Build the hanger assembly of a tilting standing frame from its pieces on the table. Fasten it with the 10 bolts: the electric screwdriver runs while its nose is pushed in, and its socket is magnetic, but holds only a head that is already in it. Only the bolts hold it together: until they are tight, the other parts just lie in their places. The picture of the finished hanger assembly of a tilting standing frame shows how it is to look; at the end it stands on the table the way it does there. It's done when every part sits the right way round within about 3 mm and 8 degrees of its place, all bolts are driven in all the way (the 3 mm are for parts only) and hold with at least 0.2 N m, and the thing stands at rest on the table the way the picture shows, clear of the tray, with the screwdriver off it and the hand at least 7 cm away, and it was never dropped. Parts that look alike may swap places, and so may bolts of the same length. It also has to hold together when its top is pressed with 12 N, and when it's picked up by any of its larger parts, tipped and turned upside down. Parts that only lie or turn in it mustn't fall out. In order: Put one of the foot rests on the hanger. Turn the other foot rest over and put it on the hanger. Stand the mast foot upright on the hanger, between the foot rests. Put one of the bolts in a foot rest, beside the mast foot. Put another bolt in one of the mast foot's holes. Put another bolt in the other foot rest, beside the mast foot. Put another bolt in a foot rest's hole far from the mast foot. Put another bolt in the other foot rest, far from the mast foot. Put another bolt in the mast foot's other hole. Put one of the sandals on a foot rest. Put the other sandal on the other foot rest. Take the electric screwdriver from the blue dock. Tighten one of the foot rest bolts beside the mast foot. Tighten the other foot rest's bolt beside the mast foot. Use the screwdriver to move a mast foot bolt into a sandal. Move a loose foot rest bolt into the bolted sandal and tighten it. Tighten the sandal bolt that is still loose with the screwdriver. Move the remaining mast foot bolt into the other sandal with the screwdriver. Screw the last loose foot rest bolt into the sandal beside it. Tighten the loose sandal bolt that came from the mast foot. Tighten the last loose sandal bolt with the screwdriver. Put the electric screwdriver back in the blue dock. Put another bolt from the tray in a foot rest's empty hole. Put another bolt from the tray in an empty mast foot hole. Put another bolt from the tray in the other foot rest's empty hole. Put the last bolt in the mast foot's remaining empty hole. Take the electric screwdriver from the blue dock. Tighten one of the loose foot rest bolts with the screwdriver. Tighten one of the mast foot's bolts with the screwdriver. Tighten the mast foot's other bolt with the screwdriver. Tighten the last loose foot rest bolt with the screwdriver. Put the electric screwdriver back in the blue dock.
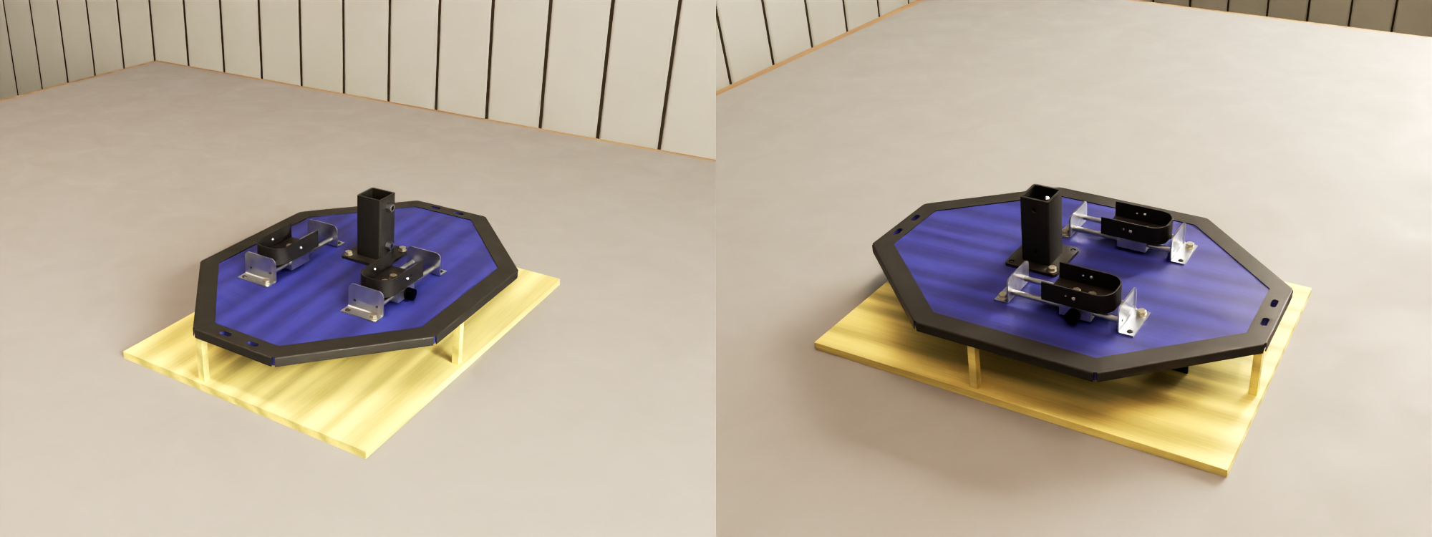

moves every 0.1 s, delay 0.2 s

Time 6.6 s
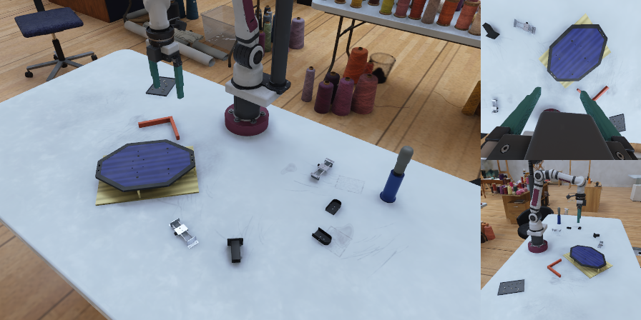C542 R451632469500600500419500559080

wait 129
R500501499500499500500
R501504495500497500500
R502510489500494500494
R502517482500490500500
R503524475500485500488
R504529470500481500500
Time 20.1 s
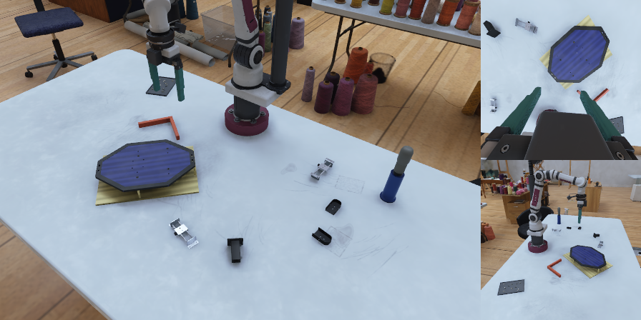C542 R451635466500600500416500554076

R504532466499480500494
R504533465499479500500
R504534465499479500495
R505534464498479500500
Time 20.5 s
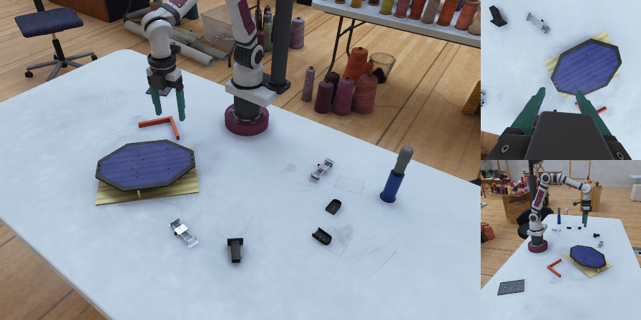C542 R453645454500600501406500533062

R506533463498479500495
R506533463498479500500
R506534463499479500497
R507534463499479501500
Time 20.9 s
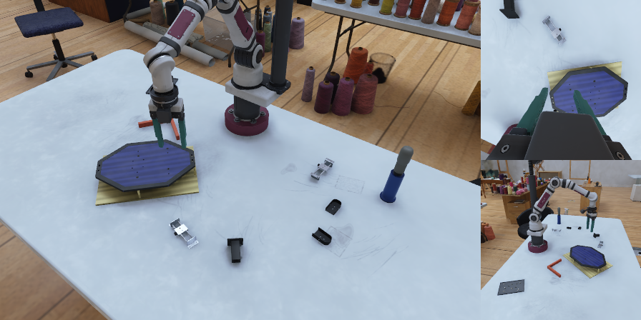C542 R455662437501600501400501499052

R507533463498479501500
R505533463498479500500
R503533463498479500500
R502534463498480500500
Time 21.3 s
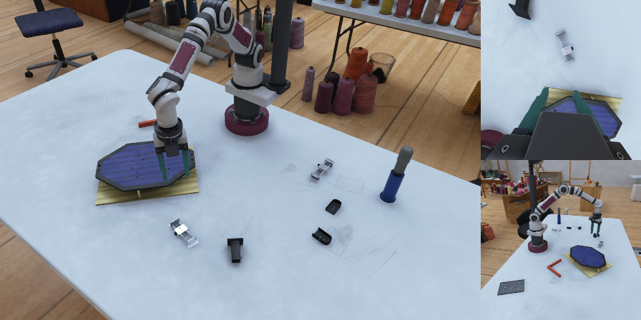C542 R458674424500600502404500472049

R502533466498481500500
R502530473498485500500
R502524480498489500500
R502516488499494500500
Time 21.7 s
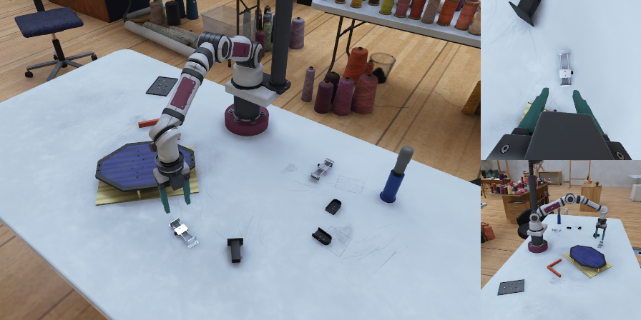C542 R460690408500600501418501443049

R501509495
R500504498499499501500
hold
hold
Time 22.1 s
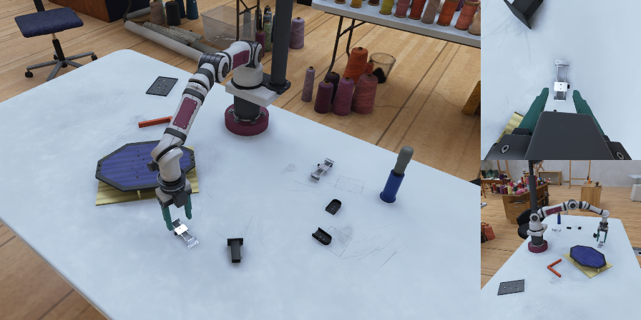C542 R461696404501600501422501437049

hold
hold
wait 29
R500503500
R500506500
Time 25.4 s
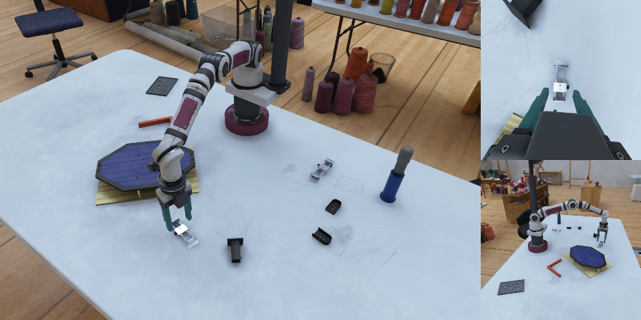C542 R461696403500600500423500437049

R499510500500499500500
R499514499
R500515499499499499500
R500513499
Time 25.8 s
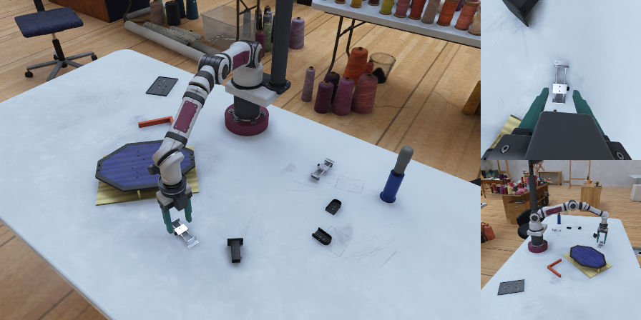C542 R460699403500600501423500436049

R500510500
R500506500500500501496
R500503500
hold
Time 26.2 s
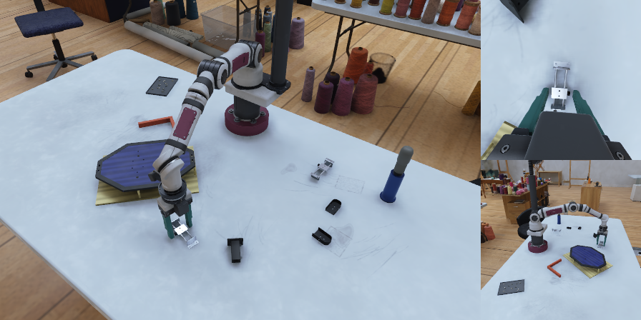C542 R460704403501600500423500436049

R500500500500500500496
hold
R500500500500500500496
hold
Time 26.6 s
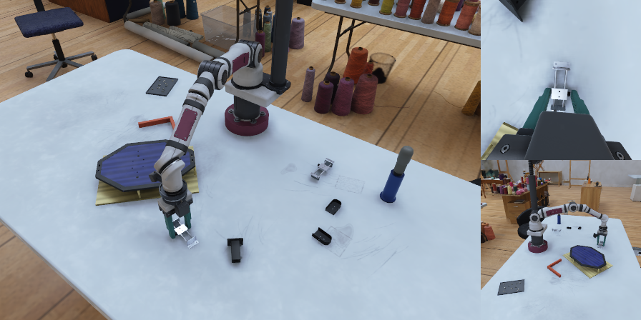C542 R460705403500600500423500436041

R500500500500500500496
hold
R500500500500500500496
hold
R500500500500500500505
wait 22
R500496500
R500491500
R499482503500502500500
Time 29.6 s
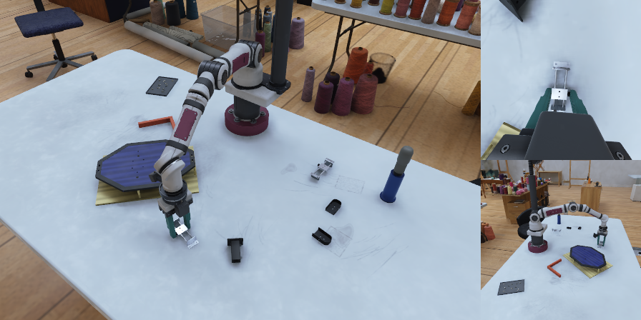C542 R460705403500600500423500436036

R498474508500506500500
R495467515501511500500
R492463522501517499500
R490463529501523499500
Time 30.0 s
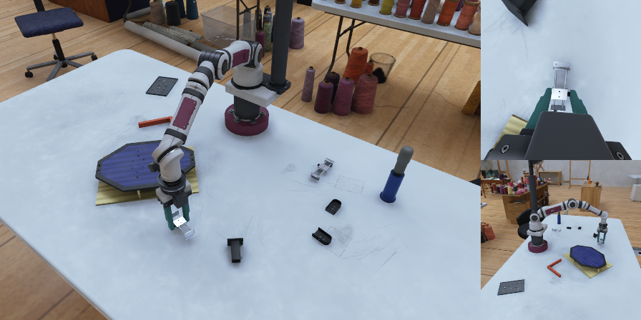C542 R459694406500600499418499442036

R489465534501528500500
R486470538501531500500
R485476539502533499500
R484483540502534499500
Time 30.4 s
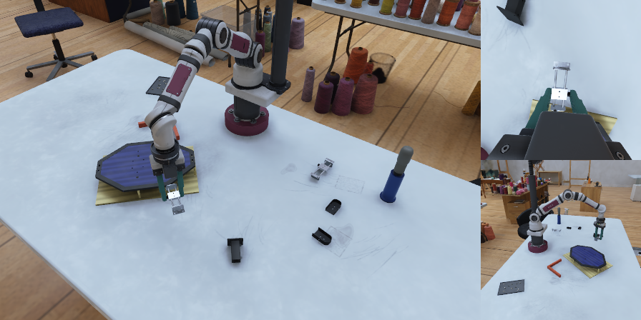C542 R454680420500600498403499478036

R483488541502534500500
R482493541501535500500
R482498541501535500500
R482501542501535500500
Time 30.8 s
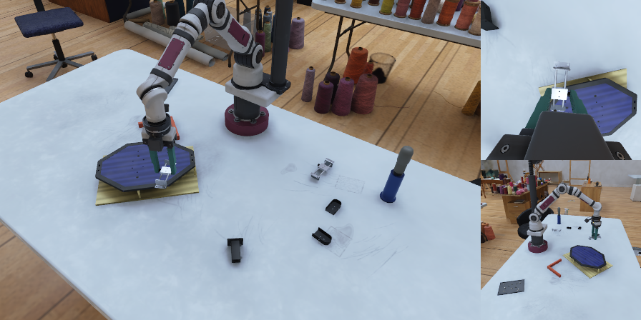C542 R448674435500600499402500521036

R482504543502535500500
R483507544502535500500
R483510544501535500500
R484513544501535500500
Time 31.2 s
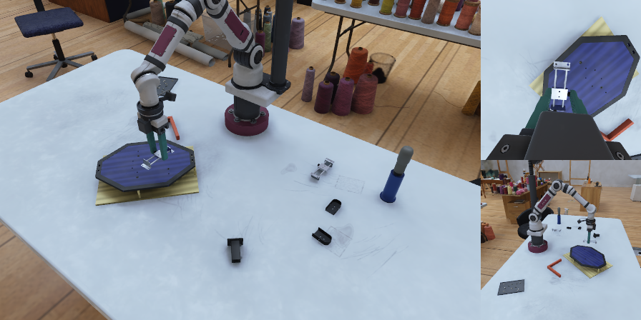C542 R439676455500600499429501571036

R485515543501534500500
R488518537501529500500
R491519529501523500500
R494519517501515500500
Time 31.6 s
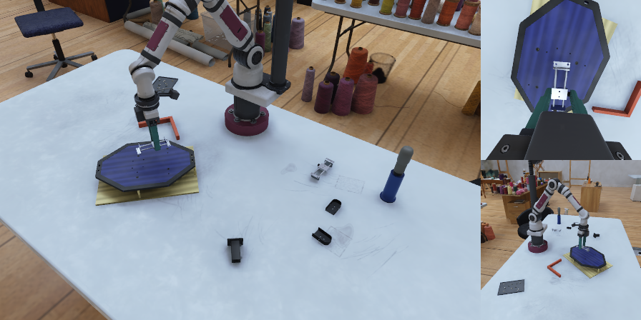C542 R433682473500600499469501595036

R496518508501507501500
R498513503501503501500
R499508501
R500504500
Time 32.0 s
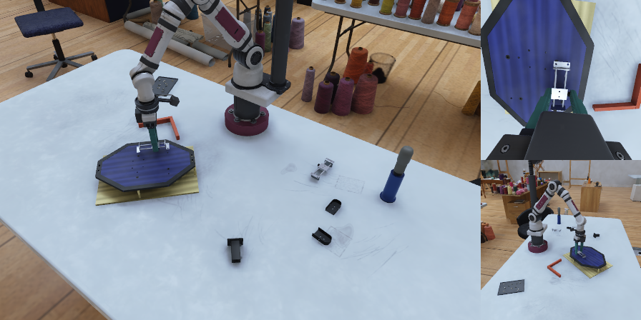C542 R431689478500600500483500599036

hold
hold
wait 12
R499501499
R499502499
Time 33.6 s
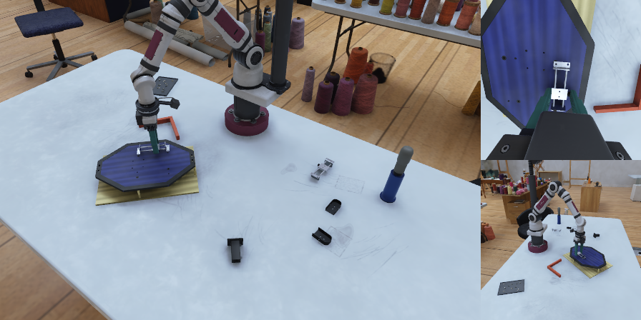C542 R431690478500600500484500599036

R499502499500500499500
R499502499
R499503499
R500503500
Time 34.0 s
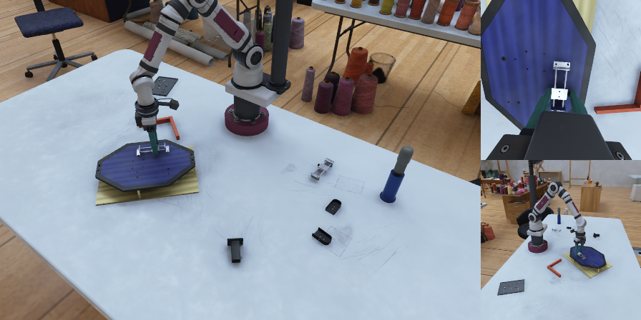C542 R431691477501600500484500599036

R500503500
R500502500
R500502500
R500501500
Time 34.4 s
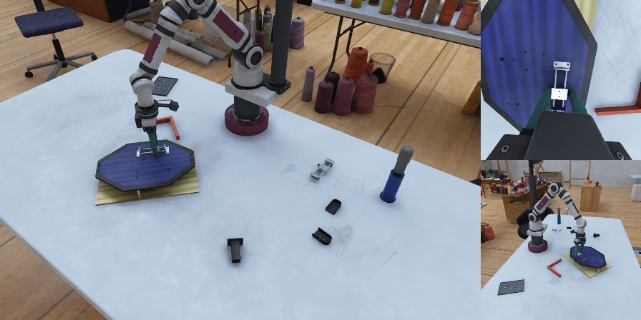C542 R431692477500600500484500599036

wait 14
R500501500500500500514
R500501500500500500513
hold
hold
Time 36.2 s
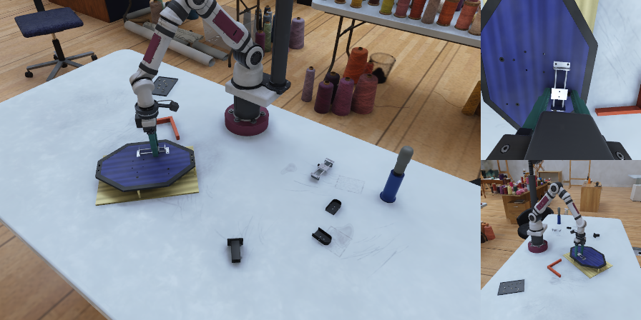C542 R431693477500600500484500599049

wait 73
R500497500
R500493501
R503488500500499500500
R509485500500498499500
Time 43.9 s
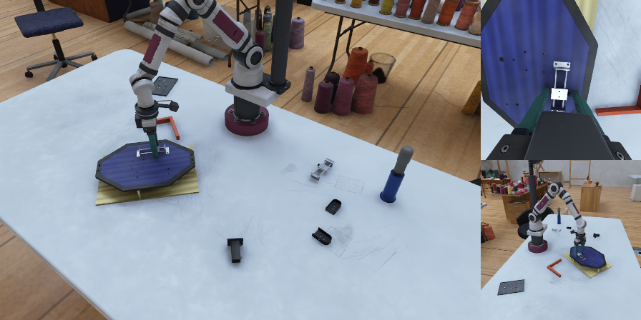C542 R431692477500600500484500599049

R520486498500497498500
R532490497500496498500
R541495496501494498500
R547500496501493497500
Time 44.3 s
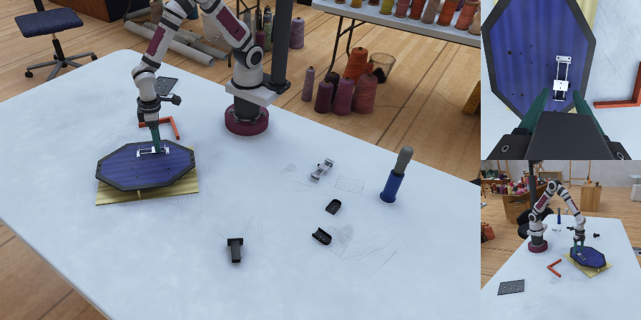C542 R437686477501600500480500598049

R550503496501493496500
R553504496501493496500
R552503496500493496500
R551502496500493496500
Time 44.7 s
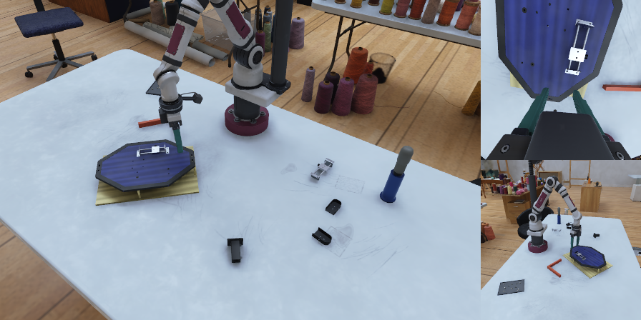C542 R454686475504600501472500596049

R552502496501493496500
R553503497501493496500
R553503497501493496500
R552502496501492496500
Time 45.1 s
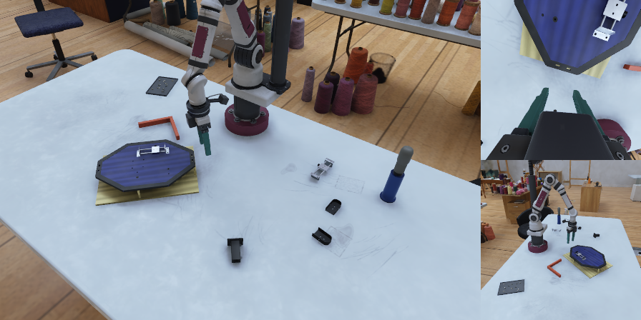C542 R476687473507600503462500593049

R552501496501492495500
R553502496501493495500
R553502497501493495500
R553502498501493496500
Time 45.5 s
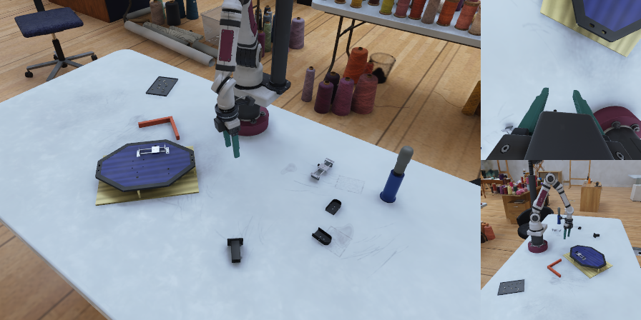C542 R501688471510599506451500587049

R553502498501493496500
R553503496502493495500
R552503494502493495500
R552503493501493496500
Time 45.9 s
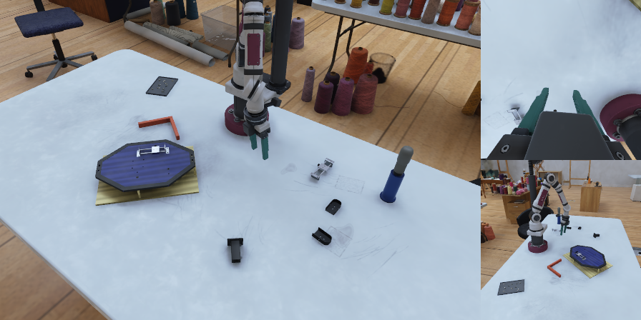C542 R523689469513599510442500581049

R552502494501493496500
R551501493502493496500
R550502494502493496500
R549504496502493496500
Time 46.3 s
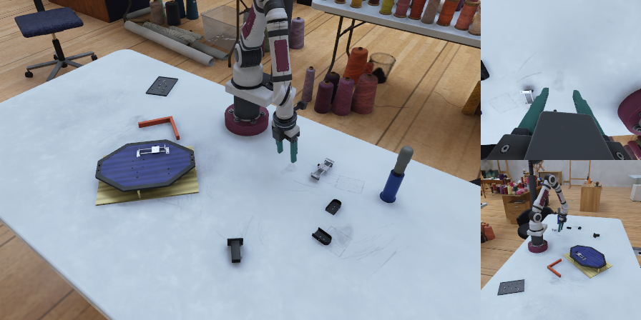C542 R545691467515598514433500575049

R544506498501494496500
R536508500501496497500
R524509501501498497500
R514508501500499498500
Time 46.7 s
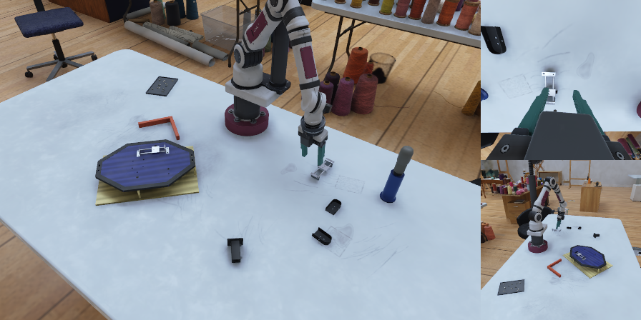C542 R564692465516597518427500568049

R506505500
R502502500
R500500500500500499500
R500500500
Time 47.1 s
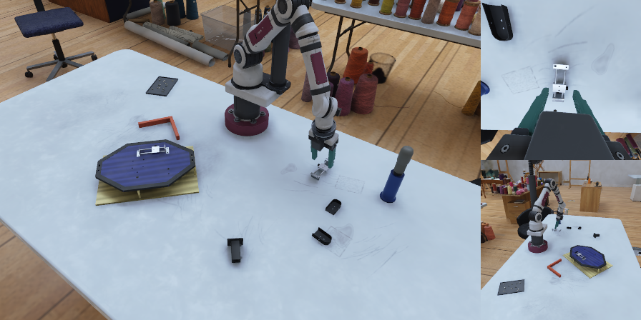C542 R569695465518597518426501567049

hold
hold
hold
hold
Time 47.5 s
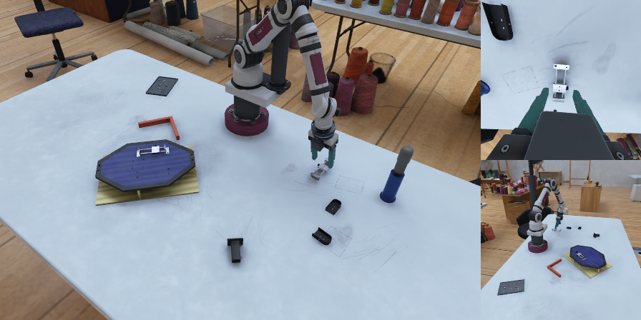C542 R569695465518597518426501567049

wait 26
R500501500
R501504501
R502508502500499499500
R503511503500499498500
R504513504
R503513504500500499500
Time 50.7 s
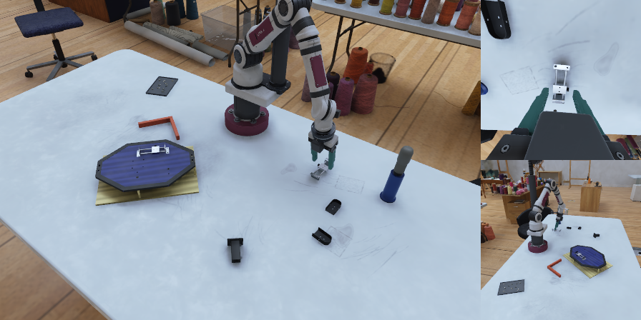C542 R570698466519596519425502566049

R502511502
R501508501
R501504501500500500460
R501502501500500500460
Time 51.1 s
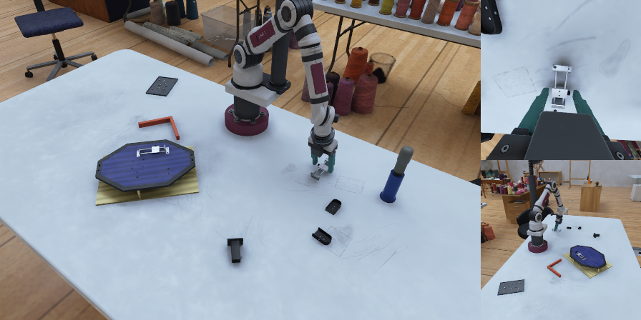C542 R571703467520596519425503566049

R500500500500500500460
R500500500500500500490
R500500500500500500490
R500500500500500500490
hold
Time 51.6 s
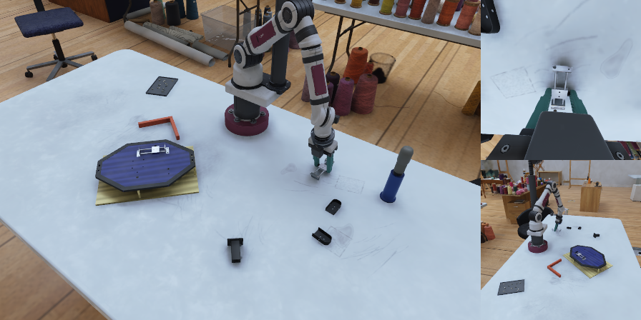C542 R571704467520596519425503566036

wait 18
R499497499500499500500
R497493497500497500500
R493491490500491500500
R487491482500484500500
R478493473500477501500
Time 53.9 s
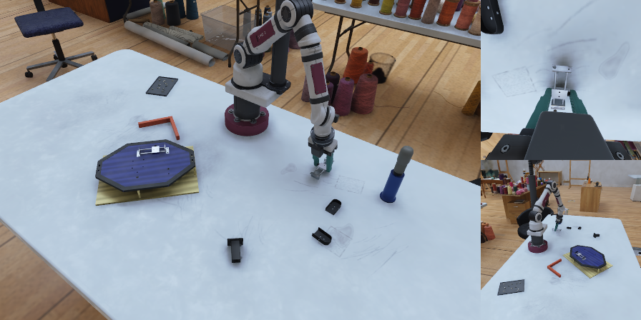C542 R570702466519596519423503563036

R470495466500471501500
R467499461500467502500
R467503459500466502500
R469506462499470502500
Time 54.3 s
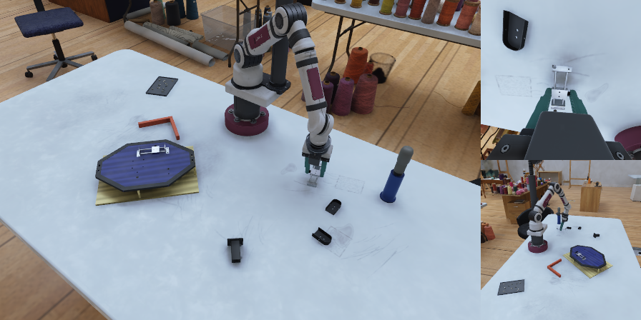C542 R560699454511596526405502532036

R473507468499475501500
R481507478499482501500
R489508487499489501500
R495507494499494501500
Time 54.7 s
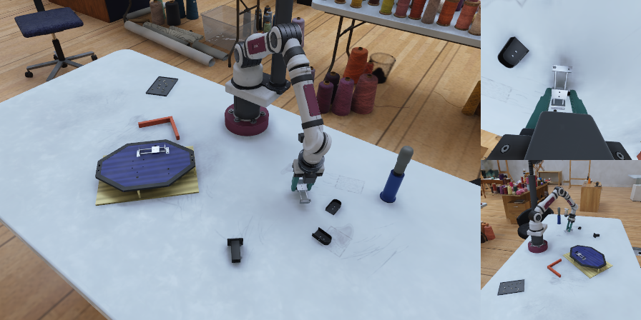C542 R548701439499596528400501491036

R499506498499498500500
hold
hold
hold
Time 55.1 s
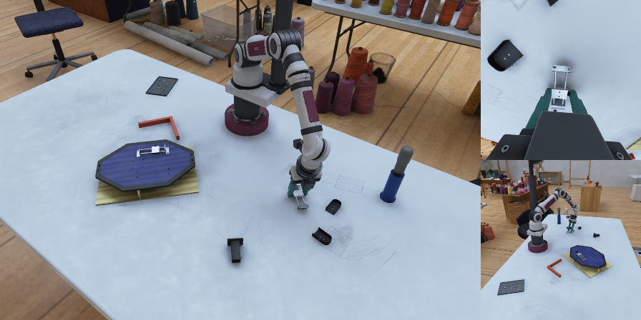C542 R546704437496596527401500484036

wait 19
R500501500500500500514
R501501500500500500513
hold
R500500500
hold
R500498499
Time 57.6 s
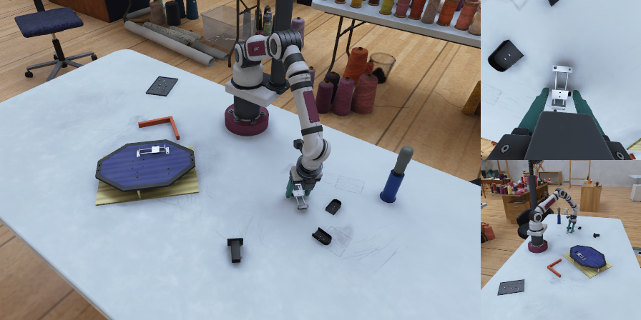C542 R546704437496596527401500484049

R500495498
R500492497499499500500
R500490497499498499503
R500490498497493496500
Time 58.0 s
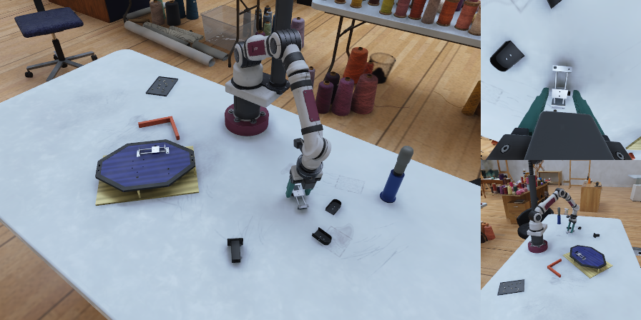C542 R546702437496596527401500484049

R500492499495486493496
R500496501492481490500
R500499501491478488491
R500499501491476487500
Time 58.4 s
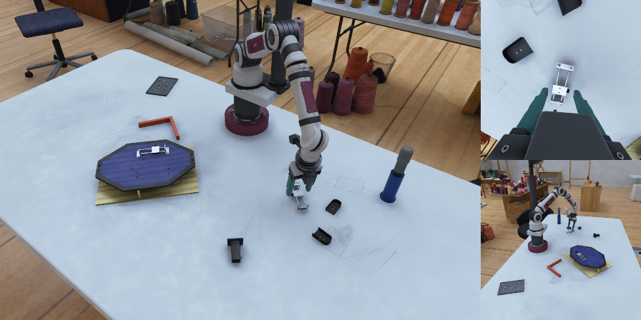C542 R546699436500598520405506470051

R499498501491475487500
R499498501491475487500
R498499501491475487495
R499499501491475486500
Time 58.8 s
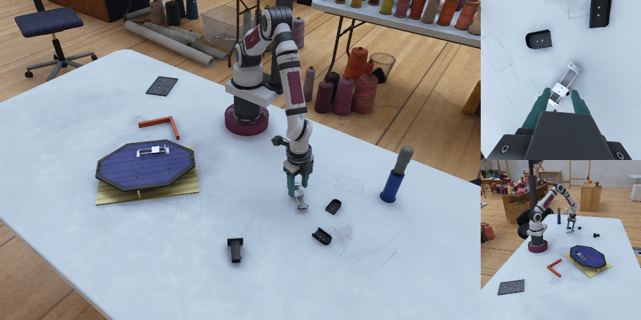C542 R547698437515599508427517433043

R499499501491475486500
R499500500491475487500
R499500500490475487496
R499500500490475487500
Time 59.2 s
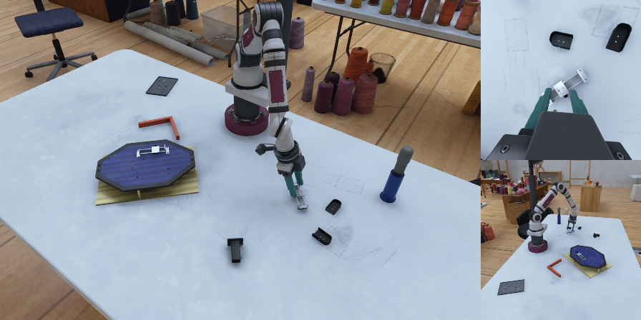C542 R546697437533594504460517410038

R499500500490475487500
R499500500491476487500
R499500500492478487497
R500500499494483490500
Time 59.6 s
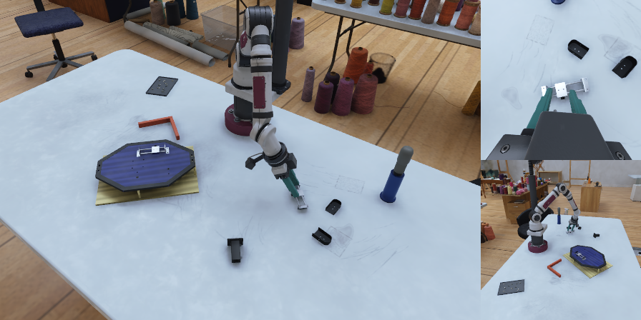C542 R546697438549587505497508400034

R500500499496488494500
R500500500498494497500
hold
hold
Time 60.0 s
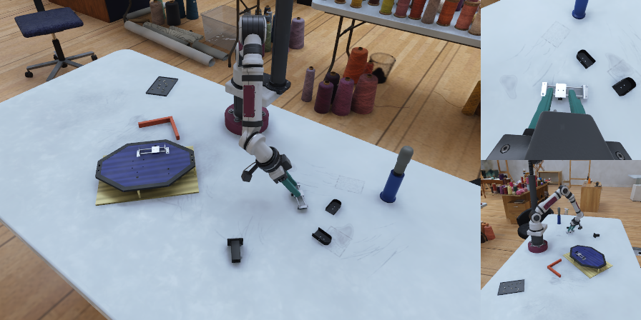C542 R546697438556582510516501401031

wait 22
R501501500
R503504500
R505506501500501500500
R506508501
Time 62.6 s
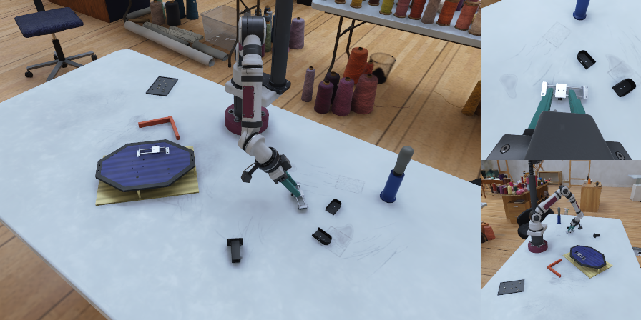C542 R546697438556582510516501401031

R506508501
R504506500500500499469
R502503500
hold
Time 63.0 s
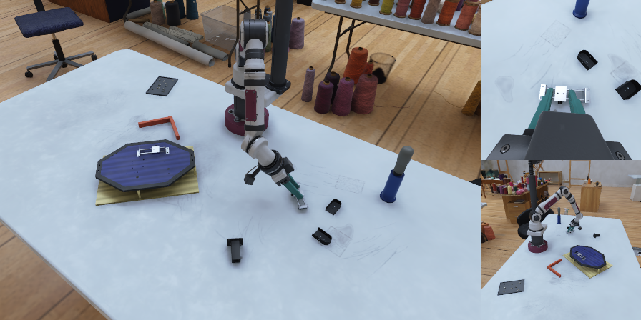C542 R549701438556582509515501401031

hold
hold
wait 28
R499498500500500501500
R498494500500501502500
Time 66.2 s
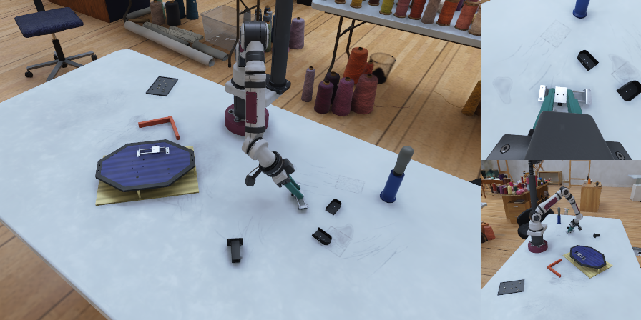C542 R549701438557582509515500401023

R495489498500501505500
R491485495499501511500
R484483492498502518500
R478483488497504526500
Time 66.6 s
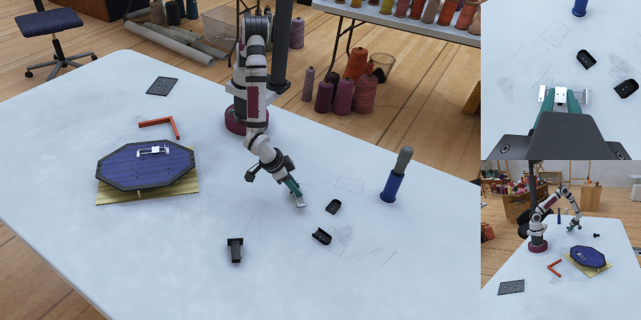C542 R547698437552585508514501401023

R474485485497505531500
R473488484497505533500
R473493484497505534500
R473496484497505535500
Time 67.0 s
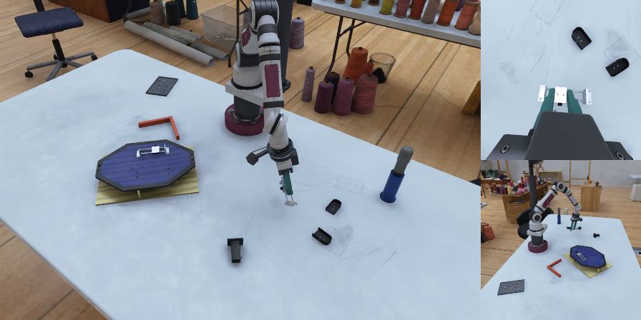C542 R538692432517598503508502400023

R472498485498505535500
R471501485498505535500
R472506485499505535500
R473512486500504535500
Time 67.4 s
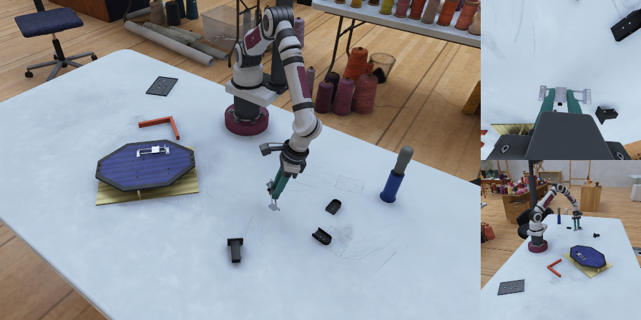C542 R526690426469595502500502400023

R476517487500504533500
R479520489500503529500
R485520492501502521500
R491518495501501514500
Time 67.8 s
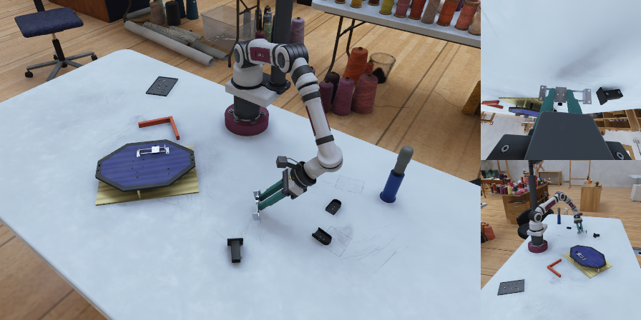C542 R514697420426567507491500400023

R495513498500501507500
R498508500500500503500
R499505500
R499503500
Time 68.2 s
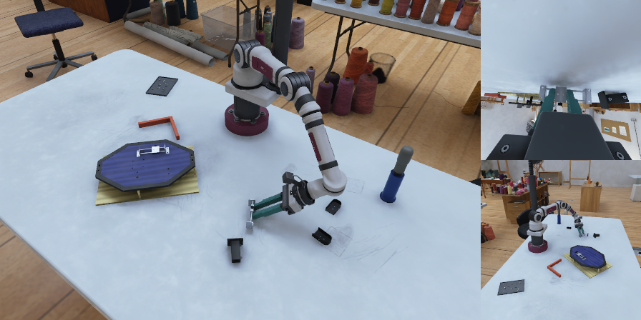C542 R511703419418557508490500401023

R499502501
hold
hold
hold
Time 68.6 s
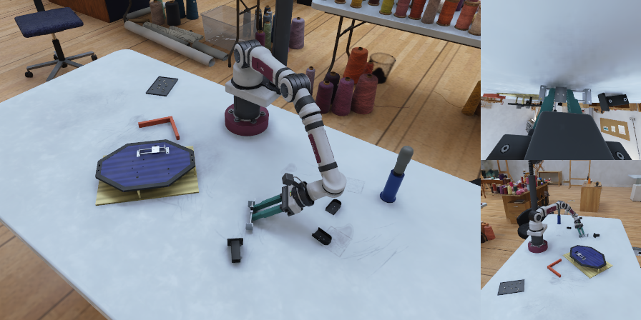C542 R511703419418557508490500400023

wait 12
R500501501500500500514
R500501501500500500508
hold
hold
hold
hold
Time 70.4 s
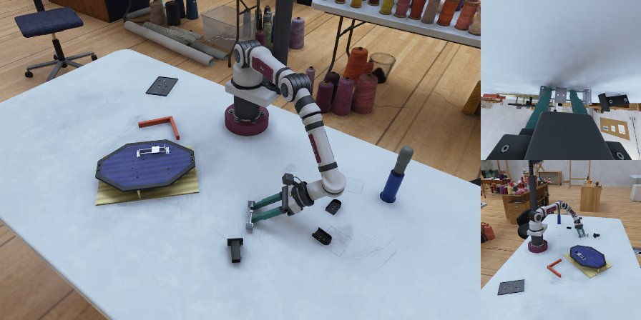C542 R511704419418556508490500400031

R501499499
R502498499
R505496500
R509493500
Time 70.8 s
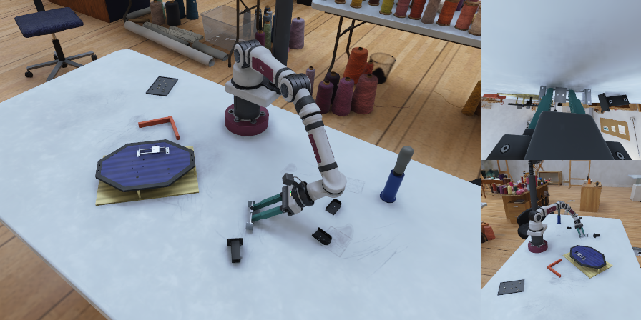C542 R512704419418557508490500400031

R511492499500500498500
R510492499500500495500
R506493500499500489500
R501494500499501482500
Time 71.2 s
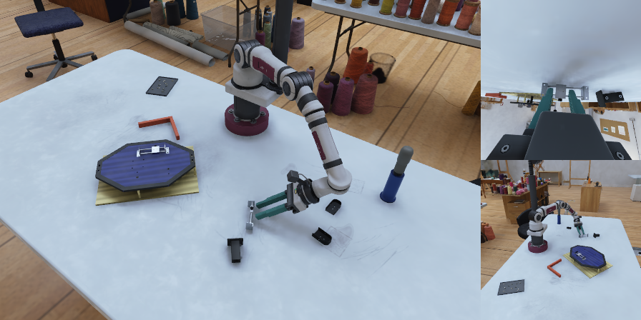C542 R516700418420559508491500400031

R498495501498501476500
R496495501497500472500
R495495501497500470500
R494495501498501470500
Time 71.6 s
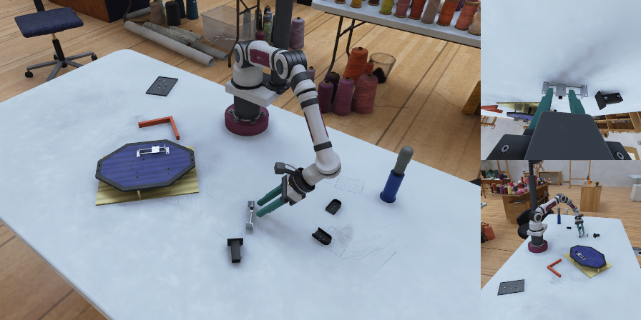C542 R516698419438579506490500400031

R493497501498500470500
R493498501498500470500
R493499500498500470500
R493500500498500471500
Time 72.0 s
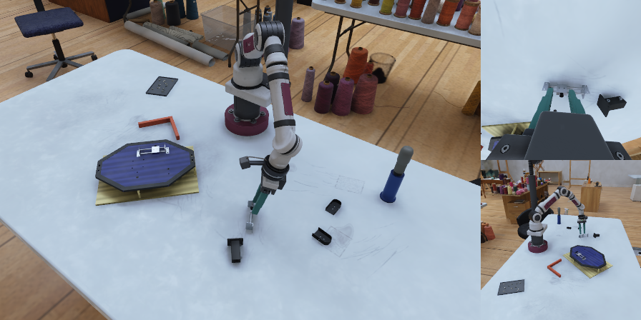C542 R513696419483599502490500400031

R493501500497501471500
R494501500497501470500
R495502499497500470500
R495503499497500470500
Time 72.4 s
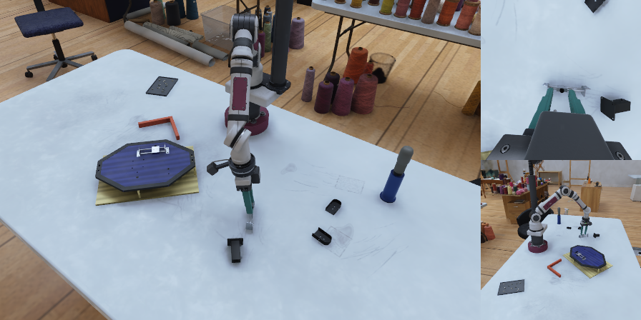C542 R510696419520598498490500401031

R494503499497500471500
R494503499497500472500
R494503500497500476500
R495502501498500482500
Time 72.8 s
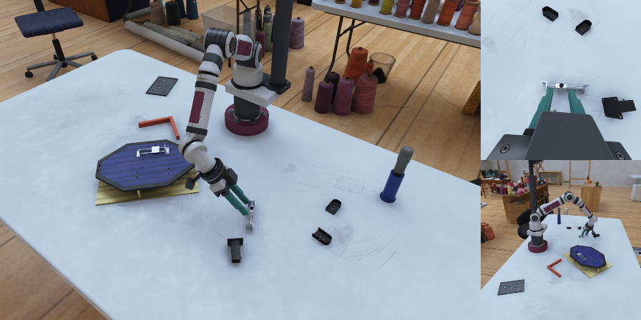C542 R507697419563577494490500401031

R497501501499500489500
R499501500
hold
hold
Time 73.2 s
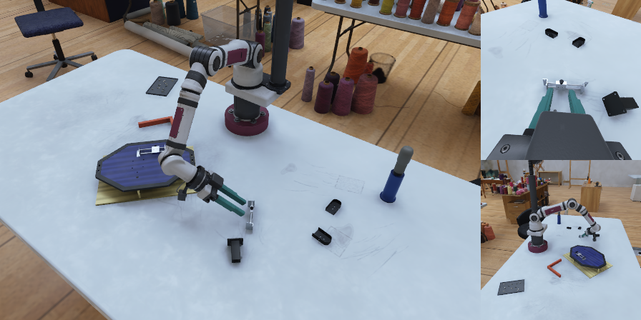C542 R505698419576565493490500400031

hold
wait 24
R502502500
R505504500
R508506500500499500500
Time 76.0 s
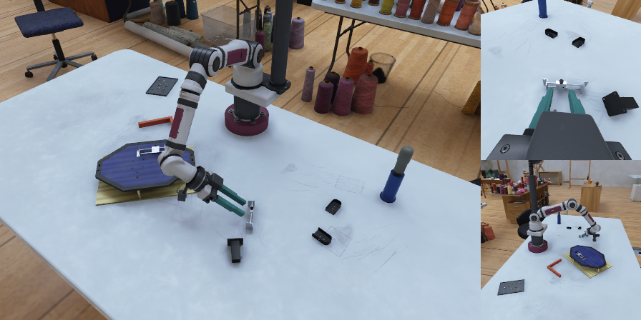C542 R505698419576565492490500400031

R509507499
R508507499
R507506499
R505505500
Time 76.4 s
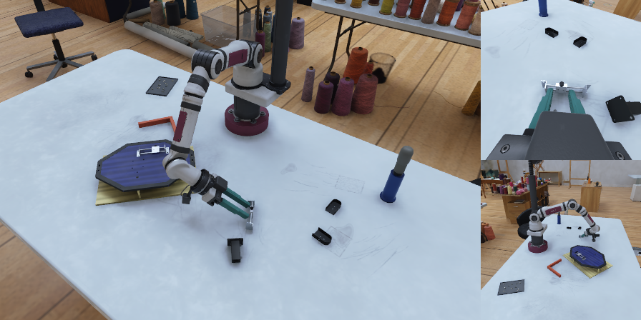C542 R509701419576565493491500400031

R504503500500500501469
hold
hold
hold
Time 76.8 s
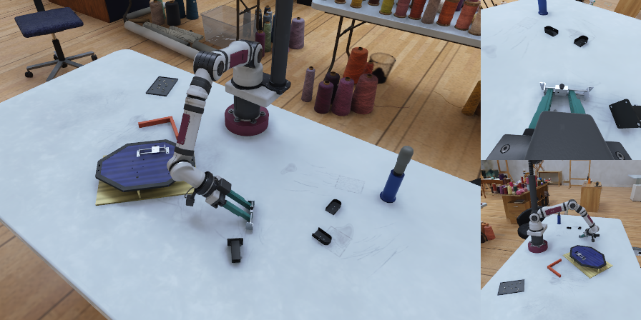C542 R511702419575565493491500400031

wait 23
R500497500
R500492501
R497487501501501502500
R493484500501502505500
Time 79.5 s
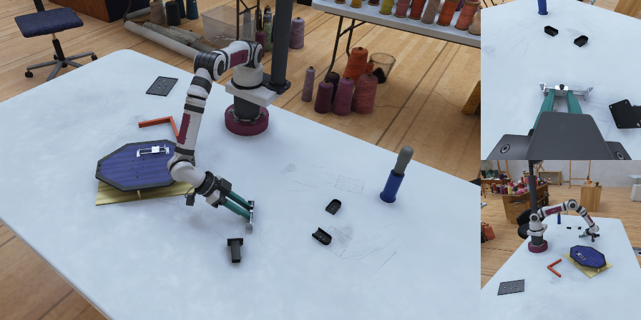C542 R511701419575566493491500400023

R487484501502505512500
R480488502503508519500
R473493503505511525500
R467496503507513529500
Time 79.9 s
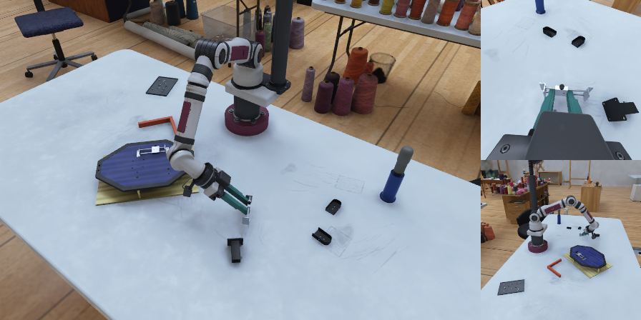C542 R508696419569572491487500401023

R460496505509516529500
R455494507510519527500
R450493510510521524500
R447493514510523520500
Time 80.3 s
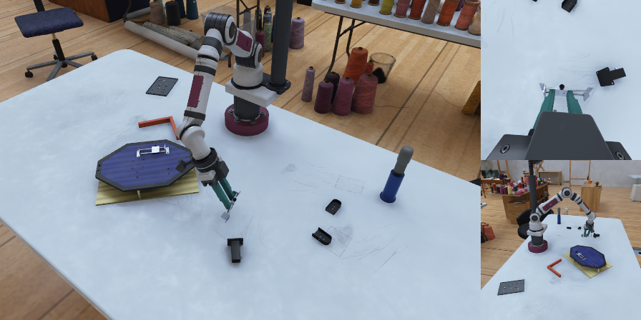C542 R492693421530595489464501407023

R448493518510525515500
R450493521509526511500
R451491523510526510500
R451490525512526511500
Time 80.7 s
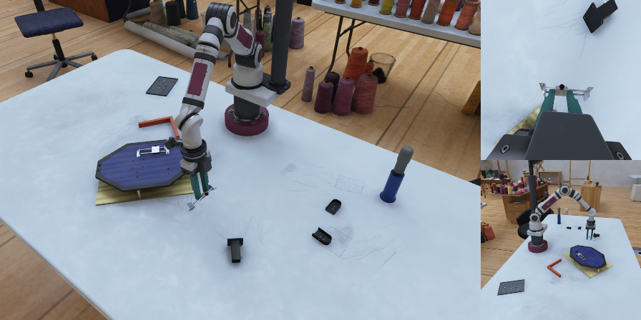C542 R473691426505600496438501422023

R454491528516525512500
R459492530520523512500
R465492530524521512500
R470492528527518511500
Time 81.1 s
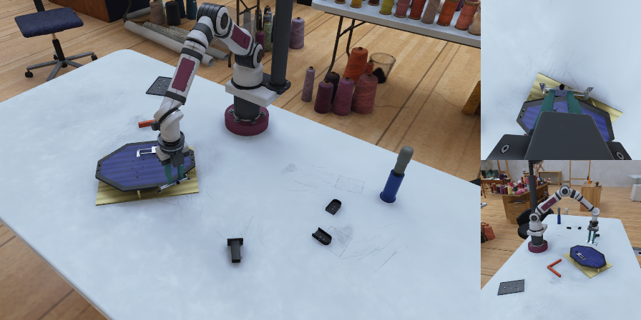C542 R452687437493599513413501450023

R476496524526514509500
R482501519523511507500
R488508513516507505500
R494513508509504503500
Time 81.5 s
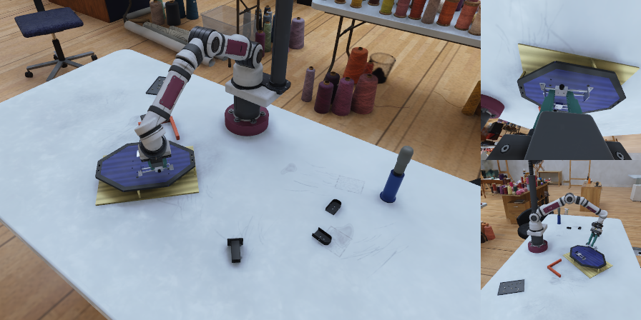C542 R439684449488586549403501475023

R497512504504502501500
R499509502
R500505500
hold
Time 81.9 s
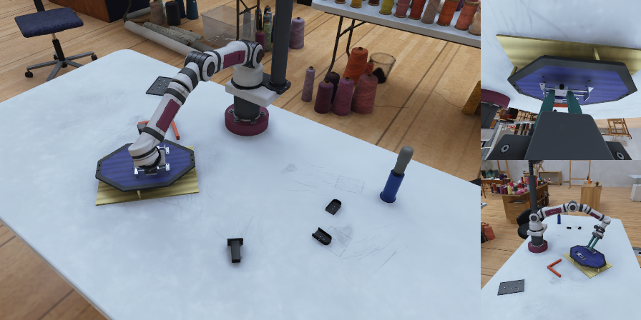C542 R436689453489577563402500483023

hold
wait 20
R500501500
R500502500
R500503500
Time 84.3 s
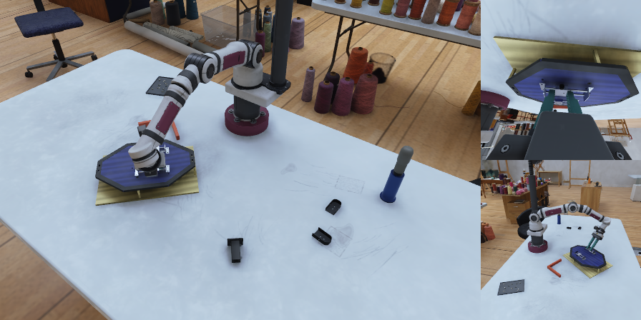C542 R436690453489577563402500483023

R500503499
R501503499
R501503500
R500503500
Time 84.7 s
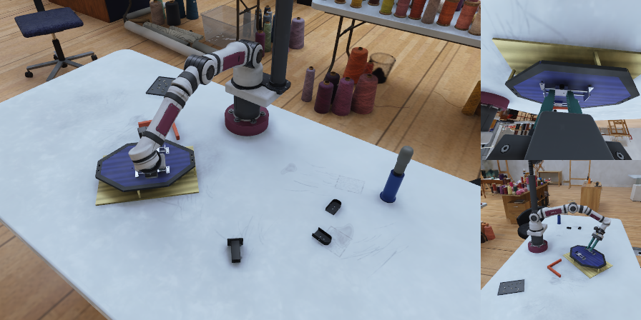C542 R436691452489577563402500483023

R500503500
R500502500
hold
hold
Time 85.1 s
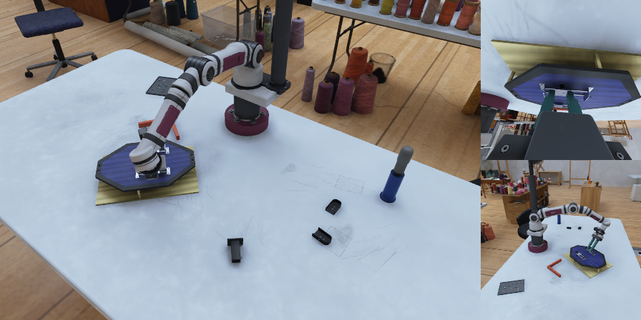C542 R436692452489577563402500483023

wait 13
R500502500500500500514
R500502500500500500508
hold
hold
hold
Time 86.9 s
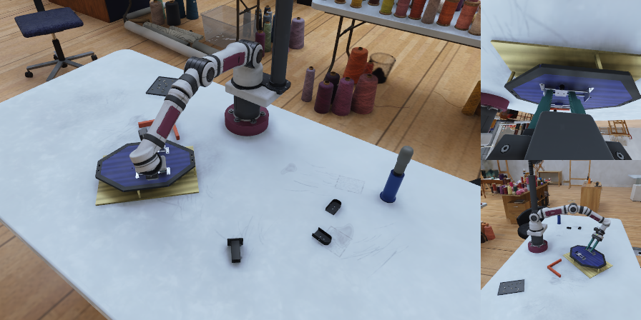C542 R436692452489576563402500483031

R500496497
R500491493
R500491493
R501495497
hold
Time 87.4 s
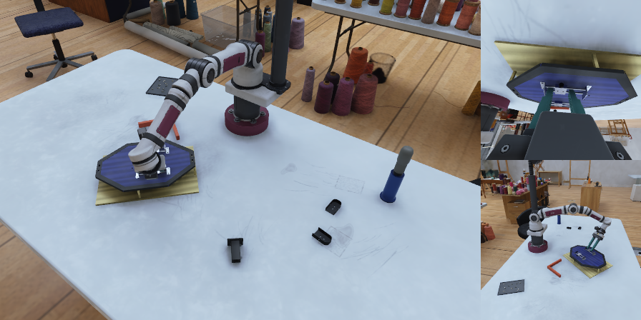C542 R436690451489577563402500483031

R500500500
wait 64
R500499500
R501496499
R504492496499500500504
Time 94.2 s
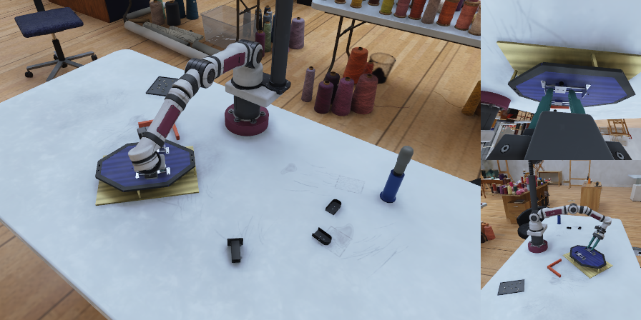C542 R436689450489577563402500483031

R510491491497500499500
R517492483494501499503
R525495474490502498500
R531499467488502498500
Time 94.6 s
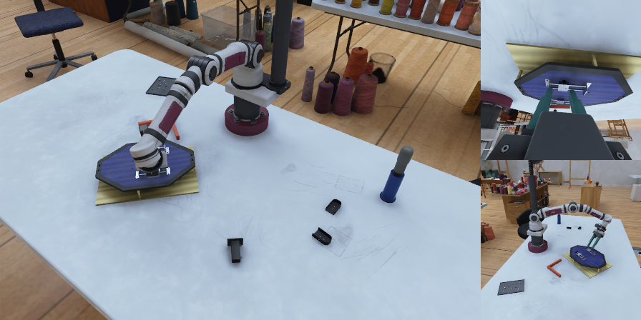C542 R439686447489579561402500483035

R535503463487502498500
R537505462486502497505
R539506461485502497500
R539506461485502497507
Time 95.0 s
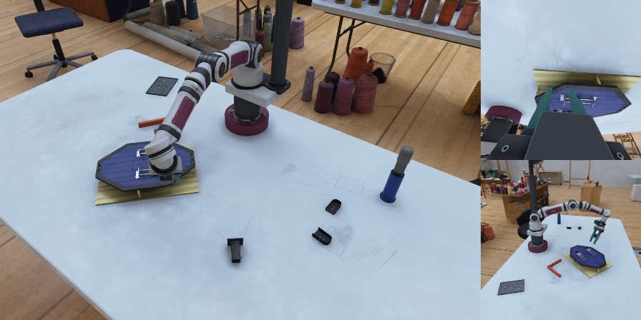C542 R455686431493589545401499486034

R539506462485503498500
R538506462485503498500
R536505462485502498500
R536504461484502497500
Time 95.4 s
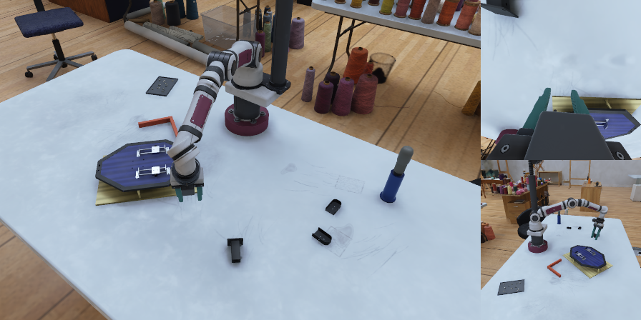C542 R471689415496597526401499489041

R537503459484502497500
R538503459485502498504
R537503461485502499500
R534504465486502498500
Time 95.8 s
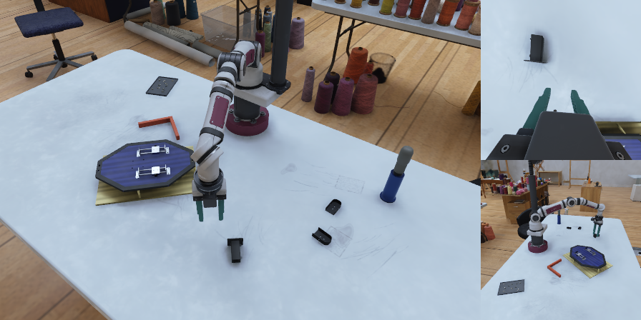C542 R486690398499600505400499492041

R527506470488502498497
R519507477491501499500
R511508487
R505507493497500499500
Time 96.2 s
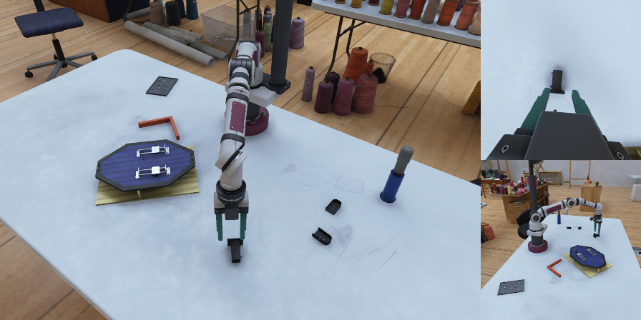C542 R498692386500599490400499494042

R502504497
hold
hold
hold
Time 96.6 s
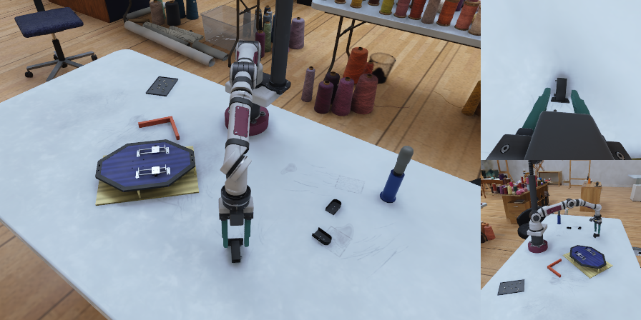C542 R499694384501599487400500494042

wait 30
R500503500
R500507499500501501500
R499511499
R499514498
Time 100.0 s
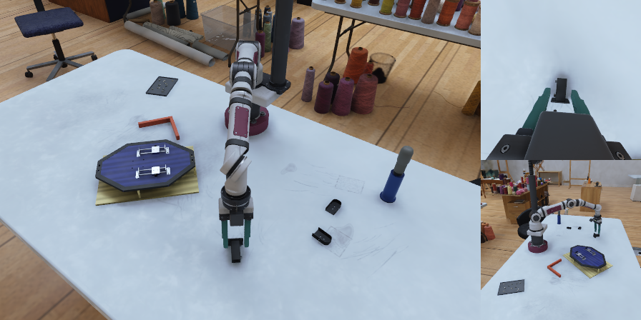C542 R499695384501599487400500494042

R499514498
R500512498499500500500
R500509499
R500506499500500500460
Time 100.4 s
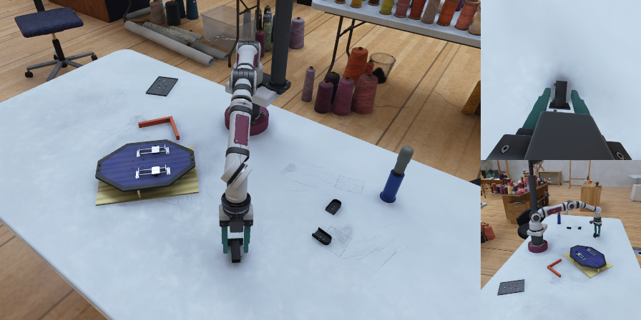C542 R499701383500599487400499495042

R500502499500500500460
R500501500500500500460
hold
hold
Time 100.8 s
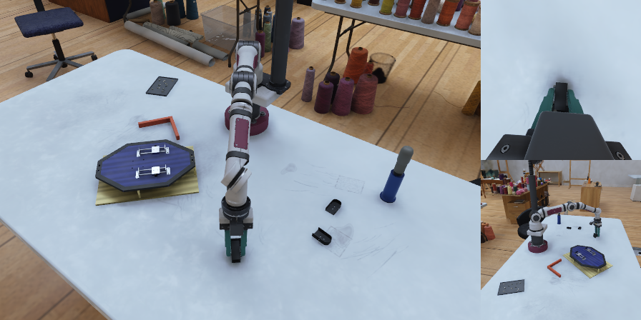C542 R499702383500599487400499495023

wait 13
R500498501
R500495501500499500500
R499489505500497500500
R496483512500493500500
R493480520500486500500
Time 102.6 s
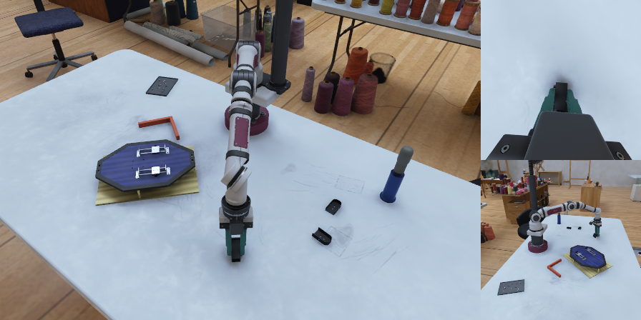C542 R499701384500599487400499495022

R490479526501480500500
R487481528501475500500
R484486528501471500500
R483493528501469500500
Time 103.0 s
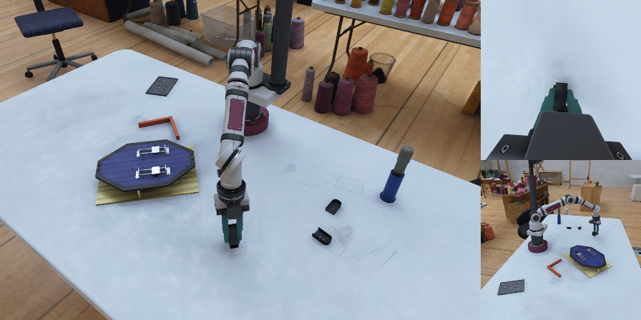C542 R496693392503599486404499472022

R484498530501468500500
R484504532501468501500
R483510533501468501500
R484516530501471501500
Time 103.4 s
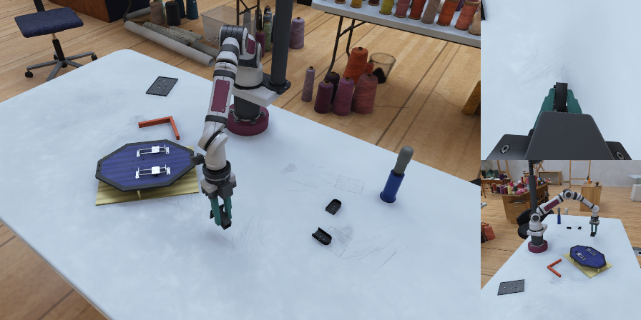C542 R490690403508599488423499437022

R486521526501476500500
R490520519501483500500
R494516512501490500500
R498510505500495501500
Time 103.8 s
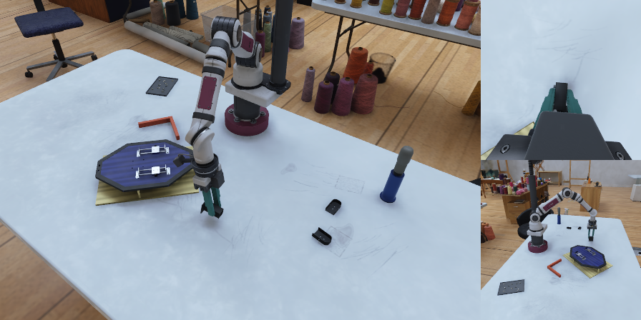C542 R484697416511599493455499411022

R500506501
R500503500500500500500
hold
R500500500
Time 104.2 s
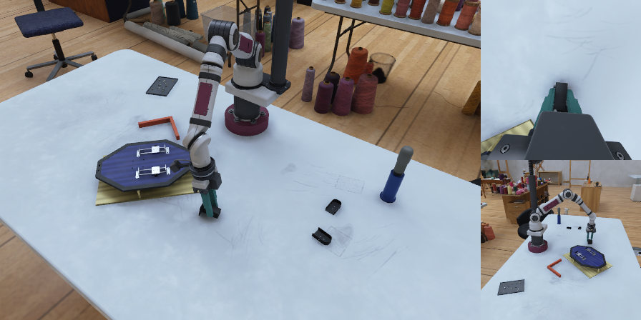C542 R483702419511599494464499407022

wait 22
R500500500500500500520
hold
hold
hold
hold
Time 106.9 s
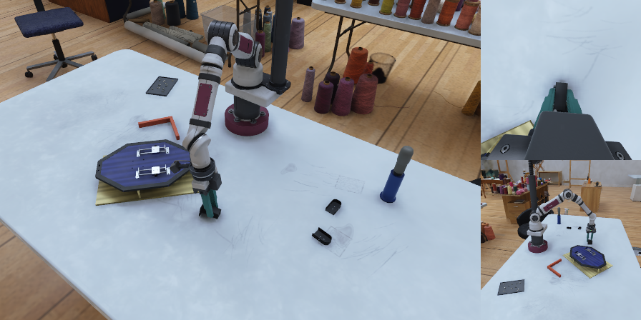C542 R483702419512599494464499407023

hold
R500500500500500501500
R500500499501500504500
R500500500503500508500
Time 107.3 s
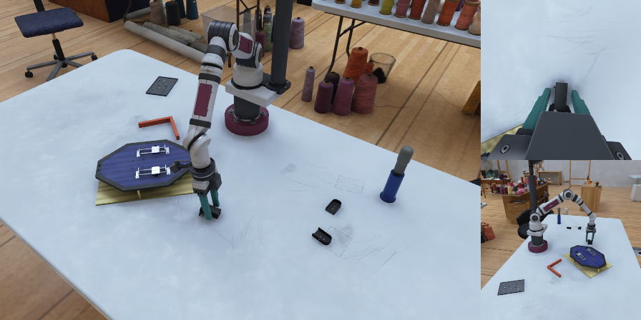C542 R483702419512599494464499407042

R499500501507500515500
R499500501509500522500
R499499500510500526500
R498498500510500527500
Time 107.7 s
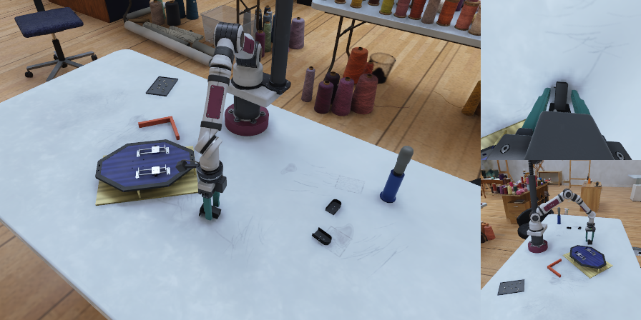C542 R483702419496600502464500407042

R498498500510500528500
R498499500510500528500
R498499500510500528500
R498498500510500528500
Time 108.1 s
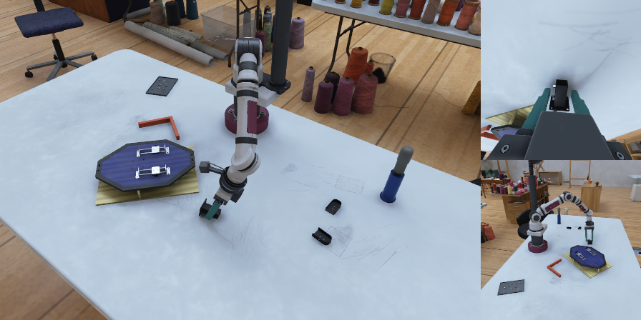C542 R482702419454587518464500407042

R499499500510500527500
R499500501510500525500
R500500502508500519500
R500501502505500512500
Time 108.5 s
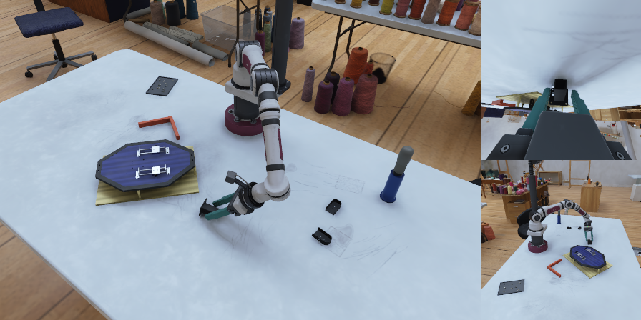C542 R481701419425560529464499407042

R500501501502500506500
hold
R500500500500500501500
hold
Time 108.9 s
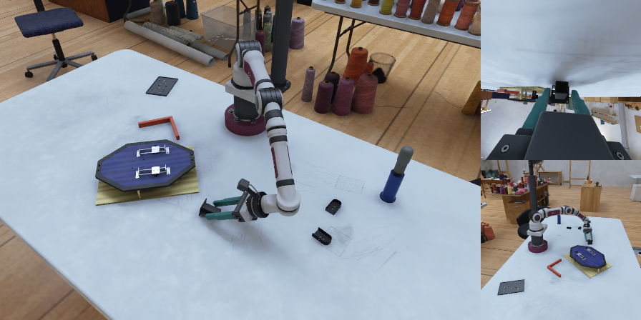C542 R481702420419550531463499407042

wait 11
R500500500500500500460
R500500500501500500460
R500500500501500500460
R500500500500500500468
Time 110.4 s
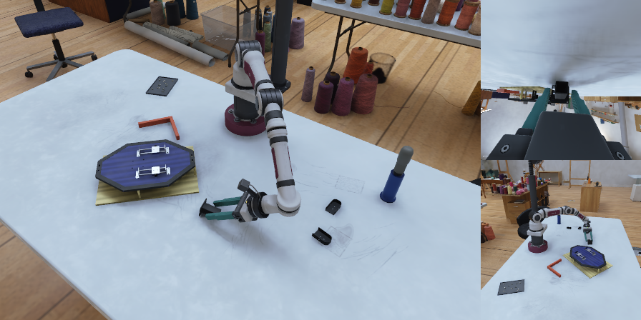C542 R481702420419549532463499407039

hold
hold
hold
hold
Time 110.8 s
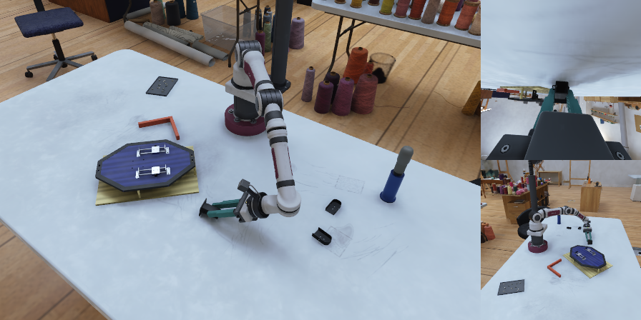C542 R481702420419549532463499407022

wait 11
R500497500
R500493500
R501487500499500498500
R500483500498500495500
R499485500496500488500
R498490500493501482500
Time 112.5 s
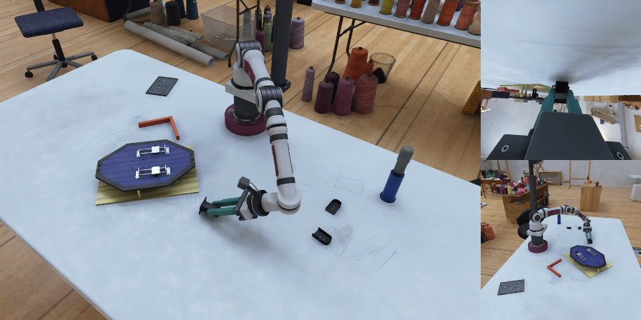C542 R481698420420551531464499407022

R498495500491501476500
R499500501489500471500
R500502501488500468500
R500502500488500468500
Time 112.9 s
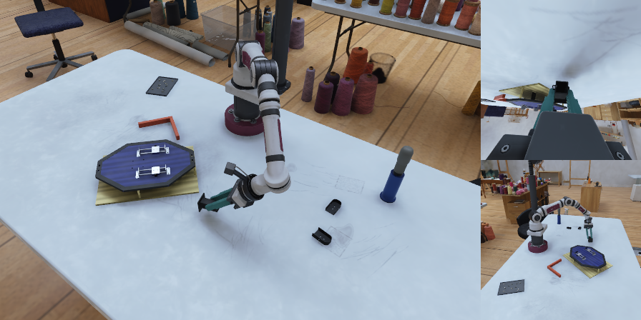C542 R480694420438575524463499407022

R500500499488500468500
R500498499489500468500
R500497500489500468500
R500497500488500468500
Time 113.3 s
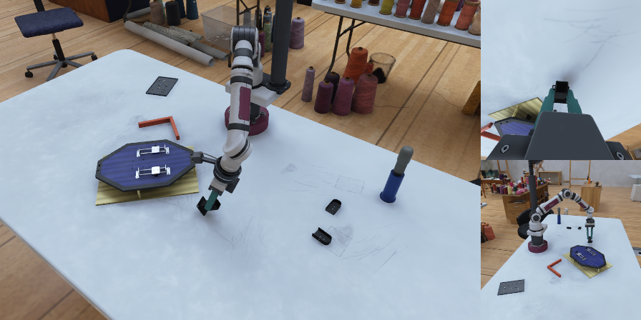C542 R481695420480598508463500407022

R500497500488500468500
R500497500488499468500
R500497499488499470500
R499499499489499474500
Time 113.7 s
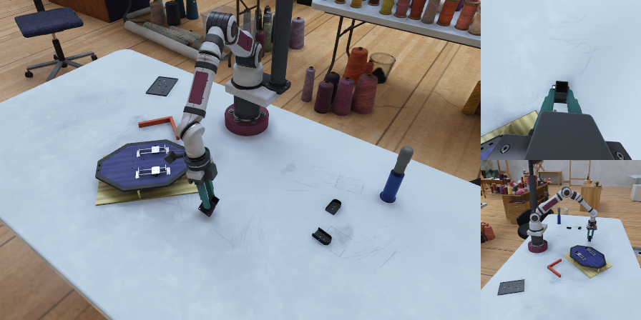C542 R481693420526596491463501407022

R500504499492499480500
R500509499494499486500
R500512500497500492500
R500512501
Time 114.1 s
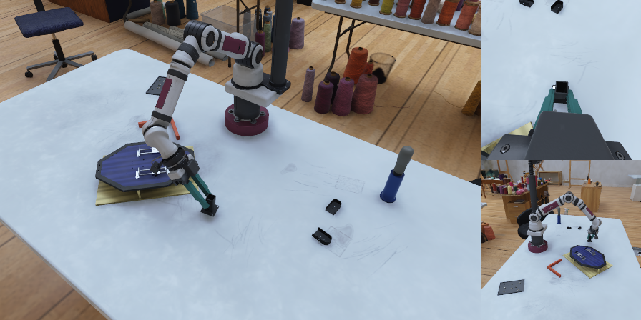C542 R481693420554581480464500407022

R499509501
R500505501
R500502500
hold
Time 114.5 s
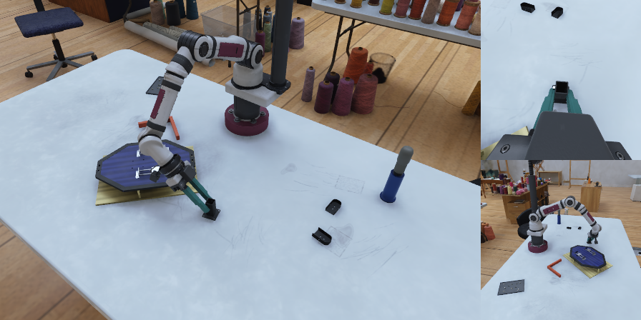C542 R481698420560577477464500407022

hold
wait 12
R501501500500500500520
hold
R501500500
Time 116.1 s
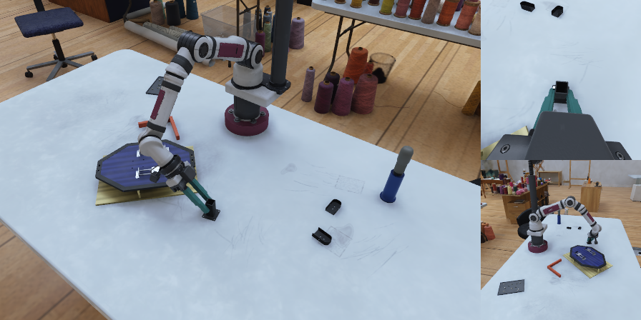C542 R481698420560577477464500407025

R500499500
R500499500500500502500
R500500499502500505500
R501501499504500510500
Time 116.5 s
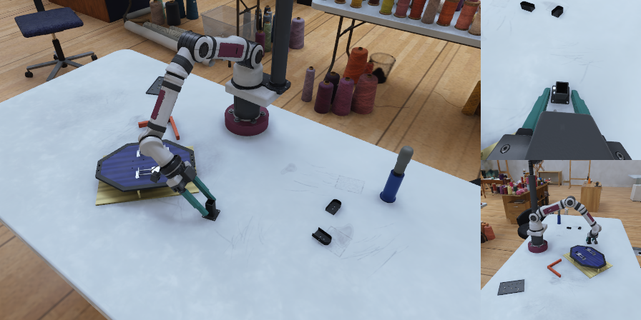C542 R481698420560577477464500407042

R502502499507499517500
R502502499509499523500
R502501499510500526500
R503501498510500527500
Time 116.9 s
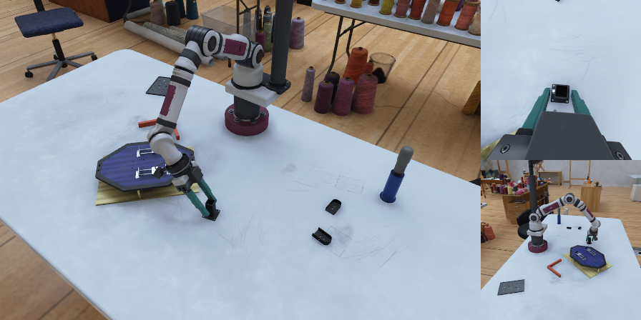C542 R482699420540590486465501406042

R503501498510500527500
R503501498510500527500
R502501498510500526500
R501501498508500523500
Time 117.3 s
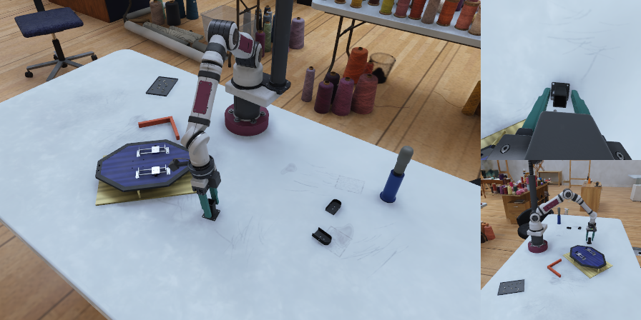C542 R483700419502600500464501407042

R501500499506500517500
R501500501504500511500
R500500501
hold
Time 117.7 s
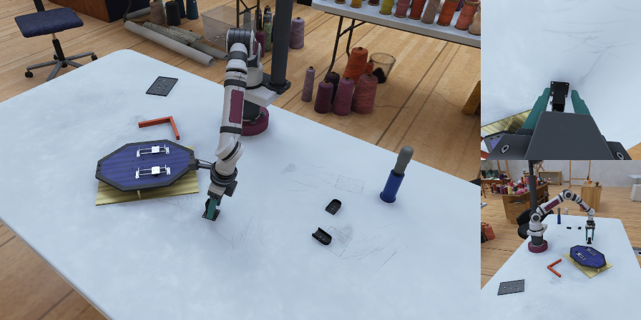C542 R483700419478597509464501407042

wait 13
R500500501
hold
R501500501
R501500501
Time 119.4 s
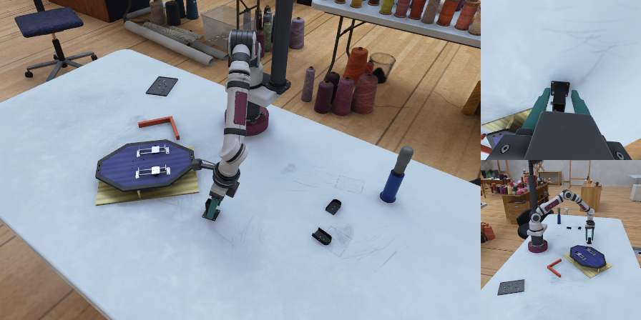C542 R483700419476597510464501407042

R501499501500500500460
R500499501500500500460
R500500500500500500460
R500500500500500500460
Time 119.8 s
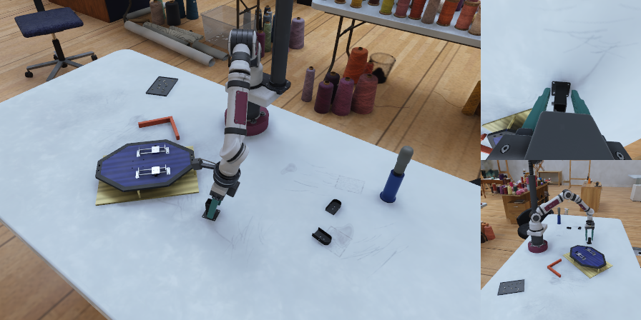C542 R484700419476597510464500407042

R500500500
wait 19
R500499500
R500496500
R500490500
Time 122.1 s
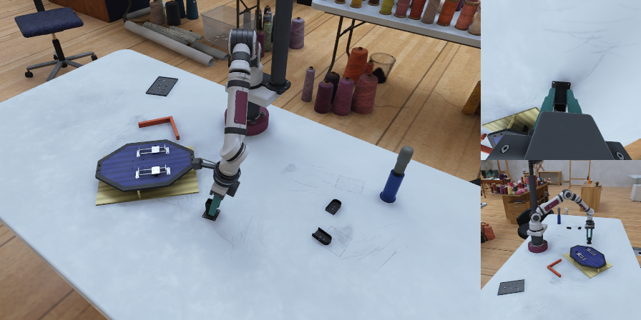C542 R484700419476597510464500407022

R497482501500499500500
R493474504
R486467508501497500500
R480463513501495500500
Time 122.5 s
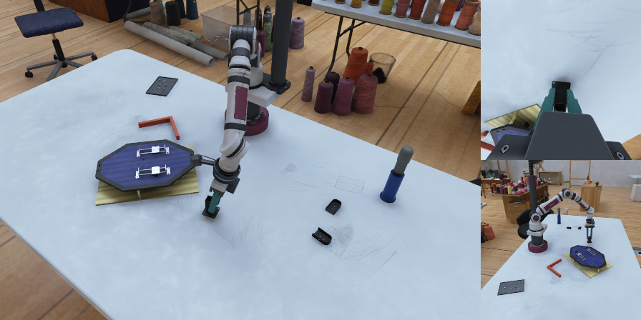C542 R483696419476597509465500406022

R475462517500494501500
R471464520501493501500
R467471522501492500500
R465478523501491500500
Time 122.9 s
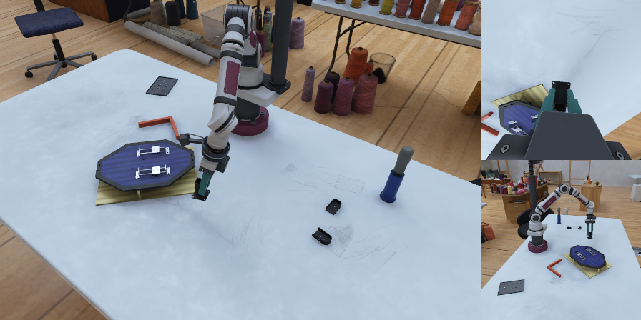C542 R474679426475597507472499404022

R462485527501490501500
R459491529501490501500
R458497530501489501500
R457501530500489501500
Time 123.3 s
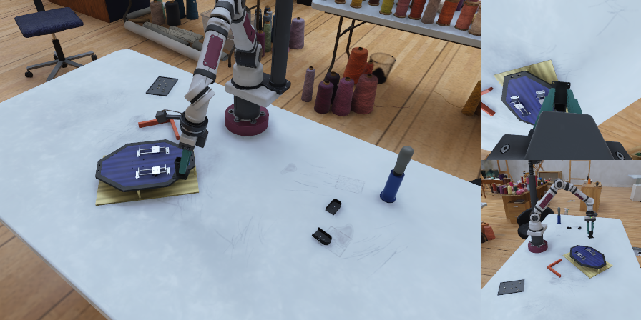C542 R461671435475597504484500401022

R457506530500489501500
R458510529501490501500
R459514528501490501500
R462517526500490501500
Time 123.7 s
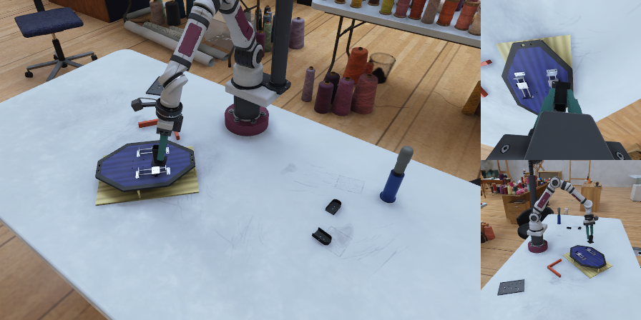C542 R441672449475597499502500400022

R468519522500492501500
R475520517501494501500
R485519511501496501500
R493516506
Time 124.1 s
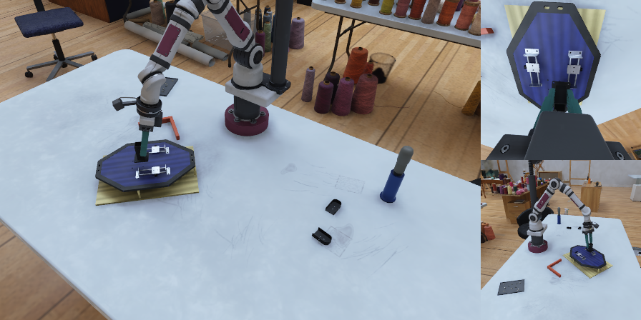C542 R426679460475597496514500401022

R497511503500499500500
R499507501
R500504500
hold
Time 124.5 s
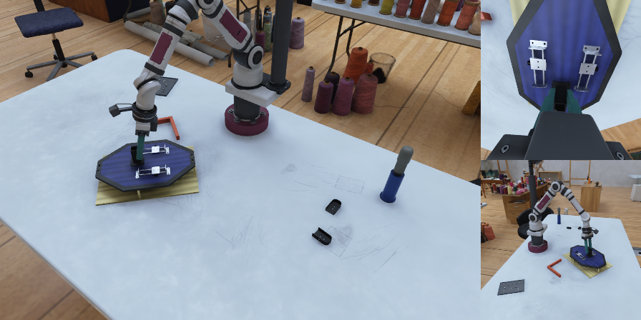C542 R423685462475597496517501402022

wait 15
R500500500
R499501500
R499502499
R500502499
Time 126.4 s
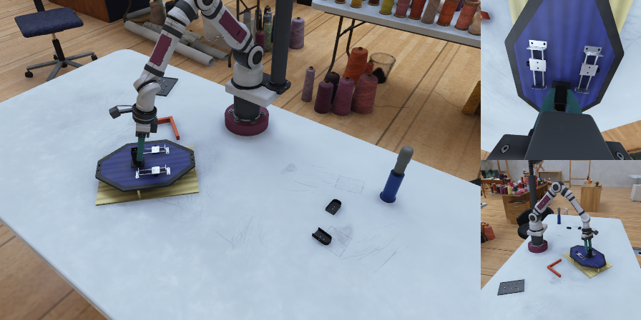C542 R423686462475597496517501402022

R500502500
R500503500
R500503500
hold
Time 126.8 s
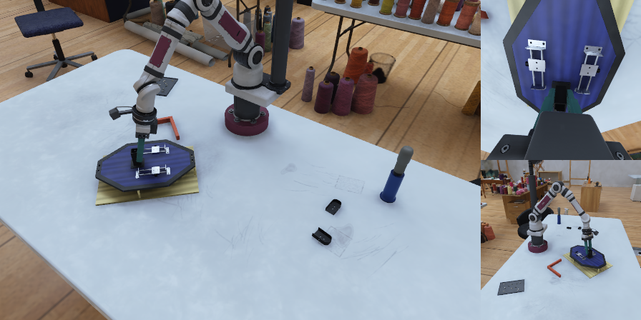C542 R423687462475597496517501402022

R500502500
hold
R500502500500500500500
hold
hold
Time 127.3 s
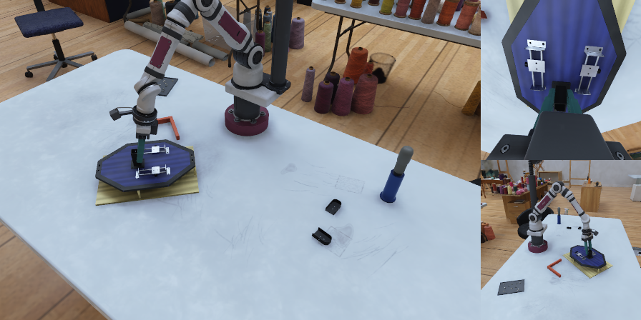C542 R423688462474597496517501401022

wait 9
R500502500500500500520
hold
hold
hold
hold
hold
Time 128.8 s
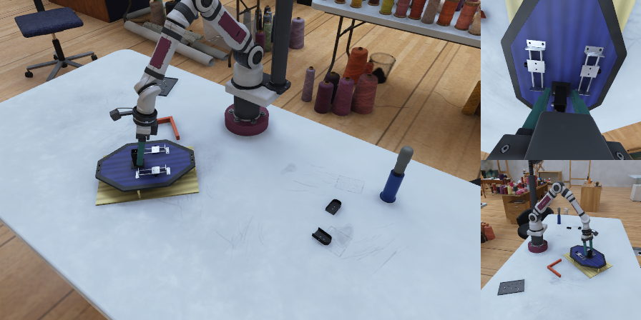C542 R423688462474597496517501401042

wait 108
R500498500
R500494501
R500486500
R500478500
R499473501500501500500
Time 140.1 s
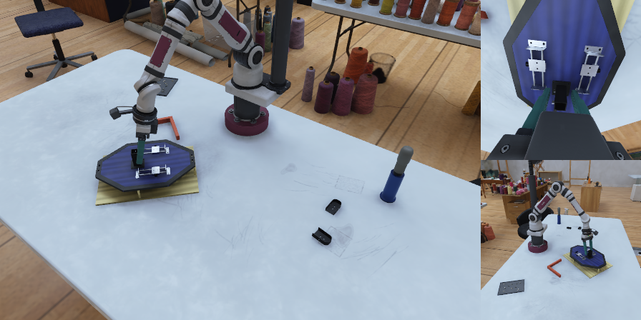C542 R423686462474597496517501401042

R499470505500503500500
R498473513500509499497
R497481522500516499507
R496491533501523499490
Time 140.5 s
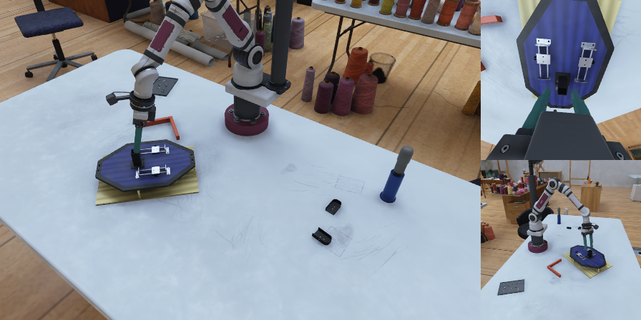C542 R423673465474597497511500401042

R495500544501529499496
R493506550501533498493
R492509550501535498500
R492510548500535499493
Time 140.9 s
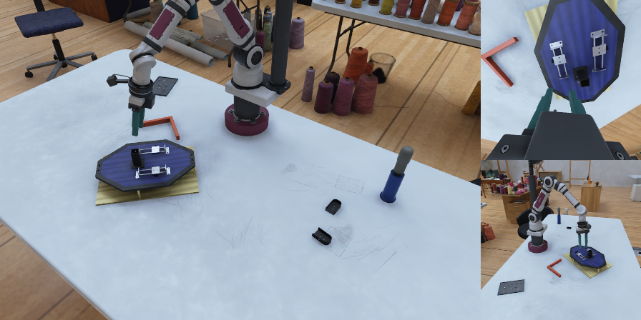C542 R421672481477597506472500404035

R494509548500535499500
R494508549500536499496
R492508549501536499500
R492509549501535499497
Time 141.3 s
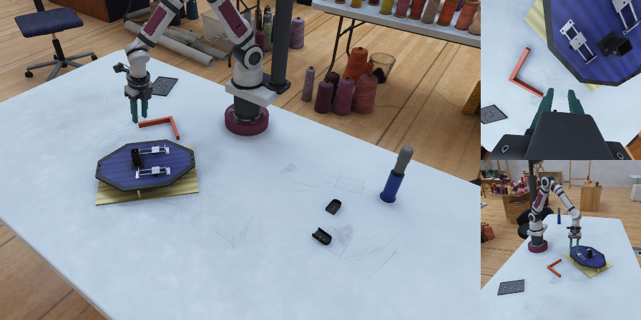C542 R418675499484598513433499425024

R493510549500535499500
R494510548500535500496
R494509549500535500500
R494509549500535500497
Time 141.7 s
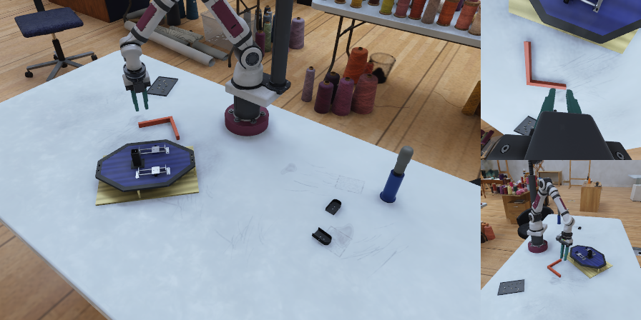C542 R415679519494598518405500468017

R494510550500535500500
R495511550500535500497
R494511550500535501500
R493511549500535501500
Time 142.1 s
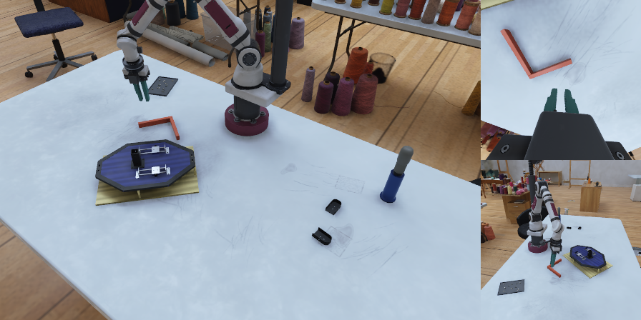C542 R412683540504599516402501519011

R491511548500535501500
R491511546500535501500
R493509546500535501500
R493509546501535501500
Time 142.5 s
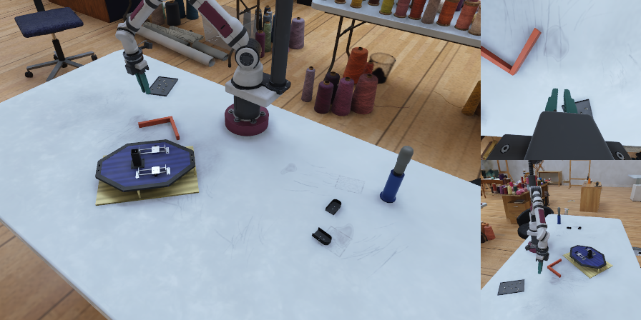C542 R409687560510599511424501565011

R491510547501535502500
R491511547501535502500
R492511547501535502500
R493510545501533502500
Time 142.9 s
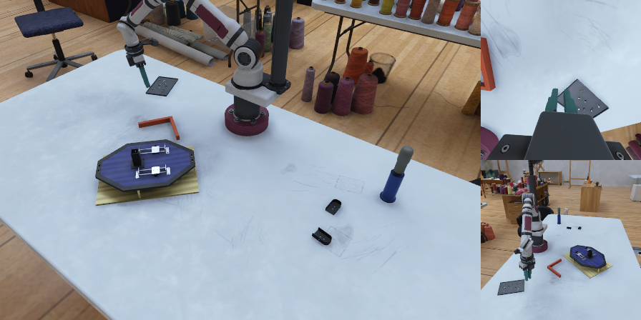C542 R405691583513599503471501596011

R493509541501530502500
R495507532501523501500
R497504522501515501500
R498502513501509501500
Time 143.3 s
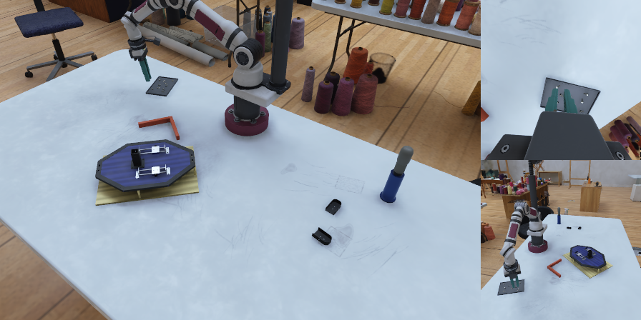C542 R403694598511599498510501599011

hold
hold
hold
R500500501
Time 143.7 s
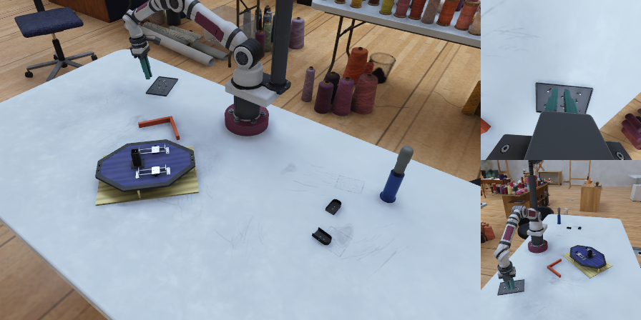C542 R402695603511599498521500598011

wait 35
R501500499500497498500
R502500499499494495500
R505501498499488490500
R507501498499483486504
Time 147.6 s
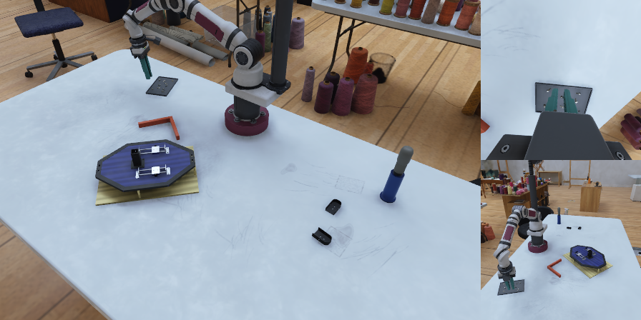C542 R402695603511599498520500598011

R509501498500479483500
R510501498501477481500
R509501499503475479500
R509500501505475480500
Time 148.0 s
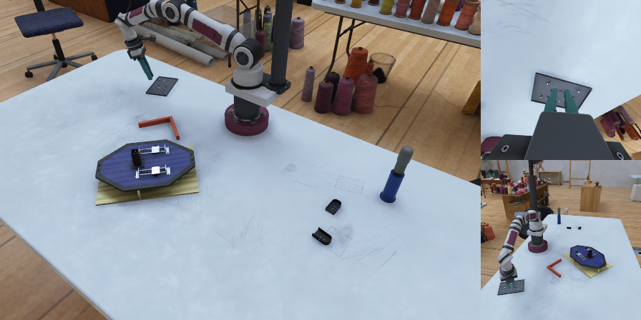C542 R405695602533594503492500600015

R509500501508475481500
R508499502509475481500
R508498502511475482503
R507498501512476483500
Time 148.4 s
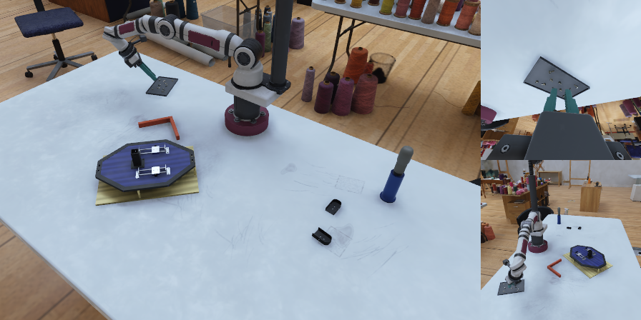C542 R409695602552583522461499592015

R505500501512478485500
R503503501511481488496
R502507500508486492500
R501510500505491496500
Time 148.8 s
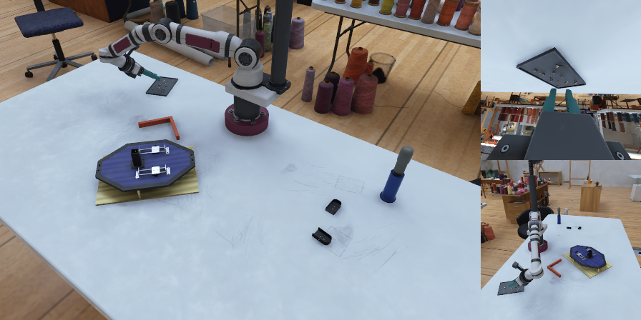C542 R412696602556560557429500571018

R500510500503496498500
R500508500
R500505500
hold
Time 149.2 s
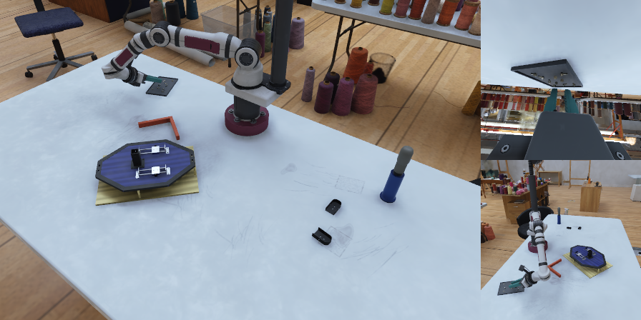C542 R412699602553552567422500562014

hold
hold
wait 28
R500501500499500500500
R500503500
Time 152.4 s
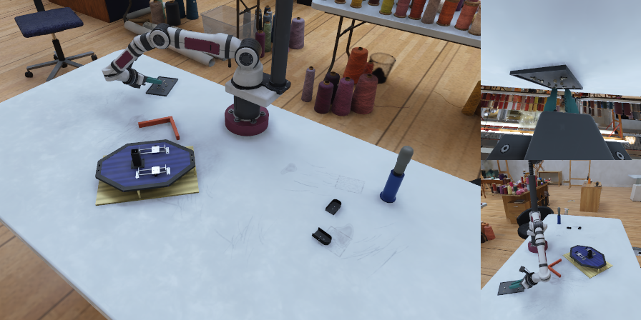C542 R412700602553552567422499562014

R500505500
R501506500
R500506500
R500505500
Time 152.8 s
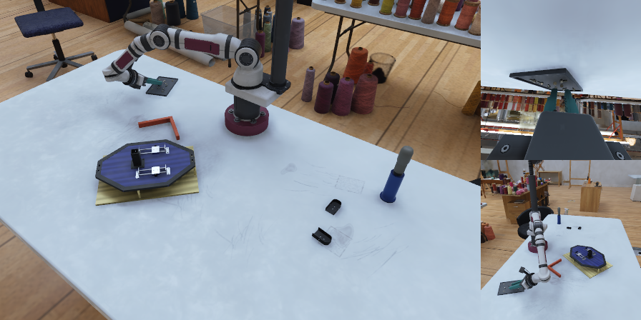C542 R412702602553553566422500562014

R500504500
R500503500
hold
R500501500499501500486
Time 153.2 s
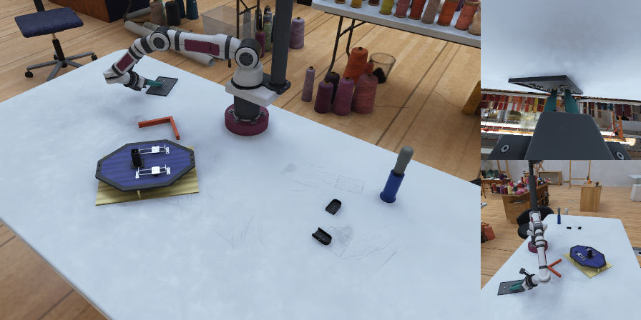C542 R413704602553553566422500562014

hold
R500501500500500501500
hold
R500500500500500500500
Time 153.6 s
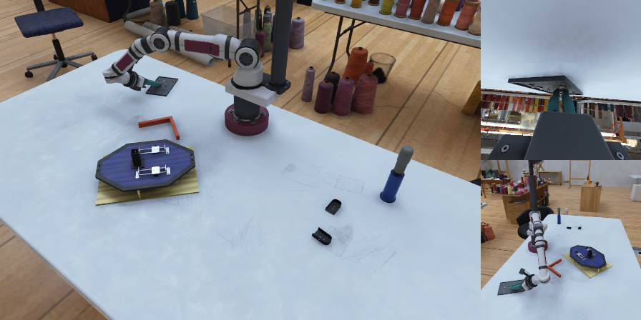C542 R412704602553553566422500563006

hold
hold
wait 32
R500497500
R500492499
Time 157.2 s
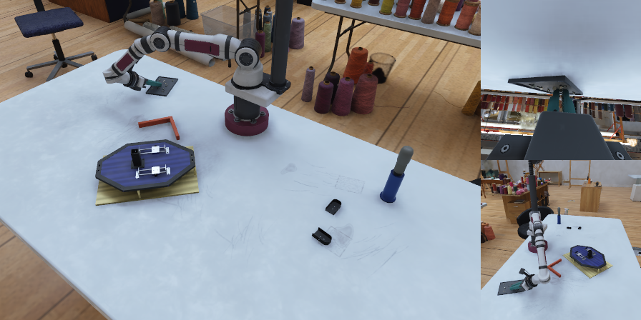C542 R412704602553553566422500563006

R498488495498503502500
R495485490495507504500
R492488482492513508500
R489493473489518511500
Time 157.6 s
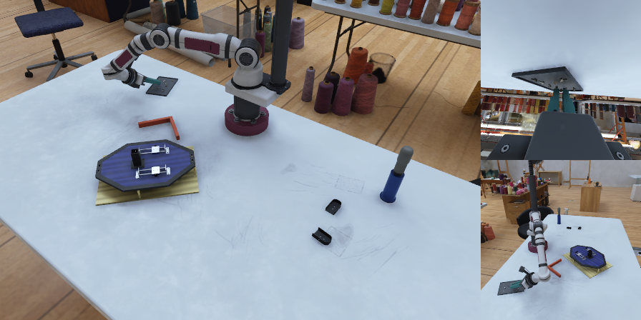C542 R412700601554556563424500565006

R484498467487522515500
R480500464487524517500
R479499460488526519500
R480499457490527519500
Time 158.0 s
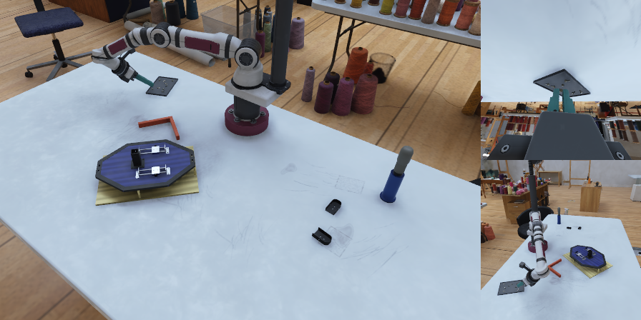C542 R406697589555574538444499583006

R480499455493528519500
R479499455495529518500
R480497455496530518500
R482496455498530517500
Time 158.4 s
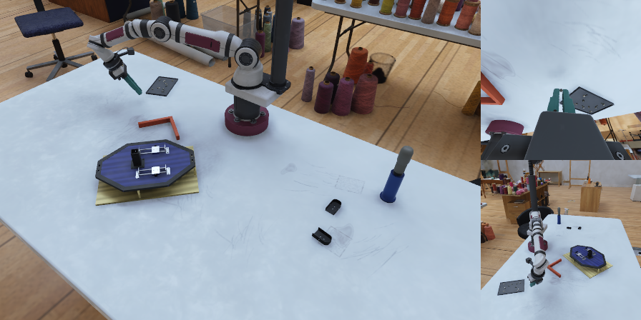C542 R397696571542590510480498598006

R486495454500531515500
R489496453501532512500
R491496451502533510500
R494496450503534508500
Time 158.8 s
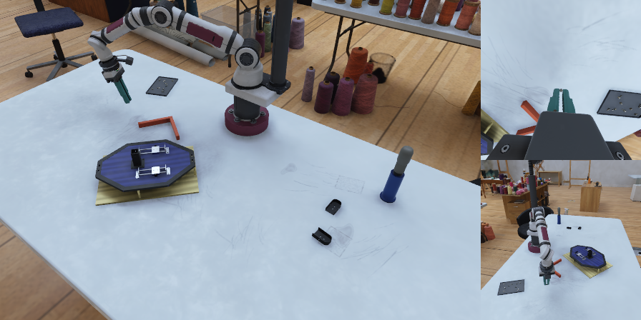C542 R390695553521598496524499597006

R496496448503534506500
R498496446502533505500
R500496447502533504500
R503496449502534502500
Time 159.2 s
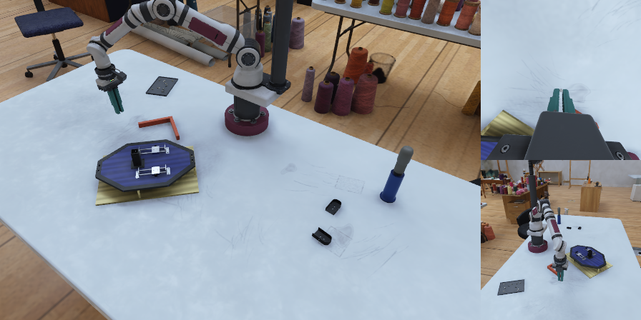C542 R387693532507600494567499575006

R505496450501534501500
R508496450501533501500
R509495450502533501500
R509494452502533500500
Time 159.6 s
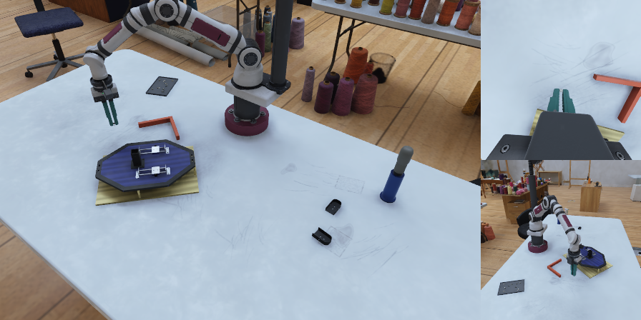C542 R389691507501600496596500529006

R512495451502533500500
R516497451502533500500
R518496452504532499500
R519495454505532498500
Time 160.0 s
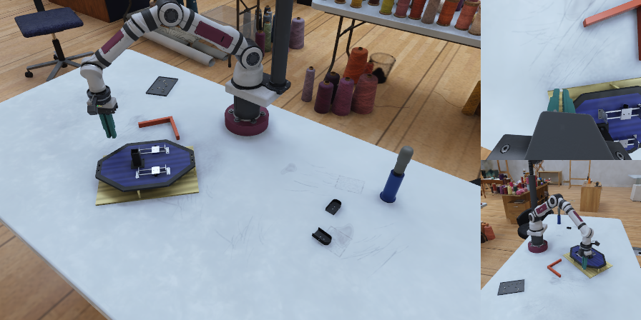C542 R394689489499600500599501486006

R523496455506532497500
R528496455506532495500
R531496458507532493500
R532496461508531492500
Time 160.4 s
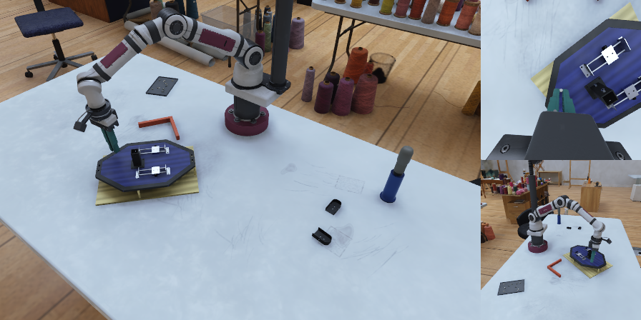C542 R403687469504600507582501443006

R531497464507529490500
R529500468505526490500
R522505476504520491500
R514509485502513494500
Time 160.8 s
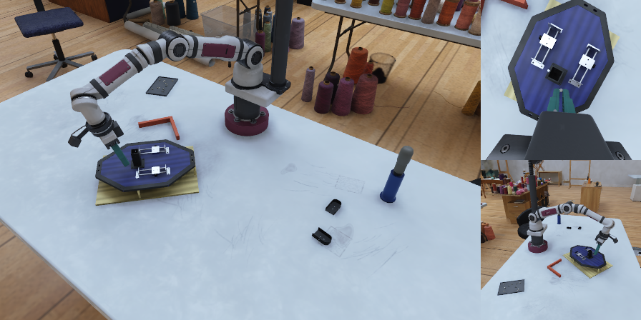C542 R418685451523597512545501411006

R507509492500507496500
R502507497
R500505499500500500500
hold
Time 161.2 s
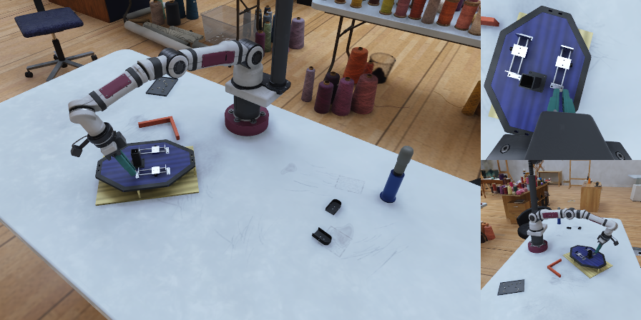C542 R422688446530595511534500406006

hold
hold
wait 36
R501501501
R501503501
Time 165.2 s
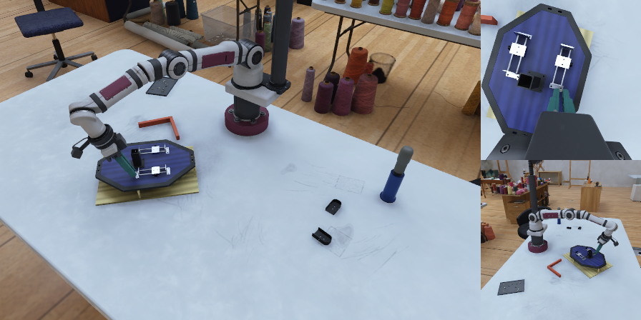C542 R422689446530595511534500406006

R501504501
R501503500
R501502500
R501503500
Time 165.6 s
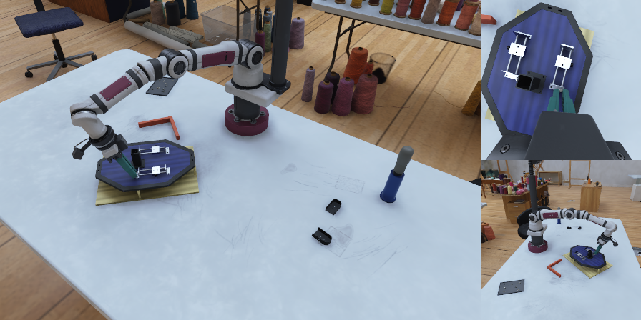C542 R422690447530595511534500406006

R500503500
R500503500
R500502500
R500502500
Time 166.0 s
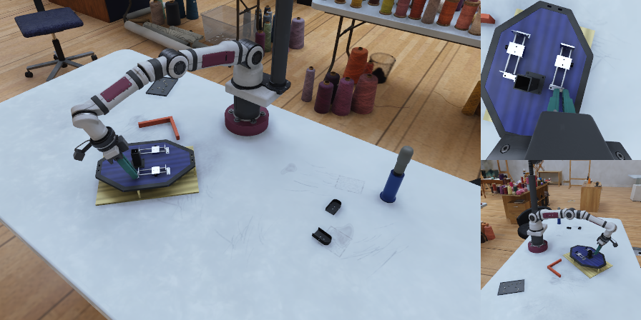C542 R422691447530595511534500406006

R500502500
hold
R500501500
hold
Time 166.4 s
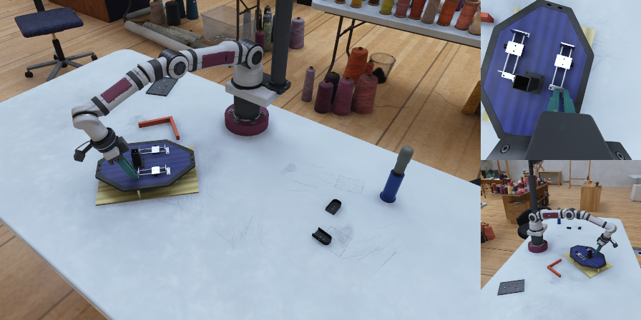C542 R422692447530595511534500406006

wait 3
R500500500500500500514
R500500500500500500504
hold
hold
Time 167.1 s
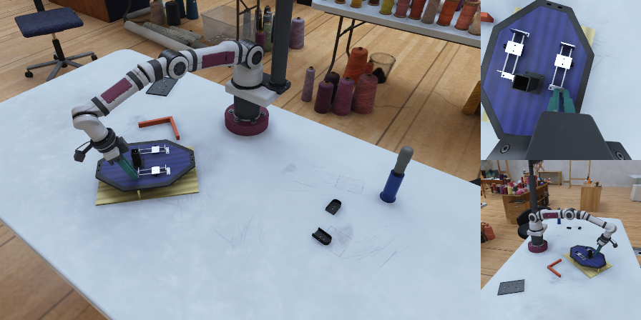C542 R422692447530595511534500406009

R500498500
R499495500
R499494500
R500496500
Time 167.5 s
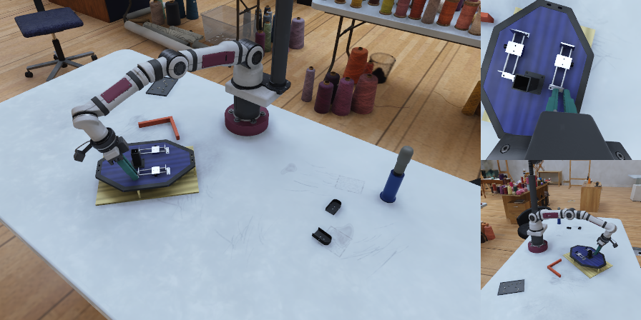C542 R422691447530595511534500406010

hold
hold
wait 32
R499497500
R499493500
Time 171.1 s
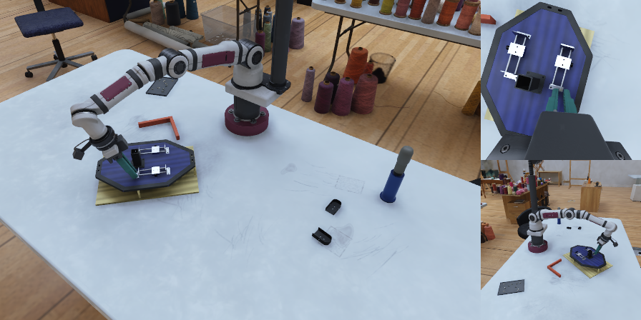C542 R422690447530595511534500406010

R495490505499496502500
R489489511498491504504
R481491521497485506500
R472494529495478509500
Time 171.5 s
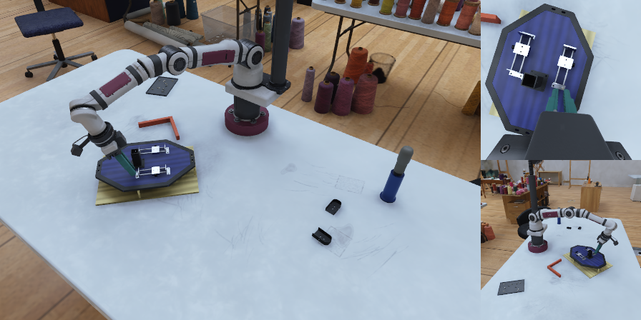C542 R420687449527596511540500408010

R470499535494473510497
R471503539493471510500
R472505542493470508500
R473505544493469506500
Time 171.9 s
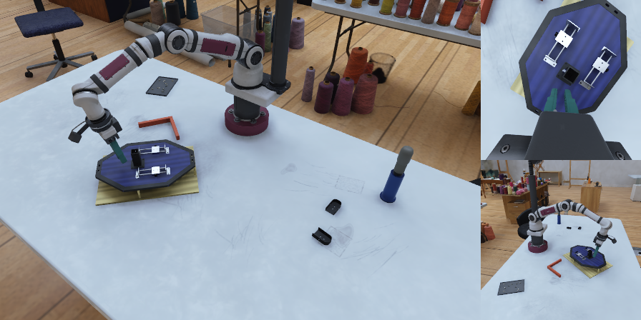C542 R408686463510599509570500429011

R476505546494469504500
R479504547495469503500
R481503547496469502500
R483503546496469501505
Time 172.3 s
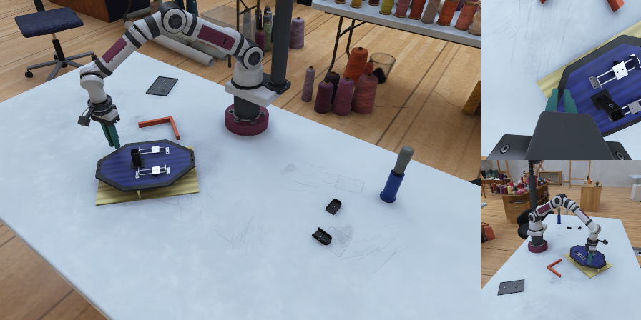C542 R398688481501600502592500462011

R485504546497469501500
R487505548498469500500
R490505549499469500497
R492504549499469500500
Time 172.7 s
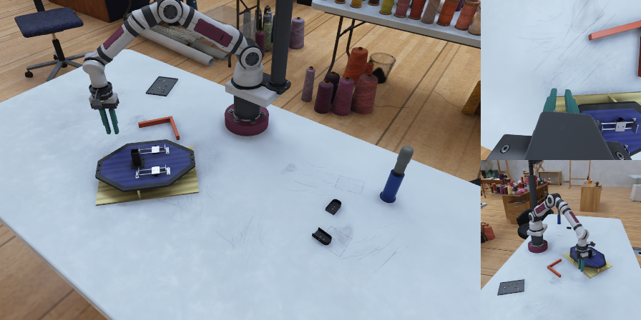C542 R391690503500600496599501513016

R495503549499469499500
R497504549499468498500
R500504550498468498500
R502504551497468497500
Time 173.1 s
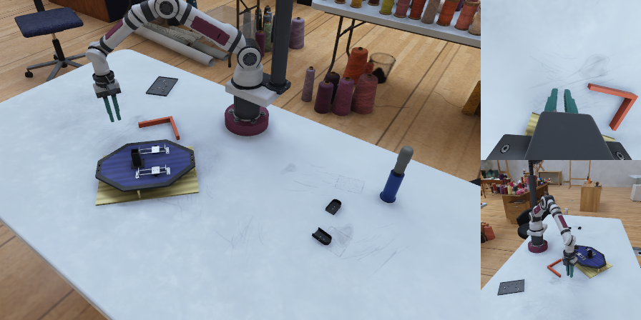C542 R388692524504600494583501556013

R505504552497468495500
R509504552497468493500
R512504551496469491500
R514503550497469489500
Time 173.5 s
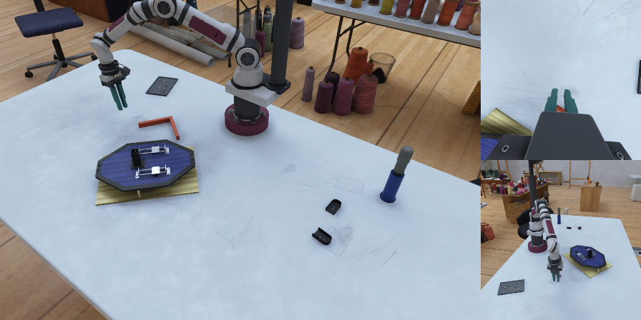C542 R390693546514599491549501587013

R516502549498469487500
R518503547499470485500
R520503545501471483500
R522502545503471482500
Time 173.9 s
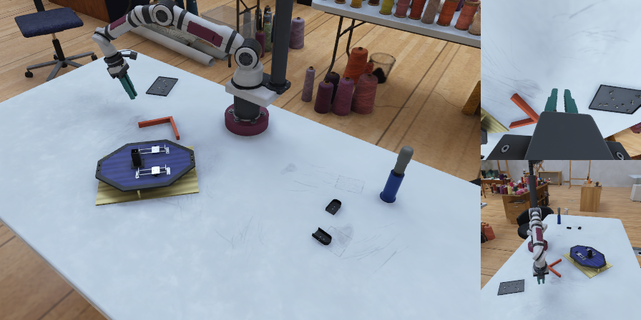C542 R396694564531595496511501599013

R523500543505472480500
R522499541507473479500
R520501538509475480500
R518504534510478483500
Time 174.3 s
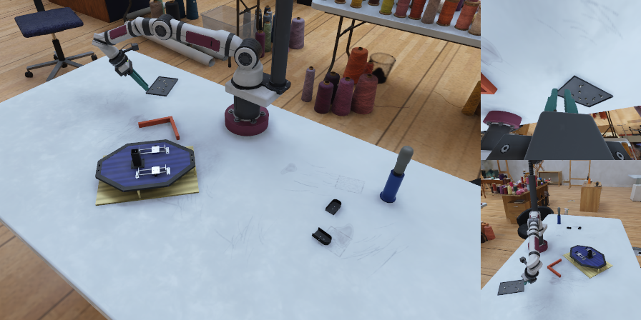C542 R405695583553583516471501596013

R513507525509483487500
R508510517507488491500
R503510509504493495500
R500508504502497498500
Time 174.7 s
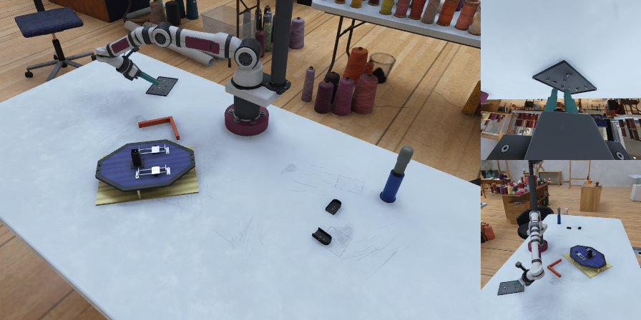C542 R412698595562567540445501584013

R500505501
R500502500
hold
hold
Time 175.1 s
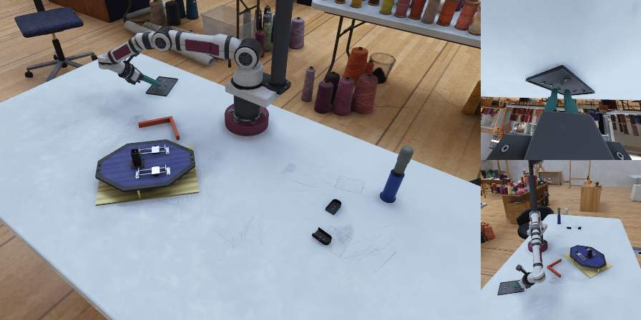C542 R413701597562564545442500581013

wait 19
R499500500500499500500
R499501499500498500500
R499502499500498500500
R498503499500498500500
R499505499
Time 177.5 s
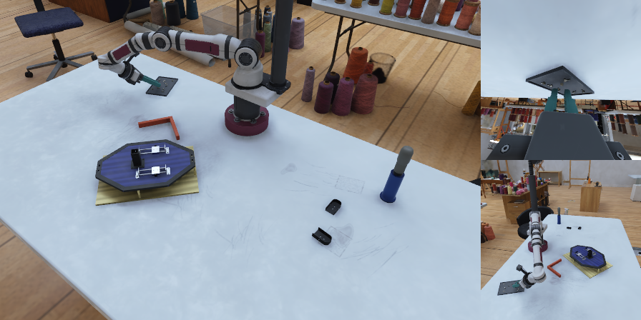C542 R413701597561564546440500580013

R500507500500499500500
R500506500
R499504500
R499502500
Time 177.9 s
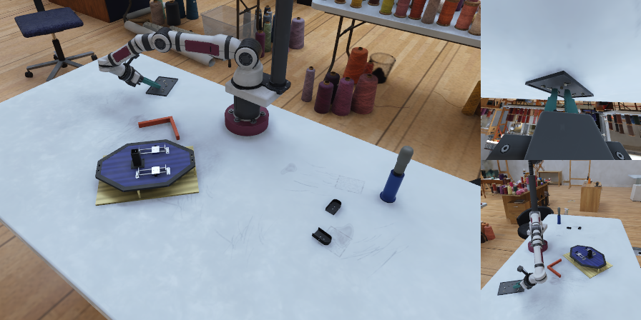C542 R412703597561564547439500579013

R500501500500500500487
hold
hold
hold
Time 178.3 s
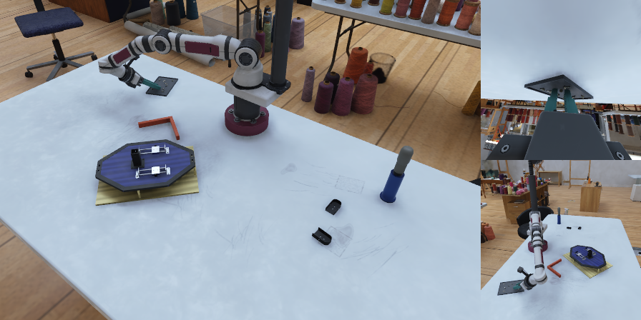C542 R412704597561564547439500579013

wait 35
R500499500
R500495500
R501488497499501502500
R501481492497502504500
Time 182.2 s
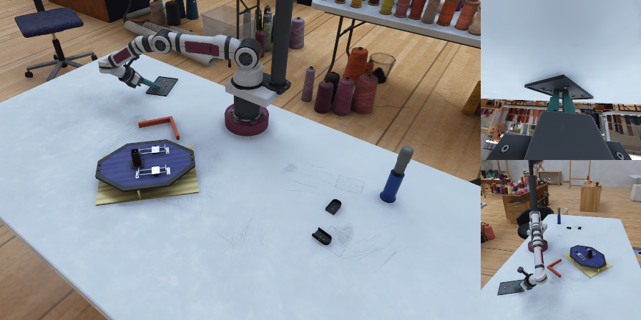C542 R412704597561564547439500579006

R502476482494505508500
R503472470490508513500
R504471461488510517500
R503474455487511519500
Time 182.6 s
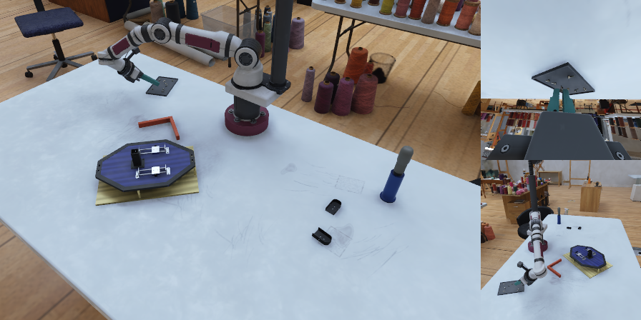C542 R412697593557570543441499581006

R503477452487512520500
R504478451488513519500
R505479450490514518500
R505481448492514516500
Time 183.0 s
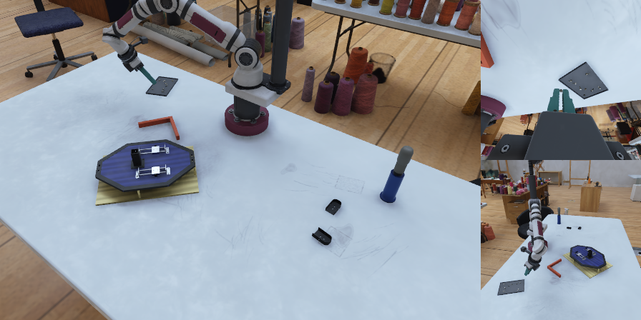C542 R414684572536591520455498589006

R506486446493513514500
R507491446494513512500
R508495446496514509500
R508497445497514507500
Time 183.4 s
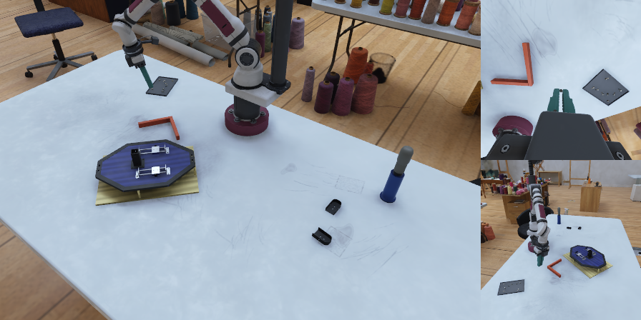C542 R415678553518598507471498596006

R508498445497514506500
R508500446498514505500
R509501447498514504500
R510500446498514504500
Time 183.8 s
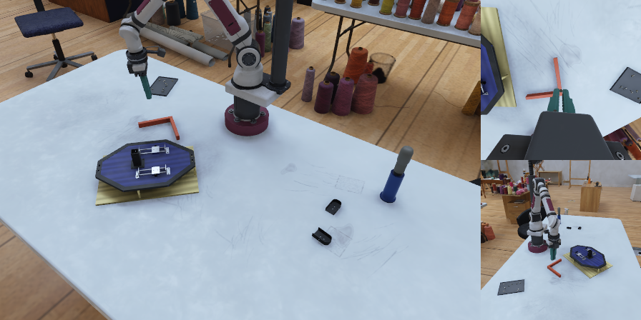C542 R418676531507600502491499600006

R510500445499514504500
R510500444499514504500
R509502446499514504500
R507505448500513506500
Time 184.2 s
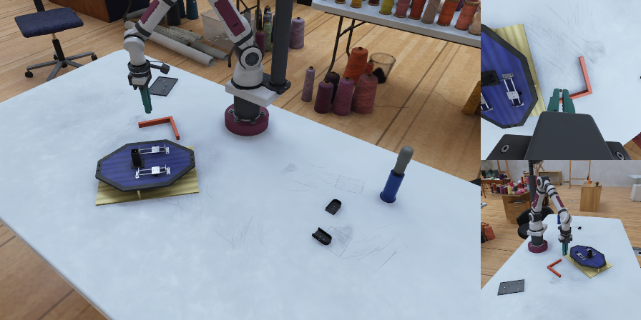C542 R422676508500600501511499599006

R506507449501513508500
R507508451502513510500
R506508451503514512500
R505509451504513514500
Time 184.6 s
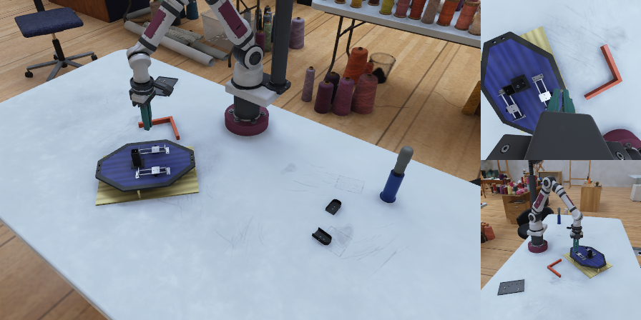C542 R426678484490599505533499594006

R503510454506512515500
R501511460506511515500
R499512469506509513500
R497513481504506509500
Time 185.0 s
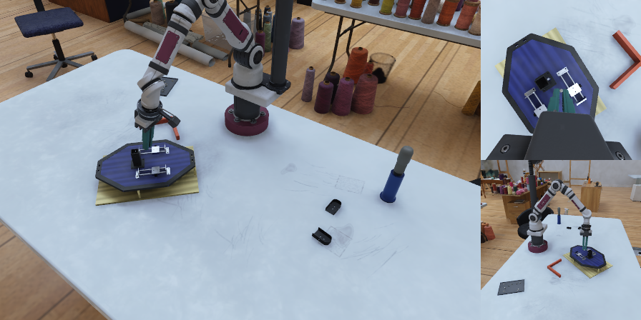C542 R428682465473595517551499586006

R495513491502503505500
R495510497
R497506500500500501500
hold
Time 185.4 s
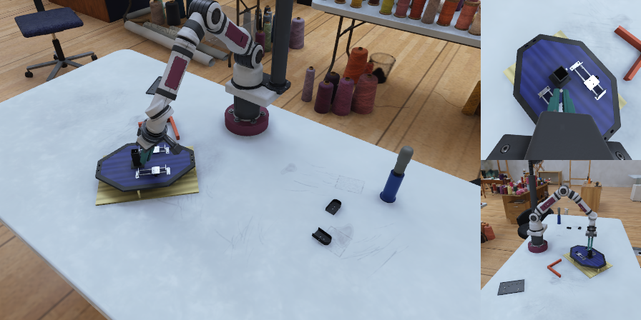C542 R427686458464590525557500582006

R500501500
hold
hold
hold
hold
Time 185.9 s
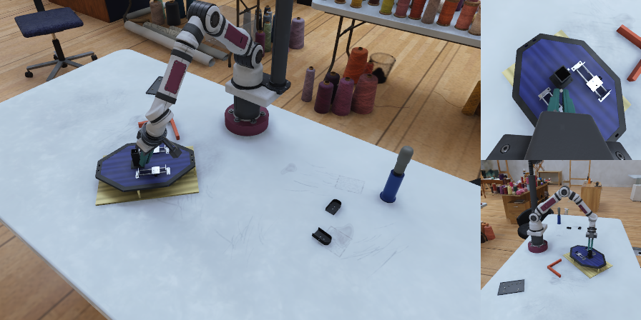C542 R426688458464590525557501582006

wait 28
R499501501
R498503501
R497504501
R497504501
R499504501
R500503501
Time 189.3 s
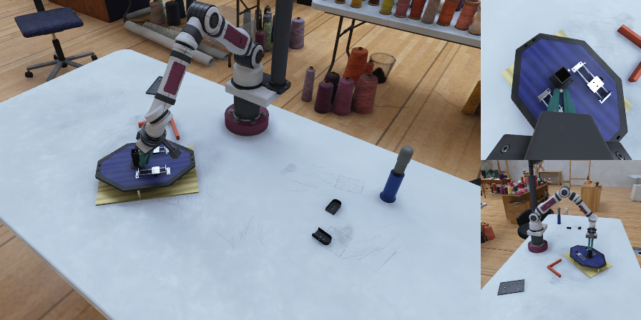C542 R425689458464590525557500582006

R500503500
hold
R500503500
R500504500
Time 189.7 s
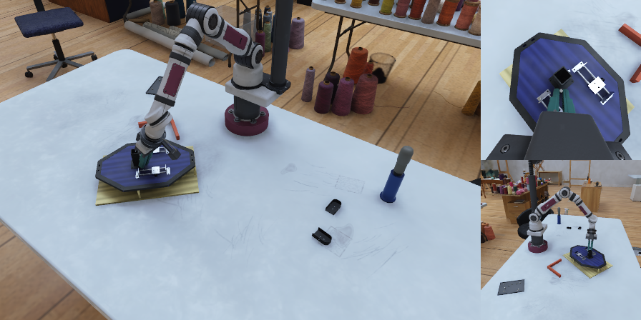C542 R425690459464590525557501582006

R500503500
hold
hold
hold
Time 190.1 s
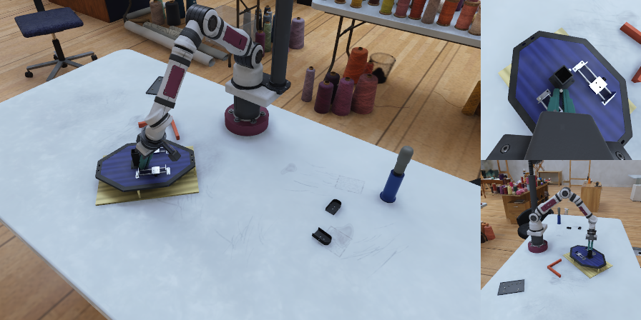C542 R425692458463590525557501582006

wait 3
R500501500500500500514
R500501500500500500505
hold
R500500500
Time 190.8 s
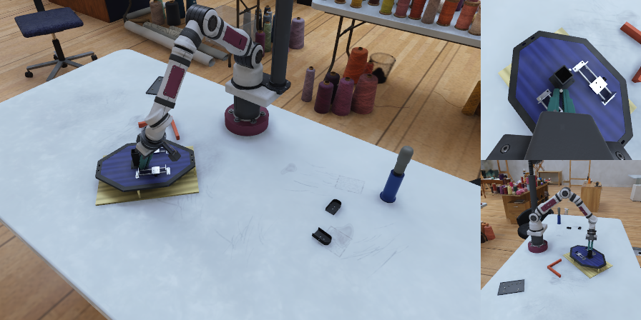C542 R425692458463590525557501582006

hold
R500497500
R500493501
R500494501
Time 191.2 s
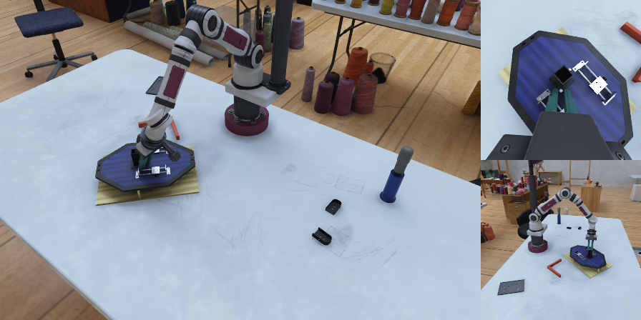C542 R425692458463590525557501582011

R500497500
hold
hold
hold
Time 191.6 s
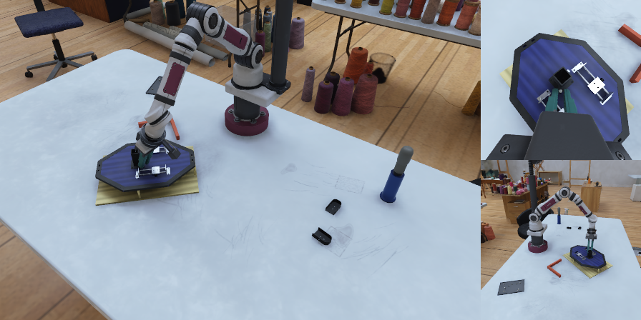C542 R425690459464590525557501582011

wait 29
R500499500
R501496499
R502490499
R503482499
R504478501500502499500
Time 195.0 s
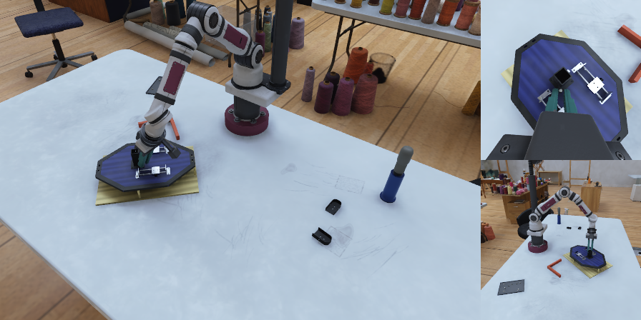C542 R425688458463590525557501582011

R504478508499505498500
R503483517497509496500
R502492529495514494500
R501500538493518492500
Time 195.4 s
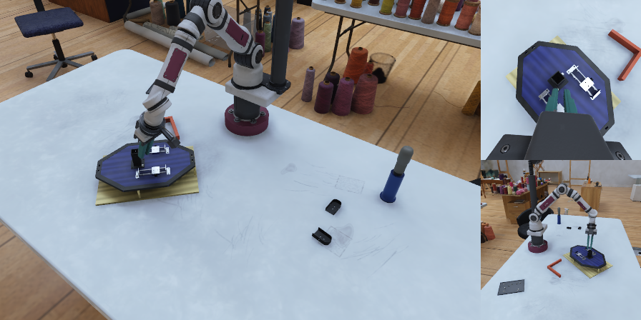C542 R427679462468591525563501578011

R501505545492521492500
R501508548491523492500
R501508548490523492500
R501507548489523493500
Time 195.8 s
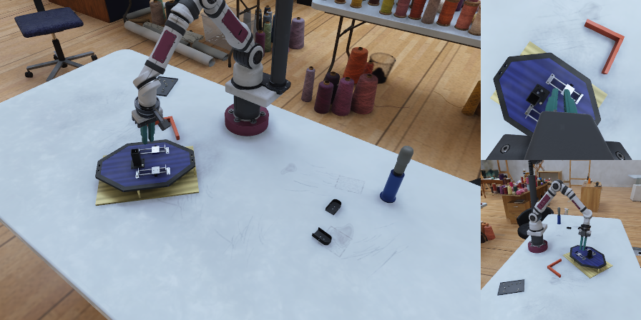C542 R428680477483596521580501560011

R500506548489523494500
R498506547489523496500
R496506547488523497500
R496506548488524497500
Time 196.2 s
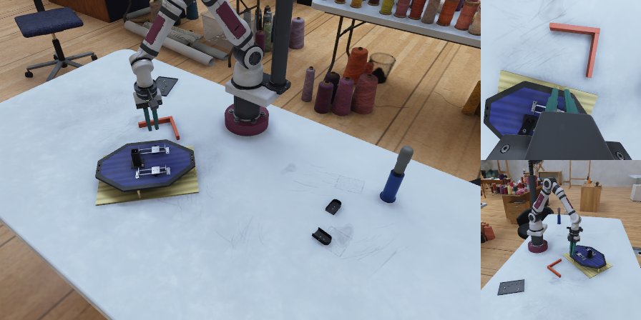C542 R428683500498600504597501526011

R496505548488523499500
R496505548488523500500
R496505549488523501500
R495505550489523502500
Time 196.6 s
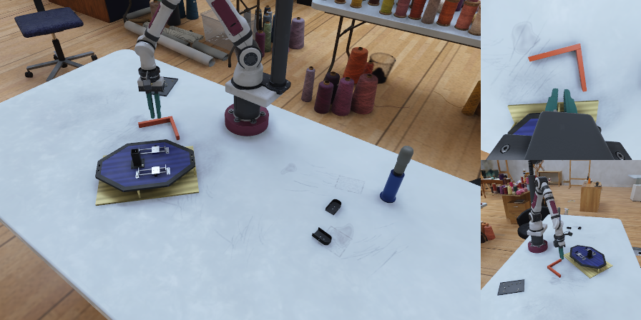C542 R427686520498599485600501492011

R495505551489523503500
R495506551489523504500
R493506550490523505500
R492506550491523506500
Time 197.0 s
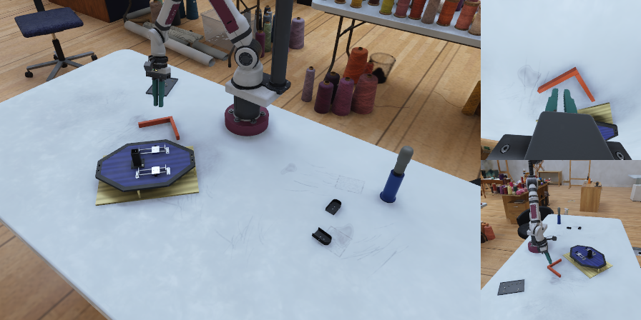C542 R425687539488595470593500463011

R493505550491523508500
R494505552491523509500
R493506554492523509500
R491507555493523509500
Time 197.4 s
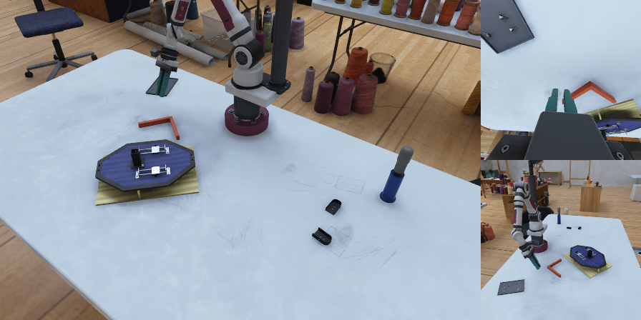C542 R423690559468587463576500435011

R490507554493524510500
R490506554494524511500
R491505555496523512500
R492505555497523512500
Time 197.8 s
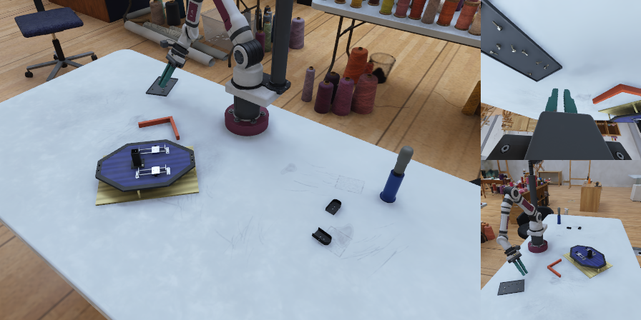C542 R420692582444576467550499413011

R493506552497522512500
R495508546498519510500
R497512533500515508500
R499514521501510505500
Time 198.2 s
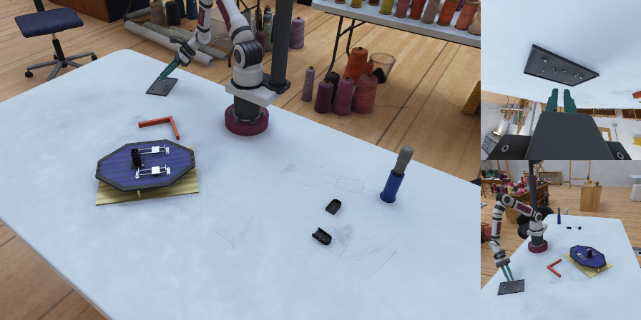C542 R416695606423562486518499402011

R499512510501505502500
R500509503500502501500
hold
hold
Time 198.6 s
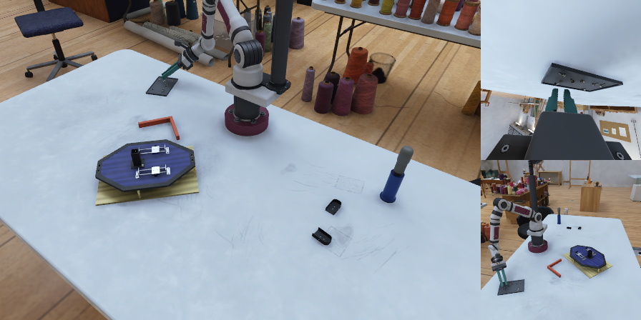C542 R416699611419559493509500400011

hold
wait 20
R500501501
R501503501
R502504501501501500500
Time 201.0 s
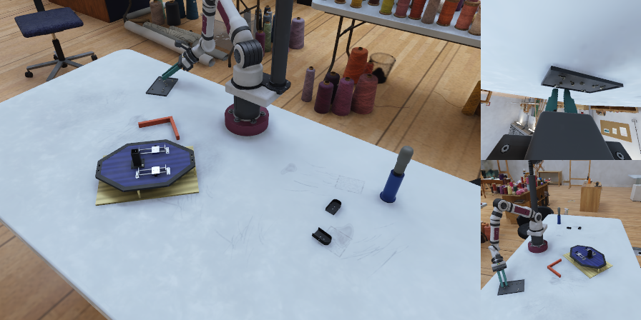C542 R416700611419559493509500400011

R501505501
R500506501
R500506501
R501505500
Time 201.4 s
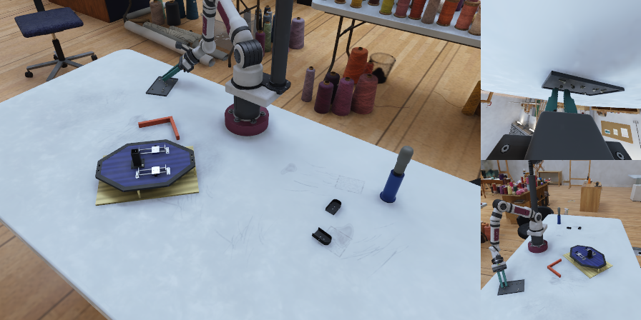C542 R417702612419559494508501400011

R500504500
hold
R500501500500500499489
hold
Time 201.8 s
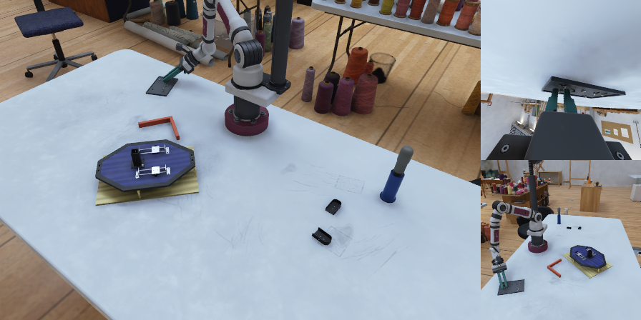C542 R417704612419558494508501400011

R500501499500500500500
hold
hold
hold
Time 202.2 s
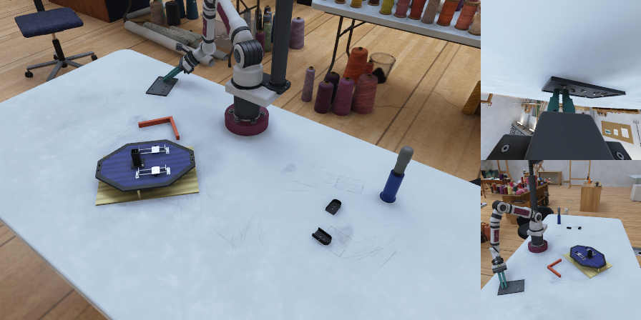C542 R417704612419558494508501400006

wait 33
R500498499
R499493498
R497488494499498498500
R495485487497496496500
R492486476495493493500
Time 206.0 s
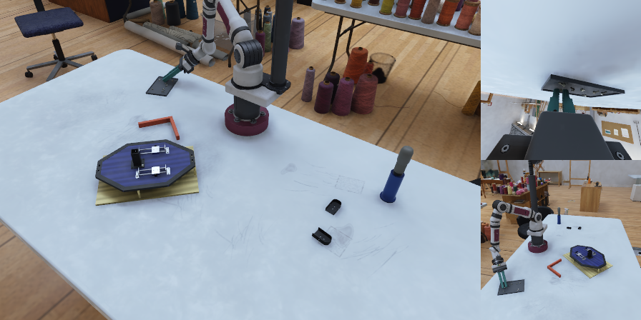C542 R416702611419559494508501400006

R488489465493490490500
R486493456492489487500
R486496451491489486500
R488497448492490486500
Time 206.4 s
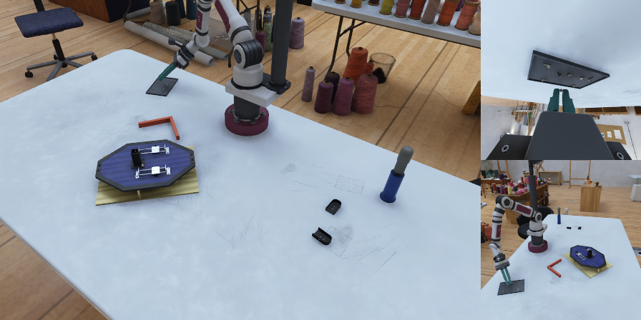C542 R412697600429567481518492402006

R489496447493491486500
R491495446494493486500
R492496446495495486500
R493497446495496486500
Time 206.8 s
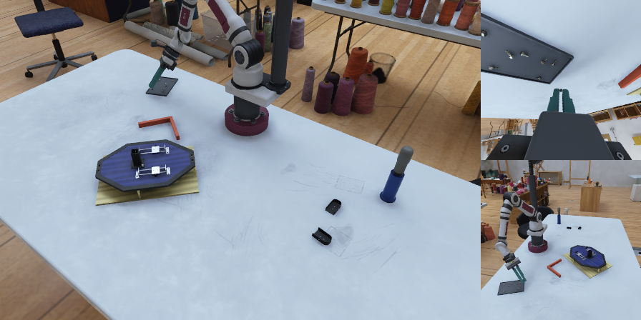C542 R408695580445577467527479406006

R494497446496496486500
R495497447498497486500
R495497448499498487500
R498496449499498487500
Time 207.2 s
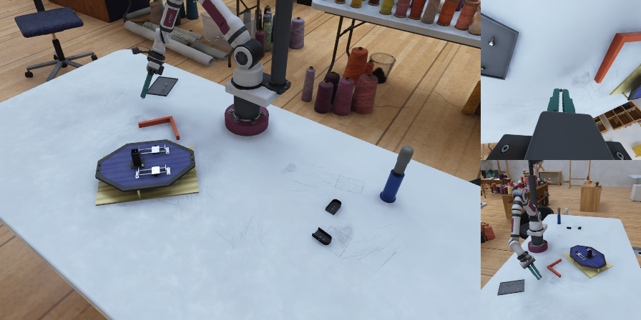C542 R404693555466585459526467409006

R501495449500499487500
R502495449501499487500
R504495449502499487500
R505495450504499487500
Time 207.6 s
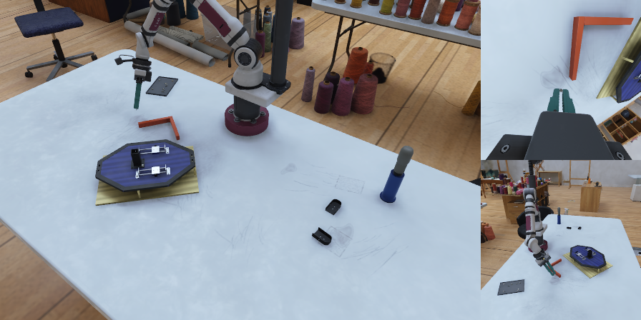C542 R403692536482589459522463410006

R507495450505500487500
R508495449506500487500
R508495449507499487500
R510495451509498487500
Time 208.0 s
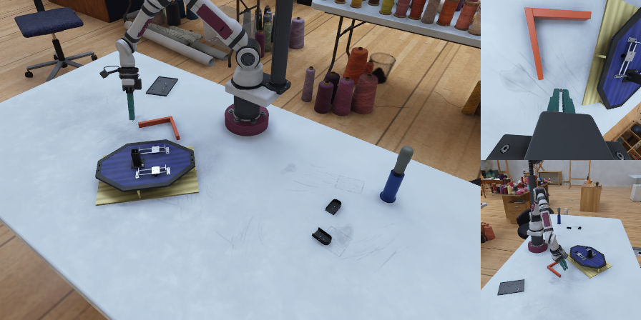C542 R405689515499594465516466407006

R512495453510498488500
R514496455512498488500
R516497455513497489500
R515499458514496490500
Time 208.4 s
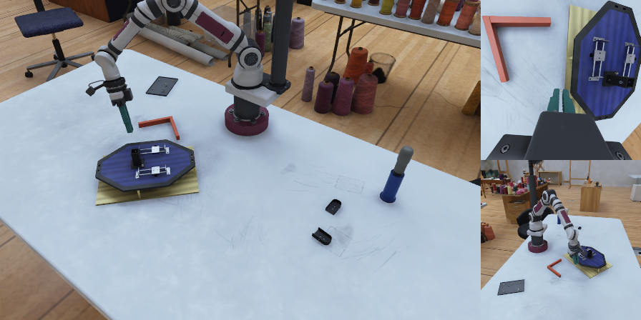C542 R410687492520596481512478403006

R514500462514496491500
R511503471510496493500
R507507481507497495500
R504509491
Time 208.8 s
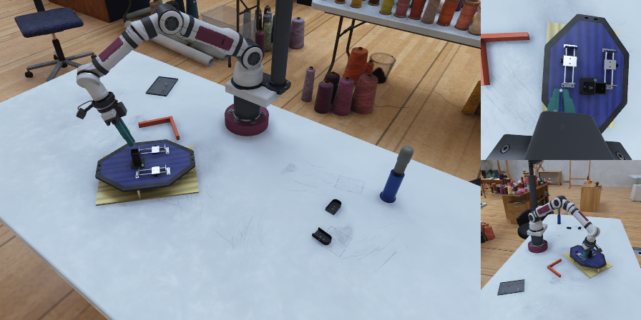C542 R416686475534594503516497401006

R501507497501500499500
R500504499
hold
hold
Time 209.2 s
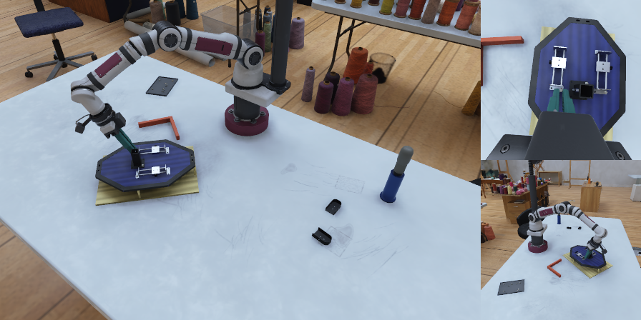C542 R417689471537592508517501402006

hold
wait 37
R501501500
R502502501
R502503501
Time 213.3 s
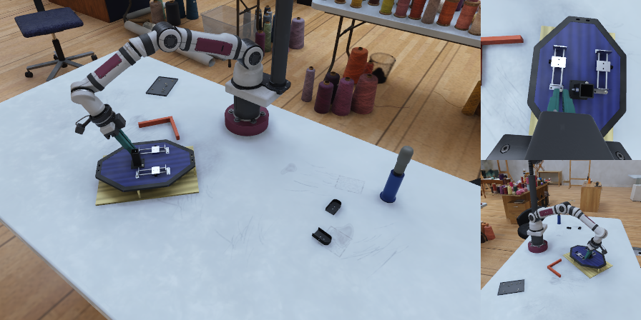C542 R417689471537593507517501402006

R502503500
R502503500
R501503500
R500503500
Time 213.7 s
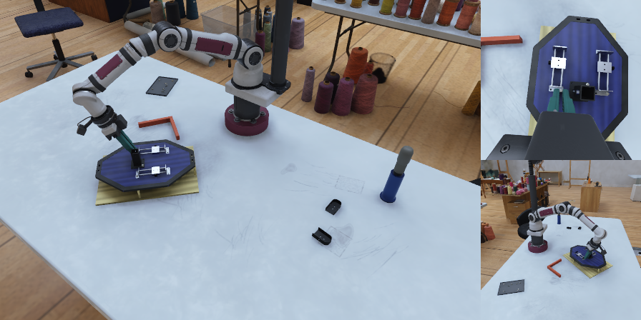C542 R418691471537592507517501402006

R500503500
R500503500
hold
hold
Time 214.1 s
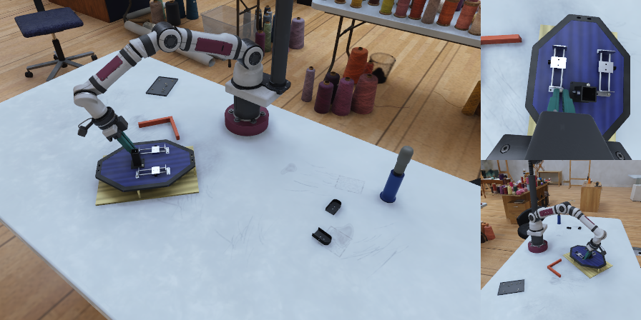C542 R418692471537593507517501402006

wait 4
R500500500500500500515
R500500500500500500504
hold
hold
hold
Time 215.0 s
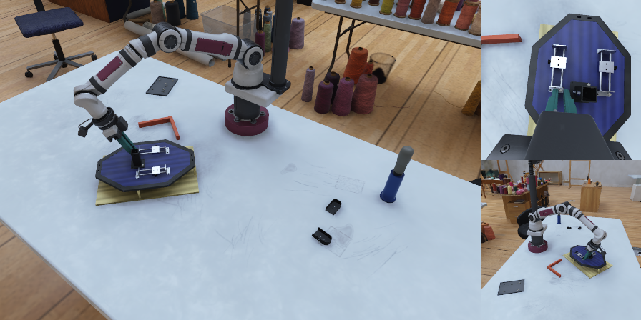C542 R418692471537593507517501402010

R500497500
R500493500
R500494500
R500497500
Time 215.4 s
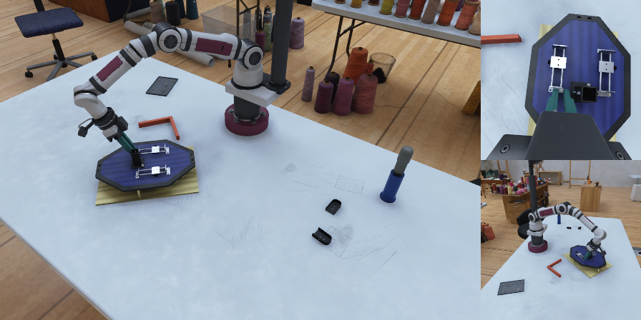C542 R418692471537593507517501402010

hold
hold
hold
hold
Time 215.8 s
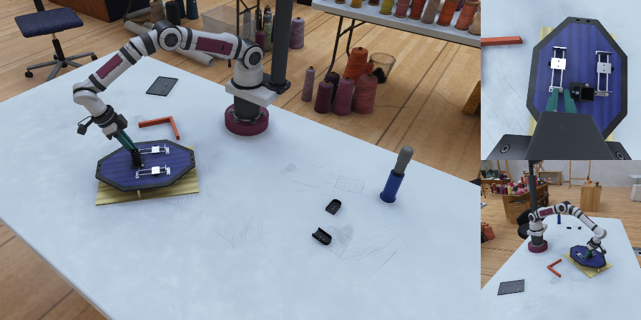C542 R418690471537593507517501402010

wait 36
R499497500
R498493502499499500500
R495491508496497501500
R492491516493494503500
R489493527488489504500
R487496536485485504500
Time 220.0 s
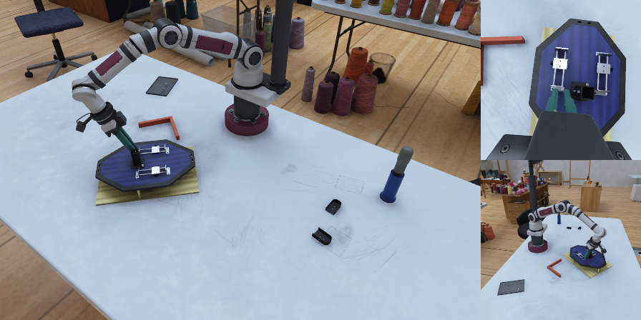C542 R417687474536593505521497402010

R487499542483481504500
R488503546483479503500
R488504548485477503500
R489504549486476503500
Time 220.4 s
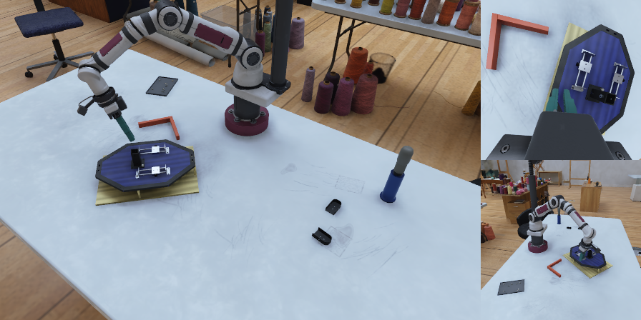C542 R411686490530595491544478413010

R491503549487475503500
R494502551488475503500
R496503552489475503500
R498505553489475503500
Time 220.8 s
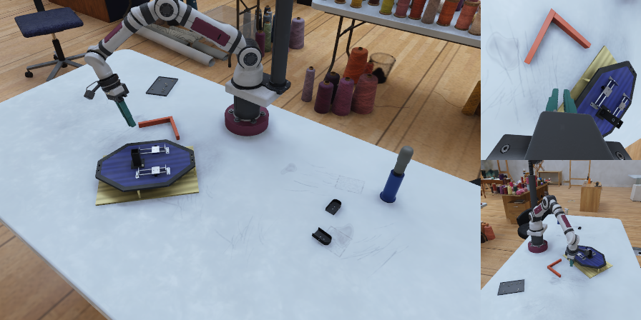C542 R407688511531593482571464440010

R501507553490474503500
R504507552490474503500
R505506552490475504500
R505505552490475504500
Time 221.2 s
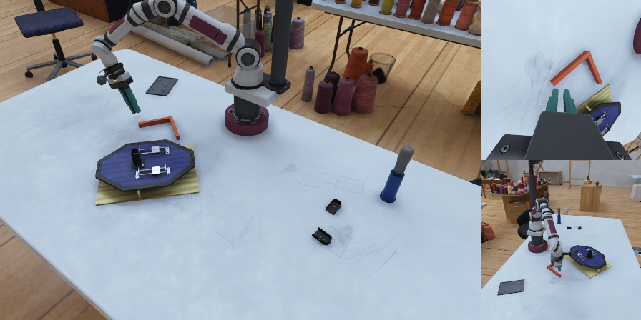C542 R407690531533592478587461471010

R506504551490475504500
R507503551490476505500
R508503551489477505500
R509503550488477505500
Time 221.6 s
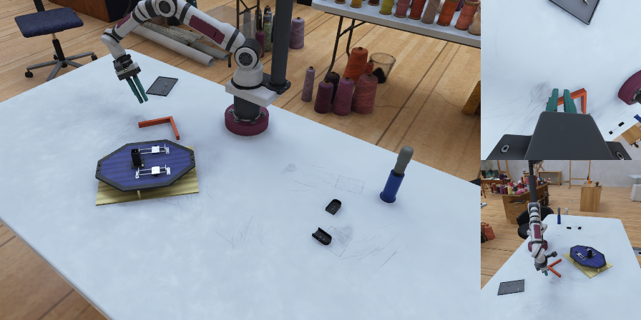C542 R409692556536590476593467515010

R510504550487478506500
R511505549485479506500
R512506546485482506500
R513507541486485505500
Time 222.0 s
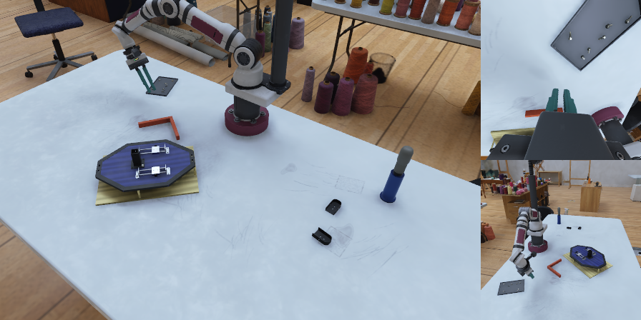C542 R413693574537588471586479546010

R511510531489489503500
R508513521492493502500
R504512511
R501509504
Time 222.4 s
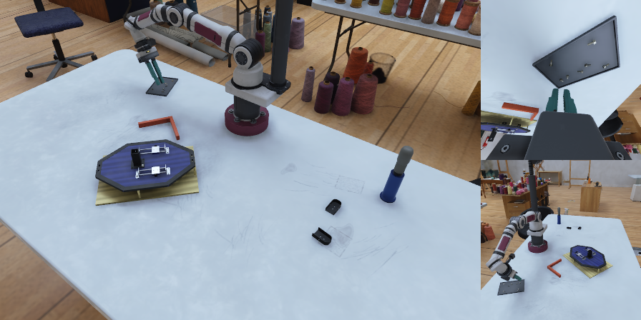C542 R418696591537584461575498566010

R500505501
hold
R499501500
hold
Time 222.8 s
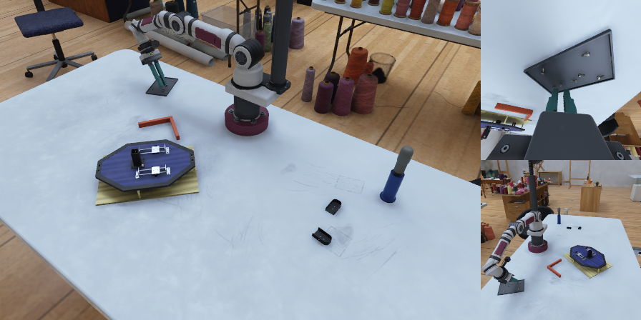C542 R419700594538583459573500568010

hold
hold
hold
hold
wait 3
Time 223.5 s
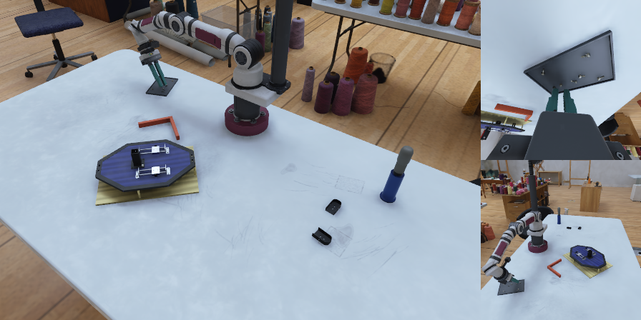C542 R419700594538583459573500568010

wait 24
R500500500500499500500
R500501500
R500504500499499500500
R499506500499498500500
R499507500
R500507500
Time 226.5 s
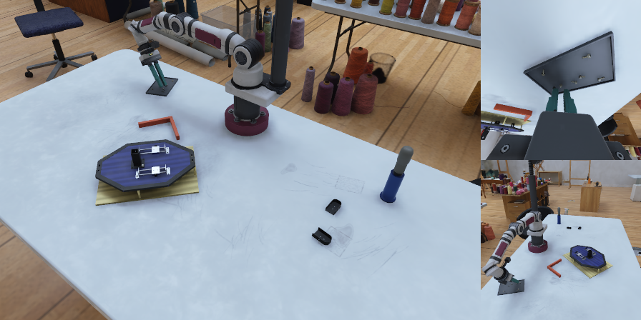C542 R419701594538583459572501569010

R500505500
R500504500
R500503500
hold
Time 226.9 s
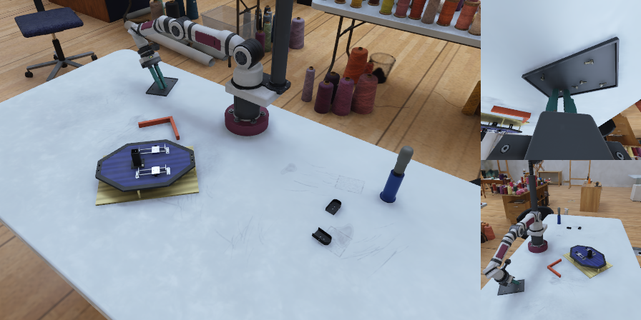C542 R418704594539583460571501570010

R500501500500500500490
hold
hold
hold
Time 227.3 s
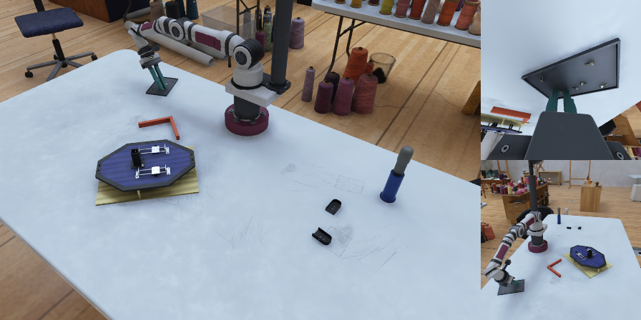C542 R418704594539583460571501570010

hold
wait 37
R500498500
R500493499
R502485495502498500500
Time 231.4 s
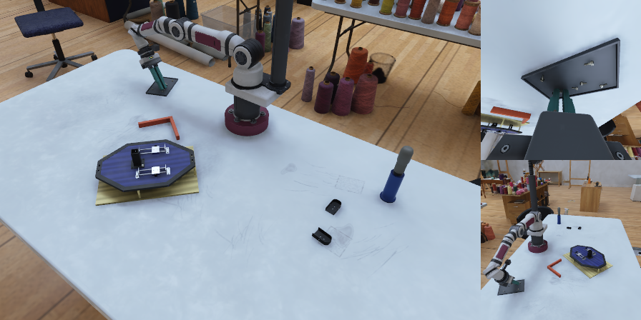C542 R418704594539583460571501570006

R503477489505495500500
R506473480509492500500
R510471472512489499500
R512472465514487500500
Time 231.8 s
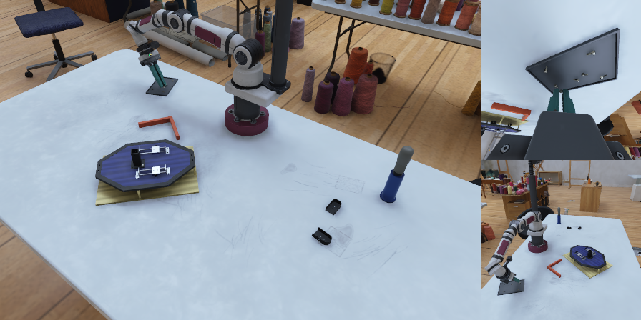C542 R419698592540584464569498572006

R511474460515486501500
R510477459515487502500
R511478460514488503500
R511481460513488505500
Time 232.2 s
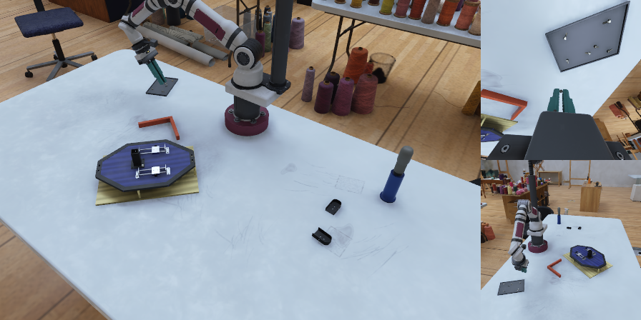C542 R423686576543590493553481583006

R511484458512488506500
R510488455511489507500
R509491452510490509500
R510495451508490510500
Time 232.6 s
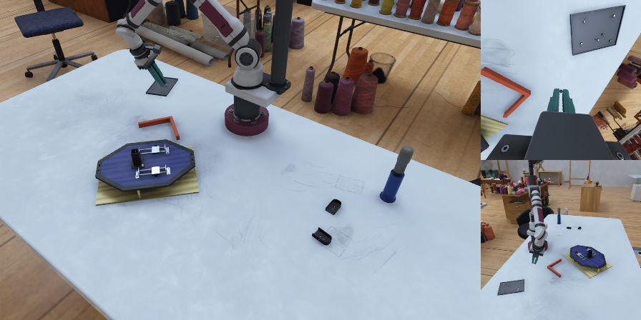C542 R427679561535592516542469586006

R510497452507490511500
R511498451505491511500
R512498449504491512500
R511499449502490512500
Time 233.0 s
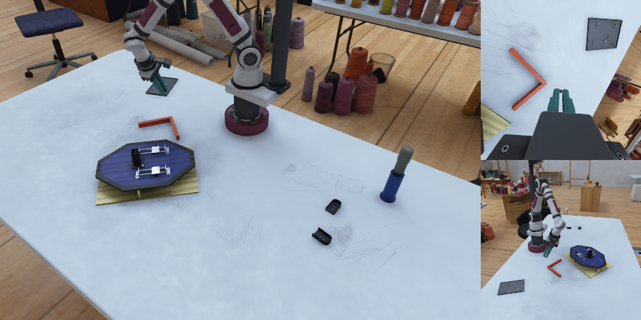C542 R431676540517593534534462586006

R509500449500490513500
R508500448499490513500
R509500447497490513500
R510503446495489514500
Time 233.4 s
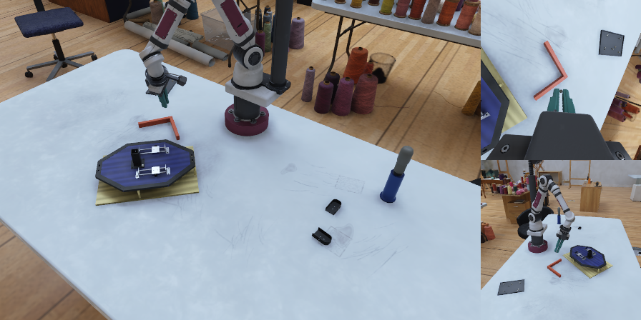C542 R435675519494592540528463589006

R511506447494488514500
R510509446493487513500
R509510445491486513500
R508510445489484513500
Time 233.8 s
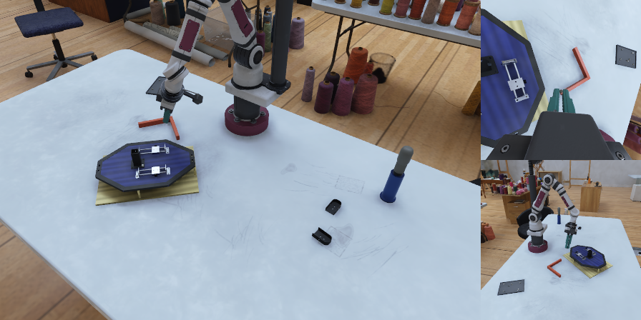C542 R439676496469589534520472594006

R509510445487483513500
R509511447486483511500
R509513452486483509500
R508515462488486507500
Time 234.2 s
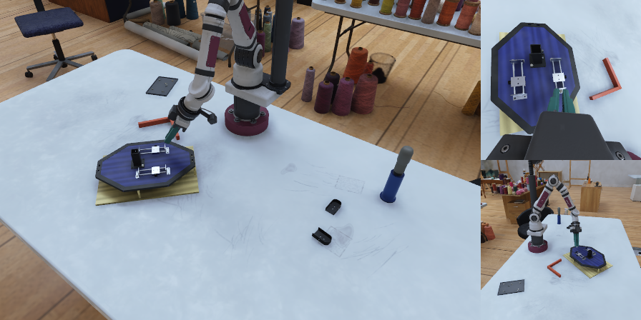C542 R443681470445583510501489599006

R507515473491489505500
R504512484
R501509493498497501500
R500505498
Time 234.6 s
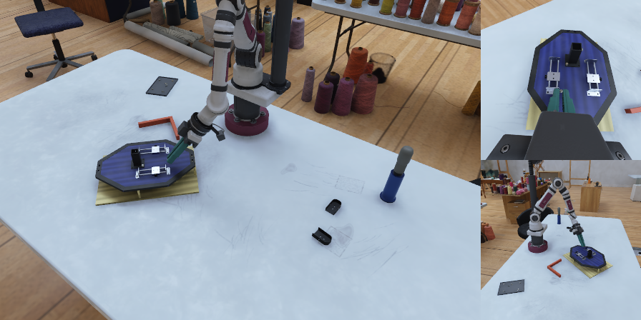C542 R446686457437577489485502599006

hold
hold
hold
hold
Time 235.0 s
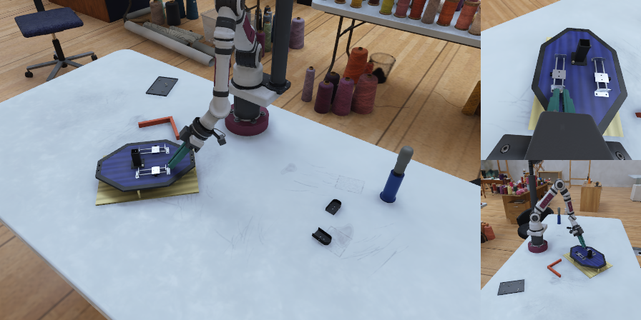C542 R446689455437576486482503598006

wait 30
R499501501
R497502501
R496503501
R497503501
R499503501
R500503501
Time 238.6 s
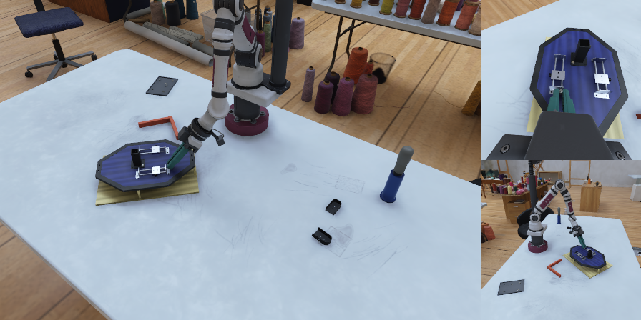C542 R445690456437576486482503598006

R500503500
R500502500
R500502500
hold
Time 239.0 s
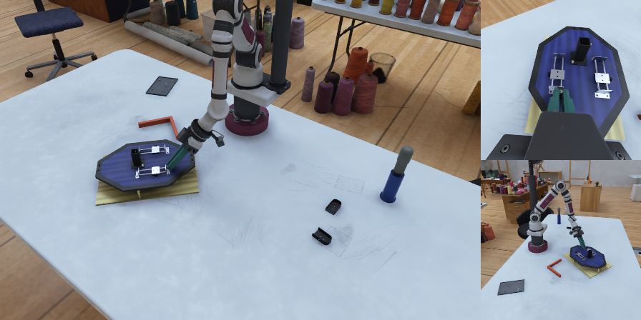C542 R445691456437576486482503598006

hold
hold
hold
hold
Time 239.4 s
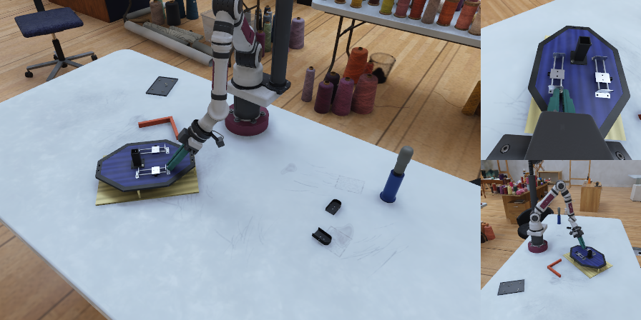C542 R445691456437576486482503598006

hold
R500500500500500500514
R500500500500500500504
hold
hold
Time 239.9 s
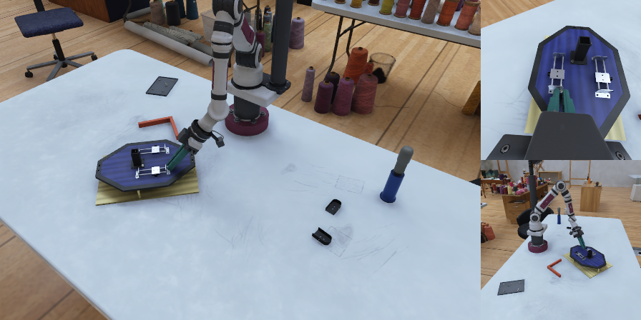C542 R445691456437576486482503598006

hold
hold
R499499500
R499496500
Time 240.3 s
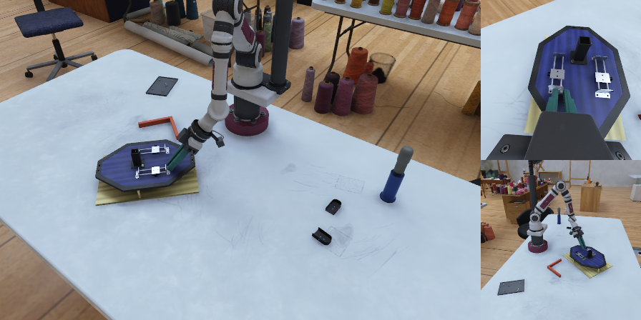C542 R445691456437576486482503598010

R499493500
R499495500
R500498500
hold
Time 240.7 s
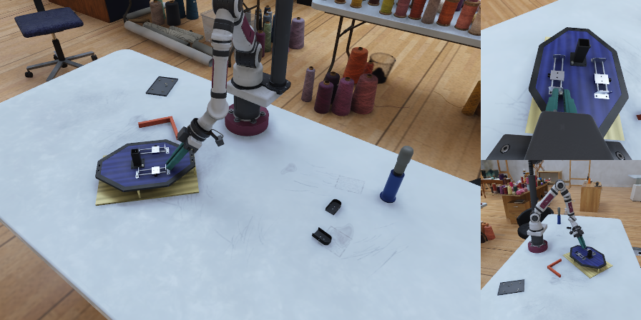C542 R445690456437576486482503598010

hold
hold
hold
hold
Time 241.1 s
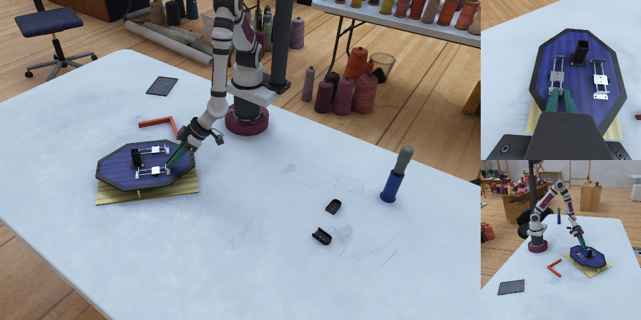C542 R445689456437576486482503598010

hold
hold
hold
hold
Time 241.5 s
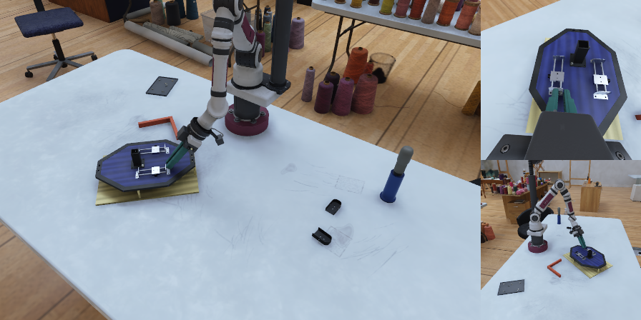C542 R445689456437576486482503598010

hold
hold
hold
hold
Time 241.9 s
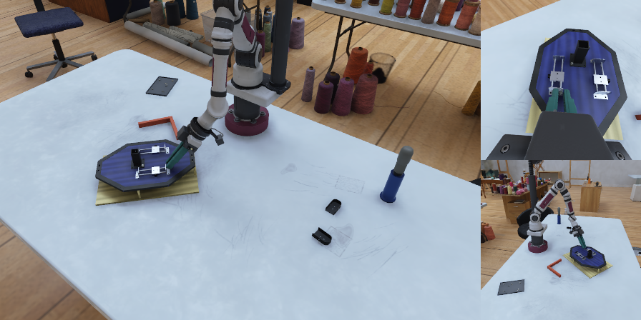C542 R445689456437576486482503598010

hold
hold
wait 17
R500497500
R501494501500500499500
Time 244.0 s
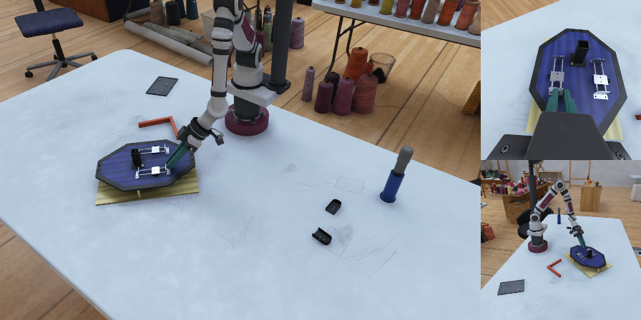C542 R445689456437576486482503598010

R500490508503498497500
R497488518507497495500
R493488529511494492500
R490488539515491490500
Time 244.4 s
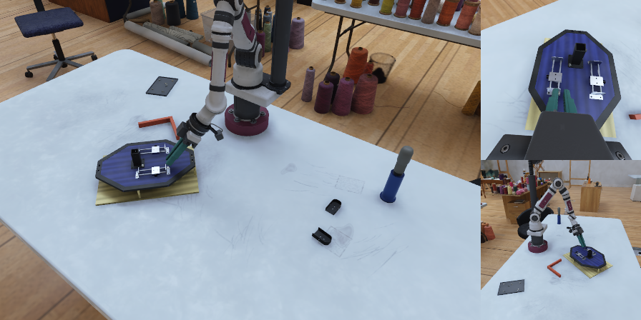C542 R444685460440579488480500598010

R489489547518488489500
R489491550519485489500
R488492552520483489500
R487492554520482490500
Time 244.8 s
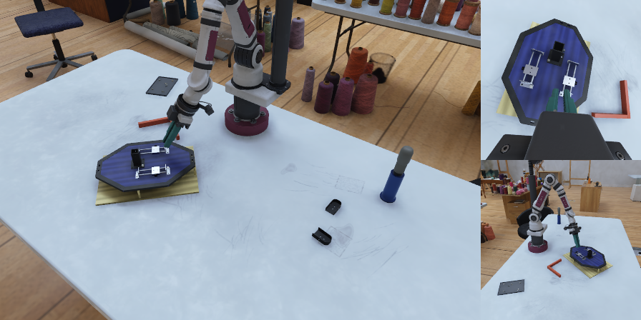C542 R440681478455589499461482590010

R486494554519481490500
R486496554519480491500
R486496555520479492500
R485496556520478493500
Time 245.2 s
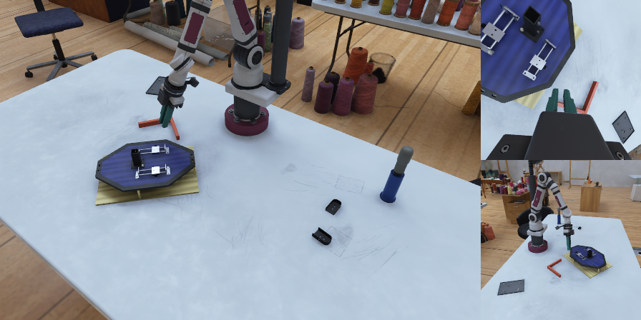C542 R435678500467594512434468569010

R484496556520478493500
R484497555520478493500
R483497554520478494500
R482498555520478494500
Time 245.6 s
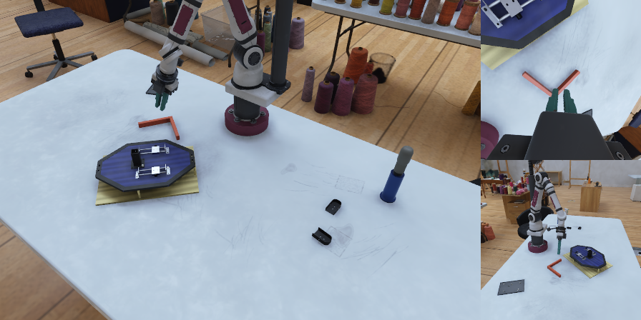C542 R428677524471592526413463534010

R481499555520479494500
R481499554521479495500
R481501552521480496500
R482504550521481496500
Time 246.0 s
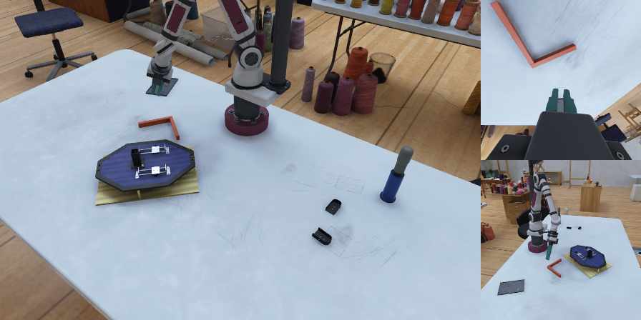C542 R422677544470587539405467500010

R482510549521483496500
R482515549521484497500
R483518548520486498500
R485519547520488499500
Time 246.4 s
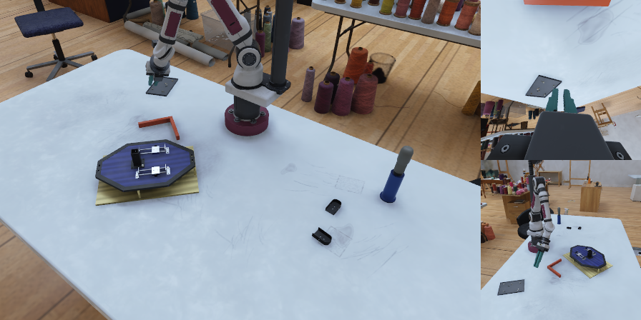C542 R415681565463576553408479467010

R487521545519490499500
R487522540518492500500
R489523531514495501500
R491523522510497502500
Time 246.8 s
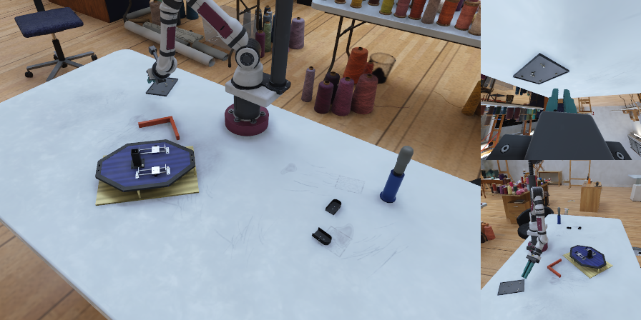C542 R408691587455560567415496447010

R494519512506498501500
R497514506
R498507502
R499503500
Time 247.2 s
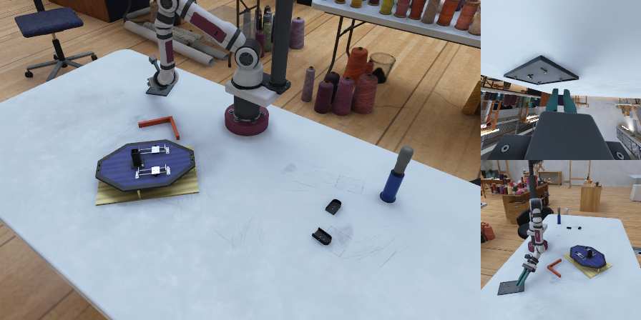C542 R406698594453553571417500445010

hold
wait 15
R501501500
R501502501
R502504501
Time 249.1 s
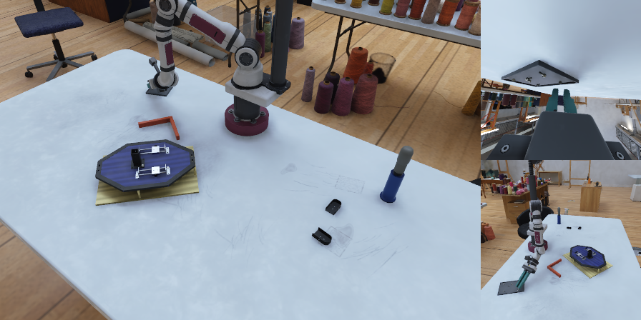C542 R405700594453552571417500444010

R502506501
R501507501
R500507501
R500506500
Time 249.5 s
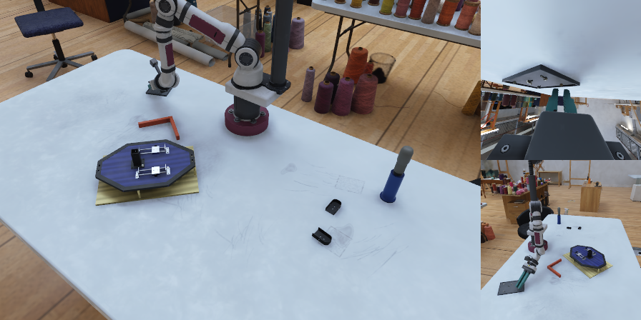C542 R406702594453552571417500444010

R500504500
R500502500
R500501500500500500490
hold
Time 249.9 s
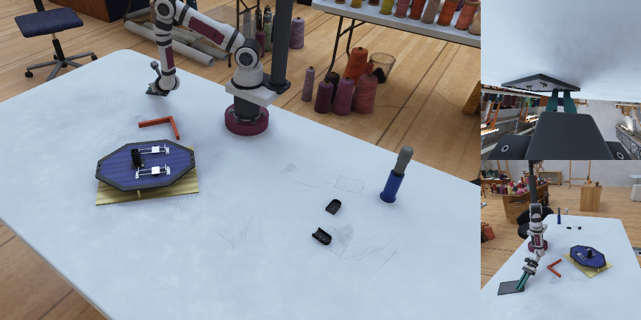C542 R406704594453552571417500444010

hold
hold
hold
hold
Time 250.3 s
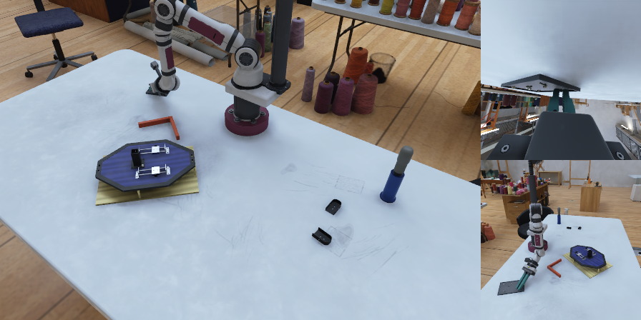C542 R406704594453552571417500445006

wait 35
R500498499
R501494498499500500500
R503488493497501500500
R505485486494502500500
R509487475489504501500
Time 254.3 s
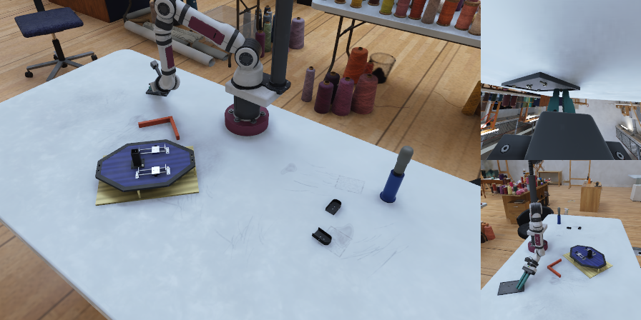C542 R407702594453553570417499445006

R514490466485507502500
R517492458482511503500
R519493452480515504500
R519494448480518505500
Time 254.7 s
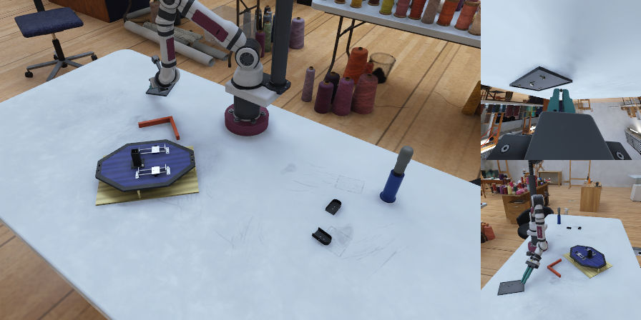C542 R410697584455561565414490450006

R519495446481520506500
R518495447481521506500
R517495448481523506500
R517496449482525506500
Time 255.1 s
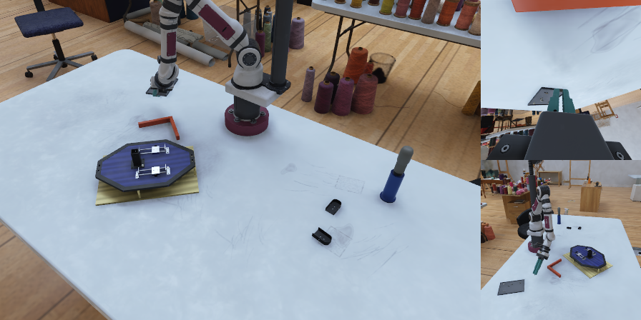C542 R418694562464574557407472478006

R517497450482525505500
R516495449482526506500
R516493447482527506500
R517493446482527506500
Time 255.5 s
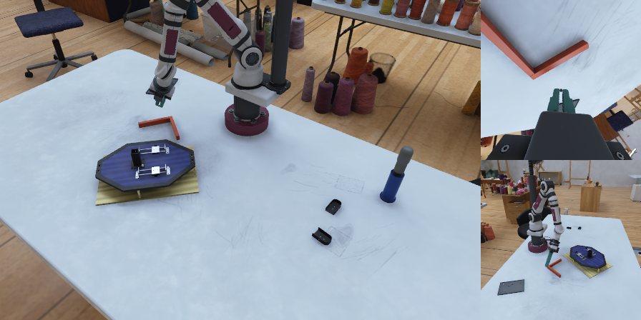C542 R425691541474584547409462518006

R518494447481527506500
R518495447480527506500
R518496446480527506500
R517496446479526507500
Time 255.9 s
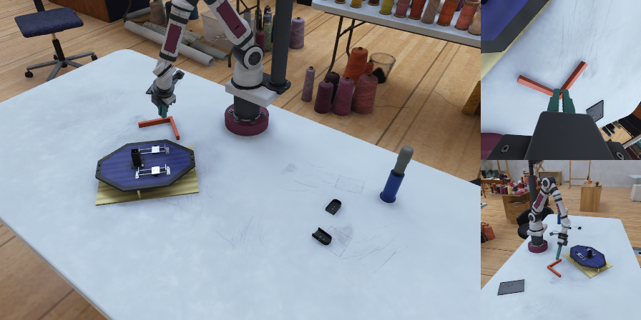C542 R432687516480593531433464565006

R516497448477524507500
R514499451477521507500
R512501456479518507500
R509504466484513506500
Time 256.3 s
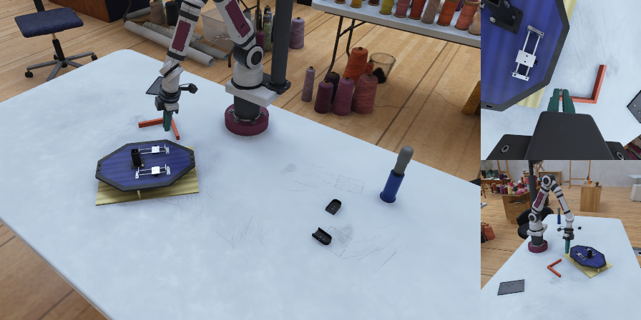C542 R438686496478597513462479590006

R506507478488508504500
R504508489493504502500
R504507496
R502504499
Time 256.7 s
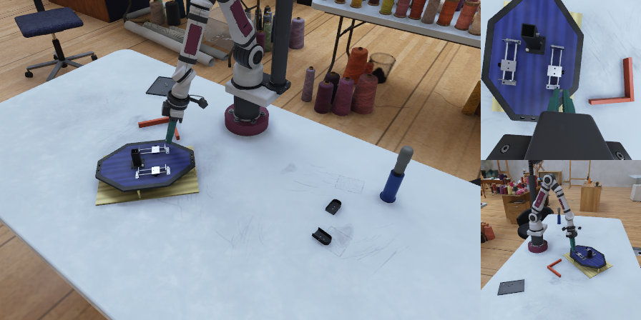C542 R441687482470595496482498598006

R500502500
hold
R500500500
hold
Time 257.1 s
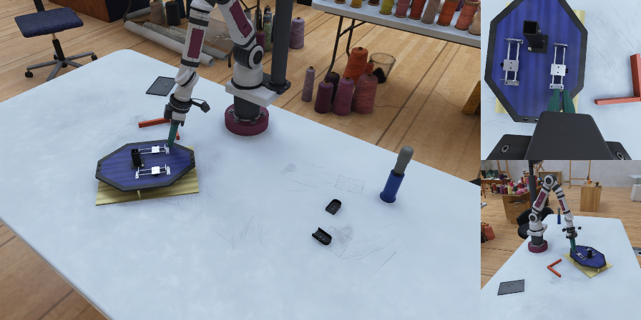C542 R442689481469595494483500599006

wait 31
R499501500
R498502500
R498503500
R497503500
R498503500
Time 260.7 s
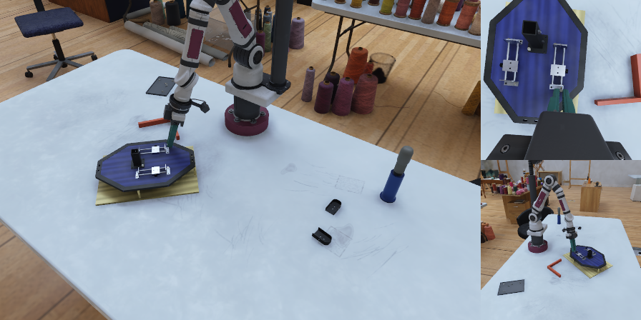C542 R442689481469595494483500598006

R499503500
R500502500
R500502500
R500503501
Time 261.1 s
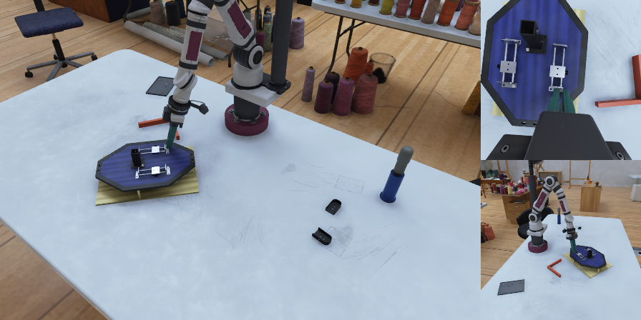C542 R441691481469595494483500599006

R500503501
R500502500
R500502500
hold
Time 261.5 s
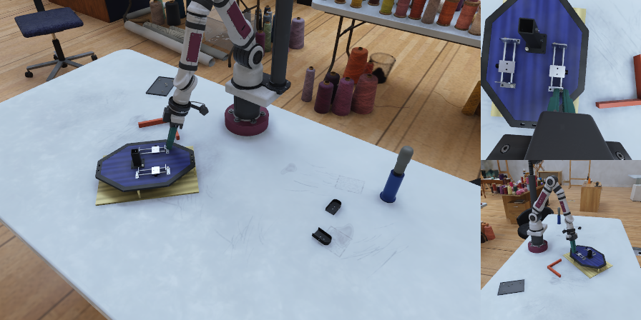C542 R441692481469595494483501598006

hold
hold
hold
hold
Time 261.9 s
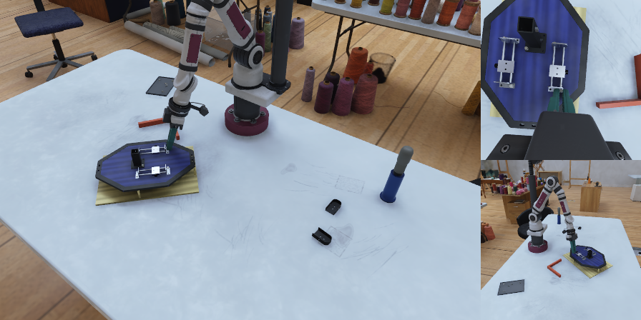C542 R441692481469595494483500598006

R500500500500501500514
R500500500500501500504
R500500500500500500500
hold
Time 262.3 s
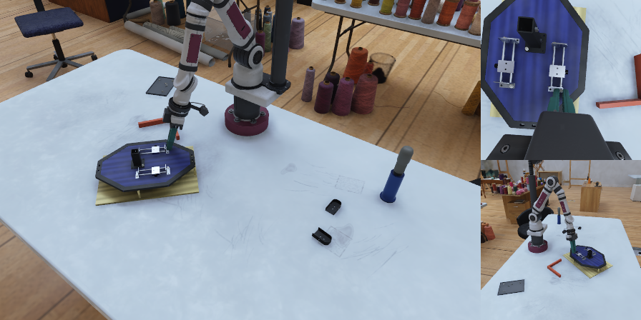C542 R441692481469595494483500599006

hold
R500498500
R500493500
R500493501
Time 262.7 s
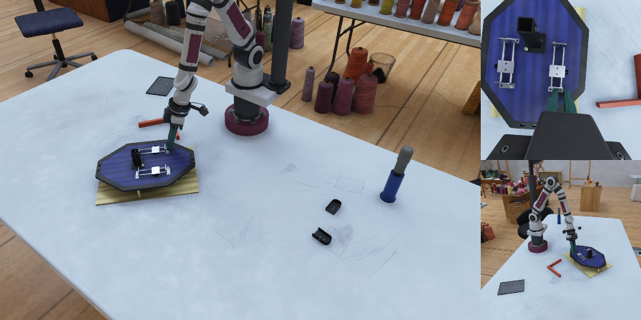C542 R441692481469595495483500599010

hold
hold
hold
hold
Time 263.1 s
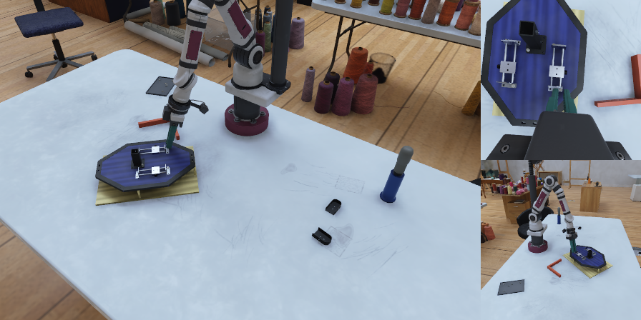C542 R441690481469595494483500599010

hold
hold
hold
hold
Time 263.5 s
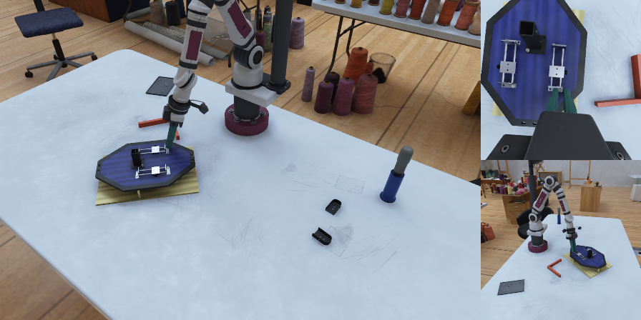C542 R441690481469595494483500599010

hold
hold
hold
hold
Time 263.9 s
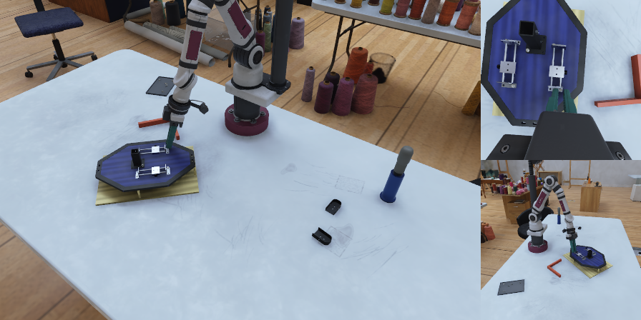C542 R441690481469595494483500599010

hold
hold
hold
hold
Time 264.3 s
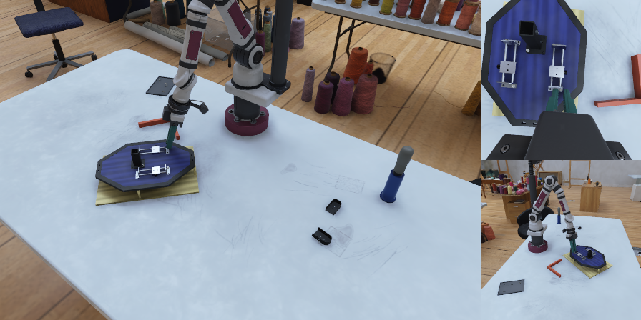C542 R441690481469595494483500599010

hold
hold
hold
hold
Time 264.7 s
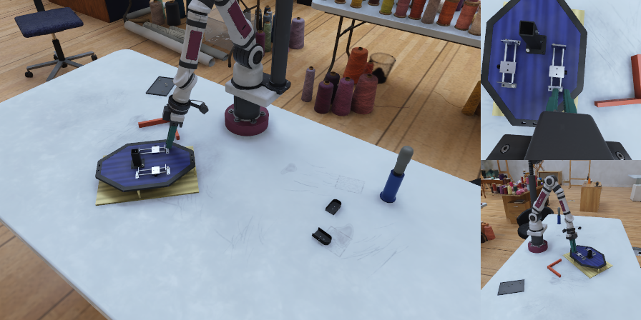C542 R441690481469595494483500599010

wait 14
R500499500
R500496500
R499492503501501500500
R496490510505503498500
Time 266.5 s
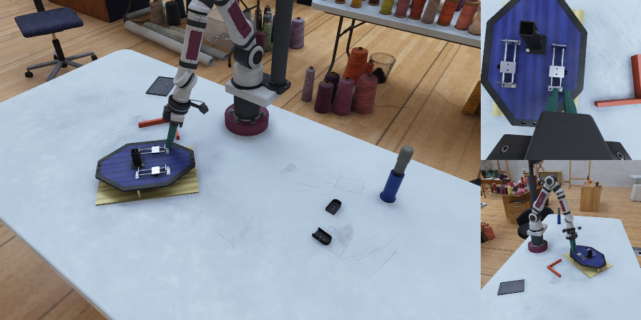C542 R441690481469595494483500599010

R491491518510505496504
R486495529514507493500
R482500540517508491500
R479503546517508490500
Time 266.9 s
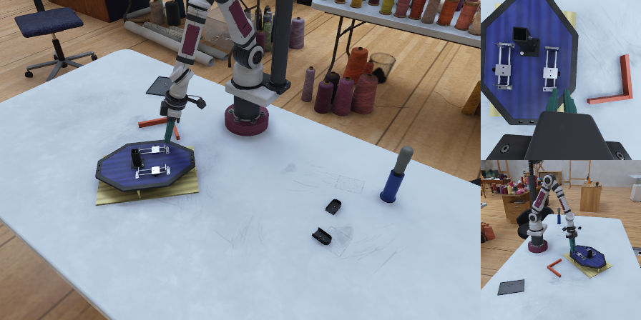C542 R438686487473596505488492599014

R476505549516508489500
R474505549514507488500
R475504549512506488503
R480504549509506489500
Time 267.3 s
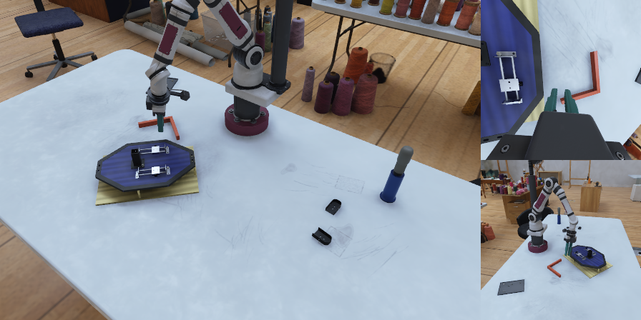C542 R431687504489596526495473596014

R483505549507506489497
R485507550504505488500
R487507550502505488500
R489505551500505489500
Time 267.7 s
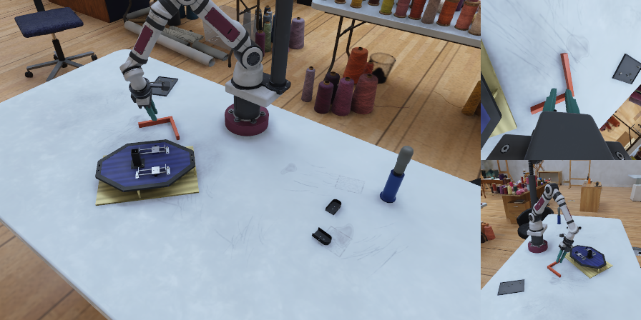C542 R421690527512592537498462593014

R491504552499506489500
R493504551497506489500
R494504551495507489500
R496503551493508489500
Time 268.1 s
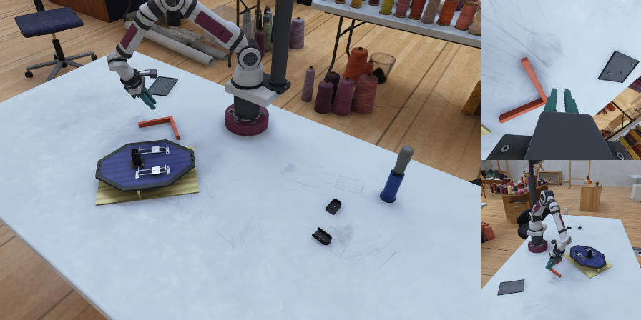C542 R418692548532589533499466594014

R498503551491509490500
R500503550489510490500
R502504548487511491500
R504506544487512492500
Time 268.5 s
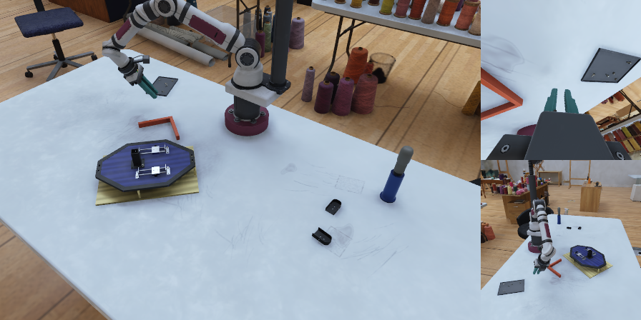C542 R416693566547586518506476597014

R504508539488512493500
R504511529491510495500
R503513519494507497500
R502512511
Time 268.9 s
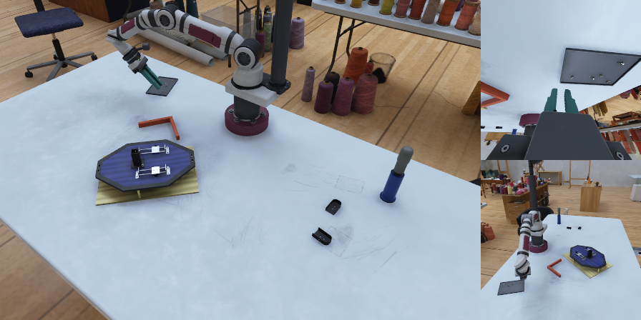C542 R418695584558581492521495598014

R501509505
R500505502500500500500
hold
hold
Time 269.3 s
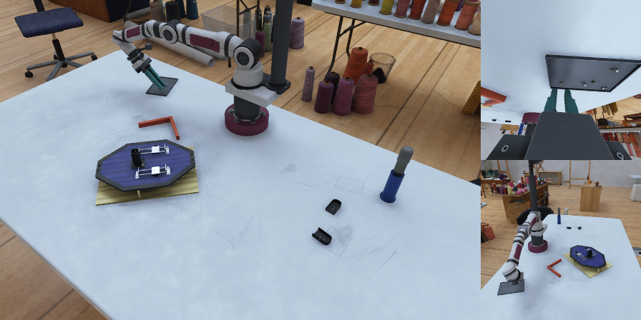C542 R419700590559579484527500596014

hold
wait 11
R499501500
R499502499500499500500
R499503499
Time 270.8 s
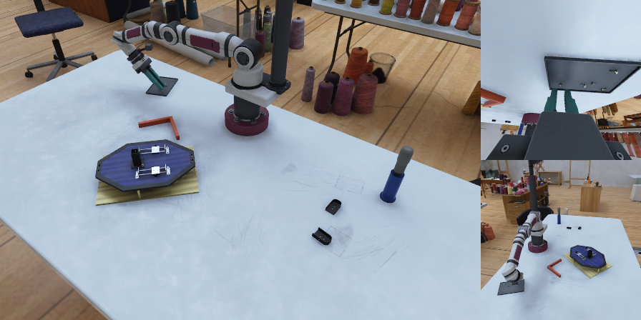C542 R419700590559579483527500596014

R498504499501498500500
R499506500
R500507500
R500507500
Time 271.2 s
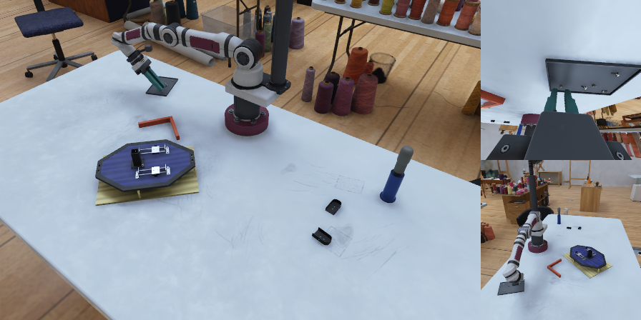C542 R418702589560579485525499597014

R499505500
hold
R500502500500500501486
hold
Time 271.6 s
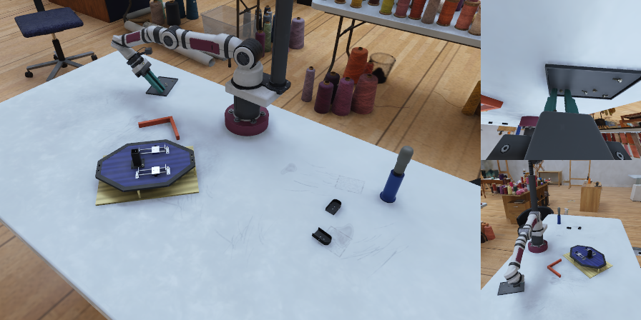C542 R418704589560579485525499597014

R500501500500500500500
hold
hold
hold
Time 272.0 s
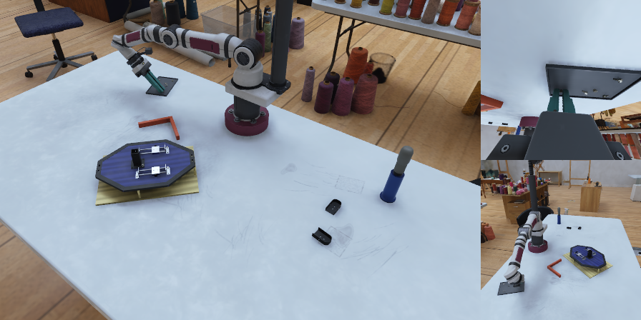C542 R418704589560579485525500597006

hold
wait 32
R500500501
R500496501
R499491498499499501500
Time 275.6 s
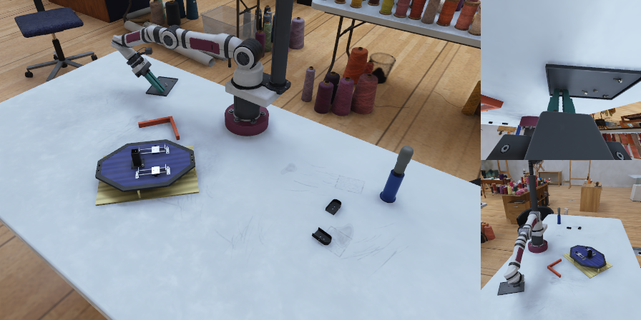C542 R418704589560579485525500597006

R499486492498496503500
R499485484495493506500
R497487473492488510500
R496489463488483512500
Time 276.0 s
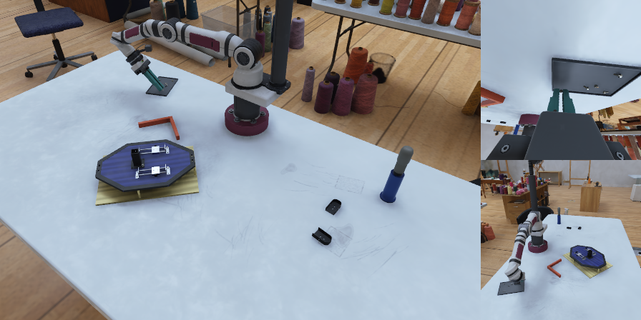C542 R418700587558581486520502598006

R497492457486479513500
R497494454485476513500
R497495452485474512500
R497495452485472510500
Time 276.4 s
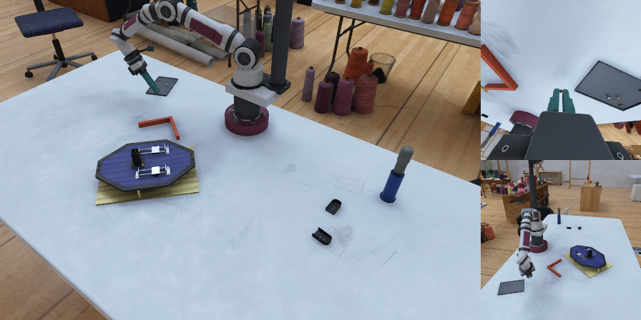C542 R416696568545588486487522597006

R498496454485471509500
R498496455486471508500
R497495455486471508500
R496495455486471507500
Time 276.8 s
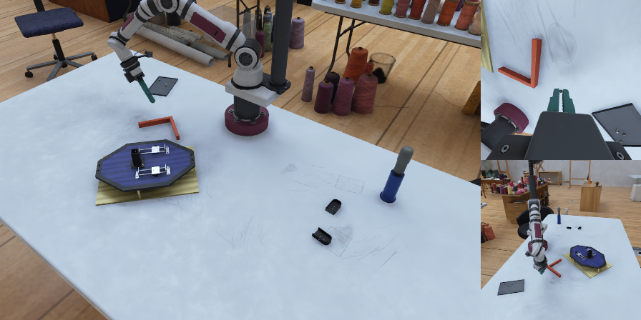C542 R415694551539591485450534580006

R496496455486470506500
R497495455485470506500
R498495455485470506500
R498494454485470505500
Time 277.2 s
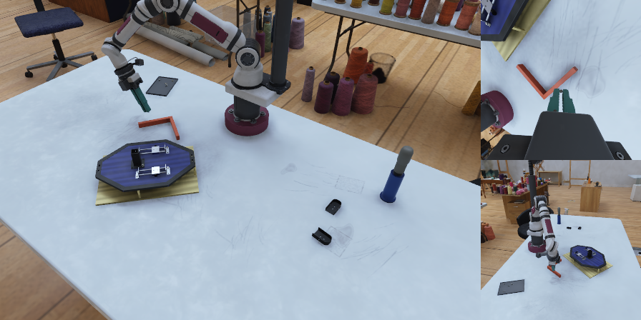C542 R414692529536592484416539538006

R497493454485470505500
R497493454485471505500
R498495453484471504500
R499495452483471504500
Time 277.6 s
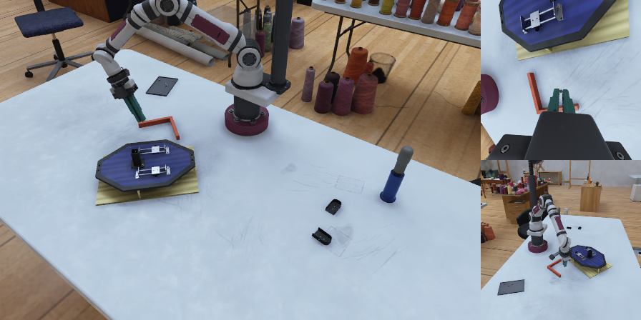C542 R413689509537591481407536491006

R499494450482472504500
R499494449481473503500
R498495449480474502500
R498497452479477502500
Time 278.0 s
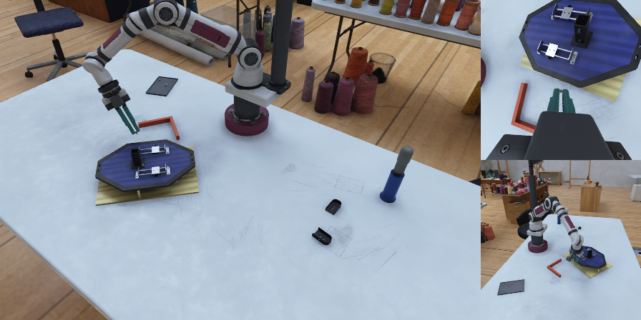C542 R413686489541588476419523446006

R501499456480481501500
R504502463484485500500
R505506472489490500500
R504509482493495500500
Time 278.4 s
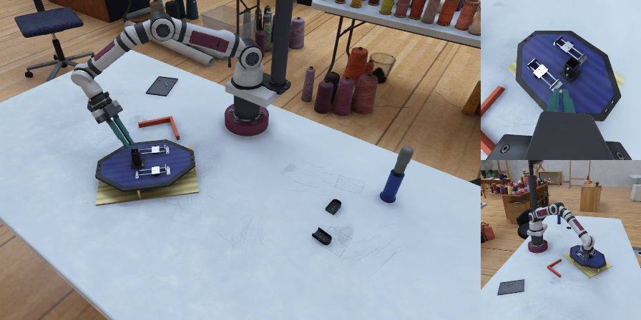C542 R414685471549581467438505421006

R503508491
R502506497
hold
hold
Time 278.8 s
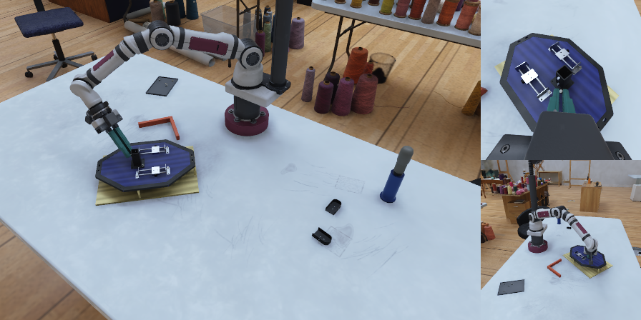C542 R415688466550579464442500419006

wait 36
R501501499
R501502498
R501503498
R500503498
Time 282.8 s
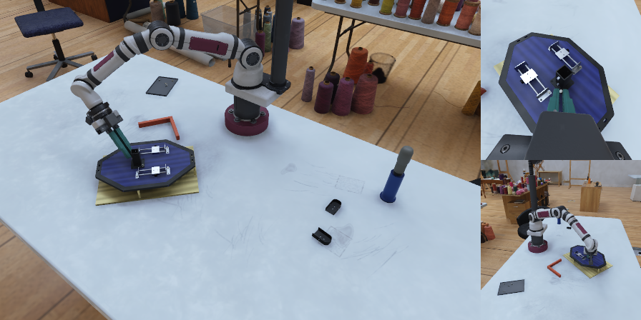C542 R415689466550579464442500419006

R500503499
R500503500
R500503500
R500503500
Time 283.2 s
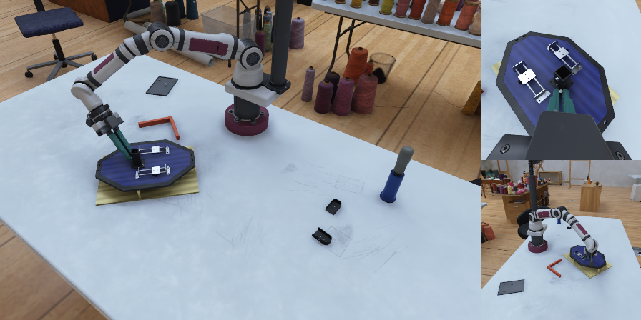C542 R415690465550579464442500418006

R500502500
hold
R500501500
hold
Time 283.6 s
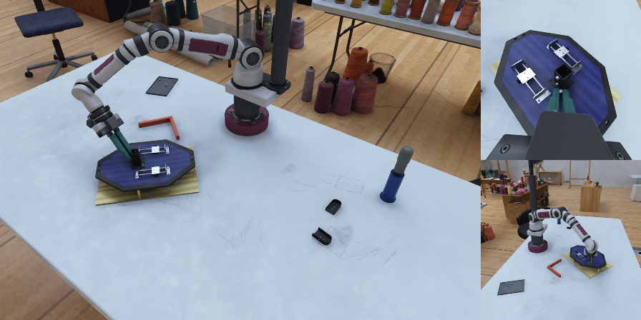C542 R415691465550579464442500419006

hold
hold
hold
R500500500500500500514
R500500500500500500504
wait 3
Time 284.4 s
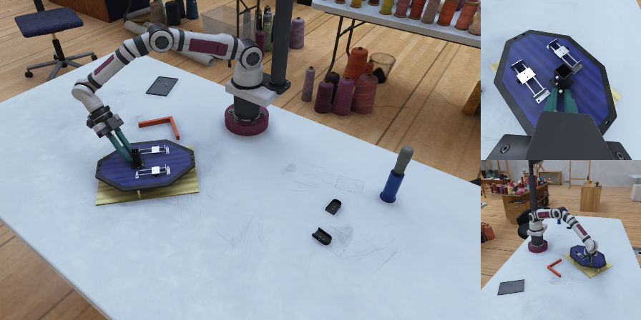C542 R415691465550579464442500419015

hold
R500499500
R500495500
R500492499
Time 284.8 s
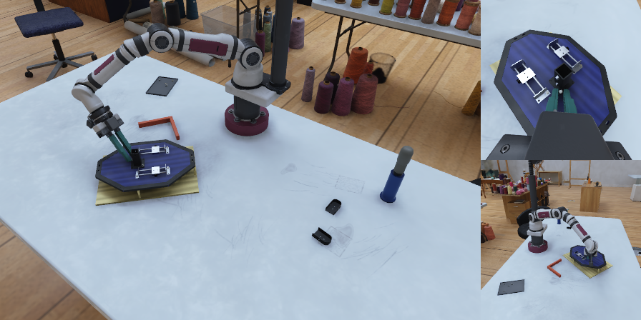C542 R415691465550579464442500419010

hold
R500498500
hold
hold
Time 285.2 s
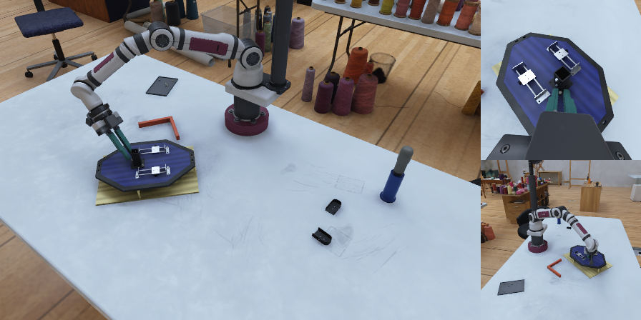C542 R415689465550579464442500419010

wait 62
R500497500
R499494501
R498486502
R498478502500500500505
R503474499501500502500
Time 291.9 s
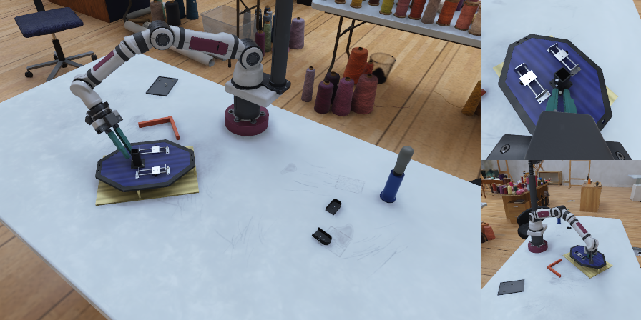C542 R415686465550579464442500419010

R510475497503500504500
R521481493506500508500
R532487488509501511504
R540489484510501513500
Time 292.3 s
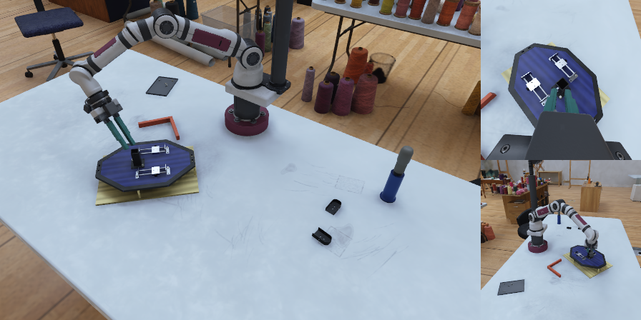C542 R419676464544584468442500419015

R544490482510501513503
R546489482510501512500
R546488481509501511504
R547490480508502510500
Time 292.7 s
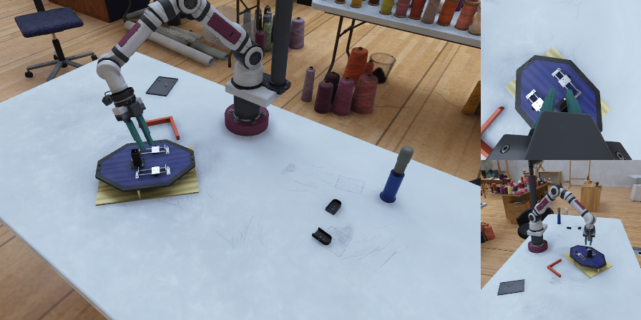C542 R435673457529593478440500420022

R548493479507502508503
R548495478506501506500
R549496478505501505503
R548498478504502504500
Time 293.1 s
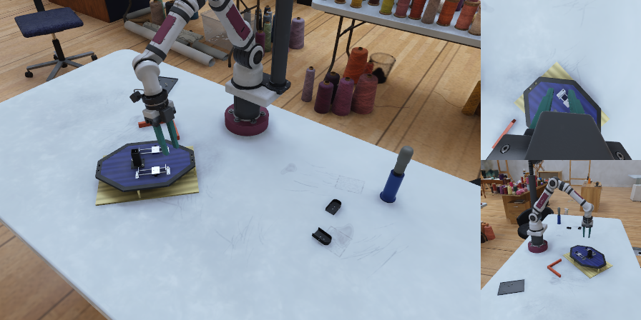C542 R455669449514598488438500422029

R547499478503502503504
R548500477502501502500
R549500476502501501503
R549500477501502501500
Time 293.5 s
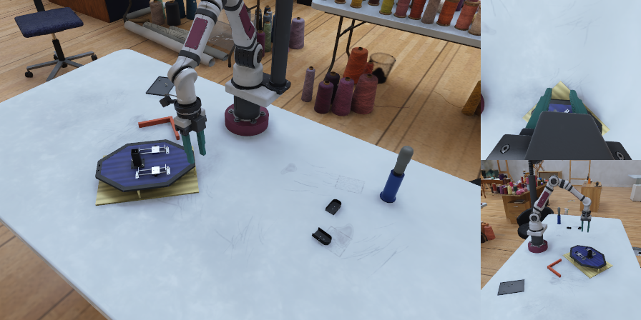C542 R477668438506600495436500423036

R549501479
R549502479500501499500
R549503479500502498503
R549506478
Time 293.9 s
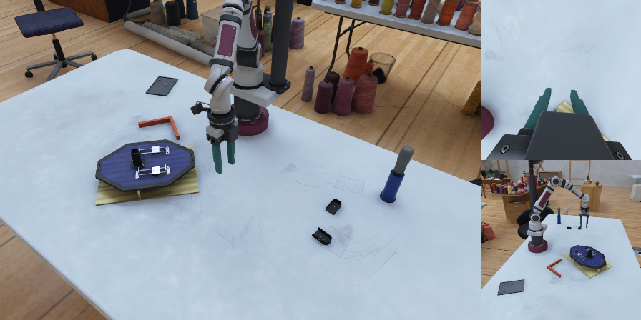C542 R495668430504600496434500425039

R550508477499501499500
R549509477499502499500
R549511477
R548515478499502499500
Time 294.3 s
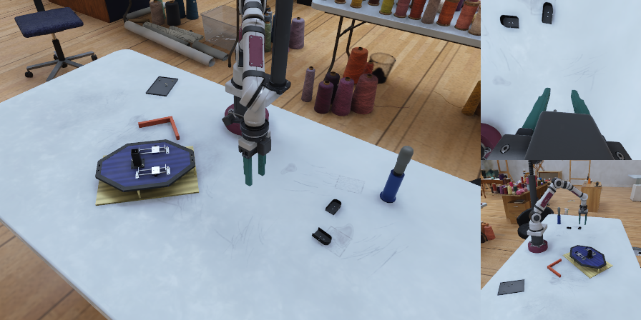C542 R518671419504600496432500427042

R547519480500501499500
R545523480500501500500
R543525479501502500500
R541527480501502501500
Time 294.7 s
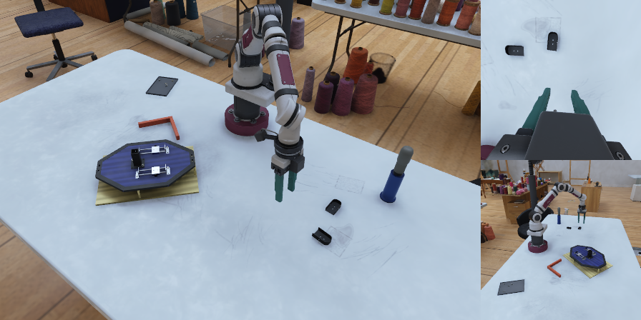C542 R537679410504600497431500428042

R538528482501501501500
R532527484501501501500
R526525486
R518520490500500500500
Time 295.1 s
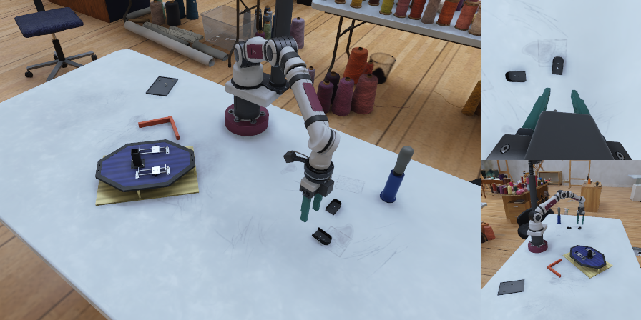C542 R551688403501600500429501430042

R510514495
R504508498
hold
R500501499
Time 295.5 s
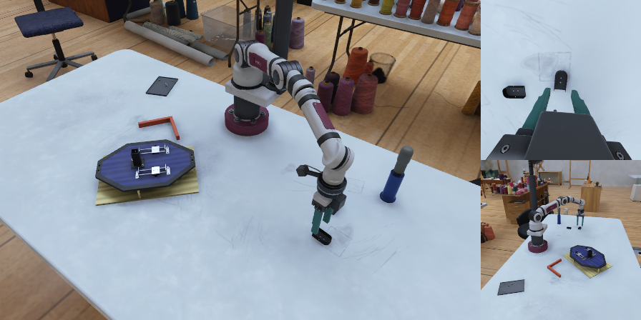C542 R557696400500600501429501430042

hold
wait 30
R500501500
R500504500500501500500
R501507501
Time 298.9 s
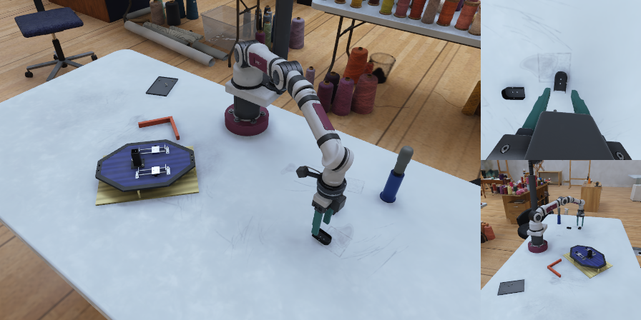C542 R557696400501600500429501430042

R501511502500501501500
R500515501
R500515500
R500512500
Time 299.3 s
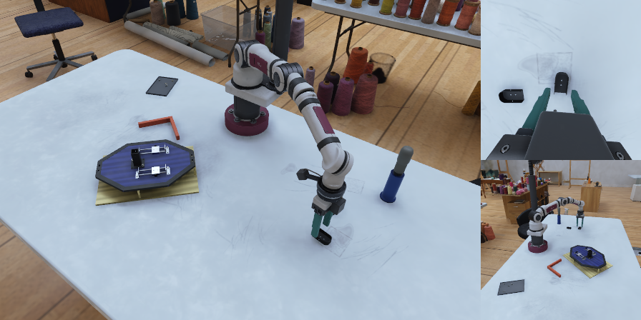C542 R558701401500600500428500431042

R500508500
R500505500499500500496
R500503500
hold
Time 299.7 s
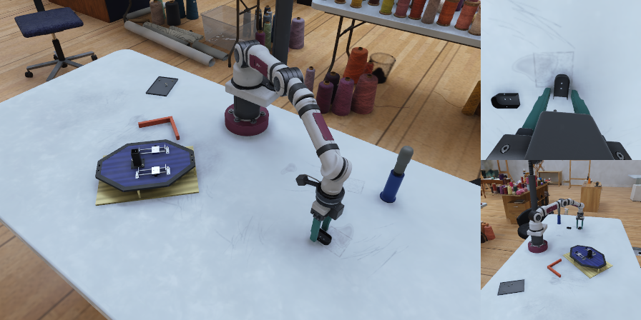C542 R558704401500600500428500431042

R500500500500501500496
hold
R500500500500500500496
hold
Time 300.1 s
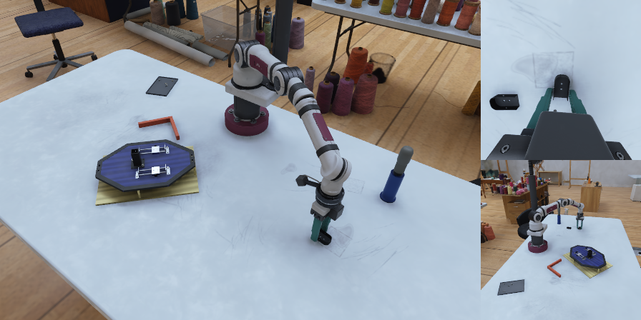C542 R558705401500600500427500431034

R500500500500500500496
hold
R500500500500500500496
hold
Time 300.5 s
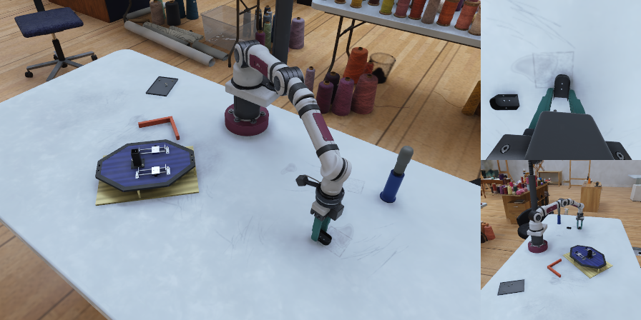C542 R558705401500600500427500431030

R500500500500500500505
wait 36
R500499500
R500496500
R500492500
R496486502500499500500
R491482505500498500500
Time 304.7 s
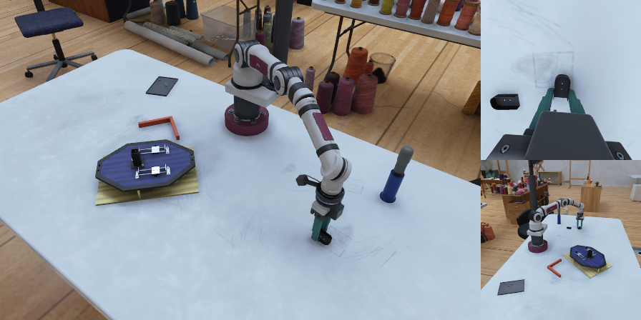C542 R558704401500600500427500431030

R483482511501496500500
R475485518501494500500
R465489523501492500500
R458492525501491501500
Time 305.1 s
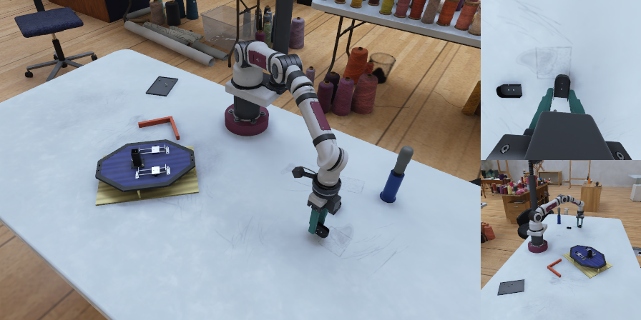C542 R554698403500600499430500429030

R456493526501490501500
R456494526501490501500
R455495526501490501500
R455495527501491501500
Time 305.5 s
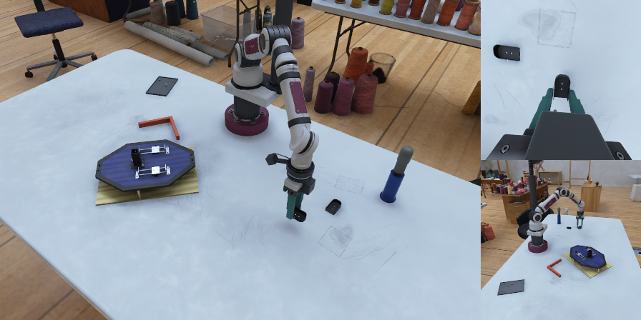C542 R536693414501600499441500419030

R455494526501491501500
R455494524501490501500
R456495523501490501500
R455495523501490502500
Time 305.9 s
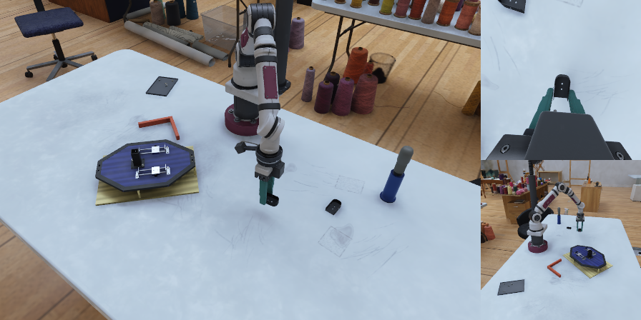C542 R519691424501600499451499413030

R455494524501490502500
R454494526501490501500
R454494528501490501500
R454495527501490501500
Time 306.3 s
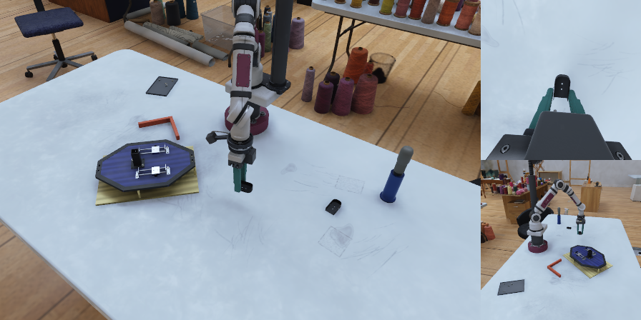C542 R498689436501600499466499406030

R454494526502490501500
R455493524501490501500
R455493524501490501500
R454494524501490502500
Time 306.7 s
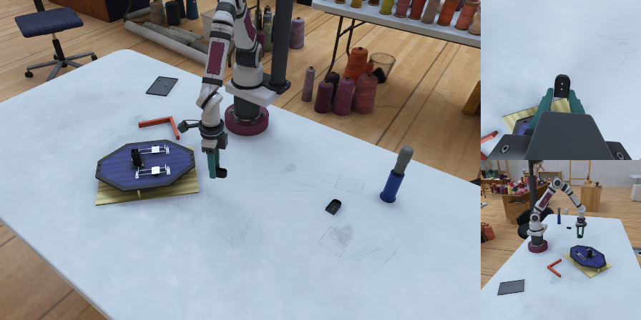C542 R479686447501600499480499402030

R453496524501490502500
R453497524501490501500
R453496525501491501500
R454495526501491501500
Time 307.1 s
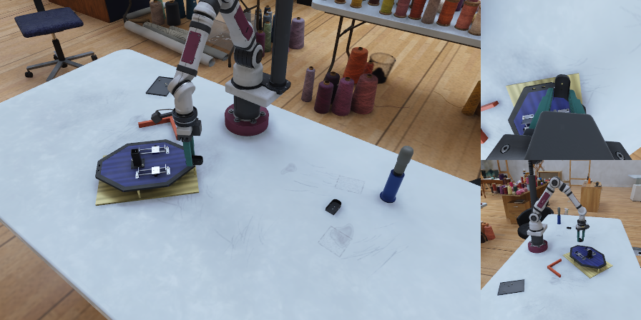C542 R460684458501600499494499400030

R454495526501490501500
R455495524501490501500
R461499521501492501500
R469505518500493501500
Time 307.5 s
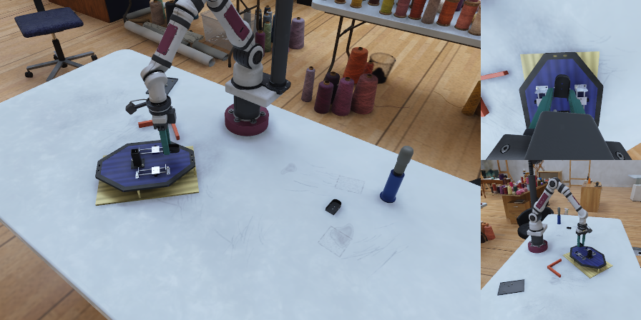C542 R443682468501600500507500400030

R481510512
R490512506500498501500
R496512502501499501500
R499509501
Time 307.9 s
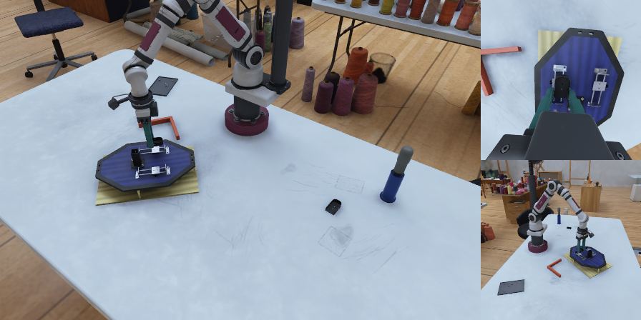C542 R430683475501600500516499401030

R500505500
hold
hold
hold
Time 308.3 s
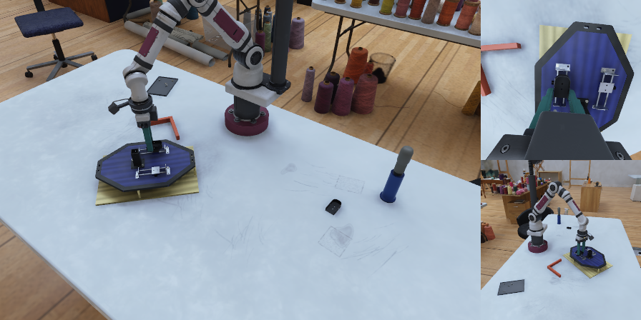C542 R429687476500600500517500401030

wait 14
R501501501
R501502501
R500504501
R500504501
R500504500
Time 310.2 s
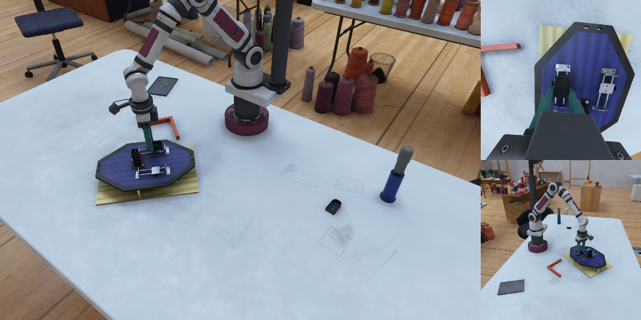C542 R430688476500600500517500401030

R501504500
R501504500
R500503500
hold
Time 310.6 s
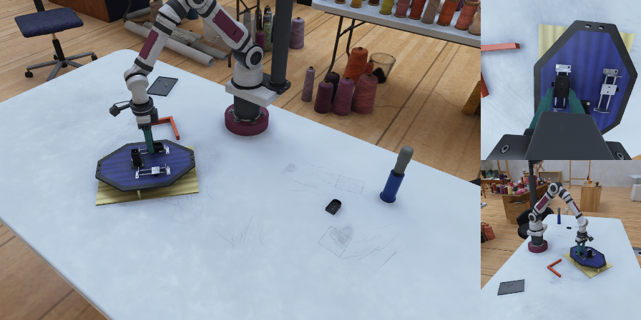C542 R430690476500600500517500401030

R500501500
hold
hold
hold
hold
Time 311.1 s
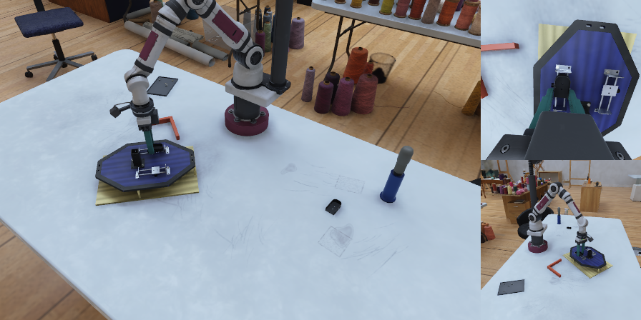C542 R430690476500600501517500401030

hold
hold
hold
hold
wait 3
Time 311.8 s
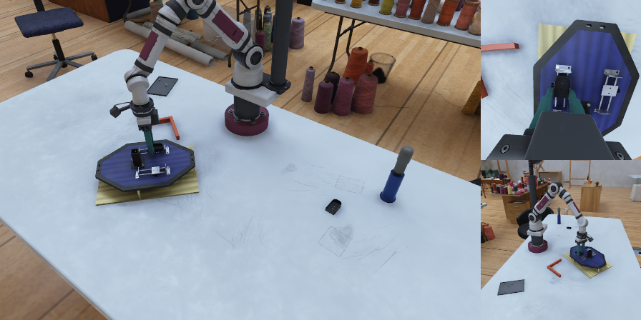C542 R430690476500600500517500401030

hold
hold
hold
hold
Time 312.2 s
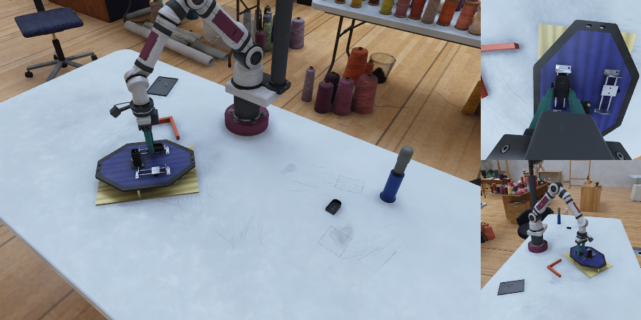C542 R430690476500600500517500401030

hold
hold
hold
hold
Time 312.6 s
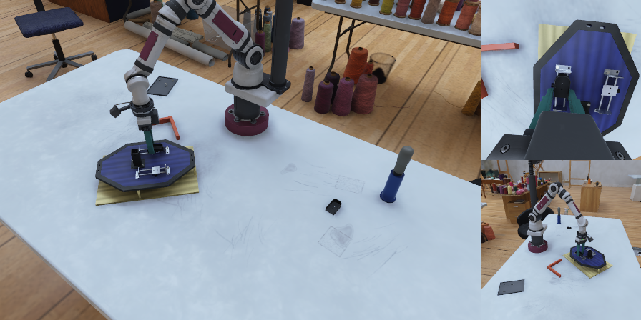C542 R430690476500600501517500401030

hold
hold
hold
R500501500500500500514
R500501500500500500512
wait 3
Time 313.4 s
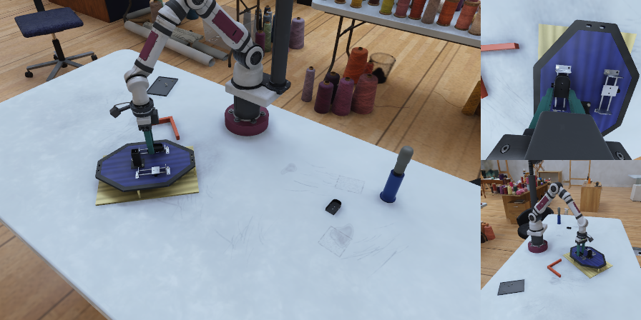C542 R430690476500600501517501401043

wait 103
R500498500
R500494500
R503490498500499500500
R508487493500498500500
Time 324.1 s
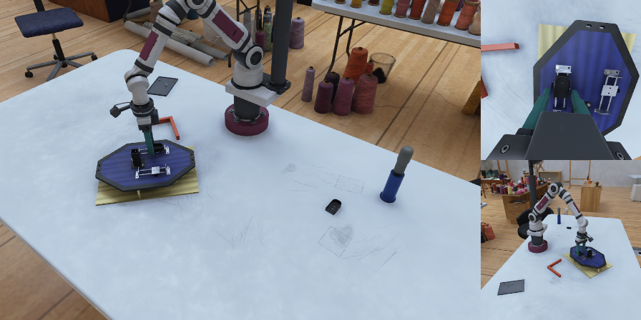C542 R430690476500600500517500401042

R516489485500497500500
R525493475500495500500
R533497469500494500500
R538501467499493500500
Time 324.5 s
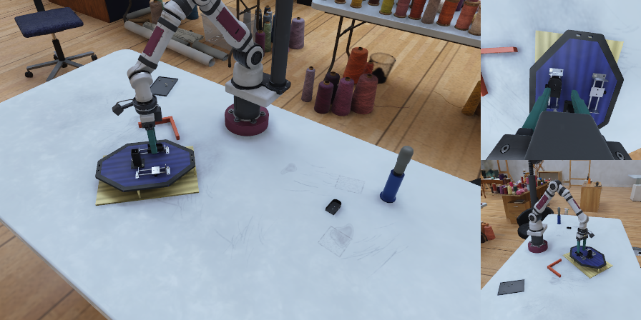C542 R436685470500600501522501402042

R541502467499492500500
R544502468499492499500
R545502469499493499500
R544502471499493499500
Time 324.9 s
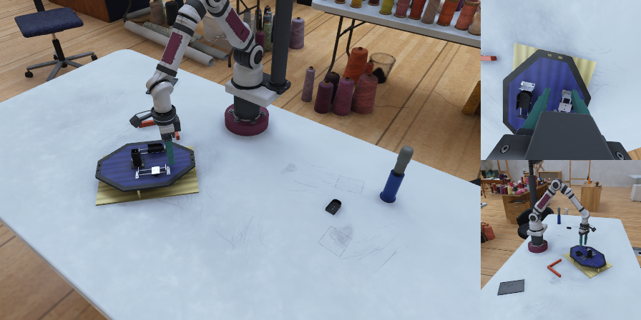C542 R453685456498600500532501405042

R545501472500493499500
R546502474500493499500
R547504476499493499500
R548505478499493498500
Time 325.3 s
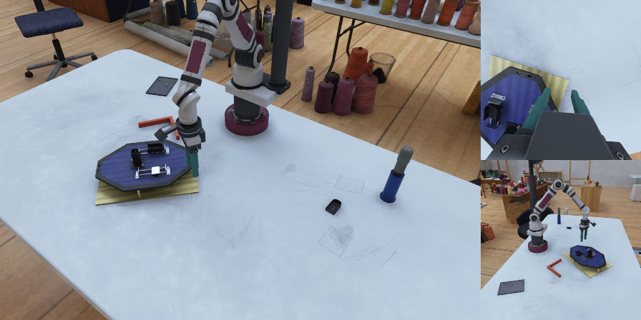C542 R470686445498600501540502409042

R549504480499493498500
R549504480499493499500
R550504482499493499500
R552505484499493499500
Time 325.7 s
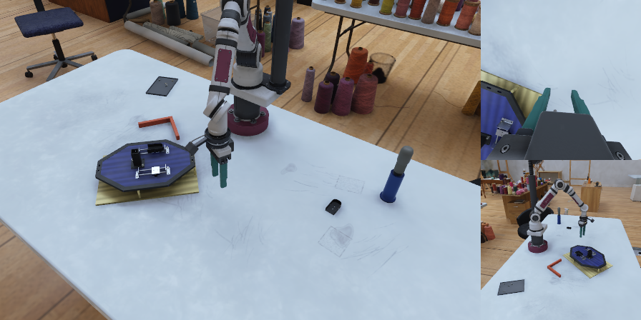C542 R492687435498600500551501414042

R554505485500493499500
R554504485500493498500
R555504486499493498500
R556505489499494499500
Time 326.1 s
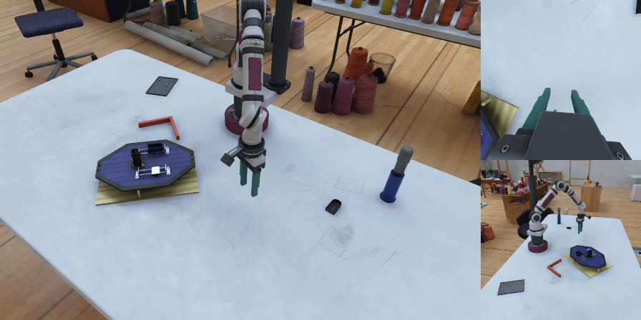C542 R512689429498600500558502419042

R556505491499494499500
R553504493500493498500
R552504494500493498500
R552503495499493499500
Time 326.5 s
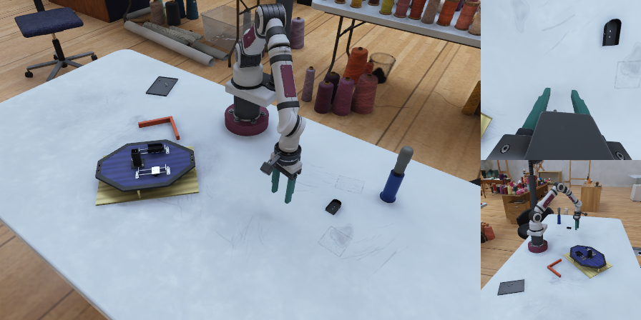C542 R538691425498600500567501426042

R552503498499493499500
R552503501500494499500
R546505503500494499500
R537507502500495498500
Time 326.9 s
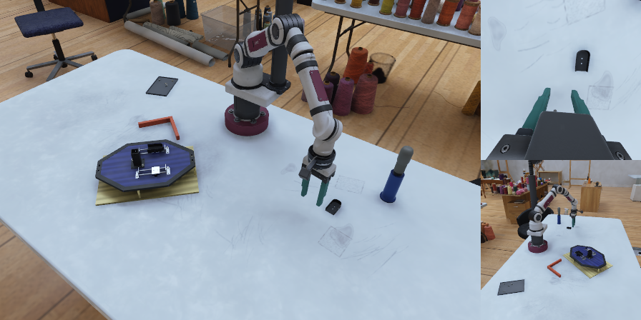C542 R557692423498600500573501432042

R525508501500497498500
R514508500
R507506500
hold
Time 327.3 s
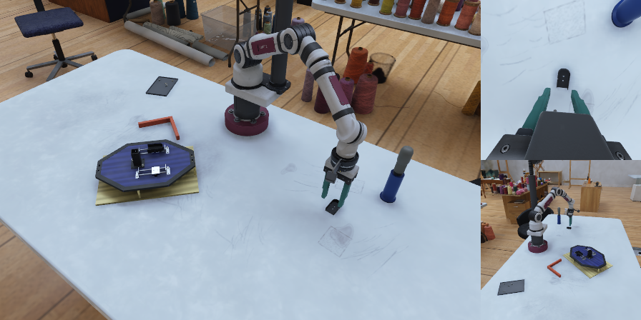C542 R571695424499600500577501436042

hold
hold
hold
hold
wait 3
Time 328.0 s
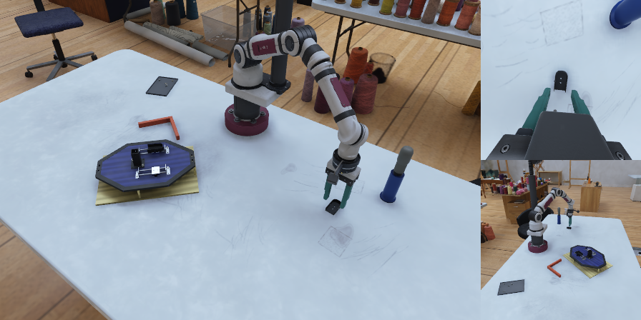C542 R571696424500600500577500436042

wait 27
R500502500
R500505500
R500509500500501500500
R499513500
R499515500499501500500
R500514500
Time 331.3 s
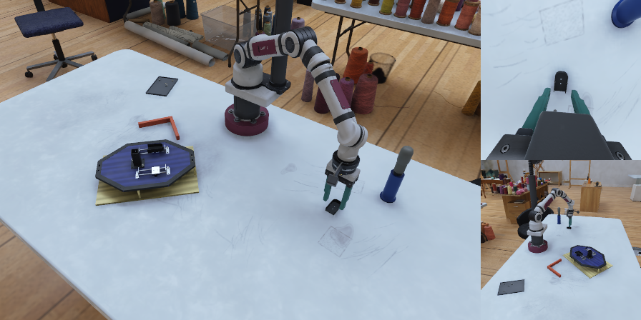C542 R571698424500600500577500436042

R500511500
R500507500500500500500
R500504500500500500496
hold
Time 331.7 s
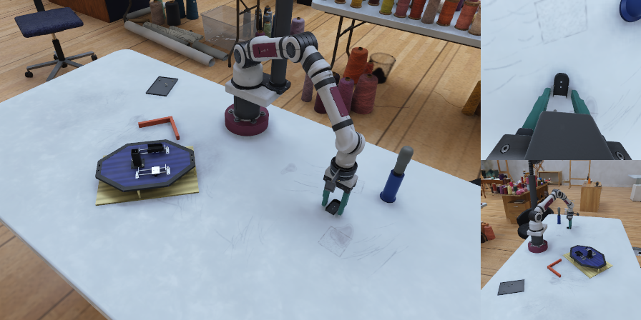C542 R571704424500600499576500435042

hold
R500500500500500500496
hold
R500500500500500500496
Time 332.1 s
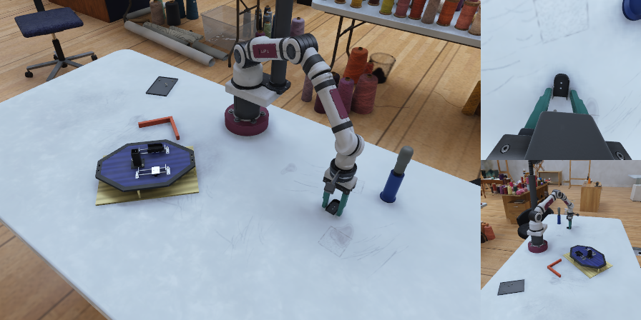C542 R571705424500600499576500435038

hold
R500499500500500500496
hold
R500500500500500500496
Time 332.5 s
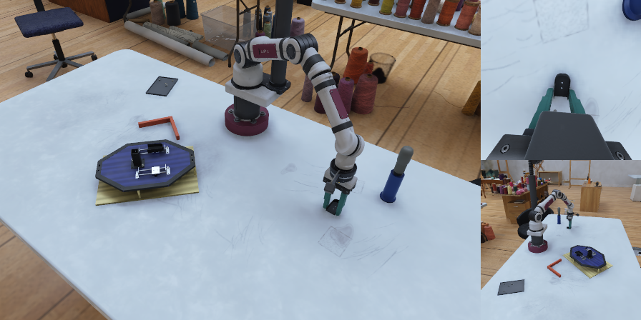C542 R571705424500600499576500435031

hold
R500500500500500500505
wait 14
R500499500
R500495500
R498490500
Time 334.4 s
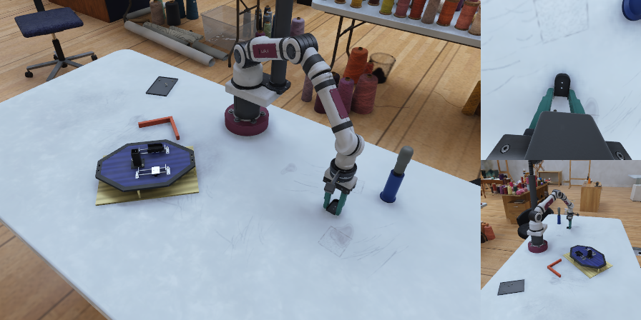C542 R571705424500600499576500435030

R493484501500501500500
R485481503501502500500
R475481506501504501500
R464484508500505501500
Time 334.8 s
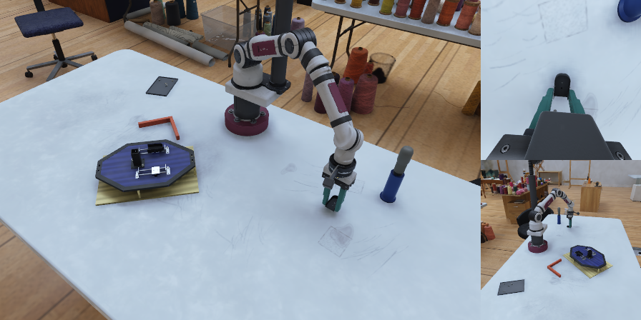C542 R569699424500600499575499434030

R455489510500506501500
R450492511501507501500
R448494511501508501500
R447493510501508501500
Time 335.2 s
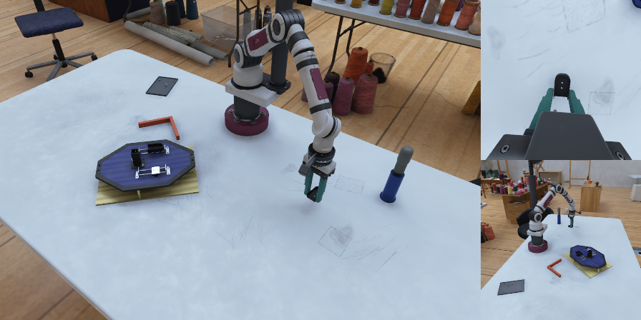C542 R551693429500600499569499428030

R448493510501507501500
R448493509501507502500
R449495509501508502500
R448496509500508501500
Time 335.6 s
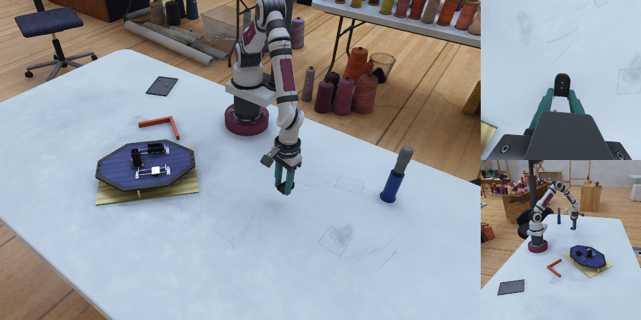C542 R529690433500600499561499421030

R448495509500507501500
R448494509501507501500
R449494510501508502500
R449495510500508502500
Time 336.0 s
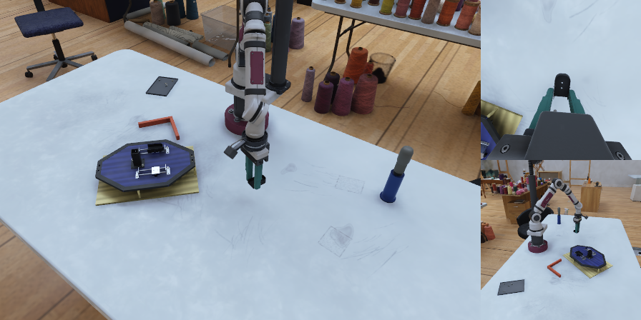C542 R510688436500600499553499415030

R449497510500507501500
R448497509501507501500
R448495509501508502500
R447494510500508502500
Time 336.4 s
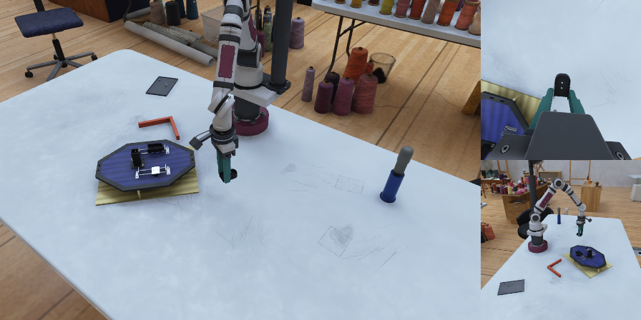C542 R485686441500600499542499409030

R447494511500507501500
R447494511501507501500
R447495511501507502500
R447495510500508502500
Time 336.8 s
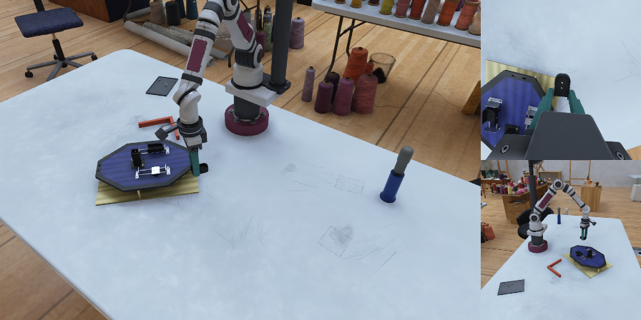C542 R466684445500600499533499406030

R447494508500508501500
R451496507500506501500
R458502506500505502500
R470507505500504502500
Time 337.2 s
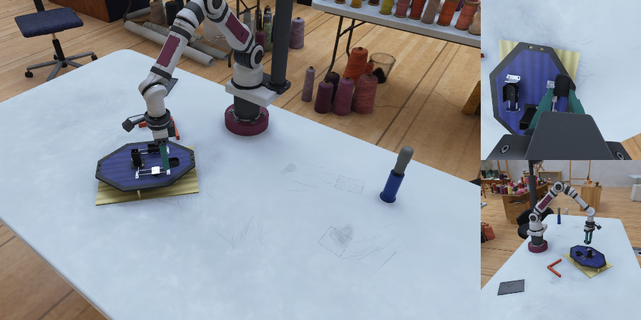C542 R444681449500600499523499403030

R483511503500503501500
R492512501
R498510500
R500507500
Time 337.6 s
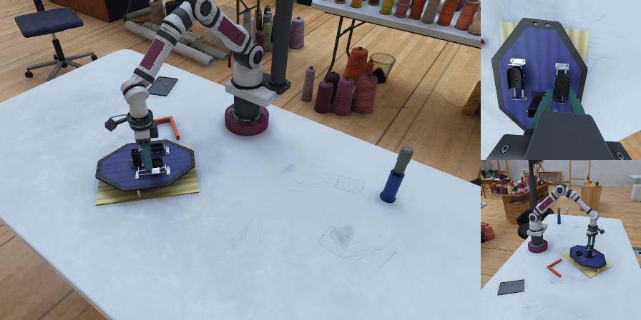C542 R433685451498600499517500402030

hold
hold
hold
hold
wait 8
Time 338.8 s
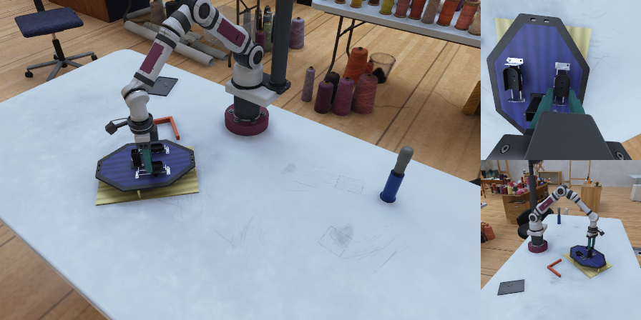C542 R433687451498600499517500402030

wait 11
R500501500
R500503501
R500504501501500500500
R500504501
R500504501
R500504501500500499500
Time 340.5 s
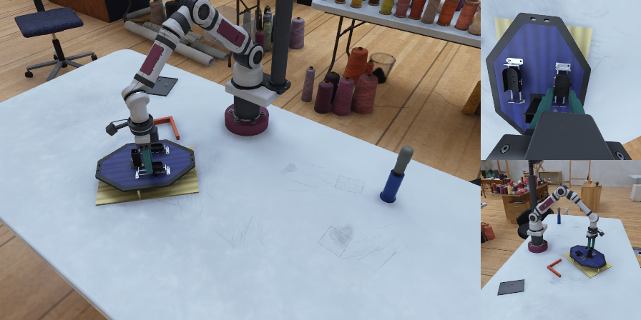C542 R433688451498600500517500402030

R500504500
R500503500
R500502500
R500502500
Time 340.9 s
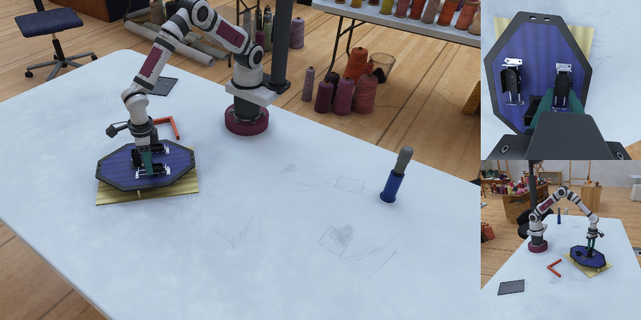C542 R433690451499600500517500402030

hold
hold
hold
hold
hold
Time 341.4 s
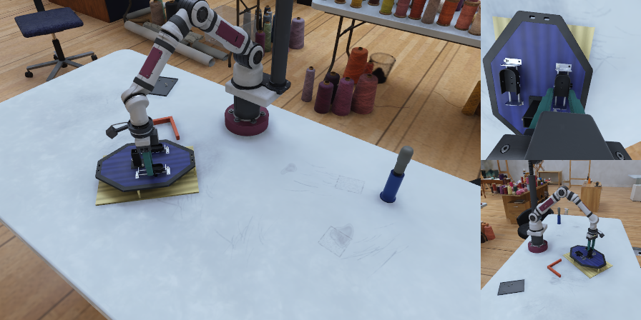C542 R433690451499600500517501402030

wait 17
R501500500
hold
hold
hold
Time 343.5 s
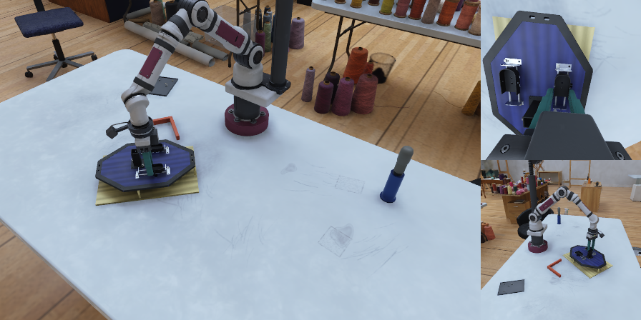C542 R433690451499600500517500402030

R500501500
hold
hold
hold
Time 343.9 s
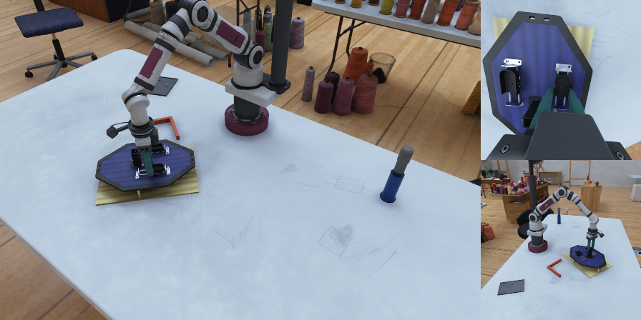C542 R434690451499600500517500402030

hold
hold
hold
hold
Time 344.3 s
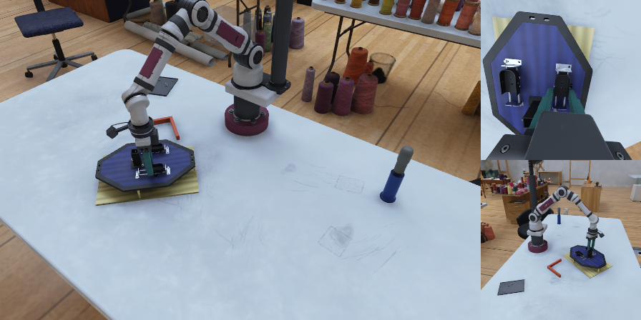C542 R434690451499600500517500402030

hold
hold
hold
hold
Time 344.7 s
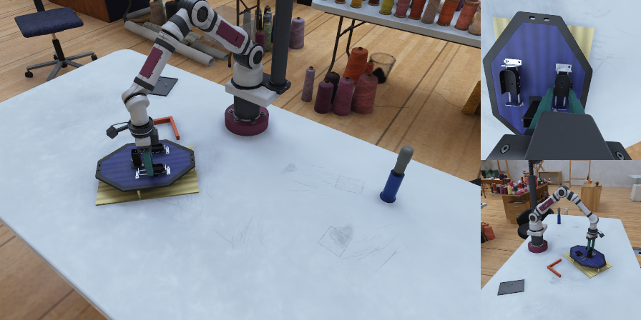C542 R434690451499600500517500402030

hold
hold
hold
hold
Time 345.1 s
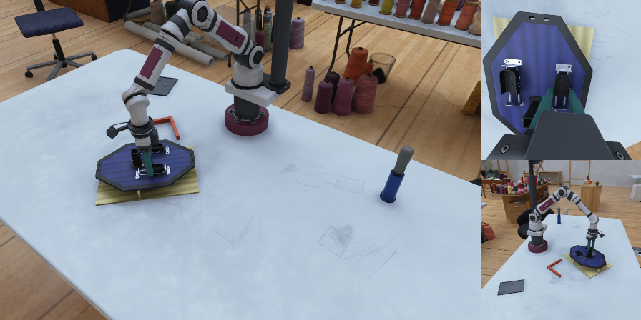C542 R434690451499600500517500402030

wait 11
R500501500500500500515
R500501500500500500512
hold
hold
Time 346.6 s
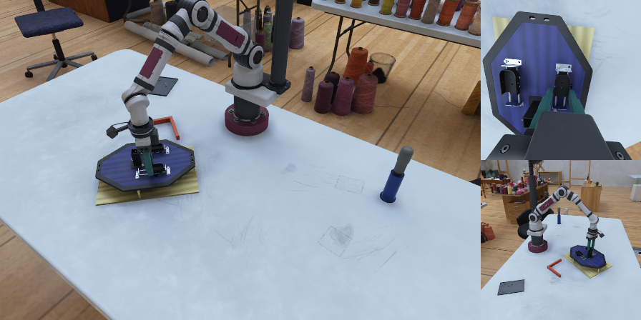C542 R434690451499600500517501402030

hold
hold
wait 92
R500497500
R501493500
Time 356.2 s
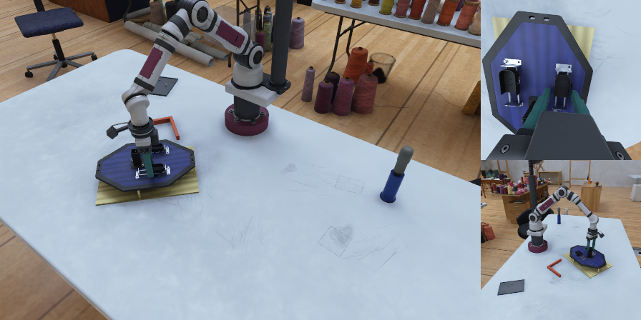C542 R434690451499600500517500402042

R507488500
R514485500500500499505
R526483498501500498500
R537485497501501497503
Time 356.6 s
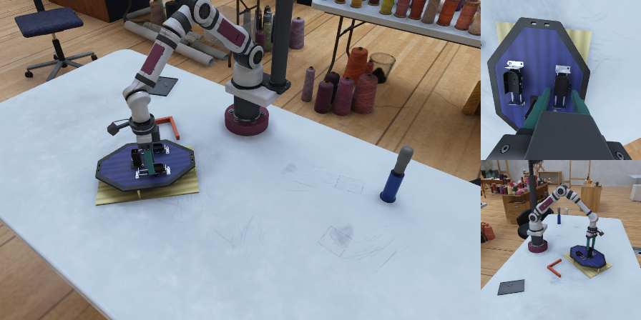C542 R437686451499600500517500402042

R546488496501501496500
R551490496501500495500
R553490496501500495500
R553489496501500495503
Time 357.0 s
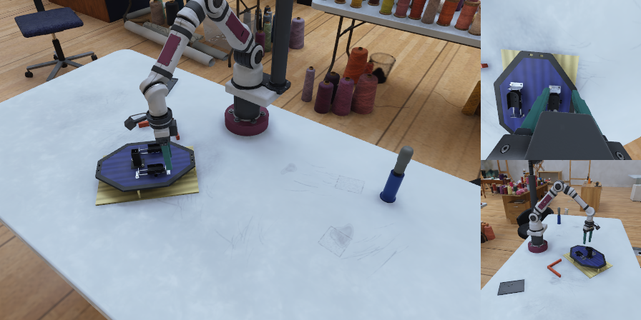C542 R455680450504600501517501401045

R553489497501500494500
R554491498501500494500
R553492498501500494500
R553491498501501494500
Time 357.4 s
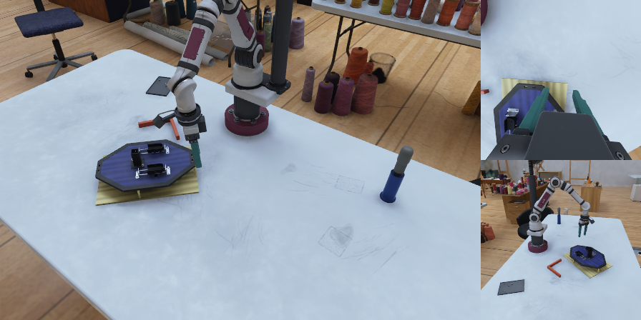C542 R477676448510600502517501401048

R553490497501501494500
R554489496501500494504
R553489497501500494500
R551490498501500495505
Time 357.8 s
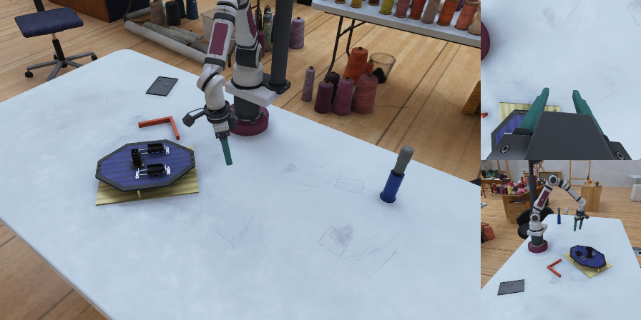C542 R497672447515599503516501401048

R552489498501500495500
R554488497500500494500
R554487497501501494500
R554487497501501494503
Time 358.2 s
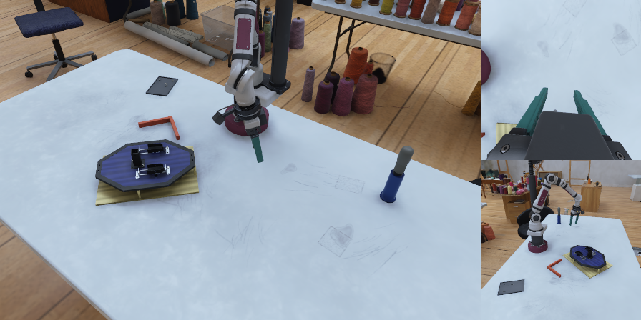C542 R519667446521598504516501401053

R554488497501500494500
R553489497501500494500
R552490497500500494500
R551491496500500494500
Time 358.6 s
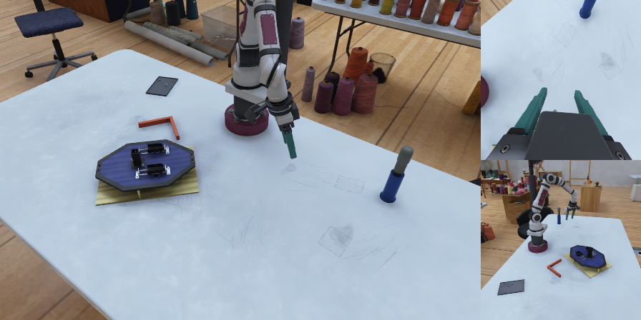C542 R544661444528596505516501401056

R552492495501501494500
R553492494501501494500
R554490494500500494500
R555490496500500494500
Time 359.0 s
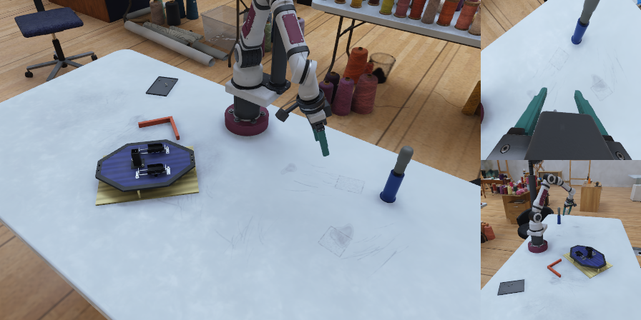C542 R563658442533594506515501401056

R554490496501501495500
R552489495501501495500
R552490494500500494500
R553491494500500494500
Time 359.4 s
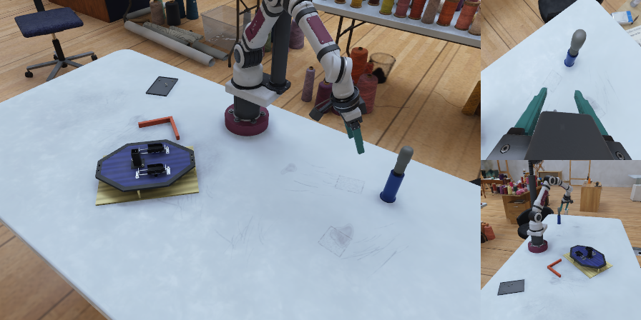C542 R586654440539592507515501401056

R553492495500501494500
R552492496500501494500
R545494497500500495500
R536497498500500496500
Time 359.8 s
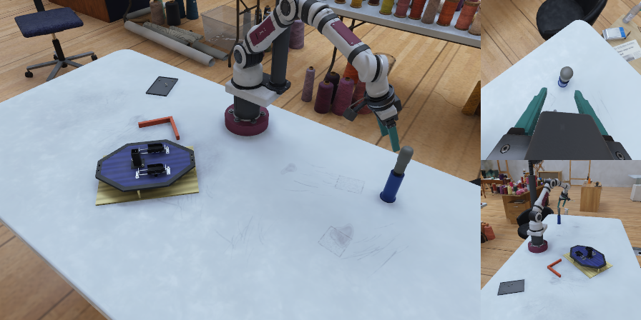C542 R610649438545589508515501401056

R523500498
R512503499499501497500
R505503499
hold
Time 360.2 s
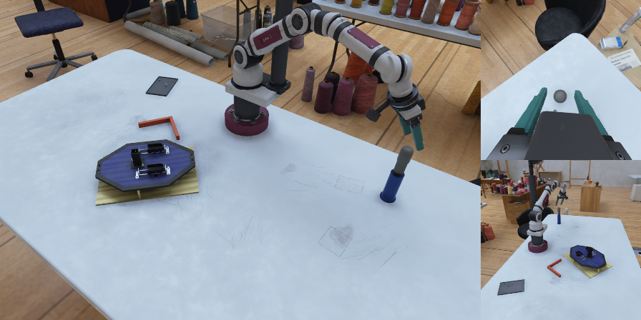C542 R620649438548587508515501401056

hold
hold
R500500500
hold
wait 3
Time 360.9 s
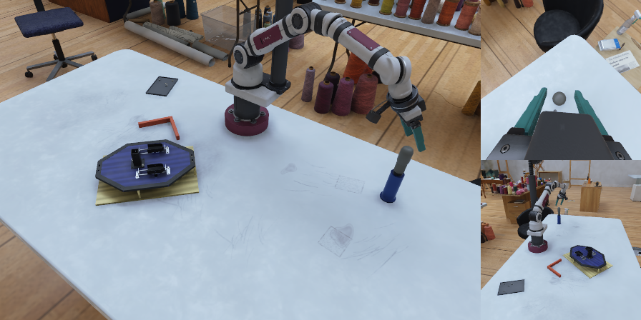C542 R621649438549587507515500401056

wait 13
R500501500
R500504500
R500509500
R501518501
R501525501
R500529500
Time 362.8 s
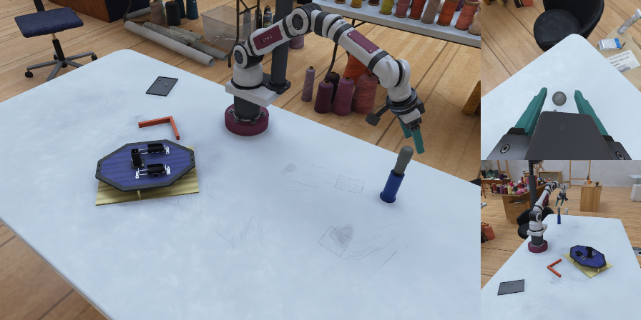C542 R621652438549587507515500401056

R499531500
R499529500
R500523499
R500515499
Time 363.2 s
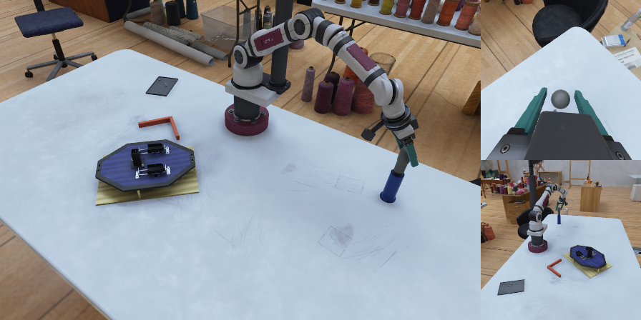C542 R621666438549587507515500401056

R500508500
hold
hold
R500500501500500500460
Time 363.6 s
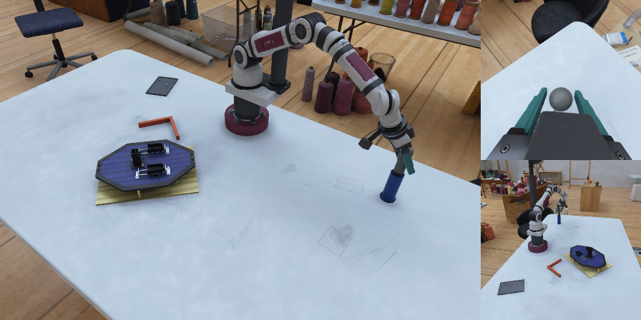C542 R621671438549587507515500401056

R500500500500500500460
R500500500500500500460
R500500500500500500463
hold
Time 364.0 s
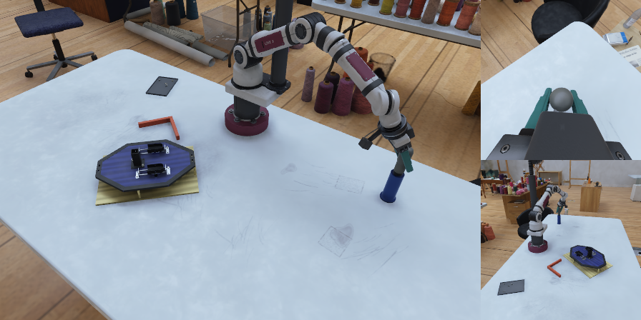C542 R621671438549587507515500401035

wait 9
R500498500
R500496500
R500489500
R499481500
R499474500
R500469499
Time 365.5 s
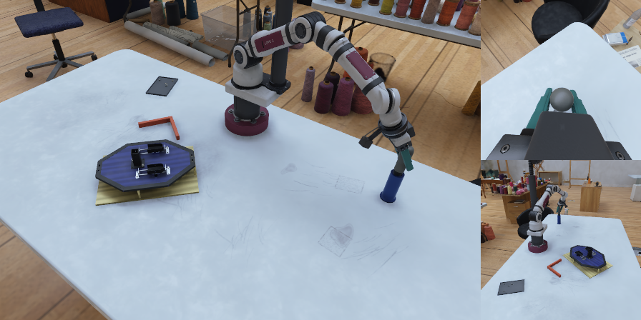C542 R621669438549587507515500401035

R501467499
R501468499
R501469499
R501471500
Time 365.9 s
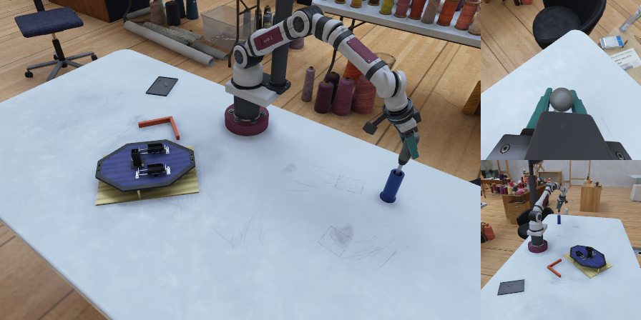C542 R621655438549587507514500401035

R501477501
R500485502
R500492502
hold
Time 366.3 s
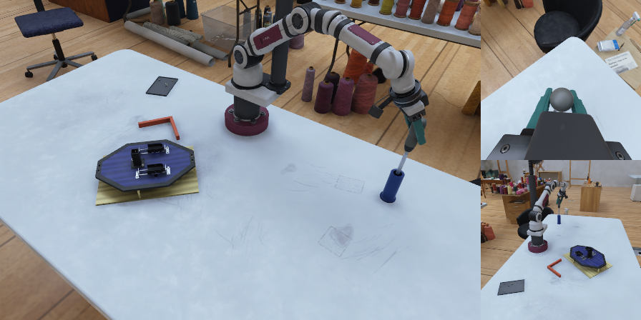C542 R621644438549587507514500401035

hold
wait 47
R499499500
R495498499500502500500
R489497499500504500500
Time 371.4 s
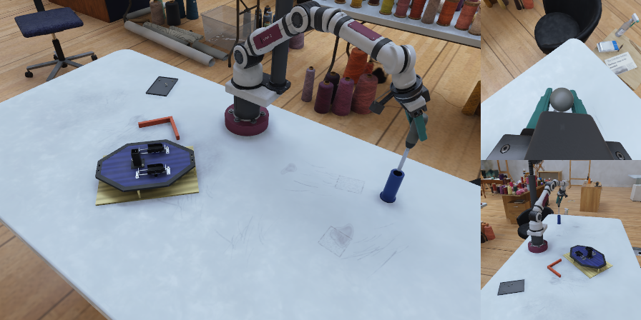C542 R621643438549587507515500401035

R479498500501509500500
R468498500500514501500
R457499500500518501500
R450500499501520501500
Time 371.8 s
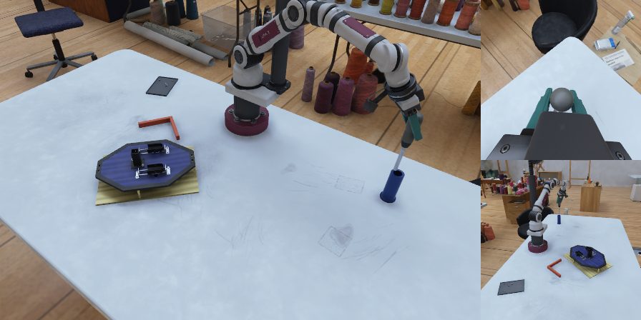C542 R617642438550586504507500400035

R446502500501522501500
R445503500501523501500
R444503500501523501500
R444503500500522502500
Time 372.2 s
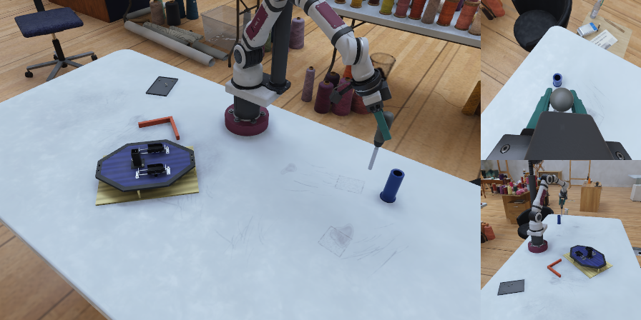C542 R594643437549586487474500403035

R445503502500522502500
R445503503501523501500
R446502501501523501500
R446502500501523502500
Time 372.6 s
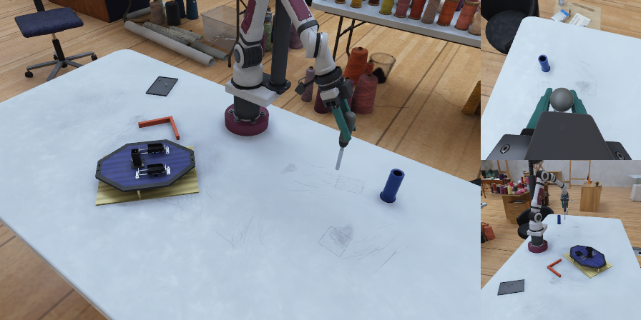C542 R573644438544586473448500415035

R445503499501523502500
R444503499500523501500
R444503499500523501500
R443502499501524501500
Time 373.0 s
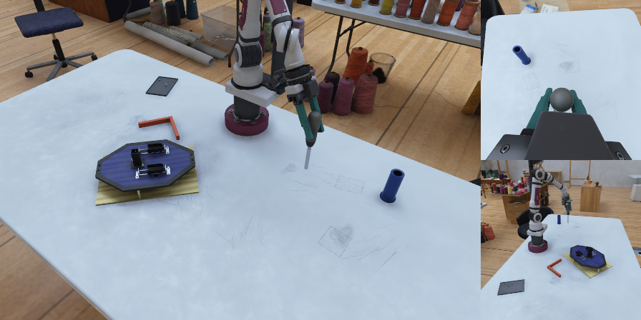C542 R547645438531586460420501440035

R442501499501524501500
R442500500500524502500
R443500501500523502500
R443501502501523501500
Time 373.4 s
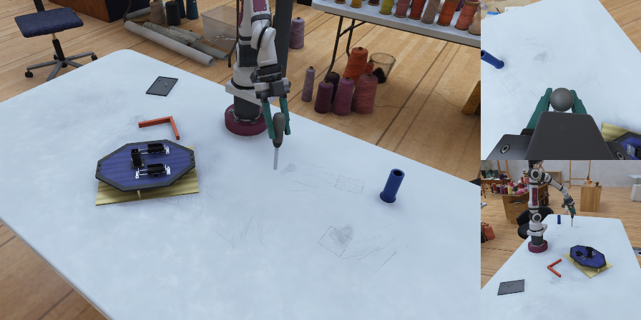C542 R526646438518586453406501466035

R443501503501524501500
R444501503500524502500
R445501502500524502500
R446502501500524501500
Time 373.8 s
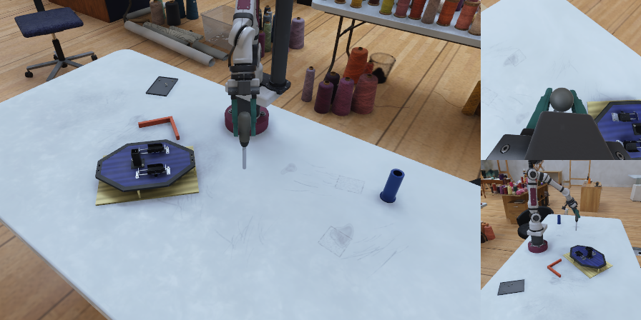C542 R502646439502587450400501499035

R444502500500524501500
R442502500501524501500
R442501502501523501500
R443501504500523502500
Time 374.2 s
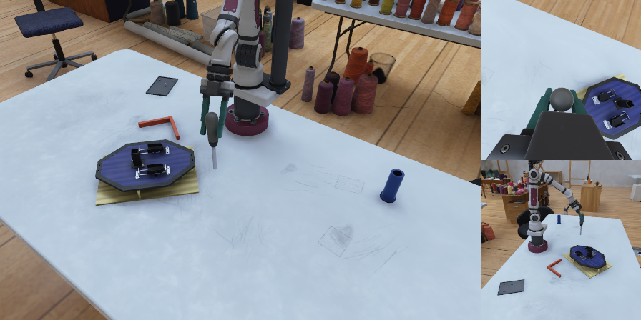C542 R479648440484587452405501532035

R443501503500524502500
R443501503500524501500
R443500504500524501500
R444498505500523502500
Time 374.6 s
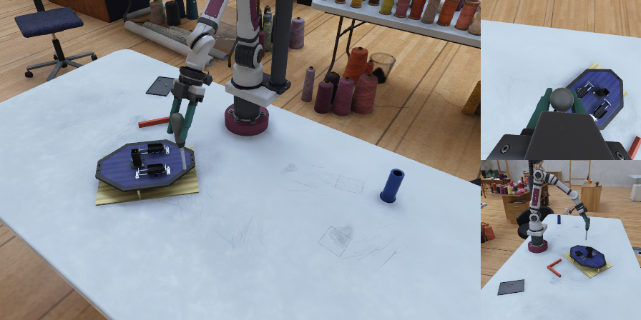C542 R452649441468587462424500565035

R446500503500523502500
R450502501500521501500
R459506502500517501500
R471508502500512502500
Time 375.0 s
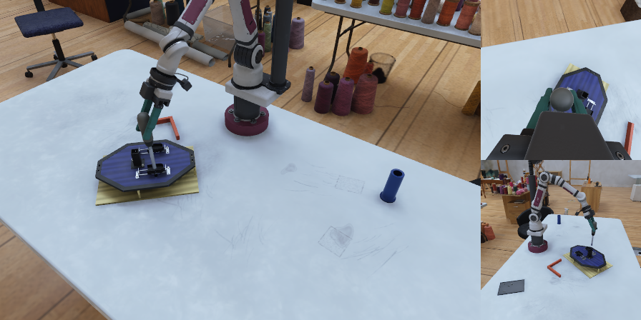C542 R429649443457587475449500586035

R483508501500507501500
R492506501500503501500
R497503500
R499501500
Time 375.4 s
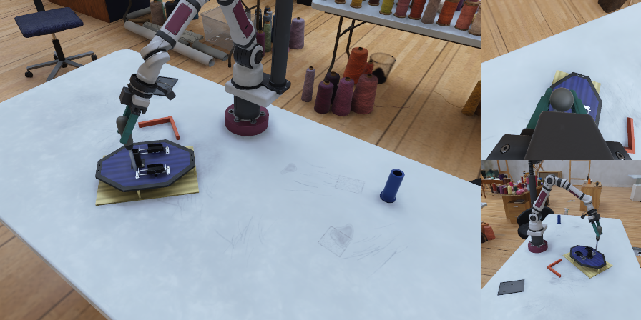C542 R418652444454587482463500593035

hold
hold
hold
hold
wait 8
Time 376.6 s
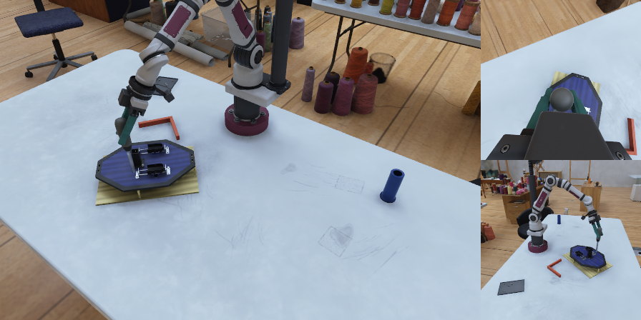C542 R418653444453586482463500593034

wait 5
R500500500
R500503501
R501506501
R502509502
R502510502
R502508501
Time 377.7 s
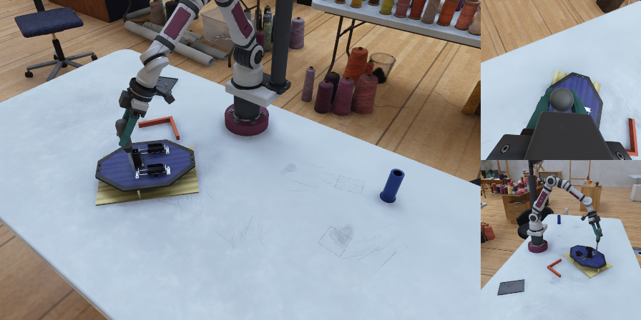C542 R418656445453586482463500593034

R502505500
R502504501
R501505501500501499500
R500505500
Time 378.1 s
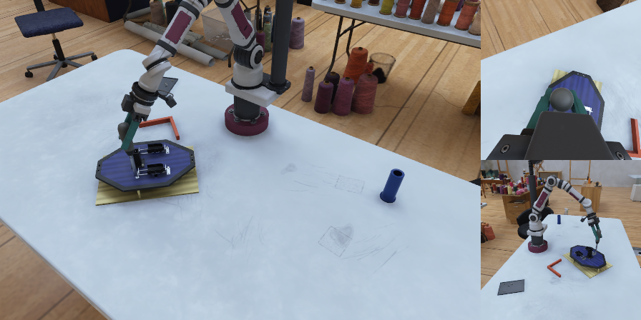C542 R418658445452586482463499593034

R500505500
R500505500
hold
R500504500
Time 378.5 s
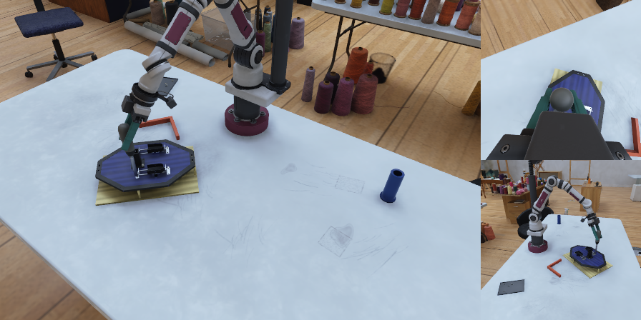C542 R418659445453586482464499593034

hold
hold
hold
R500504501
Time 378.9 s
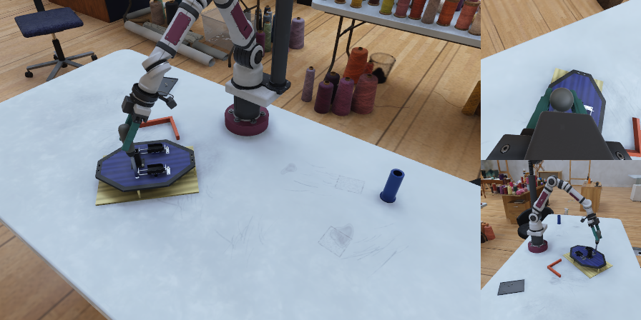C542 R419659445453587482464500593034

hold
R500504501
R499505500
hold
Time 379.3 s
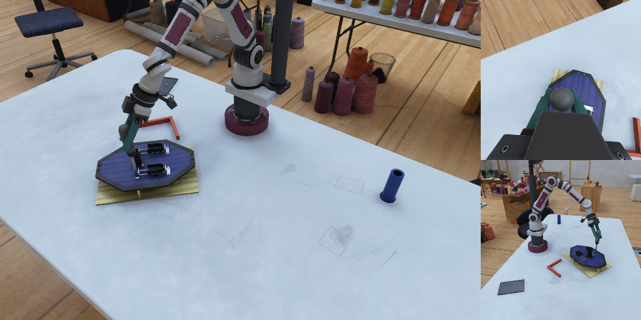C542 R419659445453586482464500593034

hold
R500504501
hold
hold
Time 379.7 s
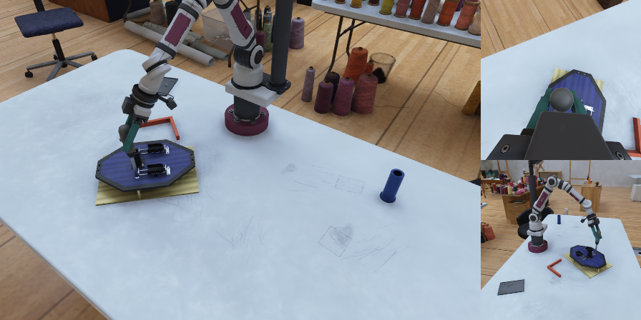C542 R419660445453587482464500593034

hold
hold
hold
hold
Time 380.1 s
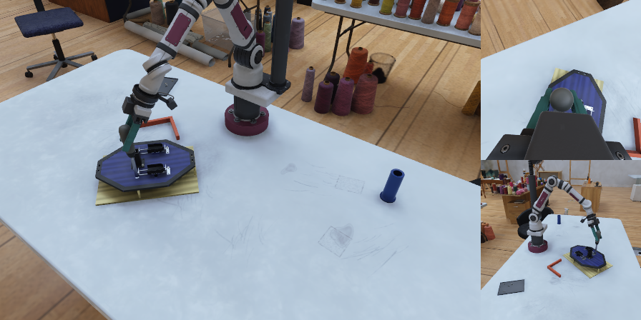C542 R419660445453586482464500593034

hold
hold
hold
hold
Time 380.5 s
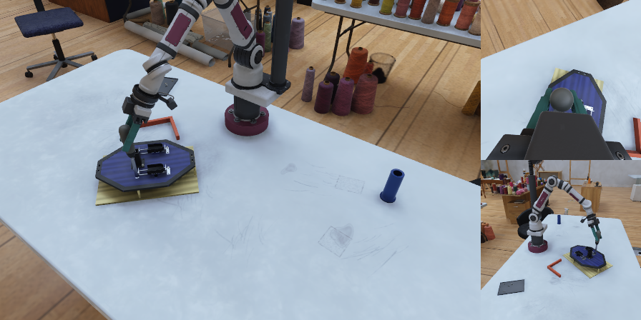C542 R419660445453586482464500593034

hold
hold
hold
hold
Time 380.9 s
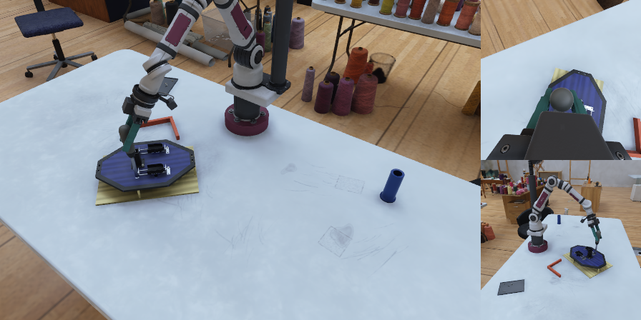C542 R419660445453586482464500593034

hold
hold
hold
hold
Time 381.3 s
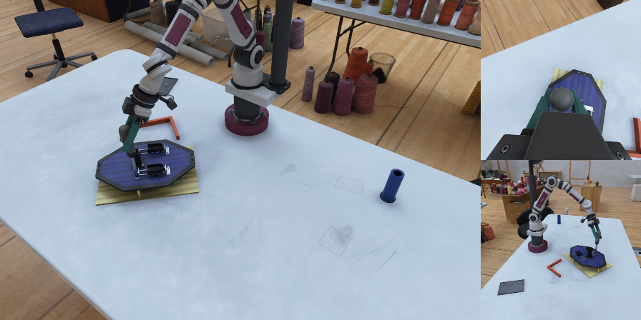C542 R419660445453586482464500593034

hold
hold
hold
hold
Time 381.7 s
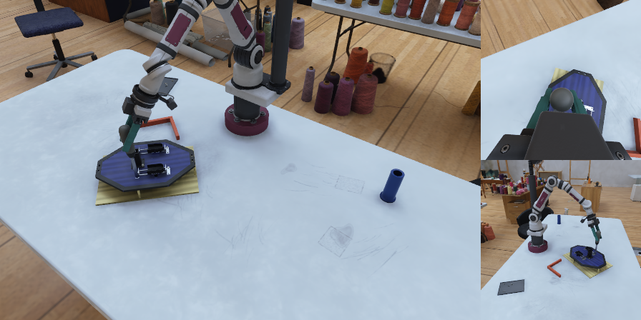C542 R419660445453587482463500593034

hold
hold
hold
hold
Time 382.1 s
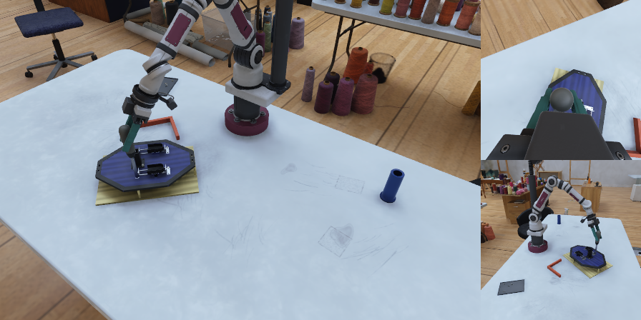C542 R419660445453587482464500593034

hold
R500501501
R499499501
R498498500
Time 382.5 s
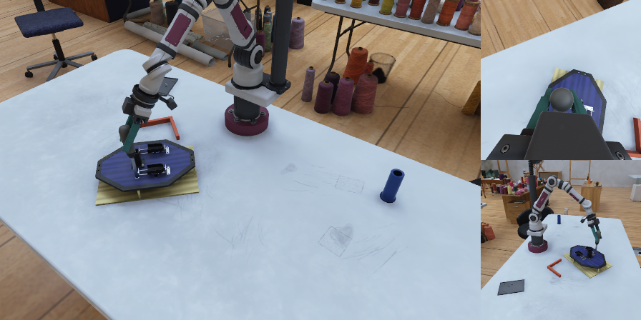C542 R419660445453586482464500593034

R495498499
R495498498
R496498498
R498498498
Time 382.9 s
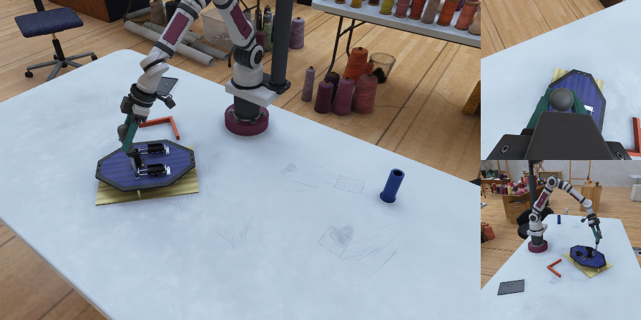C542 R418659445455588482464500593034

R499498499
R500498500
hold
R499498501
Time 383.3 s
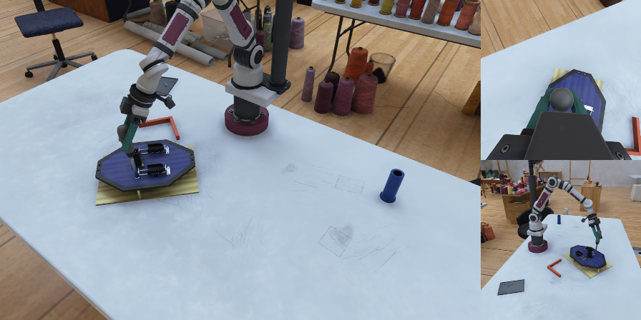C542 R418659445455587483464500593034

R498498502
hold
R497498501
R496498500
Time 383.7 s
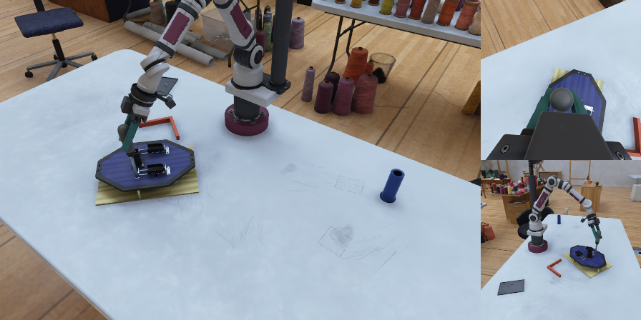C542 R418659445455587481464501593034

R496498499
hold
R498498499
R499499499
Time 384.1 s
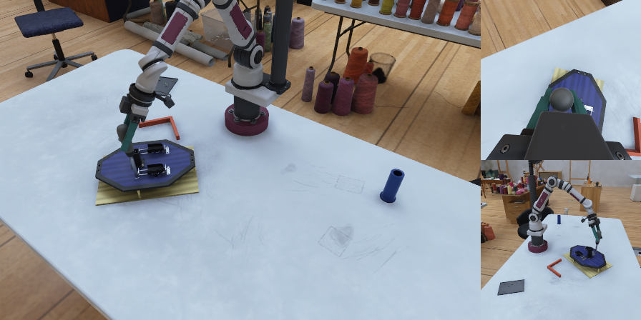C542 R418660445456588482464501593034

R499500500
R499501500
R498502500
hold
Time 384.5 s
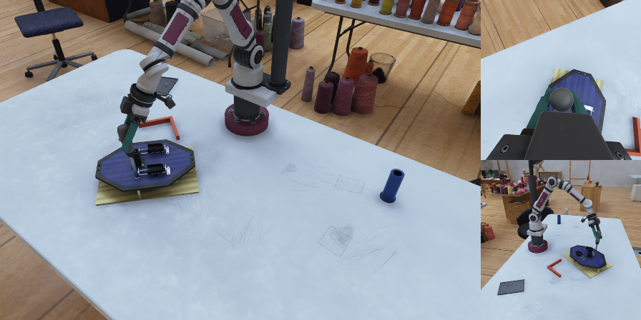C542 R418660445455587482464500593034

R498502499
hold
R498501500
R498501501
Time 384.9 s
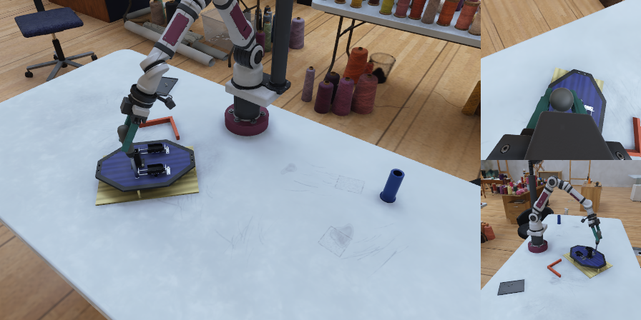C542 R418660445455587483464500593034

hold
R498502500
R497503500
hold
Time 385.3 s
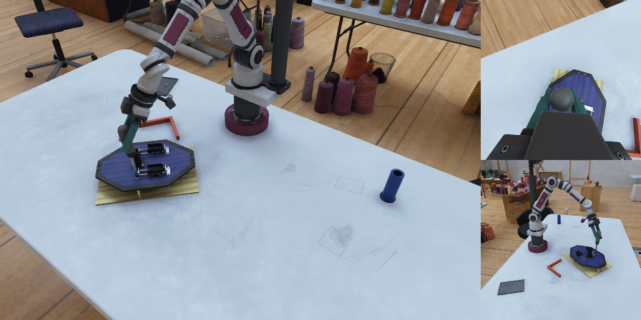C542 R418660445455587482463500593034

R498503500
hold
hold
hold
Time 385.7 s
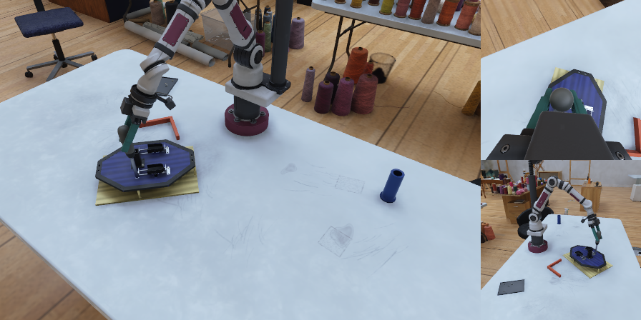C542 R418660445455587482464500593034

hold
R498503500
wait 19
R498503500
hold
hold
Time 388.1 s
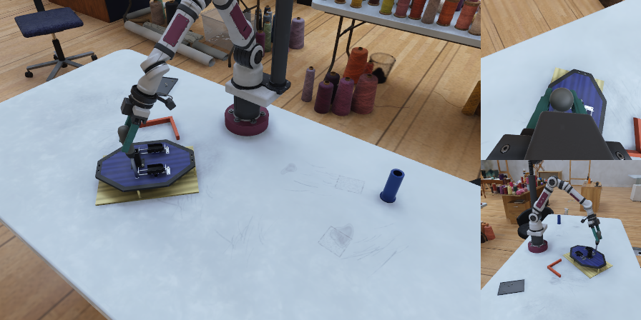C542 R418660445454587482464500593034

hold
hold
R498504500
hold
hold
hold
hold
hold
hold
R498505500
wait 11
R498503500
R498501500
hold
R498501500
hold
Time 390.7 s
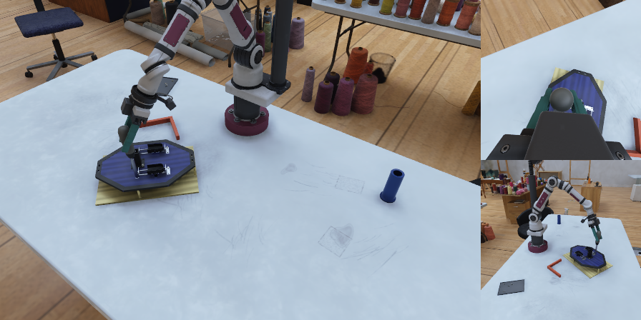C542 R418660445454587482464500593034

hold
R498502500
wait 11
R498501500
R498500500
R498498500
R499496500
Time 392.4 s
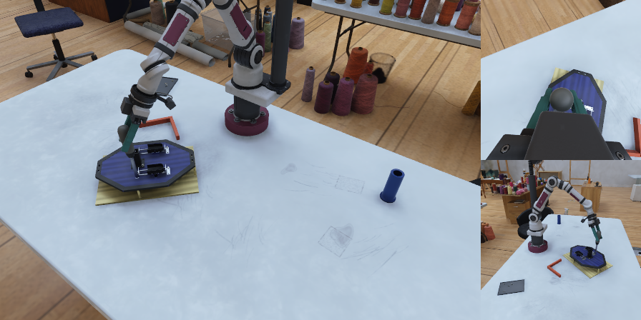C542 R418660445454587482464500593034

R499495500500500502500
R500492500
R500493500500500503500
R501497500
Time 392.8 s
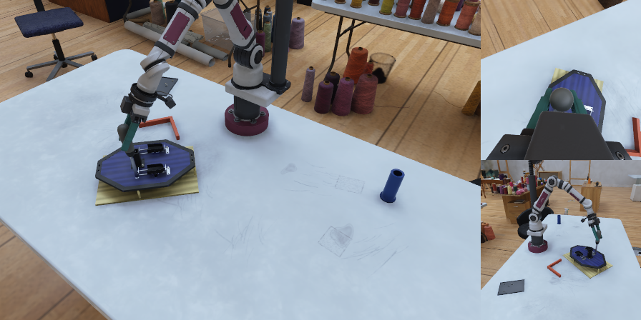C542 R418659445454587482464500593034

R501499500500500501500
R500499500
hold
hold
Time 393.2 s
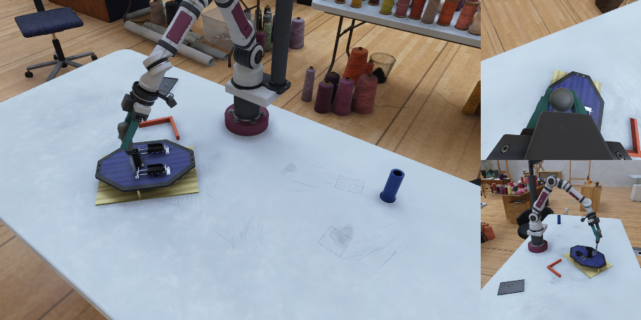C542 R418657445451586482464499593034

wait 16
R501500501
R502502501
R502503500
R501503500
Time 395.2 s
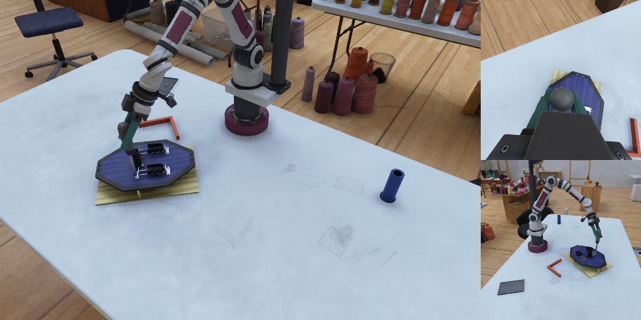C542 R418658445451586482464499593034

R501503500
R501502500
R500503500
R500504500
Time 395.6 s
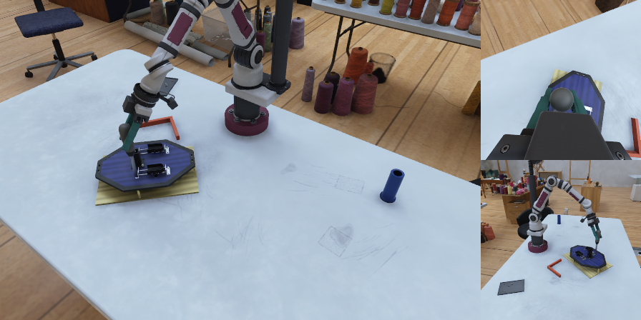C542 R419659445451586482464499593034

hold
R500503500
hold
R500503500
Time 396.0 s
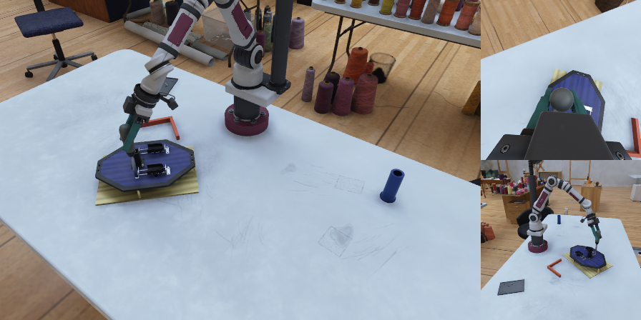C542 R419659445452586482464499593034

hold
hold
R499502501
R499503501
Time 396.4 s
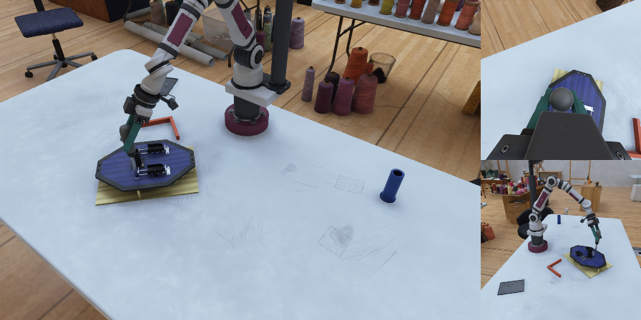C542 R419660445452586482464500593034

R499503500
R499503500
hold
R499503501
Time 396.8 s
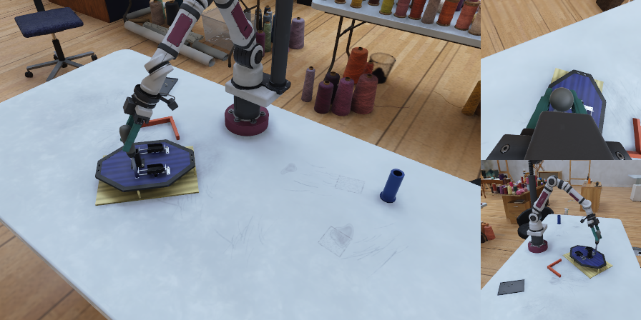C542 R419660445452586482463499593034

hold
hold
hold
hold
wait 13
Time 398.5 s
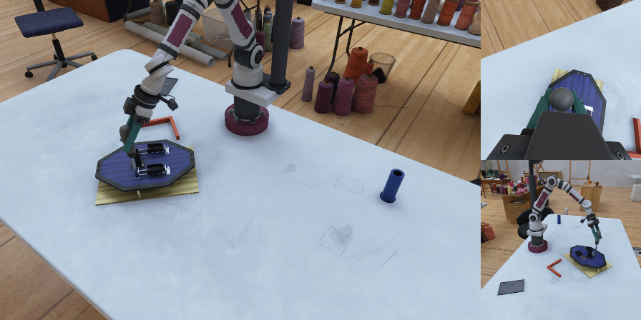C542 R419660445452586482464499593034

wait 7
R500504501
hold
hold
hold
hold
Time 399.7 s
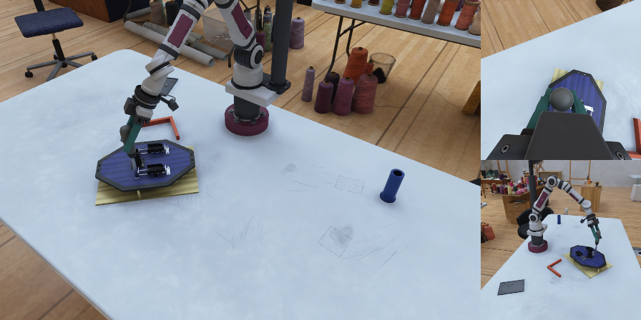C542 R419660445452586482464499593034

hold
hold
hold
R500504501
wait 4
R500504501
hold
hold
hold
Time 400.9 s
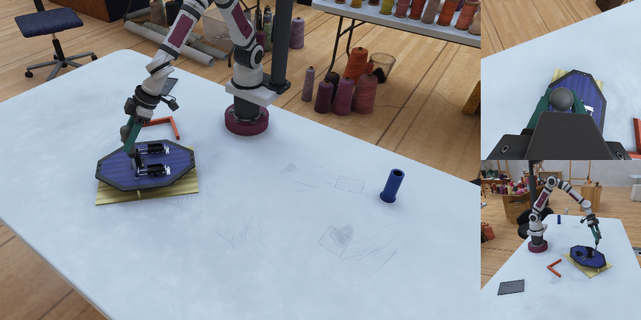C542 R419660445451585482464499593034

R500505501
hold
hold
hold
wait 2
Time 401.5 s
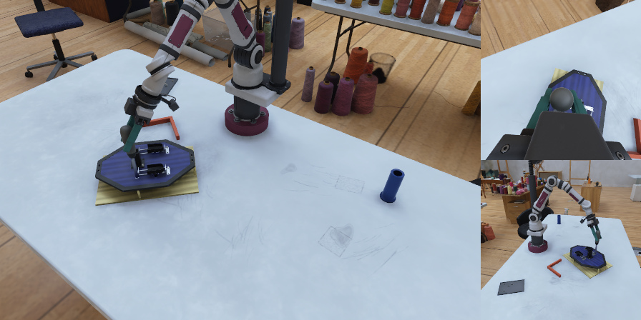C542 R419660445451585482464499593034

hold
R500504501
hold
R500502501
R500500501
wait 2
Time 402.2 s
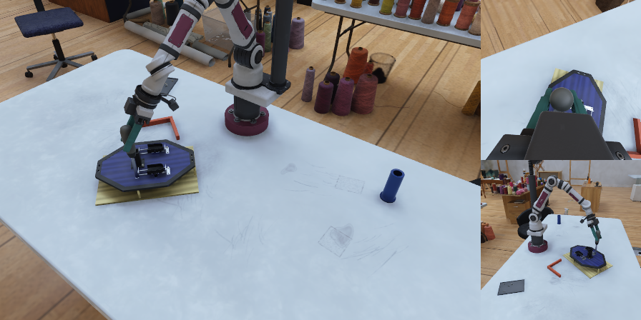C542 R419660445451585482464499593034

hold
hold
hold
hold
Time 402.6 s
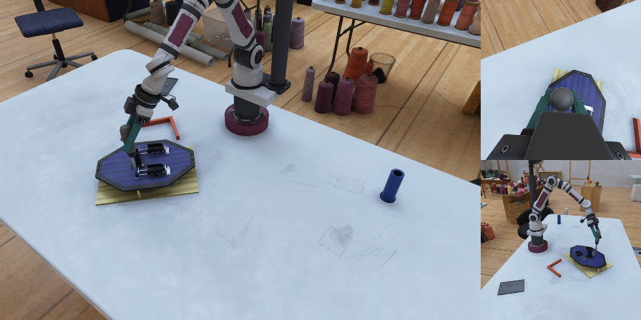C542 R419660445451585482464500593034

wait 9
R500501501
R500500501
R500499501
R500498501
R500497500
hold
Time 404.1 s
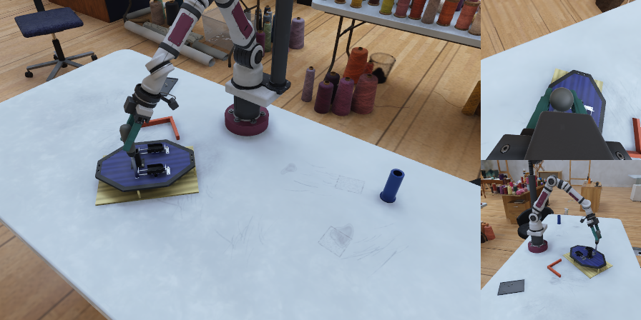C542 R419659445451585481464500593034

hold
hold
hold
hold
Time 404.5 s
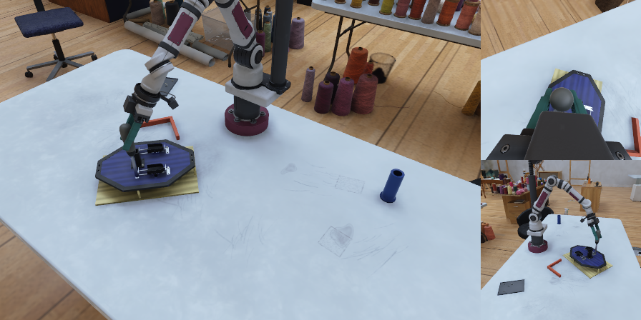C542 R419659445452586482464499593034

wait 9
R499500500
R498500500
R498501500
R499502500
hold
R499501500
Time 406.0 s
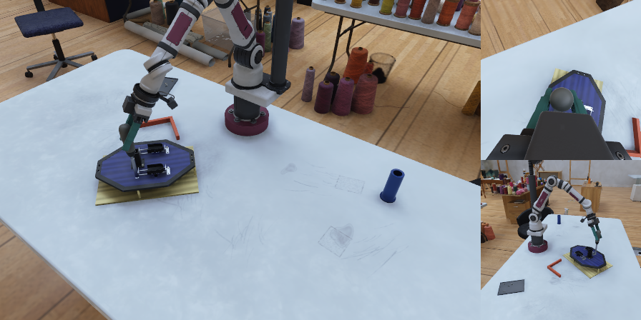C542 R419659445452586482464500593034

R499501499
hold
R500501500
hold
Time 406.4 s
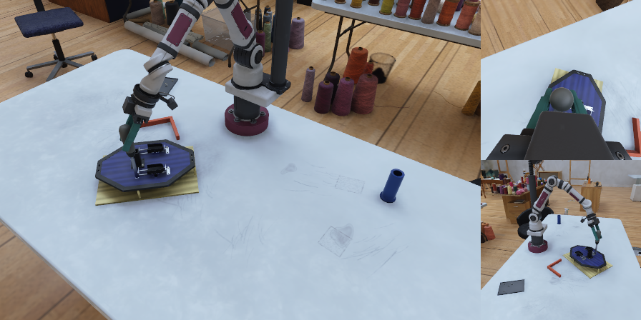C542 R419659445452586482464499593034

R500501501
R500501501
R500501502
R499501502
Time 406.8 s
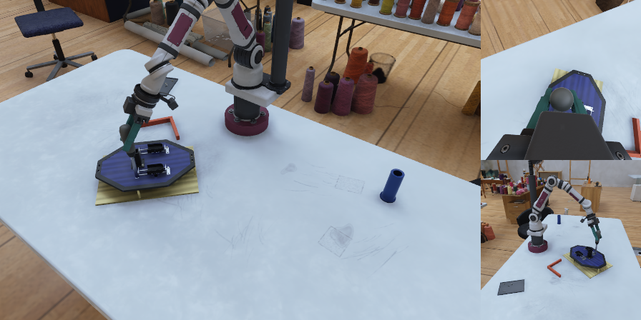C542 R419659445452586482464499593034

R498501501
hold
R498501500
R498501499
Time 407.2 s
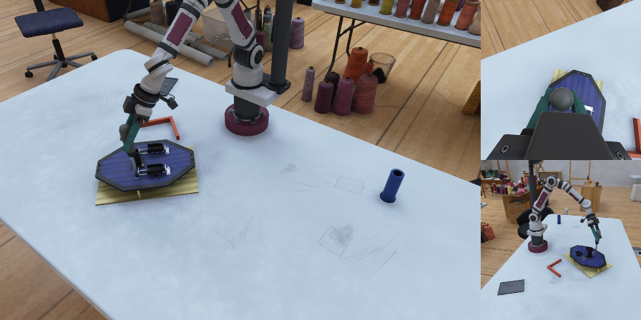C542 R419659445452586481464500593034

hold
R499501500
hold
R500501501
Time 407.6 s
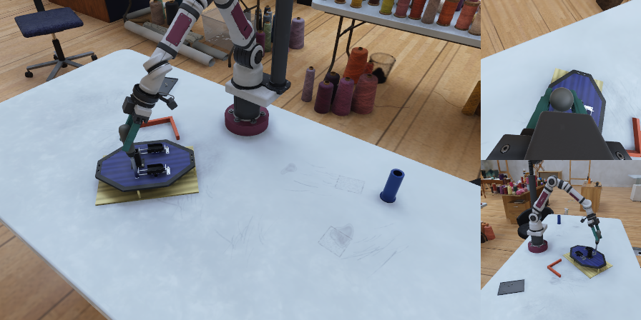C542 R419659445453586482464500593034

R500502500
R499503500501500501500
R499504500
hold
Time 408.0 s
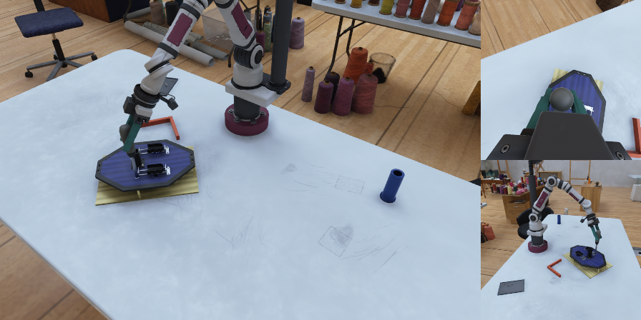C542 R419660445452586482464499593034

hold
hold
hold
hold
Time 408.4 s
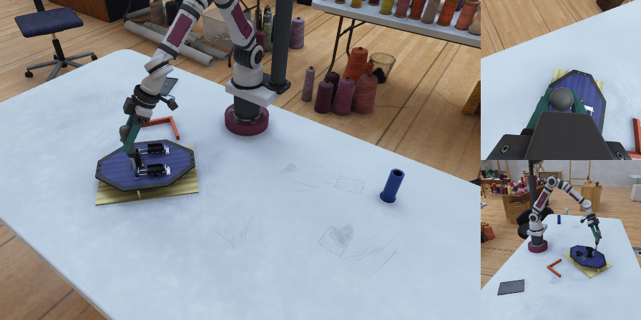C542 R419660445452586482463499593034

R499503501
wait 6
R499503500
hold
hold
R499503501
hold
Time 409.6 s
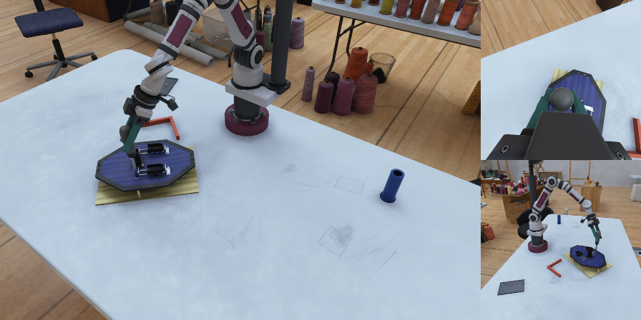C542 R419660445452586482464499593034

hold
hold
hold
hold
R499504500
hold
hold
hold
hold
R499504501
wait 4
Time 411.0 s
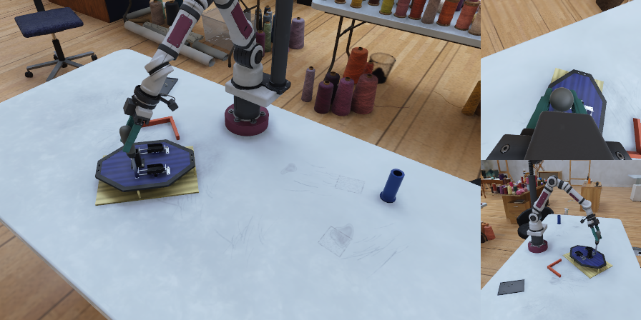C542 R419660445452586482464499593034

hold
hold
hold
hold
R499505501
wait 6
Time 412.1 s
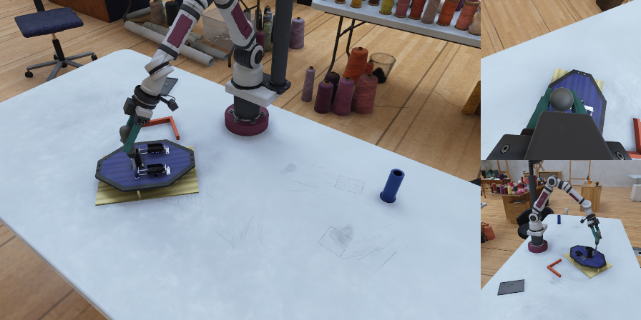C542 R419660445452586482464499593034

hold
R499504500
R499502500
R499501501
R499500501
hold
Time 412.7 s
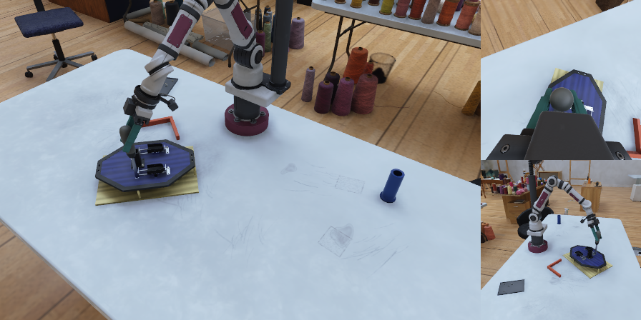C542 R419660445452586482464499593034

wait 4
R499501500
R499498500
R499498501
hold
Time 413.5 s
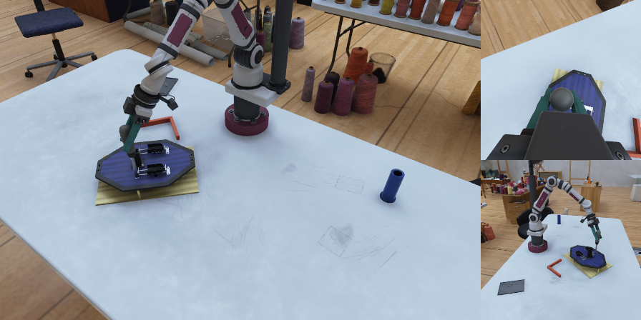C542 R419660445452586482464499593034

hold
hold
hold
hold
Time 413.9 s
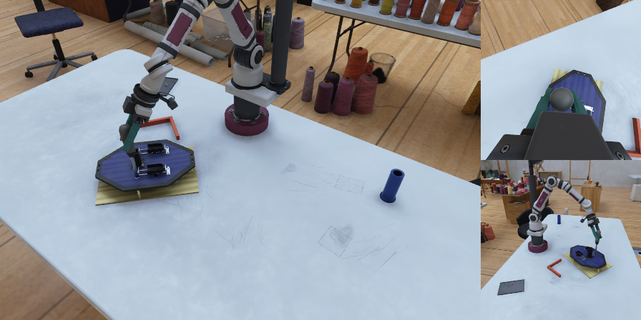C542 R419659445452586482464500593034

hold
hold
hold
hold
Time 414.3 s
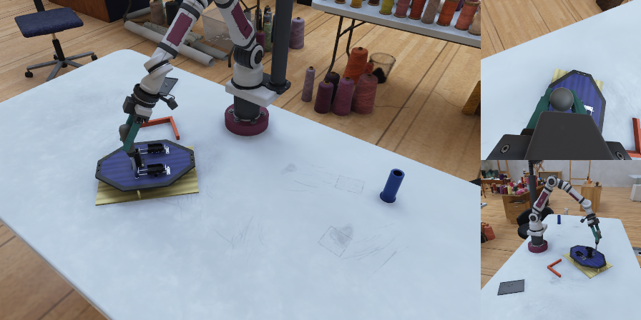C542 R419659445452586482464500593034

hold
hold
hold
hold
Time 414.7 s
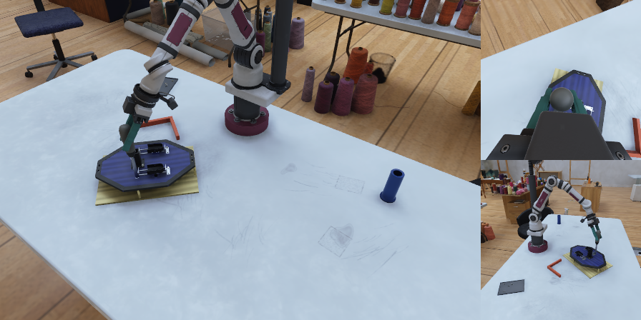C542 R419659445452586482464500593034

hold
hold
hold
hold
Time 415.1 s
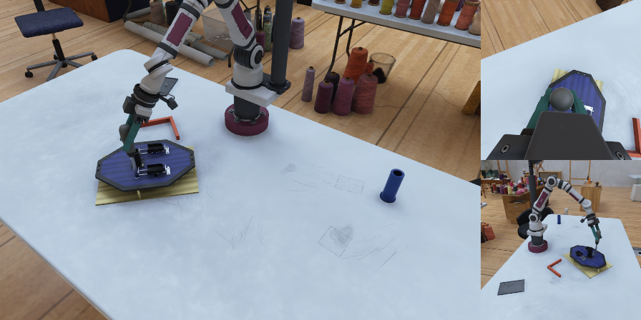C542 R419659445452586482464500593034

hold
hold
hold
hold
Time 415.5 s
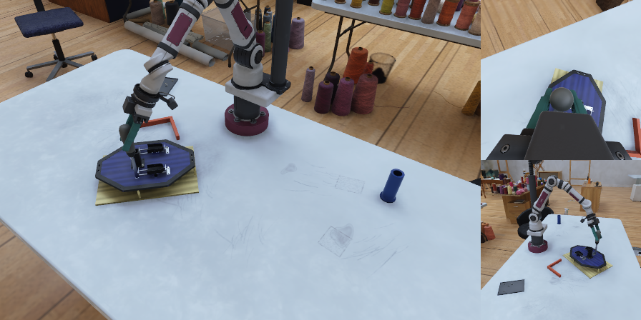C542 R419659445452586482464500593034

hold
hold
hold
hold
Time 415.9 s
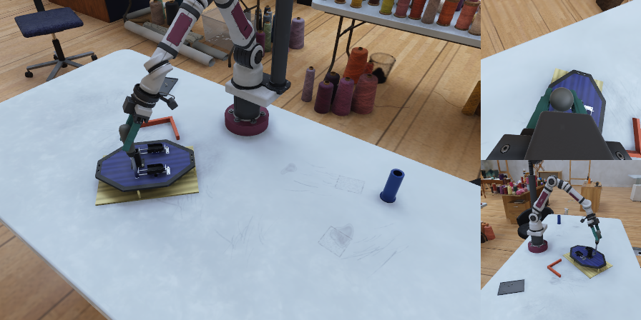C542 R419659445452586482464500593034

hold
hold
hold
hold
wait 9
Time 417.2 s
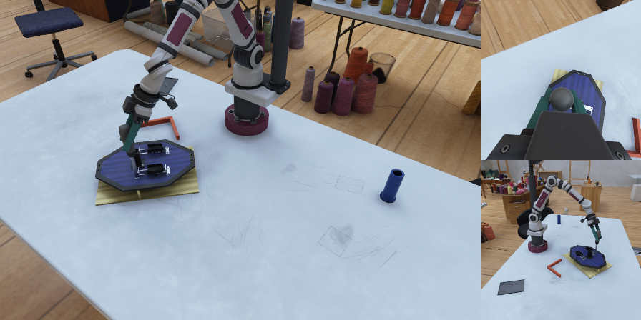C542 R419659445452586482464500593034

hold
hold
hold
hold
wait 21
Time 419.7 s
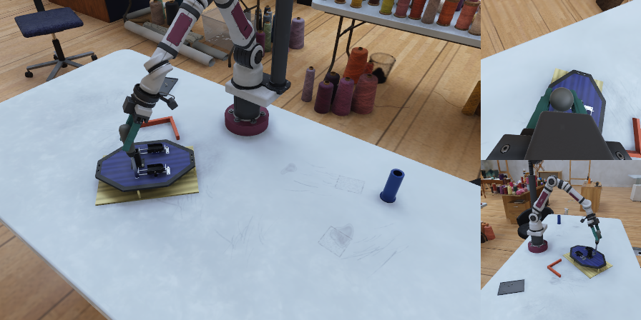C542 R419659445452586482464500593034

hold
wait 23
R500498500
R500497500
R499495500
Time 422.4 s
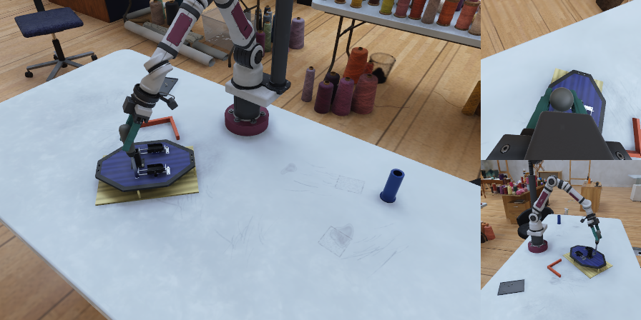C542 R419659445452586482464499593034

R499494500
R500494500
R500494500
R500494500
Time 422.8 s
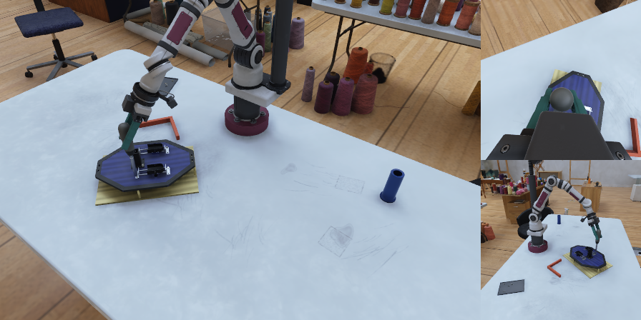C542 R419658445451586483464498593034

hold
R500498500
hold
hold
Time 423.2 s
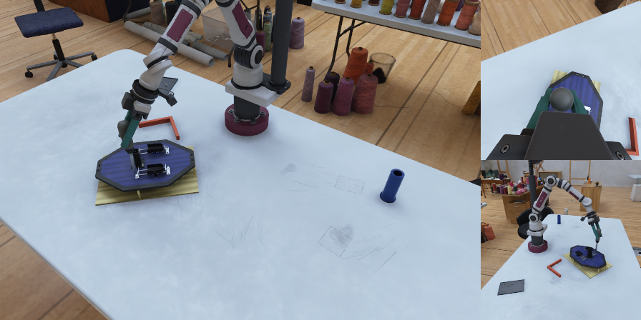C542 R419656445452586483464499593034

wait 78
R499499501
R497497503
R493495508
R486495517
R482496525
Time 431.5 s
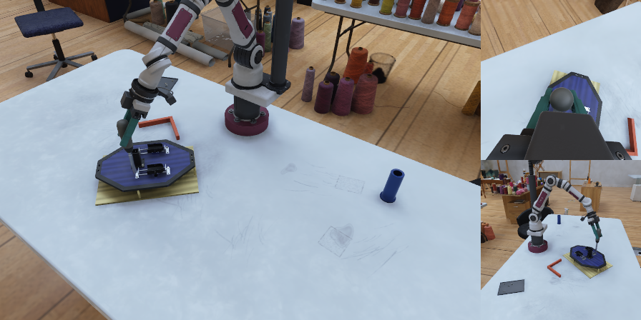C542 R418655446452586482464499593034

R482498531500500500500
R487499535
R498500536500501499500
R507501531
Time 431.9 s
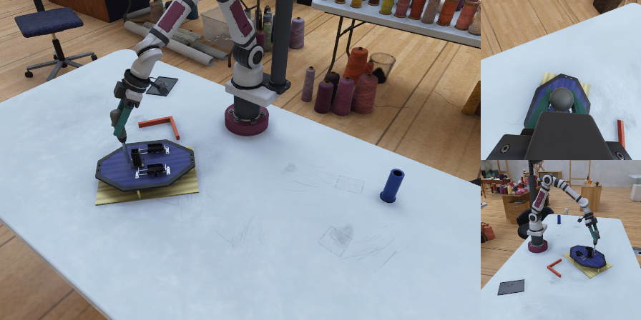C542 R411654457452586482463499593034

R510505523501500499500
R510507514501500499500
R506507506
R503505502500500499500
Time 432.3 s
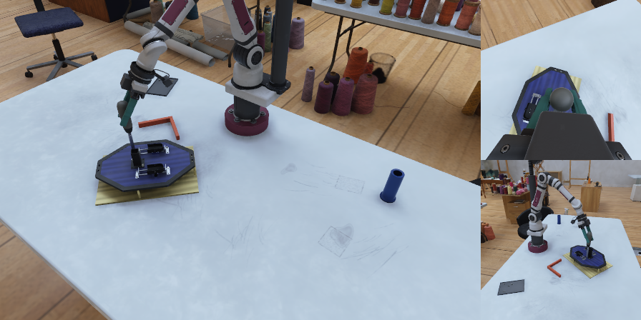C542 R414656469453586482463500593034

R501504500
R500503500
R500502500
R500503500
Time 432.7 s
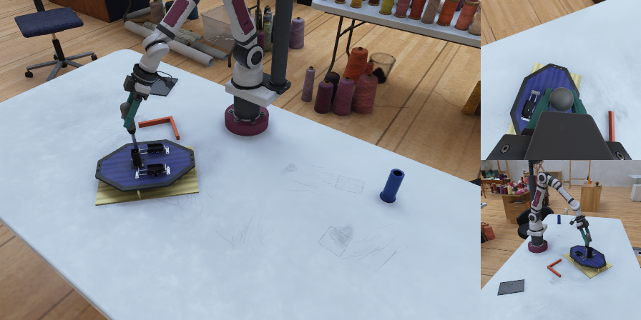C542 R414658470453587482463500593034

hold
R500503500
hold
hold
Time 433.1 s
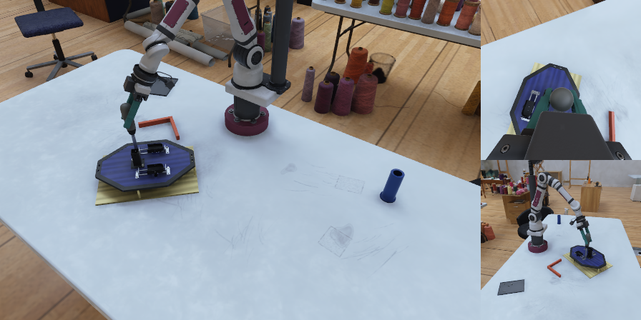C542 R414658470453587482463500593034

hold
hold
R500503501
R500504500
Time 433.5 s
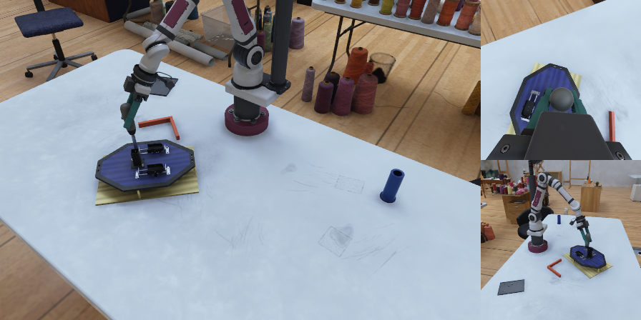C542 R414658470453587482463500593034

R500503500
hold
R500503500
hold
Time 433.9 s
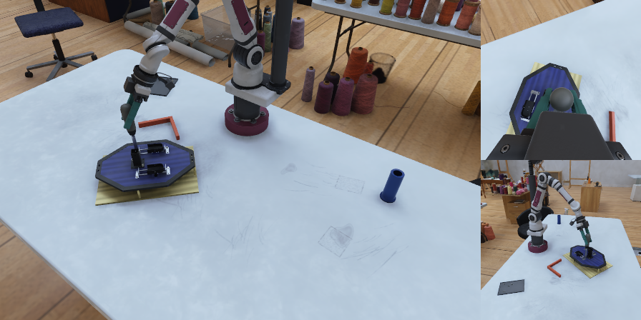C542 R414659470453587482463500593034

hold
R500503500
hold
hold
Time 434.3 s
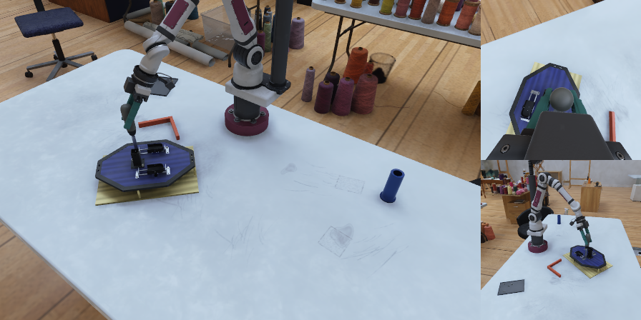C542 R414659470453587482463500593034

hold
hold
hold
hold
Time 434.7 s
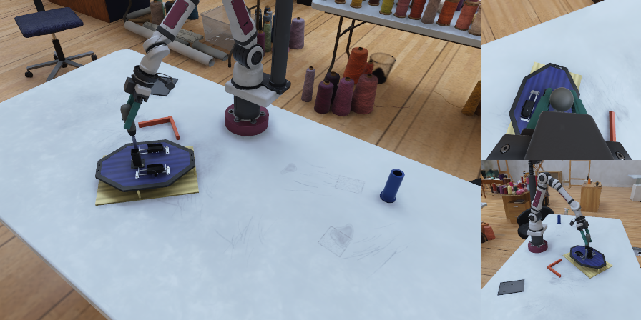C542 R414659470453587482463500593034

hold
hold
hold
hold
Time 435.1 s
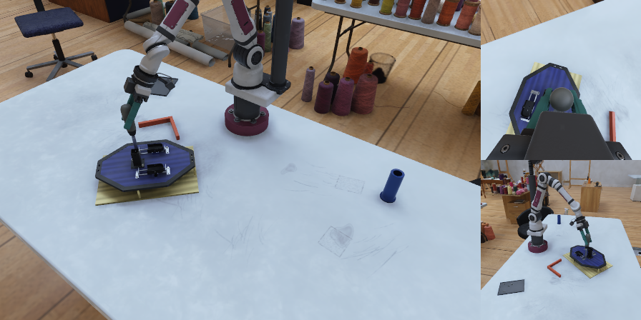C542 R414659470453587482463500593034

hold
hold
hold
hold
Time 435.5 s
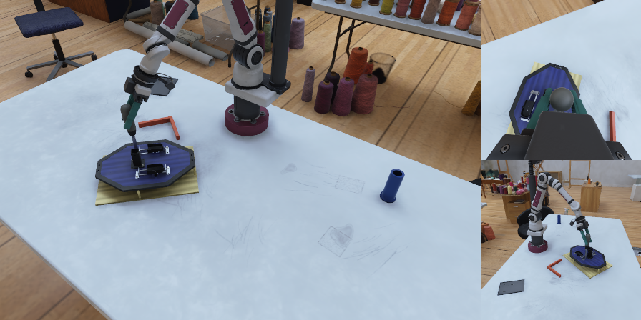C542 R414659470453587482463500593034

hold
hold
hold
hold
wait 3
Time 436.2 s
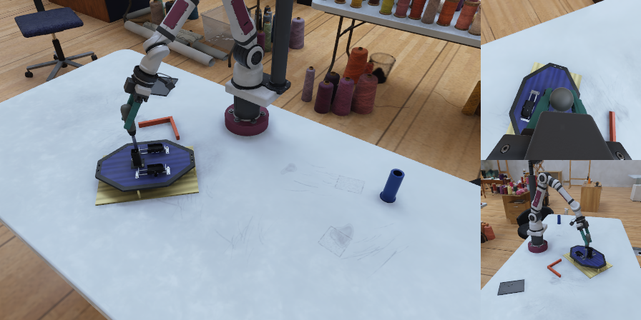C542 R414659470453587482463500593034

R500503500
hold
hold
hold
hold
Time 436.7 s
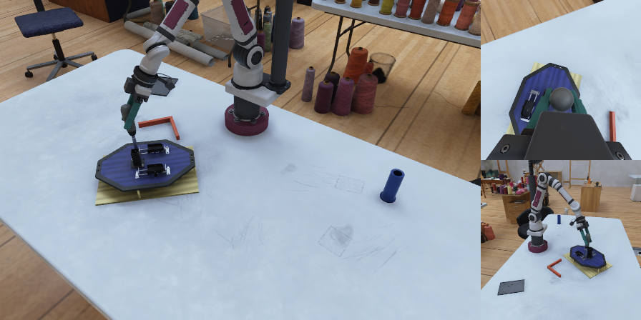C542 R414659470453587482463500593034

R500503500
hold
hold
R500503500
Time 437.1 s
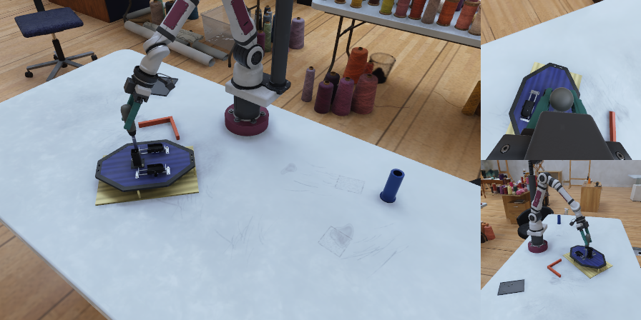C542 R414660470453587482463500593034

hold
hold
R500503500
hold
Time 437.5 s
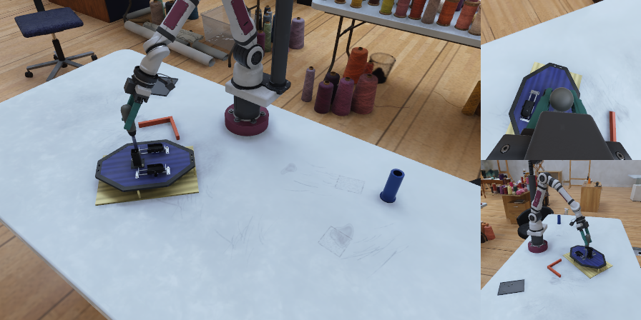C542 R414660470453587482463500593034

hold
hold
hold
hold
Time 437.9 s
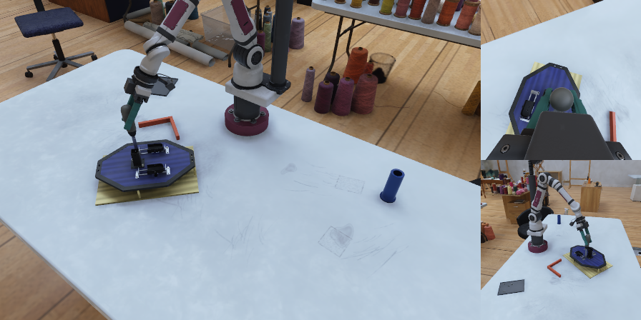C542 R414660470453587482463500593034

hold
hold
hold
R500501500
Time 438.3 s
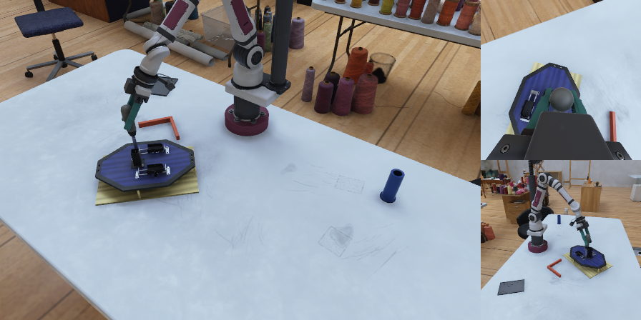C542 R414660470453587482463500593034

R500500500
R500499500
R500499500
hold
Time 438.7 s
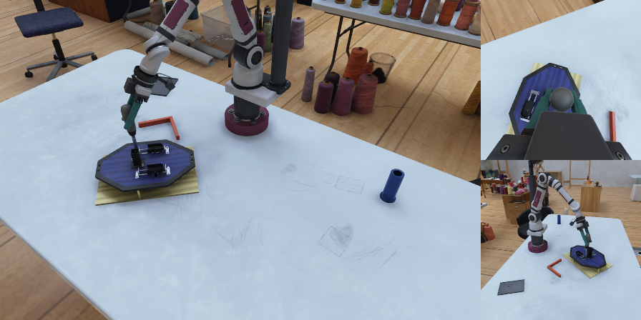C542 R414659470453587482463500593034

hold
hold
hold
hold
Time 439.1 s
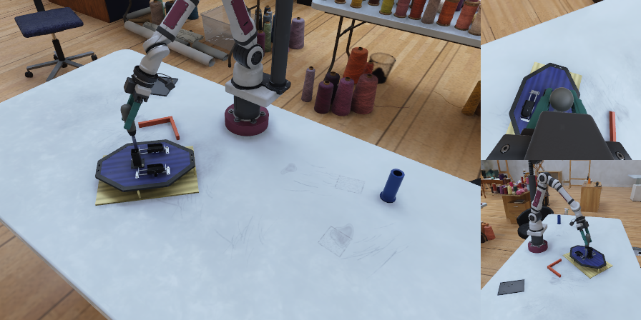C542 R414659470453587482463500593034

hold
hold
hold
hold
hold
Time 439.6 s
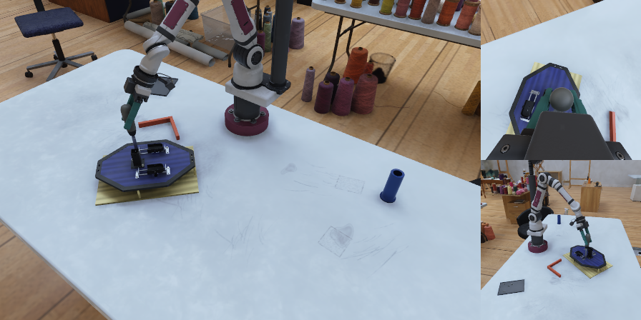C542 R414659470453587482463500593034

hold
hold
hold
hold
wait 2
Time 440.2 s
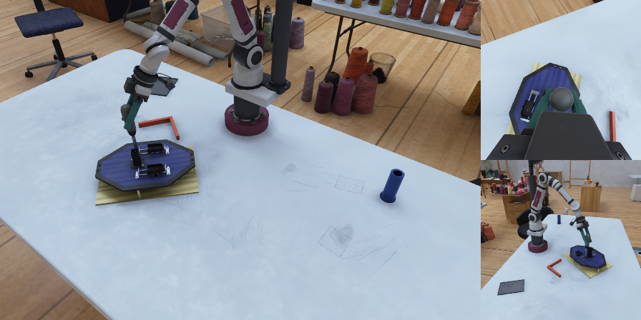C542 R414659470453587482463500593034

hold
hold
hold
hold
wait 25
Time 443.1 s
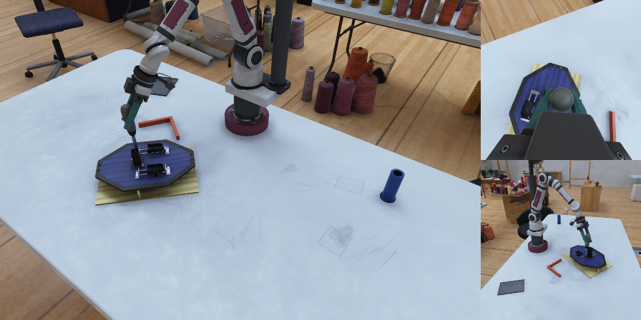C542 R414659470453587482463500593034

hold
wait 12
R500499500
R500497500
R500494500
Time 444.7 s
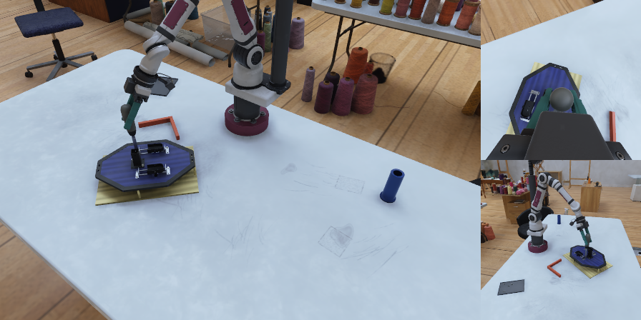C542 R414659470453587482463500593034

R499491499
R496490495
R493490491
R493495487
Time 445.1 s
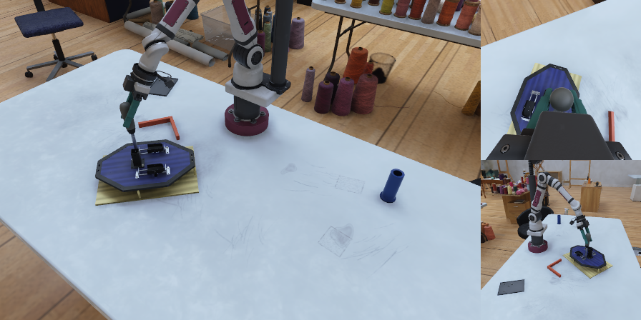C542 R414657469454587482464500593034

R494501486
R497505490
R500505495
R501504499
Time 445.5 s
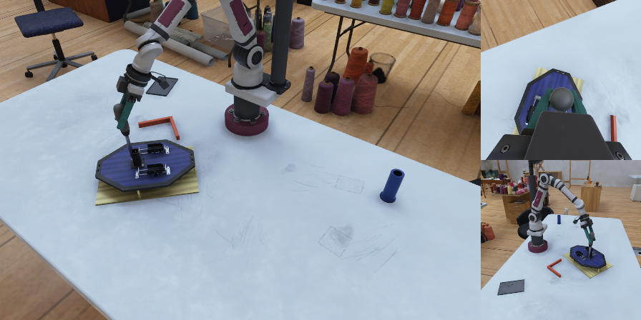C542 R411656464454587482464500593034

R500503500
R500502500
R500502500
R500502500
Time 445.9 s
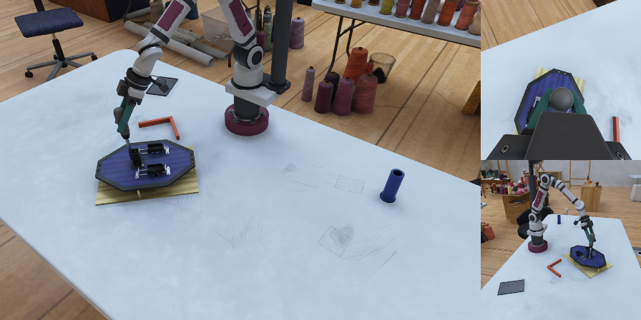C542 R411658463453587482463500593034

hold
hold
hold
hold
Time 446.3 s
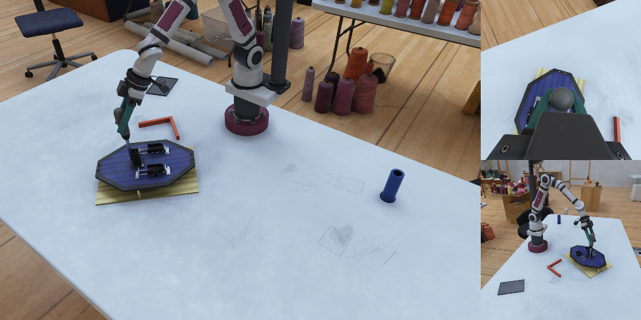C542 R411658463454587482463500593034

hold
hold
R500500500
hold
R500499500500498500500
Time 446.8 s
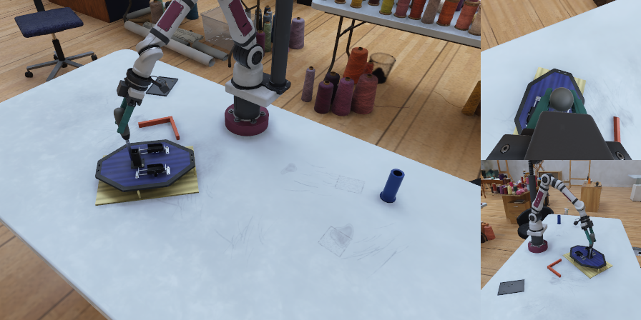C542 R411658463454587482463500593034

R501499499500491500500
R501499498500484500500
R501499498500481500500
R502499498500481500500
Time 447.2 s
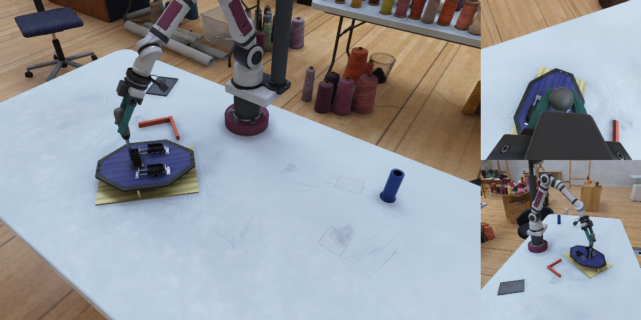C542 R411658463455587478455500589034

R502499498500480500500
R502499499500480500500
R502499499500480500500
R502499499500480500500
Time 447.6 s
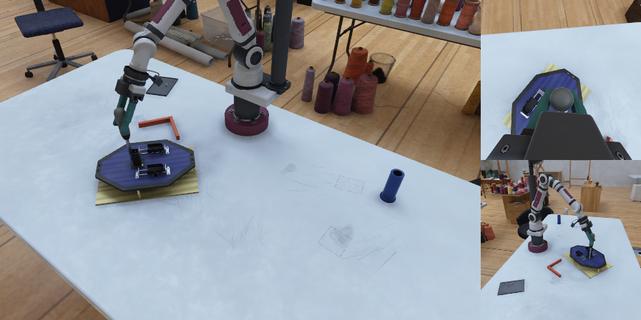C542 R412658462464587466432500573034

R502500499500480500500
R502500499501480500500
R502499499501480500500
R502499499500480500500
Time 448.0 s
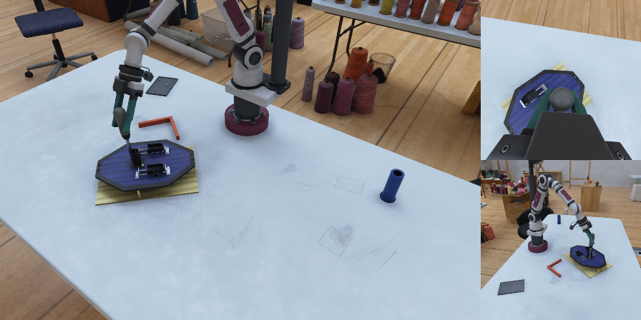C542 R413658461475587457414500550034

R502500499500480501500
R502500500500480501500
R503500500500481500500
R502499500500483500500
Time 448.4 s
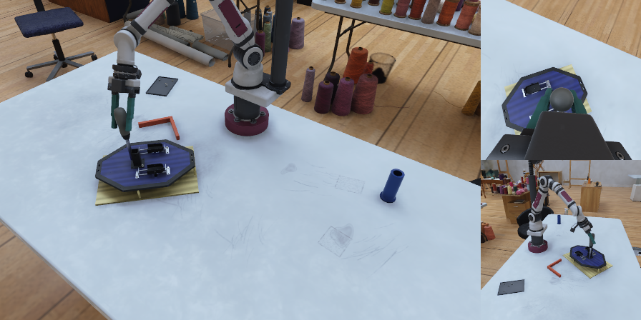C542 R414658461489587452403500523034

R501499500500489501500
hold
hold
hold
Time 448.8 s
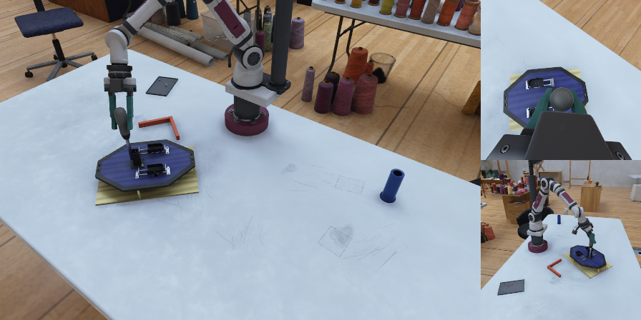C542 R415658461499587450400500502034

hold
hold
hold
hold
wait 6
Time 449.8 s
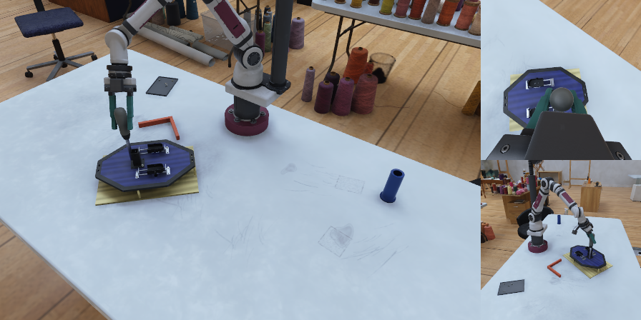C542 R415658461499587450400500503034

hold
hold
hold
hold
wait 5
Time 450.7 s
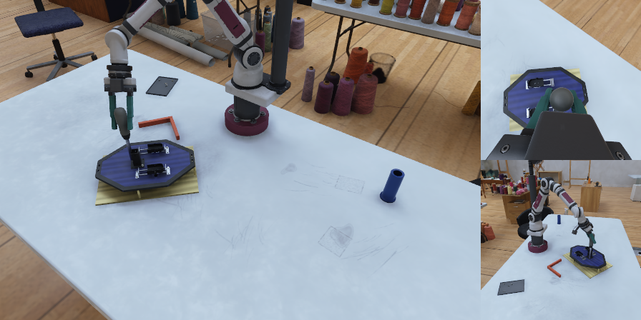C542 R415658461499587450400500503034

hold
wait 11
R500500500501495501500
R501500500501487501500
R502499501500482501500
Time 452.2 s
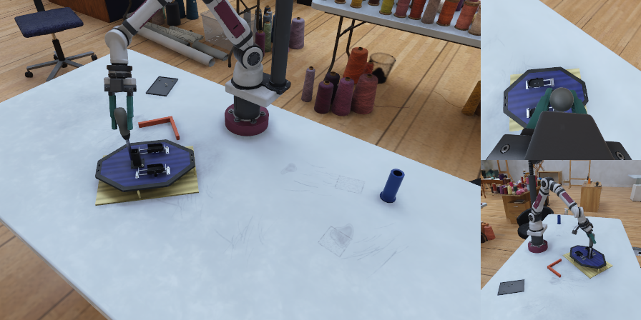C542 R415658461499587450400500502034

R502499501500480501500
R502499501500480500500
R502500501501480501500
R502500501500481501500
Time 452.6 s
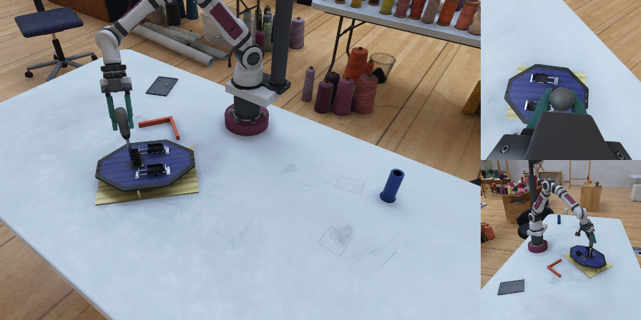C542 R416658461512587452403500475034

R502500501500481500500
R501499502500481501500
R501498502500481501500
R501497501501490501500
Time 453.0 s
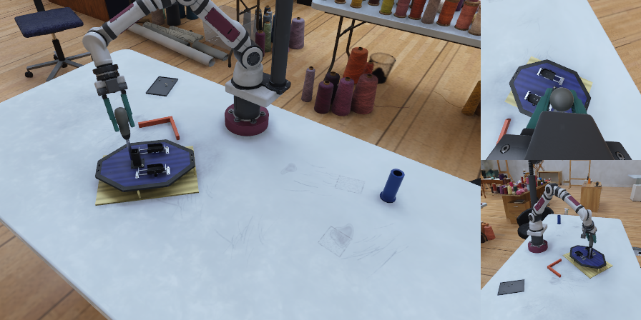C542 R417658461525587457414500449034

R499496499501506501500
R497492499500517501500
R496488500500520500500
R499485503500520500500
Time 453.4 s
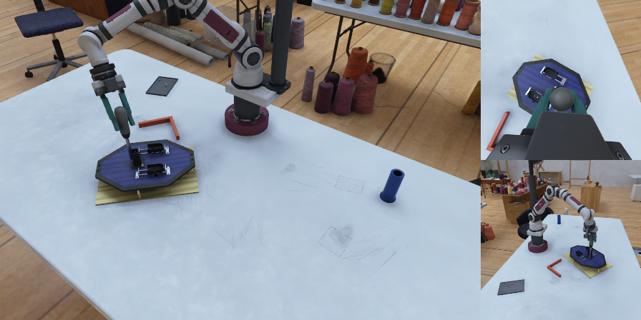C542 R418657461527587459417500445034

R502484507500520500500
R510487510500519500500
R520492513500519499500
R528497515500519499500
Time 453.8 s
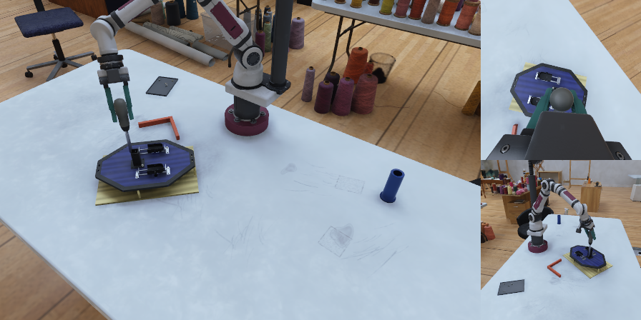C542 R417651463513587452404499472034

R530499517501519499500
R526503516501519499500
R519507513501519499500
R511508508501519499500
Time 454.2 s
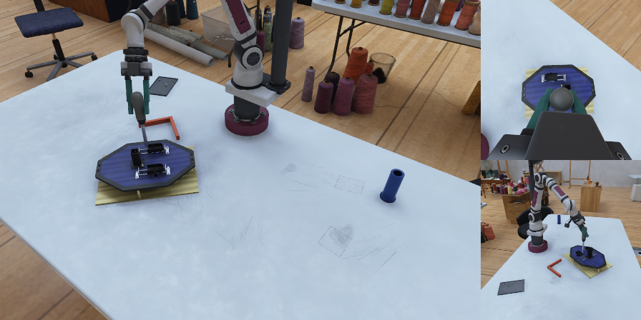C542 R428650469498587450400498501034

R504506504500519499500
R500504502500519499500
R498502501500519500500
R498499501500519500500
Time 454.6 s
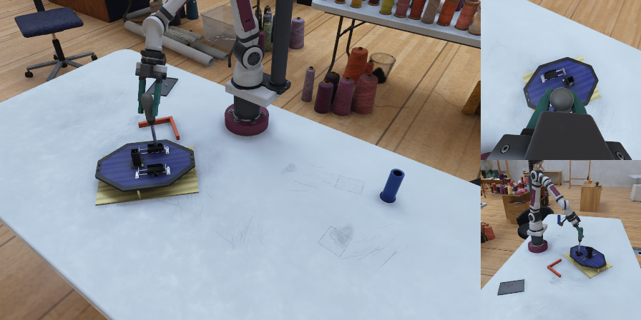C542 R432653472485587453404499529034

R498499501500519500500
R498499501500520500500
R498499502500520500500
R498499502500520500500
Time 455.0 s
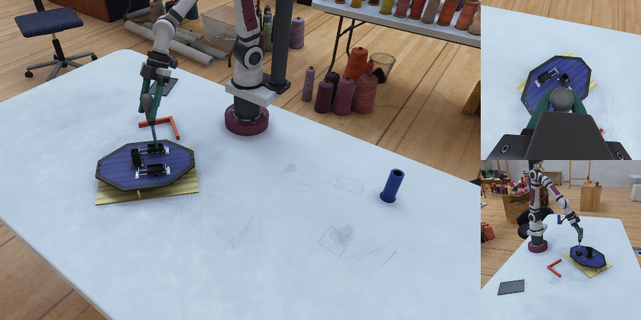C542 R431653473472587459417499555034

R498499502499520500500
R499499501499520499500
R499499501500520499500
R499500502500520500500
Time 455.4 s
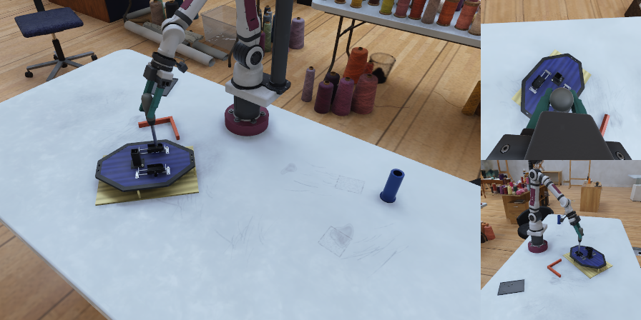C542 R430653474461586468436499577034

R499500502499520500500
R499499502499515500500
hold
hold
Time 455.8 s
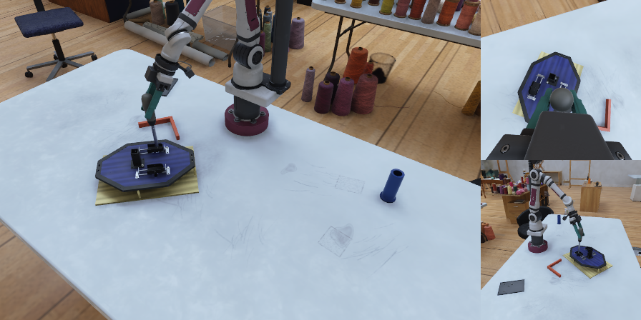C542 R429653475454587480460500592034

hold
hold
hold
hold
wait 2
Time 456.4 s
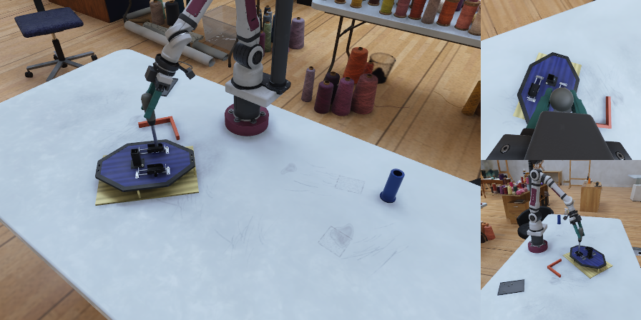C542 R429653475454587481463500593034

hold
hold
hold
hold
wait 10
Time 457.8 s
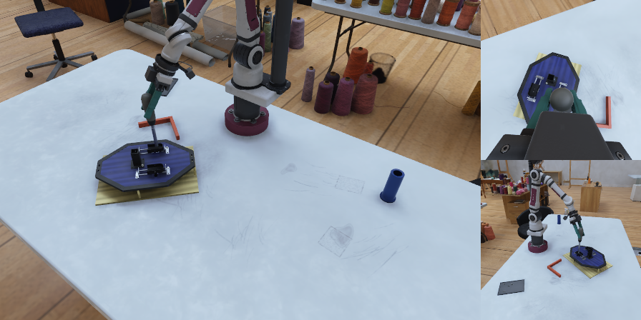C542 R429653475454587481463500593034

hold
hold
hold
hold
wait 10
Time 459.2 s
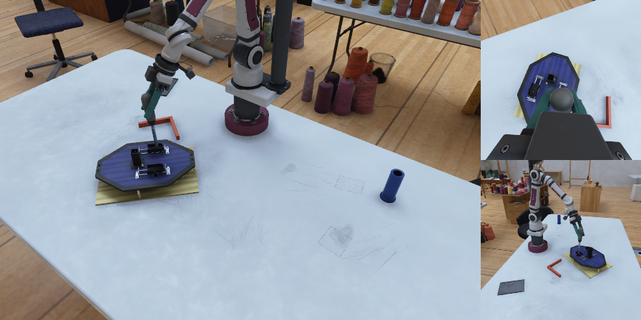C542 R429653475454587481463500593034

hold
hold
hold
hold
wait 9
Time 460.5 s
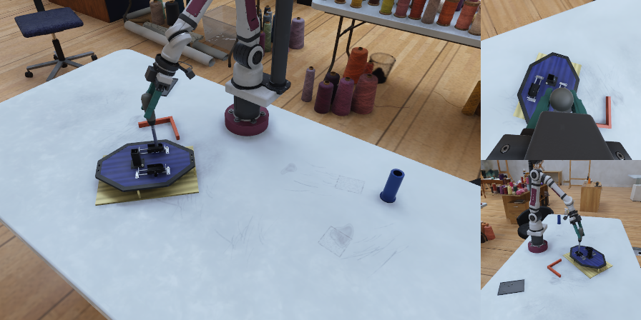C542 R429653475454587481463500593034

hold
hold
hold
hold
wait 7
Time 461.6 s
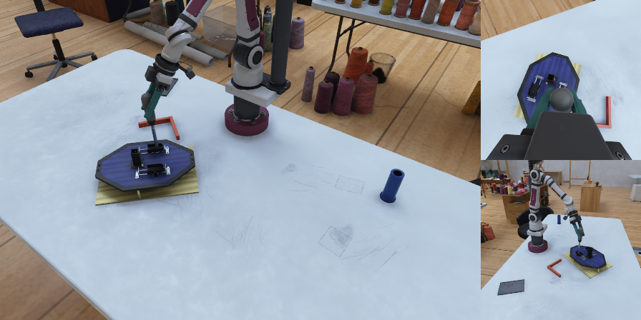C542 R429653475454587481463500593034

hold
hold
hold
hold
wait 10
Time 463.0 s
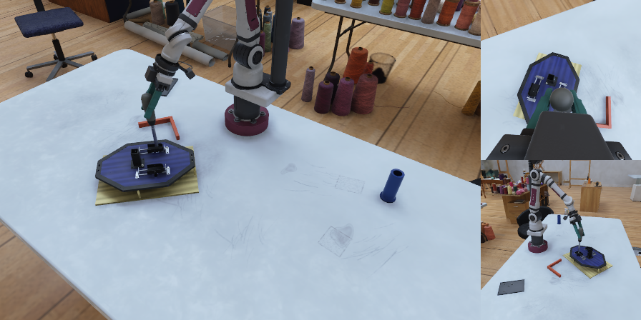C542 R429653475454587481463500593034

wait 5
R500500500
R500501501
hold
R500501500
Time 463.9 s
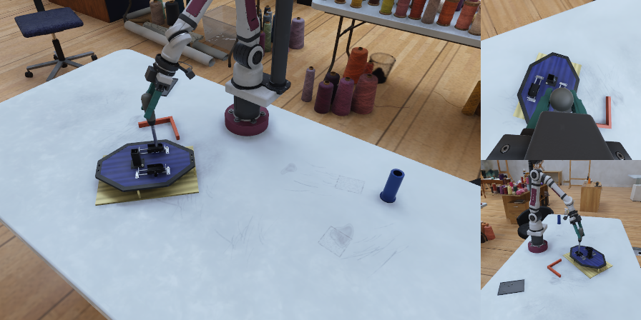C542 R429653475454587481463500593034

R500502500
R501502500
R501501500
R500501500
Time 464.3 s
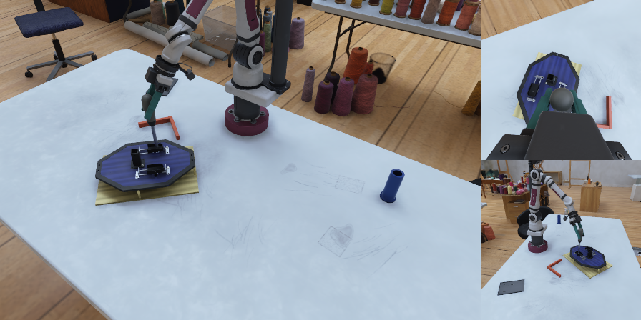C542 R429654475454587481463500593034

hold
hold
hold
hold
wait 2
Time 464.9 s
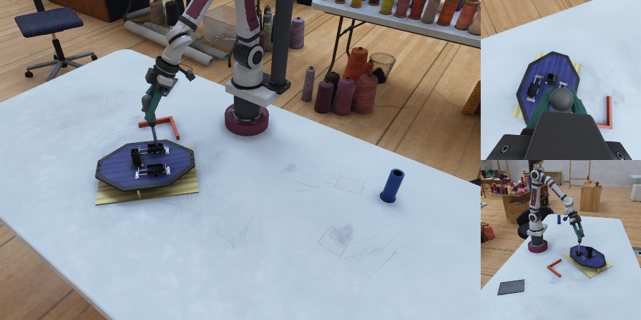C542 R429655475454587481463500593034

hold
R500500500
R500501500
R500501500
R500501500
R500502500
R500502500
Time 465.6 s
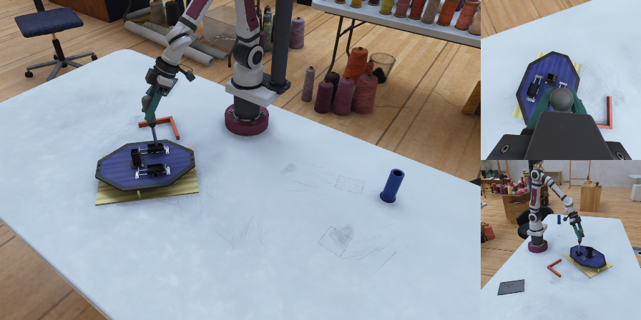C542 R429655475454587481463500593034

R500502501
R500503501
hold
R500503500
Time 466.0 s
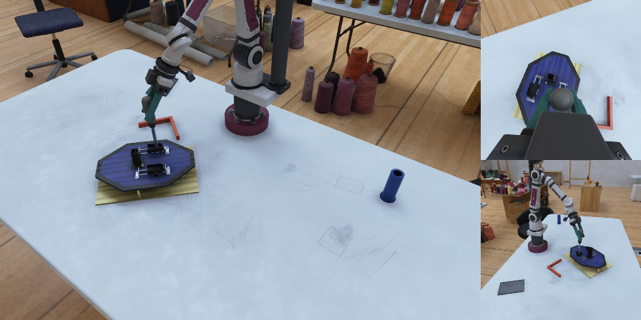C542 R429656475453586481463500593034

hold
hold
hold
hold
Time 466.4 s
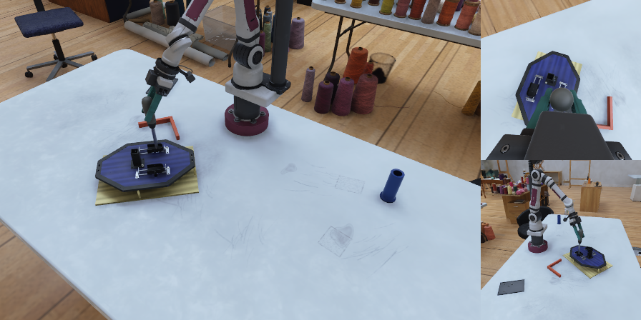C542 R429656475453587481463500593034

hold
R500503501
hold
hold
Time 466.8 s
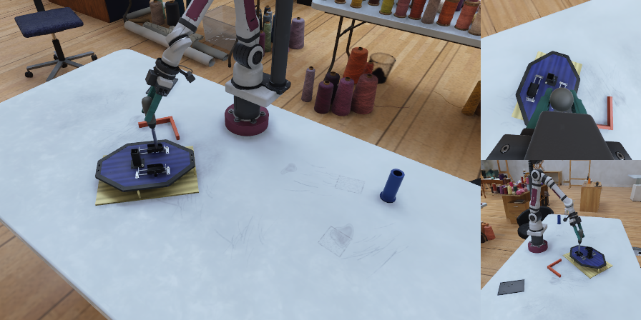C542 R429656475453587481463500593034

hold
hold
hold
hold
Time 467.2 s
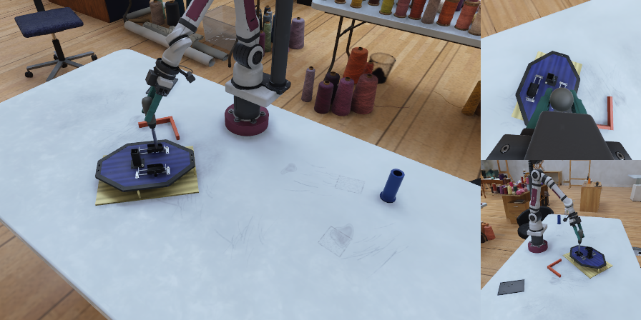C542 R429656475453586481463500593034

hold
hold
hold
hold
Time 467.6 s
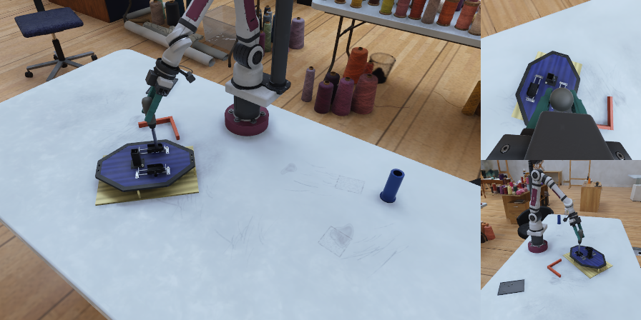C542 R429656475453586481463500593034

R500500501
R500499501
hold
R500500500
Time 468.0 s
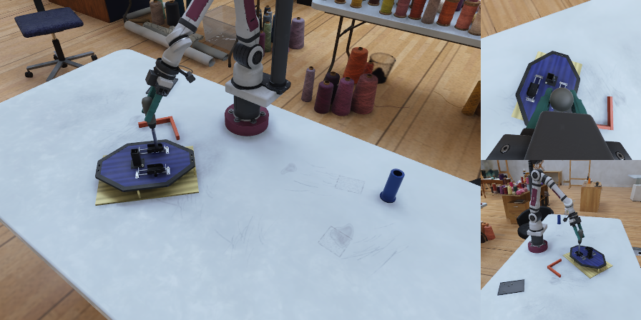C542 R429656475453586481463500593034

hold
hold
hold
hold
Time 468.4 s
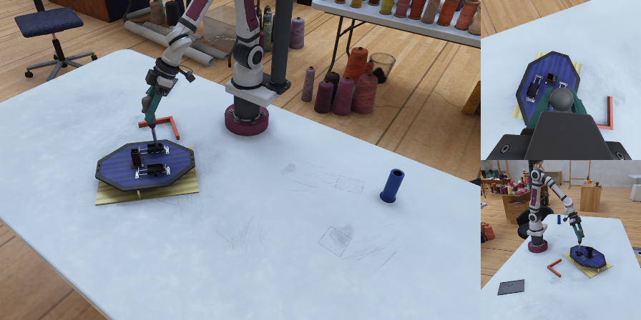C542 R429656475454587481463500593034

hold
hold
hold
hold
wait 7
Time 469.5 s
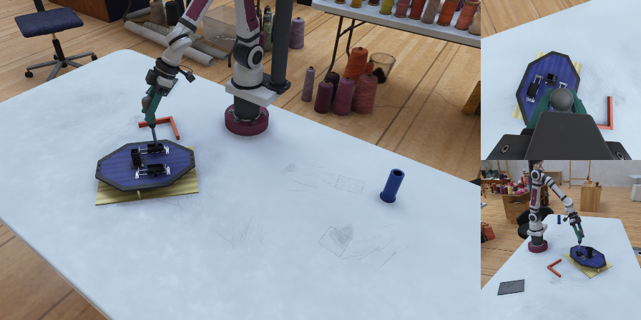C542 R429656475453586481463500593034

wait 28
R500499500
R500498500
R500495500
R501491501
R506488503
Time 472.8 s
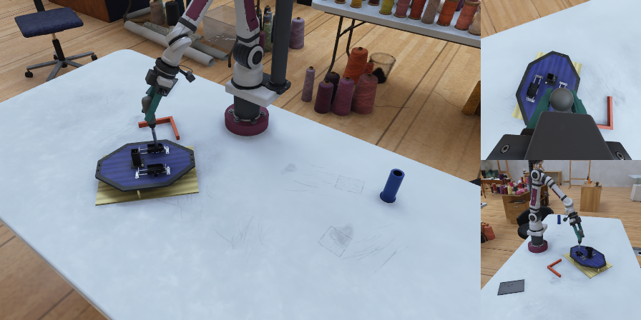C542 R429655475454587481463500593034

R512489505
R517495508
R519502510
R513509507
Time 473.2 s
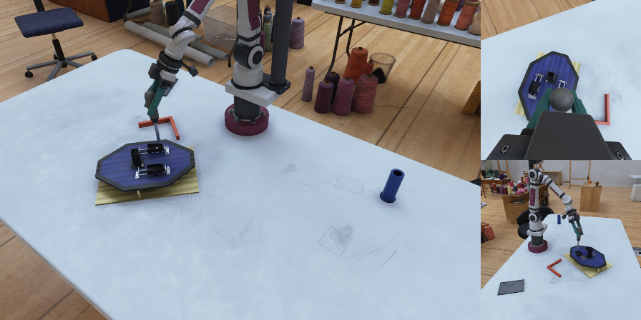C542 R434652477453586481463500593034

R506514503
R501512501
R499508500
R499505500
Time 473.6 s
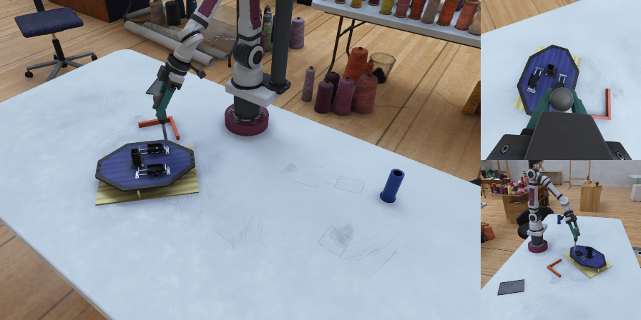C542 R437656479453587481463500593034

R500503500
R500502500
R500502500
R500503500
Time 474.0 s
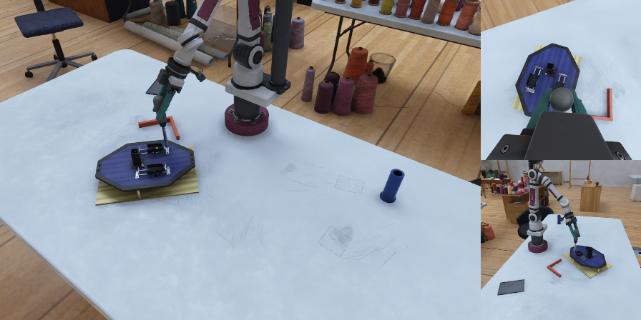C542 R436658479453587481463500593034

hold
hold
R500502500
hold
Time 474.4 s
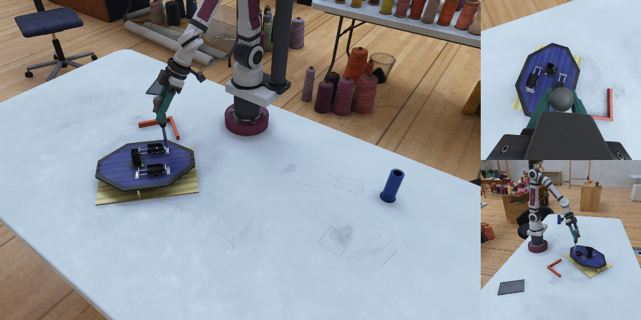C542 R436658479453587481463500593034

hold
R500501501
hold
R500500500
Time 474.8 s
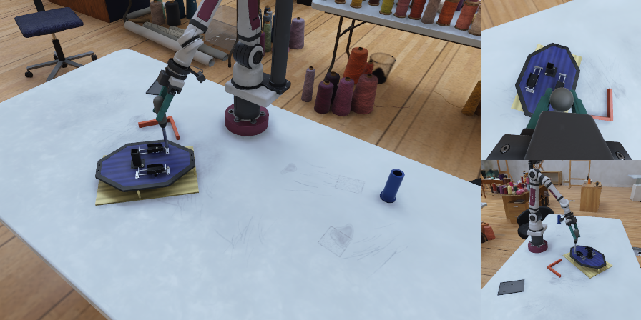C542 R436658479454587481463500593034

hold
R501499499500493500500
R502499498500485500500
R502499498500481499500
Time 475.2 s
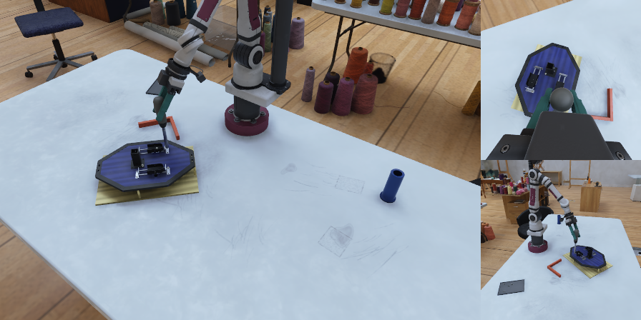C542 R437658479454587481462500592034

R501499498500481499500
R502499499500481500500
R502499499501480500500
R502499498501480500500
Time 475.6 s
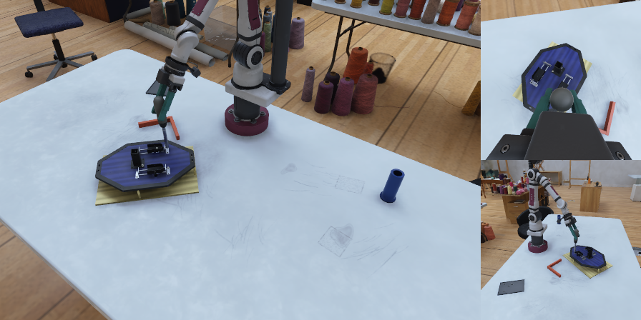C542 R437658478462587468436500576034

R502500498500480500500
R502500499500480500500
R502500499500479500500
R503500499500479500500
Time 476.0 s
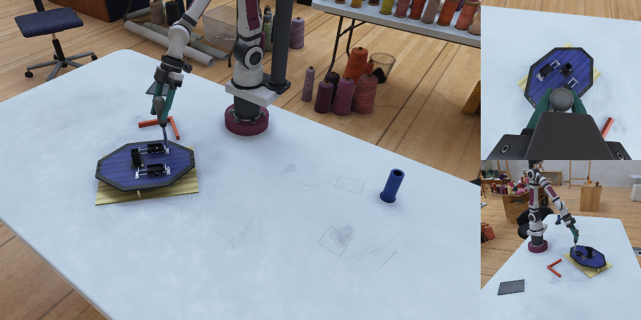C542 R438658477471587459418500558034

R503499499501480500500
R503499500501481500500
R502500500500481500500
R502500500500480500500
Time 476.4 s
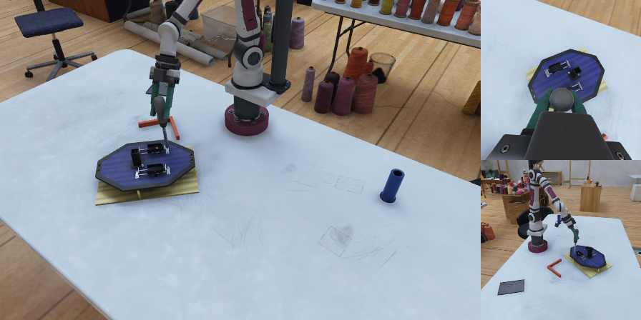C542 R440658476486587452404500528034

R503500500501481500500
R502500500500488500500
R501500501500495500500
R500499501
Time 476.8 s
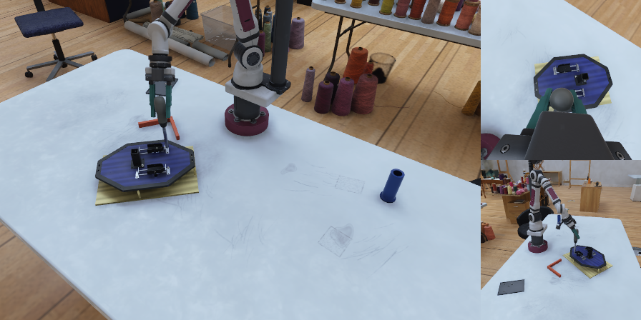C542 R441658476499587450400500503034

hold
hold
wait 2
R500500500501500500500
hold
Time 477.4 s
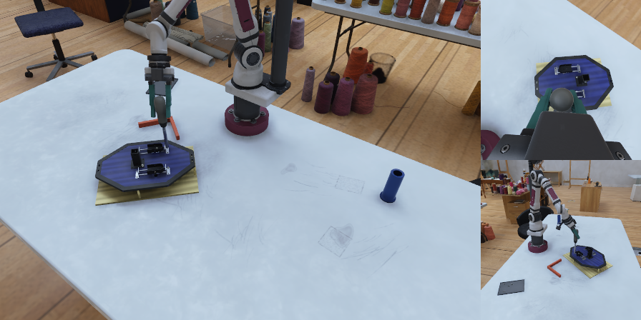C542 R441658476499587450400500502034

hold
hold
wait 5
R501499501501496500500
R502499501501488500500
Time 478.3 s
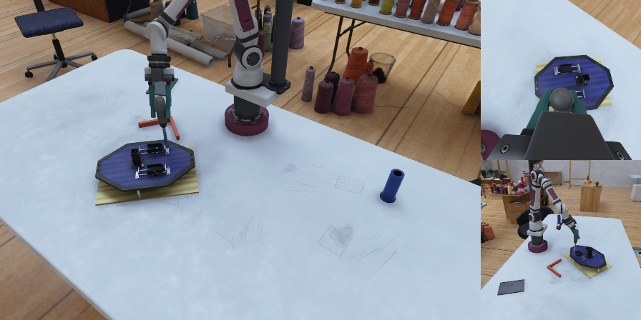C542 R441658476499587450400500502034

R502499501500482500500
R502500501500481500500
R502500501501481500500
R503500501501480500500
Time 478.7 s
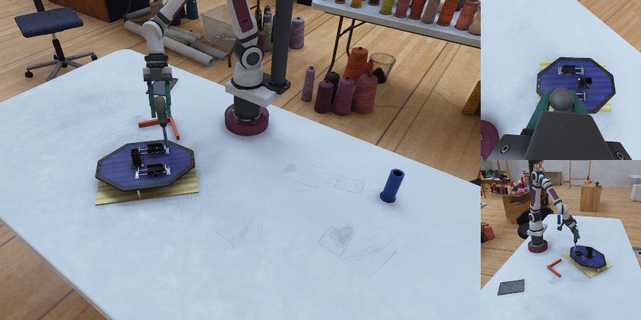C542 R442658476508587451401500483034

R503500501500480500500
R502500502500481500500
R502499502500481500500
R502498502501480500500
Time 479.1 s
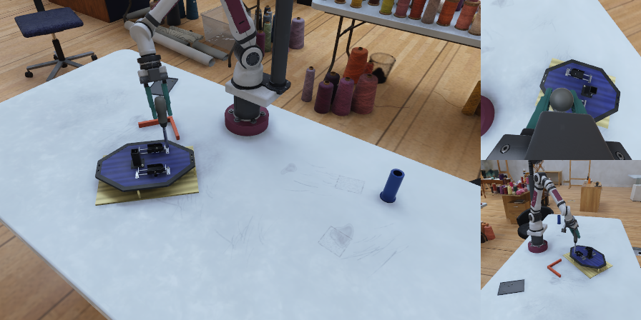C542 R443658477522587456411500455034

R501497501
R499496500500504501500
R499492499500515501500
R499487499500518500500
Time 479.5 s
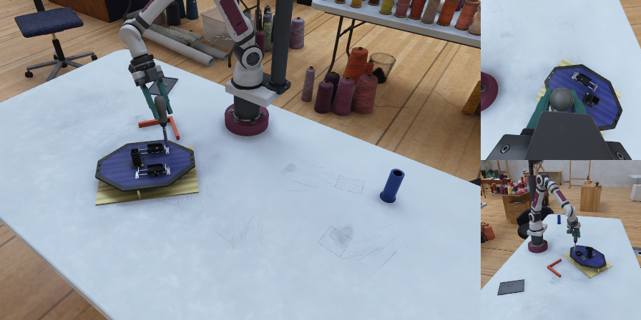C542 R444657477531587461422500438034

R497483498500519500500
R493481497500519500500
R486484493500518500500
R477491489500518500500
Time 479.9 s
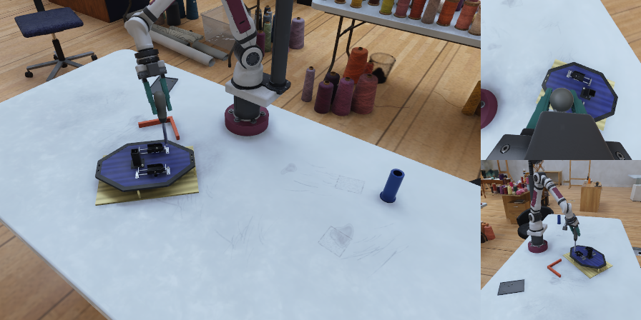C542 R442652476518587455408499461034

R474500489500518500500
R479508492500518500500
R486511495500519500500
R493509498500519501500
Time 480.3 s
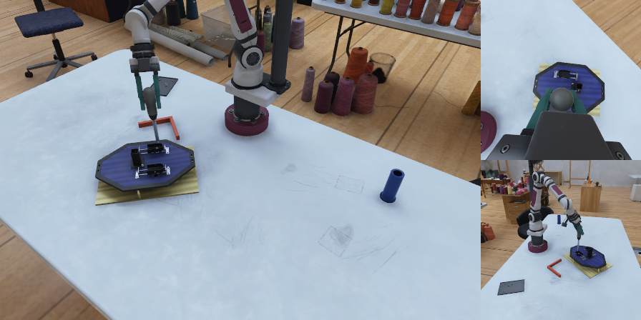C542 R434649473508587452401500483034

R497505500500518501500
R498502501500518500500
R498500501500518500500
R498499501500518500500
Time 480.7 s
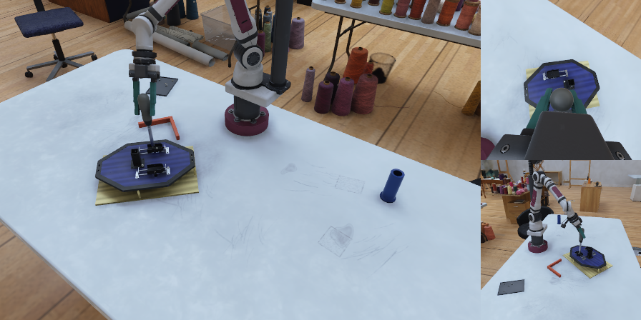C542 R430653472494587451401499511034

R498499501500518500500
R498499501500518500500
R498499501500518500500
R498499501500518500500
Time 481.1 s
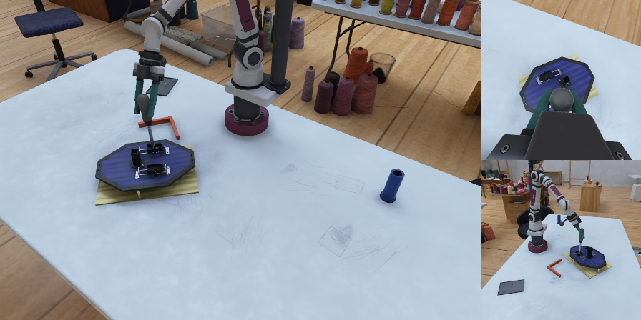C542 R429653472481587454407499537034

R498500502500519500500
R499500502500519499500
R499499502500518499500
R498499501500518500500
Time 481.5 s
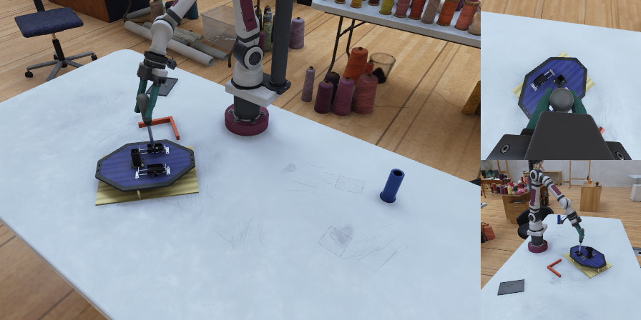C542 R428653473469587461421499561034

R498499501499519500500
R499499502499519500500
R499499502500519500500
R499499502500518500500
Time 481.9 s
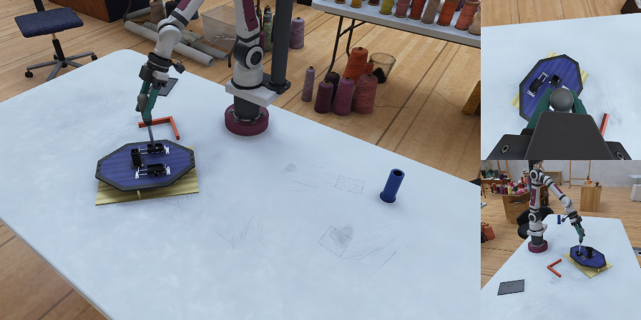C542 R427653473460587471440499580034

R499499502500514500500
R500500501499508500500
R500500500
R500500500500500500500
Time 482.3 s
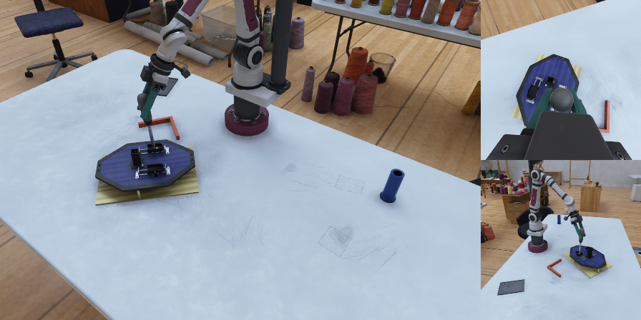C542 R426653475454587481461499592034

hold
hold
hold
hold
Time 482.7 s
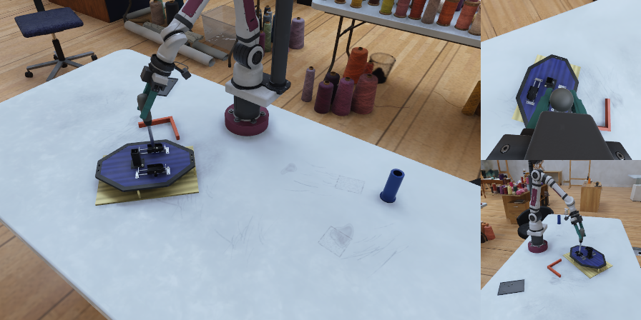C542 R426653474454587482463500593034

hold
hold
hold
hold
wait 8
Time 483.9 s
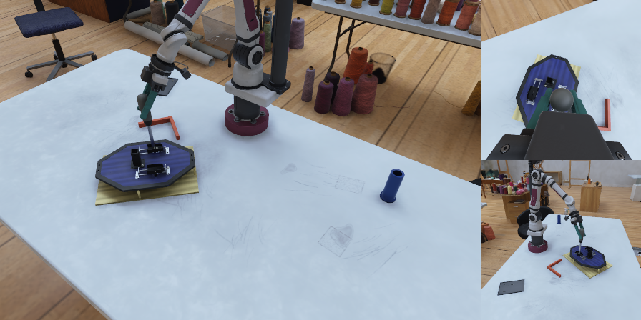C542 R426653474454587482463500593034

hold
hold
hold
hold
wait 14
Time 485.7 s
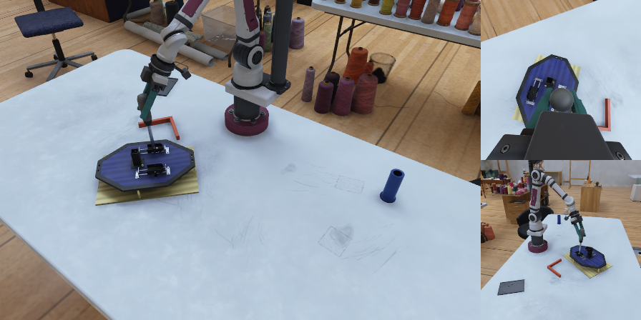C542 R426653474454587482463500593034

hold
hold
hold
hold
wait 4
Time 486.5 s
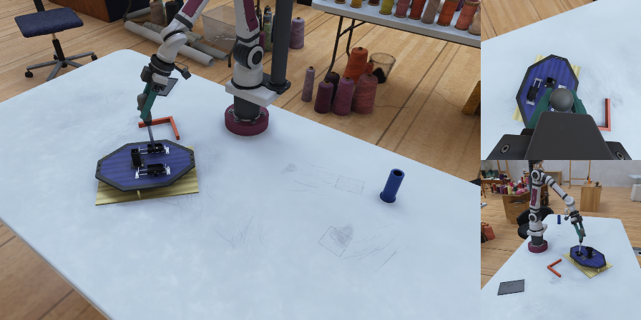C542 R426653474454587482463500593034

hold
hold
hold
hold
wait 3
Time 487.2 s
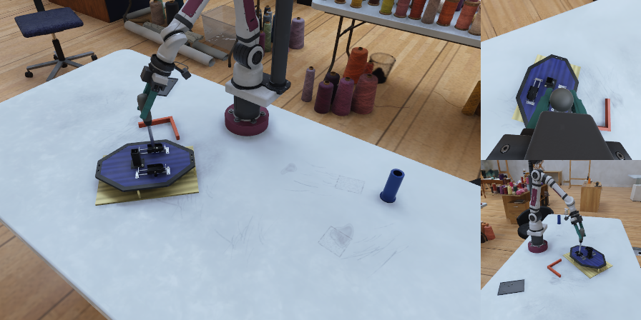C542 R426653474454587482463500593034

hold
hold
hold
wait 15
R499500500
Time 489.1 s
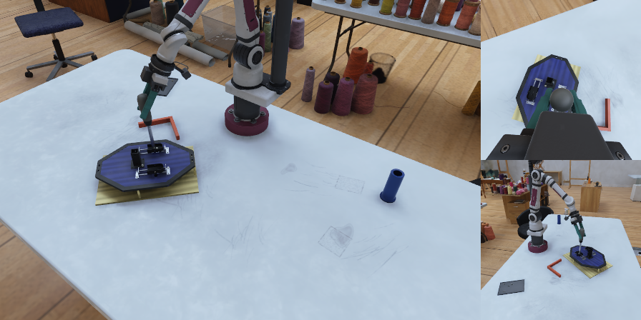C542 R426653474454587482463500593034

R499501500
R500501500
R500501500
R500502500
R500502500
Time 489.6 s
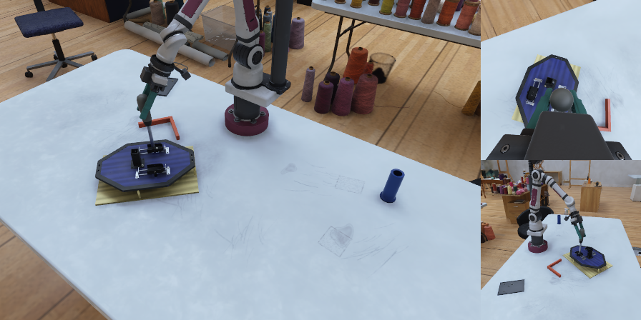C542 R426654474454587482463500593034

hold
R500500500
hold
hold
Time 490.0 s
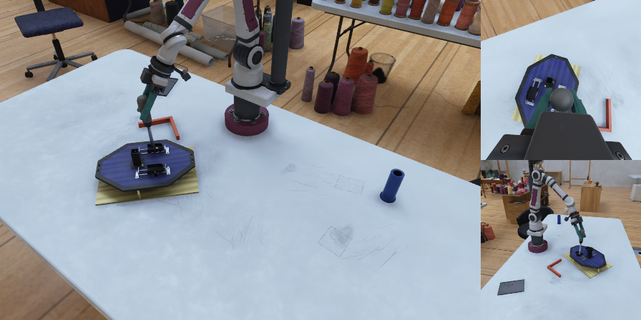C542 R426655474454587482463500593034

hold
hold
hold
R501501500
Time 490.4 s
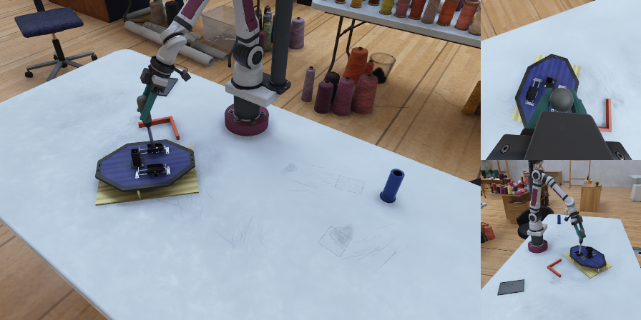C542 R426655474454587482463500593034

R501502500
R500502500
R500502500
hold
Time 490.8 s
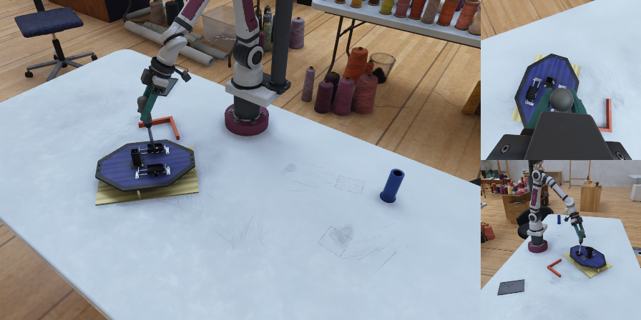C542 R426655474454587482463500593034

R500502500
R500503500
hold
hold
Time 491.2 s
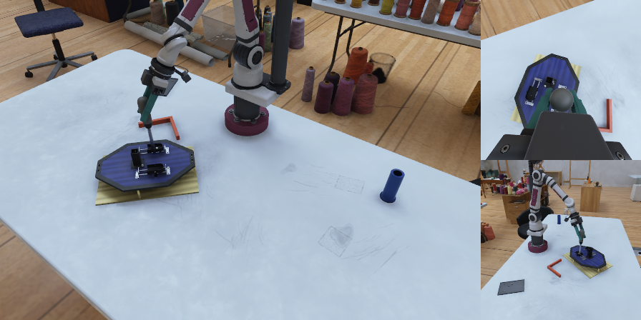C542 R426656474454587482463500593034

R500502500
R500503500
hold
hold
hold
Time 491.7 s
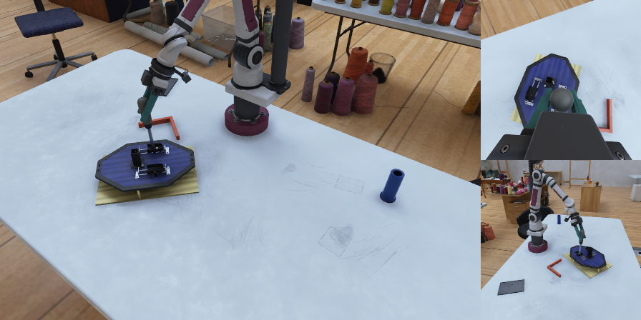C542 R426656474453587482463500593034

hold
hold
hold
hold
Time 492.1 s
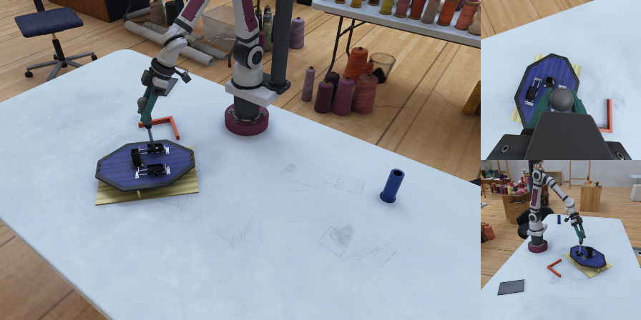C542 R426656474453587482463500593034

R500503500
hold
hold
hold
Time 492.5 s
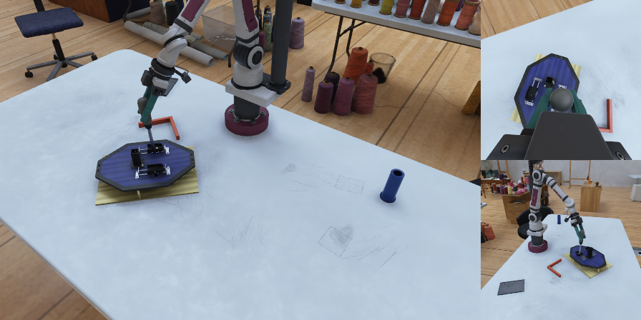C542 R426656474453587482463500593034

hold
hold
hold
hold
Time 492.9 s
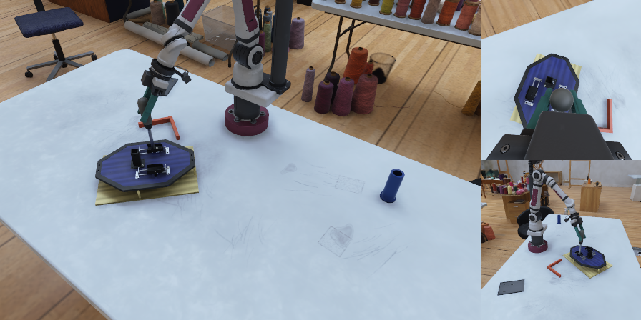C542 R426656474453587482463500593034

R500503500
hold
hold
hold
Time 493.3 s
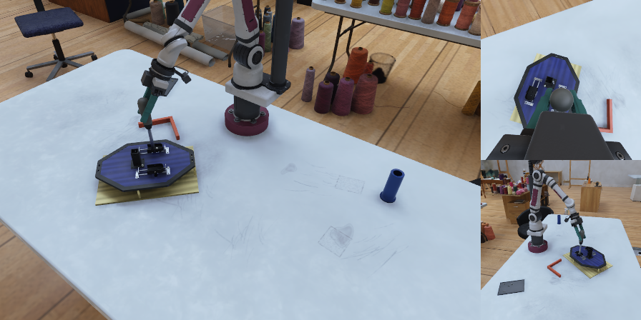C542 R426656474453587482463499593034

hold
hold
hold
R500503501
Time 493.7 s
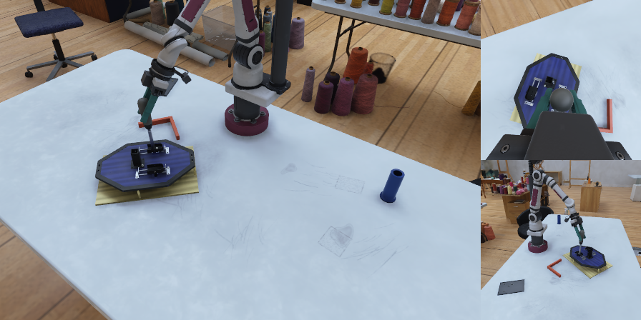C542 R426656474453587482463499593034

hold
hold
hold
hold
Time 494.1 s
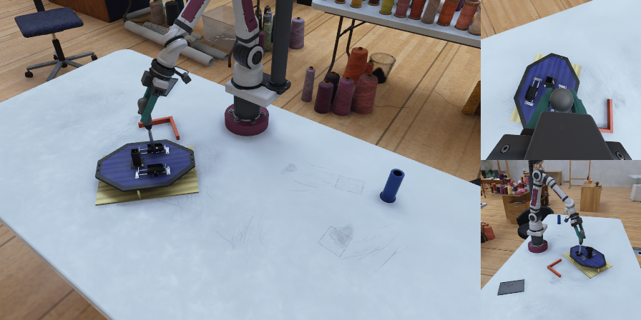C542 R426657474453587482463500593034

R500503500
hold
hold
hold
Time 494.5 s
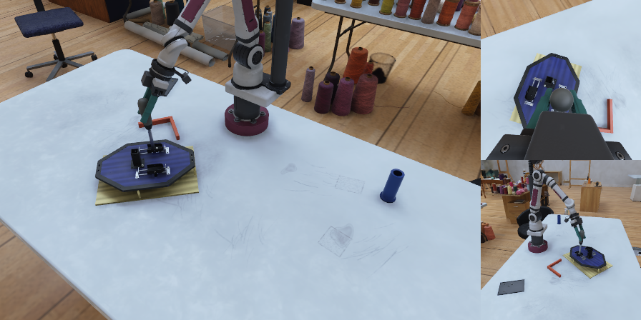C542 R426657474453587482463500593034

hold
hold
hold
hold
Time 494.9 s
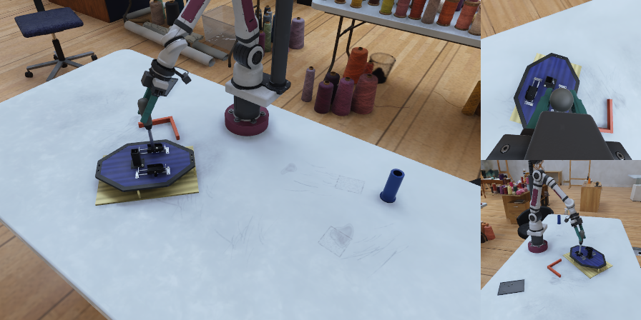C542 R426657474453587482463500593034

hold
hold
hold
R500501500
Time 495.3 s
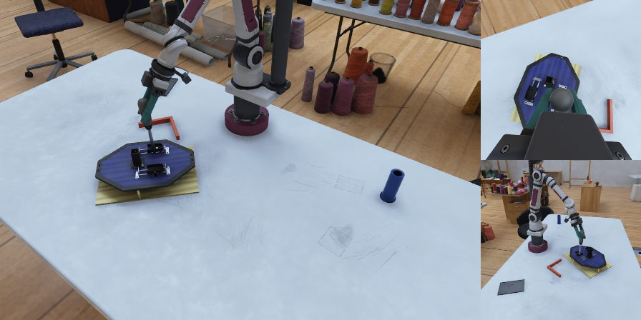C542 R426657474453587482463500593034

R500499500
R500498500
hold
hold
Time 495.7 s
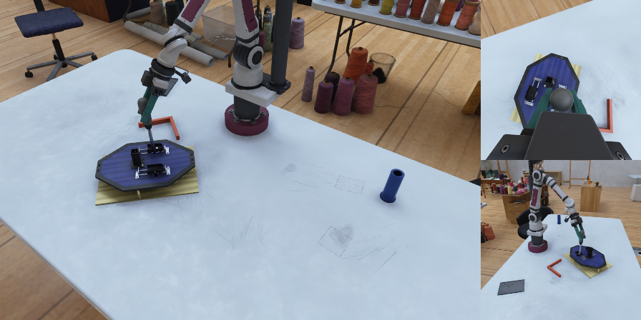C542 R426656474453587482463500593034

hold
hold
hold
hold
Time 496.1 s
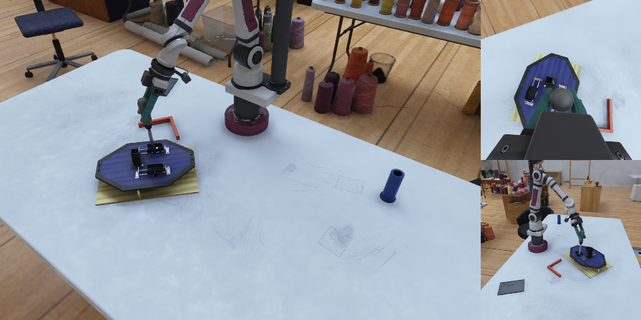C542 R426656474454587482463500593034

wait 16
R500498500
R500497500
R501494500
R503493501
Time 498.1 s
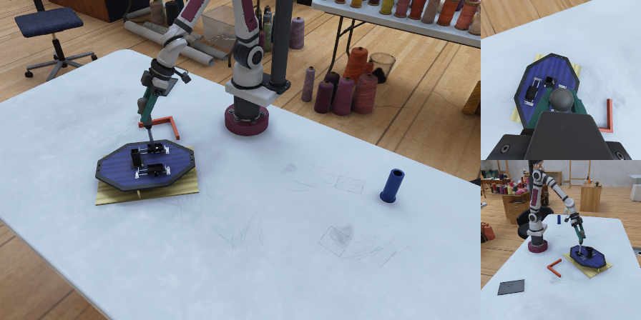C542 R426656474454587482463500593034

R505494501
R507496501
R506500501
R504502501
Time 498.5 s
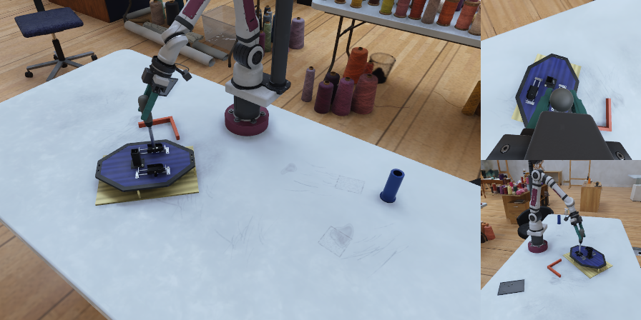C542 R427654475454587482463500593034

R502503501
R501502500
R500502500
R500502500
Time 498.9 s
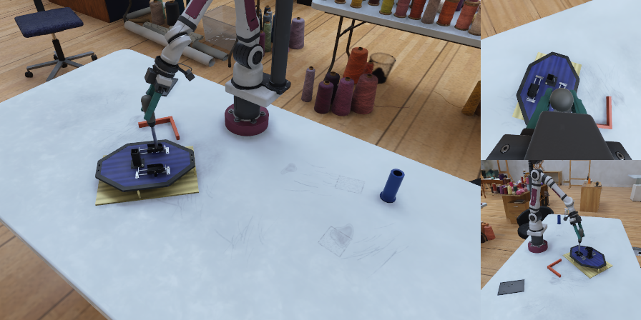C542 R429655475454587482463500593034

R500502500
R500503500
R500504500
hold
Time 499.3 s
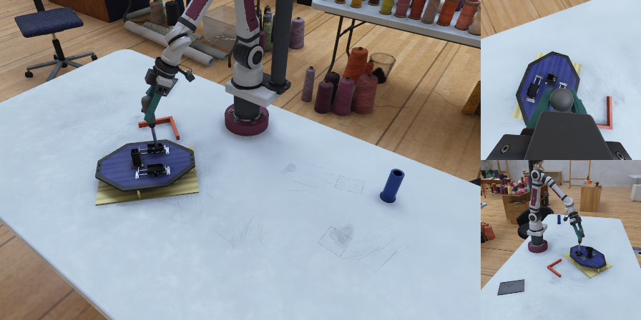C542 R429656475454587482463500593034

R500503500
hold
hold
hold
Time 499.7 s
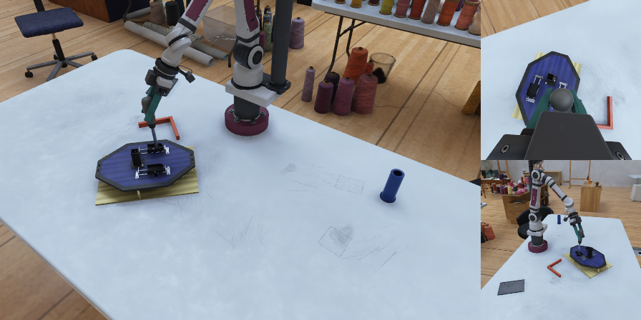C542 R429656475454587482463500593034

hold
hold
R500501500
R500500500
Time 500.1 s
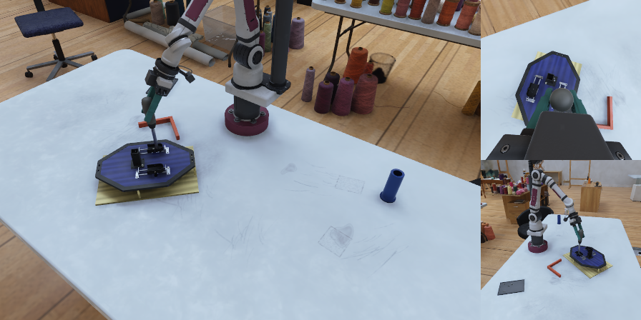C542 R429656475454587482463500593034

R500500500
R500500500
hold
hold
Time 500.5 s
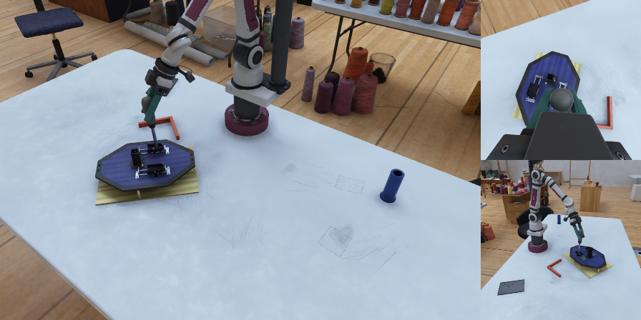C542 R429656475454587482463500593034

hold
hold
hold
hold
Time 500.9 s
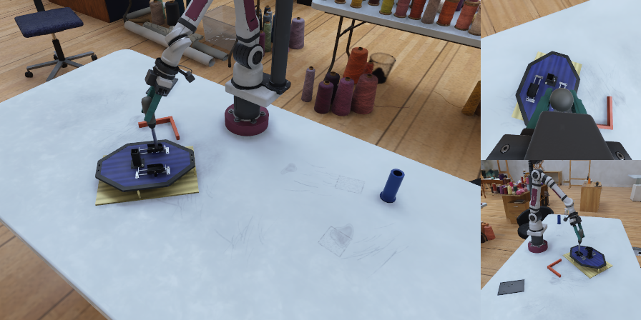C542 R429656475454587482463500593034

hold
hold
hold
hold
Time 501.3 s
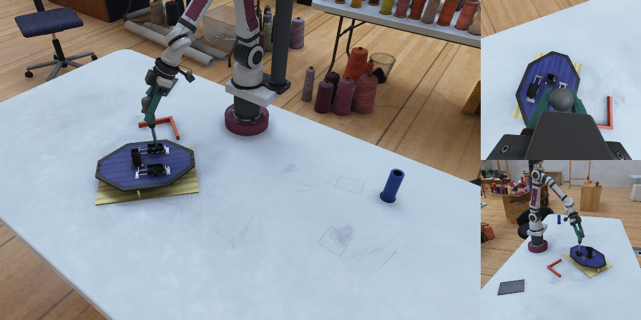C542 R429656475454587482463500593034

hold
hold
hold
hold
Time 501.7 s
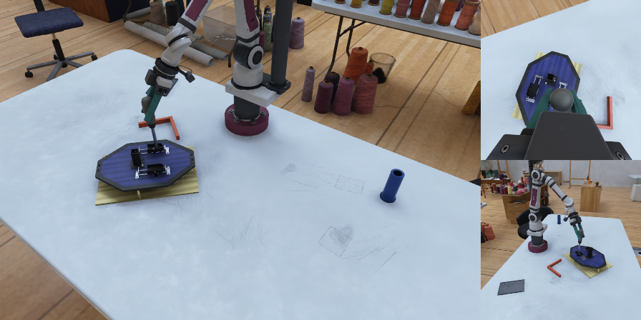C542 R429656475454587482463500593034

hold
hold
hold
hold
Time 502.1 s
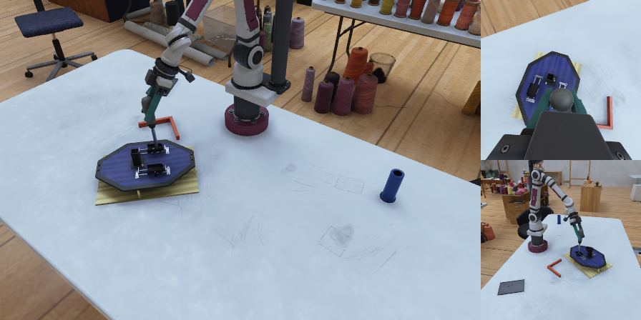C542 R429656475454587482463500593034

hold
hold
hold
R500501500
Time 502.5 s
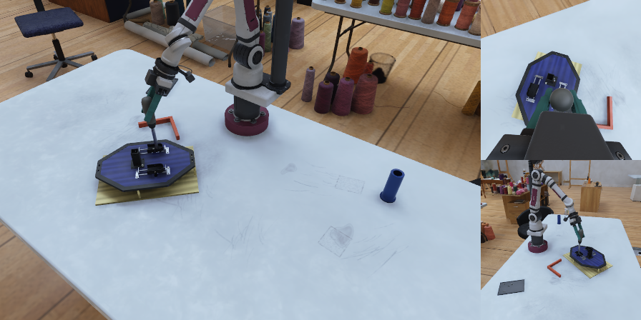C542 R429656475454587482463500593034

R500502500
R500503500
R500503500
hold
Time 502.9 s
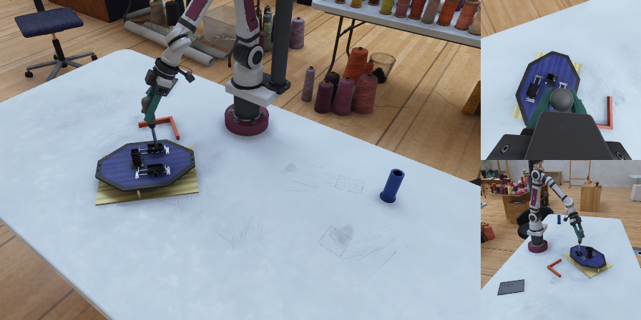C542 R429656475454587482463500593034

hold
hold
R500503500
hold
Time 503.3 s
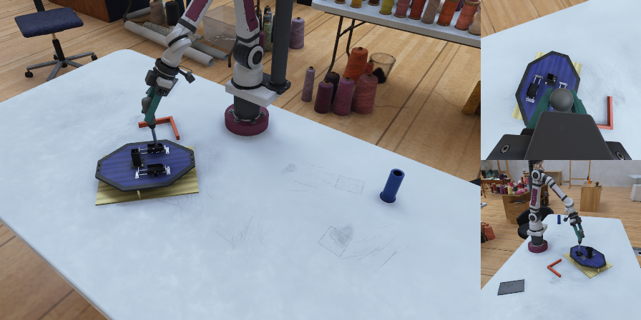C542 R429656475454587482463500593034

hold
hold
hold
hold
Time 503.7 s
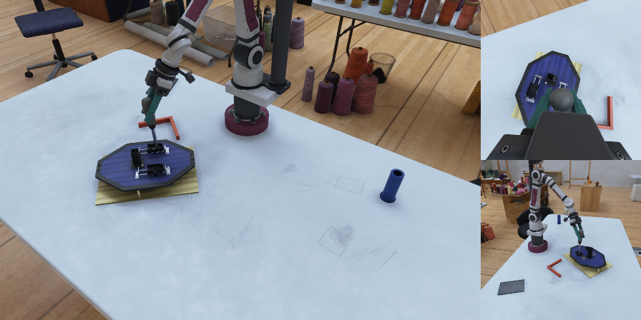C542 R429656475454587482463500593034

hold
hold
hold
R500503500
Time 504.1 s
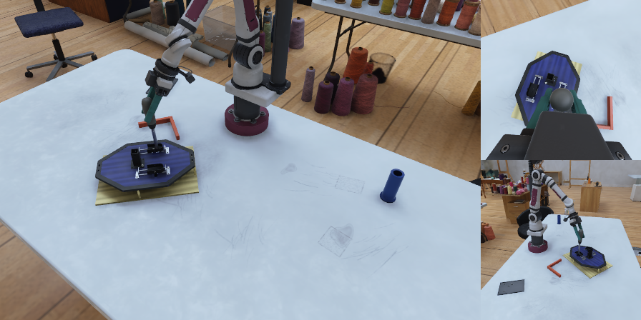C542 R429657475454587482463500593034

hold
hold
hold
hold
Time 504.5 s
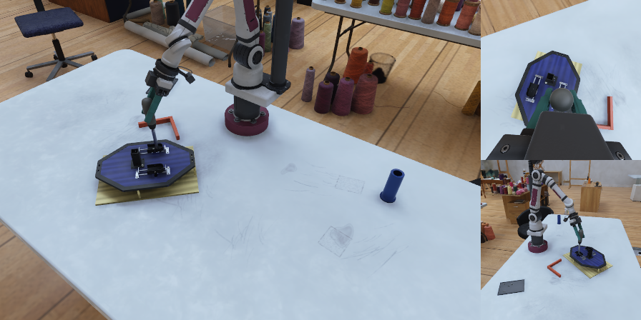C542 R429657475454587482463499593034

hold
hold
hold
hold
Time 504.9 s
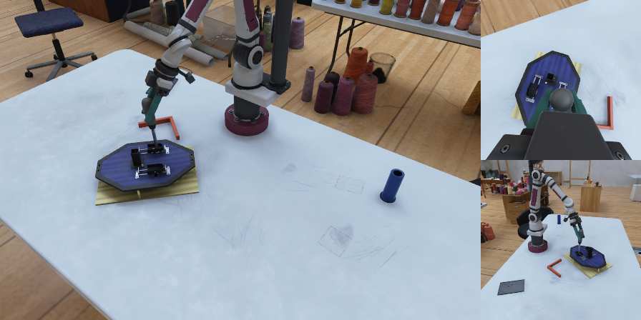C542 R429657475454587482463499593034

hold
hold
hold
hold
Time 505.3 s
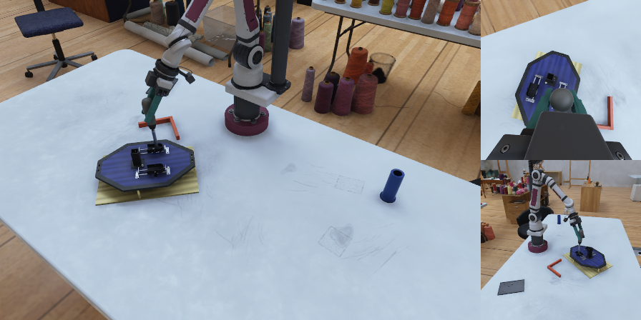C542 R429657475454587482463499593034

hold
hold
R500501500
R500499500
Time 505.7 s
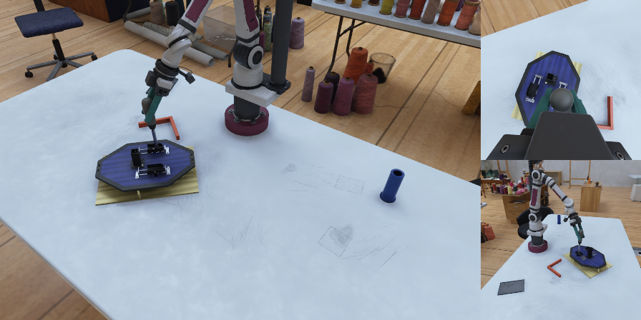C542 R429657475454587482463499593034

R500498500
hold
R500499500
hold
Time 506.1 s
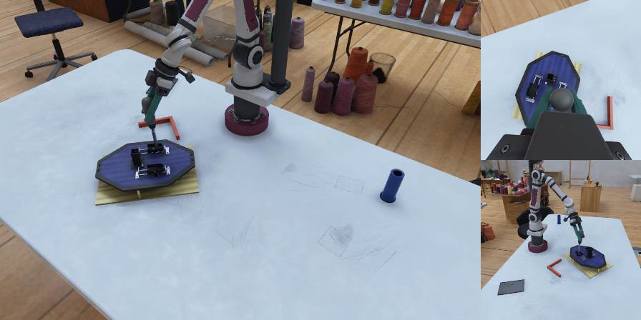C542 R429656475454587482463500593034

hold
hold
hold
hold
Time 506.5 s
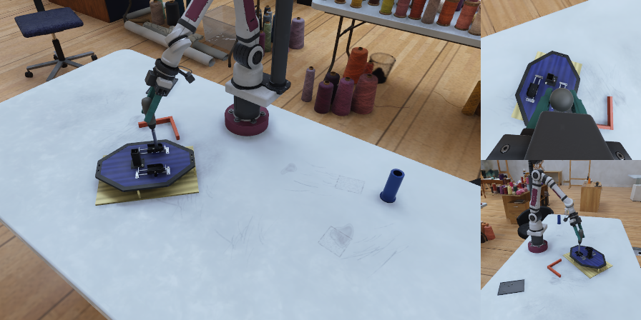C542 R429656475454587482463500593034

hold
hold
hold
hold
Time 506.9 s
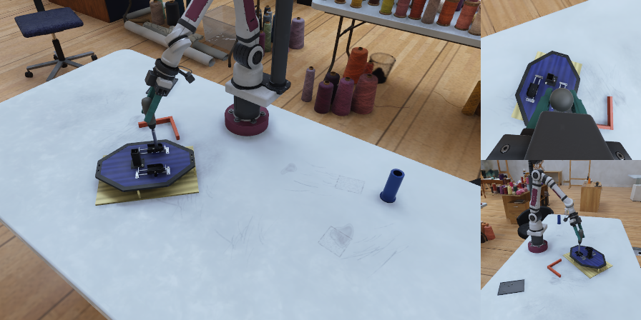C542 R429656475454587482463500593034

hold
hold
hold
hold
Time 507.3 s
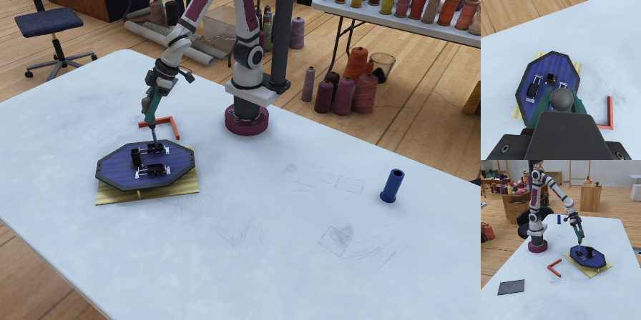C542 R429656475454587482463500593034

hold
R500500500
R500501500
R500502500
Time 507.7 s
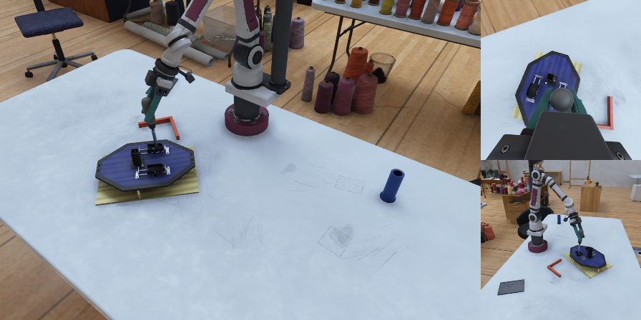C542 R429656475454587482463500593034

R500503500
hold
hold
hold
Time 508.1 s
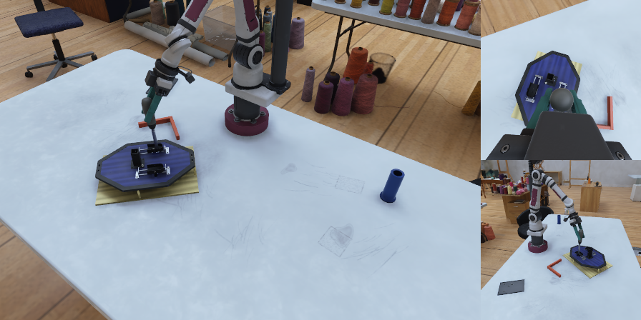C542 R429657475454587482463500593034

hold
hold
hold
hold
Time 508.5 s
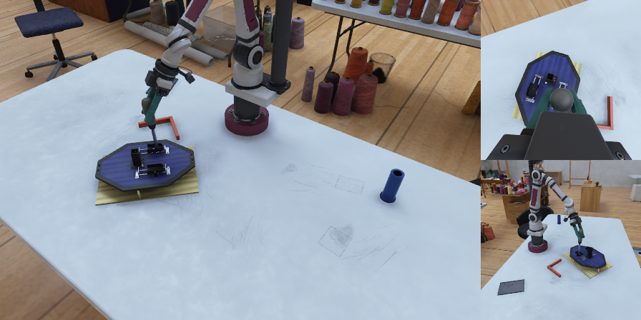C542 R429657475454587482463500593034

R500503500
hold
hold
hold
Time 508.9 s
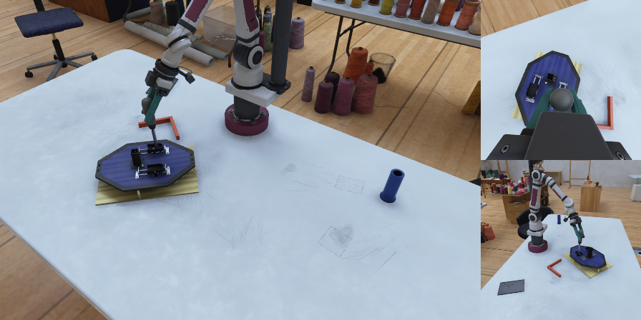C542 R429657475454587482463499593034

R500502501
hold
hold
hold
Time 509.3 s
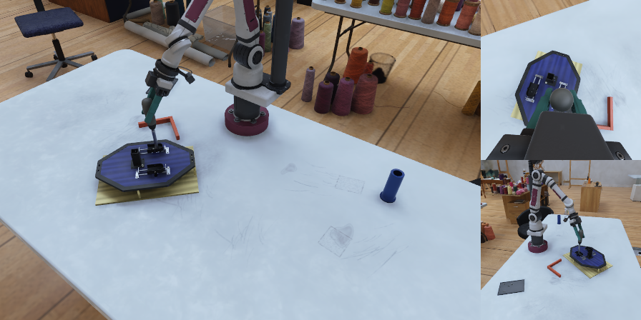C542 R429657475454587482463499593034

R500502500
R500501500
R500500500
R500499500
R500499500
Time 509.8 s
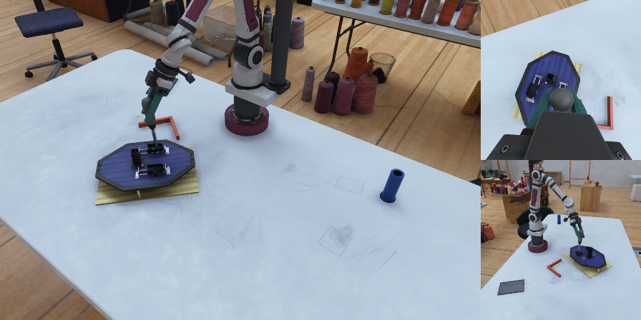C542 R429657475454587482463499593034

R500499500
hold
hold
hold
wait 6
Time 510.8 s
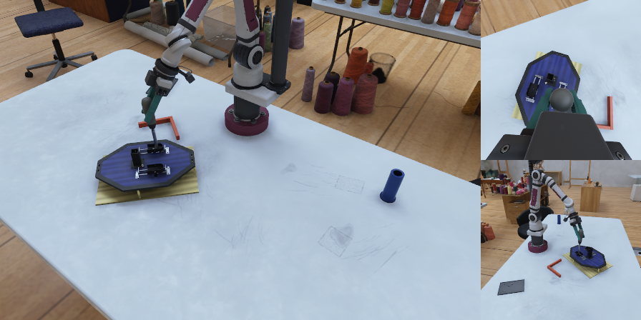C542 R429656475454587482463500593034

hold
hold
hold
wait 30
R500498500
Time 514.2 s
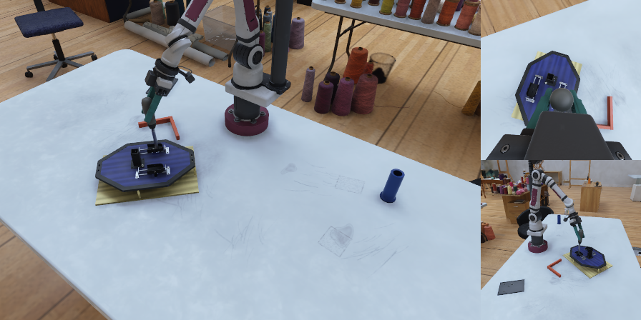C542 R429656475454587482463500593034

R500496500
R500492500
R499490498
R497488493
R494489485
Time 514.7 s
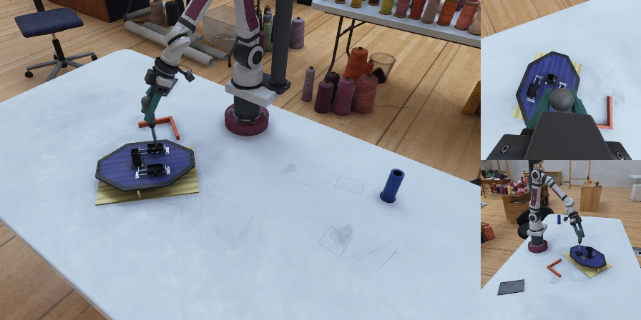C542 R429655475454587482463500593034

R490493475
R487497468
R487500467
R489505472
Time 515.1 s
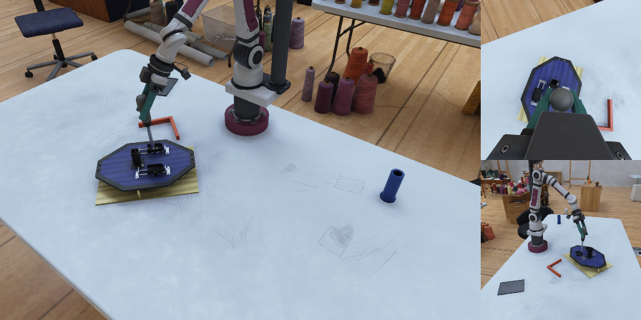C542 R426651469454587482463499593034

R491510482
R494512491
R496512497
R498509500
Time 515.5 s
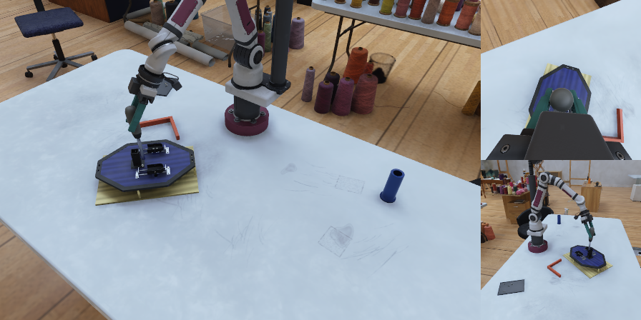C542 R421653457454587482463499593034

R500505501
R501503501
R500502500
R500502500
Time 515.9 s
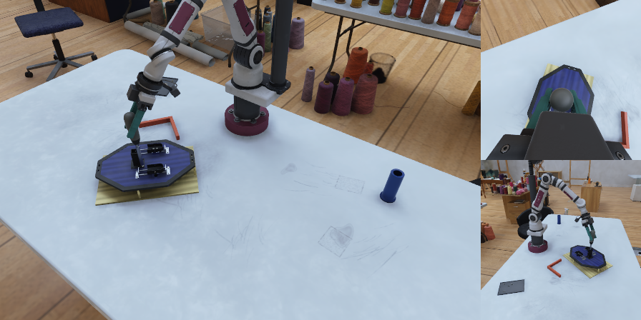C542 R420657456454587482463500593034

R500503500
hold
hold
hold
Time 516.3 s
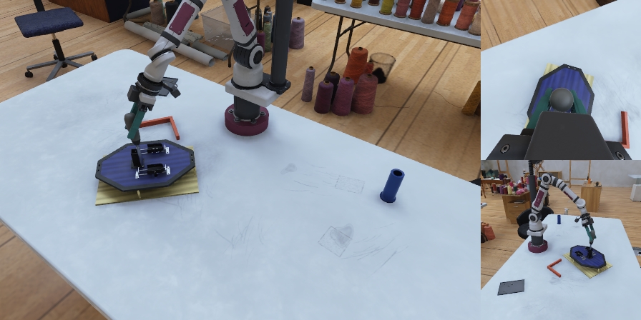C542 R420658456454587482463500593034

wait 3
R499501500
hold
R500501500499496500500
R501501499499489500500
R501500498500483500500
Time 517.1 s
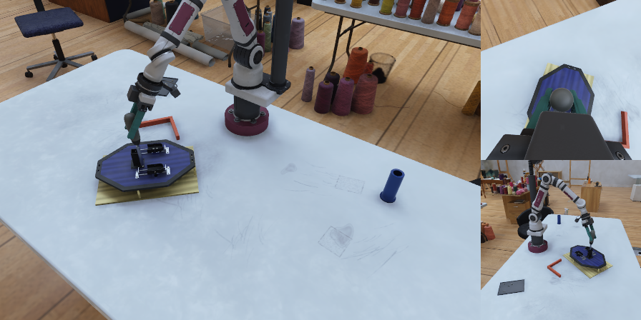C542 R420658456454587482462500593034

R501500497500481500500
R502499498500480500500
R502499498500480500500
R502499498500480500500
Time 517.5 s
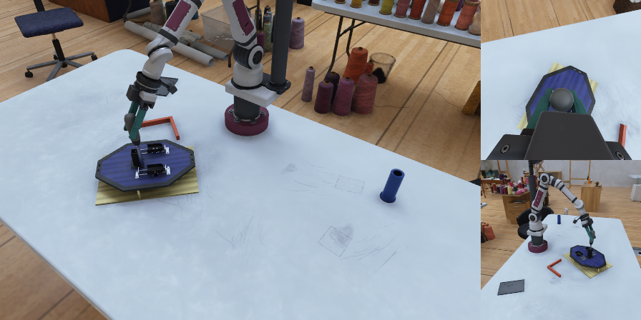C542 R421658455459587472444500583034

R502499498500480500500
R502499499500480500500
R502499499500480500500
R503500499500480500500
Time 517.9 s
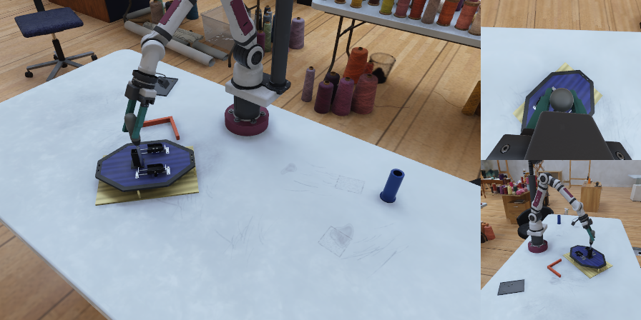C542 R422658454469587461422500563034

R503500499500480501500
R503499499500480501500
R503499499500480500500
R502499499500480500500
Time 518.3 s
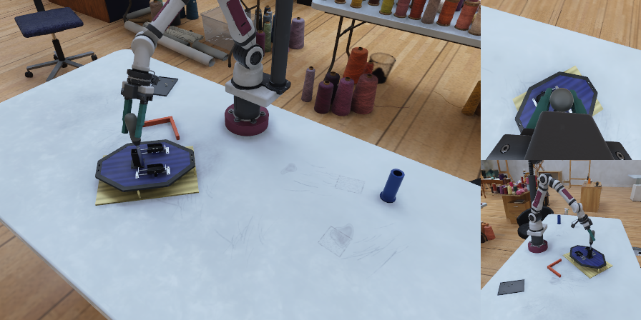C542 R423658454483587453406500534034

R502500500500480500500
R502500500500484500500
hold
hold
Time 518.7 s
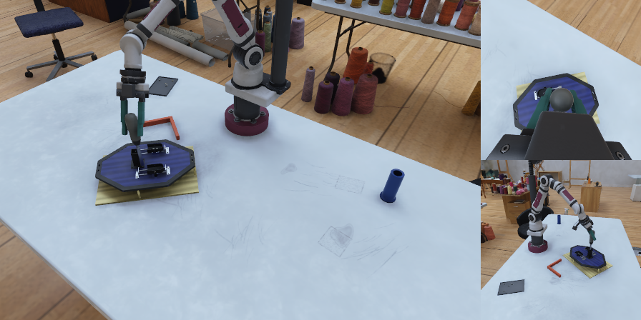C542 R424658453497587450400500506034

hold
hold
hold
hold
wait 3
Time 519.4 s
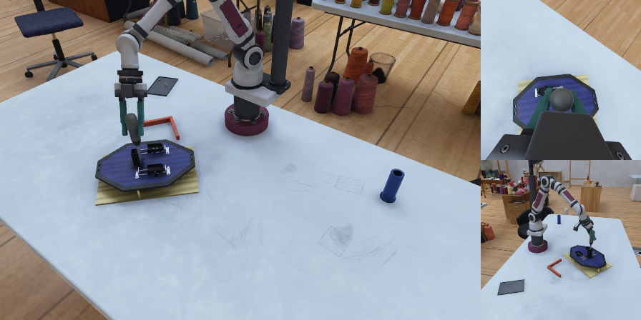C542 R424658453499587450400500503034

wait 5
R501499500500496501500
R502499501500489501500
R502499501500483500500
R502500501500481500500
R502500501500480500500
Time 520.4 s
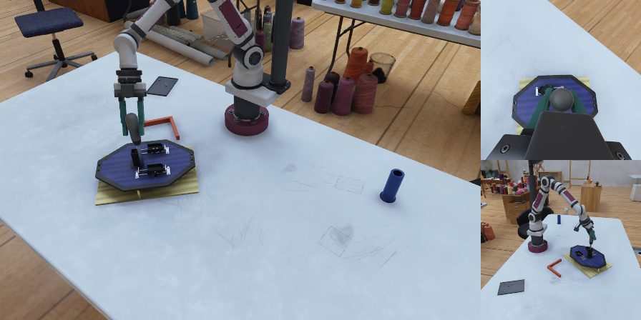C542 R425658454506587451401500488034

R503500501500480500500
R503499501500481501500
R502499501500481501500
R502499501500480500500
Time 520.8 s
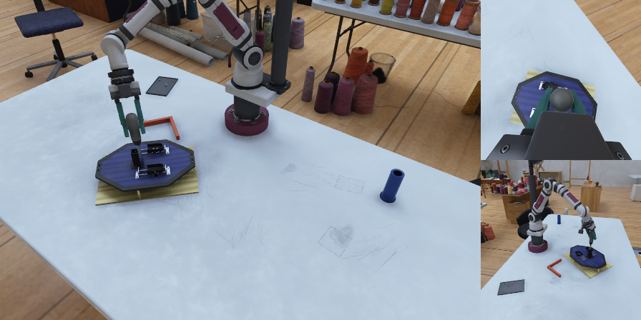C542 R427658454518587454407500463034

R502499502500480500500
R501498501500487501500
R499496500500501501500
R498494499500513500500
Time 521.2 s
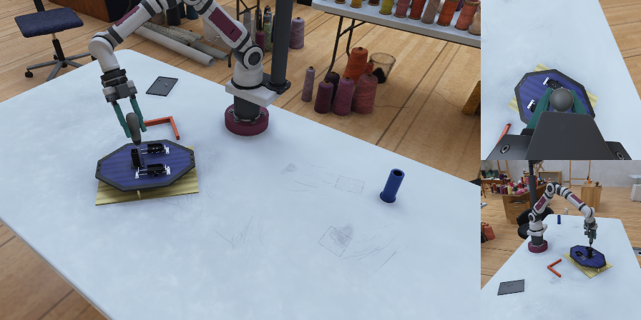C542 R428658455531587461421500439034

R499489498500518500500
R501486497500519500500
R506484495500518500500
R513486491500518500500
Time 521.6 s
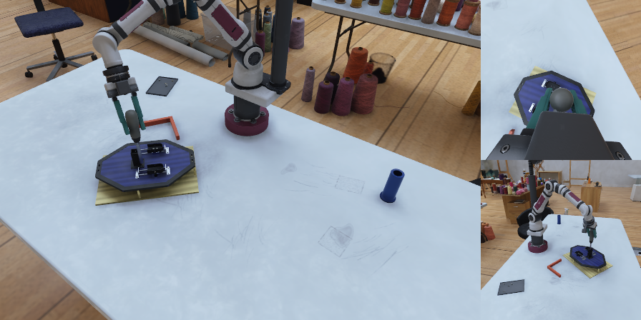C542 R427654454521587455410499457034

R521491487500518500500
R523498486500518499500
R519504489500518499500
R512507493500518499500
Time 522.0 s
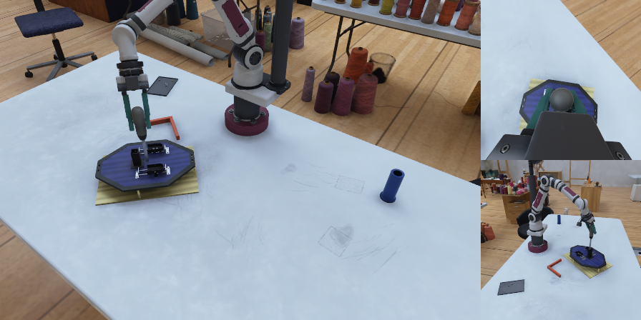C542 R434650449509587451402499480034

R505507497500518500500
R500504500500518500500
R498501501500518500500
R497500500500518499500
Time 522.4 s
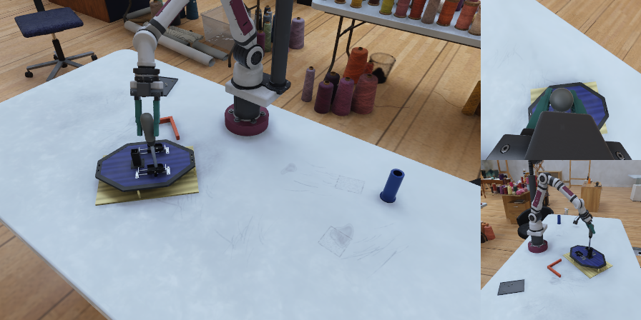C542 R437653447496587450400499507034

R497499501500518500500
R498499501500518500500
R498499501500518500500
R498500501500518499500
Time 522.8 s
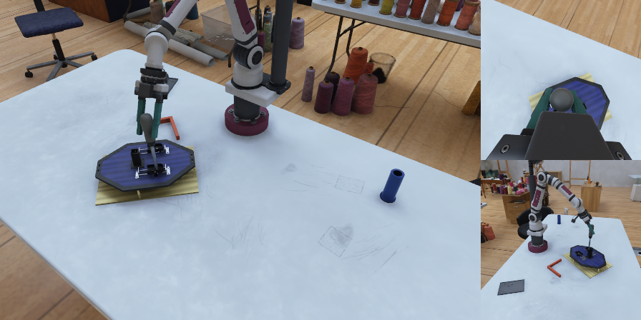C542 R436653447483587453406499533034

R498500501500518500500
R497499502500518500500
R498499502500519500500
R498499501500519499500
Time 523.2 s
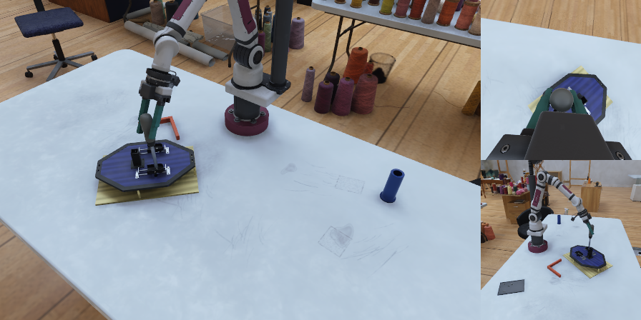C542 R435653448470587460419499559034

R498499501500519499500
R498499502500519500500
R499499502500518500500
R499500502499518500500
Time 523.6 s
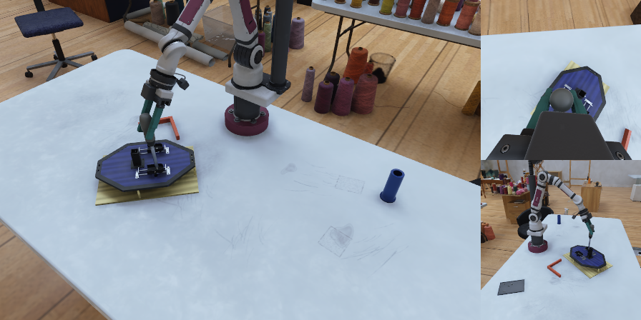C542 R434653449461587470439500579034

R499500503499519500500
R499499502500516500500
R499499501500509500500
hold
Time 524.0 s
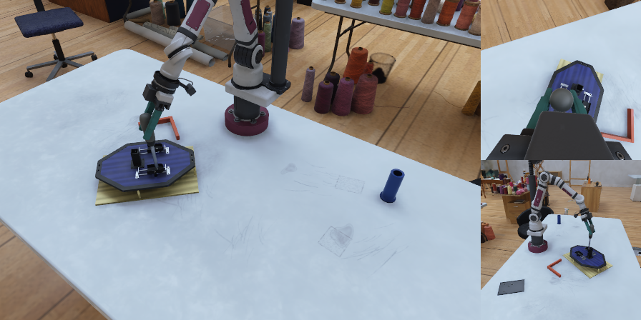C542 R433653450455587479459500591034

hold
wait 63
R501500500
hold
R500501501
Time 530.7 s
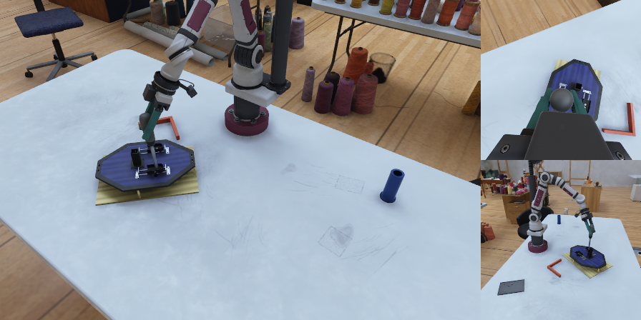C542 R433653450454587481463500593034

R500501501
R500501501
R500502500
R500502500
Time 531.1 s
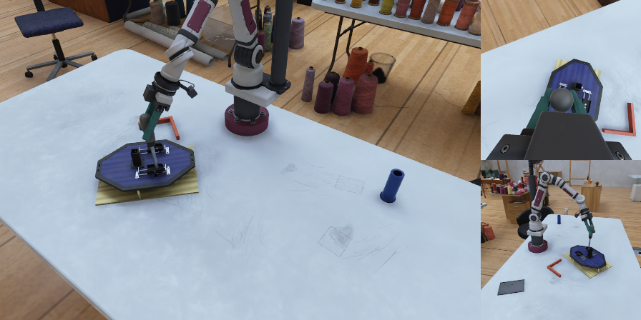C542 R433654450454587481463500593034

R500502500
hold
hold
hold
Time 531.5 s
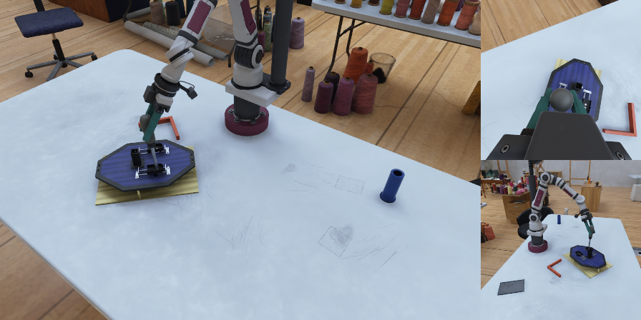C542 R433655450454587481463500593034

hold
hold
hold
hold
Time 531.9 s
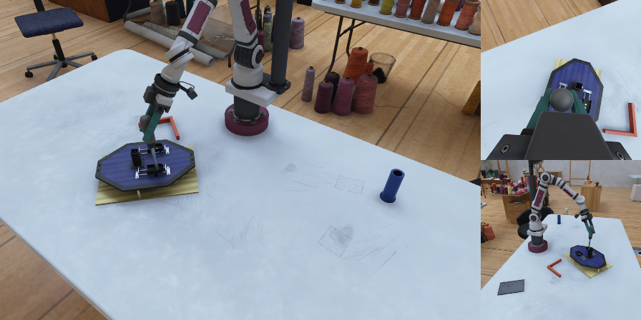C542 R433655450454587481463500593034

hold
R500500500
R500501501
R500501501
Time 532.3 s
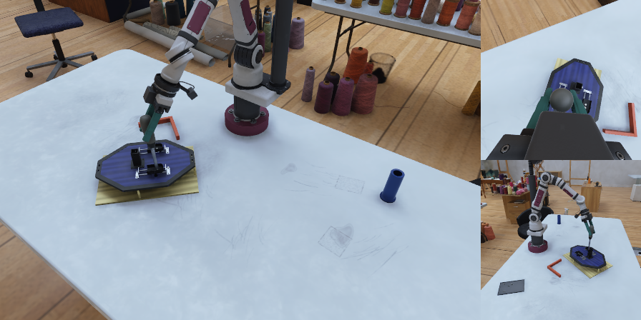C542 R433655450454587481463500593034

R500501500
R500502500
R500502500
R500503500
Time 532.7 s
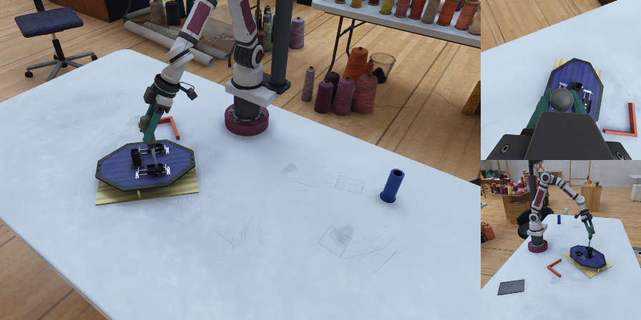C542 R433655450454587482463500593034

R500504500
hold
R500503500
hold
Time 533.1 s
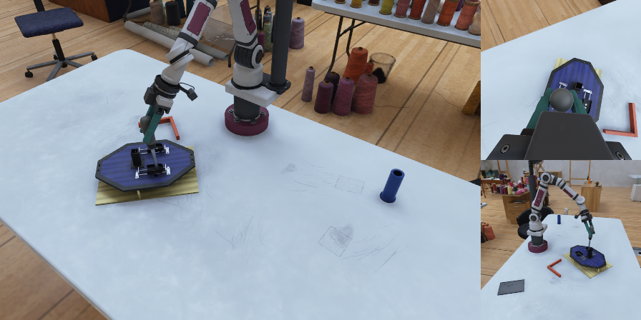C542 R433656450454587482463500593034

R500503500
hold
hold
hold
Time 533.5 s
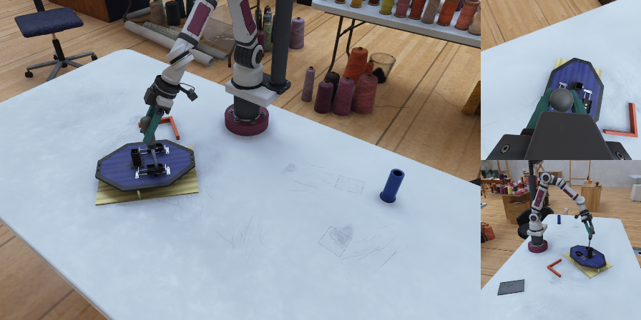C542 R433656450454587482463500593034

R500503500
hold
hold
hold
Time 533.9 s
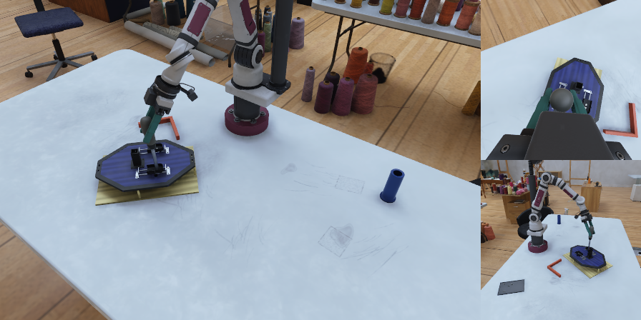C542 R433656450454587482463500593034

hold
R500503500
hold
hold
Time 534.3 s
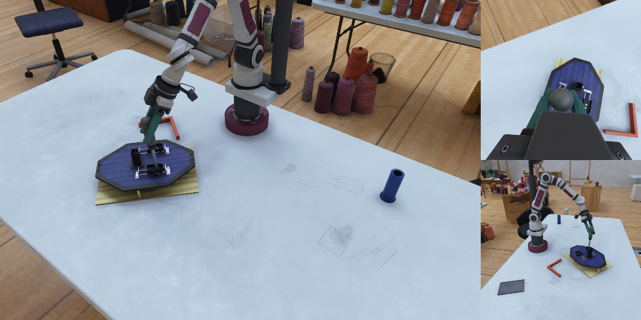C542 R433656450454587482463500593034

hold
hold
R500502500
R500501500
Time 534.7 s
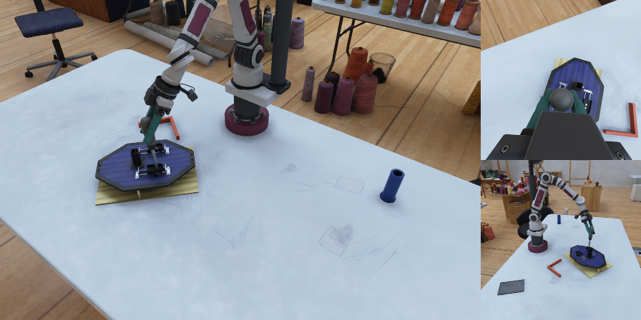C542 R433656450454587482463500593034

R500500500
R500499500
hold
hold
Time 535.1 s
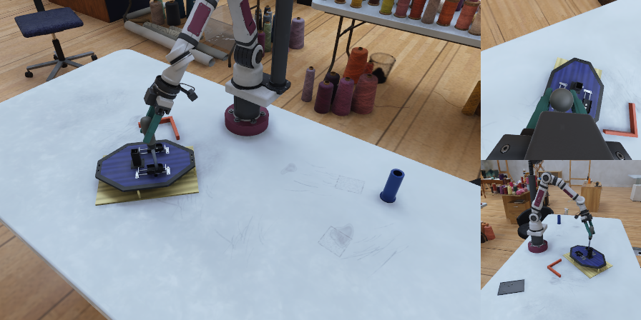C542 R433656450454587482463500593034

hold
hold
hold
hold
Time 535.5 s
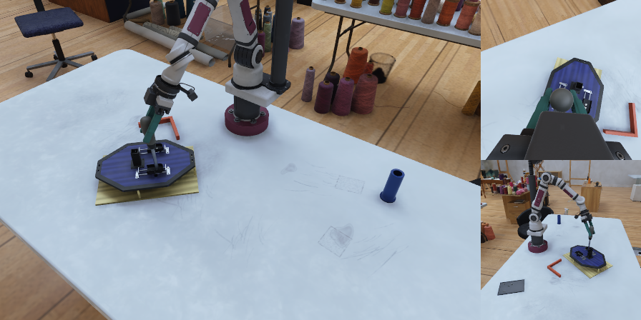C542 R433656450454587482463500593034

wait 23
R500499500
R500497500
R500494500
R502490501
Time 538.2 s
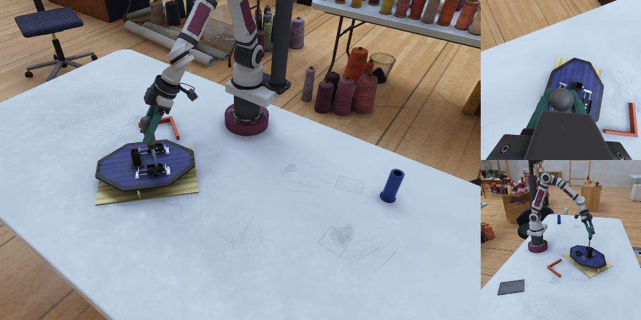C542 R433656450454587482463500593034

R508488504
R514490507
R519497509
R518505509
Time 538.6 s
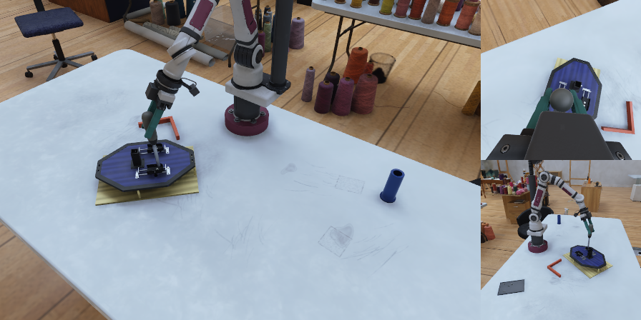C542 R435652451454587481463500593034

R511511506
R504513502
R500511500
R498507500
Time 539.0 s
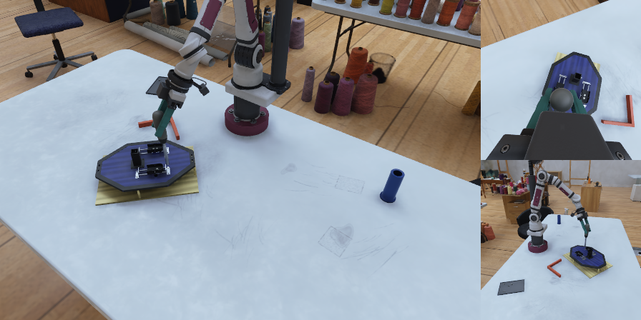C542 R441655454453587481463500593034

R499504501
R500502500
R500502500
R500502500
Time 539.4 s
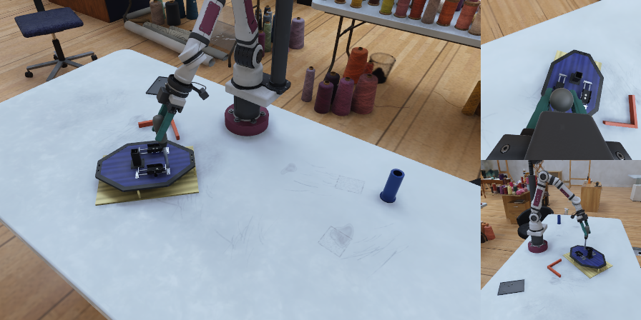C542 R440658454454587481463500593034

R500502500
hold
R500502500
hold
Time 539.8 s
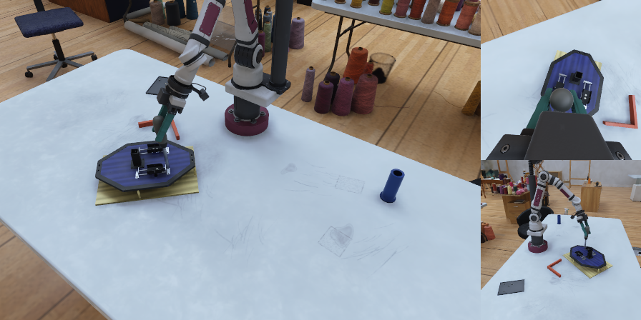C542 R440658454454587482463500593034

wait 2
R500501500
hold
R500500500
R500500499500497500500
R500500498500489500500
R501500498500483500500
R502500498500481500500
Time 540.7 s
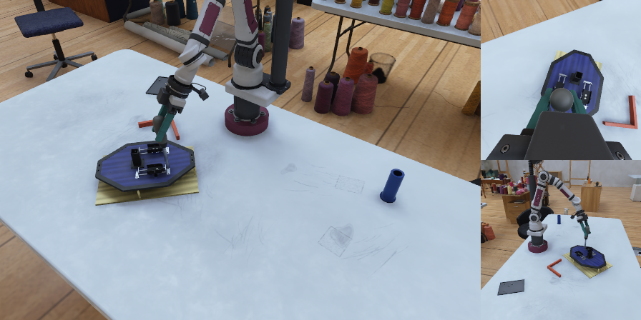C542 R440658454454587480460500592034

R502500498500480500500
R502500498500480500500
R502500498500481500500
R502500498500481500500
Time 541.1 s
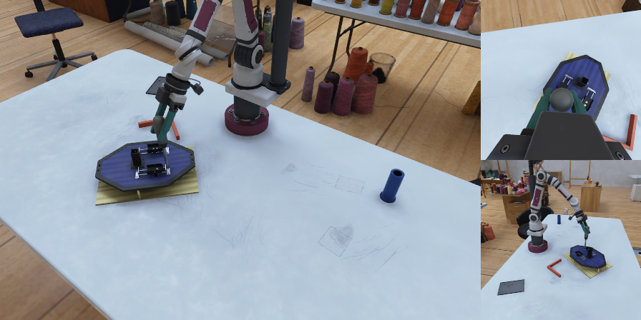C542 R441658453461587469438500579034

R502500498500480500500
R502500499500480500500
R503500499500480500500
R503500499501480500500
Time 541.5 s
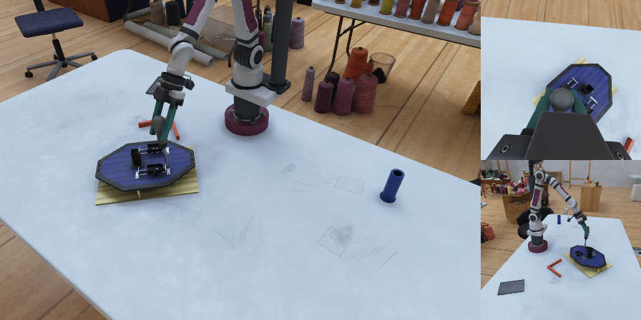C542 R442658452473587458416500555034

R503500499501480500500
R503500499500480500500
R503500500500480500500
R503500500501480500500
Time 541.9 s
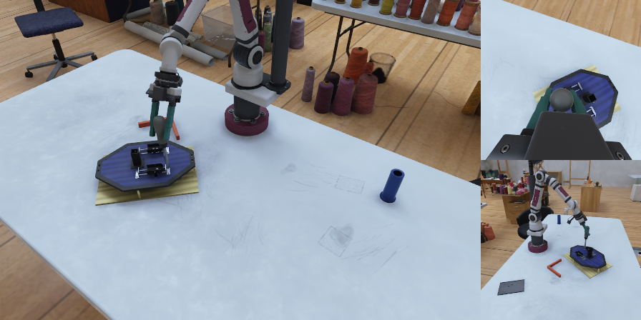C542 R443658451484587453405500532034

R503500500500483501500
R501500500500491501500
hold
hold
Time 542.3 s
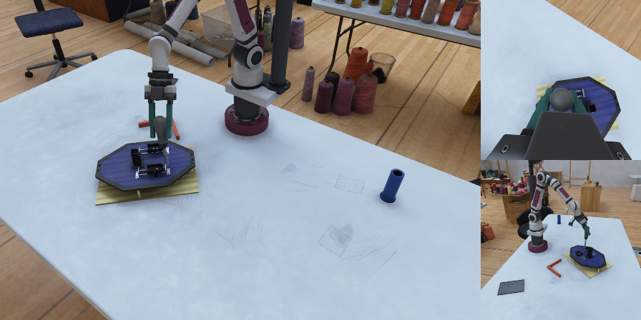C542 R445658451498587450400500504034

hold
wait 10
R501500500500495500500
R502500500500487500500
R503500501500482500500
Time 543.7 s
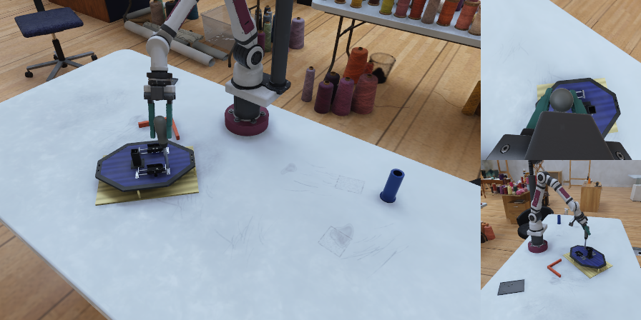C542 R445658451499587450400500502034

R502500501500481500500
R503500501501481501500
R503500501501480501500
R502500502500480500500
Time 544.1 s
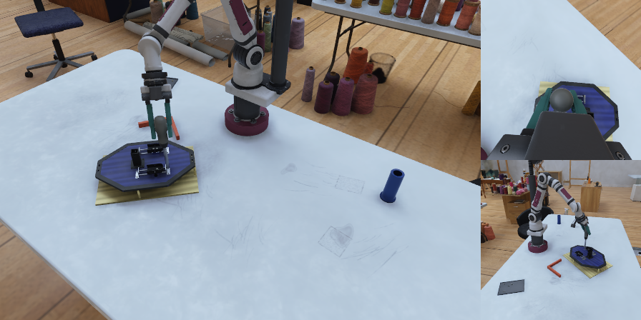C542 R446658451510587451402500479034

R502500502500481500500
R502500502500481501500
R502499502501481501500
R501497501
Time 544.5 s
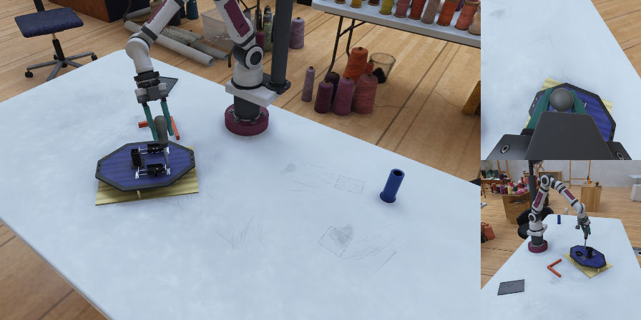C542 R448658452526587457414500449034

R499495500500504501500
R498492499500514500500
R498487499500518500500
R497483498500519500500
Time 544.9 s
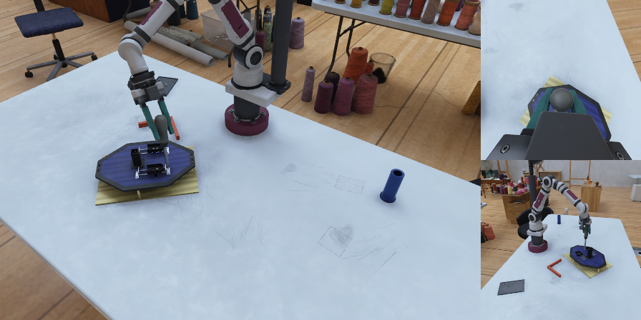C542 R448657452529587460420500441034

R493480496500518500500
R486484493500518500500
R476491489500518500500
R474500489500518500500
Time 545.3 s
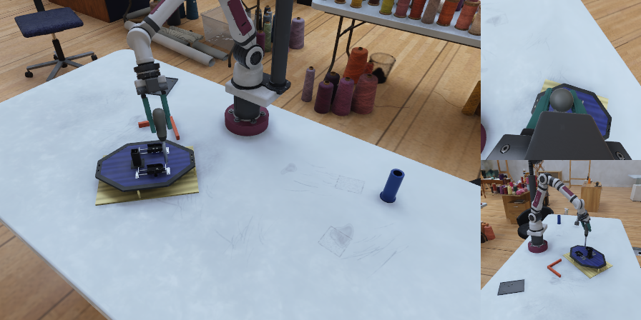C542 R446651451518587454407500464034

R479508492500519500500
R486511495500519501500
R492509498500518501500
R496505500500518500500
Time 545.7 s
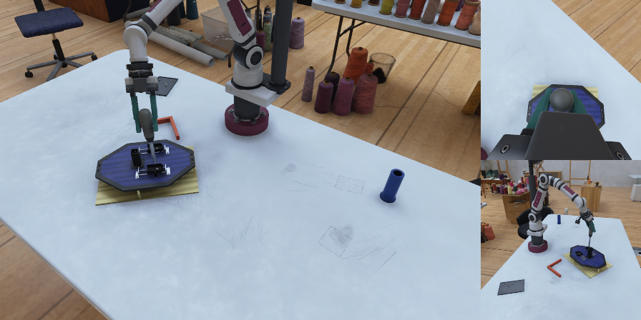C542 R437650447505587451400500490034

R498502501500519500500
R498500501500518500500
R498499501500518500500
R497500502500518500500
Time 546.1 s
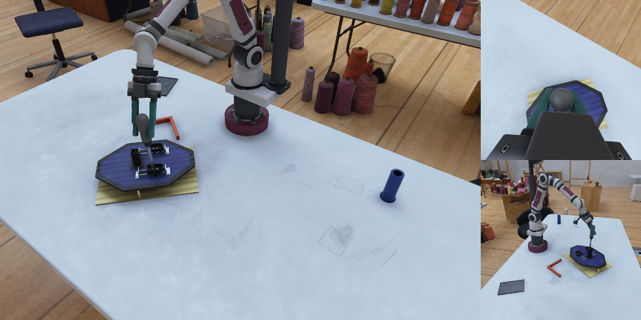C542 R434653446491587451402500518034

R498499501500518500500
R498499501500518499500
R498500501500519499500
R498499502500519500500
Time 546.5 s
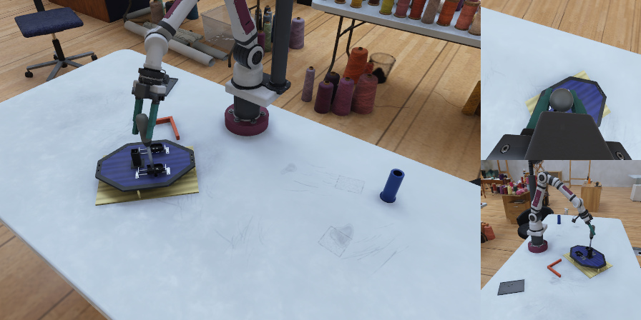C542 R433653447478587455410499543034

R498499502500518500500
R498499502500518500500
R498499502500519500500
R498499502500519500500
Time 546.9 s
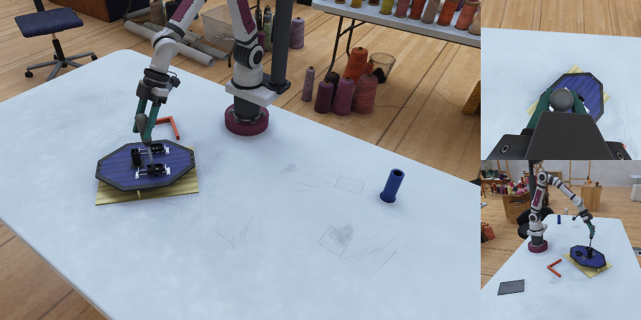C542 R431653448467587463425500566034

R498500502500519500500
R499500502499519500500
R499500502499518500500
R499499502500514500500
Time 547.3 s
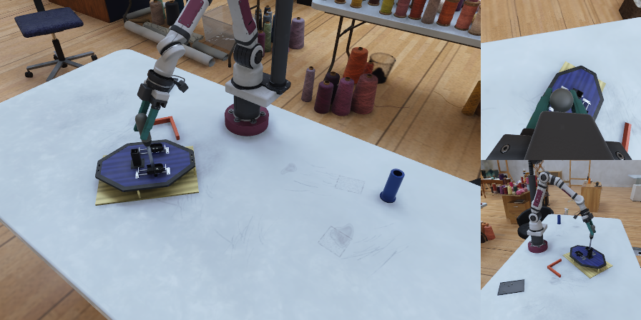C542 R430653449458587473445499584034

R500499501500507500500
hold
hold
hold
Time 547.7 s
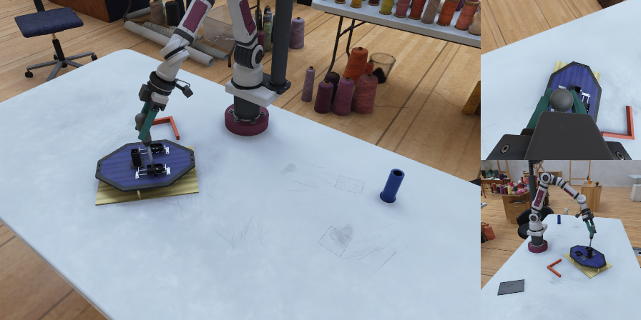C542 R430653450453587482463500593034

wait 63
R499500500
R499501499
R500501499
R500501500
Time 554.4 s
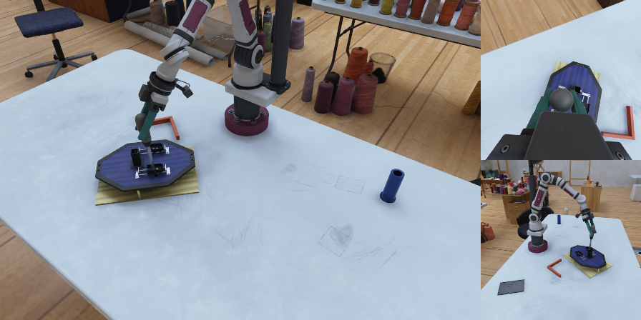C542 R430653450454587481463500593034

R500502500
R500502500
R501501500
hold
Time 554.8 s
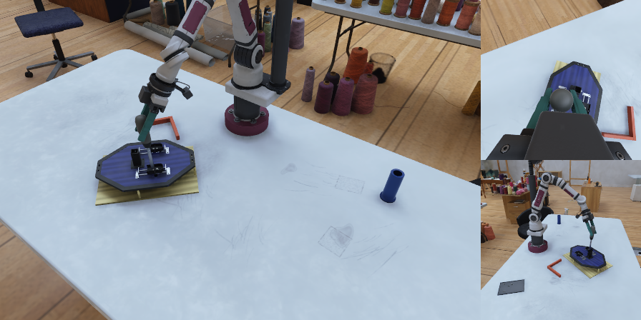C542 R430654449454587481463500593034

hold
hold
hold
hold
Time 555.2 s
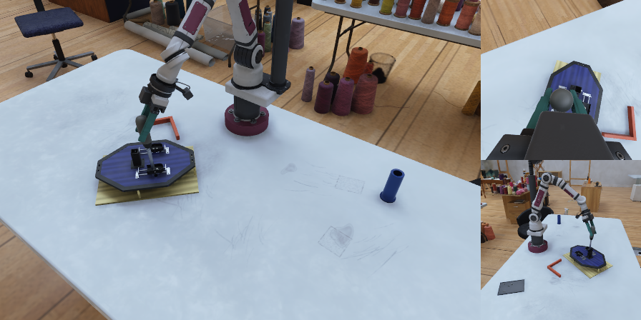C542 R430655449453587481463500593034

hold
R500500500
R500501500
R500502500
R500502500
R500503501
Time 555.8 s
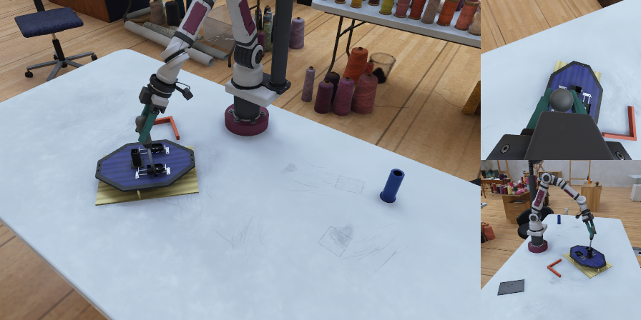C542 R430655449453587481463500593034

hold
R500504500
R500504500
hold
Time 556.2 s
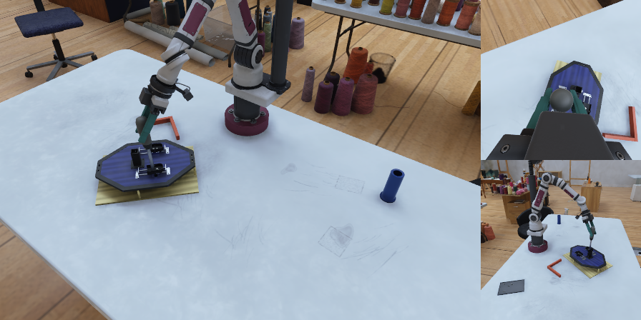C542 R430655449453586481463500593034

R500503501
hold
hold
hold
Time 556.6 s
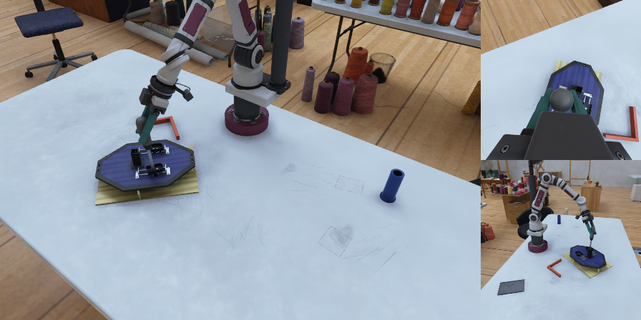C542 R430656449453586481463501593034

R500504501
hold
hold
hold
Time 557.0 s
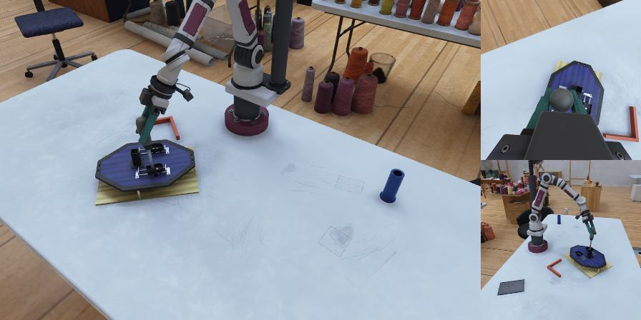C542 R430656449453586481463501593034

hold
hold
hold
R500504501
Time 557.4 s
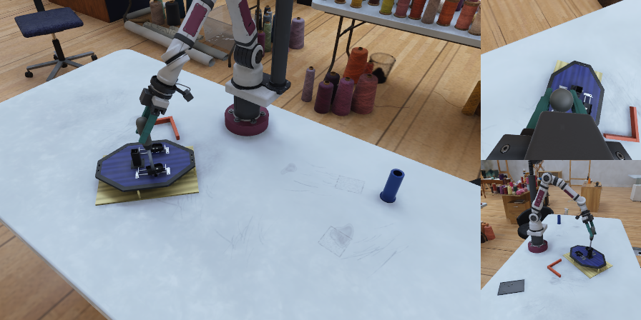C542 R430656449453586480463501593034

hold
hold
hold
hold
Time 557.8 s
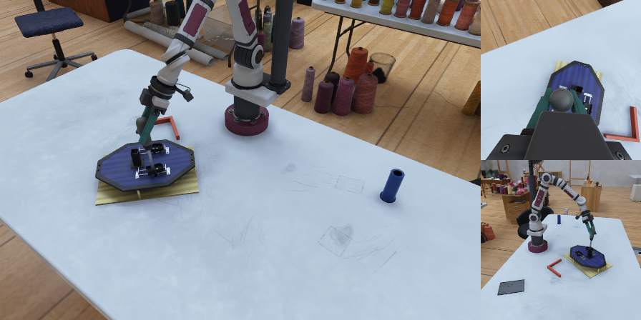C542 R430656449453586480463501593034

hold
hold
hold
R500504501
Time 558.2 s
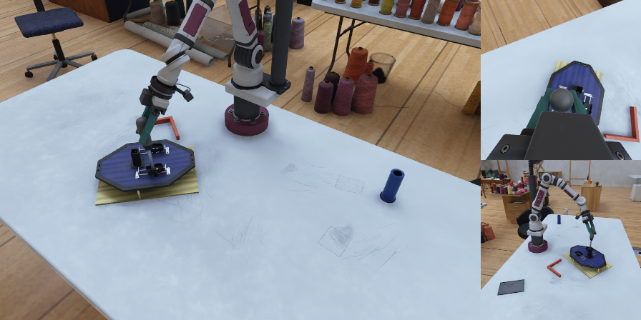C542 R430656449453586480463501593034

hold
hold
hold
R499505502
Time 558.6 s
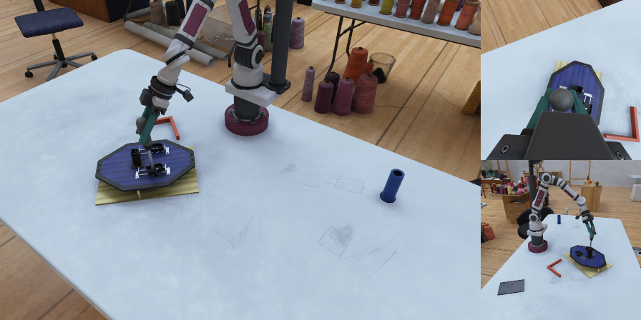C542 R430656449453586480463501593034

R499505502502501499500
R500505502
hold
hold
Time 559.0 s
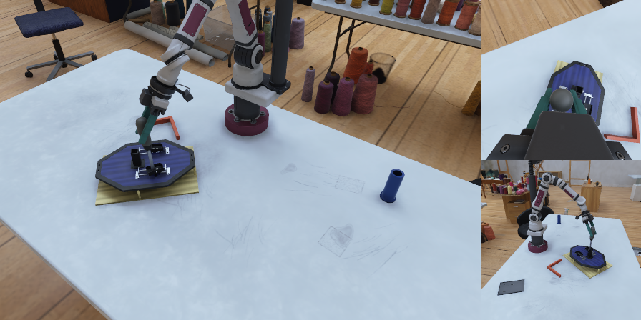C542 R430656449454586480463501593034

hold
hold
hold
hold
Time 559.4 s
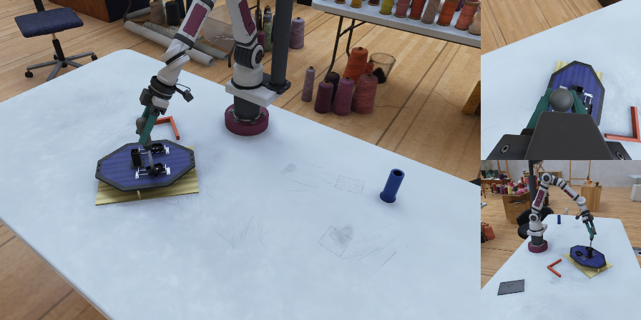C542 R430656449453586480463501593034

hold
hold
R500506502
hold
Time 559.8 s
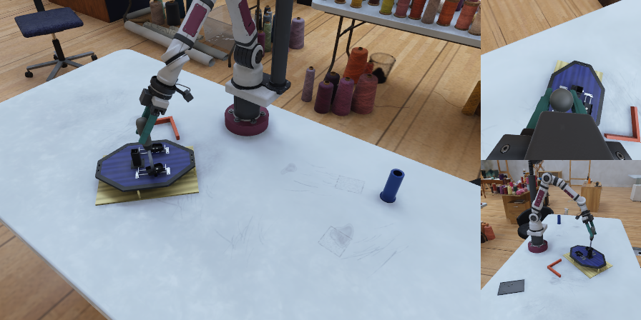C542 R430656449454586480463501593034

hold
hold
hold
R499505502
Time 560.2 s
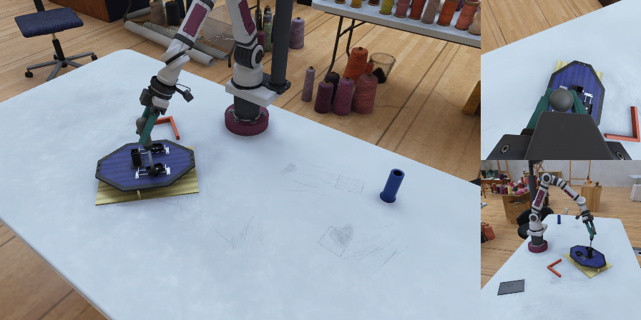C542 R430656449454586480463501593034

hold
R499503502
R500501501
R500501502
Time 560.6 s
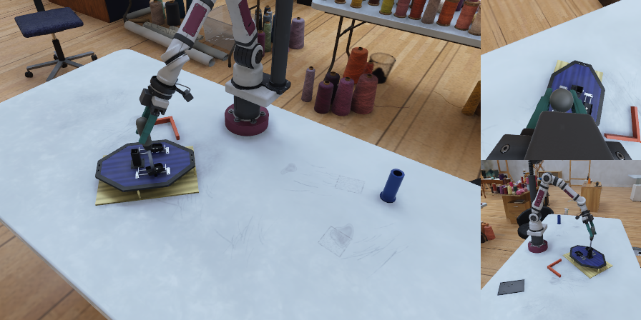C542 R430656449454586480463501593034

hold
hold
hold
hold
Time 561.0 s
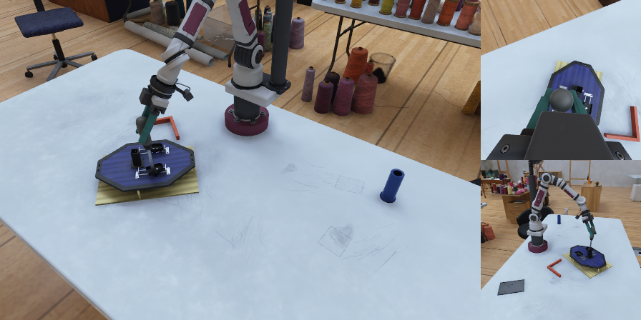C542 R430656449454586480463502593034

hold
hold
hold
hold
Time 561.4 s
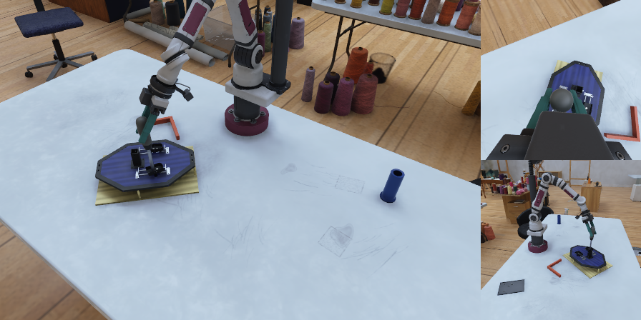C542 R430656449454586480463502593034

hold
hold
hold
hold
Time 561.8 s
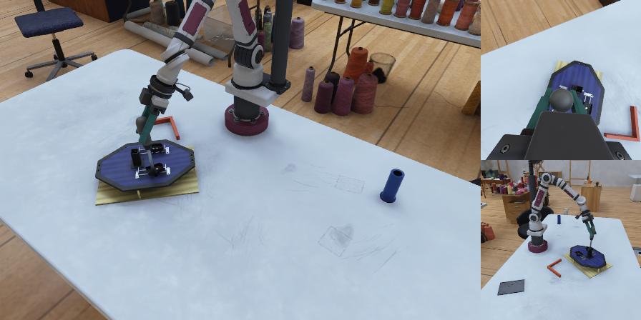C542 R430656449454586480463502593034

hold
hold
hold
hold
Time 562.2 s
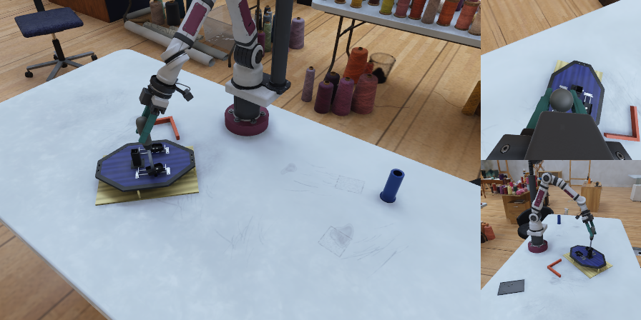C542 R430656449454587480463502593034

hold
hold
hold
hold
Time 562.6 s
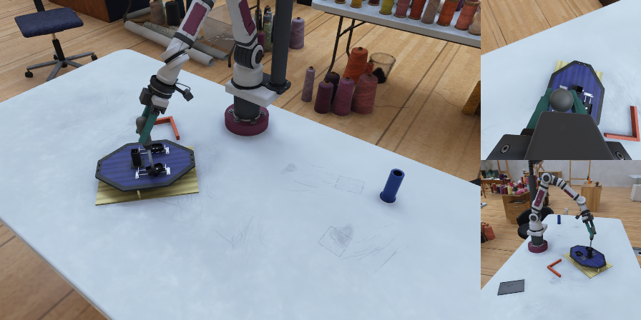C542 R430656449454587480463502593034

hold
hold
hold
hold
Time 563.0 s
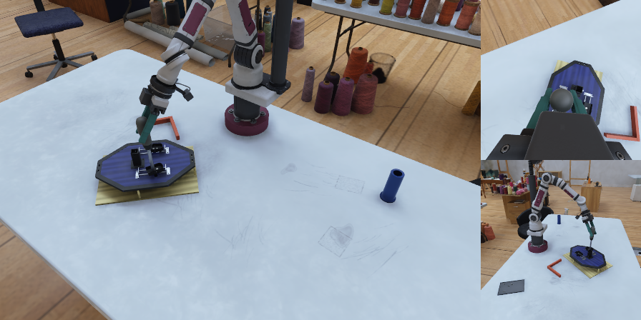C542 R430656449454587480463502593034

hold
hold
hold
hold
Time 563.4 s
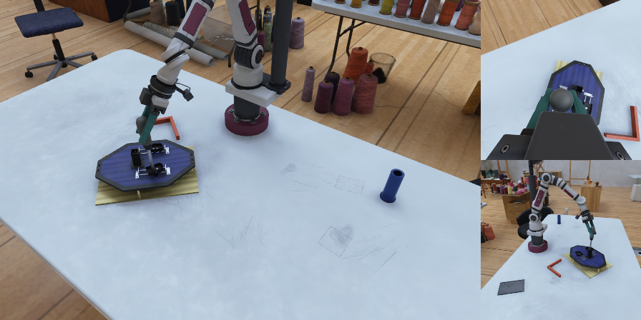C542 R430656449454587480463502593034

hold
hold
hold
hold
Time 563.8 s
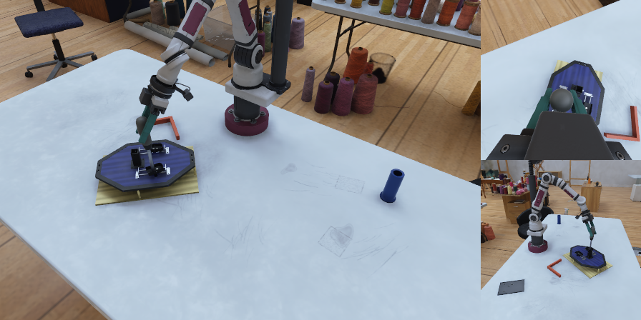C542 R430656449454587480463502593034

hold
hold
hold
R499501501
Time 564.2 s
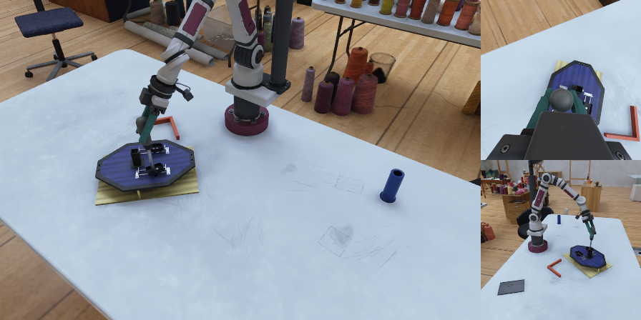C542 R430656449454587480463502593034

R499500501
R499499501
R499499502
R500498502
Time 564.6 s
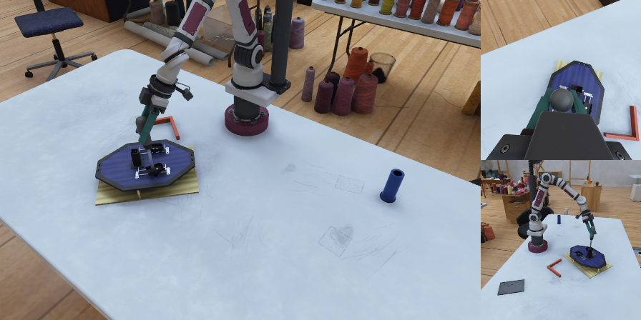C542 R430655449454587481463501593034

hold
hold
R499499501
hold
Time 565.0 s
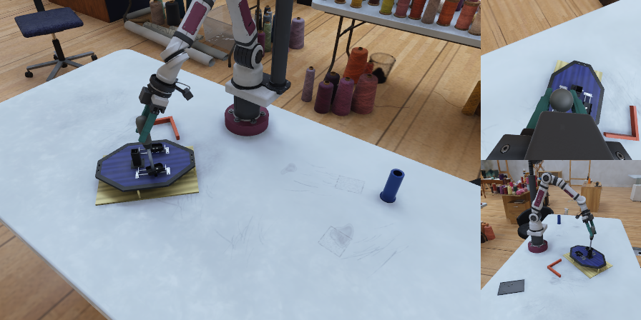C542 R430655449454587480463502593034

hold
hold
hold
hold
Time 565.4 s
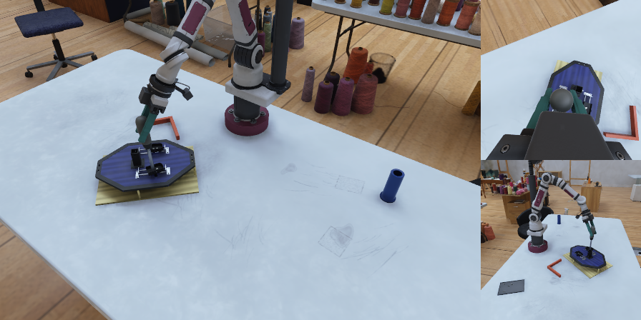C542 R430655449454587481463501593034

hold
hold
hold
hold
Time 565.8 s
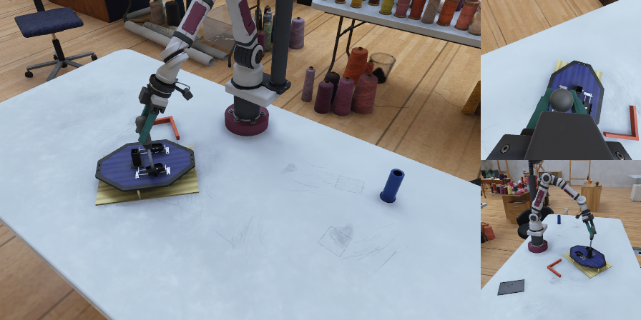C542 R430655449454587481463501593034

hold
hold
R500499502
hold
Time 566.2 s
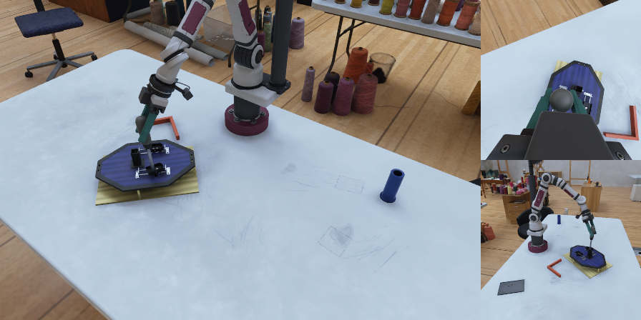C542 R430655449454587481463501593034

R501500502
R501501502
hold
R500503501
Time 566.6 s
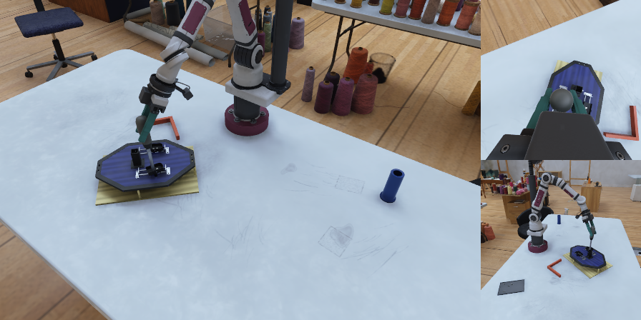C542 R430655449454587480463502593034

R500504501
R500504501
R500504501
R500504501
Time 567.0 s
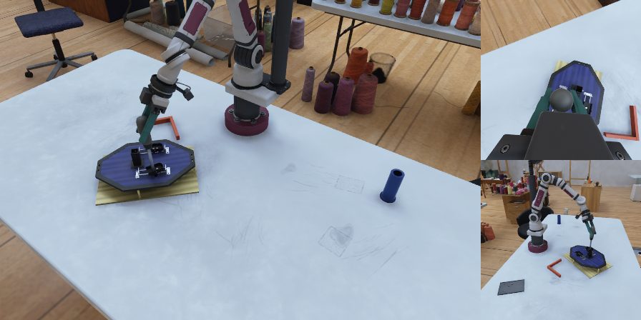C542 R430655449454587480463501593034

R500504502
hold
hold
hold
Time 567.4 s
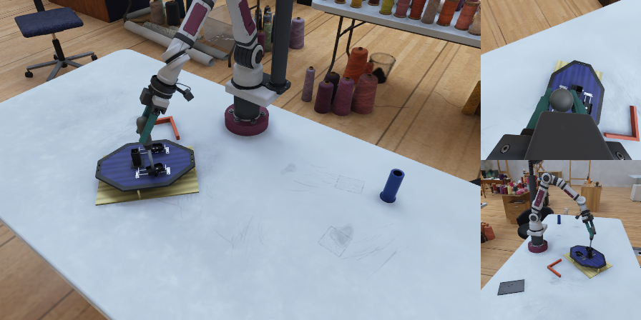C542 R430656449454586480463501593034

hold
R500504501
hold
hold
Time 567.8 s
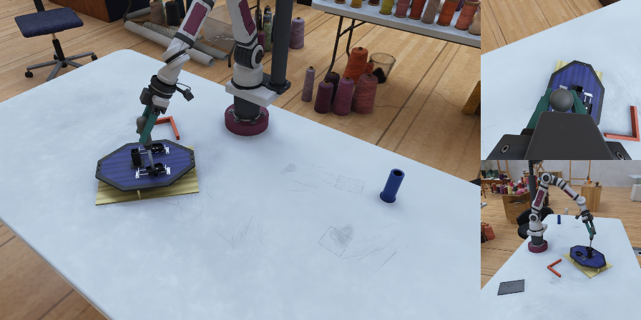C542 R430656449454586480463502593034

hold
hold
hold
hold
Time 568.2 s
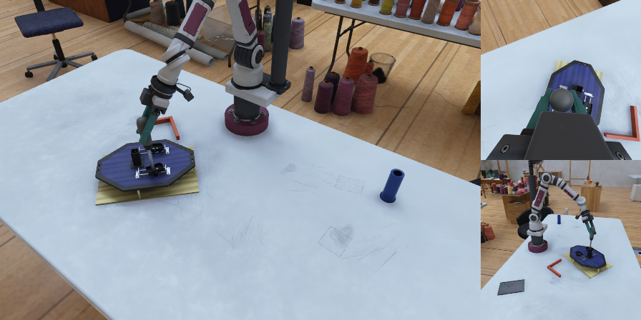C542 R430656449454586480463501593034

hold
R499504502
hold
hold
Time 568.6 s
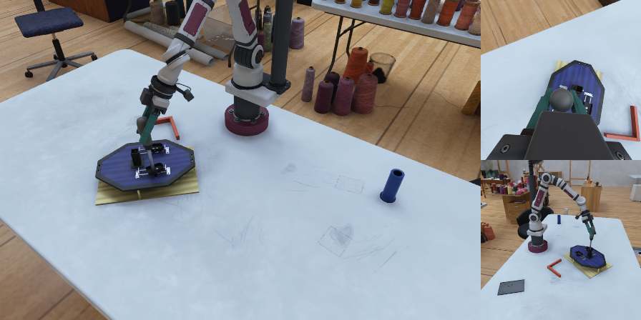C542 R430656449454586480463502593034

R500504501
hold
hold
hold
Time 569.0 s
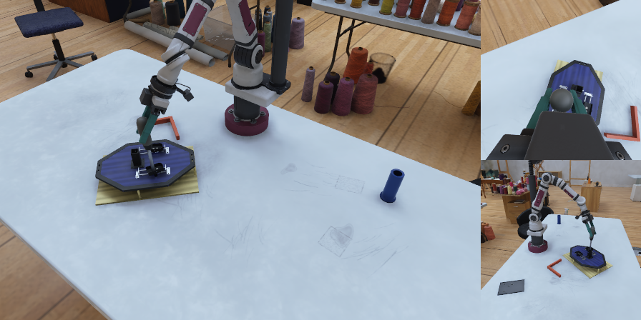C542 R430656449454587480463502593034

hold
hold
R500504502
hold
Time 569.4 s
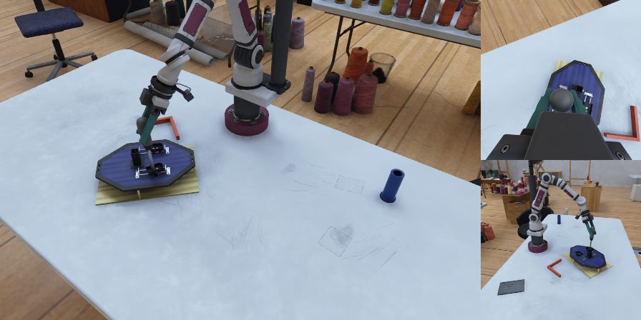C542 R430656449454586480463501593034

hold
R499505501
hold
hold
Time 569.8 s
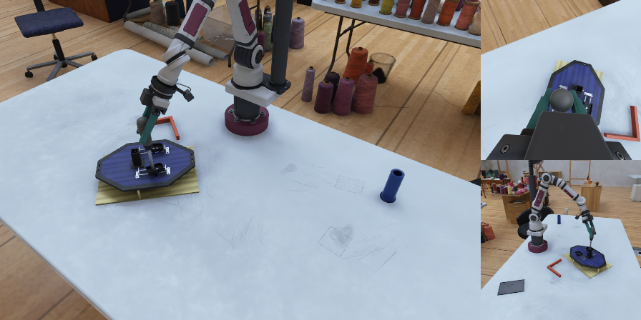C542 R430656449454586480463502593034

hold
R500505502
hold
hold
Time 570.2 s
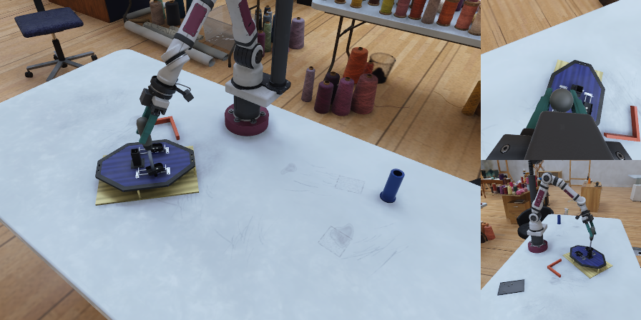C542 R430656449454587480463501593034

hold
hold
hold
hold
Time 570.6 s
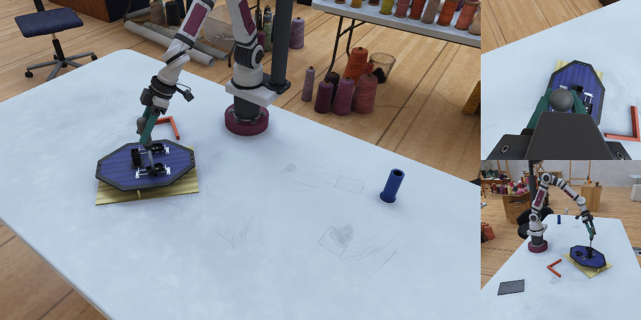C542 R430656449454586480463501593034

hold
hold
hold
hold
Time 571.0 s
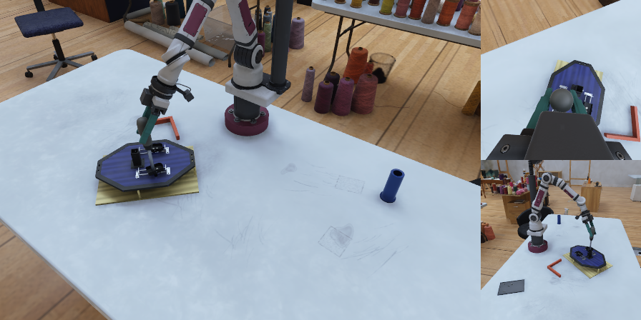C542 R430656449454586480463502593034

hold
hold
hold
R499504501
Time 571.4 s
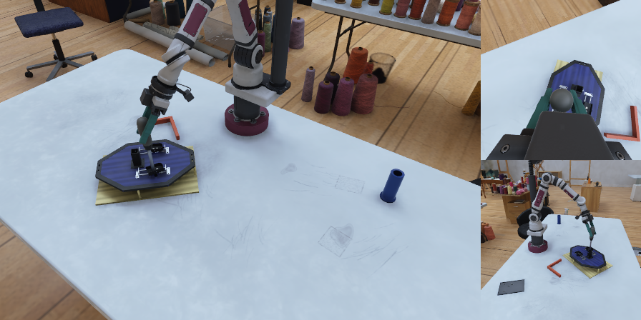C542 R430656449454586480463502593034

R499502501
R500501502
hold
hold
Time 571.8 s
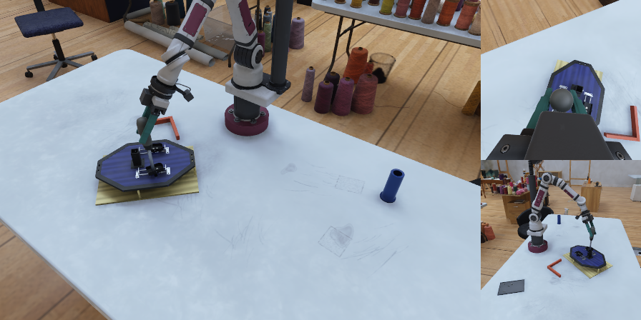C542 R430656449454587480463501593034

hold
hold
hold
hold
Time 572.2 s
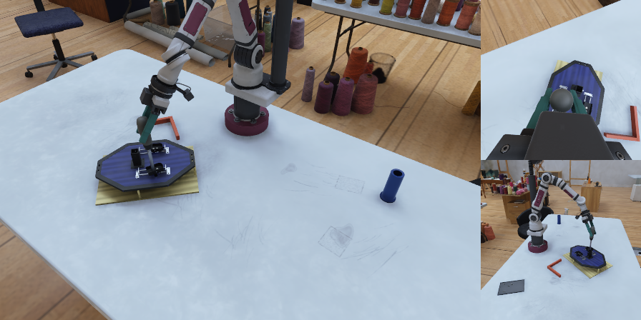C542 R430656449454586480463501593034

hold
hold
hold
hold
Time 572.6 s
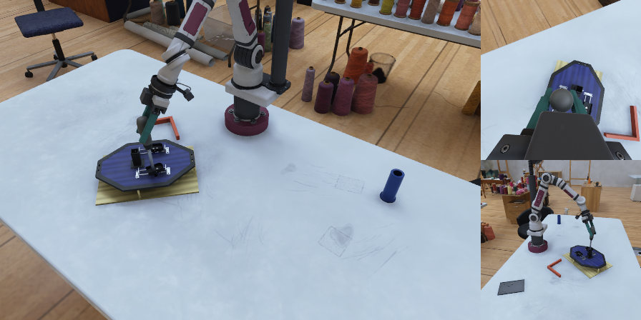C542 R430656449454586480463501593034

hold
hold
hold
hold
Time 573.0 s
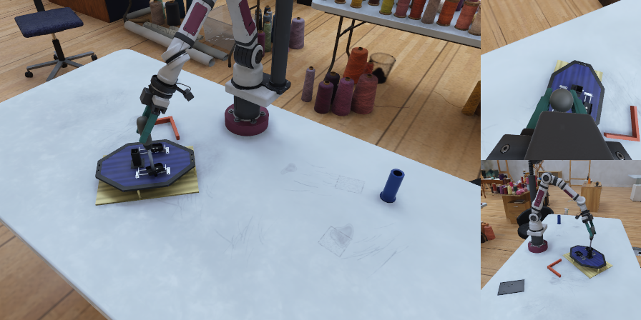C542 R430656449454586480463502593034

hold
hold
hold
hold
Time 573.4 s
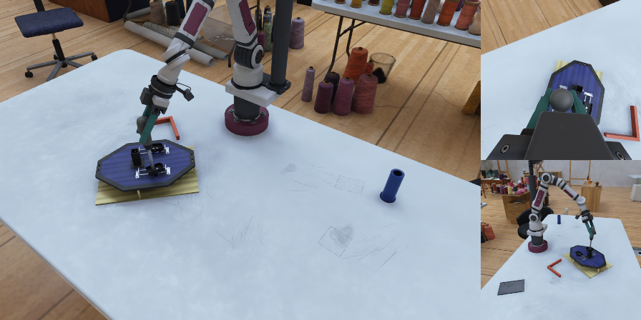C542 R430656449454586480463501593034

hold
hold
hold
R499502501
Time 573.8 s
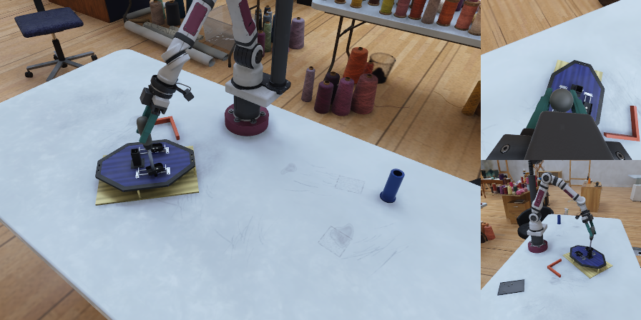C542 R430656449454586480463502593034

hold
hold
hold
hold
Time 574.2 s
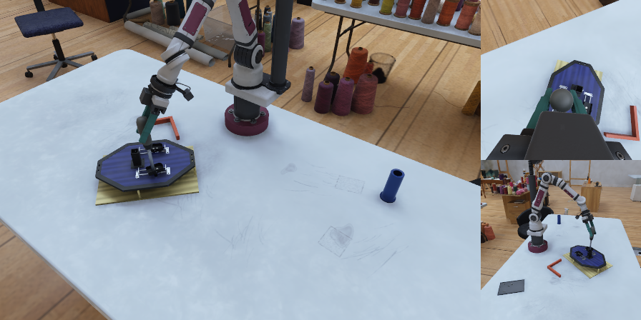C542 R430656449454587480463502593034

hold
hold
hold
hold
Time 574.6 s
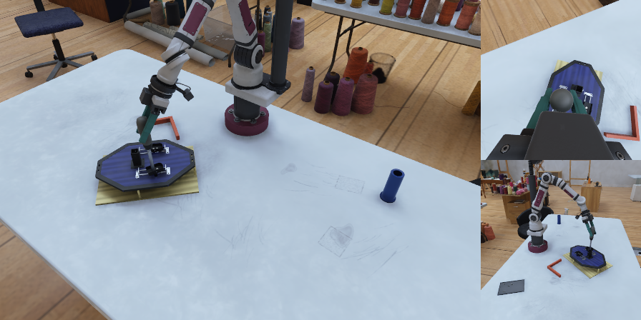C542 R430656449454587480463502593034

hold
hold
hold
hold
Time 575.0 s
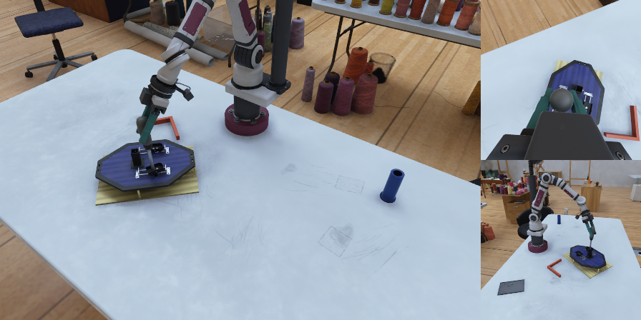C542 R430656449454587480463501593034

hold
hold
hold
R500502501
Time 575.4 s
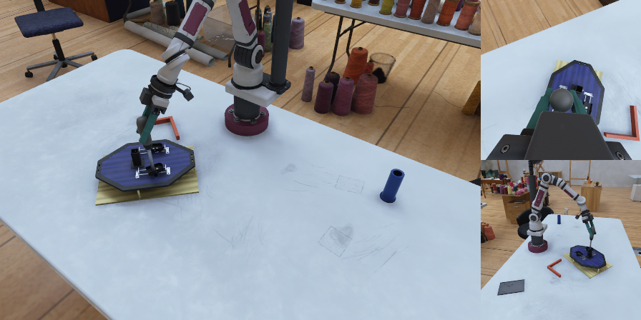C542 R430656449454587480463501593034

R500500501
R499499501
R499498501
hold
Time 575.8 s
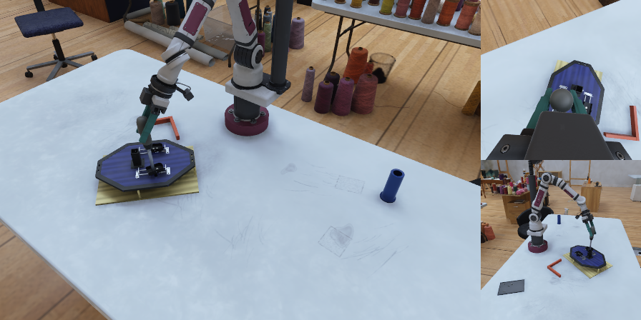C542 R430655449454587481463501593034

hold
hold
hold
hold
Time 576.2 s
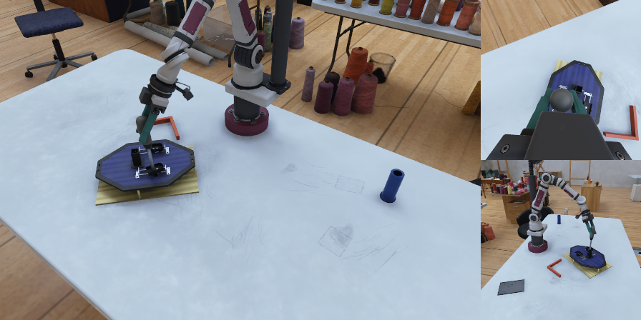C542 R430655449454587481463501593034

hold
hold
hold
hold
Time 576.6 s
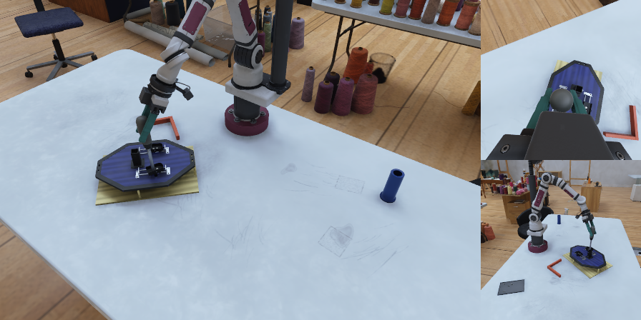C542 R430655449454587481463501593034

hold
hold
hold
hold
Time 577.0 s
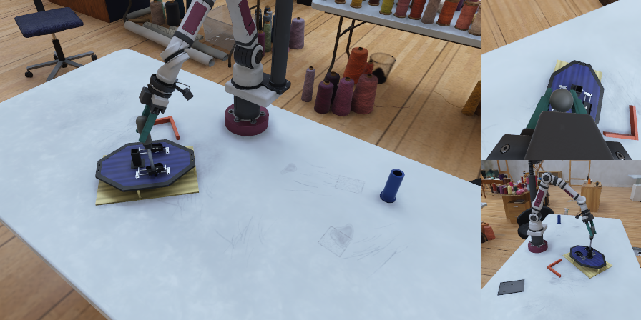C542 R430655449454587481463501593034

hold
hold
R500499501
hold
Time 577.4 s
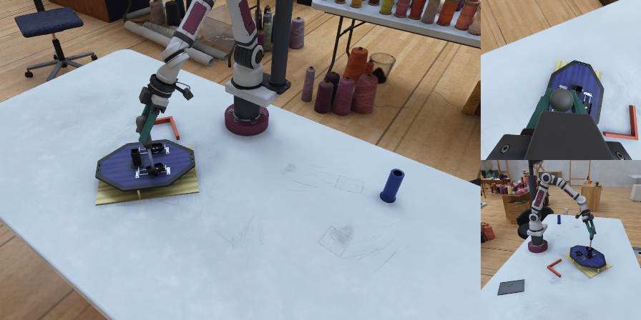C542 R430655449454587481463501593034

R500499502
hold
hold
R500500502
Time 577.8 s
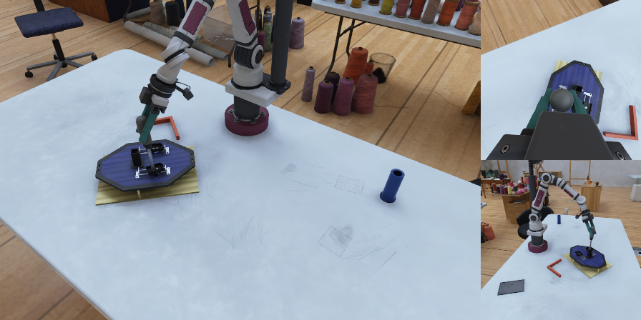C542 R430655449454587481463501593034

R500501501
R500502501
R500502500
R500502500
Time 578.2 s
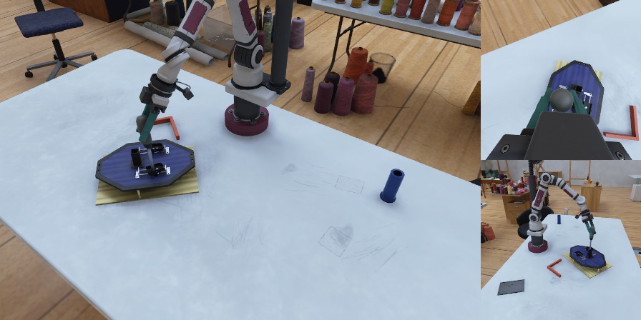C542 R430655450454587480463501593034

hold
R501502500
R501502501
R501502502
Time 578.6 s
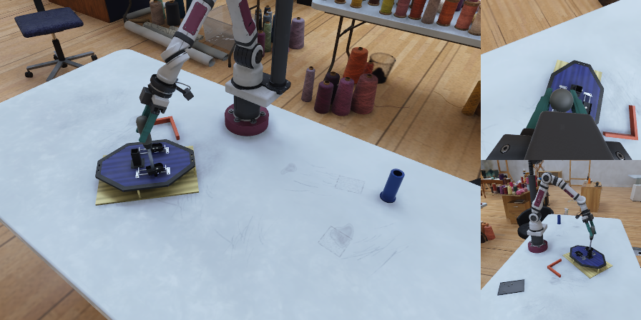C542 R430655449454587481463501593034

hold
R500502502
R500502502
R499502502
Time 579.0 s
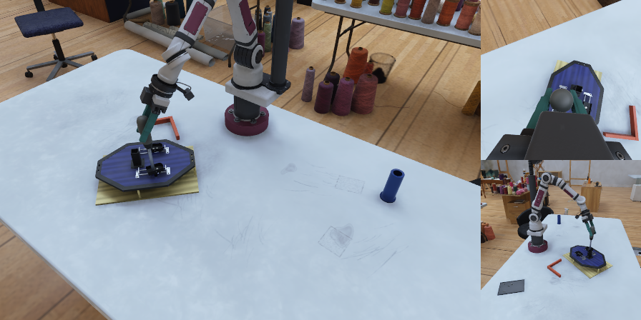C542 R431655450453586480463501593034

hold
R499502501
R499502500
R500502500
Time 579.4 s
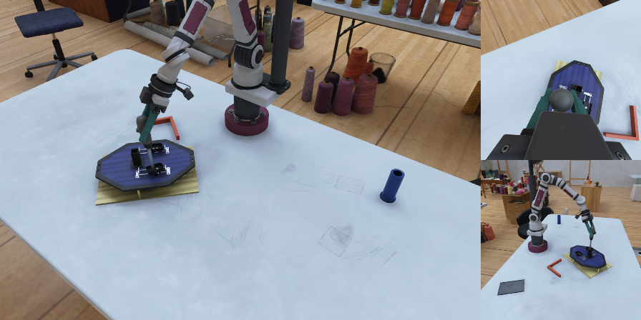C542 R430655450454586480463502593034

hold
hold
R500502502
R500503502
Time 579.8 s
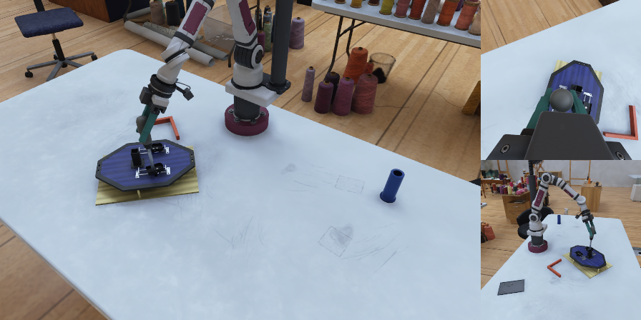C542 R430655449454587481463501593034

R500504501
R500505501
hold
hold
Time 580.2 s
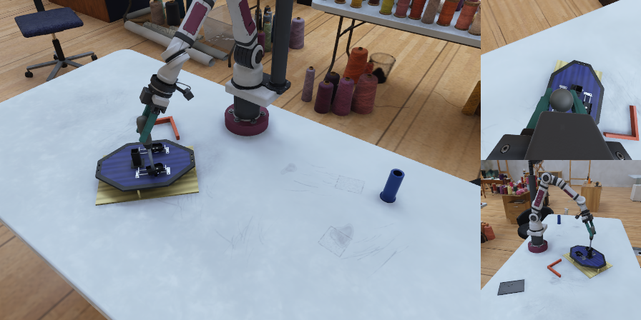C542 R430656449454587481463501593034

hold
R500504501
hold
hold
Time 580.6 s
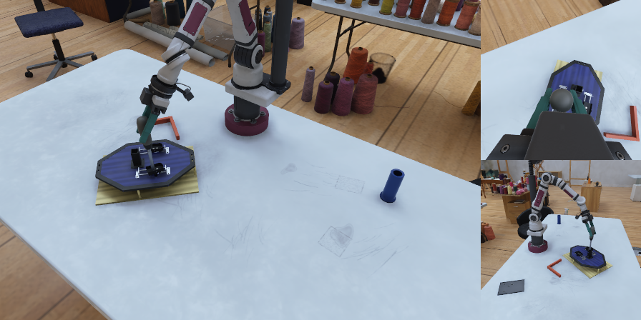C542 R430656450454586480463502593034

hold
hold
hold
hold
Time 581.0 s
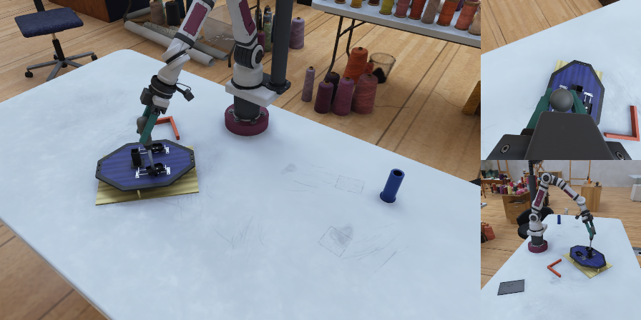C542 R430656449454587480463502593034

hold
hold
R500504502
hold
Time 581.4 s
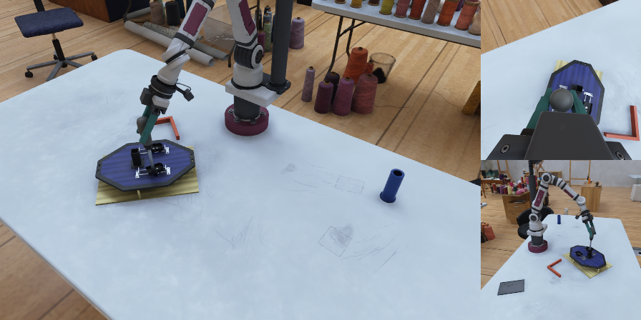C542 R430656449454587480463502593034

hold
R499504501
hold
hold
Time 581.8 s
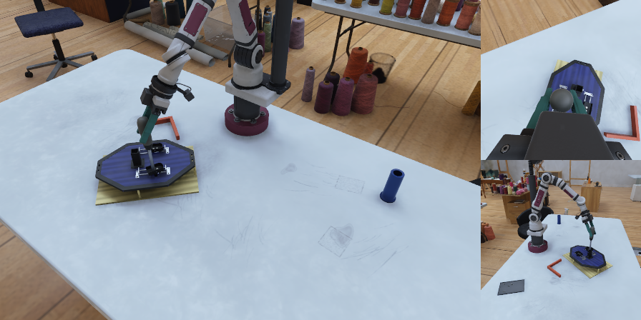C542 R431656449454586480463502593034

hold
R500504502
hold
hold
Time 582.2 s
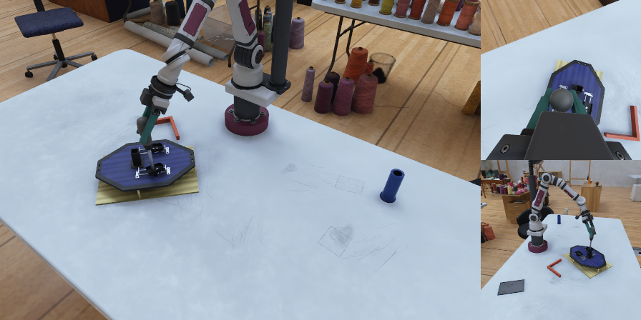C542 R430656449454586480463502593034

hold
hold
R500505501
hold
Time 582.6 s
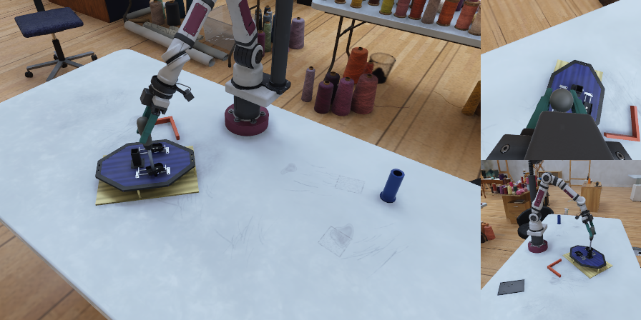C542 R430656449454586480463502593034

hold
hold
hold
hold
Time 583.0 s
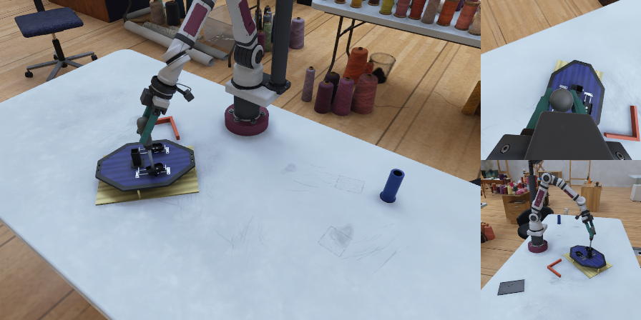C542 R430656449454586480463501593034

hold
hold
hold
R500505502
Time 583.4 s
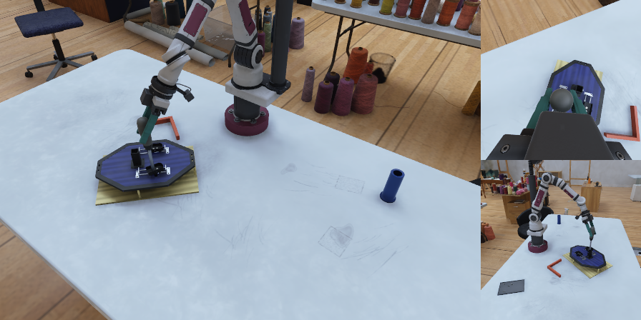C542 R430656449454586480463501593034

hold
hold
hold
hold
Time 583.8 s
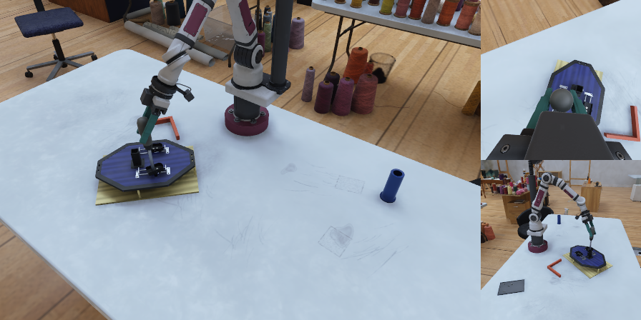C542 R431656449454586480463501593034

hold
hold
hold
hold
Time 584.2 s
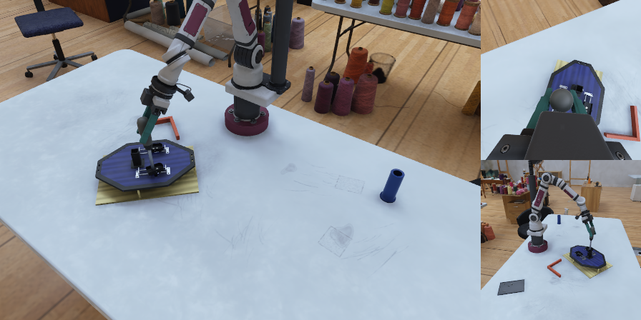C542 R431656449454586480463501593034

hold
hold
R500503501
R499501501
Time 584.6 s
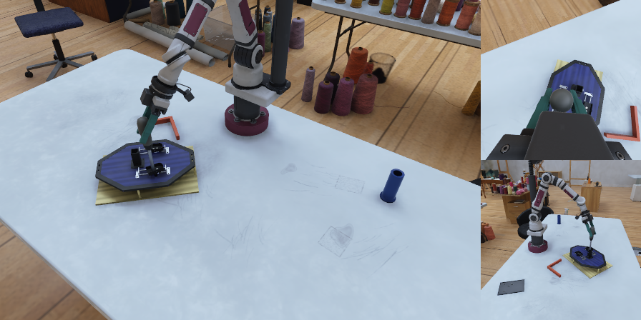C542 R431656449454586480463501593034

hold
R500502502
hold
hold
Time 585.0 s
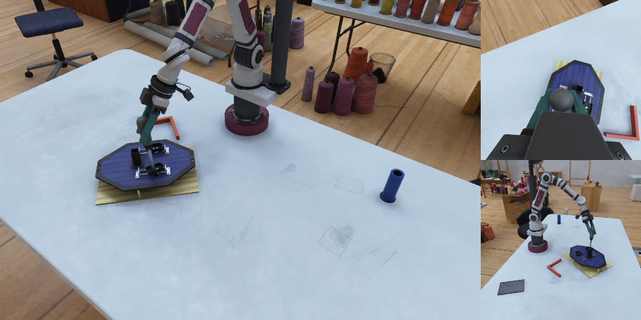C542 R430656449454587480463501593034

hold
hold
hold
hold
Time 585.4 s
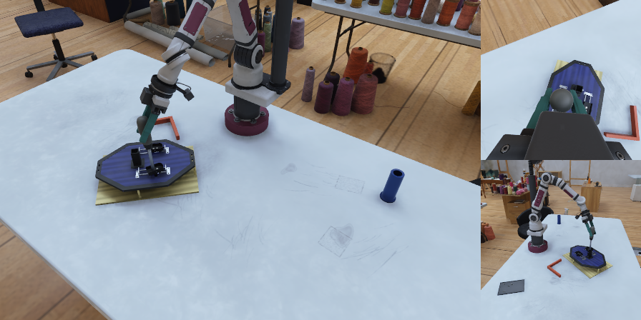C542 R430656450454587480463502593034

hold
hold
hold
hold
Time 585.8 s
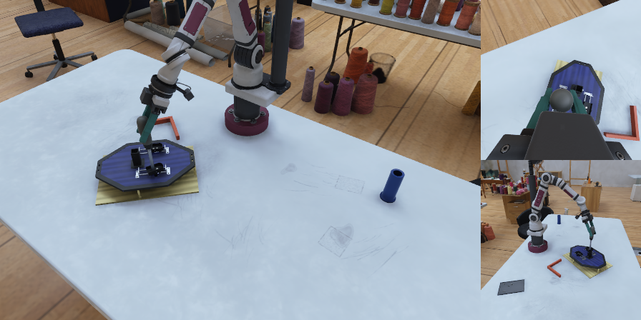C542 R430656450454587480463502593034

hold
hold
R500501501
R500499501
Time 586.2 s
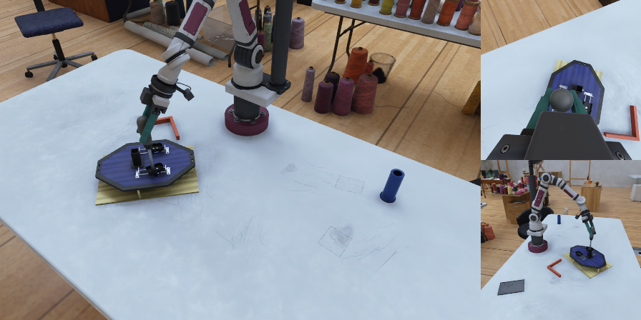C542 R430656450454586480463502593034

R500499501
R499498501
hold
R500498501
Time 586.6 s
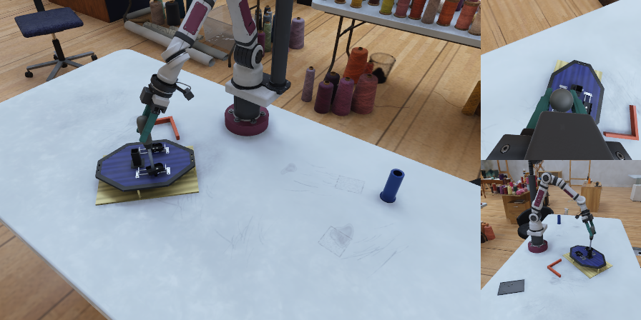C542 R430655449454587481463501593034

hold
hold
hold
hold
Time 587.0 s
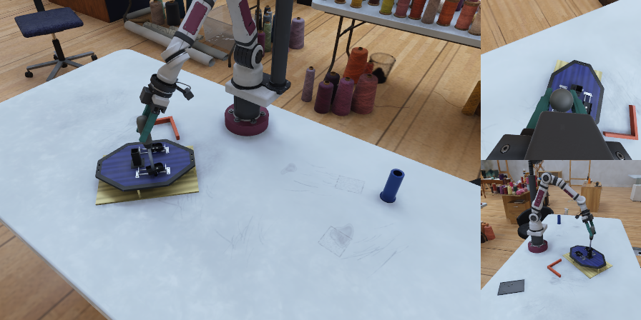C542 R430655450454587481463501593034

hold
hold
hold
hold
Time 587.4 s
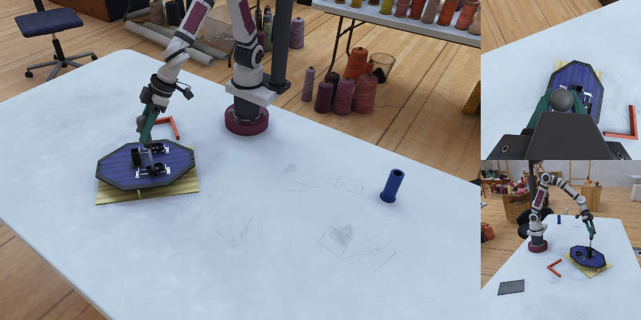C542 R430655450454587481463501593034

hold
hold
hold
hold
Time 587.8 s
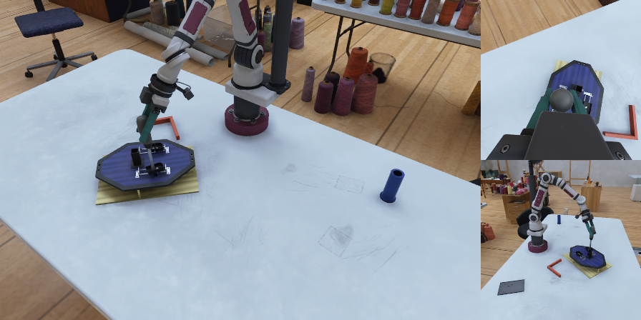C542 R430655450454587481463501593034

R500499501
R500499502
R500500502
hold
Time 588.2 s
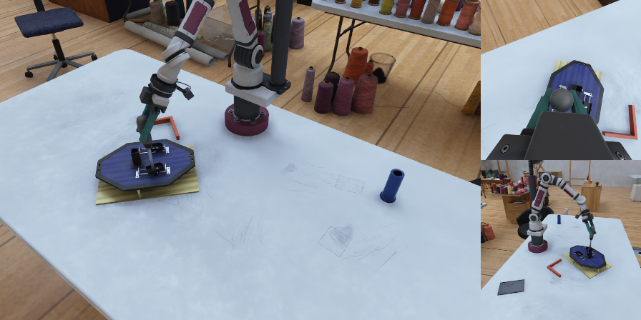C542 R430655450454587481463501593034

R500501502
R500502501
hold
R500503500
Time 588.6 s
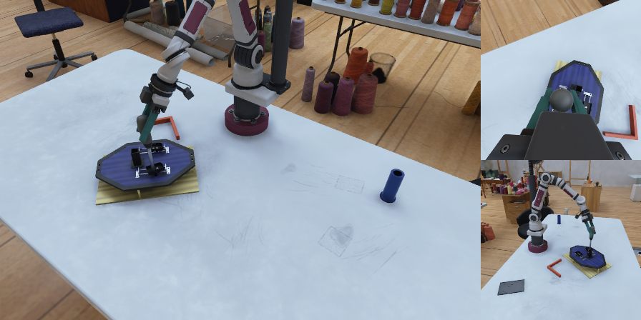C542 R430655450454587480463502593034

hold
R500502500
R501502501
hold
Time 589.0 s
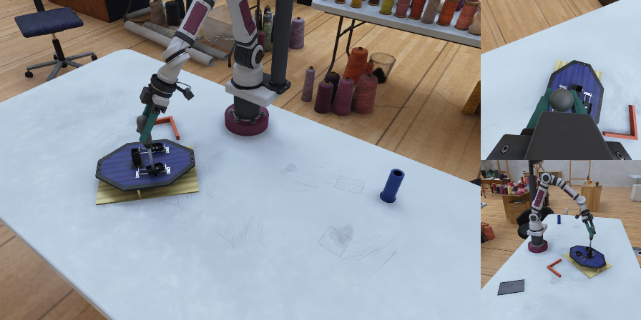C542 R430655450454587481463501593034

R501502502
hold
R500502502
R499502502
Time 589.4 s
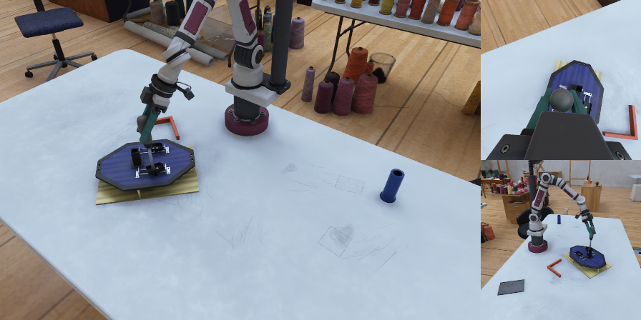C542 R431655450453586481463501593034

hold
R499502501
R499502500
hold
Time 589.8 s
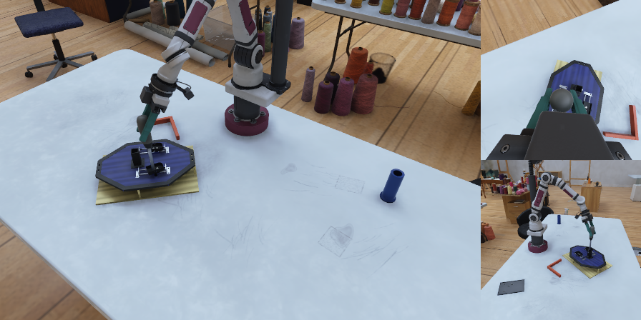C542 R430655450454587480463502593034

R500502500
R500502501
hold
R500503501
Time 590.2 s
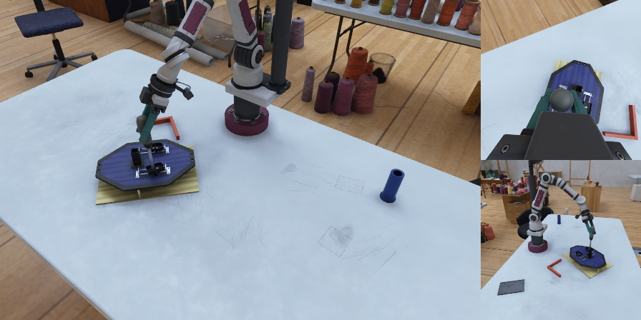C542 R430655450454587481463501593034

R500504501
R500504501
R500504501
hold
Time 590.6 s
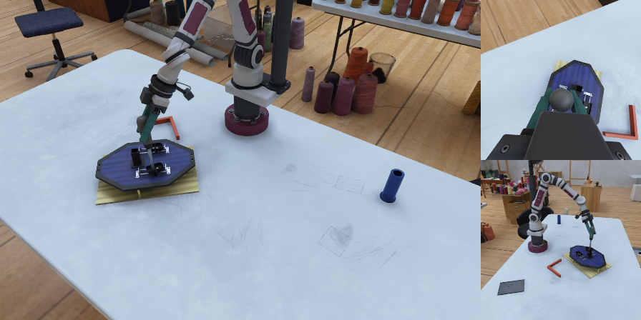C542 R430656450454587481463501593034

hold
hold
hold
hold
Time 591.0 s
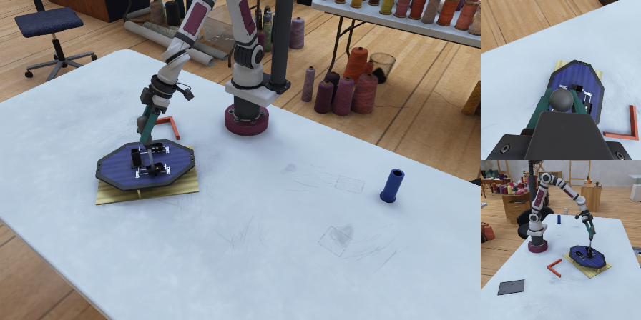C542 R431656450454587481463501593034

R500504501
hold
hold
hold
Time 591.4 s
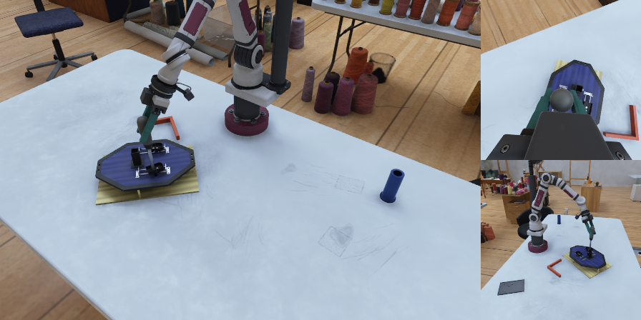C542 R431656450454587481463501593034

hold
hold
R499504502
hold
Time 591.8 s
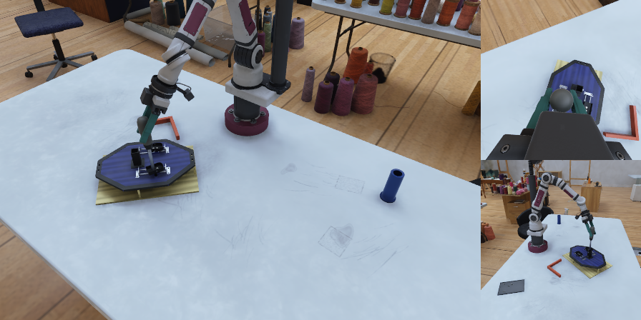C542 R431656450454587481463501593034

hold
R500504501
hold
hold
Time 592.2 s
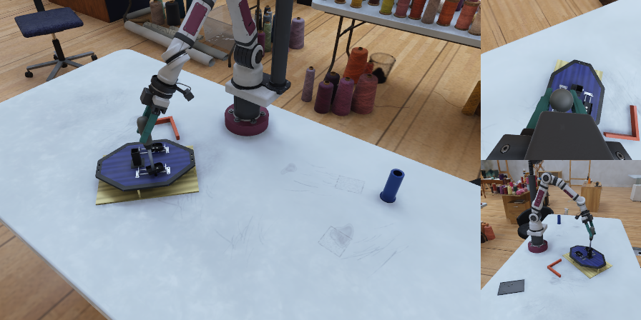C542 R430656450454587480463502593034

hold
hold
hold
hold
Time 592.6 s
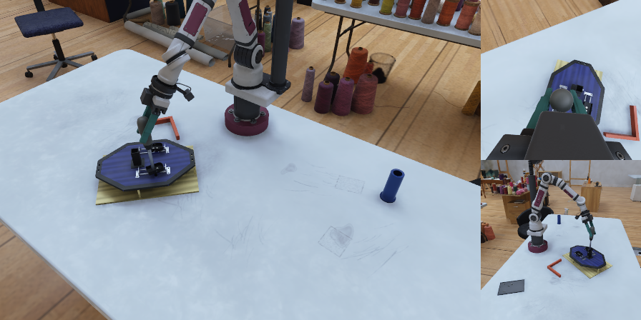C542 R431656450454587481463501593034

hold
hold
hold
hold
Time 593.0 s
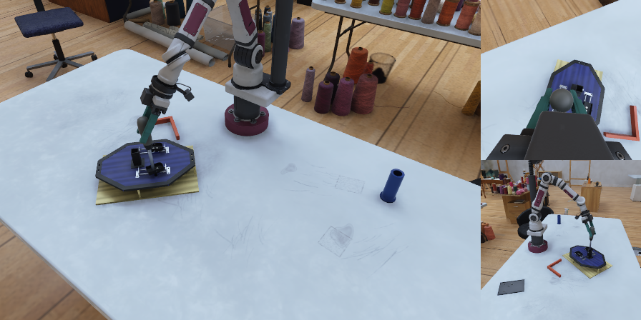C542 R431656450454587480463501593034

R500505501
hold
hold
hold
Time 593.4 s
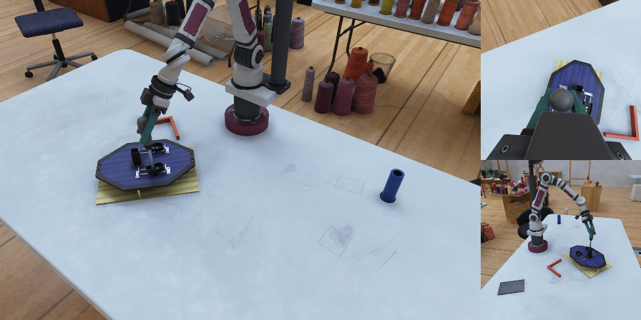C542 R431656450454587481463501593034

hold
hold
hold
R500505502
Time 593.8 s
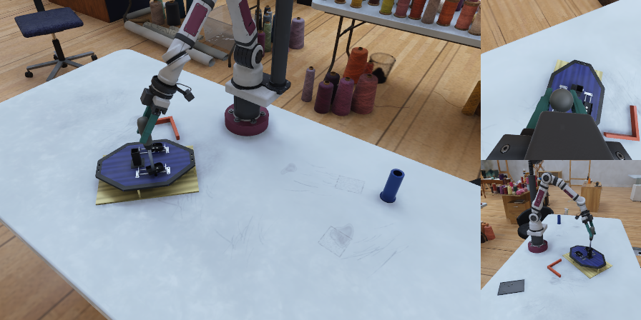C542 R431656450454586481463501593034

hold
hold
hold
hold
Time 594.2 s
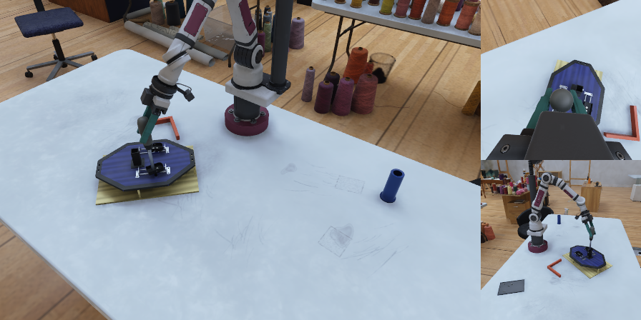C542 R431656450454586480463501593034

hold
hold
hold
hold
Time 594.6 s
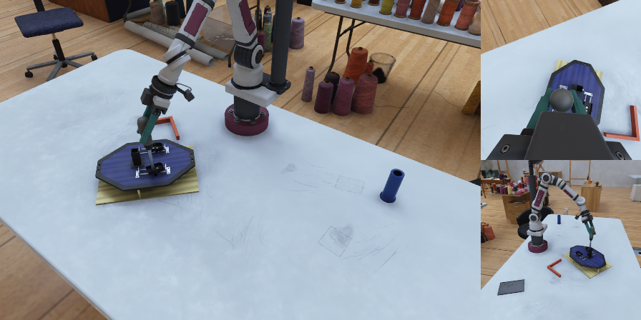C542 R431656450454586480463501593034

hold
hold
R500503501
R500501501
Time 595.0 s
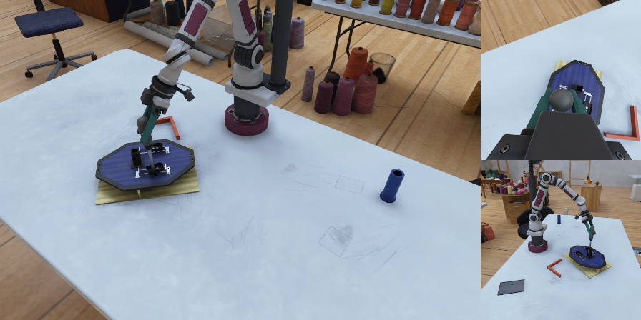C542 R431656450453586480463501593034

hold
R500502502
hold
hold
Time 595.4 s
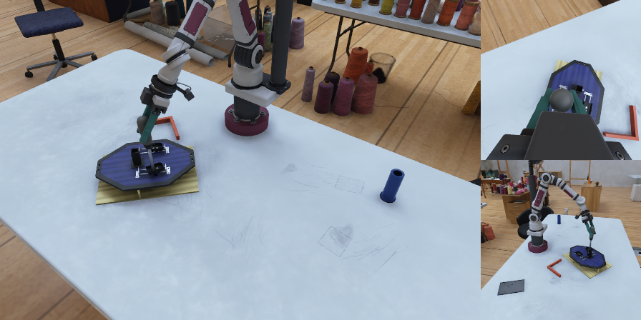C542 R431656450454586481463501593034

hold
hold
hold
hold
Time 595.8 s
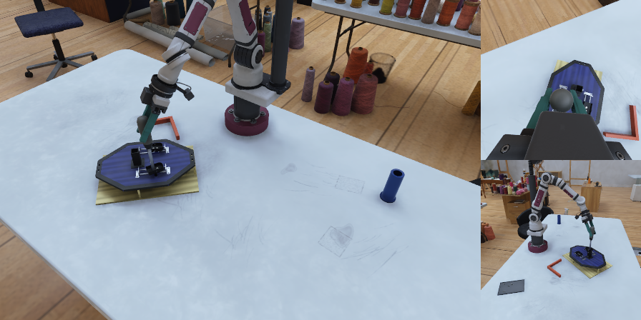C542 R431656450454586480463501593034

hold
hold
hold
hold
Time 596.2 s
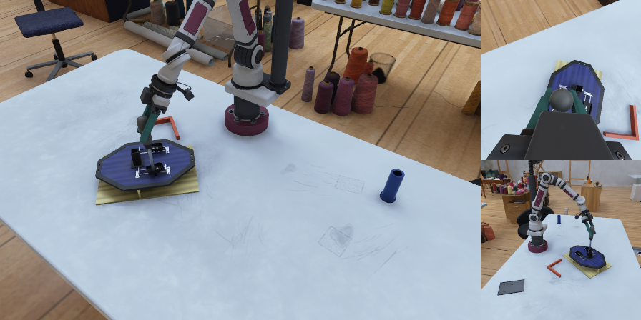C542 R431656450454586480463501593034

hold
hold
hold
hold
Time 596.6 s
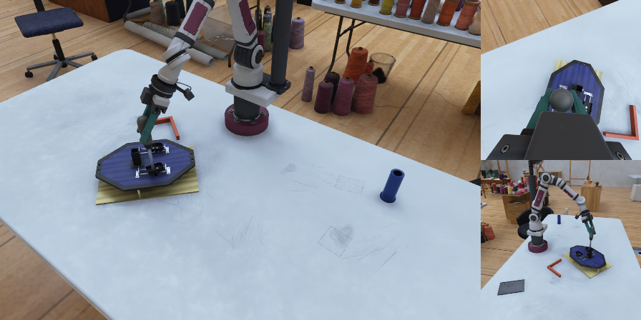C542 R431656450454587481463501593034

hold
hold
R499503501
hold
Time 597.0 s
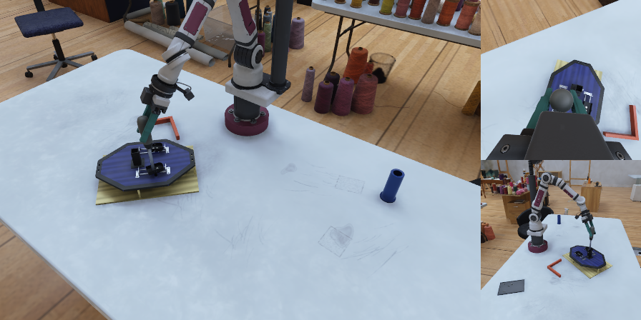C542 R431656450454587481463501593034

hold
hold
hold
hold
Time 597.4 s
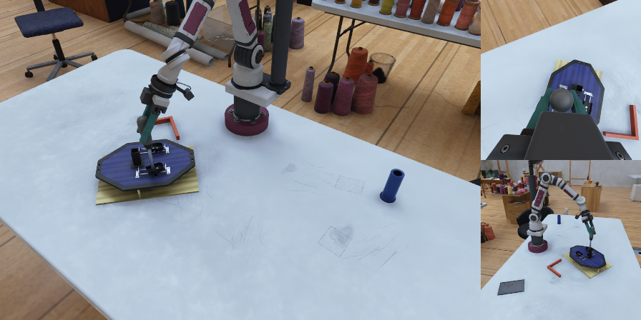C542 R431656450454587481463501593034

hold
hold
hold
hold
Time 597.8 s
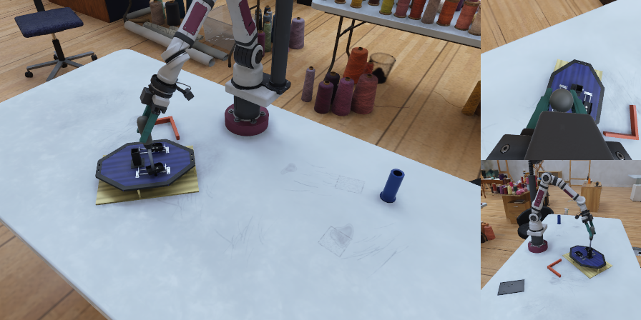C542 R431656450454587481463501593034

hold
hold
hold
hold
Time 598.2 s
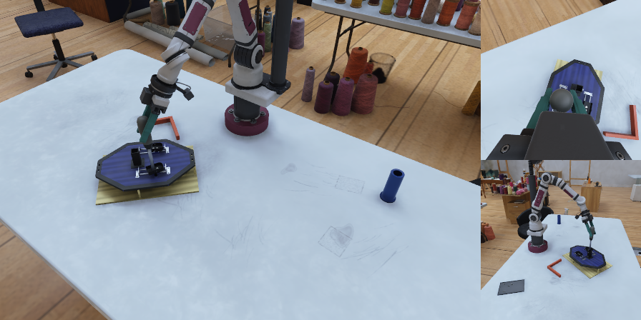C542 R431656450455587481463501593034

hold
hold
hold
hold
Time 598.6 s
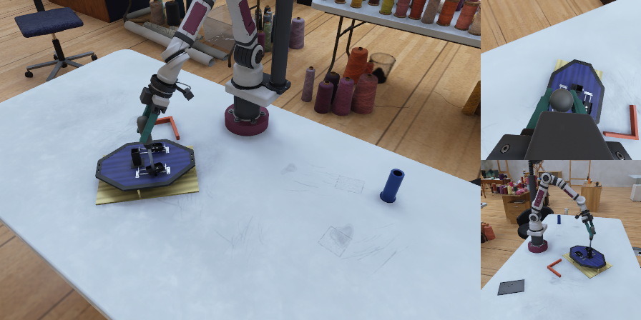C542 R431656450455587481463501593034

hold
hold
hold
hold
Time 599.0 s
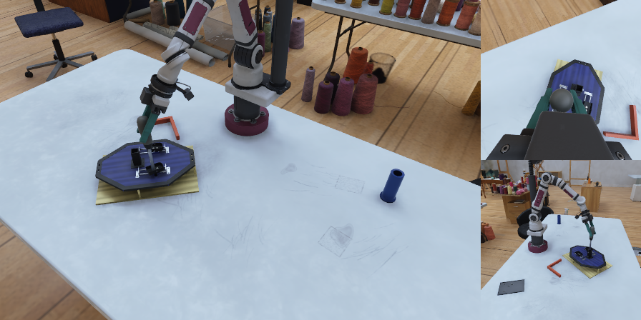C542 R431656450454587481463501593034

hold
hold
hold
hold
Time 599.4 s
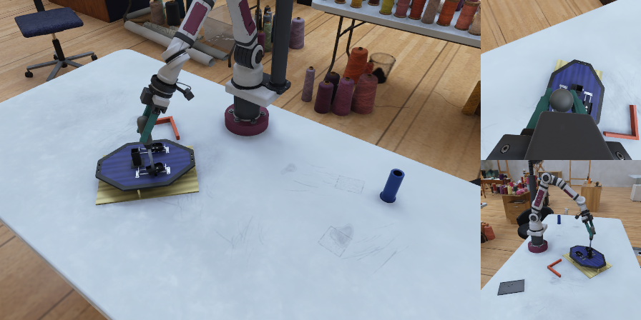C542 R431656450454587481463501593034

hold
hold
hold
hold
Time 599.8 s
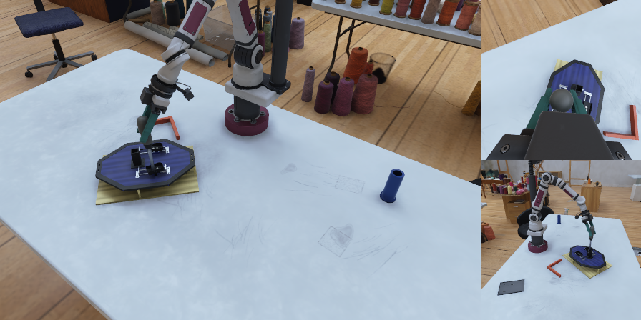C542 R431656450454587481463501593034

hold
hold
hold
hold
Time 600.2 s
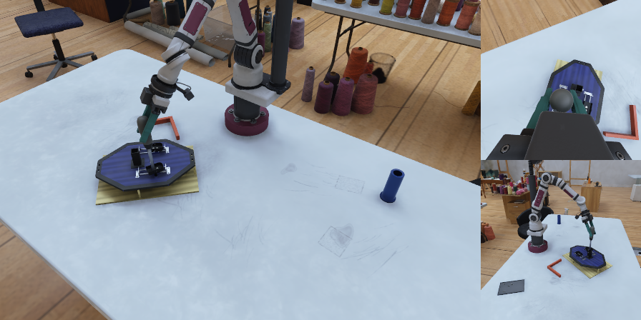C542 R431656450454587481463501593034

hold
hold
hold
hold
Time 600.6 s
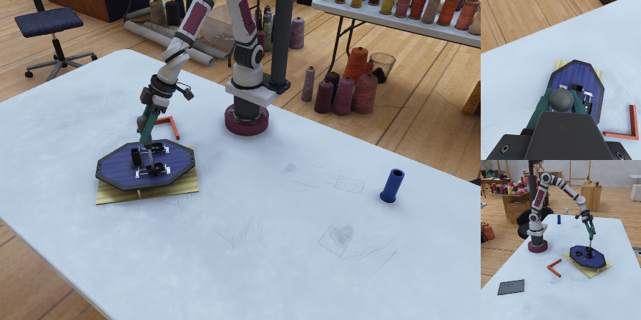C542 R431656450454587481463501593034

hold
hold
hold
hold
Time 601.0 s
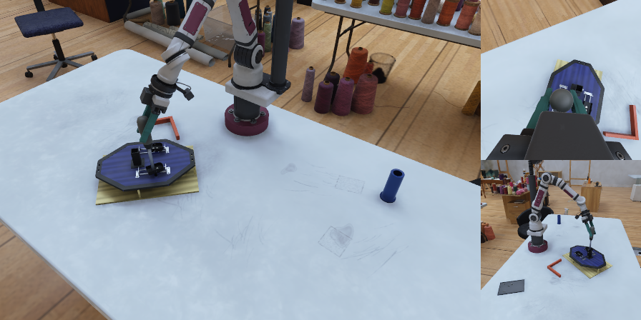C542 R431656450454587481463501593034

hold
hold
hold
hold
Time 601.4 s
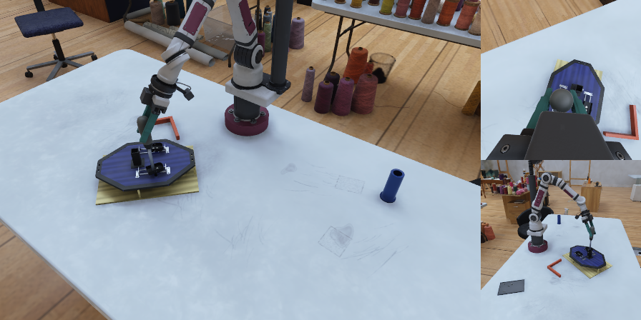C542 R431656450454587481463501593034

hold
hold
hold
hold
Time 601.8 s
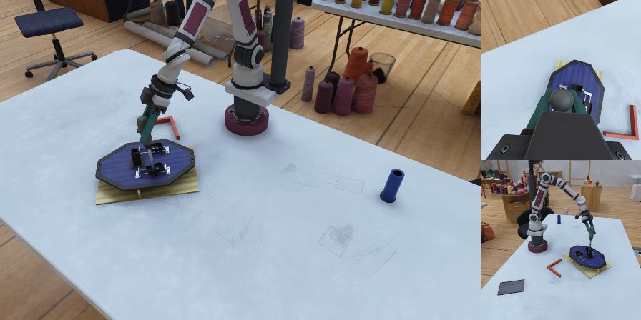C542 R431656450454587481463501593034

hold
hold
hold
hold
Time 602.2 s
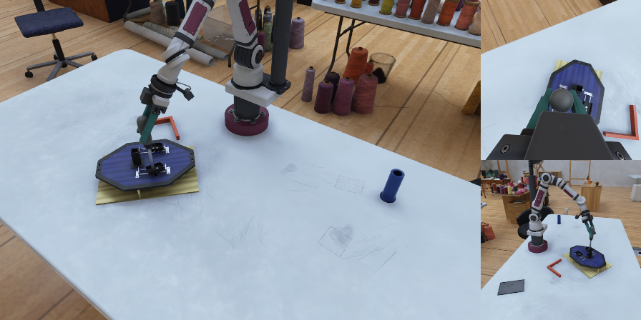C542 R431656450454587481463501593034

hold
hold
hold
hold
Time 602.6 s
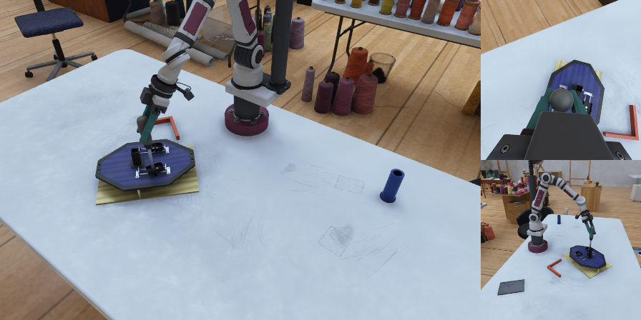C542 R430656450454587481463501593034

hold
hold
hold
hold
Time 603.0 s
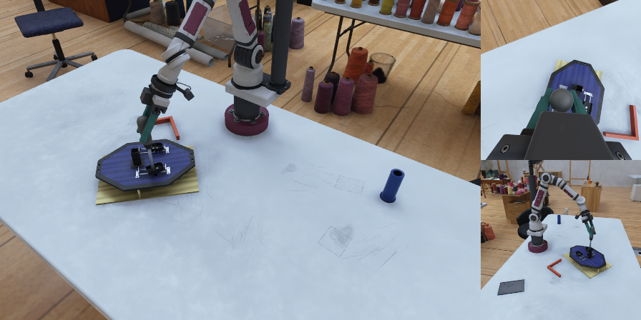C542 R431656450454587481463501593034

hold
hold
hold
hold
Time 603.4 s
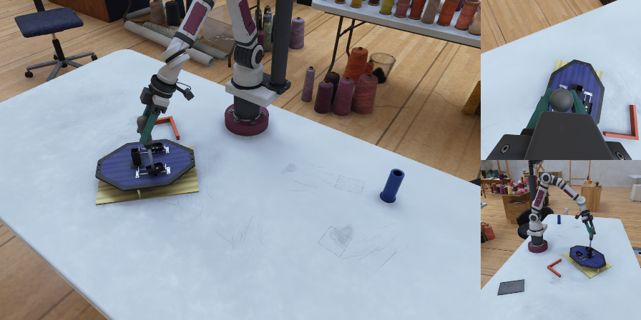C542 R431656450454587481463501593034

hold
hold
hold
hold
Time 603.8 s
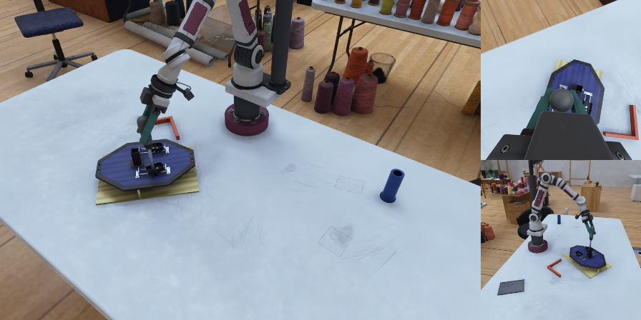C542 R431656450454587481463501593034

hold
hold
hold
hold
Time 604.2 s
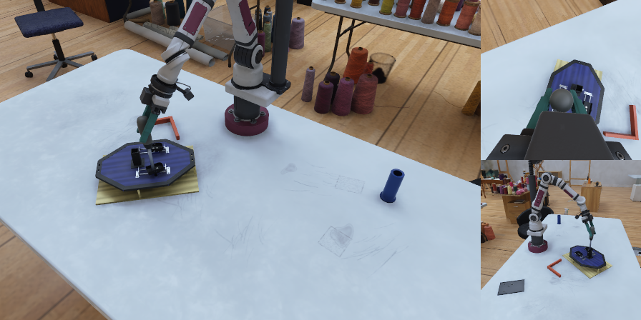C542 R431656450454587481463501593034

hold
hold
hold
hold
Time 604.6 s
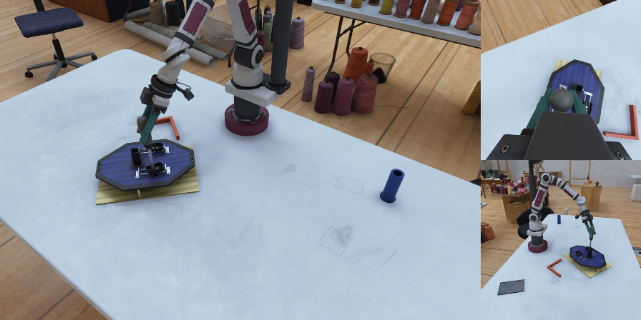C542 R431656450454587481463501593034

hold
hold
hold
hold
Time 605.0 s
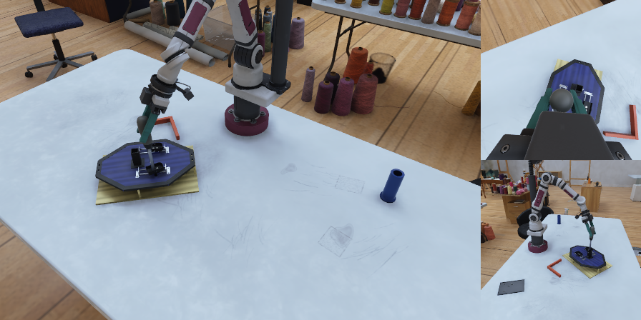C542 R431656450455587481463501593034

hold
hold
hold
hold
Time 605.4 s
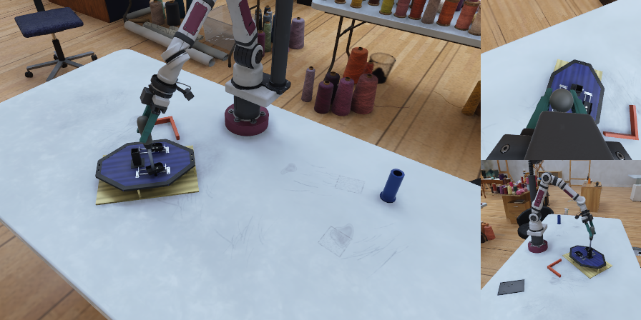C542 R431656450454587481463501593034

hold
hold
hold
hold
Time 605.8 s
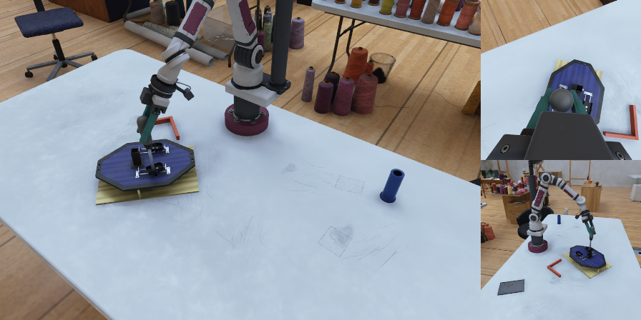C542 R431656450454587481463501593034

hold
hold
hold
hold
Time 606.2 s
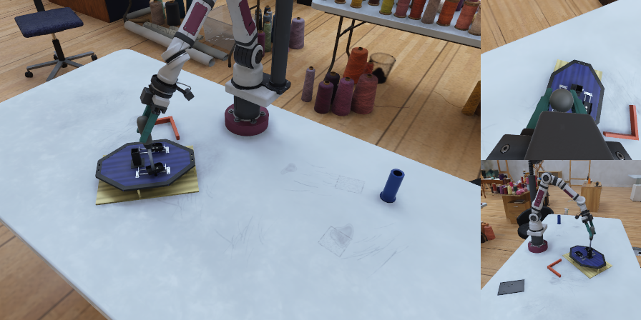C542 R431656450454587481463501593034

hold
hold
hold
hold
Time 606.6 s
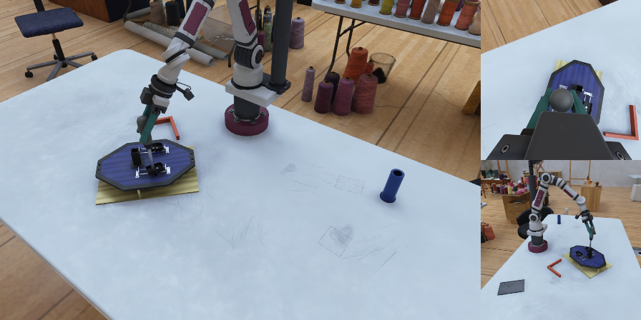C542 R431656450454587481463501593034

hold
hold
hold
hold
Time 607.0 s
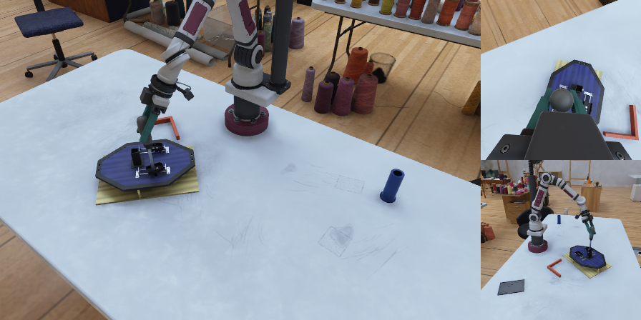C542 R430656450454587481463501593034

R500502501
R500501500
R500499500
R500499500
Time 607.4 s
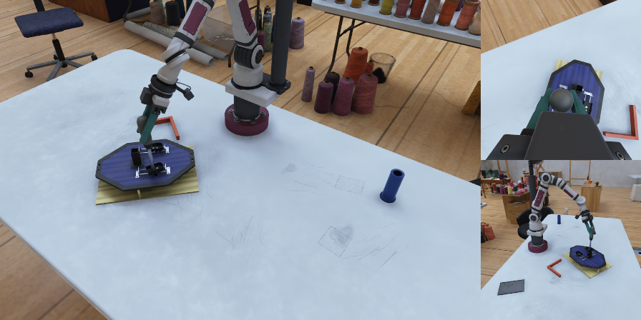C542 R431656450454587481463501593034

R500499500
R500498500
R500497500
hold
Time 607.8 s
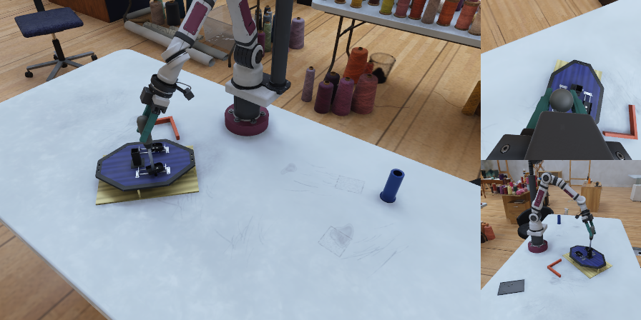C542 R431655450454587481463501593034

R501497500
hold
hold
hold
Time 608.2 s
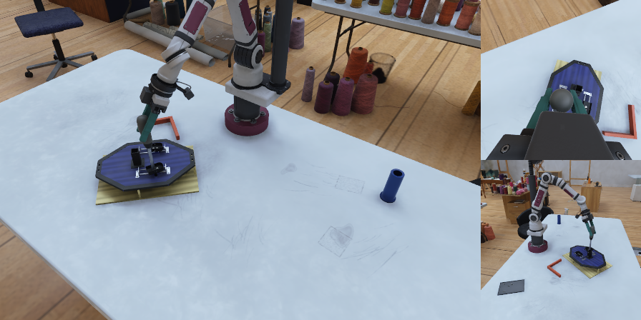C542 R431654450454587481463500593034

hold
hold
hold
hold
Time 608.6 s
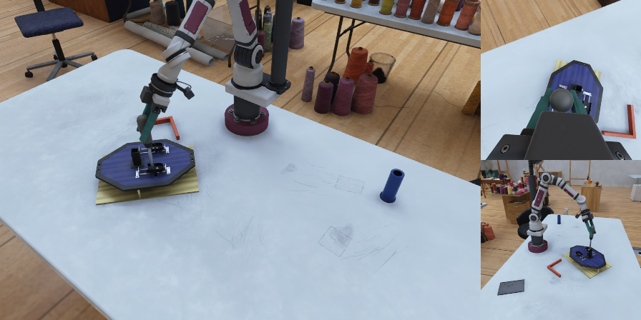C542 R431655450454587482463500593034

hold
hold
hold
hold
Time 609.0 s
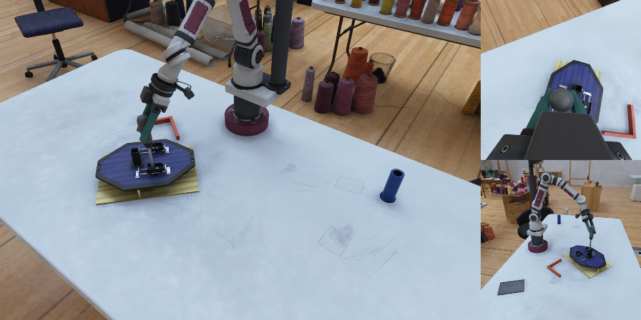C542 R431655450454587482463500593034

hold
hold
hold
hold
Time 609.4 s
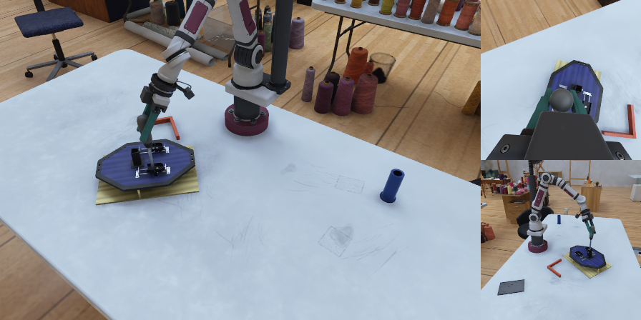C542 R431655450454587482463500593034

hold
hold
hold
hold
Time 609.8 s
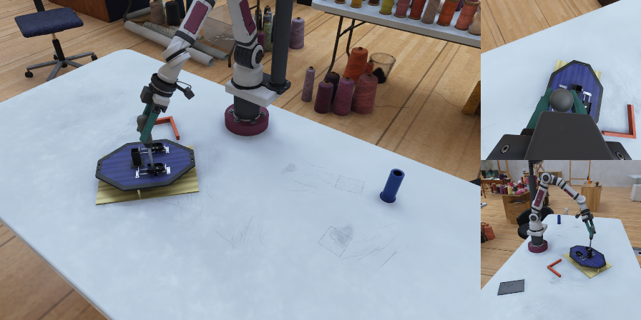C542 R431655450454587482463500593034

hold
hold
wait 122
R499499499
R497500499
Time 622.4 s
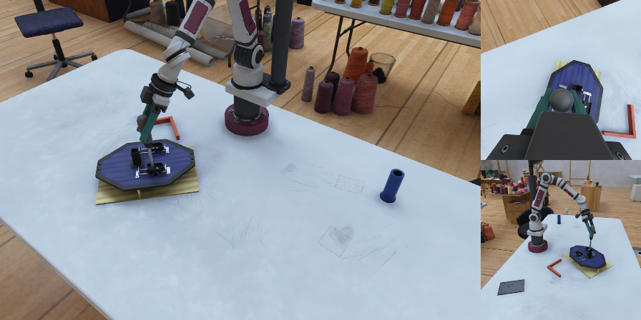C542 R431655450454587482463500593034

R496500499
R495500498
R495501498
R497502498
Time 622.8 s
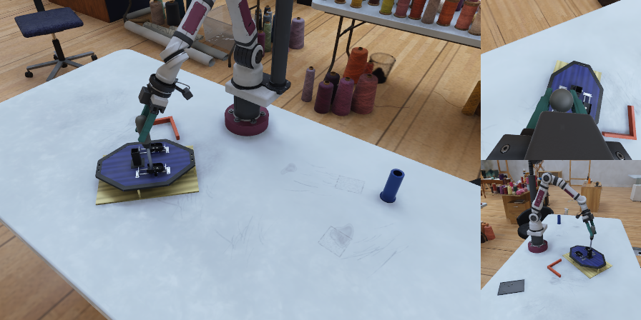C542 R430655449454587482463500593034

hold
R500500498
hold
R500499499
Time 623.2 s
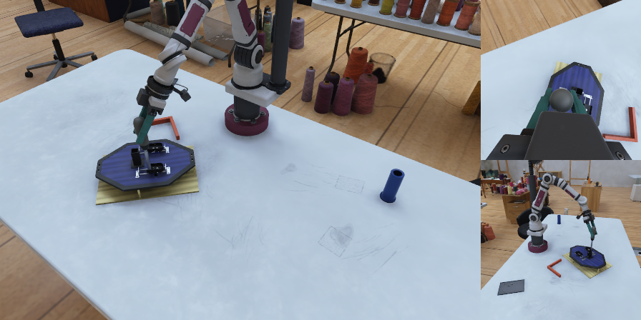C542 R428656448454587482463500593034

R500499499
R501499499
hold
hold
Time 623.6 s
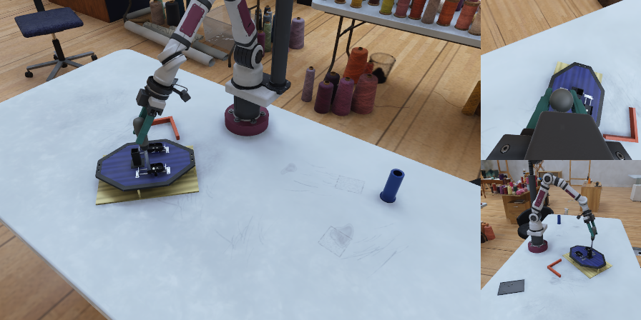C542 R428656448454587482463500593034

hold
hold
hold
hold
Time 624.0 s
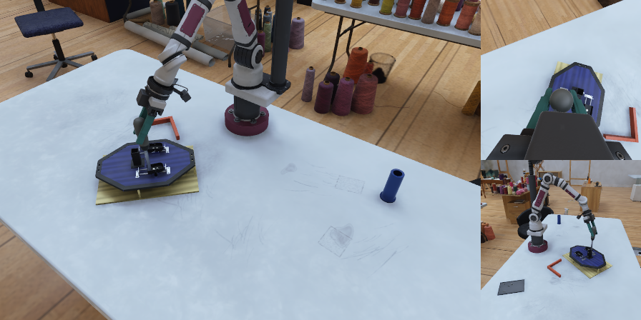C542 R429655448454587482463500593034

hold
hold
hold
hold
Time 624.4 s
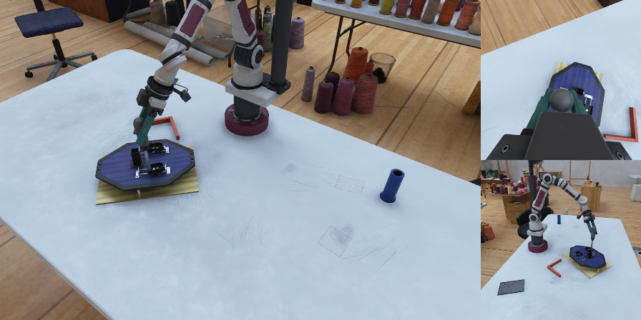C542 R429655448454587482463500593034

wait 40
R499499501
R499499503
R499499506
R499499507
R499499506
R499500504
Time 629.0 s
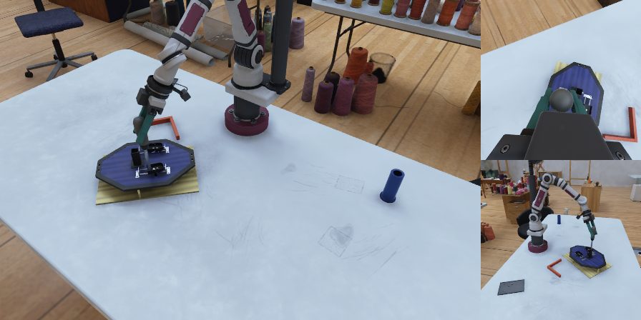C542 R428655450454587482463500593034

R500500502
R500499502
hold
R500499501
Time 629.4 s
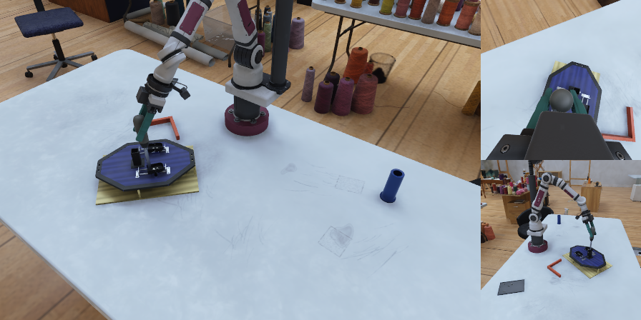C542 R428655451454587482463500593034

R500500501
hold
hold
hold
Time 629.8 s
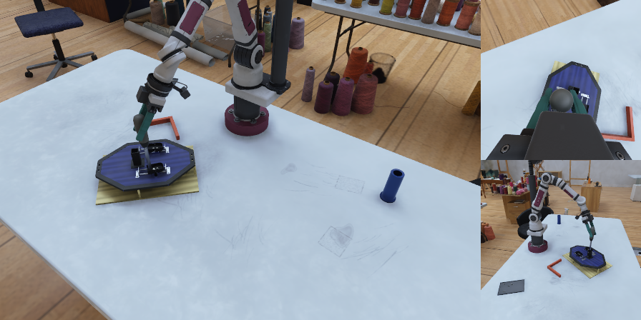C542 R428655451454587482463500593034

hold
hold
hold
hold
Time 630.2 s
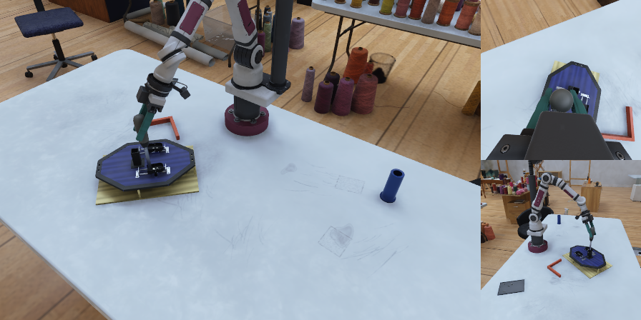C542 R428655451454587482463500593034

hold
hold
hold
hold
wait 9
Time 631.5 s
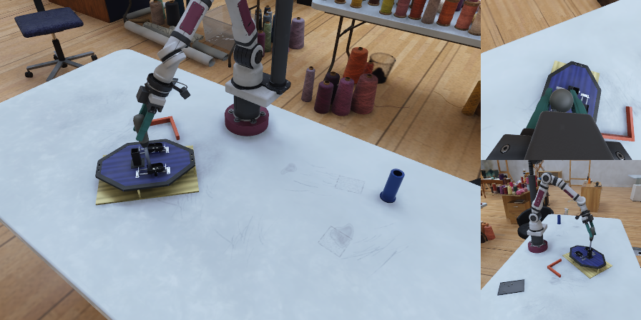C542 R428655451454587482463500593034

hold
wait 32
R500499501
hold
hold
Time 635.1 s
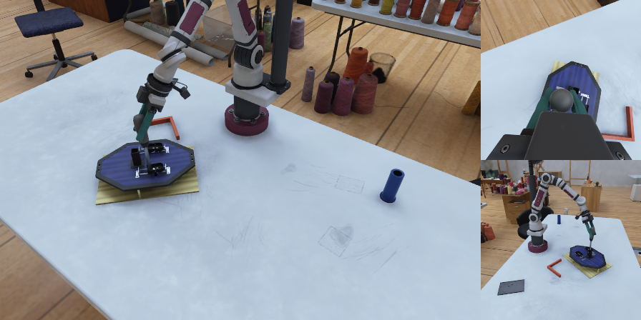C542 R428655451454587482463500593034

hold
R500499501
hold
hold
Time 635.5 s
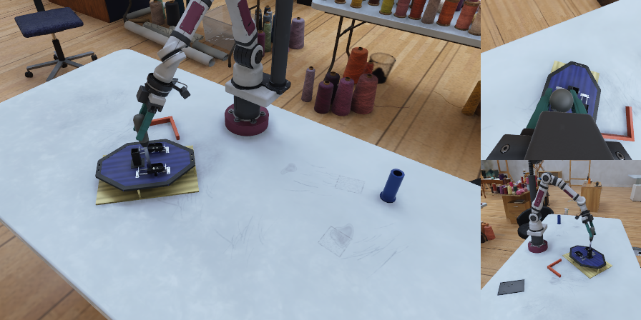C542 R428655452454587482463500593034

hold
hold
hold
hold
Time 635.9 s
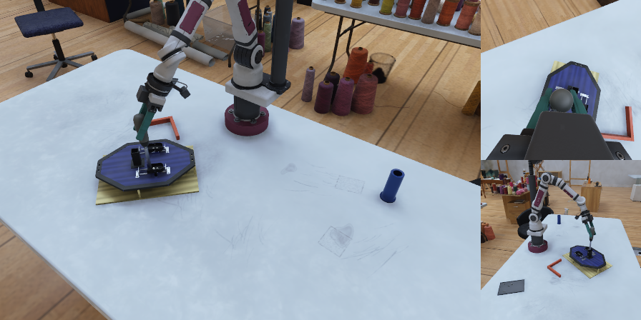C542 R428655452454587482463500593034

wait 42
R500499499
R501498498
R502497498
R502496498
R503497498
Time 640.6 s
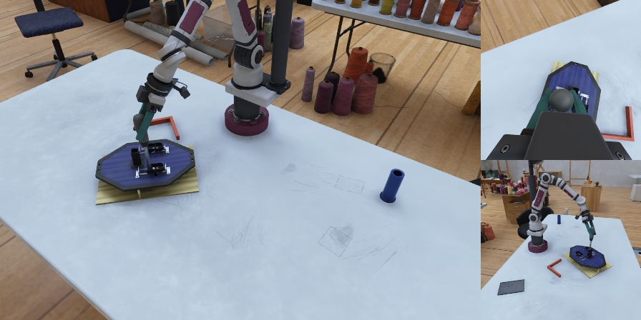C542 R428655451454587482463500593034

R505498498
R506499498
R505500498
R503501499
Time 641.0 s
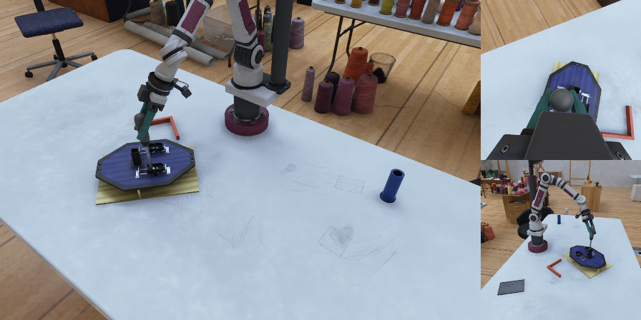C542 R429654451454587482463500593034

hold
R501500500
hold
hold
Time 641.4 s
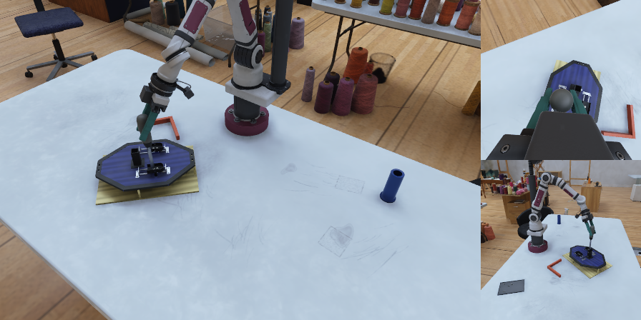C542 R431654450454587482463500593034

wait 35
R500500501
hold
R500500500
R501501500
hold
R500501500
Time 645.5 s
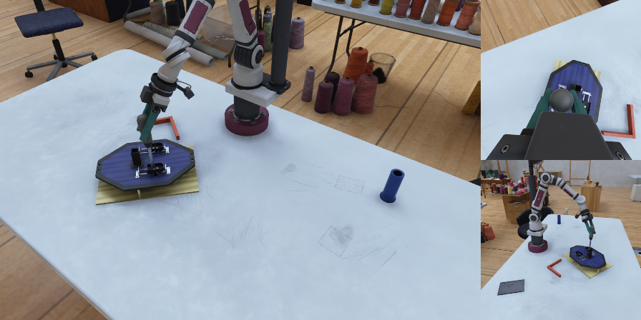C542 R431655450454587482463500593034

hold
R499501500
R500502500
hold
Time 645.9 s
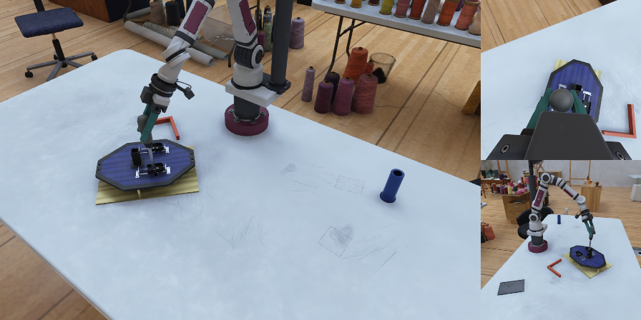C542 R431655450454587482463500593034

R499503500
hold
hold
R500502501
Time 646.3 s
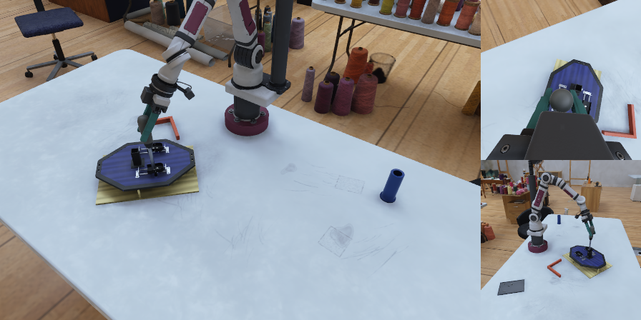C542 R431655450454587482463500593034

hold
hold
hold
hold
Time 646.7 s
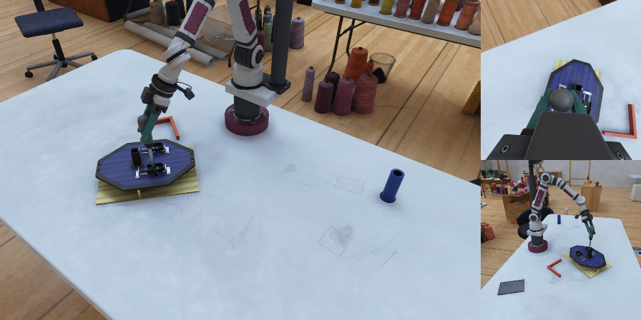C542 R431655450454587481463500593034

R499502500
R499501500
hold
hold
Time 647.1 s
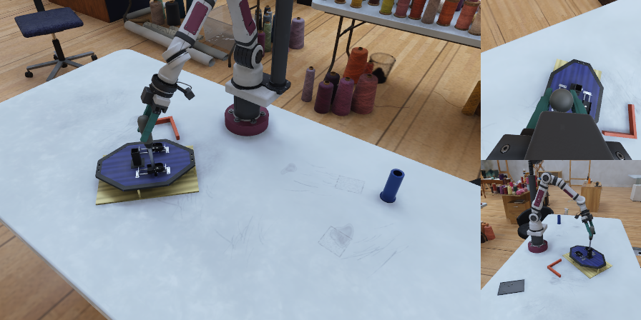C542 R431655450454587482463500593034

hold
hold
hold
hold
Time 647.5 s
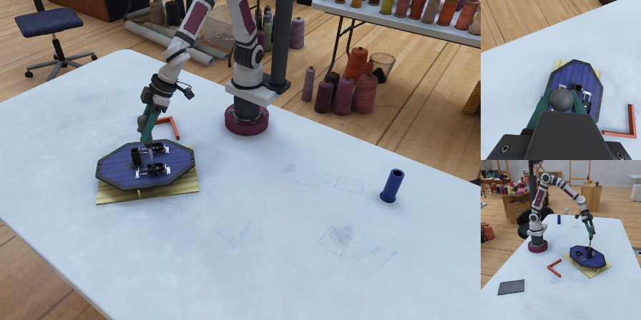C542 R431655450454587482463500593034

hold
hold
hold
hold
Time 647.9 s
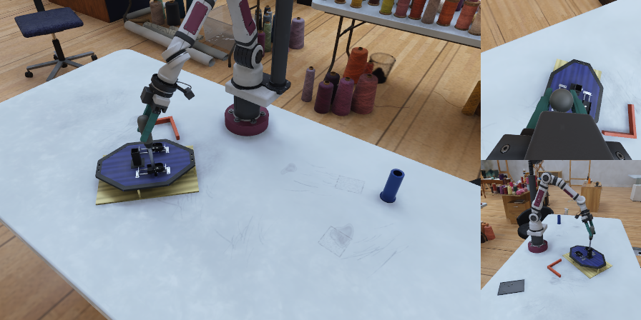C542 R431655450454587482463500593034

hold
hold
hold
hold
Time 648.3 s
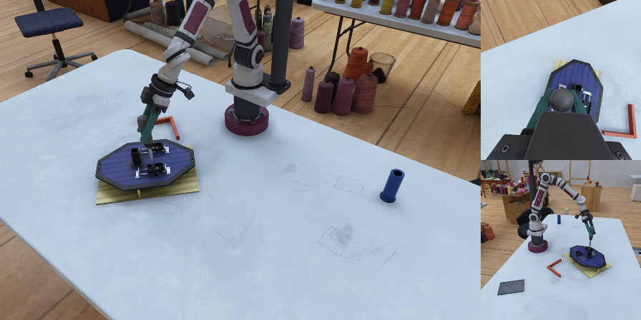C542 R431655450454587482463500593034

hold
hold
hold
hold
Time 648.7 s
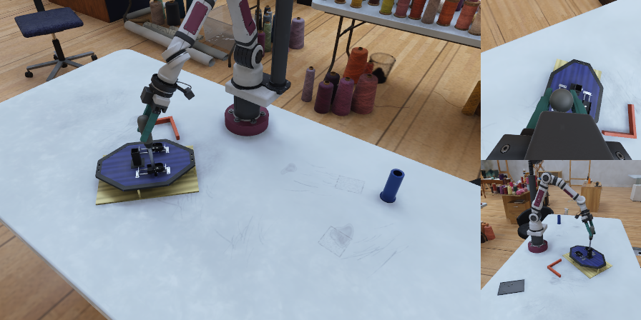C542 R431655450454587482463500593034

hold
hold
hold
hold
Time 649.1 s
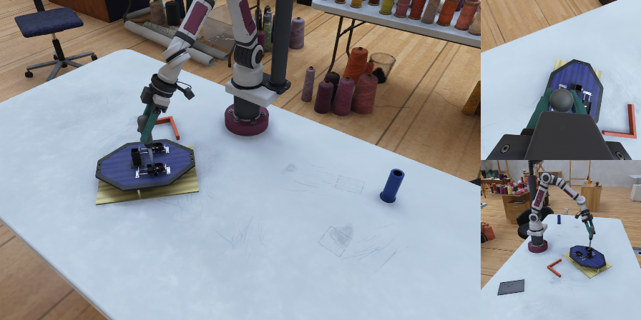C542 R431655450454587482463500593034

hold
hold
hold
hold
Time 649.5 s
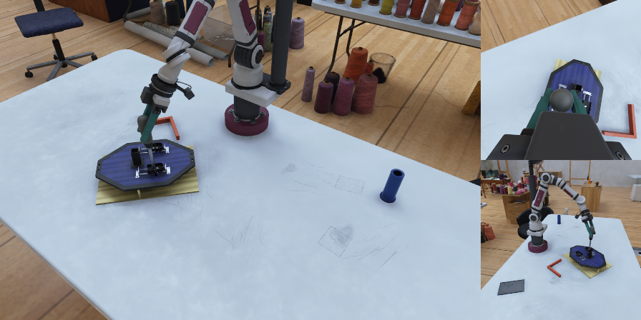C542 R431655450454587482463500593034

hold
hold
hold
hold
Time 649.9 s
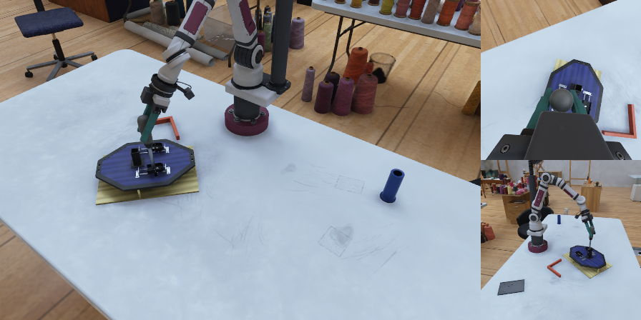C542 R431655450454587482463500593034

hold
hold
hold
hold
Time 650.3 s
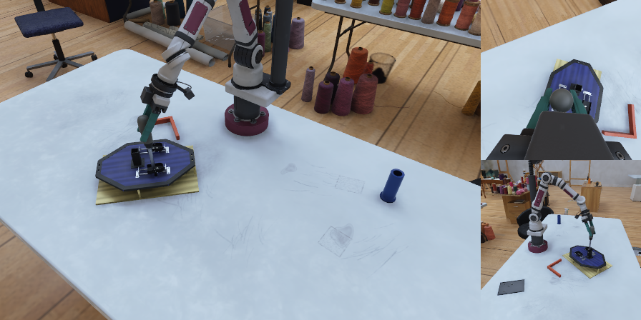C542 R431655450454587482463500593034

hold
hold
hold
hold
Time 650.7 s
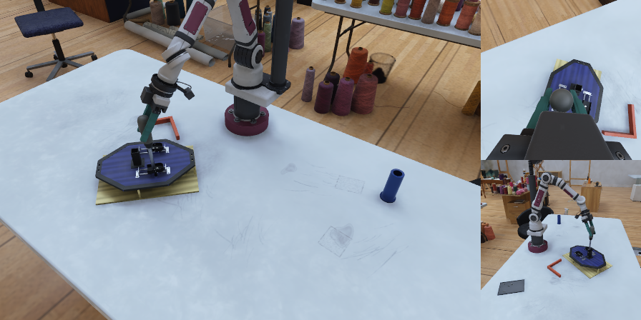C542 R431655450454587482463500593034

R499500501
hold
hold
R499500501
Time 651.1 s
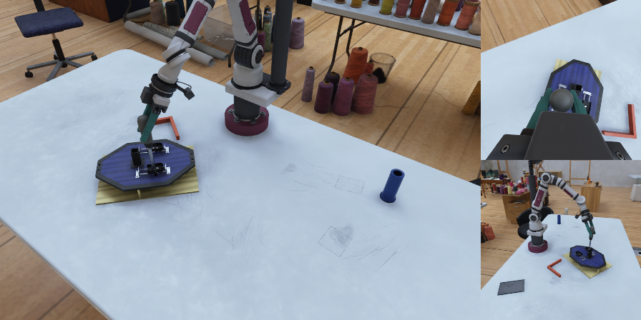C542 R431655450454587481463501593034

hold
hold
hold
hold
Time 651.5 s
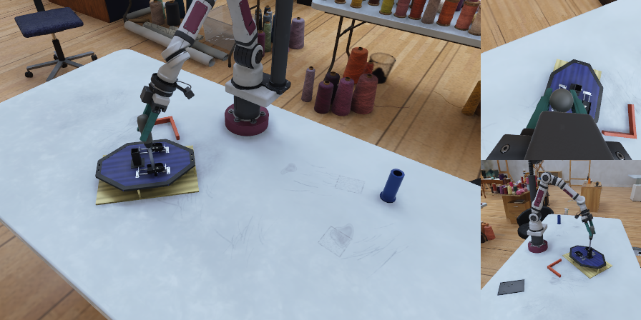C542 R431655450454587481463501593034

hold
hold
hold
hold
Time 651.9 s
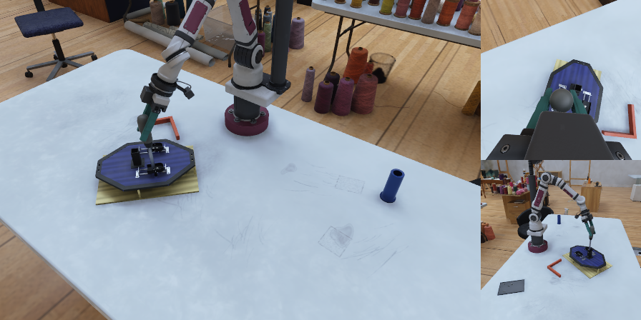C542 R431655451454587481463501593034

hold
hold
hold
hold
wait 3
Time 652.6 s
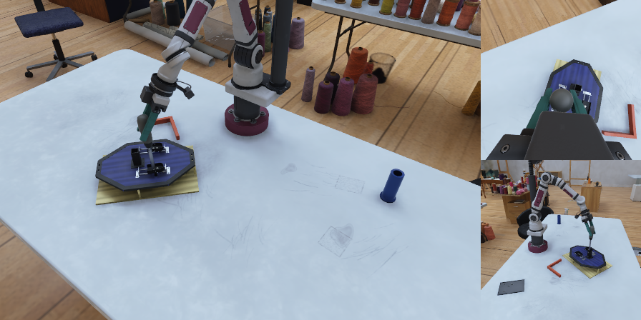C542 R431655451454587481463501593034

hold
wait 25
R500500500
hold
R500499499
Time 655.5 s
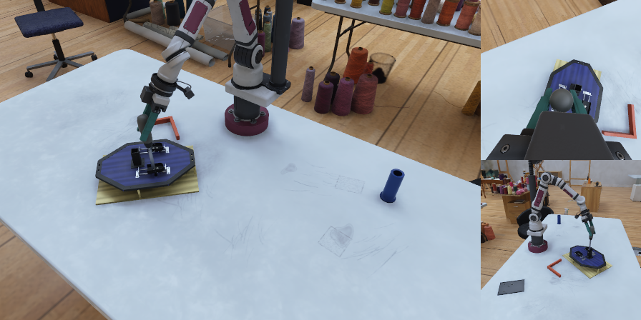C542 R431655451454587481463501593034

hold
R500497500
R500495500
R500495500
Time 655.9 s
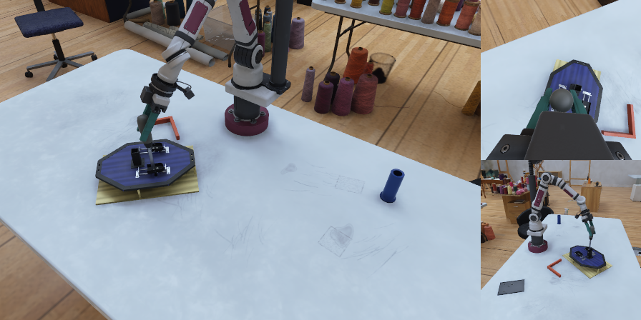C542 R431655450454587482463500593034

hold
hold
hold
hold
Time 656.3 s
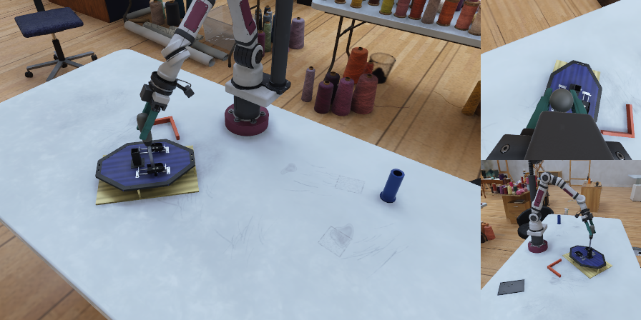C542 R431654450454587482463500593034

hold
hold
hold
hold
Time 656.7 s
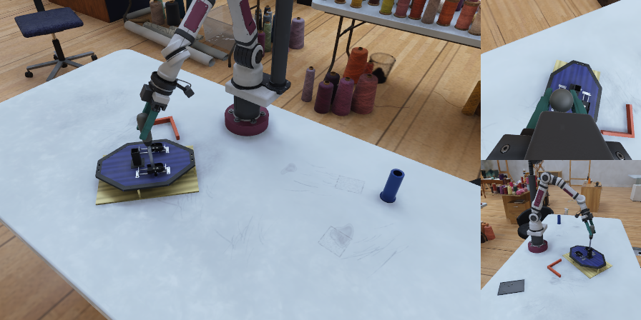C542 R431654450454587482463500593034

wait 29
R501500499
R501502499
R501502499
R501502499
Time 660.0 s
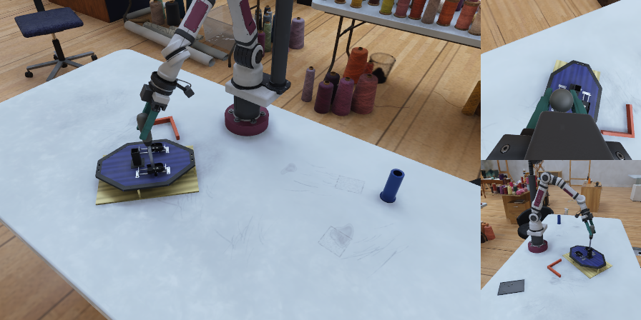C542 R431654450454587482463500593034

hold
hold
R500500500
hold
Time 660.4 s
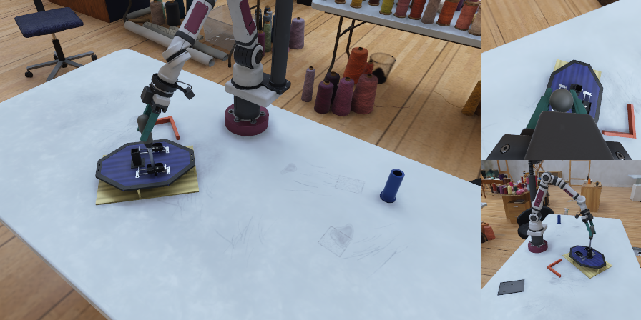C542 R431655450454587482463500593034

hold
hold
hold
R500500501
hold
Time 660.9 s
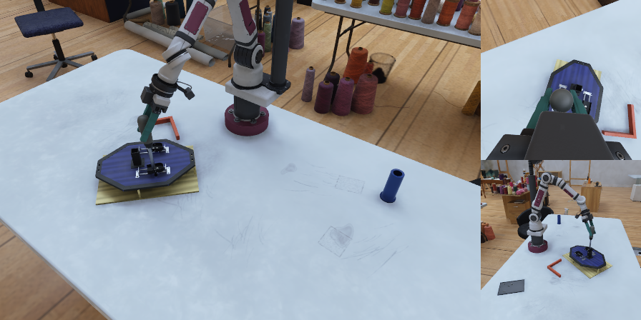C542 R431655450454587482463500593034

hold
hold
hold
hold
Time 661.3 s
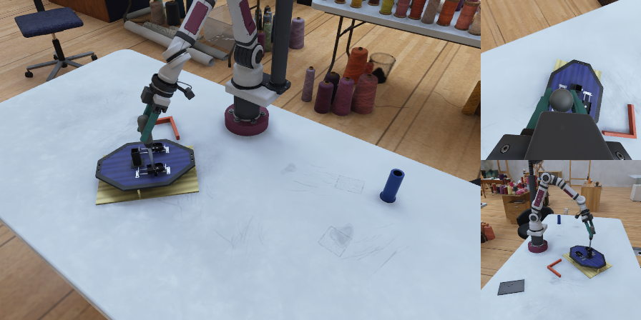C542 R431655450454587482463500593034

R499499501
hold
hold
hold
hold
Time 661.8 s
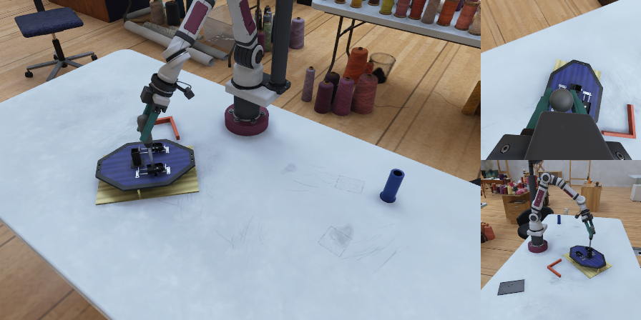C542 R431655450454587482463500593034

hold
hold
hold
hold
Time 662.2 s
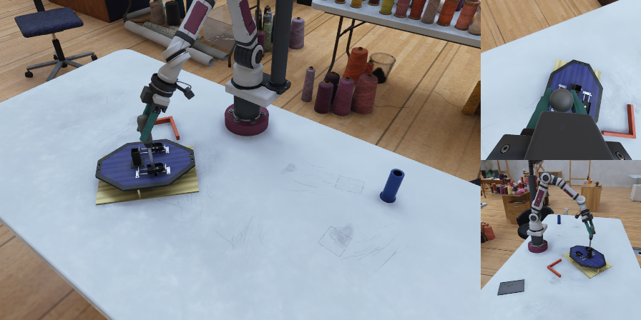C542 R431655450454587482463500593034

hold
hold
hold
hold
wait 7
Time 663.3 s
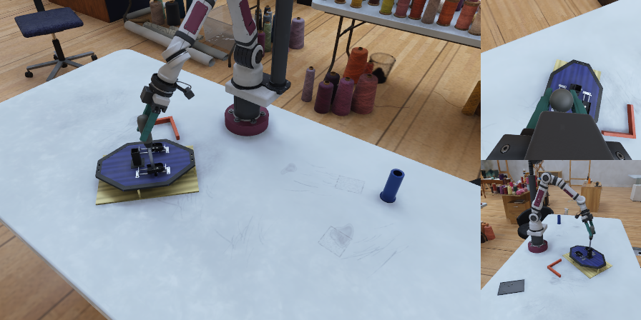C542 R431655450454587482463500593034

hold
hold
hold
hold
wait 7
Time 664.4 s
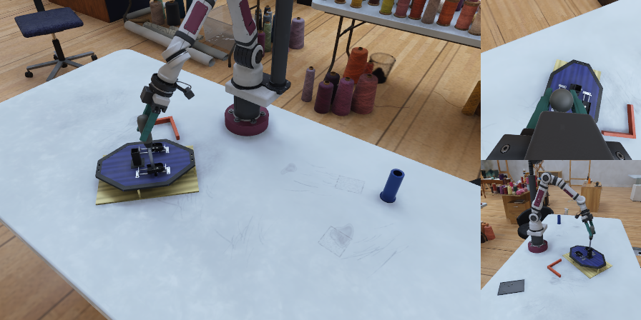C542 R431655450454587482463500593034

hold
hold
hold
hold
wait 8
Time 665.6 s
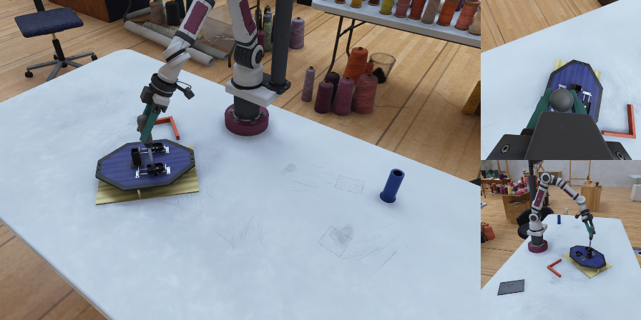C542 R431655450454587482463500593034

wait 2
R501500499
R502500499
R502499501
R501499502
R499500502
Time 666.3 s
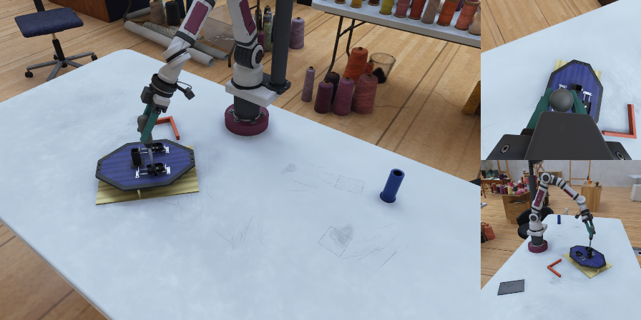C542 R431655450454587482463500593034

hold
R499500501
R498500501
R498500500
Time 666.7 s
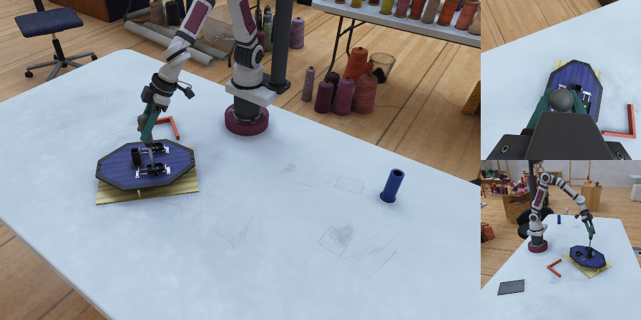C542 R431655451454587481463500593034

R499500499
R499500498
R500500498
R501500498
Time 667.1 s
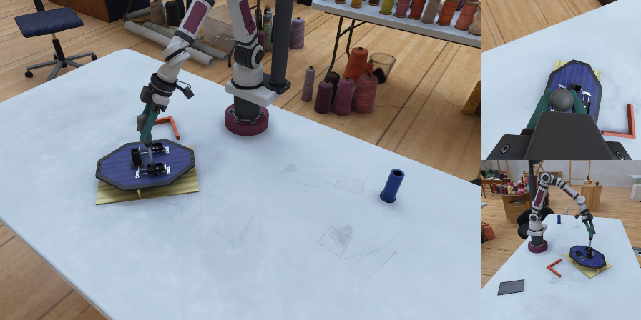C542 R430655451454587482463500593034

hold
R501499500
R501499501
R500500501
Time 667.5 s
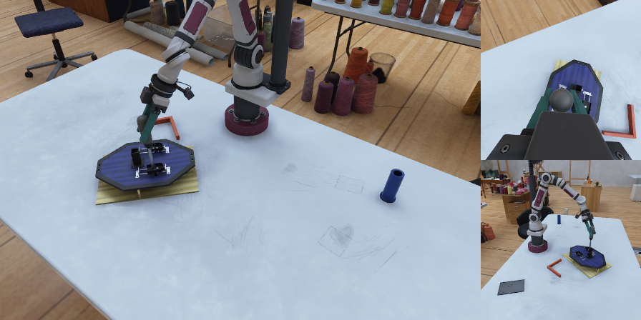C542 R431655450454587482463500593034

hold
R499501501
R499502501
R499503501
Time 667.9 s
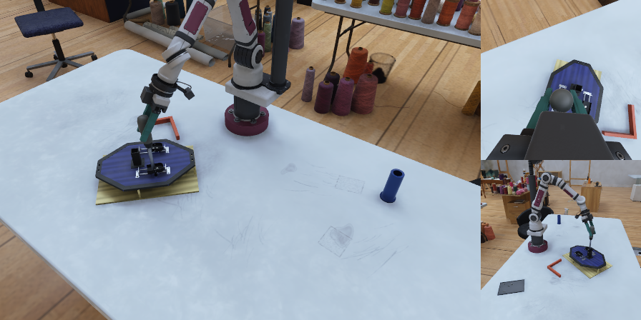C542 R431655450454587481463501593034

R500503501
hold
hold
hold
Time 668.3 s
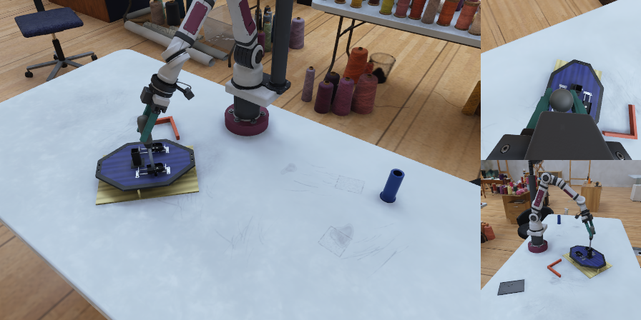C542 R431655450454587481463501593034

R499502502
R499502501
hold
R499501501
hold
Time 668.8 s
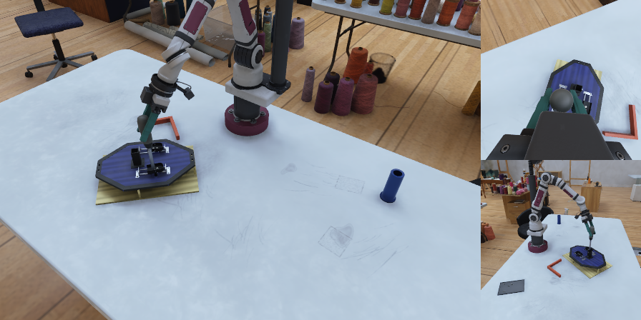C542 R431655450454587481463501593034

R500501501
R500501501
hold
hold
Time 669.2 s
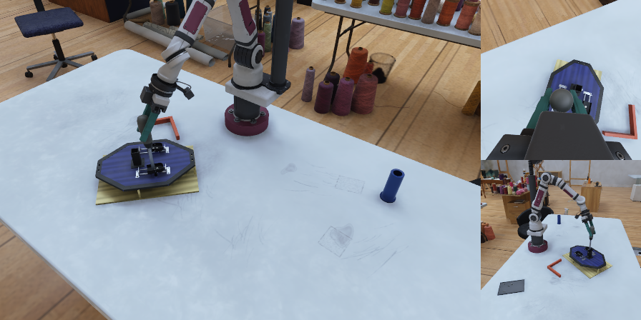C542 R431655450454587481463501593034

hold
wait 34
R499501501
R499500501
hold
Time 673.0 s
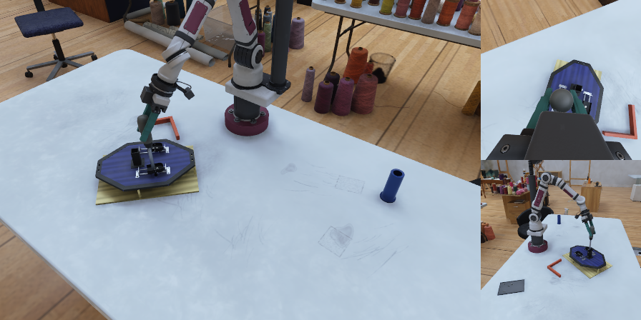C542 R431655450454587481463501593034

hold
R500500501
hold
hold
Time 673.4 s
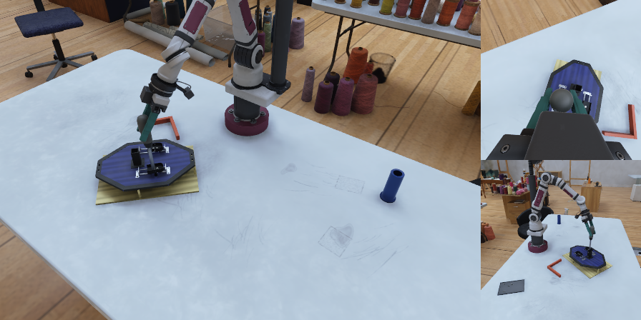C542 R431655450454587481463501593034

hold
hold
hold
hold
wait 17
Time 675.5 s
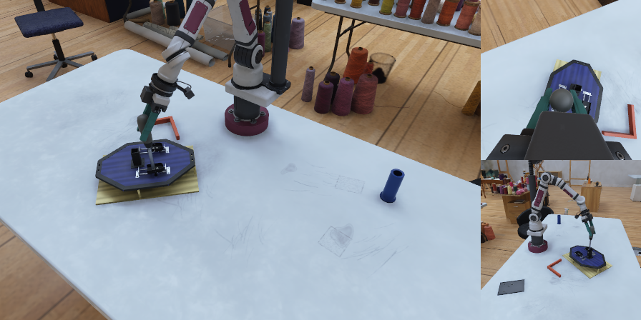C542 R431655451454587481463501593034

hold
hold
hold
hold
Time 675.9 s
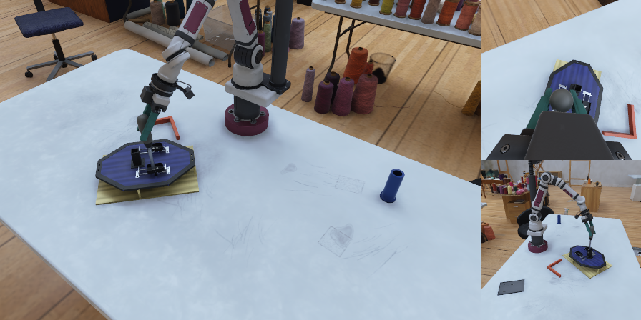C542 R431655451454587481463501593034

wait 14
R499500501
hold
hold
hold
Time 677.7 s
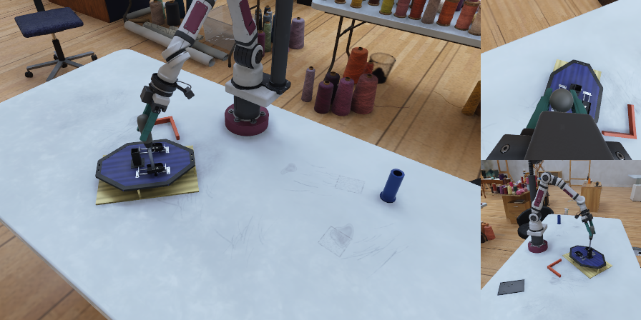C542 R431655451454587481463501593034

hold
R500500501
hold
hold
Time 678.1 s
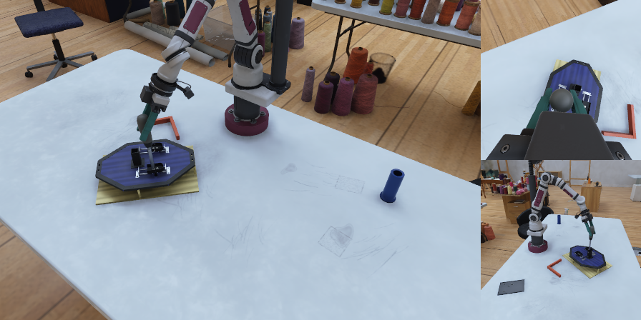C542 R431655451454587481463501593034

hold
hold
hold
hold
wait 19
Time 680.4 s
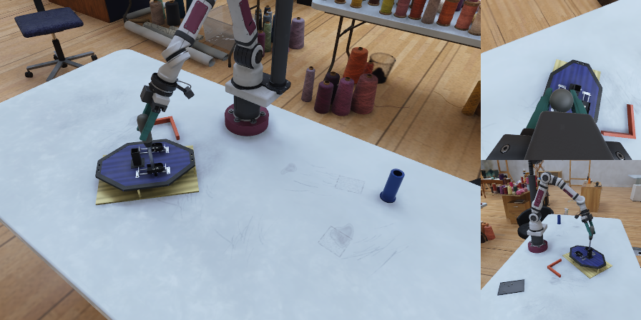C542 R431655451454587481463500593034

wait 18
R500500500
hold
hold
R500500499
hold
hold
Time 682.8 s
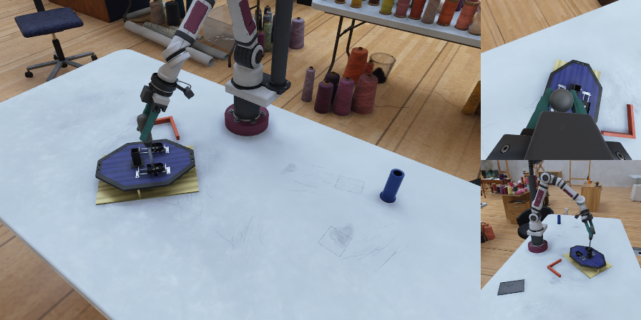C542 R431655451454587482463500593034

hold
R500500500
hold
hold
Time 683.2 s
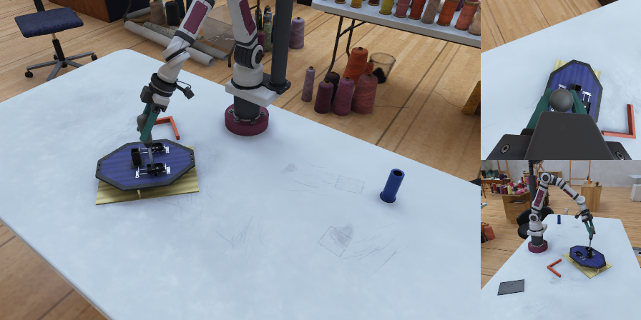C542 R431655451454587482463500593034

hold
hold
hold
hold
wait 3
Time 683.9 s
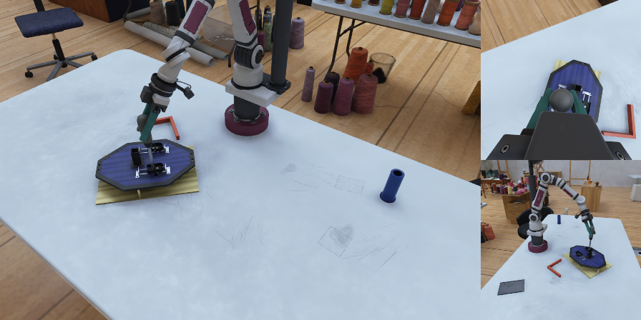C542 R431655451454587482463500593034

hold
hold
hold
hold
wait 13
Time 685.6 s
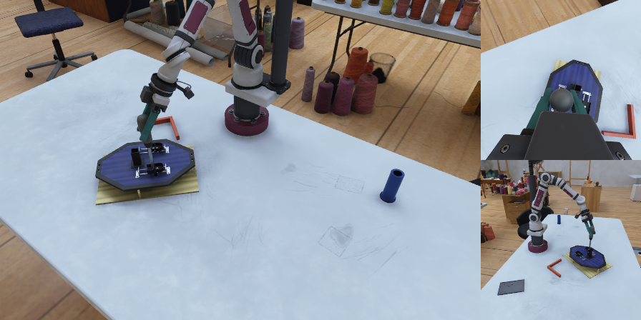C542 R431655451454587482463500593034

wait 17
R500499500
R500498500
R500497500
R498497500
R496498500
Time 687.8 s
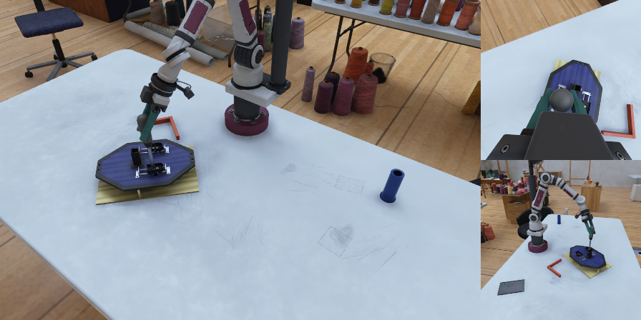C542 R431655451454587482463500593034

R495499501
R495500502
R496502501
R498503501
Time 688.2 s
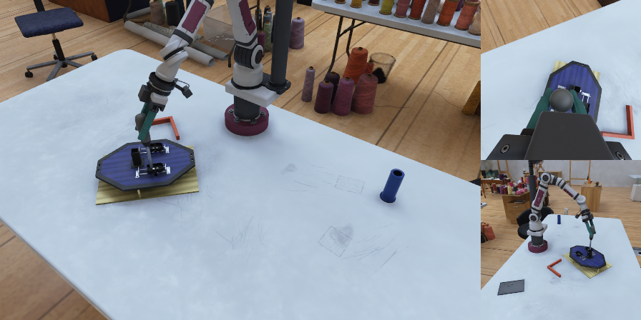C542 R429654451454587482463500593034

hold
R500500501
hold
R500499501
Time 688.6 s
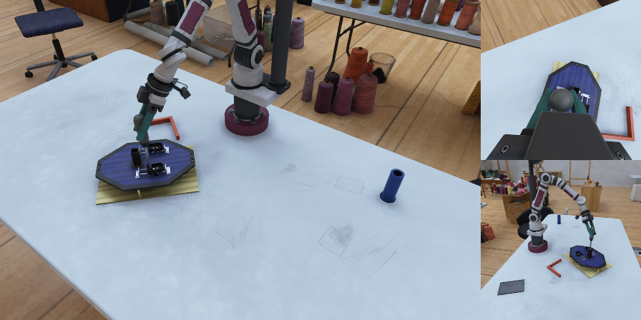C542 R428655451454587482463500593034

R500499501
hold
R500500501
hold
hold
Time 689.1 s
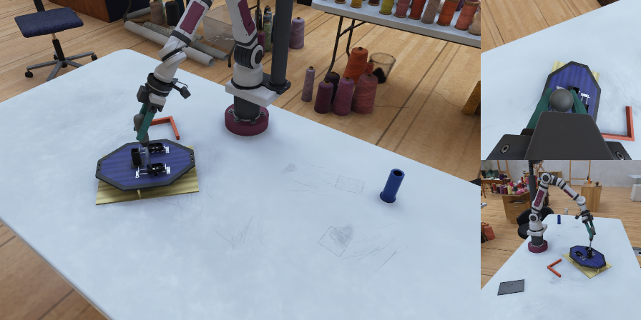C542 R428655452454587482463500593034

hold
hold
hold
hold
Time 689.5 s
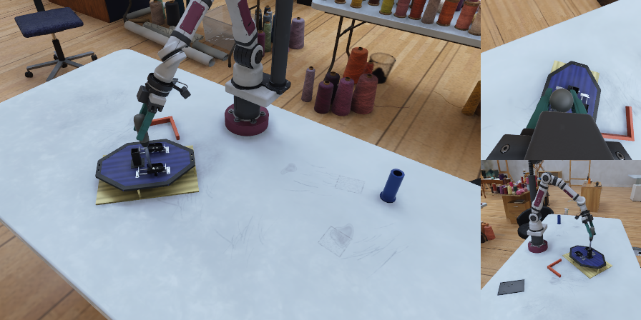C542 R428655452454587482463500593034

hold
hold
hold
hold
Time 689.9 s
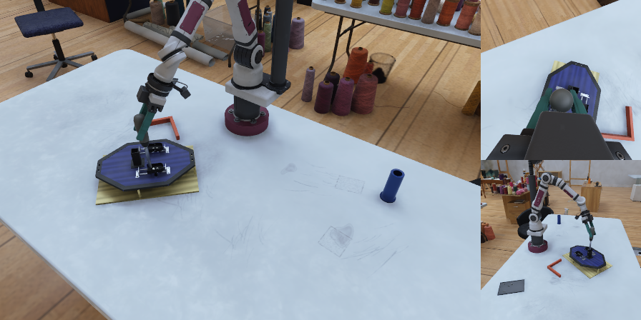C542 R428655452454587482463500593034

hold
hold
hold
hold
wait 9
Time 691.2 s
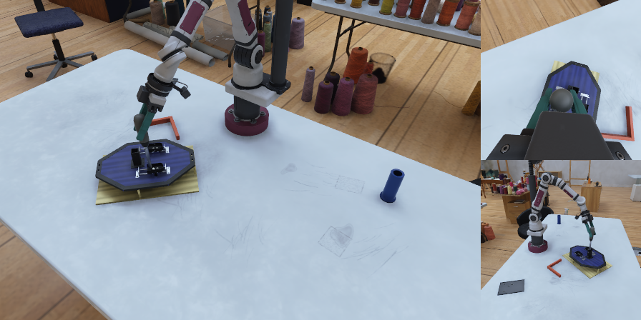C542 R428655452454587482463500593034

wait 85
R500499501
hold
hold
hold
hold
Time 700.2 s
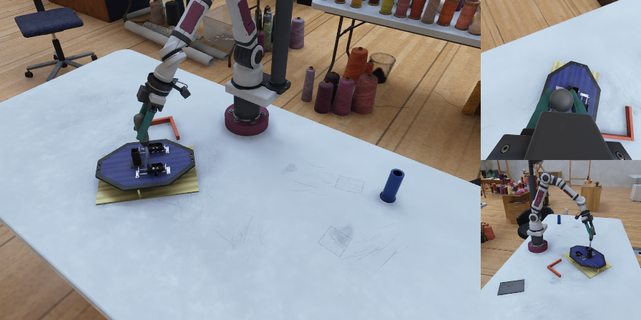C542 R428655452454587482463500593034

hold
hold
hold
hold
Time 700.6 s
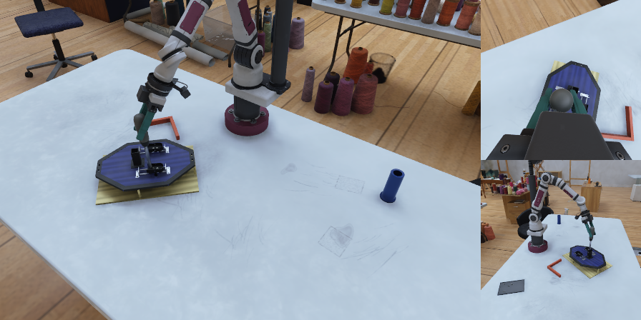C542 R428655452454587482463500593034

hold
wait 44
R499499498
R500499496
R501499495
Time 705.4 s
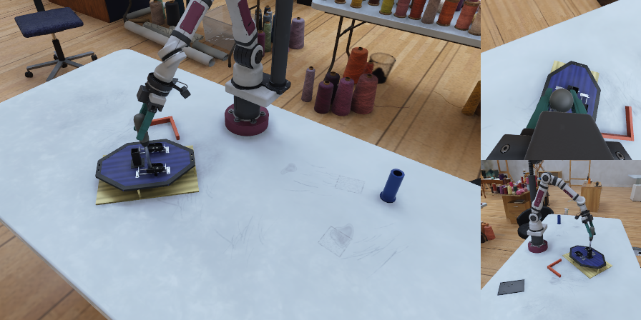C542 R428655452454587482463500593034

R501500495
R501500495
R501499496
R501499498
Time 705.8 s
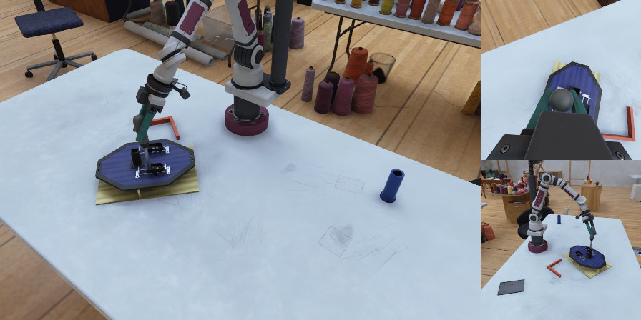C542 R428655450454587482463500593034

hold
R501500499
hold
hold
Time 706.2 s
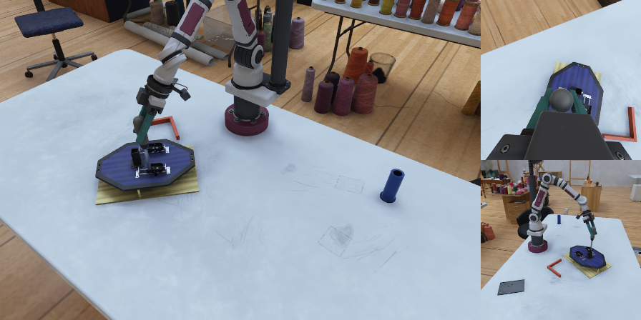C542 R428655449454587482463500593034

R500499500
hold
R500499499
hold
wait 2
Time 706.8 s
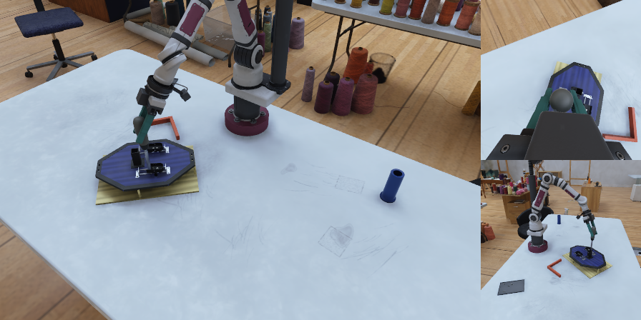C542 R428655448454587482463500593034

hold
hold
hold
hold
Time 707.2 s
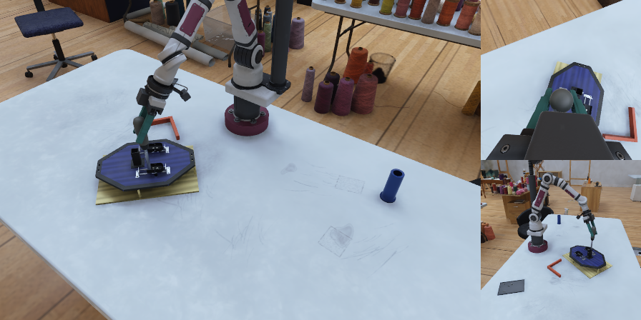C542 R428655449454587482463500593034

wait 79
R501499499
hold
R501500500
hold
R501499500
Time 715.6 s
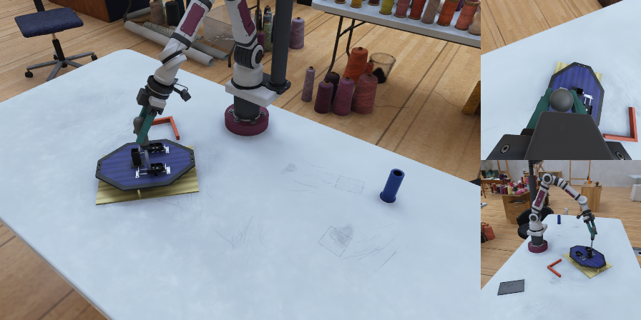C542 R429655448454587482463500593034

R501499500
R501499500
R502500500
hold
R501499500
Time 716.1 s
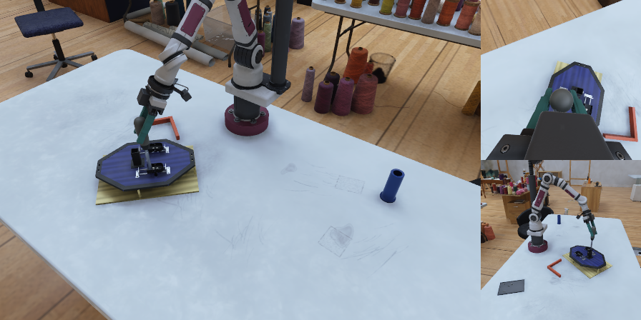C542 R429655448454587482463500593034

hold
hold
hold
hold
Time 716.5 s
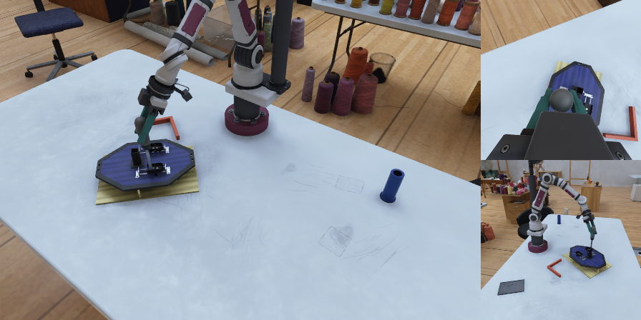C542 R429655448454587482463500593034

hold
hold
hold
hold
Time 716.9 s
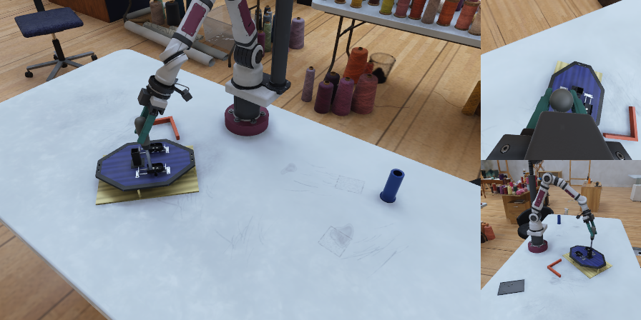C542 R429655448454587482463500593034

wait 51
R500499501
hold
R500498501
R500496502
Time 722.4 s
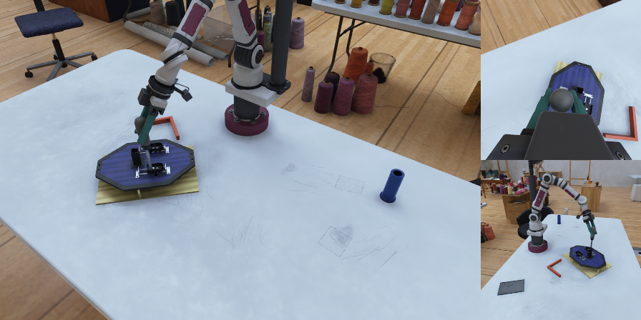C542 R429655449454587482463500593034

R501496503
R502497503
R503498504
R503499504
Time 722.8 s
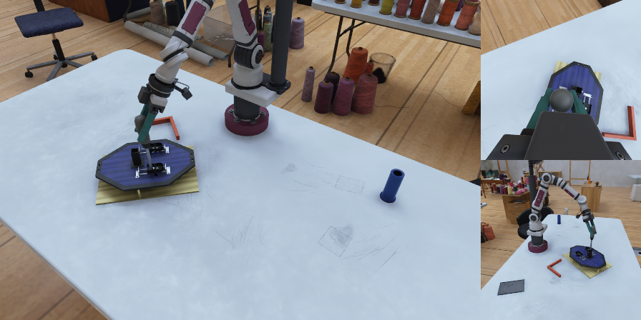C542 R430654449454587482463500593034

R502500502
R501501501
hold
hold
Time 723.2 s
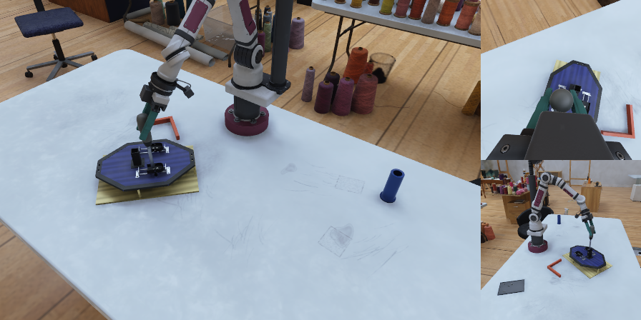C542 R431654451454587482463500593034

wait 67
R501500499
hold
R500500500
hold
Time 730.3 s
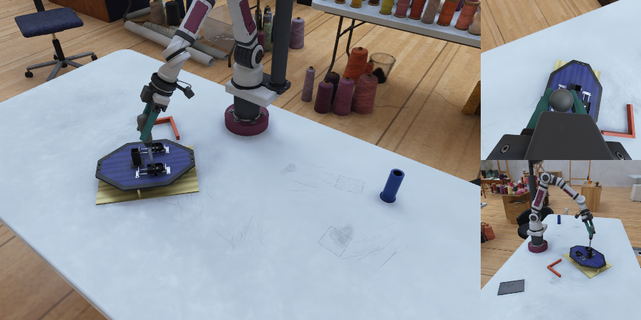C542 R431655450454587482463500593034

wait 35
R500500500
R500501500
R500501500
hold
R501501500
hold
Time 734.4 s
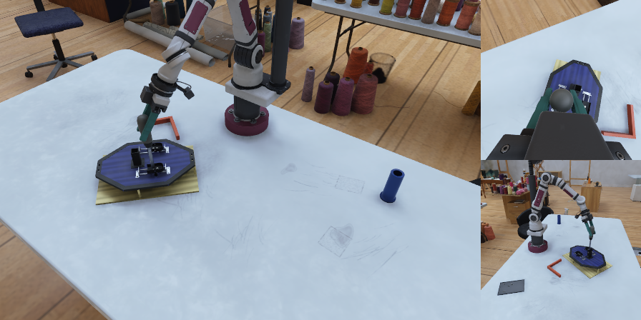C542 R431655450454587482463500593034

R500501500
hold
hold
hold
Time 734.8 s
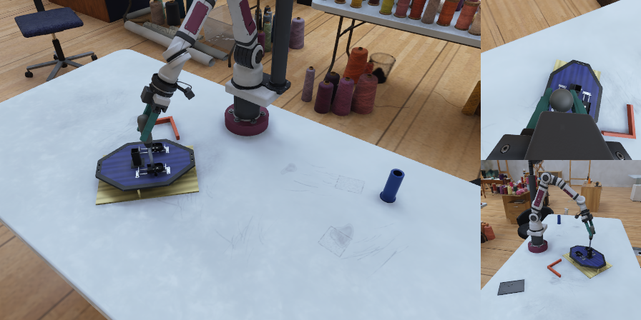C542 R431655450454587482463500593034

hold
hold
hold
hold
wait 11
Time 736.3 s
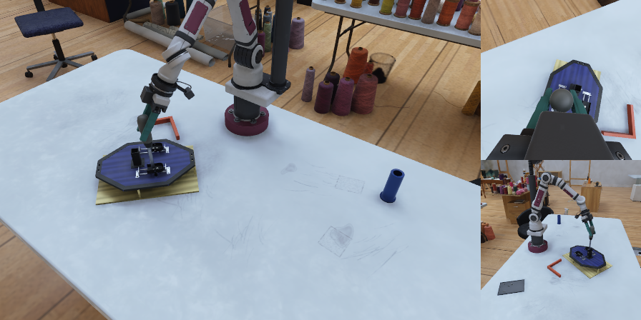C542 R431655450454587482463500593034

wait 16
R500501500500502500500
R500501501500509500500
R500501502500516500500
R499501502500519500500
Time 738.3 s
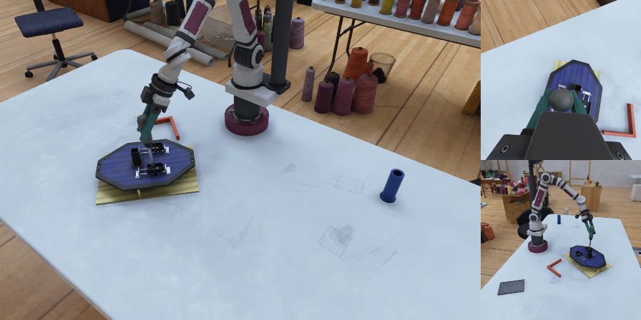C542 R431655451453587483466500594034

R499501502499520499500
R499501502499520500500
R500500502498519500500
R500500502498519500500
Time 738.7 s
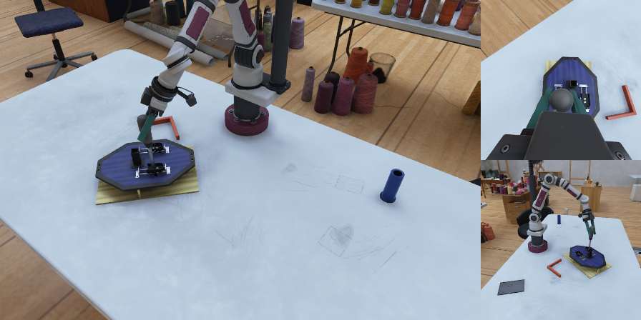C542 R430655452451587498493499600034

R500500502499520500500
R500501501499520500500
R500501501499520501500
R500500502499520501500
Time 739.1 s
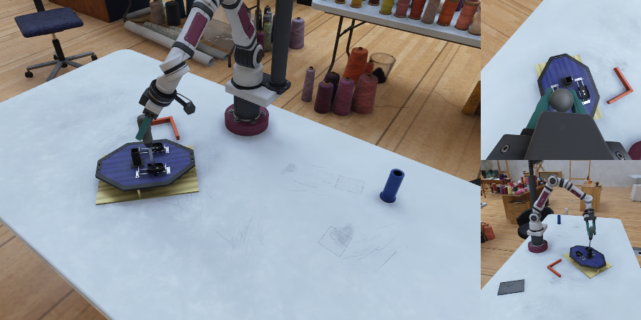C542 R431655453452587511522499597034

R500500502499519501500
R500501502499519501500
R501501501499519501500
R501501501499520501500
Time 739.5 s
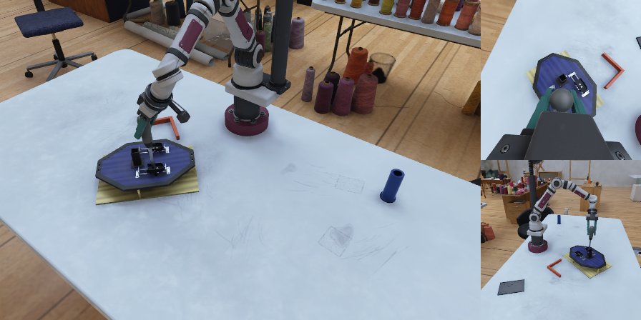C542 R431655455458587527552499585034

R501501501499518501500
R500501501499511500500
hold
hold
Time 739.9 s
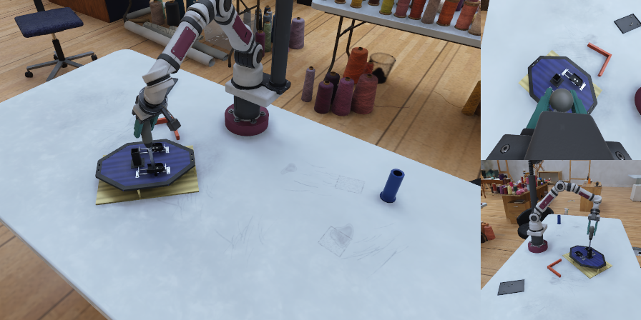C542 R432655455465587536571499570034

hold
hold
hold
hold
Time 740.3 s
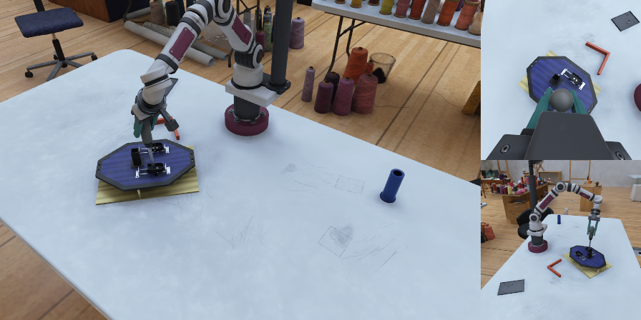C542 R432655456466587536572499570034

hold
hold
hold
hold
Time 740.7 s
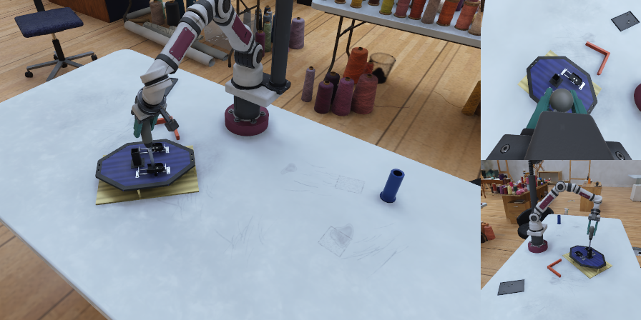C542 R432655456466587536572499570034

hold
hold
hold
hold
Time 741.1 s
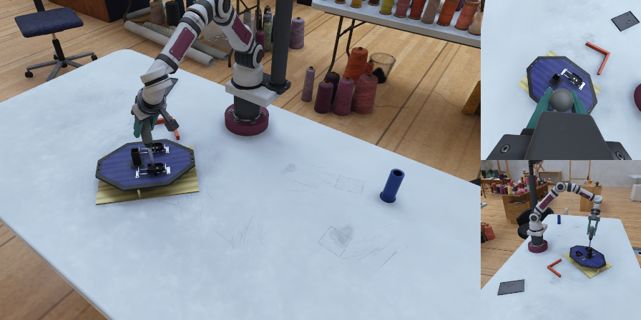C542 R432655456466587536572499570034

hold
hold
hold
hold
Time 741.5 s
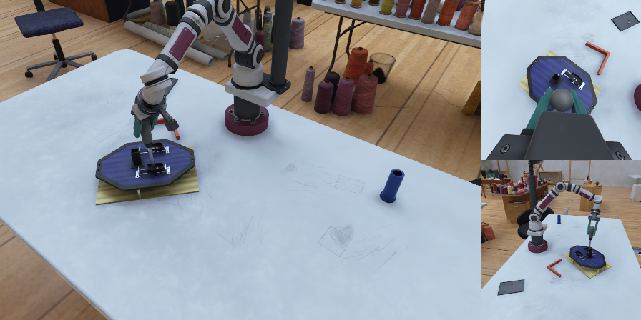C542 R432655456466587536572499570034

hold
hold
hold
hold
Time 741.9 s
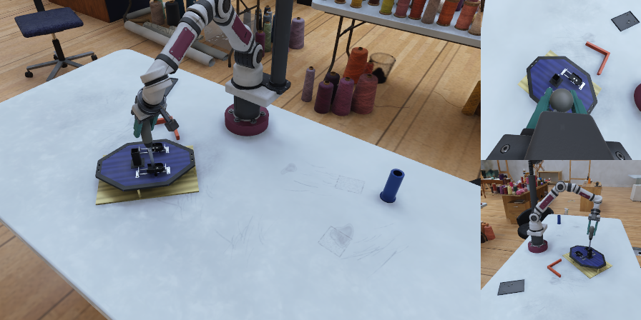C542 R432655456466587536572499570034

hold
hold
hold
hold
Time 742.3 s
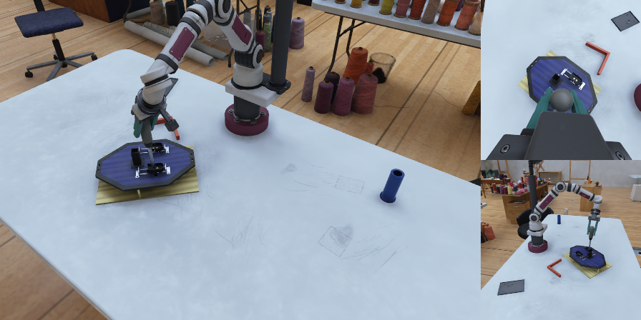C542 R432655456466587536572499570034

hold
hold
hold
hold
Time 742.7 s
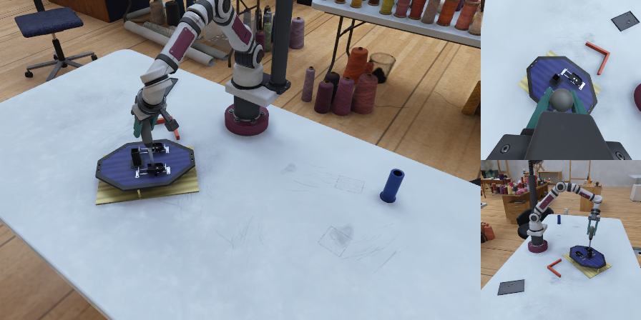C542 R432655456466587536572499570034

hold
hold
hold
hold
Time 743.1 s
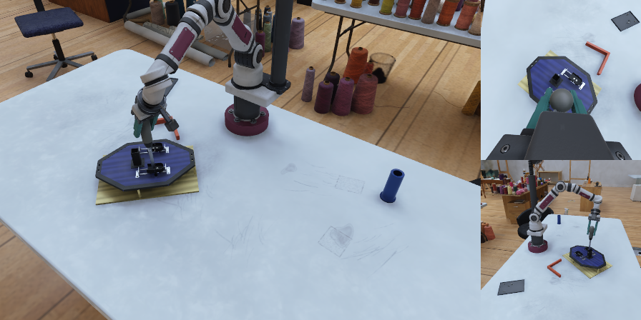C542 R432655456466587536572499570034

hold
hold
hold
hold
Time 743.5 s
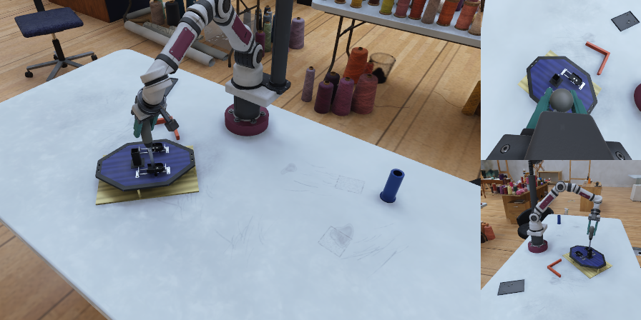C542 R432655456466587536572499570034

hold
R500500499
hold
hold
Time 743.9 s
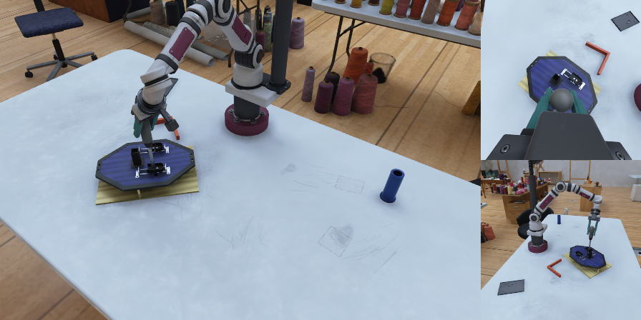C542 R432655455466587536572499569034

hold
hold
hold
hold
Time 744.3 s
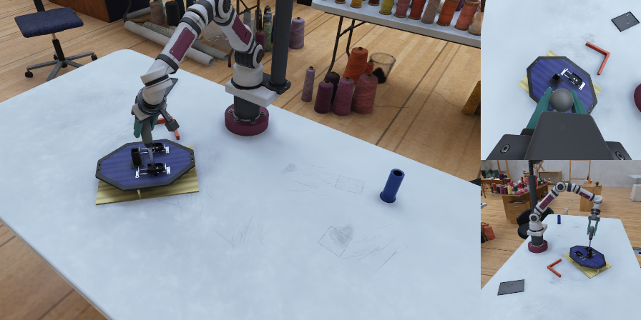C542 R432655455465587536572499570034

hold
hold
hold
hold
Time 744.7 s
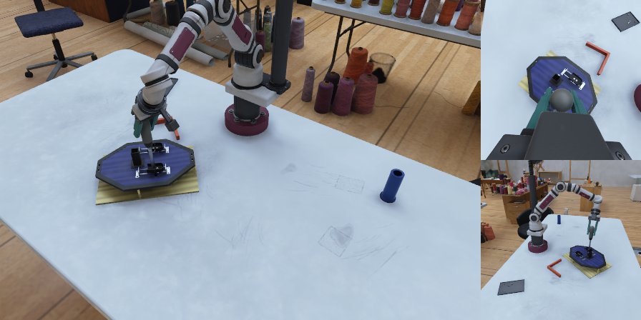C542 R432655455465587536572499570034

hold
hold
hold
hold
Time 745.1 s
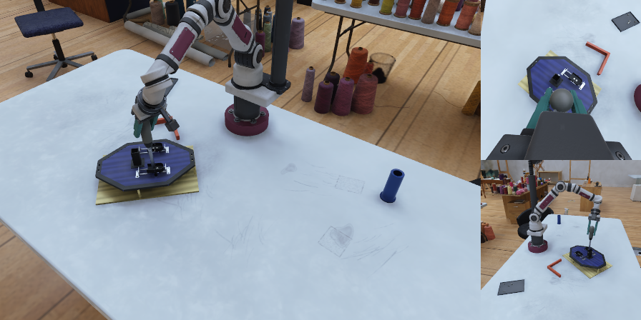C542 R432655455465587536572499570034

hold
hold
hold
hold
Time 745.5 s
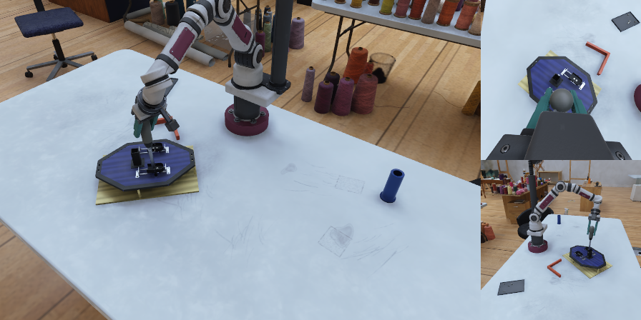C542 R432655455465587536572499570034

hold
hold
hold
hold
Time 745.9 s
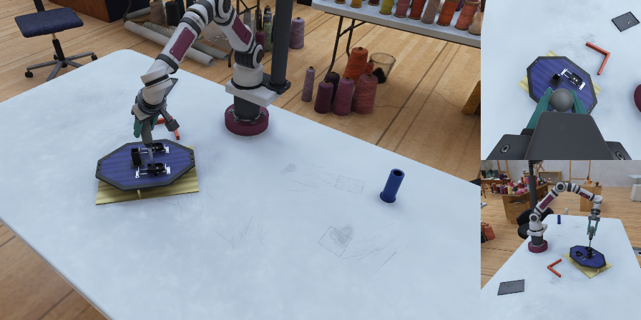C542 R432655455465587536572499570034

hold
hold
hold
hold
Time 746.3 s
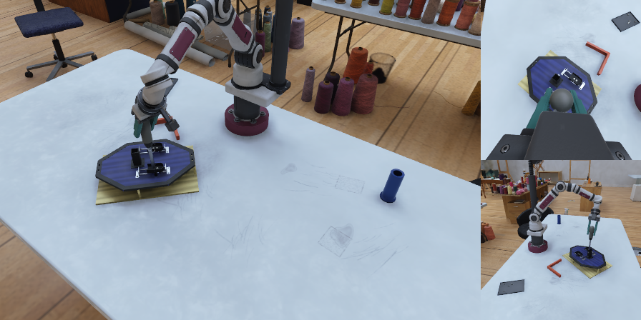C542 R432655455465587536572499570034

hold
hold
hold
hold
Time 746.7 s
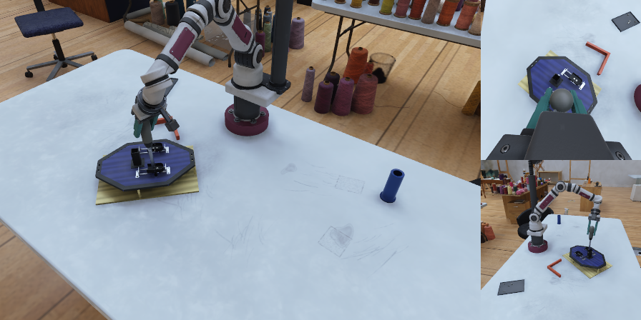C542 R432655455465587536572499570034

hold
hold
hold
hold
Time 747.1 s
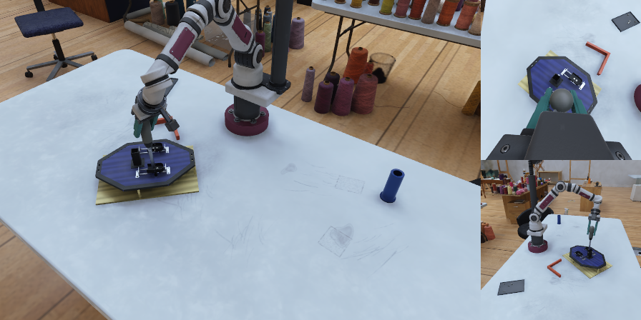C542 R432655455465587536572499570034

hold
hold
hold
hold
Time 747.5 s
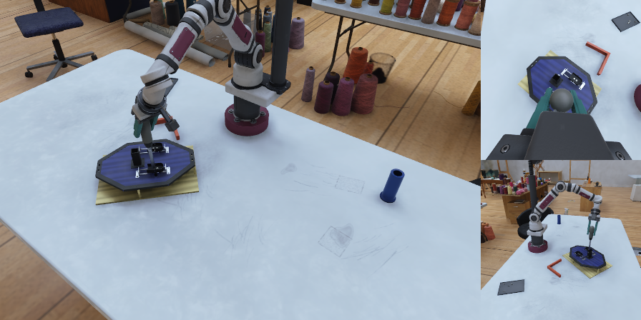C542 R432655455465587536572499570034

hold
hold
hold
hold
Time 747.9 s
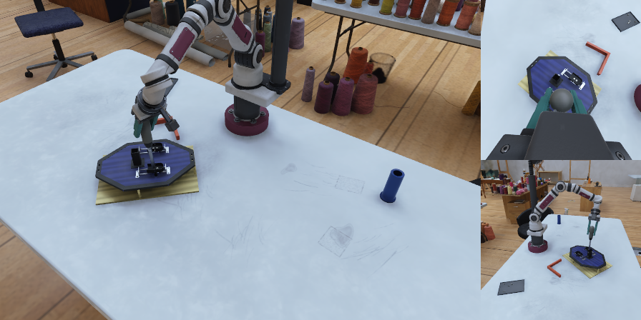C542 R432655455465587536572499570034

R500500500
hold
hold
R500499500
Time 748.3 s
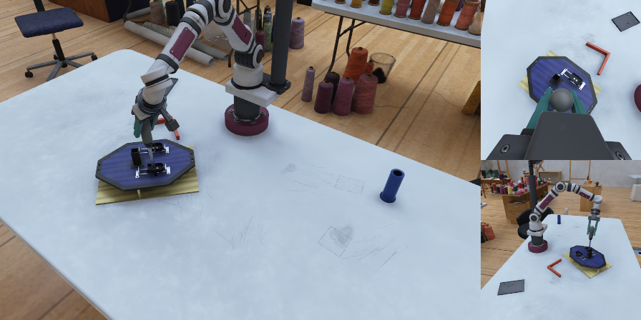C542 R432655456465587536572500570034

R500499501
R500498501
R500497500
R502497500
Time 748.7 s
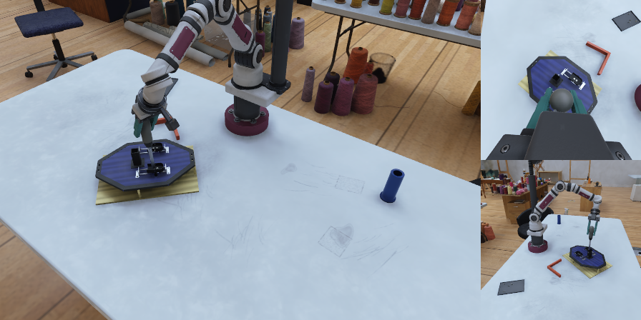C542 R432655456465587535572500570034

R505497500
R506497500
R506498501
R505499501
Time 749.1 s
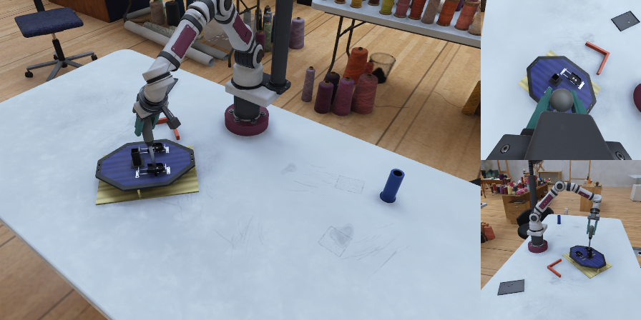C542 R433654456465587535572500570034

R502500500
hold
hold
hold
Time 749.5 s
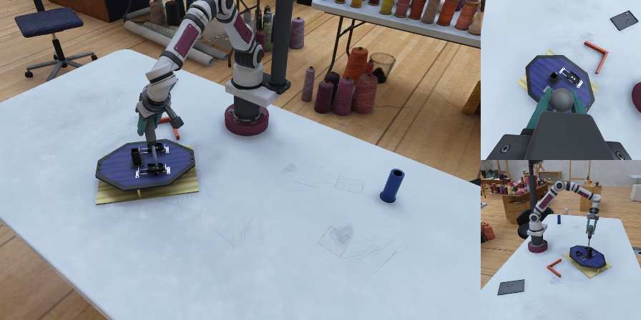C542 R434654456465587535572500570034

hold
hold
hold
hold
hold
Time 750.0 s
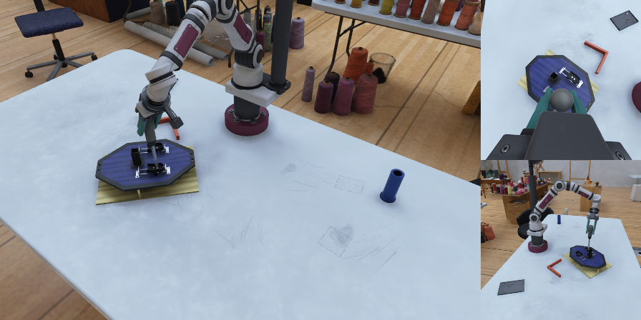C542 R434654456465587535572500570034

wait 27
R500499500500499500500
R500498499500492500500
R499498498500485500500
R498498497500481500500
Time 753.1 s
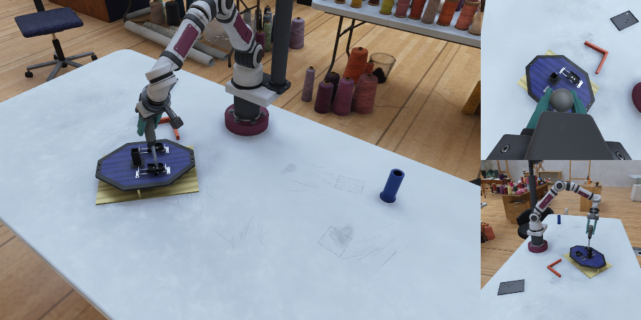C542 R434654456465587535571500570034

R497497497500480500500
R496498496500480500500
R495499496500481500500
R495499496500481500500
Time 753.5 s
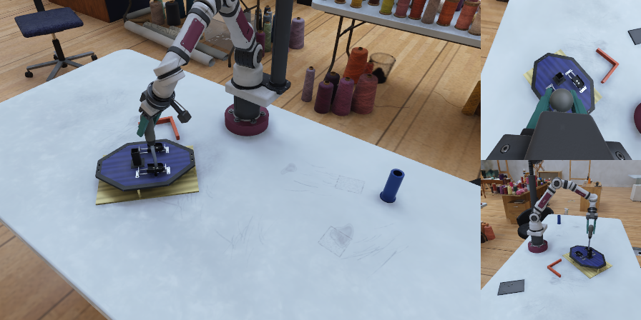C542 R433653455456587524548500588034

R496498496500480500500
R496499496500480500500
R497499496500481500500
R497499496500481500500
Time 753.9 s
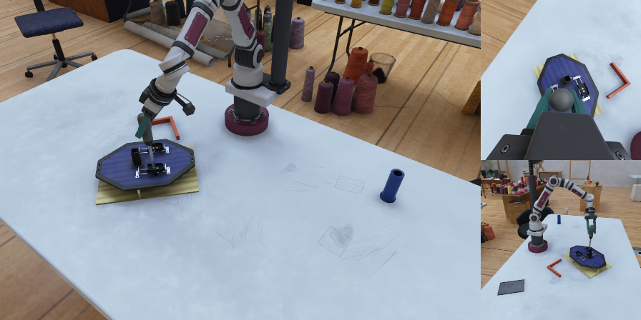C542 R431653453451587510520500598034

R497499496500480500500
R496499496500480500500
R497499496500480500500
R498499497500481500500
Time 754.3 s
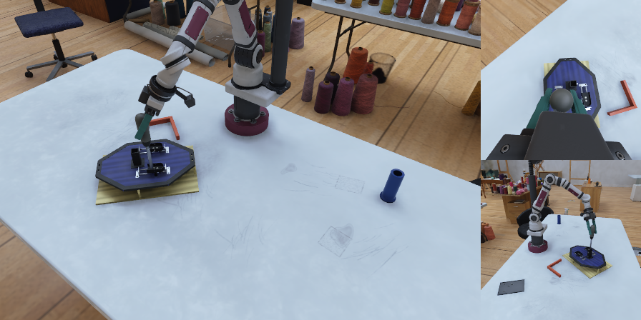C542 R429653451450587497495500600034

R500499497500482500500
R500499499500488500500
hold
R500499500
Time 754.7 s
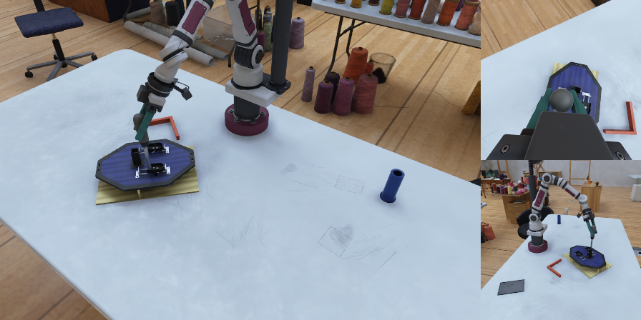C542 R429653449453587483467500594034

hold
hold
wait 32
R500501500
R500502500
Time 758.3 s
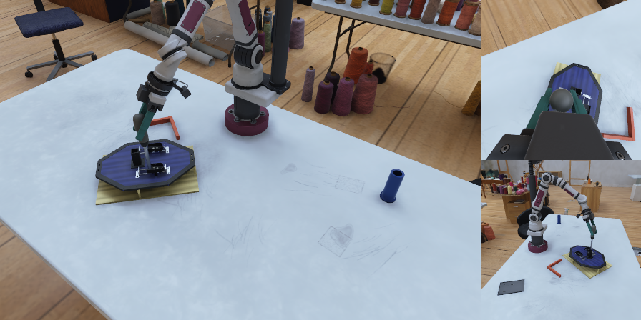C542 R429653449453586481463500593034

R500503500
R500504500
R500503500
R500502499
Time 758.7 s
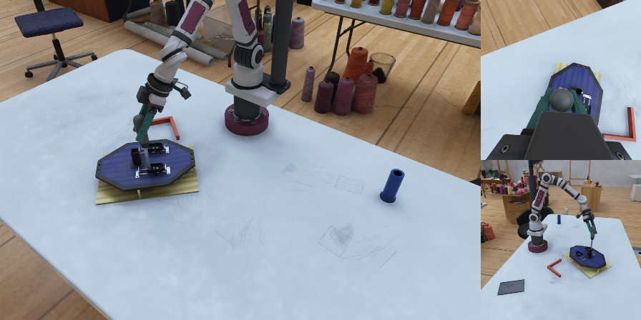C542 R429654449453586481463500593034

hold
hold
hold
R500499499
hold
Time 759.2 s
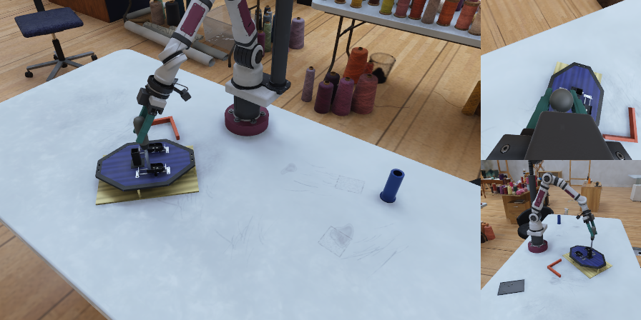C542 R428655449453586481463500593034

hold
hold
hold
hold
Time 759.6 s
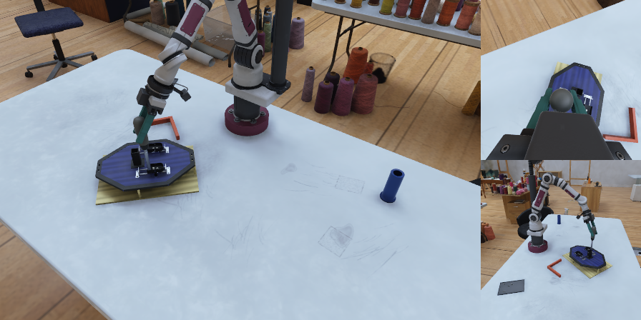C542 R428655448453586481463500593034

hold
hold
hold
hold
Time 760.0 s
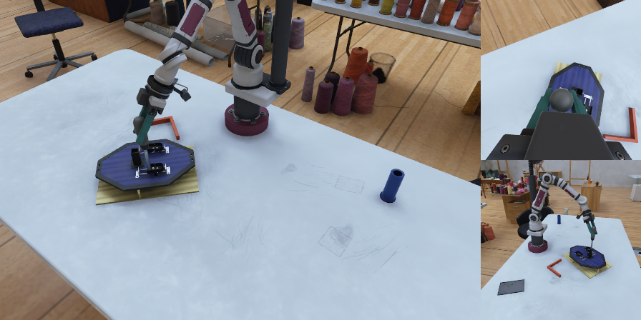C542 R428655448453586481463500593034

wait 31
R501500500
hold
R501499500
R501499500
R501499500
hold
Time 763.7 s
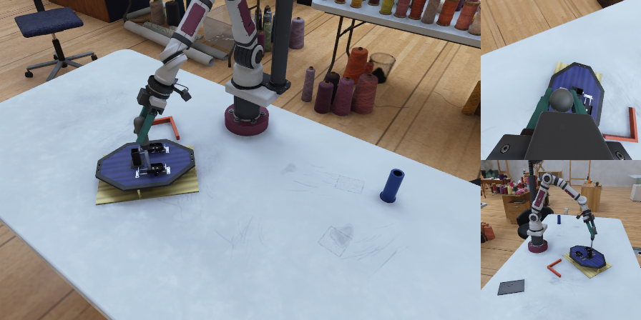C542 R429655448453586481463500593034

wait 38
R500499501
R500498501
R501497501
R502495502
R504495503
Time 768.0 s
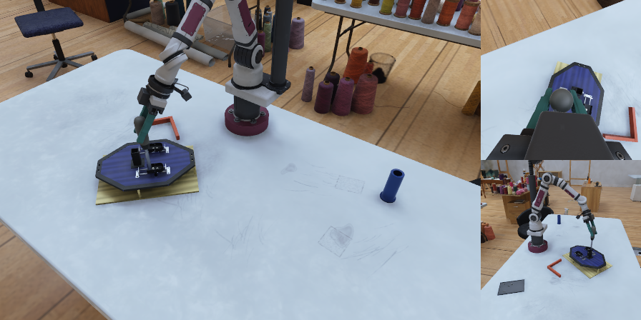C542 R429655449453586481463500593034

R508497504
R510499505
R510501505
R507501503
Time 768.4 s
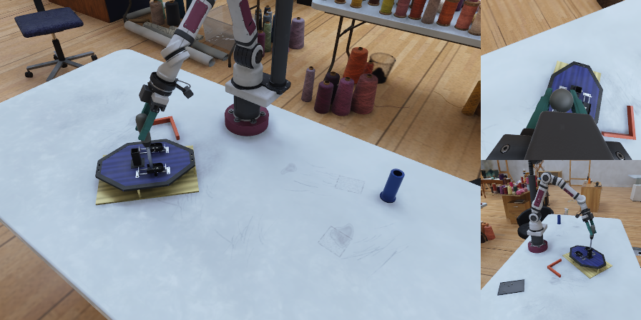C542 R431653450453586481463500593034

R503501502
hold
R500500500
hold
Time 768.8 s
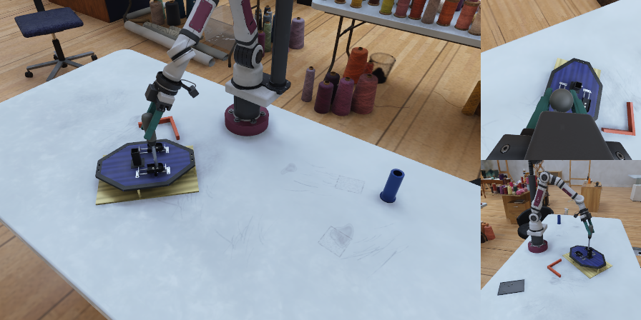C542 R434654451453586481463500593034

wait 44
R500500500
R500501500
hold
R501501500
R501502500
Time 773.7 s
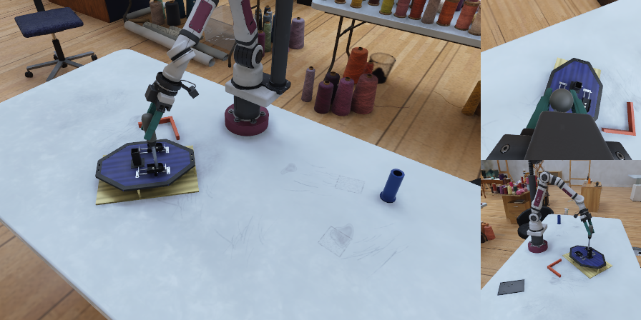C542 R434654451453586481463500593034

R500503501
R500502501
R500502500
R500503500
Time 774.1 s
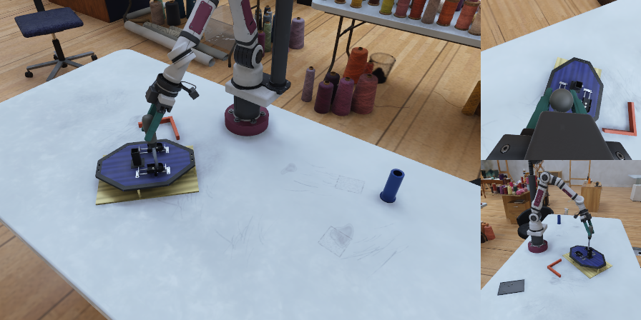C542 R434655451453586481463500593034

R500504500
hold
R500503500
hold
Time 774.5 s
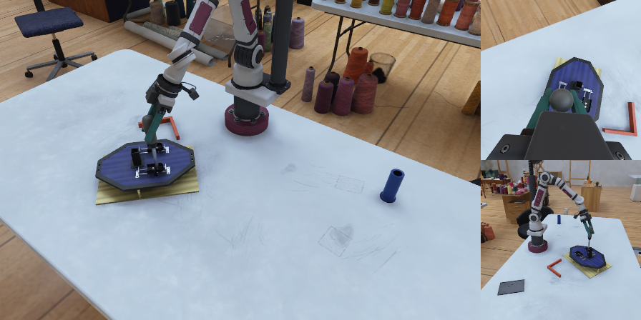C542 R434656451453586481463500593034

hold
hold
hold
hold
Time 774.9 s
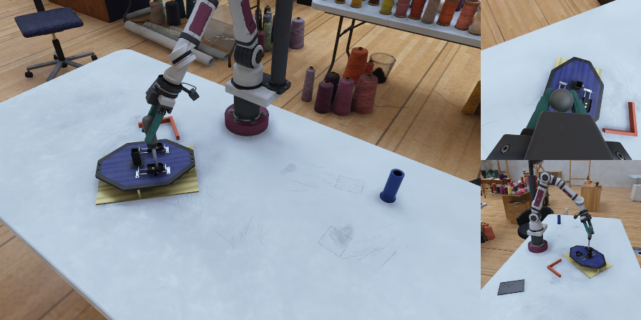C542 R434656451453586481463500593034

R500501500
R500500500
R500500500
R500500500
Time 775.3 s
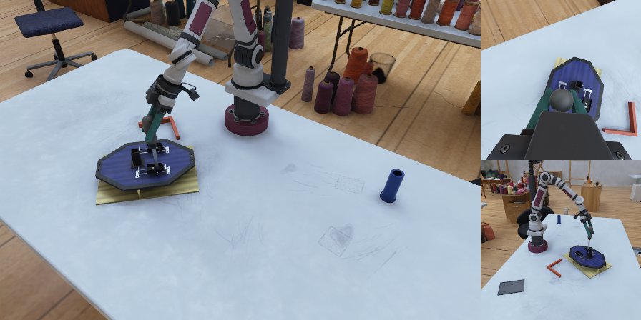C542 R434656451453586481463500593034

hold
hold
hold
hold
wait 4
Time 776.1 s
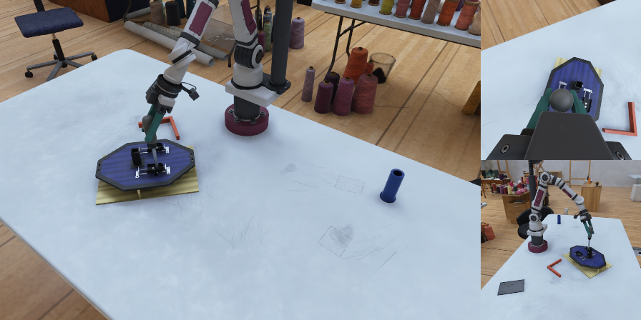C542 R434656451453586481463500593034

hold
hold
hold
hold
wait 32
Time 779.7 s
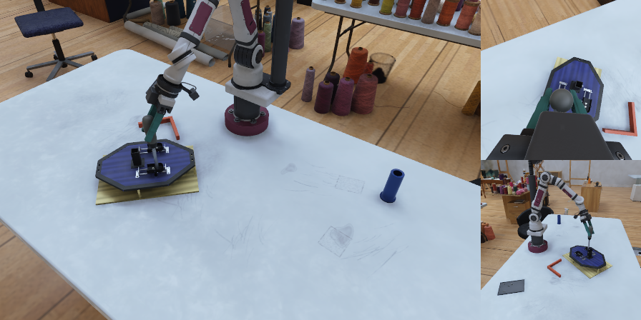C542 R434656451453586481463500593034

hold
R500501500
R500502500
R500503500
R500503500
R500503500
R500503500
R500503500
hold
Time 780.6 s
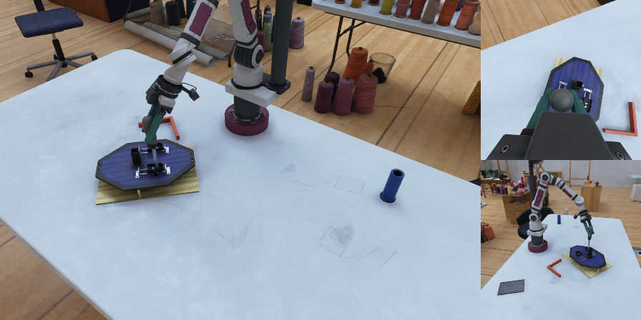C542 R434656451453586481463500593034

hold
hold
R500503500
hold
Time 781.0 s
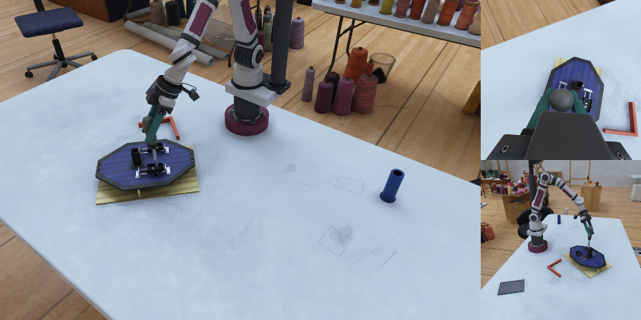C542 R434657451453586481463500593034

hold
hold
hold
hold
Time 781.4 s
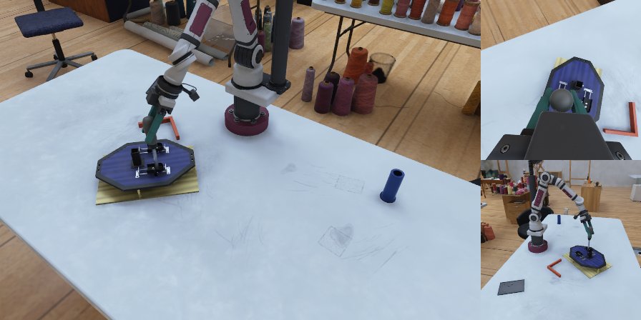C542 R434657451453586481463500593034

R500503500
hold
hold
hold
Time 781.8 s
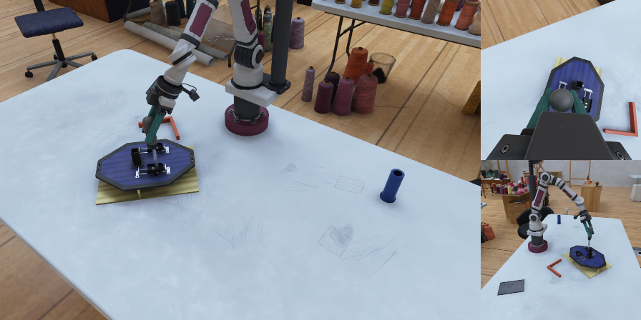C542 R434657451453586481463500593034

hold
R500503500500500499500
hold
hold
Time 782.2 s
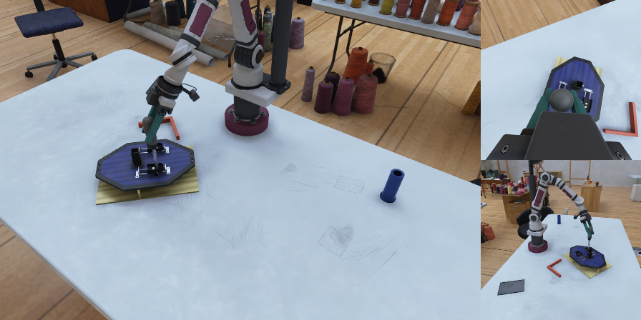C542 R434657451453586481463500593034

hold
hold
hold
hold
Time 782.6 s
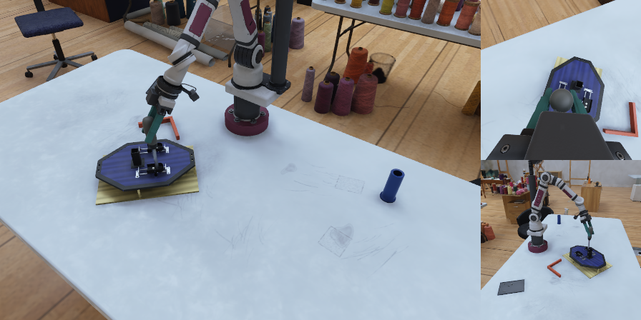C542 R434657451453586481463500593034

hold
hold
hold
hold
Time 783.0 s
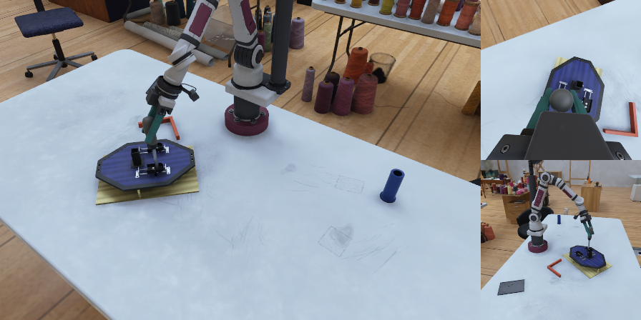C542 R434657451453586481463500593034

R500502500
R500501500
R500499500
R500499500
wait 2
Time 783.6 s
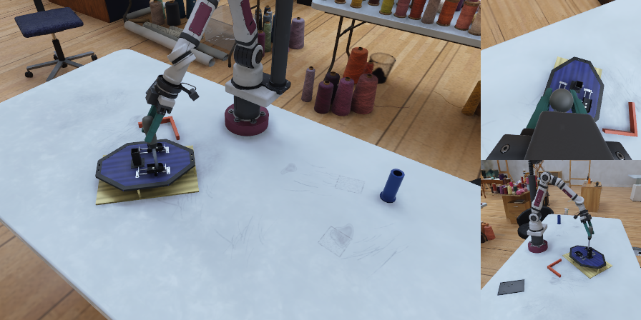C542 R434656451454587481463500593034

hold
hold
hold
hold
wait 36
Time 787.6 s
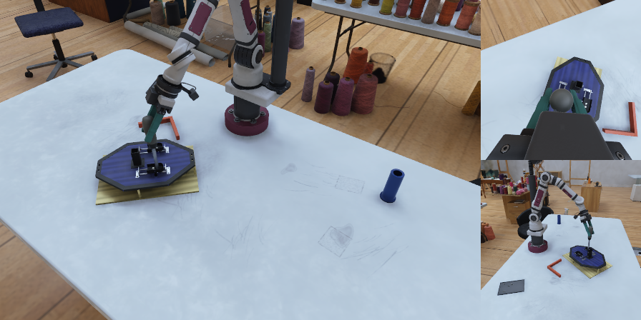C542 R434656451454587481463500593034

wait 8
R500500500
R500499500
R500497500
R499494500
R497492500
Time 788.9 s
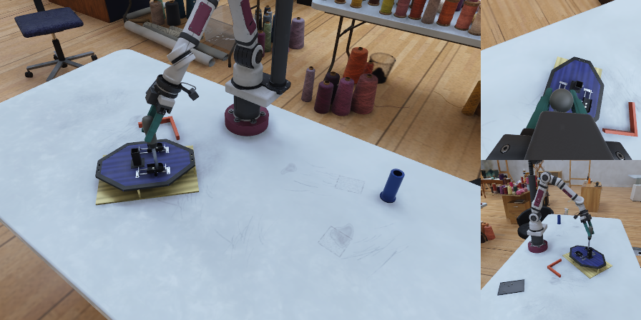C542 R434656451454587481463500593034

R494494499
R493498498
R495501499
R497502500
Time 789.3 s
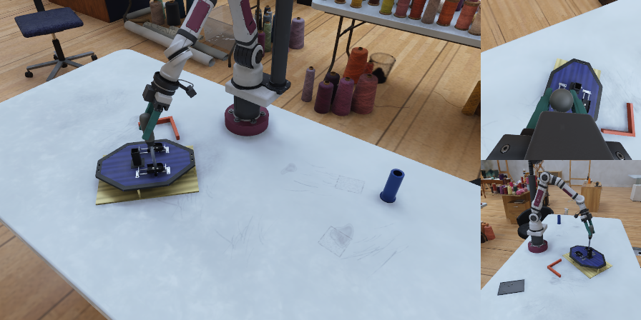C542 R432654451454587481463500593034

R499502500
R500502500
R500503500
R500504500
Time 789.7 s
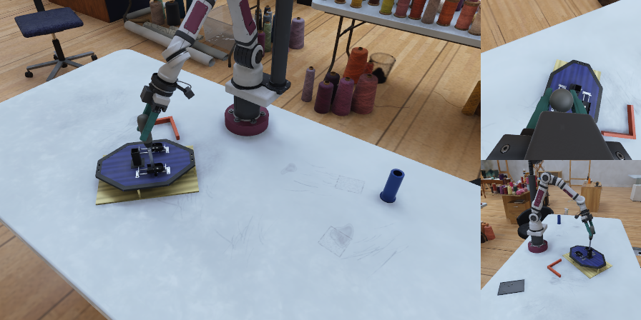C542 R431655451454587481463500593034

hold
hold
hold
hold
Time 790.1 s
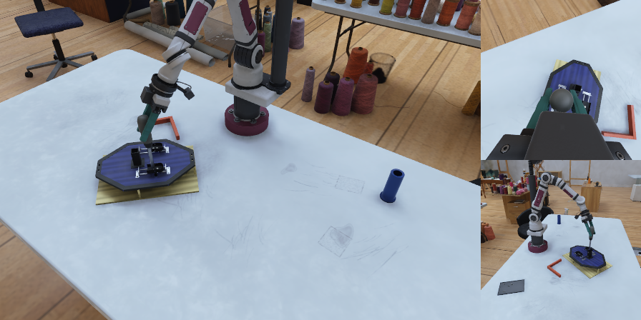C542 R431655451454587481463500593034

R500502501
hold
R500503500
hold
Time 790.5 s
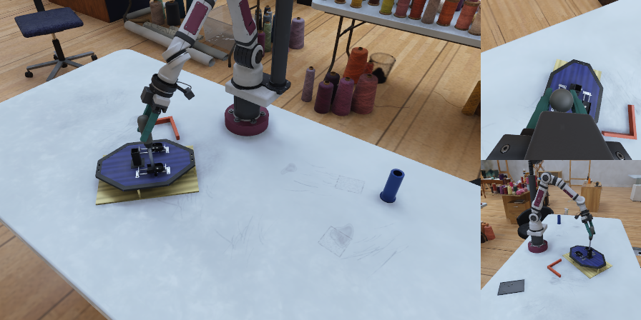C542 R431656451454587481463501593034

R500503500
hold
R500503500
hold
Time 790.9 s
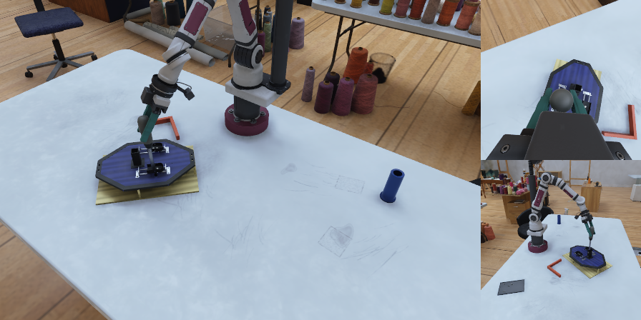C542 R431656451454587481463500593034

R500503500
hold
R500504500
hold
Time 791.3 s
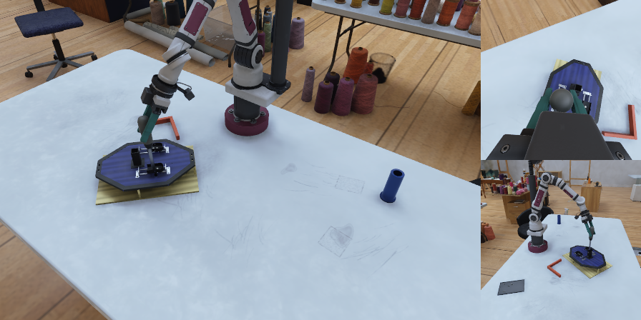C542 R431656451454587481463500593034

hold
hold
hold
hold
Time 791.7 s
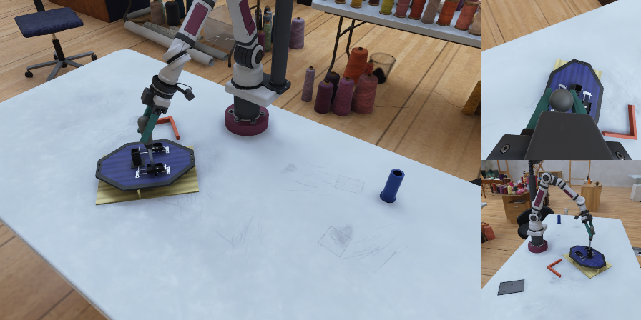C542 R431656451454587481463500593034

hold
hold
hold
hold
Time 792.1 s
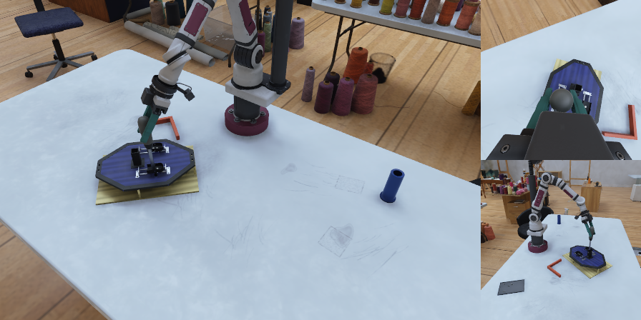C542 R431656451454587481463500593034

hold
hold
hold
hold
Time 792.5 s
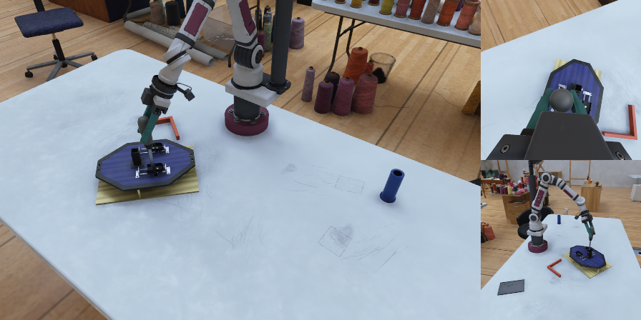C542 R431656451454587481463500593034

hold
hold
hold
hold
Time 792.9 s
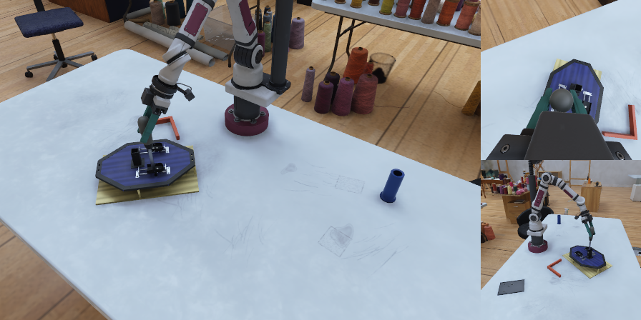C542 R431656451454587481463500593034

hold
hold
hold
hold
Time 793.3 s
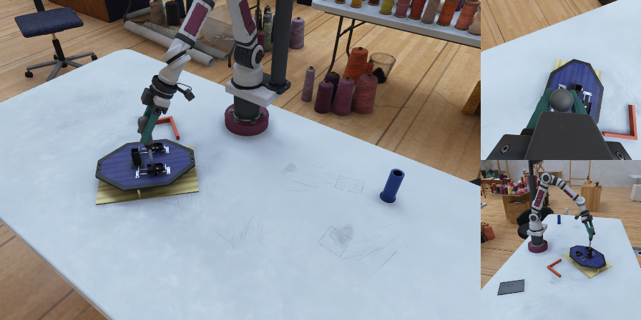C542 R431656451454587481463500593034

hold
hold
hold
hold
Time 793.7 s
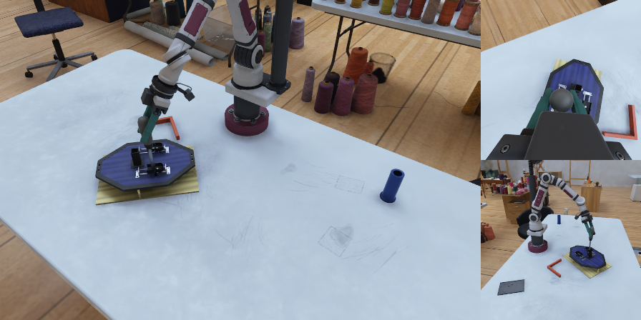C542 R431656451454587481463500593034

hold
hold
hold
hold
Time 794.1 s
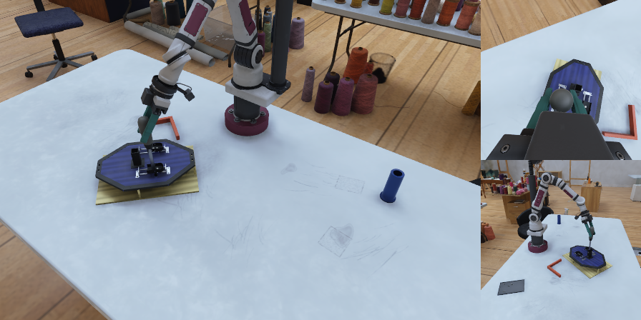C542 R431656451454587481463500593034

hold
hold
hold
hold
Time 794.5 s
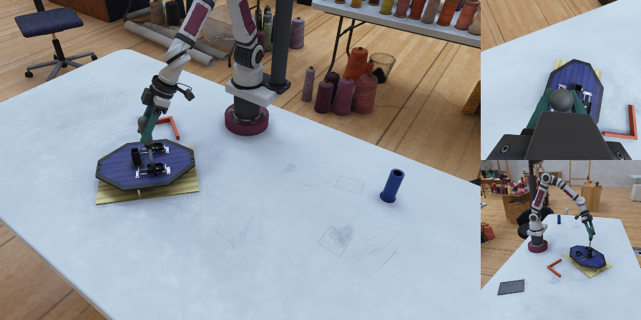C542 R431656451454587481463500593034

hold
hold
hold
hold
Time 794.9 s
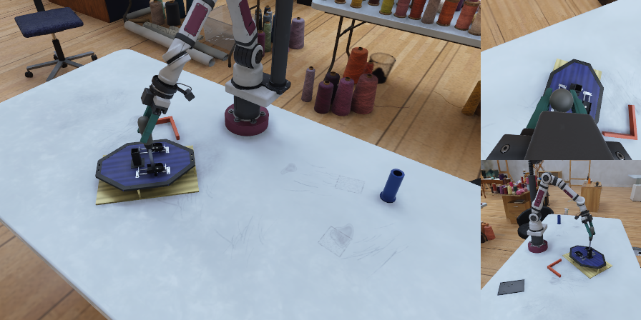C542 R431656451454587481463500593034

hold
hold
hold
hold
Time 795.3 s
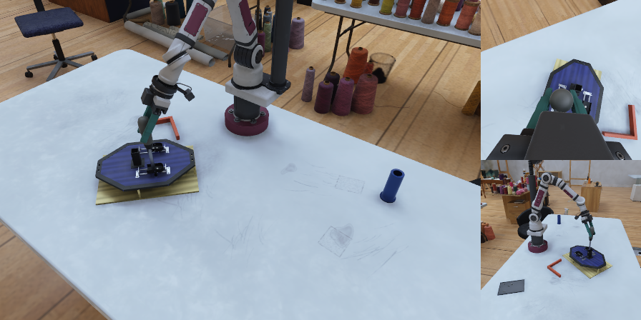C542 R431656451454587481463500593034

hold
hold
hold
hold
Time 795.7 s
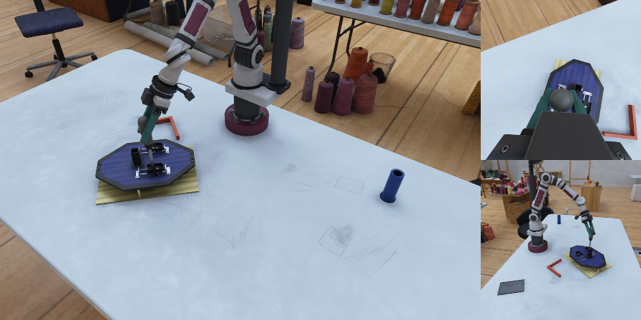C542 R431656451454587481463500593034

hold
hold
hold
hold
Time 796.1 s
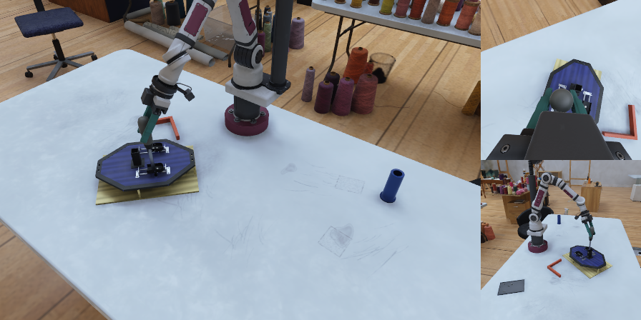C542 R431656451454587481463500593034

hold
hold
hold
hold
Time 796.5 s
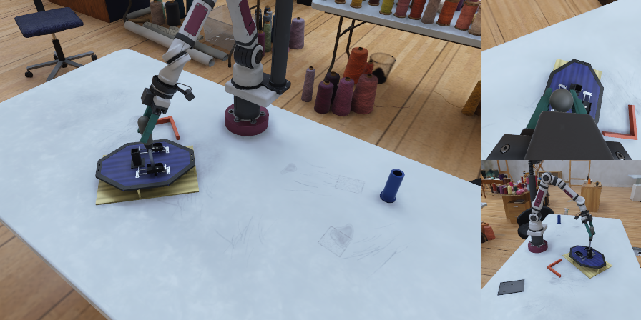C542 R431656451454587481463500593034

hold
hold
hold
R501503500
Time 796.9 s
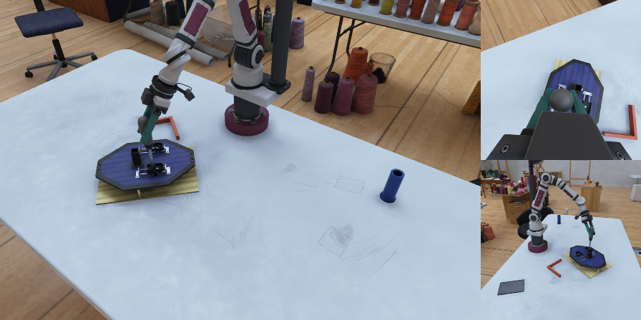C542 R431656451454587481463500593034

hold
hold
hold
hold
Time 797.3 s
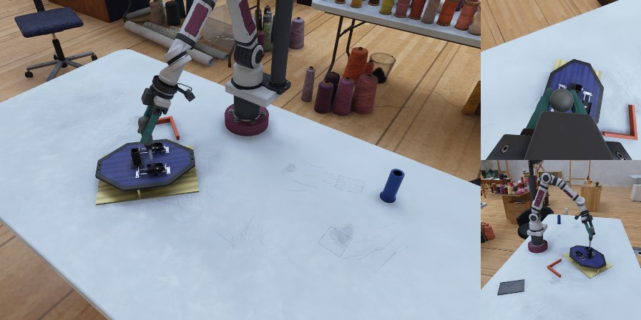C542 R431657451453586481463500593034

R500503500
hold
hold
hold
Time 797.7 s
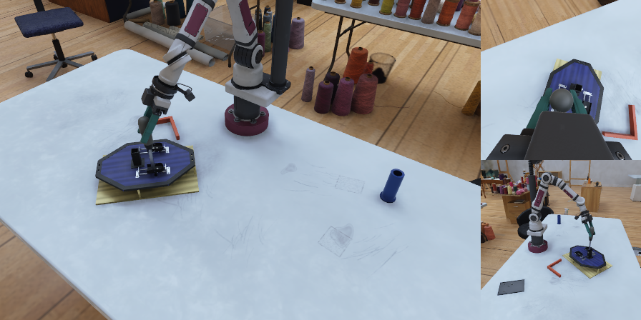C542 R431657451454587481463500593034

hold
R500503500
hold
hold
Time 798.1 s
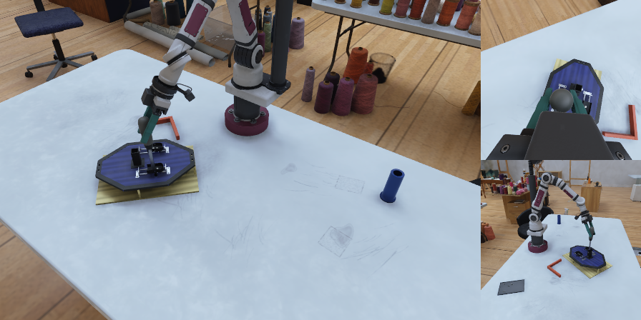C542 R431657451454587481463500593034

hold
hold
hold
hold
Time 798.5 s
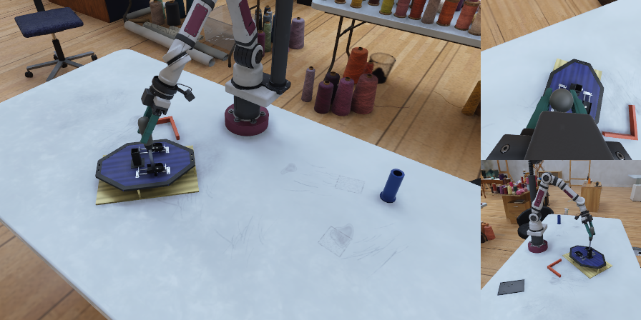C542 R431657451454587481463500593034

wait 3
R500502501
R500500501
R500499500
R500499500
hold
hold
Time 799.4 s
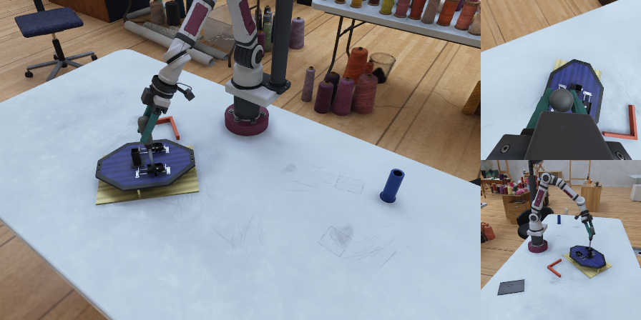C542 R431656451454587481463500593034

R501500500
hold
hold
hold
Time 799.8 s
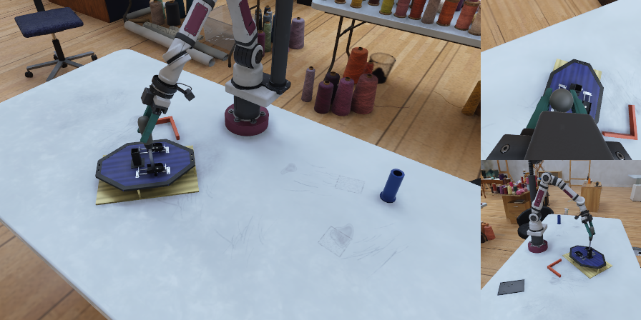C542 R431656451453586481463500593034

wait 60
R500499500
R501497500
R502493500
R504488500500499500500
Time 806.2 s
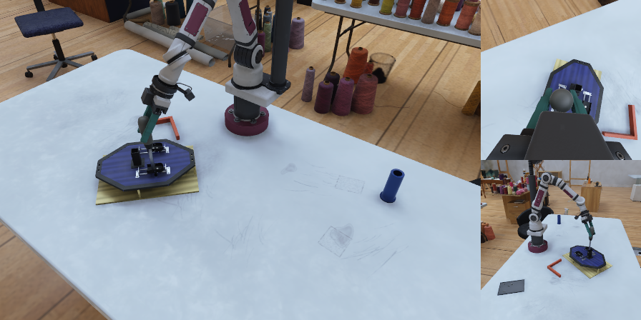C542 R431656451454587481463500593034

R512486499500495500500
R521485497500490500500
R534487496500485500500
R546490496500480499500
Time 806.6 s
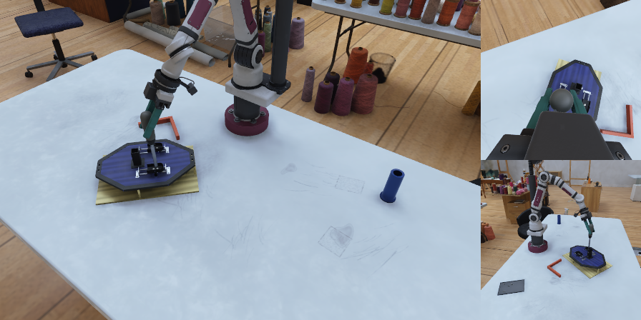C542 R436651450455586478456500590034

R552492494500477499500
R554494493501476499500
R556495493501475499500
R558496494500475499500
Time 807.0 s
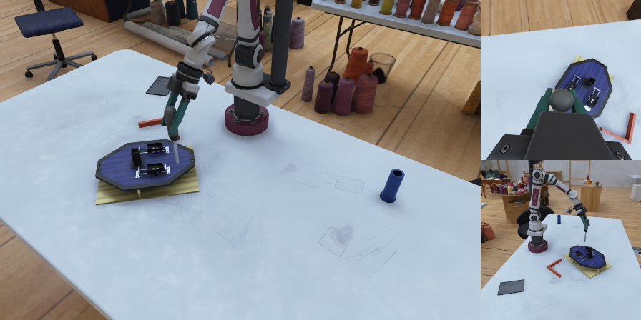C542 R454647448462586467434500575034

R557497495500475499500
R556497495500474499500
R556496494500474499500
R556497494500474499500
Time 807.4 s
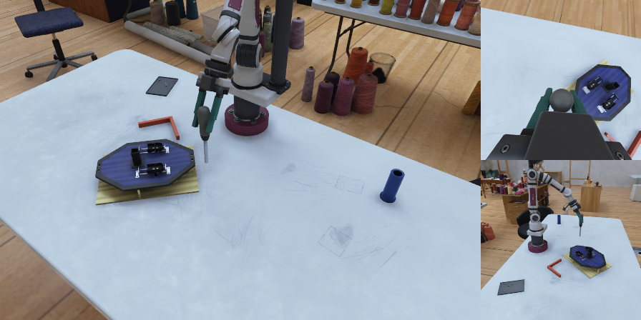C542 R478646445476587456412499547034

R557498494501474498500
R557498494500474498500
R558498495500474499500
R557498497500475499500
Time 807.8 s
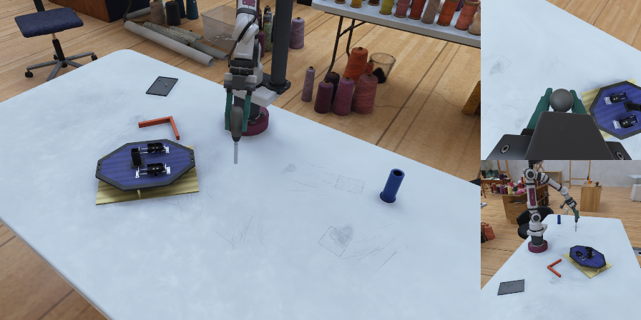C542 R505645442496587451400499507034

R557498497500475499500
R558498497500474499500
R558497498500474498500
R557497498500474498500
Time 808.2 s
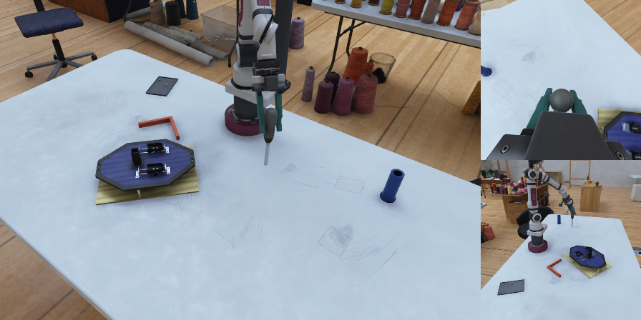C542 R529644440513587453404499472034

R558497499500474499500
R559496500500474499500
R558496500500474499500
R557496499500475499500
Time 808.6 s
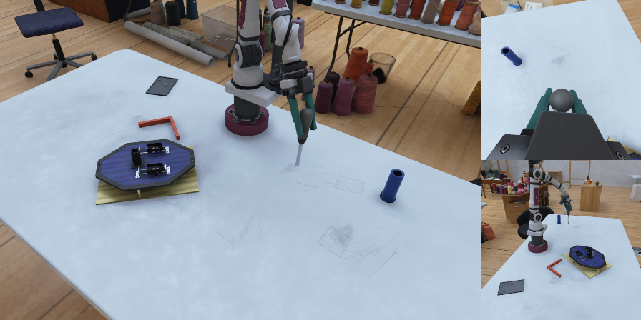C542 R550643440527587460418499443034

R556495498500475499500
R555495497500475498500
R556495496500474498500
R557495496500474499500
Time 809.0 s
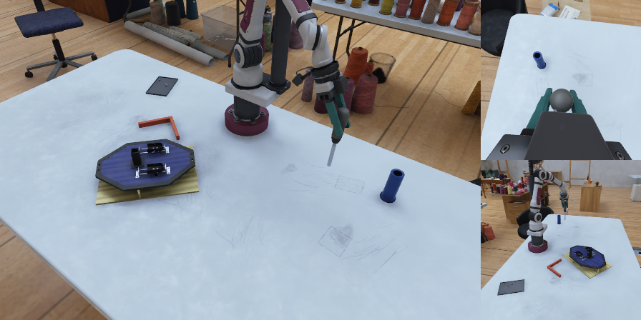C542 R574642439540588473444500417034

R557495497499475499500
R556497498499475498500
R555497499500476498500
R553497498500477499500
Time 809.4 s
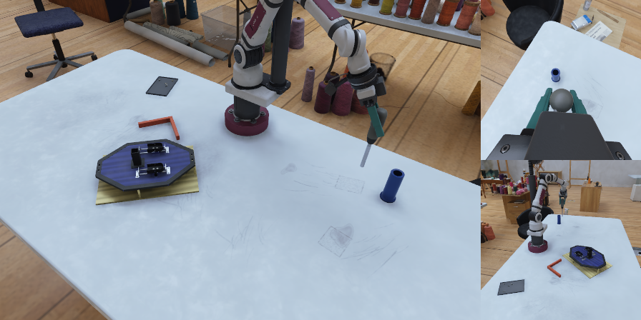C542 R601640438547588492483500401034

R544499498499481499500
R532503499499486498500
R519504500500491498500
R509504500
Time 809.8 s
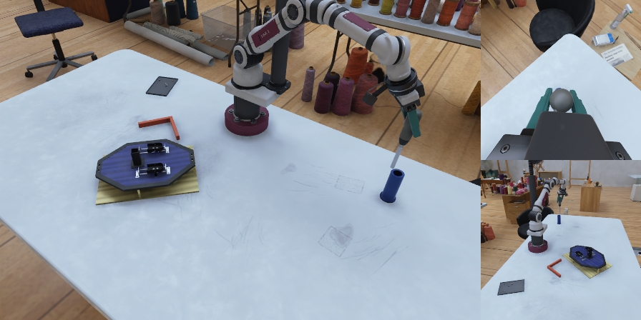C542 R618640437547588504509500400034

R503503500
R501501500
R500499500
hold
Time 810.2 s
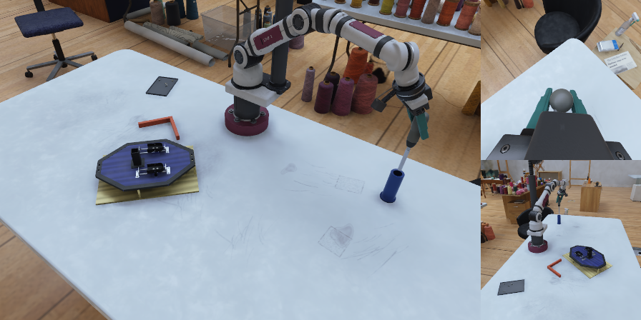C542 R622641438548587507514500401034

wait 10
R500500500
R500502500
R501504501
R501506501
R500509501
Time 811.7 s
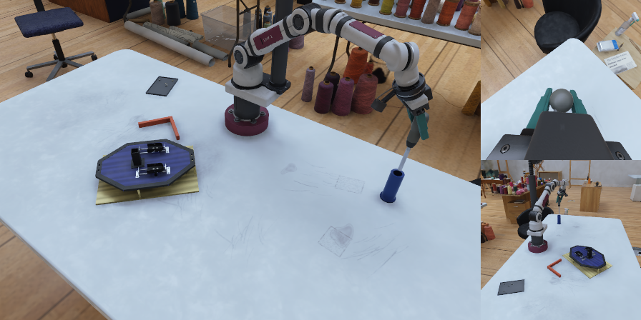C542 R622642438548587507514500401034

R499512500
R500516501
R501521501
R502525502
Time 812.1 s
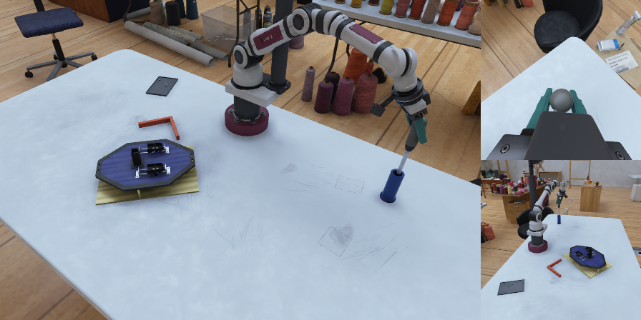C542 R622646438548587507514500401034

R501529501
R499531501
R498530500
R498525500
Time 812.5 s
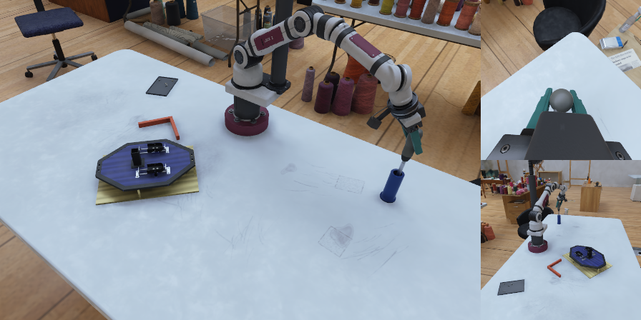C542 R623657438548587507514500401034

R498520500
R498514501
R499507500
R500503501
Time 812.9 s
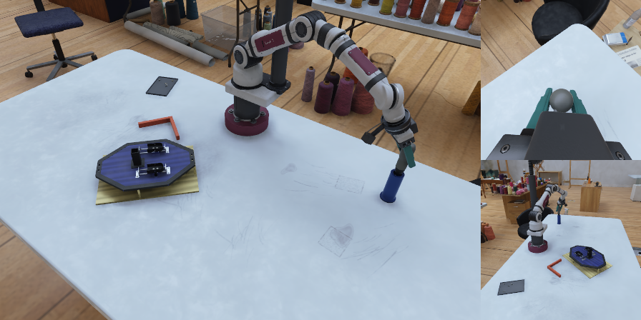C542 R622669438548587507514500401034

hold
hold
hold
hold
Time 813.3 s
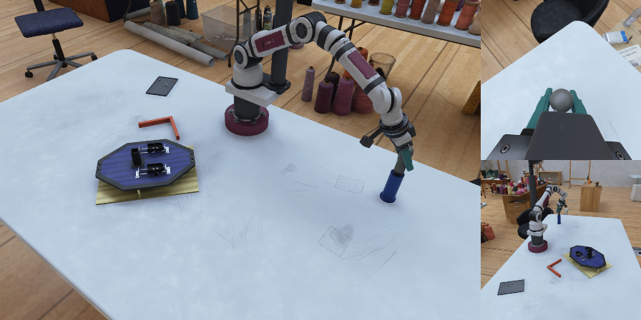C542 R622670438548587507514500401034

hold
R501501501501499500521
hold
hold
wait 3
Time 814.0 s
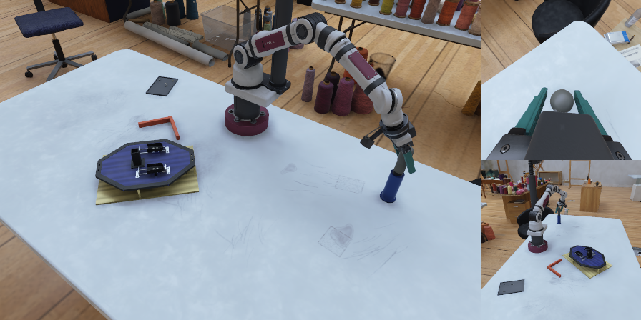C542 R622670438548587508515500401055

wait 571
R500499500
R499496500
R499491501
R499482501
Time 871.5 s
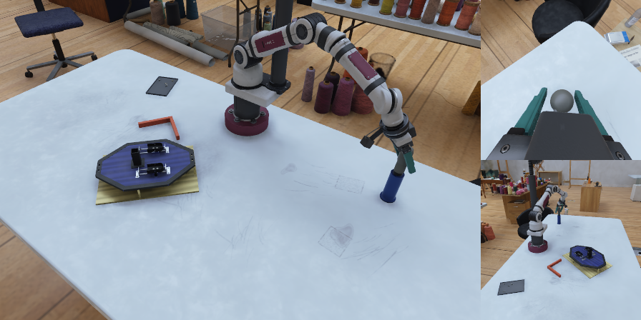C542 R622670438548587508515500401055

R500473500
R500468500500501500500
R498466501500502500503
R491470501500504501500
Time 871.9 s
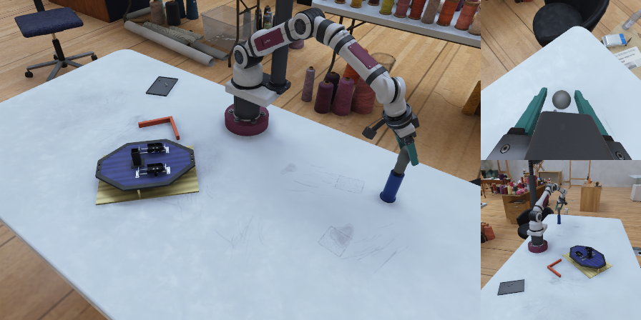C542 R621659439548587507514500401055

R481477500500507502494
R468487501500512503500
R457495502500517504486
R450500502501520505500
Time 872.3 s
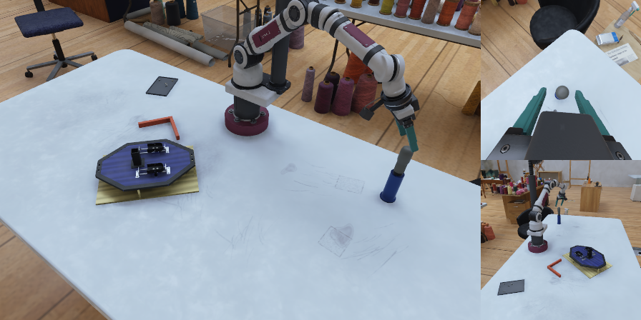C542 R614649439547588501503500400050

R447503502501521505496
R446504504501521505500
R444503505502521506495
R444503504503521506500
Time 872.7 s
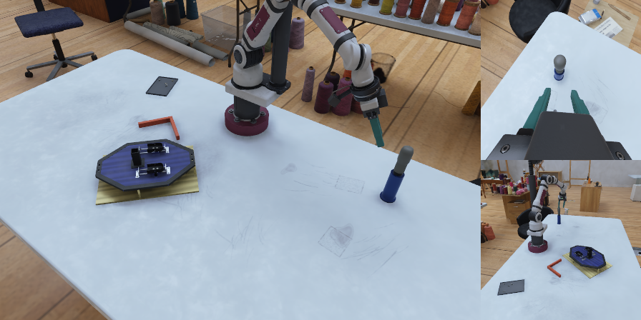C542 R595650440542590490477500403040

R443503503503521506495
R444504503503521506500
R444504504503521505496
R445504505503521505500
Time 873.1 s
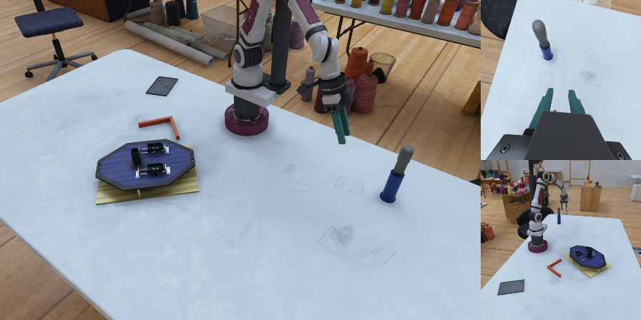C542 R568651441530593481445500416030

R444503505504521505495
R444502504504522505500
R444503505504522504495
R445503507505522504500
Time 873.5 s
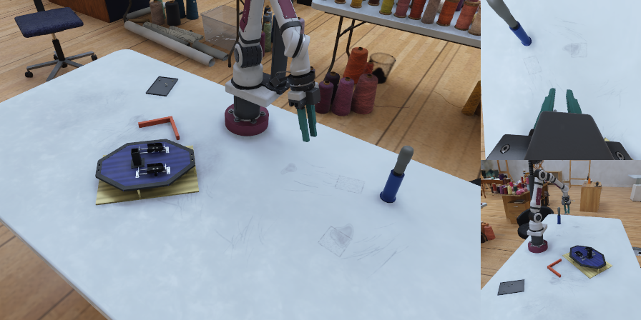C542 R548652443521595478425501434021

R446503509505522504496
R446503508505521504500
R445503506505521503500
R445501505505522503500
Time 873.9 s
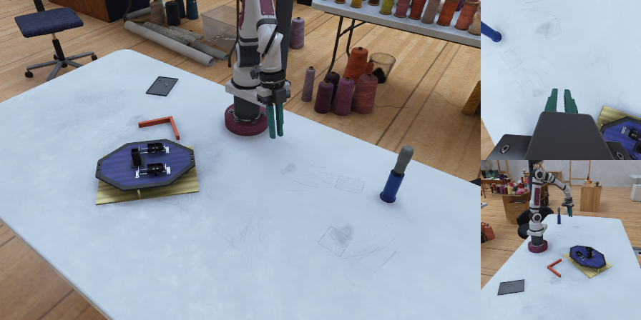C542 R525653446511597478408502460012

R445500505505522503500
R445499505505522502500
R445499506505522502503
R447501507505521502500
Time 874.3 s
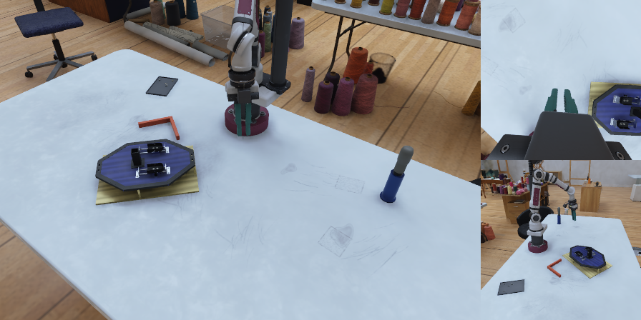C542 R501653448503598483400502490012

R447503506505521501496
R447504507505522501500
R446505508505522500500
R446504508505521500500
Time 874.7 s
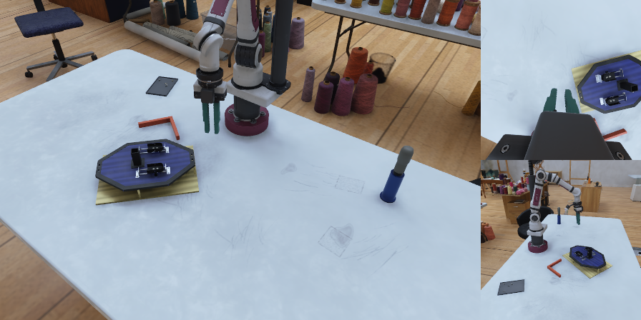C542 R479653451500599490402502521015

R447503508505521500500
R452503507504519500500
R458503506503517500500
R470503504502512500500
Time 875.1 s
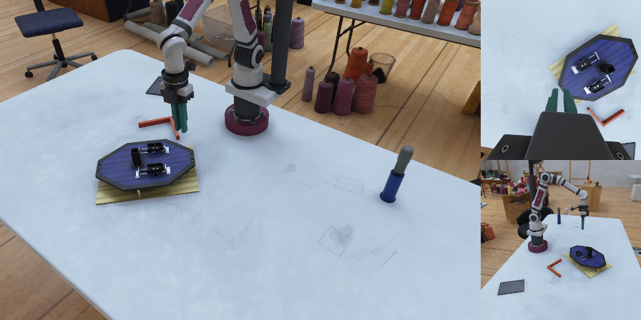C542 R454655455500600497415502553011

R481503503502508500500
R489503506501507501500
R494504512500509501500
R495505523500514500500
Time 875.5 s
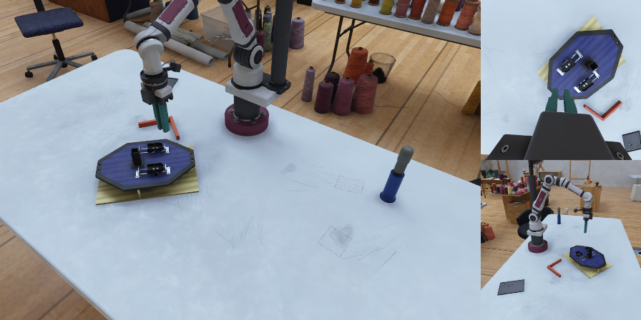C542 R445656457501600500423501563011

R494508533501520500500
R492511542501526500500
R490513548501530500500
R490514550501531500500
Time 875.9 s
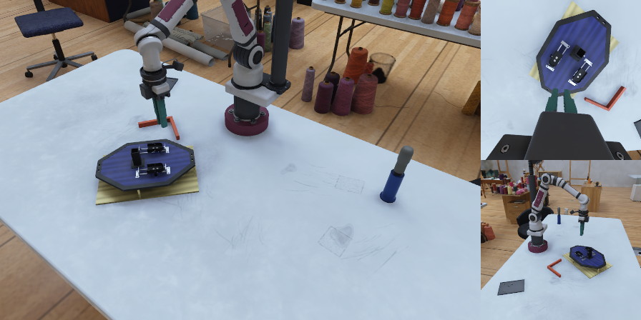C542 R442659471501600499445501583011

R490514551501531499500
R490514552501532499500
R489515552501532500500
R489516551502531500500
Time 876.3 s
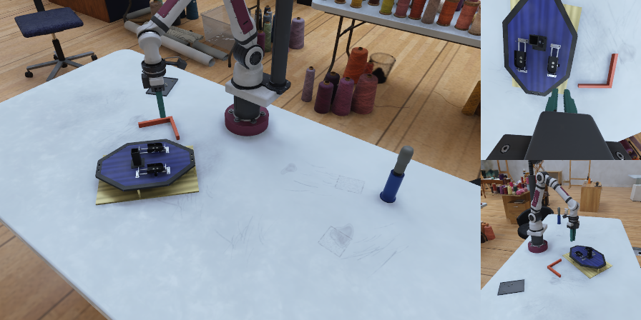C542 R439664490502600498481502598011

R489515550502531499500
R491515551501532499500
R493515553501532500500
R493513553502532500500
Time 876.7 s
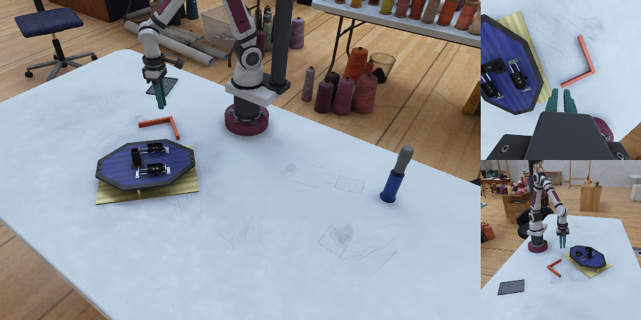C542 R434672515502600497533502594011

R492513553502531500500
R490514552502531500500
R489515551501531500500
R489515550501532500500
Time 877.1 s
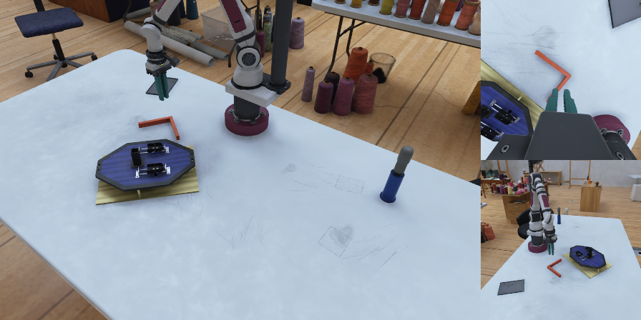C542 R432677535502600496568502574011

R489514551502532500500
R490514552502531500500
R491514553501531500500
R491514553501531500500
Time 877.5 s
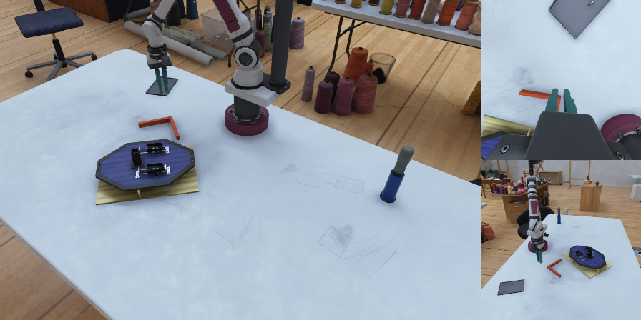C542 R428683556501600495594501535011

R491513552501532500500
R491513552501532500500
R490515552501531500500
R490518549501529500500
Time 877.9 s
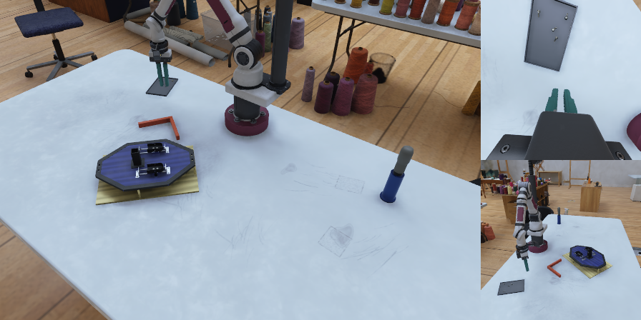C542 R424689581499600494599500484011

R490520543501526501500
R492519532502520501500
R494516521502513501500
R497513511501507501500
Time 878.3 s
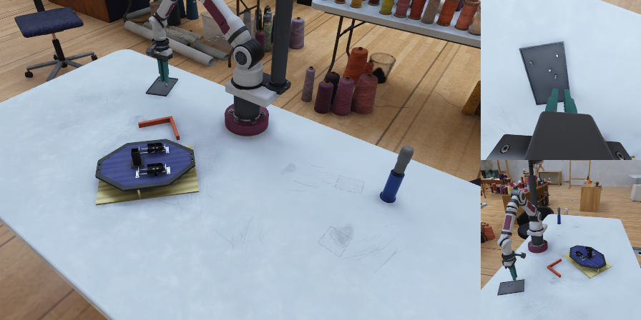C542 R421696597497600494588500452011

R499510505
R500505502501500500500
hold
hold
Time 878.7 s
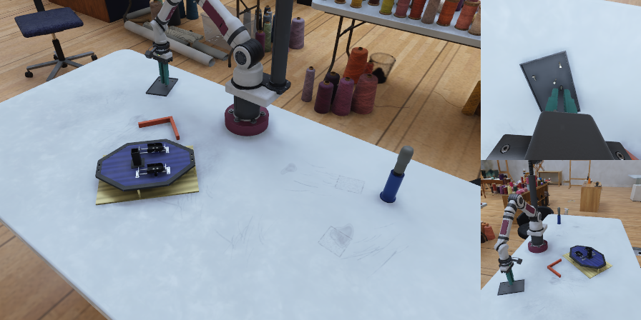C542 R420701601496600496583501444011

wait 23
R500501500
R500502500
R500503500500501500500
R500505500
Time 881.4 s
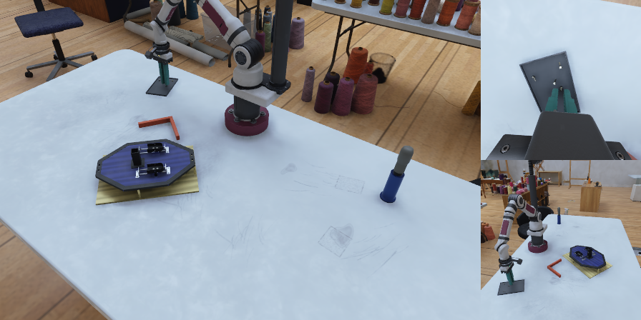C542 R420702601496600496583501444011

R500506500
R500506500
R500505500
R500504500
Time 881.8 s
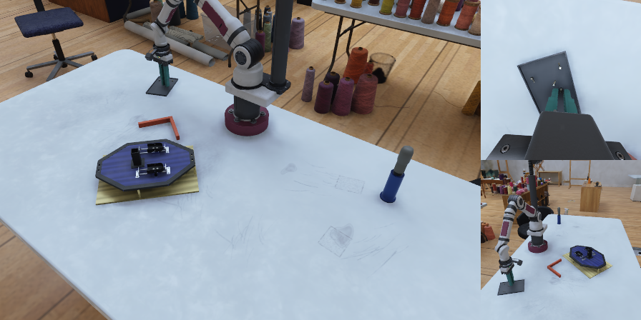C542 R421704601496600496583501444011

hold
hold
R500501500500500500489
hold
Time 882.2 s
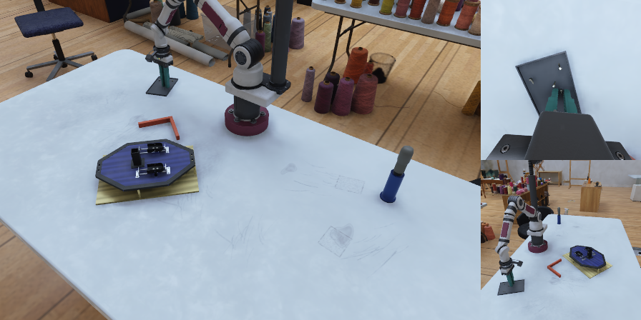C542 R420705601496600496583501444011

hold
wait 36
R500499499
R499496497
R497493494500501500500
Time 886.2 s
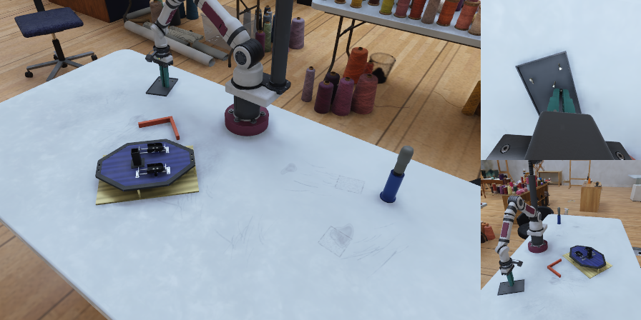C542 R420705601496600496583501444006

R497493492
R497497491500502500500
R498502491
R499505494
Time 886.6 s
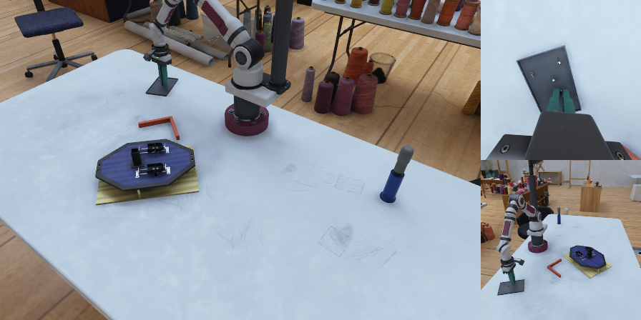C542 R419702599496600497582501443006

R500505498
R501504500
R500502501
R500501501
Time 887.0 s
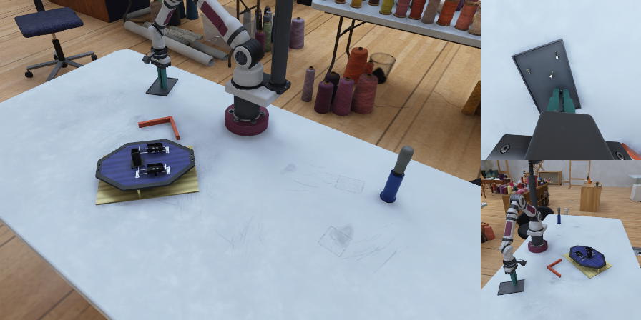C542 R419704597496600496581501442006

hold
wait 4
R500500500500500500514
R500500500500500500505
hold
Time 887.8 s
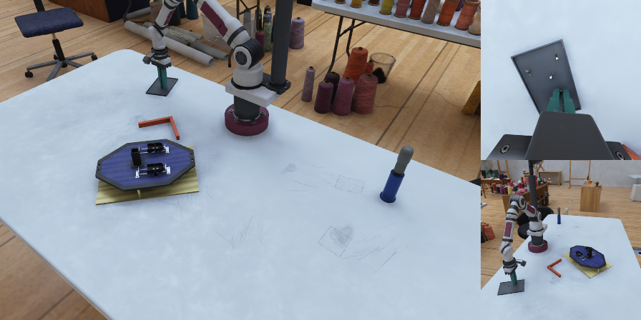C542 R419705597496600496581501442006

hold
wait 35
R499497500
R499493500
R499489500497500502500
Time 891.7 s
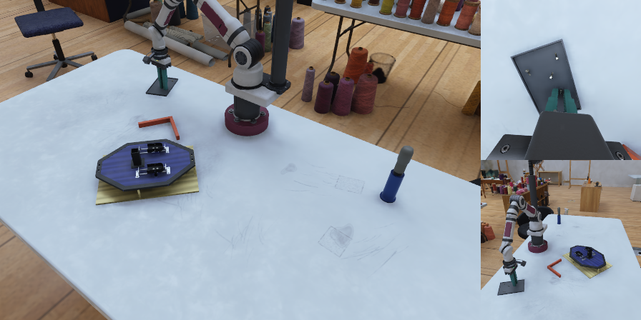C542 R419705597496600496581501442011

R500487500493500505504
R501489500487500509500
R501491499482500512500
R500493499478500515500
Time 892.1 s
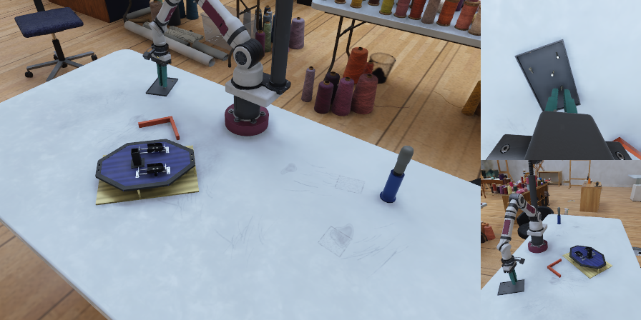C542 R419700597493599492581501442011

R500494500476500517500
R500495500474500518500
R500495501474500519500
R500496501477500518503
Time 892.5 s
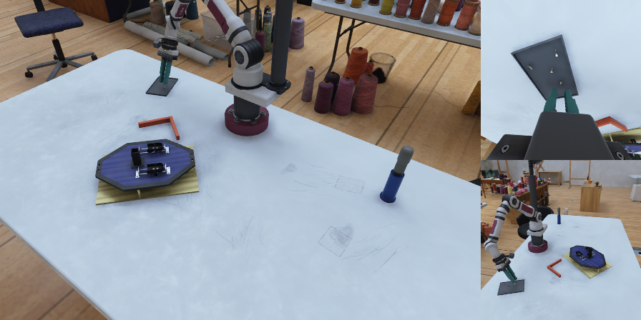C542 R419697596473589463581500441015

R501499501480500515500
R501504501484500511500
R501508500490500507496
R501510500495500503500
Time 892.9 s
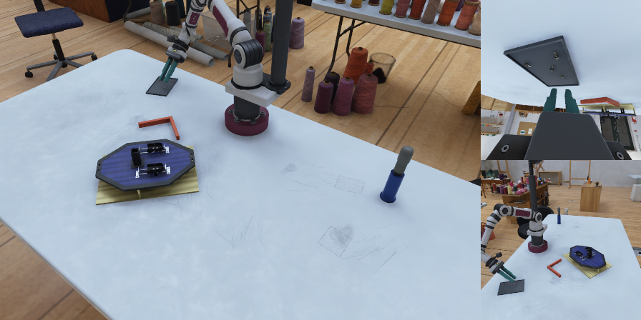C542 R419696597452560435581501441018

R500509501
hold
hold
hold
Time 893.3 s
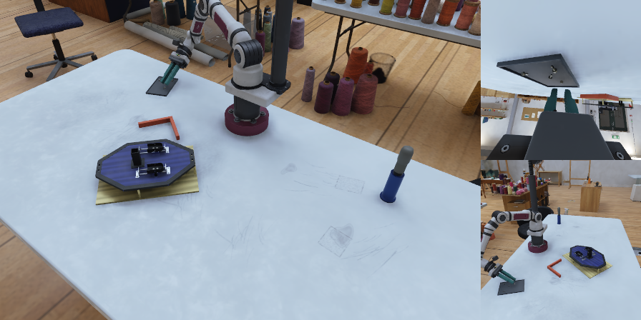C542 R419700597450553431581501441014

hold
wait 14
R500502500
R500503500
R500505500
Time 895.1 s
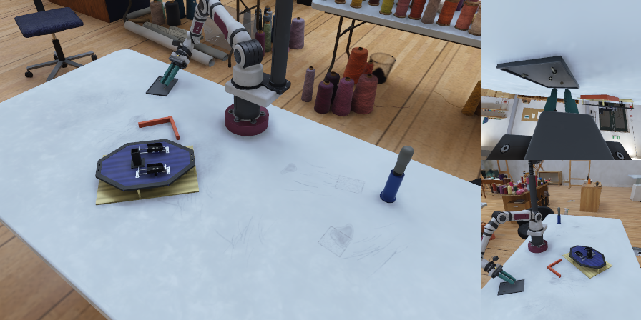C542 R419700597450553432581501441014

R500506500500499500500
R500506500
R500506500
R500505500
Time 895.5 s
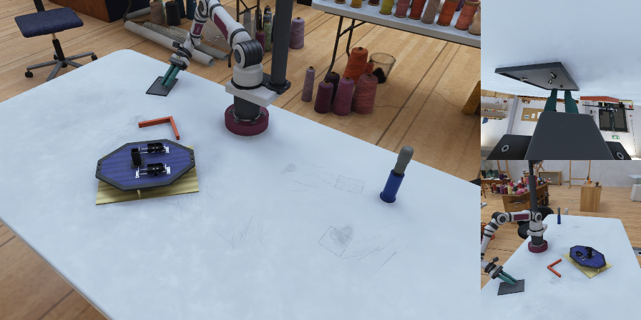C542 R419702597451553431581501442014

R500503500
R500502500
R500502500500500500486
hold
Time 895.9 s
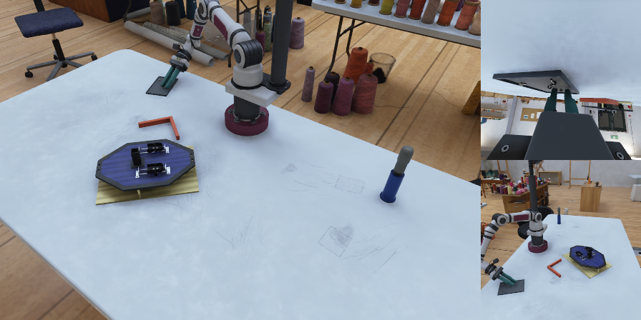C542 R419704597451553431582500442014

hold
hold
hold
hold
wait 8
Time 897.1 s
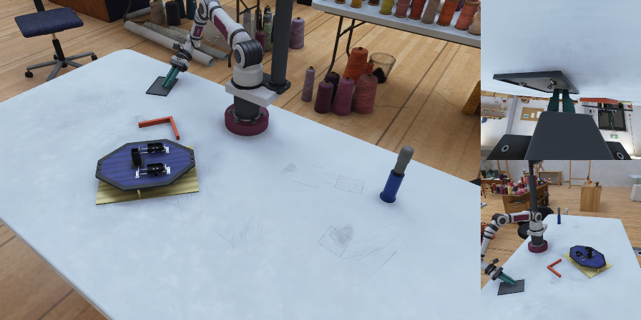C542 R419704597451553431582500442006

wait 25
R500500499
R500496499
R501491496500499500500
R503487489500496500500
R505485478500491500500
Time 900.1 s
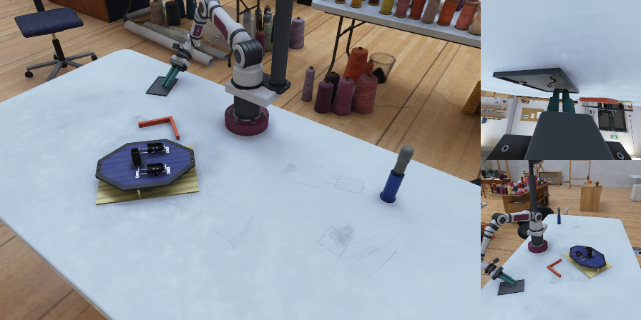C542 R419703597451553431582501442006

R508485466501485499500
R511487457501480499500
R514491452501476499500
R516494450502475499500
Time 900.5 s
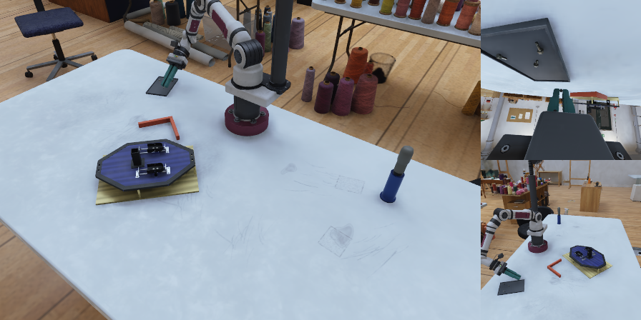C542 R422696583465555424591501459006

R517494450504475499500
R517495450505475499500
R516497451506475499500
R515498451507475500500
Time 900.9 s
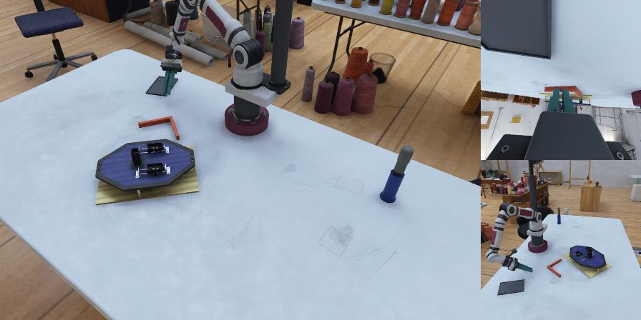C542 R429694562493560420600501493006

R514495451508475501500
R514494451509475501500
R515495451509475503500
R514496451509475504500
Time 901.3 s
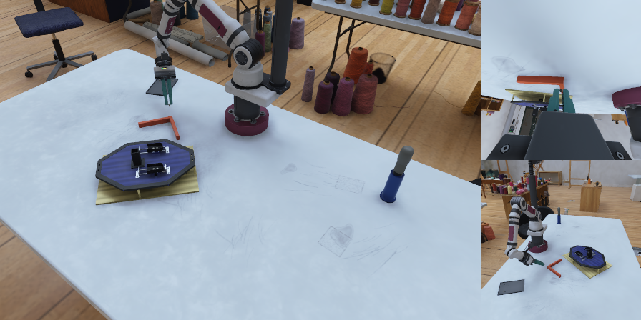C542 R434692541520570432596501529006

R513497452510476506500
R513497453511476507500
R511497454511476509500
R508496455510476511500
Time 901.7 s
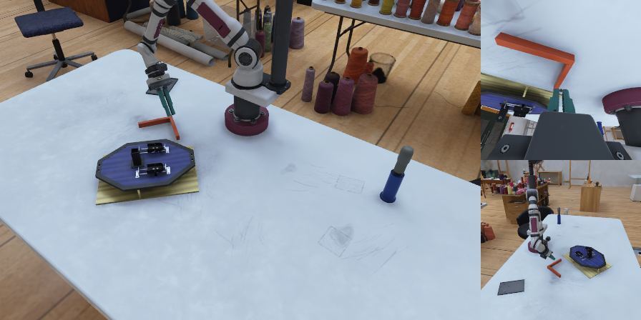C542 R440691521535582454579500561006

R508494454510476513500
R508494453509476514500
R507495454508476516500
R507496454507476518500
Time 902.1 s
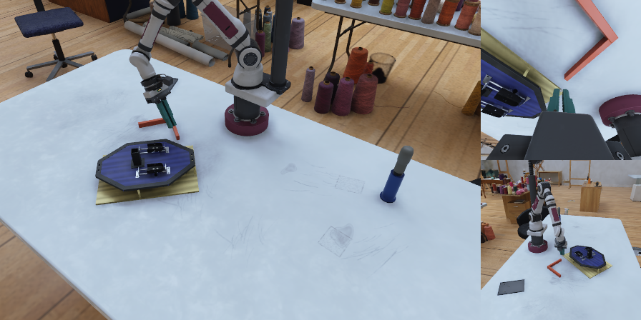C542 R442689502531593481553500585006

R507497453506476520500
R507497451505476521500
R506494450503476522500
R504493449500477522500
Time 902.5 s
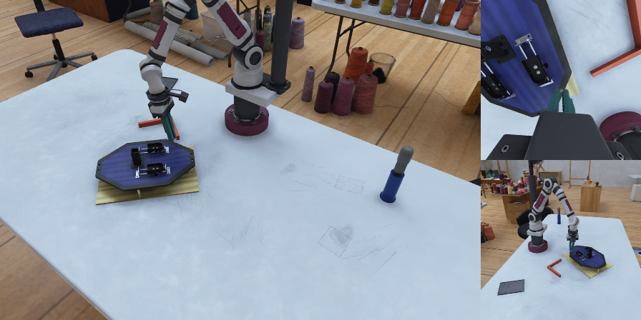C542 R445687484510599498524499597006

R503496452498479521500
R502501459498482518500
R502506470498486513500
R501509481498492508500
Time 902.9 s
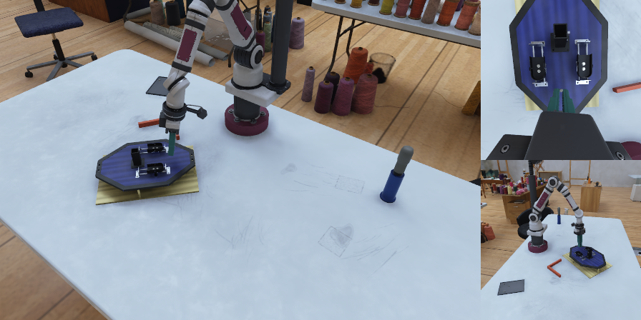C542 R446685464479598499493500600006

R501509491498496504500
R501506497
hold
hold
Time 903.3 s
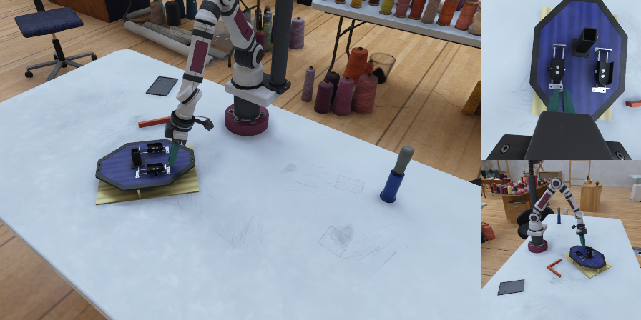C542 R447689457469595494482500598006

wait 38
R499500500
R498501499
R498502499
R497503500
R496503500
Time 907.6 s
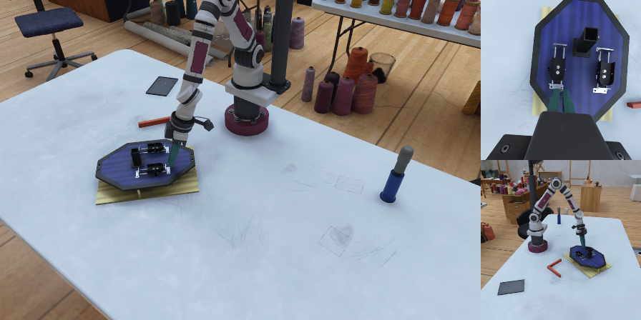C542 R446689457469595494482501598006

R497503500
R499503500
R500503500
R500502500
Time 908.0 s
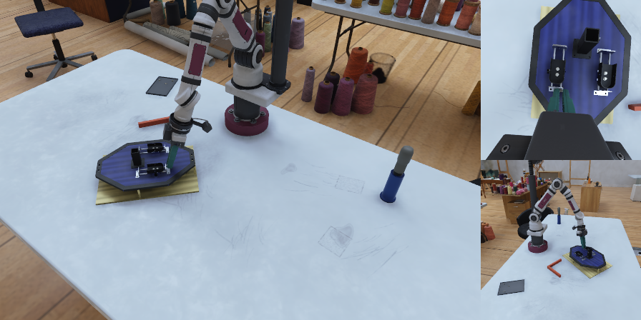C542 R445691457469595494482501598006

R500502500
R500503500
R500503500
R500502500
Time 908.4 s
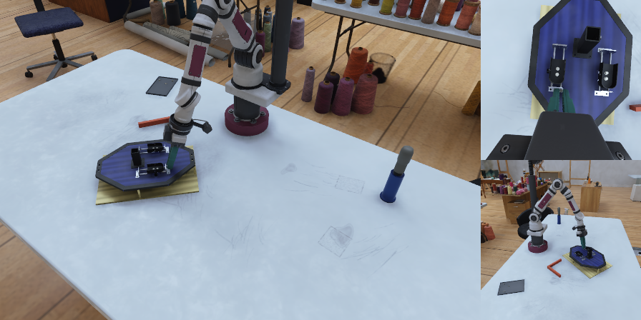C542 R445691457469595494482501598006

hold
hold
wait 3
R500500499500500500514
R500500499500500500504
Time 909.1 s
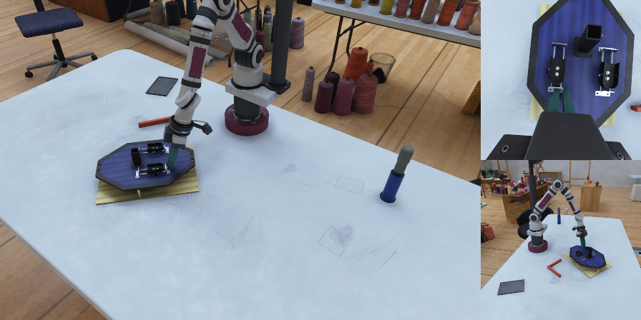C542 R445692457469595494482500598006

hold
hold
hold
R500496501
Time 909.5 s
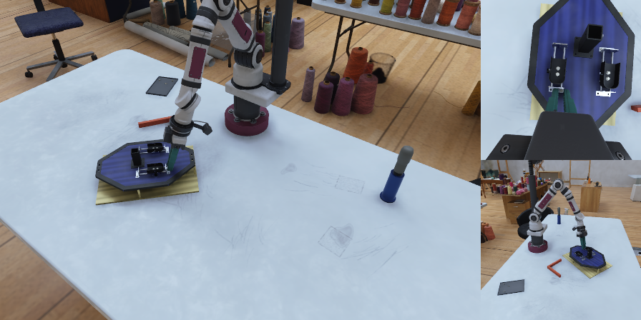C542 R445692457469595494482500598010

R500492501
R500494500
R500498500
hold
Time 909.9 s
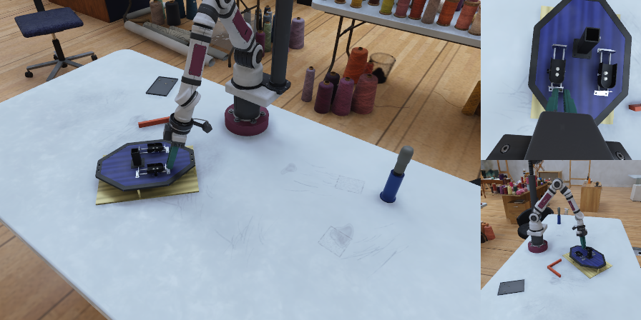C542 R445690457469595494482501598010

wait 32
R500498500
R500495501500500499500
R500492505500500498500
R499488513500499497500
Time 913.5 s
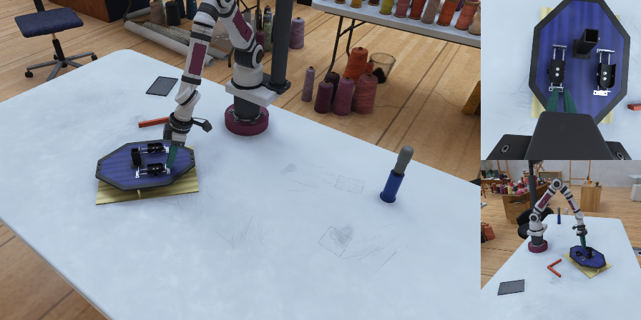C542 R445689457469595494482500598010

R498486523501497494504
R496485534503496491500
R493486543504496488500
R491489548504495487500
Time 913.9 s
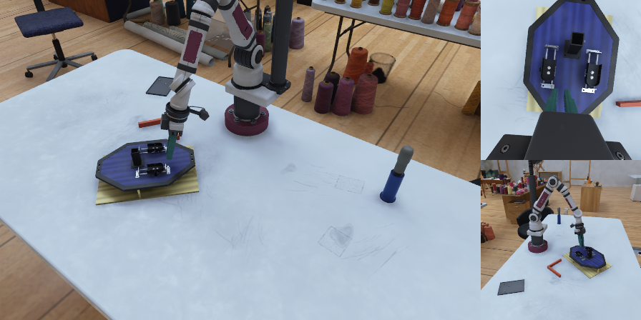C542 R444683466478597494479501598014

R490491551504495486500
R490491553505495486500
R491491555506495486500
R492494555506494487503
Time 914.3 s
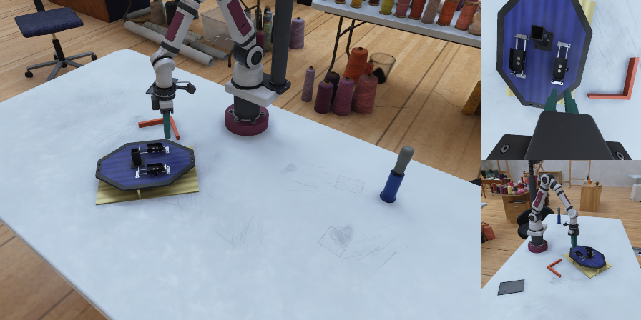C542 R440679488498600497472502596014

R493496555507494487500
R493496555507495486500
R491496555508495486496
R489498555508494487500
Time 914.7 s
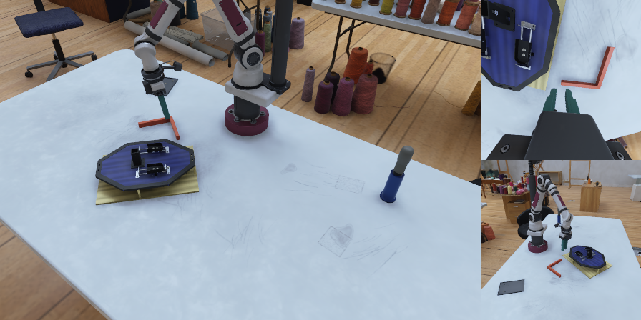C542 R437677511518598504464502593017

R489499555508494487500
R490499554508494487500
R490499553509494487500
R489500554509494487500
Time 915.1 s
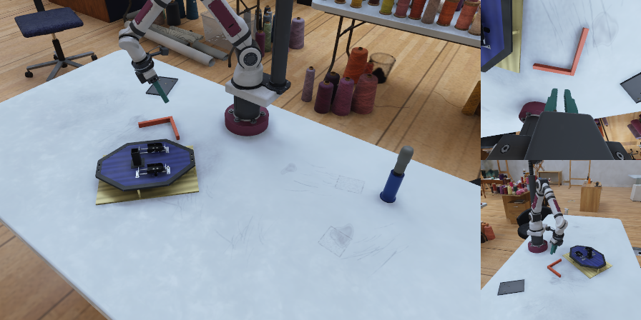C542 R433676533536592515457502590013

R487502555509494487500
R488503555510494488500
R489505554510494488500
R489509553509494488500
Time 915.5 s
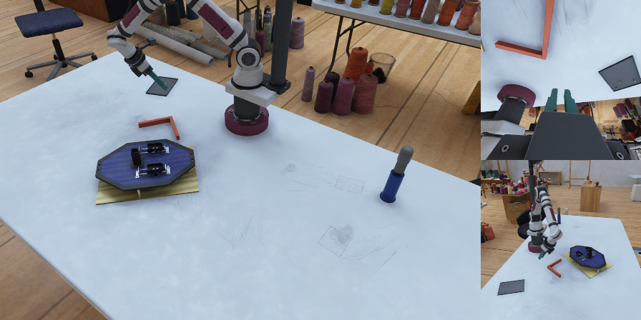C542 R429676556551582527450502587013

R488512553509493488500
R489515553510493489500
R490518552510494490500
R491521550510494490500
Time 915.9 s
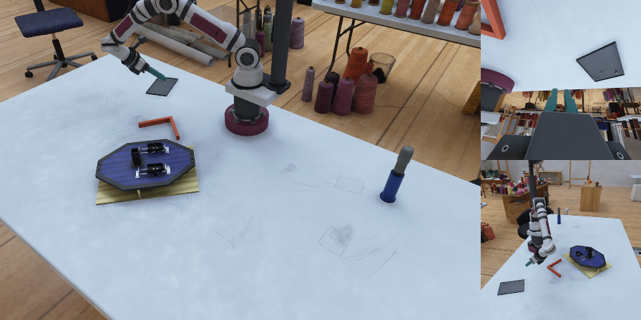C542 R425680575560570539445502583013

R491524547509494491500
R489525544509494492500
R489526538508495493500
R492525527506496495500
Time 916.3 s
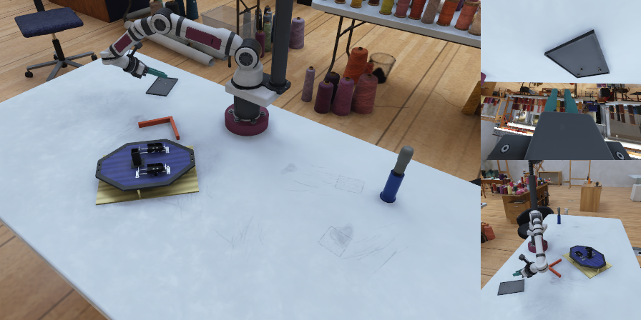C542 R422689596567555550439501580013

R495522517504496497500
R497515509
R498508503
hold
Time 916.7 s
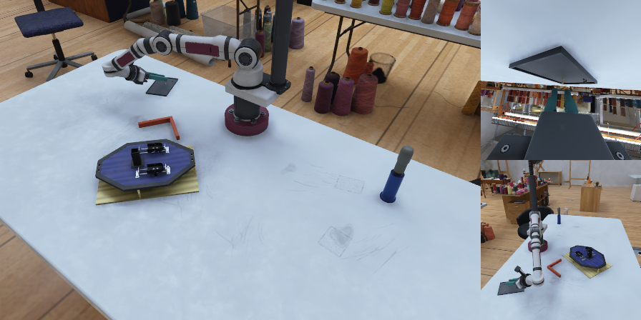C542 R419699606568547556436501577013

R499502500
hold
hold
hold
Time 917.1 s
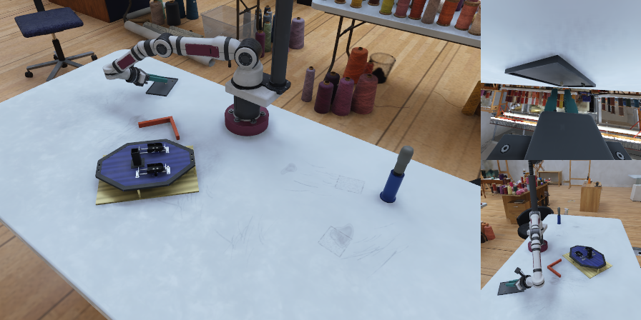C542 R419700606567547557435500576013

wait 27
R500501500
R501503500
R501505500
R501506500
R500506500
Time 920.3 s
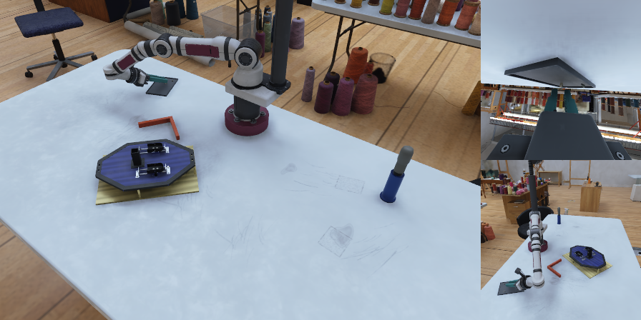C542 R419701606567547557435500576013

R500505500
R500504500
R500503500
hold
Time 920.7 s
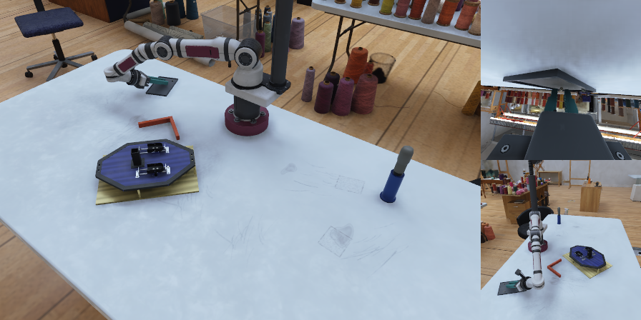C542 R419703606567547557435500576013

R500501500500500500487
hold
hold
hold
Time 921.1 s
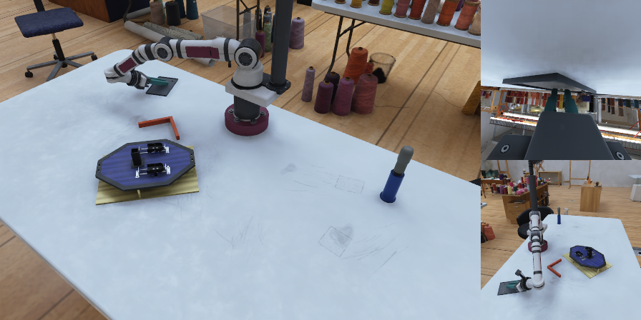C542 R419704606567546557435500576013

hold
hold
hold
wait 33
R499500501
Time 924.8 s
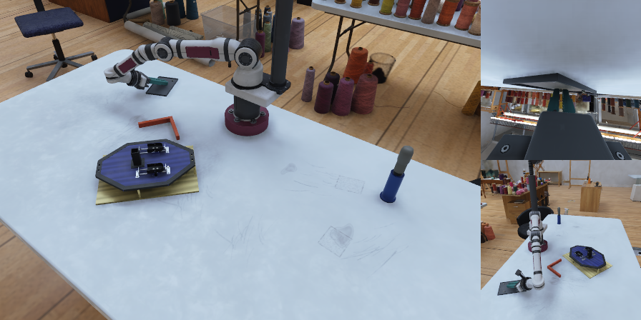C542 R419704606568546557435500576006

R499497501
R500491499
R501483493499501501500
R503478486498503503500
R503474476496506504500
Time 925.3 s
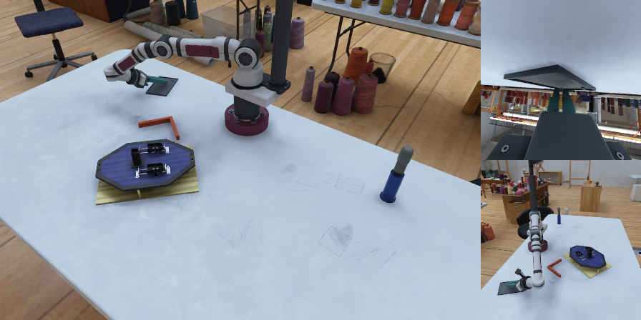C542 R419700605567547557435500576006

R504472467495509506500
R505471459494511507500
R505471454493512508500
R504474453493513509500
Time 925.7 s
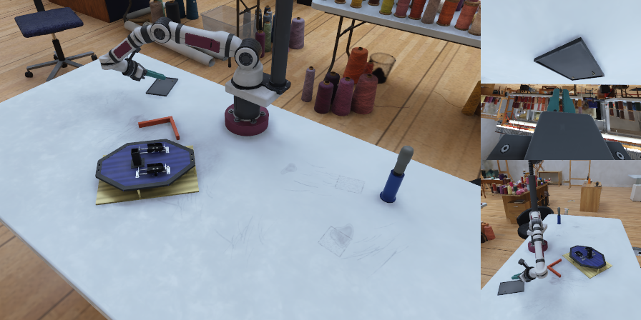C542 R420690594567555549442499581006

R503477452494513509500
R503480451494513510500
R504484449494513511500
R505488448494514511500
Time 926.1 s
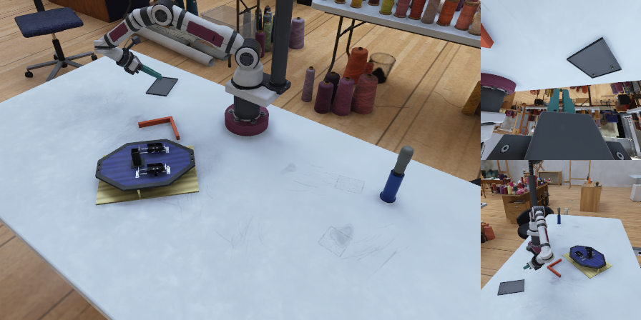C542 R421680575565568533456499590006

R506491448495514512500
R506495447495514512500
R506498447495515513500
R506500447496515513500
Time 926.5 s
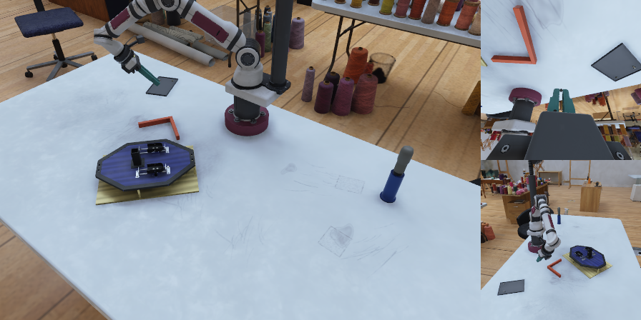C542 R423675553556581517473498596006

R505500447497514513500
R504500446497514513500
R504501446498514513500
R502503447499514514500
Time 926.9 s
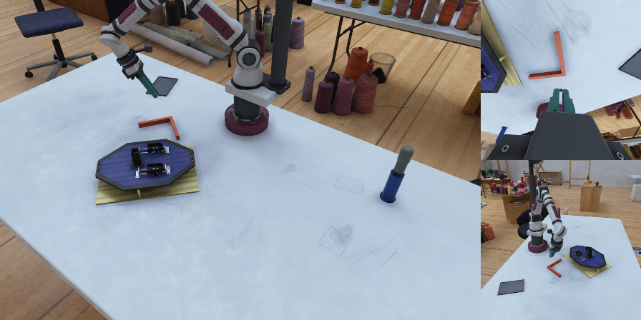C542 R425675528540592503496499600006

R500505447499514514500
R500506447500514514500
R500507448500514513500
R501507449501514513500
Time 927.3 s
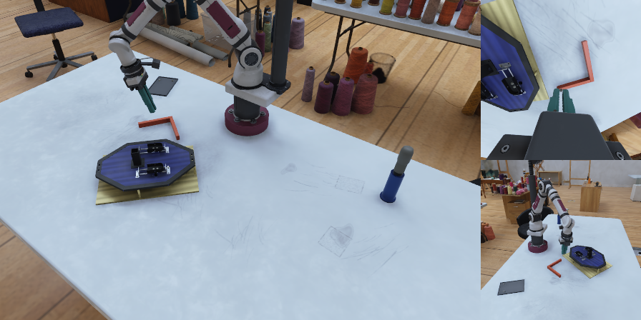C542 R426677506520598498515499599006

R501508449502514513500
R502508448502513513500
R503509448502513513500
R504509449504513513500
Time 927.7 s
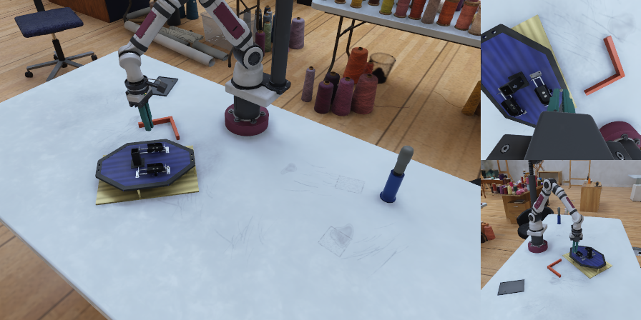C542 R426680487504600500533499595006

R504509451504513512500
R503510458504511511500
R500511466503509509500
R496511477502507506500
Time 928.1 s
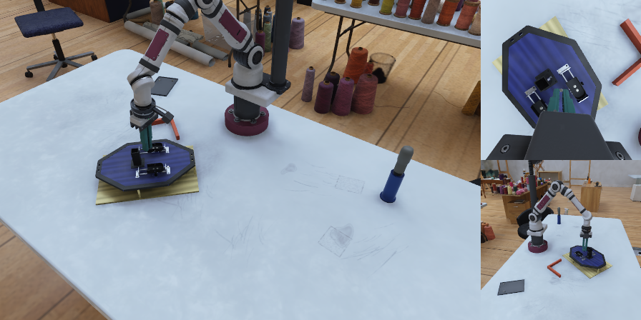C542 R427683467487599508550500587006

R495510487501504504500
R495509495501502502500
R496507499
hold
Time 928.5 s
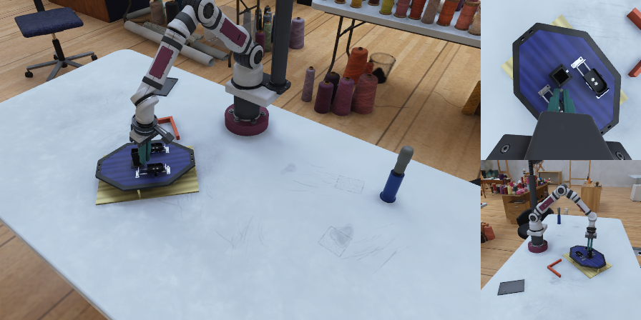C542 R426688458480597513557501582006

R499501500
hold
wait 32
R499501501
R499503501
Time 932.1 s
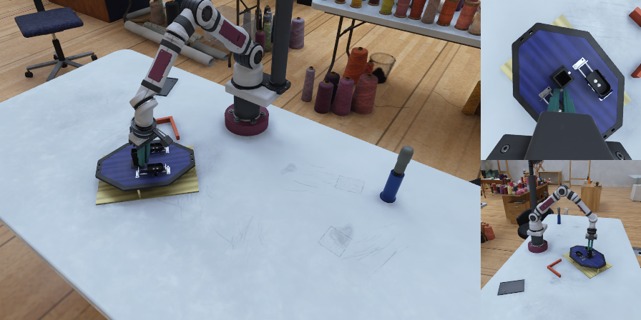C542 R425689459480597513558501582006

R499504501
R499503501
R499503501
R500503500
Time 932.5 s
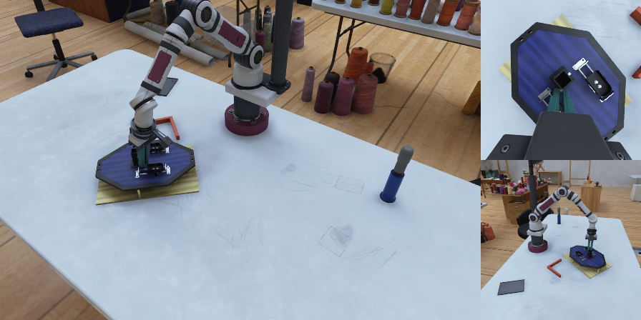C542 R425690459480597513558501582006

R500503500
R500502500
R500503500
R500503500
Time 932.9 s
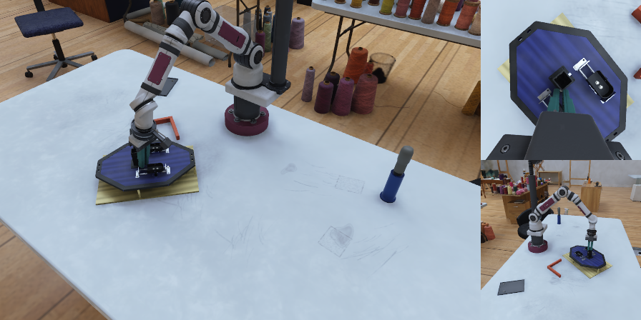C542 R425691459480597513558501582006

R500502500
R500501500
R500501500
hold
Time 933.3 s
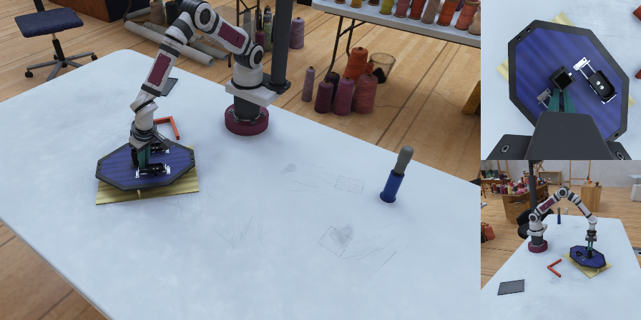C542 R425692459480597513558501582006

hold
hold
hold
R500501500500500500514
R500501500500500500504
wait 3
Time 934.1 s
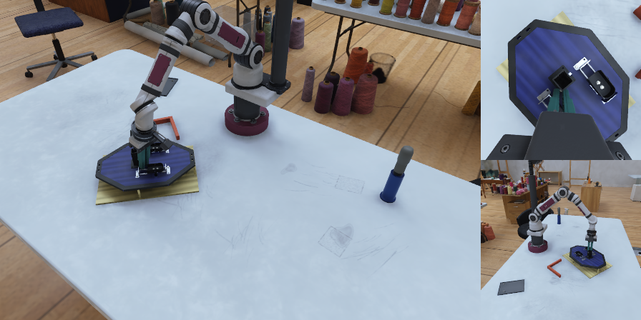C542 R425692459480597513558501582007

R500497500
R500494500
R500494500
hold
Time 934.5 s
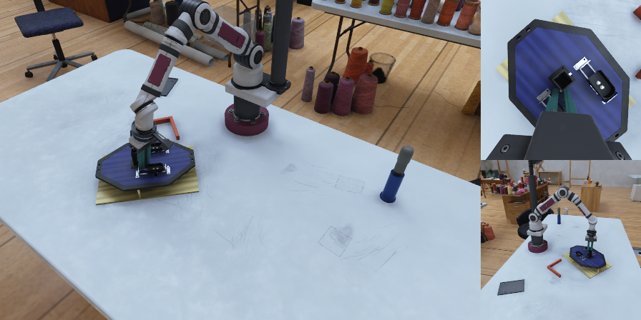C542 R425691459480597513558501582010

hold
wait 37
R500499500
R501496500
R501492500
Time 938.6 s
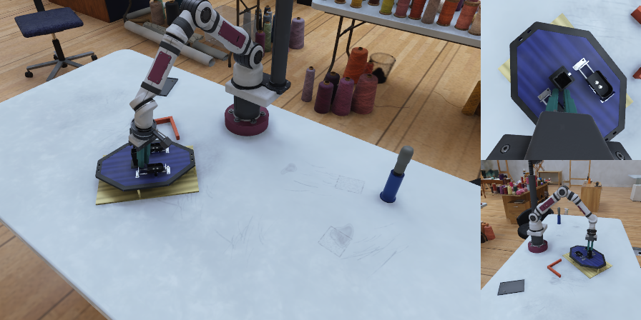C542 R425690459480597513558501582010

R502484499
R503478500
R503477507500499500500
R501481516499499499504
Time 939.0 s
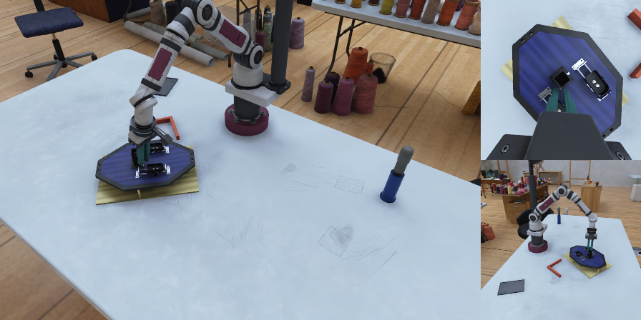C542 R425687459480597513558501582010

R498489528499498498500
R495497538500497498500
R493502544500497498500
R493503548500497498500
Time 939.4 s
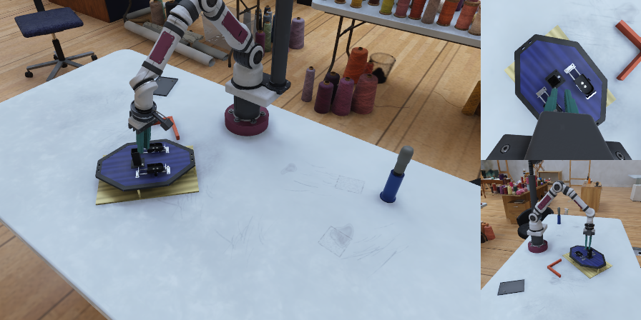C542 R426679468481598511555502583014

R493504551499497498500
R494505552500496498500
R493506551500496499500
R493506549500497498500
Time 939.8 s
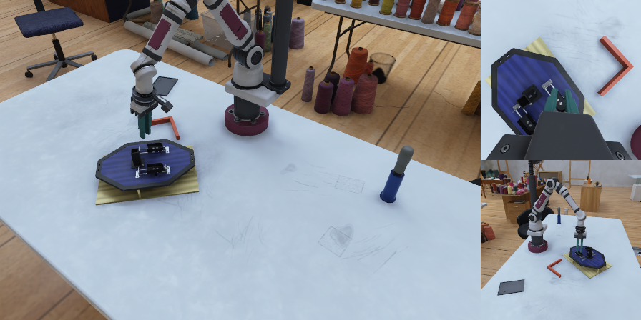C542 R423680485483598508552502586014

R493506549500497498500
R494505550500497498500
R495506551501497498500
R495506551501496498504
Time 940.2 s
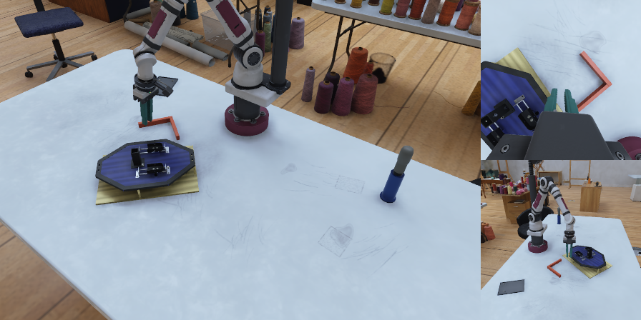C542 R420682506485599506547502588014

R494506552500496498500
R494506552500497498500
R494508553501497498500
R494509553501496499500
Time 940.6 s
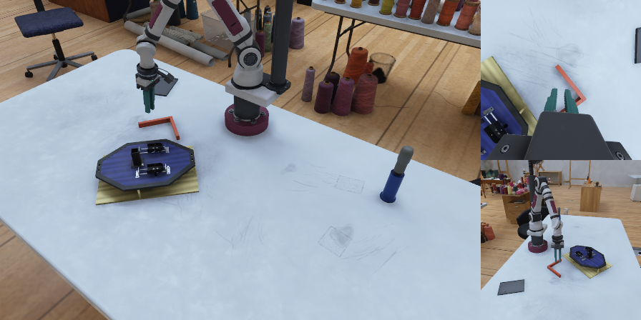C542 R418685528488599503542502591017

R494508553501496499500
R494506552501497498500
R494506551501497498503
R493506551501496498500
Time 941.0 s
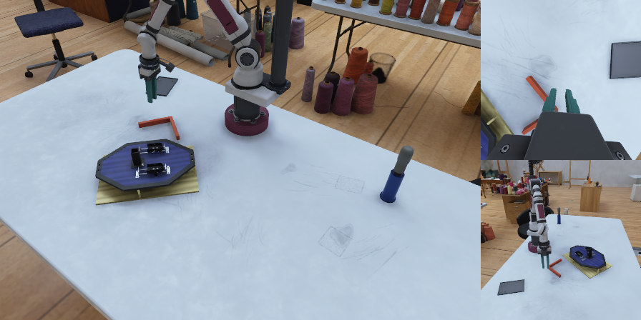C542 R416688553491600501536502593018

R493506552501496498500
R494506553501497498495
R494506553501497498500
R495506552501497498500
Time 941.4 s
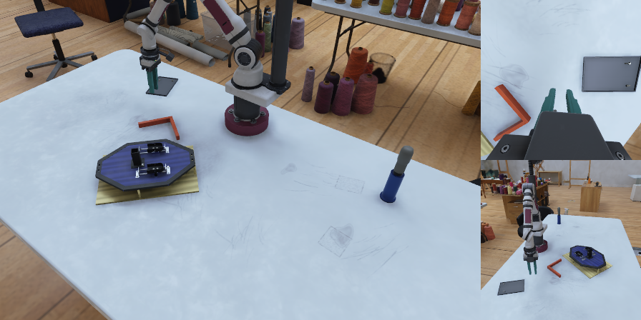C542 R414691571494600500532502595021

R495506552501496498500
R495507552501496498500
R495509549501497498500
R495511543501497499500
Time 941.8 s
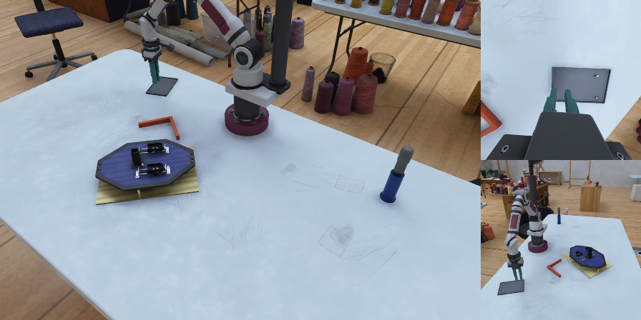C542 R412693596497600499526502596016

R496514532501498499500
R498515521
R499512512501499500500
R499509505
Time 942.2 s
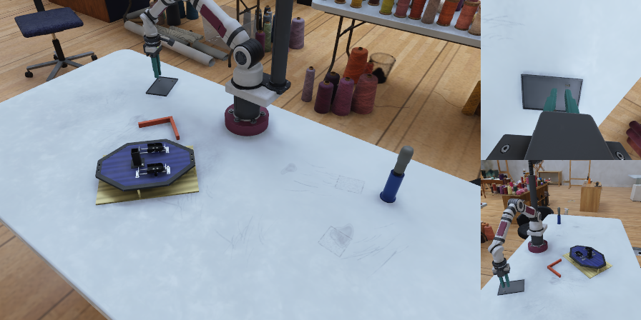C542 R410697610500600498523502597016

hold
hold
hold
hold
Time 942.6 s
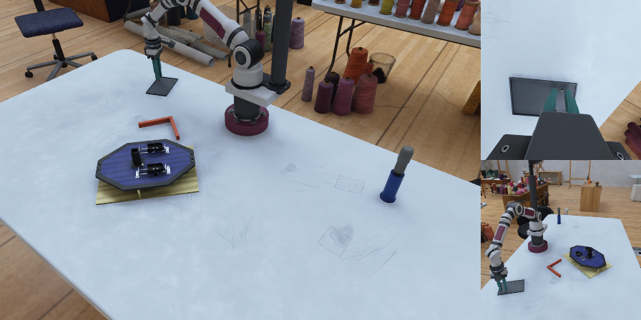C542 R410701614500600499522501597016

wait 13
R500501500
R500503500
R500506499
R500507499
R500507499
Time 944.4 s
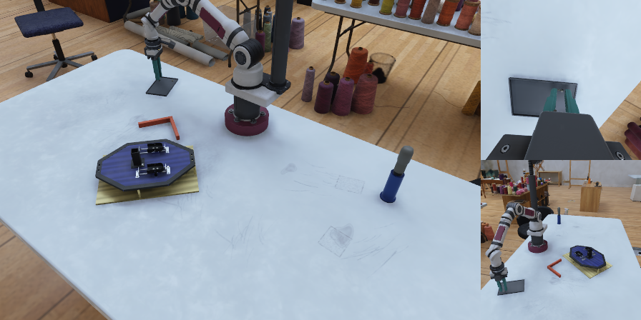C542 R410702613500600499522501597016

R499505500
R500503500
hold
hold
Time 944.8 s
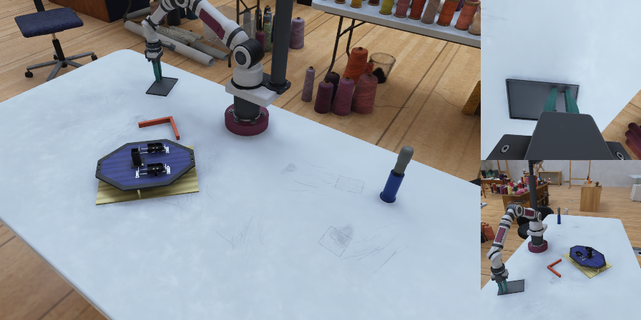C542 R410704613500600499522501597016

hold
R500500501500500500497
hold
R500500500
R500500499500500500497
hold
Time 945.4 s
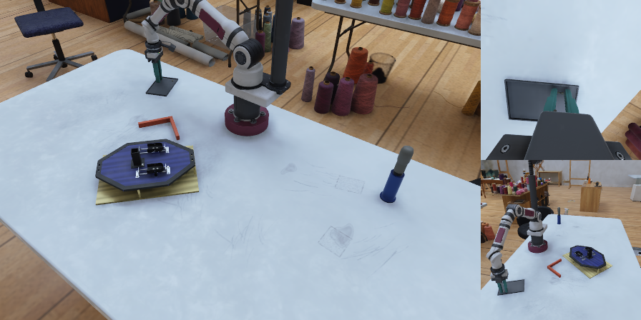C542 R410705613500600499522501597013

hold
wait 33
R500498500
R500495499500501500500
R502492497500505500500
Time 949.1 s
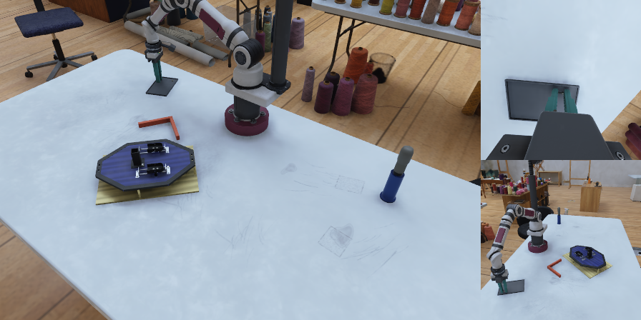C542 R410705613500600499522501597012

R504491494500509500500
R507495490500516500500
R510500487500521500500
R511503486500521500500
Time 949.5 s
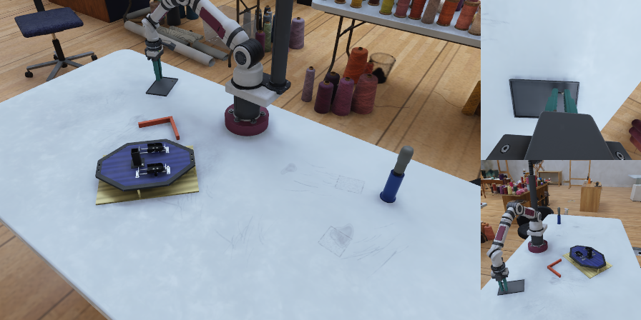C542 R411702612500600499529501596012

R509505488499517499500
R506506492499510499500
R503506496500505500500
R501504498
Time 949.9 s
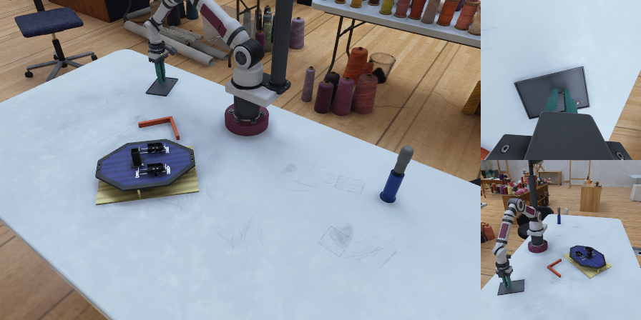C542 R415703606500600499556501583012

R500502499
R500501500
hold
hold
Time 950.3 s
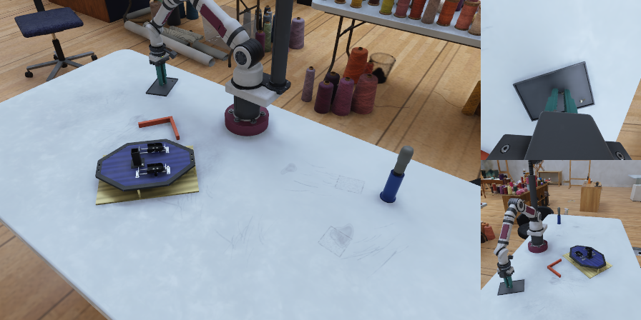C542 R416705606499600500559501581012

hold
hold
R500500500500500500504
hold
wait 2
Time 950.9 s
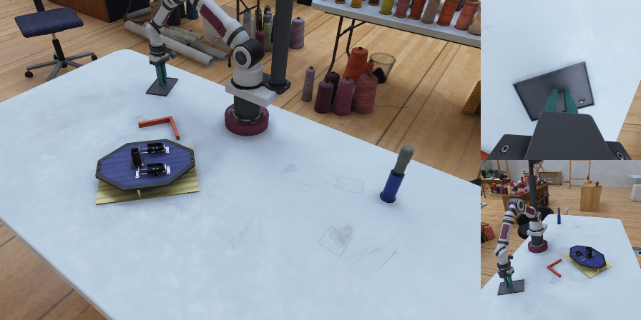C542 R416705606499600500558501581016

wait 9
R500499500
R500496500
R498492500499499499500
R496487500499496499500
R490485499499491498497
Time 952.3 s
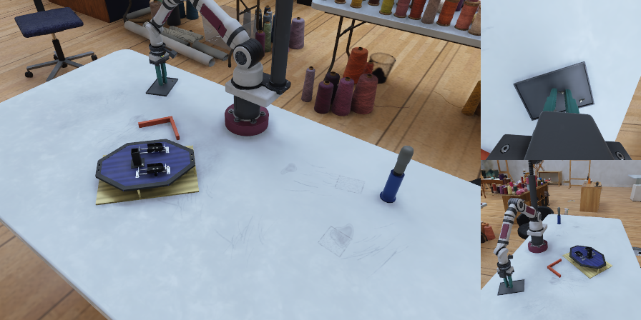C542 R415703606500600499558501581016

R483486498498486497500
R478489496498482496500
R477492496498480496500
R480494497498483496500
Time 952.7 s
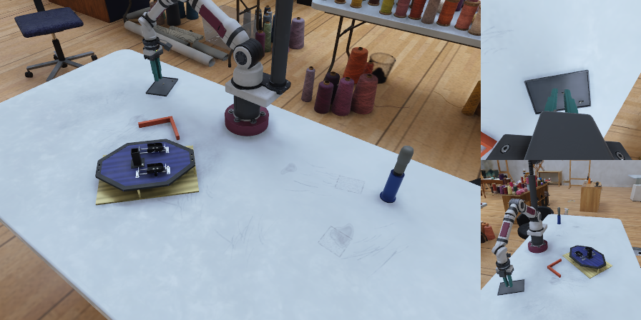C542 R410697605504600497545501589013

R486497498499488497500
R491499498500493499500
R496500499500497500503
hold
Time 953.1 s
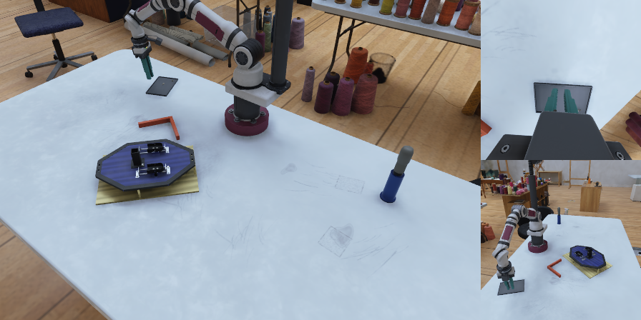C542 R403695603510599497524501597013

hold
R500500501500500500497
hold
hold
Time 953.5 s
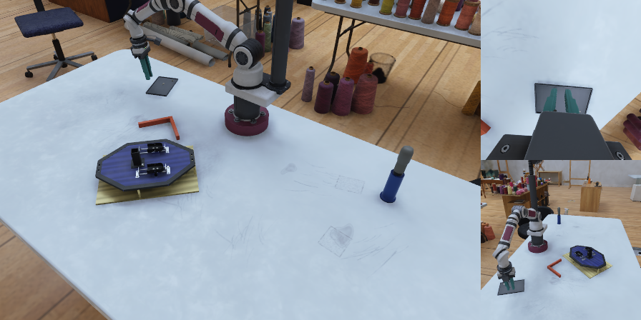C542 R402695603510599497523501597013

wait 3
R500500500500500500503
hold
hold
R500500500500500500497
hold
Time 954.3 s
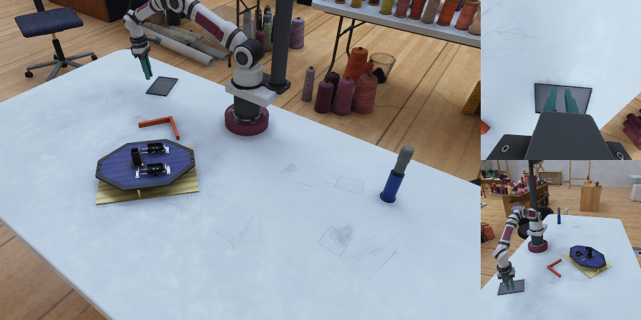C542 R402695604510599497523501597016

hold
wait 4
R500500500500500500503
hold
R500500500500500500497
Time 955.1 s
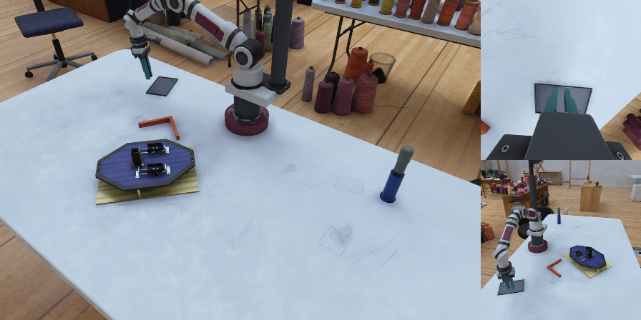C542 R402695604510599497523501597013

hold
hold
hold
hold
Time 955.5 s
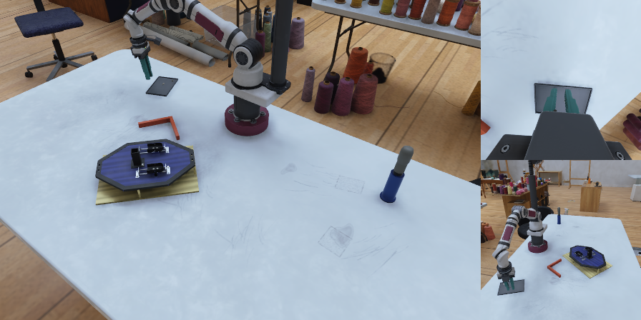C542 R402695604510599497523501597012

hold
hold
R500500500500500500503
hold
hold
R500500500500500500497
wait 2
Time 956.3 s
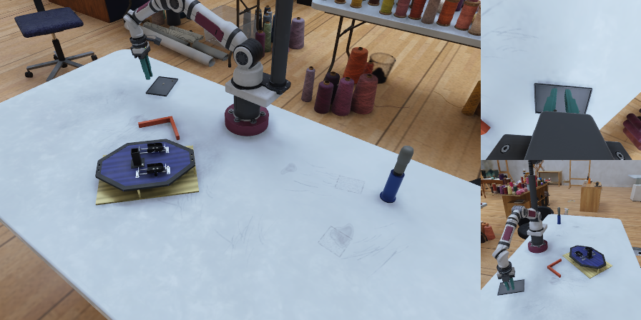C542 R402695604510599497523501597015

hold
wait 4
R500500500500500500503
hold
hold
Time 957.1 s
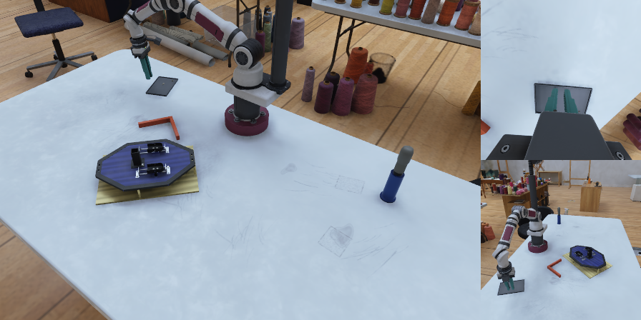C542 R402695604510599497523501597012

R500500500500500500497
hold
hold
hold
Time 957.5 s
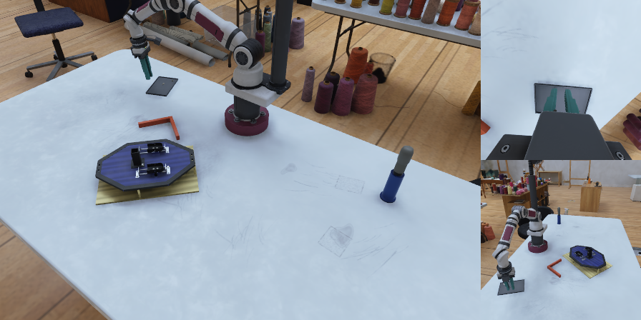C542 R402695604510599497523501597015

hold
R501500500500502500500
R502500500500505500500
R504500501500511499500
R506501502499518498500
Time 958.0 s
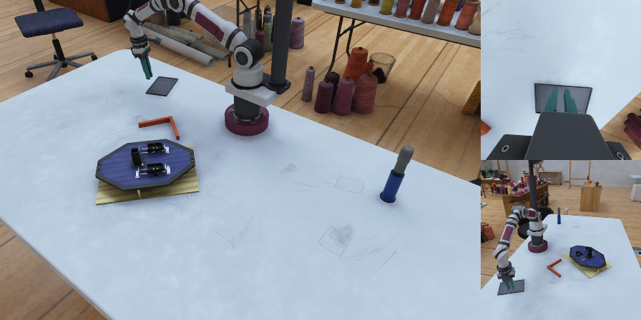C542 R402695604510599497526501597012

R507501503499524497500
R509501502498529496500
R511501502496531495500
R511501501495531495500
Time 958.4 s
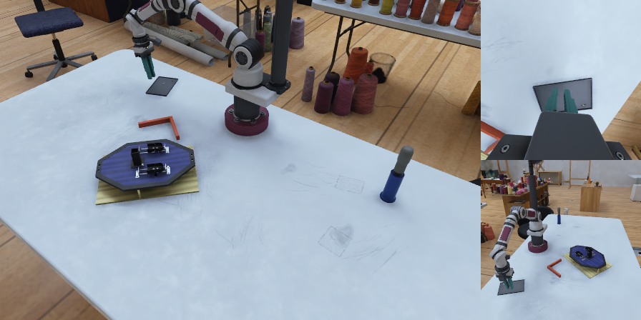C542 R406696605512599491557501582012

R510501500493530494504
R510501500491530494500
R509500500489530494500
R508499500487529495500
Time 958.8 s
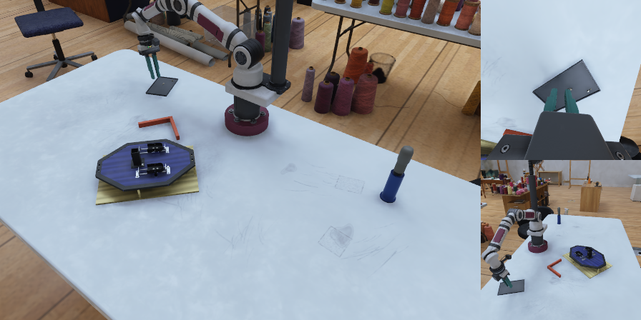C542 R410696605513597478584501554016

R507499499485528496500
R506500499484528497500
R505499499483527499500
R504498500482526501503
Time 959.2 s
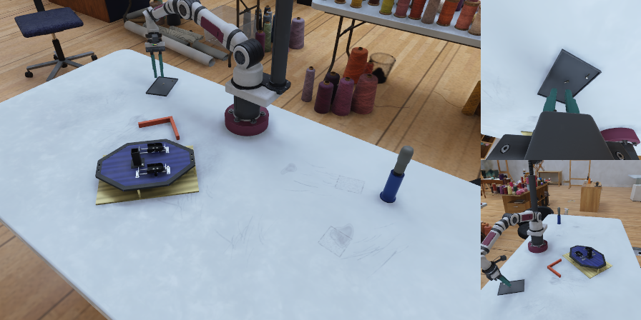C542 R414696605505589455599501513016

R504498501481526502500
R504498501481526504497
R503499501482524506500
R502501501483521507500
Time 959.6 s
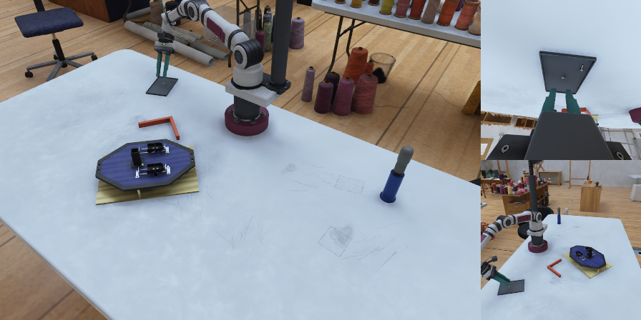C542 R416696605482574436596501474019

R501505501486517507500
R501510501491512505500
R501511500495507503500
R500510500
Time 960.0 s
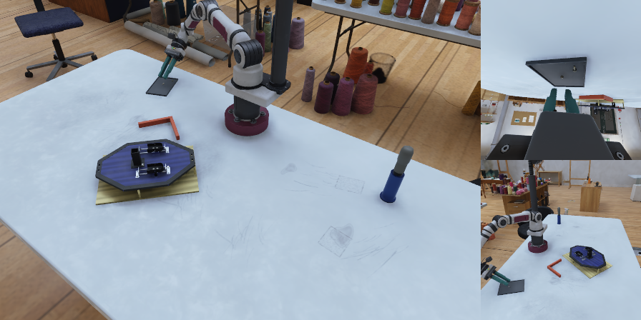C542 R417697605456556430585501447016

R500507500500500500503
hold
hold
R500500500500500500497
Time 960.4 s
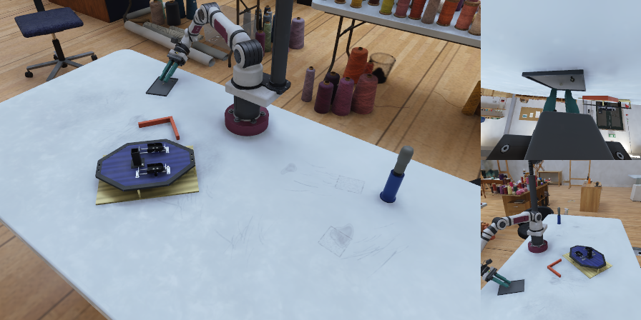C542 R417701605452553430583501444016

hold
hold
hold
hold
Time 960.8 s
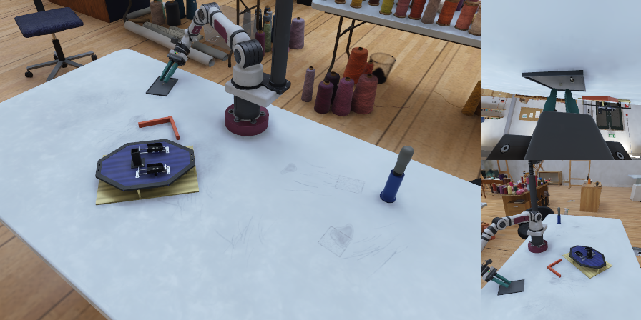C542 R417701605452553430583501444016

hold
hold
R500500500500500500503
hold
hold
R500500500500500500497
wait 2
R500500500500500500497
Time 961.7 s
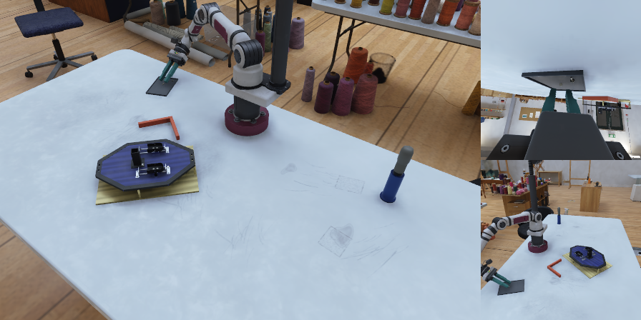C542 R417701605452553430583501444019

hold
hold
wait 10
R499501501
R499502501
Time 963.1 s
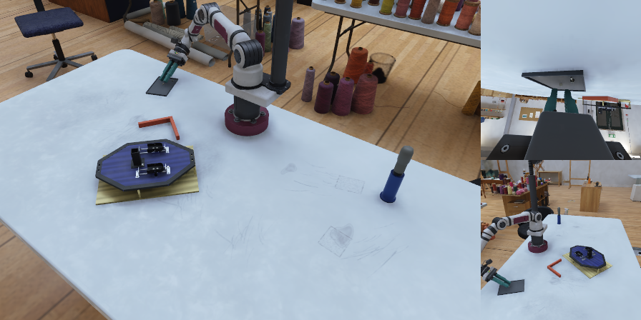C542 R417701605452553430583501444013

R499504501
R499505501
R500506500
R500505500
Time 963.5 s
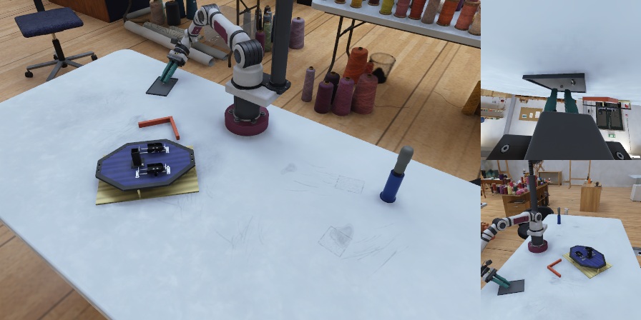C542 R416702606452553430583501444013

R500504500
hold
R500501500501500500486
hold
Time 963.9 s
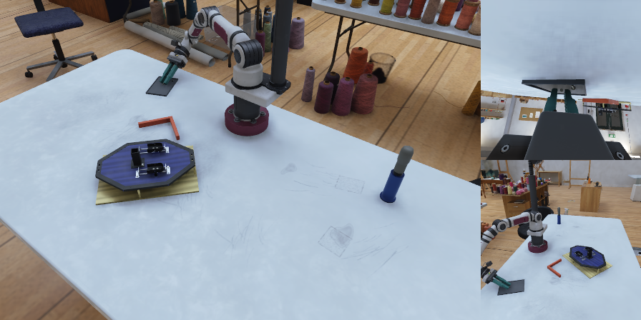C542 R416704605452553430583500444013

hold
hold
hold
hold
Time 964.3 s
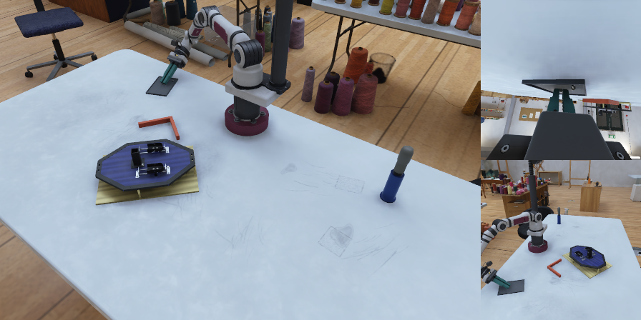C542 R416704605452553430583501444006

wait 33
R500499500
R499495500
R500490497501499499500
R502486490502495499500
R506484480504490498500
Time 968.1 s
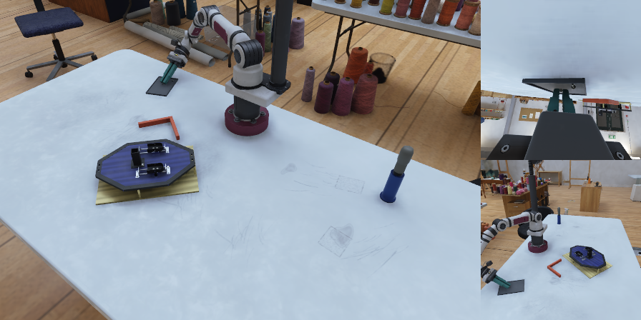C542 R416702605452554430583501444006

R511486469507484496500
R514490460510479495500
R515494455512476495500
R516496453513474495500
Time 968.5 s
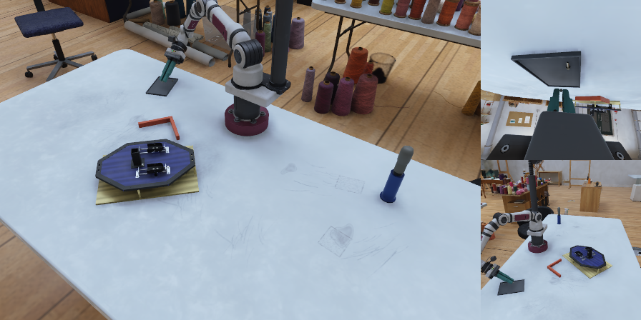C542 R419697596466561429591502458006

R517497453514473496500
R516498454514473498500
R515498454514473500500
R514497455514473501500
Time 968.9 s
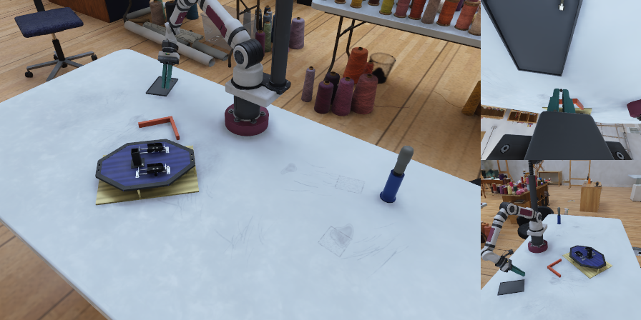C542 R425695576495577436600502494006

R513497456514473502500
R512497456514473504500
R512496455513474505500
R511495454512474507500
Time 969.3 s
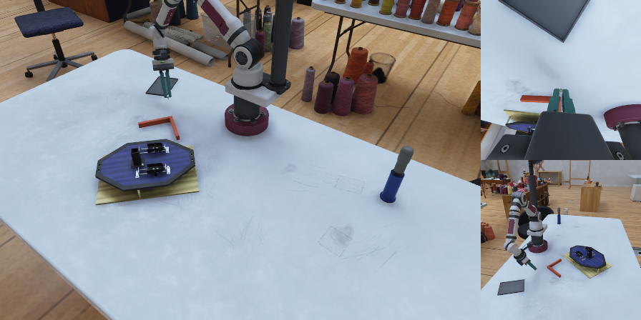C542 R430694560512588453596501528006

R511494453511474508500
R510494454510474509500
R510494455509474510500
R509494455508474511500
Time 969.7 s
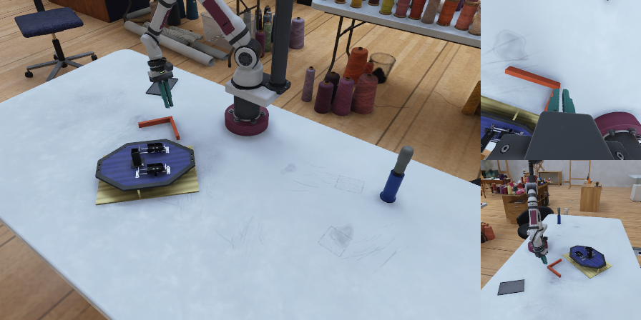C542 R434692540517596478578501562006

R508493453507474512500
R508493451506474512500
R507493450504474513500
R506494450502474514500
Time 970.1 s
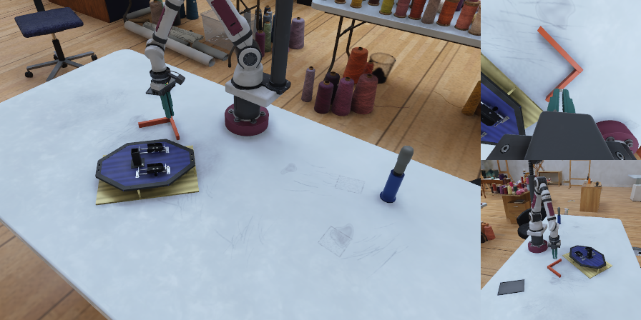C542 R438689518503600499545500589006

R506495451501474514500
R506497451500474513500
R505498454499476512500
R504501461498481510500
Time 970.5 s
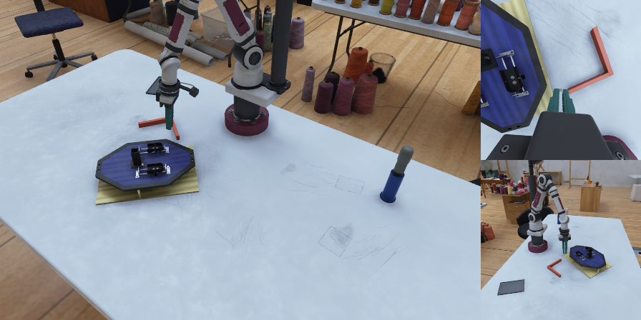C542 R440687500485599502514500599006

R503506473498486507500
R502508485498491504500
R501507494499496502500
R500505498
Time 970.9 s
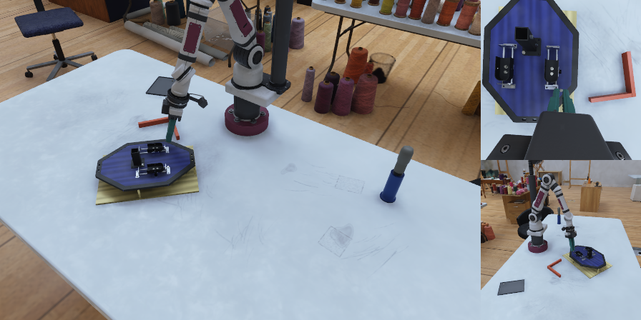C542 R441687483470595495484500599006

R500503500
hold
hold
hold
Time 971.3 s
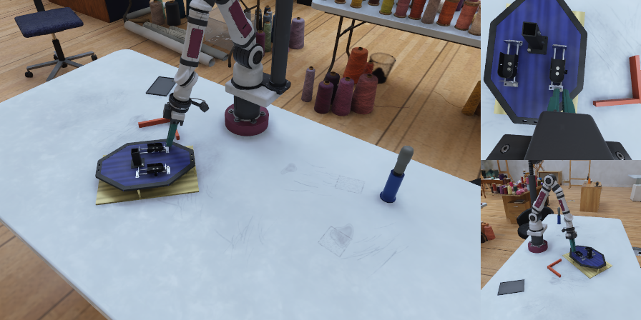C542 R441689482469595494482501598006

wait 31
R499501499
R498502499
R498503499
R499503499
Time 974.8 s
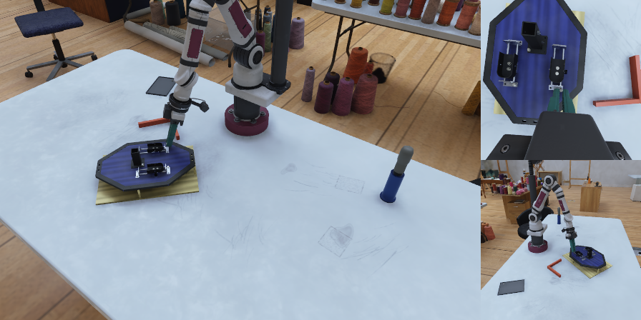C542 R441689482469595494482501598006

R500502500
R500502500
R500503500
R500503500
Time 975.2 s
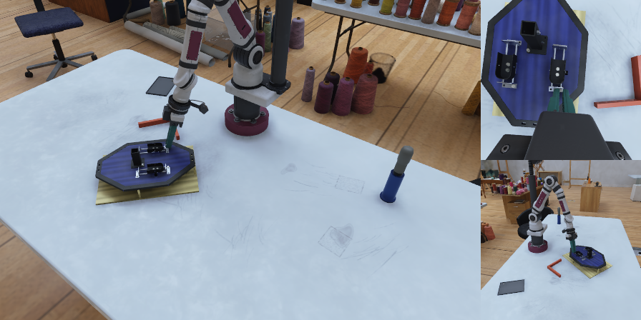C542 R441691482469595494482500598006

R500503500
hold
R500501500
R500501500
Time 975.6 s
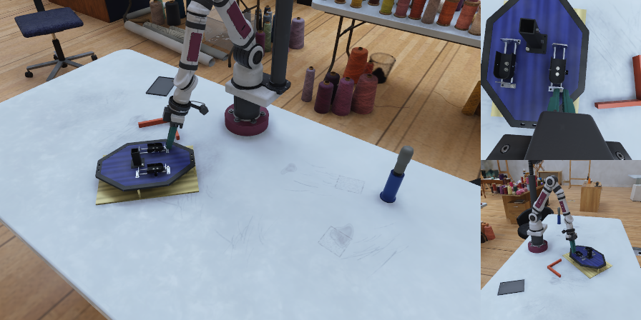C542 R441692482469595494482501598006

hold
hold
hold
hold
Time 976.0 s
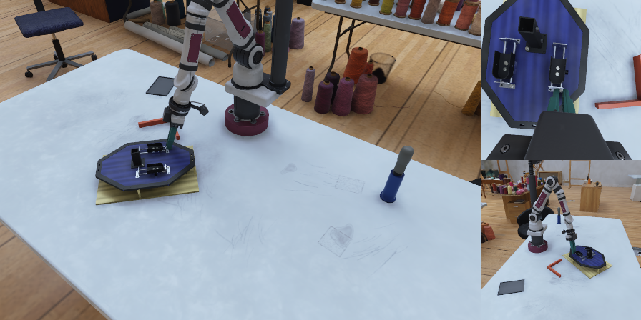C542 R441692482469595494482501598006

hold
R500500500500500500514
R500500500500500500504
hold
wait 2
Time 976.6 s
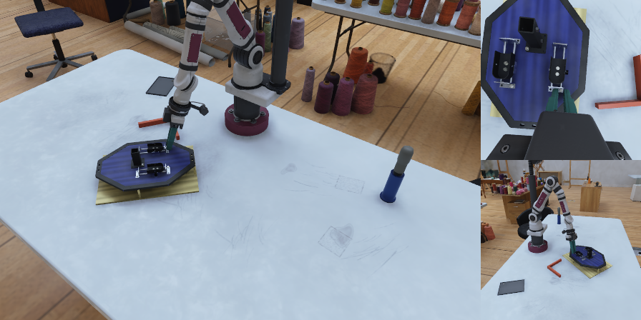C542 R441692482469595494482501598017

hold
R499498500
R499494500
R499492499
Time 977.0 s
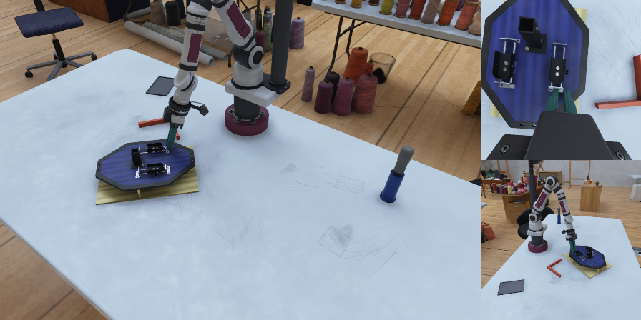C542 R441692482469595494482501598010

hold
R500499500
hold
hold
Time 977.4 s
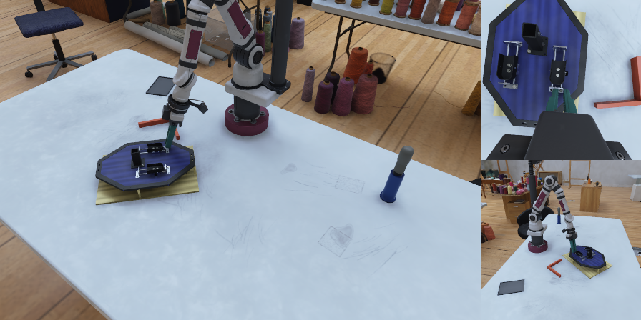C542 R440690481469595494482501598010

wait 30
R500499500
R500497500
R501494502
R502491509500501499500
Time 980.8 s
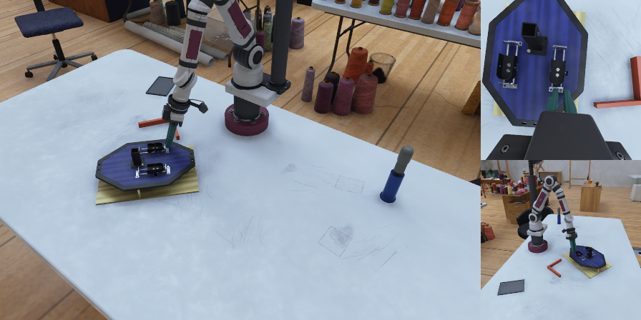C542 R441690482469595494482500598010

R501490519500502498505
R498493531501503496500
R496497540501504495500
R494501548501504494497
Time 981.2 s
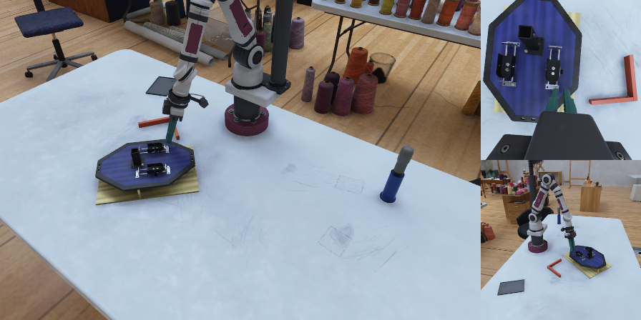C542 R441686487471595494484501599015

R491503552502505494500
R491503553502505494500
R493503553502505494500
R493503554502506494500
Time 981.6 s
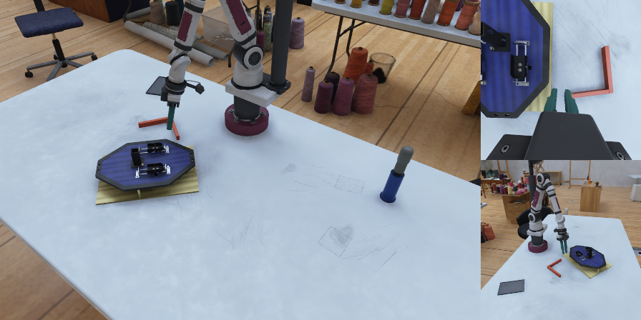C542 R439687505478597496489502599012

R493504555502506495500
R493505555502505495500
R494507554502505496503
R493507555502506496500
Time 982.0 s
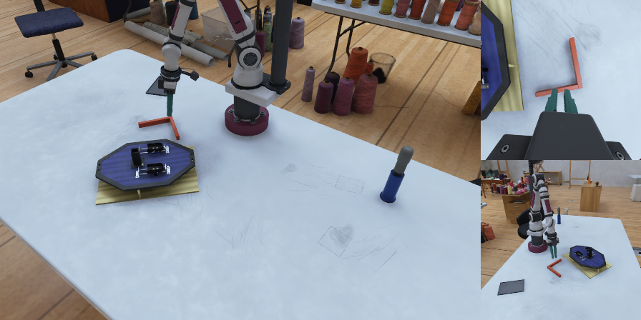C542 R436689530487599497498502600012

R493505555502506496504
R493504556502505496500
R494504557503505497500
R493504557503505497500
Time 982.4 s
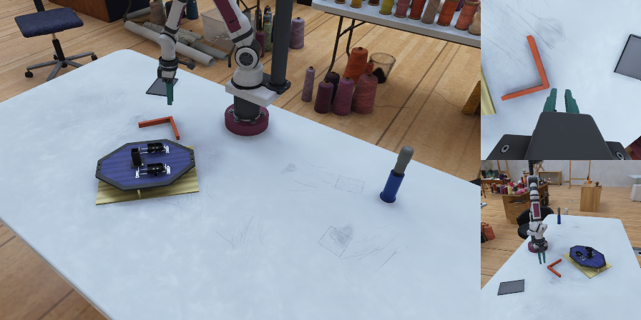C542 R433691553493600498505503600016

R492504555502505497500
R491505555502506497500
R492506555502506498500
R493506554502505499500
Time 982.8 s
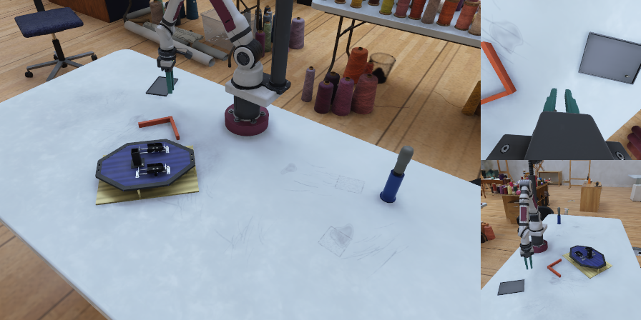C542 R430692576497600498512502599016

R493505554501505499500
R493507551501505499500
R493510547502505499500
R494512537
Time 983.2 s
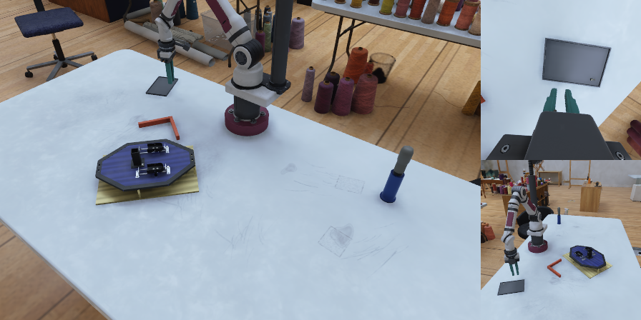C542 R427694596499600498519502598016

R496513527502502500500
R499511515
R500508506
R500505502
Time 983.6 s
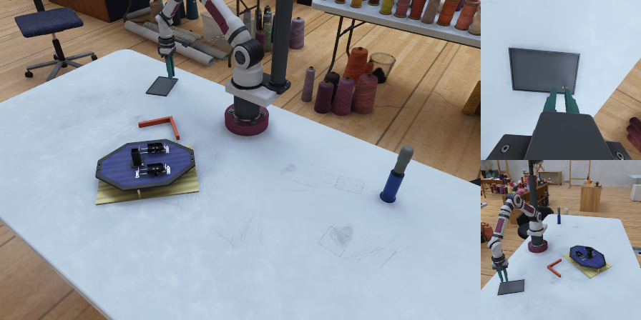C542 R425700612500600499524501597016

hold
hold
hold
hold
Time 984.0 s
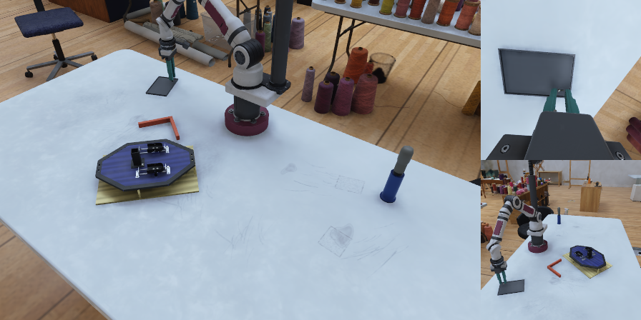C542 R425701613500600500524500597016

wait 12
R500501500
R500503500500499500500
R500505500
R500507500
R500506500
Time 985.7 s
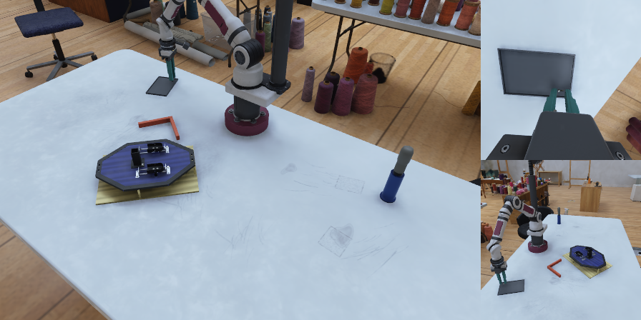C542 R425702613500600500524500597016

R500504500
R500502500
hold
R500500500500499500497
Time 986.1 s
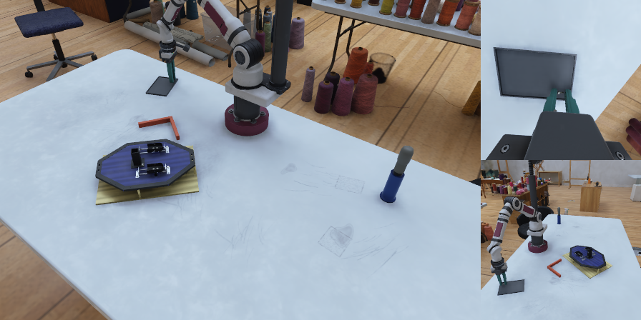C542 R425704613500600500523500597016

hold
hold
hold
R500500500500500500497
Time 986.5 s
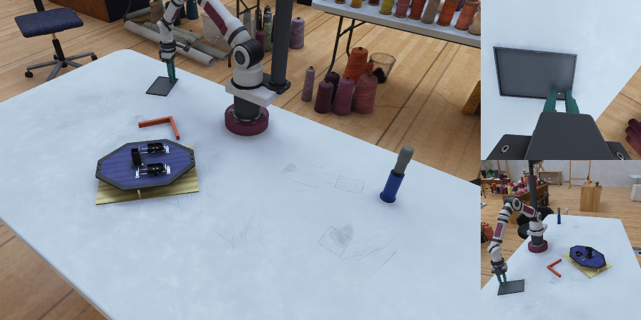C542 R425704613500600500523500597015

hold
hold
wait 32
R500498500
R500496500
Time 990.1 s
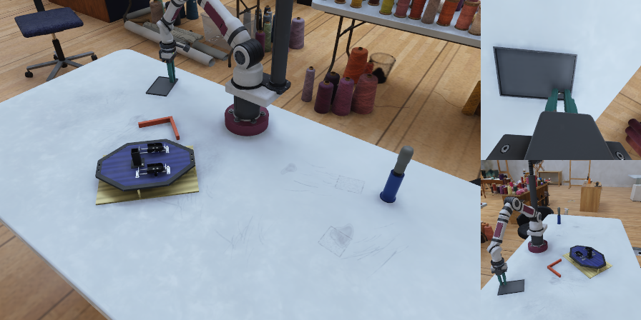C542 R425704613500600500523500597012

R497494497500498500500
R494494495500495500500
R493498494500493500500
R492502494500492500500
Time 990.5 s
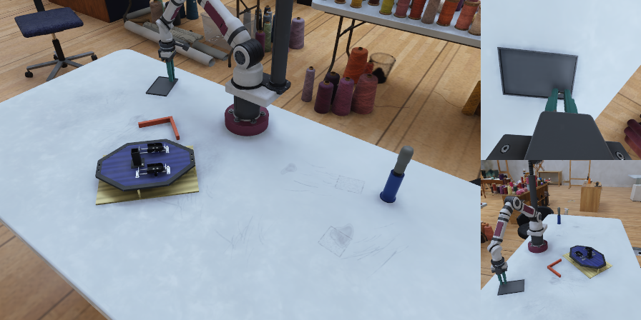C542 R424702612500600500519500598012

R494505495500494500500
R497506497500497500500
R499504498
R499503499
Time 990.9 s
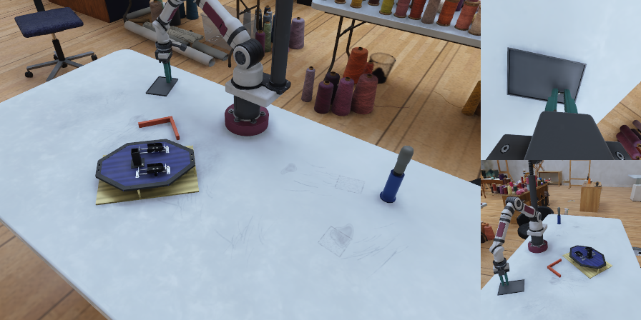C542 R421704610500600500511500599012

hold
hold
hold
hold
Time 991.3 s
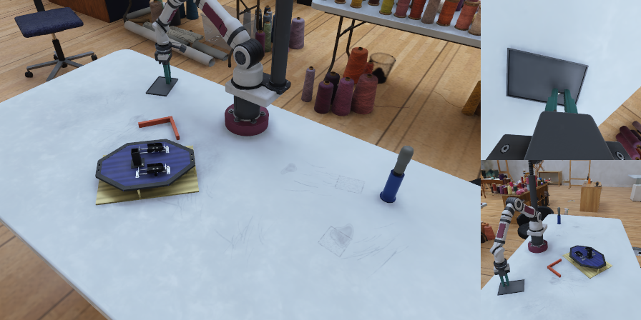C542 R421705610500600500511500599012

hold
R500500500500499500504
hold
hold
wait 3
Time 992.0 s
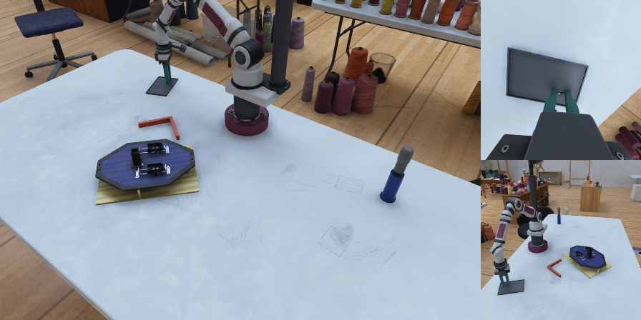C542 R421705610500600500510500599016

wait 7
R500499500
R499495499
R497491498500501500503
R493487497499502499500
R485485496499503498497
R475486493500504496497
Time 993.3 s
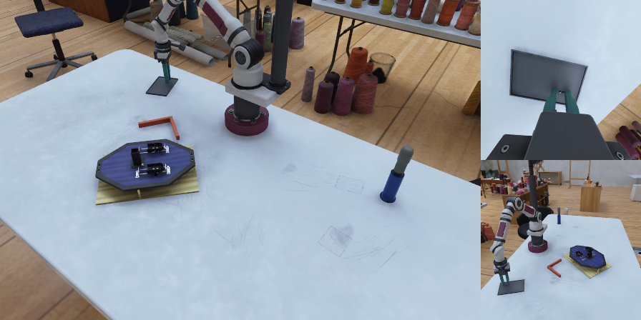C542 R420702609500600500511500599016

R469490491500506495500
R468493490499506495500
R472495490499505496497
R480497493499504498500
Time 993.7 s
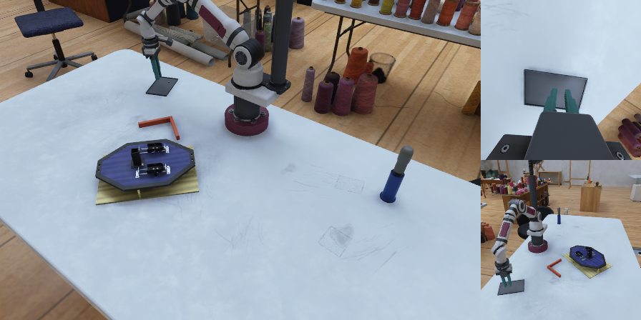C542 R410697606507600499518500598015

R488498497499503499500
hold
hold
hold
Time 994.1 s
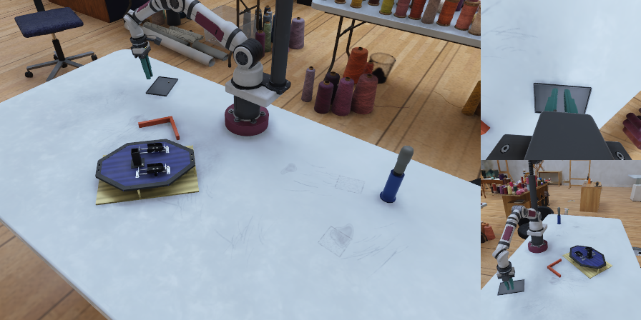C542 R402695604510599497523500597012

hold
R500500500500500500503
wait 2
R500500500500500500497
hold
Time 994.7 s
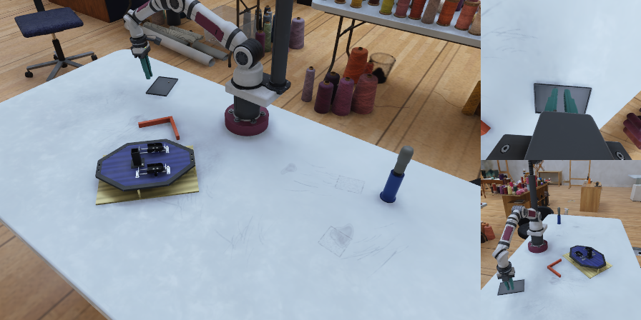C542 R402695604510599497523500597015

hold
hold
hold
hold
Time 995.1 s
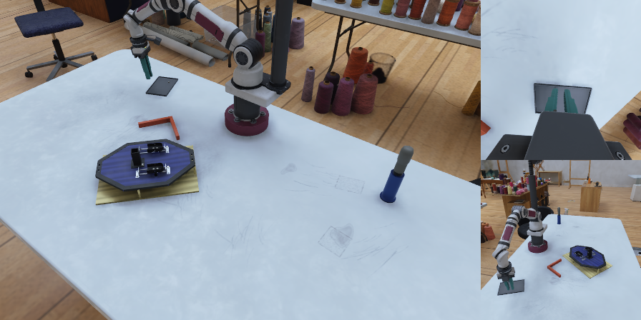C542 R402695604510599497523500597012

hold
R500500500500500500503
hold
hold
R500500500500500500497
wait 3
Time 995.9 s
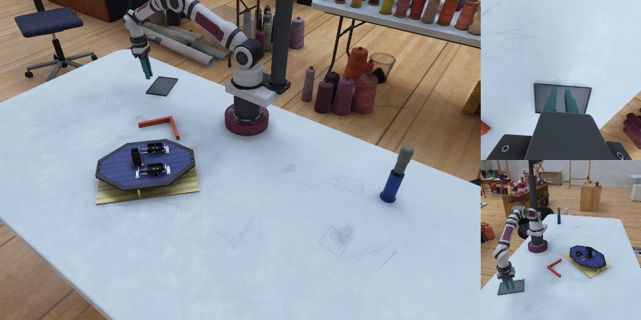C542 R402695604510599497523500597015

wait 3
R500500500500500500503
hold
hold
R500500500500500500497
hold
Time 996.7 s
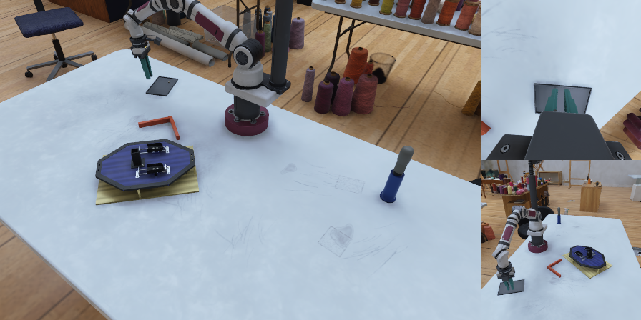C542 R402695604510599497523500597015

hold
hold
hold
hold
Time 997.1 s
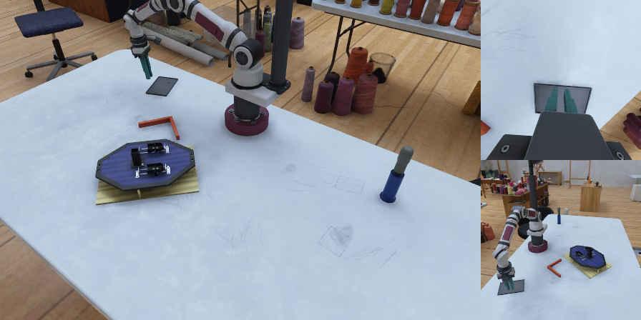C542 R402695604510599497523500597012

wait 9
R501500501500497499500
R503500501500494497500
R506500500499489493500
R509500500499483490500
R512500501500477487500
R515501501501473485504
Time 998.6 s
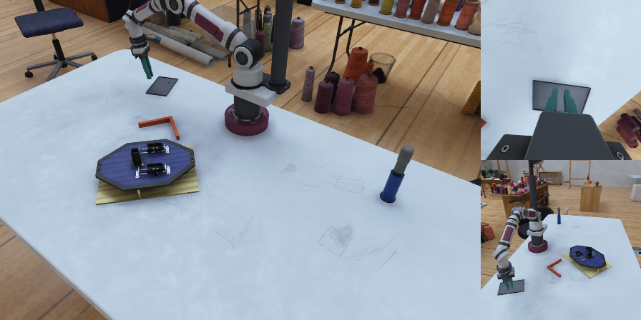C542 R403695604515599498515500599012

R516500502503472484500
R514499503505472484500
R513499504506472484500
R512499504507472484500
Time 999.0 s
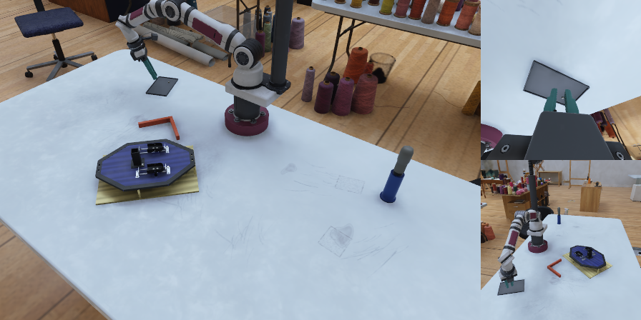C542 R409695604534594508478500597016

R511499504509472485500
R510499504511472487500
R510499505512472489503
R510499505513472490500
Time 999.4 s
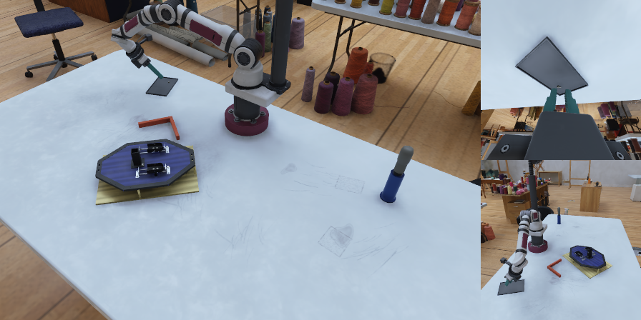C542 R415695606546582534440500580016

R508499505514472491500
R507499504515472492497
R506500504514474494500
R504502503513477495500
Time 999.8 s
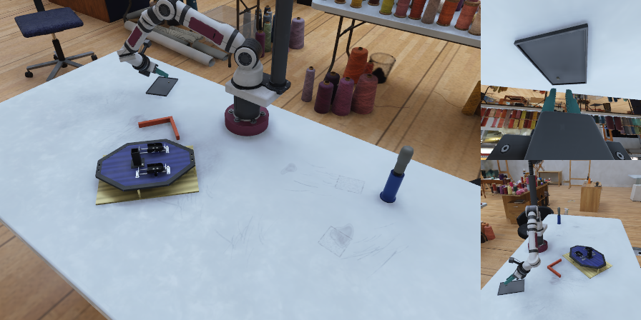C542 R419695608534563570410499544019

R503506502510483497497
R503510501507489499500
R502510501503494500500
R500508500501498500500
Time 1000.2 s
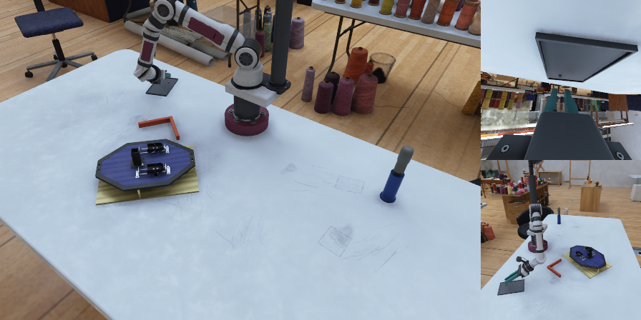C542 R421696609515550586401500517013

R500505500
hold
hold
hold
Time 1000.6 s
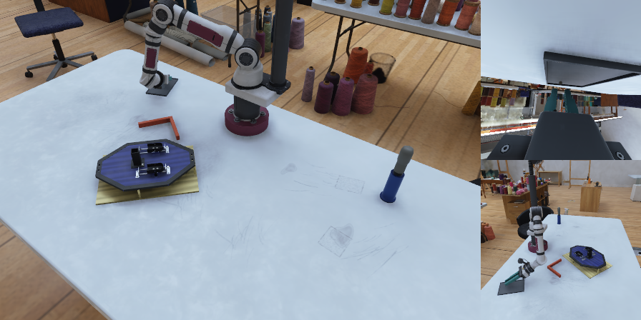C542 R422700609510547588401500512013

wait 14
R500501500
R501502500
R502504501500499500500
R502506501
R501507500
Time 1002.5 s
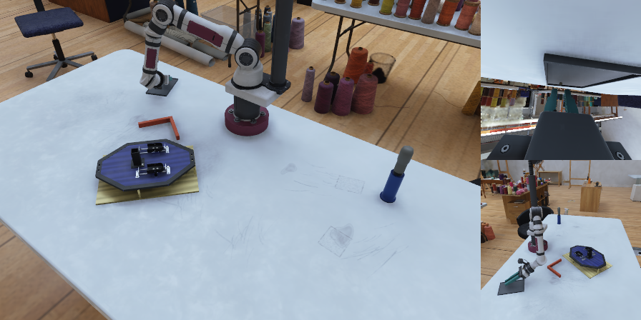C542 R422700609510547588401500512013

R500507500
R500505500
R500503500
hold
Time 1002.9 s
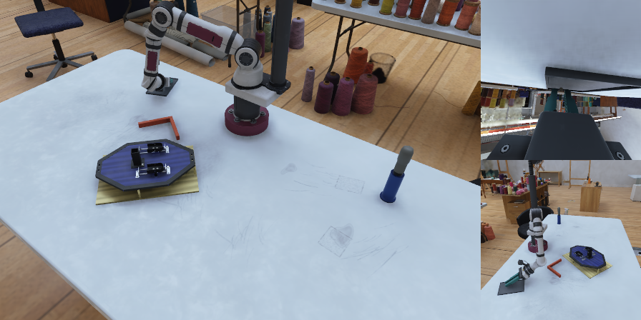C542 R422703610510547588401500511013

R500501500500500499486
hold
R500501500500500500500
hold
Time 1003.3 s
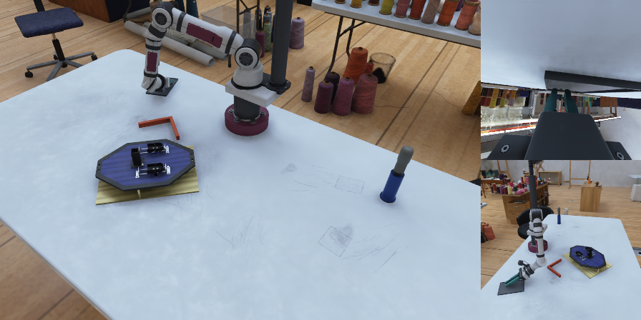C542 R422704609510546588401500511013

hold
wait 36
R500498499
R500494499
R499489495498499500500
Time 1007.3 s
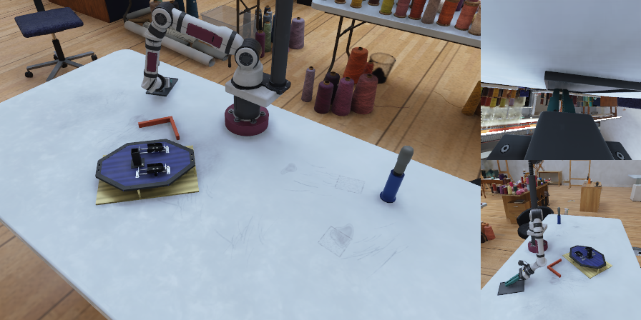C542 R422704609510546588401500511006

R498485488497497500500
R497485476494494500500
R496488463491492500500
R495491453488490500500
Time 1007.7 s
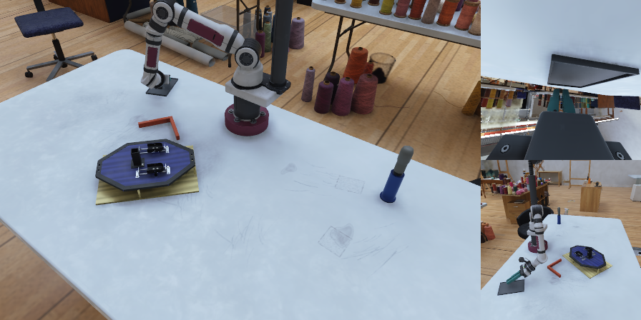C542 R421698604505551586400500506006

R493495448486488499500
R493496447485488498500
R493495446484488498500
R493495446484488497500
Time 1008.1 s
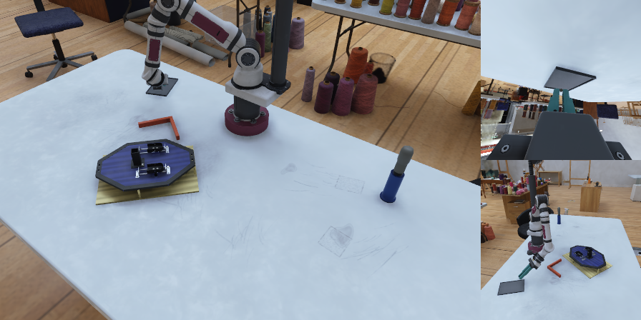C542 R419695582492565575401500489006

R494497446485487497500
R495497445485487496500
R496496445485487495500
R496496445485487494500
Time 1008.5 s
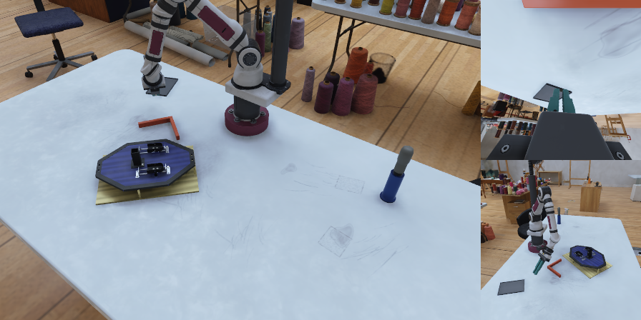C542 R416693559483580558404500471006

R495495446485487494500
R495494446485487493500
R495495445486487493500
R495495444486486492500
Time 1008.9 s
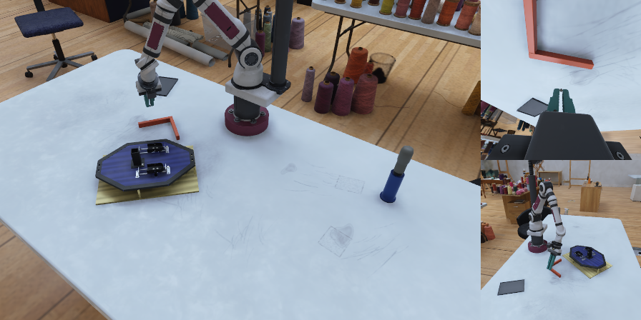C542 R415691539481590540410501455006

R496495443487486492500
R497496442487487491500
R498496442487487490500
R498497442487487490500
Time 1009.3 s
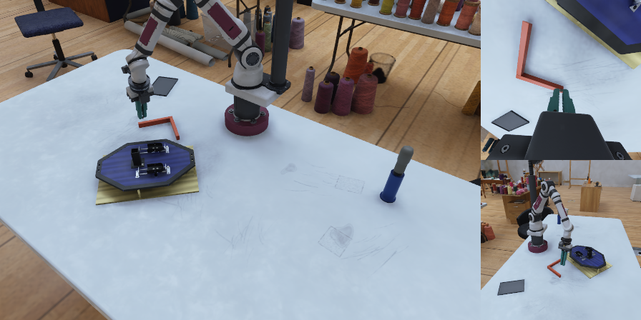C542 R413688516486597520421501439006

R497497441488487490500
R497496442489487489500
R497495445489487488500
R499497451490488489500
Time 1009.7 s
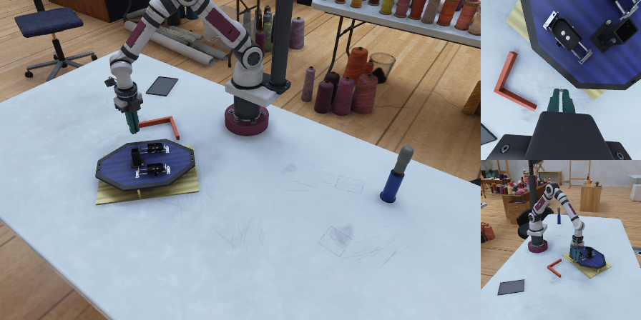C542 R412686492498600503434502425006

R501501458491489491500
R504505467493492493500
R505507475496495495500
R504508484
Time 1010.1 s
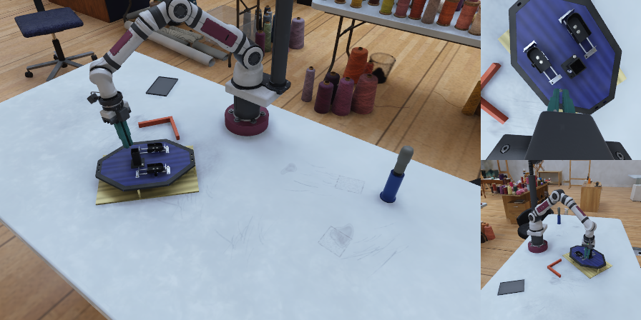C542 R413686471515599492448501414006

R503507492
R502505497499500500500
hold
hold
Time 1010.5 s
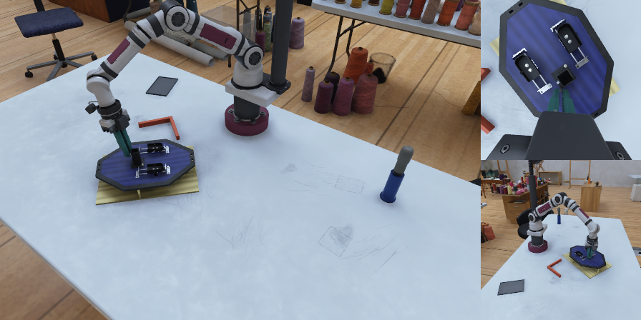C542 R414688467517598491450500413006

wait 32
R501501499
R502502499
R502503498
R502504498
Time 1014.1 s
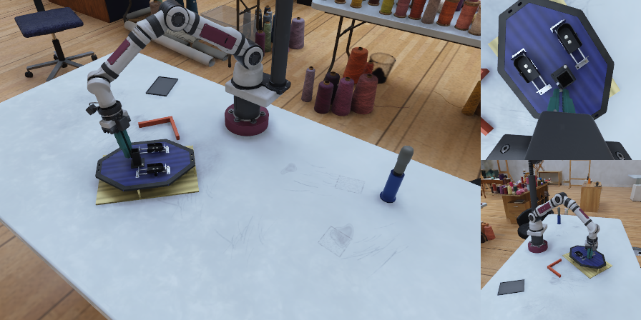C542 R414689466517598490450500413006

R501504499
R501503500
R500502500
R500502500
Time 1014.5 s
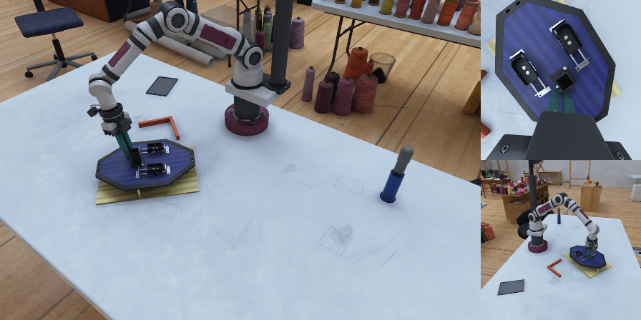C542 R415691466517598490450500413006

R500502500
R500503500
R500503500
hold
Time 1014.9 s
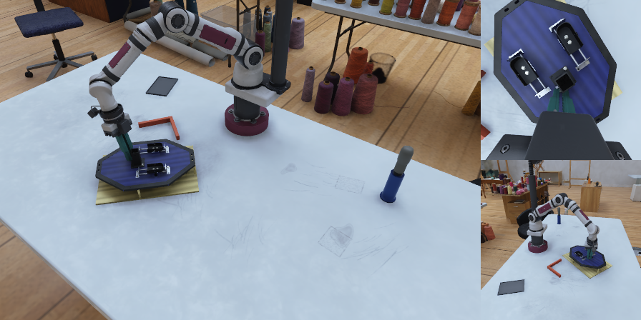C542 R415691466517598490450500413006

hold
hold
hold
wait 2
R500500500500500500514
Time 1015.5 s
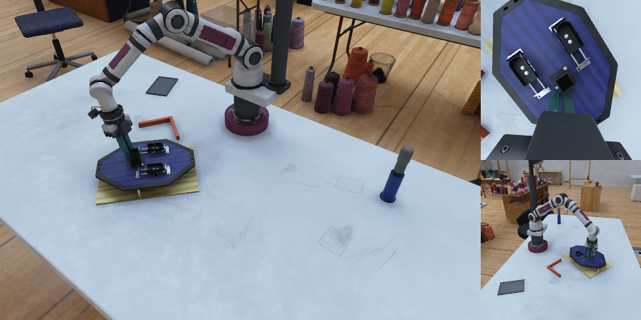C542 R415692466517598490450500413006

R500500500500500500504
hold
hold
hold
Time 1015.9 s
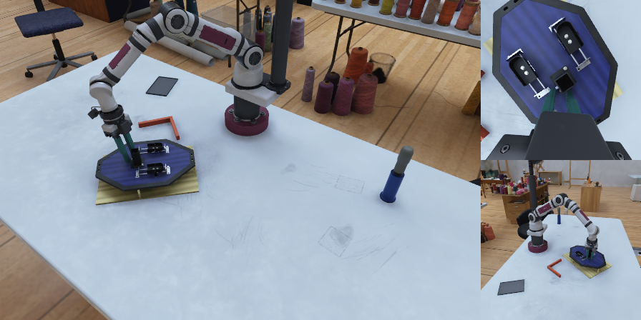C542 R415692466517598490450500413014

R500496500
R501493500
R501494500
hold
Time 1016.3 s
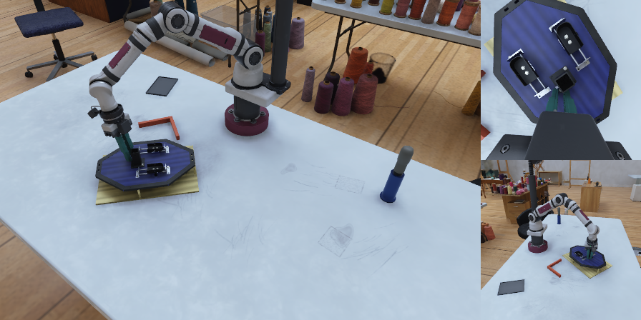C542 R415691466517598490450500413010

hold
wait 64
R499497500
R498492500
R498485501
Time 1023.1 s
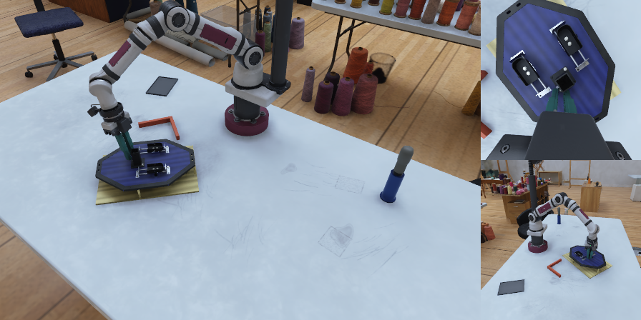C542 R415690466517598490450500413010

R499479502500500500505
R505475501500499499500
R514475499500498499500
R527479497499497499500
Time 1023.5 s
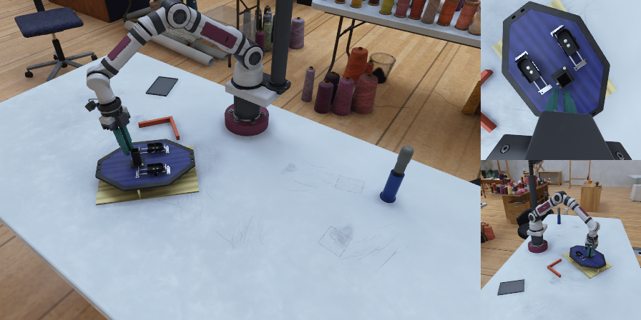C542 R414684466517598490450500413010

R539484497499496498505
R547488495499496497500
R551491493499496497503
R552493492500495497500
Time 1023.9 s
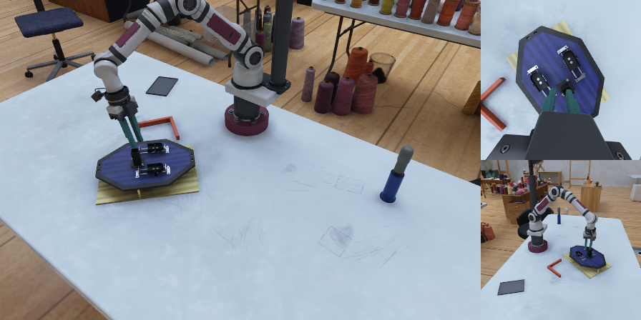C542 R428674465519598490454499411020

R553494492500495496504
R552494493499495496500
R552493494499495497504
R552493494499495497500
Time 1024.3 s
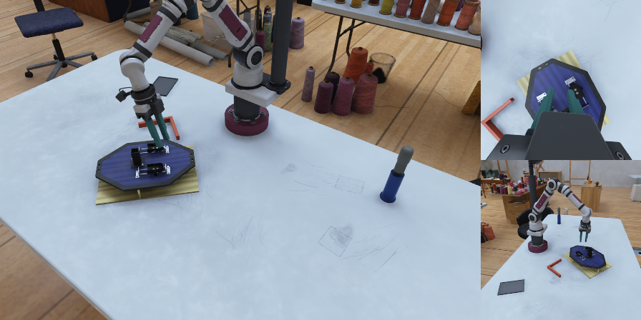C542 R447672462522597490460500409027

R553493494499495496504
R553492493499495496500
R553490492500495496504
R552491493500495496500
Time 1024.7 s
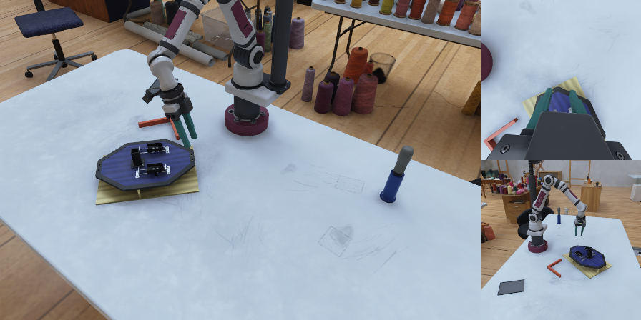C542 R472668459526596490467499406035

R551493494499495496504
R552494495499495496500
R554493495499495496503
R554493493499495496500
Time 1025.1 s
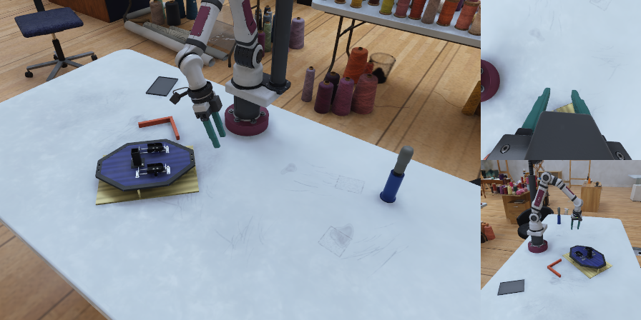C542 R491665456529595492473500404043

R552493491499495496504
R551493491500496496500
R552492493500496496504
R552492493499495496500
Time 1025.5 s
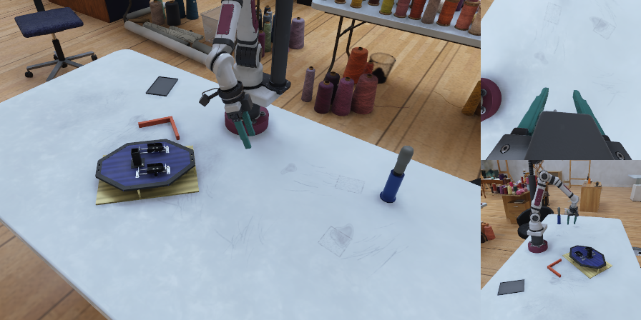C542 R513662453533594493480500402050

R552492492499495496500
R552492492499495496500
R553492493500495496500
R553493493500496496500
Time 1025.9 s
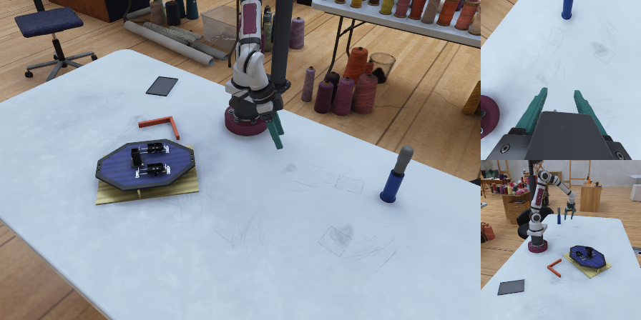C542 R535659450536593495487500401054

R553493493499496496505
R552492494499495496500
R552492494500495496500
R553492493500495496497
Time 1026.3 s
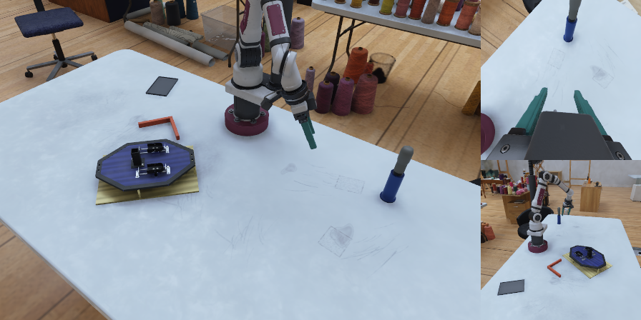C542 R560656447540592498495500400056

R554492493499495496500
R553492494499496496500
R553493494500496496500
R553493495500496496500
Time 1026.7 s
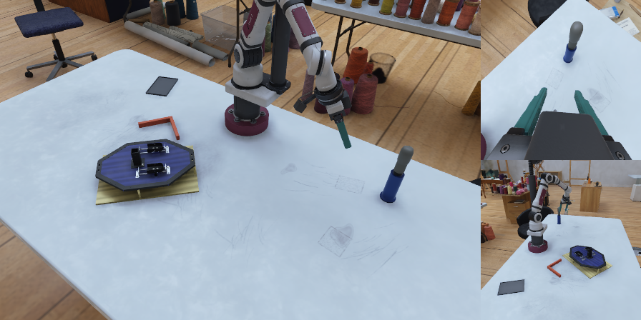C542 R579653444543590501501500400056

R553494496500495496500
R552494495500495496500
R550494493500496496500
R543498493499497496500
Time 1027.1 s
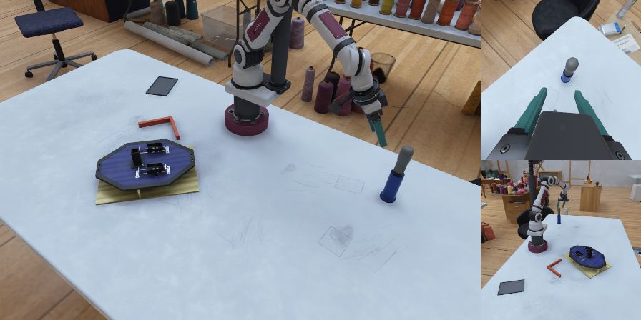C542 R601650442546589504508501400056

R535502494499497497500
R524504496
R513505497500499498500
R506503498500500498500
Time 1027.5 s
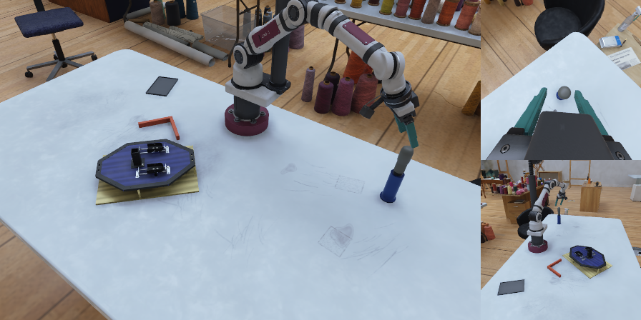C542 R620649440548587507514500401056

R503501498
hold
hold
hold
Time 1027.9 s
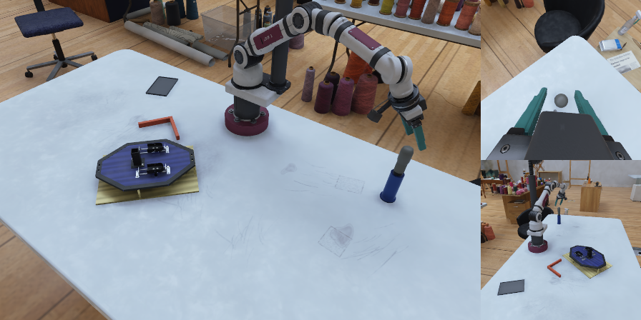C542 R622650439549587508515500401056

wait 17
R499503500
R499507499
R499516498
R500525498
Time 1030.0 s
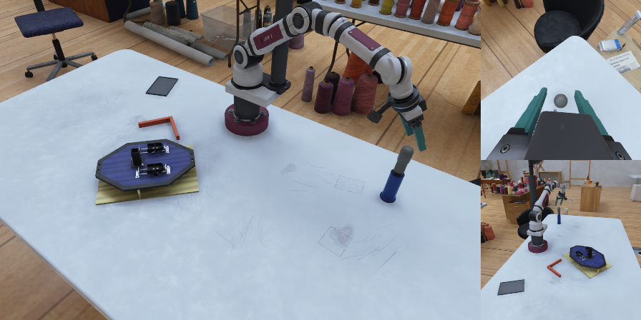C542 R622651439550587507515500401056

R500531499
R499532500
R499528500
R499521499
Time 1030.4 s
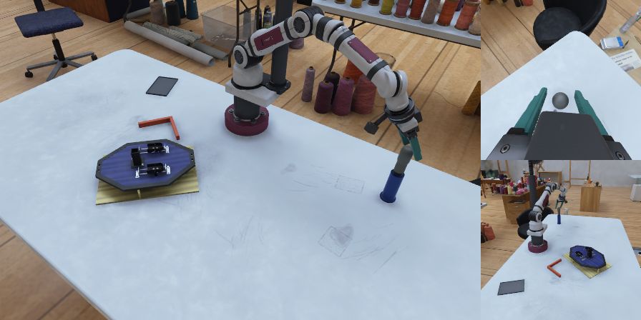C542 R622660438550586508515500401056

R499514499
R500508500
R500504500
hold
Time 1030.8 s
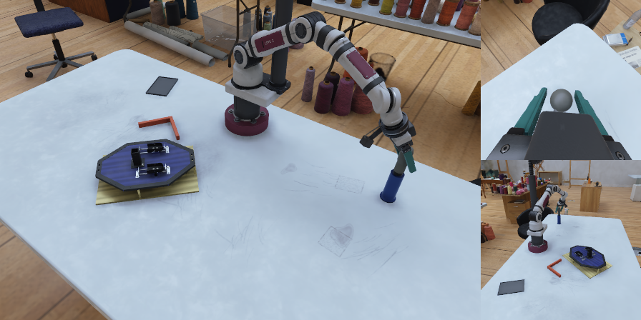C542 R622670438550586508515500401056

hold
R500499500500500500460
R500499500500500500460
R500500500500500500460
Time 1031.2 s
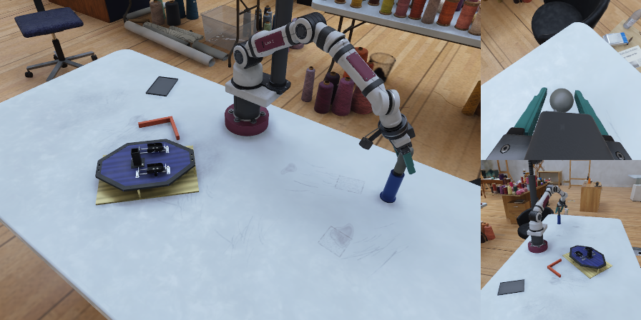C542 R622671438550586507515500401056

R500500500500500500464
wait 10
R500498500
R499495500
R499487499
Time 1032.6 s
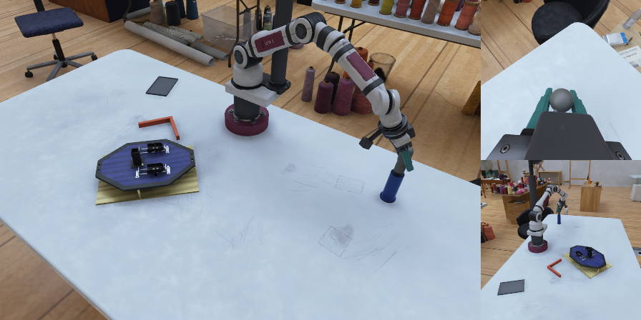C542 R622670438550586507515500401035

R500479498
R500472499
R500468501
R500466501
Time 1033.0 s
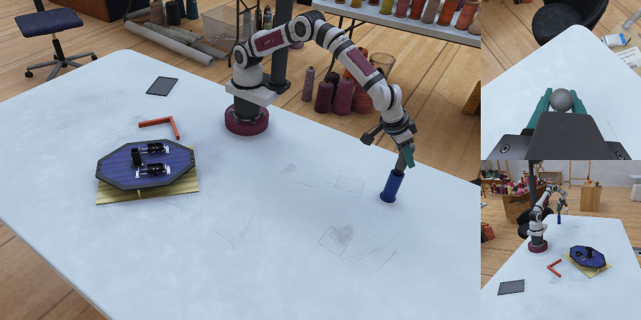C542 R622664438550587507514500401035

R500467500
R500469500
R501473499
R502480499
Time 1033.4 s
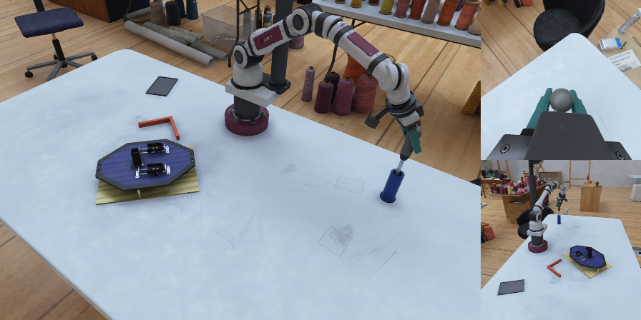C542 R621652438549587507514500401035

R502487500
R501493500
hold
hold
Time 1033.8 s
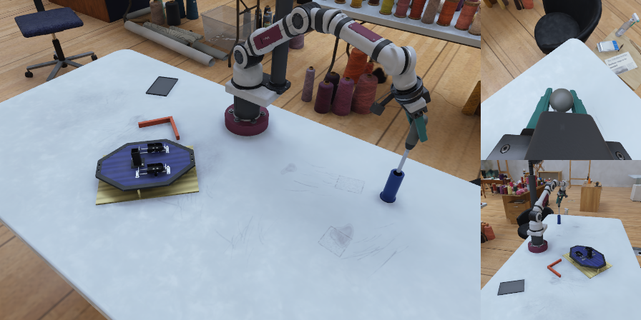C542 R622643438550587507514500401035

hold
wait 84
R499499500
R496498501500502500500
R490497501500505500500
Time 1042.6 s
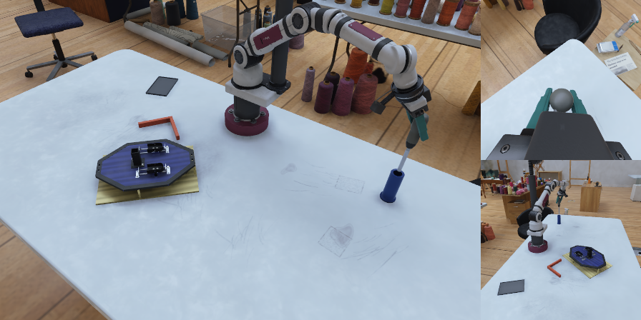C542 R622643438550586507514500401034

R480496501500510500500
R469497502500515500500
R458499503500520501500
R451500503501524501500
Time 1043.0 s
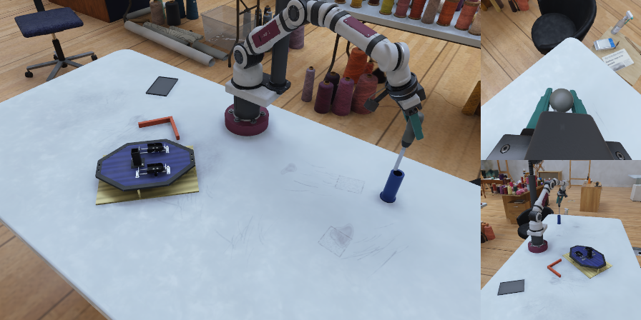C542 R617642438551586503507500400034

R447500503501525501500
R446500503501525501500
R446501504501526501500
R445501504501526502500
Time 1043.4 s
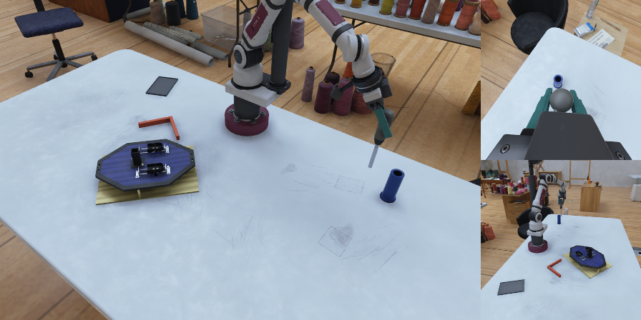C542 R595642439549586484469500405034

R444501504501526502500
R443501503501526501500
R443503501500526501500
R443504500500526501500
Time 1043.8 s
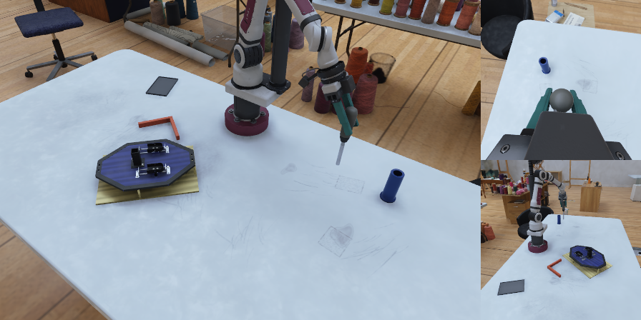C542 R571642441540586467436501423034

R444504502501526501500
R445504504501526501500
R444504504500527502500
R443504504500527502500
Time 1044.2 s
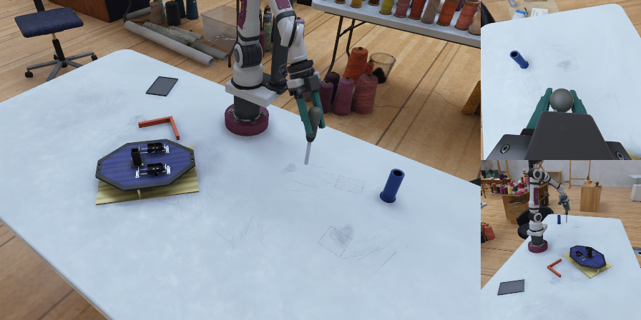C542 R550644442528586456415501448034

R442503504500526501500
R441503504501526501500
R442503505501527501500
R444502506500527501500
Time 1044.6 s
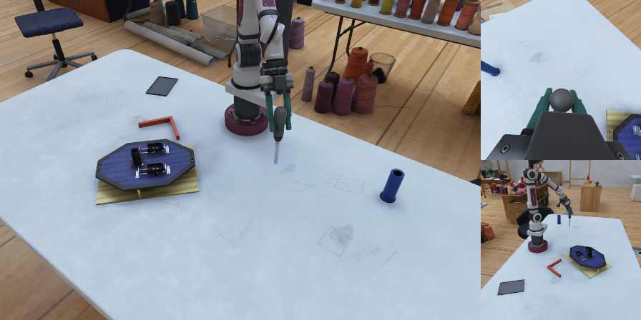C542 R526646444510586449401501483034

R444502505500527502500
R443502503501527502500
R443500504500527501500
R444498505500527501500
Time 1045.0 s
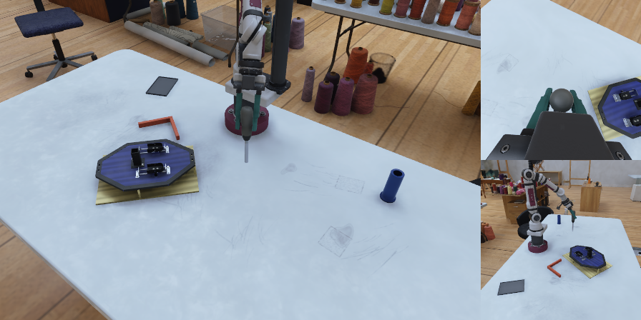C542 R499648447488586450403501526034

R444498507500527502500
R444498508500527502500
R443499509500527501500
R444501509501527501500
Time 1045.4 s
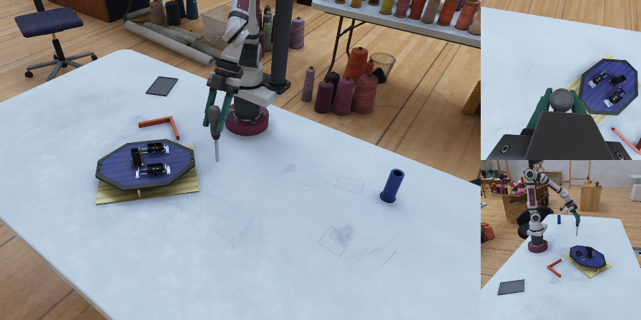C542 R476648450470586458420502560034

R445502508501526502500
R448502507500524502500
R458505505500520501500
R470507503500514501500
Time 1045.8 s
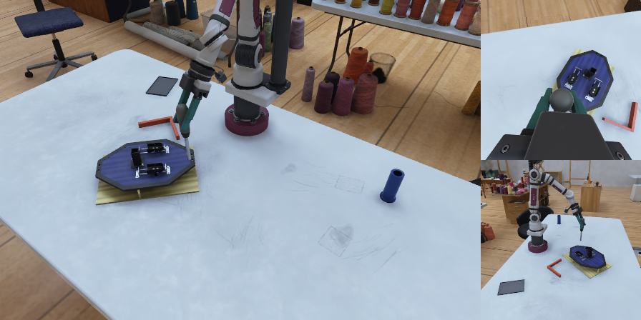C542 R455649453459586471444501583034

R483507501500508502500
R493505500500504501500
R498503500
hold
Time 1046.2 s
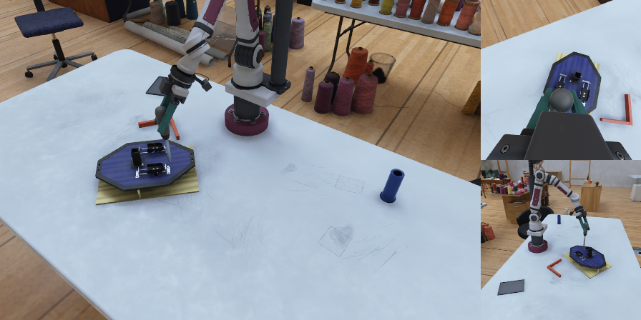C542 R442652455453586481464501593034

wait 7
R500499500
hold
hold
hold
hold
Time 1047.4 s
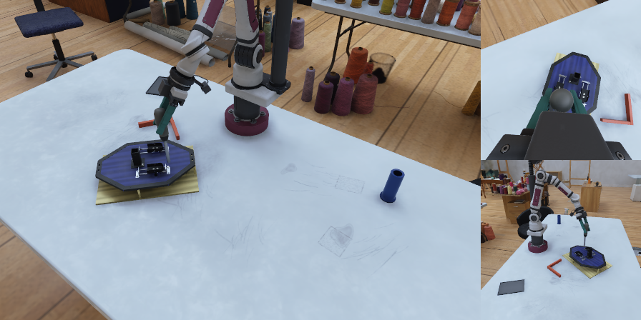C542 R442653455452586481464501593034

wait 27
R500500500
R499502500
R499505500
R498508500
R498509500
R498508500
R499505500
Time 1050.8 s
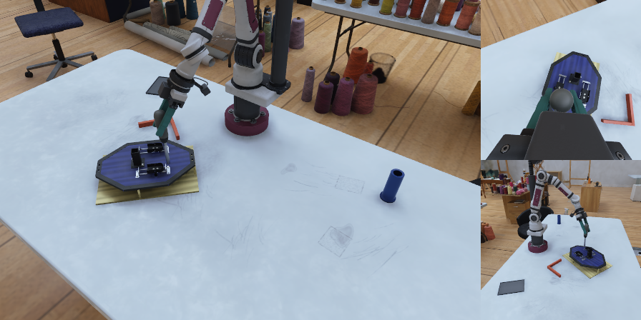C542 R441655455452586481464501593034

R499503500
R500502500
R500502500
R500503500
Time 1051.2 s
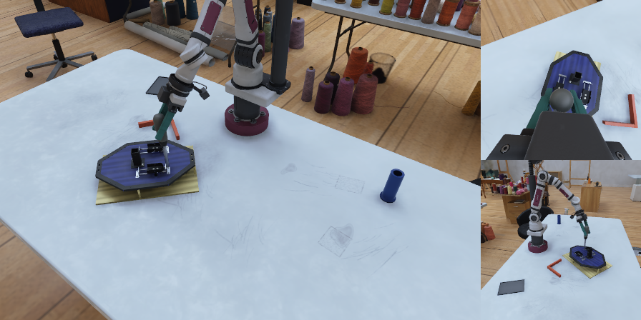C542 R440658455453586481464501593034

hold
hold
R500501500
hold
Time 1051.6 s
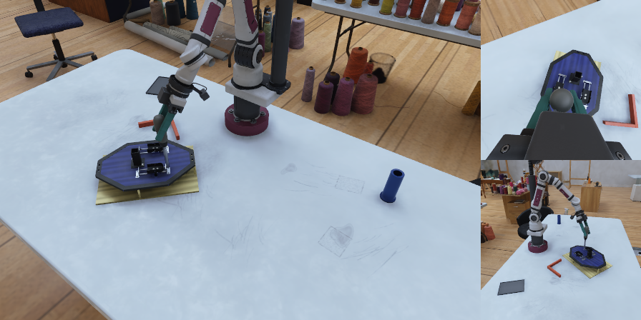C542 R440658455453586481464501593034

hold
R500502500
hold
R500502500
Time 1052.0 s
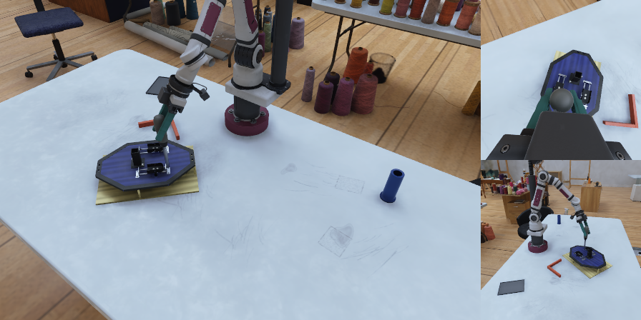C542 R440658455452586481464501593034

R500503500
hold
hold
hold
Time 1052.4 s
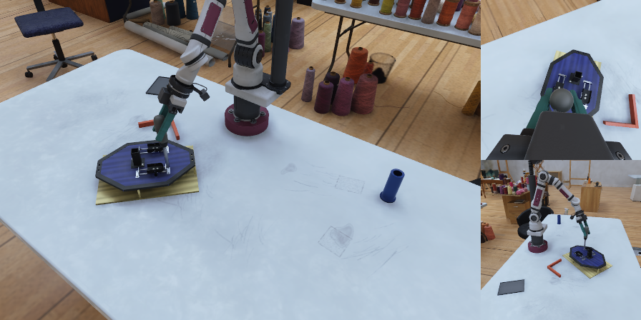C542 R440659455452586481464501593034

R500503500
hold
hold
hold
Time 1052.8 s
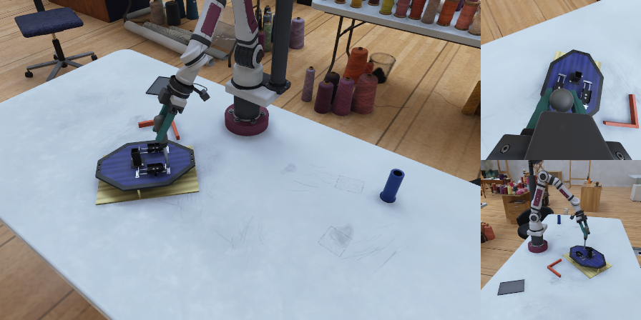C542 R440659455452586481464501593034

hold
hold
hold
hold
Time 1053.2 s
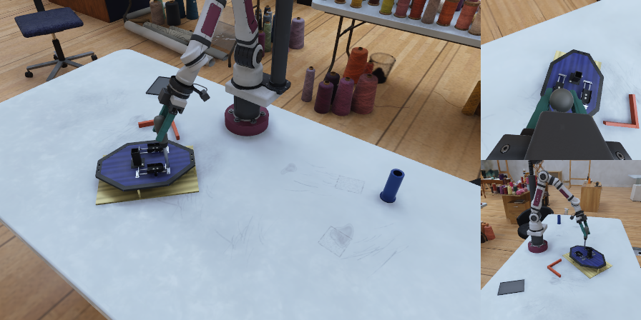C542 R440659455452586481464501593034

hold
hold
hold
hold
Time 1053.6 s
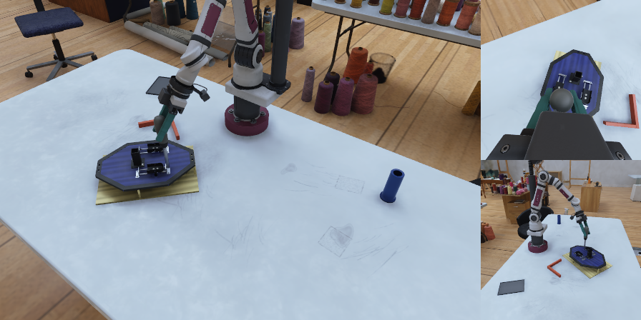C542 R440659455452586481464501593034

hold
hold
hold
hold
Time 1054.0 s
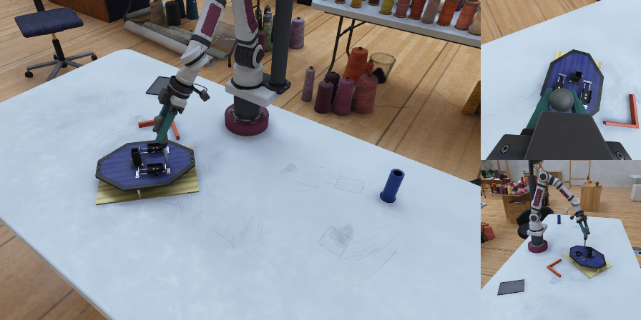C542 R440659455452586481464501593034

hold
hold
hold
hold
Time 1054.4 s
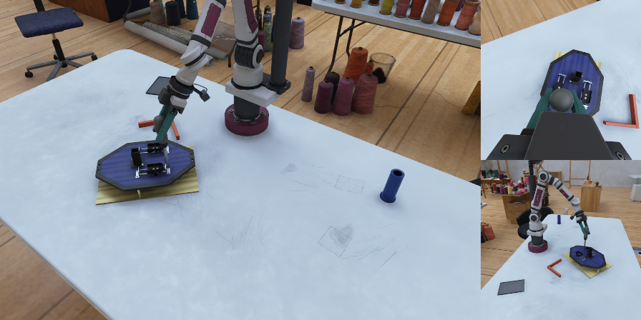C542 R440659455452586481464501593034

hold
hold
hold
hold
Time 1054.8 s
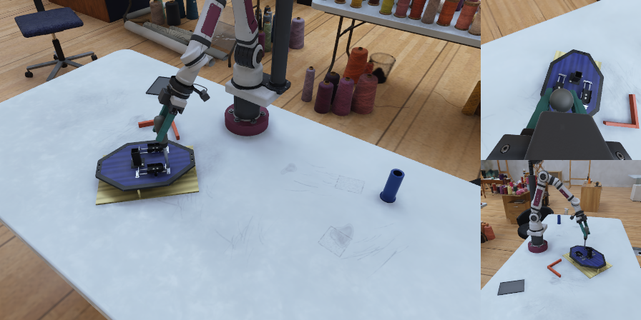C542 R440659455452586481464501593034

hold
hold
hold
hold
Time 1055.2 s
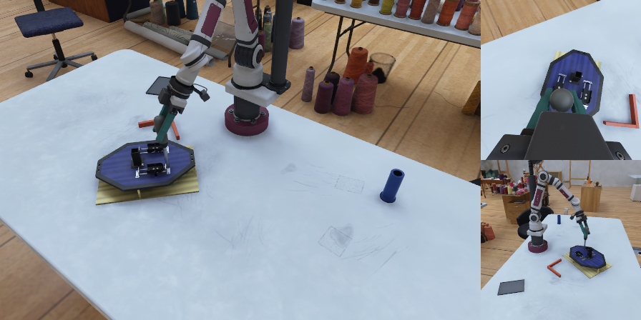C542 R440659455452586481464501593034

R500503500
hold
hold
hold
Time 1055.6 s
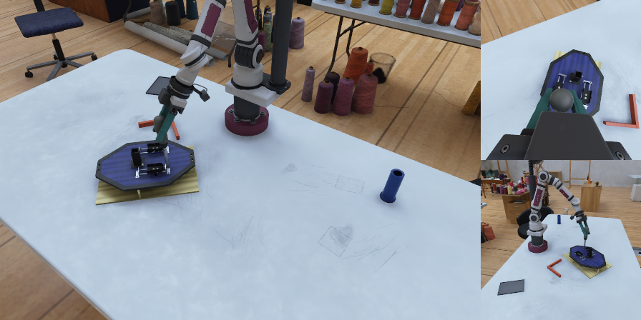C542 R440659455452586481464501593034

hold
hold
hold
R500503500
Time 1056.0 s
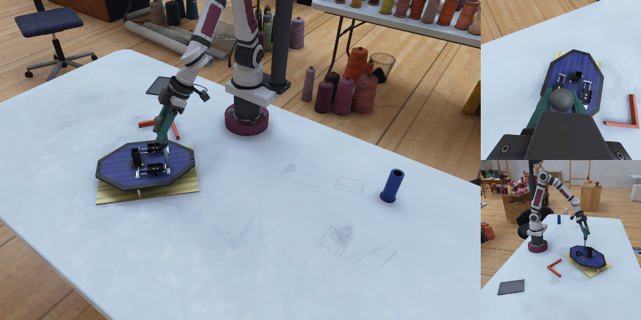C542 R440659455452586481464501593034

hold
hold
hold
hold
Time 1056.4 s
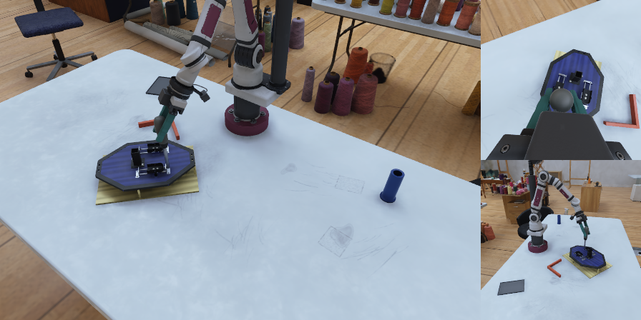C542 R440660455452586481464501593034

R500503500
hold
hold
hold
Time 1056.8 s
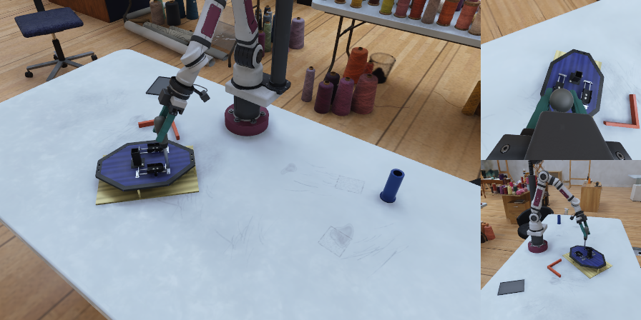C542 R440660455452586481464501593034

hold
hold
R499503500
hold
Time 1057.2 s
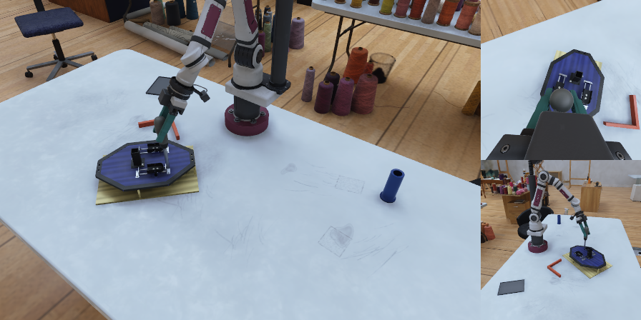C542 R441660455452586481463501593034

hold
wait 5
R500502500
R500501500
R500499500
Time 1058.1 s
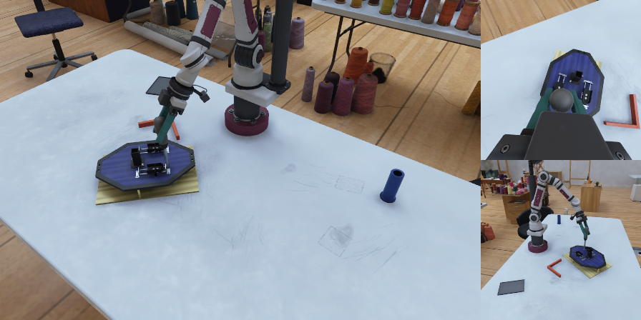C542 R440660455452586481464501593034

R500499500
R500500500
hold
hold
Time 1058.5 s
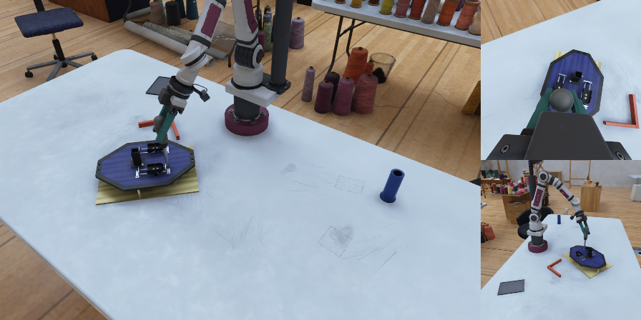C542 R440659455452586481464501593034

hold
hold
hold
hold
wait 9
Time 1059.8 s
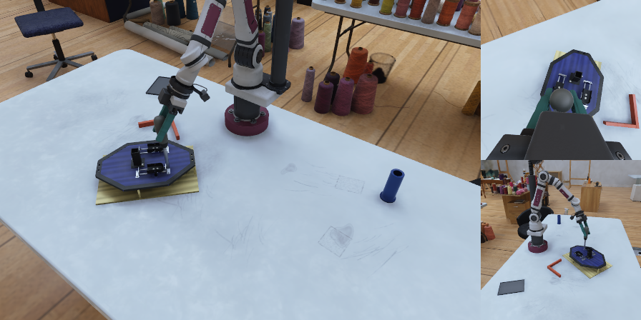C542 R440659455452586481464501593034

hold
hold
hold
hold
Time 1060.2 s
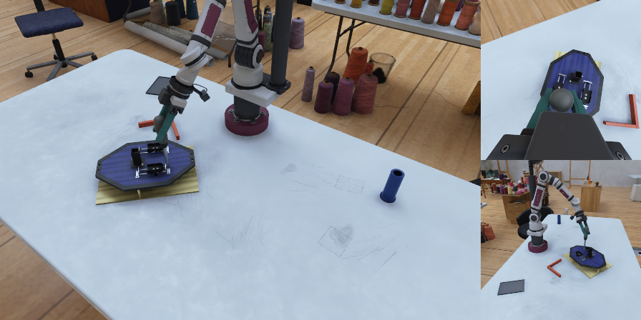C542 R440659455452586481464501593034

hold
hold
hold
hold
hold
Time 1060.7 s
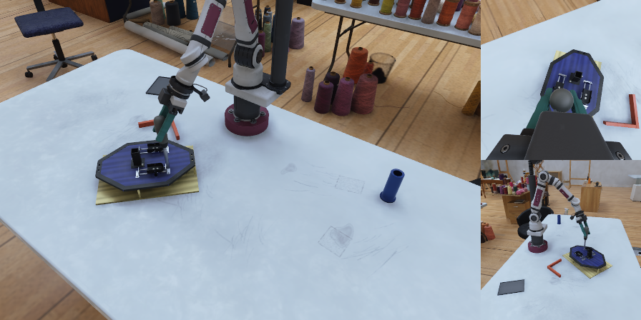C542 R440659455452586481464501593034

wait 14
R500500500
R500498500
R500495500
R500490500
R500483500
R496481501
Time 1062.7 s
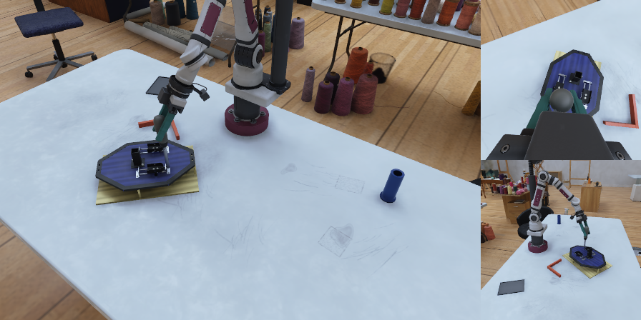C542 R440658455453586481464501593034

R486485501
R475489501
R465495503
R462499503
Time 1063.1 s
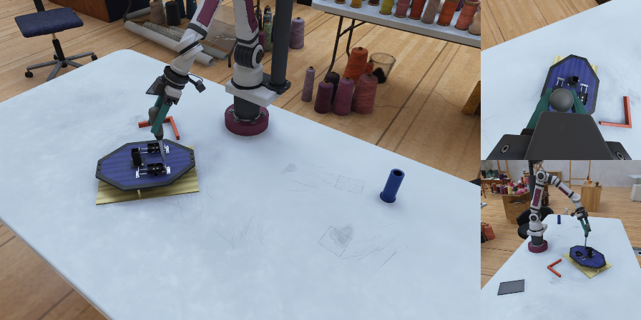C542 R435651456453586481464501593034

R467506503
R476511503
R486513502
R494511502
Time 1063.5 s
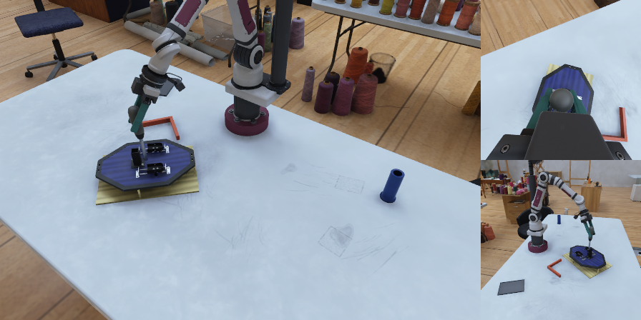C542 R421654457453586481464501593034

R499508501
R500505500
R500503500
R500502501
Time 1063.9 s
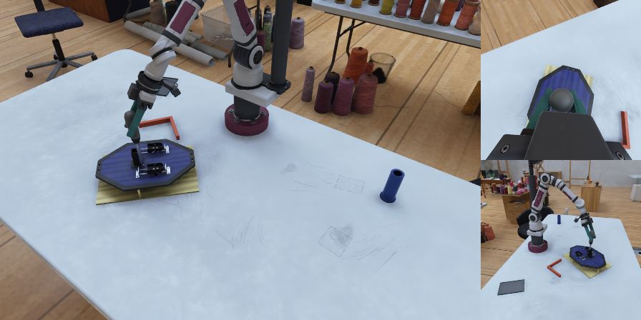C542 R420657458452586481464501593034

R500503501
R500504500
hold
hold
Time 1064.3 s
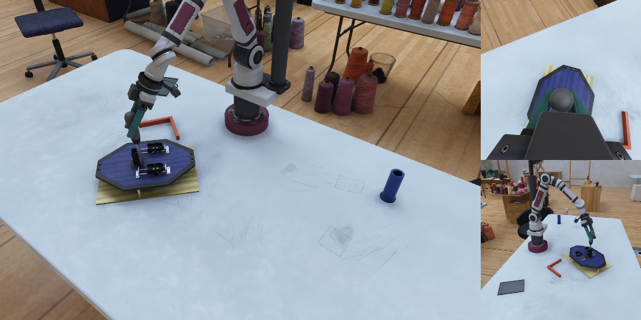C542 R420658458453586481464501593034

hold
hold
R500503501
hold
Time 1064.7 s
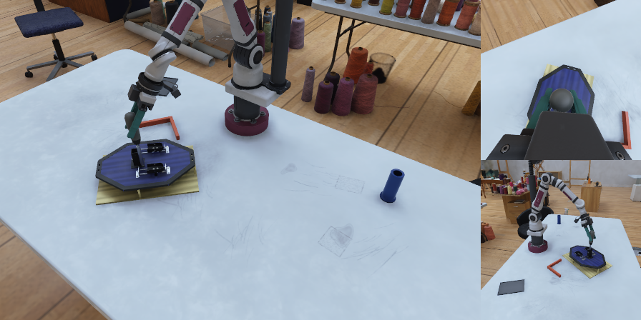C542 R420658458453586481464501593034

R500503500
hold
hold
hold
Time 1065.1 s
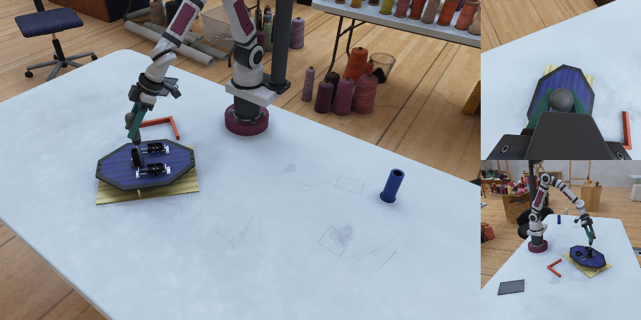C542 R420658457453586481464501593034

R500503500
hold
hold
hold
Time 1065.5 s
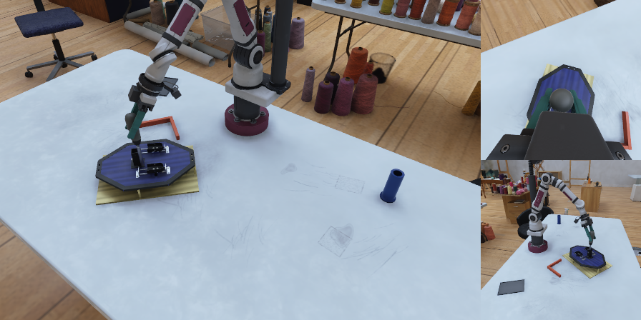C542 R420659457452586481464501593034

R499503500
hold
hold
hold
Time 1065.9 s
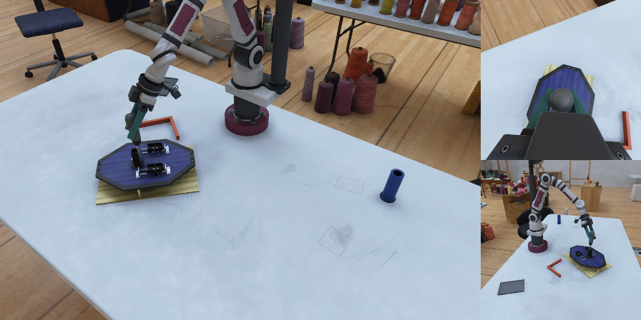C542 R420659457453586481464501593034

hold
hold
hold
hold
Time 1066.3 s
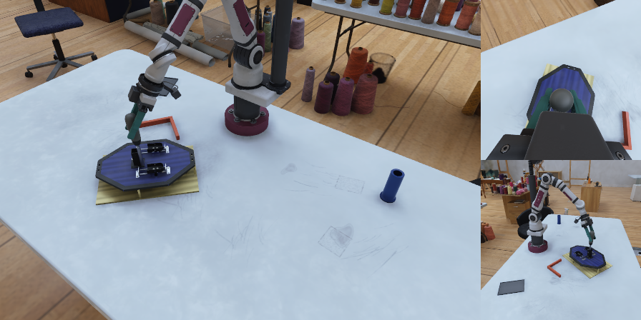C542 R420659457453586481464501593034

hold
hold
hold
hold
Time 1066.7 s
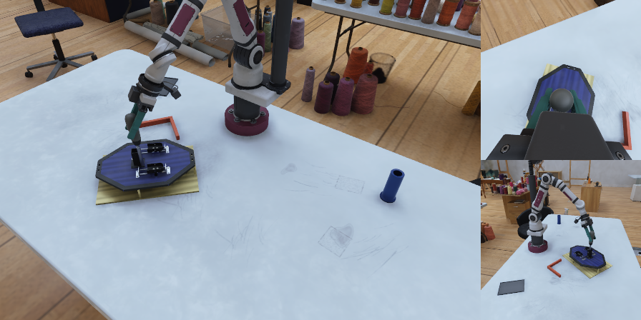C542 R420659457453586481464501593034

hold
hold
hold
hold
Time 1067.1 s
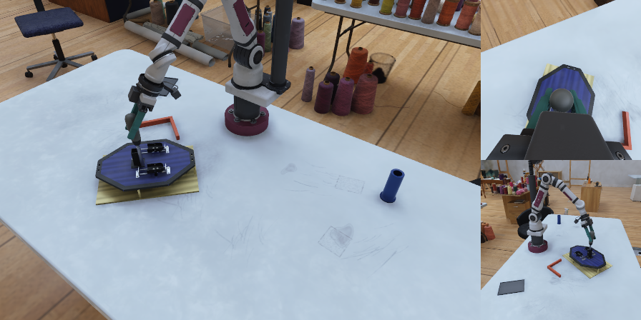C542 R420659457453586481464501593034

hold
hold
hold
hold
hold
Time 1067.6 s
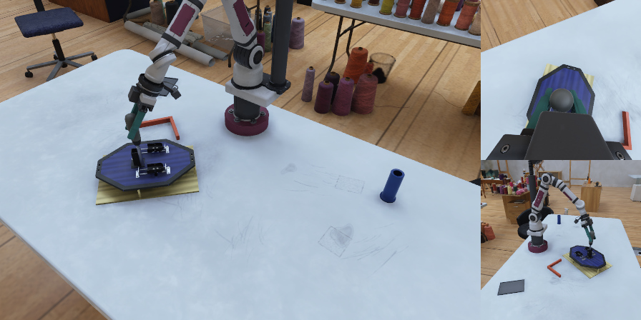C542 R420659457453586481464501593034

hold
R500502500
hold
hold
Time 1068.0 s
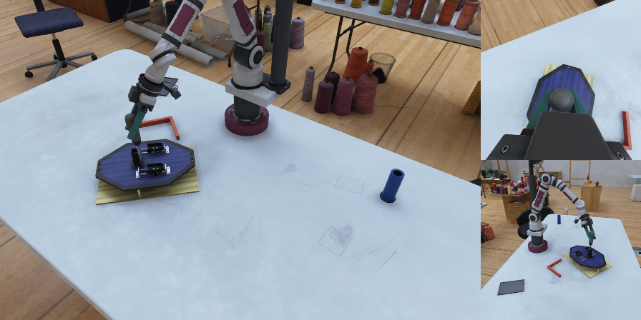C542 R420659457453586481464501593034

R500503500
hold
hold
hold
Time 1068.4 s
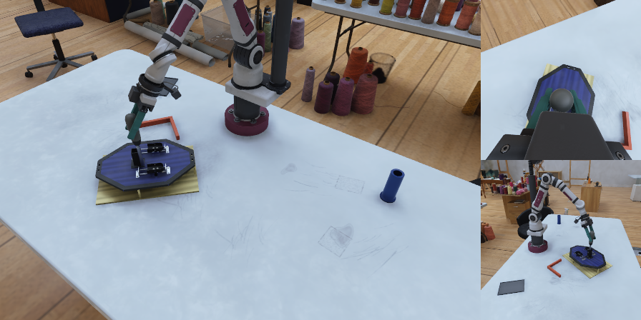C542 R420659457452586481464501593034

hold
hold
R499503500
hold
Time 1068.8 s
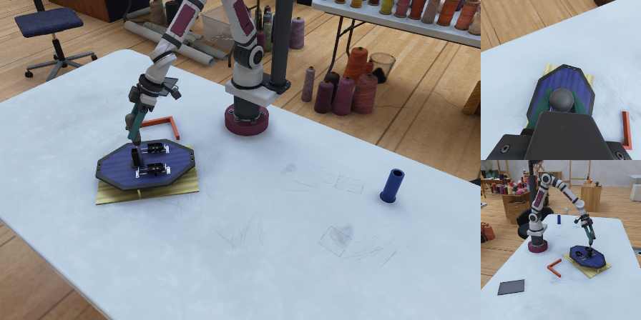C542 R420659457452586481464500593034

hold
hold
hold
R500503501
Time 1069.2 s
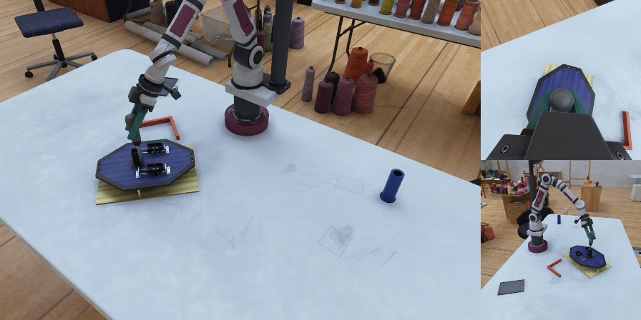C542 R420659457453586481464501593034

hold
hold
hold
hold
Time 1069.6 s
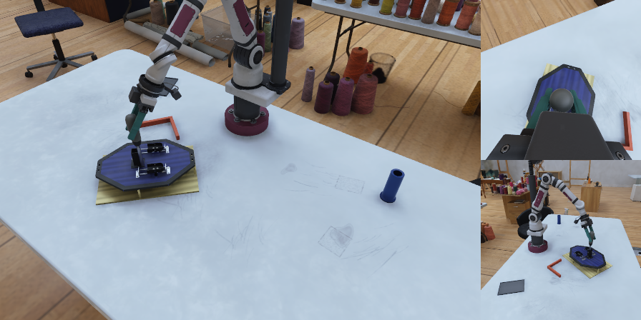C542 R420660458453586481464501593034

hold
hold
hold
R500502500
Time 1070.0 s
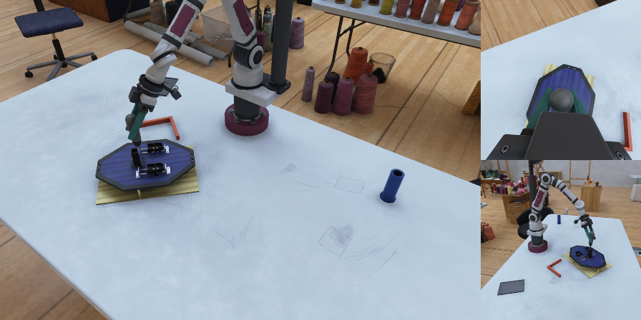C542 R420659458453586481464501593034

R500501500
R499499500
R499498500
hold
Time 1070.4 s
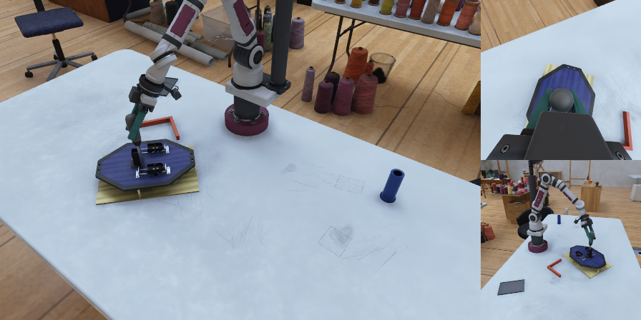C542 R420659458452586481464501593034

hold
hold
hold
hold
hold
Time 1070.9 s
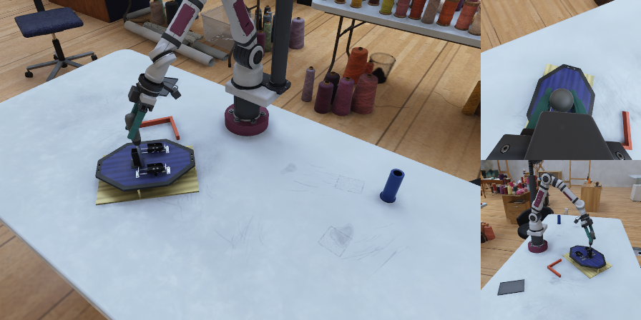C542 R420659458453586481464501593034

hold
hold
hold
hold
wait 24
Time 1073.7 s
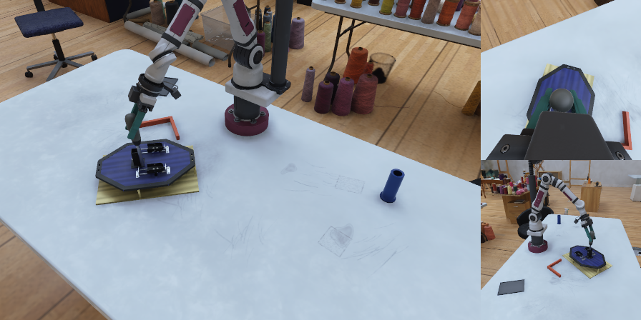C542 R420659458453586481464501593034

hold
R500499500
R500498500
R500496500
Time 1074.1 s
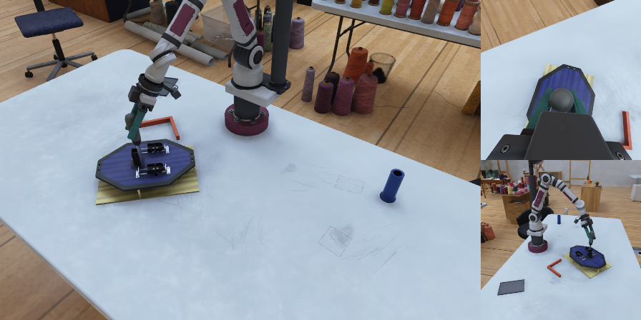C542 R420659458453586481464501593034

R500492500
R503489503
R506489508
R503491515
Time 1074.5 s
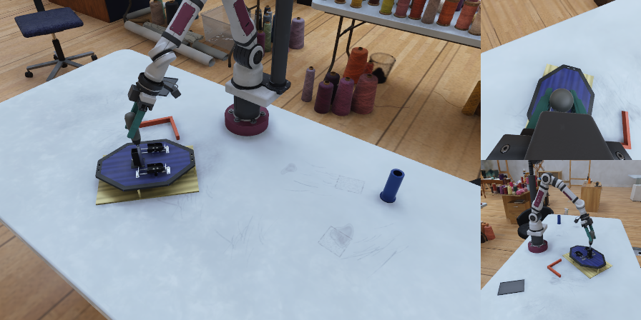C542 R420657458453586481464501593034

R495495523
R485499521
R475500512
R475502501
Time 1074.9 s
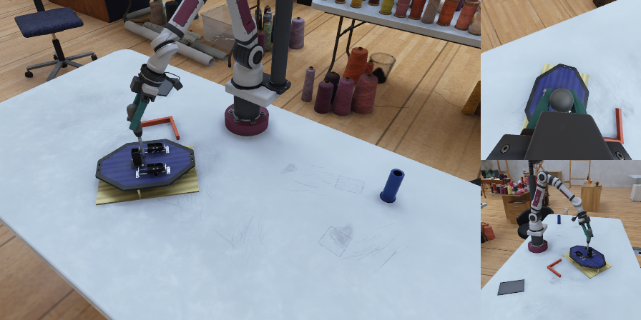C542 R420654465453586481464501593034

R482504493
R490506492
R497506495
R500504498
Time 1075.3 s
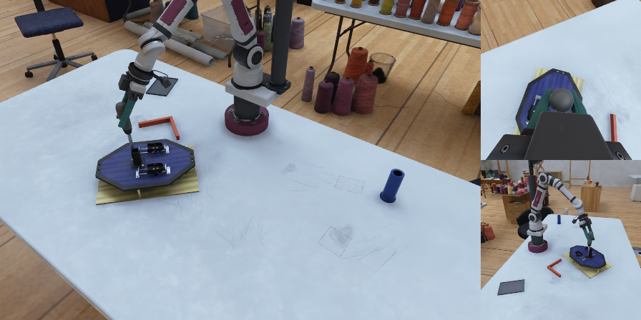C542 R411655465453586481464501593034

R501503499
R501503500
R500503500
R500503500
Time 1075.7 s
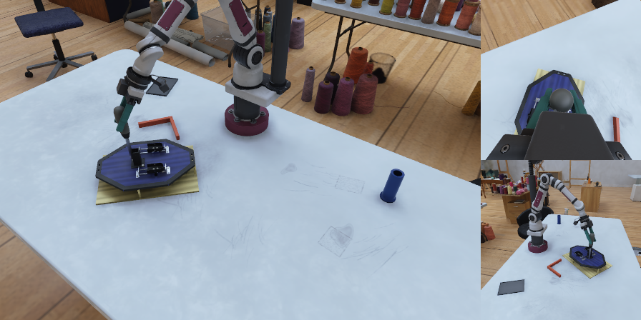C542 R410657464452586481464501593034

R500503500
hold
hold
hold
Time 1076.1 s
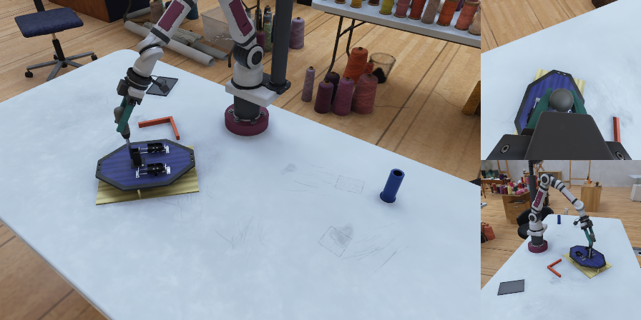C542 R411658464452586481464501593034

hold
R500502500
R500503500
hold
R500503500
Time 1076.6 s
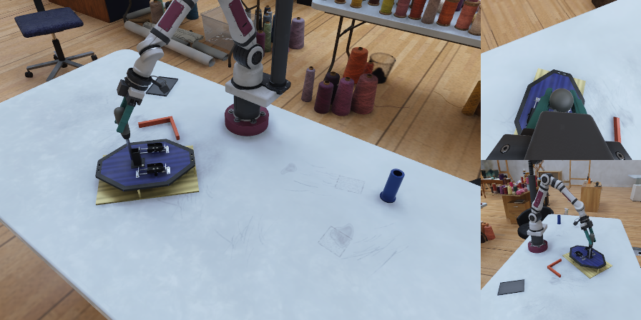C542 R411658464452586481464501593034

R499503500
hold
R500503500
R500503500
hold
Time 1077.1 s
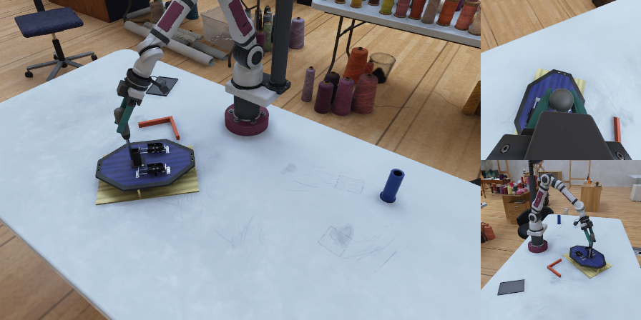C542 R410658464453586481464501593034

hold
R499503500
hold
hold
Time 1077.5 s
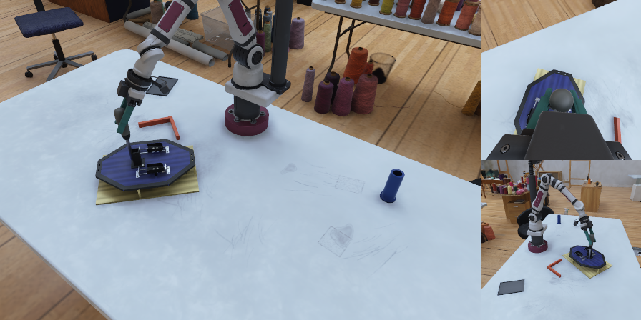C542 R411659464452586481464500593034

R500503500
hold
hold
hold
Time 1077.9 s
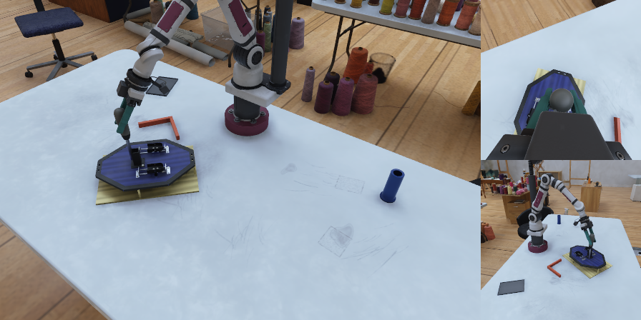C542 R410659464452586481464501593034

hold
hold
hold
hold
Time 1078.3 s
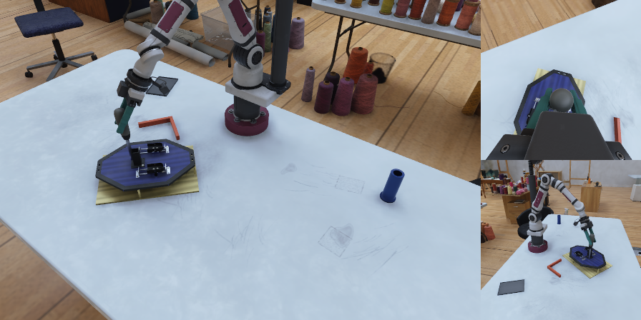C542 R410659464452586481464501593034

hold
hold
hold
hold
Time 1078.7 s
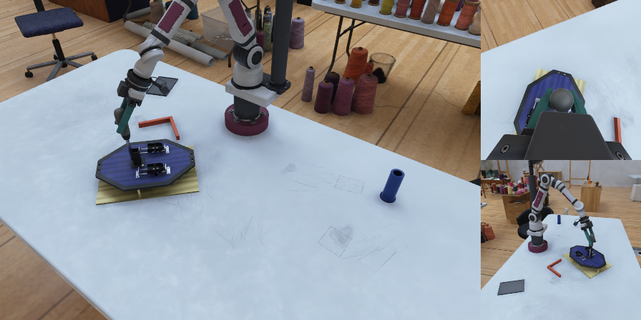C542 R410659464452586481464501593034

hold
hold
hold
hold
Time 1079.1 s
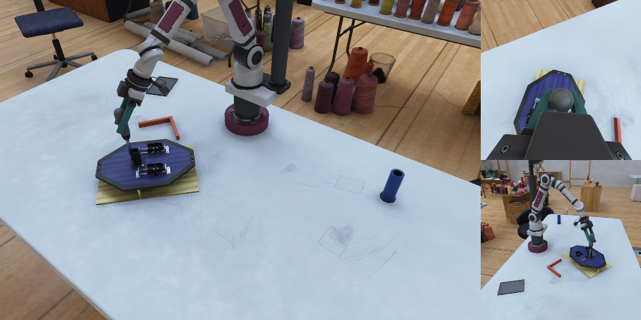C542 R410659464452586481464500593034

hold
hold
hold
hold
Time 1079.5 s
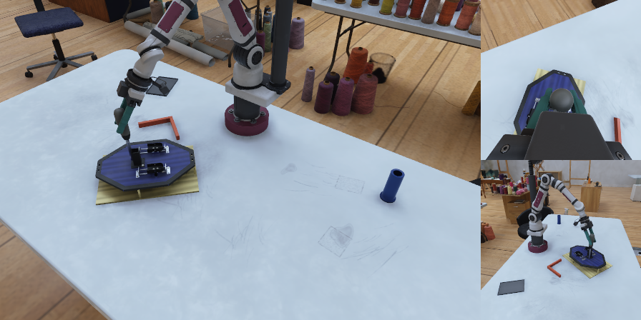C542 R410659464452586481464500593034

R500503500
hold
hold
hold
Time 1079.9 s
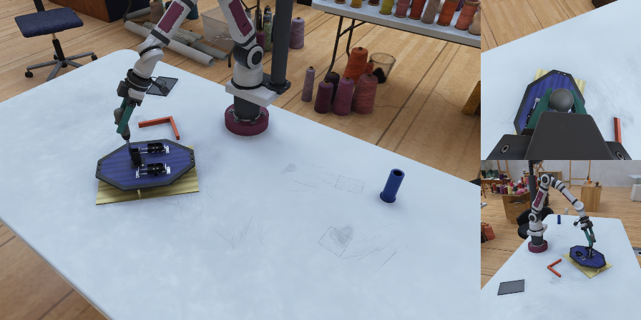C542 R410659464452586481464500593034

R500503500
hold
hold
R500503500
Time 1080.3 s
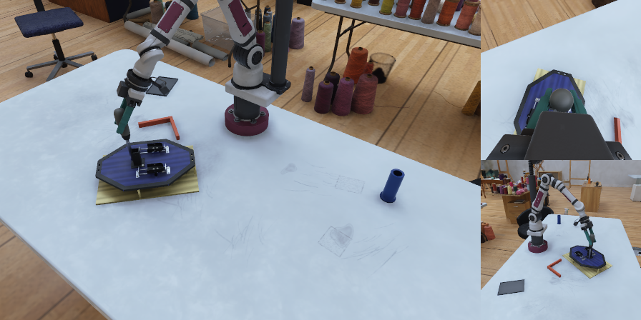C542 R410659464452586481464500593034

hold
hold
R500503500
hold
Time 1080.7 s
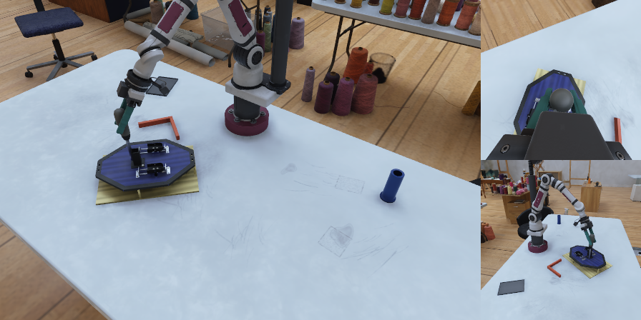C542 R410659464452586481464500593034

R500504500
hold
hold
hold
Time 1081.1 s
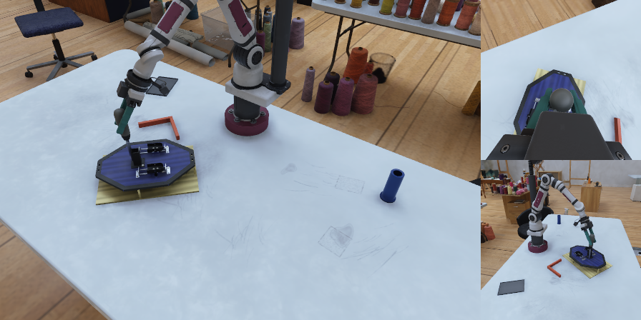C542 R410659464452586481464500593034

hold
hold
hold
R500503500
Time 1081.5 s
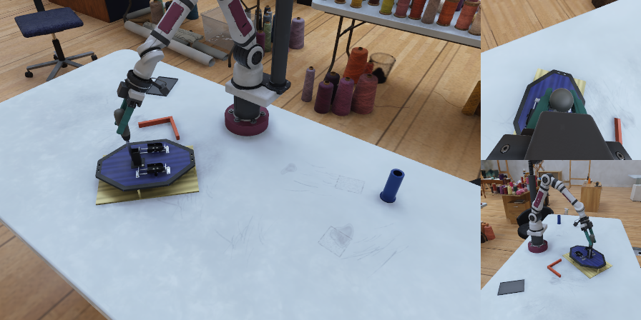C542 R410659464452586481464500593034

R500502500
R500502500
R500500500
R500499500
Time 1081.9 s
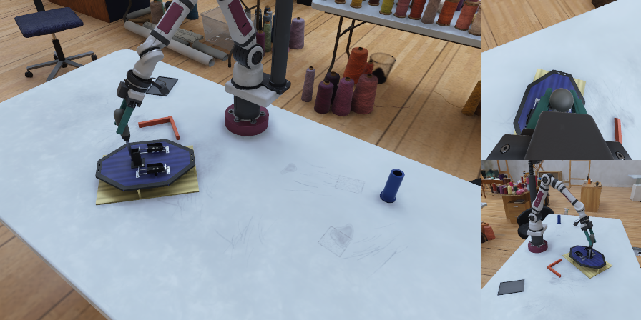C542 R410659464452586481464501593034

hold
hold
hold
hold
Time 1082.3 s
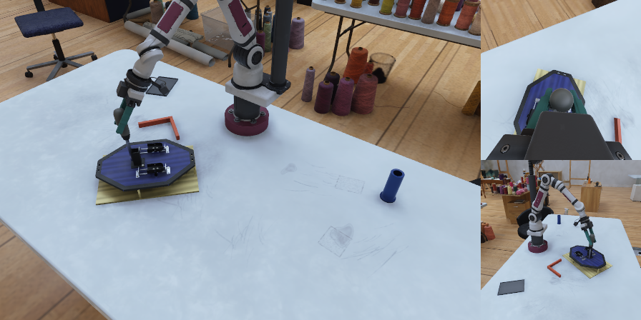C542 R410659464452586481464501593034

hold
hold
hold
hold
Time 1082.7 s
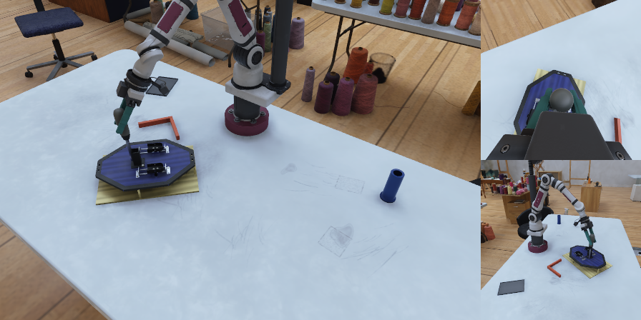C542 R410659464452586481464501593034

hold
hold
hold
hold
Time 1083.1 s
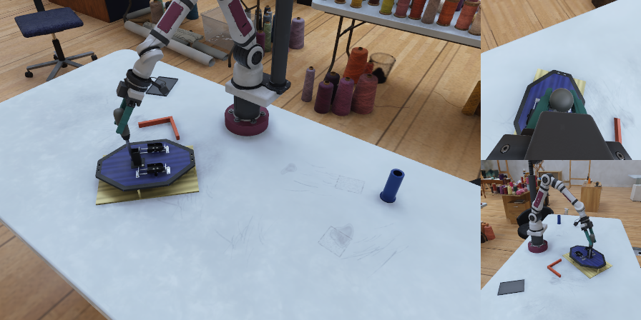C542 R410659464452586481464501593034

hold
hold
hold
hold
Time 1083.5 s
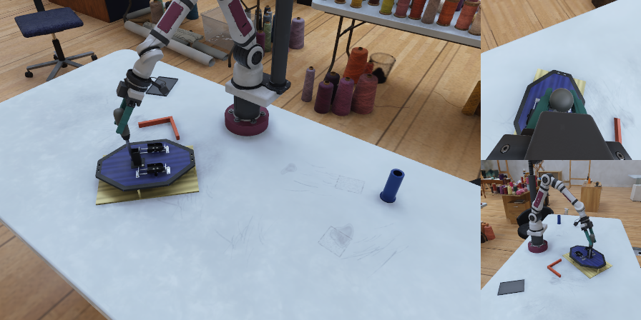C542 R410659464452586481464501593034

R500501500
R500502500
R500503500
hold
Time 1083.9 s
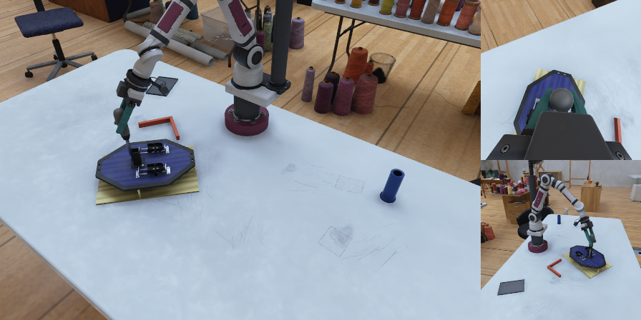C542 R410659464452586481464501593034

R500503500
hold
hold
hold
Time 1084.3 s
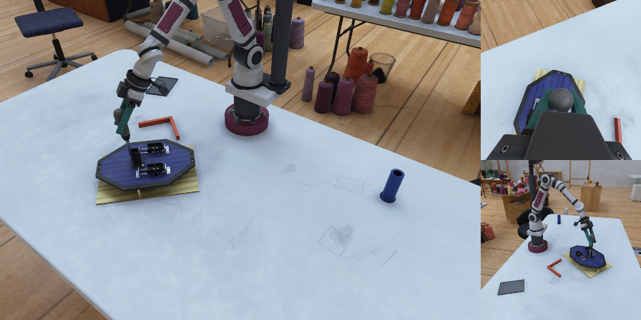C542 R410659464452586481464501593034

hold
hold
R499503500
hold
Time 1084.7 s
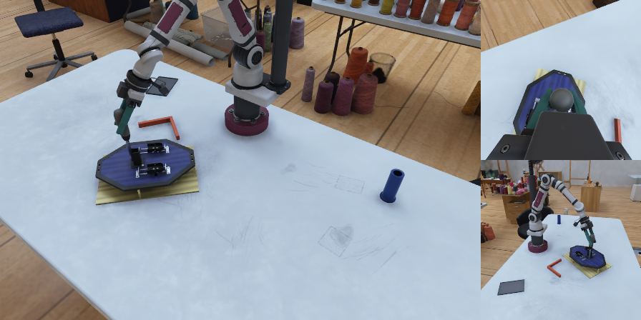C542 R410659464452586481464501593034

hold
R500502500
hold
hold
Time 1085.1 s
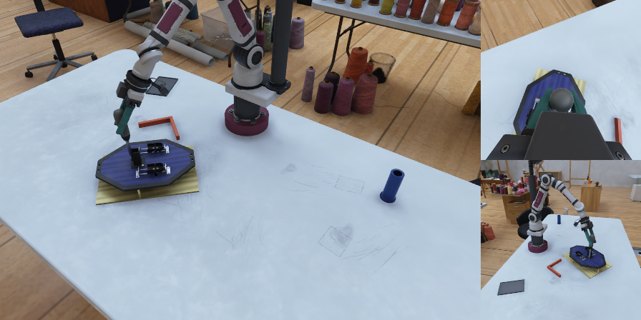C542 R410660464453586481464501593034

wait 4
R500501500
R500500500
R500499500
R500499500
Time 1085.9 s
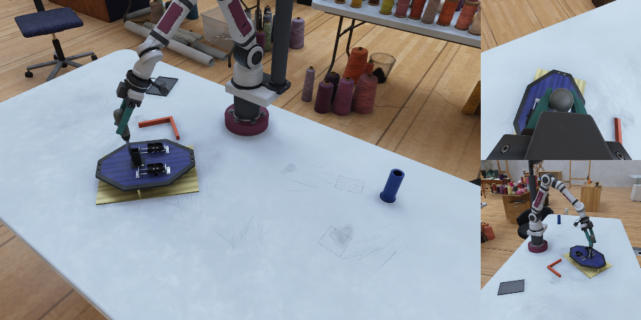C542 R410659464452586481464500593034

hold
hold
hold
hold
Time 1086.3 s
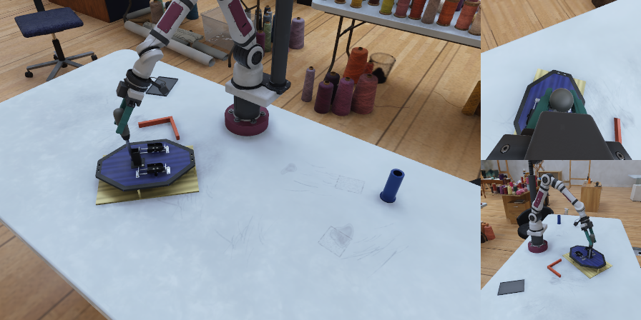C542 R410659464452586481464501593034

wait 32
R500499500
hold
R500497500
R499493500
R499488501
R500484504
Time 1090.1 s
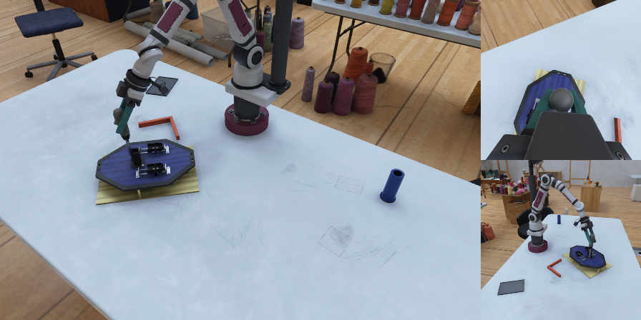C542 R410658464453586481464501593034

R504483507
R513486510
R522491513
R531496515
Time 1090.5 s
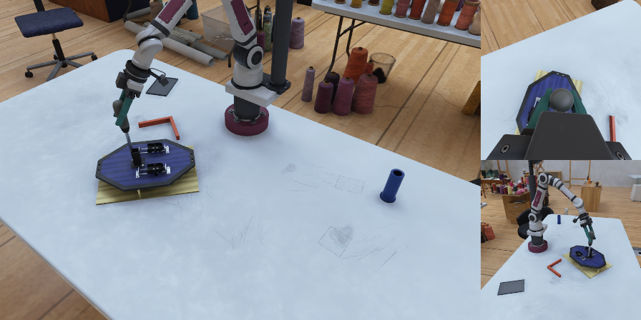C542 R411652466452586481464501593034

R536499516
R537500520
R535502521
R530506519
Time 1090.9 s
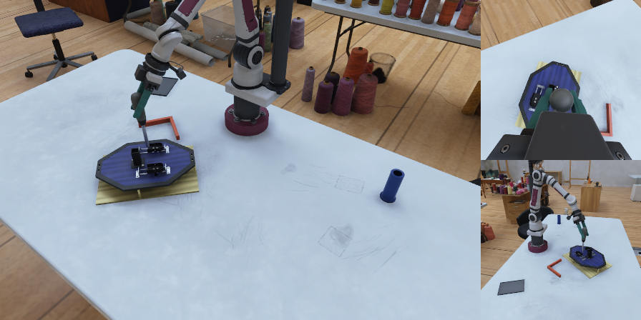C542 R424650472452585481464501593034

R522510514
R511513508
R504513503
R500510501
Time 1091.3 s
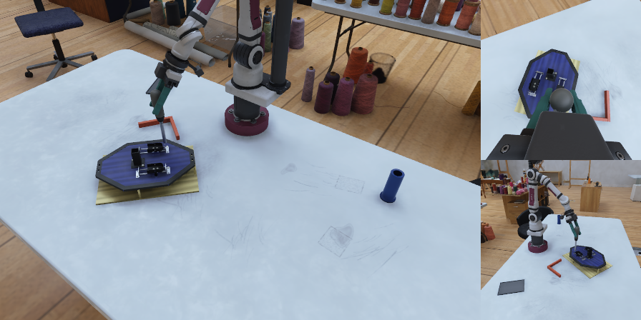C542 R435653479452586481464501593034

R499507500
R499504500
R500503500
R500502500
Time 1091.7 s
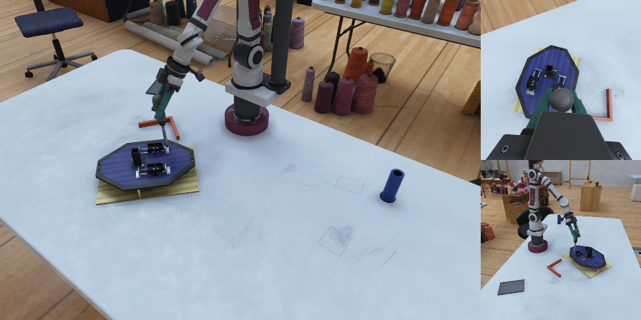C542 R435658480453586481464501593034

R500503500
R500503500
hold
R500502500
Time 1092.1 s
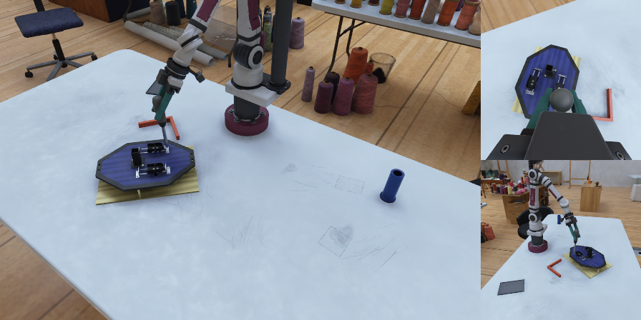C542 R435658480453586481464501593034

hold
hold
R500502500
hold
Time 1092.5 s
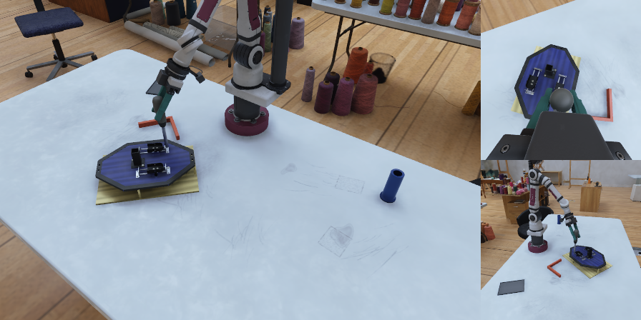C542 R435658480452586482464500593034

R500502500
R500503500
hold
hold
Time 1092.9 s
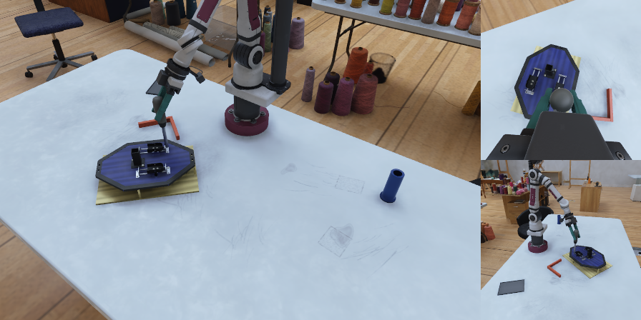C542 R435659480452586481464500593034

hold
hold
R500503500
hold
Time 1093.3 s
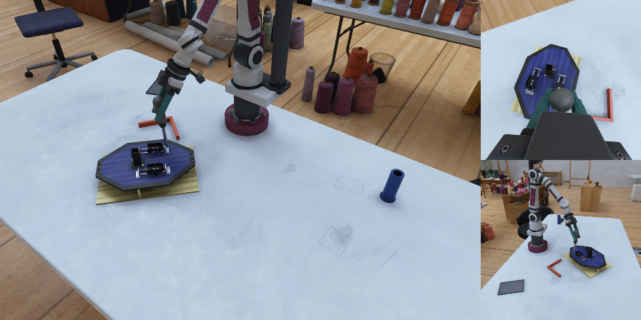C542 R435659480452586482464500593034

hold
hold
hold
hold
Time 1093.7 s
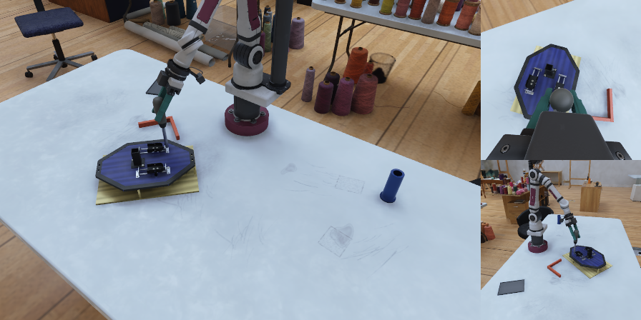C542 R435659480452586481464500593034

hold
hold
hold
hold
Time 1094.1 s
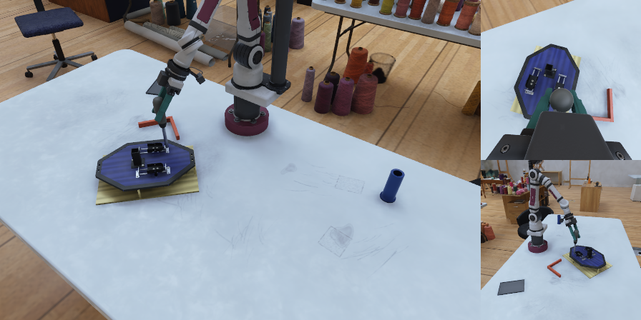C542 R435659480452586481464500593034

hold
hold
hold
hold
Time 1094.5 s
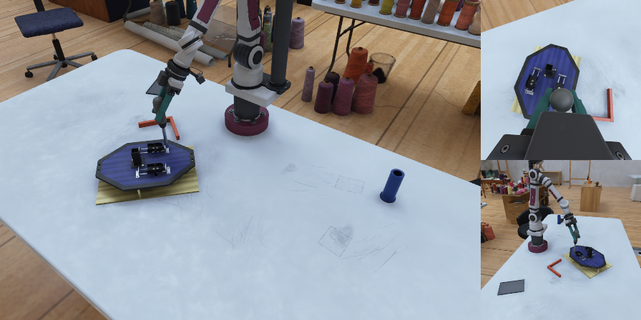C542 R435659480452586481464500593034

hold
hold
hold
hold
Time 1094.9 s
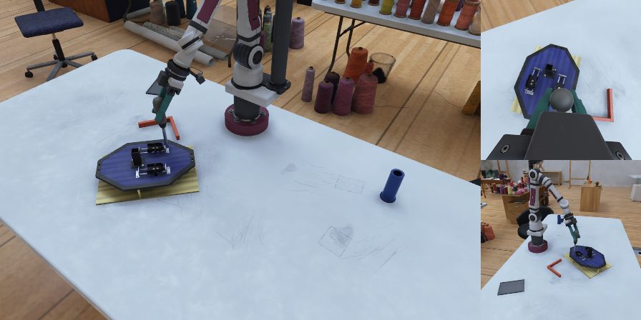C542 R435659480452586481464500593034

hold
hold
hold
R500502500
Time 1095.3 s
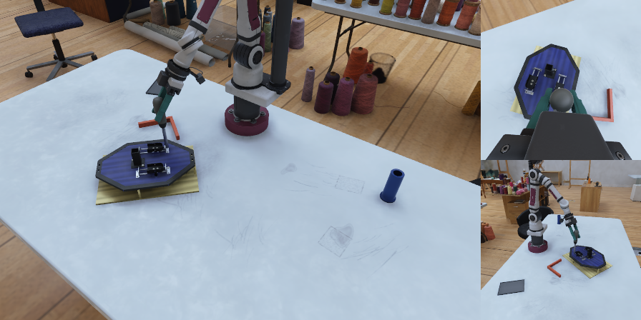C542 R435659480452586481464500593034

hold
hold
R500502500
hold
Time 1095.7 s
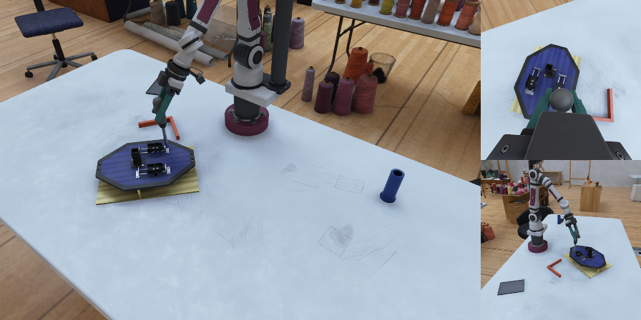C542 R435659480452586481464500593034

hold
R500502500
hold
hold
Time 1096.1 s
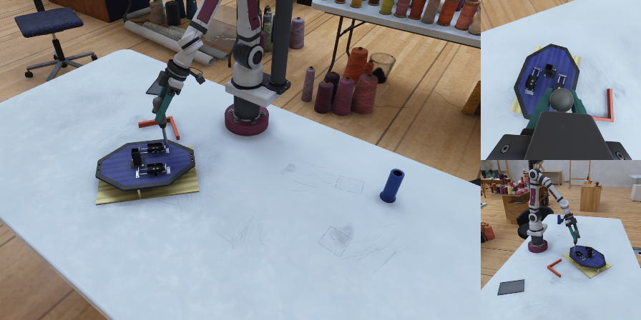C542 R435660480452586481464500593034

R500502500
R500503500
hold
hold
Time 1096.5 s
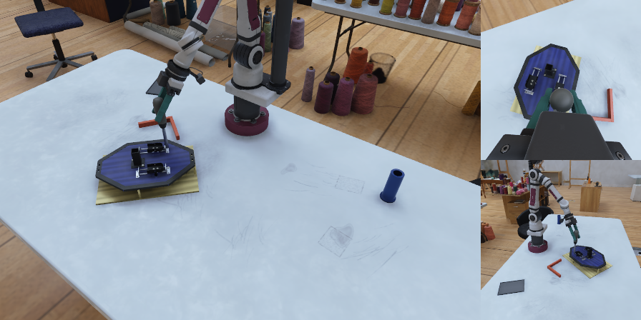C542 R435660480452586481464500593034

hold
hold
hold
hold
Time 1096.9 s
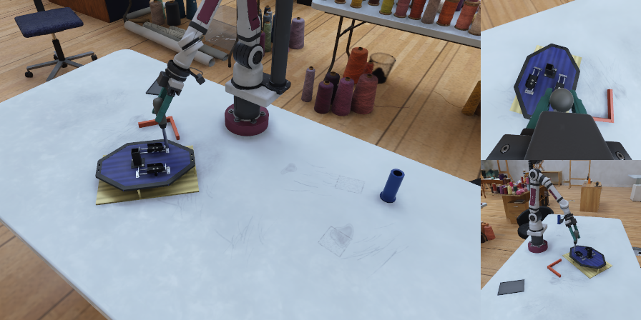C542 R435660480452586481463500593034

hold
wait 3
R500501501
R500499501
R500498500
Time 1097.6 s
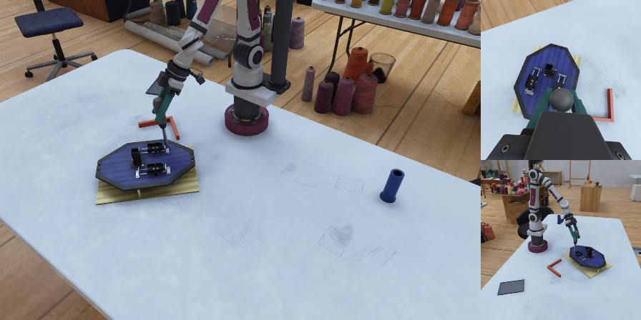C542 R435660480452586481464501593034

R500499500
hold
hold
hold
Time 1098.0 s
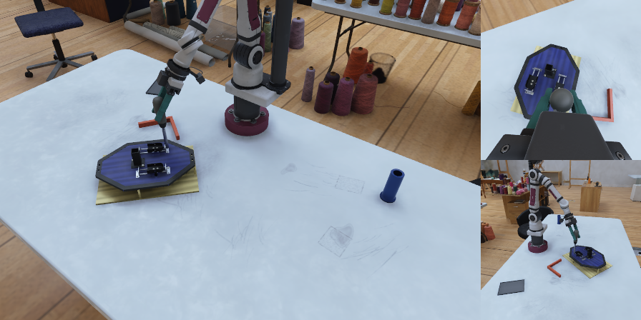C542 R435659480452586481464501593034

hold
hold
hold
hold
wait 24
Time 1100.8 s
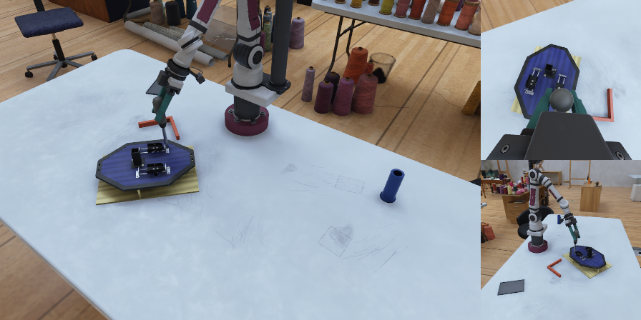C542 R435659480452586481464501593034

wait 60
R500499500
R500498500
R500494500
R500488501
R504484500500499500500
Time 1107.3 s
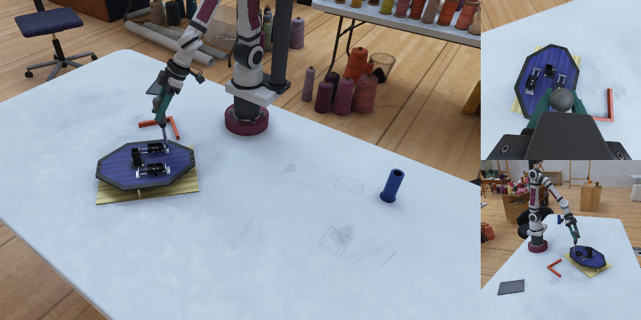C542 R435659480453586481464501593034

R511482499501496499500
R520482496501492497500
R531485493502487495500
R541490489504482493500
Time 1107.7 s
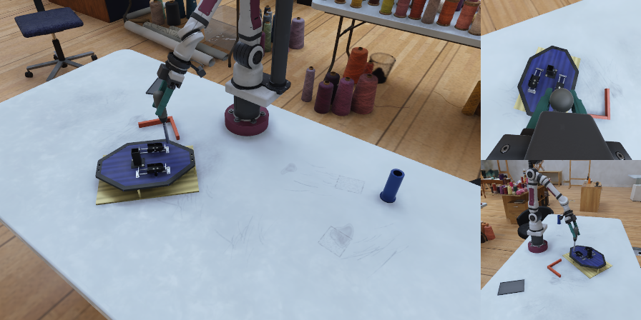C542 R437653480453586481462500593034

R549497486505478491500
R553500485506476491500
R554500486507475492500
R555498488507475492500
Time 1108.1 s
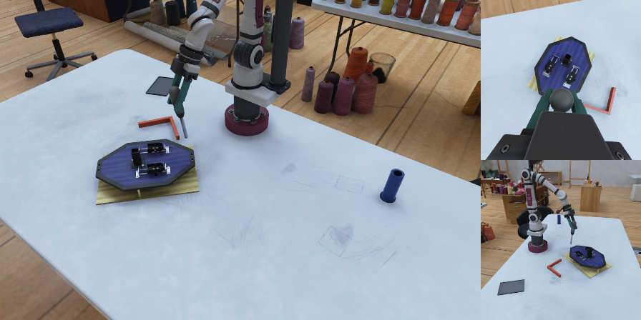C542 R456649475469592475438500579034

R556497490507475493500
R556496490507475494500
R554496489506475495500
R553497489506475495500
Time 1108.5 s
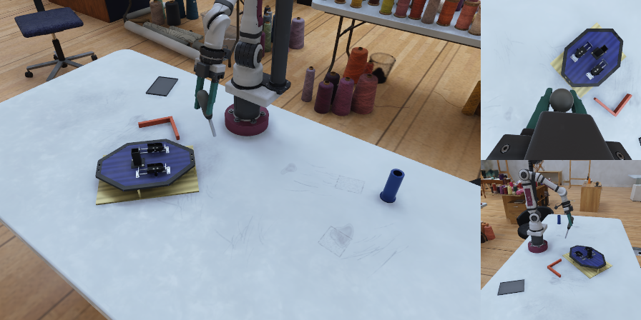C542 R480648469485596478415499552034

R552499490506475496500
R552499490505476497500
R552498490504476498500
R552498489503475499500
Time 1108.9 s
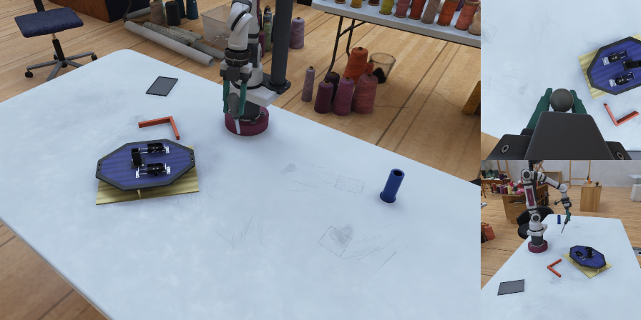C542 R499647465495598483403499523034

R552498488502475499500
R553498488502475498500
R553498488501476498500
R552498487499476498500
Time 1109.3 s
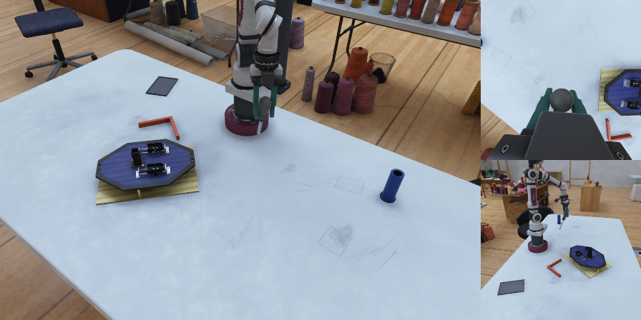C542 R524646460501599488401499483034

R552497486498475498500
R552496486497475497500
R554496486496476497500
R554495485496476496500
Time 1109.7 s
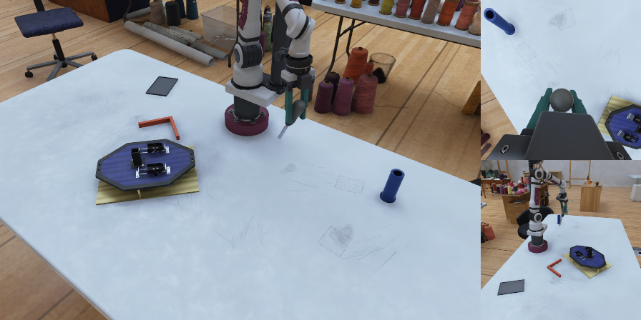C542 R544645455506599489411500454034

R553494485496476495500
R553494485495475493500
R553496486495475492500
R553497488496476492500
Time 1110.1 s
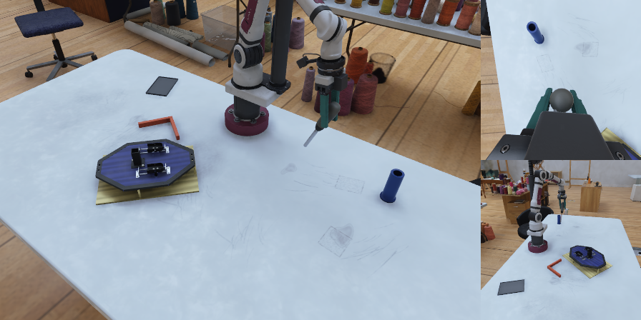C542 R569643448516598487436500423034

R553496491496476491500
R553495492496476490500
R553496490496476489500
R553497489497476488500
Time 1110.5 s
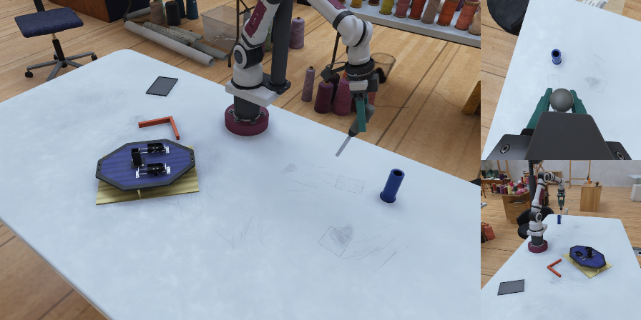C542 R592641443531595490467501405034

R552497491499477488500
R545498493499480489500
R534502494499484491500
R522504496500490494500
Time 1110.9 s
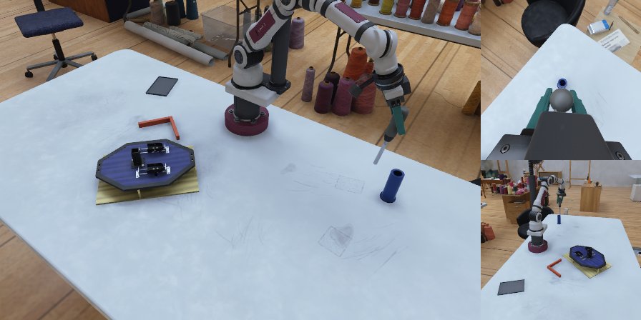C542 R614640440546589502501501400034

R511504497500495497500
R504503498500498499500
R501502499
hold
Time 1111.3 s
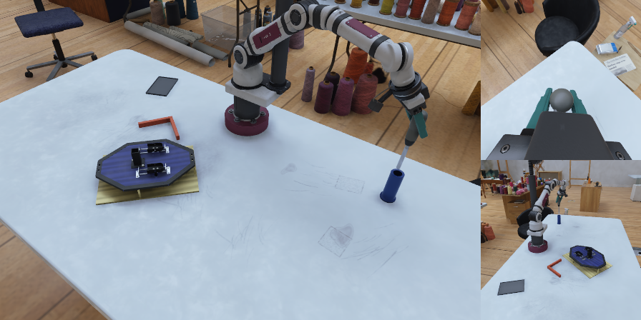C542 R622641438552585508515500401034

hold
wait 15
R500501500
R501503500
R501505500
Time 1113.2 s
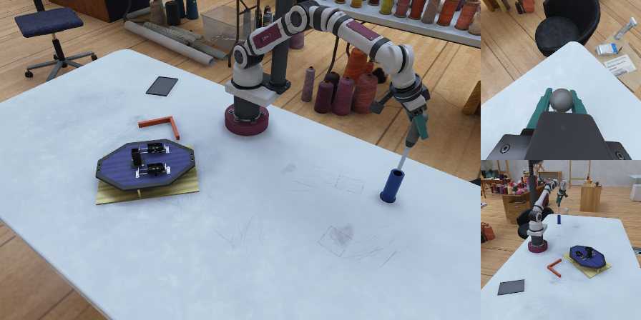C542 R622642438552585508515500401034

R501508500
R500511499
R500515499
R500520500
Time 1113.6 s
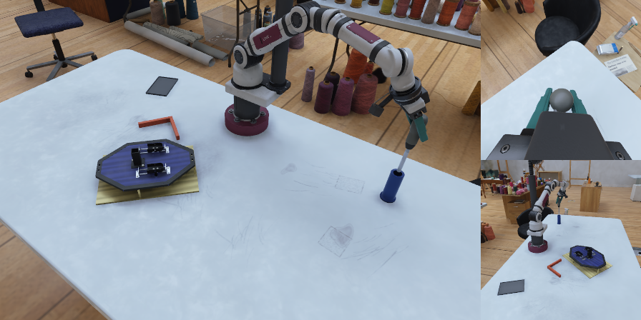C542 R622645438552585508515500401034

R500525500
R499529499
R498530499
R498530500
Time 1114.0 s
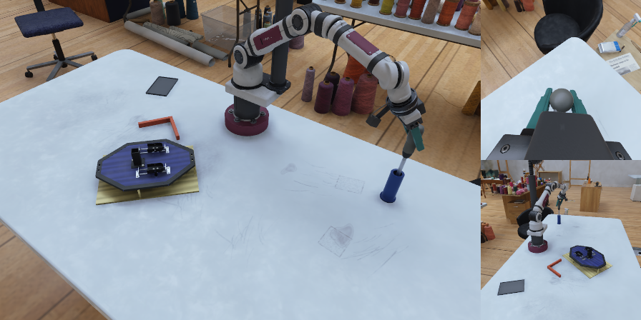C542 R622653438552585508515500401034

R499528500
R500521500
R500514500
R500508500
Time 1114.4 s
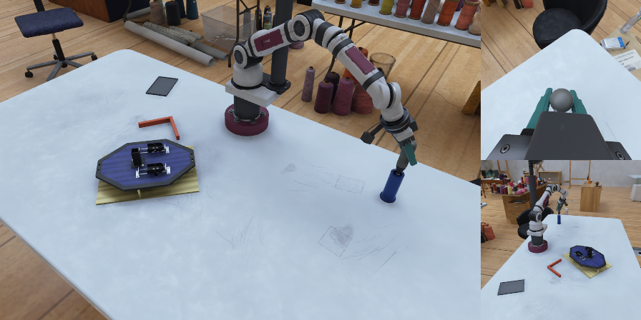C542 R622666438552585508515500401034

R500504500
hold
hold
hold
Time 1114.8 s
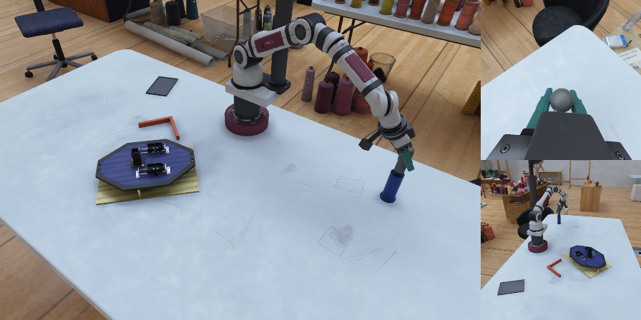C542 R622670438552585508515501401034

hold
hold
R500501499499500499521
hold
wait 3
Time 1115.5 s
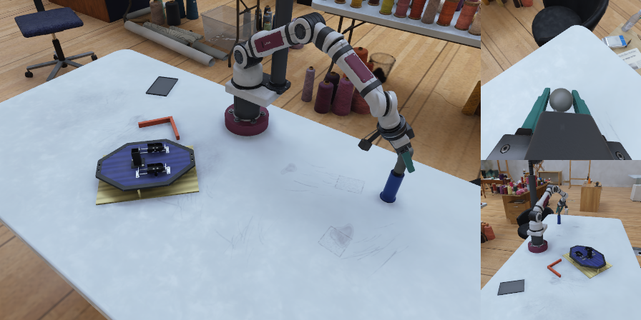C542 R622670438552585508515500401050

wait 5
R500499500
R500496500
R500492500
R500484500
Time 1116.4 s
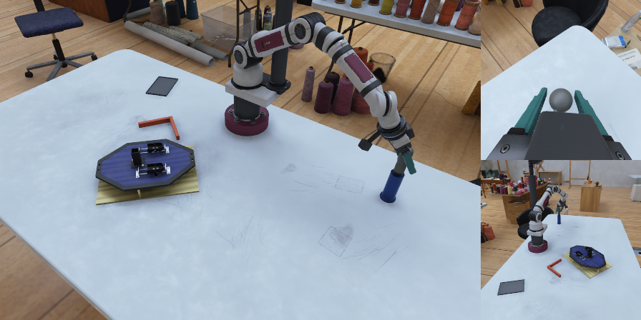C542 R622670438552585508515500401055

R501476501
R502469500
R503465499
R501467499
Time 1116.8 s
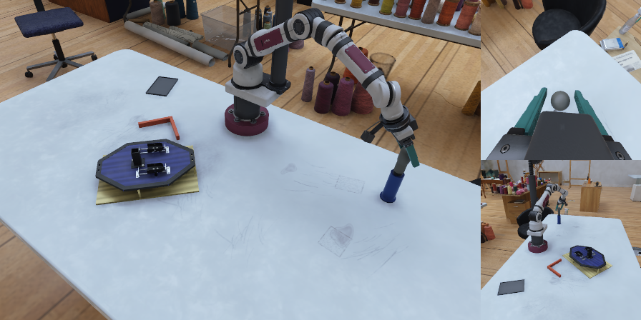C542 R622660438552585508515500401055

R499472500
R499480501
R499488501
hold
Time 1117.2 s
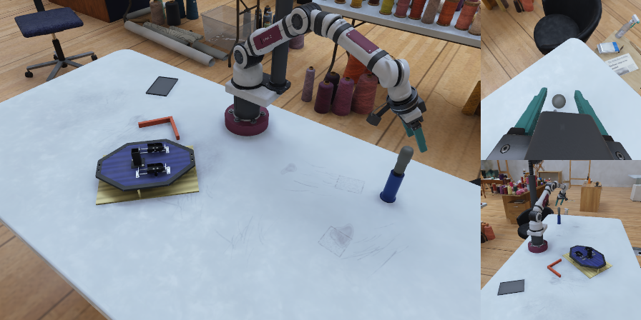C542 R622648438552585507515500401055

R500498500
hold
R500500500
hold
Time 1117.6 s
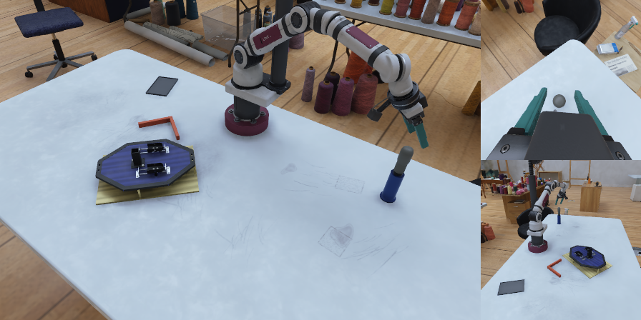C542 R622647438552585508515500401055

hold
hold
hold
hold
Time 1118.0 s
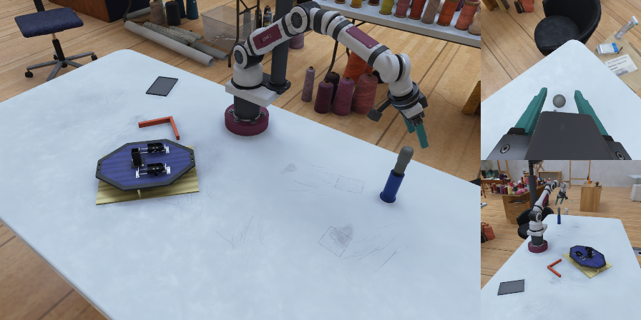C542 R622647438552585508515500401055

hold
hold
hold
hold
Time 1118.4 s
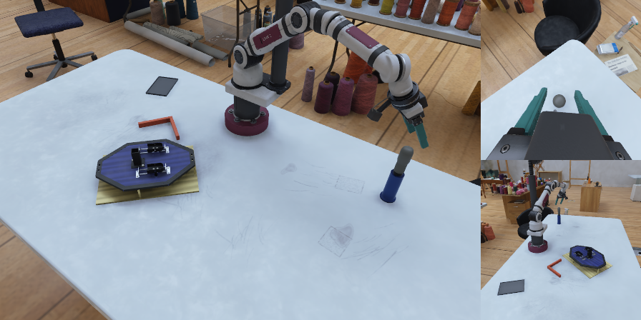C542 R622647438552585508515500401055

done
